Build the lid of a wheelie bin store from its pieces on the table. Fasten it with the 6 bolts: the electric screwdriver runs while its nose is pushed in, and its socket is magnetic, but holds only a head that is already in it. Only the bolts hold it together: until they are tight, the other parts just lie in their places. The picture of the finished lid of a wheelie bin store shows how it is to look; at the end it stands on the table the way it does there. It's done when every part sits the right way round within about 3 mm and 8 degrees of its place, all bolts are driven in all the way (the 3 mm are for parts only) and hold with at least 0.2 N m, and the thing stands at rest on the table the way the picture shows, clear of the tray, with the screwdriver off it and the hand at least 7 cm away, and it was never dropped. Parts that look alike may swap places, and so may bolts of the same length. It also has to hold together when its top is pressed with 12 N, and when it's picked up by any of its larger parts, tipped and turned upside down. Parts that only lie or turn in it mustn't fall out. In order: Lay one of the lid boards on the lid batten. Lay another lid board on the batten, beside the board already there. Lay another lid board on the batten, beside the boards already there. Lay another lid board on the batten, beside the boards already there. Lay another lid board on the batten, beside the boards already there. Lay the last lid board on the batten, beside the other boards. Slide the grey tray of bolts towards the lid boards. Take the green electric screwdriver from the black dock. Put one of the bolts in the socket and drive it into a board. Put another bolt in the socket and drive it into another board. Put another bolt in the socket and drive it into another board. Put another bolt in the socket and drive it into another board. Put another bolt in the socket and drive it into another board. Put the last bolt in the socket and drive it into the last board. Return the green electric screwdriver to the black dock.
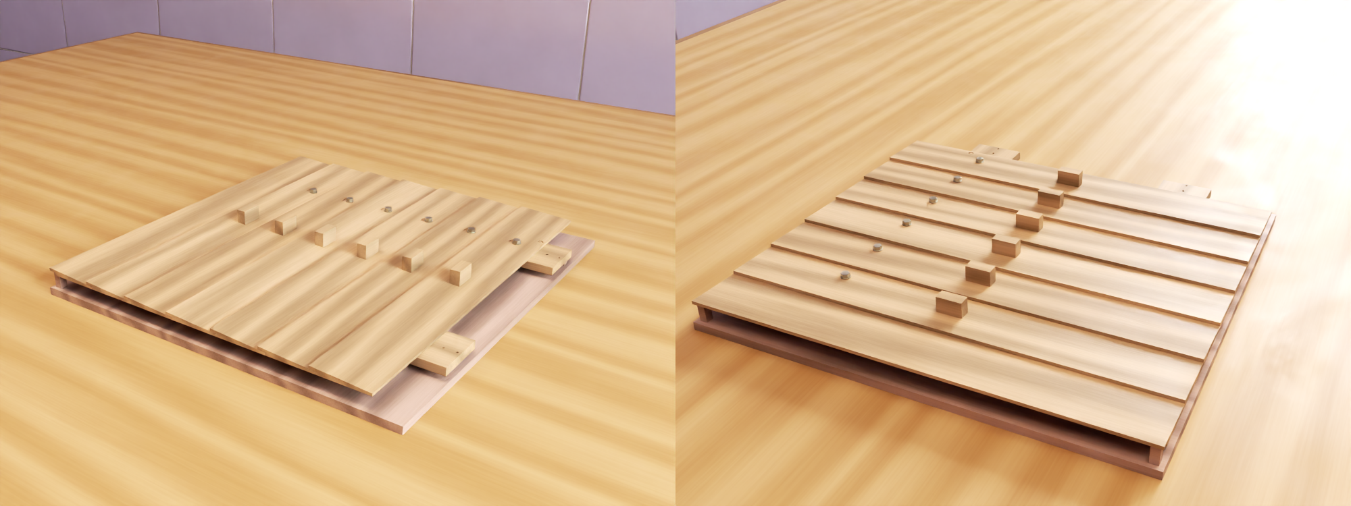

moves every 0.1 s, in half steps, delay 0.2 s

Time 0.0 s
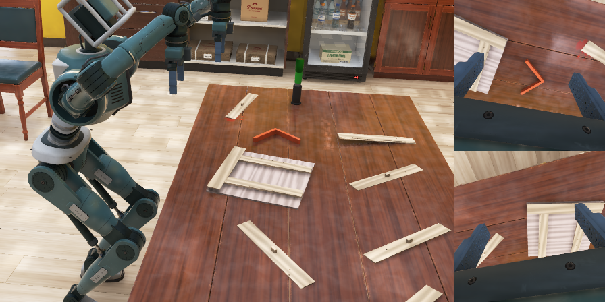C527 R468642640500600499509501600110e418622595 L498643723499600500508500600110e462622779

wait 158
L500500500500500500460
L502508510500492500460
L506518525500478500460e490494529
L513532546500460500460e483490548
L520544568500442500460
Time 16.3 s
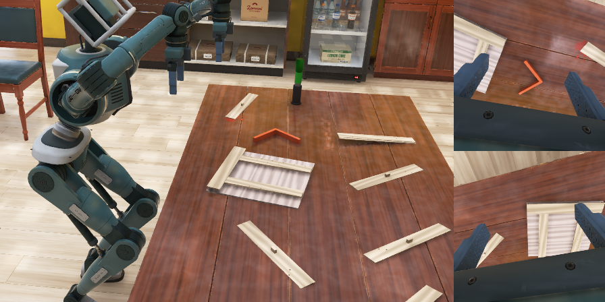C527 R468642640500600499509501600110e418622595 L498645726499600500500500600089e462622782

L524554580500430500460
L526558585500426500462
L523554578500430500500e483522562
L519552574500434500500
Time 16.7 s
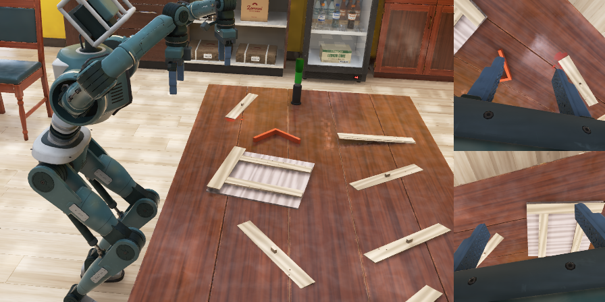C527 R468642640500600499509501600110e418622595 L503656741500600500454500589053e459625796

L519554574500432500500
L521558576500430500500
L522560582500428500500
L522560584500428500500
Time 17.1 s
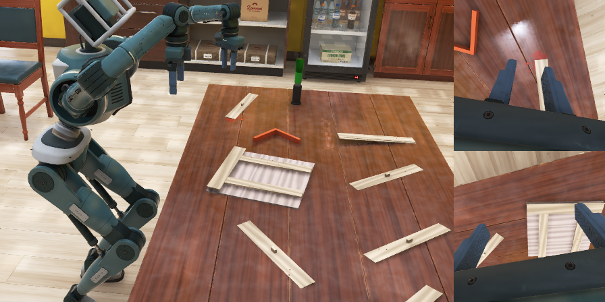C527 R468642640500600499509501600110e418622595 L507668756500600499416500555033e455631808

L522560586500428500500e477524543
L523562586500426500500
L524558584500426500500
L524558582500428500500
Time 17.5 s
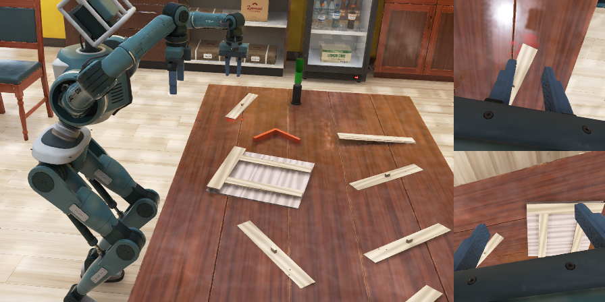C527 R468642640500600499509501600110e418622595 L512681774500600499400500504033e451636817

L522556580502430498500
L521554578502434498500
L521554578500434500500
L525554579500430500500
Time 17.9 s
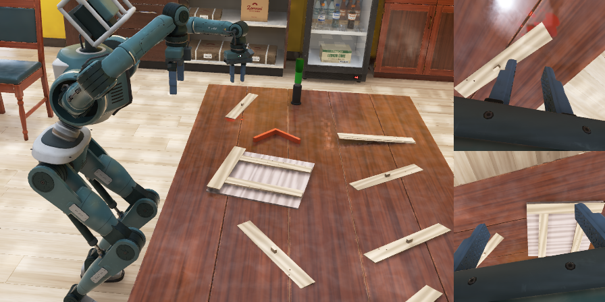C527 R468642640500600499509501600110e418622595 L517693791501600499411500453033e448642822

L527554579500428500500e502516502
L525554577500430500500
L521546564502442498500
L514534544502460498500
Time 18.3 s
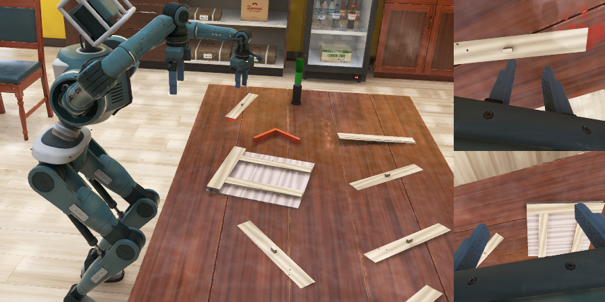C527 R468642640500600499509501600110e418622595 L523705808501600499447500415033e449647823

L509518524500478500500
L503506509500492500500
hold
L500500500
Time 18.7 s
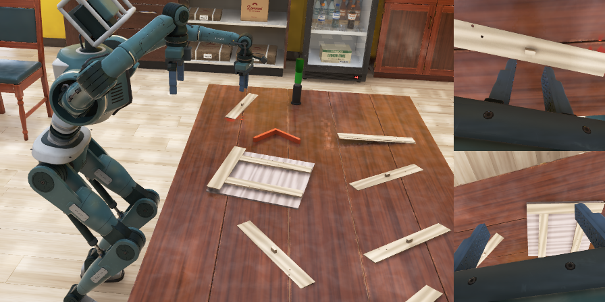C527 R468642640500600499509501600110e418622595 L525710814501600500465500406033e450649822

hold
L500500500500500500500
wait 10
L500506498
L500518498
L498536498
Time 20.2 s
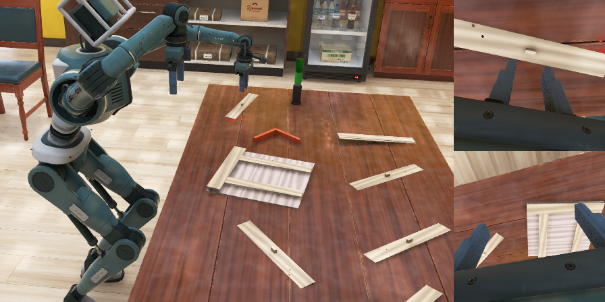C527 R468642640500600499509501600110e418622595 L525710814501600500465500406033e450649822

L496556499
L496564499
L498558500
L500544500500498498500
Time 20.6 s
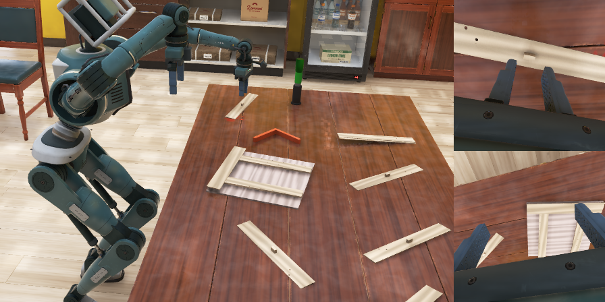C527 R468642640500600499509501600110e418622595 L525719814501600500465500406033e450653823

L500528500
L500514500500500500500
L500506500
hold
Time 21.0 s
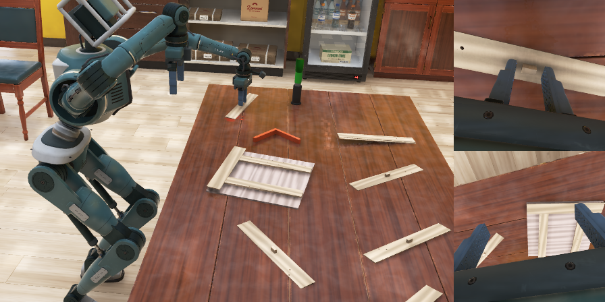C527 R468642640500600499509501600110e418622595 L525727814501600500466501406033e451656823

L500500500500500500466
hold
hold
hold
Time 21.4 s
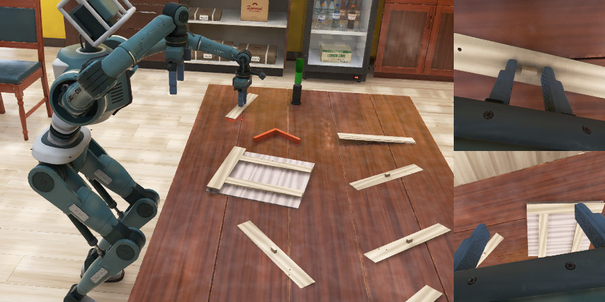C527 R468642640500600499509501600110e418622595 L525728814501600500465500406025e451656822

hold
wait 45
L500498500
L500490500
L498478500
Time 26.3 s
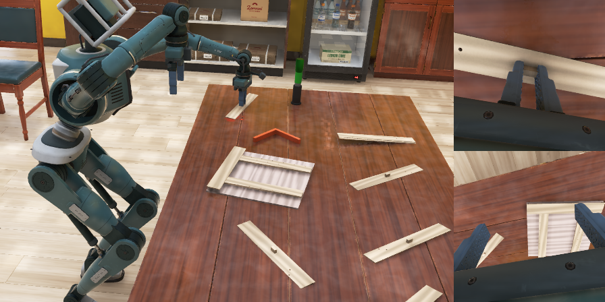C527 R468642640500600499509501600110e418622595 L525728814501600500465500406017e451656822

L498462500
L498450498
L496448485
L486456470e489474506
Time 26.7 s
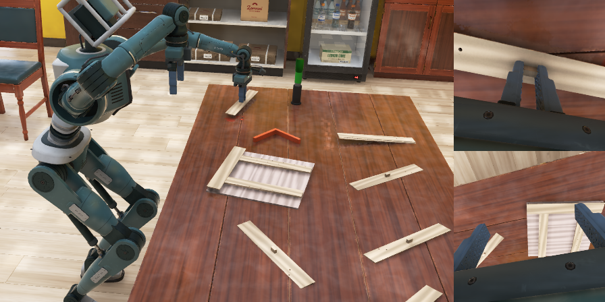C527 R468642640500600499509501600110e418622595 L525720814501600500465500406017e450653823

L473472448
L463488426498498500500
L458498415
L460496415500498500500
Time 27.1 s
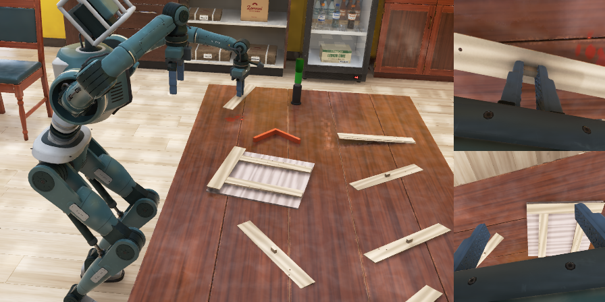C527 R468642640500600499509501600110e418622594 L519714803501600500466500406017e447649825

L459496411
L457496409e505484491
L455496406
L453494406498498502500
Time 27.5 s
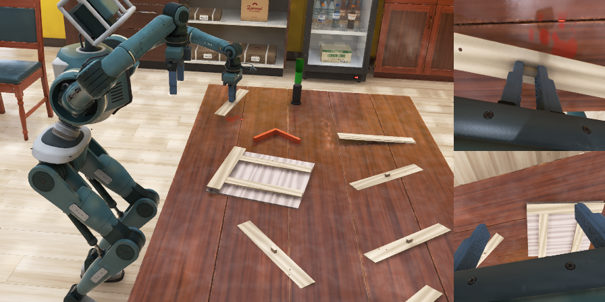C527 R468642640500600499509501600110e418622594 L511713784502600500467501406017e446647825

L453494406
L455494406500498500500
L459496409500498500500e527482466
L461498411
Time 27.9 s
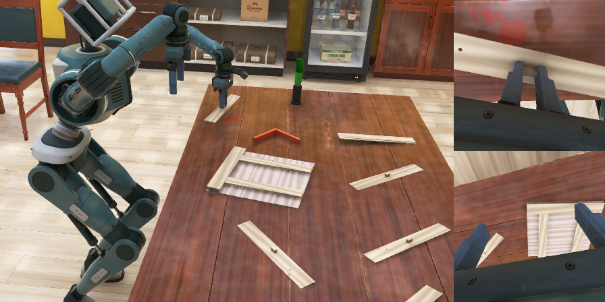C527 R468642640500600499509501600110e418622595 L501712764502600500468500405017e450645821

L459498411
L457500409500498500500
L457500407e535482443
L458500405
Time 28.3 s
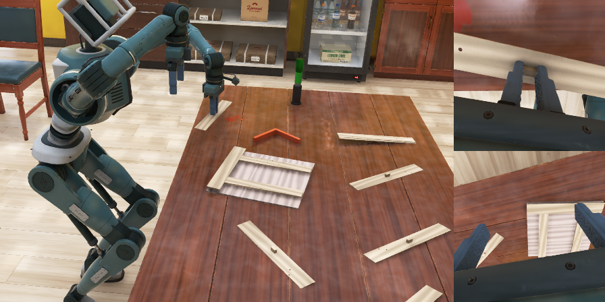C527 R468642640500600499509501600110e418622595 L492712745502600500469500405017e457641811

L459498409498498500500
L460498413
L458498413
L457498409e524486419
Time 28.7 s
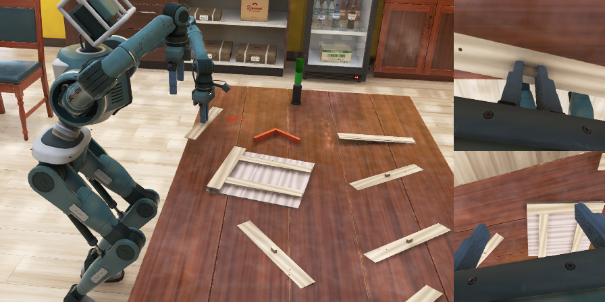C527 R468642640500600499509501600110e418622595 L483711725502600500470500404017e464638797

L454500404500498500500
L454500404
L455500410
L458500419498498500500
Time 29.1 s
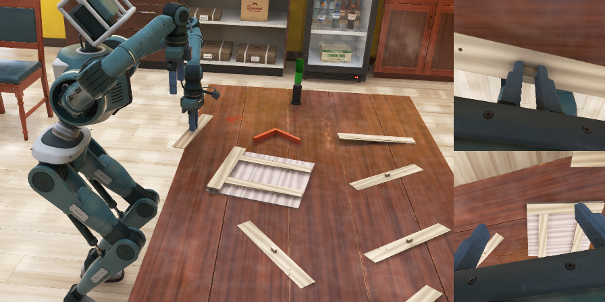C527 R468642640500600499509501600110e418622595 L473711705502600500471500404017e469636778

L467500436
L479500454
L490500474
L496500489
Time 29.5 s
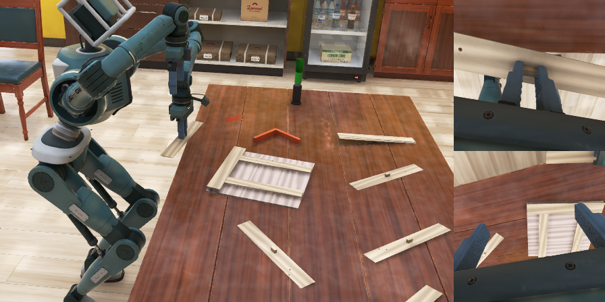C527 R468642640500600499509501600110e418622595 L466711691502600499472500404017e470636765

hold
hold
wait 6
B503499500
B511495500
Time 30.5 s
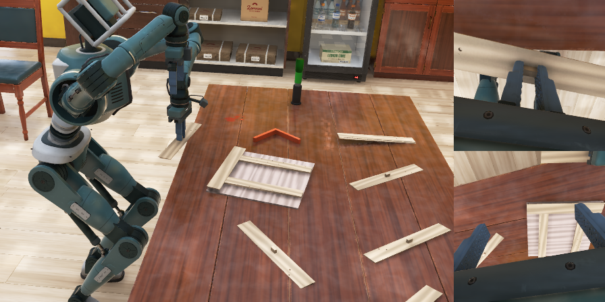C527 R468642640500600499509501600110e418622595 L466711689502600499472500404017e470636763

B523490500
B535484500
B545480499
B553477499
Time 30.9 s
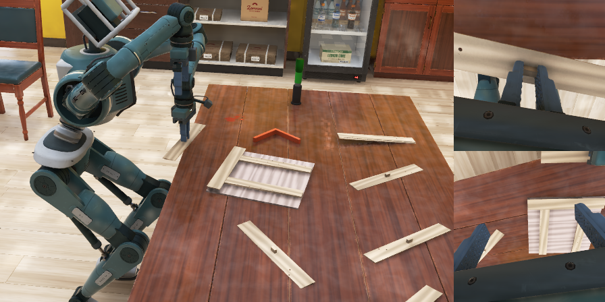C527 R476642635500600499509501600110e426622590 L474711685502600499472500404017e478636759

L500500500 B557475500
B558474500
B557474499
B553476499
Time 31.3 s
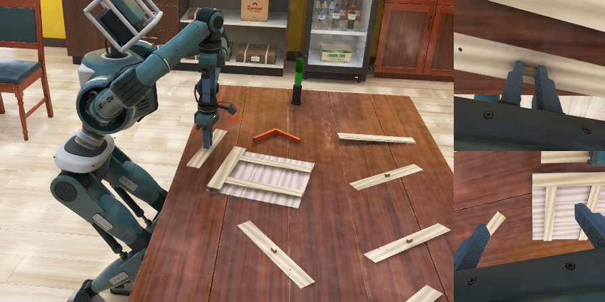C527 R499642622500600499509501600110e448622577 L496711672502600499472500404017e501636746

B546479500
B537484500
B526489500
B514494500
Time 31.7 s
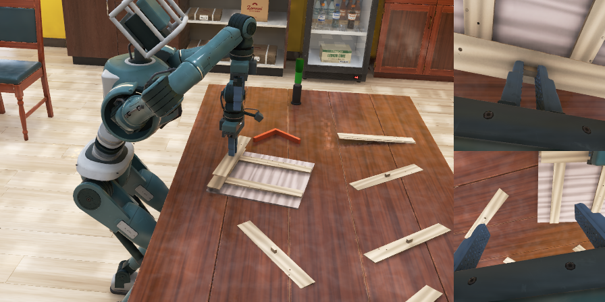C527 R518642611500600499509501600110e467622566 L516711661502600499472500404017e520636735

hold
hold
hold
hold
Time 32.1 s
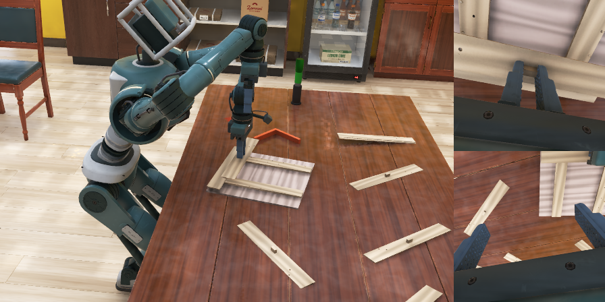C527 R521642609500600499509501600110e471622564 L519711659502600499472500404017e523636733

hold
hold
hold
hold
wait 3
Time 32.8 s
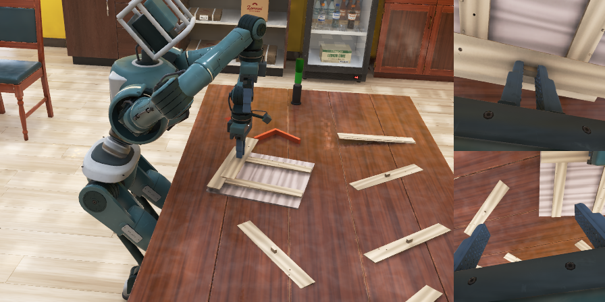C527 R521642609500600499509501600110e471622564 L519711659502600499472500404017e523636733

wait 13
L500504500
L498512502
L495524503
L493536507500500498500
L491542507
L491540505
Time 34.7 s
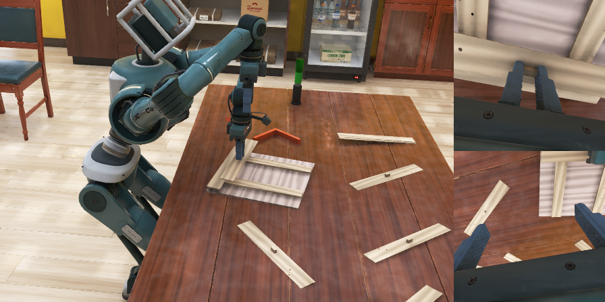C527 R521642609500600499509501600110e471622564 L518715659502600499472500404017e524638733

L495530503
L498518502
L500508500
hold
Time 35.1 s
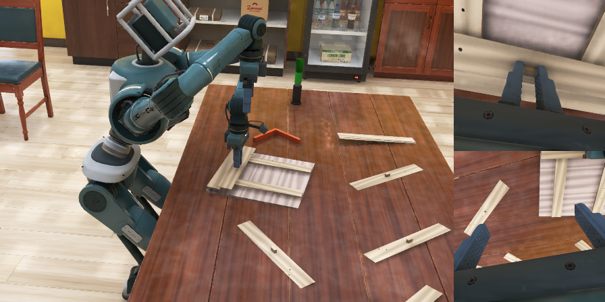C527 R521642609500600499509501600110e471622564 L517722660503600499472500404017e525641732

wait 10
L502502500
L504502499
hold
L502502500
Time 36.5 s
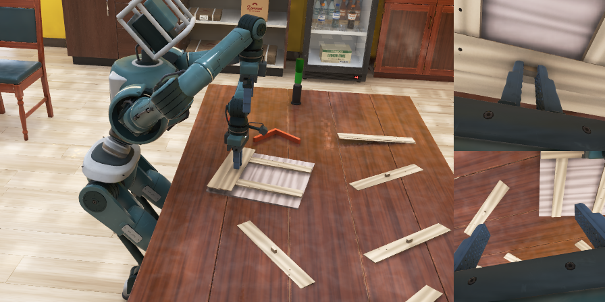C527 R521642609500600499509501600110e471622564 L517723660502600499472500404017e525641732

hold
hold
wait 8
L502502500500500500514
L502502500500500500509
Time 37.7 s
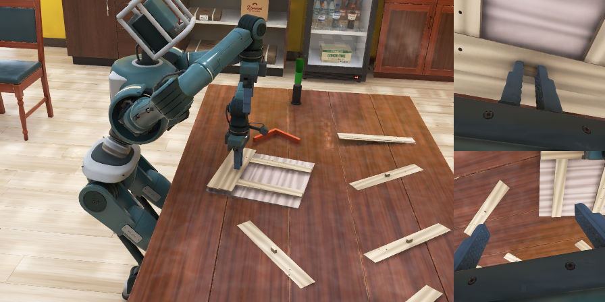C527 R521642609500600499509501600110e471622564 L517723660502600499472500404017e525641732

hold
hold
hold
hold
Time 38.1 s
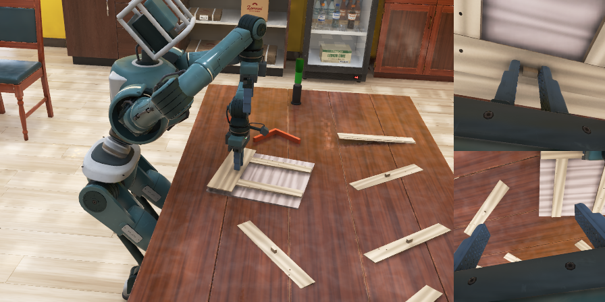C527 R521642609500600499509501600110e471622564 L518723660502600499472500404026e525642732

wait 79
L500490500
L498478500500500500540
L500460500
L500446500
L516448513501500496500
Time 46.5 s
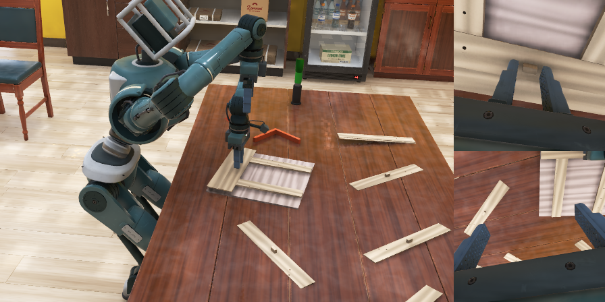C527 R521642609500600499509501600110e471622564 L518719660502600499472500404038e524639733

L539464526499498492500
L562482544500494486500
L577498556499492482500
L582504559499494482500
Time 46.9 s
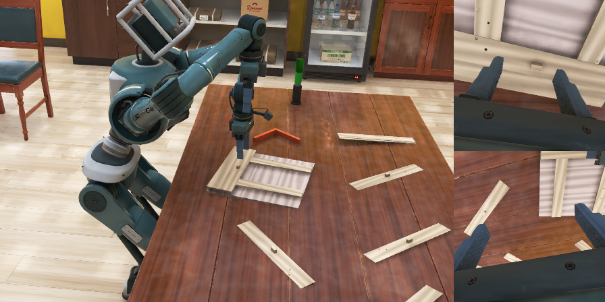C527 R521642609500600499509501600110e471622564 L525710666509600499474501403066e523635739

L583504557499494482500
L583502557499494482500e491496547
L584504559499492482500
L588504562499492480500
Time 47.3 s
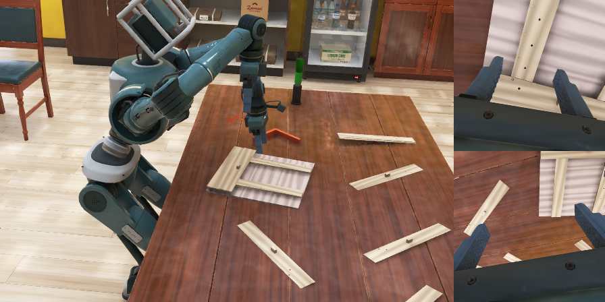C527 R521642609500600499509501600110e471622564 L543711678522598498479503402066e521634751

L588506564497492479500
L584504561497494481500
L583504557499494482500
L583502557499494482500
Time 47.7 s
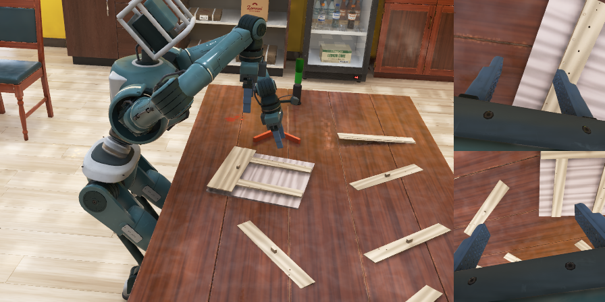C527 R521642609500600499509501600110e471622564 L561712691536593498485504401066e519636761

L584502561497494481500e491510531
L584502561495494481500
L580504558497494481500
L581506557497494481500
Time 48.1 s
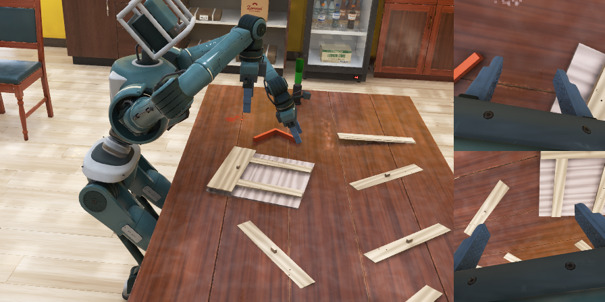C527 R521642609500600499509501600110e471622564 L579712704548588498490503401066e518639768

L583506557497494481500
L584504561495494479500
L584500563495494479500e496518514
L580500562495494481500
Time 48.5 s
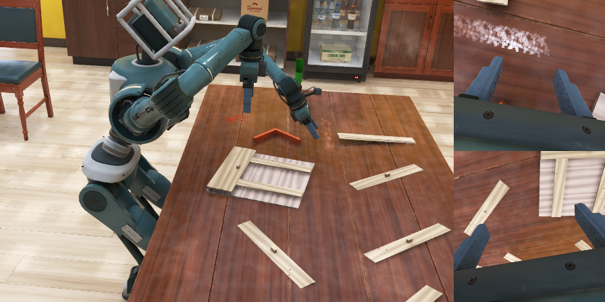C527 R521642609500600499509501600110e471622564 L597713717559580498494502400066e517644772

L576500558495494481500
L562504546496496485500
L546502533498498490500
L528500518499498494500
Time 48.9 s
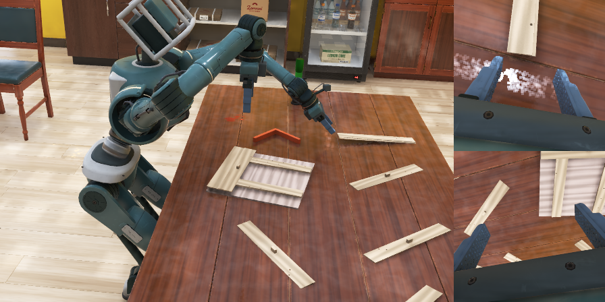C527 R521642609500600499509501600110e471622564 L613714729569572498498499400066e517649774

hold
hold
hold
hold
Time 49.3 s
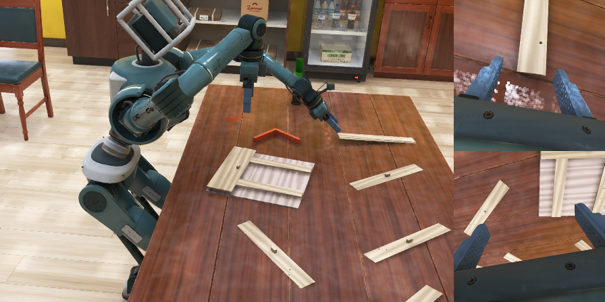C527 R521642609500600499509501600110e471622564 L616714732571570498499499400066e518650773

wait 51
R500500498500500500460
R500506486498510500460e489496494
R501514468496524499460e475494490
R503524442494544499460e460496484 L500500500
R506532418492562497460
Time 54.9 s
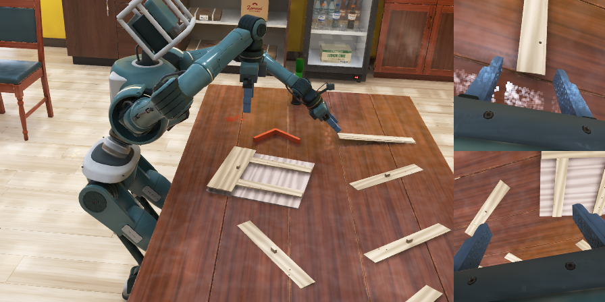C527 R521643607500600498514502599096e468621563 L616714732571570498499499400066e518650773

R508538404491572495460e462520472
R509542402491576495460
R506540404491576493462
R506542404489574492500
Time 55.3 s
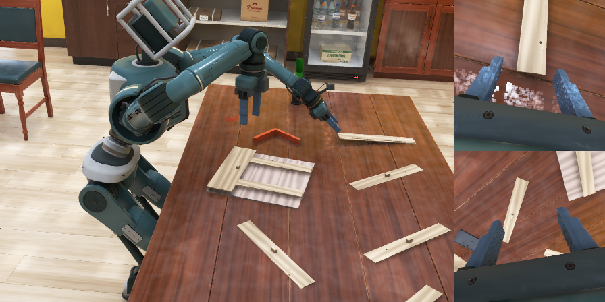C527 R522650589500600492557506582060e460625558 L616714731571570498499499400066e518650773

R506538406489572490500
R501536411491568491500e474526482
R491536414492566489500
R481538410490568486500
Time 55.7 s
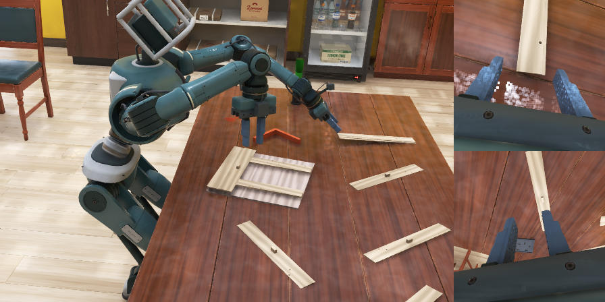C527 R523658568500599485592506540026e455632553 L616714732571570498499499400066e518650773

R477538408490570486500
R476534405492570485500
R474532403492570483500
R472534401490568482500
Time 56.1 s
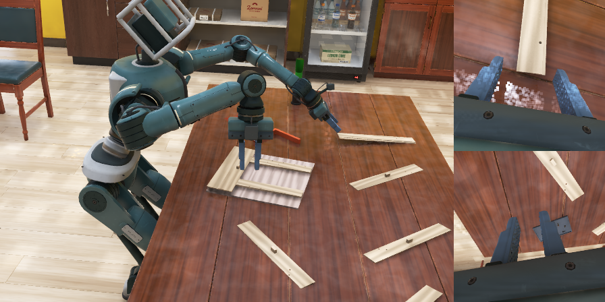C527 R519666549500598479599497489026e448641549 L616714731571570498499499400066e518650773

R472536403490568482500
R469536406491568480500
R461536409491566478500
R452536414491564478500
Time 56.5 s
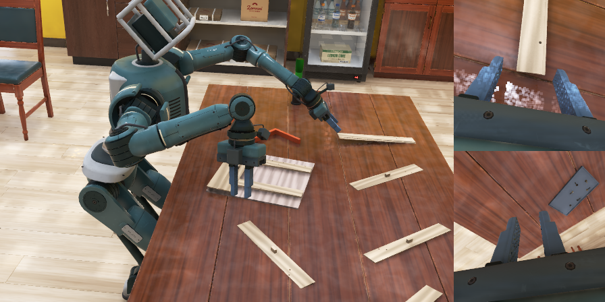C527 R512674528501596473580483443026e441651546 L616714732571570498499499400066e518650773

R448538415491564478500
R448538415491564476500
R446536417492562474500
R441534418492562474500
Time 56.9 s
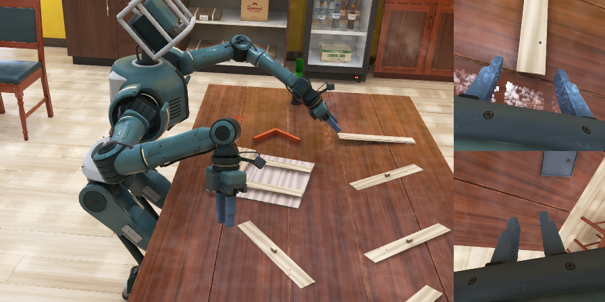C527 R502682510502594467540469414026e433662546 L616714732571570498499499400066e518650773

R441534418492562474500
R441536418492562473500
R439536422492560471500
R436534430494558471500
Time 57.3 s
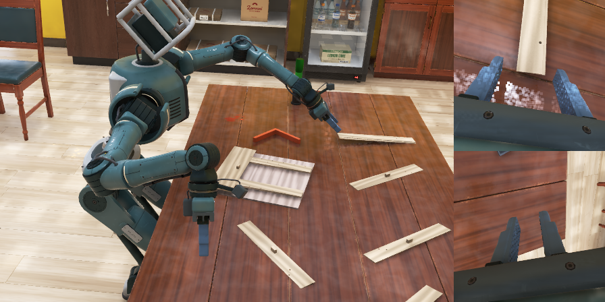C527 R489690493503592461491461408026e427671547 L616714732571570498499499400066e518650773

R434532438494556473500e478540511
R431530445494552473500
R429530447494552473500
R423530444492554471500
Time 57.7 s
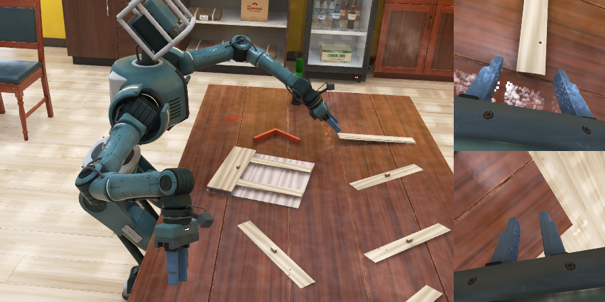C527 R475698479504589455446464424026e421679549 L616714732571570498499499400066e518651773

R421532444493554469500
R419532443493554467500
R421532446493554467500e478512513
R425532448493552467500
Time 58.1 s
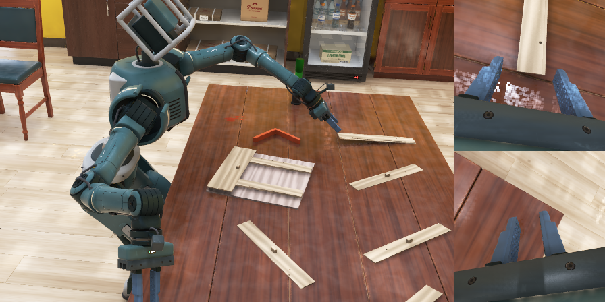C527 R459705467505586449414478454026e417685552 L616714731571570498499499400066e518651773

R439526459494542473500
R460518470497528481500
R480508483498514490500
R493502493
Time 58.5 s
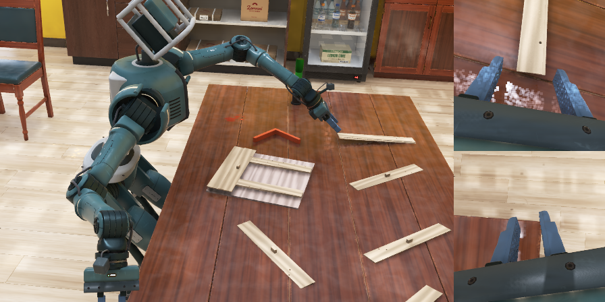C527 R445711457506583444401498486026e415686553 L616714732571570498499499400066e518650773

hold
hold
hold
hold
hold
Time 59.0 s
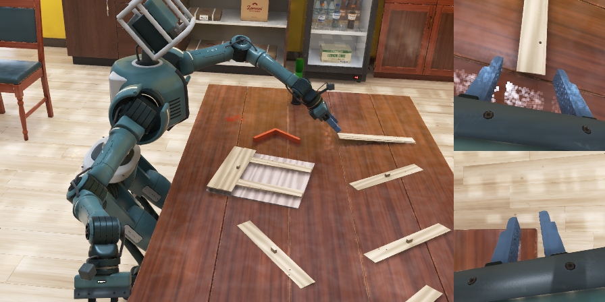C527 R444712456506582443401500490026e415686553 L616714732571570498499499400066e518650773

hold
R500500500500502500500
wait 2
B499502506
B496504516
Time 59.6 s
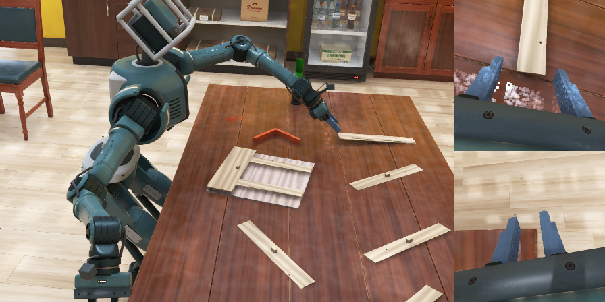C527 R444712456505582443400500491026e415686553 L616714732571570498499499400066e518650773

B494507528
B491510539
B489513549
B487515558
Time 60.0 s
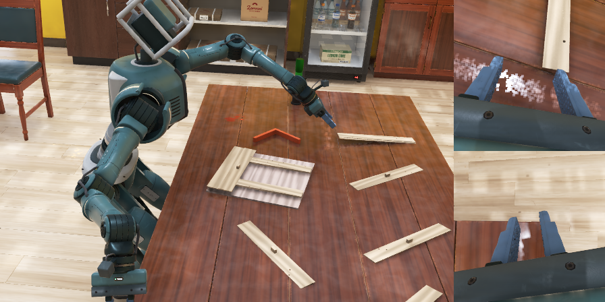C527 R459712460510582444401500483026e422686555 L610714748571570504507499400066e509650782

B485517566
B484518572
B483519576
B482520578
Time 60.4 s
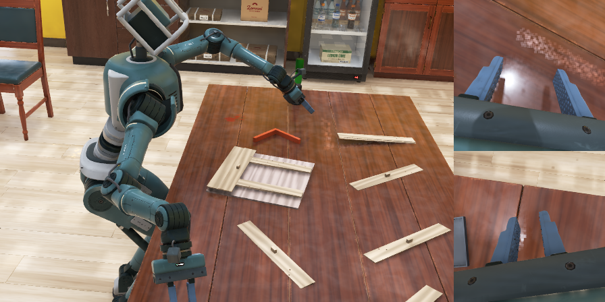C527 R494712477520582447406500465026e441686563 L588714788569570517526499403066e482650802

B482520579
B482520579
B482519576
B483518571
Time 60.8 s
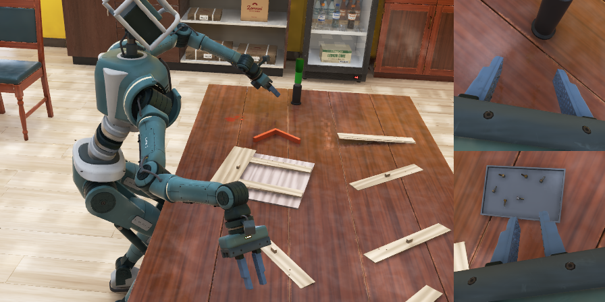C527 R533712506532582453417500444026e461686578 L552714831563570533547499412066e445650820

B485517565
B488515558
B490512549
B492509538
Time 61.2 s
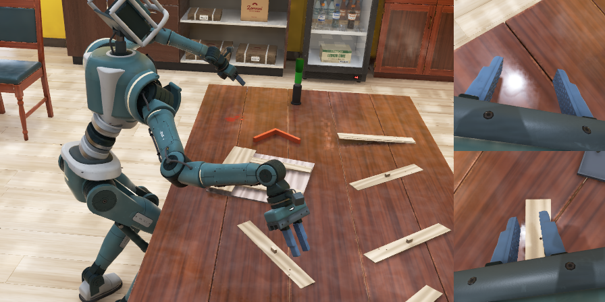C527 R559712537541582460430500429026e475686593 L514714859556570544564498423066e412650827

R500502500 B494507527
B496504516
B499502507
B502500509
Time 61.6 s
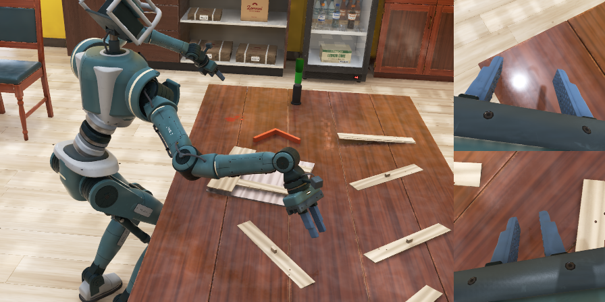C527 R569711552544582464436500423026e480686600 L495714869551570549570498429066e396650828

B505498519
B507497532
B509497543
B511496552
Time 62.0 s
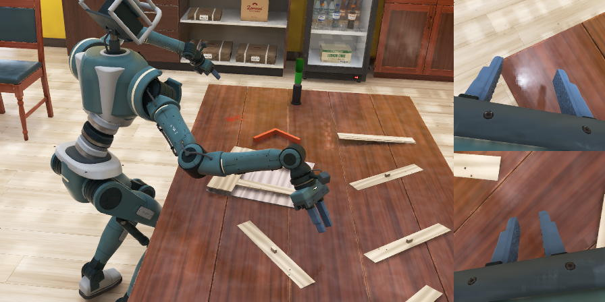C527 R579712562546582466440501420026e487686605 L488714874549570552574499433066e392650829

B514495561
B515495568
B516495574
B517495577
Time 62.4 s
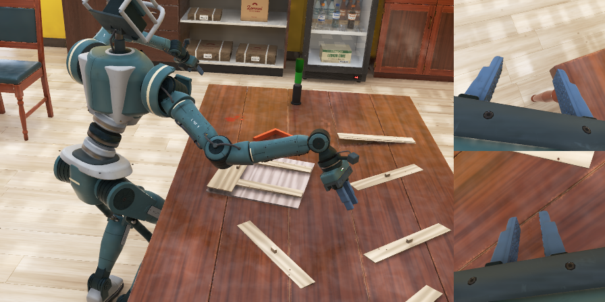C527 R606712598551582475455500410026e508686624 L462714889539570560585499447066e375650827

B518495579
B518494579
B517494577
B516495574
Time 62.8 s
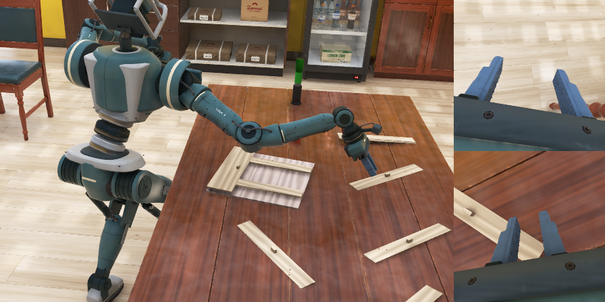C527 R632712652556582487477500403026e530686654 L424714902524570567595499468066e354650821

B515496569
B514496562
B512496553
B510496544
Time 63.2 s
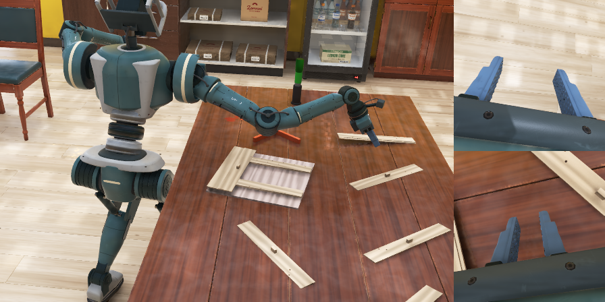C527 R644712703557582499498500400026e544686685 L389714905510570570599499488066e337650812

B507497533
B504498522
B502499510
hold
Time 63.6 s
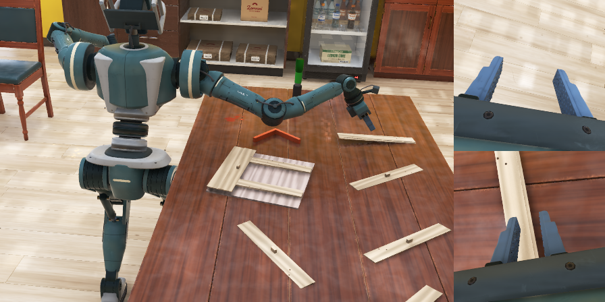C527 R646712730557582505508500400026e548686701 L371714904502570571600499498066e329650805

hold
hold
hold
hold
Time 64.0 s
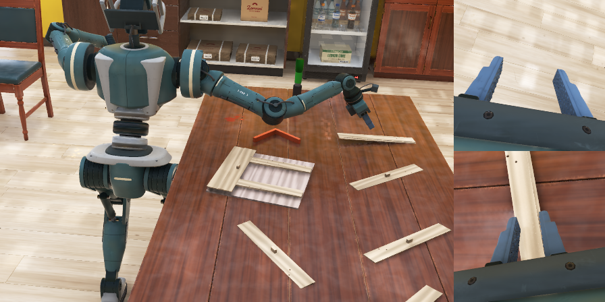C527 R646712731557582505509500400026e548686702 L371714904502570571600499499066e329650805

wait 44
R500500500500500500540
R492502501499500506500
R481502503498500512500
R469504503499502520500
R459506504498502526500
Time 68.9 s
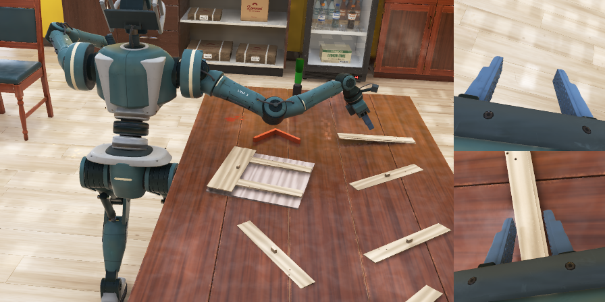C527 R644712731553584505509500400046e549686702 L371714904502570571600499499066e329650805

R461506504498502524500
R469504505499502520500
R481502503
R494502501499500506500
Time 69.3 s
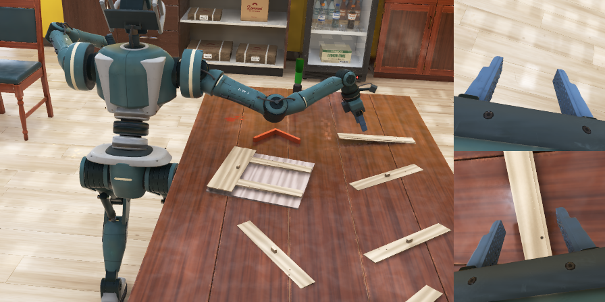C527 R636713732539592503507501400066e550683703 L371714904502570571600499499066e329650805

hold
hold
hold
hold
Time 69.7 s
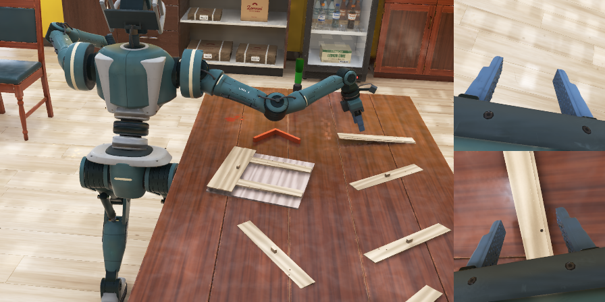C527 R635713732536593503507500400066e550683703 L371714904502570571600499499066e329650805

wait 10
R502506500
R508518501e501506508
R514530502
R518538501500500498500
R516538498
R514536498
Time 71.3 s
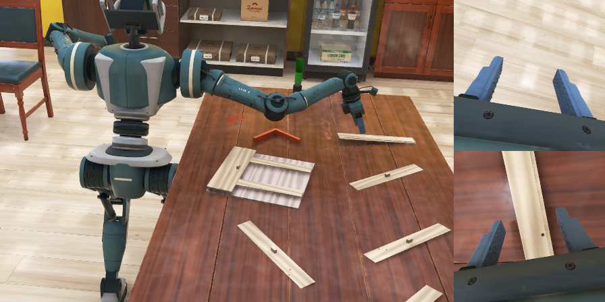C527 R637717732536593503507500400066e550683705 L371714904502570571600499499066e329650805

R512528502
R508518501
R504510501
hold
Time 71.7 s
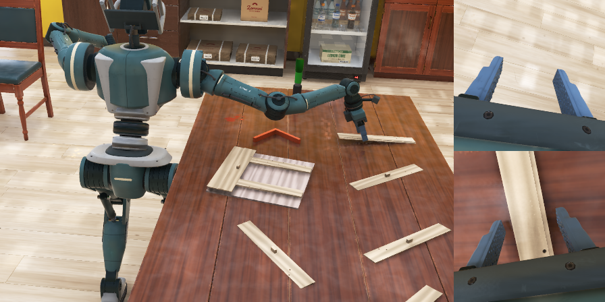C527 R640724732537593503507500400066e551683706 L371714904502570571600499499066e329650805

hold
R500500500500500500460
R500500500500500500460
R500500500500500500460
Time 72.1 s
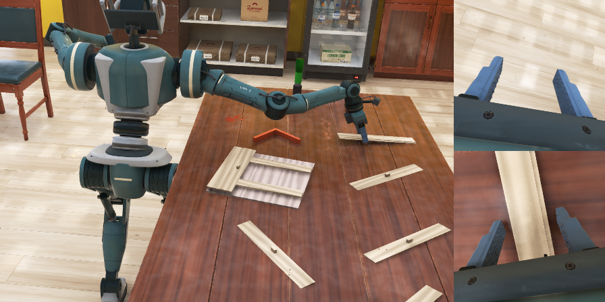C527 R641725732537593503507501400066e551683707 L371714904502570571600499499066e329650805

R500500500500500500460
R500500500500500500460
R500500500500500500490
R500500500500500500490
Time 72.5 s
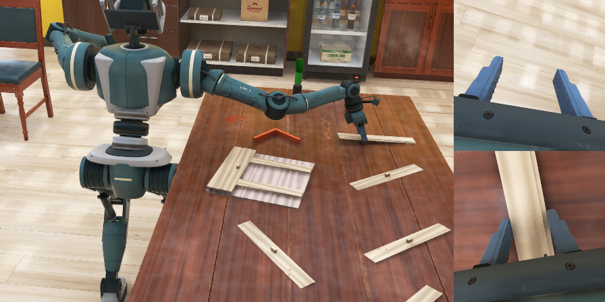C527 R641725732537593503507501400044e551683707 L371714904502570571600499499066e329650805

R500500500500500500490
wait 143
R500498500 L500498498500502500468
R500488500 L504492484496510501500
R500472500 L509482467491522505500
R500452500e505488507 L517468440487540506500
R498440502 L525458417483554508500
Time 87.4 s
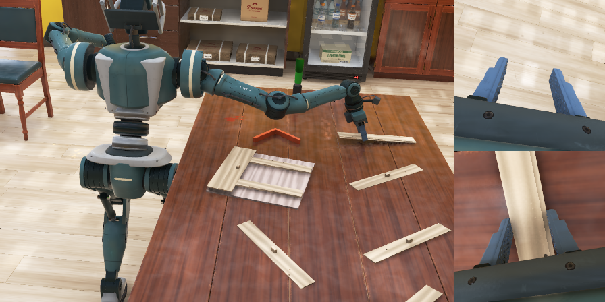C527 R641723732537593503507501400044e551682706 L372712900506572569600500491046e326649803

R483442506500496500500 L528450407483564508500
R464452509500492500500 L528450407485568506500
R439464517500486500500e481536467 L526450405488568502500
R418472524500482500500 L526452405490568499500
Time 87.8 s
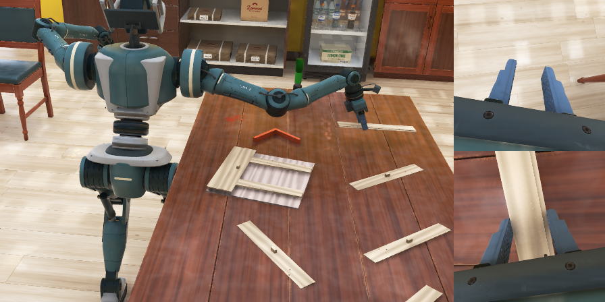C527 R637711733537593505510501401044e551681705 L377702881529580553586502450034e315644794

R405478526500480500500 L524448405493568495500
R401478528500478500500e469522451 L523446402495570493500
R401480528500478502500e471502447 L523446400499568490500
R403480530500478502500e476486444 L525446401502568486500
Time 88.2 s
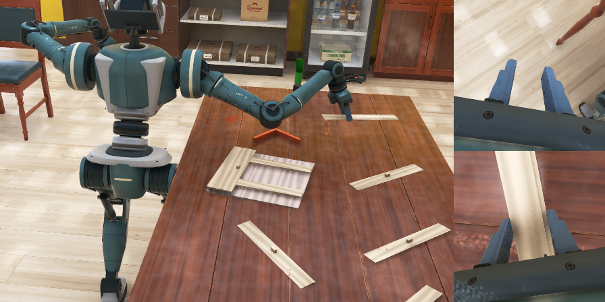C527 R618705738538592510524500403044e545689695 L382691860551581529552498415034e306646786

R402480532502478502500e478474442 L523448400502566484500
R400480532502478502500e480466446 L520450406503562482500
R400480532502478502500e481462453 L517458426504548484500
R400482534500478502500e483462463 L512472449502534488500
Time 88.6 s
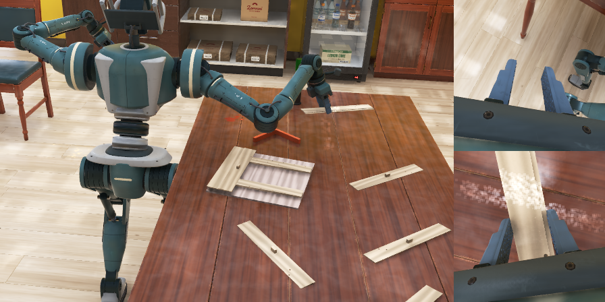C527 R598700744536592515539500408044e540685683 L387680839567574503507497400034e302649781

R402482536500478502500e490470474 L506486475501518492500
R406480536500478502500e494470483
R413482542502480502500e505470495
R420484551502482502500 L502500500
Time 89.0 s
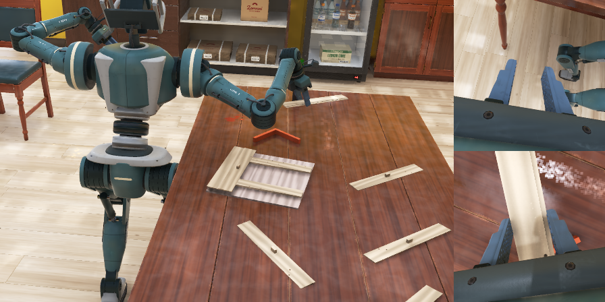C527 R577696751533592520553500415044e537678677 L388676832571570493491499400034e301649780

R422484561500482502500
R425480568500482502500e535466540
R425484570500482502500
R423486571500480500500
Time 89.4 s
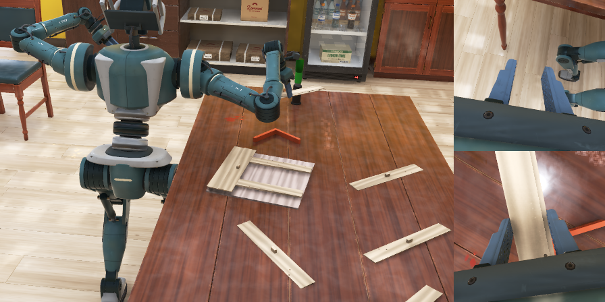C527 R560692763529592524564500423044e542672682 L388676832571570493492499400034e301650780

R423488571500480500500
R422486573502482502500
R423486571502482502500
R421484569500482500500
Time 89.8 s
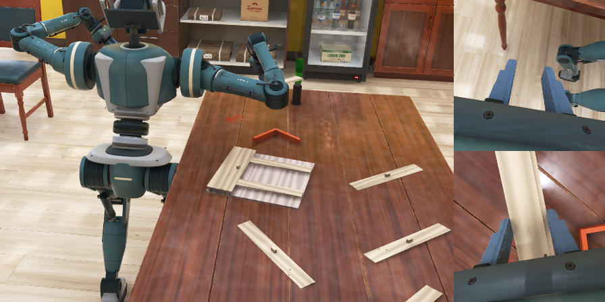C527 R544689778525593528574500433044e551665697 L388676832571570493492499400034e301649780

R423482569500482500500
R425482572500482500500
R424482574500482502500
R420482573500482502500
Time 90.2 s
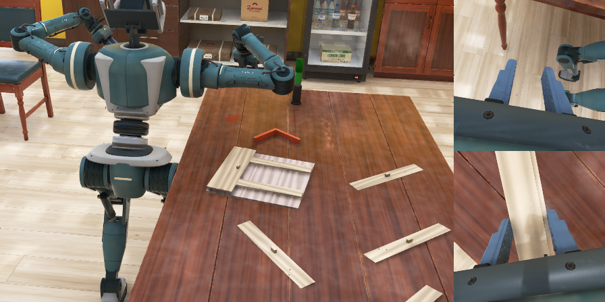C527 R528685793522593531582500443044e556660719 L388676832571570493492499400034e301649780

R419480569502482500500e490470606
R424482561502484500500
R442486548500486500500
R462494535500490502500
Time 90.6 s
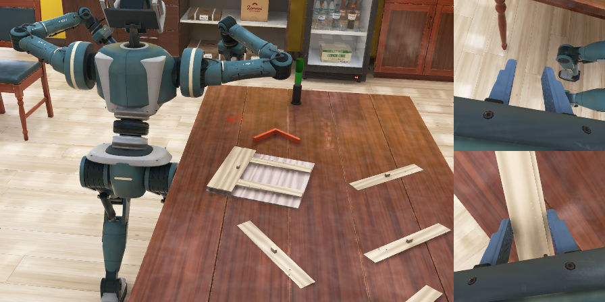C527 R511681808517593533589500454044e554654743 L388676832571570494492499400034e301649780

R481496517
R493498505
hold
hold
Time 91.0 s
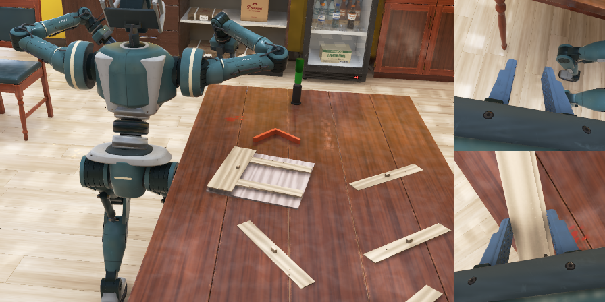C527 R505680812515593534591501458044e552652749 L388676832571570493492499400034e301649780

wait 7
B498500496
B495501487
B490502476
B486503464
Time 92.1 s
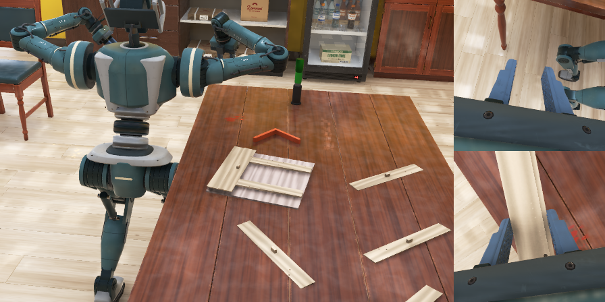C527 R507681810515593534590501456044e553652746 L390676832571570492490499400034e302649781

B481504453
B478505444
B475505436
B472506430
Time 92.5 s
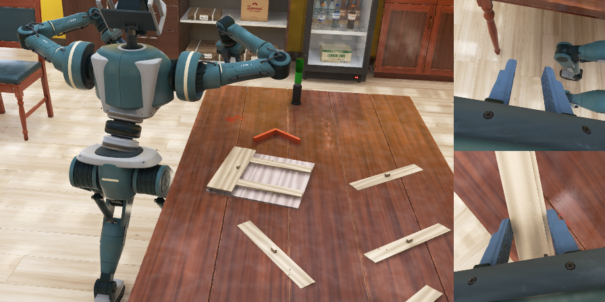C527 R515680791520593531583501445044e553652721 L402676828569570483477499403034e308649789

B470507425
B469507422
B469507421
B470507422
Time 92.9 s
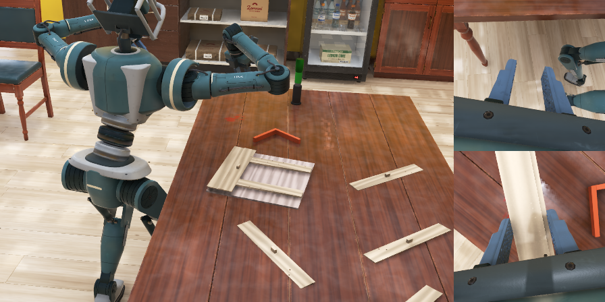C527 R524680756526593526569501428044e545652680 L422676817564570468456499410034e322649800

B470507424
B472507427
B474506433
B477505441
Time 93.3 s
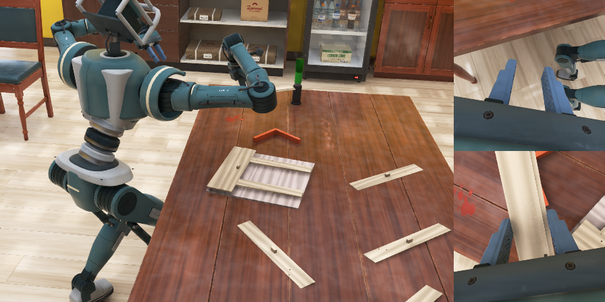C527 R525680720531593520551501414044e529652641 L439676802555570455437499422034e338649808

B480504451
R500500500498500500500 B484503460
B489502471
B494501483
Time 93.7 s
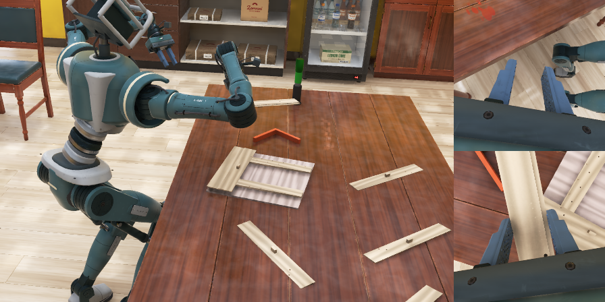C527 R521680695534593515538501407044e512652617 L449676790547570447426499433034e349649811

B498500493
B501497492
B503492482
B505486469
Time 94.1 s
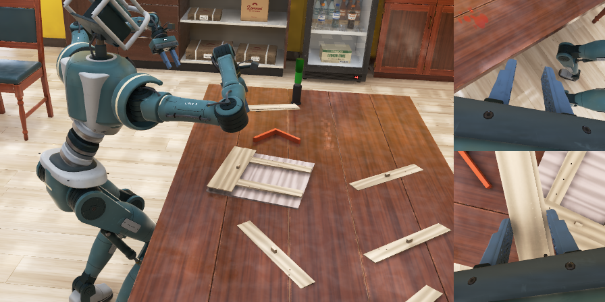C527 R520680689535593513534500406044e509652612 L452676787546570445423499436034e353649812

B507480458
B509476449
B510472440
B511469433
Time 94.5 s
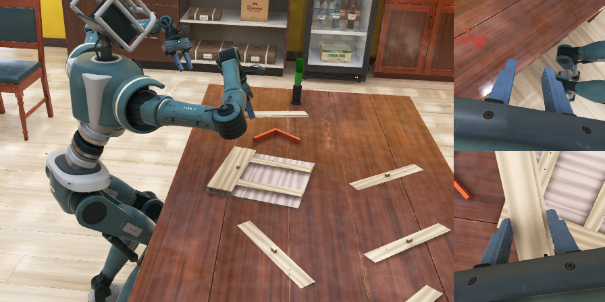C527 R527680670536593509523500403044e507652595 L470676775539570440417499445034e375649811

B511467427
B512465423
B512464421
B512463421
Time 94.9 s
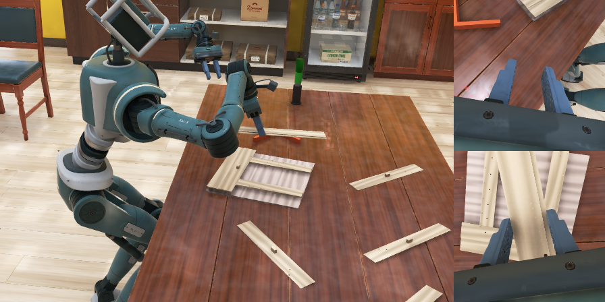C527 R533680634537593501502500400044e497652565 L500676749525570433407499464034e415649804

B512464422
B511466425
B511469431
L498500502500500500500 B510472438
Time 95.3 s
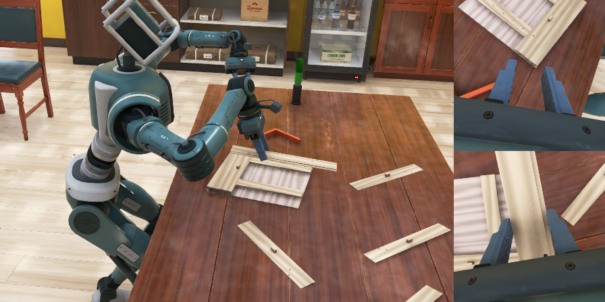C527 R532681594536593493479501402044e480652535 L526676713509570429401499487034e455649787

B509475446
B507479455
B506484465
B504490477
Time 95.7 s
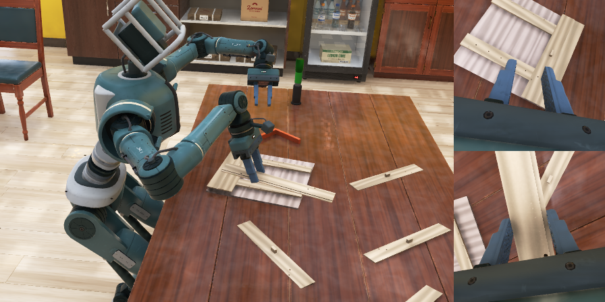C527 R524681566534593487463501407044e464652516 L538676685497570429400499503034e481649769

B502496489
hold
hold
hold
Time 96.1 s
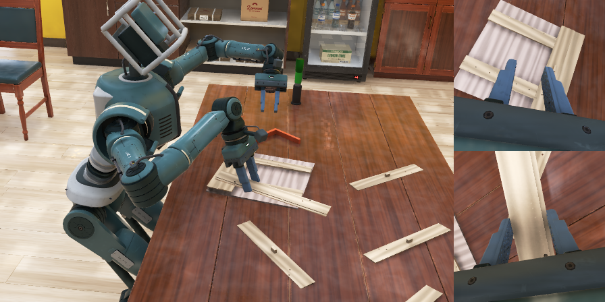C527 R522680559534593485459501409044e459652512 L541676677494570429400499508034e487649764

hold
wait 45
R500500502
R502496516508502499500 L501498492491498503500
R505490537516502498500 L503496480483494508500
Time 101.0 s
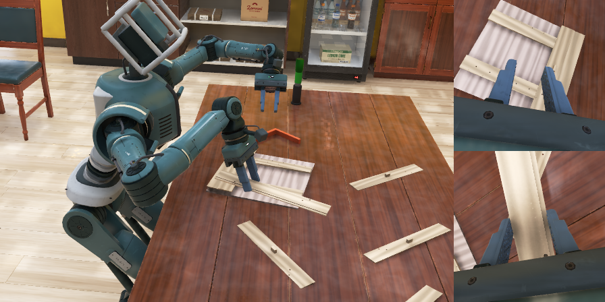C527 R522680560534593485459500409044e460652512 L541676677494570429400499507034e487649764

R508480568529504496500 L505492466469490516500
R512474593539508496500 L507488455456488522500
R516468608547508495500 L507486451449488527500
R516466612549508495500 L507486451448490527500
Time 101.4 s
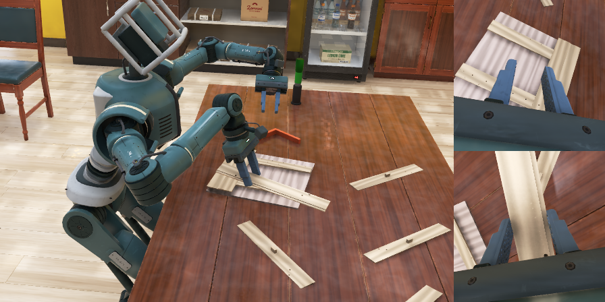C527 R523677570535594499456515411044e464651514 L541674672493557418400492503034e488653764

R514464609549508495500e532492517 L507486453449492527500
R515464605549508497500 L507486455451494527500
R515464601547506497500 L507484456451496527500
R516466597545506497500 L507484455449498529500
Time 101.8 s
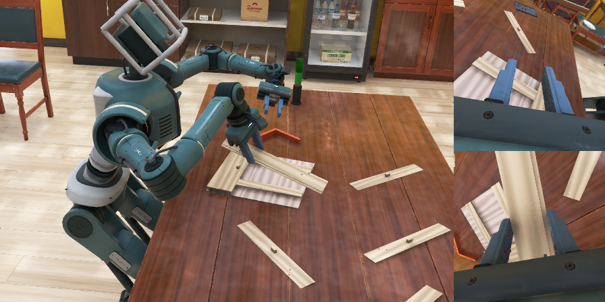C527 R526670594539588529452546425044e472650518 L543671662491521403404473503034e491661762

R515464601547506497500 L509484455449500529500e526556474
R517464604547506497500e535506523 L510484459451502529500
R517464604549506497500 L507486469460502522500
R515464599547506497500 L505490481471502516500
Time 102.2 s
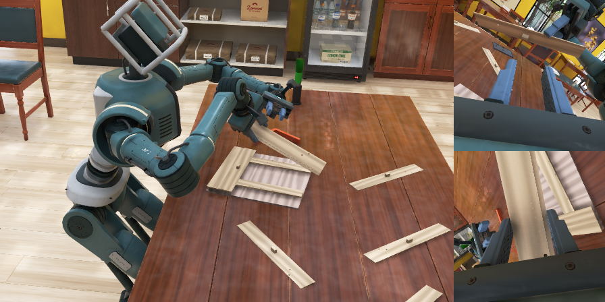C527 R529662615542573554450568447044e480651523 L545668653491483402411456515034e497673757

R512470581539504498500 L501494490485502508500
R508476556527502498500 L501498496
R504486529514502498500
hold
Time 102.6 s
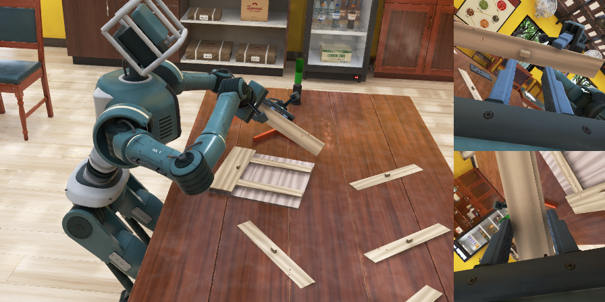C527 R532655634545553572449581472044e487653528 L546666649492465407416451525034e498679753

hold
hold
hold
hold
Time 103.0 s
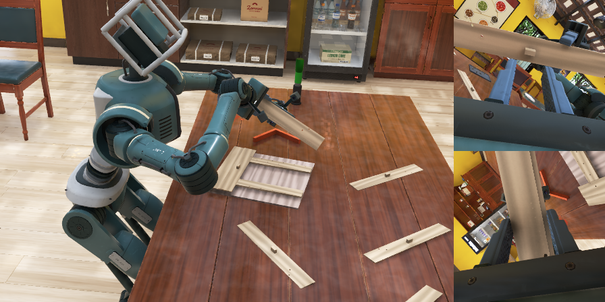C527 R533654636545550574449582475044e487654529 L546666649492465406416451525034e498679753

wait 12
L500500498
L498496488
L496492475
L495484455
L493480440500502500500
L493480440
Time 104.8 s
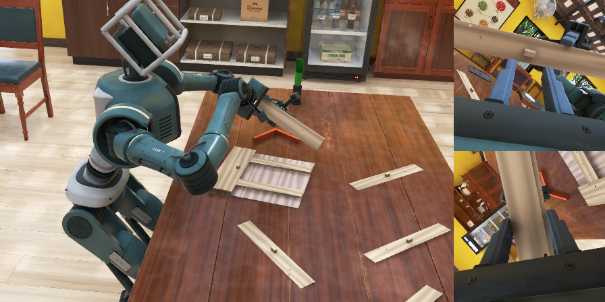C527 R533654636545550574449582475044e487654529 L546665645492465406416451525034e501679751

L493482452e520494475
L495488469
L496494483
L499500492
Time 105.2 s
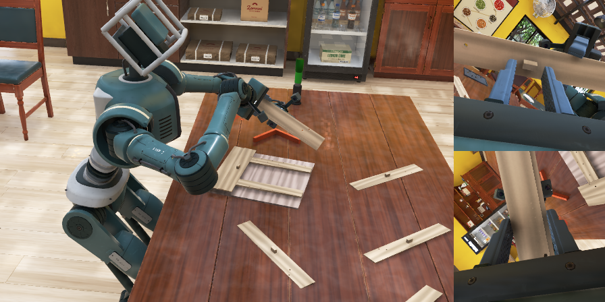C527 R533654636545550574449582475044e487653528 L544661634491465407417451526034e505679745

hold
hold
L500500500500500500466
hold
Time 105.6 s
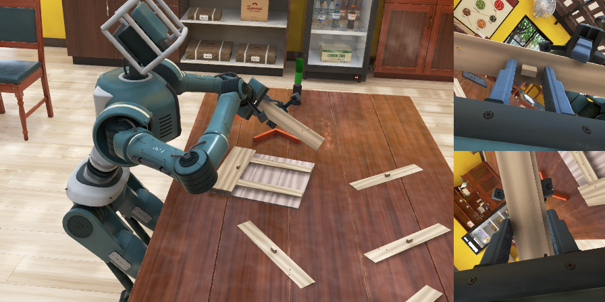C527 R533654636545550574449582475044e487653528 L544661632491465407417451526034e506679745

hold
hold
hold
hold
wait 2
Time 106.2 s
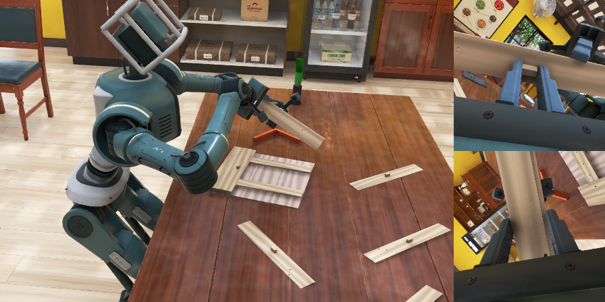C527 R533654636545550574449583475044e487653528 L544661632492466407417451526017e506679745

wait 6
R500500500
R500500500500500500518
hold
hold
hold
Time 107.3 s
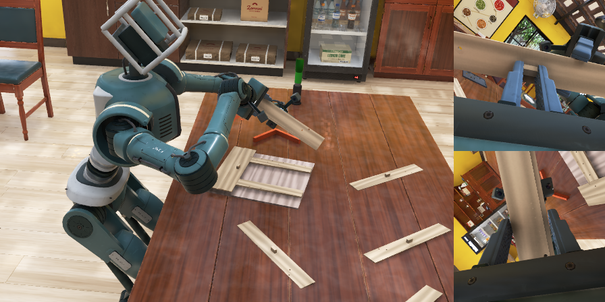C527 R533654636545550574449582475056e487653528 L544661632491465407417451526017e506679745

L502500500
hold
hold
hold
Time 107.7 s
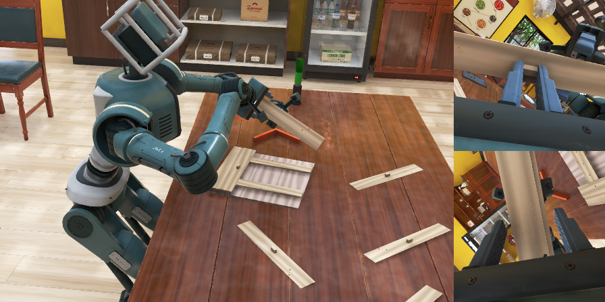C527 R533654636545550574449582475062e487653528 L544661632491465407417451526017e506679745

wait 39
R498500498 L500500502
R493494491 L500504512
R487486480 L501510522
R479478465498500502500 L503514537
R473480453495500503500 L505518545502500500500
R471498453487498506500 L503524547510500501500
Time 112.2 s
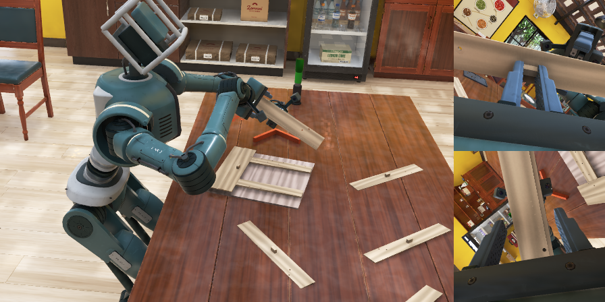C527 R531652633545550574449582475062e484652525 L544662636491465407417451526017e504679747

R474526460476498513500 L496532540521502505500
R479556465463498521500 L488540525537504512500
R483580463454498525500 L484546514548504515500
R482590461449496527500 L481546507554502518500
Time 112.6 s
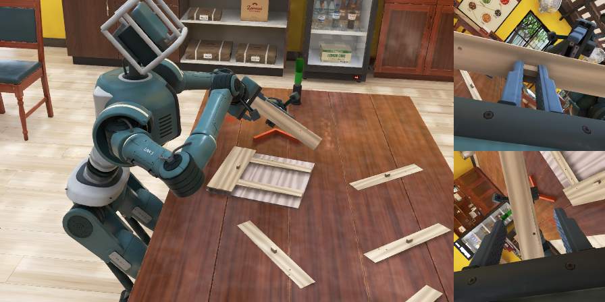C527 R525654624541562567444575465062e480651523 L544668645492476403418446520017e499674754

R480590461449496527500 L481546507558500519500e494418511
R481584463451496527500 L483546508556498518500
R481578465454496525500 L482544510552496516500
R481578463454496525500 L480546509554494516500
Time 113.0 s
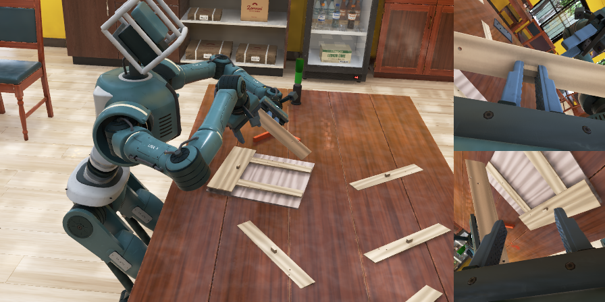C527 R521673616525588540433545441062e485647527 L541677646492514401427432497017e497658757

R480572461454496525500 L480542511556492516500e501410478
R484560469465498521500 L480544511556488516500
R491542480476498515500 L483544516556486515500
R495518491487498508500 L483540516555486512500e505414452
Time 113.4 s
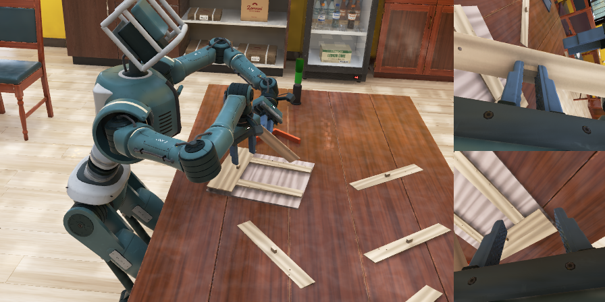C527 R517689608506599509430510429062e492649533 L537688648492550414436431466017e498641754

Re503492505 L483542516553484510500e507432451
R500500500 L482542515553482510500e512444447
L481542517555480508500e517452440
L481542519556478506500e520460434
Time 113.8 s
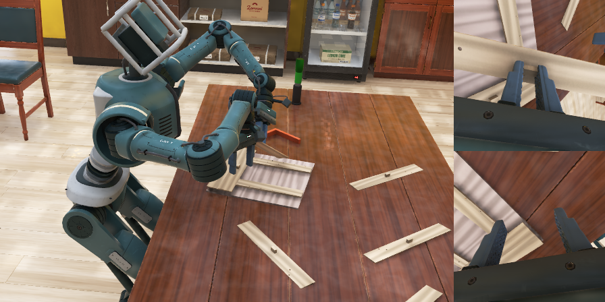C527 R516693606501600501430501428062e493648535 L533697651495579439447446434017e499625743

L483542520556476502500e523470431
L483540520555476500500e525480427
L485540518551478499500e527490427
R500500500 L488540514536484499500e528506446
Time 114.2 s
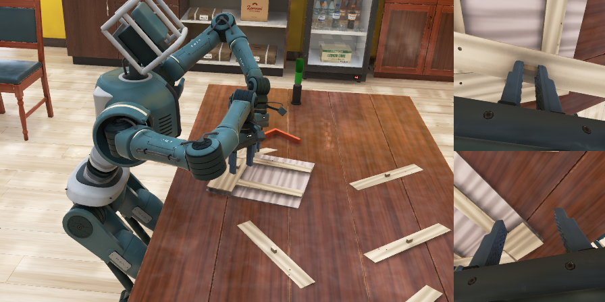C527 R516693606501600501430501428062e493648535 L529706655499597475462477411017e504619729

L491540509522490499500e527520468
L495536505510494499500
L500528502e515524496
L500514500
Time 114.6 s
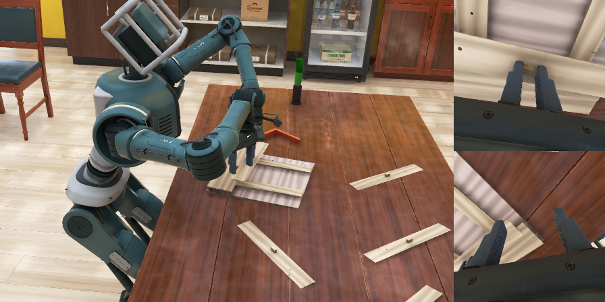C527 R516693606501600501430501428062e493648535 L527715657501600499471499404017e509621720

hold
L500500500
hold
hold
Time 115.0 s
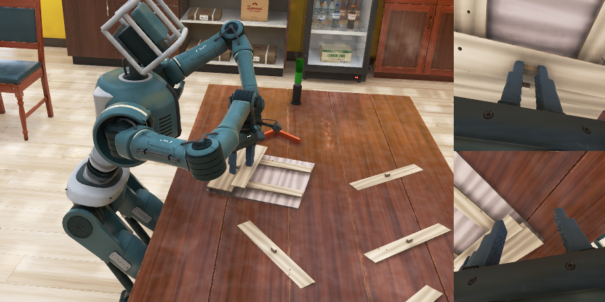C527 R516693606501600501430501428062e493648535 L527718657501600500472500404017e510623721

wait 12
L498506500500500498500e504508503
L498514500
L496520499499500496500e509518505
L496522499
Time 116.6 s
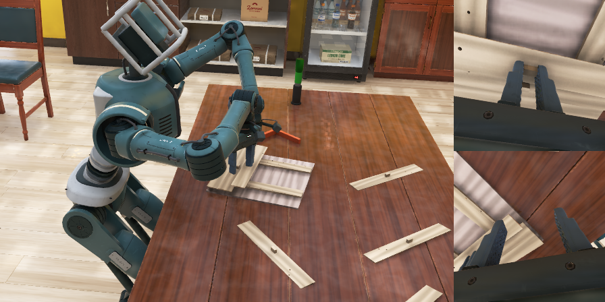C527 R516693606501600501430501428062e493648535 L527719657502600500472500404017e511625721

L496516499
L500510500
hold
hold
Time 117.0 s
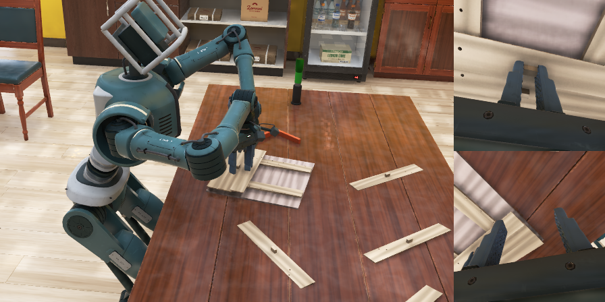C527 R516693606501600501430501428062e493648535 L526723657503600499472500404017e512627721

hold
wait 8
L500502500
L500502500500500498514
L500502500500500498509
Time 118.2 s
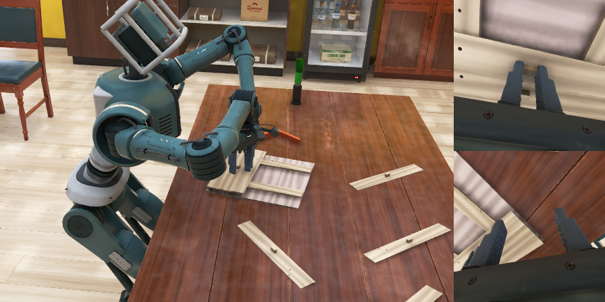C527 R516693606501600501430501428062e493648535 L526723657503600499472500404017e512627721

hold
hold
hold
hold
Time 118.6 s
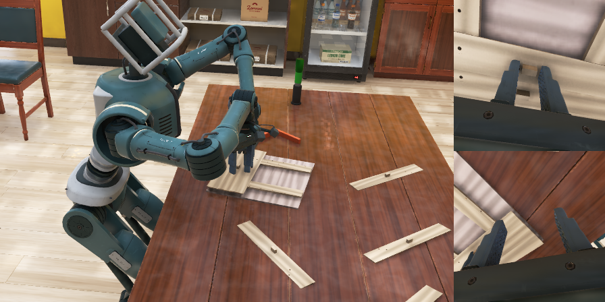C527 R516693606501600501430501428062e493648535 L526723657504600499472500404026e512627721

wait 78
R503500496500498500472 L500498500
R509506483500488500500 L498490500
R515510466500476500500 L498476500500500500504
R522516445500462500500 L498458502
R529522429500450500500 L495442503
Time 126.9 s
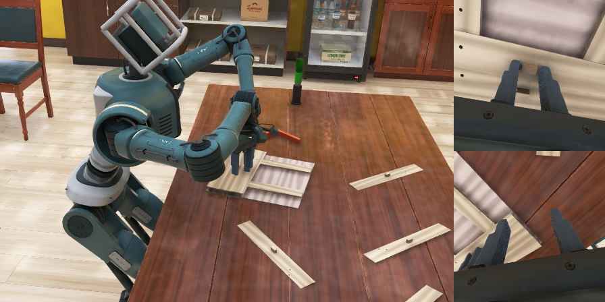C527 R518694603501600501437501422043e491650533 L526721657504600499472500404029e512626722

R534528418500442500500 L495428509500500502500
R539528413500438500500 L494418515
R540526411500436500500 L492420523501500504500
R540526409498434498500 L490430527
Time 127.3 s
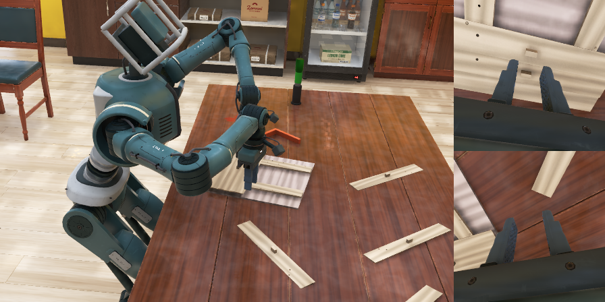C527 R525700586500600502473501404034e483655524 L525706659504600499472500404030e506620728

R540526407498434498500 L493448521501500504500
R538528409500434500500 L496466514
R537528415500438500500 L499484506
R533524426500446498500
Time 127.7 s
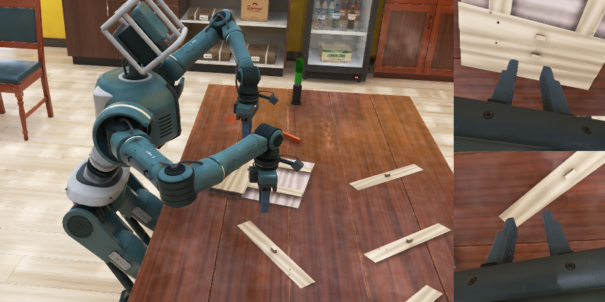C527 R533705565499600501520502402034e476659519 L524694664501600499472500404030e501617734

R527518443498458498500
R518512460498470500500
R509506479500484500500
hold
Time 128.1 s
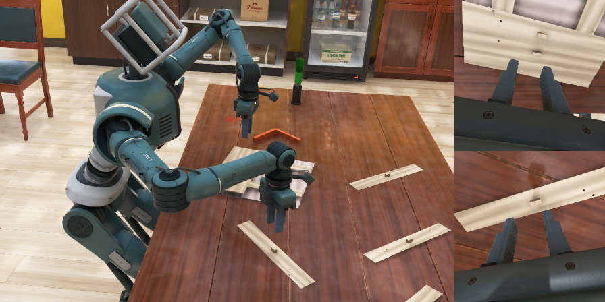C527 R539709552499600501550501414034e474660518 L524694664501600500472500404030e500617734

hold
hold
hold
hold
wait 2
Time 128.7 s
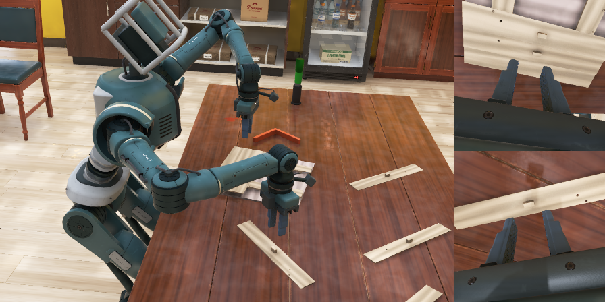C527 R539710551499600501552501415034e473660518 L524694664501600500472500404030e500617734

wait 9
R500508500
R500520500
R498540502
R496560501
R496564499e496514499
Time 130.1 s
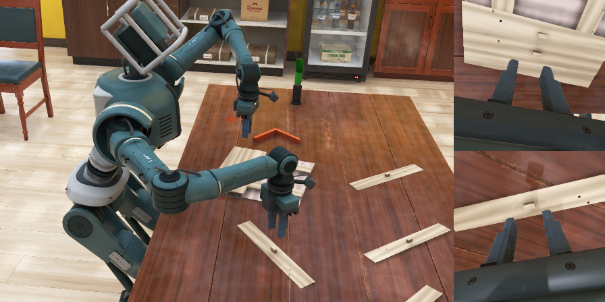C527 R539714552499600501552502415034e473662518 L524694664501600500472500404030e500617734

R496554499 Le498498500
R498538500e498508500
R498526500 L500500500
R500510498
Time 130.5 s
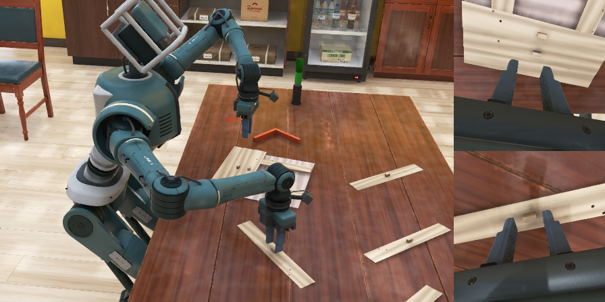C527 R538726551499600501552502415034e473665518 L523694664501600500472500404030e500617734

R498506500498500500500
R500500500
R500498500500500500466
hold
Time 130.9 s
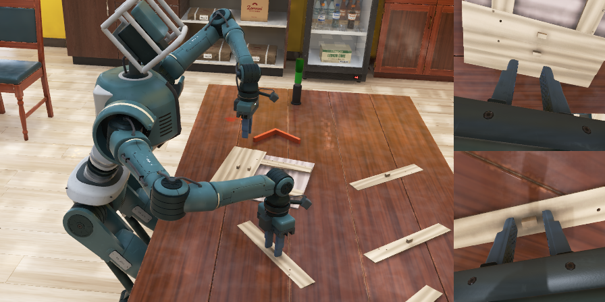C527 R538727551499600500552501415034e473665518 L524694664501600500472500404030e501616734

hold
hold
hold
hold
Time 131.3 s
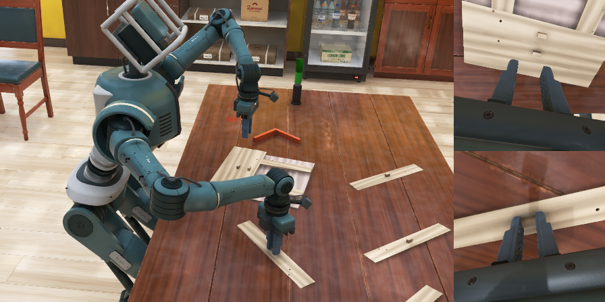C527 R538727551499600501552501415017e473665518 L524694664501600500472500404030e501616734

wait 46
R500498500 L500500502
R502488500 L502500514
R502474500 L505500531
R502456500 L506500553
R500446502500498500500 L505500572
R499448520500488500500 L506500582
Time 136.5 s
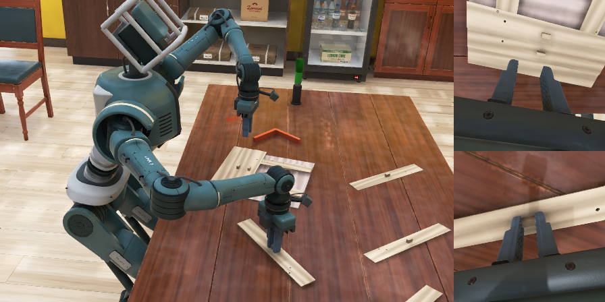C527 R539723551499600501552501415017e473664518 L524694668501600499472500404030e498618739

R500460540500474500500 L507498578
R500478569500456500500 L505500561e472538552
R499492589502444500500 L504500541
R498500595502440500500 L503502521
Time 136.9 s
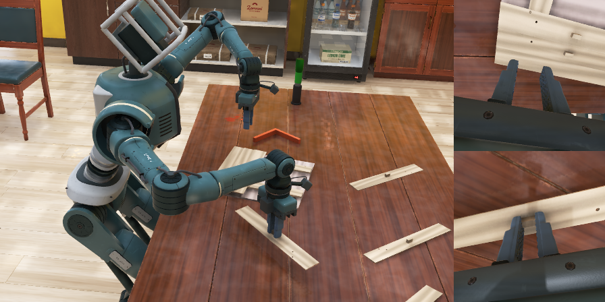C527 R539713557500600501563501422017e476661519 L525694685501600499472499404030e490625753

R496500594502440500500
R497500599502438500500
R498496605502434500500e555494549
R498496607502434500500
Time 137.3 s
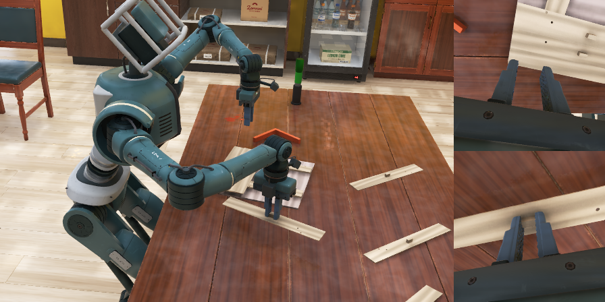C527 R538713577499600501590501457017e486662527 L526694688501600499472500404030e489627755

R498494605500434500500
R497496599502438500500
R496496594502440498500
R496498596502438498500
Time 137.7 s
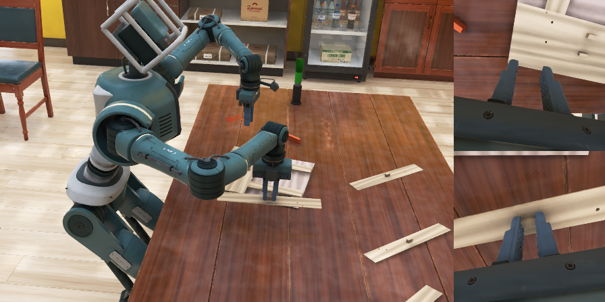C527 R539712599498600501600502506017e498661540 L526694688501600500472500404030e489627755

R497496601500436500500
R497496599500438500500 L500500500
R498494595502440500500
R498496597502438498500
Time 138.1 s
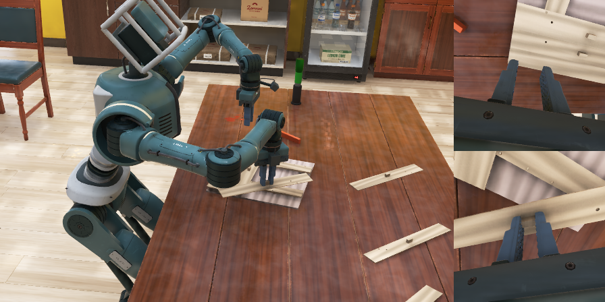C527 R538711620498600500587502550017e507661555 L526694688501600500472500404030e489627755

R497498601502436498500
R493500600500436498500
R492504592500442500500
R494516566502456500500
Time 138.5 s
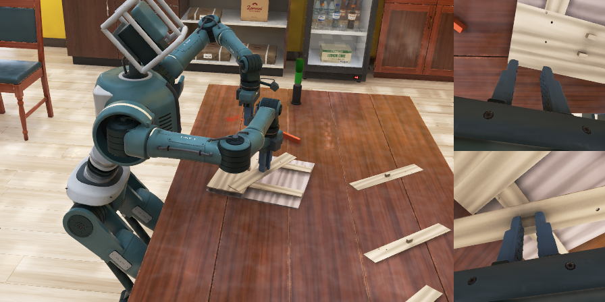C527 R538711642498600500555501583017e512661574 L526694688501600500472500404030e489627755

R498526540502472500500
R501528518
R501524506500498498500
R500514500
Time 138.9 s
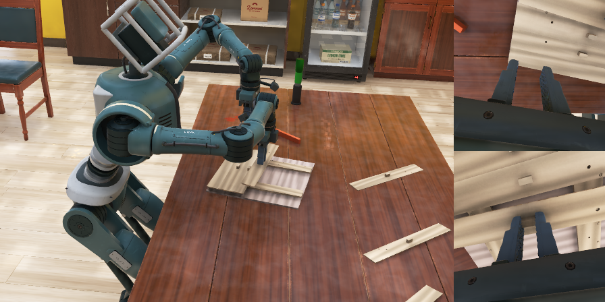C527 R537715655497600500529501596017e513663584 L526694688501600500472500404030e489627755

hold
hold
hold
hold
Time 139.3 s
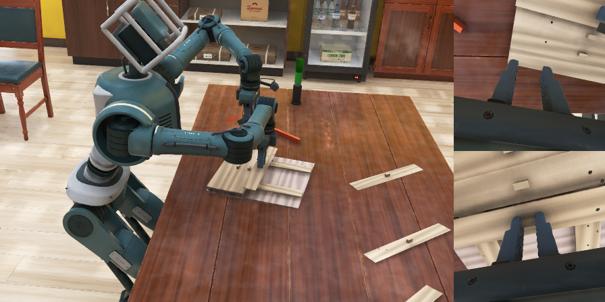C527 R537717655498600500529501596017e513663584 L526694688501600500472500404030e489627755

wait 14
R500502500
R500508500
R500516500
R500522500
R500520500
R500514500
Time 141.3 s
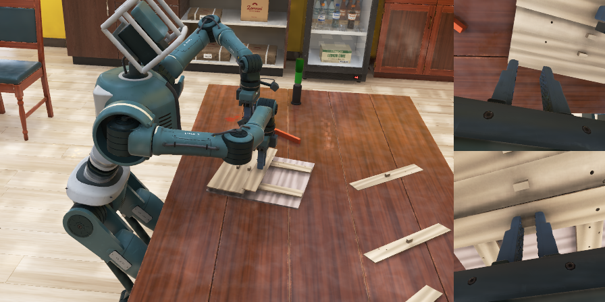C527 R537720655498600500529501596017e513665584 L526694688501600500472500404030e489627755

R500508502
hold
hold
hold
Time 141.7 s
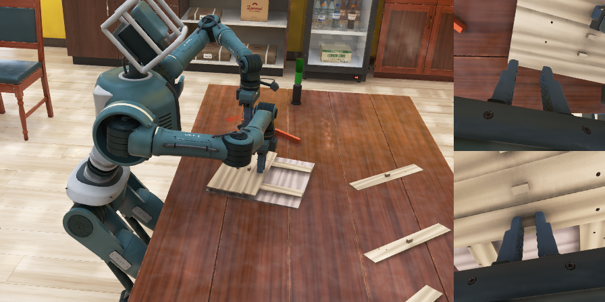C527 R537722655498600500529501596017e512666584 L526694688501600500472500404030e489627755

hold
hold
hold
hold
hold
hold
hold
hold
hold
R500500498
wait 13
R498500500498498500500
hold
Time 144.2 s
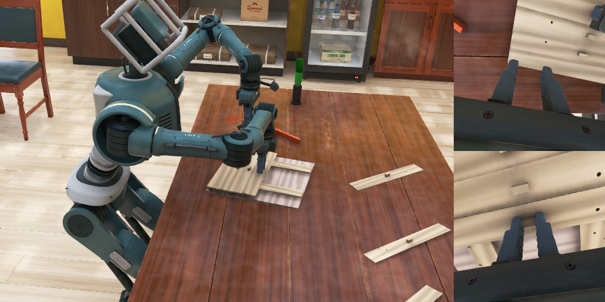C527 R537722655498600500529501596017e512666584 L526694688501600500472500404030e489627755

hold
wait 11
R500500500500502500500
hold
hold
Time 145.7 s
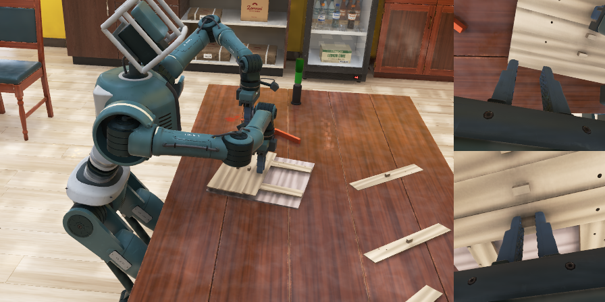C527 R537722655498600499529501596017e512666584 L526694688501600500472500404030e489627755

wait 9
R500502500
hold
R500502500500500500515
R500502500500500500509
hold
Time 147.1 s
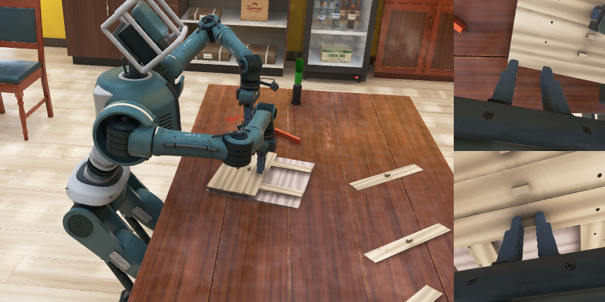C527 R537723655498600499529501596021e512666584 L526694688501600500472500404030e489627755

hold
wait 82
R500494500
R502480500
R502462498500500500508
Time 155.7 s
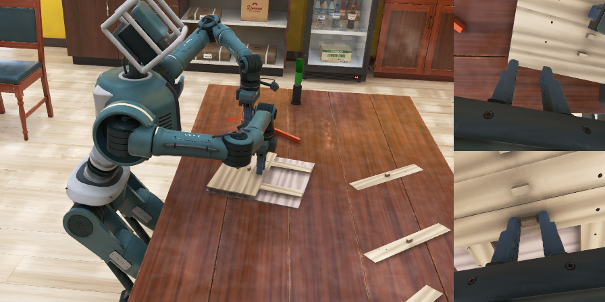C527 R537722655498600499529501596026e512666584 L526694688501600500472500404030e489627755

R501442494500502500500
R495440481500510500500
R482456461498526502500
R468476441498538502500
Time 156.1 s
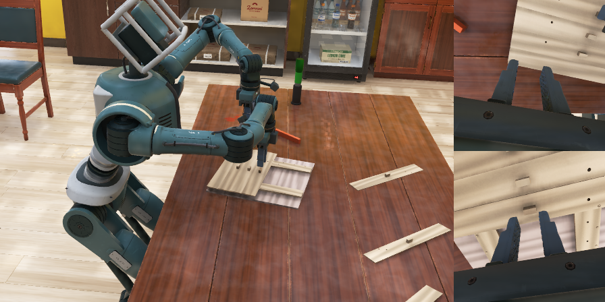C527 R537712653499600499532501595027e513661582 L526694688501600500472500404030e489627755

R461488425496546501500
R458496417496552501500
R457500411495556503500
R453502406493560503500
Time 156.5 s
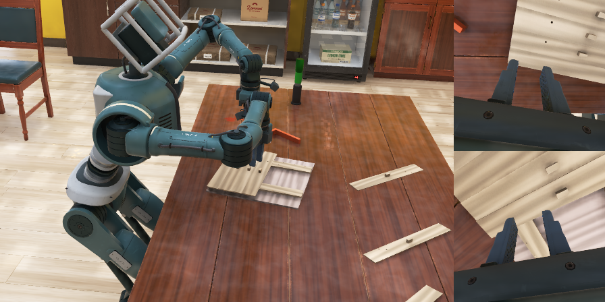C527 R529708638498600498561503579034e511659567 L526694688501600500472500404030e489627755

R452504402494560501500
R452504402494560501500
R452504404494560501500
R451504406494560501500
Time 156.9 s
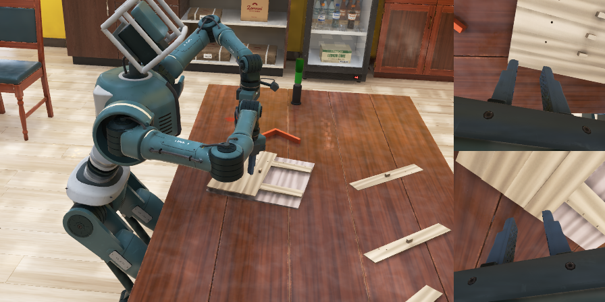C527 R519709617496600496589506546034e503659547 L526694688501600499472500404030e489627755

R451502406492558501500e437492420
R451500406492558501500
R451500408492560499500
R455502410492558499500
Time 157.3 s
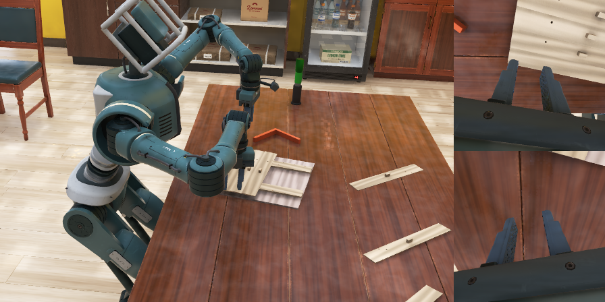C527 R508709597494600493600507504034e489658530 L526694688501600499472500404030e489626755

R458500415492554499500
R458500415492554499500
R455500410492556497500
R453500406492558497500
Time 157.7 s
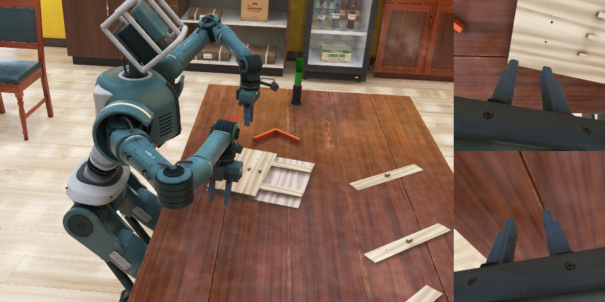C527 R498709579492599491593504462034e471658516 L526694688501600499472500404030e489627755

R451500406490558497500
R451500408490558497500
R451500408490558497500
R451500406491558495500
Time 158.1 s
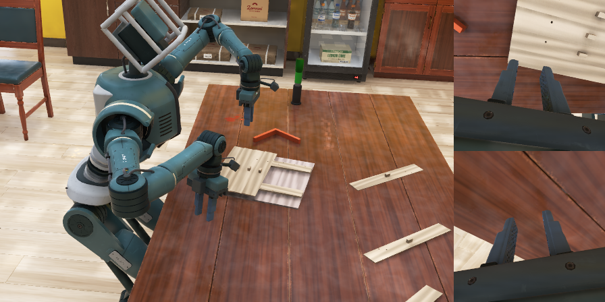C527 R487709559491599489568499427034e444659508 L526694688501600499472500404030e489627755

R454500404491556495500
R454500404489558494500e390506516
R456502402489558494500
R456502402489558494500
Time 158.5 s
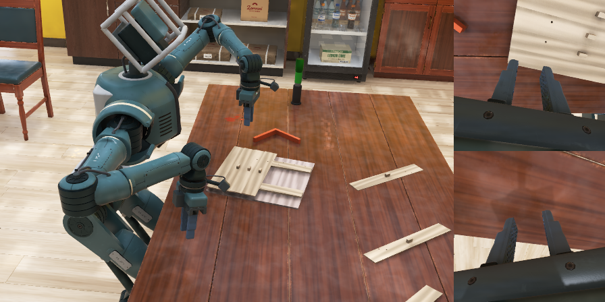C527 R477709539490599487531491405034e418659510 L526694688501600499472500404030e489627755

R454500402489556494500e421502531
R453500406489556492500 Le502496500
R456498413489554492500e443506528
R458498415489552492500 Le504492501
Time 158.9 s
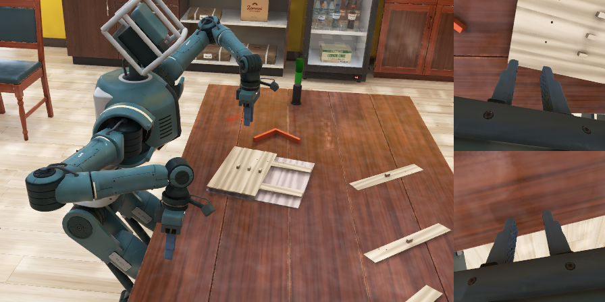C527 R467709519488598485488483402034e400658516 L526694688501600500472500404030e489628755

R456500413489554492500e462516523
R453496408489556492500 Le502492500
R451500406489556492500e475512517
R454500404487556490500
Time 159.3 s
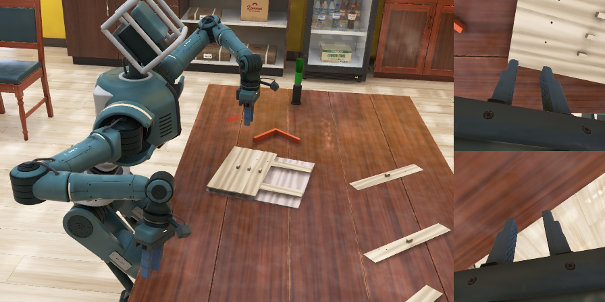C527 R458709500487598482449478416034e392659521 L526694688501600500472500404030e489627755

R453504408487556490500e489512508
R455500408485556490500 Le502492500
R455502406485556490500e502506500
R456502404485558490500
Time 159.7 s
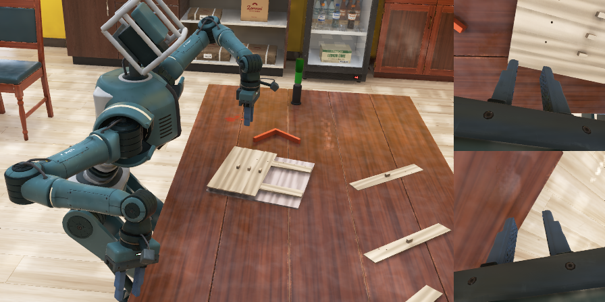C527 R448709481486597479419477447034e389660523 L526694688501600500472500404030e489627755

R455504406488556488500
R455500408486554488500e514508490
R456498413485552490500
R458498415485550490500
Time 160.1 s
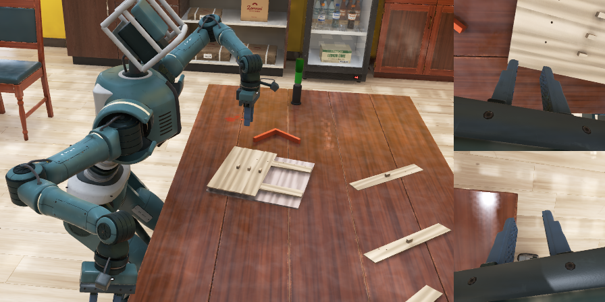C527 R438710460485596476402482487034e391662522 L526694688501600500472500404030e489627755

R457498409486552488500e533504481
R456502404486554488500 Le502496498
R456502404486554488500
R462500417486548488500
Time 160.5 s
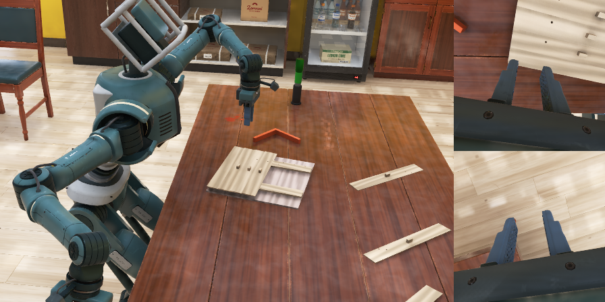C527 R429710441484595474404491527034e398663517 L526693688501600500472500404030e489626755

R473496439487536490500
R484498461491522495500
hold
hold
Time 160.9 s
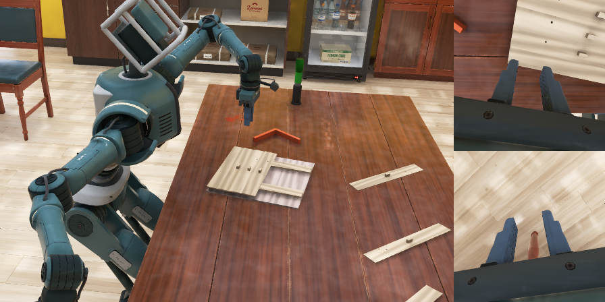C527 R422710428483594472415501553034e407663513 L526694688501600500472500404030e489627755

hold
hold
hold
hold
hold
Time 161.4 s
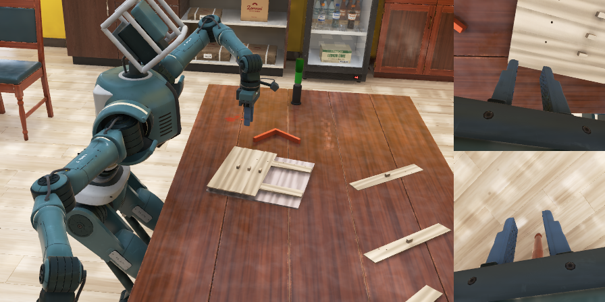C527 R422710427482594471416501553034e407662513 L526694688501600500472500404030e489627755

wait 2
B500500501
B498498506
B494495513
B491492522
B488490530
B485487538
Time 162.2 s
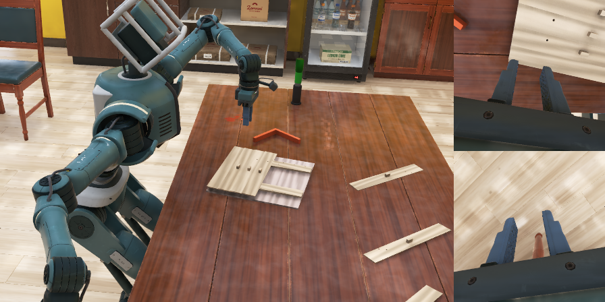C527 R426710426483594470414501551034e410662511 L523694690501600500475500403030e483627755

B482485545
B480482552
B478480558
B475477564
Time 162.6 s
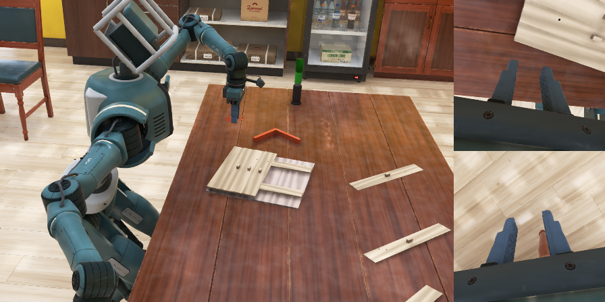C527 R445710422487594468409501541034e420662504 L510694696501600500486500401030e460627756

B473475569
B472474574
B471473577
B470472580
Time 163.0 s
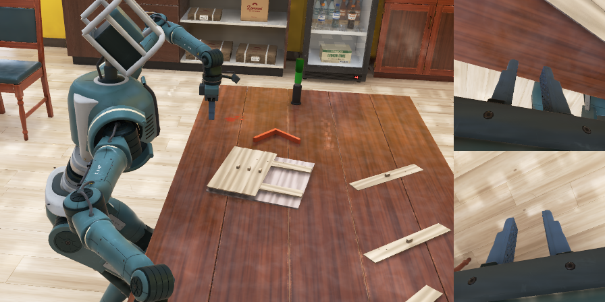C527 R477710420493594466402501522034e436662495 L487694701501600500506500400030e425627750

B469470582
R500500498 B468470584
B468470585
B468470584
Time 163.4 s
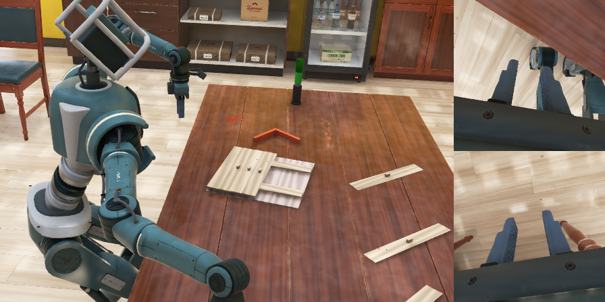C527 R515710427501594466400501498034e458662490 L458694702501600500529500404030e386627735

B468470583
B469471582
B470472579
B471473575
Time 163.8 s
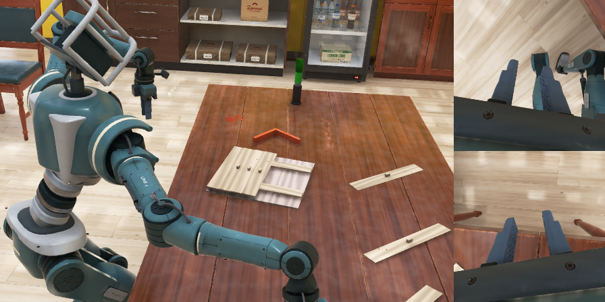C527 R552710443510594467404501473034e482662490 L428694695501600501552500415030e350627709

B473474571
B475476567
B477479562
B478481556
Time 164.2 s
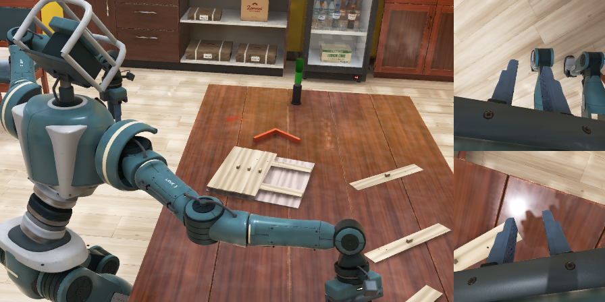C527 R581710464517594470412501453034e501662495 L404694683501600501570500428030e326627681

B481483549
B484486541
B487489534
B489491527
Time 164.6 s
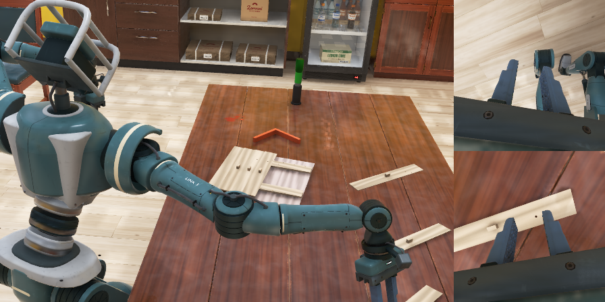C527 R598710484521594473421501439034e514662500 L389694671501600501580500440030e313627658

B492494518
B496497510
hold
hold
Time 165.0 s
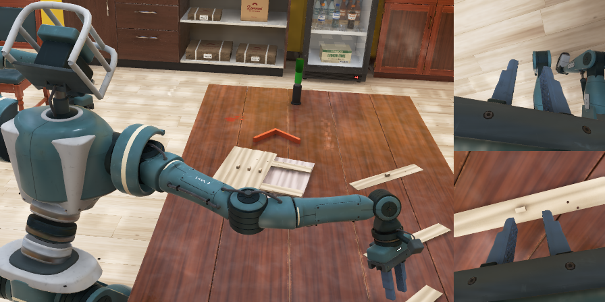C527 R605710493523594475425501434034e518662503 L383694665501600501584500446030e308627649

hold
hold
hold
hold
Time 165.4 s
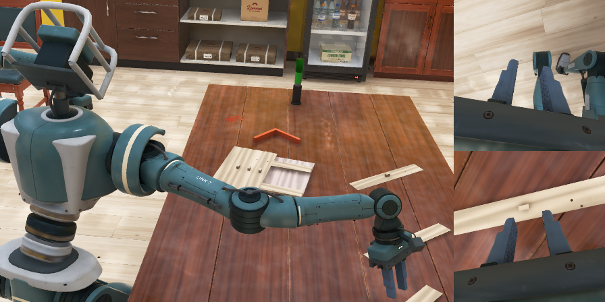C527 R605710494523594475425501434034e518662503 L382694665501600501585500447030e308627649

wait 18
R502508500
R506522499
R514542500
R520560499500498500500
R521560497
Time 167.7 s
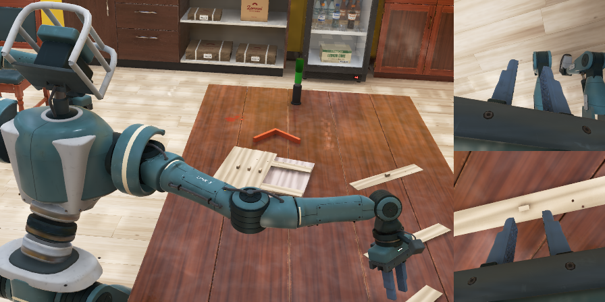C527 R606713493523594475425501434034e520663505 L382694665501600501585500447030e308627649

R515548494
R509532493
R507520495
R504510499
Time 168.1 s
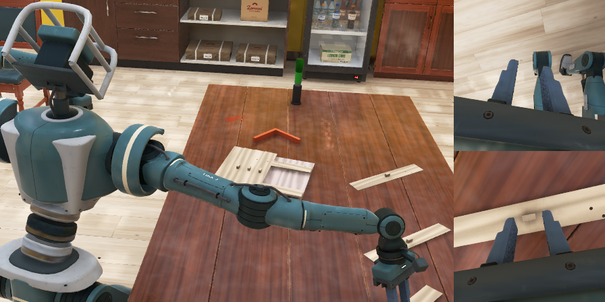C527 R609725493523594475426501433034e524664512 L382694665501600501585500447030e308627649

hold
hold
R498500500500500500466
hold
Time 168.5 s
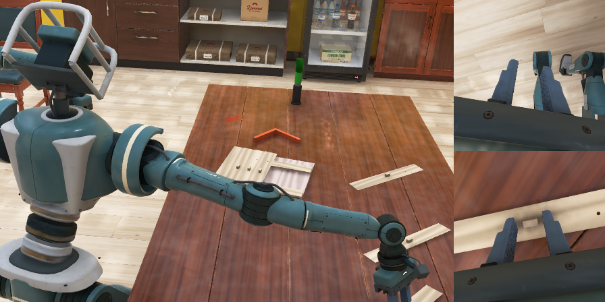C527 R610727492524594475426501433034e524664513 L382694665501600501585500447030e308627649

hold
hold
hold
hold
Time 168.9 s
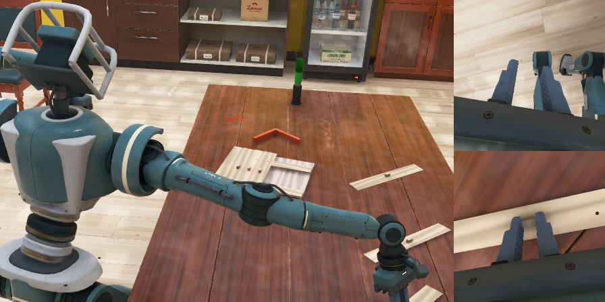C527 R610727492524594475426501433017e524665513 L382694665501600501585500447030e308627649

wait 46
R500498500
R502490500
R500478500
R500460500
R496446501500498500500
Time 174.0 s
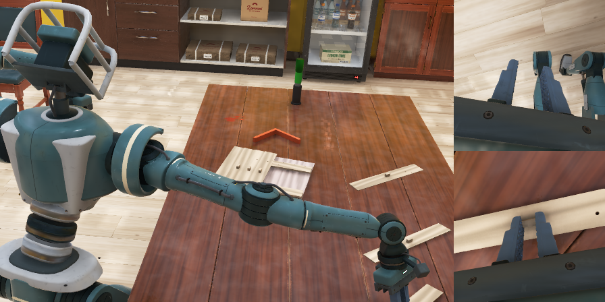C527 R610724492524594475426501433017e524664512 L382694665501600501585500447030e308627649

R493450517500490500500
R489462535500478500500e477504464
R481476560500462500500
R472490581500446500500
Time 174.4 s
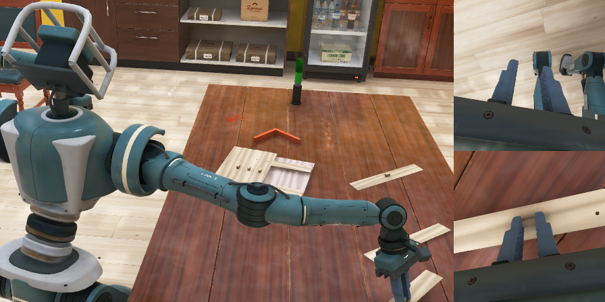C527 R609714496526594477431501427017e521663507 L382694665501600501585500447030e308627649

R466496594500438500500
R465498600502436500500
R467498600502438500500e479512477
R468496594502440500500 Le500502500
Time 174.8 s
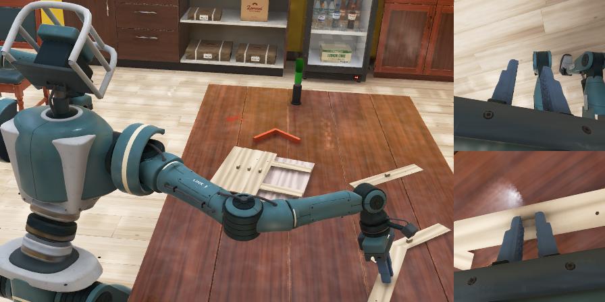C527 R602712514533594489468501405017e513664497 L382694665501600501585500447030e308626649

R467498596500438500500e491510493
R466500604502436500500
R464506604502434500500
R462500604502434500500
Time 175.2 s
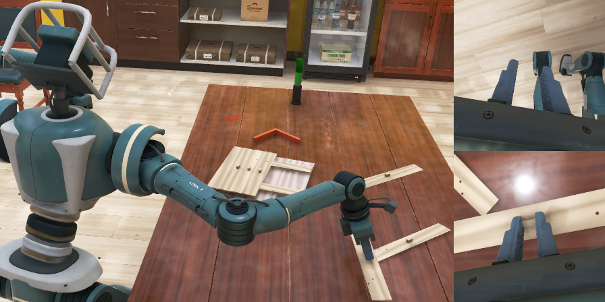C527 R595712534535593505512501401017e511666495 L382694665501600501585500447030e308627649

R460498605500434500500e512504514
R460498607500434500500
R458496605500436500500
R457498601500436500500
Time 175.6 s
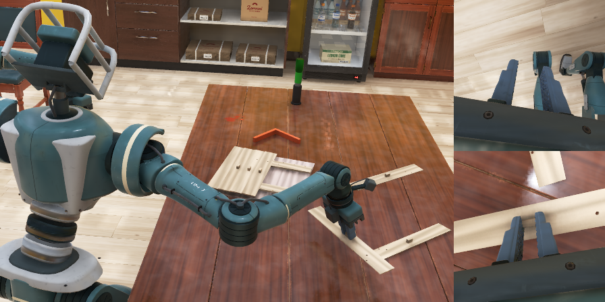C527 R586712556529593522558501419017e513666498 L382694665501600501585500447030e308627649

R459496597502438500500e526498532
R464496594502442500500
R465496596500440500500
R461496597500438500500
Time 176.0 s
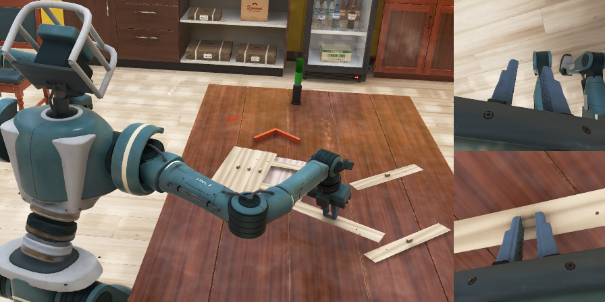C527 R578711577516593532588501453017e519665505 L382694665501600501585500447030e308626649

R459496597500436500500
R456500594500436500500e533488562
R456500591500438500500
R459498585500440500500
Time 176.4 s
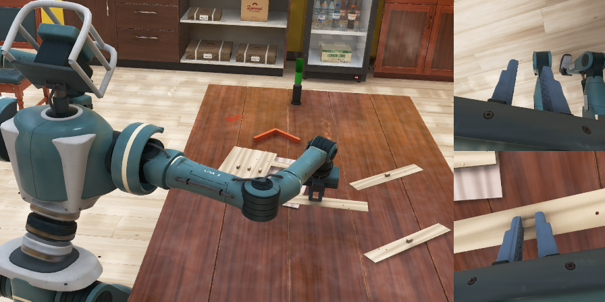C527 R570711597500593536600501498017e527661517 L382694665501600501585500447030e308627649

R460496589502440500500
R459498597502438500500
R457496599500436498500
R455496596500434498500
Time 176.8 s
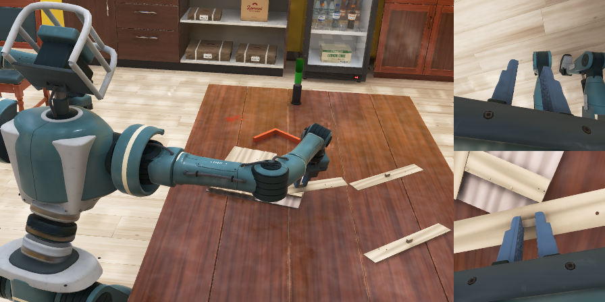C527 R562710617484593533591501542017e532657535 L382694665501600501585500447030e308627649

R456498594500436500500e503482616
R456504592500436500500 Le500498500
R456504591500436500500e482494623
R461502583500440498500 Le500506498
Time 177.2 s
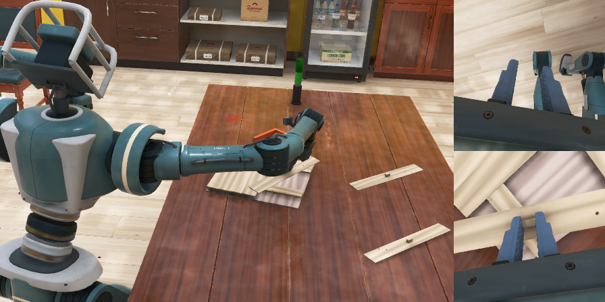C527 R553710638471593521561501579017e533654560 L382694665501600501585500447030e308626649

R472510563502454498500e469502597
R484526538500472500500 Le498510498
R495522519502488500500e487508532
R497526504500496500500 Le502492502
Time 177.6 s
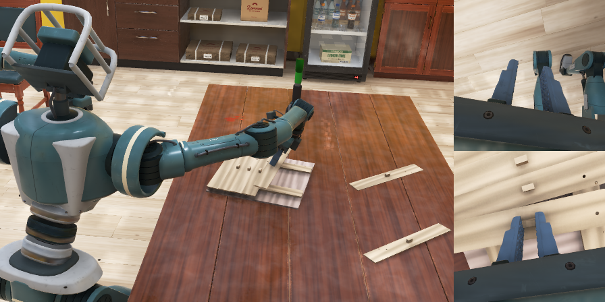C527 R547713652466593510530501595017e527655581 L382694666501600501585500447030e308628648

R502520498e502514498
R502504500 Le500494502
hold
hold
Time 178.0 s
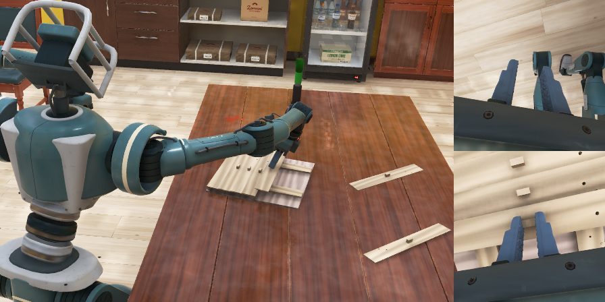C527 R546716652465593510529501596017e527658582 L382694665501600501584500447030e308626649

hold
hold
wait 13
R498506500
R498514500
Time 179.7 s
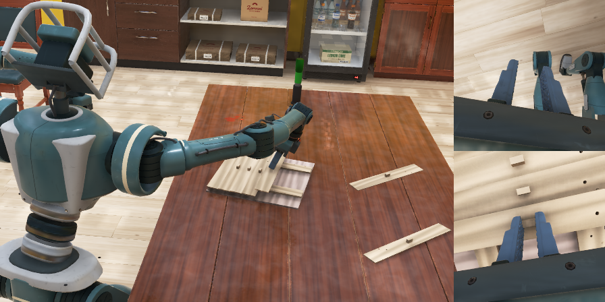C527 R546716652465593510529501596017e527658582 L382694665501600501585500447030e308627649

R498522500
R500522500
R498518500
R498510500
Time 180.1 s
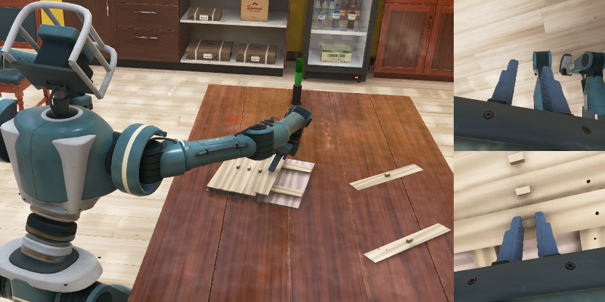C527 R546720652465593510529501596017e527660582 L382694665501600501585500447030e308627649

R500504500
hold
hold
hold
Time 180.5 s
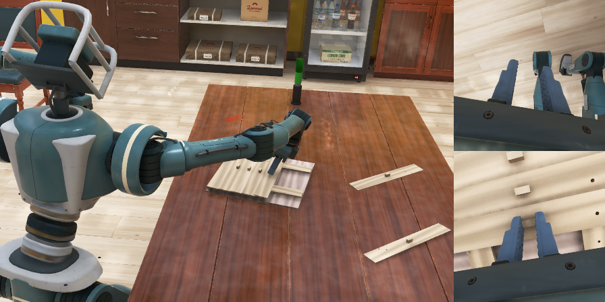C527 R546722652465593510529501596017e527660582 L382694665501600501585500447030e308627649

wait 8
R500502500
R500504500500500500515
R500504500500500500509
hold
hold
hold
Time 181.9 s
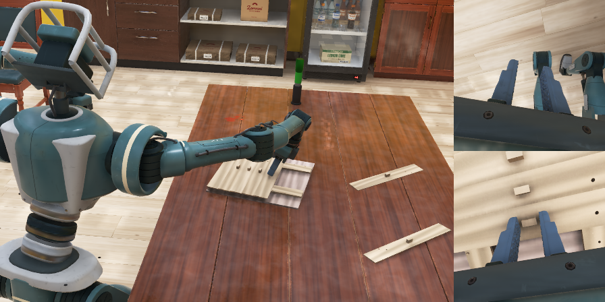C527 R546722652465593510529501596026e527661582 L382694665501600501585500447030e308627649

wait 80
R500494498
R505484497
R513468494500500500540
R522452489500502500500
R528448478498508498500
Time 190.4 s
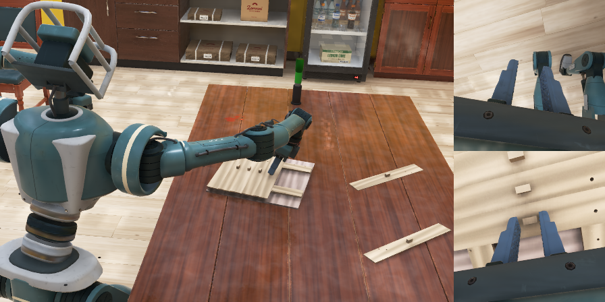C527 R547719652465593510529501596026e527659582 L382694665501600501585500447030e308627649

R535458457495524495500e518468450
R542474434491540491500
R548488412492554487500
R549498402492560485500
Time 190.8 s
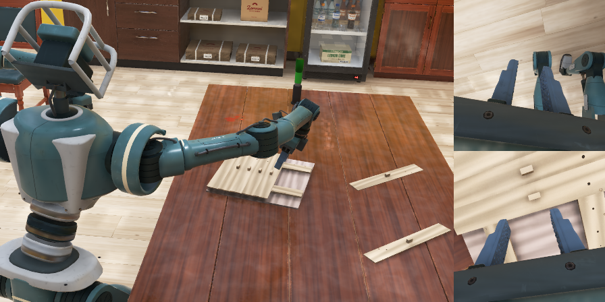C527 R554710643471595512544502590061e530653572 L382694666501600501585500447030e308626649

R547500402494562487500
R546498408496562489500
R548502406498562490500
R550506408500560488500
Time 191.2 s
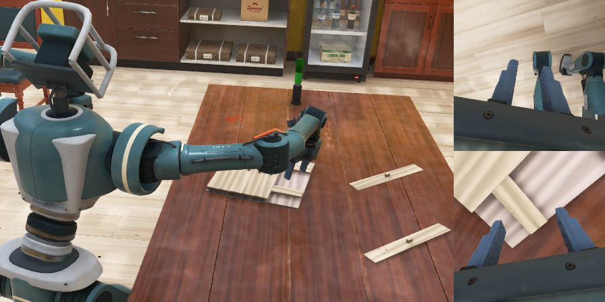C527 R564709622488598517579499561066e534653547 L382694665501600501585500447030e308626649

R550506408504560488500
R548502410505560491500
R546500408507560491500e476532420
R546498406510560489500
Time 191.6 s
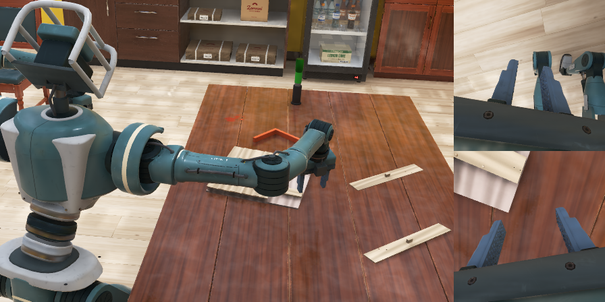C527 R574710602504598521598491520066e531658528 L382694665501600501585500447030e308626649

R547498404513558492500
R551496402517558492500e464532432
R554500395519562493500
R554500395522562491500
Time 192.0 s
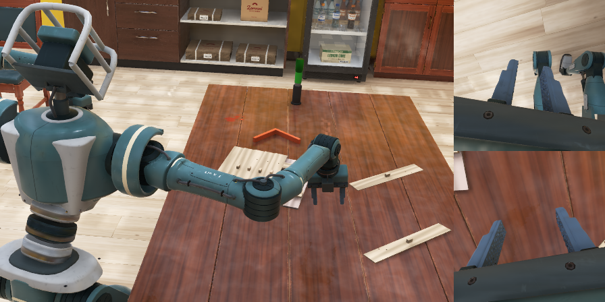C527 R584710581521594525596485476066e524664512 L382694665501600501585500447030e308627649

R552498397524560491500e457530449
R547498402525556494500
R546502408527554494500
R541502415523548493500
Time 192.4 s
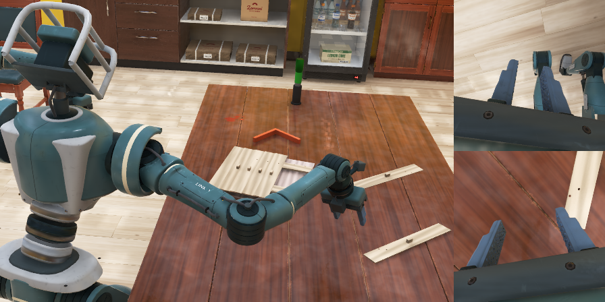C527 R595709560538588529575489434066e515671500 L382693666501600501585500447030e308626649

R532498436519534495500e478522483
R522500461513522496500
R511500483
hold
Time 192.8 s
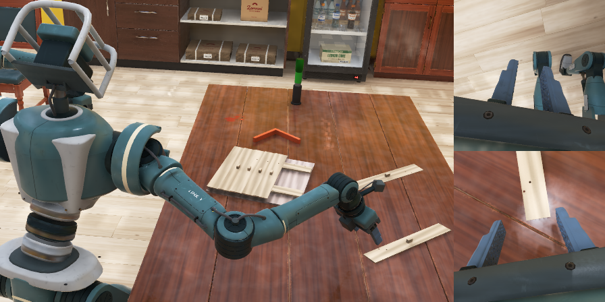C527 R602710546549582529554498416066e510675496 L382694665501600501585500447030e308626649

hold
hold
hold
hold
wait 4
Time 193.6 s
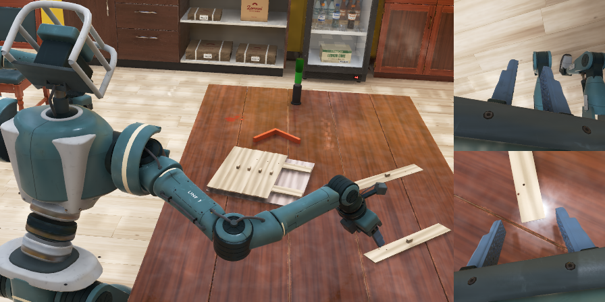C527 R602710545549582529553498415066e509675496 L382694665501600501585500447030e308626649

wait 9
R502502500
R510512503
R519524511
R530542517
R537556522
R535556521e528500530
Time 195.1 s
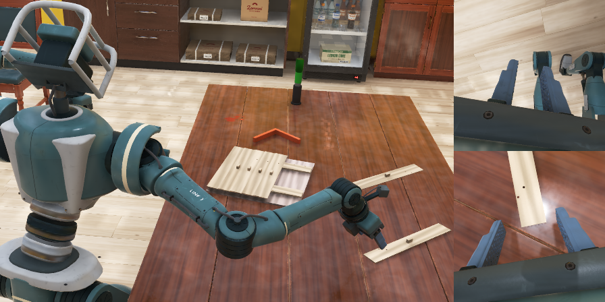C527 R605715547549582529553498415066e512675499 L382694665501600501585500447030e308626649

R526548514500500500500
R515532506
R508518503
hold
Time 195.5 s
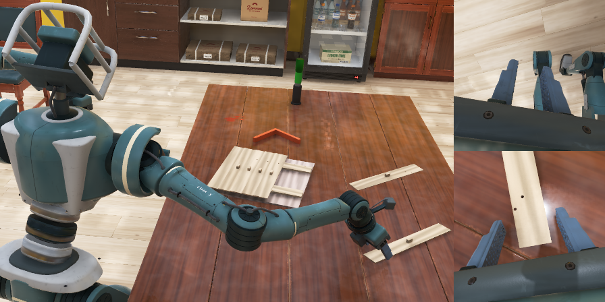C527 R611725551549582529553498415066e517674504 L382694665501600501585500447030e308627649

hold
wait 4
R500502500
R500504500
R500504502
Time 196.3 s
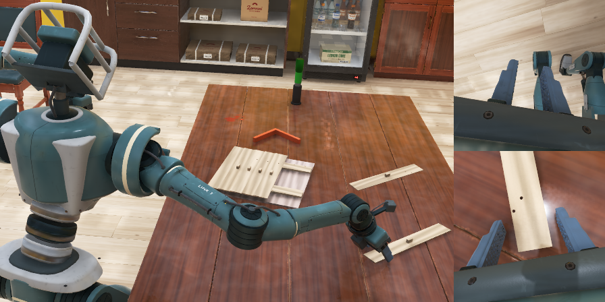C527 R612726551549582529553498415066e517674504 L382694665501600501585500447030e308627649

R500504502
R500506502
R500506500
R500504500
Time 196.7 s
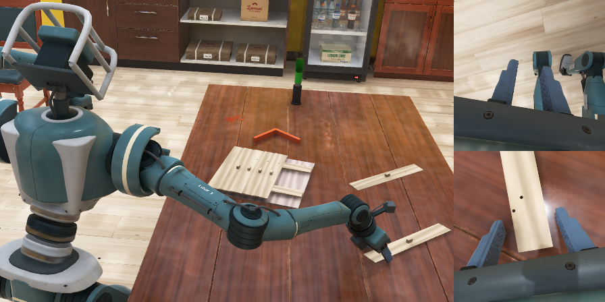C527 R612727551549582529553498415066e518674505 L382694665501600501585500447030e308627649

R500506500
R500500500
hold
hold
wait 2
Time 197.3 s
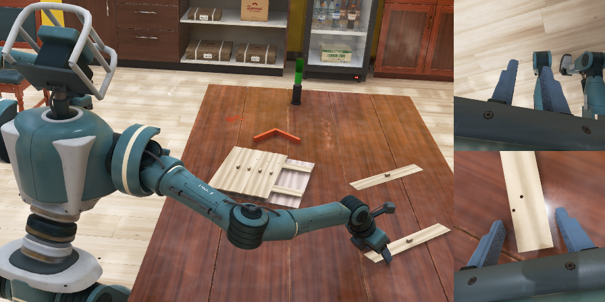C527 R611728551549582529553498415066e518674505 L382694665501600501585500447030e308627649

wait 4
R500502500
R500504500500500500496
hold
R502504498500500500496
hold
R503504496500500500496
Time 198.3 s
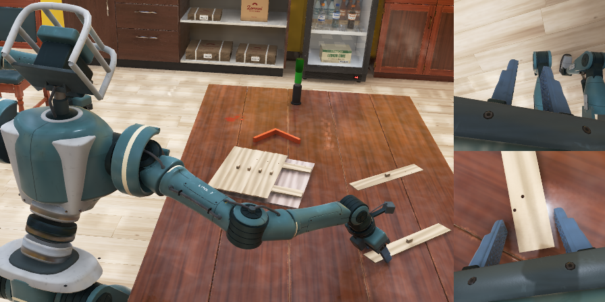C527 R611728551549582530553499415059e518674505 L382694665501600501585500447030e308627649

hold
R500504498498500500496
hold
R501504496498502500496
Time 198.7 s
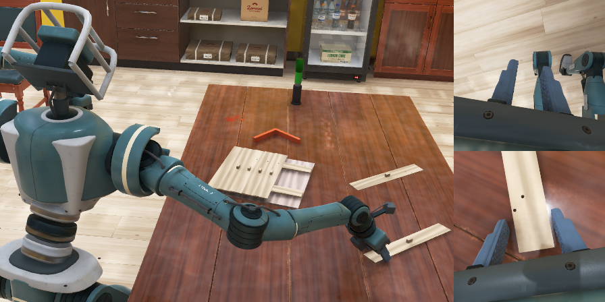C527 R611728551549582530554499416051e518674505 L382694665501600501585500447030e308627649

hold
R503504496500500500496
hold
R500504498498500500496
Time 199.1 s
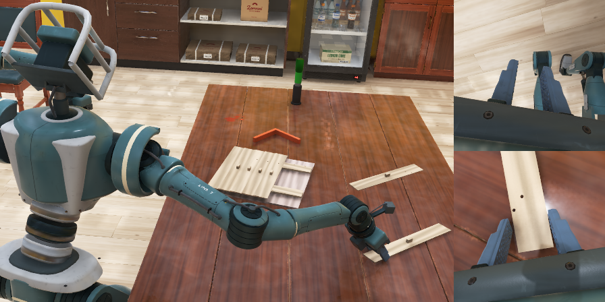C527 R611728551549582530553499415045e518674505 L382694665501600501585500447030e308627649

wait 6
R500504498
hold
hold
R498504500
R491504503
R476504509
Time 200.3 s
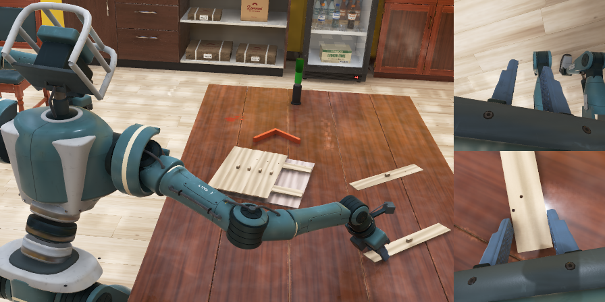C527 R611728551549582530553499415045e518674504 L382694665501600501585500447030e308627649

R455504516
R444504522
R444504524e476510474
R446504522
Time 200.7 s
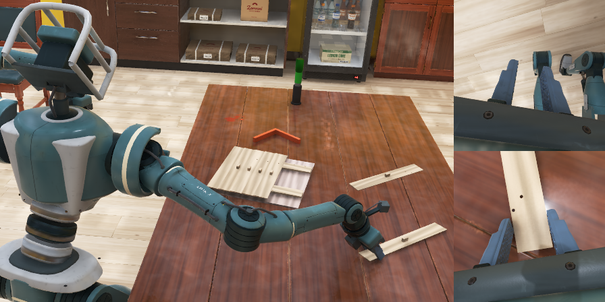C527 R605728553550582529553498415045e514674500 L382694665501600501585500447030e308627649

R446504520
R446504522
R448504523e482508485
R448506525
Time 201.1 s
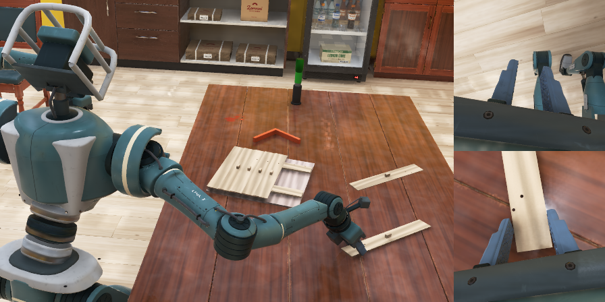C527 R594728558550581529552498415045e509676495 L382694665501600501585500447030e308627649

R444504524
R446504522
R459504518
R474504510500500502514
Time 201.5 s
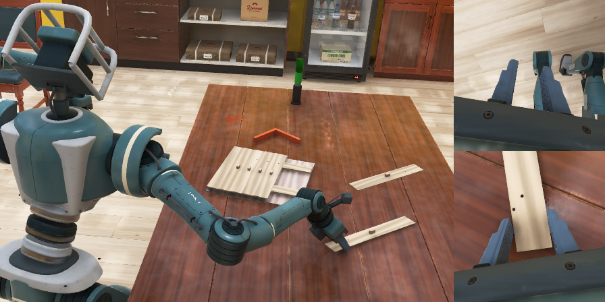C527 R583728563550582529553498415045e506676492 L382694665501600501585500447030e308627649

hold
hold
hold
R497502504
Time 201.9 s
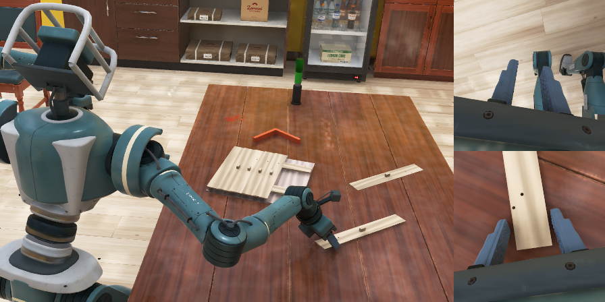C527 R579728564550582529552498415058e505676491 L382694665501600501584500447030e308627649

R497498506e500506502
R497494506
hold
hold
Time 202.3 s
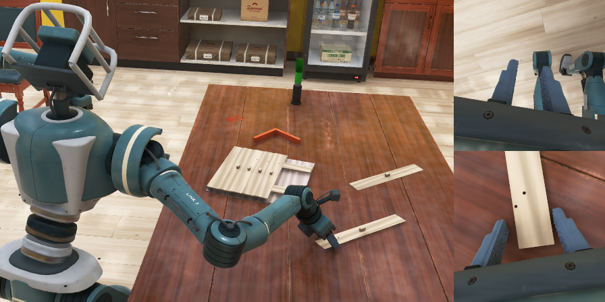C527 R578727565549582529553498415059e505677492 L382694665501600501585500447030e308627649

hold
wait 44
R496494497
R491482493500500500475
R481470489
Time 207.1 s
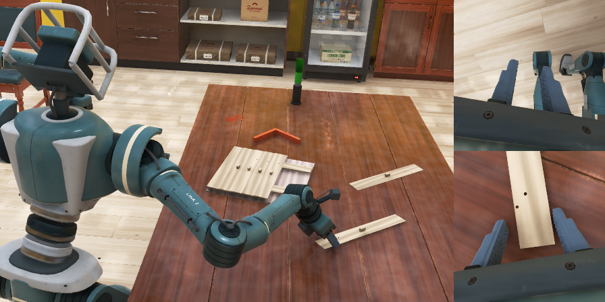C527 R578727565549582529553498415059e505677492 L382694665501600501585500447030e308627649

R475458488
R484458498503508507500
R504464517508520515500
R528474545511530522500e559490549
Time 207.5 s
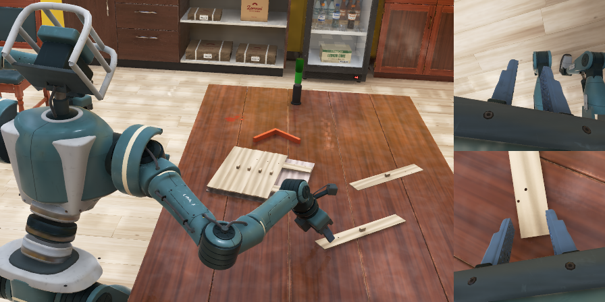C527 R575719563549582529552499415034e502676489 L382694665501600501585500447030e308627649

R547482566512540528500
R556488571512546530500
R554494569510548530500
R555494567508548527500
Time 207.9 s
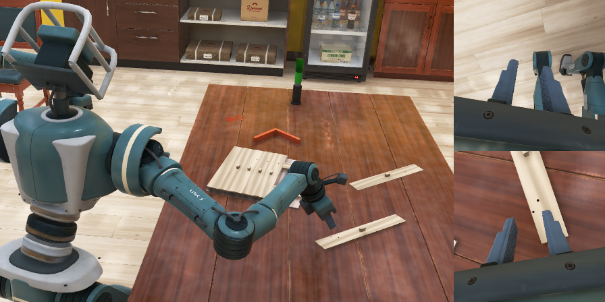C527 R581714573540588525529514405034e517671503 L382694665501600501585500447030e308627649

R559494567506550527500
R553492550506556529500
R543492523504560529500
R534494491502564529500
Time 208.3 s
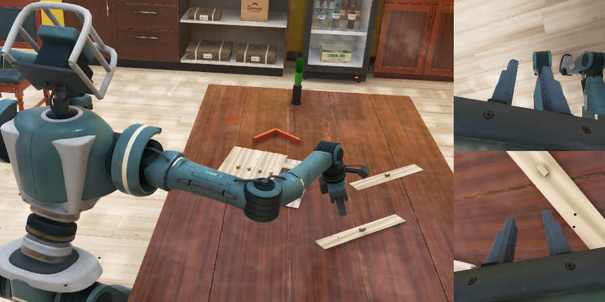C527 R593713588528594517489521403034e530659526 L382694665501600501585500447030e308627649

R528494472500568528500
R525492465498566526500
R523492467494562523500
R518494472493552519500
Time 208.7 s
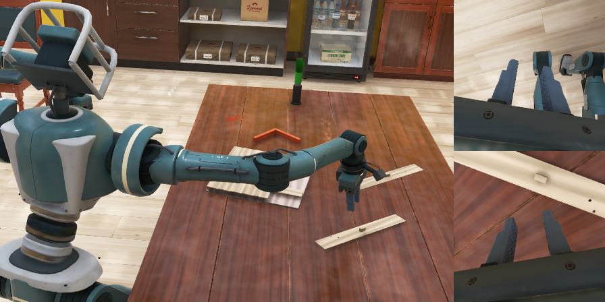C527 R601711586513599508441514421034e533655541 L382694665501600501585500447030e308627649

R513494478494540513500
R508496485495524507500
hold
hold
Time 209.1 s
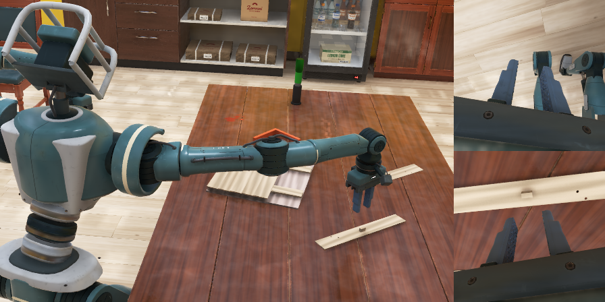C527 R604709581502600502416502446034e533655557 L382694665501600501585500447030e308627649

R500500500500500500500
hold
hold
hold
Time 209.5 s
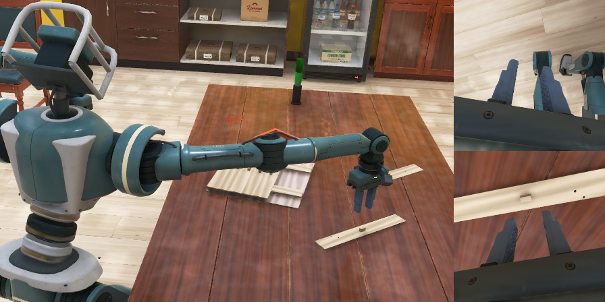C527 R604709581501600501415501447034e533655558 L382694665501600501585500447030e308627649

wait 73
R502500502493500495500
R501502506483502489500
R498502514470504483500
R498502516463506480500
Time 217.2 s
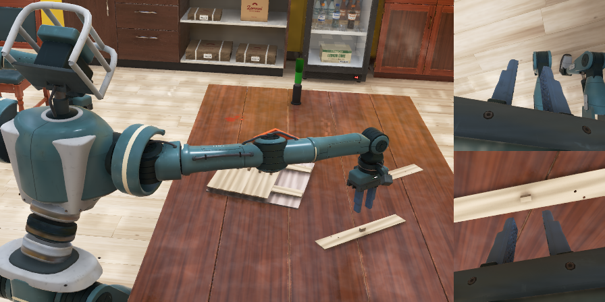C527 R605710581503600497415501447034e533654556 L382694665501600501585500447030e308627649

R498500516466504481500
R496500512478502487500
R497500506489502492500
hold
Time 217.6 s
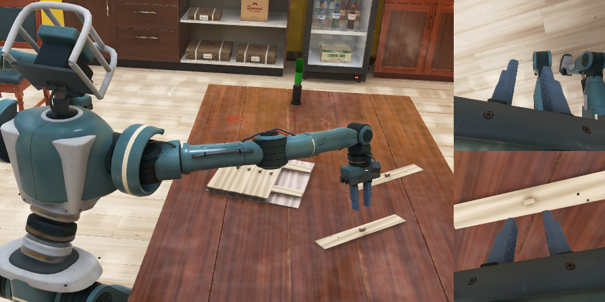C527 R604710585516595474413501450034e533653558 L382694666501600501585500447030e308627649

hold
hold
hold
hold
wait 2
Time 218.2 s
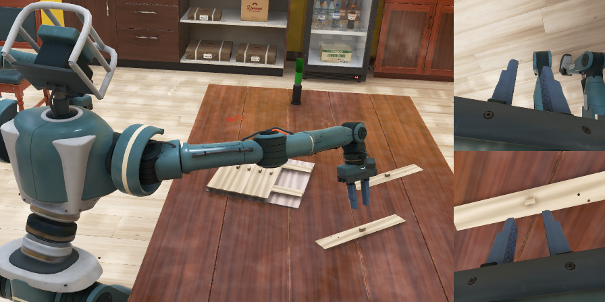C527 R604710585518594471413501451034e533652559 L382694665501600501585500447030e308627649

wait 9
R503510494
R506526489
R509548483
R511562479
R511558481
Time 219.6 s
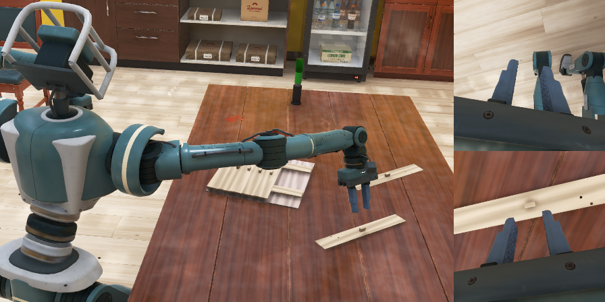C527 R605716583518594471413501451034e533655559 L382694665501600501585500447030e308627649

R508544487
R505528493
R503516496
R502506498
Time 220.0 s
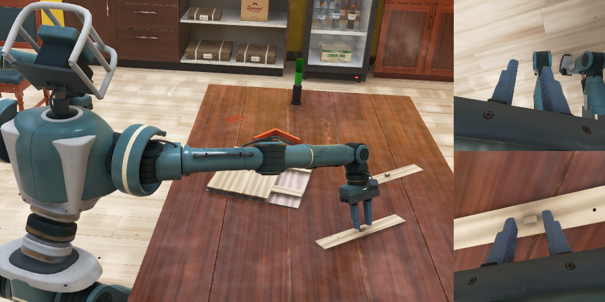C527 R607726580517594471413501451034e533660560 L382694665501600501585500447030e308627649

hold
R500500500
R500500500500500500466
hold
hold
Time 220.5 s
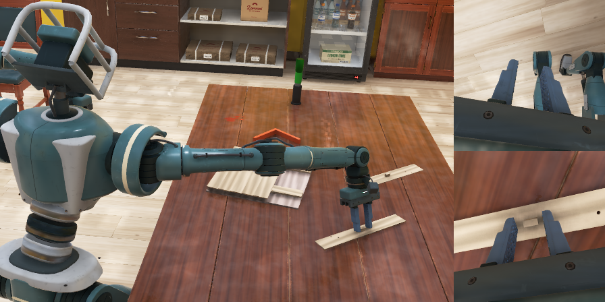C527 R607727580518594471413501451034e533660561 L382694665501600501585500447030e308627649

hold
hold
hold
hold
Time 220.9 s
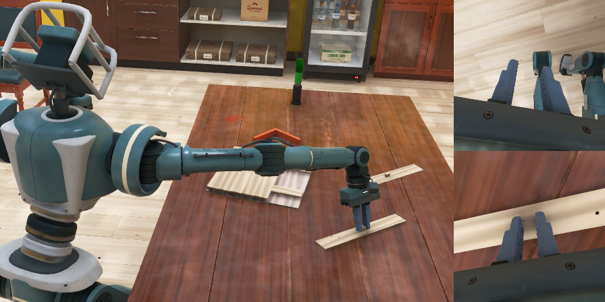C527 R607727580518594471413501451017e533660561 L382694665501600501585500447030e308627649

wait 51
R500498500
R498488500
R498472500
R498454500
R497444506500494500500
R494450513498478500500
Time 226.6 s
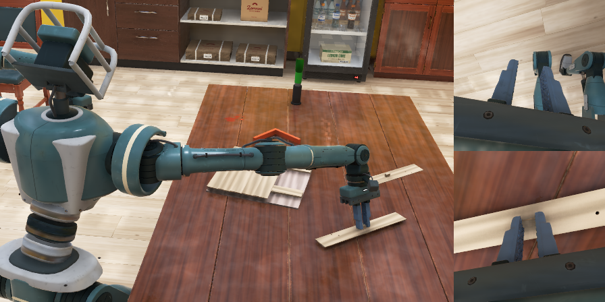C527 R607723580518594471413501451017e533658558 L382694665501600501585500447030e308627649

R488464525498460500500
R480480537500442500500
R475492549502428500500
R470498554500420498500
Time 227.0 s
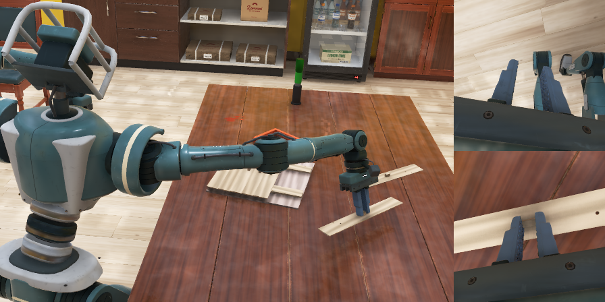C527 R605713583524594475425501433017e534653550 L382694665501600501585500447030e308627649

R467500556500420498500
R467498556500420500500
R468498554502420500500
R467498556502420500500
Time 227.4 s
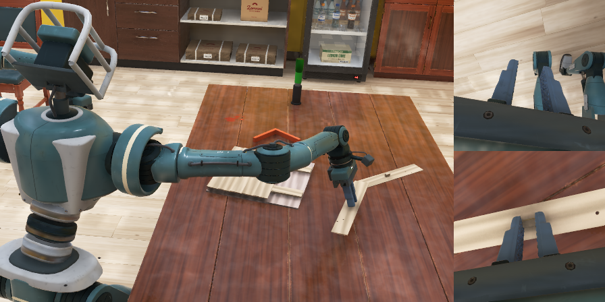C527 R598713594535593492475501403017e533654540 L382694665501600501585500447030e308627649

R465498555500420500500
R463500557500418498500
R461500557500418498500
R459500559500414500500e499492504
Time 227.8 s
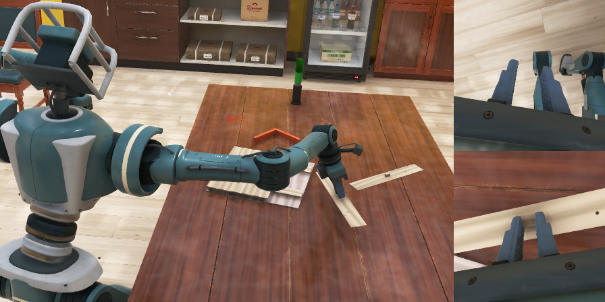C527 R590712605533593513534501406017e532656536 L382694665501600501585500447030e308627649

R457498560500412500500
R457498556500414500500
R456500552500418500500
R456496550500418498500
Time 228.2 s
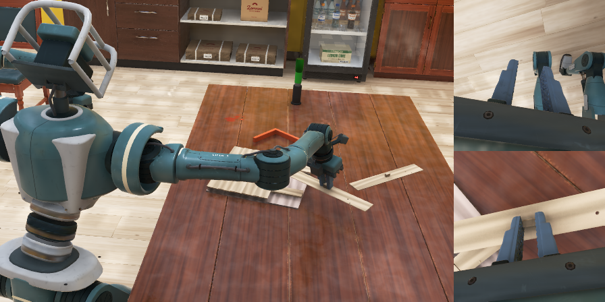C527 R582712617519593531583501444017e533655538 L382694665501600501585500447030e308626649

R456496548500418498500e502488541
R456496548500418500500
R458496548500420500500
R459500546500420500500
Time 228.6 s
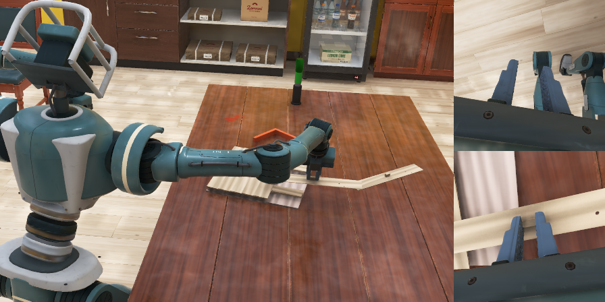C527 R573711628499593536600501501017e533653547 L382694665501600501585500447030e308627649

R459500546500418500500
R459500546500418498500
R461500545500420498500
R461500543500420500500
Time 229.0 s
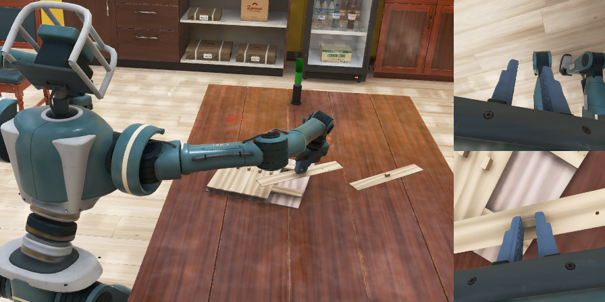C527 R565711638478593529582501557017e532653563 L382694665501600501585500447030e308627649

R464504539500426500500
R471518530500444498500
R483528518500464498500
R495528507500482500500
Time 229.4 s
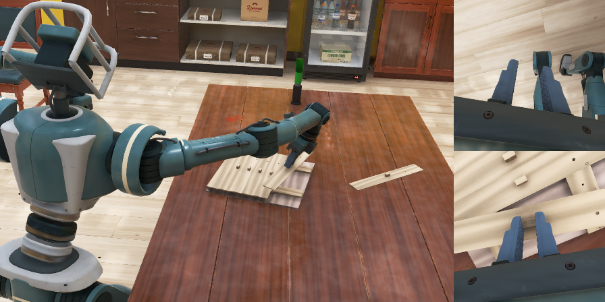C527 R557712647466593514540500592017e526656583 L382694666501600501585500447030e308627649

R500520502
R500512500
hold
hold
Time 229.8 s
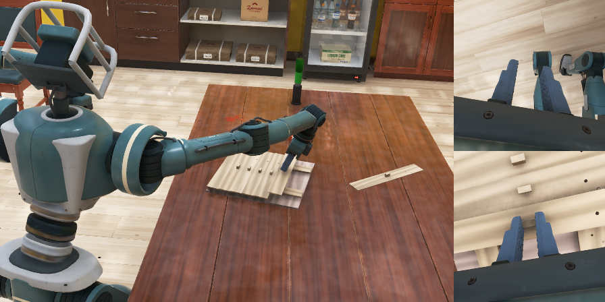C527 R556717649465593510528500596017e524659588 L382694665501600501585500447030e308627649

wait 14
R500502500
R498508502
R498514502
R496520501
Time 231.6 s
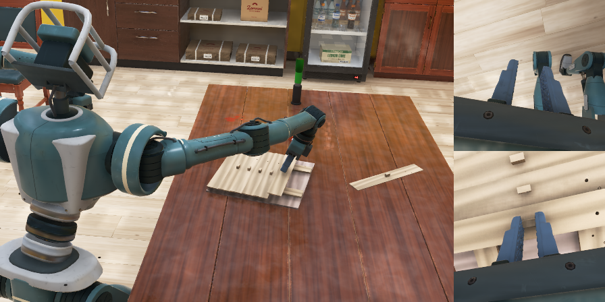C527 R556718649465593510529500596017e524659587 L382694665501600501585500447030e308627649

R498520502498500498500
R498514502
R500506502
R500502500
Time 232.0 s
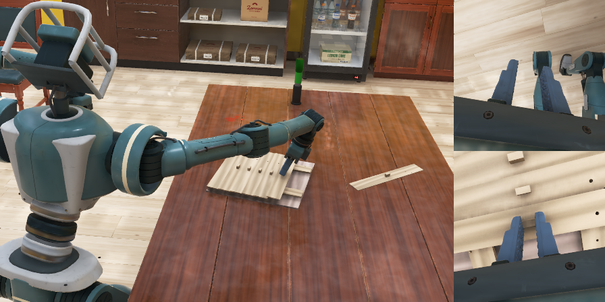C527 R555721649466594509529501596017e524661588 L382694665501600501585500447030e308627649

hold
hold
hold
hold
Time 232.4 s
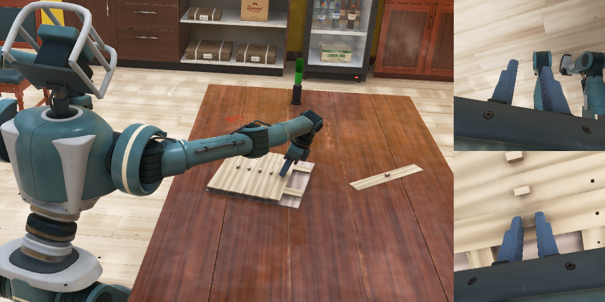C527 R555722649466594509529501596017e524661588 L382694665501600501585500447030e308627649

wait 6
R500502500
R500502498
hold
hold
hold
hold
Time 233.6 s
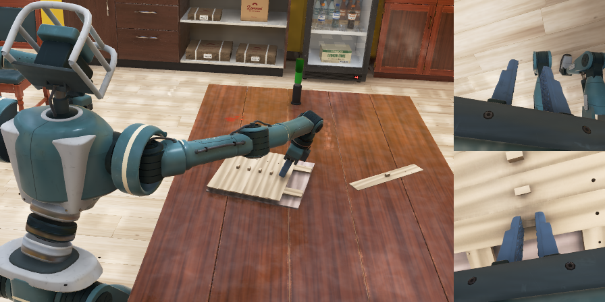C527 R555722649466594509529501596017e524661587 L382694665501600501585500447030e308627649

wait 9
R500500500500500500514
R500500500500500500509
hold
hold
hold
hold
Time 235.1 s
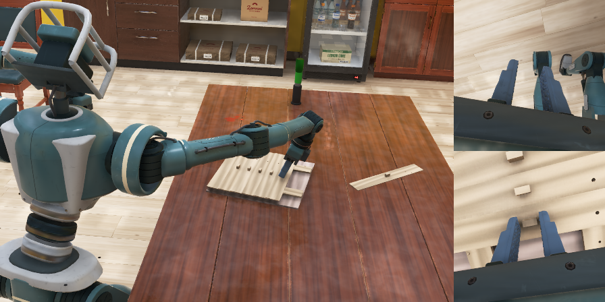C527 R555722649466594509529501596026e524661587 L382694665501600501585500447030e308627649

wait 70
R504490499
R509474497
R515458494
R522448491500502500500
R530454474497514495500
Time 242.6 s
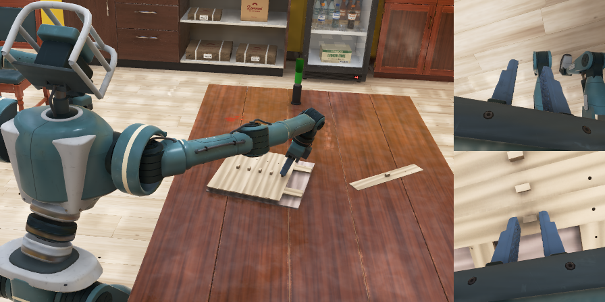C527 R557717649466594510529501596026e524659588 L382694665501600501585500447030e308627649

R537466453493526491500
R543484426492540487500e545462391
R546500412490550484500
R542508409492552485500
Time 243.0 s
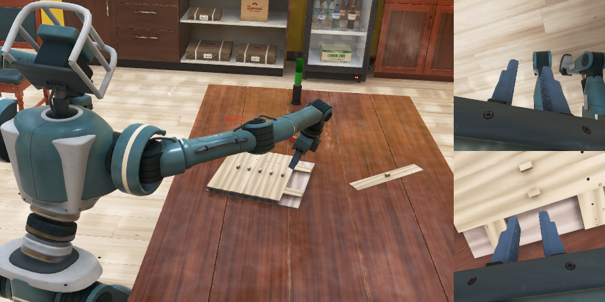C527 R565710639474596511545502589026e529653576 L382694665501600501585500447030e308627649

R539506415496550483500
R539506413496552483500
R542506407498556484500
R544504406500558484500
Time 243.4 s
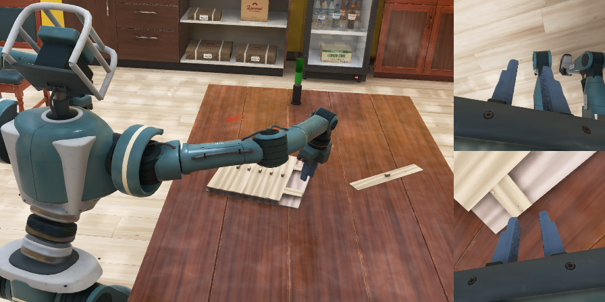C527 R573711619491599514576498565026e533651551 L382694665501600501585500447030e308627649

R544506406504556484500
R546506406506556485500
R546506406508556485500
R544504409510554485500
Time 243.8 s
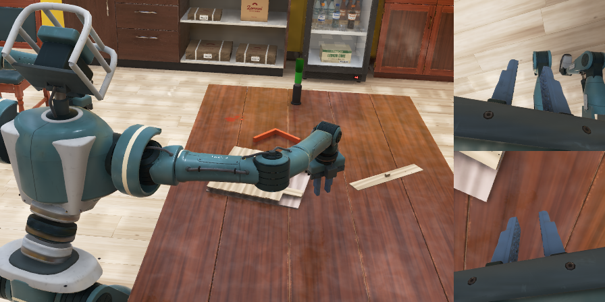C527 R582712599509598517595486528026e531657530 L382694665501600501585500447030e308627649

R542504411510550485500
R542504409514550486500
R542504405518552487500e465544438
R547504402520554485500
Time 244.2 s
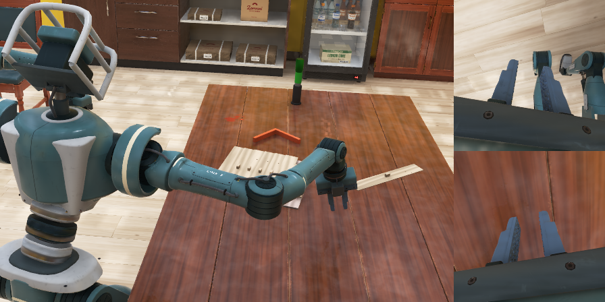C527 R591713579527595519596475489026e525665515 L382694665501600501585500447030e308627649

R549502404522552485500
R546502410522548485500e463536460
R543502413522546485500
R542502411526546486500
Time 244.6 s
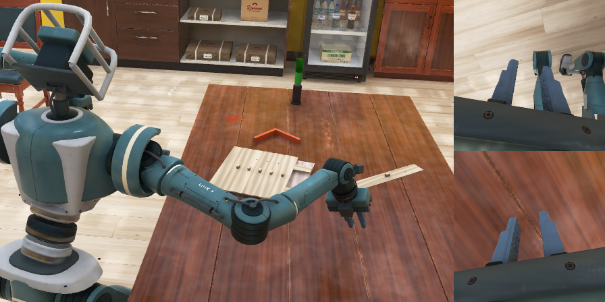C527 R601714559544588520581471449026e517674504 L382694665501600501585500447030e308627649

R542502405530546486500e464538470
R543500403533546485500
R543500403535546485500
R542500411534542487500e477534494
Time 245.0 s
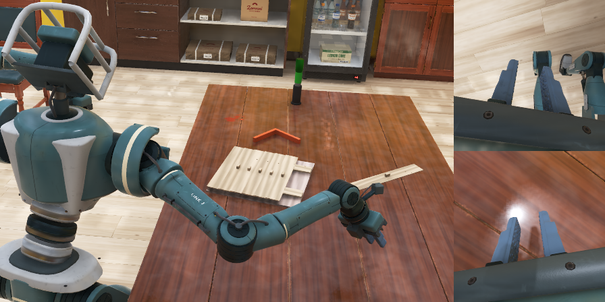C527 R609714540559578520556479420026e510682498 L382694665501600501585500447030e308627649

R540500419532536487500
R532502436526528488500
R522502451520520491500
R512498473511510496500
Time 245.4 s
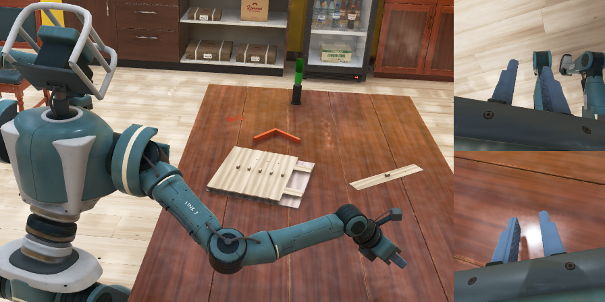C527 R617715523572567520531496405026e506687497 L382694665501600501585500447030e308627649

R503498490504504499500
hold
hold
hold
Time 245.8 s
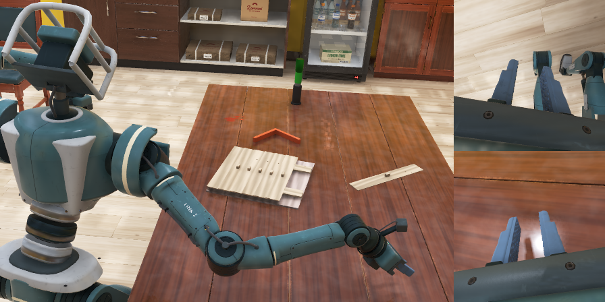C527 R619715520574564520526500403026e506688498 L382694665501600501585500447030e308627649

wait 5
B509501505
B523504513
B537506520
R501500504 B542507522
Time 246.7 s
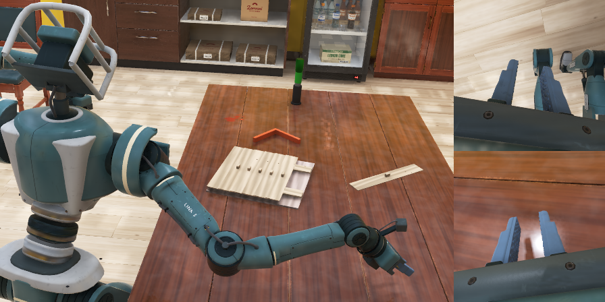C527 R620715523574564521527500404026e508688503 L382693667501600501585500447030e308627651

B536506519
B521504511
B510501505
B512500507
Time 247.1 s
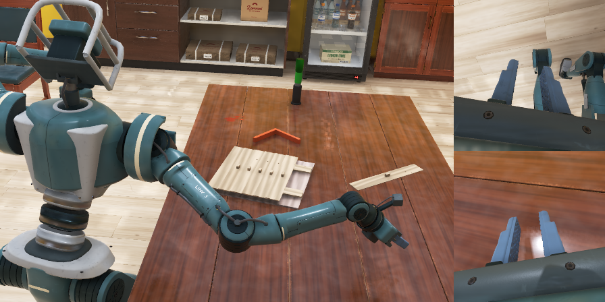C527 R625715553572565525533500405026e513688524 L379694683501600501588500452030e306627661

B525500513
B540501520
B552501526
B560502530
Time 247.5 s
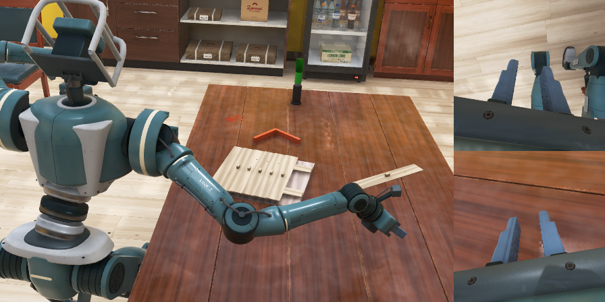C527 R627715566572564527535500406026e518688537 L378694689501600501589500455030e305627667

B563502532
B562502531
B559502530
B552502527
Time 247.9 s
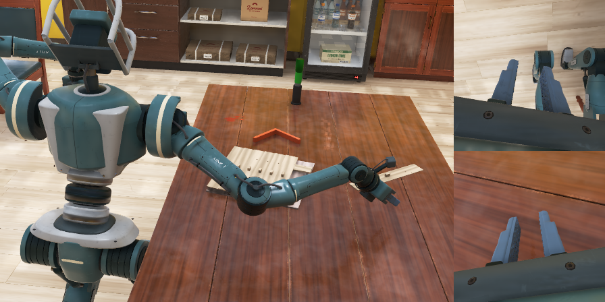C527 R634715612569564533543500410026e528688574 L374694711501600501593500463030e304627683

B543501522
B531501516
B517500509
hold
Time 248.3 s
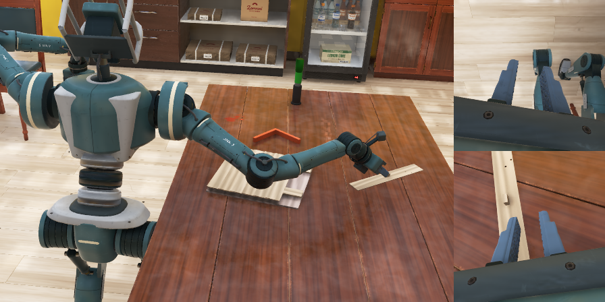C527 R636715649566564538550500413026e533688601 L370694729501600501595500470030e302627695

hold
hold
hold
hold
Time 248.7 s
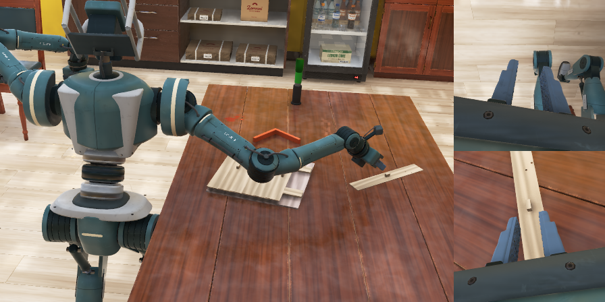C527 R636715654566564539551500414026e533688602 L369694731500600501596500471030e302627695

hold
hold
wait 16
R506504503
R513512510
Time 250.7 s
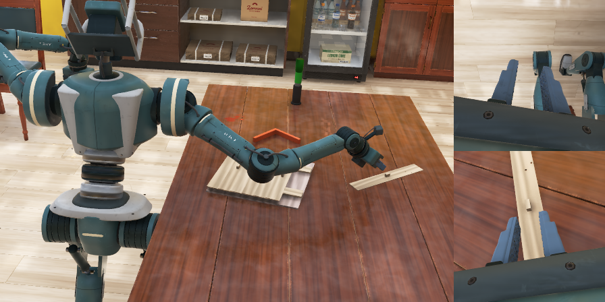C527 R636715654566564539551500414026e533688602 L369694731500600501596500471030e302627695

R525526520
R538540528
R542542529
R537534524
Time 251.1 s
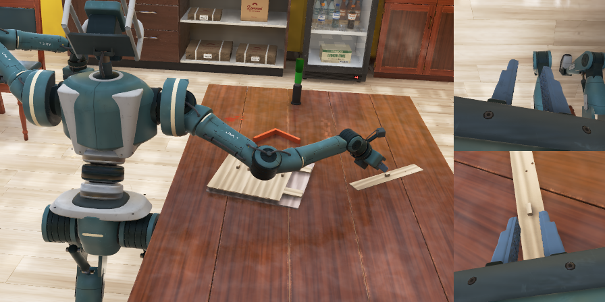C527 R641720658566564539551500414026e537687608 L369694731500600501596500471030e302627695

R526524516
R515514510
R507508505
hold
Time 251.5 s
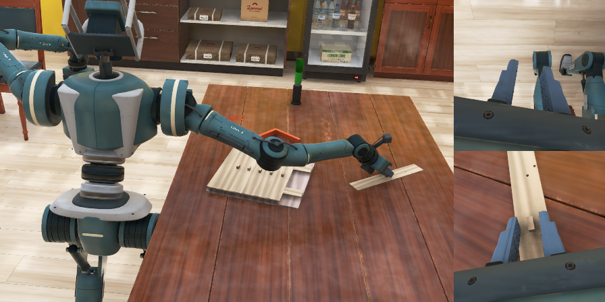C527 R647726662566564539551500414026e541685617 L369694731500600501596500471030e302627695

hold
R500498500500500500474
hold
hold
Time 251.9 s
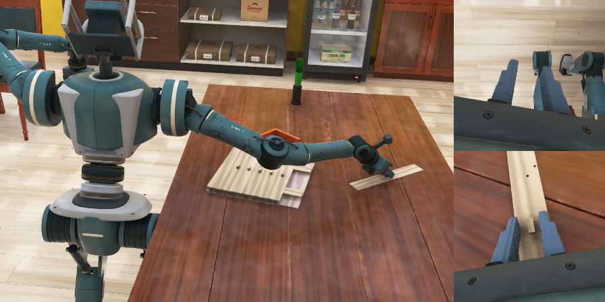C527 R648726662566564539551500414020e541685618 L369694731500600501596500471030e302627695

hold
hold
hold
hold
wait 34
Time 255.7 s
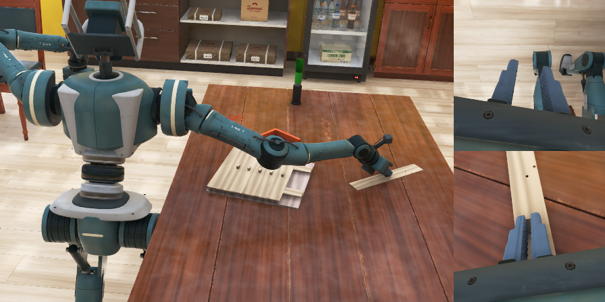C527 R648726662566564539551500414007e541685618 L369694731500600501596500471030e302627695

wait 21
R500490500
R500478500
R500458502e501492494
R498444502
R493444517500496500500
R486456538500492500500
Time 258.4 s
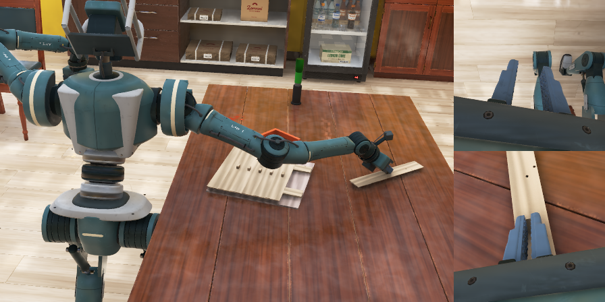C527 R648720662566564539551500414007e541683616 L369694731500600501596500471030e302627695

R476476565500486500500
R467492586500482500500e504498515
R463498600500480500500
R460498603500478500500
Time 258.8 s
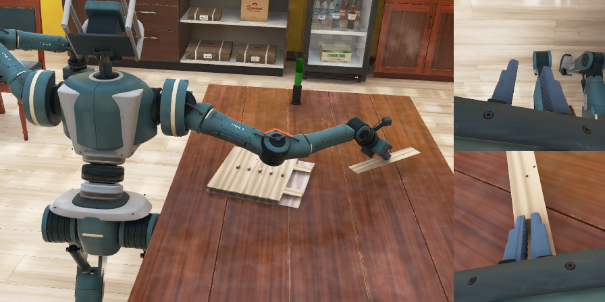C527 R644712672563565544557500418007e542681617 L369694731500600501596500471030e302627695

R459500599500478500500e511490524
R459500597502478500500
R459500599502478500500
R459502599500480500500e517444535
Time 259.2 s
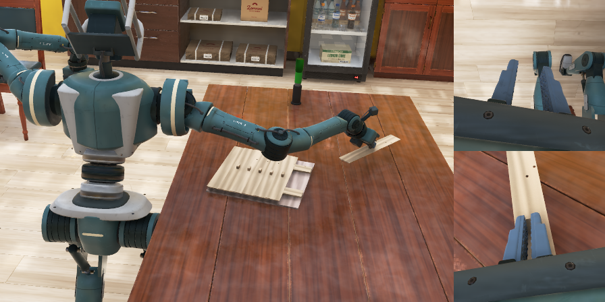C527 R635712693555564553569500428007e544678623 L369694731500600501596500471030e302627695

R459500599500480500500e520424543
R459498599500478500500
R461498595502480500500
R466498592502482500500e505448572
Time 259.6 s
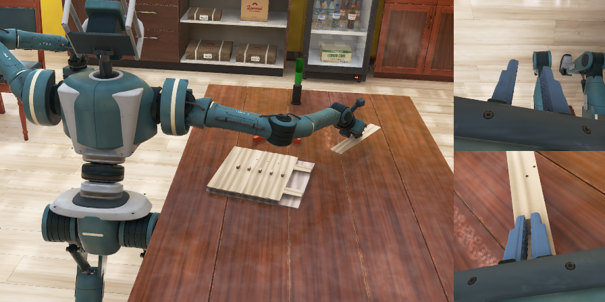C527 R627712714547564561579500439007e548665632 L369694731500600501596500471030e302627695

R460502591500480500500
R454498594500480500500e496490566
R442494588500480502500 Le500496502
R431496581500480502500e497510532
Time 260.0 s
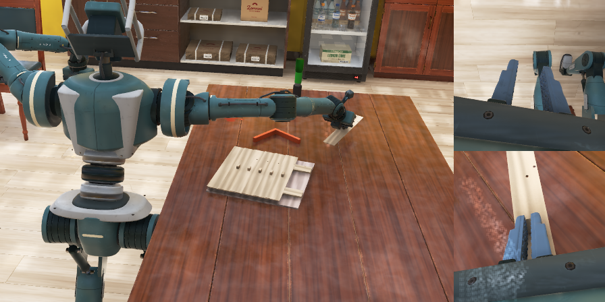C527 R619712734538564567587500451007e548657647 L369694731500600501596500471030e302628695

R424496576502478500500 Le500492502
R423504565500480500500e497510518
R419494571502478500500
R419502569500480500500
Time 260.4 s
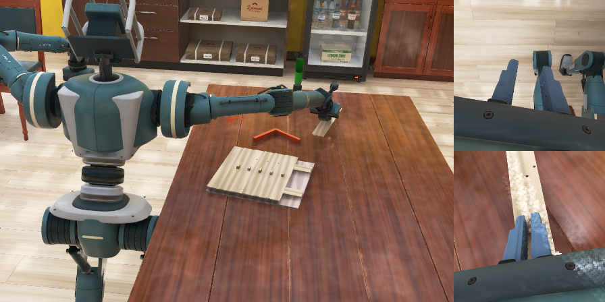C527 R604711751527564572594500465007e547657654 L369693731500600501596500471030e302627695

R418498573502480500500
R419500567500480500500
R417500567500478500500
R415498568502478500500
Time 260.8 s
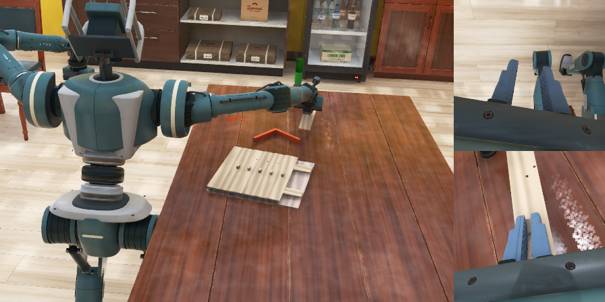C527 R587711766515563576598501479007e545657662 L369694731500600501596500471030e302628695

R415498568502480500500
R417498568500480500500
R417498568500480500500
R415500568500480500500
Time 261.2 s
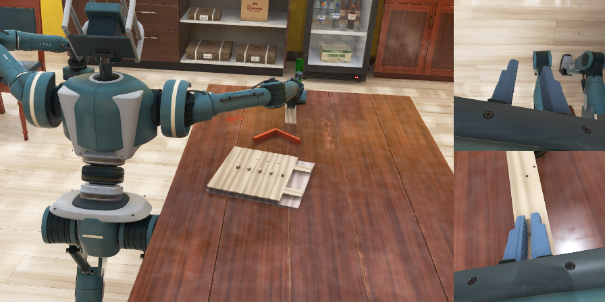C527 R569711781503563577600501495007e541658672 L369694731500600501596500471030e302628695

R414500560500478500500
R409500551500478500500
R405498540502480500500
R396496531502480500500e482490526
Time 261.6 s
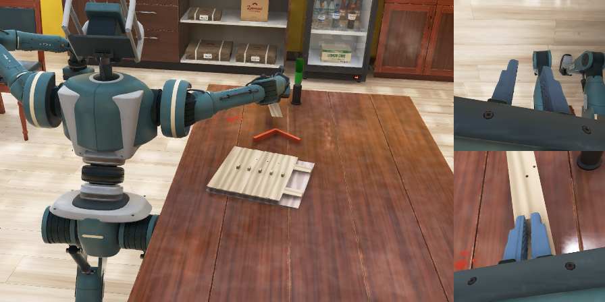C527 R551711794491563577599501511007e535660683 L369694731500600501596500471030e302628695

R395496525500480500500
R395496523500478500500
R396502521500478500500
R398502521500478500500
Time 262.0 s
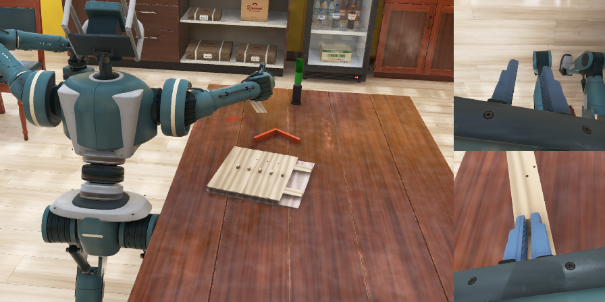C527 R529711801480563575597500526007e531658689 L369694731500600501596500471030e302627695

R397500523500480500500
R396500521500480500500
R396500519502478500500
R396498519502478500500
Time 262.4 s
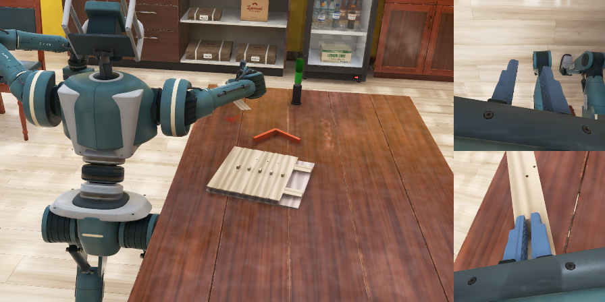C527 R507711806468563571591500540007e525659695 L369694731500600501596500471030e302627695

R396498519500480500500
R396498521500480500500
R402502518500480500500
R407502514500480500500e447506532
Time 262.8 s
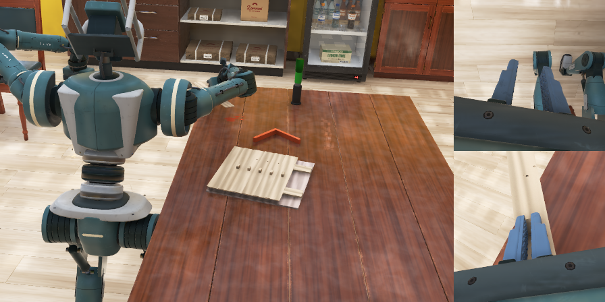C527 R484711810458563565584500554007e516661703 L369694731500600501596500471030e302627695

R407500502500480500500
R399498487500480500500
R394502476500480500500
R393498472502480500500
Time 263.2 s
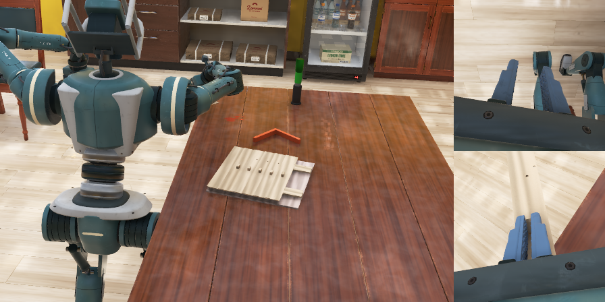C527 R464711812448563558575500566007e506662708 L369694731500600501596500471030e302626695

R394498468500478500500
R396498466500478500500
R394498468500478500500
R391500470500478500500
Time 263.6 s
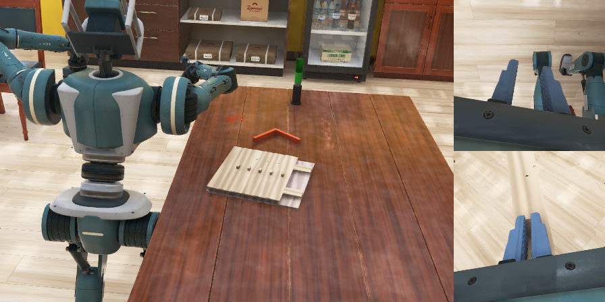C527 R441711806440563550564500577007e501661711 L369694731500600501596500471030e302626695

R391500472500478500500
R395500474500480502500
R397498472500480502500
R401496471500478500500e437500513
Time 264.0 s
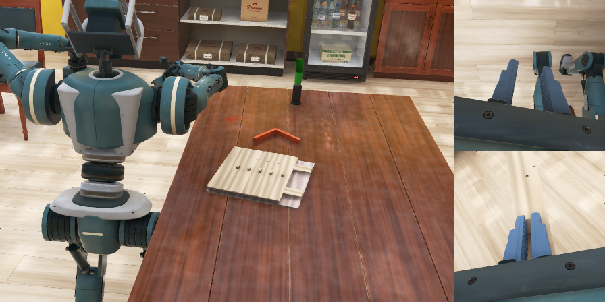C527 R418711799433563539550500586007e490662715 L369694731500600501596500471030e302626695

R403494471500478500500
R405496470500480500500
R423498474500484500500
R446498482502488500500
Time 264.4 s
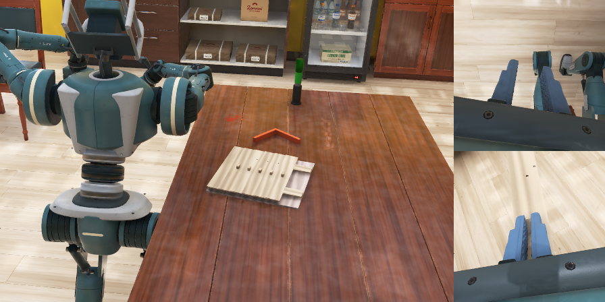C527 R397710793427563528536500593007e476663717 L369694731500600501596500471030e302627695

R471498490
hold
hold
hold
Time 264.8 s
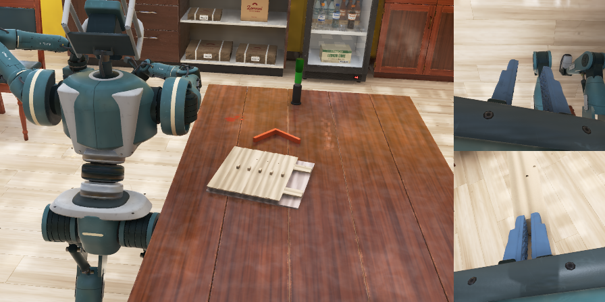C527 R387710790425563523529499596007e471664717 L369694731500600501596500471030e302627695

hold
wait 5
B500501496
B499503485
B497506468
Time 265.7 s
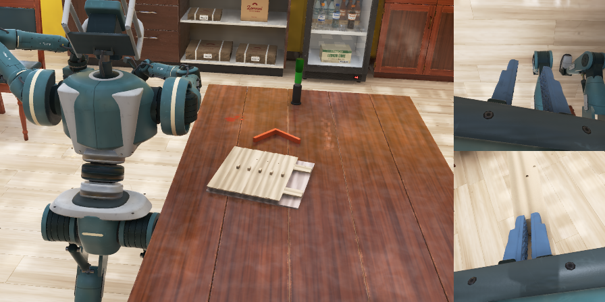C527 R388710790426562524530499595007e471664717 L369694731500600501596500471030e302627696

B495509452
B495511441
B495513434
B495513431
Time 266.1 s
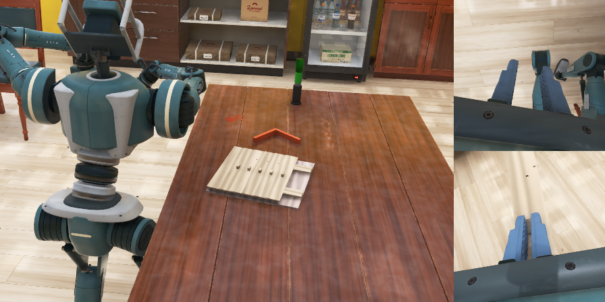C527 R404710791429562533542499591007e478664707 L379694735501600501591500459030e308627708

B494513433
B495511440
B496509451
B497506465
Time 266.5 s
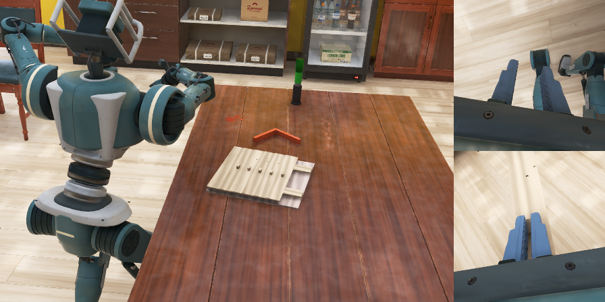C527 R430710788437562546559499581007e485664692 L394694738501600501581500442030e319627726

B498503482
B500501493
B501500492
B500499484
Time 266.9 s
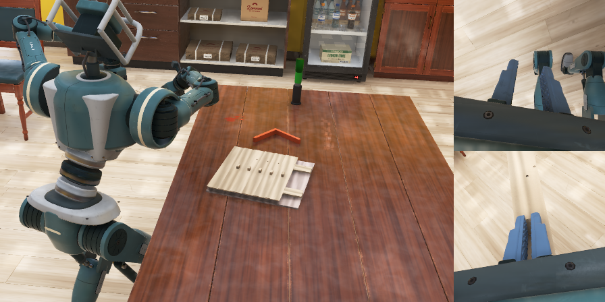C527 R439710786440562550564499577007e487664686 L399694738501600501577500436030e324627731

B500498474
B500497465
B500497457
B500496450
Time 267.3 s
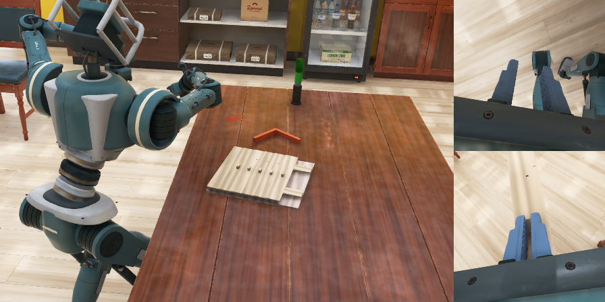C527 R450710782444563555569499572007e492664679 L407694738501600501572500431030e332627736

B500496444
B500496438
B500495432
B500494427
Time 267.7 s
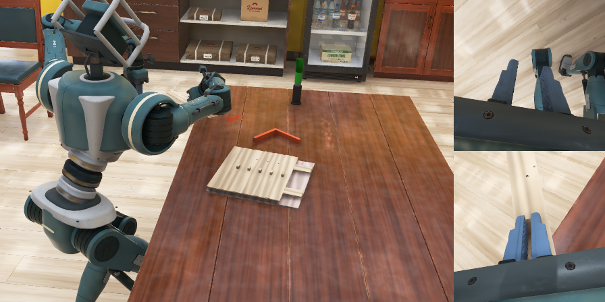C527 R476710772454562563580499560007e500664663 L426694735501600501560500420030e351627746

B500494423
B499495420
B499494418
B500494417
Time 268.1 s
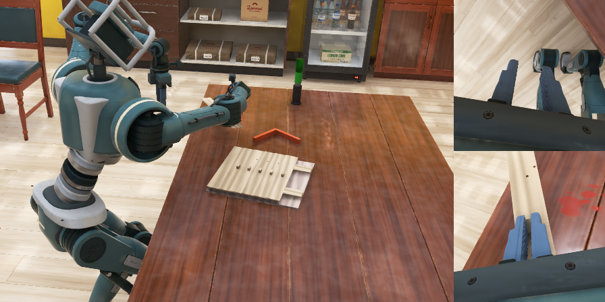C527 R508710750469562572592500540007e507664639 L451694725501600500540500409030e380627753

B500494416
B500494417
B500494419
B500494421
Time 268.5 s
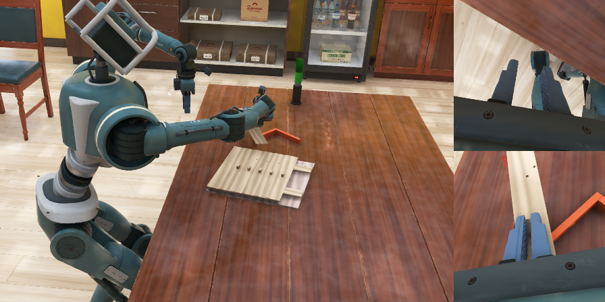C527 R536710718488562577599499516007e508664611 L475694709501600500517500401030e413627753

B500495424
B500495429
B500495434
B500495440
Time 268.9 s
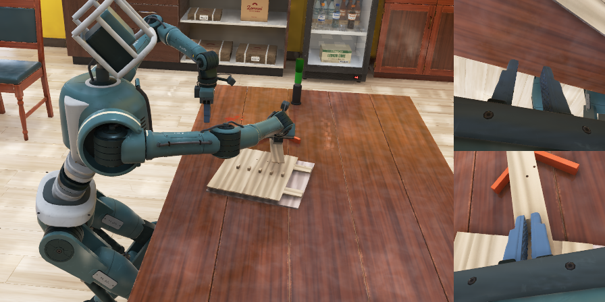C527 R554710684506562578600499493007e502664586 L493694689501600500494500400030e443627745

B500496446
B500497453
B500497461
B500498469
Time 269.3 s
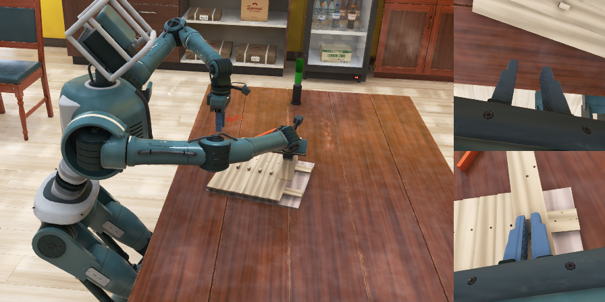C527 R563710658518562576597500477007e495664569 L503694672501600500478500403030e463627736

B500498477
B500499485
hold
hold
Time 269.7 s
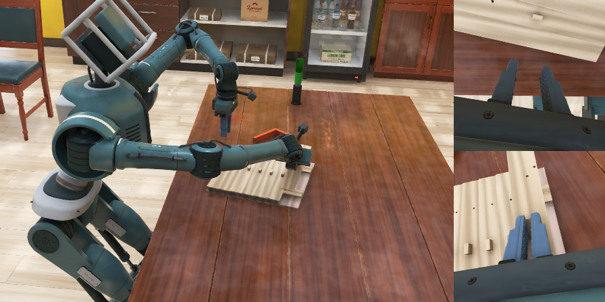C527 R565710645524562574595500470007e491664562 L506694664501600500470500404030e471627731

hold
hold
hold
hold
hold
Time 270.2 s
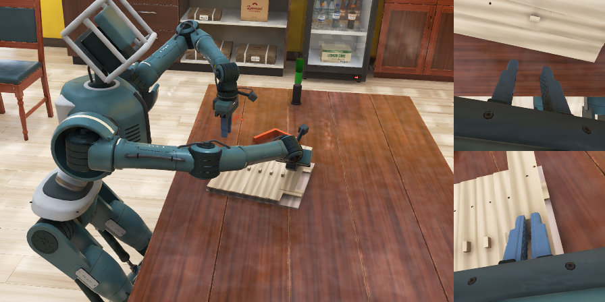C527 R565710645524562574595499470007e491664562 L506694664501600500470500405030e471627731

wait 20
R500508502
R500518502
R497534506500498500500
R497542508498498500500
R497542510
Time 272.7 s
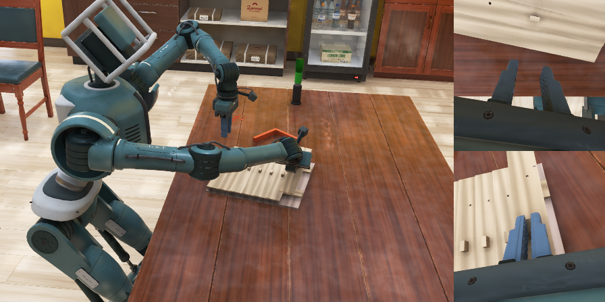C527 R565713646524563574595499470007e491666563 L506694664501600500470500405030e471627731

R497534506
R498524502
R500512500
R500504500
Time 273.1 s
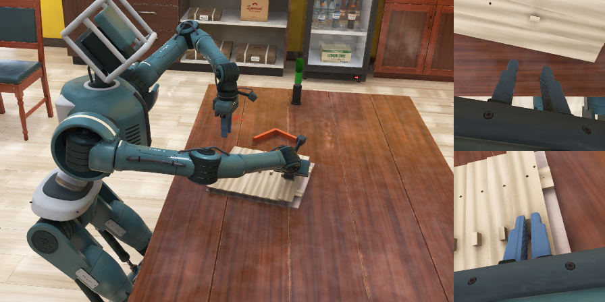C527 R564721647523563574596499471007e490671566 L506694664501600500470500405030e471627731

R500502500500498500500
R500502500
hold
hold
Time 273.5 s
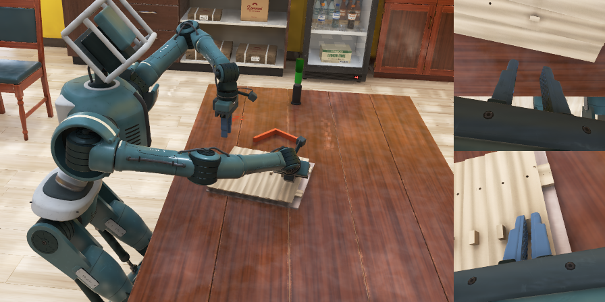C527 R564721647522564574596499471007e490671567 L506694664501600500470500405030e471627731

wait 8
R500502502
hold
hold
hold
hold
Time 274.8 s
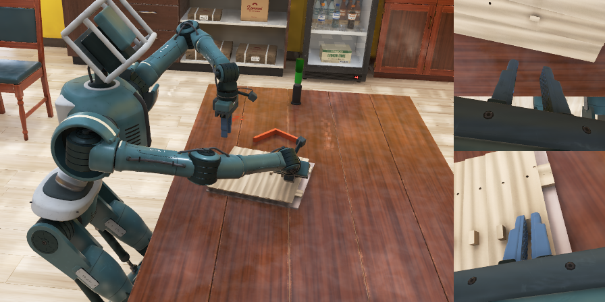C527 R564722647523564574596499471007e490671567 L506694664501600500470500405030e471627731

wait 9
R500500502500500500514
R500500502500500500509
hold
hold
hold
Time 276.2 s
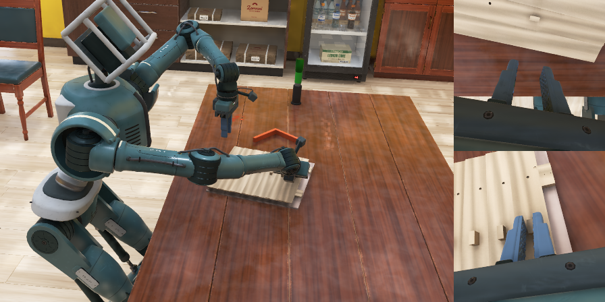C527 R564722647522564574596499472016e490671567 L506694664501600500470500405030e471627731

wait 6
R500500498500500500514
R497492491
R495484481
R489472468
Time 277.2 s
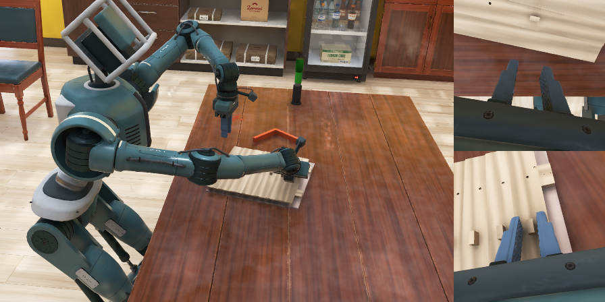C527 R564721647523563574596499471029e490671566 L506694664501600500470500405030e471627731

R486464457
R488466460
R490476470
R494488487
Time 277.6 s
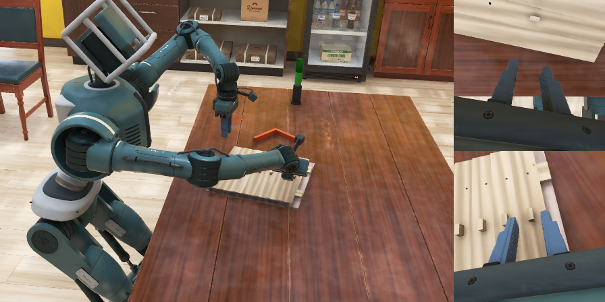C527 R561715639523563574596499471030e490665554 L506694664501600500470500405030e471627731

R499494496
hold
R500500500
hold
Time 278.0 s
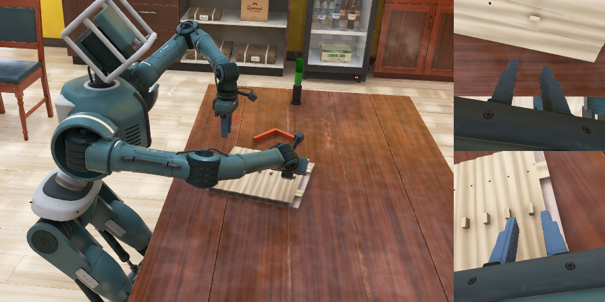C527 R561713637523563574596499471030e490664551 L506694664501600500470500405030e471627731

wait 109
R500500500500500500540
R498500490499502504540
R496500471497504506540
R492500442494508511540
R488500417491512517540
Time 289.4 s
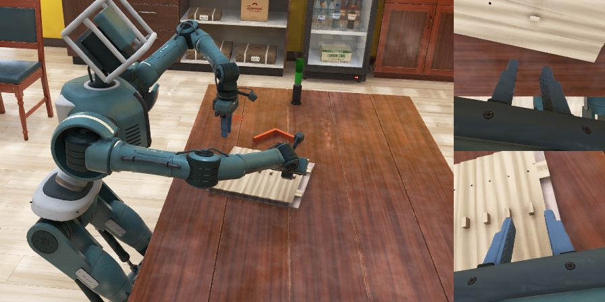C527 R560713636522564573596501471047e490663549 L506694664501600500470500405030e471627731

R486500403489514519540
R484500405487512516540
R482500404487514518500e480464446
R481500400487514518500
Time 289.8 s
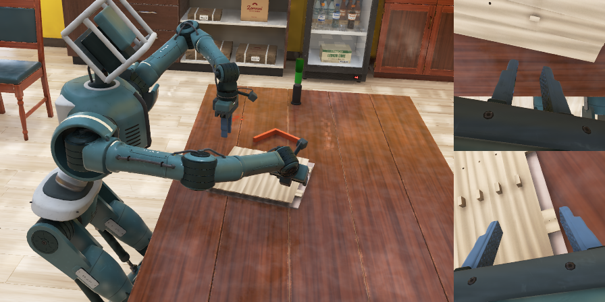C527 R557713618521571567592509462083e487657536 L506694664501600500470500405030e471627731

R481500398487516518500
R483502398487516518500
R483500398487516518500
R481500396487518518500e471472461
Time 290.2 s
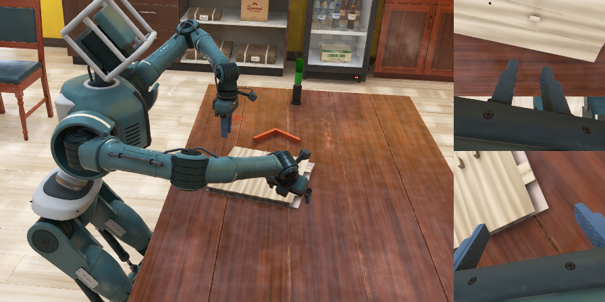C527 R553713597518580558585517451110e481651525 L506694664501600500470500405030e471626731

R479498394485518518500
R481496394485518516500
R481498396486518514500
R481502400488518514500
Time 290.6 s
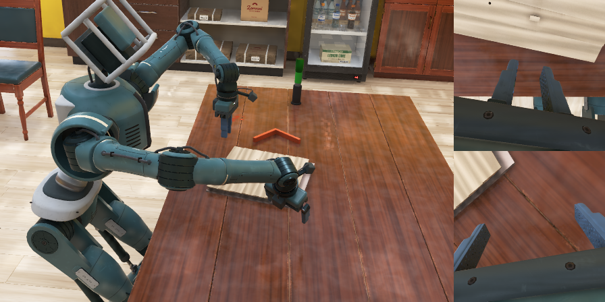C527 R549712574514587548575521438110e475646517 L506694664501600500470500405030e471627731

R483502400488516514500
R483500396486518514500e477484478
R482500392484520512500
R484498392484520512500
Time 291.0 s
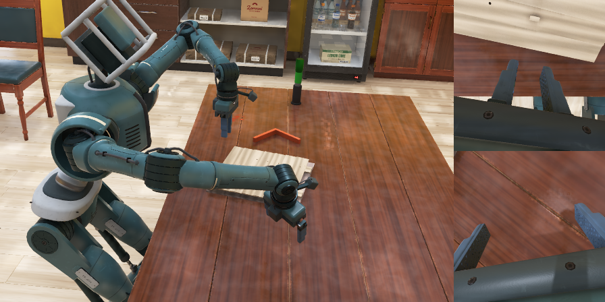C527 R545712553511592538564522427110e469643511 L506694664501600500470500405030e471627731

R483500394484520512500
R483498394484520512500e483508481
R482498392484520512500
R482498392484520510500
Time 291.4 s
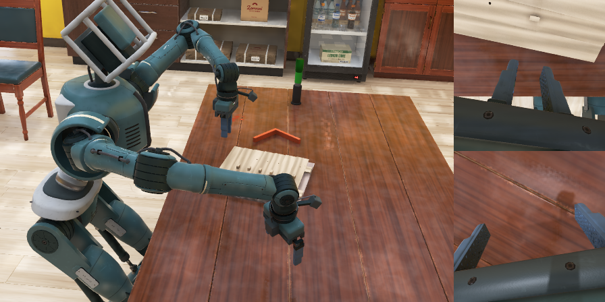C527 R542711530508596525551518416110e465643506 L506694664501600500470500405030e471626731

R483496398485520508500e488508488
R484498405485520508500
R484500403485520508500
R487498399483520508500
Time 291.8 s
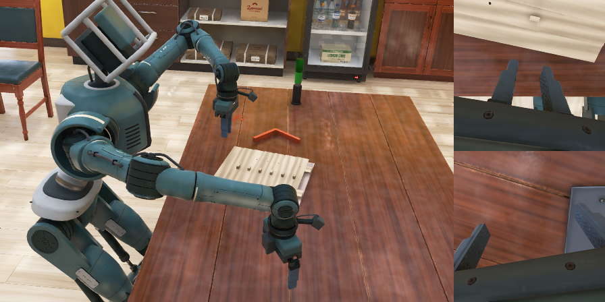C527 R538711508504599514536512407110e462645504 L506694664501600500470500405030e471627731

R487498413485516506500
R489500438489512504500
R493502465494508501500
R498502486
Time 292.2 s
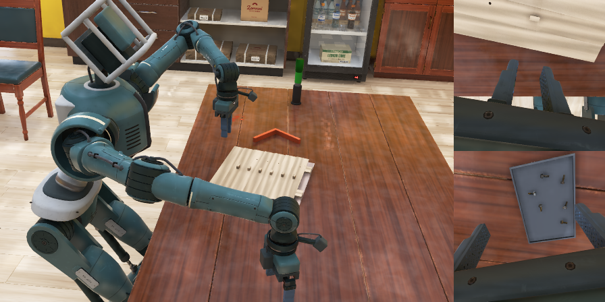C527 R535710489500600503523503403110e463646504 L506694664501600500470500405030e471627731

R501500496498500500500
hold
hold
hold
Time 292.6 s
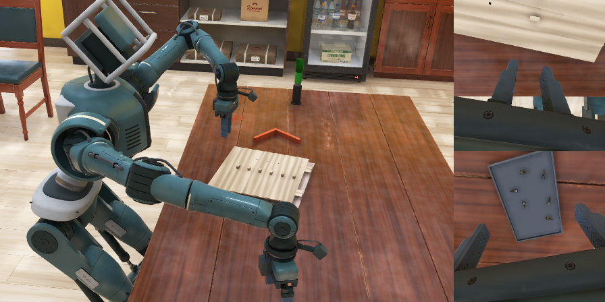C527 R534711485500600501521501402110e463646504 L506694664501600500470500405030e471627731

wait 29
R498506500
R498518500
R496536499
R496556497500498500500
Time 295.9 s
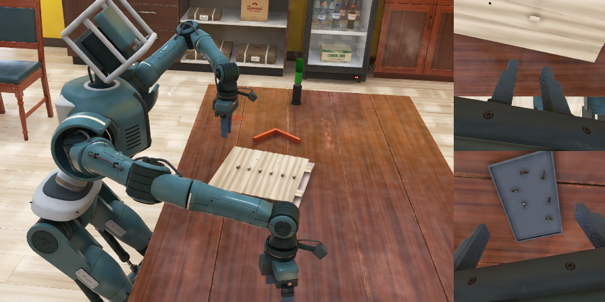C527 R534711485500600501521501402110e463647504 L506694664501600500470500405030e471627731

R494564497
R496554497
R498538500
R500524500
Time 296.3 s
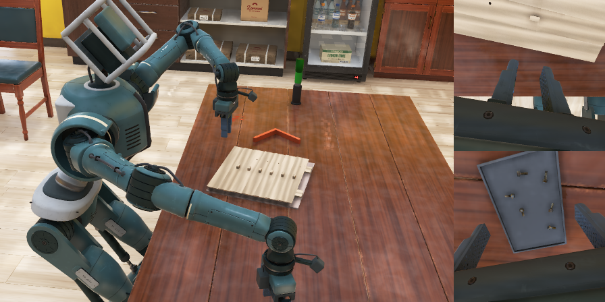C527 R533723485500600501522501402110e463652503 L506694664501600500470500405030e471627731

R500516500
hold
hold
R500500500500500500460
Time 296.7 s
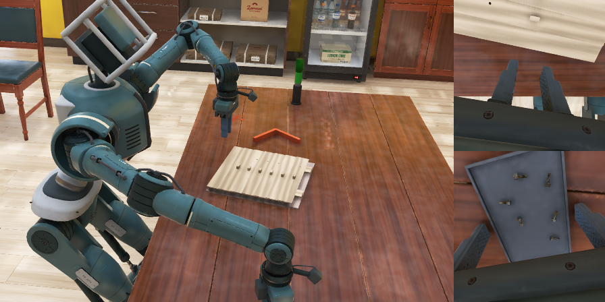C527 R533728485500600501522501402110e464654503 L506694664501600500470500405030e471627731

R500500500500500500460
R500500500500500500460
R500500500500500500460
R500500500500500500490
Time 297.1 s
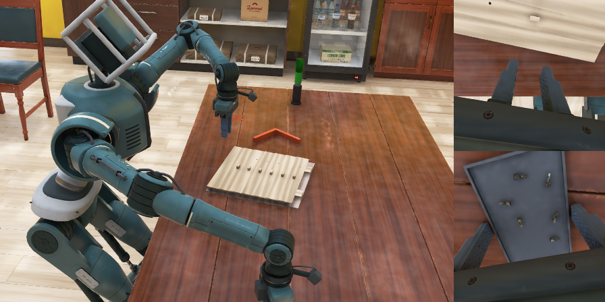C527 R533728485500600501522501402096e464654503 L506694664501600500470500405030e471627731

R500500500500500500490
R500500500500500500490
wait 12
R500498500
R500494500
R499490506
R496484514
R492480525
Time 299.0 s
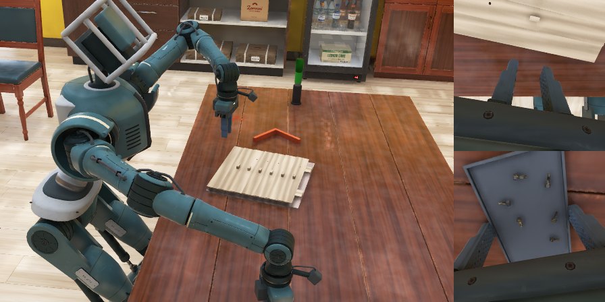C527 R533728485500600501522501402096e463654503 L506694664501600500470500405030e471627731

R488478537
R485478548502500500500
R483482558e476494482
R480490566
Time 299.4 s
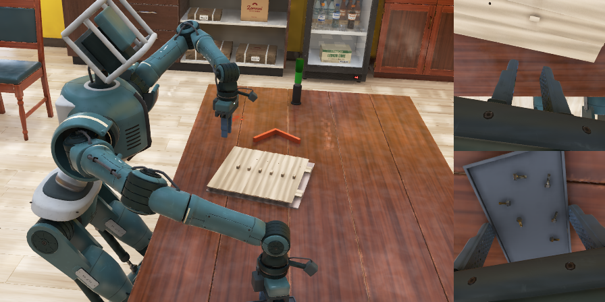C527 R530725492499600501522501402096e460650501 L506694664501600500470500405030e471627731

R477498569
R477496575
R476494577500500500500
R475492575
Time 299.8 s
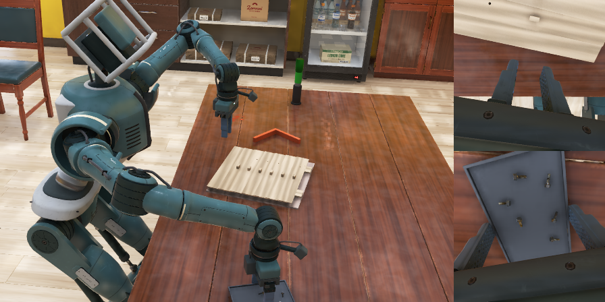C527 R526725507499600501522501402096e455649498 L506694664501600500470500405030e471626731

R475494573
R473492573
R470492576e503486505
R472492577
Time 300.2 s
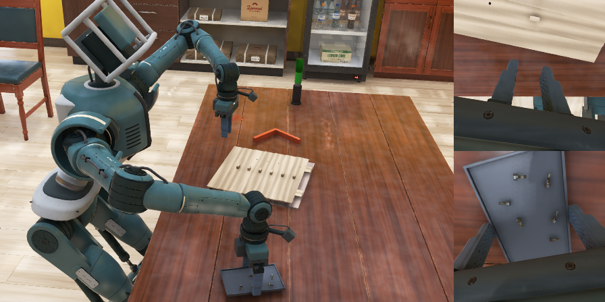C527 R520725523499600501521501402096e454647497 L506694664501600500470500405030e471626731

R476494577
R481494574
R479494570
R477494569e519486519
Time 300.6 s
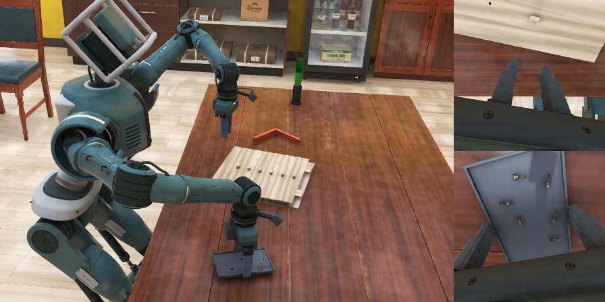C527 R515725539499600501521501402096e457645500 L506694664501600500470500405030e471626731

R475494573
R475494575
R477494575
R475496575
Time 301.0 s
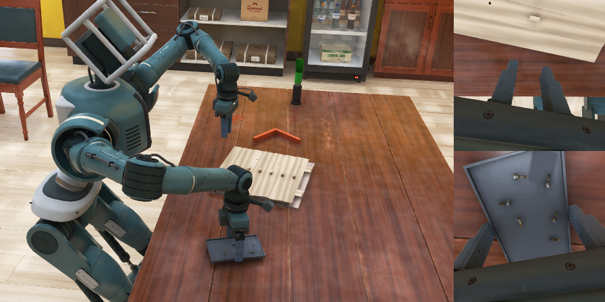C527 R510725554500600501521501402096e462643504 L506694664501600500470500405030e471627731

R473496575
R473494575e535488540
R475494575
R475494575
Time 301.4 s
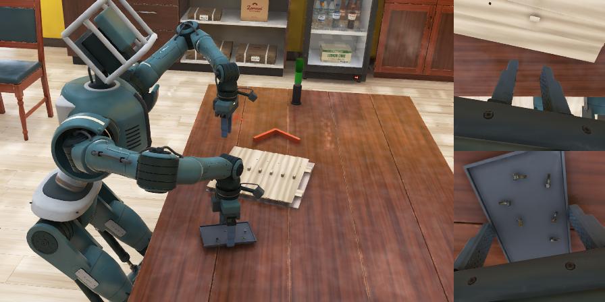C527 R504725570499600501521501402096e469642511 L506694664501600500470500405030e471627731

R475494575
R475492571
R481494562
R484498550
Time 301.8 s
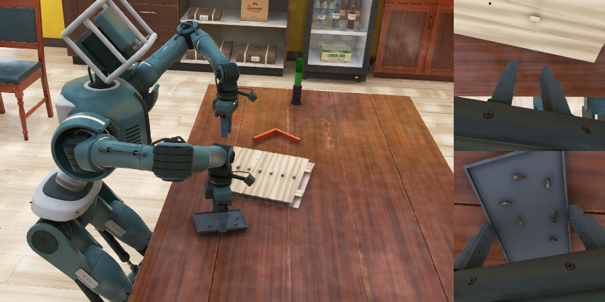C527 R499725586499600501522501402096e477641521 L506694664501600500470500405030e471627731

R488502539500502500500
R490504527e513498524
R494504515
R497502506
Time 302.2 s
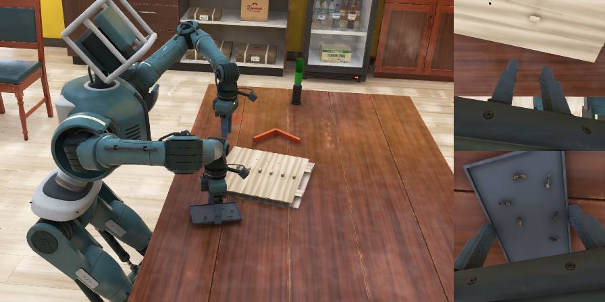C527 R496726595499600501521501402096e481641529 L506694664501600500470500405030e471627731

R500500500
hold
R500496500
hold
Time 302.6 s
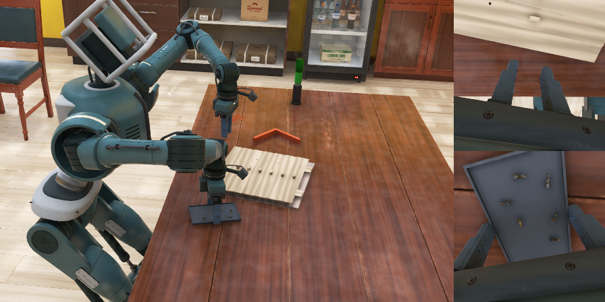C527 R496727596499600501521501402096e482641529 L506694664501600500470500405030e471627731

hold
R500494500
hold
hold
R500500500500500500514
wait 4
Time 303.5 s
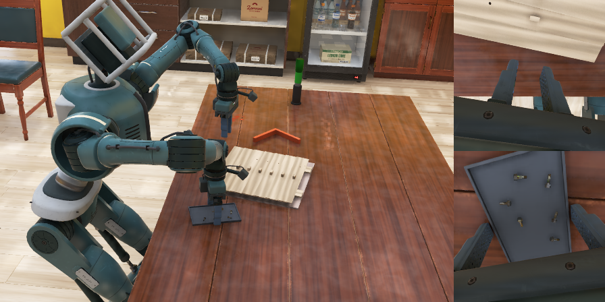C527 R496727596500600501521501402109e482642529 L506694664501600500470500405030e471627731

hold
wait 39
R500498500 L500500502500500500532
R500488500 L504496513500498500500
R500474500 L512492530500496500500
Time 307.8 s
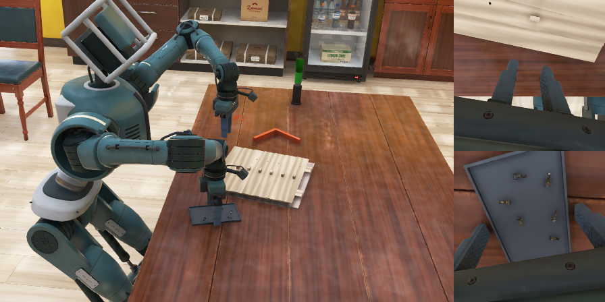C527 R496727596499600501521501402110e482642529 L506694664501600500470500405030e471627731

R500454498 L522484556500494500500
R499434496 L531478575500490500500e468534540
R499420482 L538474587500488500500
R498416461 L539472591500488500500
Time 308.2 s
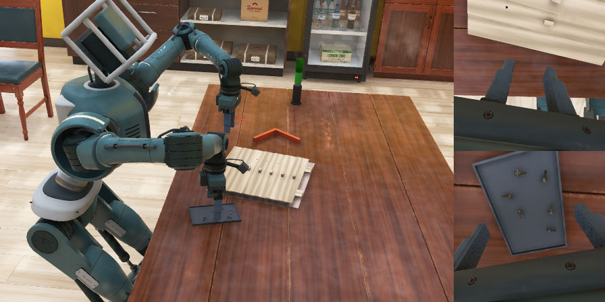C527 R496718595499600501521501402110e479637527 L511690675501600499475500403047e466631737

R496416447e449462450 L537472592502488500500
R496418443 L536472594502488500500
R497434455 L536472594502488500500
R497454467 L535470592500488500500
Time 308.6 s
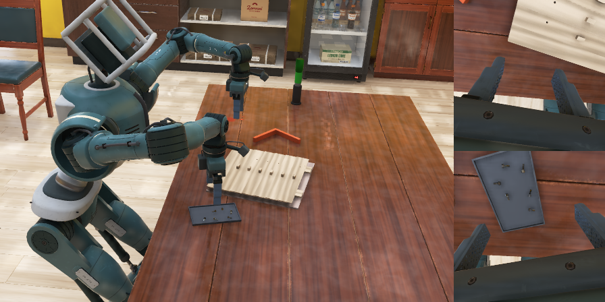C527 R495700585500600501521501402110e469629517 L519685695501600499484500401062e459637743

R499476482 L533472588500490500500
L534472586502490498500e496494501
R500500500500500500500 L535472588502488498500
R500502500 L537472590502488500500
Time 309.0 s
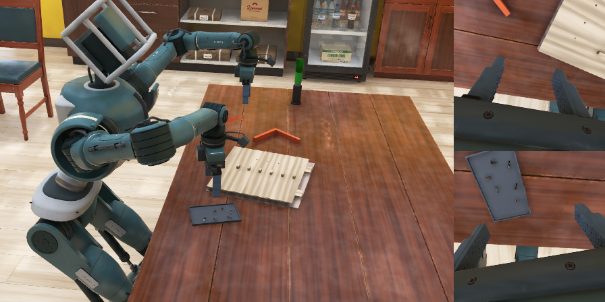C527 R495693581499600501521501402110e465627513 L526678714501600499492499400062e457638744

L537474592502488500500
L537474592502488498500
L536476596500488498500
L534476594500490500500
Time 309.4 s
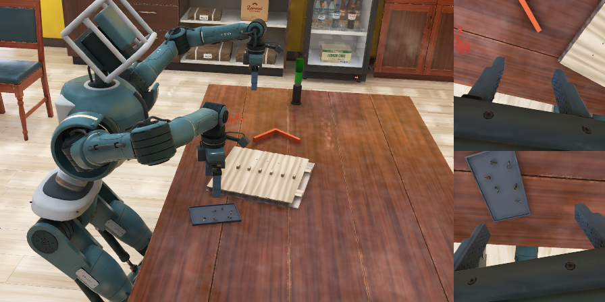C527 R495694581500600501521501402110e465627513 L534673734501600500501500400062e460636742

L529480575502492500500
L521484550502494498500
L513492524502496498500
hold
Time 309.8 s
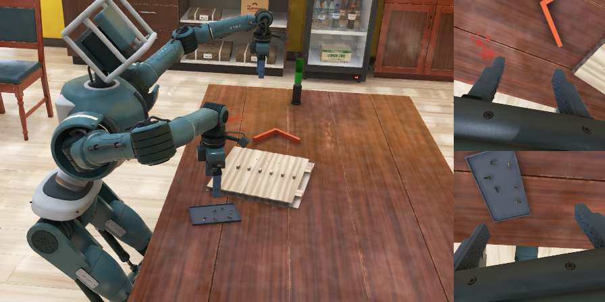C527 R495694581500600501521501402110e465627513 L539668750501600499507499400062e467634737

hold
L500498500
hold
hold
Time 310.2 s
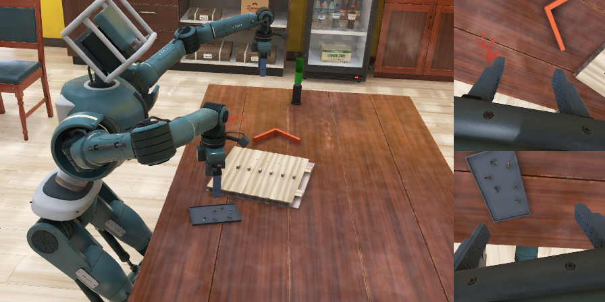C527 R495694581500600501521501402110e465627513 L540668751501600500508500400062e468633737

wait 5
B500501500
B500504499
B499507498
B499510497
B499513496
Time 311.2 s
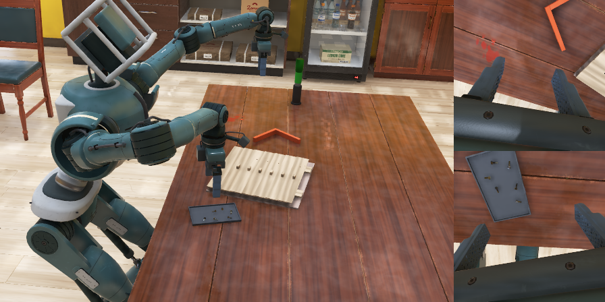C527 R495694582500600501521501402110e465627515 L540668752501600500508500400062e468633738

B499516495
B499519494
B499522493
B499524492
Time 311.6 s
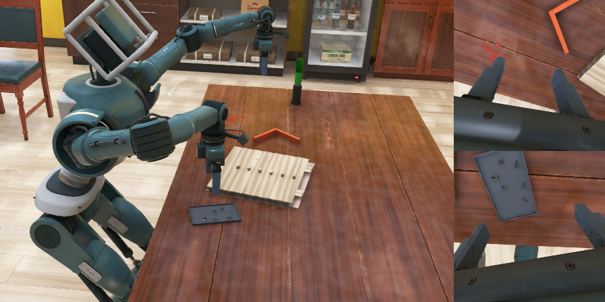C527 R495694586500600501520501402110e464627520 L542668756501600500507500400062e470633744

B498526492
B498529492
B498531491
B498533490
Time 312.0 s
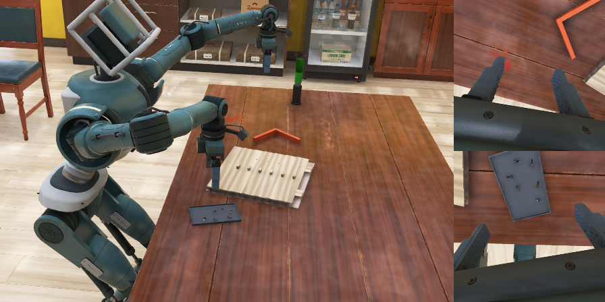C527 R494694595500600501517502402110e462627530 L546668764501600500504500400062e474633753

B498534489
L500500500 B498536489
B498537489
B498538488
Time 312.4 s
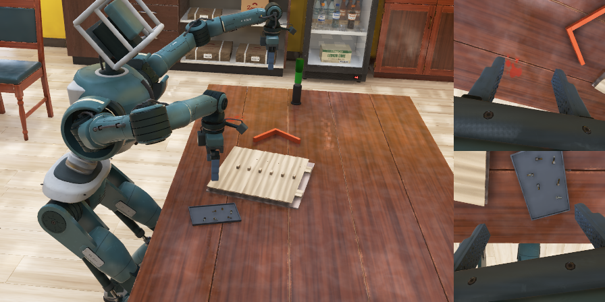C527 R494693607500600501514501401110e460627543 L551668774501600500501500400062e479633766

B498539488
B498540488
B497540488
B497540487
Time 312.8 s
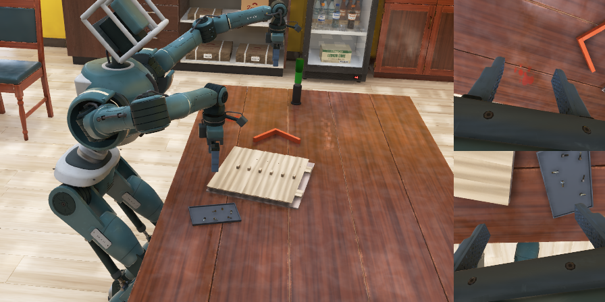C527 R495694620500600501511501401110e458627558 L557668785501600500498500400062e485633780

B498540488
B498540488
B498540488
B498539488
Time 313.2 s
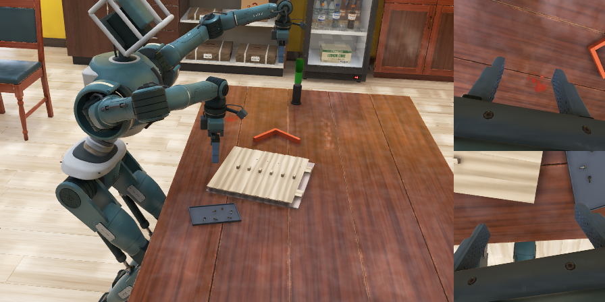C527 R496693634500600501507501400110e457627574 L564668797501600500494500400062e491633794

B498538488
B498536489
B498535490
B498533490
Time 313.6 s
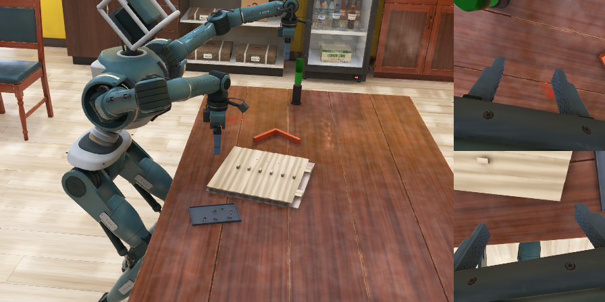C527 R497694648500600501504501400110e456627588 L571668808501600500491500400062e498633807

B498531490
B498529491
B498527492
B498525492
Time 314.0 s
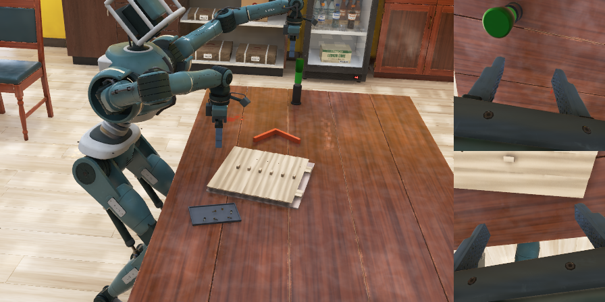C527 R499694659500600501501501400110e456627600 L578668817501600500488500401062e505633818

B499523493
B499520494
B499517495
B499514496
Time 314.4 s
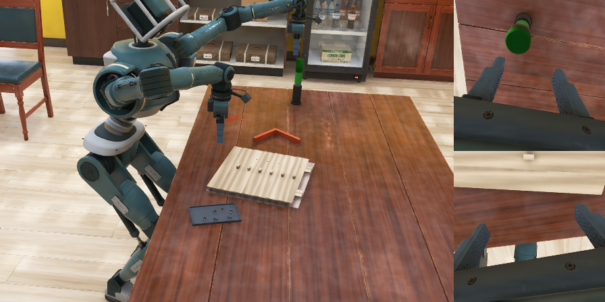C527 R500693667500600501498501400110e456627609 L582668823501600500485500401062e509633826

B499511497
B499508497
B500505498
hold
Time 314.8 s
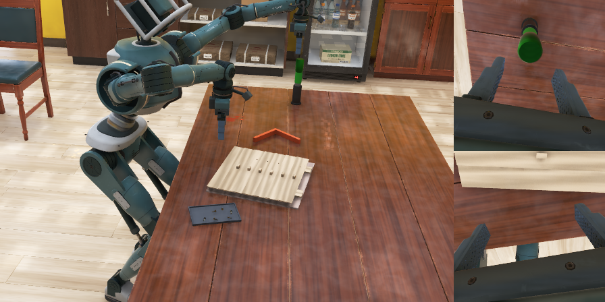C527 R501694672500600501497501400110e456627614 L585668827501600500484500401062e511633830

hold
hold
hold
hold
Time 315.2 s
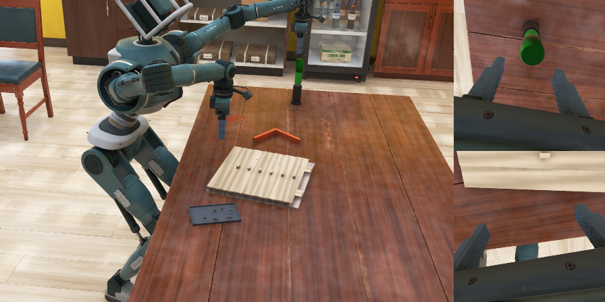C527 R501694672500600501497501400110e456627614 L586668827501600500484500401062e512633830

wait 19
L502504500
L504514499
L507532495500500502500
L509556495
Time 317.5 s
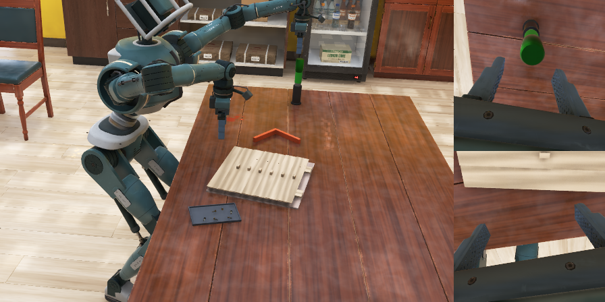C527 R501694672500600501497501400110e456627614 L586669827502600500484500401062e512634830

L509574497
L502580500
L498574500
L500568500
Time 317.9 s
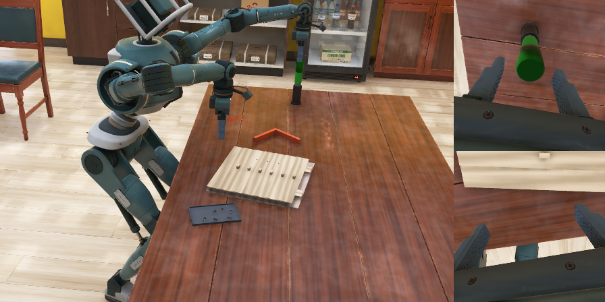C527 R501694672500600501497501400110e456627614 L587681827500600500484500401062e512639832

L502554498
L500536500
L500518500
L500506500
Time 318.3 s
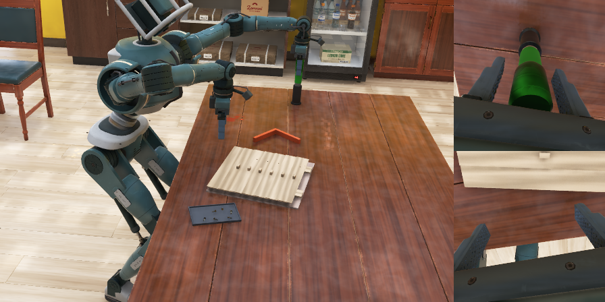C527 R501694672500600501497501400110e456627614 L587694827500600500484500401062e512644835

hold
L500500500500500500460
L500500500500500500460
L500500500500500500460
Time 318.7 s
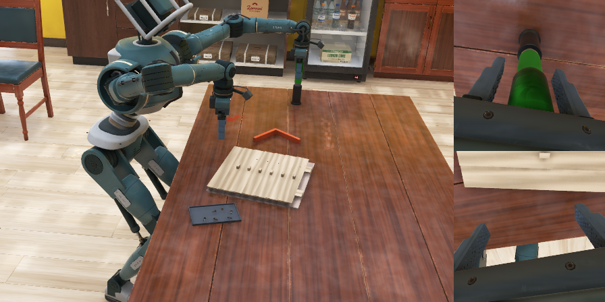C527 R501694672500600501497501400110e456627614 L587696826501600500484500401062e512644835

L500500500500500500460
L500500500500500500460
L500500502500500500490
L500500502500500500490
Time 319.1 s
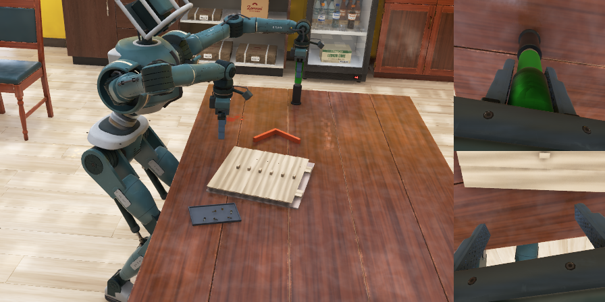C527 R501694672500600501497501400110e456627614 L587696826501600500484500401037e512644835

L500500502500500500490
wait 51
R500500500500498500460 L500498502
R507502495500486500460 L500486500
R516504490500472500460 L500470500
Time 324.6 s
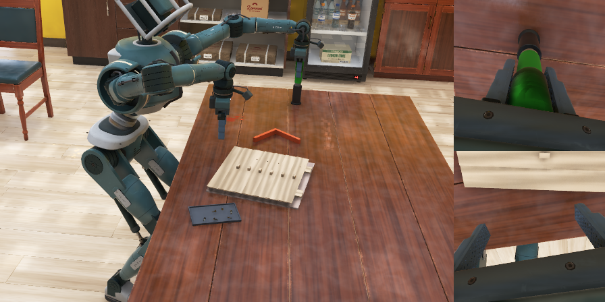C527 R501694672500600501497501400110e456627614 L587696826501600499484499401037e512644835

R525506481500450500462 L500446500
R532510474500432500500 L500428498
R539512469500420500500 L500420498
R541514468500412500500e510522498 L500420498e507464479
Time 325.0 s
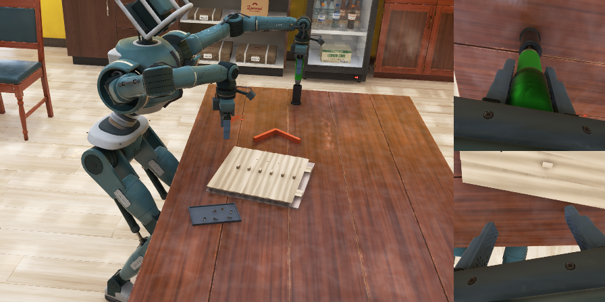C527 R505695669499600501525501403078e457631613 L587688827501600500484500401037e512641833

R541514470500412500500 L495424493500502500500
R539512471500416498500 L488432484500506500500
R539510471500420498500 L471452465500514500500
R539510471500420498500 L452470444500524500500
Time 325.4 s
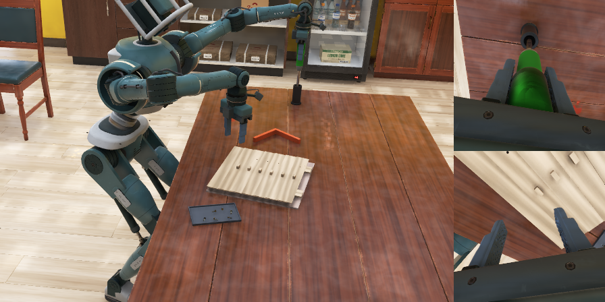C527 R514697662498600501577502436062e460636613 L587672826501600499483500401037e512634830

R541512470500414500500 L440484430500528500500
R543512470500412500500e517514509 L435490423500530500500
R541512470500416500500 L431492419500532502500e476504523
R536510473498422498500 L430490417500534502500
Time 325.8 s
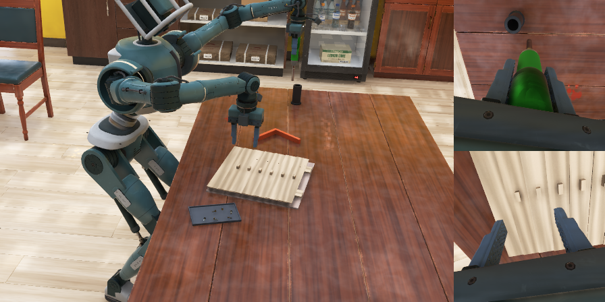C527 R523700656498600500600502492062e463641614 L576667813501600500466500406037e506635837

R527508480500440498500 L432490417498534502500
R520506487500460500500 L433490417498532500500
R511502494500478500500 L430490415498534500500e496488497
R502500498 L426490410500536502500
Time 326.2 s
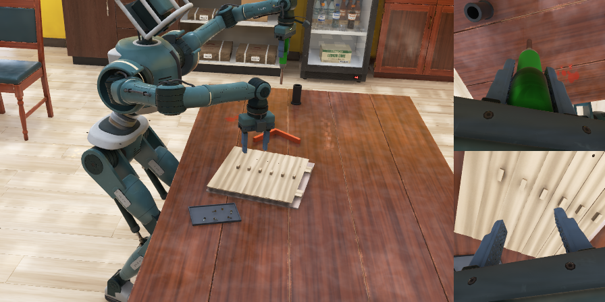C527 R531702650499600500591501541062e466643615 L561665796501600500445500417037e504635839

L426488410500534502500
L430490415500532502500
L433490419498532502500e509472477
L433490417498534502500
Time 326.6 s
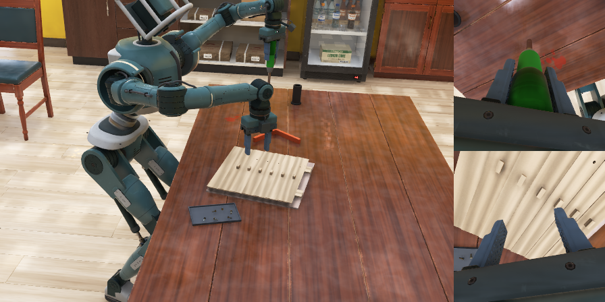C527 R532702650499600500588501547062e466643615 L546663778501600500426500433037e505631836

L433490419498532500500
L433492419500532500500
L433494419500532502500e515460454
L431494419500534502500
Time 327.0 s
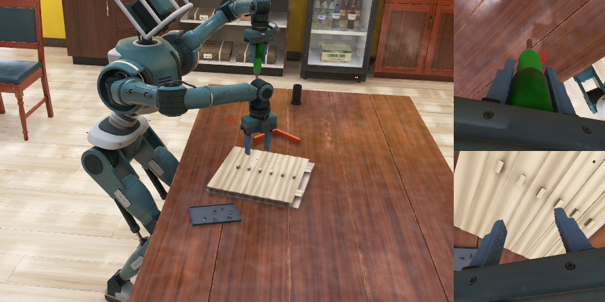C527 R532702650499600500589501547062e466643615 L532661761501600499412500453037e508624829

L431492419498534502500
L431492419498532502500
L433492419498532502500e510458433
L439492422498530500500
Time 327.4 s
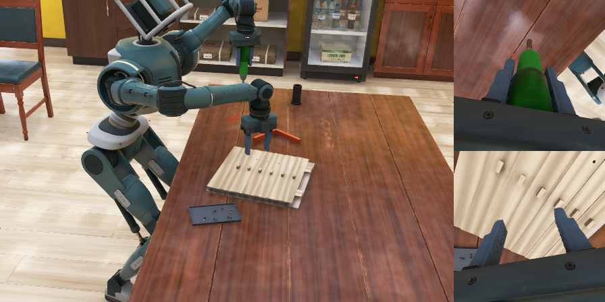C527 R532702650499600500589501546062e466643615 L517660744500600500403500475037e511616817

L451492438498524500500
L466496457500516502500
L483496477
L495498491
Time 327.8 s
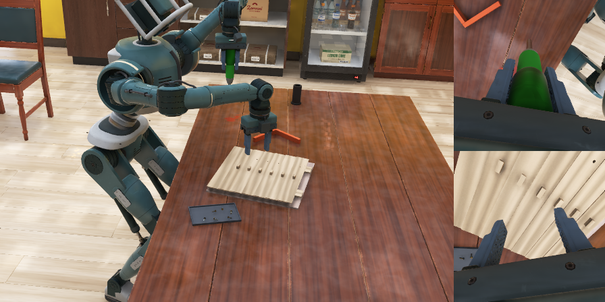C527 R532702650499600500589501546062e466643615 L505659730501600499400501495037e512609805

hold
L500498500
L500498500500502500500
hold
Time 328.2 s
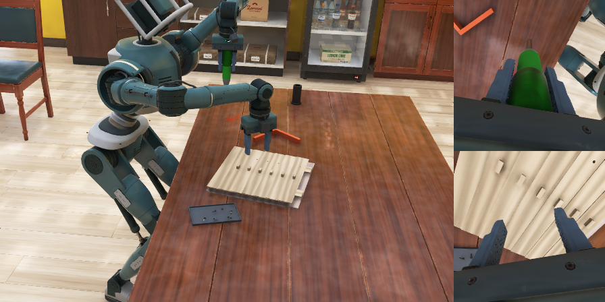C527 R532702650499600500589501547062e466643615 L504659728500600499400500496037e513609804

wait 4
B500499499
B501495493
B501488482
B502480471
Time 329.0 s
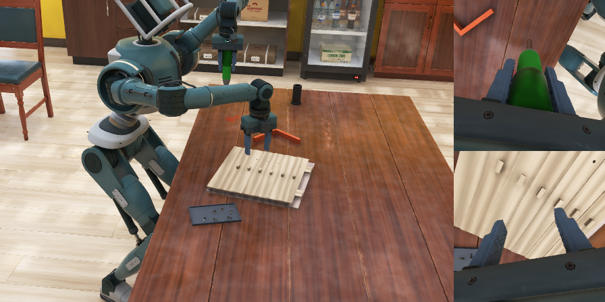C527 R532702650499600500589501546062e465643614 L504659728500600499400499498037e513609802

B502474461
B502470455
B502468452
B502468453
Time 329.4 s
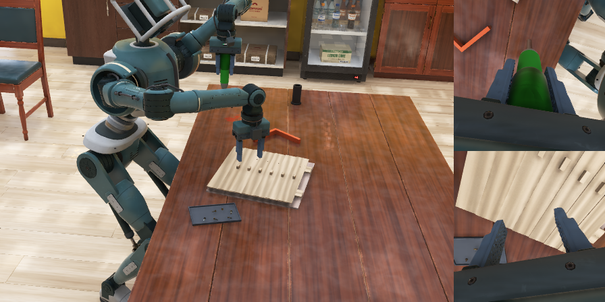C527 R521702631499600500593501538062e449643601 L501659712499600499400499507037e517609783

B502471457
B502476464
B502483474
B501491486
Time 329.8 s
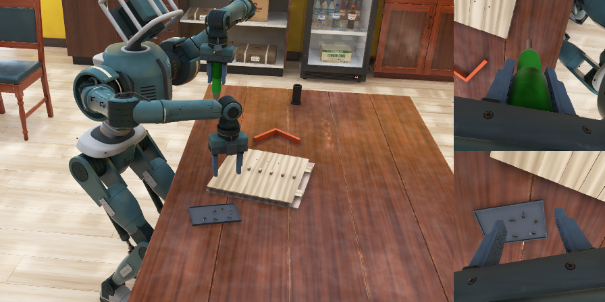C527 R503702607499600500597501525062e428643587 L493659689499600500402500520037e519609759

hold
hold
hold
hold
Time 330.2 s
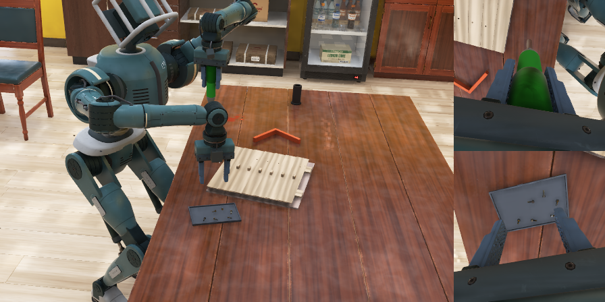C527 R497702601499600500598501521062e424643585 L491659683499600499403500524037e519609754

hold
hold
hold
hold
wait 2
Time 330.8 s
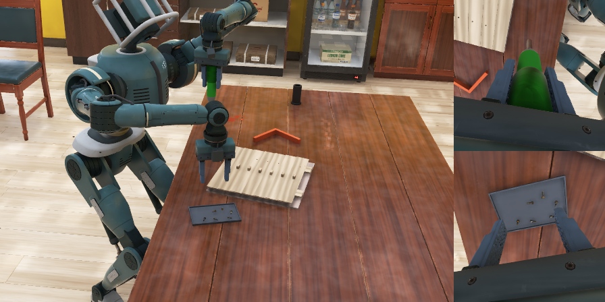C527 R497702601499600500598501521062e424643585 L491659684499600499403500524037e519609754

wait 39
R504506499500502500460
R511518496500506500460
R522536489500512500460
R535554485500520500462
R543566482500524500500
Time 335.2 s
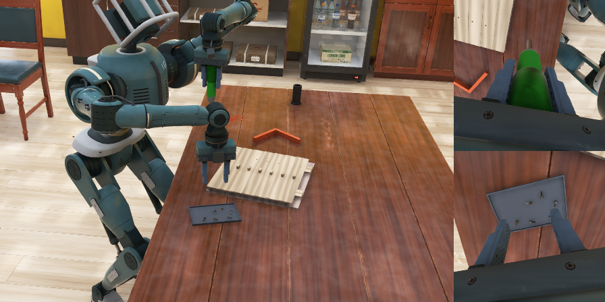C527 R499704600499600500598501518043e426645585 L491659684499600499403500524037e519609754

R545568480500524500500
R537558481498522500500
R526540486498516498500
R516522490500510498500
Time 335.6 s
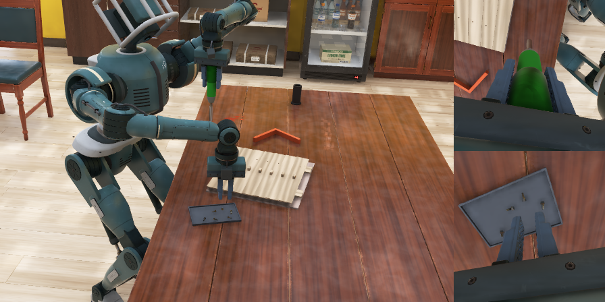C527 R508718596498600500600502502010e435653589 L491659684499600499403500524037e519609754

R507510495
hold
hold
hold
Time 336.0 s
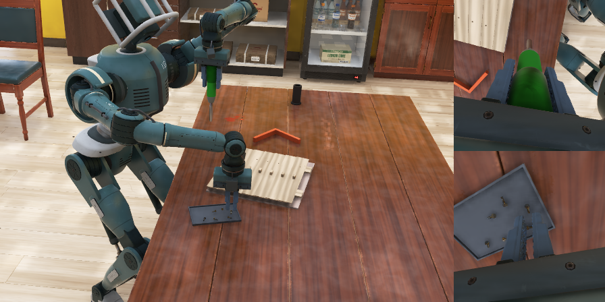C527 R510723595499600501600501495010e437655590 L491659684499600499403500524037e519609754

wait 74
R500504500
R500512498498500500500
R500520498
R500522500
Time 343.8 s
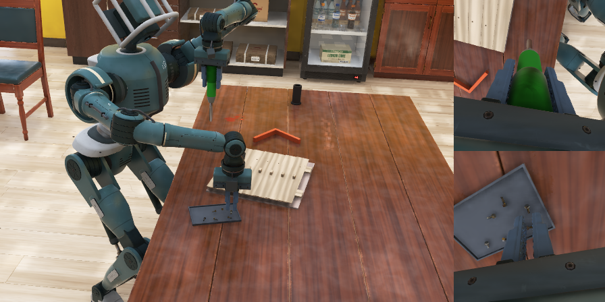C527 R510723594499600500600501495010e437655590 L491659684499600499403500524037e519609754

R500520500
R500514500
hold
R500502502500502500490
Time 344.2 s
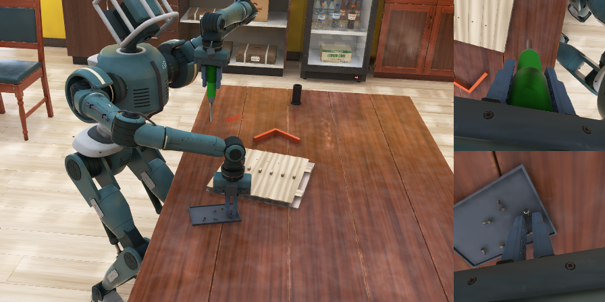C527 R510727594499600500600501495010e437657590 L491659684499600499403500524037e519609754

hold
R500502500500500500500
hold
hold
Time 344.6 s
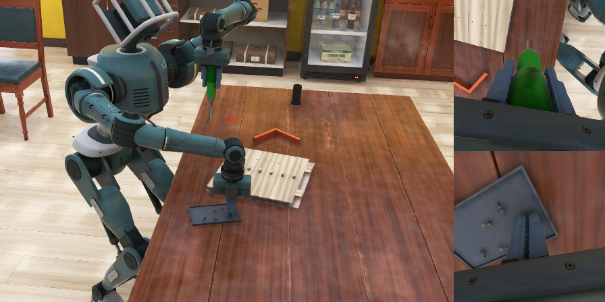C527 R510728594499600500600501495002e437657590 L491659684499600499403500524037e519609754

hold
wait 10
R500498500 L500504500
R500490500 L498520502
R499476506502500500500 L498536502
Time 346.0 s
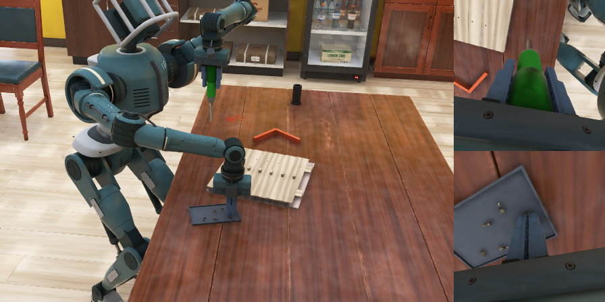C527 R510728594499600500600501495002e437657590 L491659684499600499403500524037e519610754

R498460516506500499500 L498544502
R493458535514500498500 L498538502
R486470567529500498500 L498520502
R480484594541500498500
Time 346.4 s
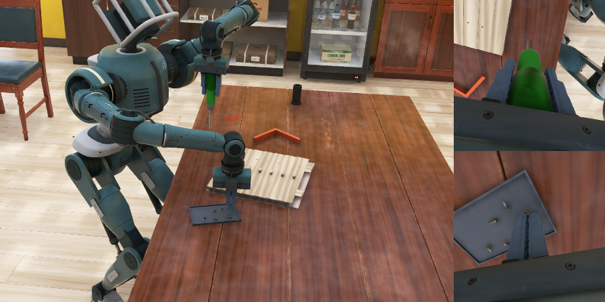C527 R510721598500600505600501495002e435654589 L490668684499600500403500524037e521612754

R478490608547502497500e474520484
R477492612549502495500
R477490614549502495500
R475492614551502496500
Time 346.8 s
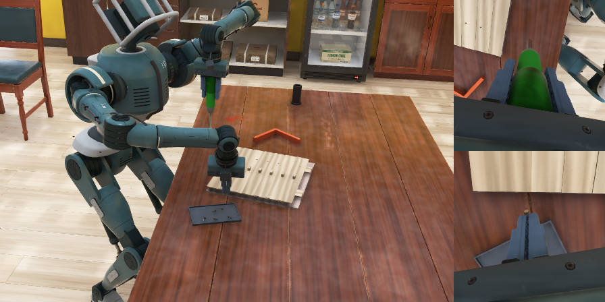C527 R505718620502593535600500494002e430658586 L490668684499600499403500524037e522612754

R475488614551500496500
R475488612549500495500
R473488613549502495500e482550497
R473488611551502497500
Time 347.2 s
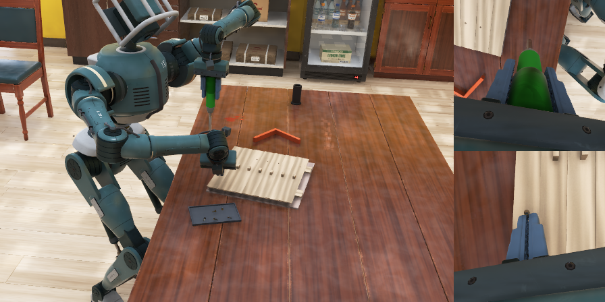C527 R500716644505575566600499494002e426668585 L490668684499600499403499524037e522612754

R476488608551500497500
R478486604549500495500
R478486604549502495500
R480486592543502496500
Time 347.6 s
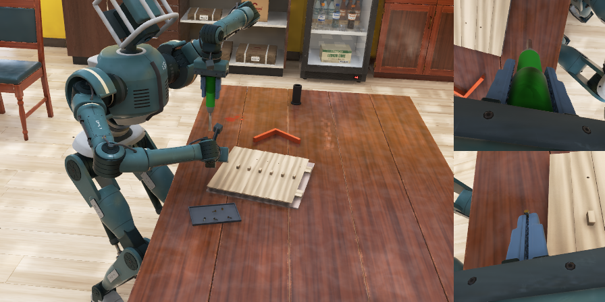C527 R495714667507546589600499492002e423682586 L490668684499600499403500524037e521613754

R483488570533500497500
R487492545520500499500
R495496519510500499500
hold
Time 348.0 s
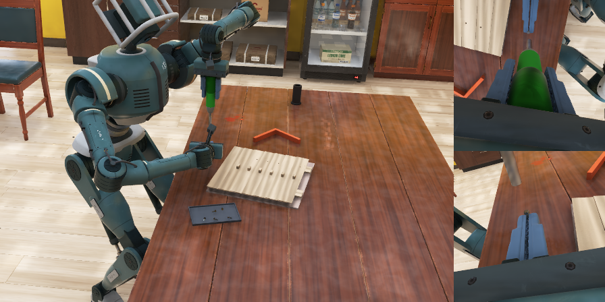C527 R491712683509523597600499491002e422694591 L490668684499600499403500524037e522613754

hold
hold
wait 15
L498506500
L498518498498502500500
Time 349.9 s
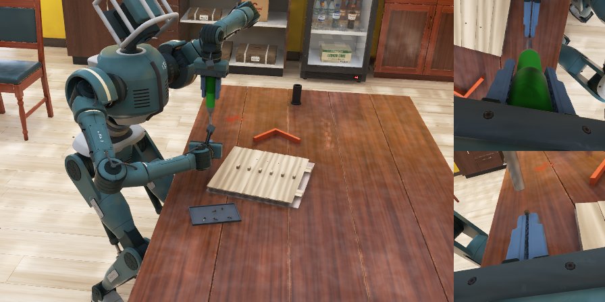C527 R491712684508521597600499492002e422694591 L490668684499600499403500524037e522613754

L498526498e504502499
L500526500
L500522502
R498500500 L500514502
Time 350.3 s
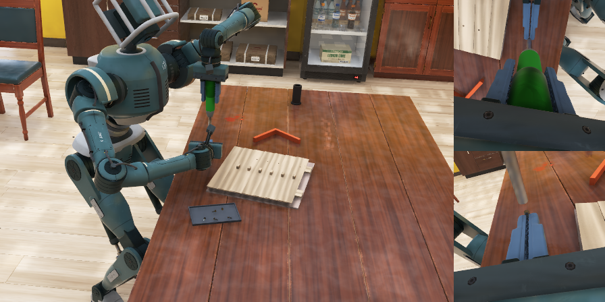C527 R491712684508521597600499492002e422694592 L490673684500600499403500525037e522614753

L502506500500510500500
R500498500 L502502500500532500500
L500500500500546500500
L498500500500550500500
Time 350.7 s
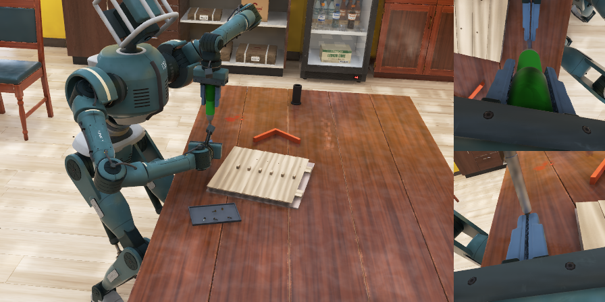C527 R491712684508522597600499492002e422694591 L490675684499600498406500534037e524616753

L498500500500552500500e507510497
L498502500500552500500
L500502500500552500500
L500502500500552500500
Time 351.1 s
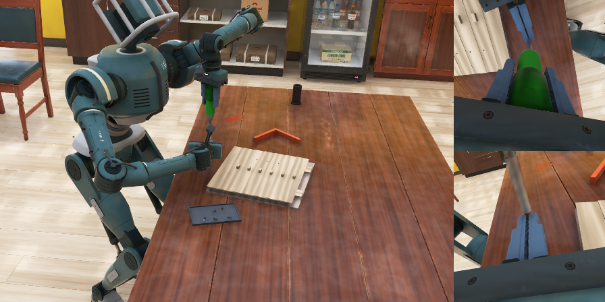C527 R491712684508522597600499492002e422694591 L490675685499600499426500567037e526618752

L502500500500552500500
L502498500500550500500e507510497
L500498500500550500500
L500498502500552500500
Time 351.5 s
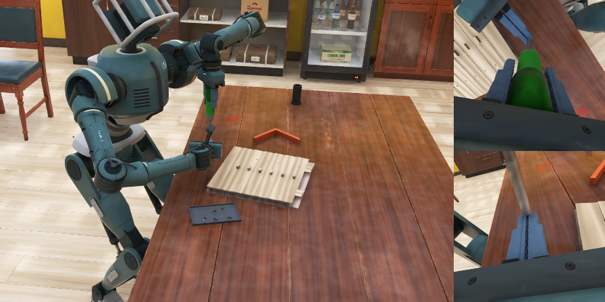C527 R491712684508521597600499492001e422694591 L490676685498600499456500590037e528622751

L498500502500552500500
L498498500500550500500
L498498500502552500500e503508492
L500498500502552500500
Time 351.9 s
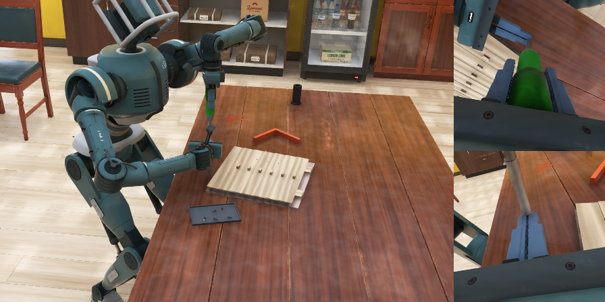C527 R491712684508521597600499492001e422694591 L490676686498600499493501600037e529625750

L500498502500540500500
L500496502
L498496502502504500500
hold
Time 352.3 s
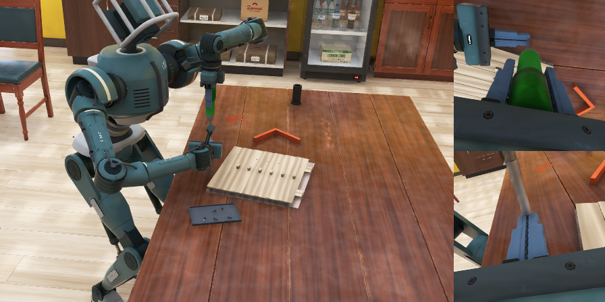C527 R491712684508521597600499492001e422694591 L491676686498600499521501598037e530627749

hold
hold
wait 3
R500502498500500500514
R500500498500500500513
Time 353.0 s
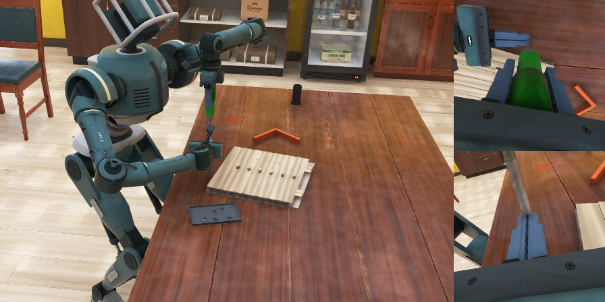C527 R491712684508521597600499492001e422694591 L490675686499600500521501598037e530626749

R500500500
hold
hold
hold
hold
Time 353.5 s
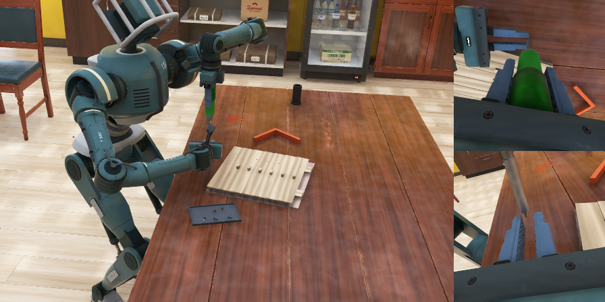C527 R491712684508521597600499492014e422694592 L490675686498600501521500598037e530626749

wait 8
R499498496500500500495 L502494500
R498498488 L502488500
R498498471495502503500 L512486498
R499500451488504514500 L537492495
R500504433478506523500e488442470 L564506493
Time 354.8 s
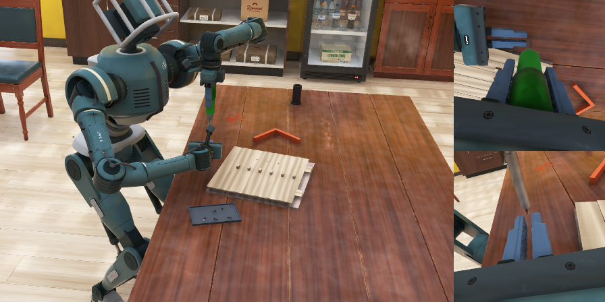C527 R491711681509522597600500491008e421693590 L491674686498600500521500598037e530626749

R503512424471510532500 L582522490
R506514416464514539500 L595532488
R508518408459520542500 L603536489e509534520
R506520404455524542500 L597534490
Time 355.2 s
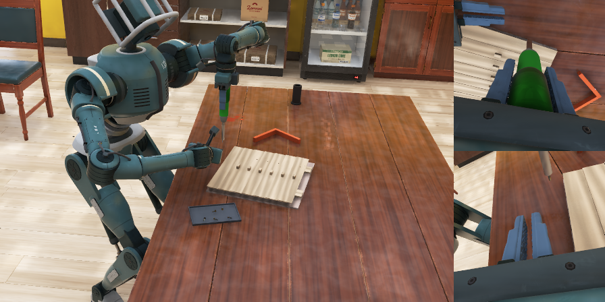C527 R491713665508543590596519482008e419680584 L508678684498600500521500598037e532632753

R507520402455526542500 L570524492
R507518402456530540500e507426495 L541512494
R504518404456532536500 L519504497
R505516402455536532500 L504498499498500500500
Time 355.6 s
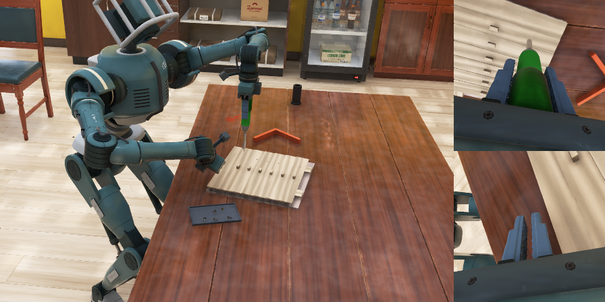C527 R492717644506571570581537455008e419664581 L523684682498600501521500598037e534637755

R507518400453538529500
R507514400454538525500
R506514404456538522500
R506512406457538518500 L500498500
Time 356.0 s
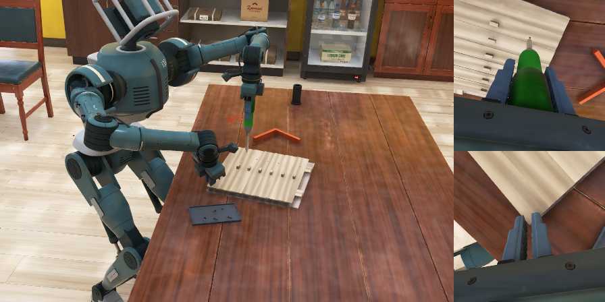C527 R493720623504591541556532424008e421653582 L524684682498600500521501598037e534636755

R504510404457540514500e514460512
R503508410460538510500
R502506432467530507500
R502502460477520503500
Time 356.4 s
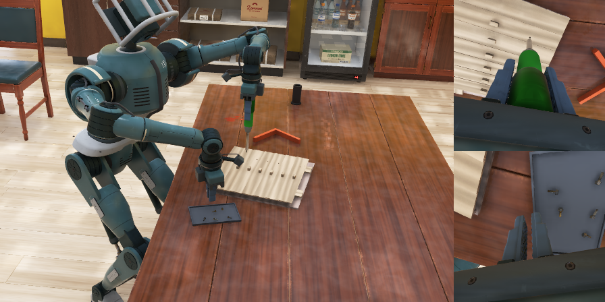C527 R494722603501599511529510405008e424646584 L524684682498600500521501598037e534637755

R501502482
hold
hold
hold
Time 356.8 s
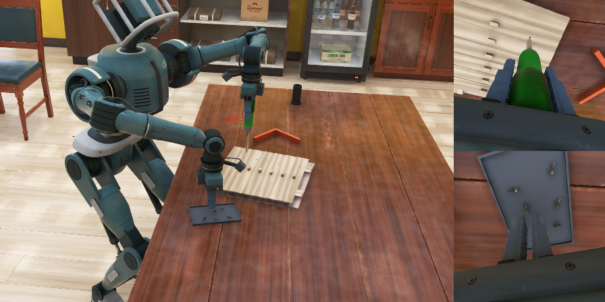C527 R494722598500600501520501402008e425644585 L524684682498600500521501598037e534637755

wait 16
L500500500
L500504500
L500508500
L500510502
L500510502
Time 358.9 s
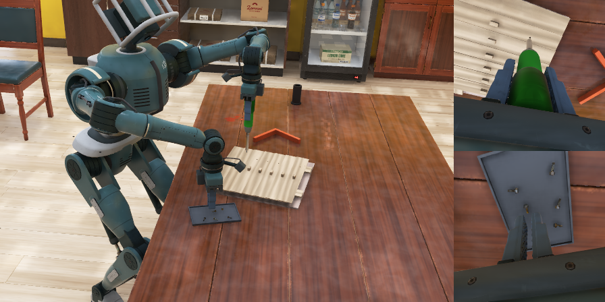C527 R494722598500600501520501402008e425644585 L524685682498600500521501598037e534638755

L500508502
L500508500
L500510500
L500510500
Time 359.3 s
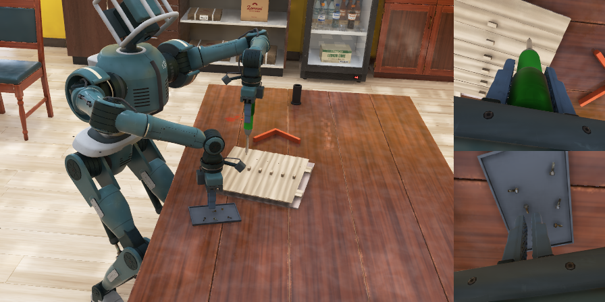C527 R494722598500600501520501402008e425644585 L524687682498600500521501598037e534639756

L500506500
L500504500
L500504500
L500504500
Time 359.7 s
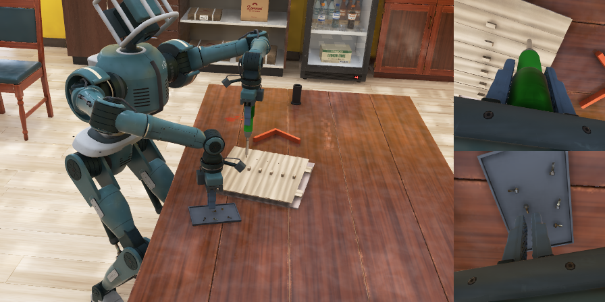C527 R494722598500600501520501402008e425644585 L524689682498600500521501598037e534640756

L500504500
L500504500
L500504500
L500502500
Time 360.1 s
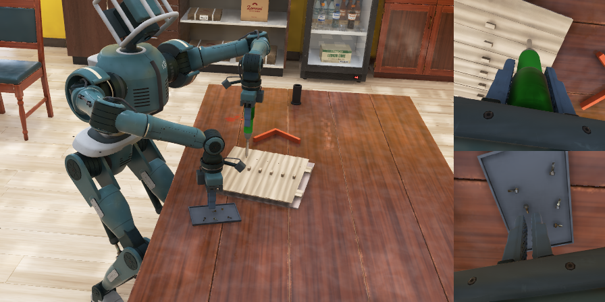C527 R494722598500600501520501402008e425644585 L524691682498600500521501598037e535640756

L500498500
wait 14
L500500500
hold
hold
L498500500
hold
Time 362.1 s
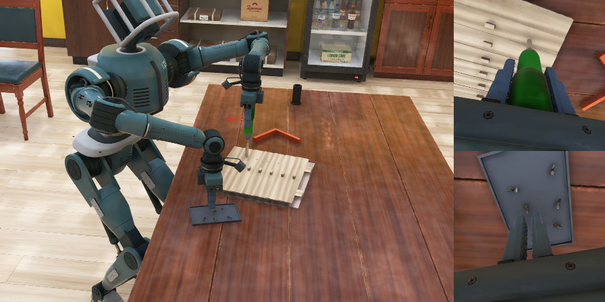C527 R494722598500600501520501402008e425644585 L524691682498600500521501598037e535640756

hold
hold
L500500500
hold
L500500502
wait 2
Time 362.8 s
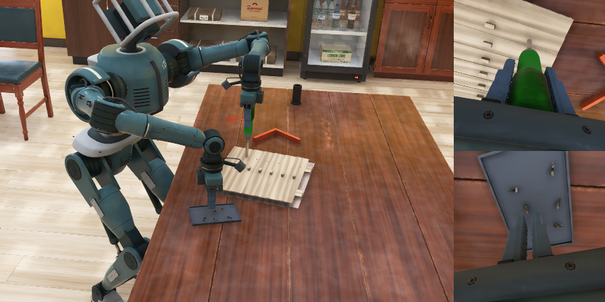C527 R494722598500600501520501402008e425644585 L524691682499600500521501598037e535640756

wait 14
L500502500
L500504498
L500508498
hold
L500508500
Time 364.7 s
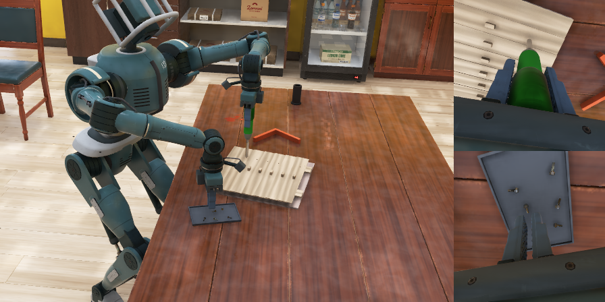C527 R494722598500600501520501402008e425644585 L524691682499600500521500598037e535641756

L500508500
hold
hold
hold
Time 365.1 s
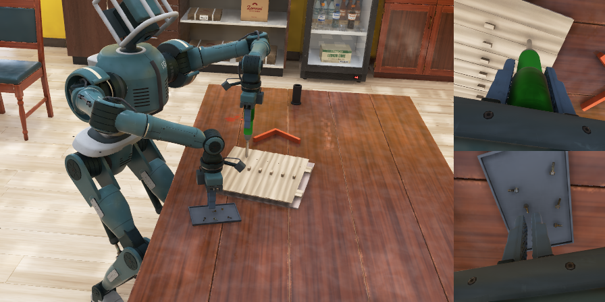C527 R494722598500600501520501402008e425644585 L524692682499600500521500598037e535641756

hold
L500508500
hold
hold
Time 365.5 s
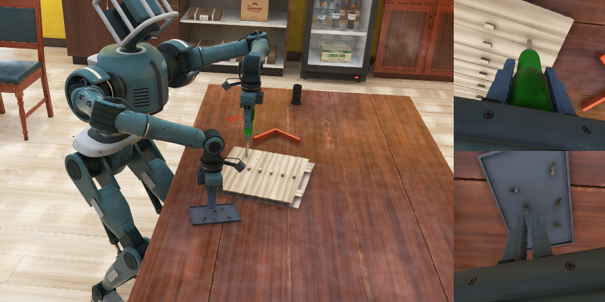C527 R494722598500600501520501402008e425644585 L524692682499600500521500598037e535641756

hold
hold
hold
hold
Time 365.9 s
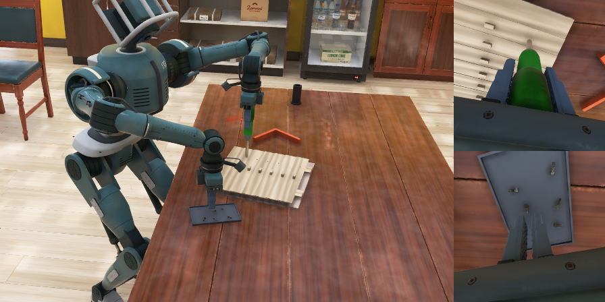C527 R494722598500600501520501402008e425644585 L524692682499600500521500598037e535641756

hold
hold
hold
hold
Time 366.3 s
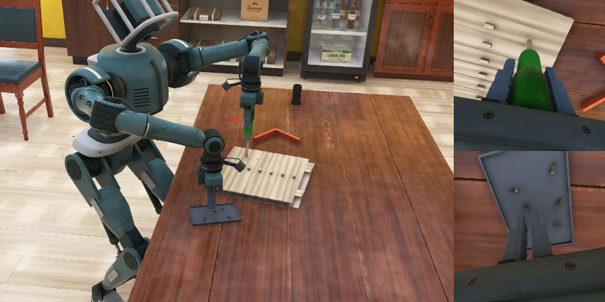C527 R494722598500600501520501402008e425644585 L524692682499600500521500598037e535641756

hold
hold
hold
L500506500
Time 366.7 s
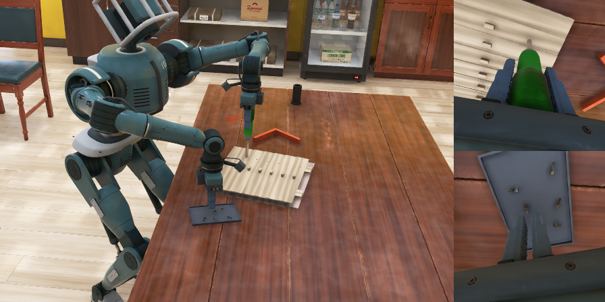C527 R494722598500600501520501402008e425644585 L524692682499600500521500598037e535641756

hold
L500508500
hold
hold
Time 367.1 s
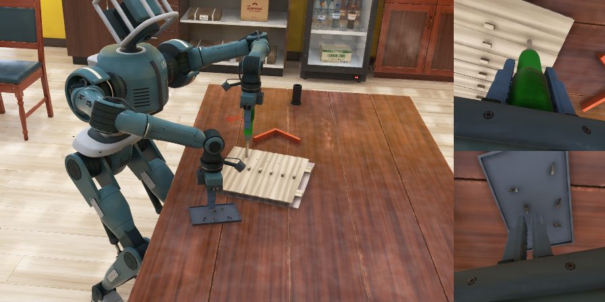C527 R494722598500600501520501402008e425644585 L524692682499600500521500598037e535641756

hold
hold
hold
hold
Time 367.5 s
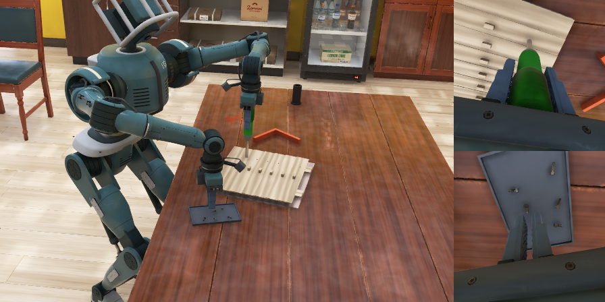C527 R494722598500600501520501402008e425644585 L524693682499600500521500598037e535641756

hold
hold
hold
hold
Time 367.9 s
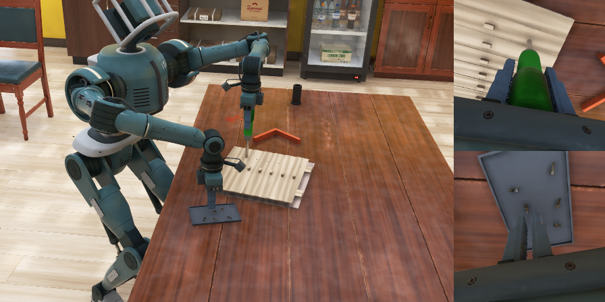C527 R494722598500600501520501402008e425644585 L524693682499600500521500598037e535641756

L500506500
hold
hold
hold
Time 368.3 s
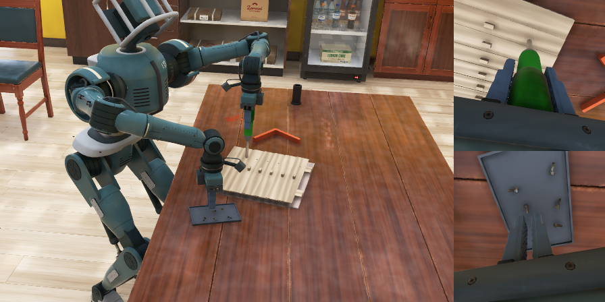C527 R494722598500600501520501402008e425644585 L524693682498600500520501598037e535641756

L500506500
hold
L500508500
hold
L498506500
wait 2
L500506502
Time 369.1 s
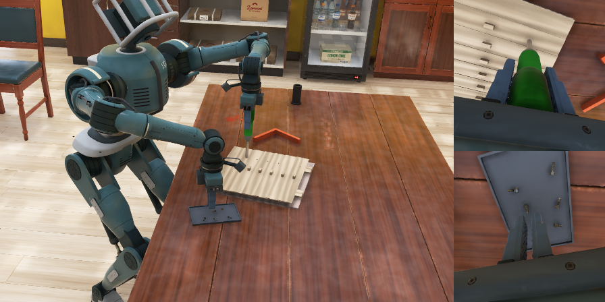C527 R494722598500600501520501402008e425644585 L524693682499600500520500598037e535641756

hold
L500508500
L500508500
hold
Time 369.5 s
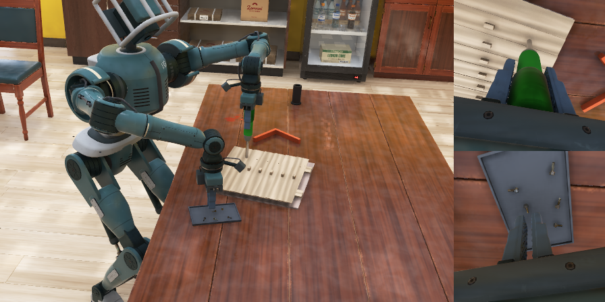C527 R494722598500600501520501402008e425644585 L524693682499600499520501598037e535641756

hold
hold
hold
hold
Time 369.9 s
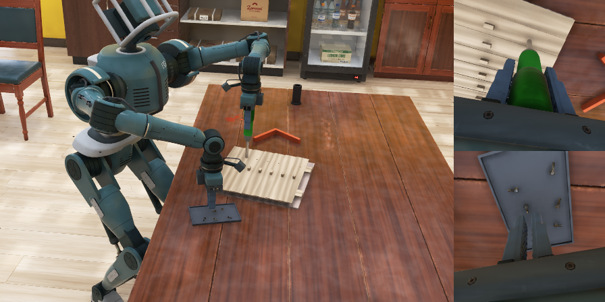C527 R494722598500600501520501402008e425644585 L524693682499600500521501598037e535641756

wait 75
R500502500
R500508502 L500502500500498500500
R500516502 L500500500500494500500
R500520502500502500500 L500498500500492500500
R500522502 L500496500500494500500
R500518502 L500496500
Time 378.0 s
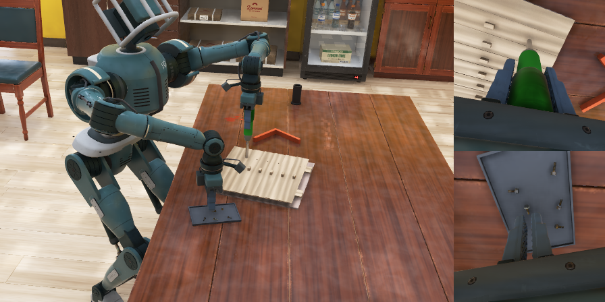C527 R494724598500600501520501402008e425645585 L524692682499600500518501598037e535641756

R500512500500500500492 L500496500
L500494498
R500502500
L502492500
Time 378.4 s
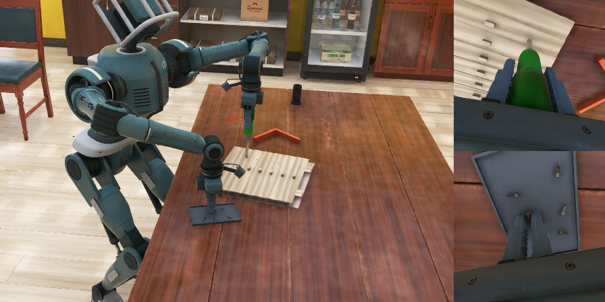C527 R494728598500600501519501402003e426647585 L524692682499600500516501599037e535641756

L502492502500500500500
L500494502
L498496500
hold
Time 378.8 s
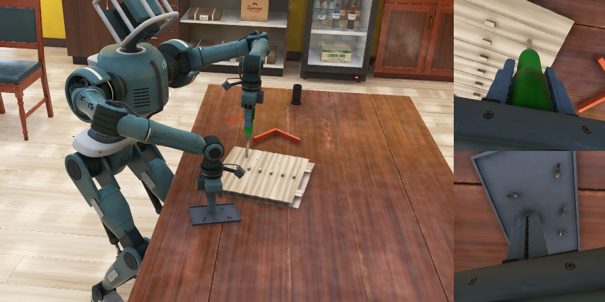C527 R494728598500600501519501402002e426647585 L524691683498600500516500599037e535641756

L500494498
hold
hold
hold
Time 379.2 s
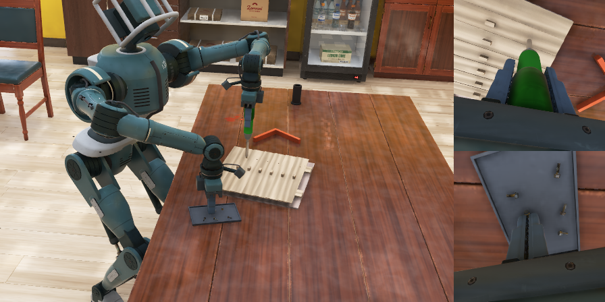C527 R494728598500600501519501402002e426647585 L524691682498600500516500599037e535640756

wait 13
R500496500 L500492500
R500484498 L500482500
R501468504502498500500 L496468501
R502456516506492499500 L490456502
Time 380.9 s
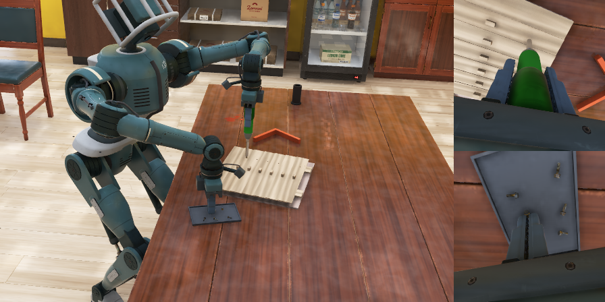C527 R494727598500600501519501402002e426646585 L524690682498600500516500599037e534640756

R500460540517482496500 L471452504
R498476568531472495500 L445452506500502500500
R494490592542462490500 L422454507500504500500e489466490
R495494602545458484500 L412456507500504500500
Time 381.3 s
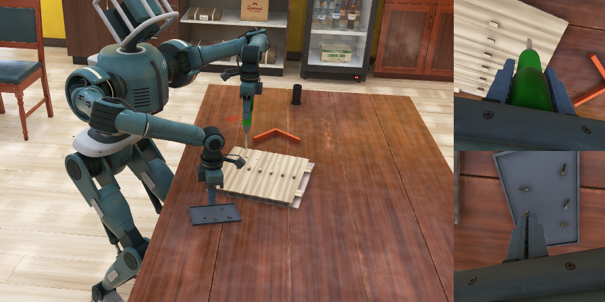C527 R494719604501600510528509405002e423645584 L520681683498600500516501599037e533636755

R494492606545458480500 L412460509500504500500
R493490612546458479500e493540493 L416464510502504500500
R495488615549460473500 L430470510
R495488616549460467500 L447476506500502502500
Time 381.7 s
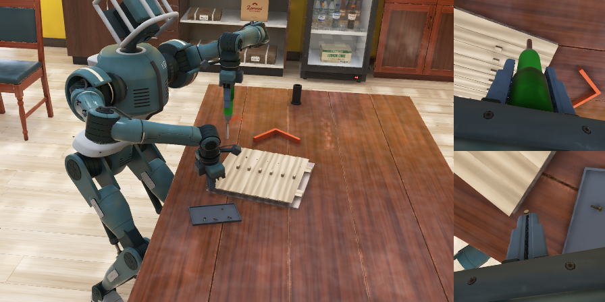C527 R493718626504591542558532425002e421654582 L502672685499600500519501598037e531628752

R495490615550462463500 L467486503
R496488611548466463500 L486492502
R494486606546470460500
R494484606545474458500
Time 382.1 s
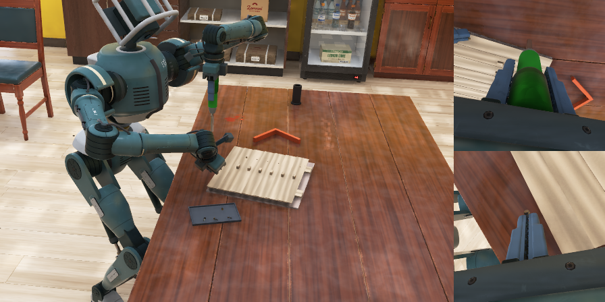C527 R492716650507569572584536458002e421668582 L492668686498600500520500598037e530624750

R495484602543478456500e505580521
R495486600543482454500
R496490584538486459500
R497492562529490470500
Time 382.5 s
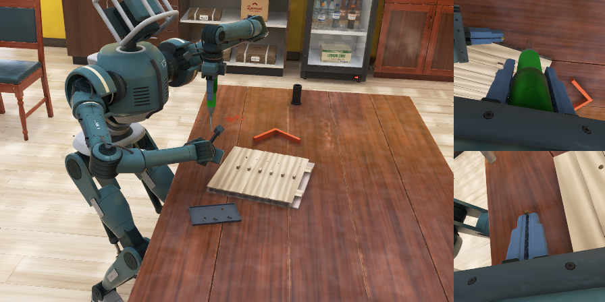C527 R491713672508540591597516484002e422685587 L492668686498600500520500598037e530625750

R499494536517496482500
hold
hold
hold
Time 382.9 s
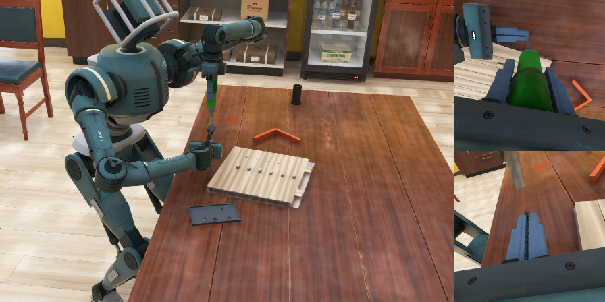C527 R491712684509521597600499491002e422695592 L492668686498600500520500598037e530625750

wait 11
L500500500
L498508500
L494520499e500500498
L494526497
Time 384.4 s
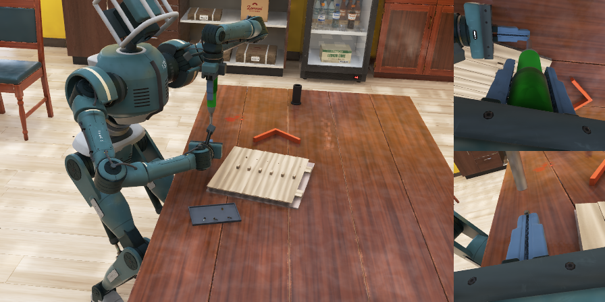C527 R491712684509521597600499491002e422694592 L492669686498600500520500598037e530625749

L494526497
L496520499
L500512500
L500504500500484500500
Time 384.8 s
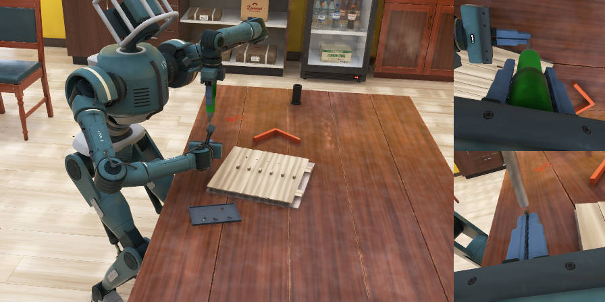C527 R491712684509521597600499491002e422694592 L491674686498600500520500598037e530627749

L500500500500462500500
L498500500500450498500
L498500502500448498500e491482505
L500500502500450500500
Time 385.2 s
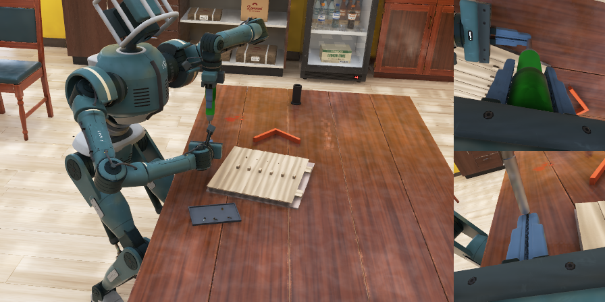C527 R491712684509521597600499491002e422694592 L490675685498600500503500600037e530626749

R500496500 L500500500500450500500
L500500500500448500500
L500500500500448500500e491484505
L500500502500448500500
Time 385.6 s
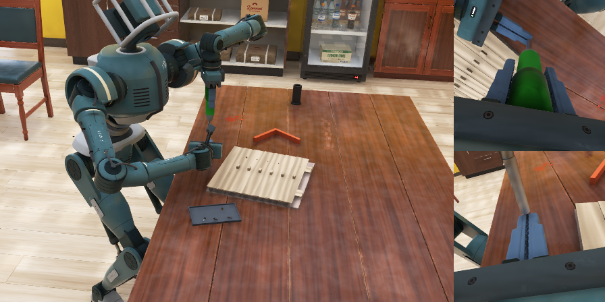C527 R491712684508521597600499491002e422694592 L490675685499600499465500594037e528623750

L500500502500448500500
L500502502500450500500
L500502500500450500500e489484504
L498502500502448500500
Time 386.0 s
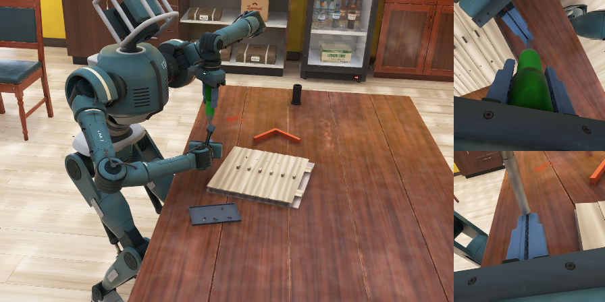C527 R491712684508521597600499491002e422694592 L490675685499600499432500574037e527620752

L498500500500448500500
L498500500500448500500
L500500500500450500500
L500500500500466502500
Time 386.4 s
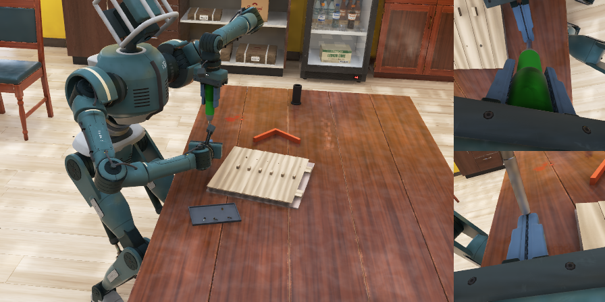C527 R491712684508521597600499492002e422694592 L490675684500600498410500543037e525616752

L500498500
hold
L498498500500500500500
hold
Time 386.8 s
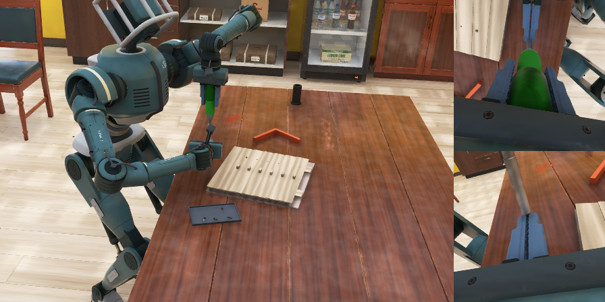C527 R491712684508521597600499492002e422694592 L490675684500600498403500524037e524615753

hold
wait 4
L500500500e498496502
L500502500500506502500
L498502500500524500500
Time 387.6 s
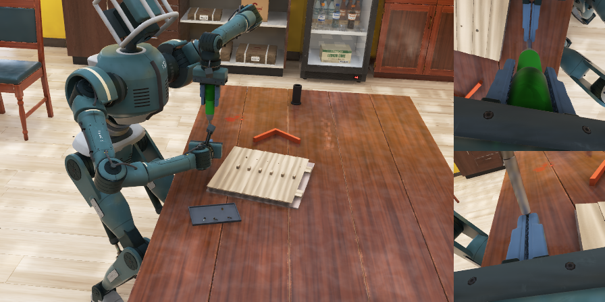C527 R491712684508521597600499491002e422694592 L490675684500600498403500524037e524615753

L498502500500542500500
L498502500500550502500
L500502500500552502500
R500498500502500498500 L502500500500552502500e509512497
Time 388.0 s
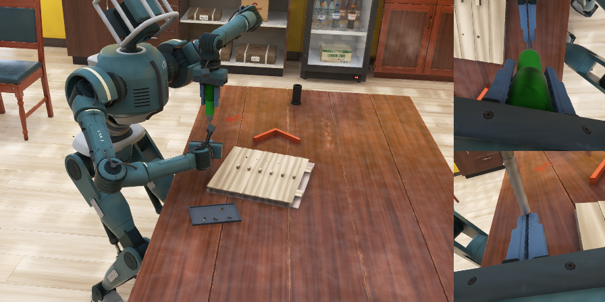C527 R491712684508521597600499491002e422694592 L490675684500600498410501544037e525617752

L502500500500552500500
R500498502 L502500500500552500500
R500498502 L500502502500550500500
L498500500500550500500
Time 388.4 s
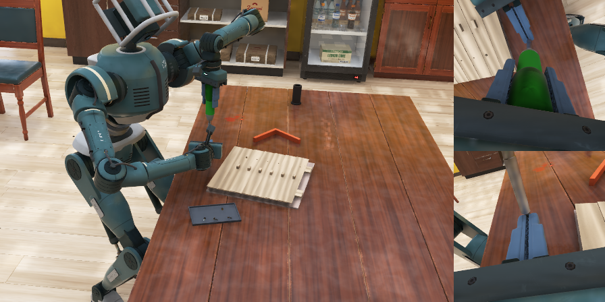C527 R491712684509521597600499491002e422694592 L490675685499600499433500575037e527620751

L496500499500552500500
L498502498500552502500e505512495
L500502498500552502500
L500500498500550502500
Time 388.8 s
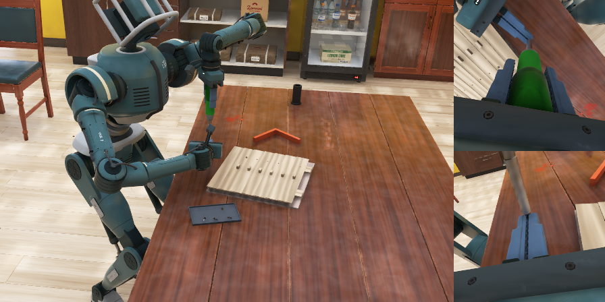C527 R491712684508521597600499492001e422694592 L490675685499600500466500594037e529623750

L500500498500552502500
L500500500500552502500
L500500500498546500500
L500500500498528500500e502504502
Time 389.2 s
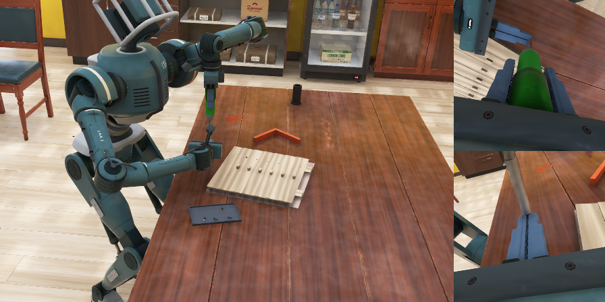C527 R491712684509521597600499492001e422694592 L490675685499600500504500600037e530626748

L498498500
hold
hold
hold
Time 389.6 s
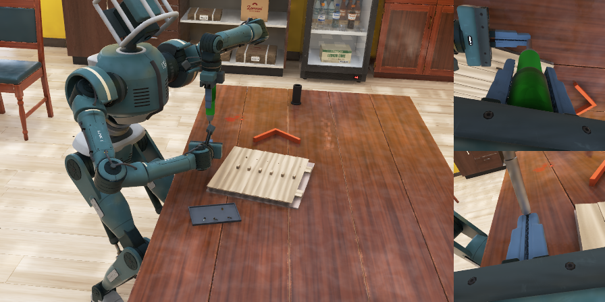C527 R491712684509521597600499492002e422695592 L491675686499600500521500598037e530627748

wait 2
L500500500500500502500
L500498500
L500492500
L500484500
L502474498
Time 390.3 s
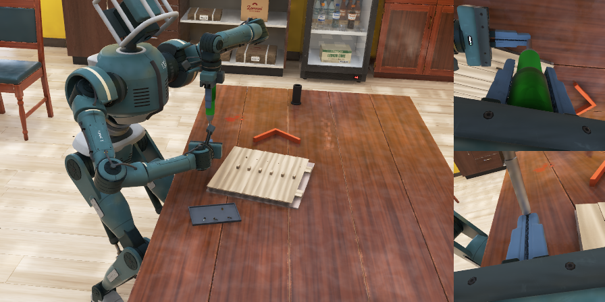C527 R491712684509520598600499492002e422695592 L491675686499600500521500598037e530627749

L504466499
L504470499
R500502500 L502478498
L500488498
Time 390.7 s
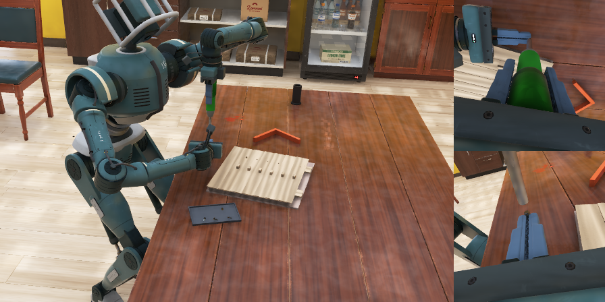C527 R491711684509520598600499491002e422695592 L491670685498600500521500598037e530625749

hold
hold
hold
hold
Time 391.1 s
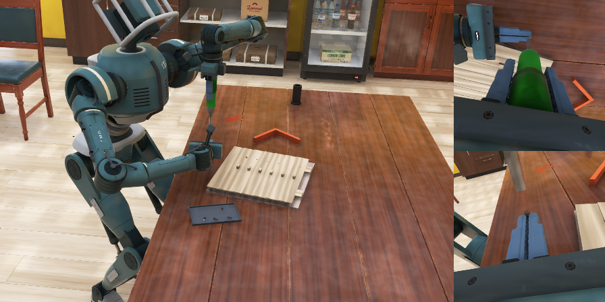C527 R491712684509520598600499491002e422695592 L491668685498600500521500598037e529624749

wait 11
L500504500
L498512502
L497522504
L497530504
L500526502e502506502
L498516500
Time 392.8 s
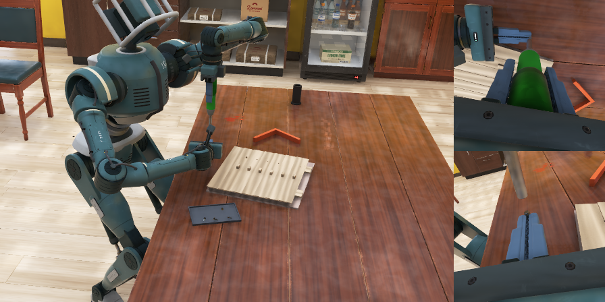C527 R491712684509520598600499491002e422695592 L491672686498600500521500598037e530627749

R500498500 L498506500
L498504500500498500500
L500502500500484500500
R500498500500500500500 L500500500500464500500
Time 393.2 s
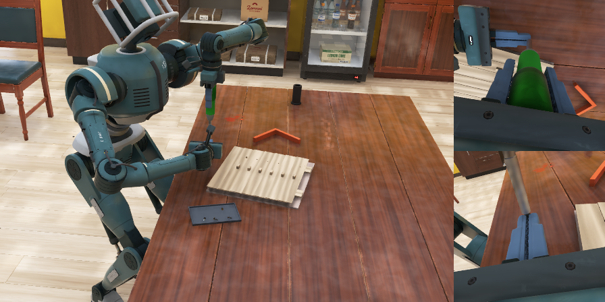C527 R491712684509520598600499491002e422695592 L491675686498600500521500598037e530627749

L500500502500452500500
L500500502500448500500
L498500502500448500500e493484507
L498500502500450500500
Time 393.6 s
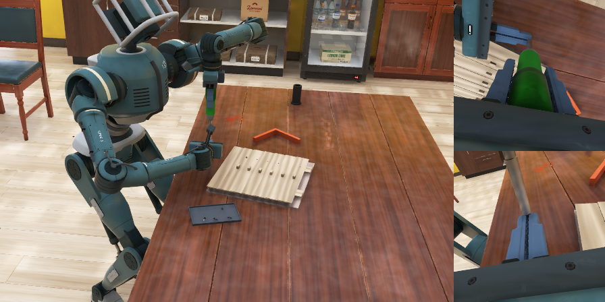C527 R491712684509521597600499492002e422695592 L490675686499600499494500600037e530625750

L498500502500450500500
L498500500500448500500
L498500500500448502500e491484503
L498500498500450502500
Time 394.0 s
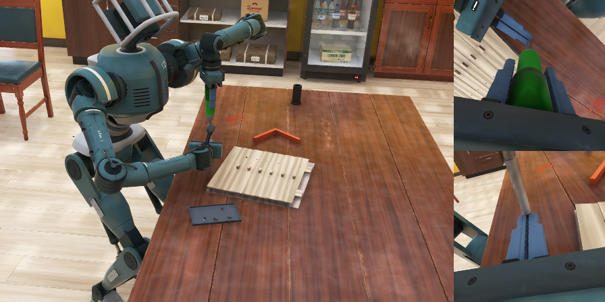C527 R491712684508521597600499492002e422695592 L490675685499600499457501590037e528622751

L498500500500448502500
L500500500500448502500
R500500500 L500498500500448502500e489484506
L500498502500450500500
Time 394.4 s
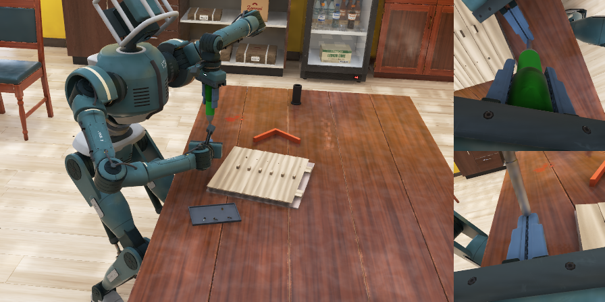C527 R491712684508521598600499492001e422694592 L490676685499600499426500567037e527619751

L498498500500450500500
L498498500500450500500
L500498500500464502500
L500496500500484502500
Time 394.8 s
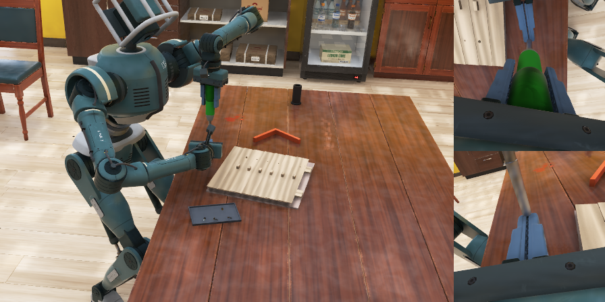C527 R491712684508521597600499492001e422694592 L490676684500600499406500535037e524616752

L500494500
hold
L498496500500500500500
hold
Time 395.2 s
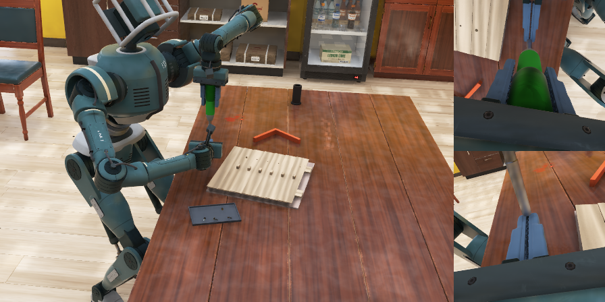C527 R491711684508520598600499492002e422694592 L490676684500600499403500524037e524615753

hold
hold
R500504500498500500515
R500504500498500500512
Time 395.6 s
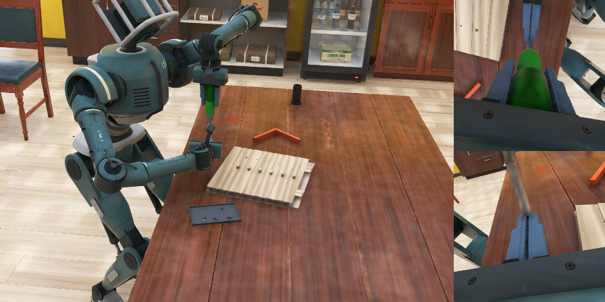C527 R491711684508520598600499492002e422694592 L490676684500600499403500524037e524615752

hold
hold
hold
hold
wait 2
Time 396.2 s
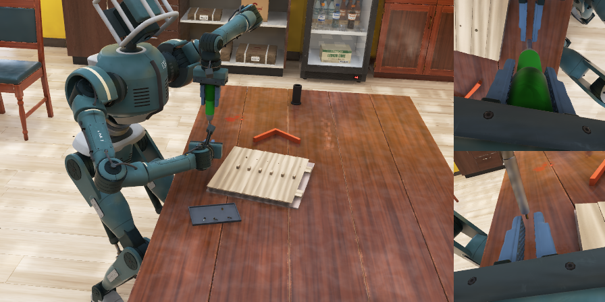C527 R491712684508521597600498492014e422694592 L490675684499600499403500524037e524615753

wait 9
R500498498500500500496
R499498490 L502492500
R497496479499500504500 L506486499
R497498463496504516500 L525486494
R501502450490508529500 L550494491e504510511
R504506444483514546500 L574508489
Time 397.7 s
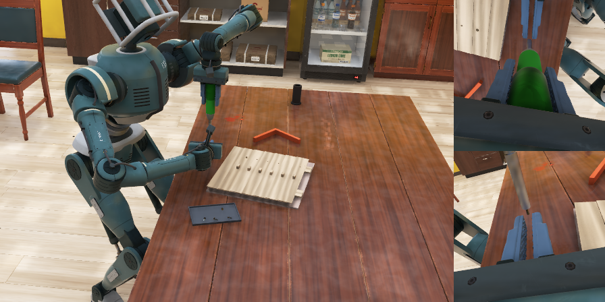C527 R491711681508522597600501491009e420692590 L491674684500600498403500524037e524616753

R508510445479518560500 L591520487
R510510445476524565500e511426477 L601526487
R511512443476528565500 L605528485
R509512443476532563500 L601526487e514524500
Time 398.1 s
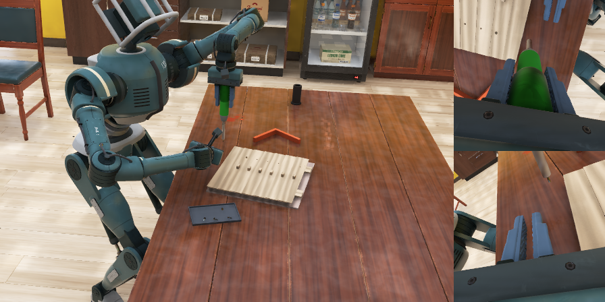C527 R491713669508537592591534478009e421680585 L508677681499600499403500524037e528622756

R508514445475534561500 L593524488
R510514445475538559500 L572520491
R511514443475540557500 L550514493
R511512441476544553500 L523504495
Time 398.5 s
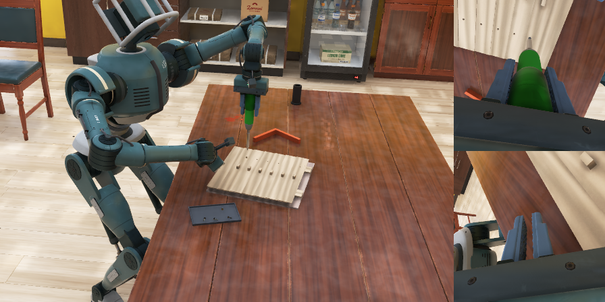C527 R493715657508557582559563450009e423666583 L528682679499600499403500524037e530627755

R511510441474548553500 L507500497
R511510441472550550500
R511510441473552546500e518440513
R511512441473554543500
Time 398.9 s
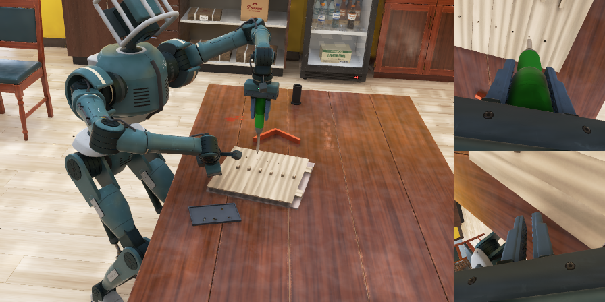C527 R495717645507574567511567426009e425654584 L533684678500600499403500524037e531628754

R511512441474556539500
R511510441472558536500
R511508441471562534500
R509506441471564530500
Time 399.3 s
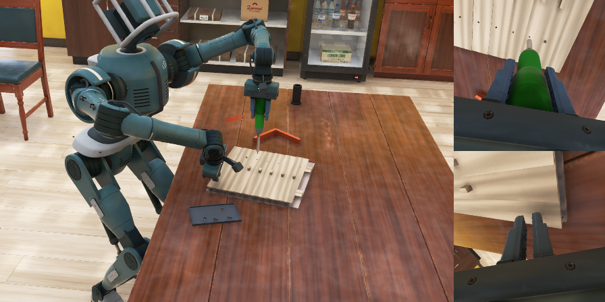C527 R498719633506587549461547421009e429643587 L533684678500600498403500524037e531628754

R509506441472564526500e515468518
R509506441470564522500e514484512
R509506443471566518500e511498508
R509508443472566514500e509502505
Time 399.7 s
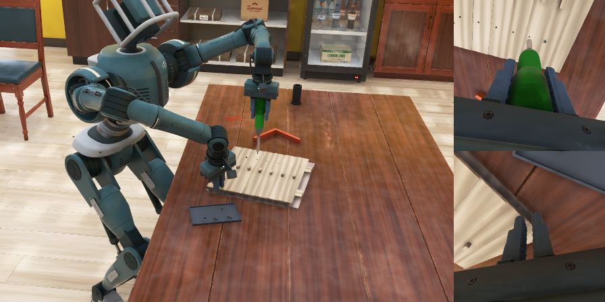C527 R500720620504596527421520442009e433637591 L533684678500600498403500524037e531628754

R509506443472564510500e511506506
R507504455477550507500 L500496500
R504504470485534504500e510506503
R504500484492518501500
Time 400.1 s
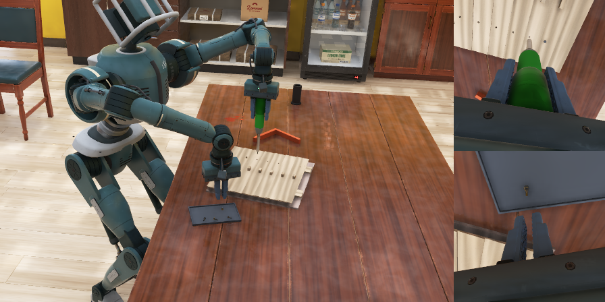C527 R503722609502600506402503483009e435637592 L533684678500600499403500524037e531628754

hold
hold
hold
hold
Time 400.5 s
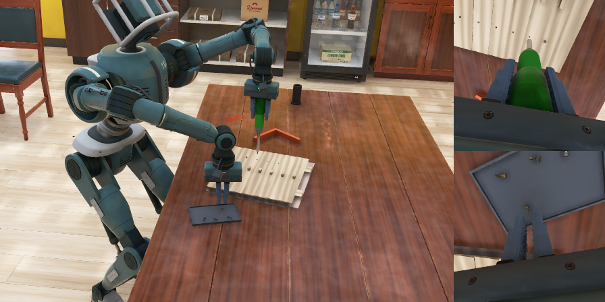C527 R504722606502600500400502494009e435638592 L533684678500600499403500524037e531628754

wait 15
L500500500
L500504500
L500508500
L500510498
L498510498
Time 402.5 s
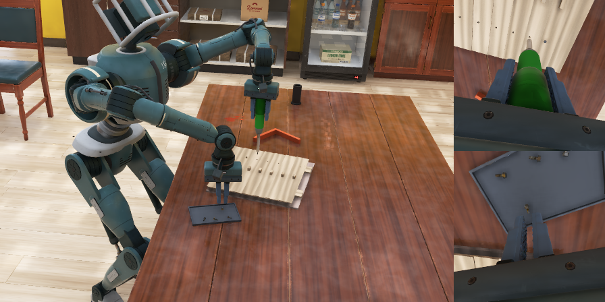C527 R504722606502600500400502494009e435638592 L533685678500600499403500524037e531629754

L498510498
L498508500
L498508500
L500508500
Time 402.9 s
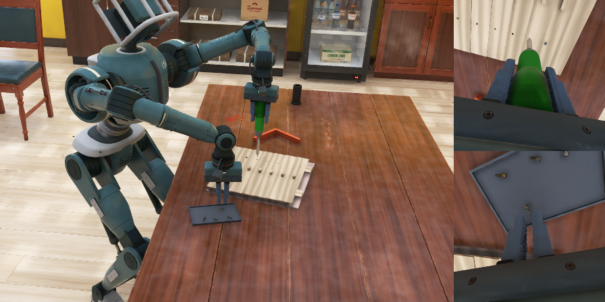C527 R504722606502600500400502494009e435638592 L533687677500600498403500524037e531630754

L500508500
L500506500
L500504500
L500504500
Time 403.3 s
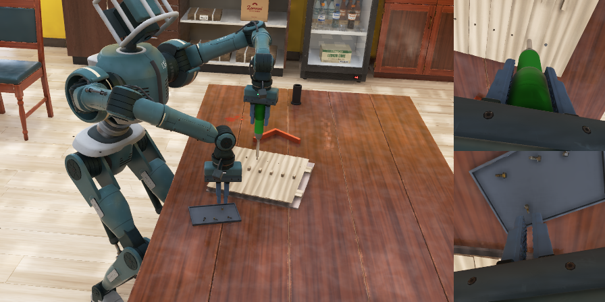C527 R504722606502600500400502494009e435638592 L533690677500600499403500524037e532630754

L500504500
L498504500
L498502500
L500498500
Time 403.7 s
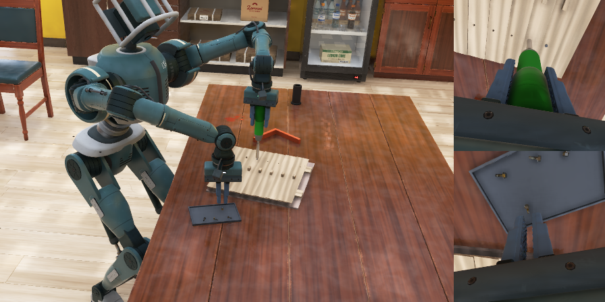C527 R504722606502600500400502494009e435638592 L533691677500600499403500524037e532631753

hold
hold
hold
hold
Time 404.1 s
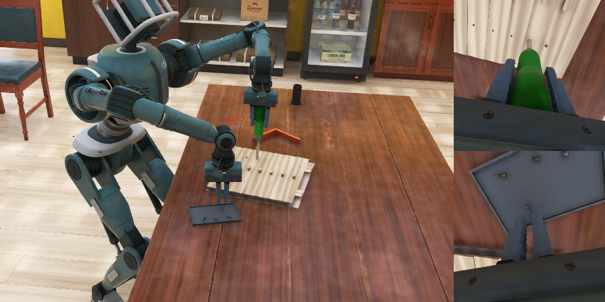C527 R504722606502600500400502494009e435638592 L533691677500600499403500524037e532631753

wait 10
L498500502
hold
hold
hold
hold
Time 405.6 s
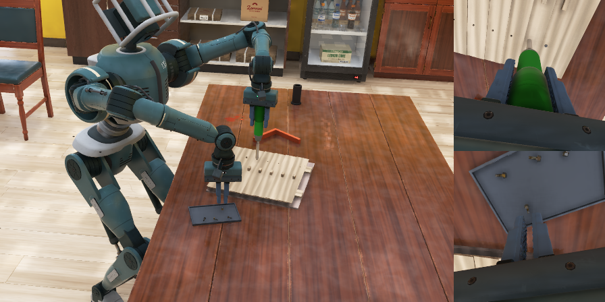C527 R504722606502600500400502494009e435638592 L533691678500600498403500524037e532631754

L500500500
L502500498
L502500500
hold
L500500502
hold
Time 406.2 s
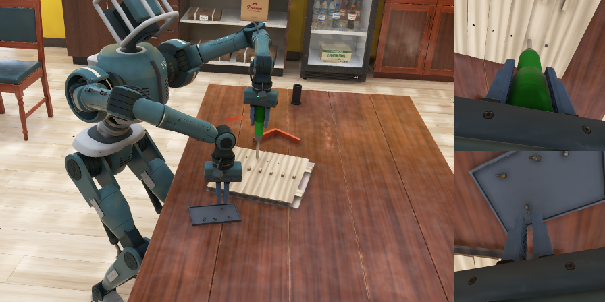C527 R503722606502600500400502494009e435638592 L533691677500600498403500524037e532631754

hold
hold
hold
hold
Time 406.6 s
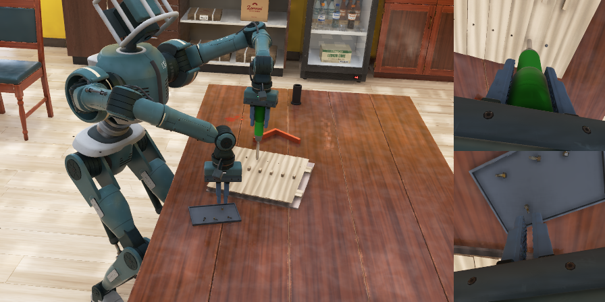C527 R504722606502600500400502494009e435638592 L533691678500600498403500524037e532631754

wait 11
L500502500
L500506498
L500508498
L500508498
L500508500
L500508500
L500508498
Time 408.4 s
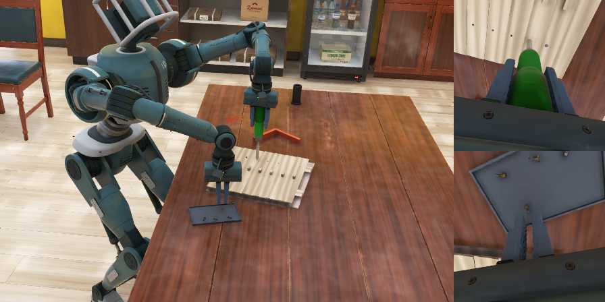C527 R503722606502600500400502494009e435638592 L533692677500600499403500524037e532631753

L500508498
hold
hold
hold
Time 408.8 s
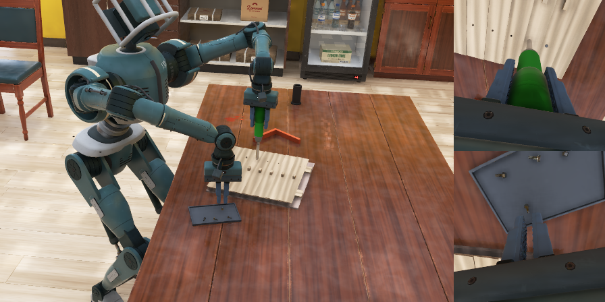C527 R503722606502600500400502494009e435638592 L533692677500600499403500524037e532631753

hold
L500508500
hold
hold
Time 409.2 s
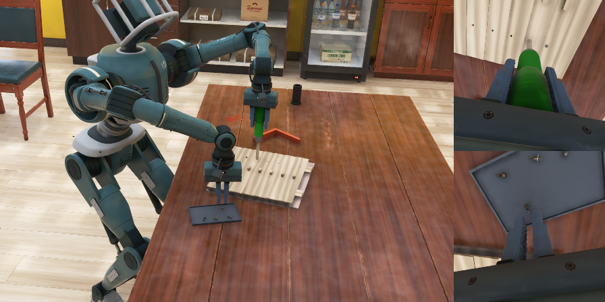C527 R503722606502600500400502494009e435638592 L533692677500600499403500524037e532631753

hold
hold
hold
hold
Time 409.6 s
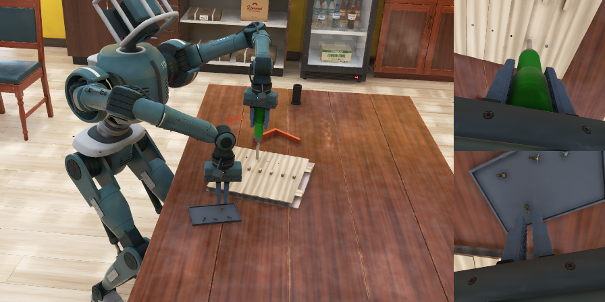C527 R503722606502600500400502494009e435638592 L533692677500600499403500524037e532632753

hold
hold
hold
hold
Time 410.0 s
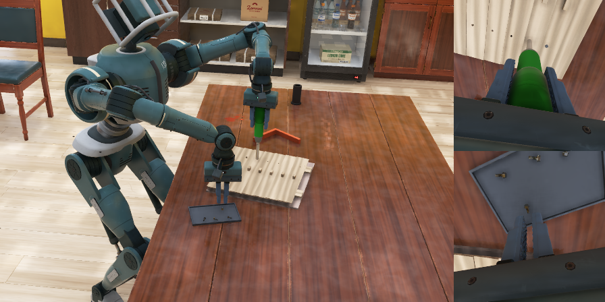C527 R503722606502600500400502494009e435638592 L533692677500600499403500524037e532632753

hold
hold
hold
L500506500
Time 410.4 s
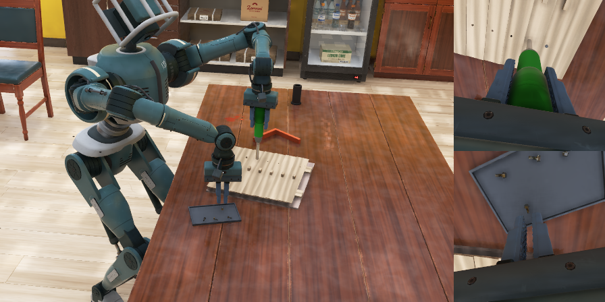C527 R503722606502600500400502494009e435638592 L533692677500600499403500524037e532632753

hold
hold
L500506500
hold
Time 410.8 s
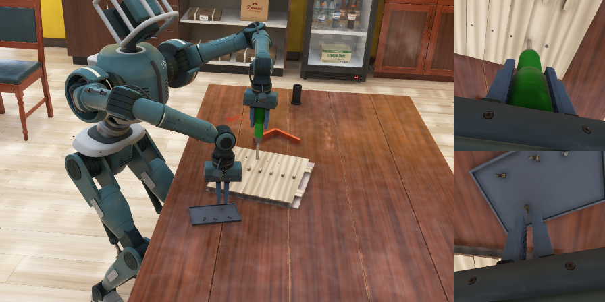C527 R503722606502600500400502494009e435638592 L533692677500600499403500524037e532632753

L500508500
hold
hold
hold
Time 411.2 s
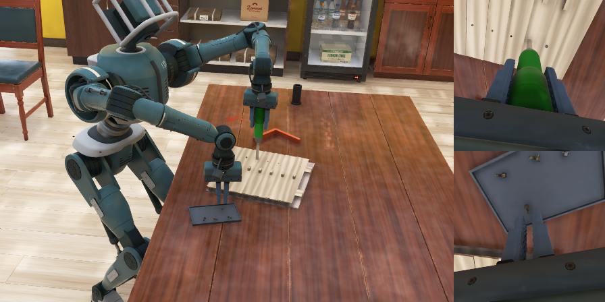C527 R503722606502600500400502494009e435638592 L533693677500600499403500524037e532632753

hold
hold
hold
hold
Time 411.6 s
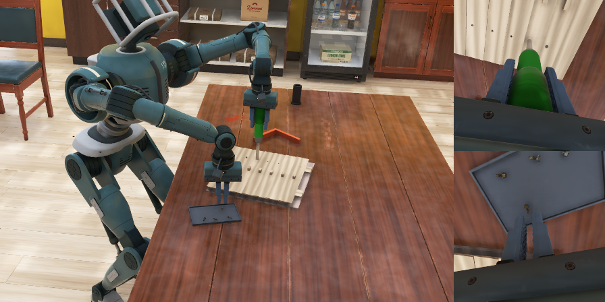C527 R503722606502600500400502494009e435638592 L533693677500600499403500523037e532632753

hold
hold
hold
hold
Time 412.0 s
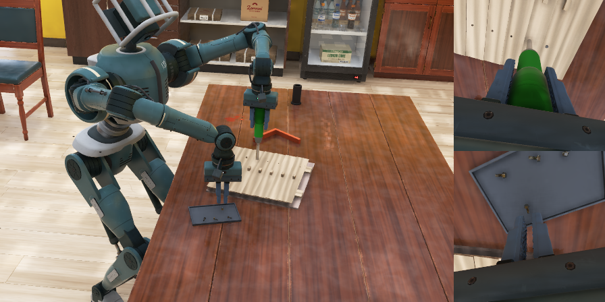C527 R503722606502600500400502494009e435638592 L533693677500600499403500524037e532632753

hold
hold
hold
hold
L500508500
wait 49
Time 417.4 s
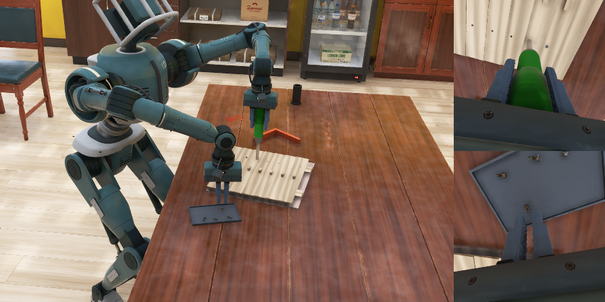C527 R503722606502600500400502494009e435638592 L533693677500600499403500524037e532632753

hold
hold
hold
hold
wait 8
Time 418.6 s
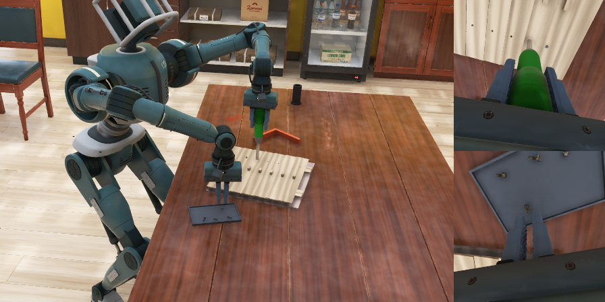C527 R503722606502600500400502494009e435638592 L533693677500600499403500524037e532632753

hold
hold
hold
hold
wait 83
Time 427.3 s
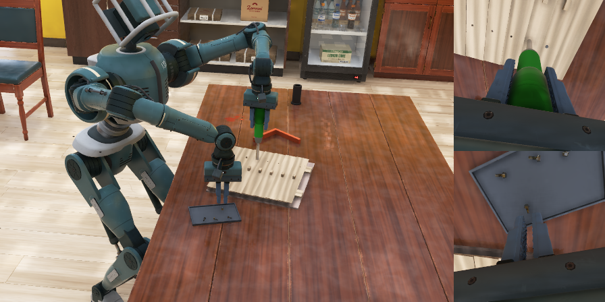C527 R503722606502600500400502494009e435638592 L533693677500600499403500524037e532632753

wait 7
R500502500 L498506500
R500508500 L498502500500498500500
R500516500 L500498500500494502500
R502522500 L500498500500492502500
R502522502 L500498502500494502500
R502518502 L498496500
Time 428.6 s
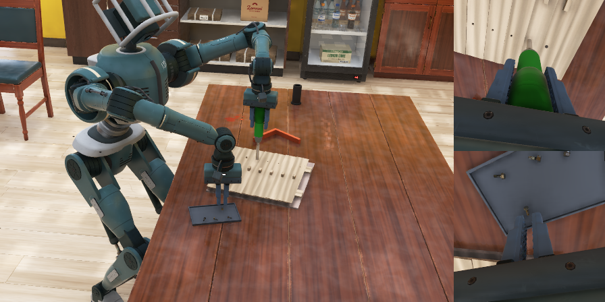C527 R504725606501600500400501494009e436639592 L533692677500600499402500520037e532632753

R500512500500500500491 L498496500500498500500
R500506500 L498494498
L500492498
L502492500
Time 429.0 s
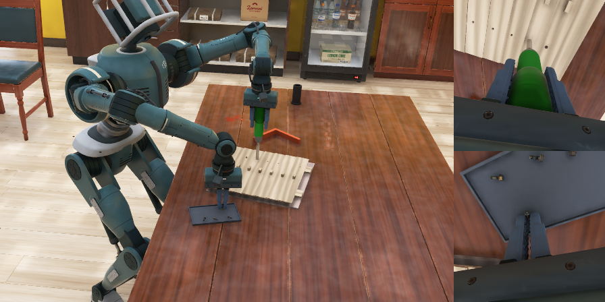C527 R504728606501600500400501494002e437641593 L533692677500600499402501519037e532631753

hold
L500496502
L498496502
L498496500
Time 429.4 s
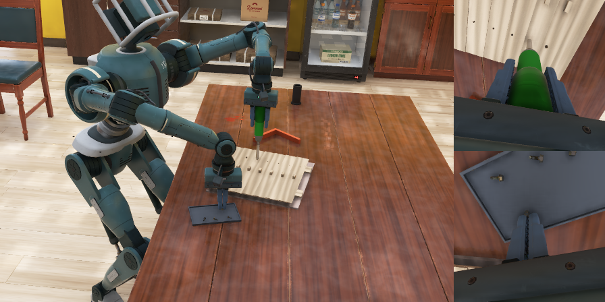C527 R504728606501600500400501494002e437641593 L533691677500600499402500519037e532631754

L500496500
hold
hold
hold
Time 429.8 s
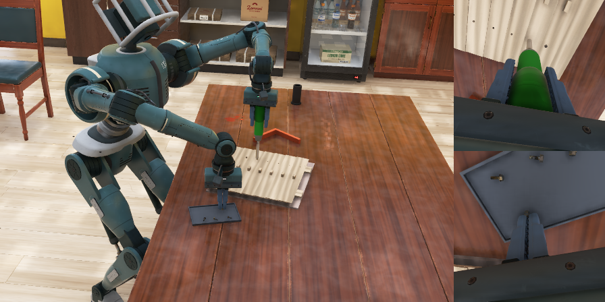C527 R504728606501600500400501494002e437641593 L533691678500600499402500519037e532631754

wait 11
L500502500
L500504500
L500506500
L500504500
L500500500
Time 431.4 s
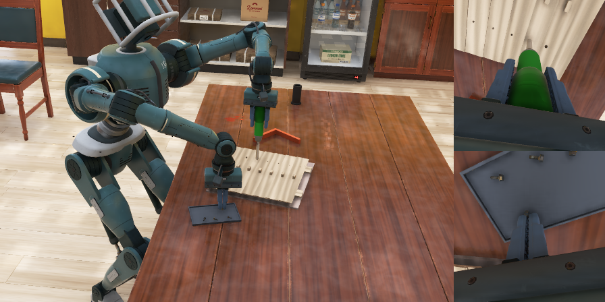C527 R504728606501600500400501494002e437641593 L533692677500600499402500519037e532631754

L502496500500498500500
L502494500500496500500
L500492500500496500500
hold
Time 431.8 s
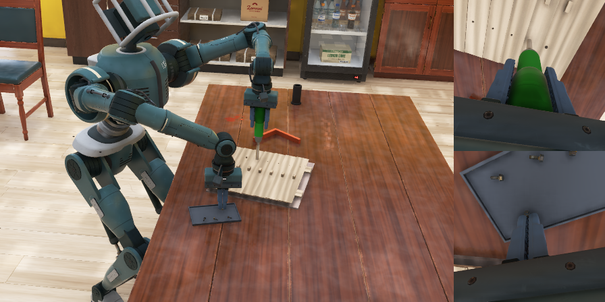C527 R504728606501600500400501494002e437641593 L533692677500600498402500517037e532632754

L498492498
L500492498
L500492498
L500492500
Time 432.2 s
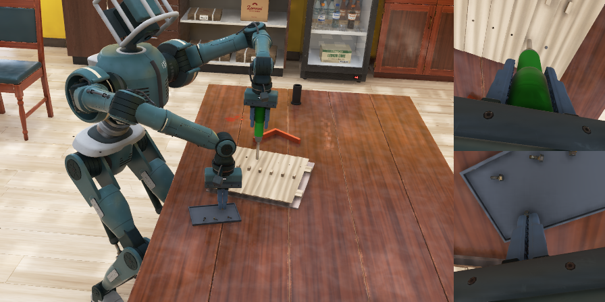C527 R504728606501600500400501494002e437641593 L533692677500600499401500517037e532631753

L498492500
hold
hold
L500494500
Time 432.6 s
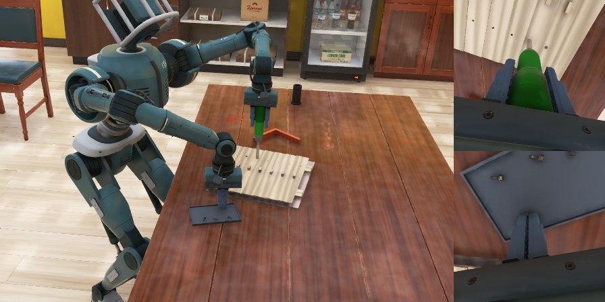C527 R504728606501600500400501494002e437641593 L533691677500600499401500517037e532631753

hold
hold
hold
hold
hold
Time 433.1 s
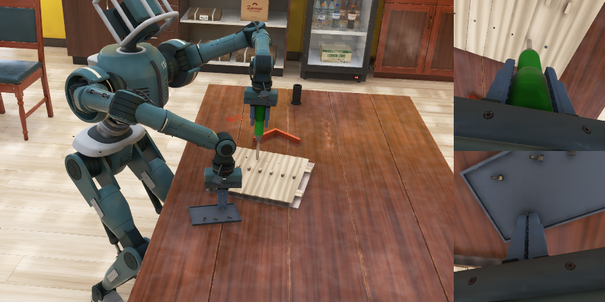C527 R504728606501600500400501494002e437641593 L533690677500600498401500517037e532631754

L500500500
L500504500
L500506500
L498508500
L498506500
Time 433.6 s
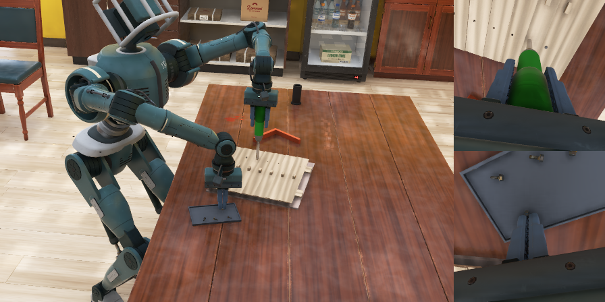C527 R504728606501600500400501494002e437641593 L533692677500600499401500517037e532631754

L498500500498504500500
L500496502498506500500
L500494500500508502500
L500494498500508502500
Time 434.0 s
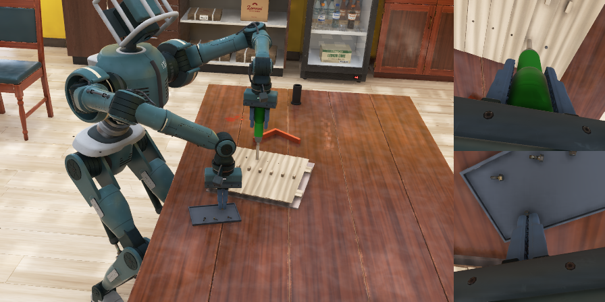C527 R504728606501600500400501494002e437641593 L533692678500600498402501519037e532632754

hold
L500492498
L500492500
L500492502
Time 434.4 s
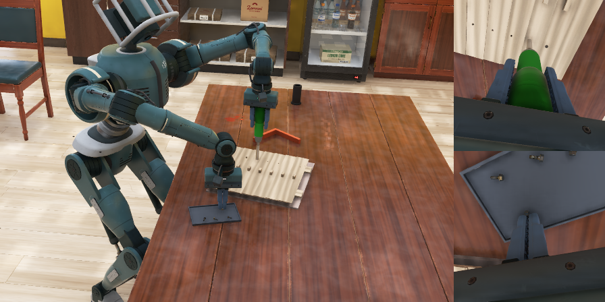C527 R504728606501600500400501494002e437641593 L533692677499600499403500522037e532632754

L500492502
L500494500
hold
hold
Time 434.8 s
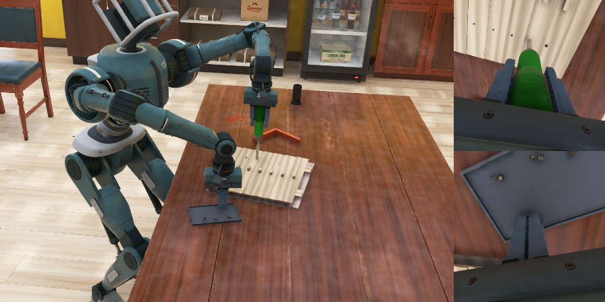C527 R504728606501600500400501494002e437641593 L533691678500600498403500522037e532632754

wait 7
L500500500
L500504500
L500506500
L500506500
hold
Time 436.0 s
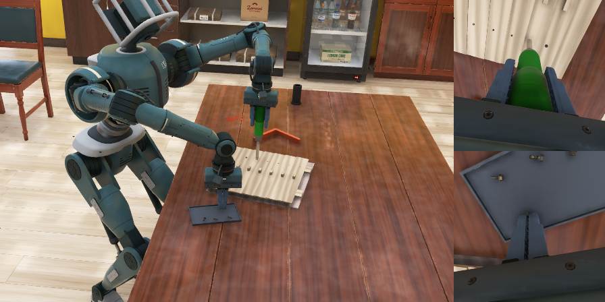C527 R504728606501600500400501494002e437641593 L533692678499600498403500522037e532632754

L500500500
hold
hold
hold
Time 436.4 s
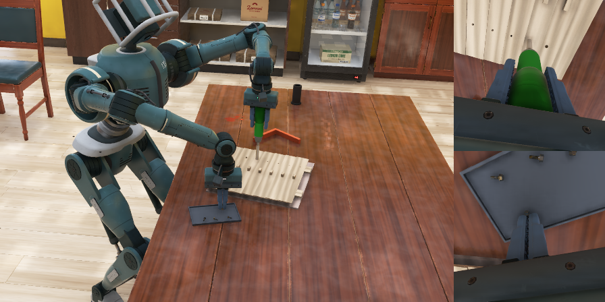C527 R504728606501600500400501494002e437641593 L533692678499600498403500522037e532632754

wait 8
R500500500
R500488500
R500472500
R502452500
R507440505500498500500
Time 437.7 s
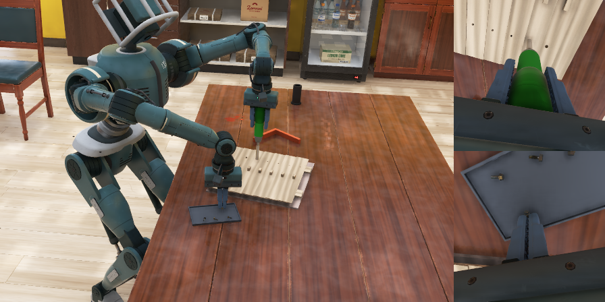C527 R504725606501600500400501494002e436639592 L533692678499600498403500522037e532632754

R525448520500492500500
R545466539500488500500
R560484556500484502500
R567494567500480500500
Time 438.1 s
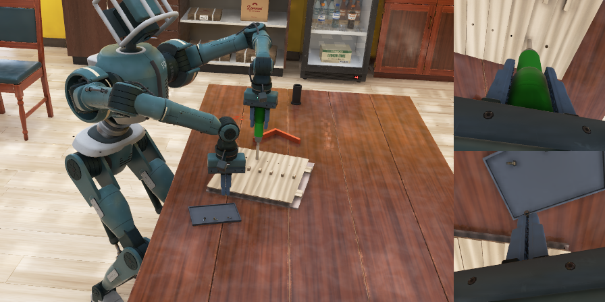C527 R509715610501600500401501489002e439636596 L533692678500600498403500522037e532632754

R567498567500480498500
R564500562500482498500
R562502562500484500500
R554510557500486500500
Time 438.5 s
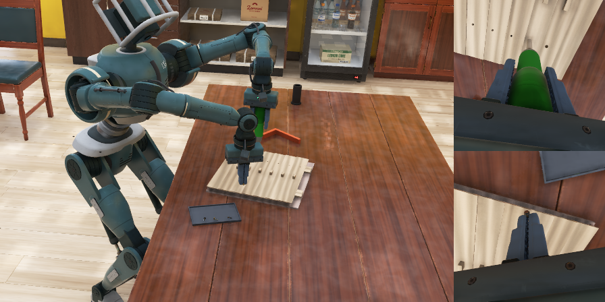C527 R523714624501600501403501475002e452639607 L533692678499600498403500522037e532632754

R537522538500490498500
R518532517500494498500
R506532503
R502524500
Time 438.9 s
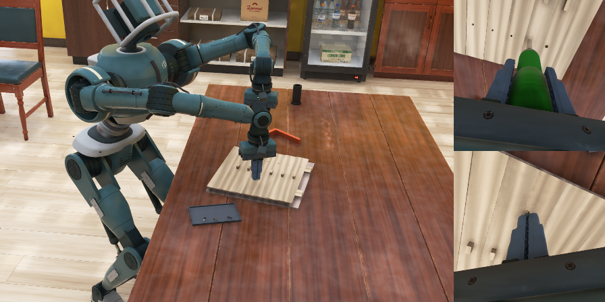C527 R531718632501600501405501468002e459645616 L533692678499600498403500522037e532632754

R500512500
R500504500
hold
hold
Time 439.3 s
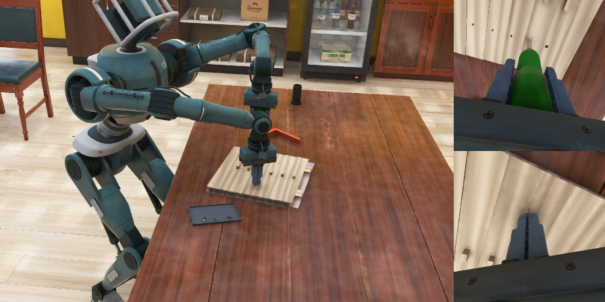C527 R531721633501600501406502467002e460647616 L533692678499600498403500522037e532632754

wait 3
R498502500
R498504500
R498506500
R500508500
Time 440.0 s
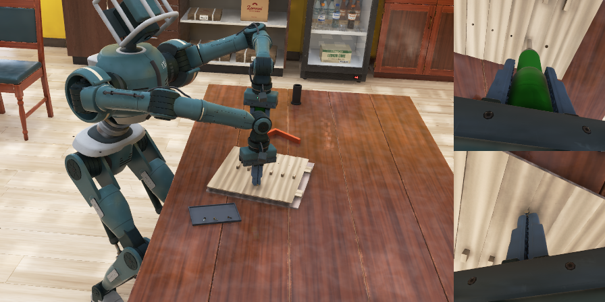C527 R531721633501600501406502467002e460647616 L533692678499600498403500522037e532632754

R500508500
R500506502
R500506502498500500500
R500508500
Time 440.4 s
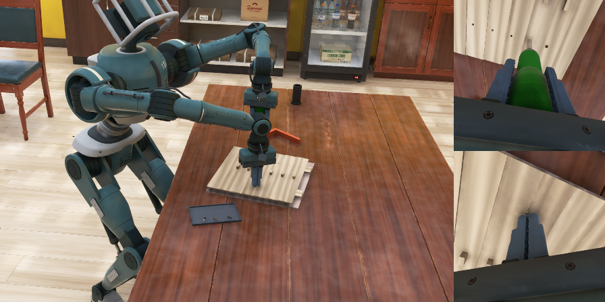C527 R530723633501600501406502467002e460648616 L533692678499600498403500522037e532632754

R500500500500500500500 L500498500
hold
hold
hold
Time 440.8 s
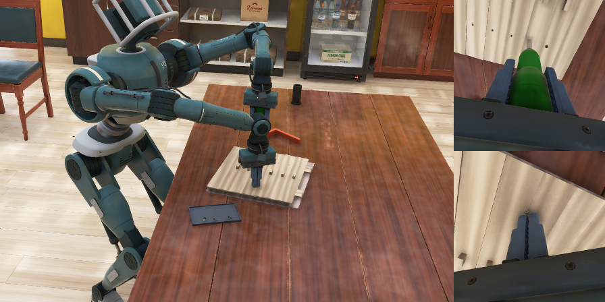C527 R530723633502600500405502467002e460648616 L533692678500600498403500522037e532632754

hold
hold
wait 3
R500502500
R500506500
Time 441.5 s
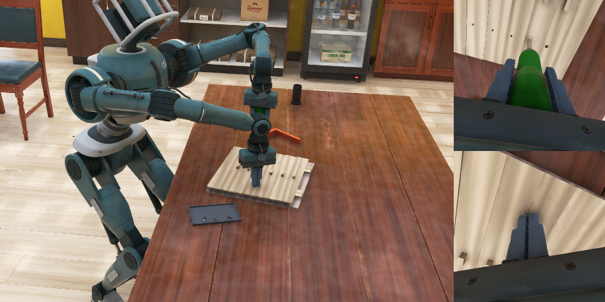C527 R530723633502600500405502467002e460648616 L533692678499600498403500522037e532632754

hold
R500506500
hold
hold
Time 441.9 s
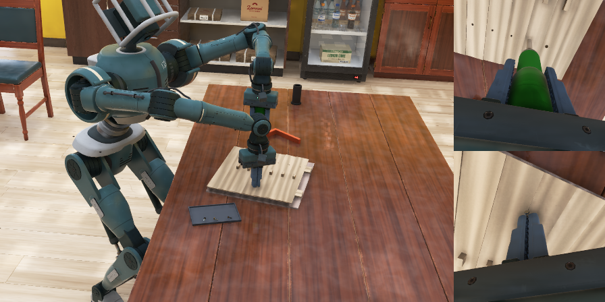C527 R530723633502600500405502467002e460648616 L533692678500600498403500522037e532632754

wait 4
L502498500500498500500
L502496500500496500500
L500494502500494500500
hold
L500492500
L500494498
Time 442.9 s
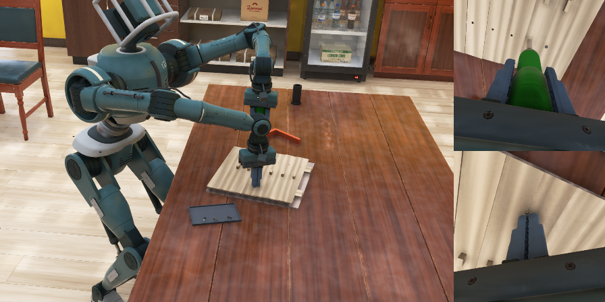C527 R530723633502600500405502467002e460648616 L533692678500600497402500519037e532632755

L500496498
L502498500
hold
L502496500
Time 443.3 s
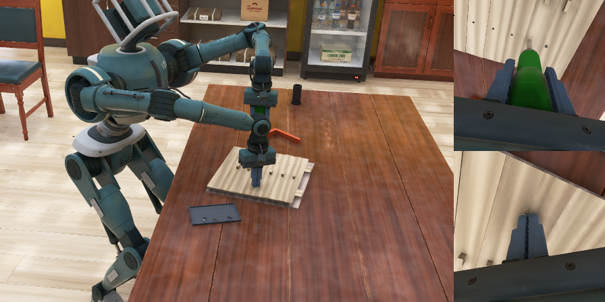C527 R530723633502600500405502467002e460648616 L533691678500600498402500519037e532632754

L500494500
L500492500
L500492500
L500492498
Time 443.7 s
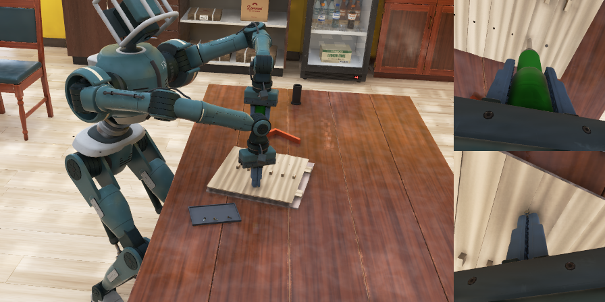C527 R530723633502600500405502467002e460648616 L533690678500600498402500519037e532632754

hold
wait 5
R500502500 L500498500
R500494500
R500476500
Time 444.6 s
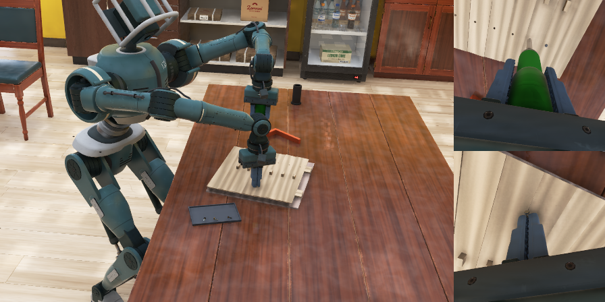C527 R530723633502600500405502467002e460648616 L533689678500600498402500519037e532631754

R498452500
R500448502
R500462500
R502480500
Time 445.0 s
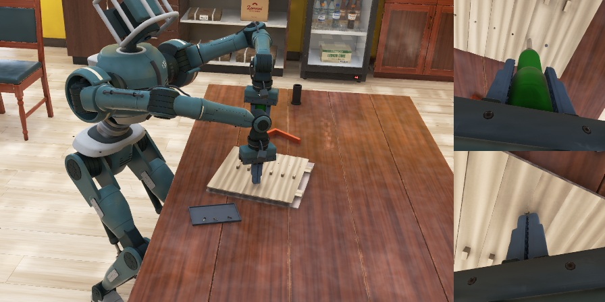C527 R530716633502600500405502467002e459644615 L533689678500600498402500519037e532631754

R500490500
hold
R500500500
hold
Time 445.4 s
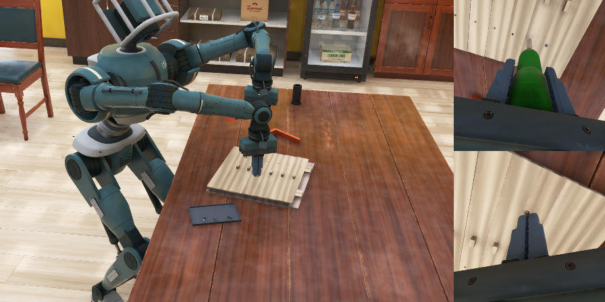C527 R530712633501600500405501467002e459642616 L533689678500600498402500519037e532631754

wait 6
R500492500 L500490500
R502482500 L500480500
R500470502502496500500 L496466501
R495462507506490501500 L490456502
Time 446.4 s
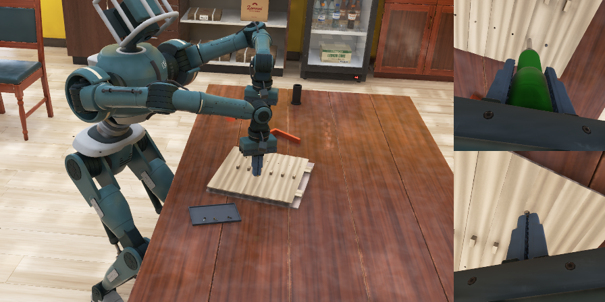C527 R531712633501600500405502467002e459642616 L533688678500600498402500519037e532631754

R487468516510476498500 L469452505
R480484527519462495500 L440458511500502500500
R472498536526450492500 L421466513
R467504542530440488500 L417470514500502500500e487472506
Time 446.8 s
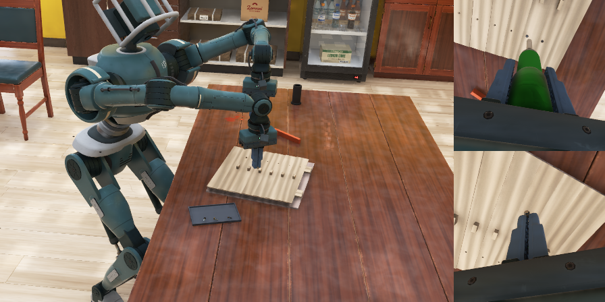C527 R529705635502600506410505456002e456639612 L528680678500600498402500519037e530627756

R465508545531436484500 L411472515500504500500
R467508546531438480500 L406470518
R467508546530438476500 L406470518500504502500
R465506545530438472500 L415474516e481468493
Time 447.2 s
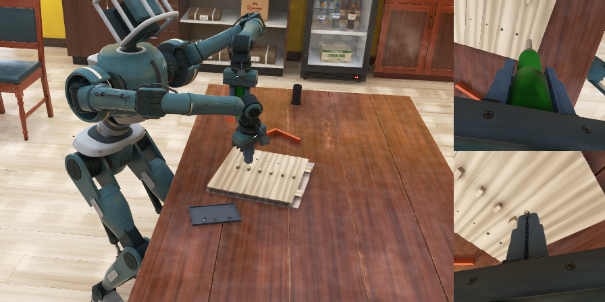C527 R522706644504596529439525425002e449645602 L510674682500600498402501522037e527621757

R467506546529442470500 L429480512502502500500
R469506546527448468500 L446482508
R471506544527450466500 L467488503
R469506544528448462500
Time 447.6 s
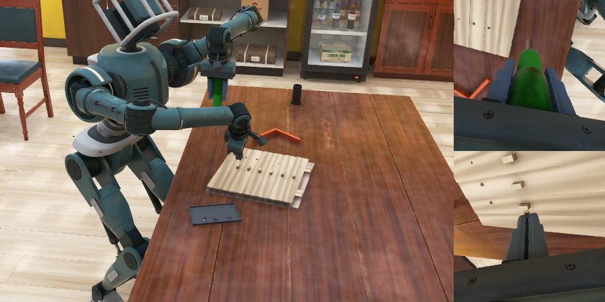C527 R514707653506586551483551416002e443654595 L493669685500600498403500523037e524615755

R469508544529450456500 L498498500
R467506544529452452500
R466506541528454450500
R465504543526456447500
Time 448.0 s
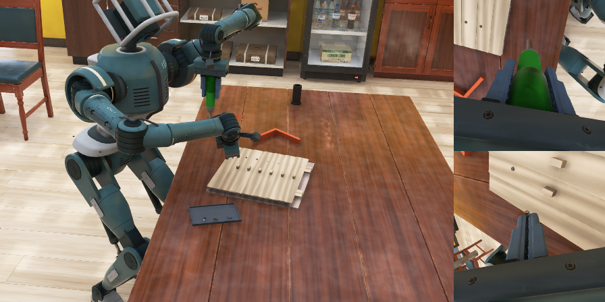C527 R508709662507572569530565430002e437668591 L490668685500600498403500524037e524615754

R465504543526460445500
R466502541527464441500
R468502538527468441500
R470502538525472443500
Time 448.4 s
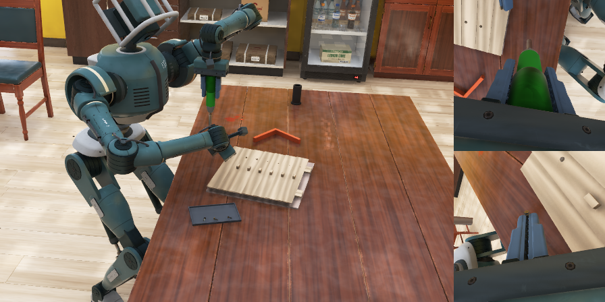C527 R500711671508553584572555458002e429683590 L490668685499600498403500524037e524615754

R470502540525476443500e469562516
R470502540525478441500
R473502534522482447500
R480502525516488460500
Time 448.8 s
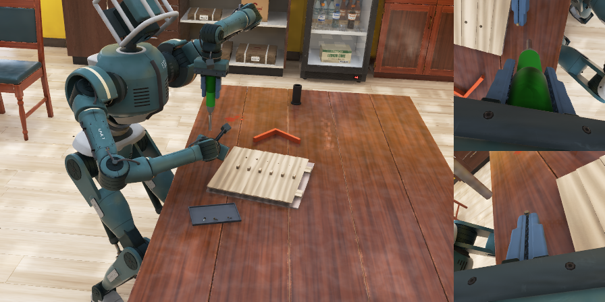C527 R494711679509533594596523483002e422697593 L490668685499600498403500523037e524615754

R488500514508494475500
hold
hold
hold
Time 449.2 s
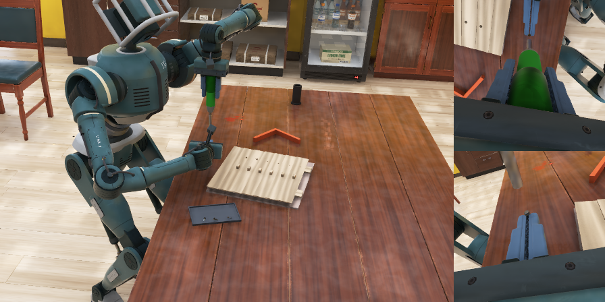C527 R491712684509521597600499491002e419703596 L490668685500600498403500524037e524615754

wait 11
L498500500
L498512498
L497522495500502500500
L497526495
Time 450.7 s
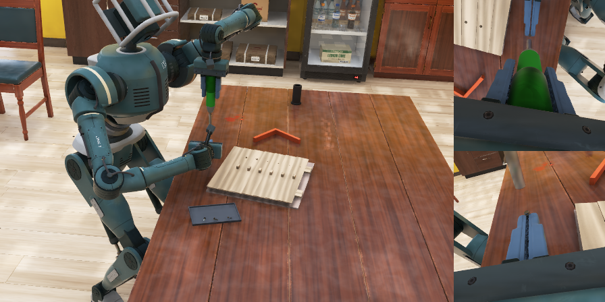C527 R491712684509521597600499491002e419703596 L490668685500600498403500524037e524615754

L499524496
L500518498
L500510498498504500500
L500502498498524500500
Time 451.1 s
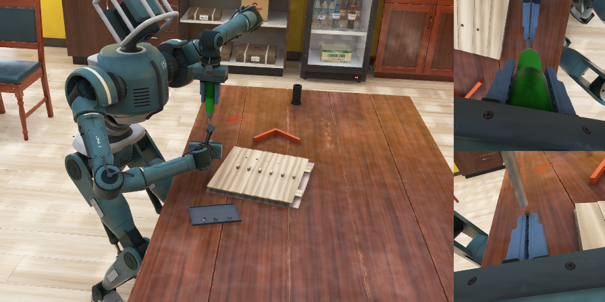C527 R491712684509521597600499491002e419703596 L490674684500600498403500524037e525617752

L500500500500542500500e504508499
L500500500500550500500
L498498500500552500500
L500498500500552500500
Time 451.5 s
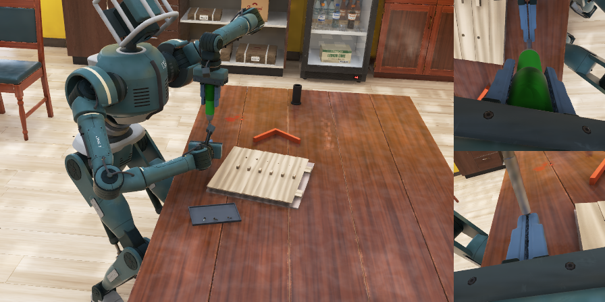C527 R491712684509521597600499491002e419703596 L490675684499600498410500544037e526619752

L500498498500550502500
L500498498500550502500e507510493
L502498498500552500500
L502498500500552498500
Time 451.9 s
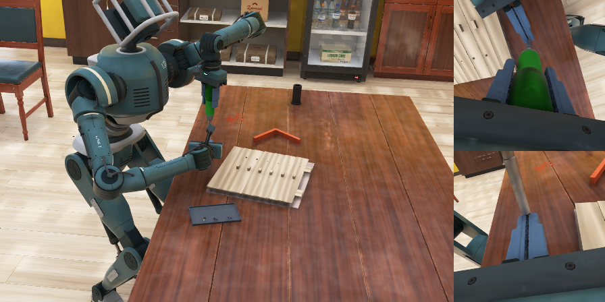C527 R491712684509521597600499491002e419703596 L490675684498600498433500574037e528622751

L500500500500550500500
L498498500500550500500
L498498502500552500500
L500498500500552500500e503510496
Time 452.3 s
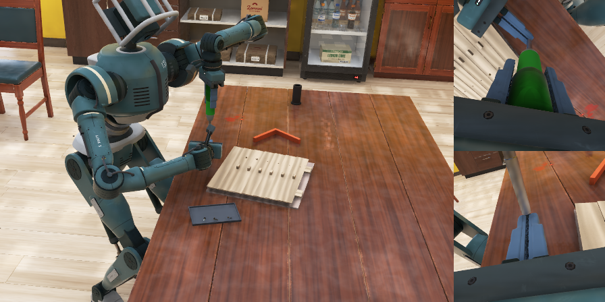C527 R491712684509521597600499491002e419702596 L490675685498600499466500594037e530625749

L500500500502550500500
L500498500500550500500
R500498500 L500498500500546500500
L500498500500528500500
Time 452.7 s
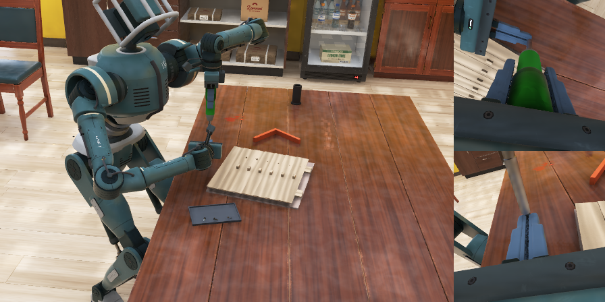C527 R491712684509521597600499491002e419703596 L490675685498600500503500600037e531628748

L498498498500510500500
hold
L500498500
hold
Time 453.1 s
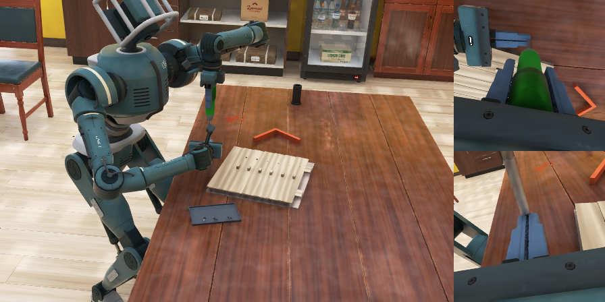C527 R491712684509521597600499491002e419703596 L490675685498600500521500598037e531629747

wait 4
L500500500
L500502500500496500500
L500502500500480500500
L500500500500460500500e493484507
L498500500500450500500
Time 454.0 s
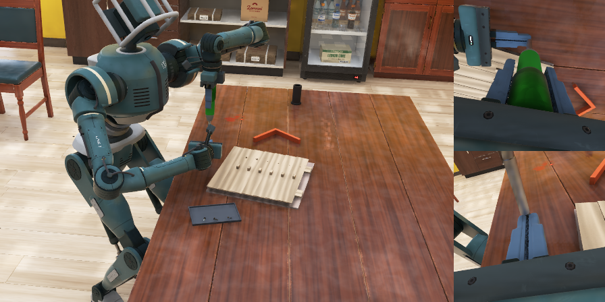C527 R491712684509522597600499491002e419703596 L490676685497600500515500599037e531629748

L500500500500448500500
L500500500500448500500
L500500502500448500500
L499500504500448500500
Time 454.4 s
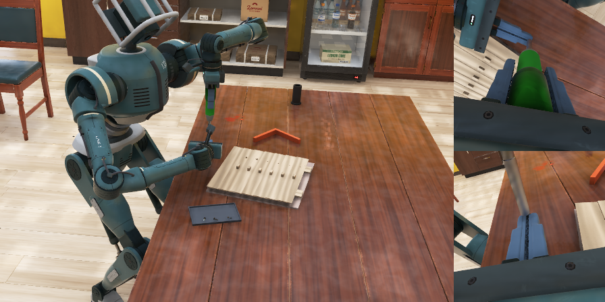C527 R491712684509522597600499491002e419703596 L490675685497600499477500597037e530626749

R500498500502500498500 L500500502500450500500e491482507
L500500502500450500500
R500498500502500500500 L498500502500448500500
L498500500500448500500
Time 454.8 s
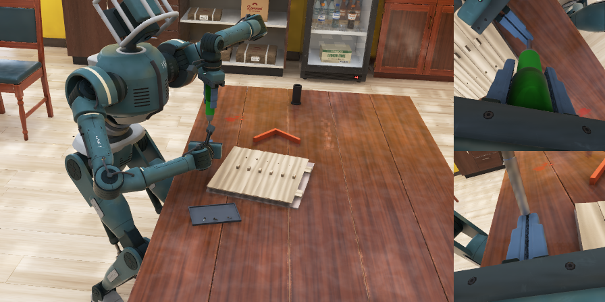C527 R491712684509521597600499491002e419703596 L490675685498600498442500582037e528622751

L500500498502448500500
L500500498502450500500
L500500500500450500500e489482506
L500500500498448500500
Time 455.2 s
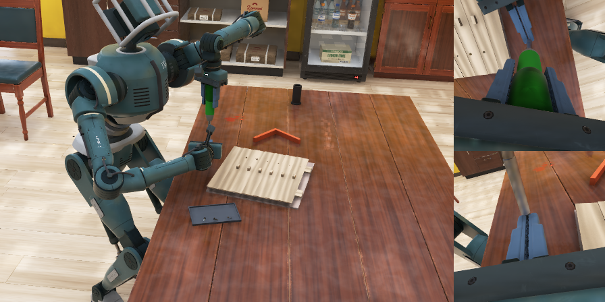C527 R491712684509521597600499491002e419703596 L490675684498600499416499554037e527620751

L500498502500452500500
L500498502500470500500
L500498500
hold
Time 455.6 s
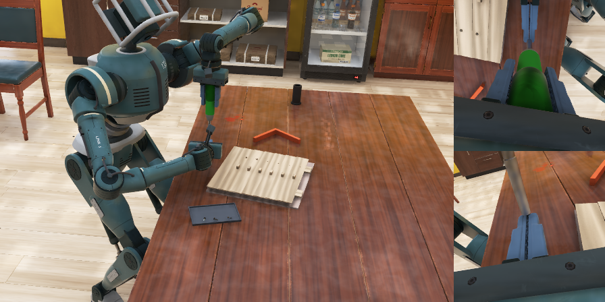C527 R491712684509521597600499491001e419703596 L490675684499600498403500525037e525617752

hold
hold
hold
hold
hold
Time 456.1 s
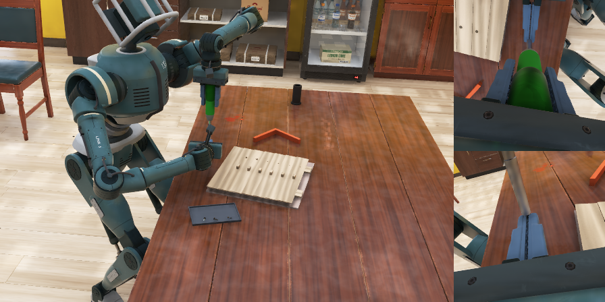C527 R491712684509521597600499491001e419703596 L490675684499600498403500524037e525617752

hold
L500492502
L500486502
L500474502
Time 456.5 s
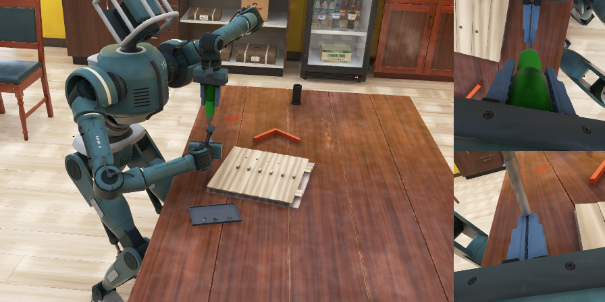C527 R491712684509520598600499491001e419703596 L490675684499600498403500524037e525617753

L500466502
L500470502
L502478502
L502486502
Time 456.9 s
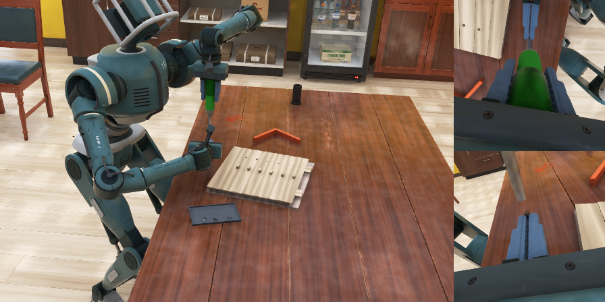C527 R491712684509520598600499491002e419703596 L490669684499600498403500524037e524616754

hold
hold
hold
hold
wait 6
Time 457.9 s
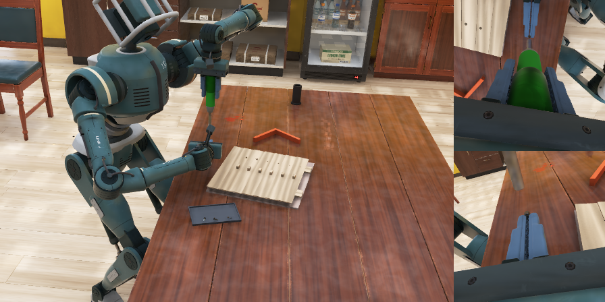C527 R491712684509520598600499491002e419703596 L490668685499600498403500524037e524615754

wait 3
L498500500
L498506498
L498514498
L500524498e501502494
L501528496
L500522498
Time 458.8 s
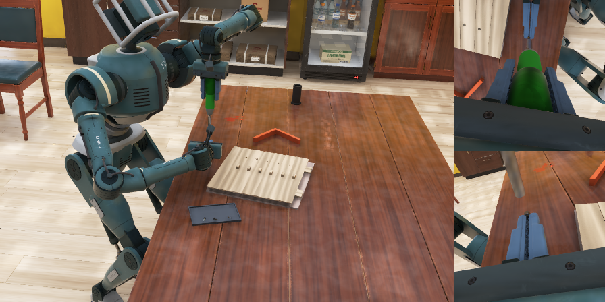C527 R491712684509520598600499491002e419703596 L490671684499600498403500524037e524616753

L498514498
L500508500
L500504500500502500500
L500502500500520500500
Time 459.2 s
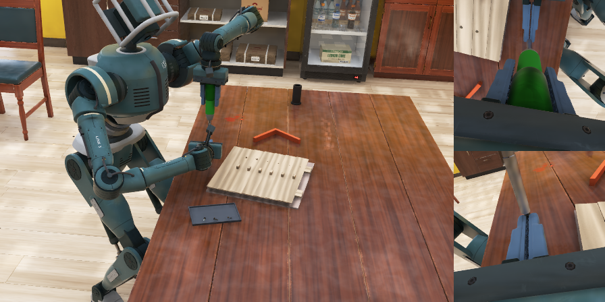C527 R491712684509520598600499491002e419703596 L490675684499600498403500524037e525617752

L500500498500540500500
L500500500500550500500
L500500500500552500500
L500500502500552500500e507510497
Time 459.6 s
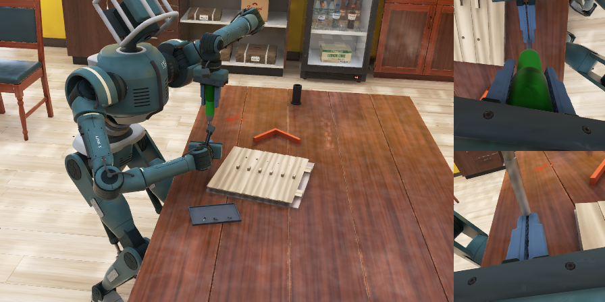C527 R491712684509521597600499491002e419703596 L490676684499600498412500547037e527619752

L500500502500552500500
L498500502500552500500
L498500500500552500500
L500500498500552500500
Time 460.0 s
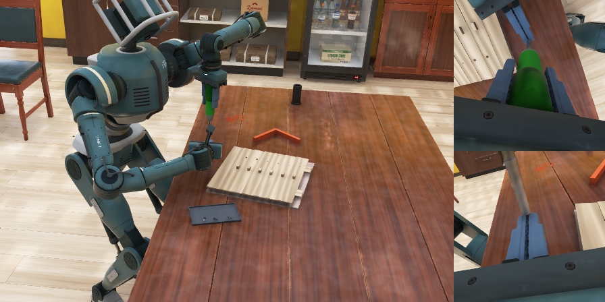C527 R491712684509521597600499491002e419703596 L490676685498600498436500577037e528622751

L502500498500552500500e505512495
L502500498500550500500
L500500500500550500500
L500500500500552500500
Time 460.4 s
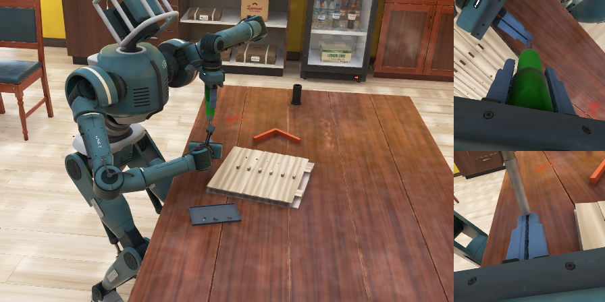C527 R491712684509521597600499491002e419703596 L490676685498600499469500595037e530625750

L500500500500552500500
L500500500500550500500e505510497
L500498500500548500500
L500496500500530500500
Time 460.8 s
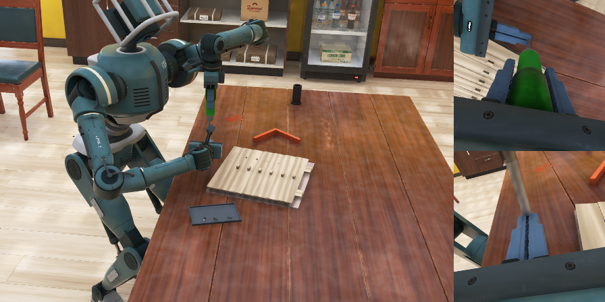C527 R491712684509520598600499491002e419703596 L491676685498600500507500600037e531628748

L500494500
hold
L498496500500500500500
hold
L500496500
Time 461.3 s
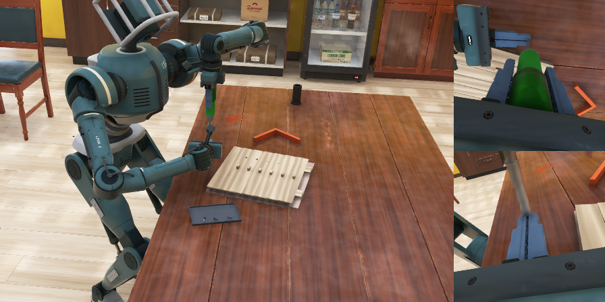C527 R491711684509520598600499491001e419703596 L491676686498600500520500598037e531629748

hold
hold
hold
L500498500
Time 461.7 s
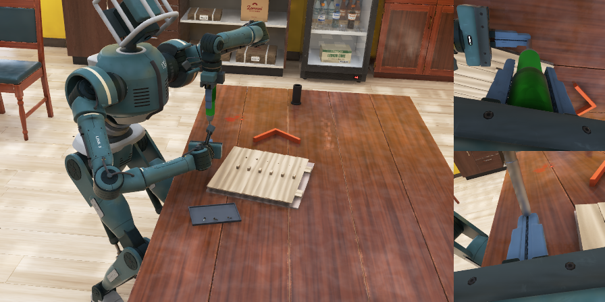C527 R491711684509520598600499491001e419703596 L491676686498600500520500598037e531629748

hold
L500500500
R500502500498500500514
R500500500498500500513
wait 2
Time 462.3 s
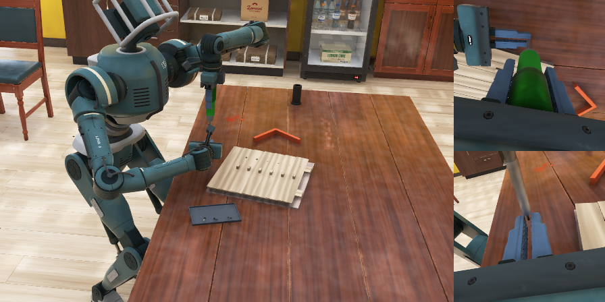C527 R491712684509521597600499491015e419703596 L491676686498600500520500598037e531629748

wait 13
R499500496500500500495 L500494500
R498498488 L500488498
R496498471496500499500 L510484498
R498500447488500500500 L533486495
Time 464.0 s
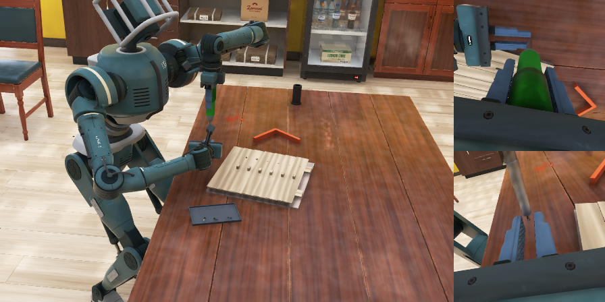C527 R491712683509521597600499491008e418703596 L491675686498600500520500598037e531629748

R497504425478498501500 L558494492
R498512407464498501500 L581506488e507520521
R499516397455498501500 L593516486
R502516391453498503500 L593520486
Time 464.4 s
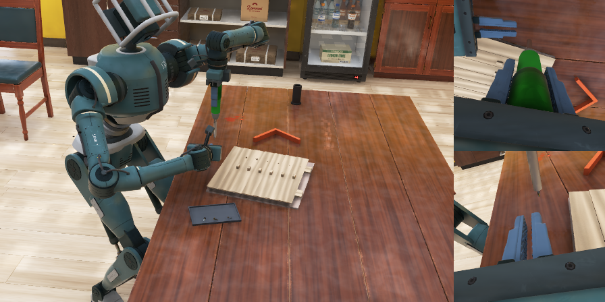C527 R490712670508533594600498492008e415695590 L499674684498600500521500598037e532632751

R504518391453498503500 L589522485
R503520387451498503500 L593520484e506518501
R501520387453498501500 L596520482
R498518391455496501500 L596520482
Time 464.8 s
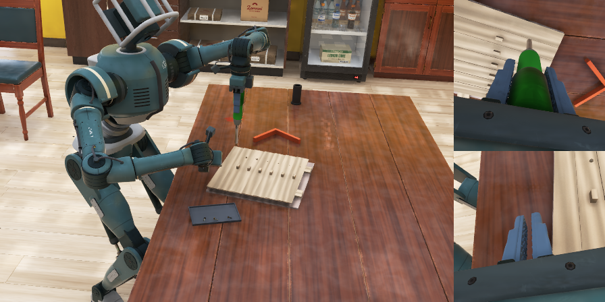C527 R491716647506563577600497494008e415683584 L519679681498600500521500598037e534637753

R498516394457496502500 L587518485
R496514392455496503500 L568514490
R496514388453498503500e501458492 L542506492
R497512386451498503500 L519502495
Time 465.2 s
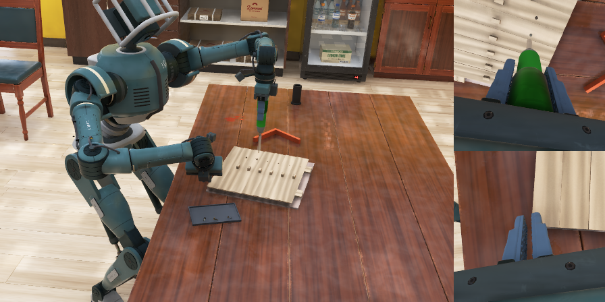C527 R490719623504585553600497497008e414675581 L539683678498600500520500598037e535641750

R497512386453496503500
R498512389453496505500
R501510397457496504500
R501506423467498503500
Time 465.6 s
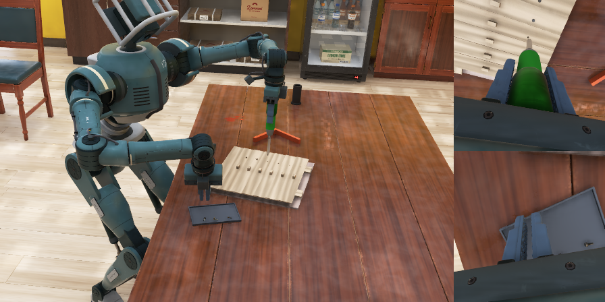C527 R490721599501598521600499501008e414668580 L543684677498600500520500598037e535641750

R501504452480498501500
R501502480490498501500
R501500494
hold
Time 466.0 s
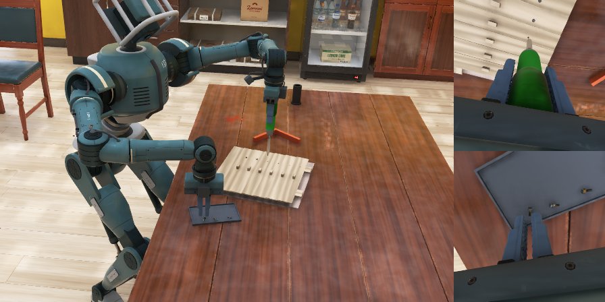C527 R490722584499600501600501502008e415666580 L543684677498600500520500598037e535641750

hold
hold
hold
hold
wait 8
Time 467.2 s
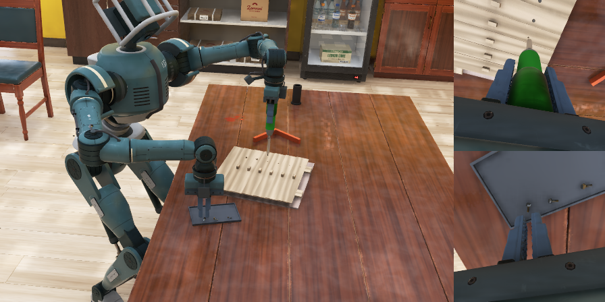C527 R490722584499600500600501502008e415666580 L543684677498600500520500598037e535640750

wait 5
L500502500
L498506498
L498508498
L500508498
L500510498
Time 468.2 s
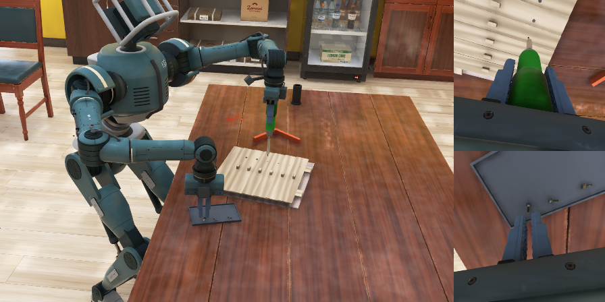C527 R490722584499600500600501502008e415666580 L543685677498600500520500598037e535641749

L500510498
L500510500
L500508500
L500506500
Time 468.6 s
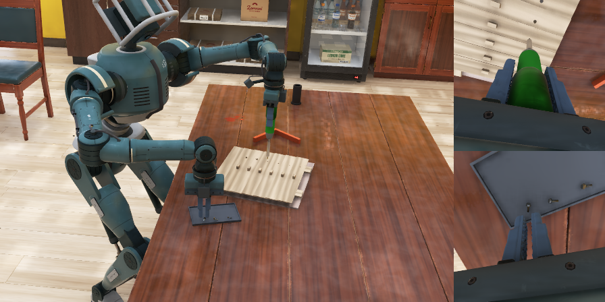C527 R490722584499600500600501502008e415666580 L543688676498600500520500598037e536642749

L500504498
L500504500
L500504500
L500504500
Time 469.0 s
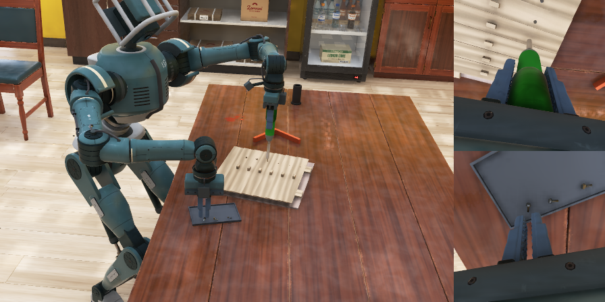C527 R490722584499600500600501502008e415666580 L543689676498600500520500598037e536643749

L500504500
L498504500
L498502500
L500500500
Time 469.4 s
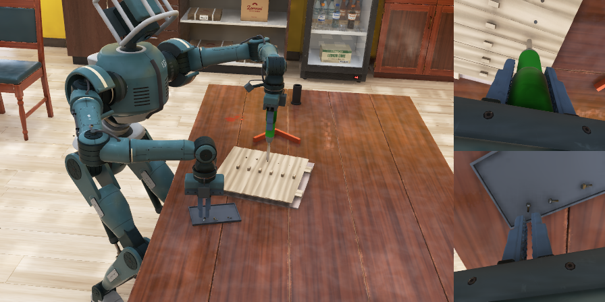C527 R490722584499600500600501502008e415666580 L543691676498600500520500598037e536644749

L500498500
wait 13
L500500500
L502500502
L502502502
hold
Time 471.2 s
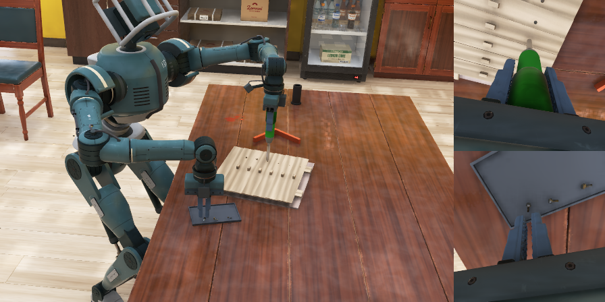C527 R490722584499600500600501502008e415666580 L543691676498600500520500598037e536644750

L498500500
L498500498
hold
L500500498
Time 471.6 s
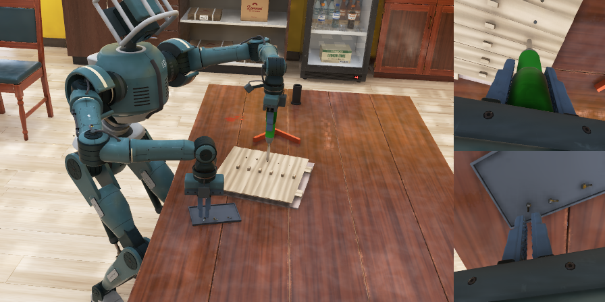C527 R490722584499600500600501502008e415666580 L543691676499600500520500598037e536644750

hold
L500500502
hold
hold
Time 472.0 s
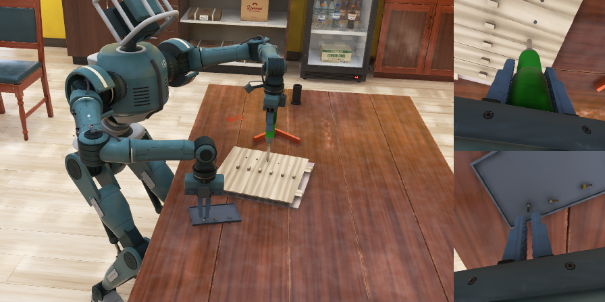C527 R490722584499600500600501502008e415666580 L543691676499600500520500598037e536644749

hold
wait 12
L498500500
hold
L500500498
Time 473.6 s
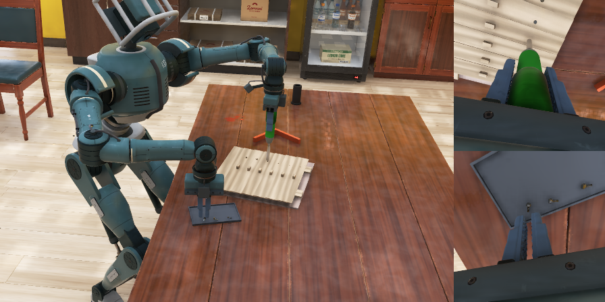C527 R490722584499600500600501502008e415666580 L543691676499600500520500598037e536644750

hold
L502500500
hold
hold
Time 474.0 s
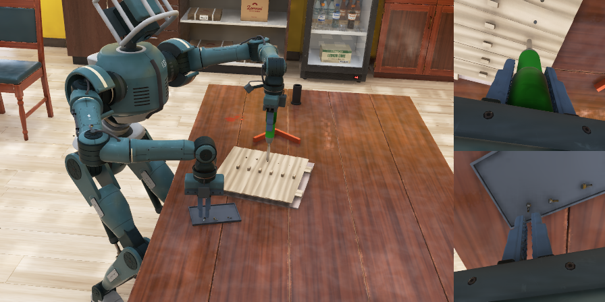C527 R490722584499600500600501502008e415666580 L543691676498600500521500598037e536644749

L500500502
hold
L498500500
hold
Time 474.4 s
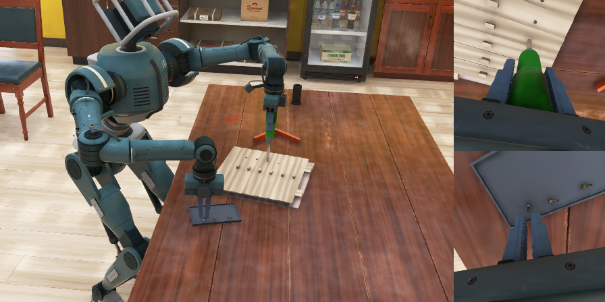C527 R490722584499600500600501502008e415666580 L543691676498600500520501598037e536644750

hold
L500500500
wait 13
L500504500
L500506498
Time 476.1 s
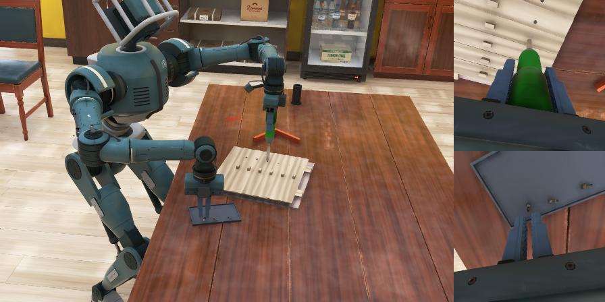C527 R490722584499600500600501502008e415666580 L543691676499600500520500598037e536644750

L500508498
L500508500
L500498500
hold
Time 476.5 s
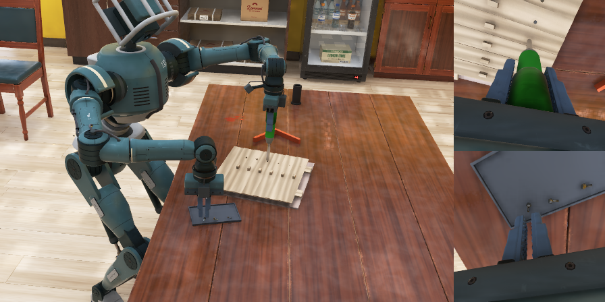C527 R490722584499600500600501502008e415666580 L543692676499600500520500598037e536644749

hold
hold
hold
hold
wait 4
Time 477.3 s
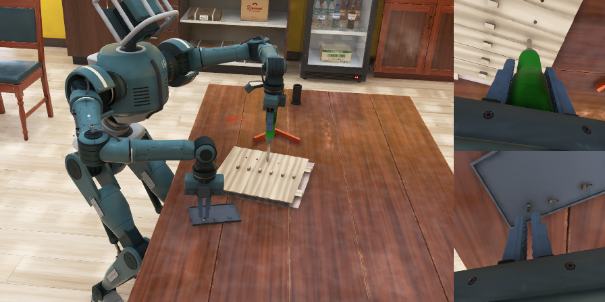C527 R490722584499600500600501502008e415666580 L543691676498600500520500598037e536644749

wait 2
L500498500
L500496500
hold
L500494500
hold
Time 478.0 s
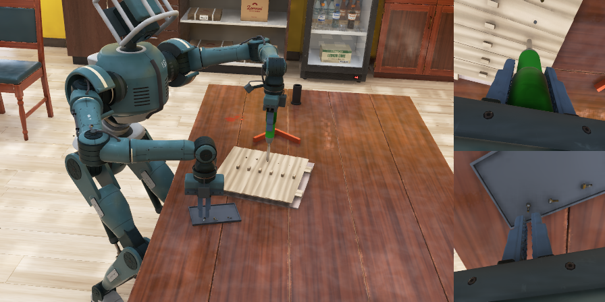C527 R490722584499600500600501502008e415666580 L543691676498600500520500598037e536644749

hold
hold
hold
hold
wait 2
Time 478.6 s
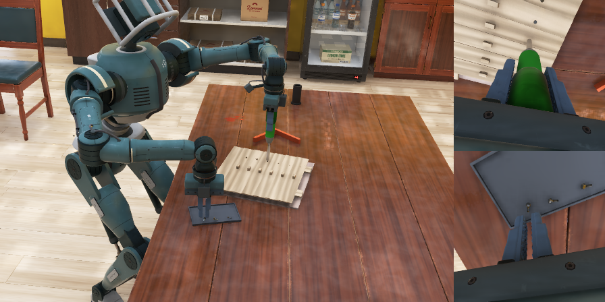C527 R490722584499600500600501502008e415666580 L543691676498600500520500598037e536644749

hold
hold
hold
L498498498
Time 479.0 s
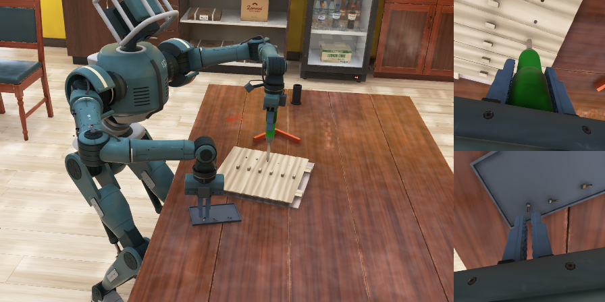C527 R490722584499600500600501502008e415666580 L543691676498600500520500598037e536644749

hold
L502498498
L502500500
L502500502
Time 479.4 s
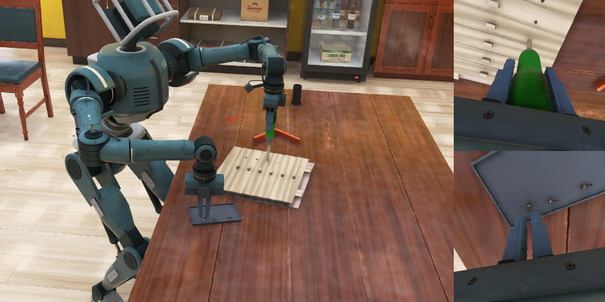C527 R490722584499600500600501502008e415666580 L543691676498600500520500598037e536644749

hold
L500498502
L498496500
hold
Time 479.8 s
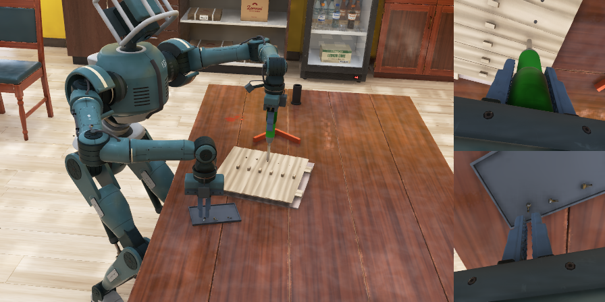C527 R490722584499600500600501502008e415666580 L543691676498600500520500598037e536644749

hold
hold
hold
hold
hold
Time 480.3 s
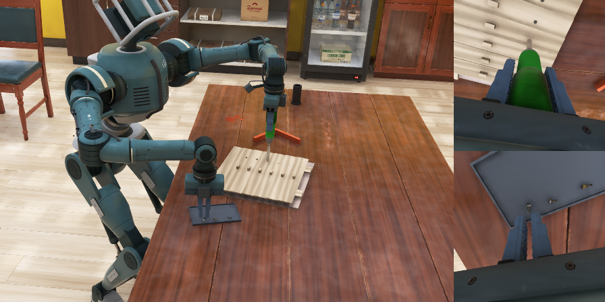C527 R490722584499600500600501502008e415666580 L543691676498600500520500598037e536644749

hold
hold
L500500500
hold
hold
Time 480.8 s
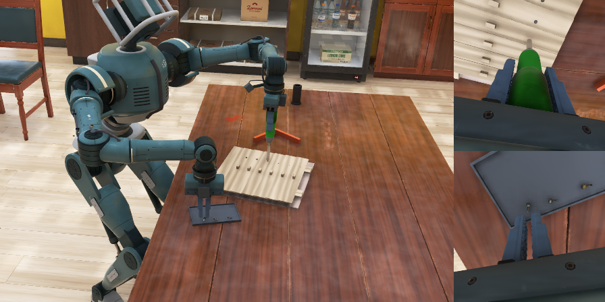C527 R490722584499600500600501502008e415666580 L543691676498600500520500598037e536644749

hold
hold
L500500498
L500502498
L500502500
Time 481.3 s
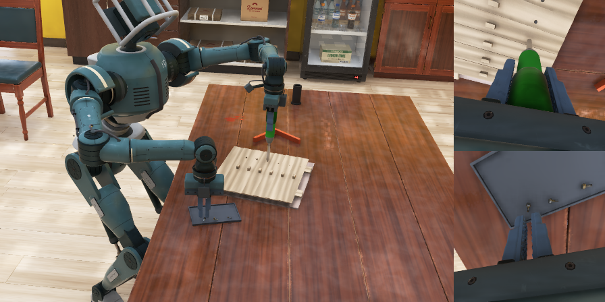C527 R490722584499600500600501502008e415666580 L543691676498600500520500598037e536644749

L500504500
hold
hold
hold
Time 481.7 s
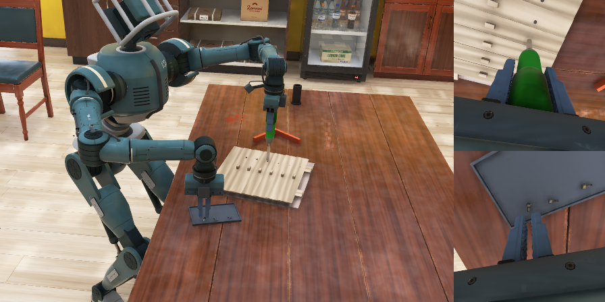C527 R490722584499600500600501502008e415666580 L543691676498600501520500598037e536644749

hold
hold
hold
L498504498
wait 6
L500506498
hold
hold
hold
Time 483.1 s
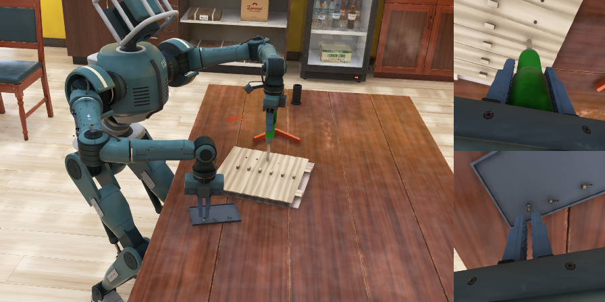C527 R490722584499600500600501502008e415666580 L543691676499600501520499598037e536644749

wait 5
L500506500
hold
hold
hold
hold
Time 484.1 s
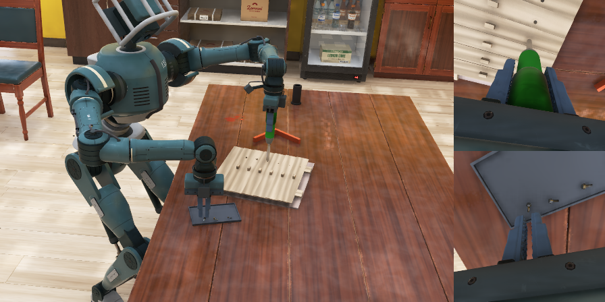C527 R490722584499600500600501502008e415666580 L543691676499600501520500598037e536644749

L500506498
hold
hold
hold
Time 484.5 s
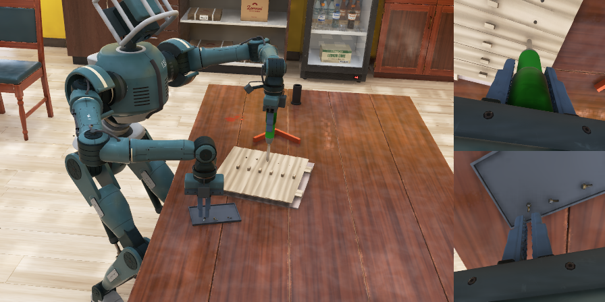C527 R490722584499600500600501502008e415666580 L543692676498600501520499598037e536644749

hold
hold
hold
hold
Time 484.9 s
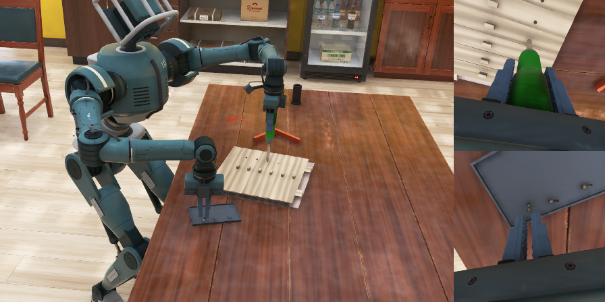C527 R490722584499600500600501502008e415666580 L543692676498600501520499598037e536644749

hold
hold
hold
L500506500
hold
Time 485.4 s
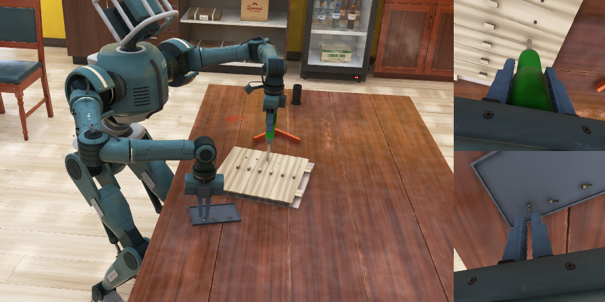C527 R490722584499600500600501502008e415666580 L543692676498600501520499598037e536644749

hold
L500508500
hold
hold
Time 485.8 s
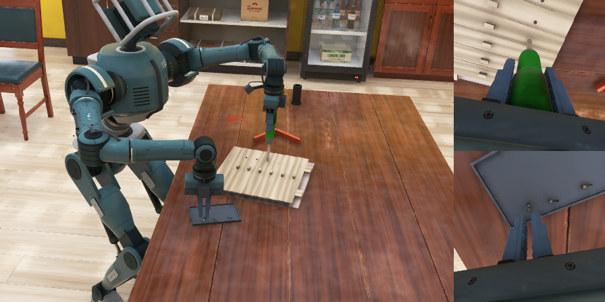C527 R490722584499600500600501502008e415666580 L543692676499600501520500598037e536644749

hold
hold
hold
hold
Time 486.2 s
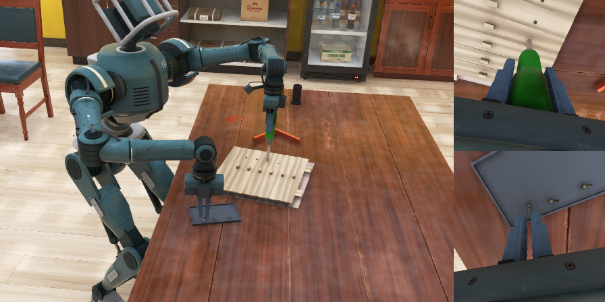C527 R490722584499600500600501502008e415666580 L543692676499600501520500598037e536644749

hold
L500506498
hold
hold
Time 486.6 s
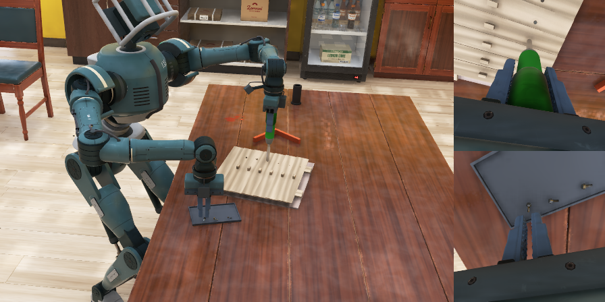C527 R490722584499600500600501502008e415666580 L543692676498600501520500598037e536644749

L500506498
hold
hold
hold
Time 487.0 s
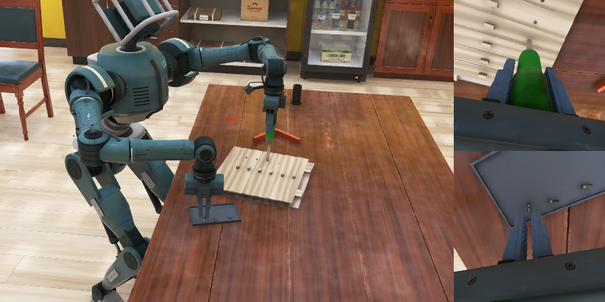C527 R490722584499600500600501502008e415666580 L543692676498600501520499598037e536644749

L500508500
hold
hold
hold
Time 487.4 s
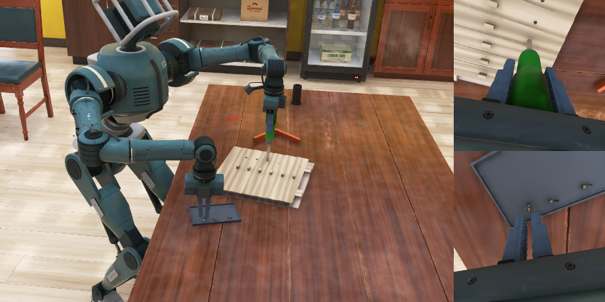C527 R490722584499600500600501502008e415666580 L543692676499600501520500598037e536644749

hold
hold
hold
hold
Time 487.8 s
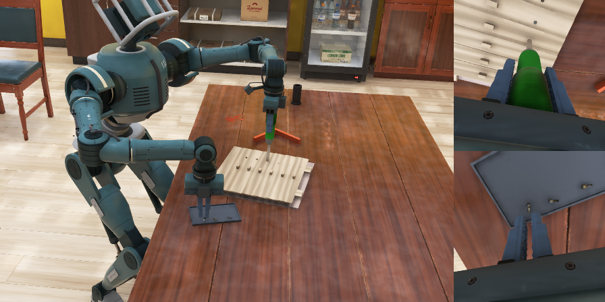C527 R490722584499600500600501502008e415666580 L543692676498600501520500598037e536644749

hold
hold
hold
hold
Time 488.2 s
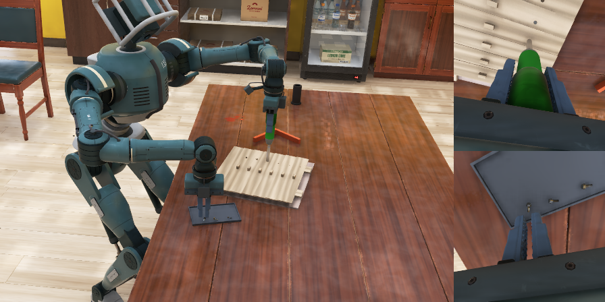C527 R490722584499600500600501502008e415666580 L543692676498600501520500598037e536644749

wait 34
L500506498
hold
hold
hold
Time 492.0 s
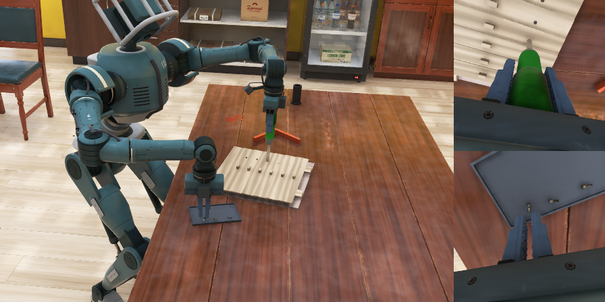C527 R490722584499600500600501502008e415666580 L543692676498600501520500598037e536644749

L500506498
hold
hold
L500506498
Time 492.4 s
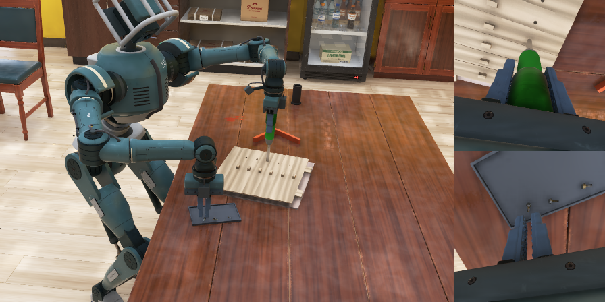C527 R490722584499600500600501502008e415666580 L543693676498600501520499598037e536645749

hold
hold
hold
hold
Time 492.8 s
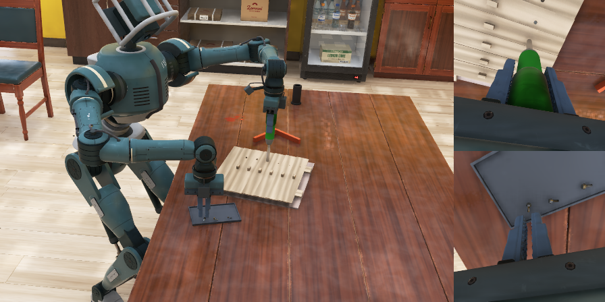C527 R490722584499600500600501502008e415666580 L543693676498600501520499598037e536645749

hold
hold
hold
hold
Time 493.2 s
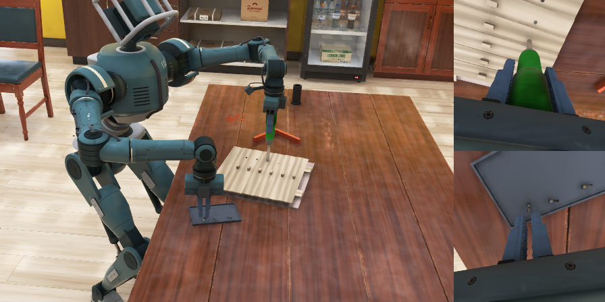C527 R490722584499600500600501502008e415666580 L543693676498600501520499598037e536645749

hold
hold
hold
hold
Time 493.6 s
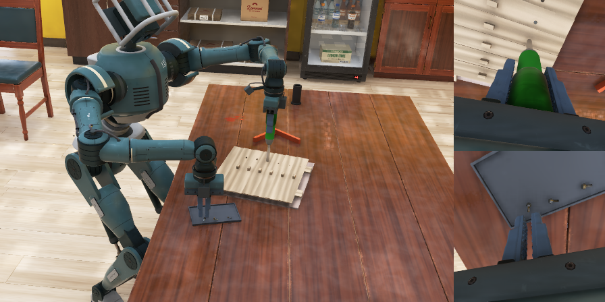C527 R490722584499600500600501502008e415666580 L543693676498600501520499598037e536645749

hold
hold
hold
hold
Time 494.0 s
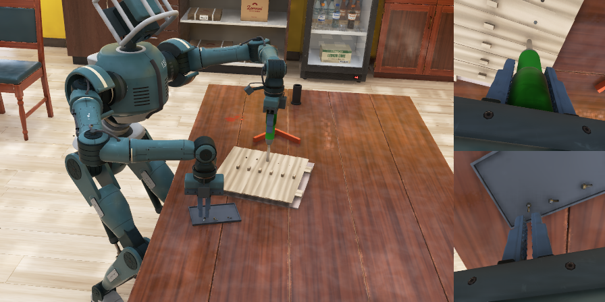C527 R490722584499600500600501502008e415666580 L543693676498600501520499598037e536645749

hold
hold
hold
hold
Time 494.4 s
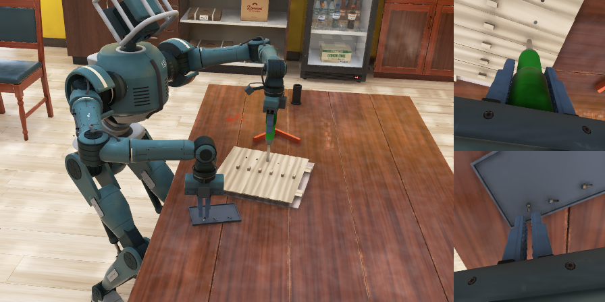C527 R490722584499600500600501502008e415666580 L543693676498600501520499598037e536645749

hold
hold
hold
hold
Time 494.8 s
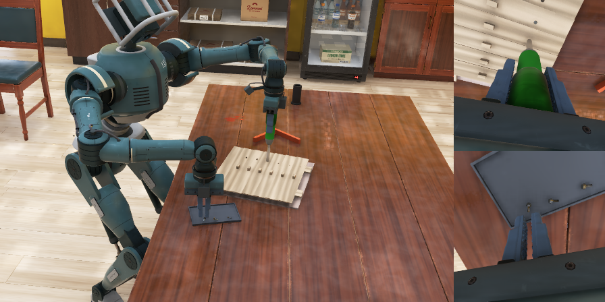C527 R490722584499600500600501502008e415666580 L543693676498600501520499598037e536645749

hold
hold
hold
hold
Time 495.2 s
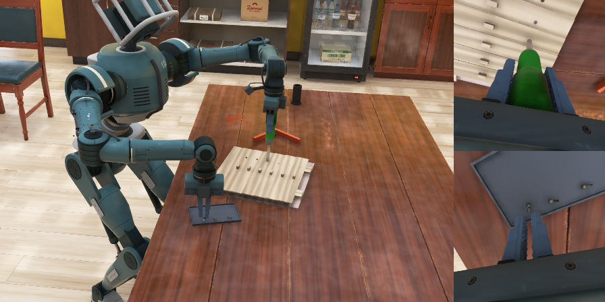C527 R490722584499600500600501502008e415666580 L543693676498600501520499598037e536645749

hold
hold
hold
hold
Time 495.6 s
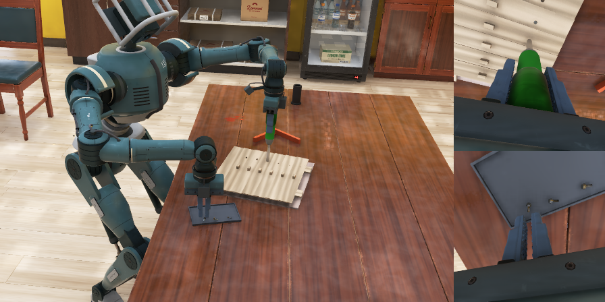C527 R490722584499600500600501502008e415666580 L543693676498600501520499598037e536645749

hold
hold
hold
hold
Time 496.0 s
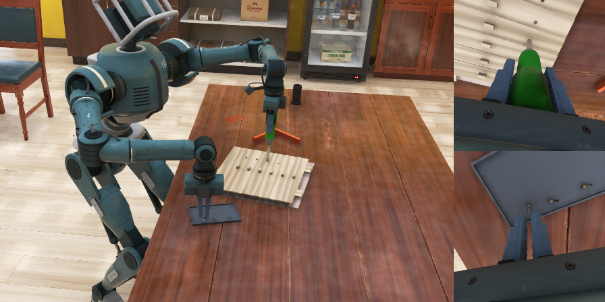C527 R490722584499600500600501502008e415666580 L543693676498600501520499598037e536645749

hold
hold
hold
hold
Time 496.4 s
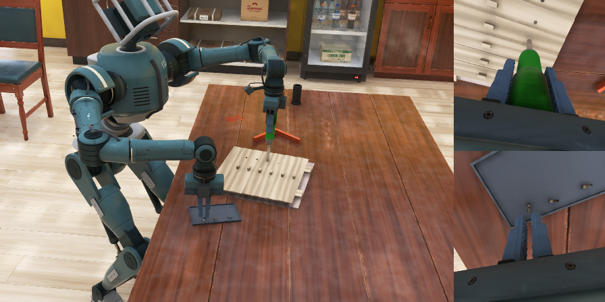C527 R490722584499600500600501502008e415666580 L543693676498600501520499598037e536645749

hold
hold
hold
hold
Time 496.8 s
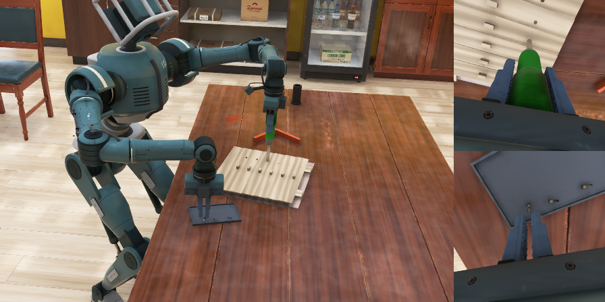C527 R490722584499600500600501502008e415666580 L543693676498600501520499598037e536645749

hold
hold
hold
hold
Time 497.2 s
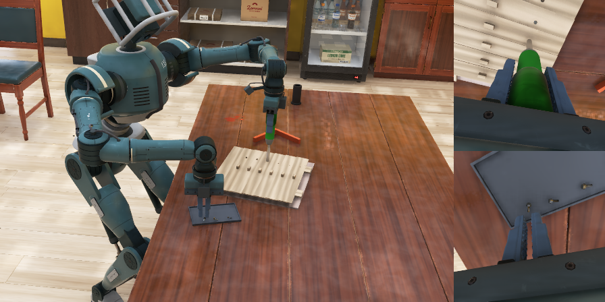C527 R490722584499600500600501502008e415666580 L543693676498600501520499598037e536645749

hold
hold
hold
hold
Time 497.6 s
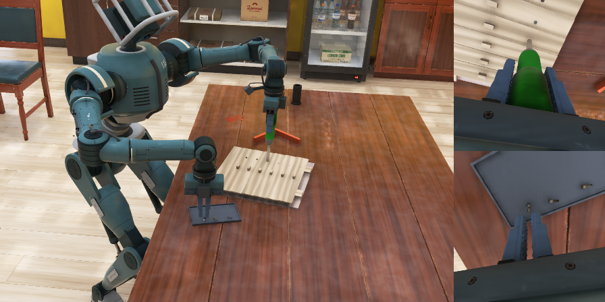C527 R490722584499600500600501502008e415666580 L543693676498600501520499598037e536645749

hold
hold
hold
hold
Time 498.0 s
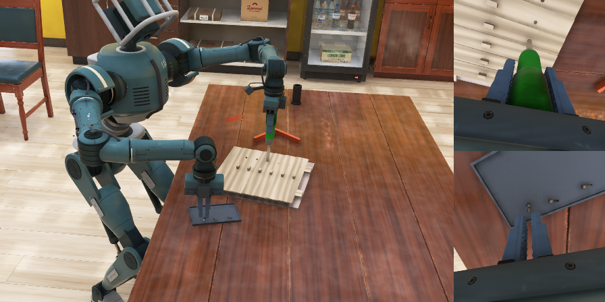C527 R490722584499600500600501502008e415666580 L543693676498600501520499598037e536645749

hold
hold
hold
hold
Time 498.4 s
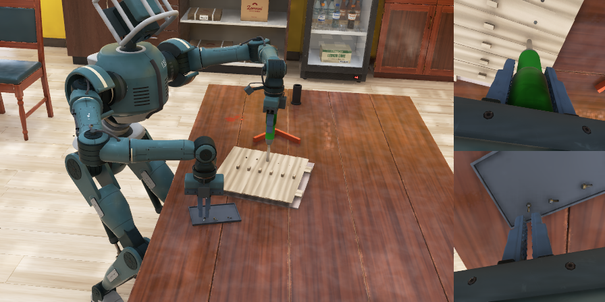C527 R490722584499600500600501502008e415666580 L543693676498600501520499598037e536645749

hold
hold
hold
hold
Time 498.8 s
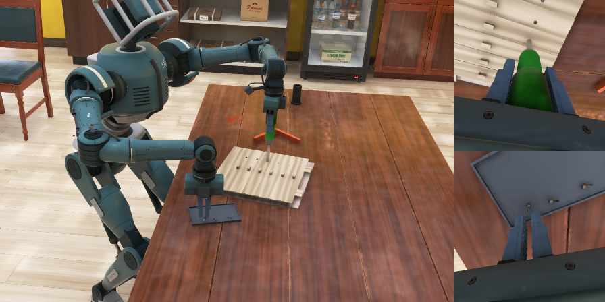C527 R490722584499600500600501502008e415666580 L543693676498600501520499598037e536645749

hold
hold
hold
hold
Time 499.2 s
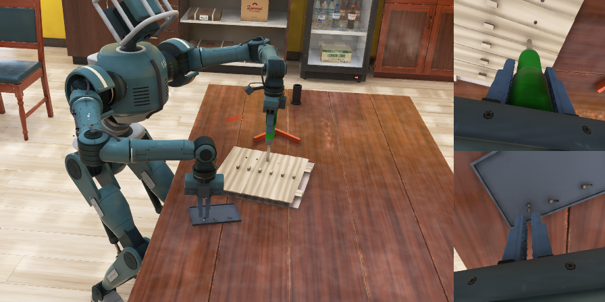C527 R490722584499600500600501502008e415666580 L543693676498600501520499598037e536645749

hold
hold
hold
hold
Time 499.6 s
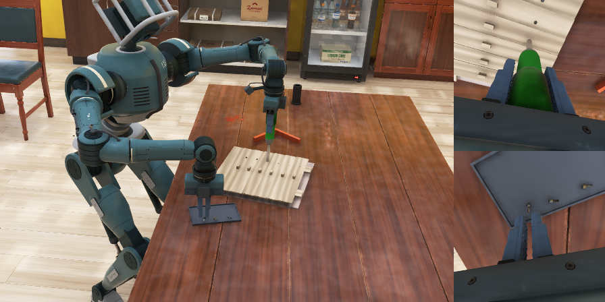C527 R490722584499600500600501502008e415666580 L543693676498600501520499598037e536645749

hold
hold
hold
hold
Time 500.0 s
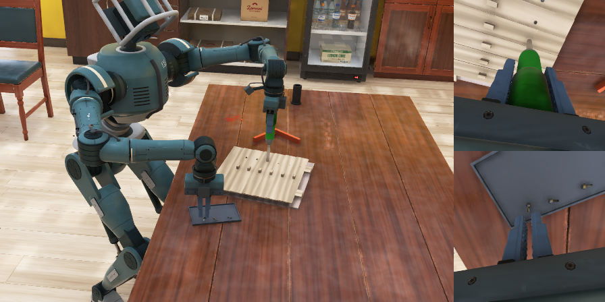C527 R490722584499600500600501502008e415666580 L543693676498600501520499598037e536645749

hold
hold
hold
hold
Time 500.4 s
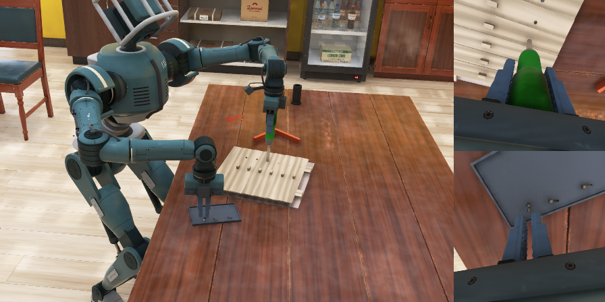C527 R490722584499600500600501502008e415666580 L543693676498600501520499598037e536645749

hold
hold
hold
hold
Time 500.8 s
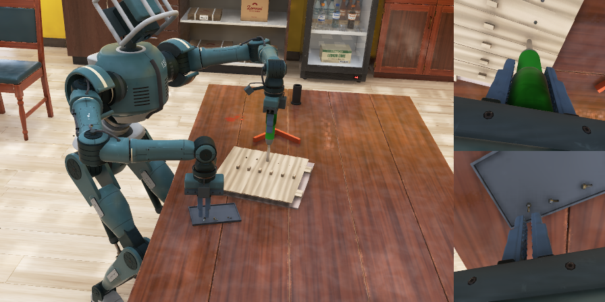C527 R490722584499600500600501502008e415666580 L543693676498600501520499598037e536645749

hold
hold
hold
hold
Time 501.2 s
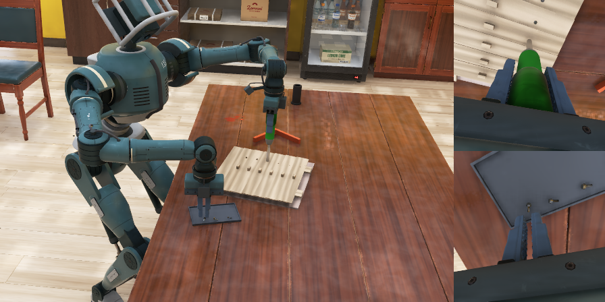C527 R490722584499600500600501502008e415666580 L543693676498600501520499598037e536645749

hold
hold
hold
hold
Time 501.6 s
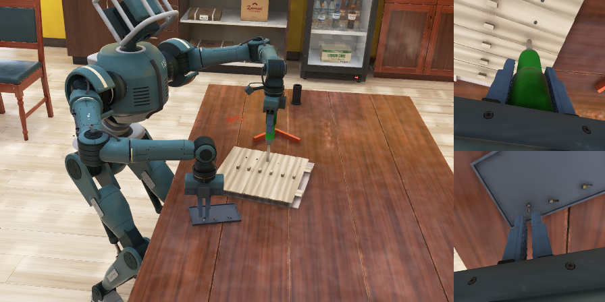C527 R490722584499600500600501502008e415666580 L543693676498600501520499598037e536645749

hold
hold
hold
hold
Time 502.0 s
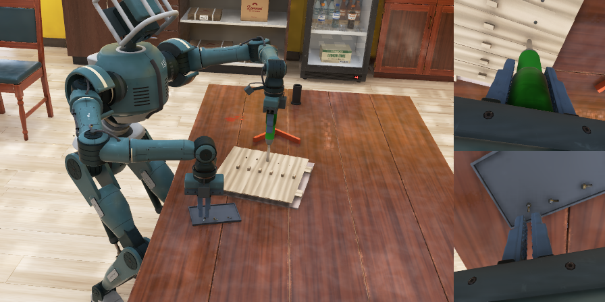C527 R490722584499600500600501502008e415666580 L543693676498600501520499598037e536645749

hold
hold
hold
hold
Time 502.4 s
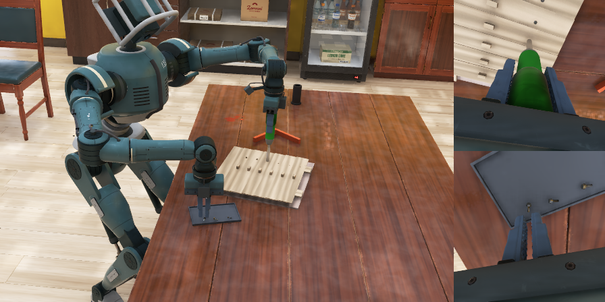C527 R490722584499600500600501502008e415666580 L543693676498600501520499598037e536645749

hold
hold
hold
hold
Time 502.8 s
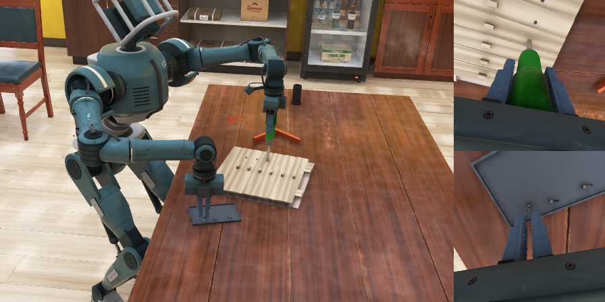C527 R490722584499600500600501502008e415666580 L543693676498600501520499598037e536645749

hold
hold
hold
hold
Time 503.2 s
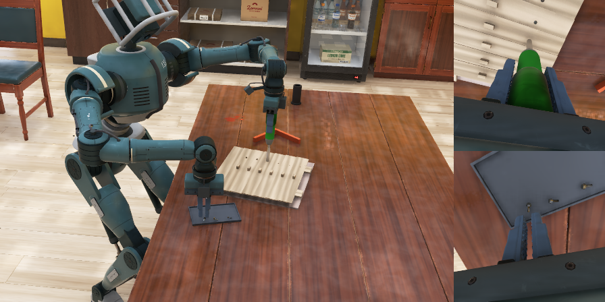C527 R490722584499600500600501502008e415666580 L543693676498600501520499598037e536645749

hold
hold
hold
hold
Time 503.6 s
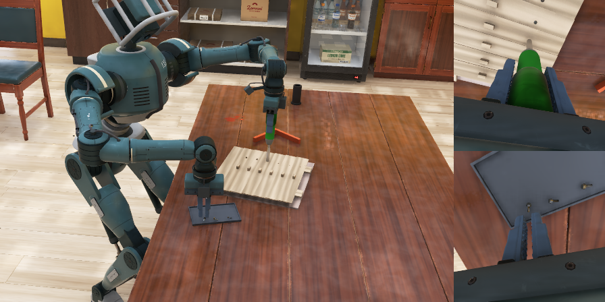C527 R490722584499600500600501502008e415666580 L543693676498600501520499598037e536645749

hold
hold
hold
hold
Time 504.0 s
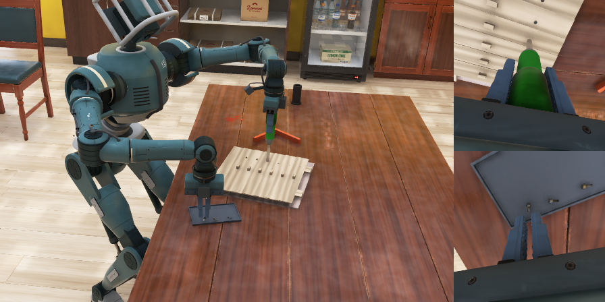C527 R490722584499600500600501502008e415666580 L543693676498600501520499598037e536645749

hold
hold
hold
hold
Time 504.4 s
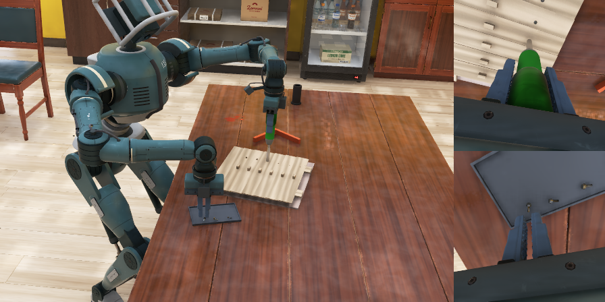C527 R490722584499600500600501502008e415666580 L543693676498600501520499598037e536645749

hold
hold
hold
hold
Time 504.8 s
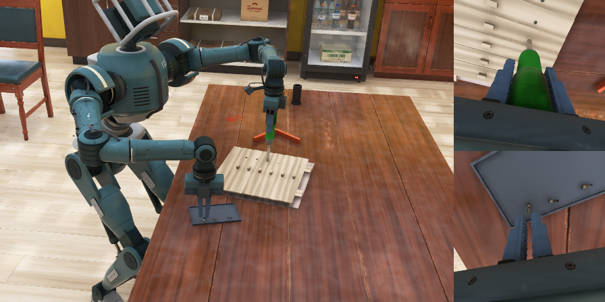C527 R490722584499600500600501502008e415666580 L543693676498600501520499598037e536645749

hold
hold
hold
hold
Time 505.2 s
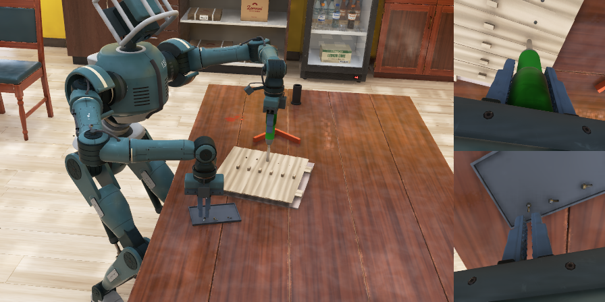C527 R490722584499600500600501502008e415666580 L543693676498600501520499598037e536645749

hold
hold
hold
hold
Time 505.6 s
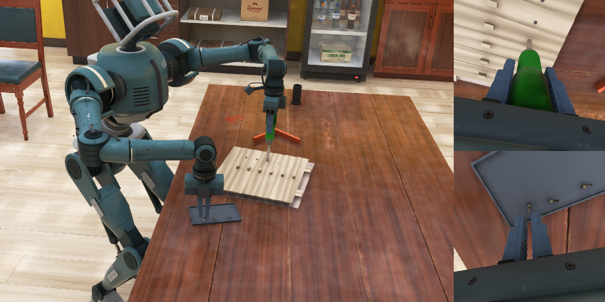C527 R490722584499600500600501502008e415666580 L543693676498600501520499598037e536645749

hold
hold
hold
hold
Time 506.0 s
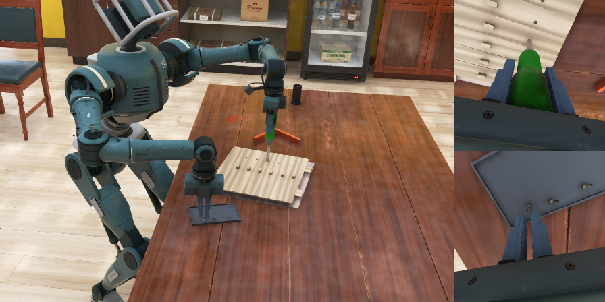C527 R490722584499600500600501502008e415666580 L543693676498600501520499598037e536645749

hold
hold
hold
hold
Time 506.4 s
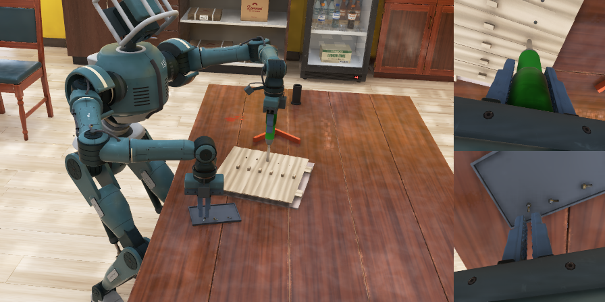C527 R490722584499600500600501502008e415666580 L543693676498600501520499598037e536645749

hold
hold
hold
hold
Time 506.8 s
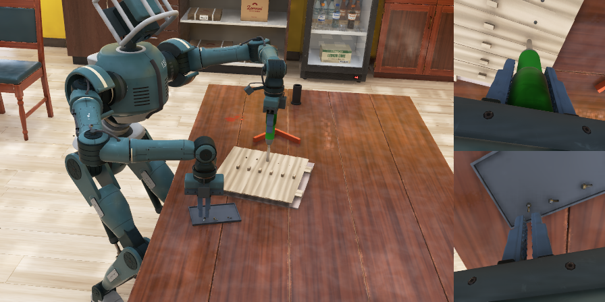C527 R490722584499600500600501502008e415666580 L543693676498600501520499598037e536645749

hold
hold
hold
hold
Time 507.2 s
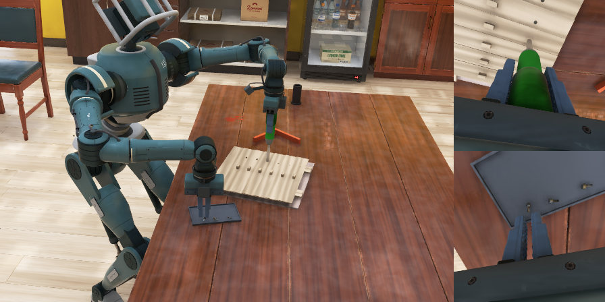C527 R490722584499600500600501502008e415666580 L543693676498600501520499598037e536645749

hold
R500500500500500500492
R501504504
R502510510 L500504498498496500500
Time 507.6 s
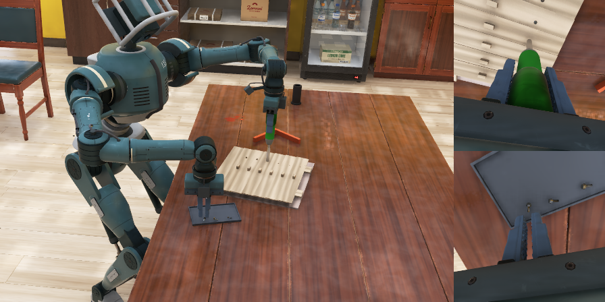C527 R490722584499600500600501502007e415666580 L543693676498600501520499598037e536645749

R504514515 L500502500498492500500
R502512516 L500498500498492500500
R500510512 L500498500
R501508504 L498498500
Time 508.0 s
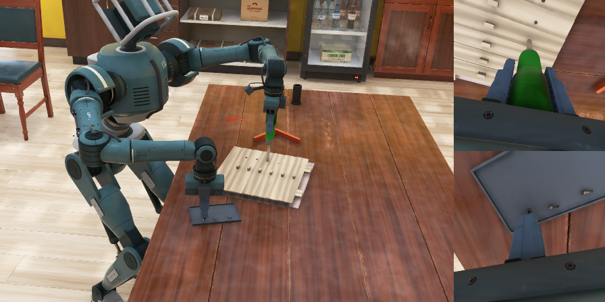C527 R491724586499600500600501502000e416667581 L543692676498600501517500599037e536644749

R500508500 L498498498
R500508498 L500496498
R500506498
L502494500498498502500
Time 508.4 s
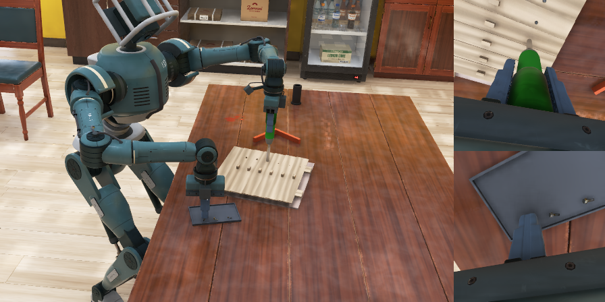C527 R491726587499600500600501502000e416667581 L543692676499600501516499599037e536644749

R500502502
R501502506 L498494500
R502502512 L498492500
R504502517 L498492498
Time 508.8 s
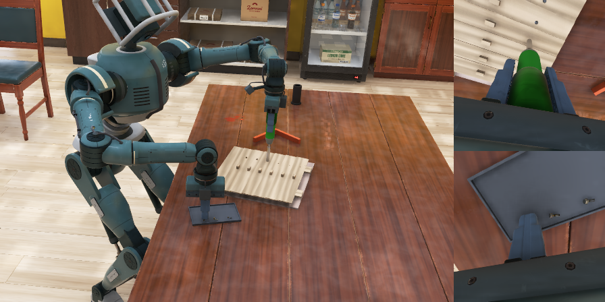C527 R491726587499600500600501502000e416668581 L543692676498600500515500599037e536644749

R504502517
R502502512 L500498500
R501500506
R501498504500500500514
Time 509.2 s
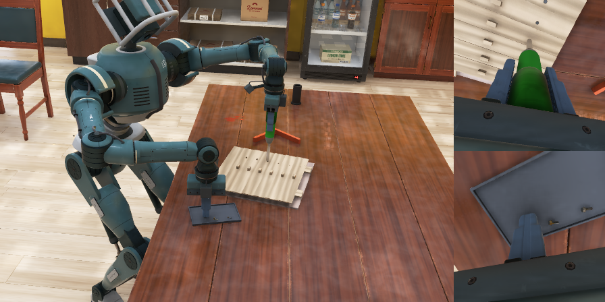C527 R492726590499600500600501502000e417668581 L543691676498600500515501599037e536644749

R500494498500500500510
R499486490
R496482483 L500498500
R495482481
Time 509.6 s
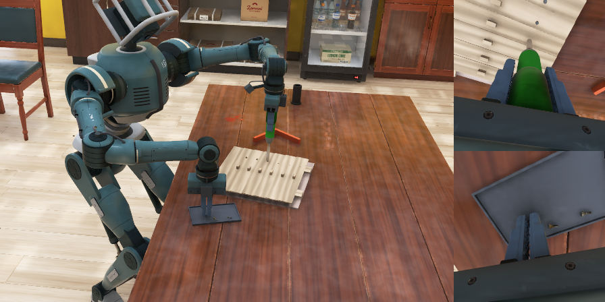C527 R492725591498600500600502502010e417667581 L543691676498600500515501599037e536644749

R494490485
R497496491
hold
hold
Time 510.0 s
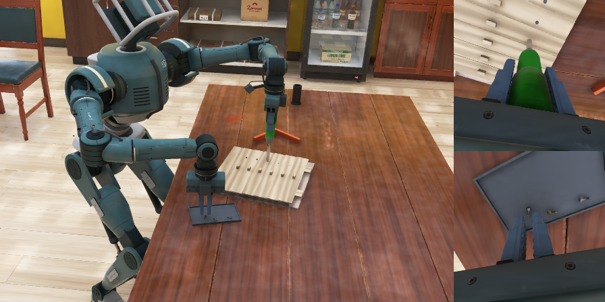C527 R491722587499600500600501502010e416666581 L543691676498600500515500599037e536644749

hold
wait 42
R500502500500506500500
R498508500500524500500
R498516500500540500500
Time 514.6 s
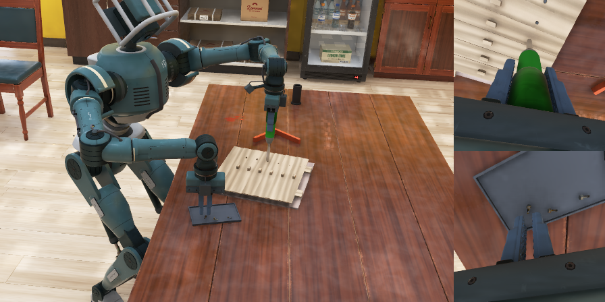C527 R491722587499600500600501502010e416666581 L543691676498600500515500599037e536644749

R498520498500540498500
R500520498500530498500
R498516500500516500500
R500514502500506500490
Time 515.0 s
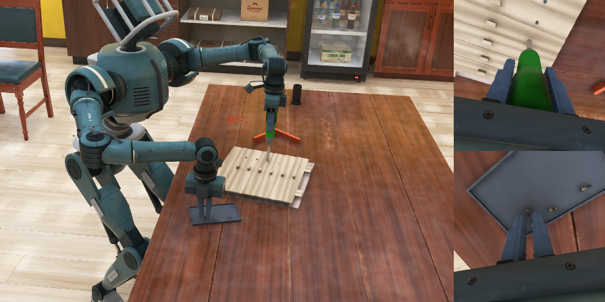C527 R490726587499600500597501477010e416668581 L543691676498600500515500599037e536644749

R500508500
hold
hold
hold
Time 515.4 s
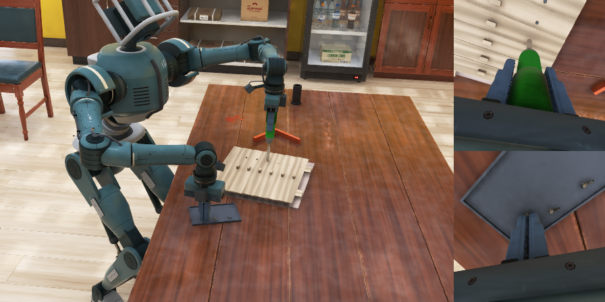C527 R490728587499600500596501472002e416669581 L543691676498600500515501599037e536644749

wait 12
R500492500 L500490500
R500482500 L500482500
R499468506502498500500 L494466501
R500460516506498501500 L486452502
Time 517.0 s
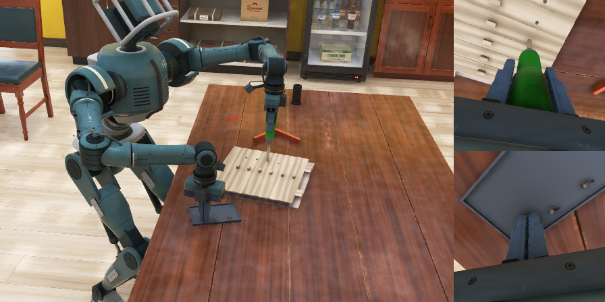C527 R490727587499600500596501472002e416668581 L543690676498600500515500599037e536643749

R501462545518498499500 L465452505500502500500
R501474577531496497500 L444460508
R499486599539494496500 L423468515500502500500
R502490609543494494500 L409470517500504500500e494476511
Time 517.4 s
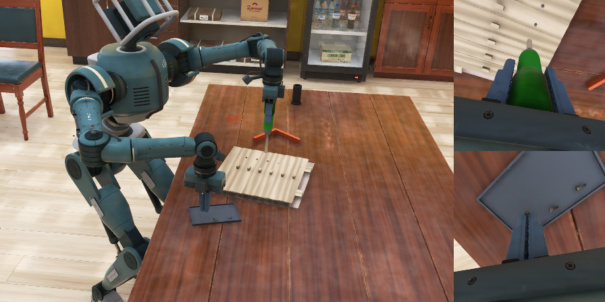C527 R490719594500600509596503474002e416667581 L538682677498600500516501599037e535640750

R500492609543494494500 L404474518
R500494605544494492500 L409476517500502500500
R500494607544494492500 L413478515500502500500
R500492611544496492500 L412476517
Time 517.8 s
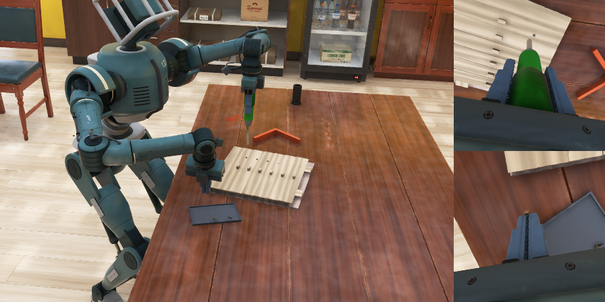C527 R490718616502592539598506480002e415673581 L519676680498600500518500598037e534635752

R502490607544496492500 L410476519500504502500e489470490
R503488604544496492500 L408476519
R501488603542496492500 L427480513
R498488605544496490500e503546519 L452486509502502500500
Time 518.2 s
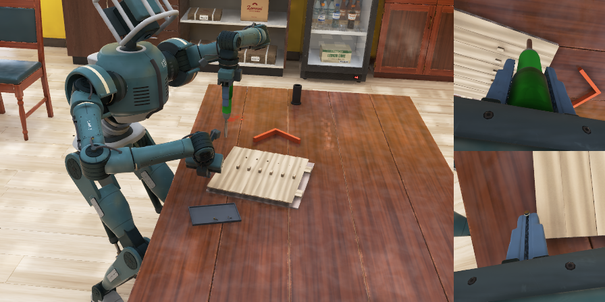C527 R491716640505575566599506485002e416682584 L500671684498600500520501598037e532630750

R498488609546496489500 L475492504
R500488607546496489500
R501486603542498490500
R500486597540498492500
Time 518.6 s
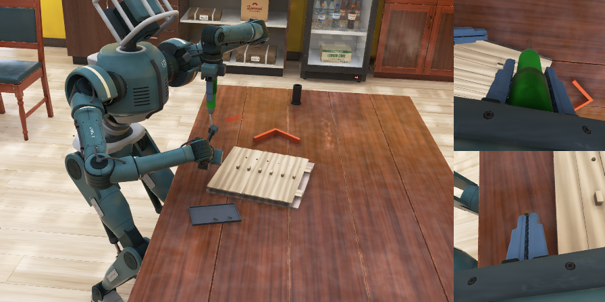C527 R491714663507549587599503490002e417693590 L491669686498600500521500598037e531627747

R501488577531500493500
R502494555523500493500
R502496531513500496500
hold
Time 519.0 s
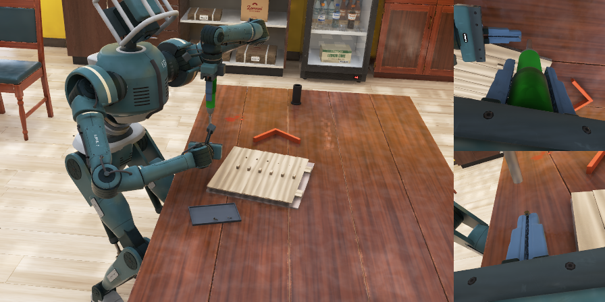C527 R491712681509525597600500491002e418704598 L491669686498600500521500598037e531627747

hold
hold
hold
hold
hold
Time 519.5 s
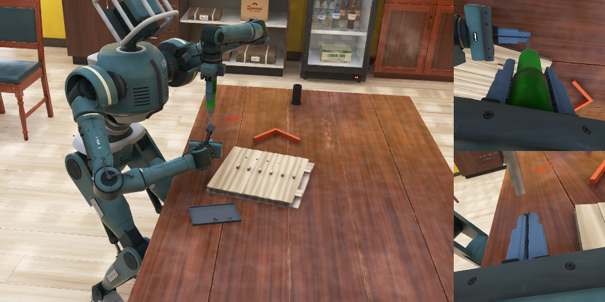C527 R491711684509521597600499491002e418705598 L491669686498600500521500598037e531627747

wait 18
L500504500
L498516498
L498524500
L498526500
L500520502498498500500
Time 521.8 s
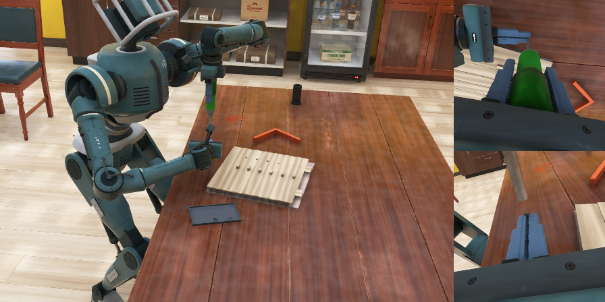C527 R491711684509521597600499491002e418705598 L491672685498600500521500598037e532629747

L500512500
L500504500500484500500
L502500500500464500500e495488505
L500500500500452500500
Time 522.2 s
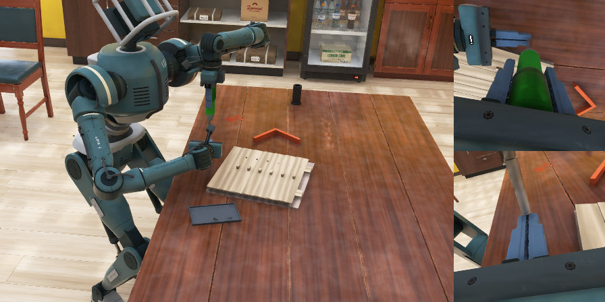C527 R491712684509521597600499491002e418705598 L491675686498600500516501599037e532630747

L500500502500450500500
L498500500500450500500
L498500500500448500500e493484507
L498500500500448500500
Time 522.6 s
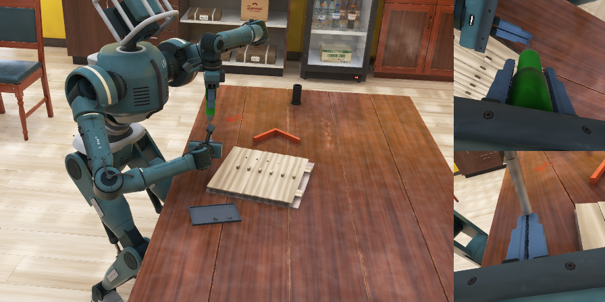C527 R491712684509521597600499491002e418705598 L490675685499600499480501598037e531627749

L500500500500448502500
L502500500500450502500
R500498500502500500500 L502500502500450500500
L500500502500448500500e491482507
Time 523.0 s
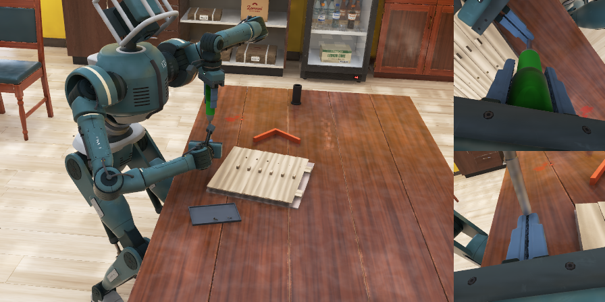C527 R491712684509522597600499491002e418705598 L490675685498600499444500583037e530625750

L498500502500448500500
L498498502500448500500
L498500500500450500500
L500500500500450500500
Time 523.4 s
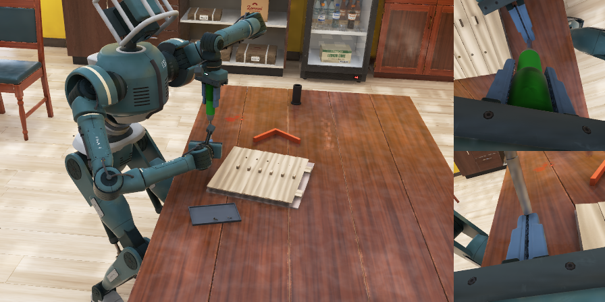C527 R491712684508521597600499492002e418705598 L490675685499600498417500556037e528621751

L500500498500450500500e491482503
L500498500500462500500
hold
L500498500
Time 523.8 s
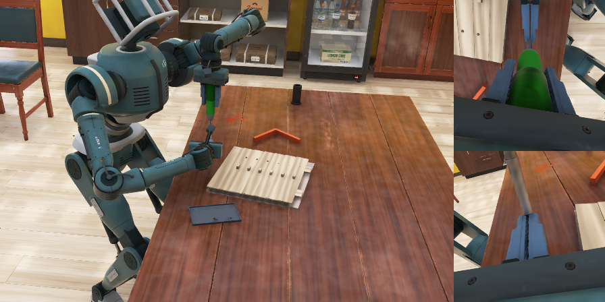C527 R491712684509521597600499491002e418705599 L490675684500600498403500525037e527618752

hold
hold
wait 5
L500500500
L500500500500512500500
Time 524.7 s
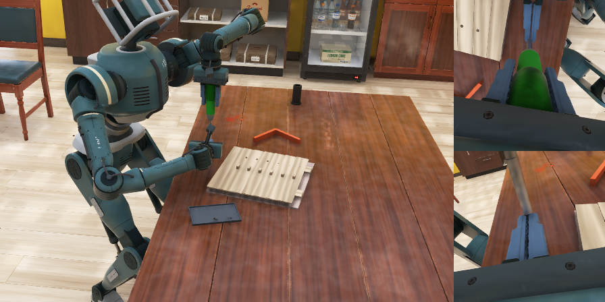C527 R491711684509521597600499491002e418705599 L490675684500600498403500524037e527618752

L500500500500532500500
L500500500500546500500
L500500498500550500500
L500500498500552500500
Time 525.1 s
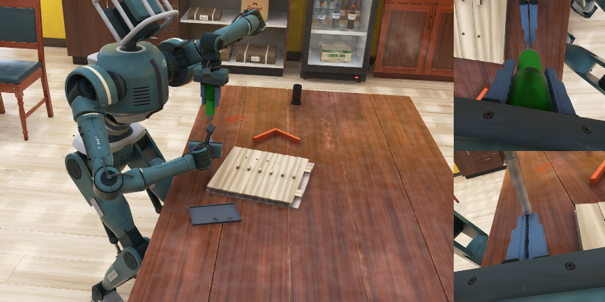C527 R491712684509521597600499491002e418705599 L490675684499600498410500543037e528620751

L502500500500552500500e504512499
L502500502500552500500
L500500502500550500500
L500500502500550500500
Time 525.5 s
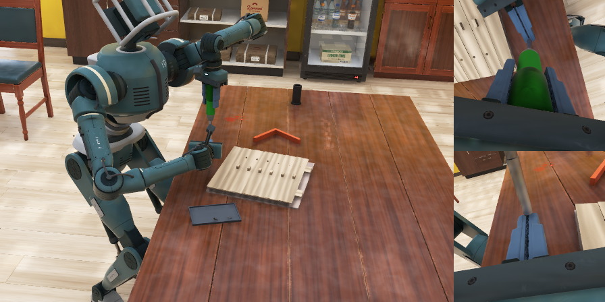C527 R491712684509521597600499491002e418705598 L490675685499600498432500574037e529623751

L498500502500552500500
L498500500500552500500e505510495
L498500498500552500500
L500500498500552500500
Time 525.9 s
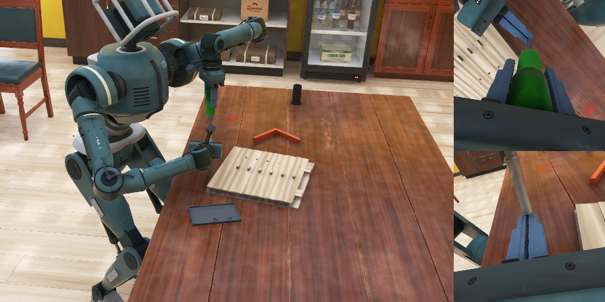C527 R491712684508521597600499492002e418705598 L490675685498600499465501594037e530626750

L502500498500550500500
L502498498500550500500
L502498500498552500500e505508497
L500496500498540500500
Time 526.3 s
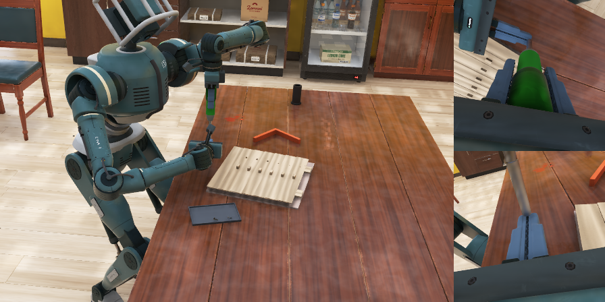C527 R491711684509521597600499491001e418705598 L491676686498600500502500600037e532630748

L500496500500520498500
L500496498
hold
hold
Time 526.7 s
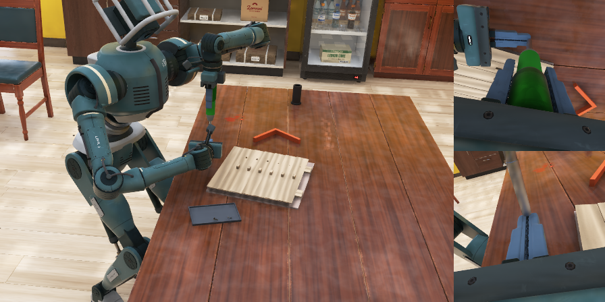C527 R491711684509520598600499491002e418705599 L491676686498600500521500598037e532630747

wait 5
L500498500498500500500
hold
L500498500
R500502500498500500514
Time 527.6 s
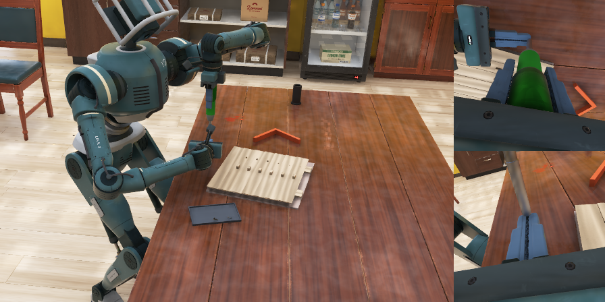C527 R491711684509520598600499491002e418705599 L491676686498600500521500598037e532630748

R500502500498500500512
hold
hold
hold
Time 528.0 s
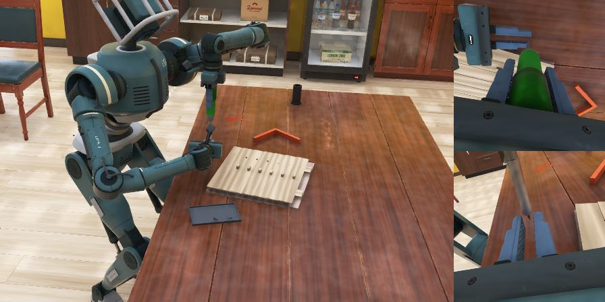C527 R491712684509521597600499491014e418705599 L491676686498600499521501598037e532630748

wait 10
R500500500500500500496
R499498494 L502492500
R498498484 L504484501
R500500462493498493500 L519482495
R503504440482494485500 L542486490
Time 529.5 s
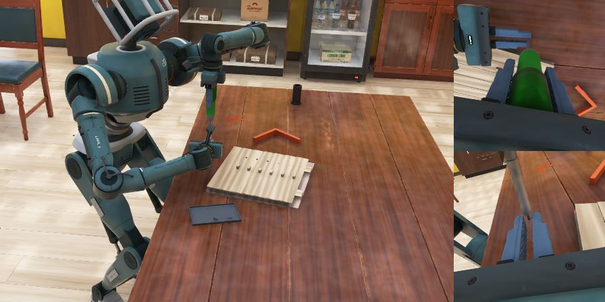C527 R491711683509521597600499491009e418704598 L491675686498600500521501598037e532630748

R508510420469490475500 L565498487
R510514406458486467500 L579512486
R511516397453480463500 L589518483e504522515
R512516395451476462500 L596518482
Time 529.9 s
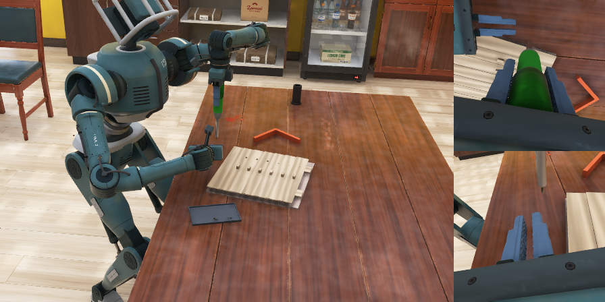C527 R492713669508536593599485498009e417697592 L502673684498600500521501598037e533633750

R511516397451474464500 L598516480
R510516392450470466500 L600518481
R510518390448464470500 L596518480
R515520385446462472500e516450486 L592516479e502508484
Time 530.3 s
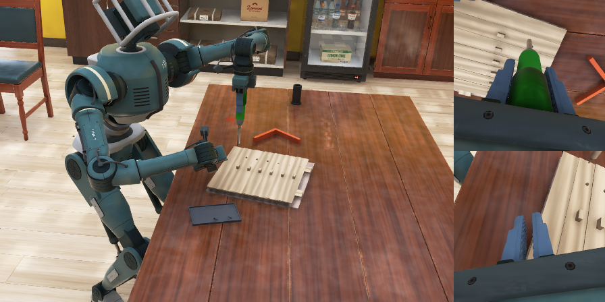C527 R495716646506565576589462525009e418688587 L522678680497600500521501598037e535638751

R513520385447458476500 L588512479
R509518388450458480500 L588512481
R508516392452456483500 L575510483
R510514390451454487500 L557508486
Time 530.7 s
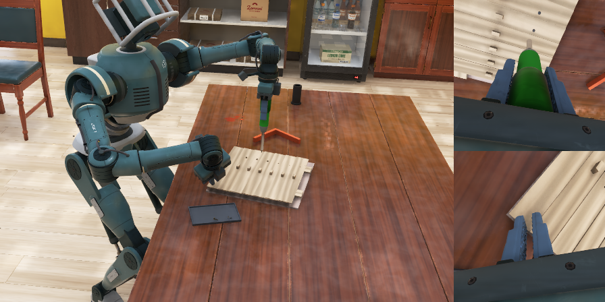C527 R498719622503588548568463563009e421678585 L542682676498600500521501598037e535641748

R512510393453454491500 L532504491
R516508395454456495500
R513506413462462498500
R509504439474472500500
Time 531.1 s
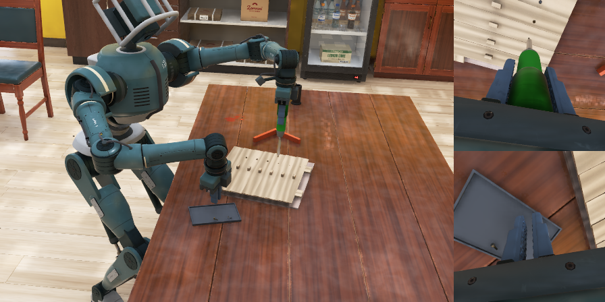C527 R500721599501599516540485591009e425672585 L552684673498600500521501598037e535642744

R505504466484484500500
R502502488
hold
hold
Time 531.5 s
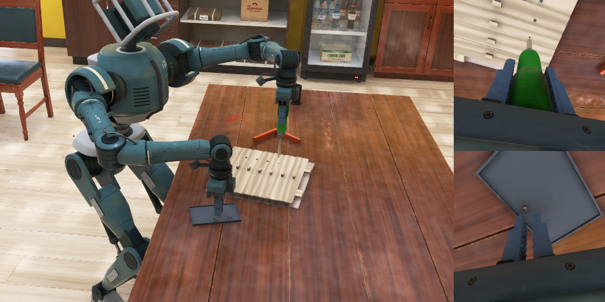C527 R502722587500600499523501597009e426670585 L552684673498600500521501598037e535642744

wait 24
L500498500
L500502500
L500506500
L500510500
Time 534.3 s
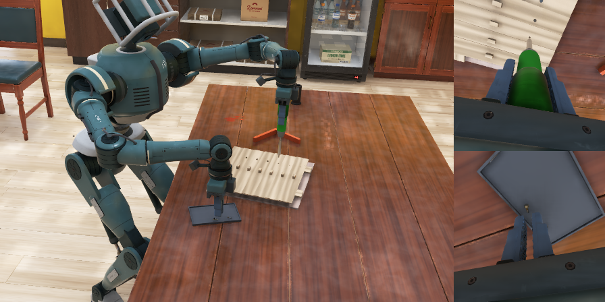C527 R502722587500600499523501597009e426670585 L552684673498600499521501598037e535642744

L500510500
L502510500
L502510500
L502510500
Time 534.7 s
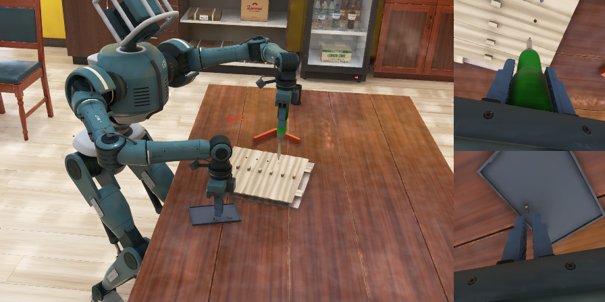C527 R502722587500600499523501597009e426670585 L552686673498600499521501598037e536643745

L500510500
L500508500
L500506500
L500504500
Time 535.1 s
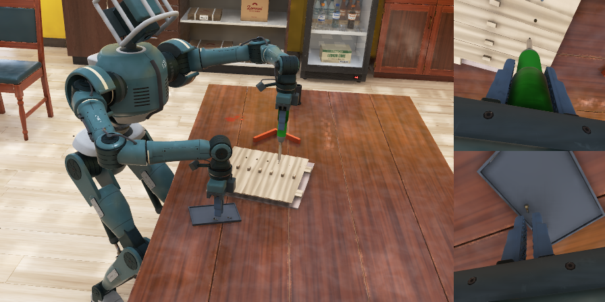C527 R502722587500600499523501597009e426670585 L553689673498600499521501598037e536644745

L500504500
L500504502
L500498500
hold
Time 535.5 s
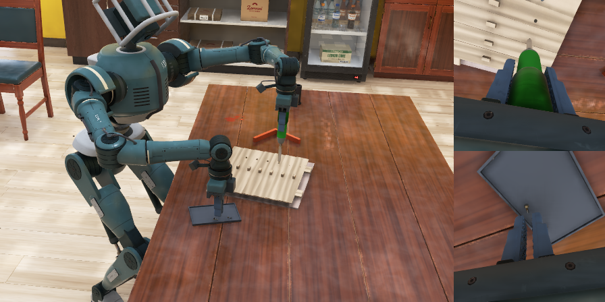C527 R502722587500600498523501597009e426670585 L553690673498600499521501598037e536644745

L500498500
hold
hold
hold
hold
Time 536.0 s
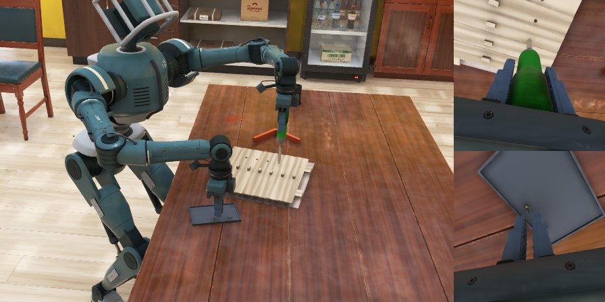C527 R502722587500600499523501597009e426670585 L553690673498600499521501598037e536644745

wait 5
L498496502
L498494502
hold
hold
L500500500
L500502500
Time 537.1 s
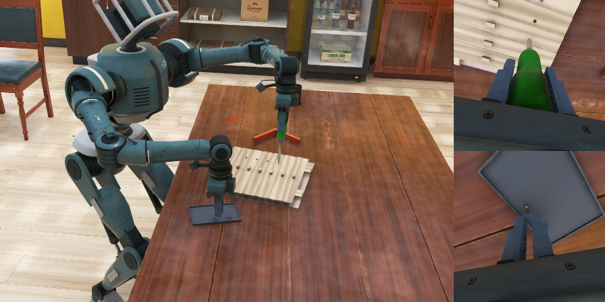C527 R502722587500600499523501597009e426670585 L553689674498600499521501598037e536644745

L500504500
L500504500
L500504500
L500504502
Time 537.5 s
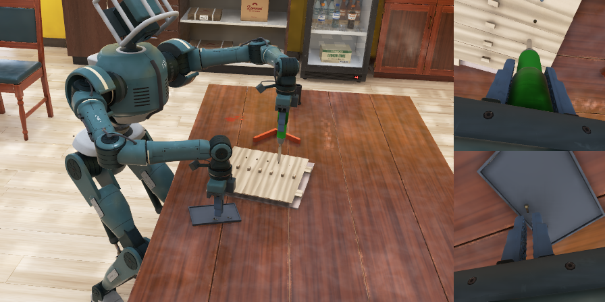C527 R502722587500600499523501597009e426670585 L553690674498600499521501598037e536645745

hold
L500498500
hold
hold
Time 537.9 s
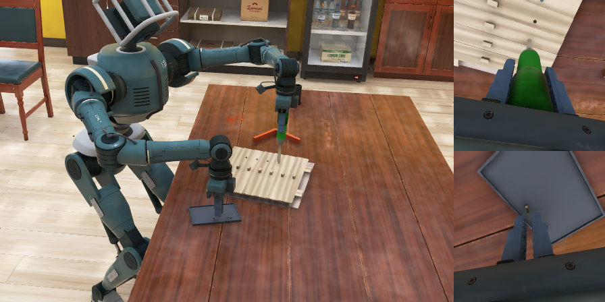C527 R502722587500600499523501597009e426670585 L553691674498600499521501598037e536645746

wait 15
L500502500
L500506500
L502508500
L502510500
L500510500
hold
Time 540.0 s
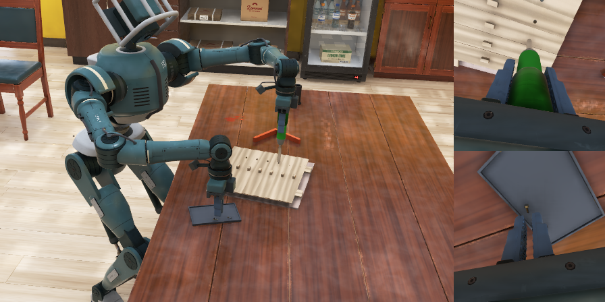C527 R502722587500600498523501597009e426670585 L553691674498600499521501598037e536645745

hold
L502508498
L502510498
hold
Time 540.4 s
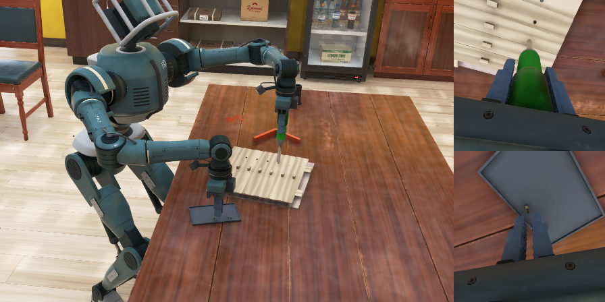C527 R502722587500600498523501597009e426670585 L552692674498600500521501598037e536645745

hold
hold
hold
L502508502
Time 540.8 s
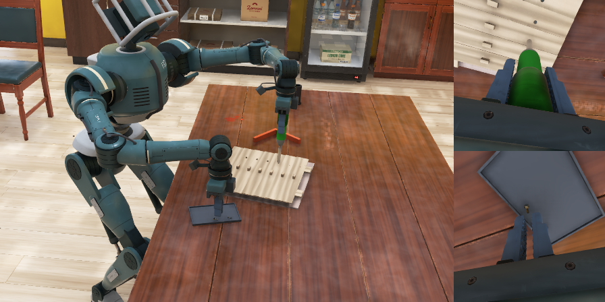C527 R502722588500600498523501597009e426670585 L553692673498600500521501598037e536646745

hold
hold
hold
L502508500
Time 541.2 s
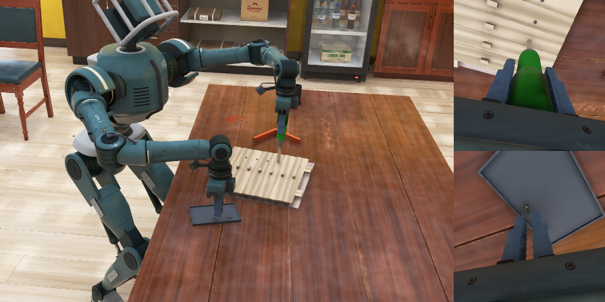C527 R502722587500600498523501597009e426670585 L553692674498600499521501598037e536646745

hold
hold
hold
L500508500
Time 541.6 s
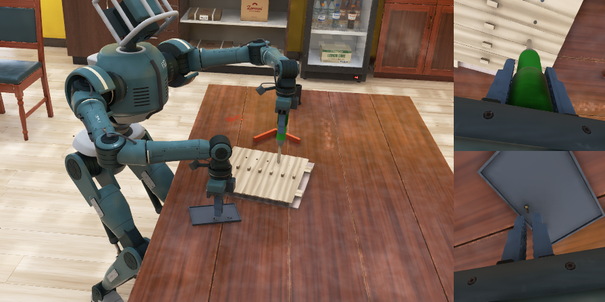C527 R502722587500600498523501597009e426670585 L553692674498600499521501598037e536646745

hold
hold
L502508500
hold
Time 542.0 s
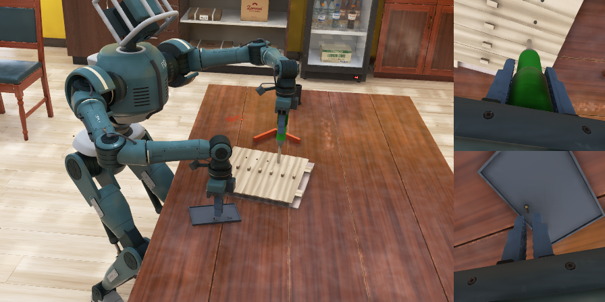C527 R502722587500600498523501597009e426670585 L552692674498600499521501598037e536646745

hold
hold
hold
hold
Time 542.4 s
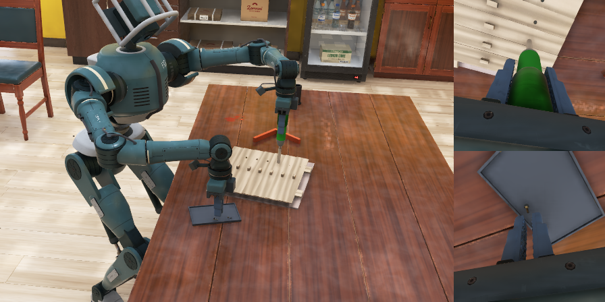C527 R502722587500600498523501597009e426670585 L553692674498600499521501598037e536646745

L500508500
hold
L502508500
hold
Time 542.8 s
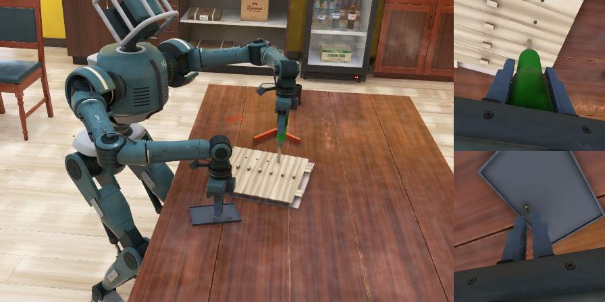C527 R502722587500600498523501597009e426670585 L552692673498600499521501598037e536646745

hold
hold
hold
L502508502
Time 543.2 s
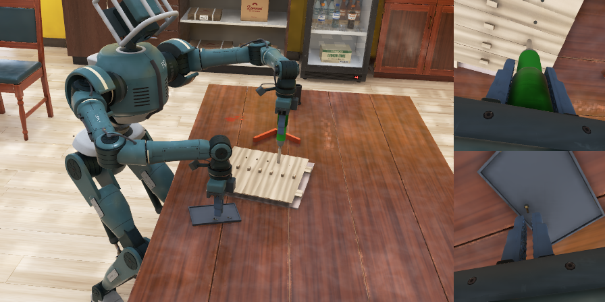C527 R502722587500600498523501597009e426670585 L553693673498600499521501598037e536646745

hold
hold
L500506500
hold
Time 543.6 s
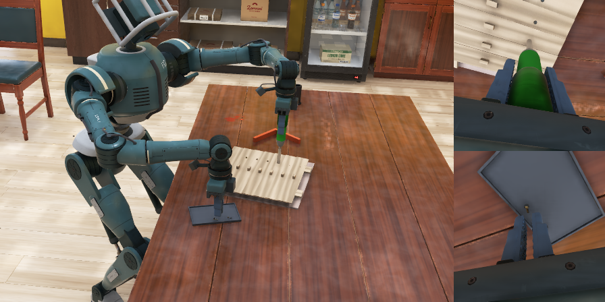C527 R502722587500600498523501597009e426670585 L553693674498600499520501598037e536646746

hold
hold
hold
hold
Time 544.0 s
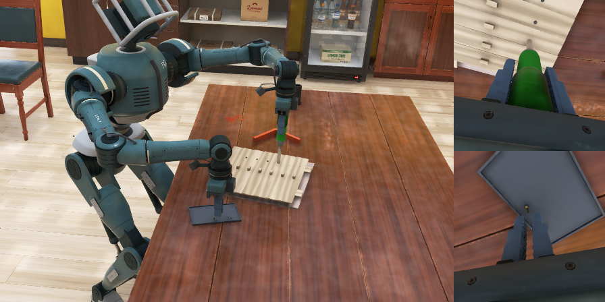C527 R502722587500600498523501597009e426670585 L553693674498600499521501598037e536646745

hold
hold
hold
L500508500
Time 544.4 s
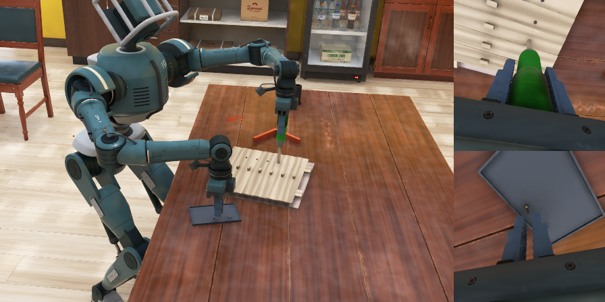C527 R502722587500600498523501597009e426670585 L553693674498600499521501598037e536646745

hold
hold
hold
L502508500
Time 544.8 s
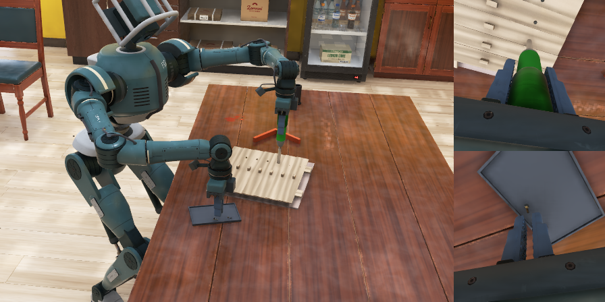C527 R502722587500600498523501597009e426670585 L552693673498600499521501598037e536646745

hold
hold
hold
hold
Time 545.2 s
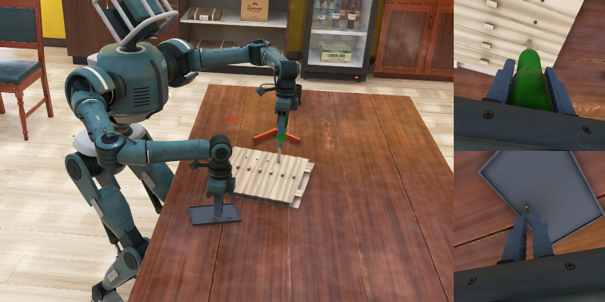C527 R502722587500600498523501597009e426670585 L553693673498600499521501598037e536646745

hold
hold
hold
hold
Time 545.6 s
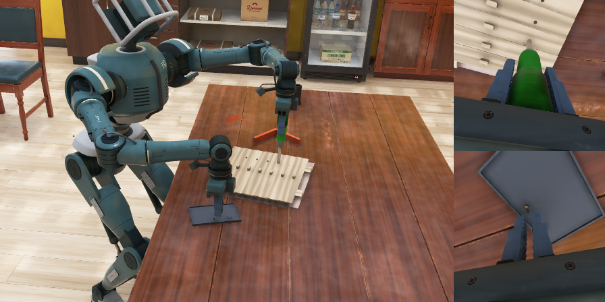C527 R502722587500600498523501597009e426670585 L553693673498600499521501598037e536646745

hold
hold
hold
hold
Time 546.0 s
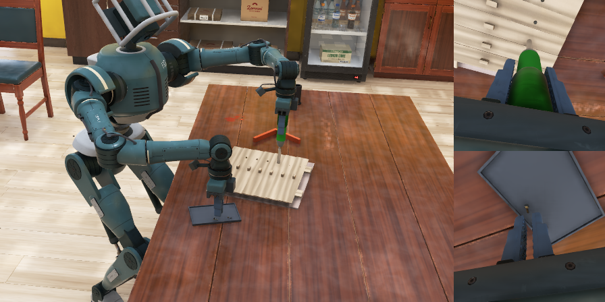C527 R502722587500600498523501597009e426670585 L553693673498600499521501598037e536646745

hold
hold
hold
hold
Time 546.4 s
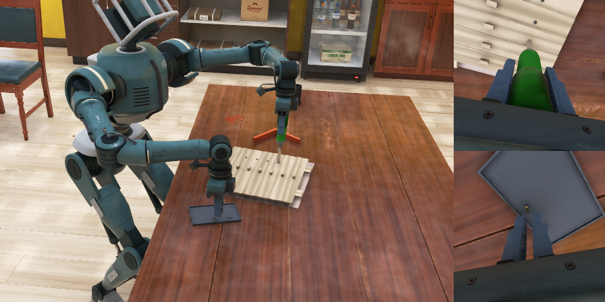C527 R502722587500600498523501597009e426670585 L553693673498600499521501598037e536646745

hold
hold
hold
hold
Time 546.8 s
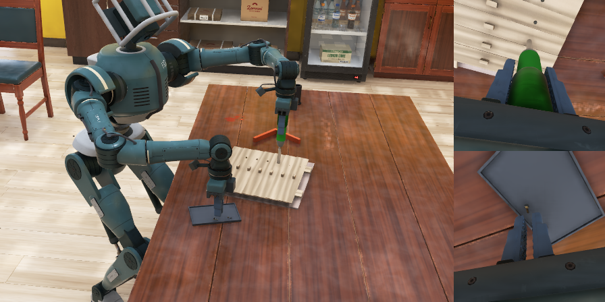C527 R502722587500600498523501597009e426670585 L553693673498600499521501598037e536646745

hold
hold
hold
hold
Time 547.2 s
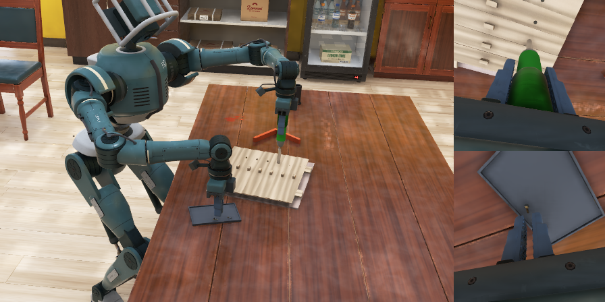C527 R502722587500600498523501597009e426670585 L553693673498600499521501598037e536646745

hold
hold
hold
hold
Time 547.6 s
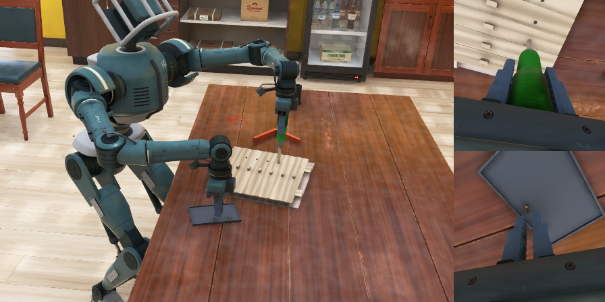C527 R502722587500600498523501597009e426670585 L553693673498600499521501598037e536646745

hold
hold
hold
hold
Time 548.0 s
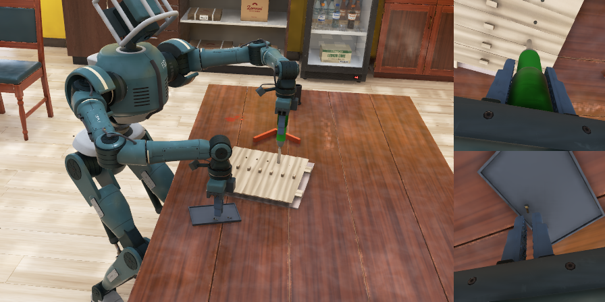C527 R502722587500600498523501597009e426670585 L553693673498600499521501598037e536646745

hold
hold
hold
hold
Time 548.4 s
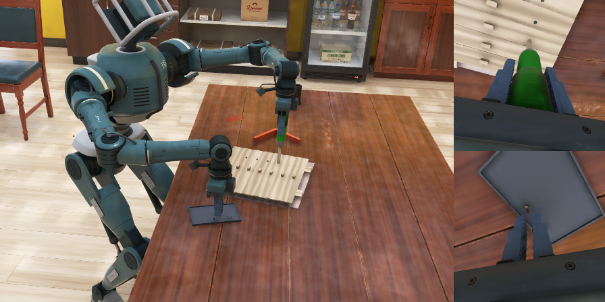C527 R502722587500600498523501597009e426670585 L553693673498600499521501598037e536646745

hold
hold
hold
hold
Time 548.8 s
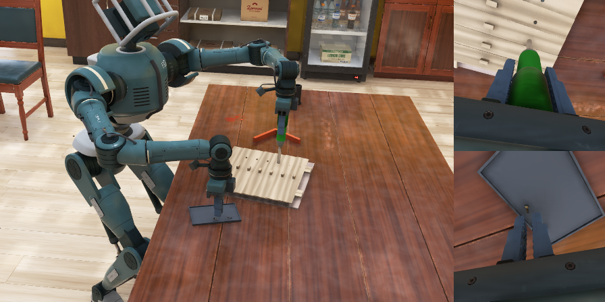C527 R502722587500600498523501597009e426670585 L553693673498600499521501598037e536646745

hold
hold
hold
hold
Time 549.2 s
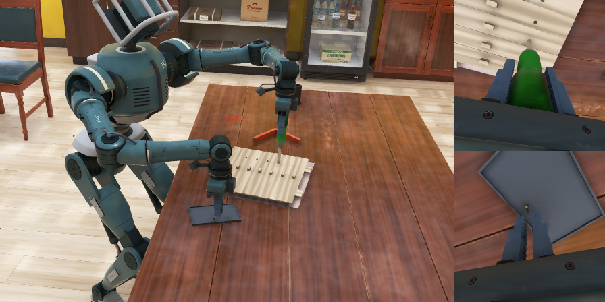C527 R502722587500600498523501597009e426670585 L553693673498600499521501598037e536646745

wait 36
R498502500500500500491 L502506502500498498500
R490508501 L500502502500496498500
R484512500 L502500502500494498500
R484512500 L502498502502492500500
R490508501 L502498502
R496508501 L500498502
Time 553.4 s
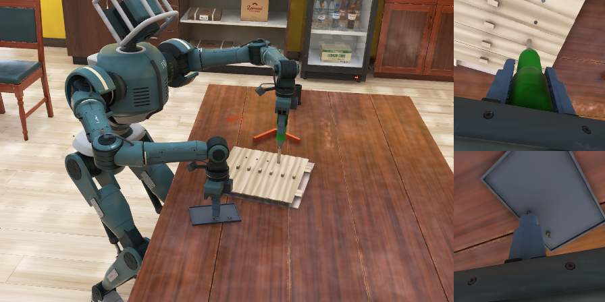C527 R499724587500600498523502597000e423671584 L552692674498600499517501599037e536646746

R498506500 L500496500500498498500
R500508500
R500506500 L502494500
R500504500
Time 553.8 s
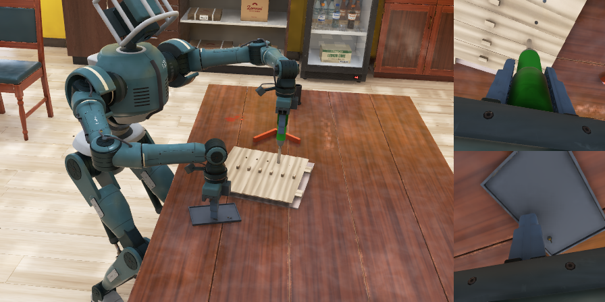C527 R499725588500600499523501597000e423672584 L552692674498600499515501599037e536646746

R498502500 L502492502
R495500503 L500492502
R491500507 L500492502
R489502508 L498496500
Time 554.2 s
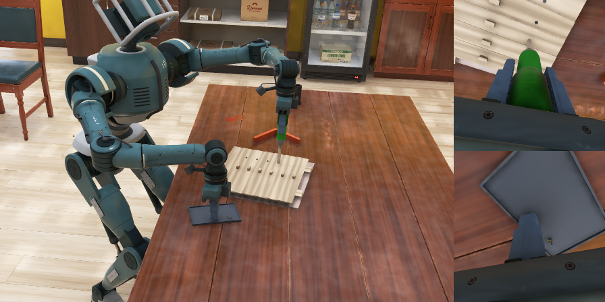C527 R499726588500600498523501597000e422672584 L553691674498600499515501599037e536645746

R489502508
R486502510
R484502512 L500498500
R484502512
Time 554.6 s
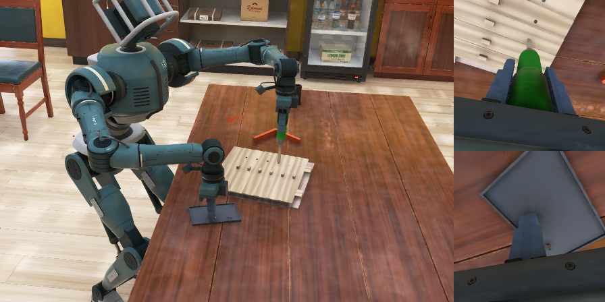C527 R496726590500600498523502597000e420672583 L553691674499600499515501599037e536645746

R486500510 L500496500
hold
R498498502
R500496500
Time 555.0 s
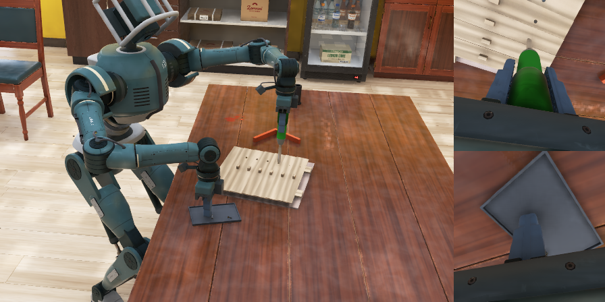C527 R493726592500600498523502597000e418672582 L553691674499600499515501599037e536645746

R502492500500500500514
R507486497500500500510
R513484496
R517482492
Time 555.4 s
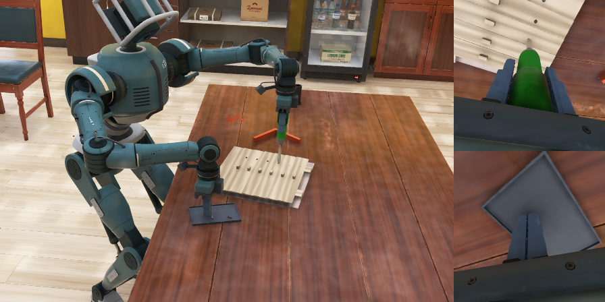C527 R494725591500600498523502597009e418672582 L553691674499600499515501599037e536645746

R517486492
hold
R502498500
hold
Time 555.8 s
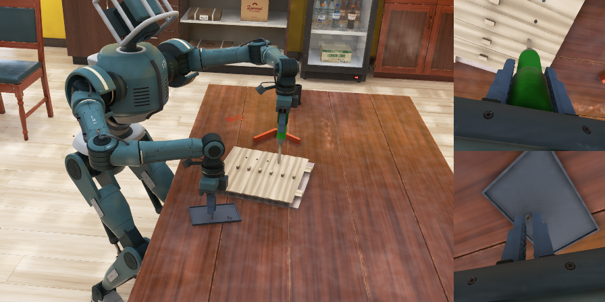C527 R497722590500600499523501597010e421670583 L553691674499600499515501599037e536645746

L500498500
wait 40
R505500495
R513502492500502500500
R518502490500504500500
R516500490500504500500
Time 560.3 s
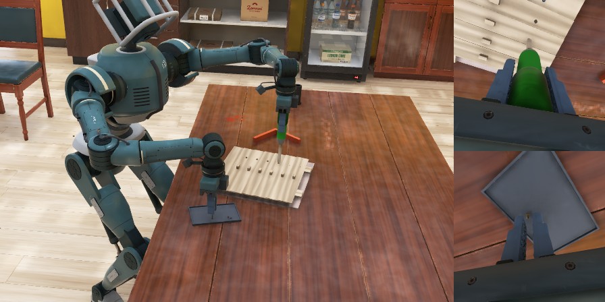C527 R498722590500600498523501597010e422670583 L553691674499600499515501599037e536645746

R509498493
hold
hold
R500500500
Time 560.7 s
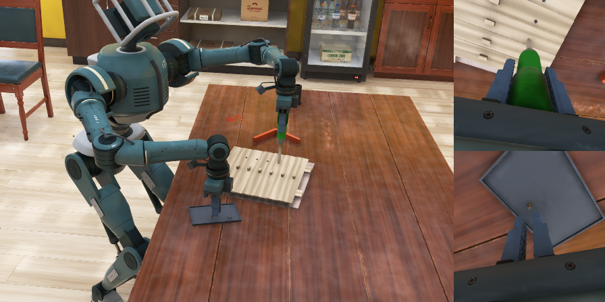C527 R501722588500600499525501597010e425670584 L553691674499600499515501599037e536645746

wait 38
R498500500500500500490
R493506503
R487512504
R485512506
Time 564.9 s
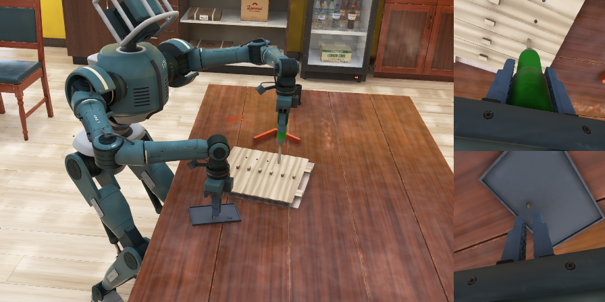C527 R500722588500600499525501597001e424670584 L553691674499600499515501599037e536645746

R487510504
R493508503
R498508502
R498512502
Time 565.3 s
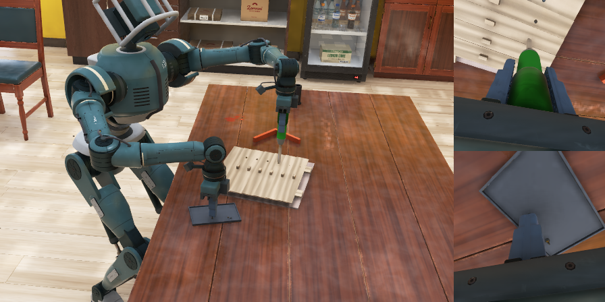C527 R498724589500600498525502597000e422671583 L553691674499600499515501599037e536645746

R498514500
hold
R498516502
R495516505
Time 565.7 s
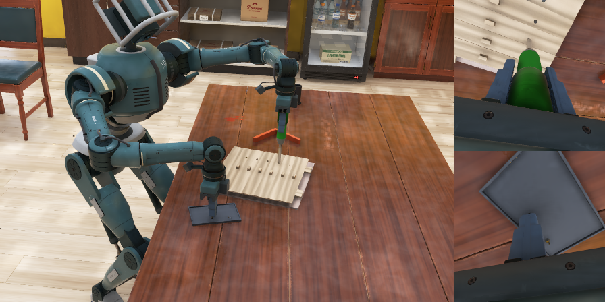C527 R498724589500600498525501597000e422672583 L553691674499600499515501599037e536645746

R491516509
R486516512
R484516512
R484516510
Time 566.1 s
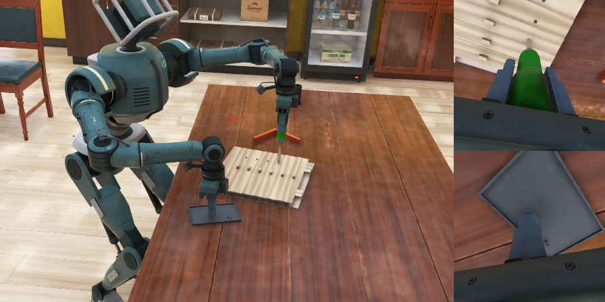C527 R497724591501600498525502597000e421672583 L553691674499600499515501599037e536645746

R489514506
R491512505
R496508501502500502514
R500502498502500502510
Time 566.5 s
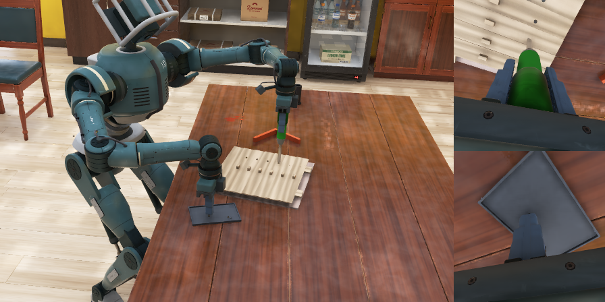C527 R495724592501600498525502597000e419672582 L553691674499600499515501599037e536645746

R507496493
R516488490
R518484490
hold
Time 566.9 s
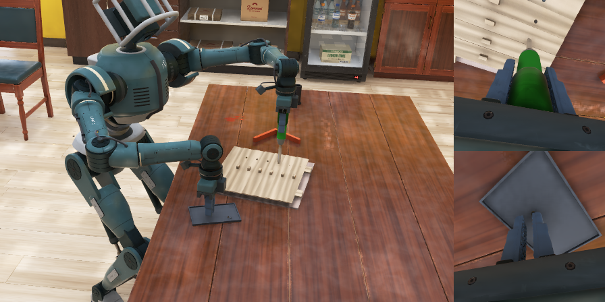C527 R496723591500600499525501597010e421671583 L553691674499600499515501599037e536645746

R502498498
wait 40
R500500500500502500500
R501506504500508500500
R503512509500514500500
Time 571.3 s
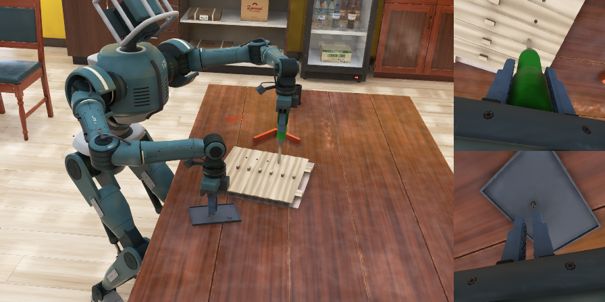C527 R498722590500600499526501597010e422671583 L553691674499600499515501599037e536645746

R503520509500518500500
R501524506500516500500
R499520504500510500500
R500514502
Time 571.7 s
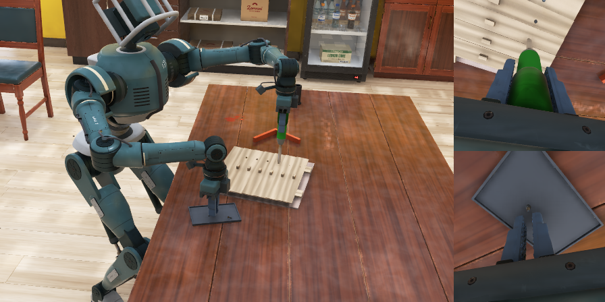C527 R498726591499600499536501593010e423673584 L553691674499600499515501599037e536645746

hold
hold
R500502500500500500490
hold
hold
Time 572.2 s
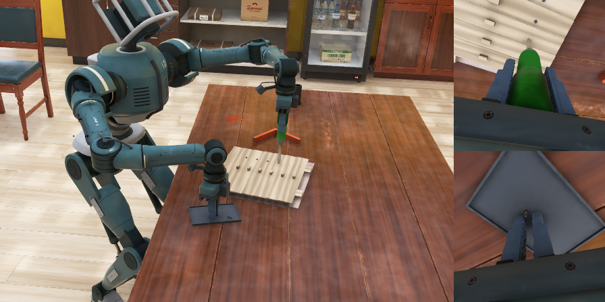C527 R498728592499600499538501592010e423673584 L553691674499600499515501599037e536645746

hold
hold
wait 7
R498502500500500500514
R498502500500500500510
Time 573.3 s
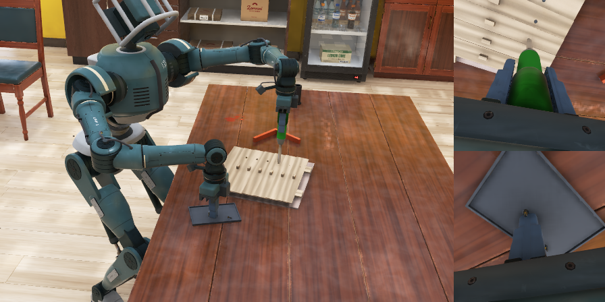C527 R498728592500600499538501592000e423673584 L553691674499600499515501599037e536645746

hold
hold
hold
R502498502
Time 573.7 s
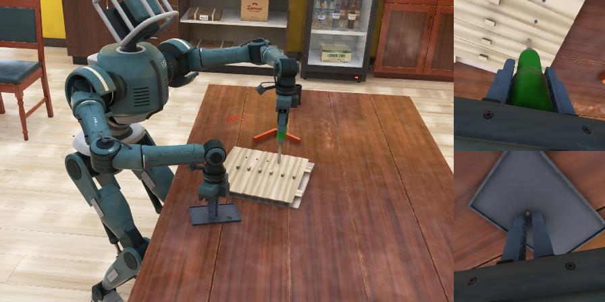C527 R498728591500600499538501592010e422673584 L553691674499600499515501599037e536645746

R499494504
R500486502
R500478500
R500476498
R500482498
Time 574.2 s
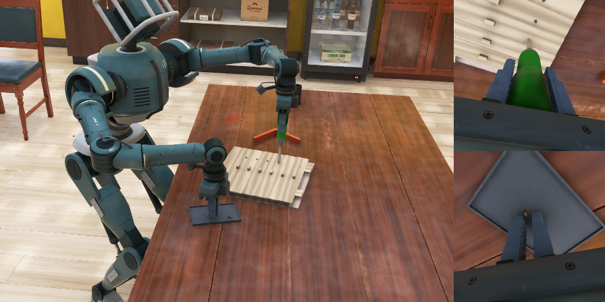C527 R498726592499600499538501592010e422672584 L553691674499600499515501599037e536645746

R500490498
R500496500
hold
hold
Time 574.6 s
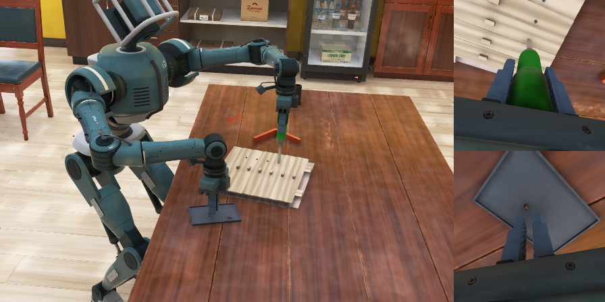C527 R498723592500600499538501592010e423671584 L553691674499600499515501599037e536645746

hold
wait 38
R500502498500510500500
R498506498500524500500
R497512495500538500500
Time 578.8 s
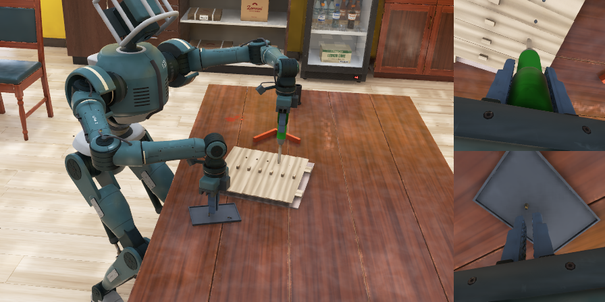C527 R498723591499600499541501591010e423671584 L553691674499600499515501599037e536645746

R495516495500550500500
R497516495500542500500
R498516500498522498500
R498514500
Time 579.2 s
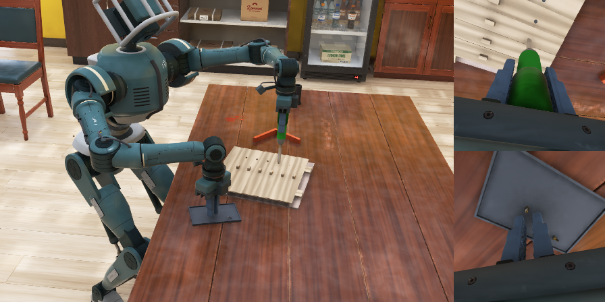C527 R497726590499600499566501575010e422673584 L553691674499600499515501599037e536645746

R498512500500502500490
R500506500
hold
hold
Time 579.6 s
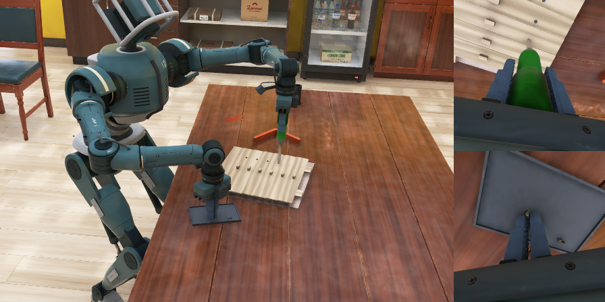C527 R497728590500600499569501573000e421674584 L553691674499600499515501599037e536645746

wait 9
R500504500500500500514
R500504500500500500510
hold
hold
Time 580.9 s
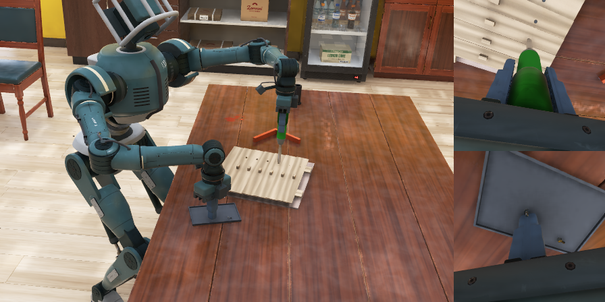C527 R497728590499600499569502572006e421674584 L553691674499600499515501599037e536645746

hold
R501500504
R501494504
R502484502
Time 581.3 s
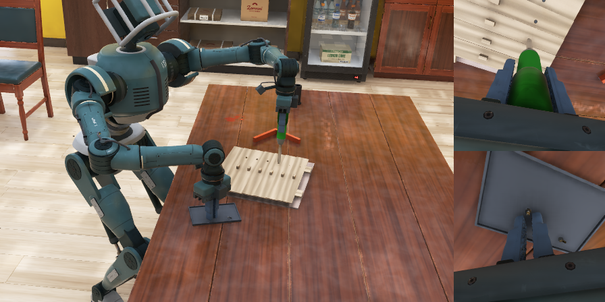C527 R497728590499600499569501572010e421674584 L553691674499600499515501599037e536645746

R500476500
R498480500
R500486500
R500490500
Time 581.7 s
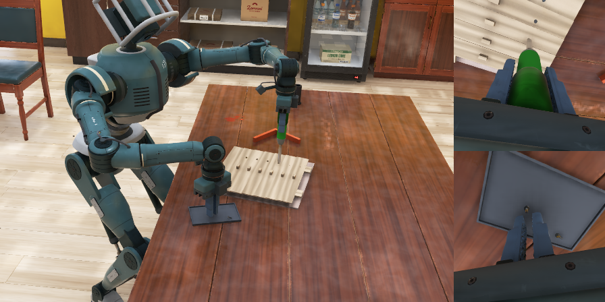C527 R497724590499600499569501572010e421672583 L553691674499600499515501599037e536645746

hold
hold
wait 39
R498502500500508500500
R496508497500528500500
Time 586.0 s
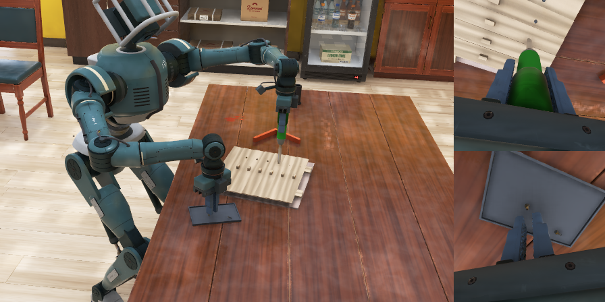C527 R497723590499600499569501573010e421672583 L553691674499600499515501599037e536645746

R497514495500544500500
R496518497500544500500
R498518500500532500500
R498516500500516500500
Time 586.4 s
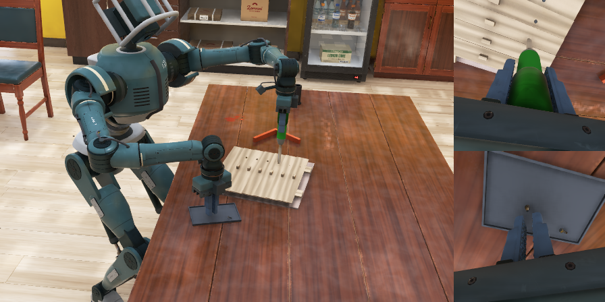C527 R496725590499600499583501556010e421673583 L553691674499600499515501599037e536645746

R500512500500504500490
hold
hold
hold
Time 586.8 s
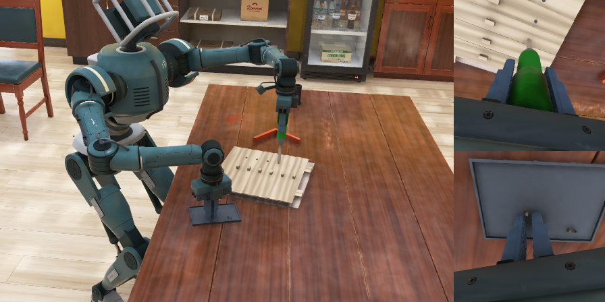C527 R496728590499600499589501546000e421674584 L553691674499600499515501599037e536645746

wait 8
R498502500500500500514
R498502500500500500510
hold
hold
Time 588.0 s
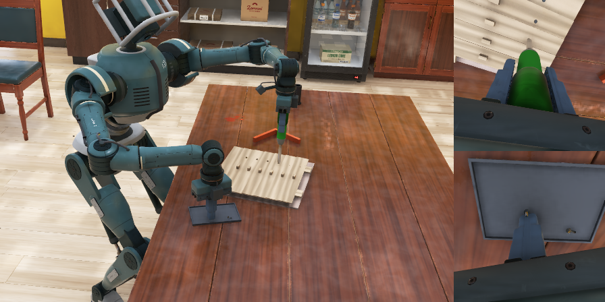C527 R496728590499600499588501547003e420674584 L553691674499600499515501599037e536645746

hold
R500500500
R502494500
R502486500
R500478500
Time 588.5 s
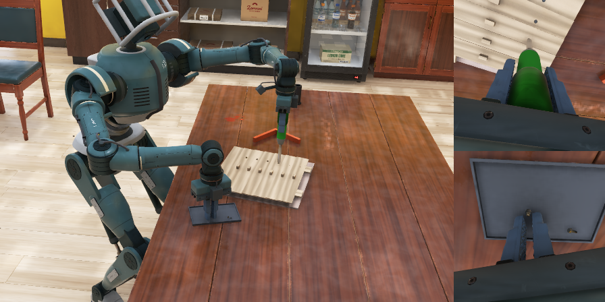C527 R496727590499600499588502547010e420674583 L553691674499600499515501599037e536645746

R500478498
R500482498
R500490500
hold
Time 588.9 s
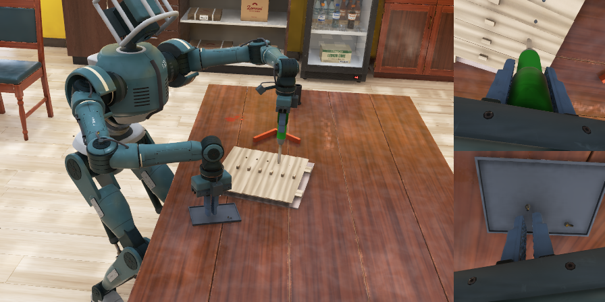C527 R496723589499600499588501547010e421673583 L553691674499600499515501599037e536645746

hold
R500500500
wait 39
R498502500500512500500
R498506500500528500500
R496510499500544500500
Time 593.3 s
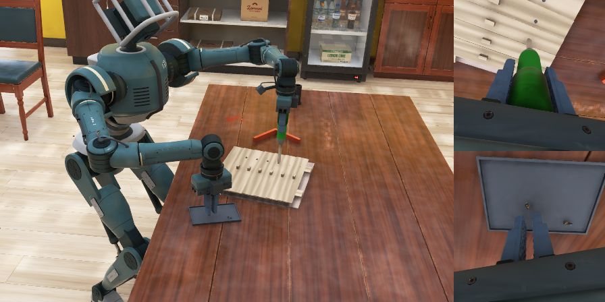C527 R496723589499600499590501544010e421672583 L553691674499600499515501599037e536645746

R494512499500554500500
R496514499500544500500
R498516500500526500500
R498514502500512500500
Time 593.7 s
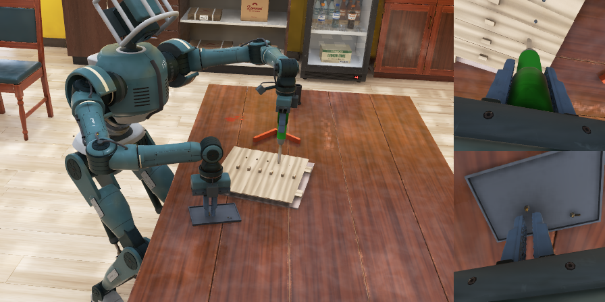C527 R494725589499600500599501512010e420674583 L553691674499600499515501599037e536645746

R498510502500504500490
R498504500
hold
hold
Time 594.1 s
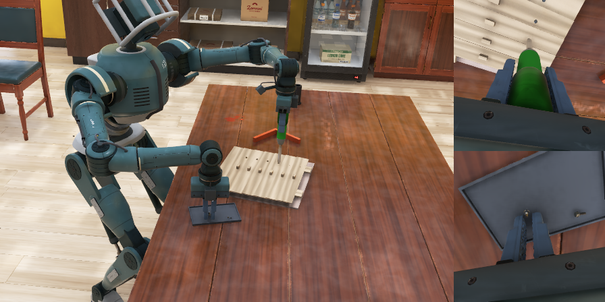C527 R494728589499600500600501507010e419675583 L553691674499600499515501599037e536645746

hold
hold
hold
R500502500
hold
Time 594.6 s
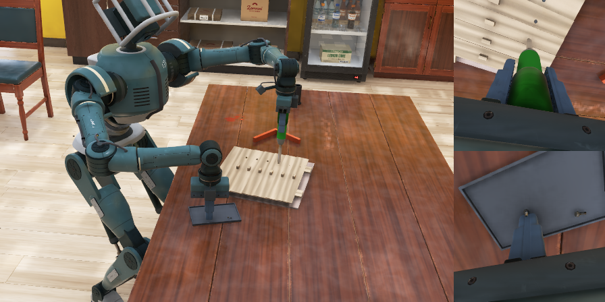C527 R494728589499600500600501507000e419675583 L553691674499600499515501599037e536645746

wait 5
R500502500500500500514
R500502500500500500510
hold
hold
hold
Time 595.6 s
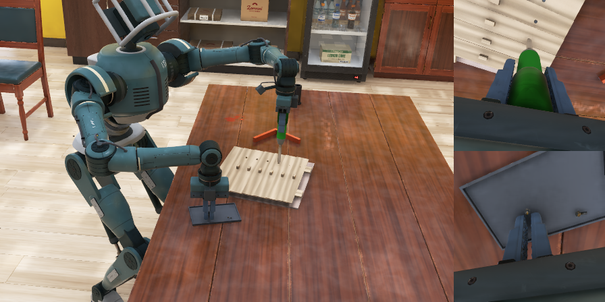C527 R494728589498600500600502507010e419675583 L553691674499600499515501599037e536645746

R502498500
R500494500
R500486500
R500480500
R500480500
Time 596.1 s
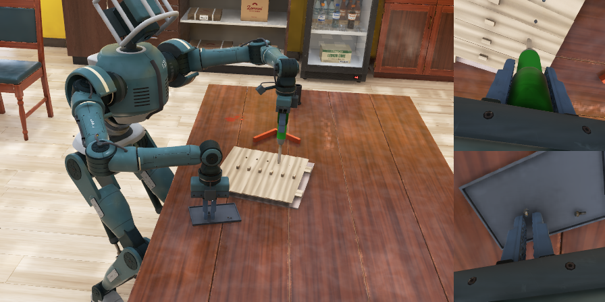C527 R494727589498600500600502507010e419675583 L553691674499600499515501599037e536645746

R500484500
R500488500
hold
hold
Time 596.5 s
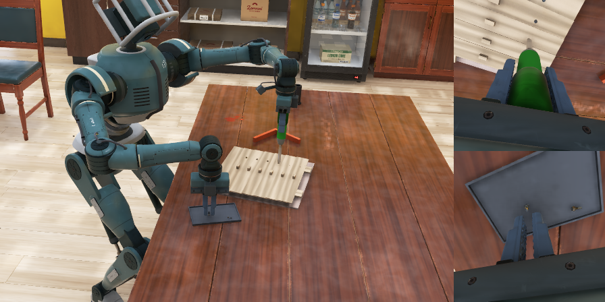C527 R494723589499600500600501507010e419673583 L553691674499600499515501599037e536645746

hold
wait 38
R500500500500502500500
R498506500500516500500
R496512501500534500500
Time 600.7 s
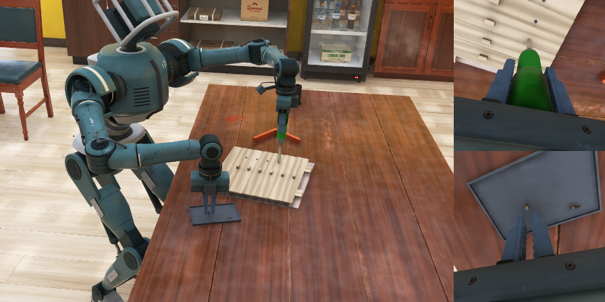C527 R494723589499600500600502506010e419673583 L553691674499600499515501599037e536645746

R494516501500540500500
R494520501500536500500
R496518501500522500500
R500512500500508498490
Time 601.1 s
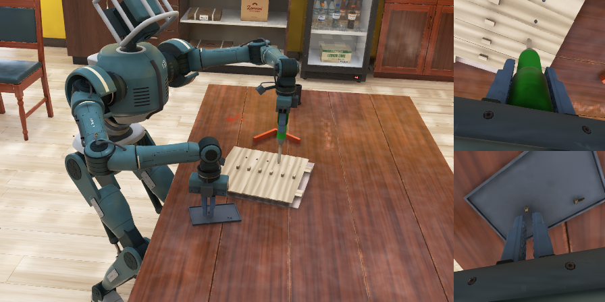C527 R493726589498600500598502481010e418675583 L553691674499600499515501599037e536645746

R500506500
hold
hold
hold
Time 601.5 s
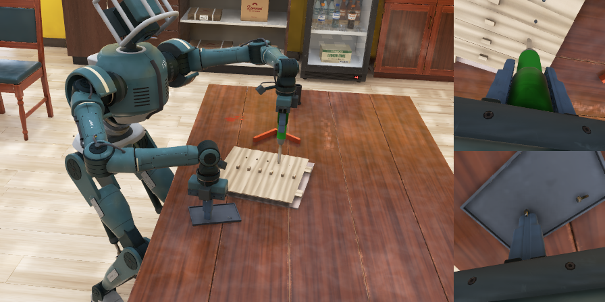C527 R492728589499600500597501477000e418676583 L553691674499600499515501599037e536645746

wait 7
R500502500500500500514
R500502500500500500510
hold
hold
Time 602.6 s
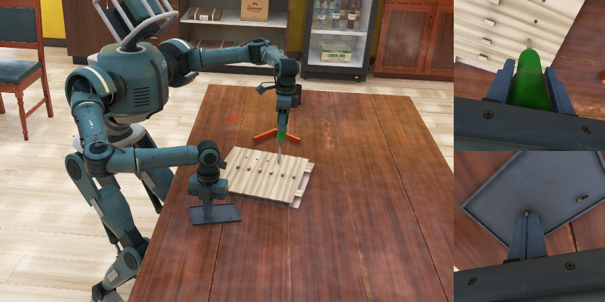C527 R493728589499600500597501478009e418676583 L553691674499600499515501599037e536645746

hold
R498498500
R498492500
R500484500
R500478500
R500480498
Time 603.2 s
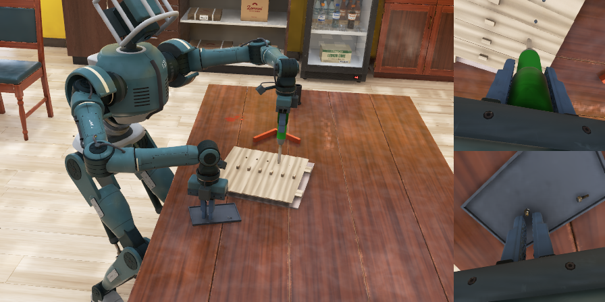C527 R492727589499600500597501478010e418675583 L553691674499600499515501599037e536645746

R500484498
R500490500
R500494500
hold
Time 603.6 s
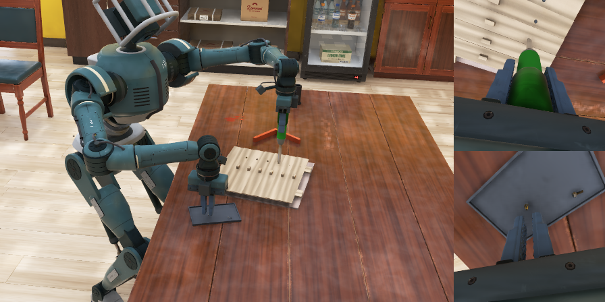C527 R492723589499600500597501478010e418674583 L553691674499600499515501599037e536645746

R500500500
hold
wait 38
R498502500500506500500
R496508501500526502500
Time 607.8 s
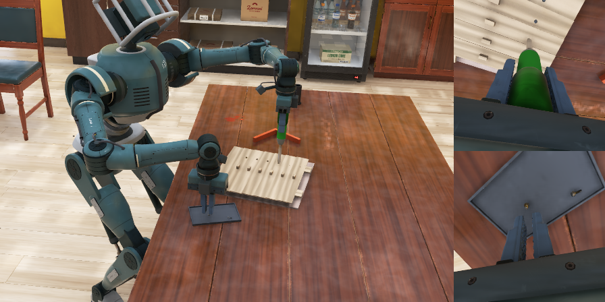C527 R493723589499600500597501477010e418674583 L553691674499600499515501599037e536645746

R495512503500542502500
R495518503500544500500
R495518503498534498500
R496518501500518500500
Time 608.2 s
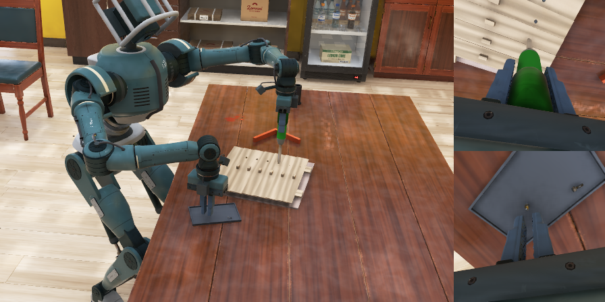C527 R492725590498600501591502458010e418675583 L553691674499600499515501599037e536645746

R500514500500504500490
hold
hold
hold
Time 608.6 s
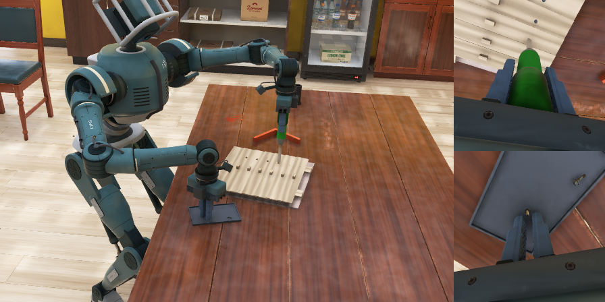C527 R491728590499600500585501448002e417677583 L553691674499600499515501599037e536645746

hold
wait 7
R500502500500500500514
R500502500500500500510
hold
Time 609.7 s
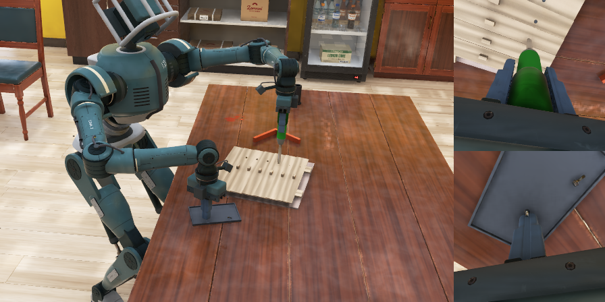C527 R491728590499600500585501448000e417677583 L553691674499600499515501599037e536645746

hold
hold
R498498500
R498492500
R500482500
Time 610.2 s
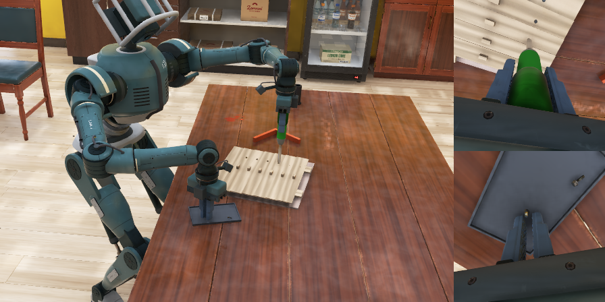C527 R491728590499600500585501448010e417677583 L553691674499600499515501599037e536645746

R502476500
R502480500
R500486500
R500492500
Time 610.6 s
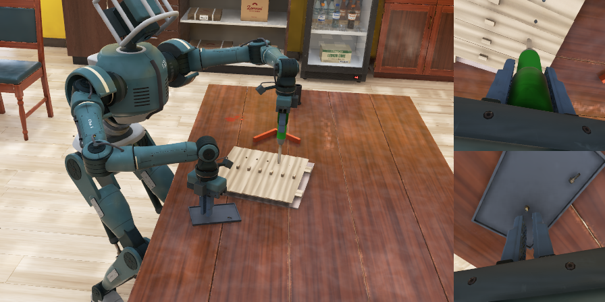C527 R491724590499600500585501448010e417675583 L553691674499600499515501599037e536645746

hold
hold
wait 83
R500500502500500500504
R503498507
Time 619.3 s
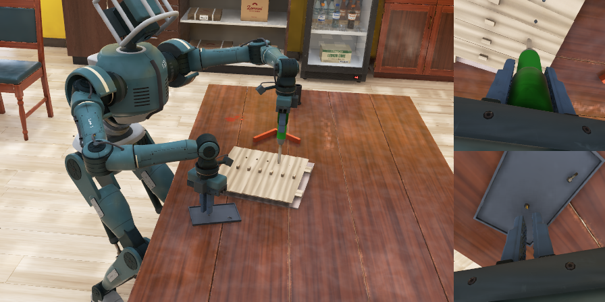C527 R491723590499600500585501448010e418675583 L553691674499600499515501599037e536645746

R506498511
R506500513
R506504513
R505512509
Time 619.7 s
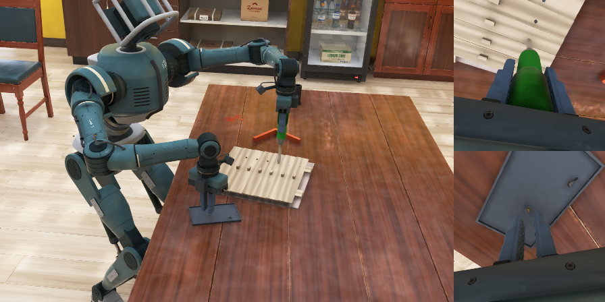C527 R492723592499600500585501448014e419675583 L553691674499600499515501599037e536645746

R502518502
R498516500
R498512500
hold
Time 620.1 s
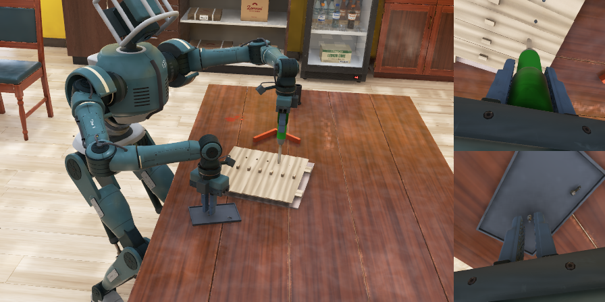C527 R493726593499600500585501448014e419676584 L553691674499600499515501599037e536645746

hold
R500500500500500500486
hold
hold
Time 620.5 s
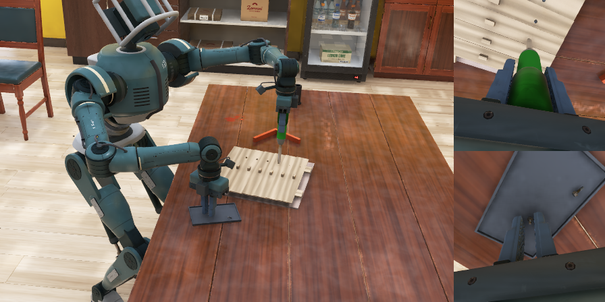C527 R493726593499600500585501448010e419676584 L553691674499600499515501599037e536645746

hold
hold
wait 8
R500496500
R500486500
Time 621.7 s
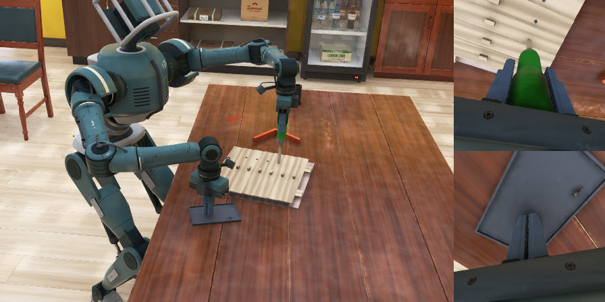C527 R493726593499600500585501448002e419676584 L553691674499600499515501599037e536645746

R500474500
R500462500
R500454500505500497500
R502462500514502490500
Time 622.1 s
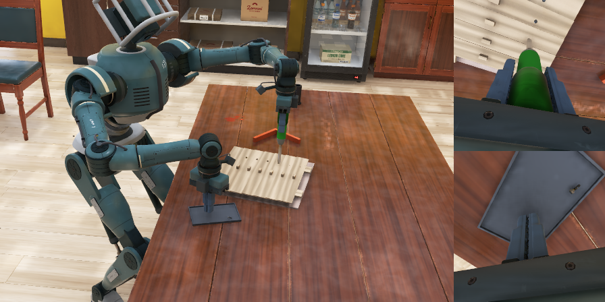C527 R493721593499600500585501448002e419674583 L553691674499600499515501599037e536645746

R506476503525502483500
R508492503534502479500
R510502503540504474500
R509506505543504470500
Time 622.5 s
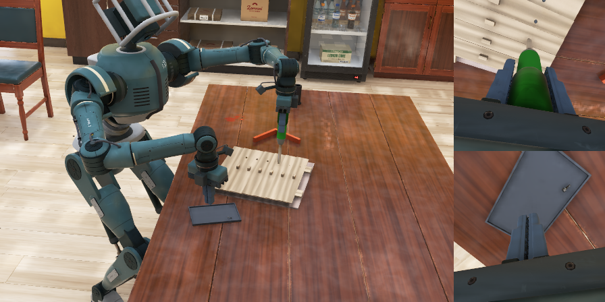C527 R494716593510598516585501447002e415675582 L553691674499600499515501599037e536645746

R509504505545504468500
R509504505547504467500
R508504503545504468500
R506510501538502475500
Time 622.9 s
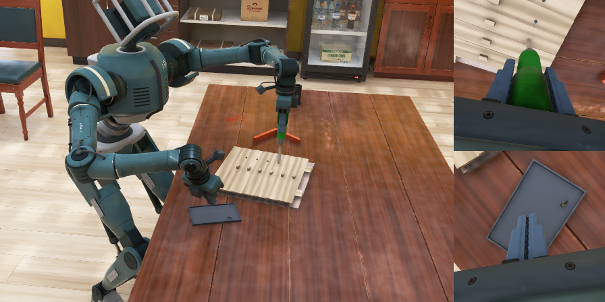C527 R496717595532583547583500444002e405682581 L553691674499600499515501599037e536645746

R504516501529502482500
R504528503516500488500
R500534502507500495500
R500530502
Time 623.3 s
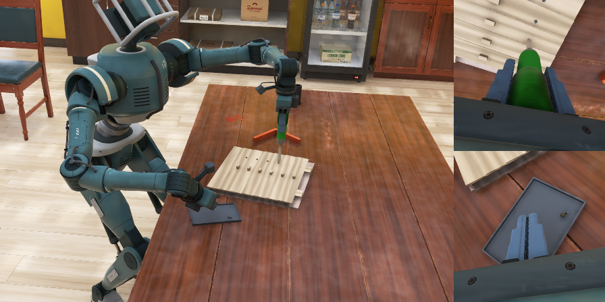C527 R497721595543565562582500443002e402689584 L553691674499600499515501599037e536645746

R498522500
R498514500
R500506500
R500502502
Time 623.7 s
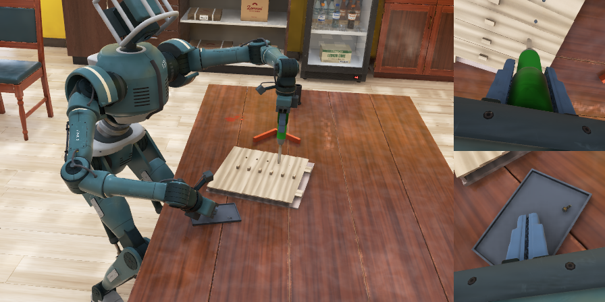C527 R497726595543565563582500443002e401691584 L553691674499600499515501599037e536645746

hold
R500500500
hold
hold
hold
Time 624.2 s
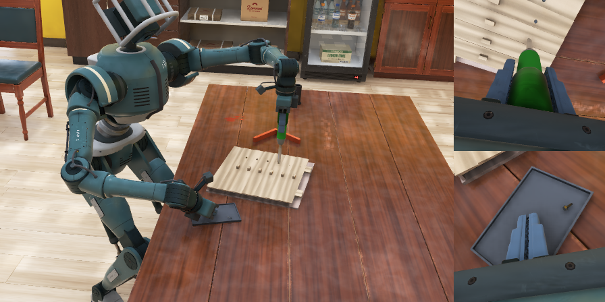C527 R497727595543565563582500443002e402691585 L553691674499600499515501599037e536645746

R500500500500500500514
hold
hold
hold
hold
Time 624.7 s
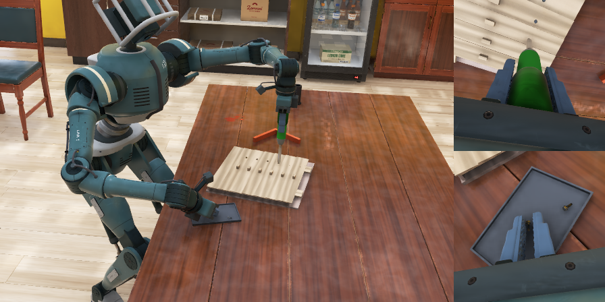C527 R497727595543565563582500443016e402691585 L553691674499600499515501599037e536645746

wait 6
R500498500
R500490500
R500480500500500500540
R500468502498498500540
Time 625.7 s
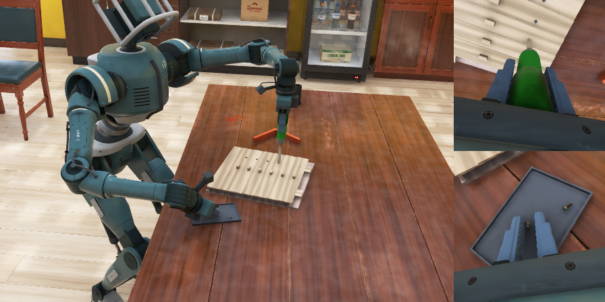C527 R497726595543565563582500443016e402691584 L553691674499600499515501599037e536645746

R500464502492496499540
R499464504480490499536
R499468506467480501500
R499470508455472503500
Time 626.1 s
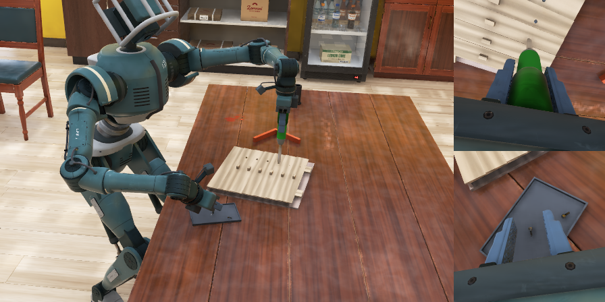C527 R497719595541569560584496446044e402687583 L553691674499600499515501599037e536645746

R500472512448466506500
R498472512446462508500
R496472512450460511500
R497472510454462513500
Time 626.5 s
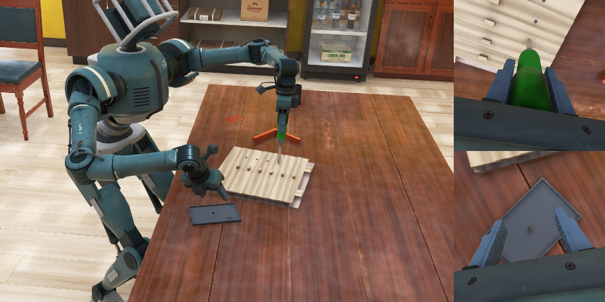C527 R497712597526588539595484472062e409679581 L553691674499600499515501599037e536645746

R499470510457462514500
R499470508461462516500
R497472508465464519500
R497478506473470516500e539462510
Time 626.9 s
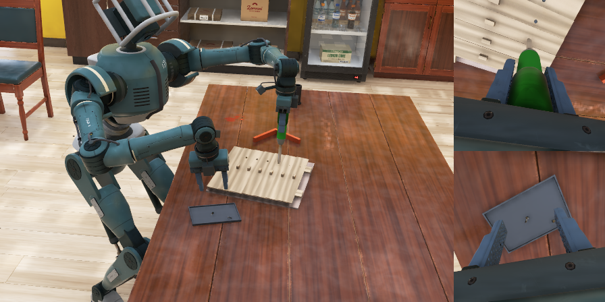C527 R497706599509599514599491505062e419671582 L553691674499600499515501599037e536645746

R499484504482480511500e523462506
R500492500491490507500
hold
R500500500
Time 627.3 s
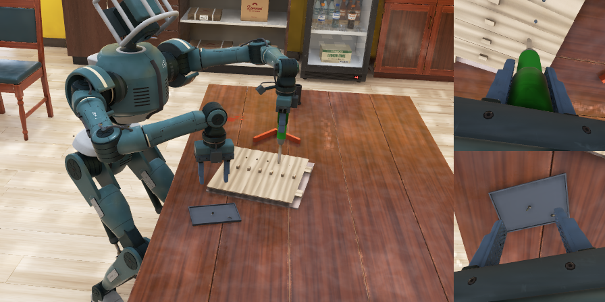C527 R497702600499600499598502521062e426664584 L553691674499600499515501599037e536645746

hold
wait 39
R498502500500502500460
R499512496500512500460
R498526490500528498460
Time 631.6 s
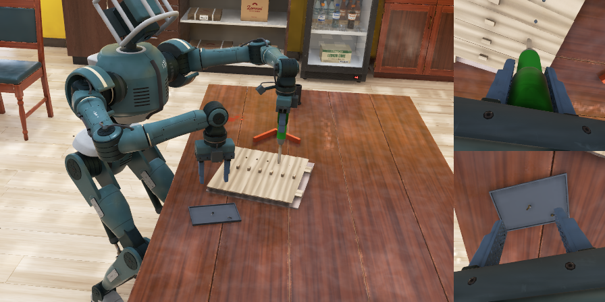C527 R497702600498600500598502521062e426664584 L553691674499600499515501599037e536645746

R495544481500550500460
R494558475500568500467
R496566473500576500500
R496564475500572500500
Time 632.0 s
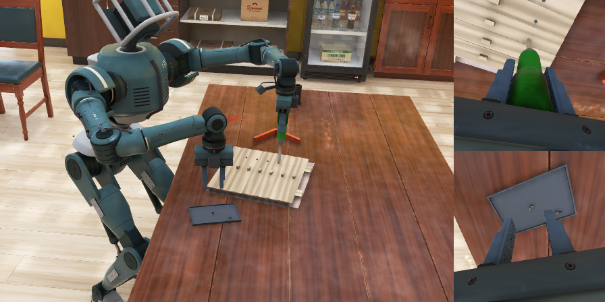C527 R496709597499600500600501494029e423668583 L553691674499600499515501599037e536645746

R494550483498556500500
R496532489498540500500
R499516494500520498500
hold
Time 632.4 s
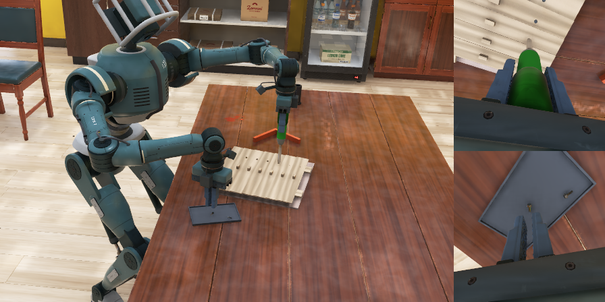C527 R494721593499600500586501449009e421673583 L553691674499600499515501599037e536645746

R500500500500500500500
hold
hold
hold
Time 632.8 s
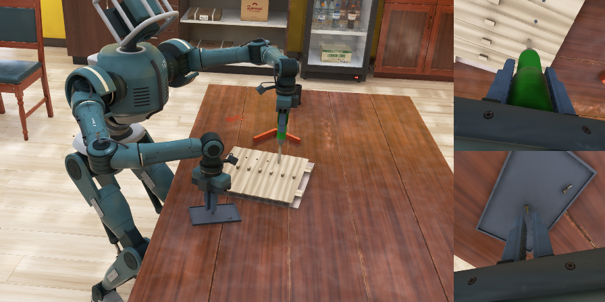C527 R494723592499600501583501444009e421674583 L553691674499600499515501599037e536645746

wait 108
R498504500500504500500
R498512500500508500500
R498520500500508500500
R498522500500506500500
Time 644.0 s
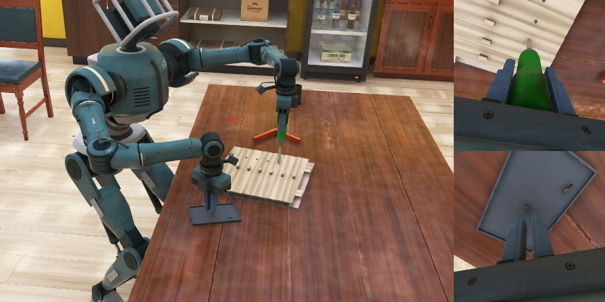C527 R494724592499600500582501442009e421674583 L553691674499600499515501599037e536645746

R498520500
R498514500
hold
R500502500
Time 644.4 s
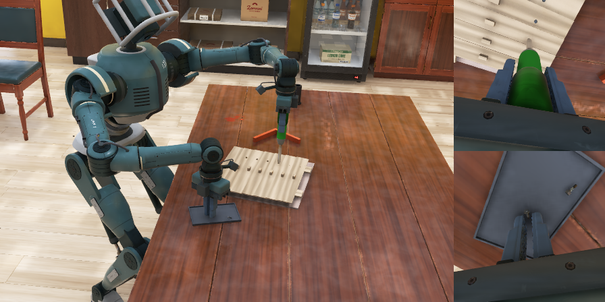C527 R494728592499600501580501440009e420676584 L553691674499600499515501599037e536645746

R500502500500500500491
hold
hold
hold
hold
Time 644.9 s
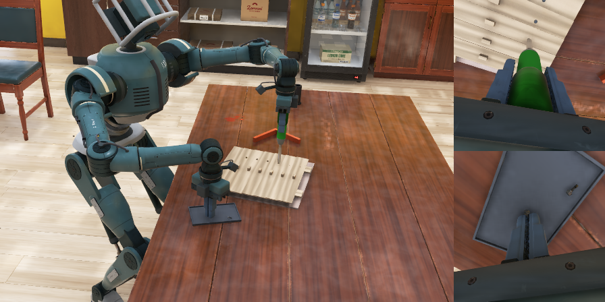C527 R494728592499600501580501440002e420676584 L553691674499600499515501599037e536645746

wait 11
R500500500 L500496500
R500490500 L500486500
R500476502 L496474501
R500462512504498499500 L488458502
R500458530512494498500 L473450504
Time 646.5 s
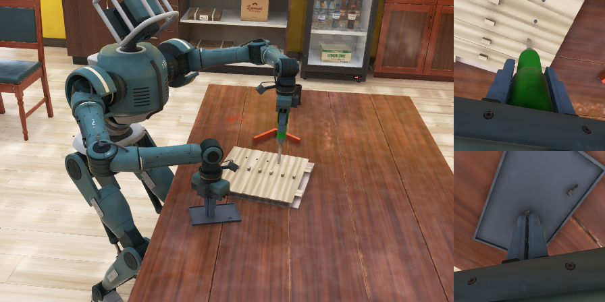C527 R494726592499600501580501440002e420675583 L553689674499600499515501599037e536644746

R497470562527490496500 L444454510500502500500
R494484592537484495500 L418464518
R494492610546482493500 L404470520500502500500
R495492616548482489500 L400474519502504500500e495480518
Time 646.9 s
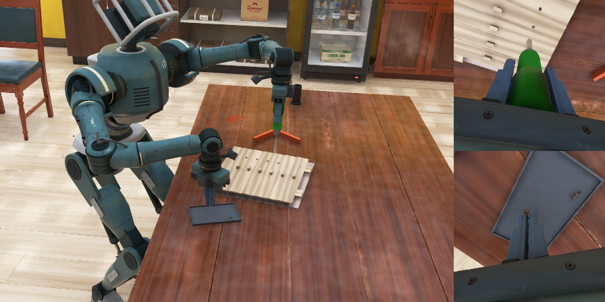C527 R493719602501599514583507445002e419675583 L544680675499600499516501599037e535640749

R496490619548482487500 L398478519
R498488619548482487500 L396478519500502502500
R497488617549482485500 L394478519500502502500
R497488613549484483500 L392476518e491470493
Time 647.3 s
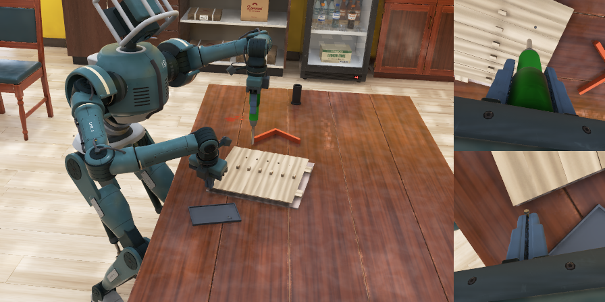C527 R493718627504588547591516461002e418683585 L523675680499600500518500598037e534637751

R496486611549486481500 L394474521500502500500
R493484612547486481500 L406474520500504500500
R493484612548488479500 L429480514
R494486610548490479500 L452488507
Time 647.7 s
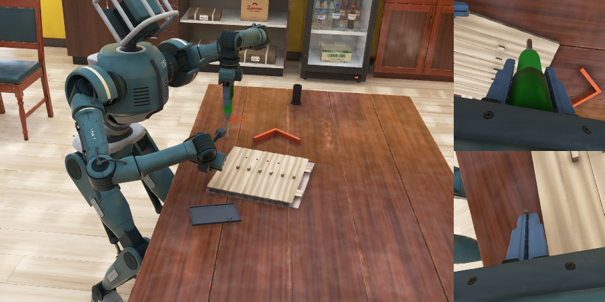C527 R492716651507566575596515478002e417695591 L500670684499600500520501598037e532630749

R497486605548492477500 L475494502
R497488599544492478500
R499490577533496483500
R499494550522498489500
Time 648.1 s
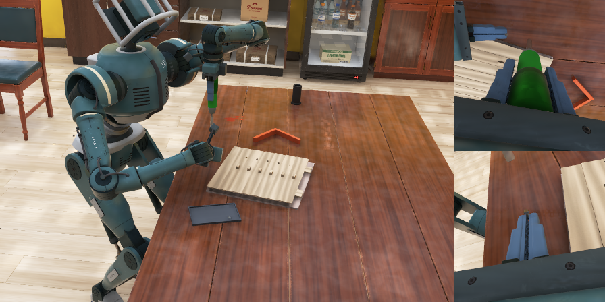C527 R491713674508535593599505489002e417709601 L492668685499600500520500598037e531628747

R498498524
R499500506502500498500
hold
hold
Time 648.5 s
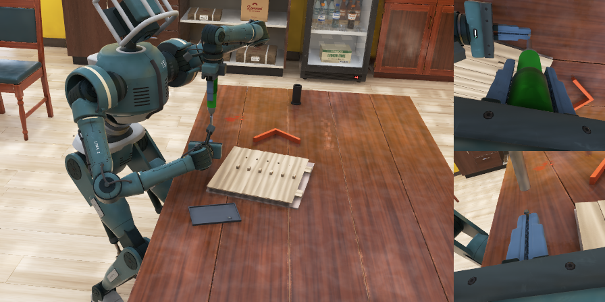C527 R491712684509521597600499491002e416713605 L492668685499600500520500598037e531628747

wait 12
L498506502
L496518501
L494526501
L494526501e502506500
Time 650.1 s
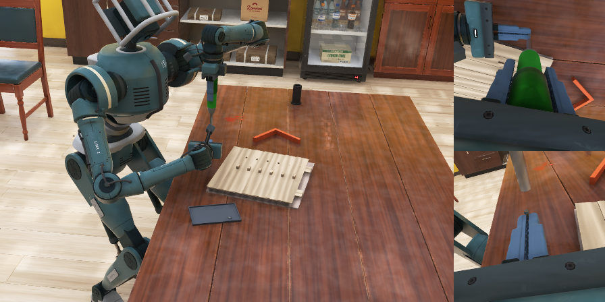C527 R491712684509521597600499491002e416713605 L492670685499600500521501598037e532629747

L496520501
L500510500
L500504500502486502500
L500502500502466500500
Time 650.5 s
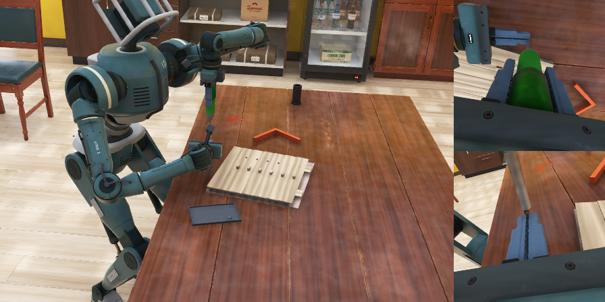C527 R491712684509521597600499491002e416713605 L491675686499600500520500598037e532631747

R500498500 L498502500500452500500
L498500500500450500500
L498500500500450500500e493482507
L498500500500448500500
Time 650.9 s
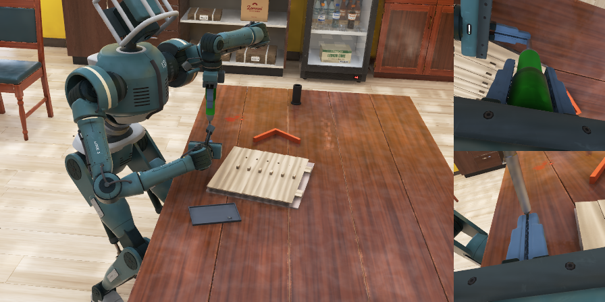C527 R491712683509522597600499491002e416713605 L490675685498600500495500600037e532629747

L498500500500448500500
R500498500502500500500 L500500500500448500500
L500500500500450500500
L500498502500450500500
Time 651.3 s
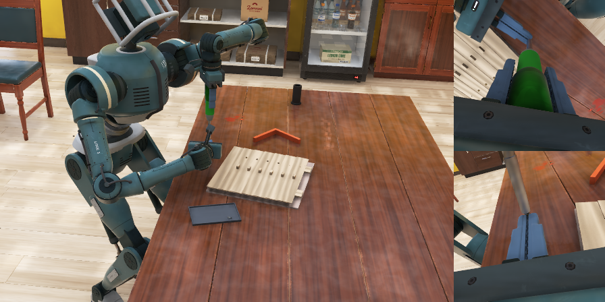C527 R491712684509522597600499491001e416713605 L490675685498600499458500591037e530626749

L498498502500448500500e491482509
L498498502500448500500
L498498500500448500500
L498498500500448500500
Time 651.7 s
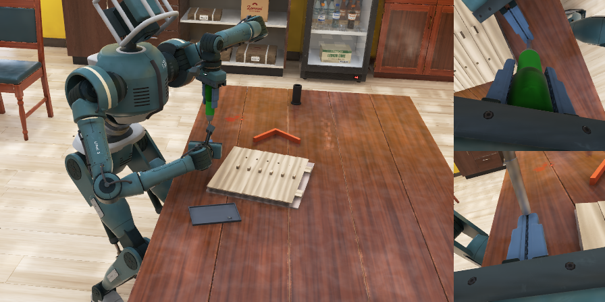C527 R491712684509521597600499491002e416714605 L490676685499600499427500568037e529623750

L498498500500450502500
L498498500500450502500
L500496500500462502500e493484505
L500496500500482500500
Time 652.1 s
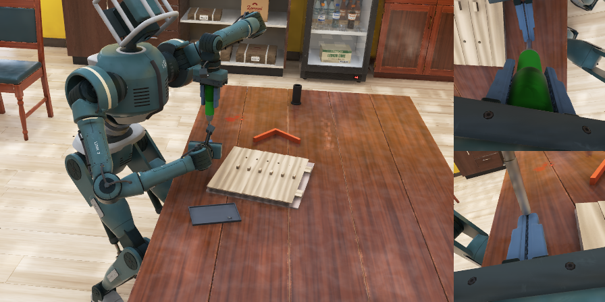C527 R491712684509521597600499491002e416713605 L490676684499600498407500536037e527620751

L498496500
hold
L500496500
R500500500
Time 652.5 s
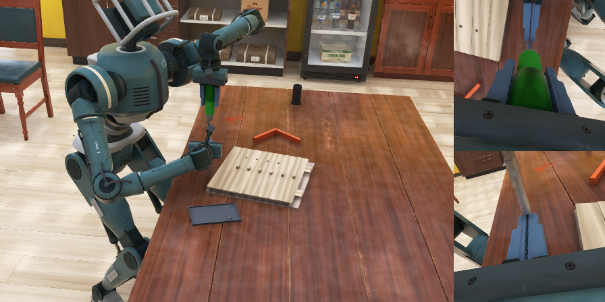C527 R491712684509521597600499491001e416713605 L490676684500600498403500524037e527619751

L500496500500500502500
hold
R500502500500500500514
R500502500500500500513
hold
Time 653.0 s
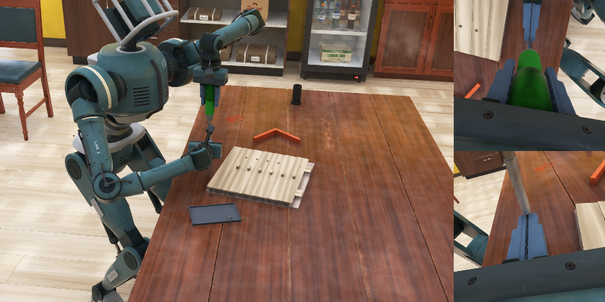C527 R491712684509521597600499491001e416713605 L490675684499600498403500524037e527619751

hold
hold
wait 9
R500500498498500500495
R499498490 L500490500
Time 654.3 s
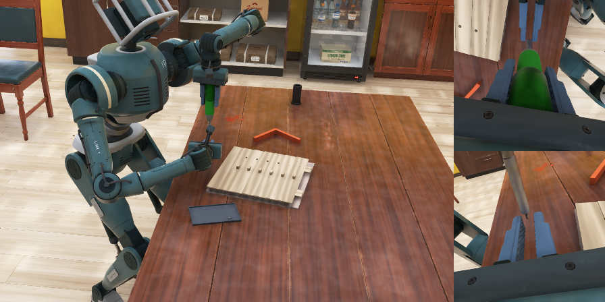C527 R491712684509521597600499491014e416713605 L490675684499600498403499524037e527619751

R497498477498498498500 L506482499
R501500456491496491500 L523482495
R508504434478494483500 L544488490
R518510418466490473500 L569498486
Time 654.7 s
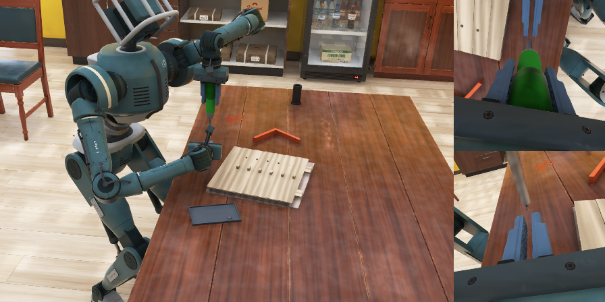C527 R491712678508524597600496493008e415711603 L492673683499600498403500524037e527619752

R526516407455484465500 L590506481
R527518401451480462500 L600514479
R525516401451476462500 L600518479e510522501
R521518398451472464500 L596518480
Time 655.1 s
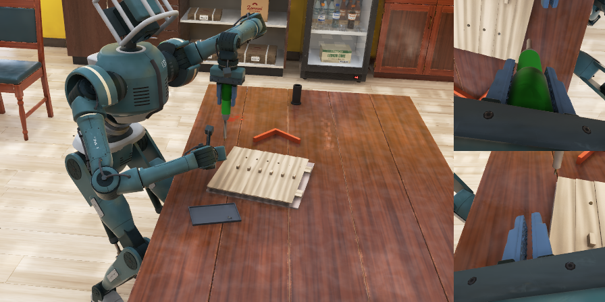C527 R496714659507550587596473508008e419702596 L509674680499600498403499524037e530625754

R522518396450468468500 L592516479
R524516390448464470500 L594516480
R527514387446460472500 L596516480
R527514389447458476500 L598514478
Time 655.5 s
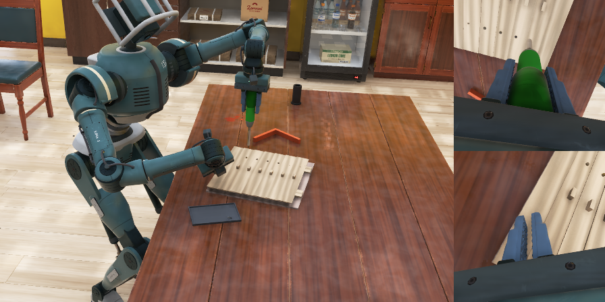C527 R501717636505576565581459542008e424691592 L530678675499600499403499524037e532629752

R526516393450456480500 L596514478
R526516395452456485500 L594514478e502512462
R526514395453454489500 L586514478
R524510394453454493500 L567510482
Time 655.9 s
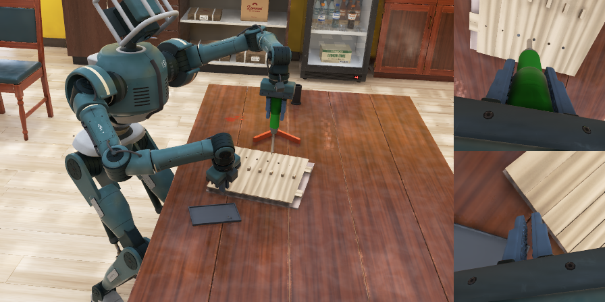C527 R507720613502594534556471578008e431681590 L550682671499600499403499524037e533633745

R521508398456456495500 L546506487
R518508422466464497500 L523500493
R514506449476476498500
R508504477486488500500
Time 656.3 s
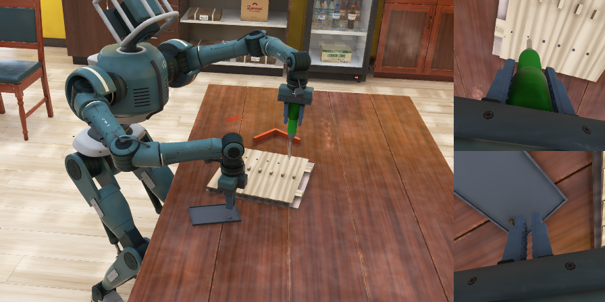C527 R512722593500600505528496596008e436674591 L561684669499600498403500524037e533635739

hold
hold
hold
R500500500
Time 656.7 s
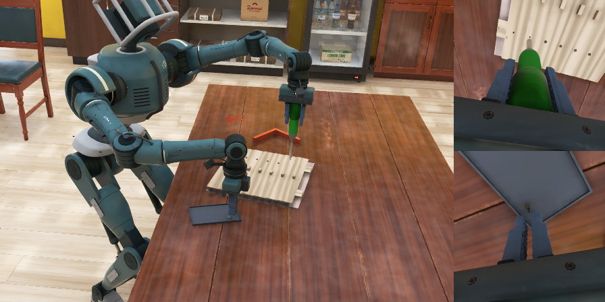C527 R513722590500600498523502597008e437673592 L561684669499600498403500524037e533635739

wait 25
L500500500
L500504500
L498506500
L498508500
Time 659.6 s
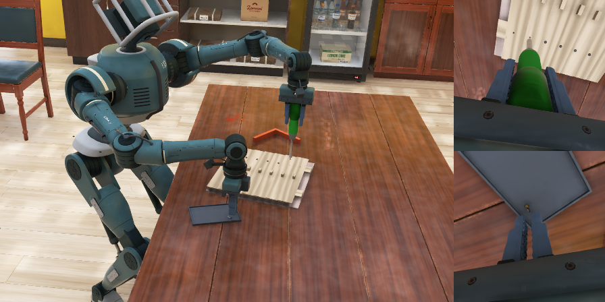C527 R513722590500600499523501597008e437673592 L561685669499600498403500524037e533635739

L498508500
L500508500
L500508500
L498508502
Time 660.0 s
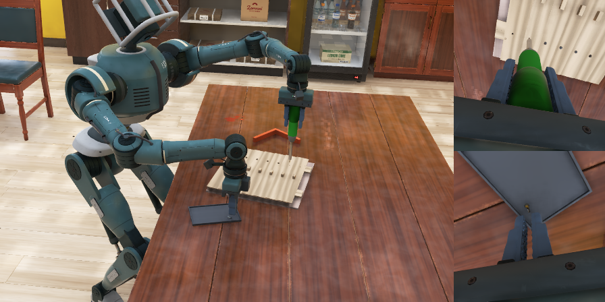C527 R513722590500600499523501597008e437673592 L561687669499600498403500524037e534636739

L498508502
L500506500
L500504500
L500504500
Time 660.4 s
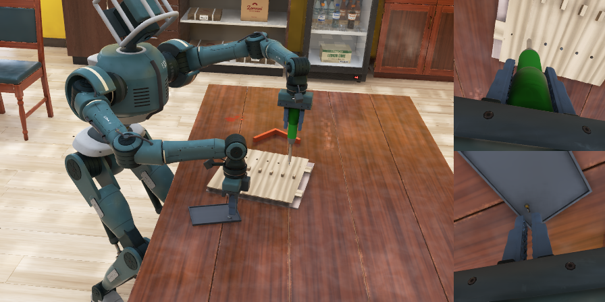C527 R513722590500600499523501597008e437673592 L561689669499600498403500524037e534637740

L500504500
L500504500
L498502500
L498502500
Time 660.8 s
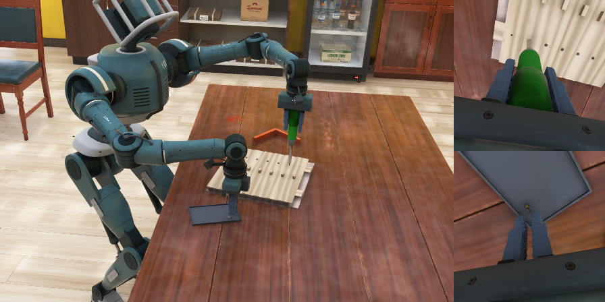C527 R513722590500600499523501597008e437673592 L561690669499600498403500524037e534638740

hold
L500500500
L500498500
hold
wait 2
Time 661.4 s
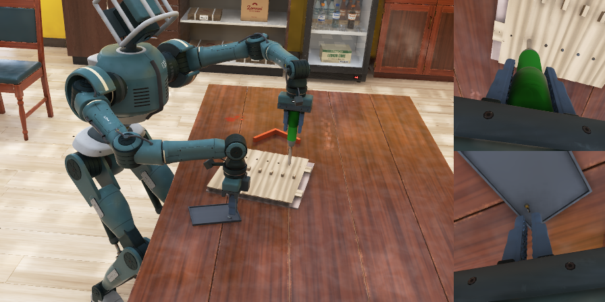C527 R513722590500600499523501597008e437673592 L561691669499600498403500524037e534638740

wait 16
L500502500
L498506498
L498510498
L498512500
L500510500
L500510500
hold
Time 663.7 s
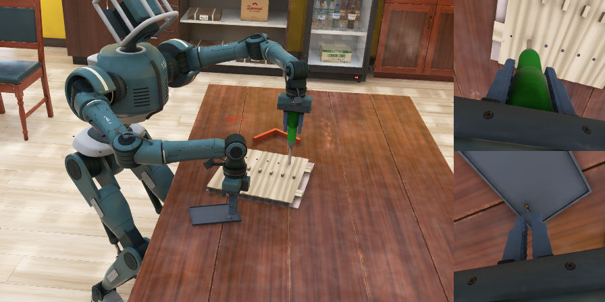C527 R513722590500600499523501597008e437673592 L561692668500600498403500524037e534638740

L498510500
L498510500
hold
hold
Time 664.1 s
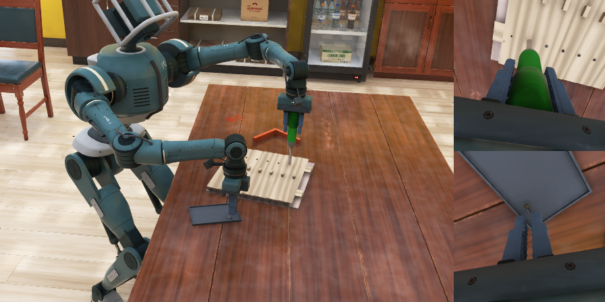C527 R513722590500600499523501597008e437673592 L561692668500600498403501524037e534638740

hold
hold
hold
hold
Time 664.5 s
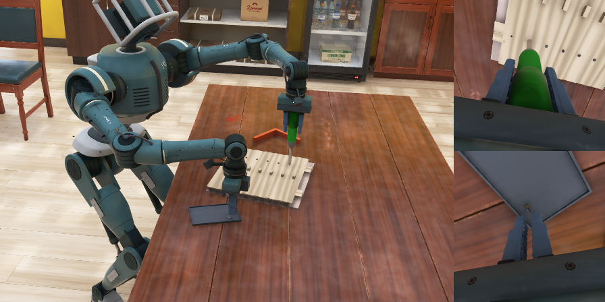C527 R513722590500600499523501597008e437673592 L561692668500600498403501524037e534638740

hold
hold
hold
L498512500
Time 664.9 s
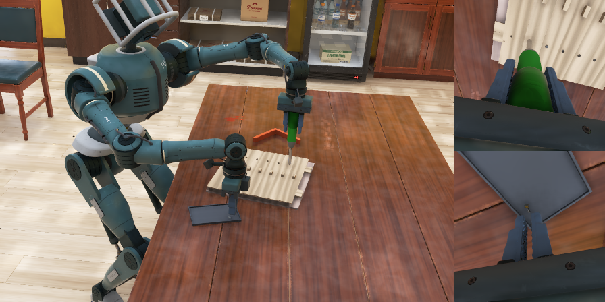C527 R513722590500600499523501597008e437673592 L561692668500600498403501524037e534638740

hold
hold
L498510502
hold
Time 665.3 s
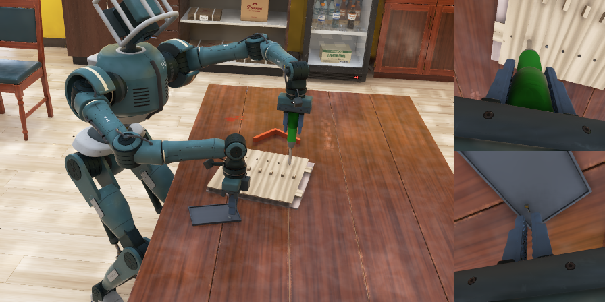C527 R513722590500600499523501597008e437673592 L561692668500600498403501524037e534639740

hold
L498512500
hold
hold
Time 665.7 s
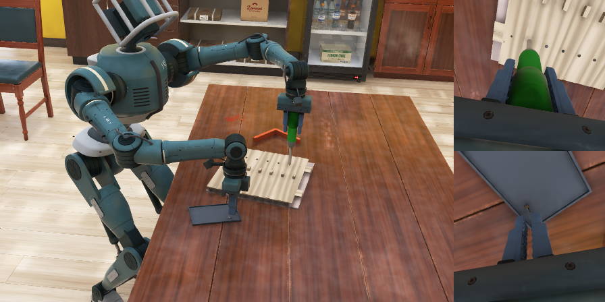C527 R513722590500600499523501597008e437673592 L561692669500600498403501524037e534639740

hold
hold
L500498500500500500500
hold
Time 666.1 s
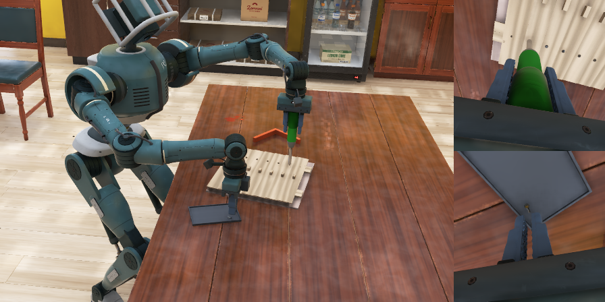C527 R513722590500600499523501597008e437673592 L561692668501600498403501524037e534639740

L500504500500500502500
hold
hold
hold
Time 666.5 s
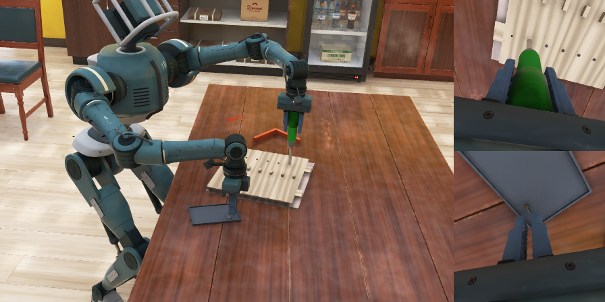C527 R513722590500600499523501597008e437673592 L561691668500600498403501524037e534638740

hold
hold
hold
hold
hold
hold
L498504500
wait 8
L498504502
hold
hold
L498504500
L498504498
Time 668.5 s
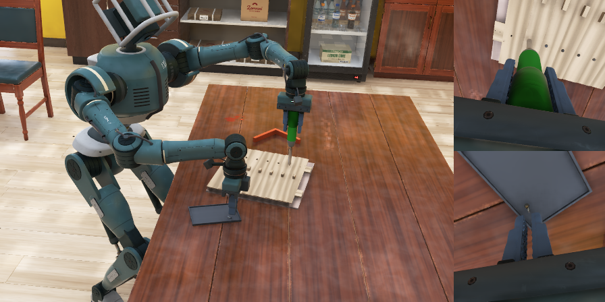C527 R513722590500600499523501597008e437673592 L561691669500600498403501524037e534638740

hold
L500504498
hold
L502504500
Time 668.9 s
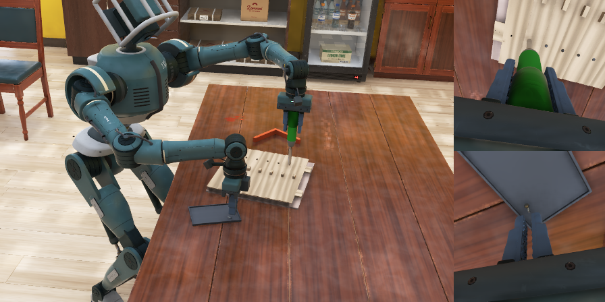C527 R513722590500600499523501597008e437673592 L561691668500600498403501524037e534638740

hold
L500504502
L498504502
L498504500
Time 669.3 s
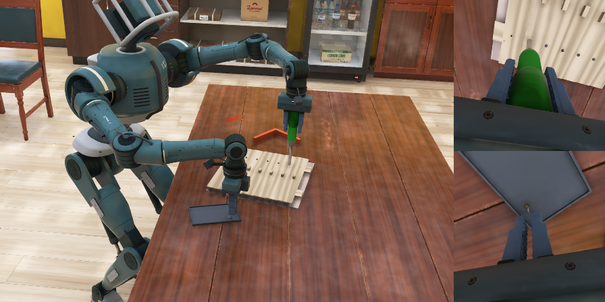C527 R513722590500600499523501597008e437673592 L561691669500600498403500524037e534638740

hold
hold
hold
hold
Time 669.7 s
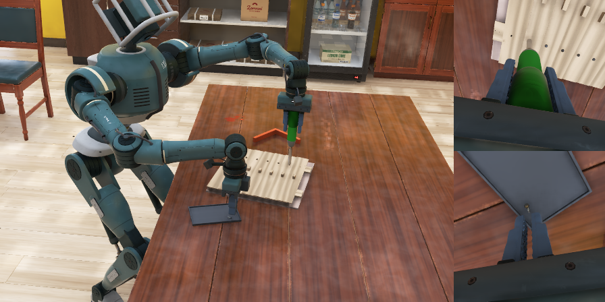C527 R513722590500600499523501597008e437673592 L561691669500600498403501524037e534638740

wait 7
L500508498
L500510498
L500512498
L500512498
hold
L500512500
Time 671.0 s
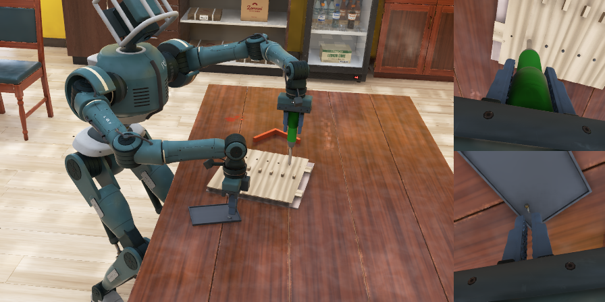C527 R513722590500600499523502597008e437673592 L561692668500600498403501524037e534639739

hold
hold
hold
hold
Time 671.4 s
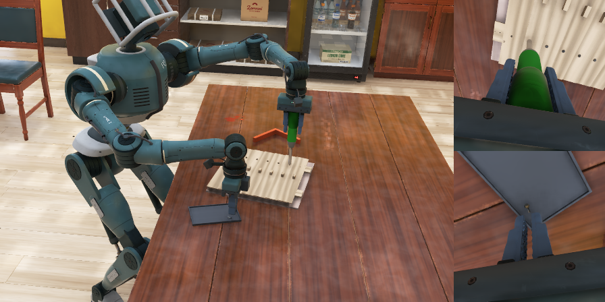C527 R513722590500600499523501597008e437673592 L561692668500600498403501524037e534639740

hold
hold
hold
hold
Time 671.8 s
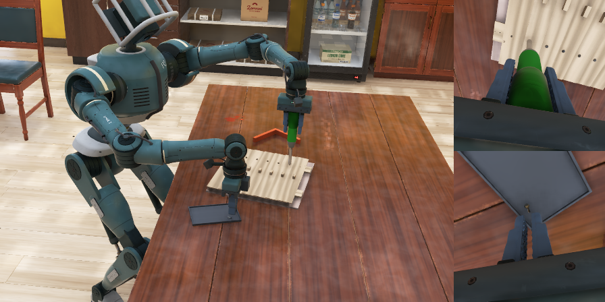C527 R513722590500600499523501597008e437673592 L561692668500600498403501524037e534639739

L500512500
hold
L500514500
hold
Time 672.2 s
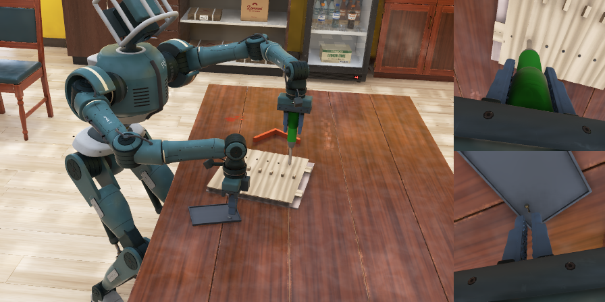C527 R513722590500600499523501597008e437673592 L561692668500600498403501524037e534639740

hold
hold
hold
hold
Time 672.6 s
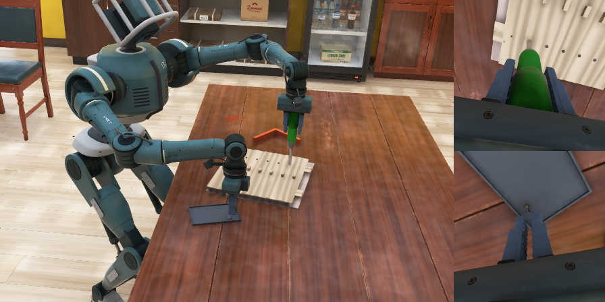C527 R513722590500600499523502597008e437673592 L561692668500600498403501524037e534639740

hold
hold
hold
hold
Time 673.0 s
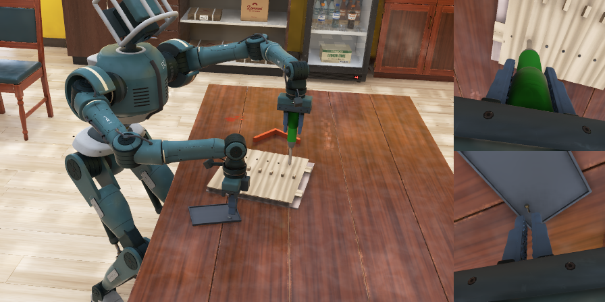C527 R513722590500600499523501597008e437673592 L561692668500600498403501524037e534639740

hold
hold
hold
hold
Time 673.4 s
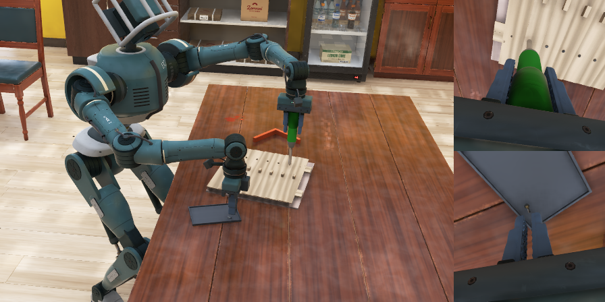C527 R513722590500600499523501597008e437673592 L561692668500600498403501524037e534639740

L498516500
hold
hold
L500516500
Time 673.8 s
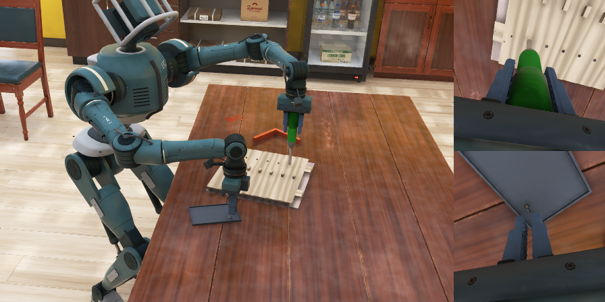C527 R513722590500600499523502597008e437673592 L561692668501600498403501524037e534639740

hold
L500500500
hold
hold
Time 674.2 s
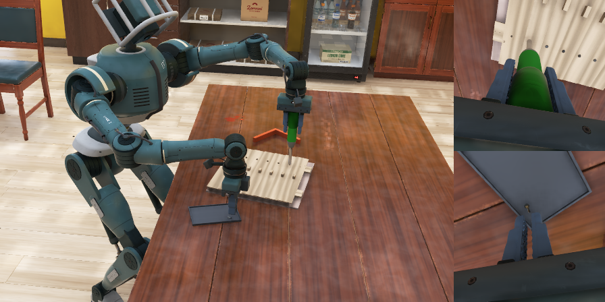C527 R513722590500600499523501597008e437673592 L561691668501600498403501524037e534638740

L500506500500500500500
hold
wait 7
L500504500500500502500
hold
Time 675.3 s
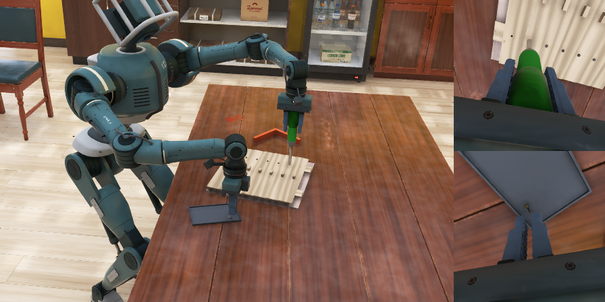C527 R513722590500600499523501597008e437673592 L561691668500600498403501524037e534638740

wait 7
L498504500
hold
L498504498
hold
L500504498
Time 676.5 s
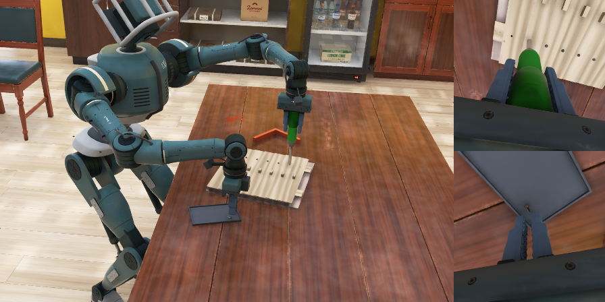C527 R513722590500600499523501597008e437673592 L561691668500600498403501524037e534638739

L502504500
hold
L500504502
hold
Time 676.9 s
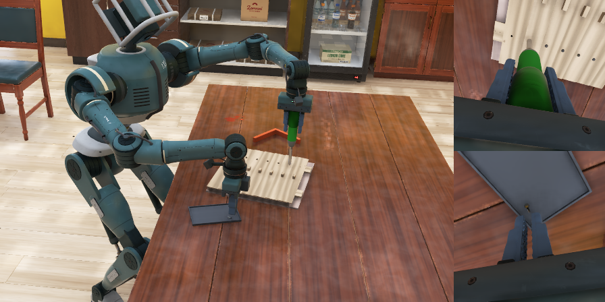C527 R513722590500600499523501597008e437673592 L561691668500600498403500524037e534638739

L498504502
L498504500
L498504498
hold
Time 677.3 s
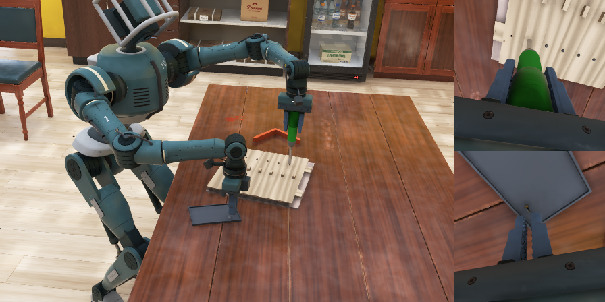C527 R513722590500600499523501597008e437673592 L561691669500600498403501524037e534638740

L500506500
hold
hold
hold
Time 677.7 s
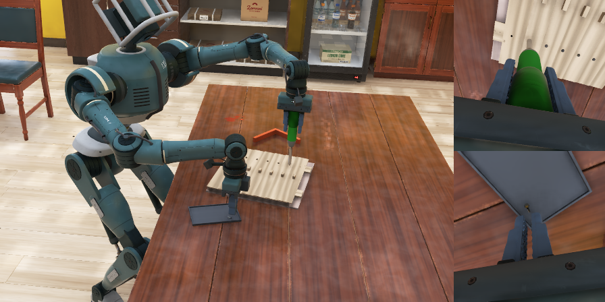C527 R513722590500600499523501597008e437673592 L561691668500600498403500524037e534638740

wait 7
L500508500
L500510498
L500512498
L500512498
L500512500
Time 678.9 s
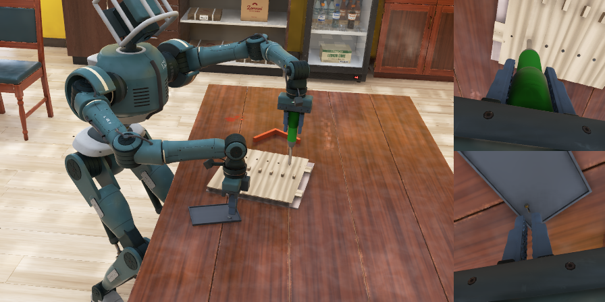C527 R513722590500600499523501597008e437673592 L561692668500600499403500524037e534639739

L500514500
hold
hold
hold
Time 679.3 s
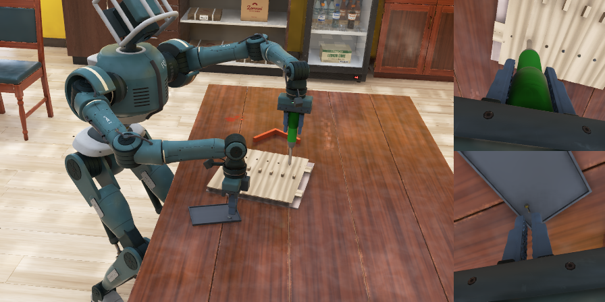C527 R513722590500600499523502597008e437673592 L561692668500600498403500524037e534639739

L500512500
hold
hold
hold
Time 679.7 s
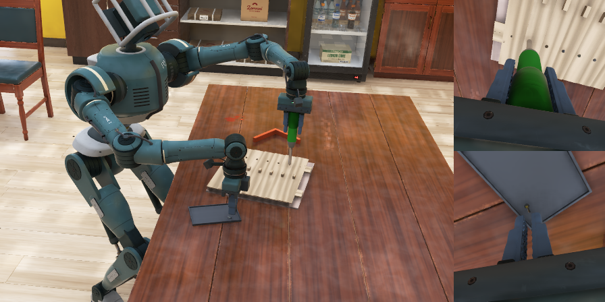C527 R513722590500600499523501597008e437673592 L561692668500600498403500524037e534639739

hold
L500514500
hold
hold
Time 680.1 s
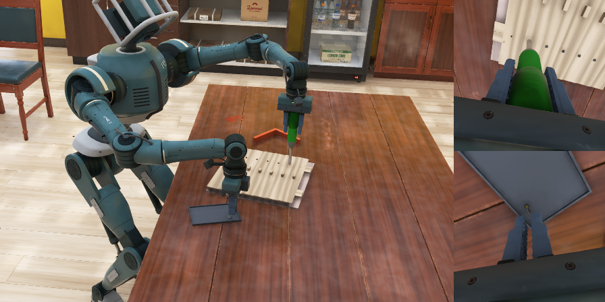C527 R513722590500600499523501597008e437673592 L561692668500600498403500524037e534639739

hold
hold
hold
hold
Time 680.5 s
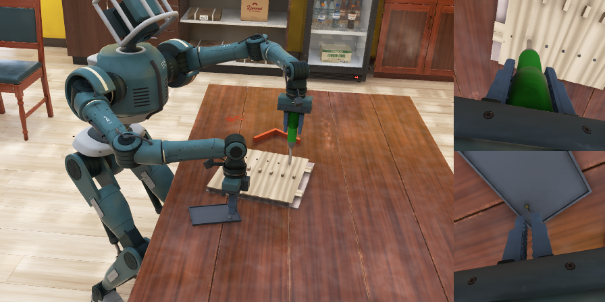C527 R513722590500600499523501597008e437673592 L561692668500600498403500524037e534639739

hold
hold
L500516500
hold
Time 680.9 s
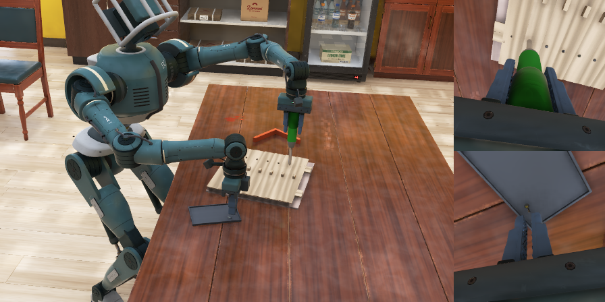C527 R513722590500600499523501597008e437673592 L561692668500600498403500524037e534639739

hold
hold
hold
hold
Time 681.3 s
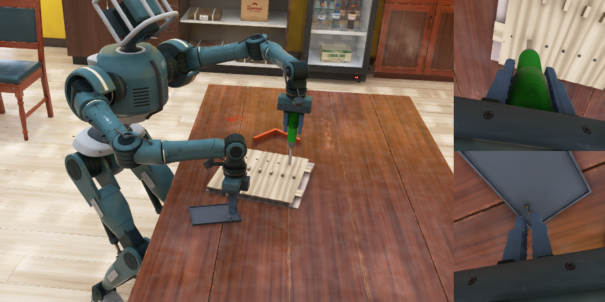C527 R513722590500600499523502597008e437673592 L561692668500600498403501524037e534639739

hold
hold
hold
L500518500
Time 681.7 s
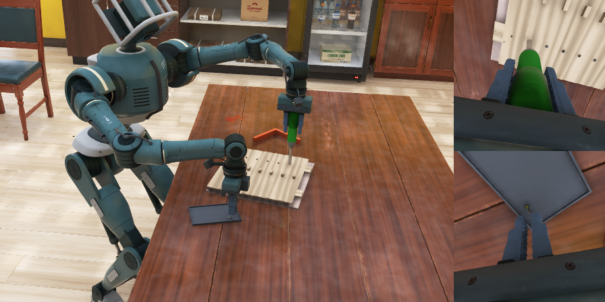C527 R513722590500600499523501597008e437673592 L561692668500600498403501524037e534639739

hold
L502500500500500500500
L500500500
hold
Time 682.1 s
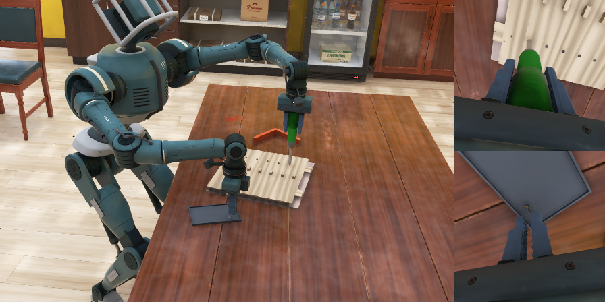C527 R513722590500600499523501597008e437673592 L561692668500600498403501524037e534639739

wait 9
L500504498
L500502498
hold
hold
hold
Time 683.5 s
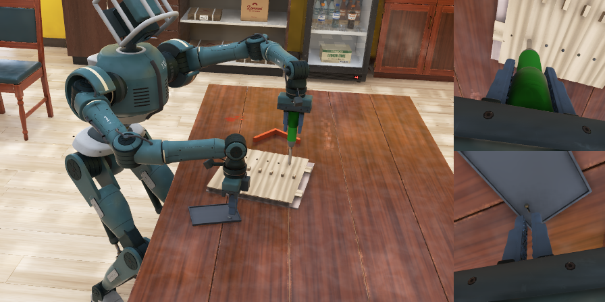C527 R513722590500600499523501597008e437673592 L561691669500600499403500524037e534638739

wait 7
L502502498
L502502500
L500504500
L498504500
hold
L498504498500500502500
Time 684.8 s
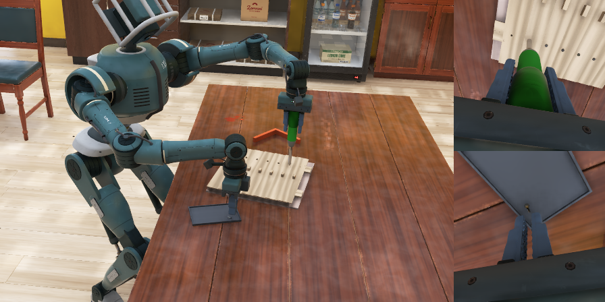C527 R513722590500600499523501597008e437673592 L561691669500600499403501524037e534639740

hold
L500504498
hold
L500502498
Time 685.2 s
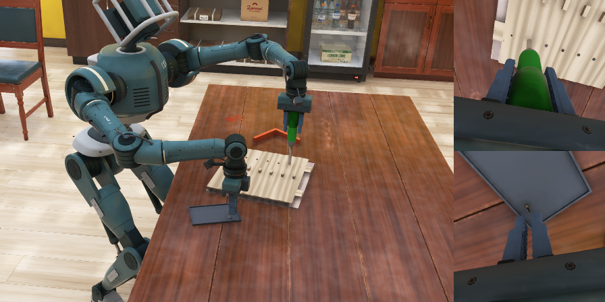C527 R513722590500600499523501597008e437673592 L561691668500600499403500524037e534639739

hold
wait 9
L500504500
L500506500
L500508500
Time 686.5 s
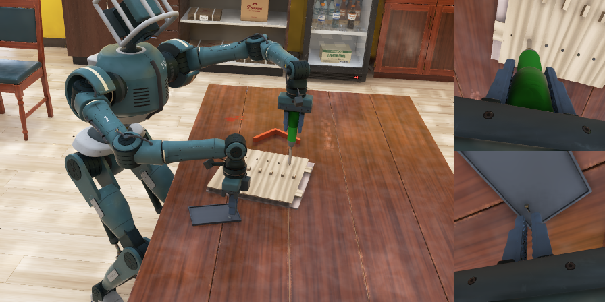C527 R513722590500600499523501597008e437673592 L561691668500600499403500524037e534639739

L500510500
L500512502
hold
L498510500
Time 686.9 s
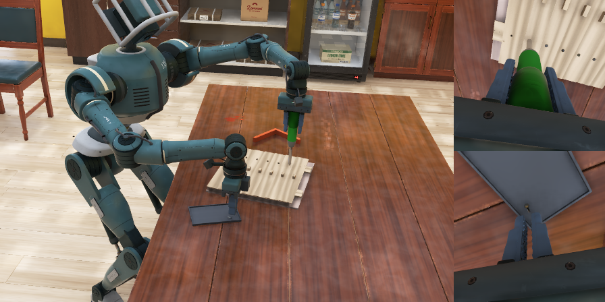C527 R513722590500600499523501597008e437673592 L561692669500600499403500524037e534639740

L498510500
hold
hold
hold
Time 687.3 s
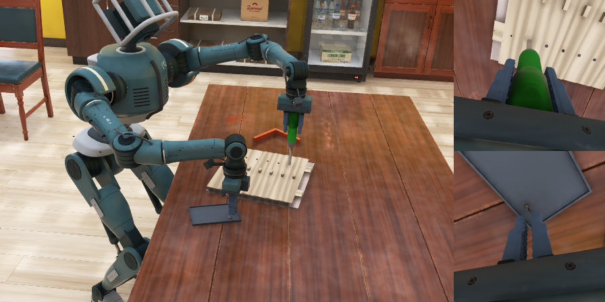C527 R513722590500600499523501597008e437673592 L561692669500600498403501524037e534639740

L500510500
hold
hold
hold
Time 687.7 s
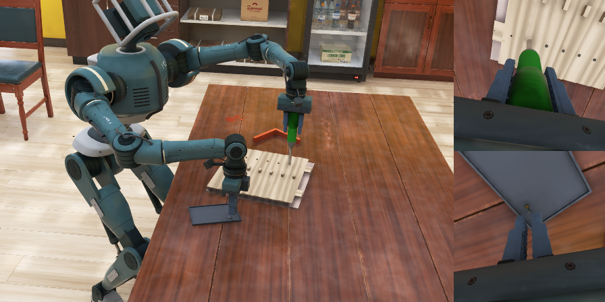C527 R513722590500600499523501597008e437673592 L561692669500600498403500524037e534639740

hold
hold
L498510500
hold
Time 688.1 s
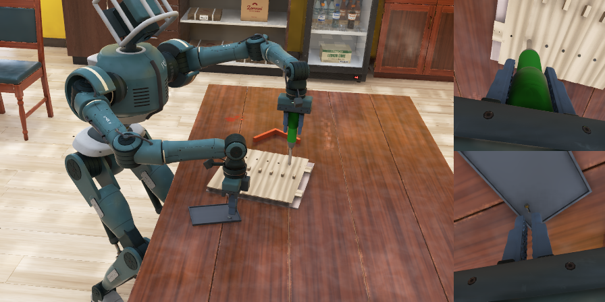C527 R513722590500600499523501597008e437673592 L561692669500600498403500524037e534639740

hold
hold
hold
hold
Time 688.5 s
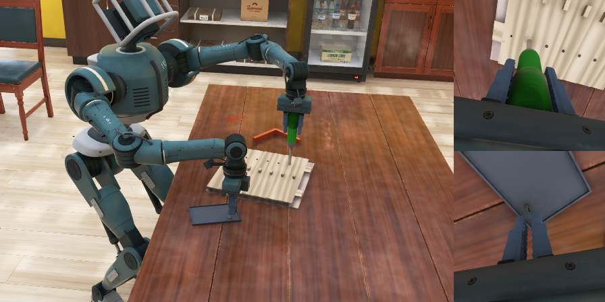C527 R513722590500600499523501597008e437673592 L561692669500600499403501524037e534639740

L500508500
hold
L500510500
hold
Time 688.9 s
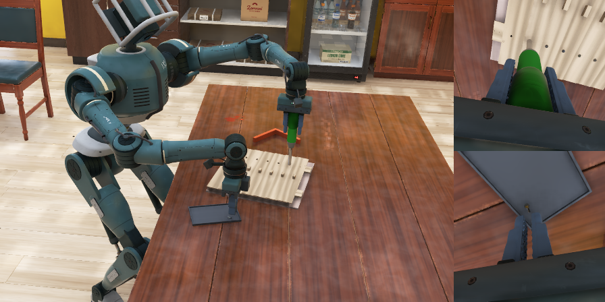C527 R513722590500600499523501597008e437673592 L561692669500600498403500524037e534639740

hold
hold
hold
hold
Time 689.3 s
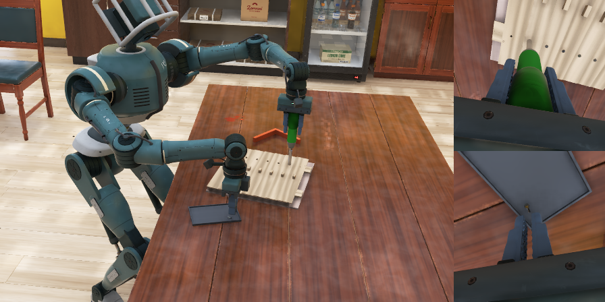C527 R513722590500600499523501597008e437673592 L561693669500600498403500524037e534639740

hold
hold
hold
hold
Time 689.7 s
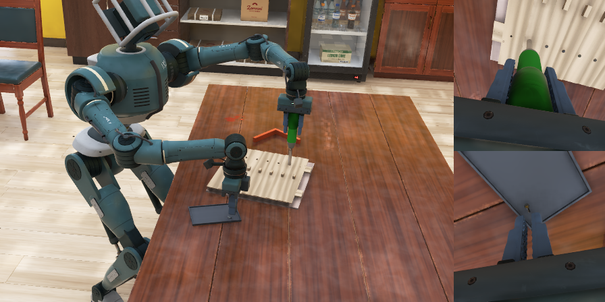C527 R513722590500600499523501597008e437673592 L561693669500600499403500524037e534639740

L498510500
hold
hold
hold
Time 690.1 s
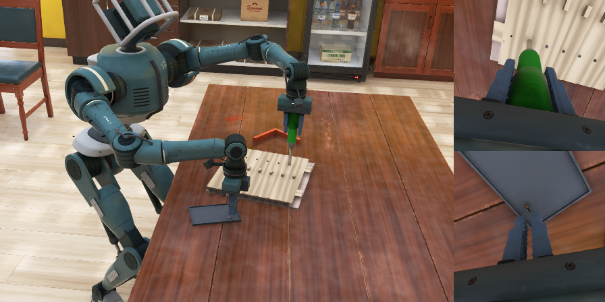C527 R513722590500600499523501597008e437673592 L561693669500600498403500522037e534639740

hold
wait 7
L500510500
hold
hold
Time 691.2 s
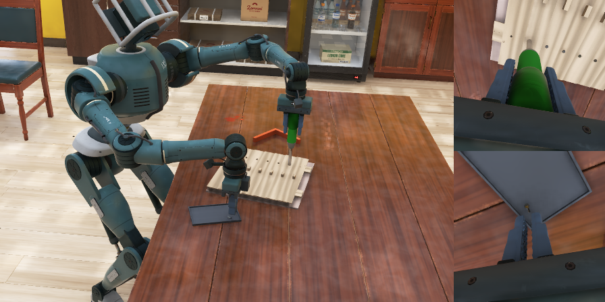C527 R513722590500600499523501597008e437673592 L561693669500600498403501523037e534639740

hold
hold
L498510500
hold
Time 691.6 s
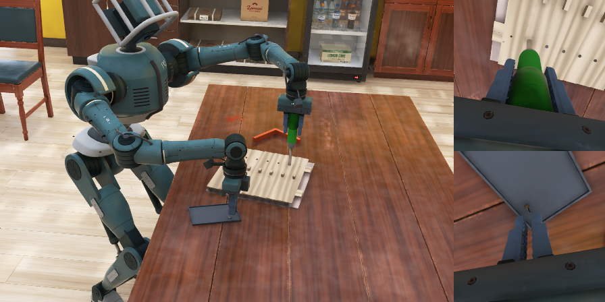C527 R513722590500600499523501597008e437673592 L561693669500600498403500524037e534639740

hold
hold
hold
hold
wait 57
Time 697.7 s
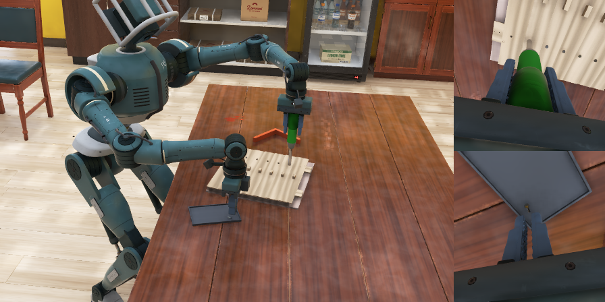C527 R513722590500600499523501597008e437673592 L561693669500600499403501524037e534639740

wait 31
R500502500500500500492
R494506499 L500506500500498502500
R488510500 L500502500500496502500
R486512500 L498500500500494500500
R486512498 L498500500500494500500
R490510497 L498500500
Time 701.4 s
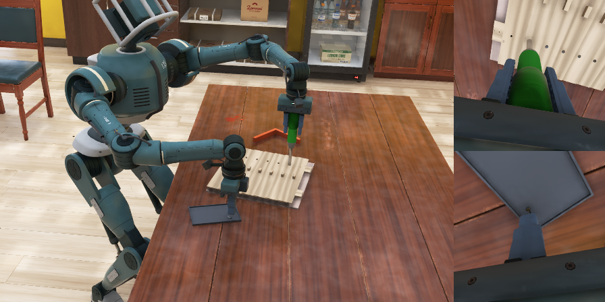C527 R511723590500600498523502597000e435674591 L561692669500600498402500522037e534639740

R496508499 L498498500500498502500
R500508500
R500510500 L500498500
L500496500
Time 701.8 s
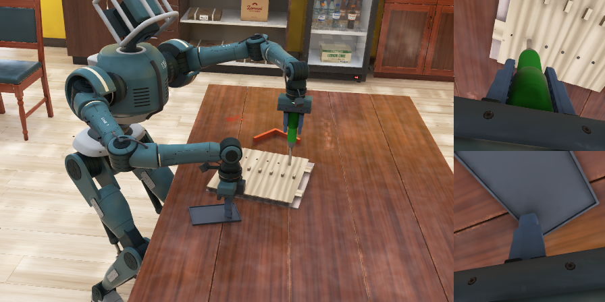C527 R509725590500600499523502597000e433675590 L561692668500600499402500519037e534639740

hold
R498502502 L498494500
R495502505 L498494502
R488502510 L498492502
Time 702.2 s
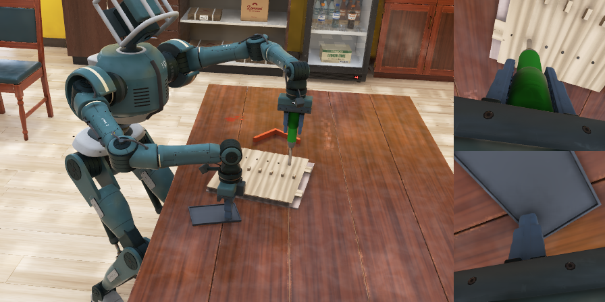C527 R509726590500600499523502597000e433675590 L561692668500600498402500519037e534639740

R484504512 L498490500
R484504512
R486504514
R488504510
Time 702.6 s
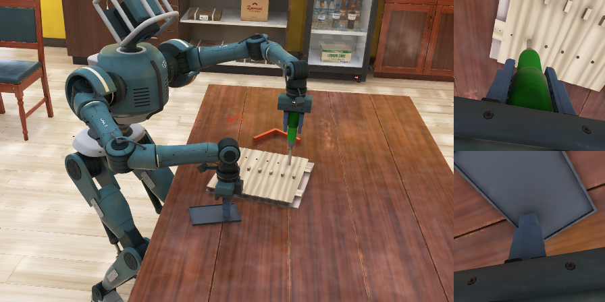C527 R507726592500600498523502597000e431676589 L561691669500600498402500519037e534639740

R491504505
R495502503
R498498502502500500514
R504492501500500500510
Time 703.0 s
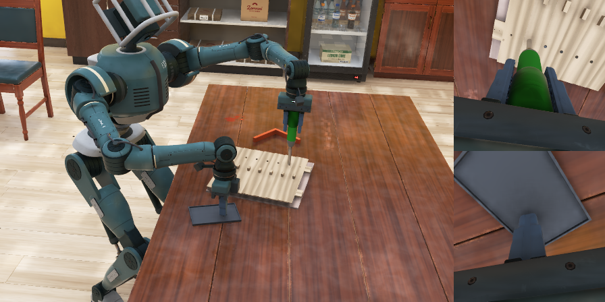C527 R505726593500600498523502597000e429676588 L561691669499600498402500519037e534639740

R510484498500500500500
R517482496
R517484494
R513490496
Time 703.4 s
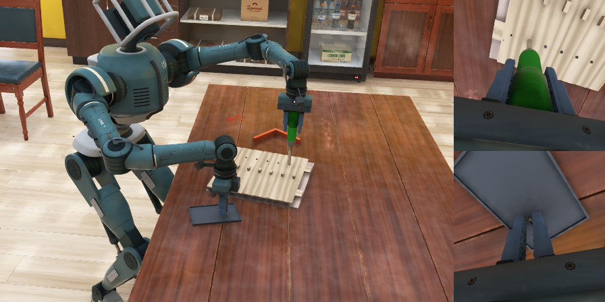C527 R507724593500600499523501597010e431675589 L561691669499600498402500519037e534639740

hold
hold
hold
hold
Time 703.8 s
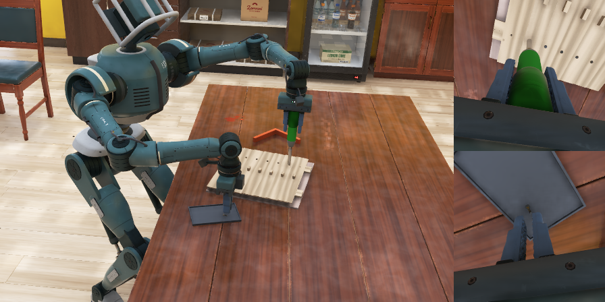C527 R509722593500600499523501597010e433674589 L561691669499600498402500519037e534639740

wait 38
R500500500500498500503
R502506500500492500500
R502514500500486500496
R502520502500484500500
R502522502500486500500
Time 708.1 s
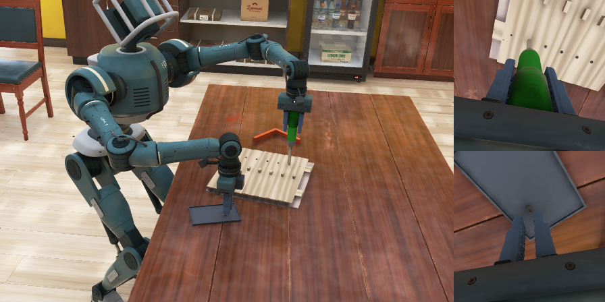C527 R509723593500600499519501598013e433675590 L561691669499600498402500519037e534639740

R502518502500492500500
R502514500
hold
hold
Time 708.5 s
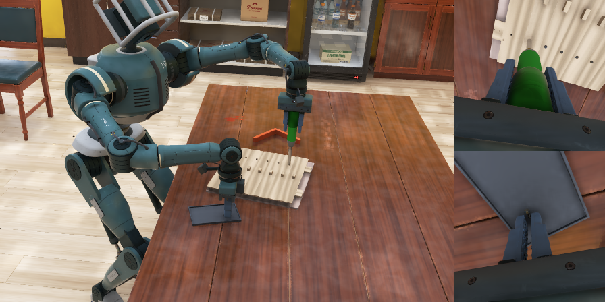C527 R509727593500600499511501599007e433676590 L561691669499600498402500519037e534639740

R500502502500500500493
hold
hold
R498502500
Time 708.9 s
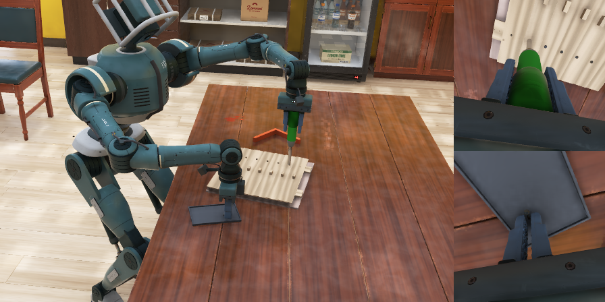C527 R510728593500600499511501599003e433676590 L561691669499600498402500519037e534639740

hold
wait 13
R498496498 L500492500
R498486498 L500482500
R499472504502502500500 L496468501
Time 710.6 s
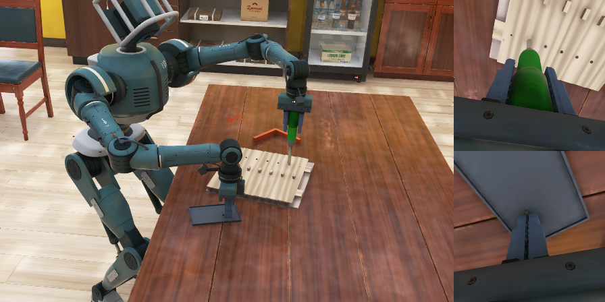C527 R509728593500600499511501599002e433676590 L561691669499600498402500519037e534639740

R498460516506506499500 L487456504
R493460533512516500500 L467454507
R487472557524526502500 L437464513
R484486581534536503500 L416474520500502500500
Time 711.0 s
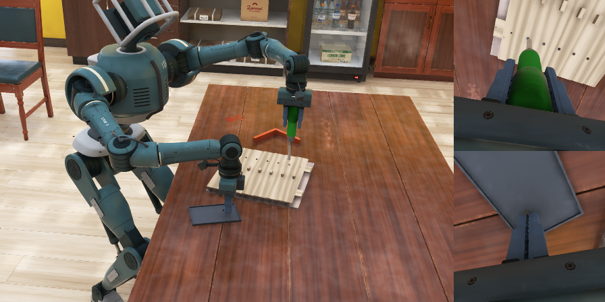C527 R509721595500600502514498599002e433674589 L559684669500600498402500519037e533635741

R482492596542544504500 L406476522
R483492603543548508500 L397476523500502500500e492476537
R480494604547548513500 L391478526
R482494605548546517500 L389478528500502500500
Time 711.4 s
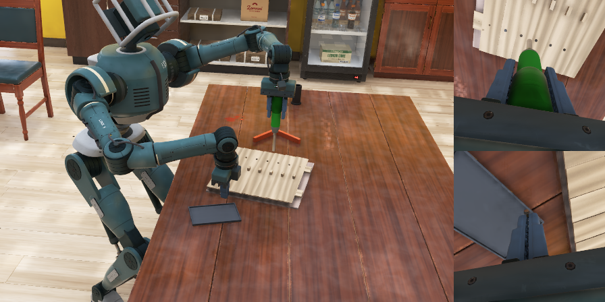C527 R505718612502596527541475588002e429680589 L541679673500600498402500520037e532631750

R482492605548544519500 L393478526
R482490607547542523500 L397478525502502502500e486474510
R480488604546540527500 L400478521502504502500
R480486604548538531500 L398478519
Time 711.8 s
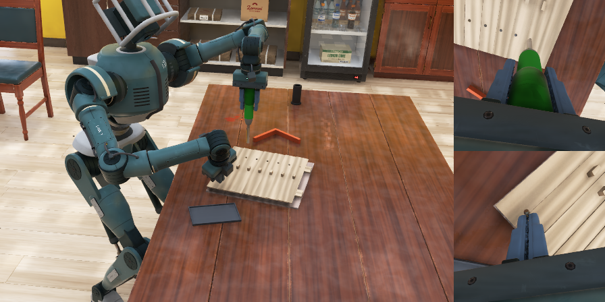C527 R501717635504582557571458556002e425689591 L518674679501600498402501521037e530626754

R483486603548534533500 L400478519
R481486600548530533500 L412482519
R482486594545526535500 L435486515500502502500e487476494
R482486590545522537500 L460490508
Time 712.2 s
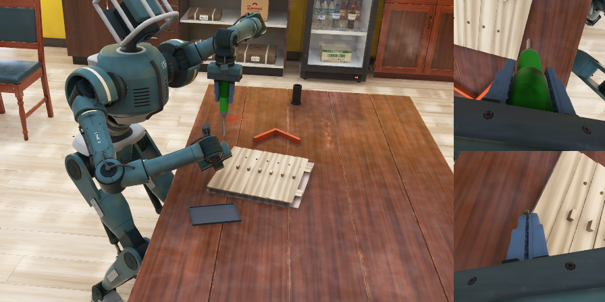C527 R497715657506559580591464520002e421700595 L497670683500600498403501523037e527621753

R482488590545518537500
R484490582541516534500 L496498499
R487494563532512527500
R492496537520506517500
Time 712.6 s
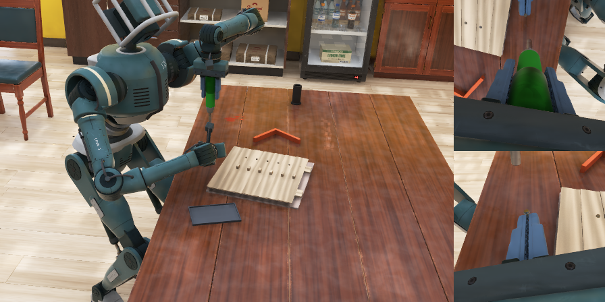C527 R493713677507532595599488497002e418710602 L490669685500600498403500524037e526619753

R498498516
R499500504502500502500
hold
hold
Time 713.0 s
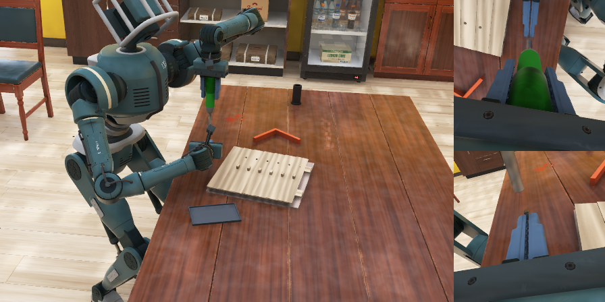C527 R491712684508521598600499492002e417713605 L490669685499600498403500524037e526619752

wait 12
L500504500
L500516498
L502524498
L500526498
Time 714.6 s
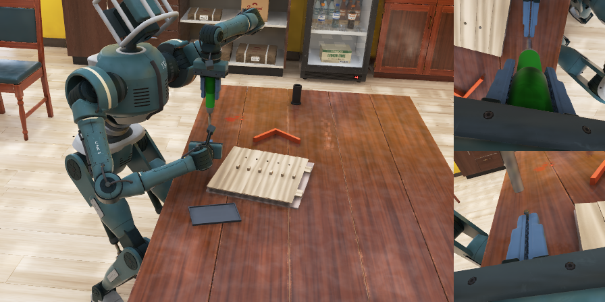C527 R491712684508521597600499492002e417713605 L490670685499600498403500524037e526619752

L500522498
L500512498
L500504500500512500500
R500498500 L500502500500532500500
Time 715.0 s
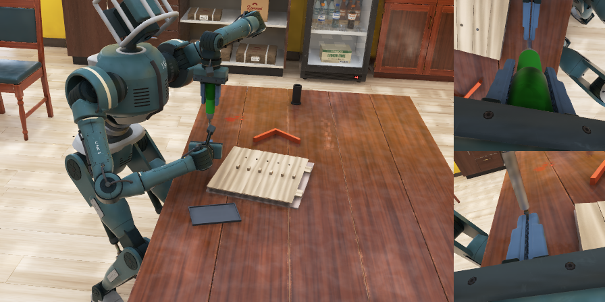C527 R491712684508521597600499492002e417713605 L490675684499600498403500524037e528621751

L500502502500546498500
L500500502500552498500e505508497
L500500502500552500500
L500500500502550500500
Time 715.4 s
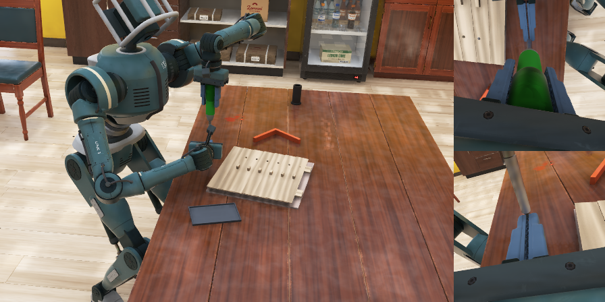C527 R491712684508521597600500492002e417713605 L490675684499600498412501547037e529623751

L500500498502550500500
L500500498500552500500
L502500500500552500500e505510497
L502498500500552500500
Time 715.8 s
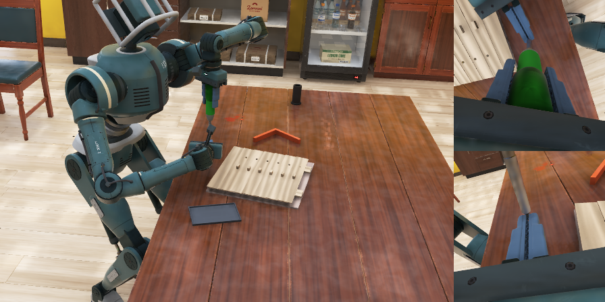C527 R491712684508521597600499492002e417713605 L490675685499600499436500577037e530627749

L502498500500552500500
L500498500500552500500
L500498502500550500500
L500498500500550498500
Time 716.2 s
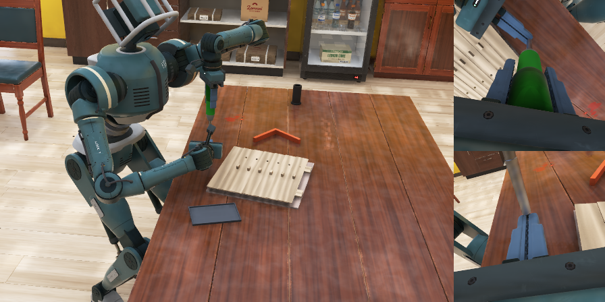C527 R491712684508521597600500492001e417713605 L490676685498600499470500595037e532629749

L500498500500552498500e503508494
L500498500502552500500
L500498500500540500500
L500496500500520498500
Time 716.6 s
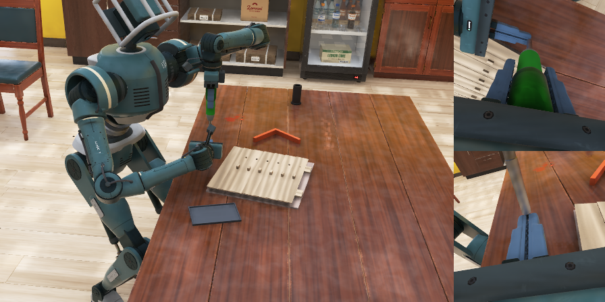C527 R491712684508521597600500492001e417713605 L491676686498600499507501600037e533632748

hold
L502496500
hold
hold
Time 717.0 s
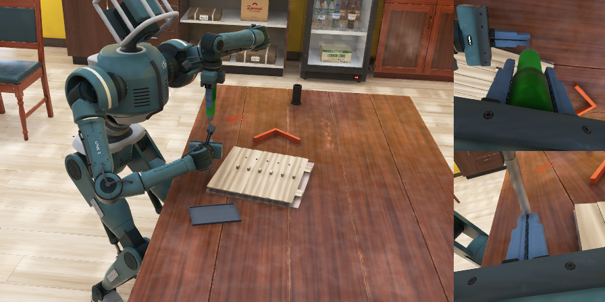C527 R491712684508521598600499492002e417713605 L491675686498600500521501598037e533633747

hold
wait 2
R500502500498500500514
R500502500498500500512 L500496500
hold
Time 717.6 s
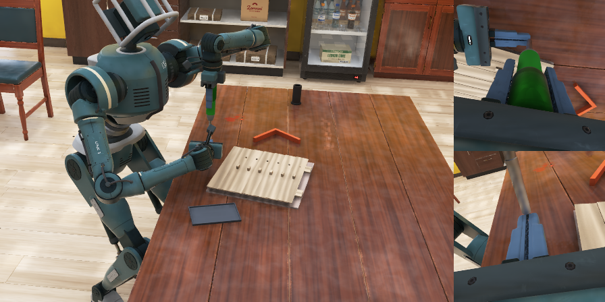C527 R491712684508521597600499492002e417713605 L491676686498600500520501598037e533633747

hold
hold
L500498500500500502500
hold
hold
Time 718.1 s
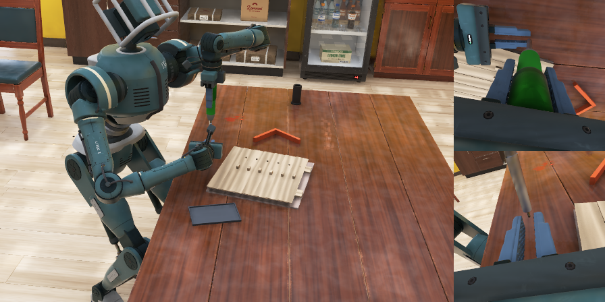C527 R491712684508521597600499492014e417713604 L491675686499600500520500598037e533633747

hold
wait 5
R498500498500500500506
R499498492 L500490500
R499492482 L504484499
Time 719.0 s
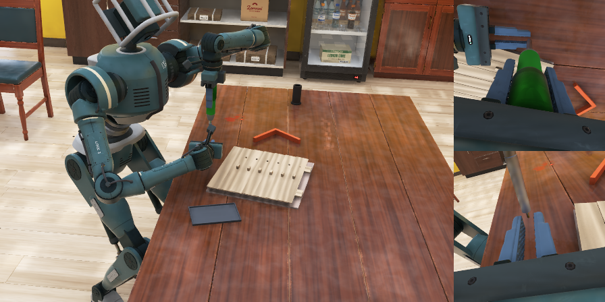C527 R491712684508521597600499492015e417713604 L491675686498600500520501598037e533633747

R497478469 L521482495
R496462461 L542488490
R496440457 L563498485e504510515
R494422457 L582506482
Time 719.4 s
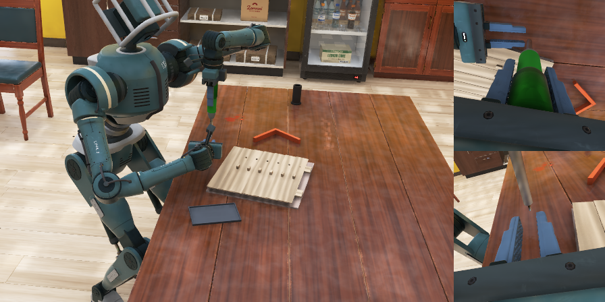C527 R491709679508521597600499492020e416710601 L494673685498600500521501598037e533633748

R493418463 L594510480
R497422469 L598512478
R498436475 L601512477
R499456482 L599512476e503510494
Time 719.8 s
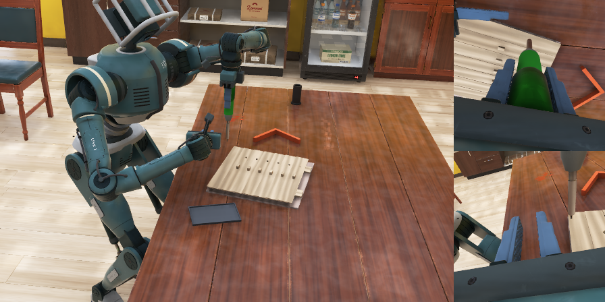C527 R490693670508522597600499491020e417703596 L512674681498600500520501598037e534637750

R499478490 L594512478
L590512479
L588512479
R500500500 L588512479
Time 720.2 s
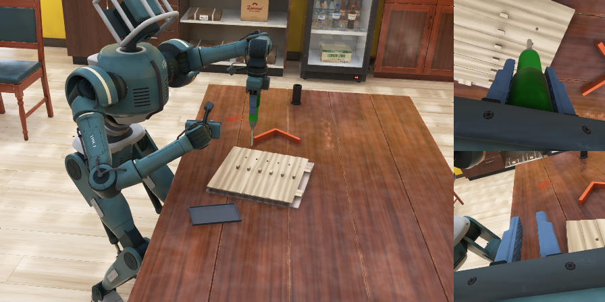C527 R489685667508522597600499492020e418700594 L533677676498600500520501598037e535640748

L590512477
L595514476
L596514478
L592512479
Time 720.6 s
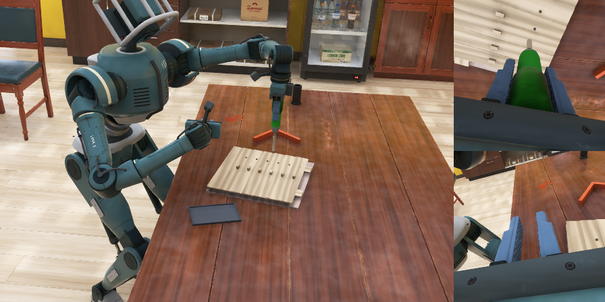C527 R489685667508521597600499492020e418700594 L552681672498600500520501598037e535642741

L571508484
L544504488
L521500493
hold
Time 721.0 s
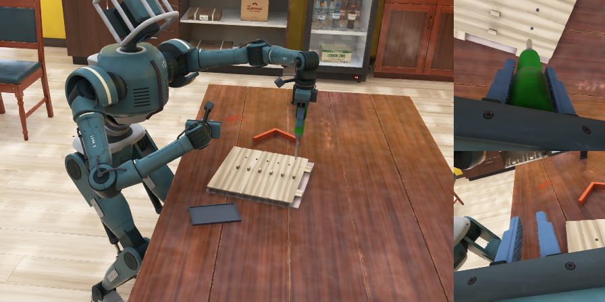C527 R490685667508521597600499492020e418700594 L569684669498600500520501598037e534643731

hold
hold
hold
hold
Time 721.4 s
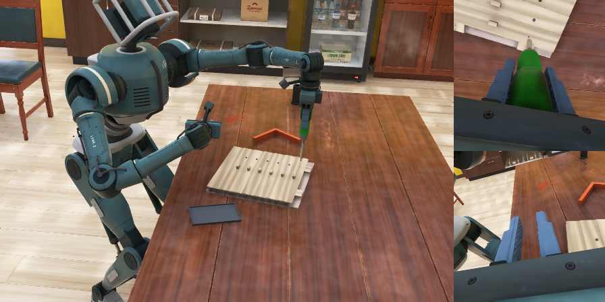C527 R489685667508521597600499492020e418700594 L571684668498600500520501598037e534643730

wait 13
L500500500
L500504500
L500508500
L500508500
L498510500
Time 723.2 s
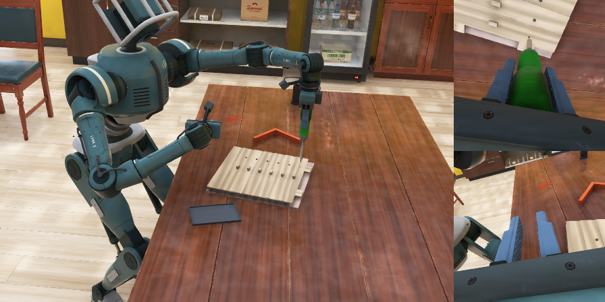C527 R489685667508521597600499492020e418700594 L571685668498600500520501598037e534644730

L498510500
L500510500
L500508500
L500508500
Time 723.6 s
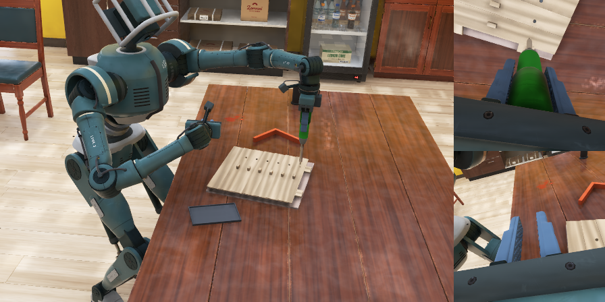C527 R489685667508521597600499492020e418700594 L571688668498600500520501598037e534645731

L500506500
L502506502
L500504502
L500504500
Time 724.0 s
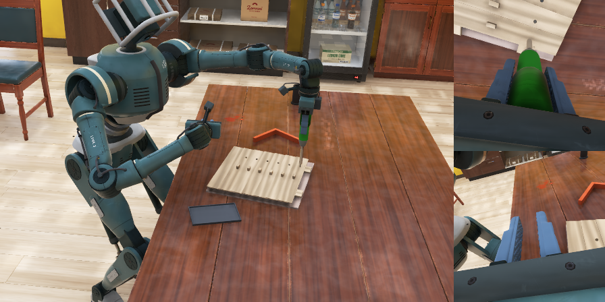C527 R489685667508521597600499492020e418700594 L571689668498600500520501598037e534646731

L498504500
L498504500
L500502500
L500500500
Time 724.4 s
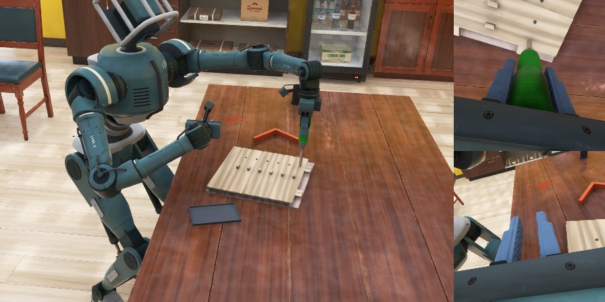C527 R489685667508521597600499492020e418700594 L571691668498600500520501598037e535647731

L500498500
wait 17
L500500500
L500504500
L500506500
L500508500
L500510500
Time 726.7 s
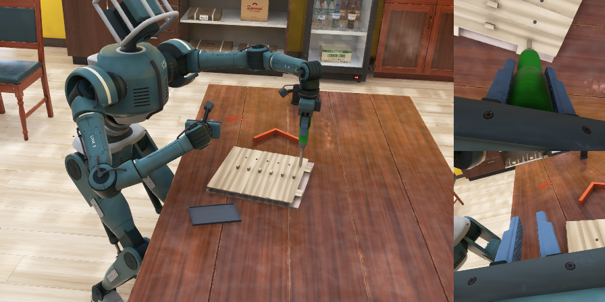C527 R489685667508521597600499492020e418700594 L571691668499600500520501598037e535647731

hold
hold
L500508498
hold
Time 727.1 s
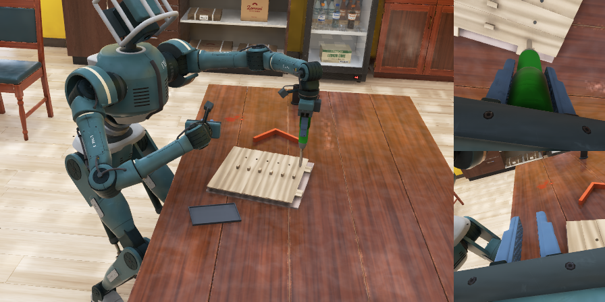C527 R489685667508521597600499492020e418700594 L571691668498600499520501598037e535647731

hold
hold
hold
hold
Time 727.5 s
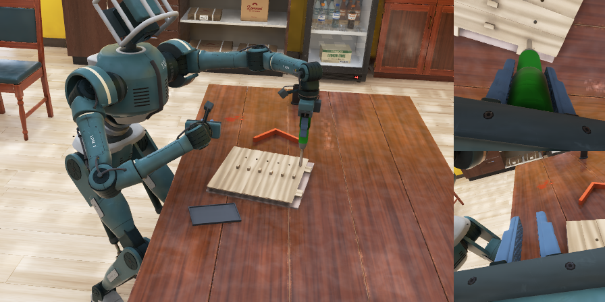C527 R489685667508521597600499492020e418700594 L571692668499600500520501598037e535647731

L500508500
hold
hold
hold
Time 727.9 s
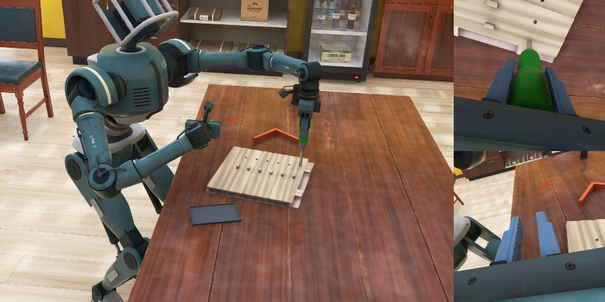C527 R489685667508521597600499492020e418700594 L571692668499600500520501598037e535647731

hold
L500508500
hold
L500508502
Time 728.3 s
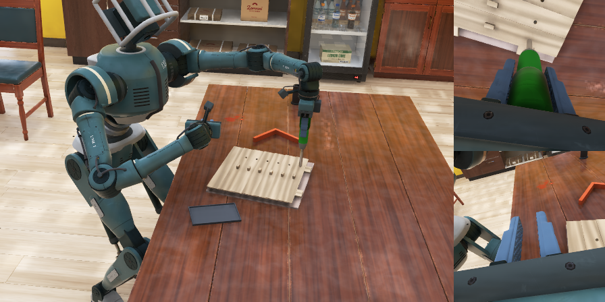C527 R489685667508521597600499492020e418700594 L571692668499600500520501598037e535647731

hold
hold
hold
hold
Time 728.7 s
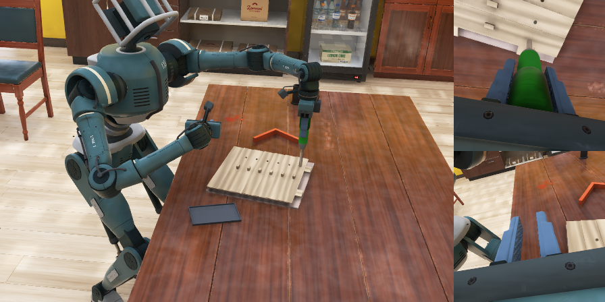C527 R489685667508521597600499492020e418700594 L571692668499600499520501598037e535647732

L500508500
hold
hold
hold
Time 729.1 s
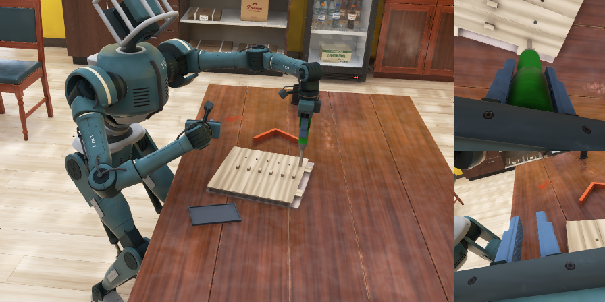C527 R489685667508521597600499492020e418700594 L571692668499600499520501598037e535648732

hold
hold
hold
L500508500
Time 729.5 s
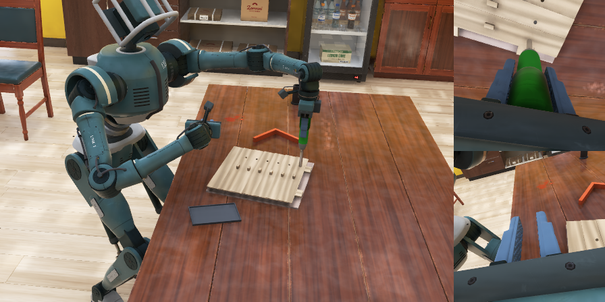C527 R489685667508521597600499492020e418700594 L571692668499600499520501598037e535648732

hold
hold
hold
hold
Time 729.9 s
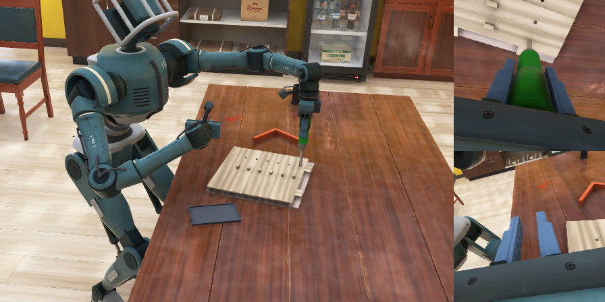C527 R489685667508521597600499492020e418700594 L571692668499600499520501598037e535648731

hold
hold
hold
hold
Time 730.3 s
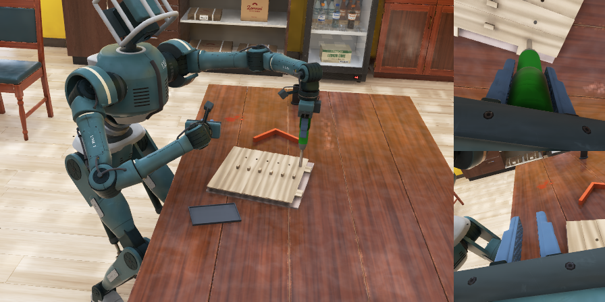C527 R489685667508521597600499492020e418700594 L571692668499600499520501598037e535648731

hold
hold
L500508500
hold
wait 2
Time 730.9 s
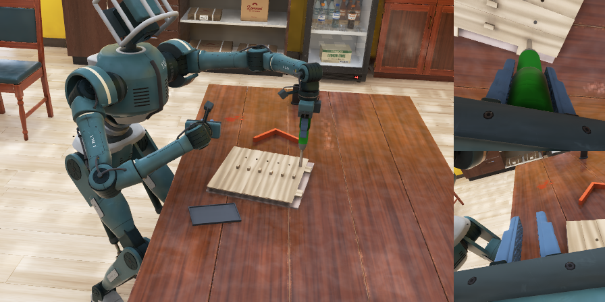C527 R489685667508521597600499492020e418700594 L571692668499600499520501598037e535648731

hold
hold
hold
hold
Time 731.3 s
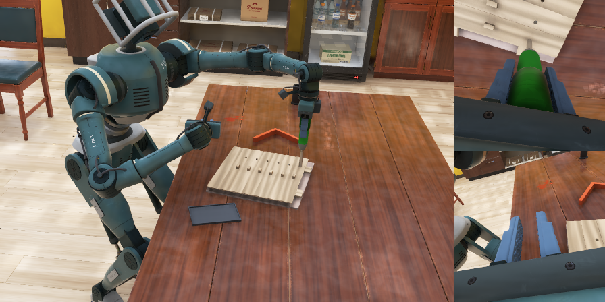C527 R489685667508521597600499492020e418700594 L571692668499600500520501598037e535648731

hold
hold
hold
hold
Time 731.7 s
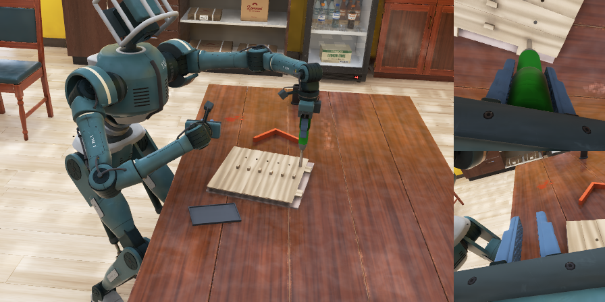C527 R489685667508521597600499492020e418700594 L571692668499600500520501598037e535648731

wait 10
L500504500
L500502500
L500500500
hold
hold
L500504500
L500506500
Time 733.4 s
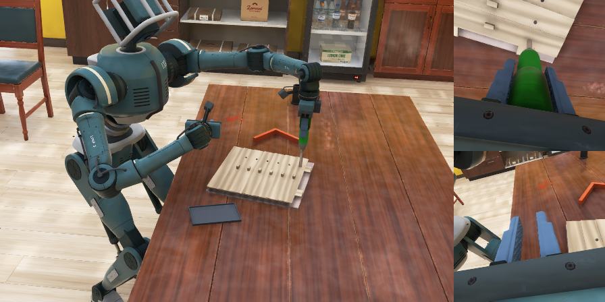C527 R489685667508521597600499492020e418700594 L571692668499600500520501598037e535648731

L500508500
L500508500
L502510500
L502510500
hold
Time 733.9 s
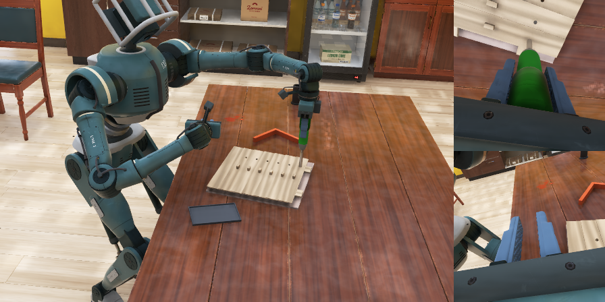C527 R489685667508521597600499492020e418700594 L571693668499600500520501598037e535648731

hold
hold
hold
hold
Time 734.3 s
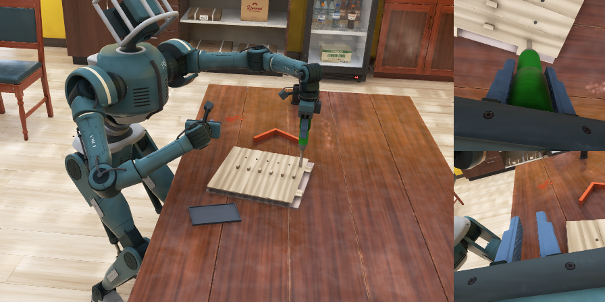C527 R489685667508521597600499492020e418700594 L571693668498600500519501598037e535648731

hold
hold
hold
hold
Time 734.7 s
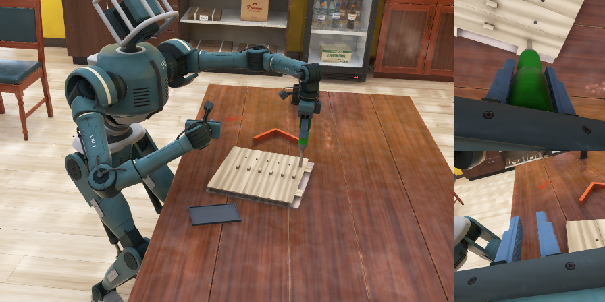C527 R489685667508521597600499492020e418700594 L571693668498600500520501598037e535648731

hold
hold
hold
hold
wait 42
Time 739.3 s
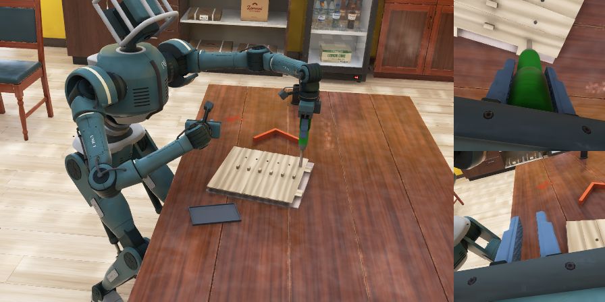C527 R489685667508521597600499492020e418700594 L571693668498600500520501598037e535648731

hold
hold
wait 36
L500502500500496500500
L500498500500494500500
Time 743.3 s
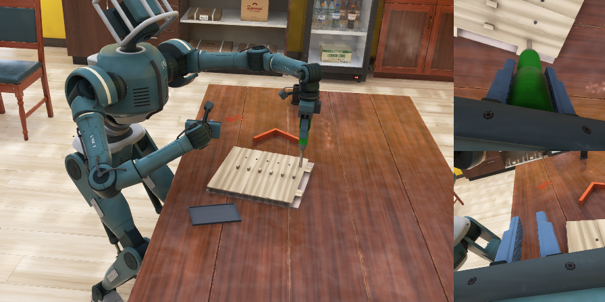C527 R489685667508521597600499492020e418700594 L571693668498600500520501598037e535648731

L500496502500494500500
L500496502500494500500
hold
L498494500
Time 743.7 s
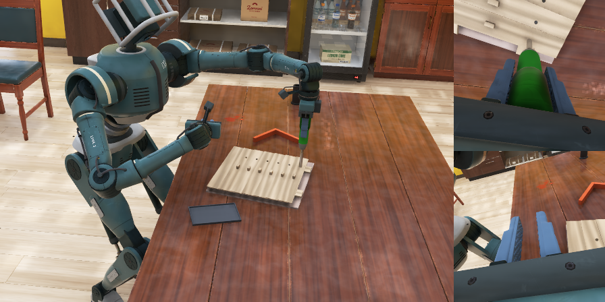C527 R489685667508521597600499492020e418700594 L571692668499600499516501599037e535648732

hold
L500492498
L502490500
hold
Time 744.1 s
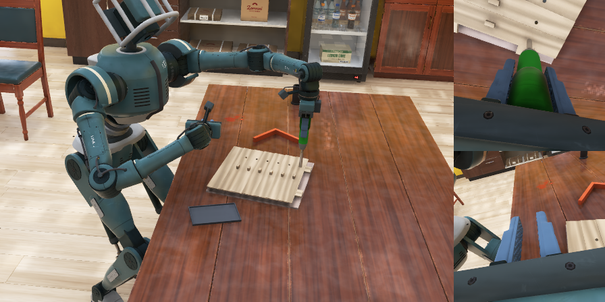C527 R490685667508521597600499492020e418700594 L571692668498600499516501599037e535647731

L498494502
L498496502
L498494500
hold
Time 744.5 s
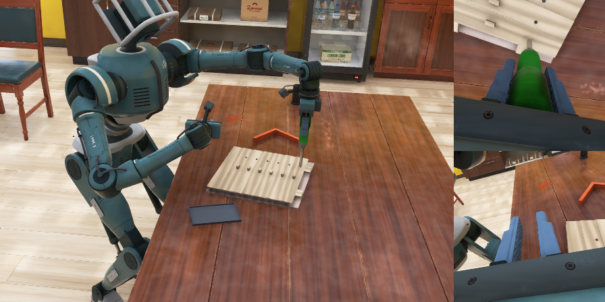C527 R490685667508521597600499492020e418700594 L571691668499600500516501599037e535647731

hold
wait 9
L500492500
L500482502
L499468504500496500500
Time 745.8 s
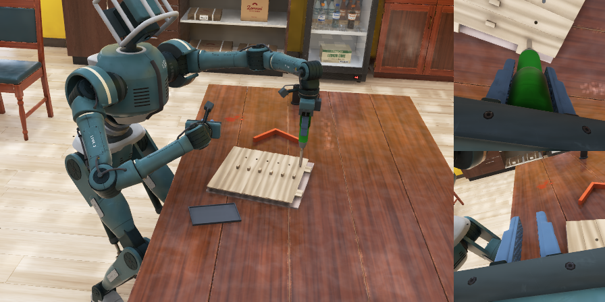C527 R489685667508521597600499492020e418700594 L571691668498600500516501599037e534647731

L501456506500488500500
L506454513500474500500
L511464524500458500500
L513474532500442500500
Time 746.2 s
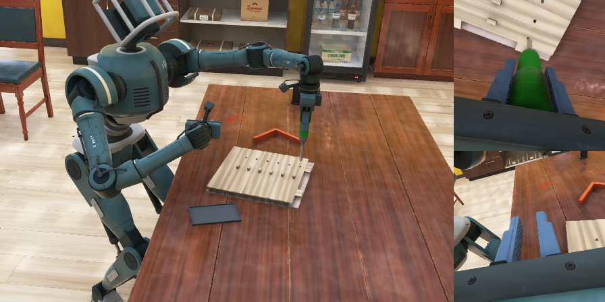C527 R489685667508521597600499492020e418700594 L571684669499600499509501600037e534643731

L516480539500430500500
L518480543502422500500
L517480547502420500500
L517478547500420498500
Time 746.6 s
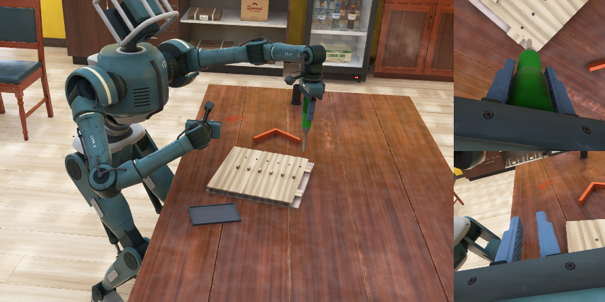C527 R489685667508521597600499492020e418700594 L574679676499600499465501594037e534641737

L518480545500422498500
L518480545500420500500
L516480545500420500500
L515478547500420500500
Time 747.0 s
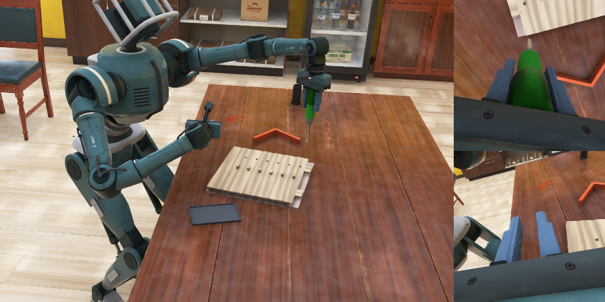C527 R489685667508521597600499492020e418700594 L578675685500600499419500558037e535640743

L516480545500420500500
L518480543500422500500
L518480543500426498500
L516480543500428498500
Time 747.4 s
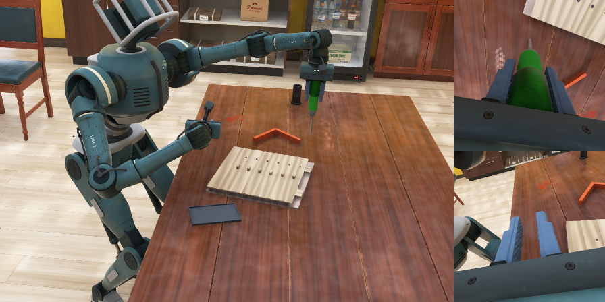C527 R489685667508521597600499492020e418700594 L581671694500600499400500502037e535638749

L516482543500426500500
L515482537500432500500
L512486526500448500500
L506490515500470500500
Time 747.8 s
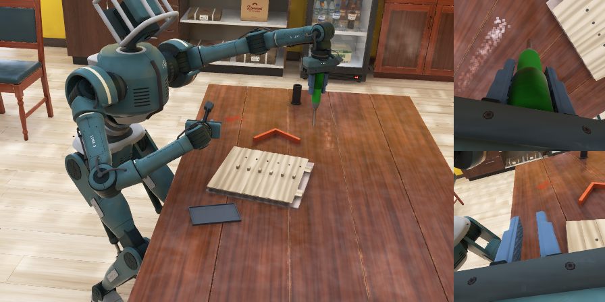C527 R489685667508521597600499492020e418700594 L586667702501600499413500450037e534637753

L503496507500486500500
hold
hold
hold
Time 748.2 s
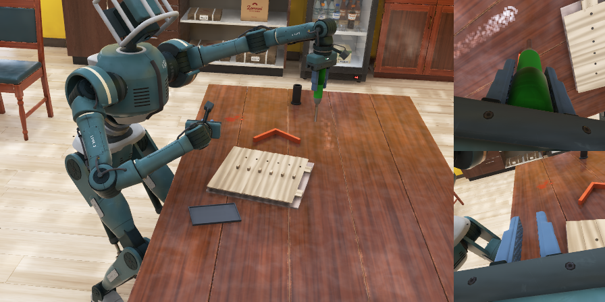C527 R489685667508521597600499492020e418700594 L587666705501600499425500434037e534637754

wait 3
L498496500
hold
B500502504
B498508517
B496517535
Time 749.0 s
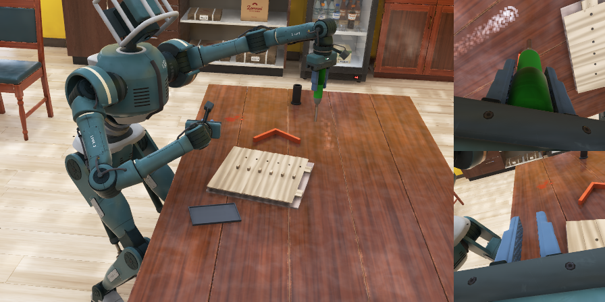C527 R490685667508521597600499492020e418700594 L587666706501600499425500434037e534637754

B494524550
B493528558
B492529559
B493526553
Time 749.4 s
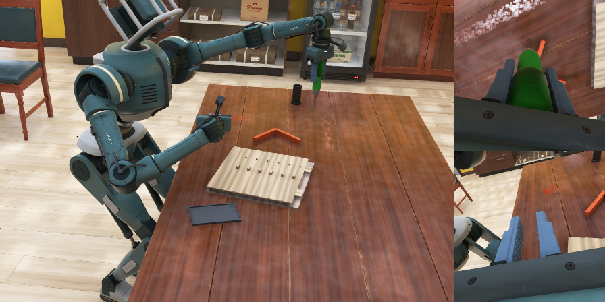C527 R498685686495521598600499505020e436700604 L590666737501600499435500424037e530637778

B495519541
B497511525
B500505511
B504507512
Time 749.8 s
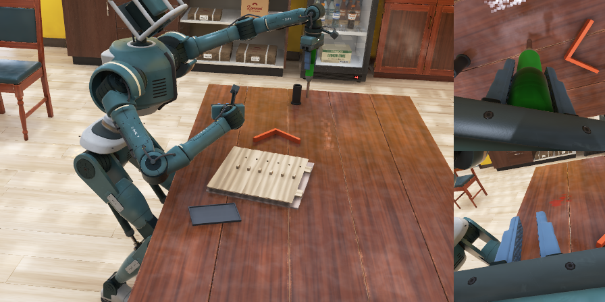C527 R503685706483522596598499518020e453700616 L587666768502600499445500417037e523637801

B509514525
B512523541
B514529551
B515532554
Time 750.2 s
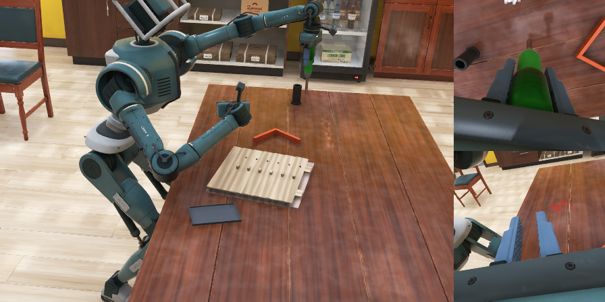C527 R509685715476521595597499525020e465700623 L589666783502600500450501413037e523637811

B515530551
B513526544
B509519533
B505511519
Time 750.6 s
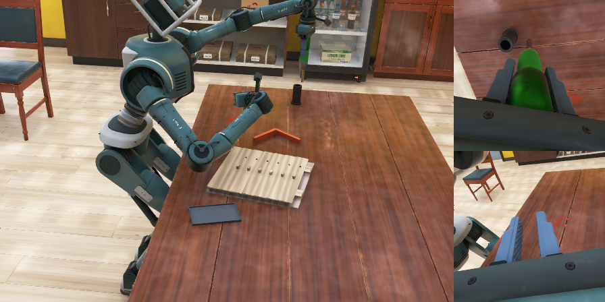C527 R520685739462521590592500539020e490700641 L588666818502600499464500407037e518637836

hold
hold
hold
hold
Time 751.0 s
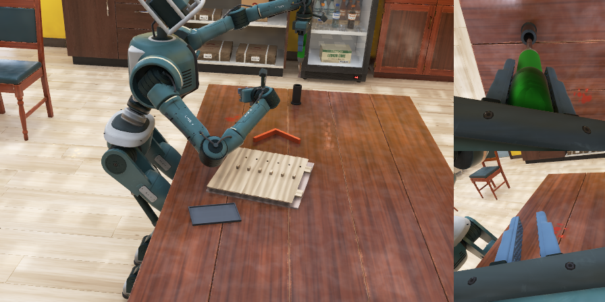C527 R521685744459521589591499542020e495700645 L587666825502600500467500406037e517637841

hold
hold
hold
hold
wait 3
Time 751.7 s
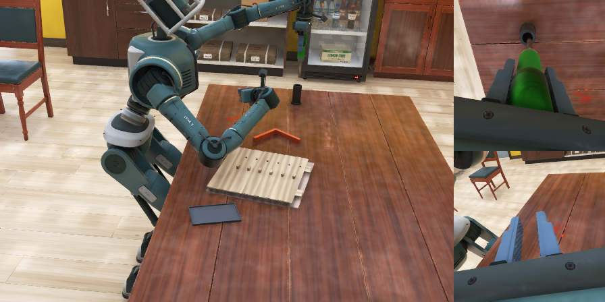C527 R521685744459521589591499542020e495700645 L587666825502600500467500406037e517637841

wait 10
L500500500
L498508502
L497520504
L497536504
L497550504
L498556502
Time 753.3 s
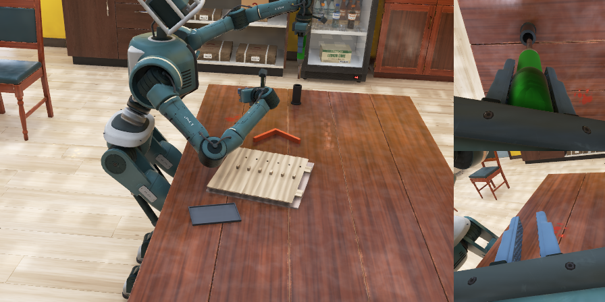C527 R521685744459521589591499542020e495700645 L587669826502600500467500406037e516639843

L498556500
L500558500
L502556500
L502544500
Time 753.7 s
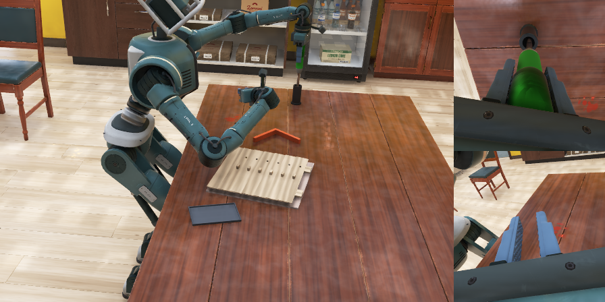C527 R521685744459521589591499542020e495700645 L587681826502600500467500406037e515645847

L500528500
hold
L500500500
hold
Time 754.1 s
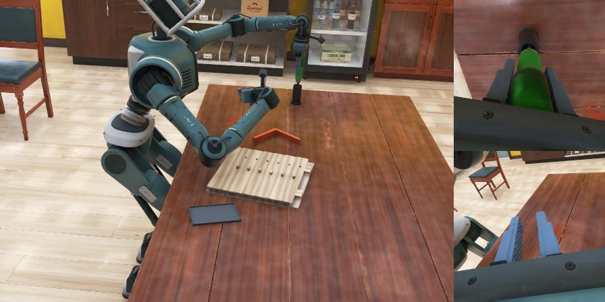C527 R521685744459521589591499542020e495700645 L587691826502600500467500406037e515648848

hold
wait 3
L500502500
L500506500
L498508500
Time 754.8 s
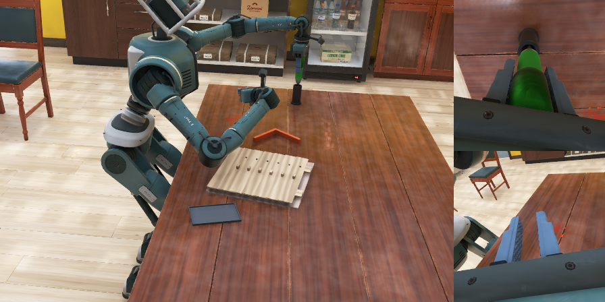C527 R521685744459521589591499542020e495700645 L587691826502600500467500406037e515648848

L498508500
L500508500
L500508500
L500508500
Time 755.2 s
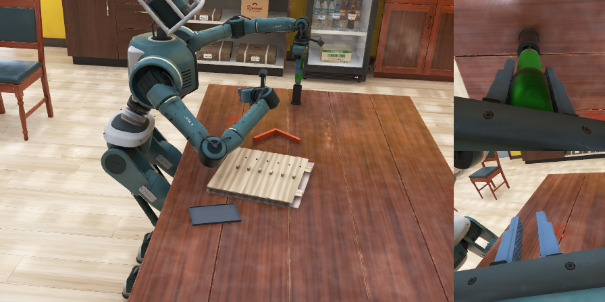C527 R521685744459521589591499542020e495700645 L587693826502600500467500406037e514649848

L500508500
L500508500
L498508500
L500506500
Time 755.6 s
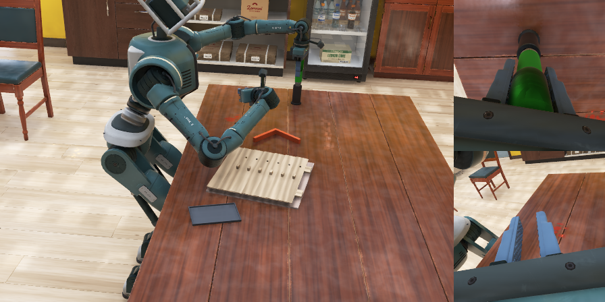C527 R521685744459521589591499542020e495700645 L587695826502600500467500406037e514650849

hold
L500498500
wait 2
L500498498
hold
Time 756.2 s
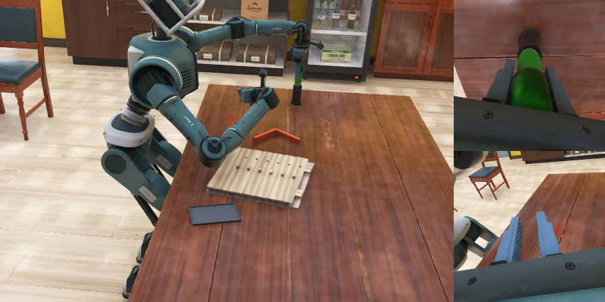C527 R521685744459521589591499542020e495700645 L587696826502600500467501406037e514650849

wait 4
L500500498500500500523
hold
hold
hold
L500500502498500500500
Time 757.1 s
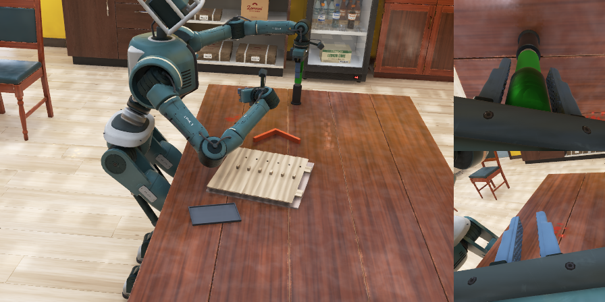C527 R521685744459521589591499542020e495700645 L587696826502600500467501406056e514650849

L500490502
L500474502
L500450500
L500430498
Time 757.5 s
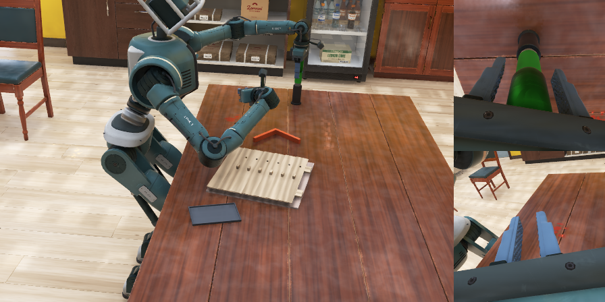C527 R521685744459521589591499542020e495700645 L587694826502600499467500406060e514649849

L498418498
L498412498
L500426498
L500450500
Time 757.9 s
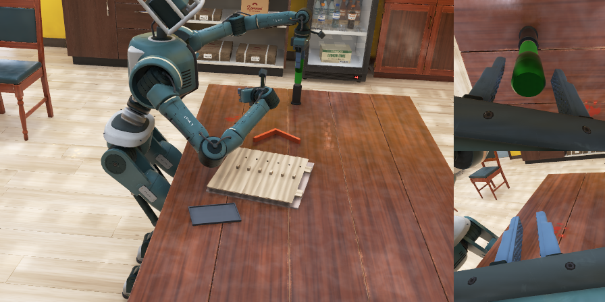C527 R521685744459521589591499542020e495700645 L587679826502600499467500406060e516643845

L500476500
L500492502
hold
hold
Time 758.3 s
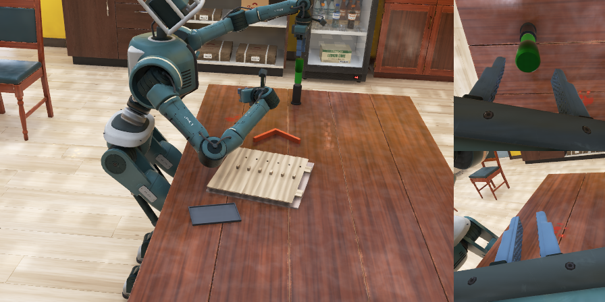C527 R521685744459521589591499542020e495700645 L587670826502600499467500406060e516639843

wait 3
R500492500
R500476500
R500454500
R500432500
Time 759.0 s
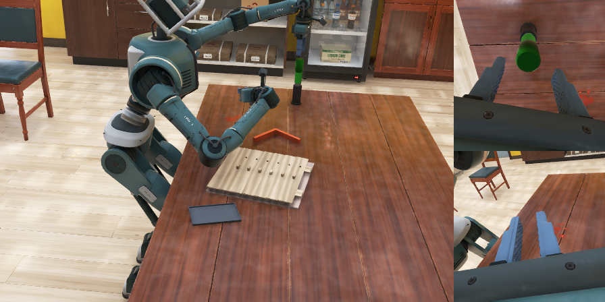C527 R521683744459521589591499542020e495700645 L587670826502600499467500406060e516639843

R500418502
R500414502
R500422500
R500440500
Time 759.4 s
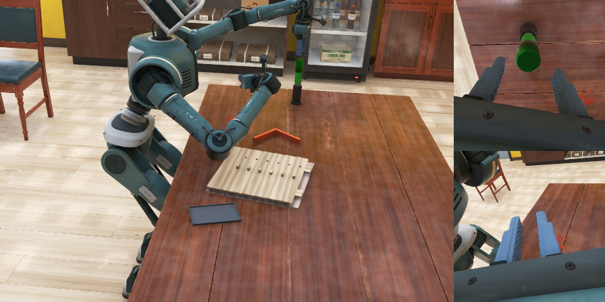C527 R521666744459522589591499542020e501692646 L587670826502600499467500406060e516639843

R500462500
R500482500
hold
hold
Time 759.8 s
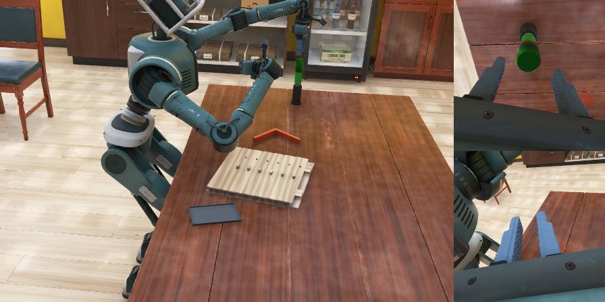C527 R521657744459522589591499542020e504687647 L587670826502600499467500406060e516639843

hold
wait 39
Re500482488
Re498464473
Re497454467
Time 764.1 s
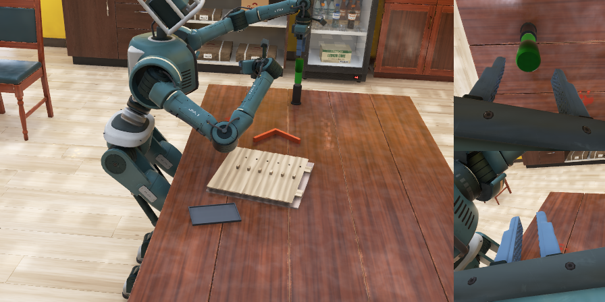C527 R521657744459521589591499542020e504686646 L587670826502600499467500406060e516639843

Re496452471
Re498454475
hold
R502500500
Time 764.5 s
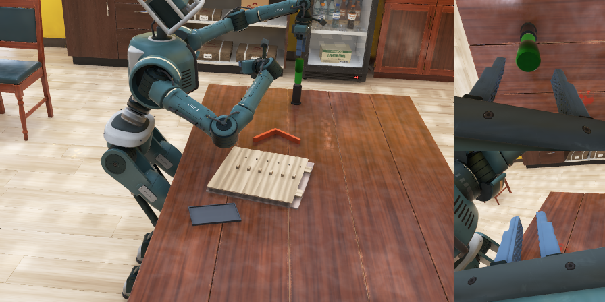C527 R521657744459521589591499542020e504676640 L587670826502600499467500406060e516639843

hold
hold
hold
hold
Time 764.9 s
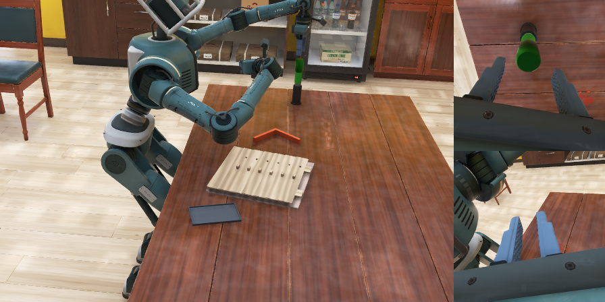C527 R521657744459521589591499542020e504676639 L587670826502600499467500406060e516639843

hold
hold
hold
hold
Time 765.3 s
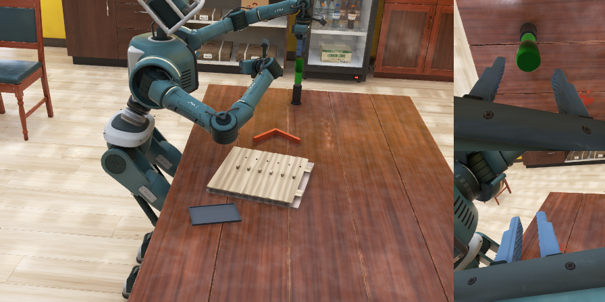C527 R521657744459521589591499542020e504676639 L587670826502600499467500406060e516639843

hold
hold
hold
hold
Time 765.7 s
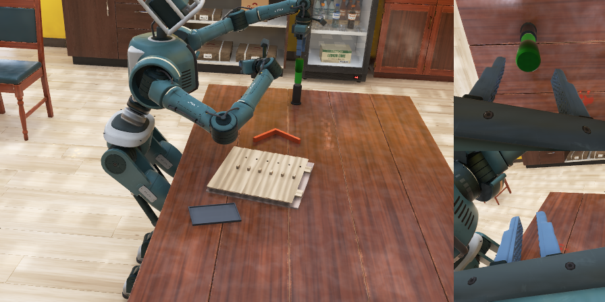C527 R521657744459521589591499542020e504676639 L587670826502600499467500406060e516639843

done
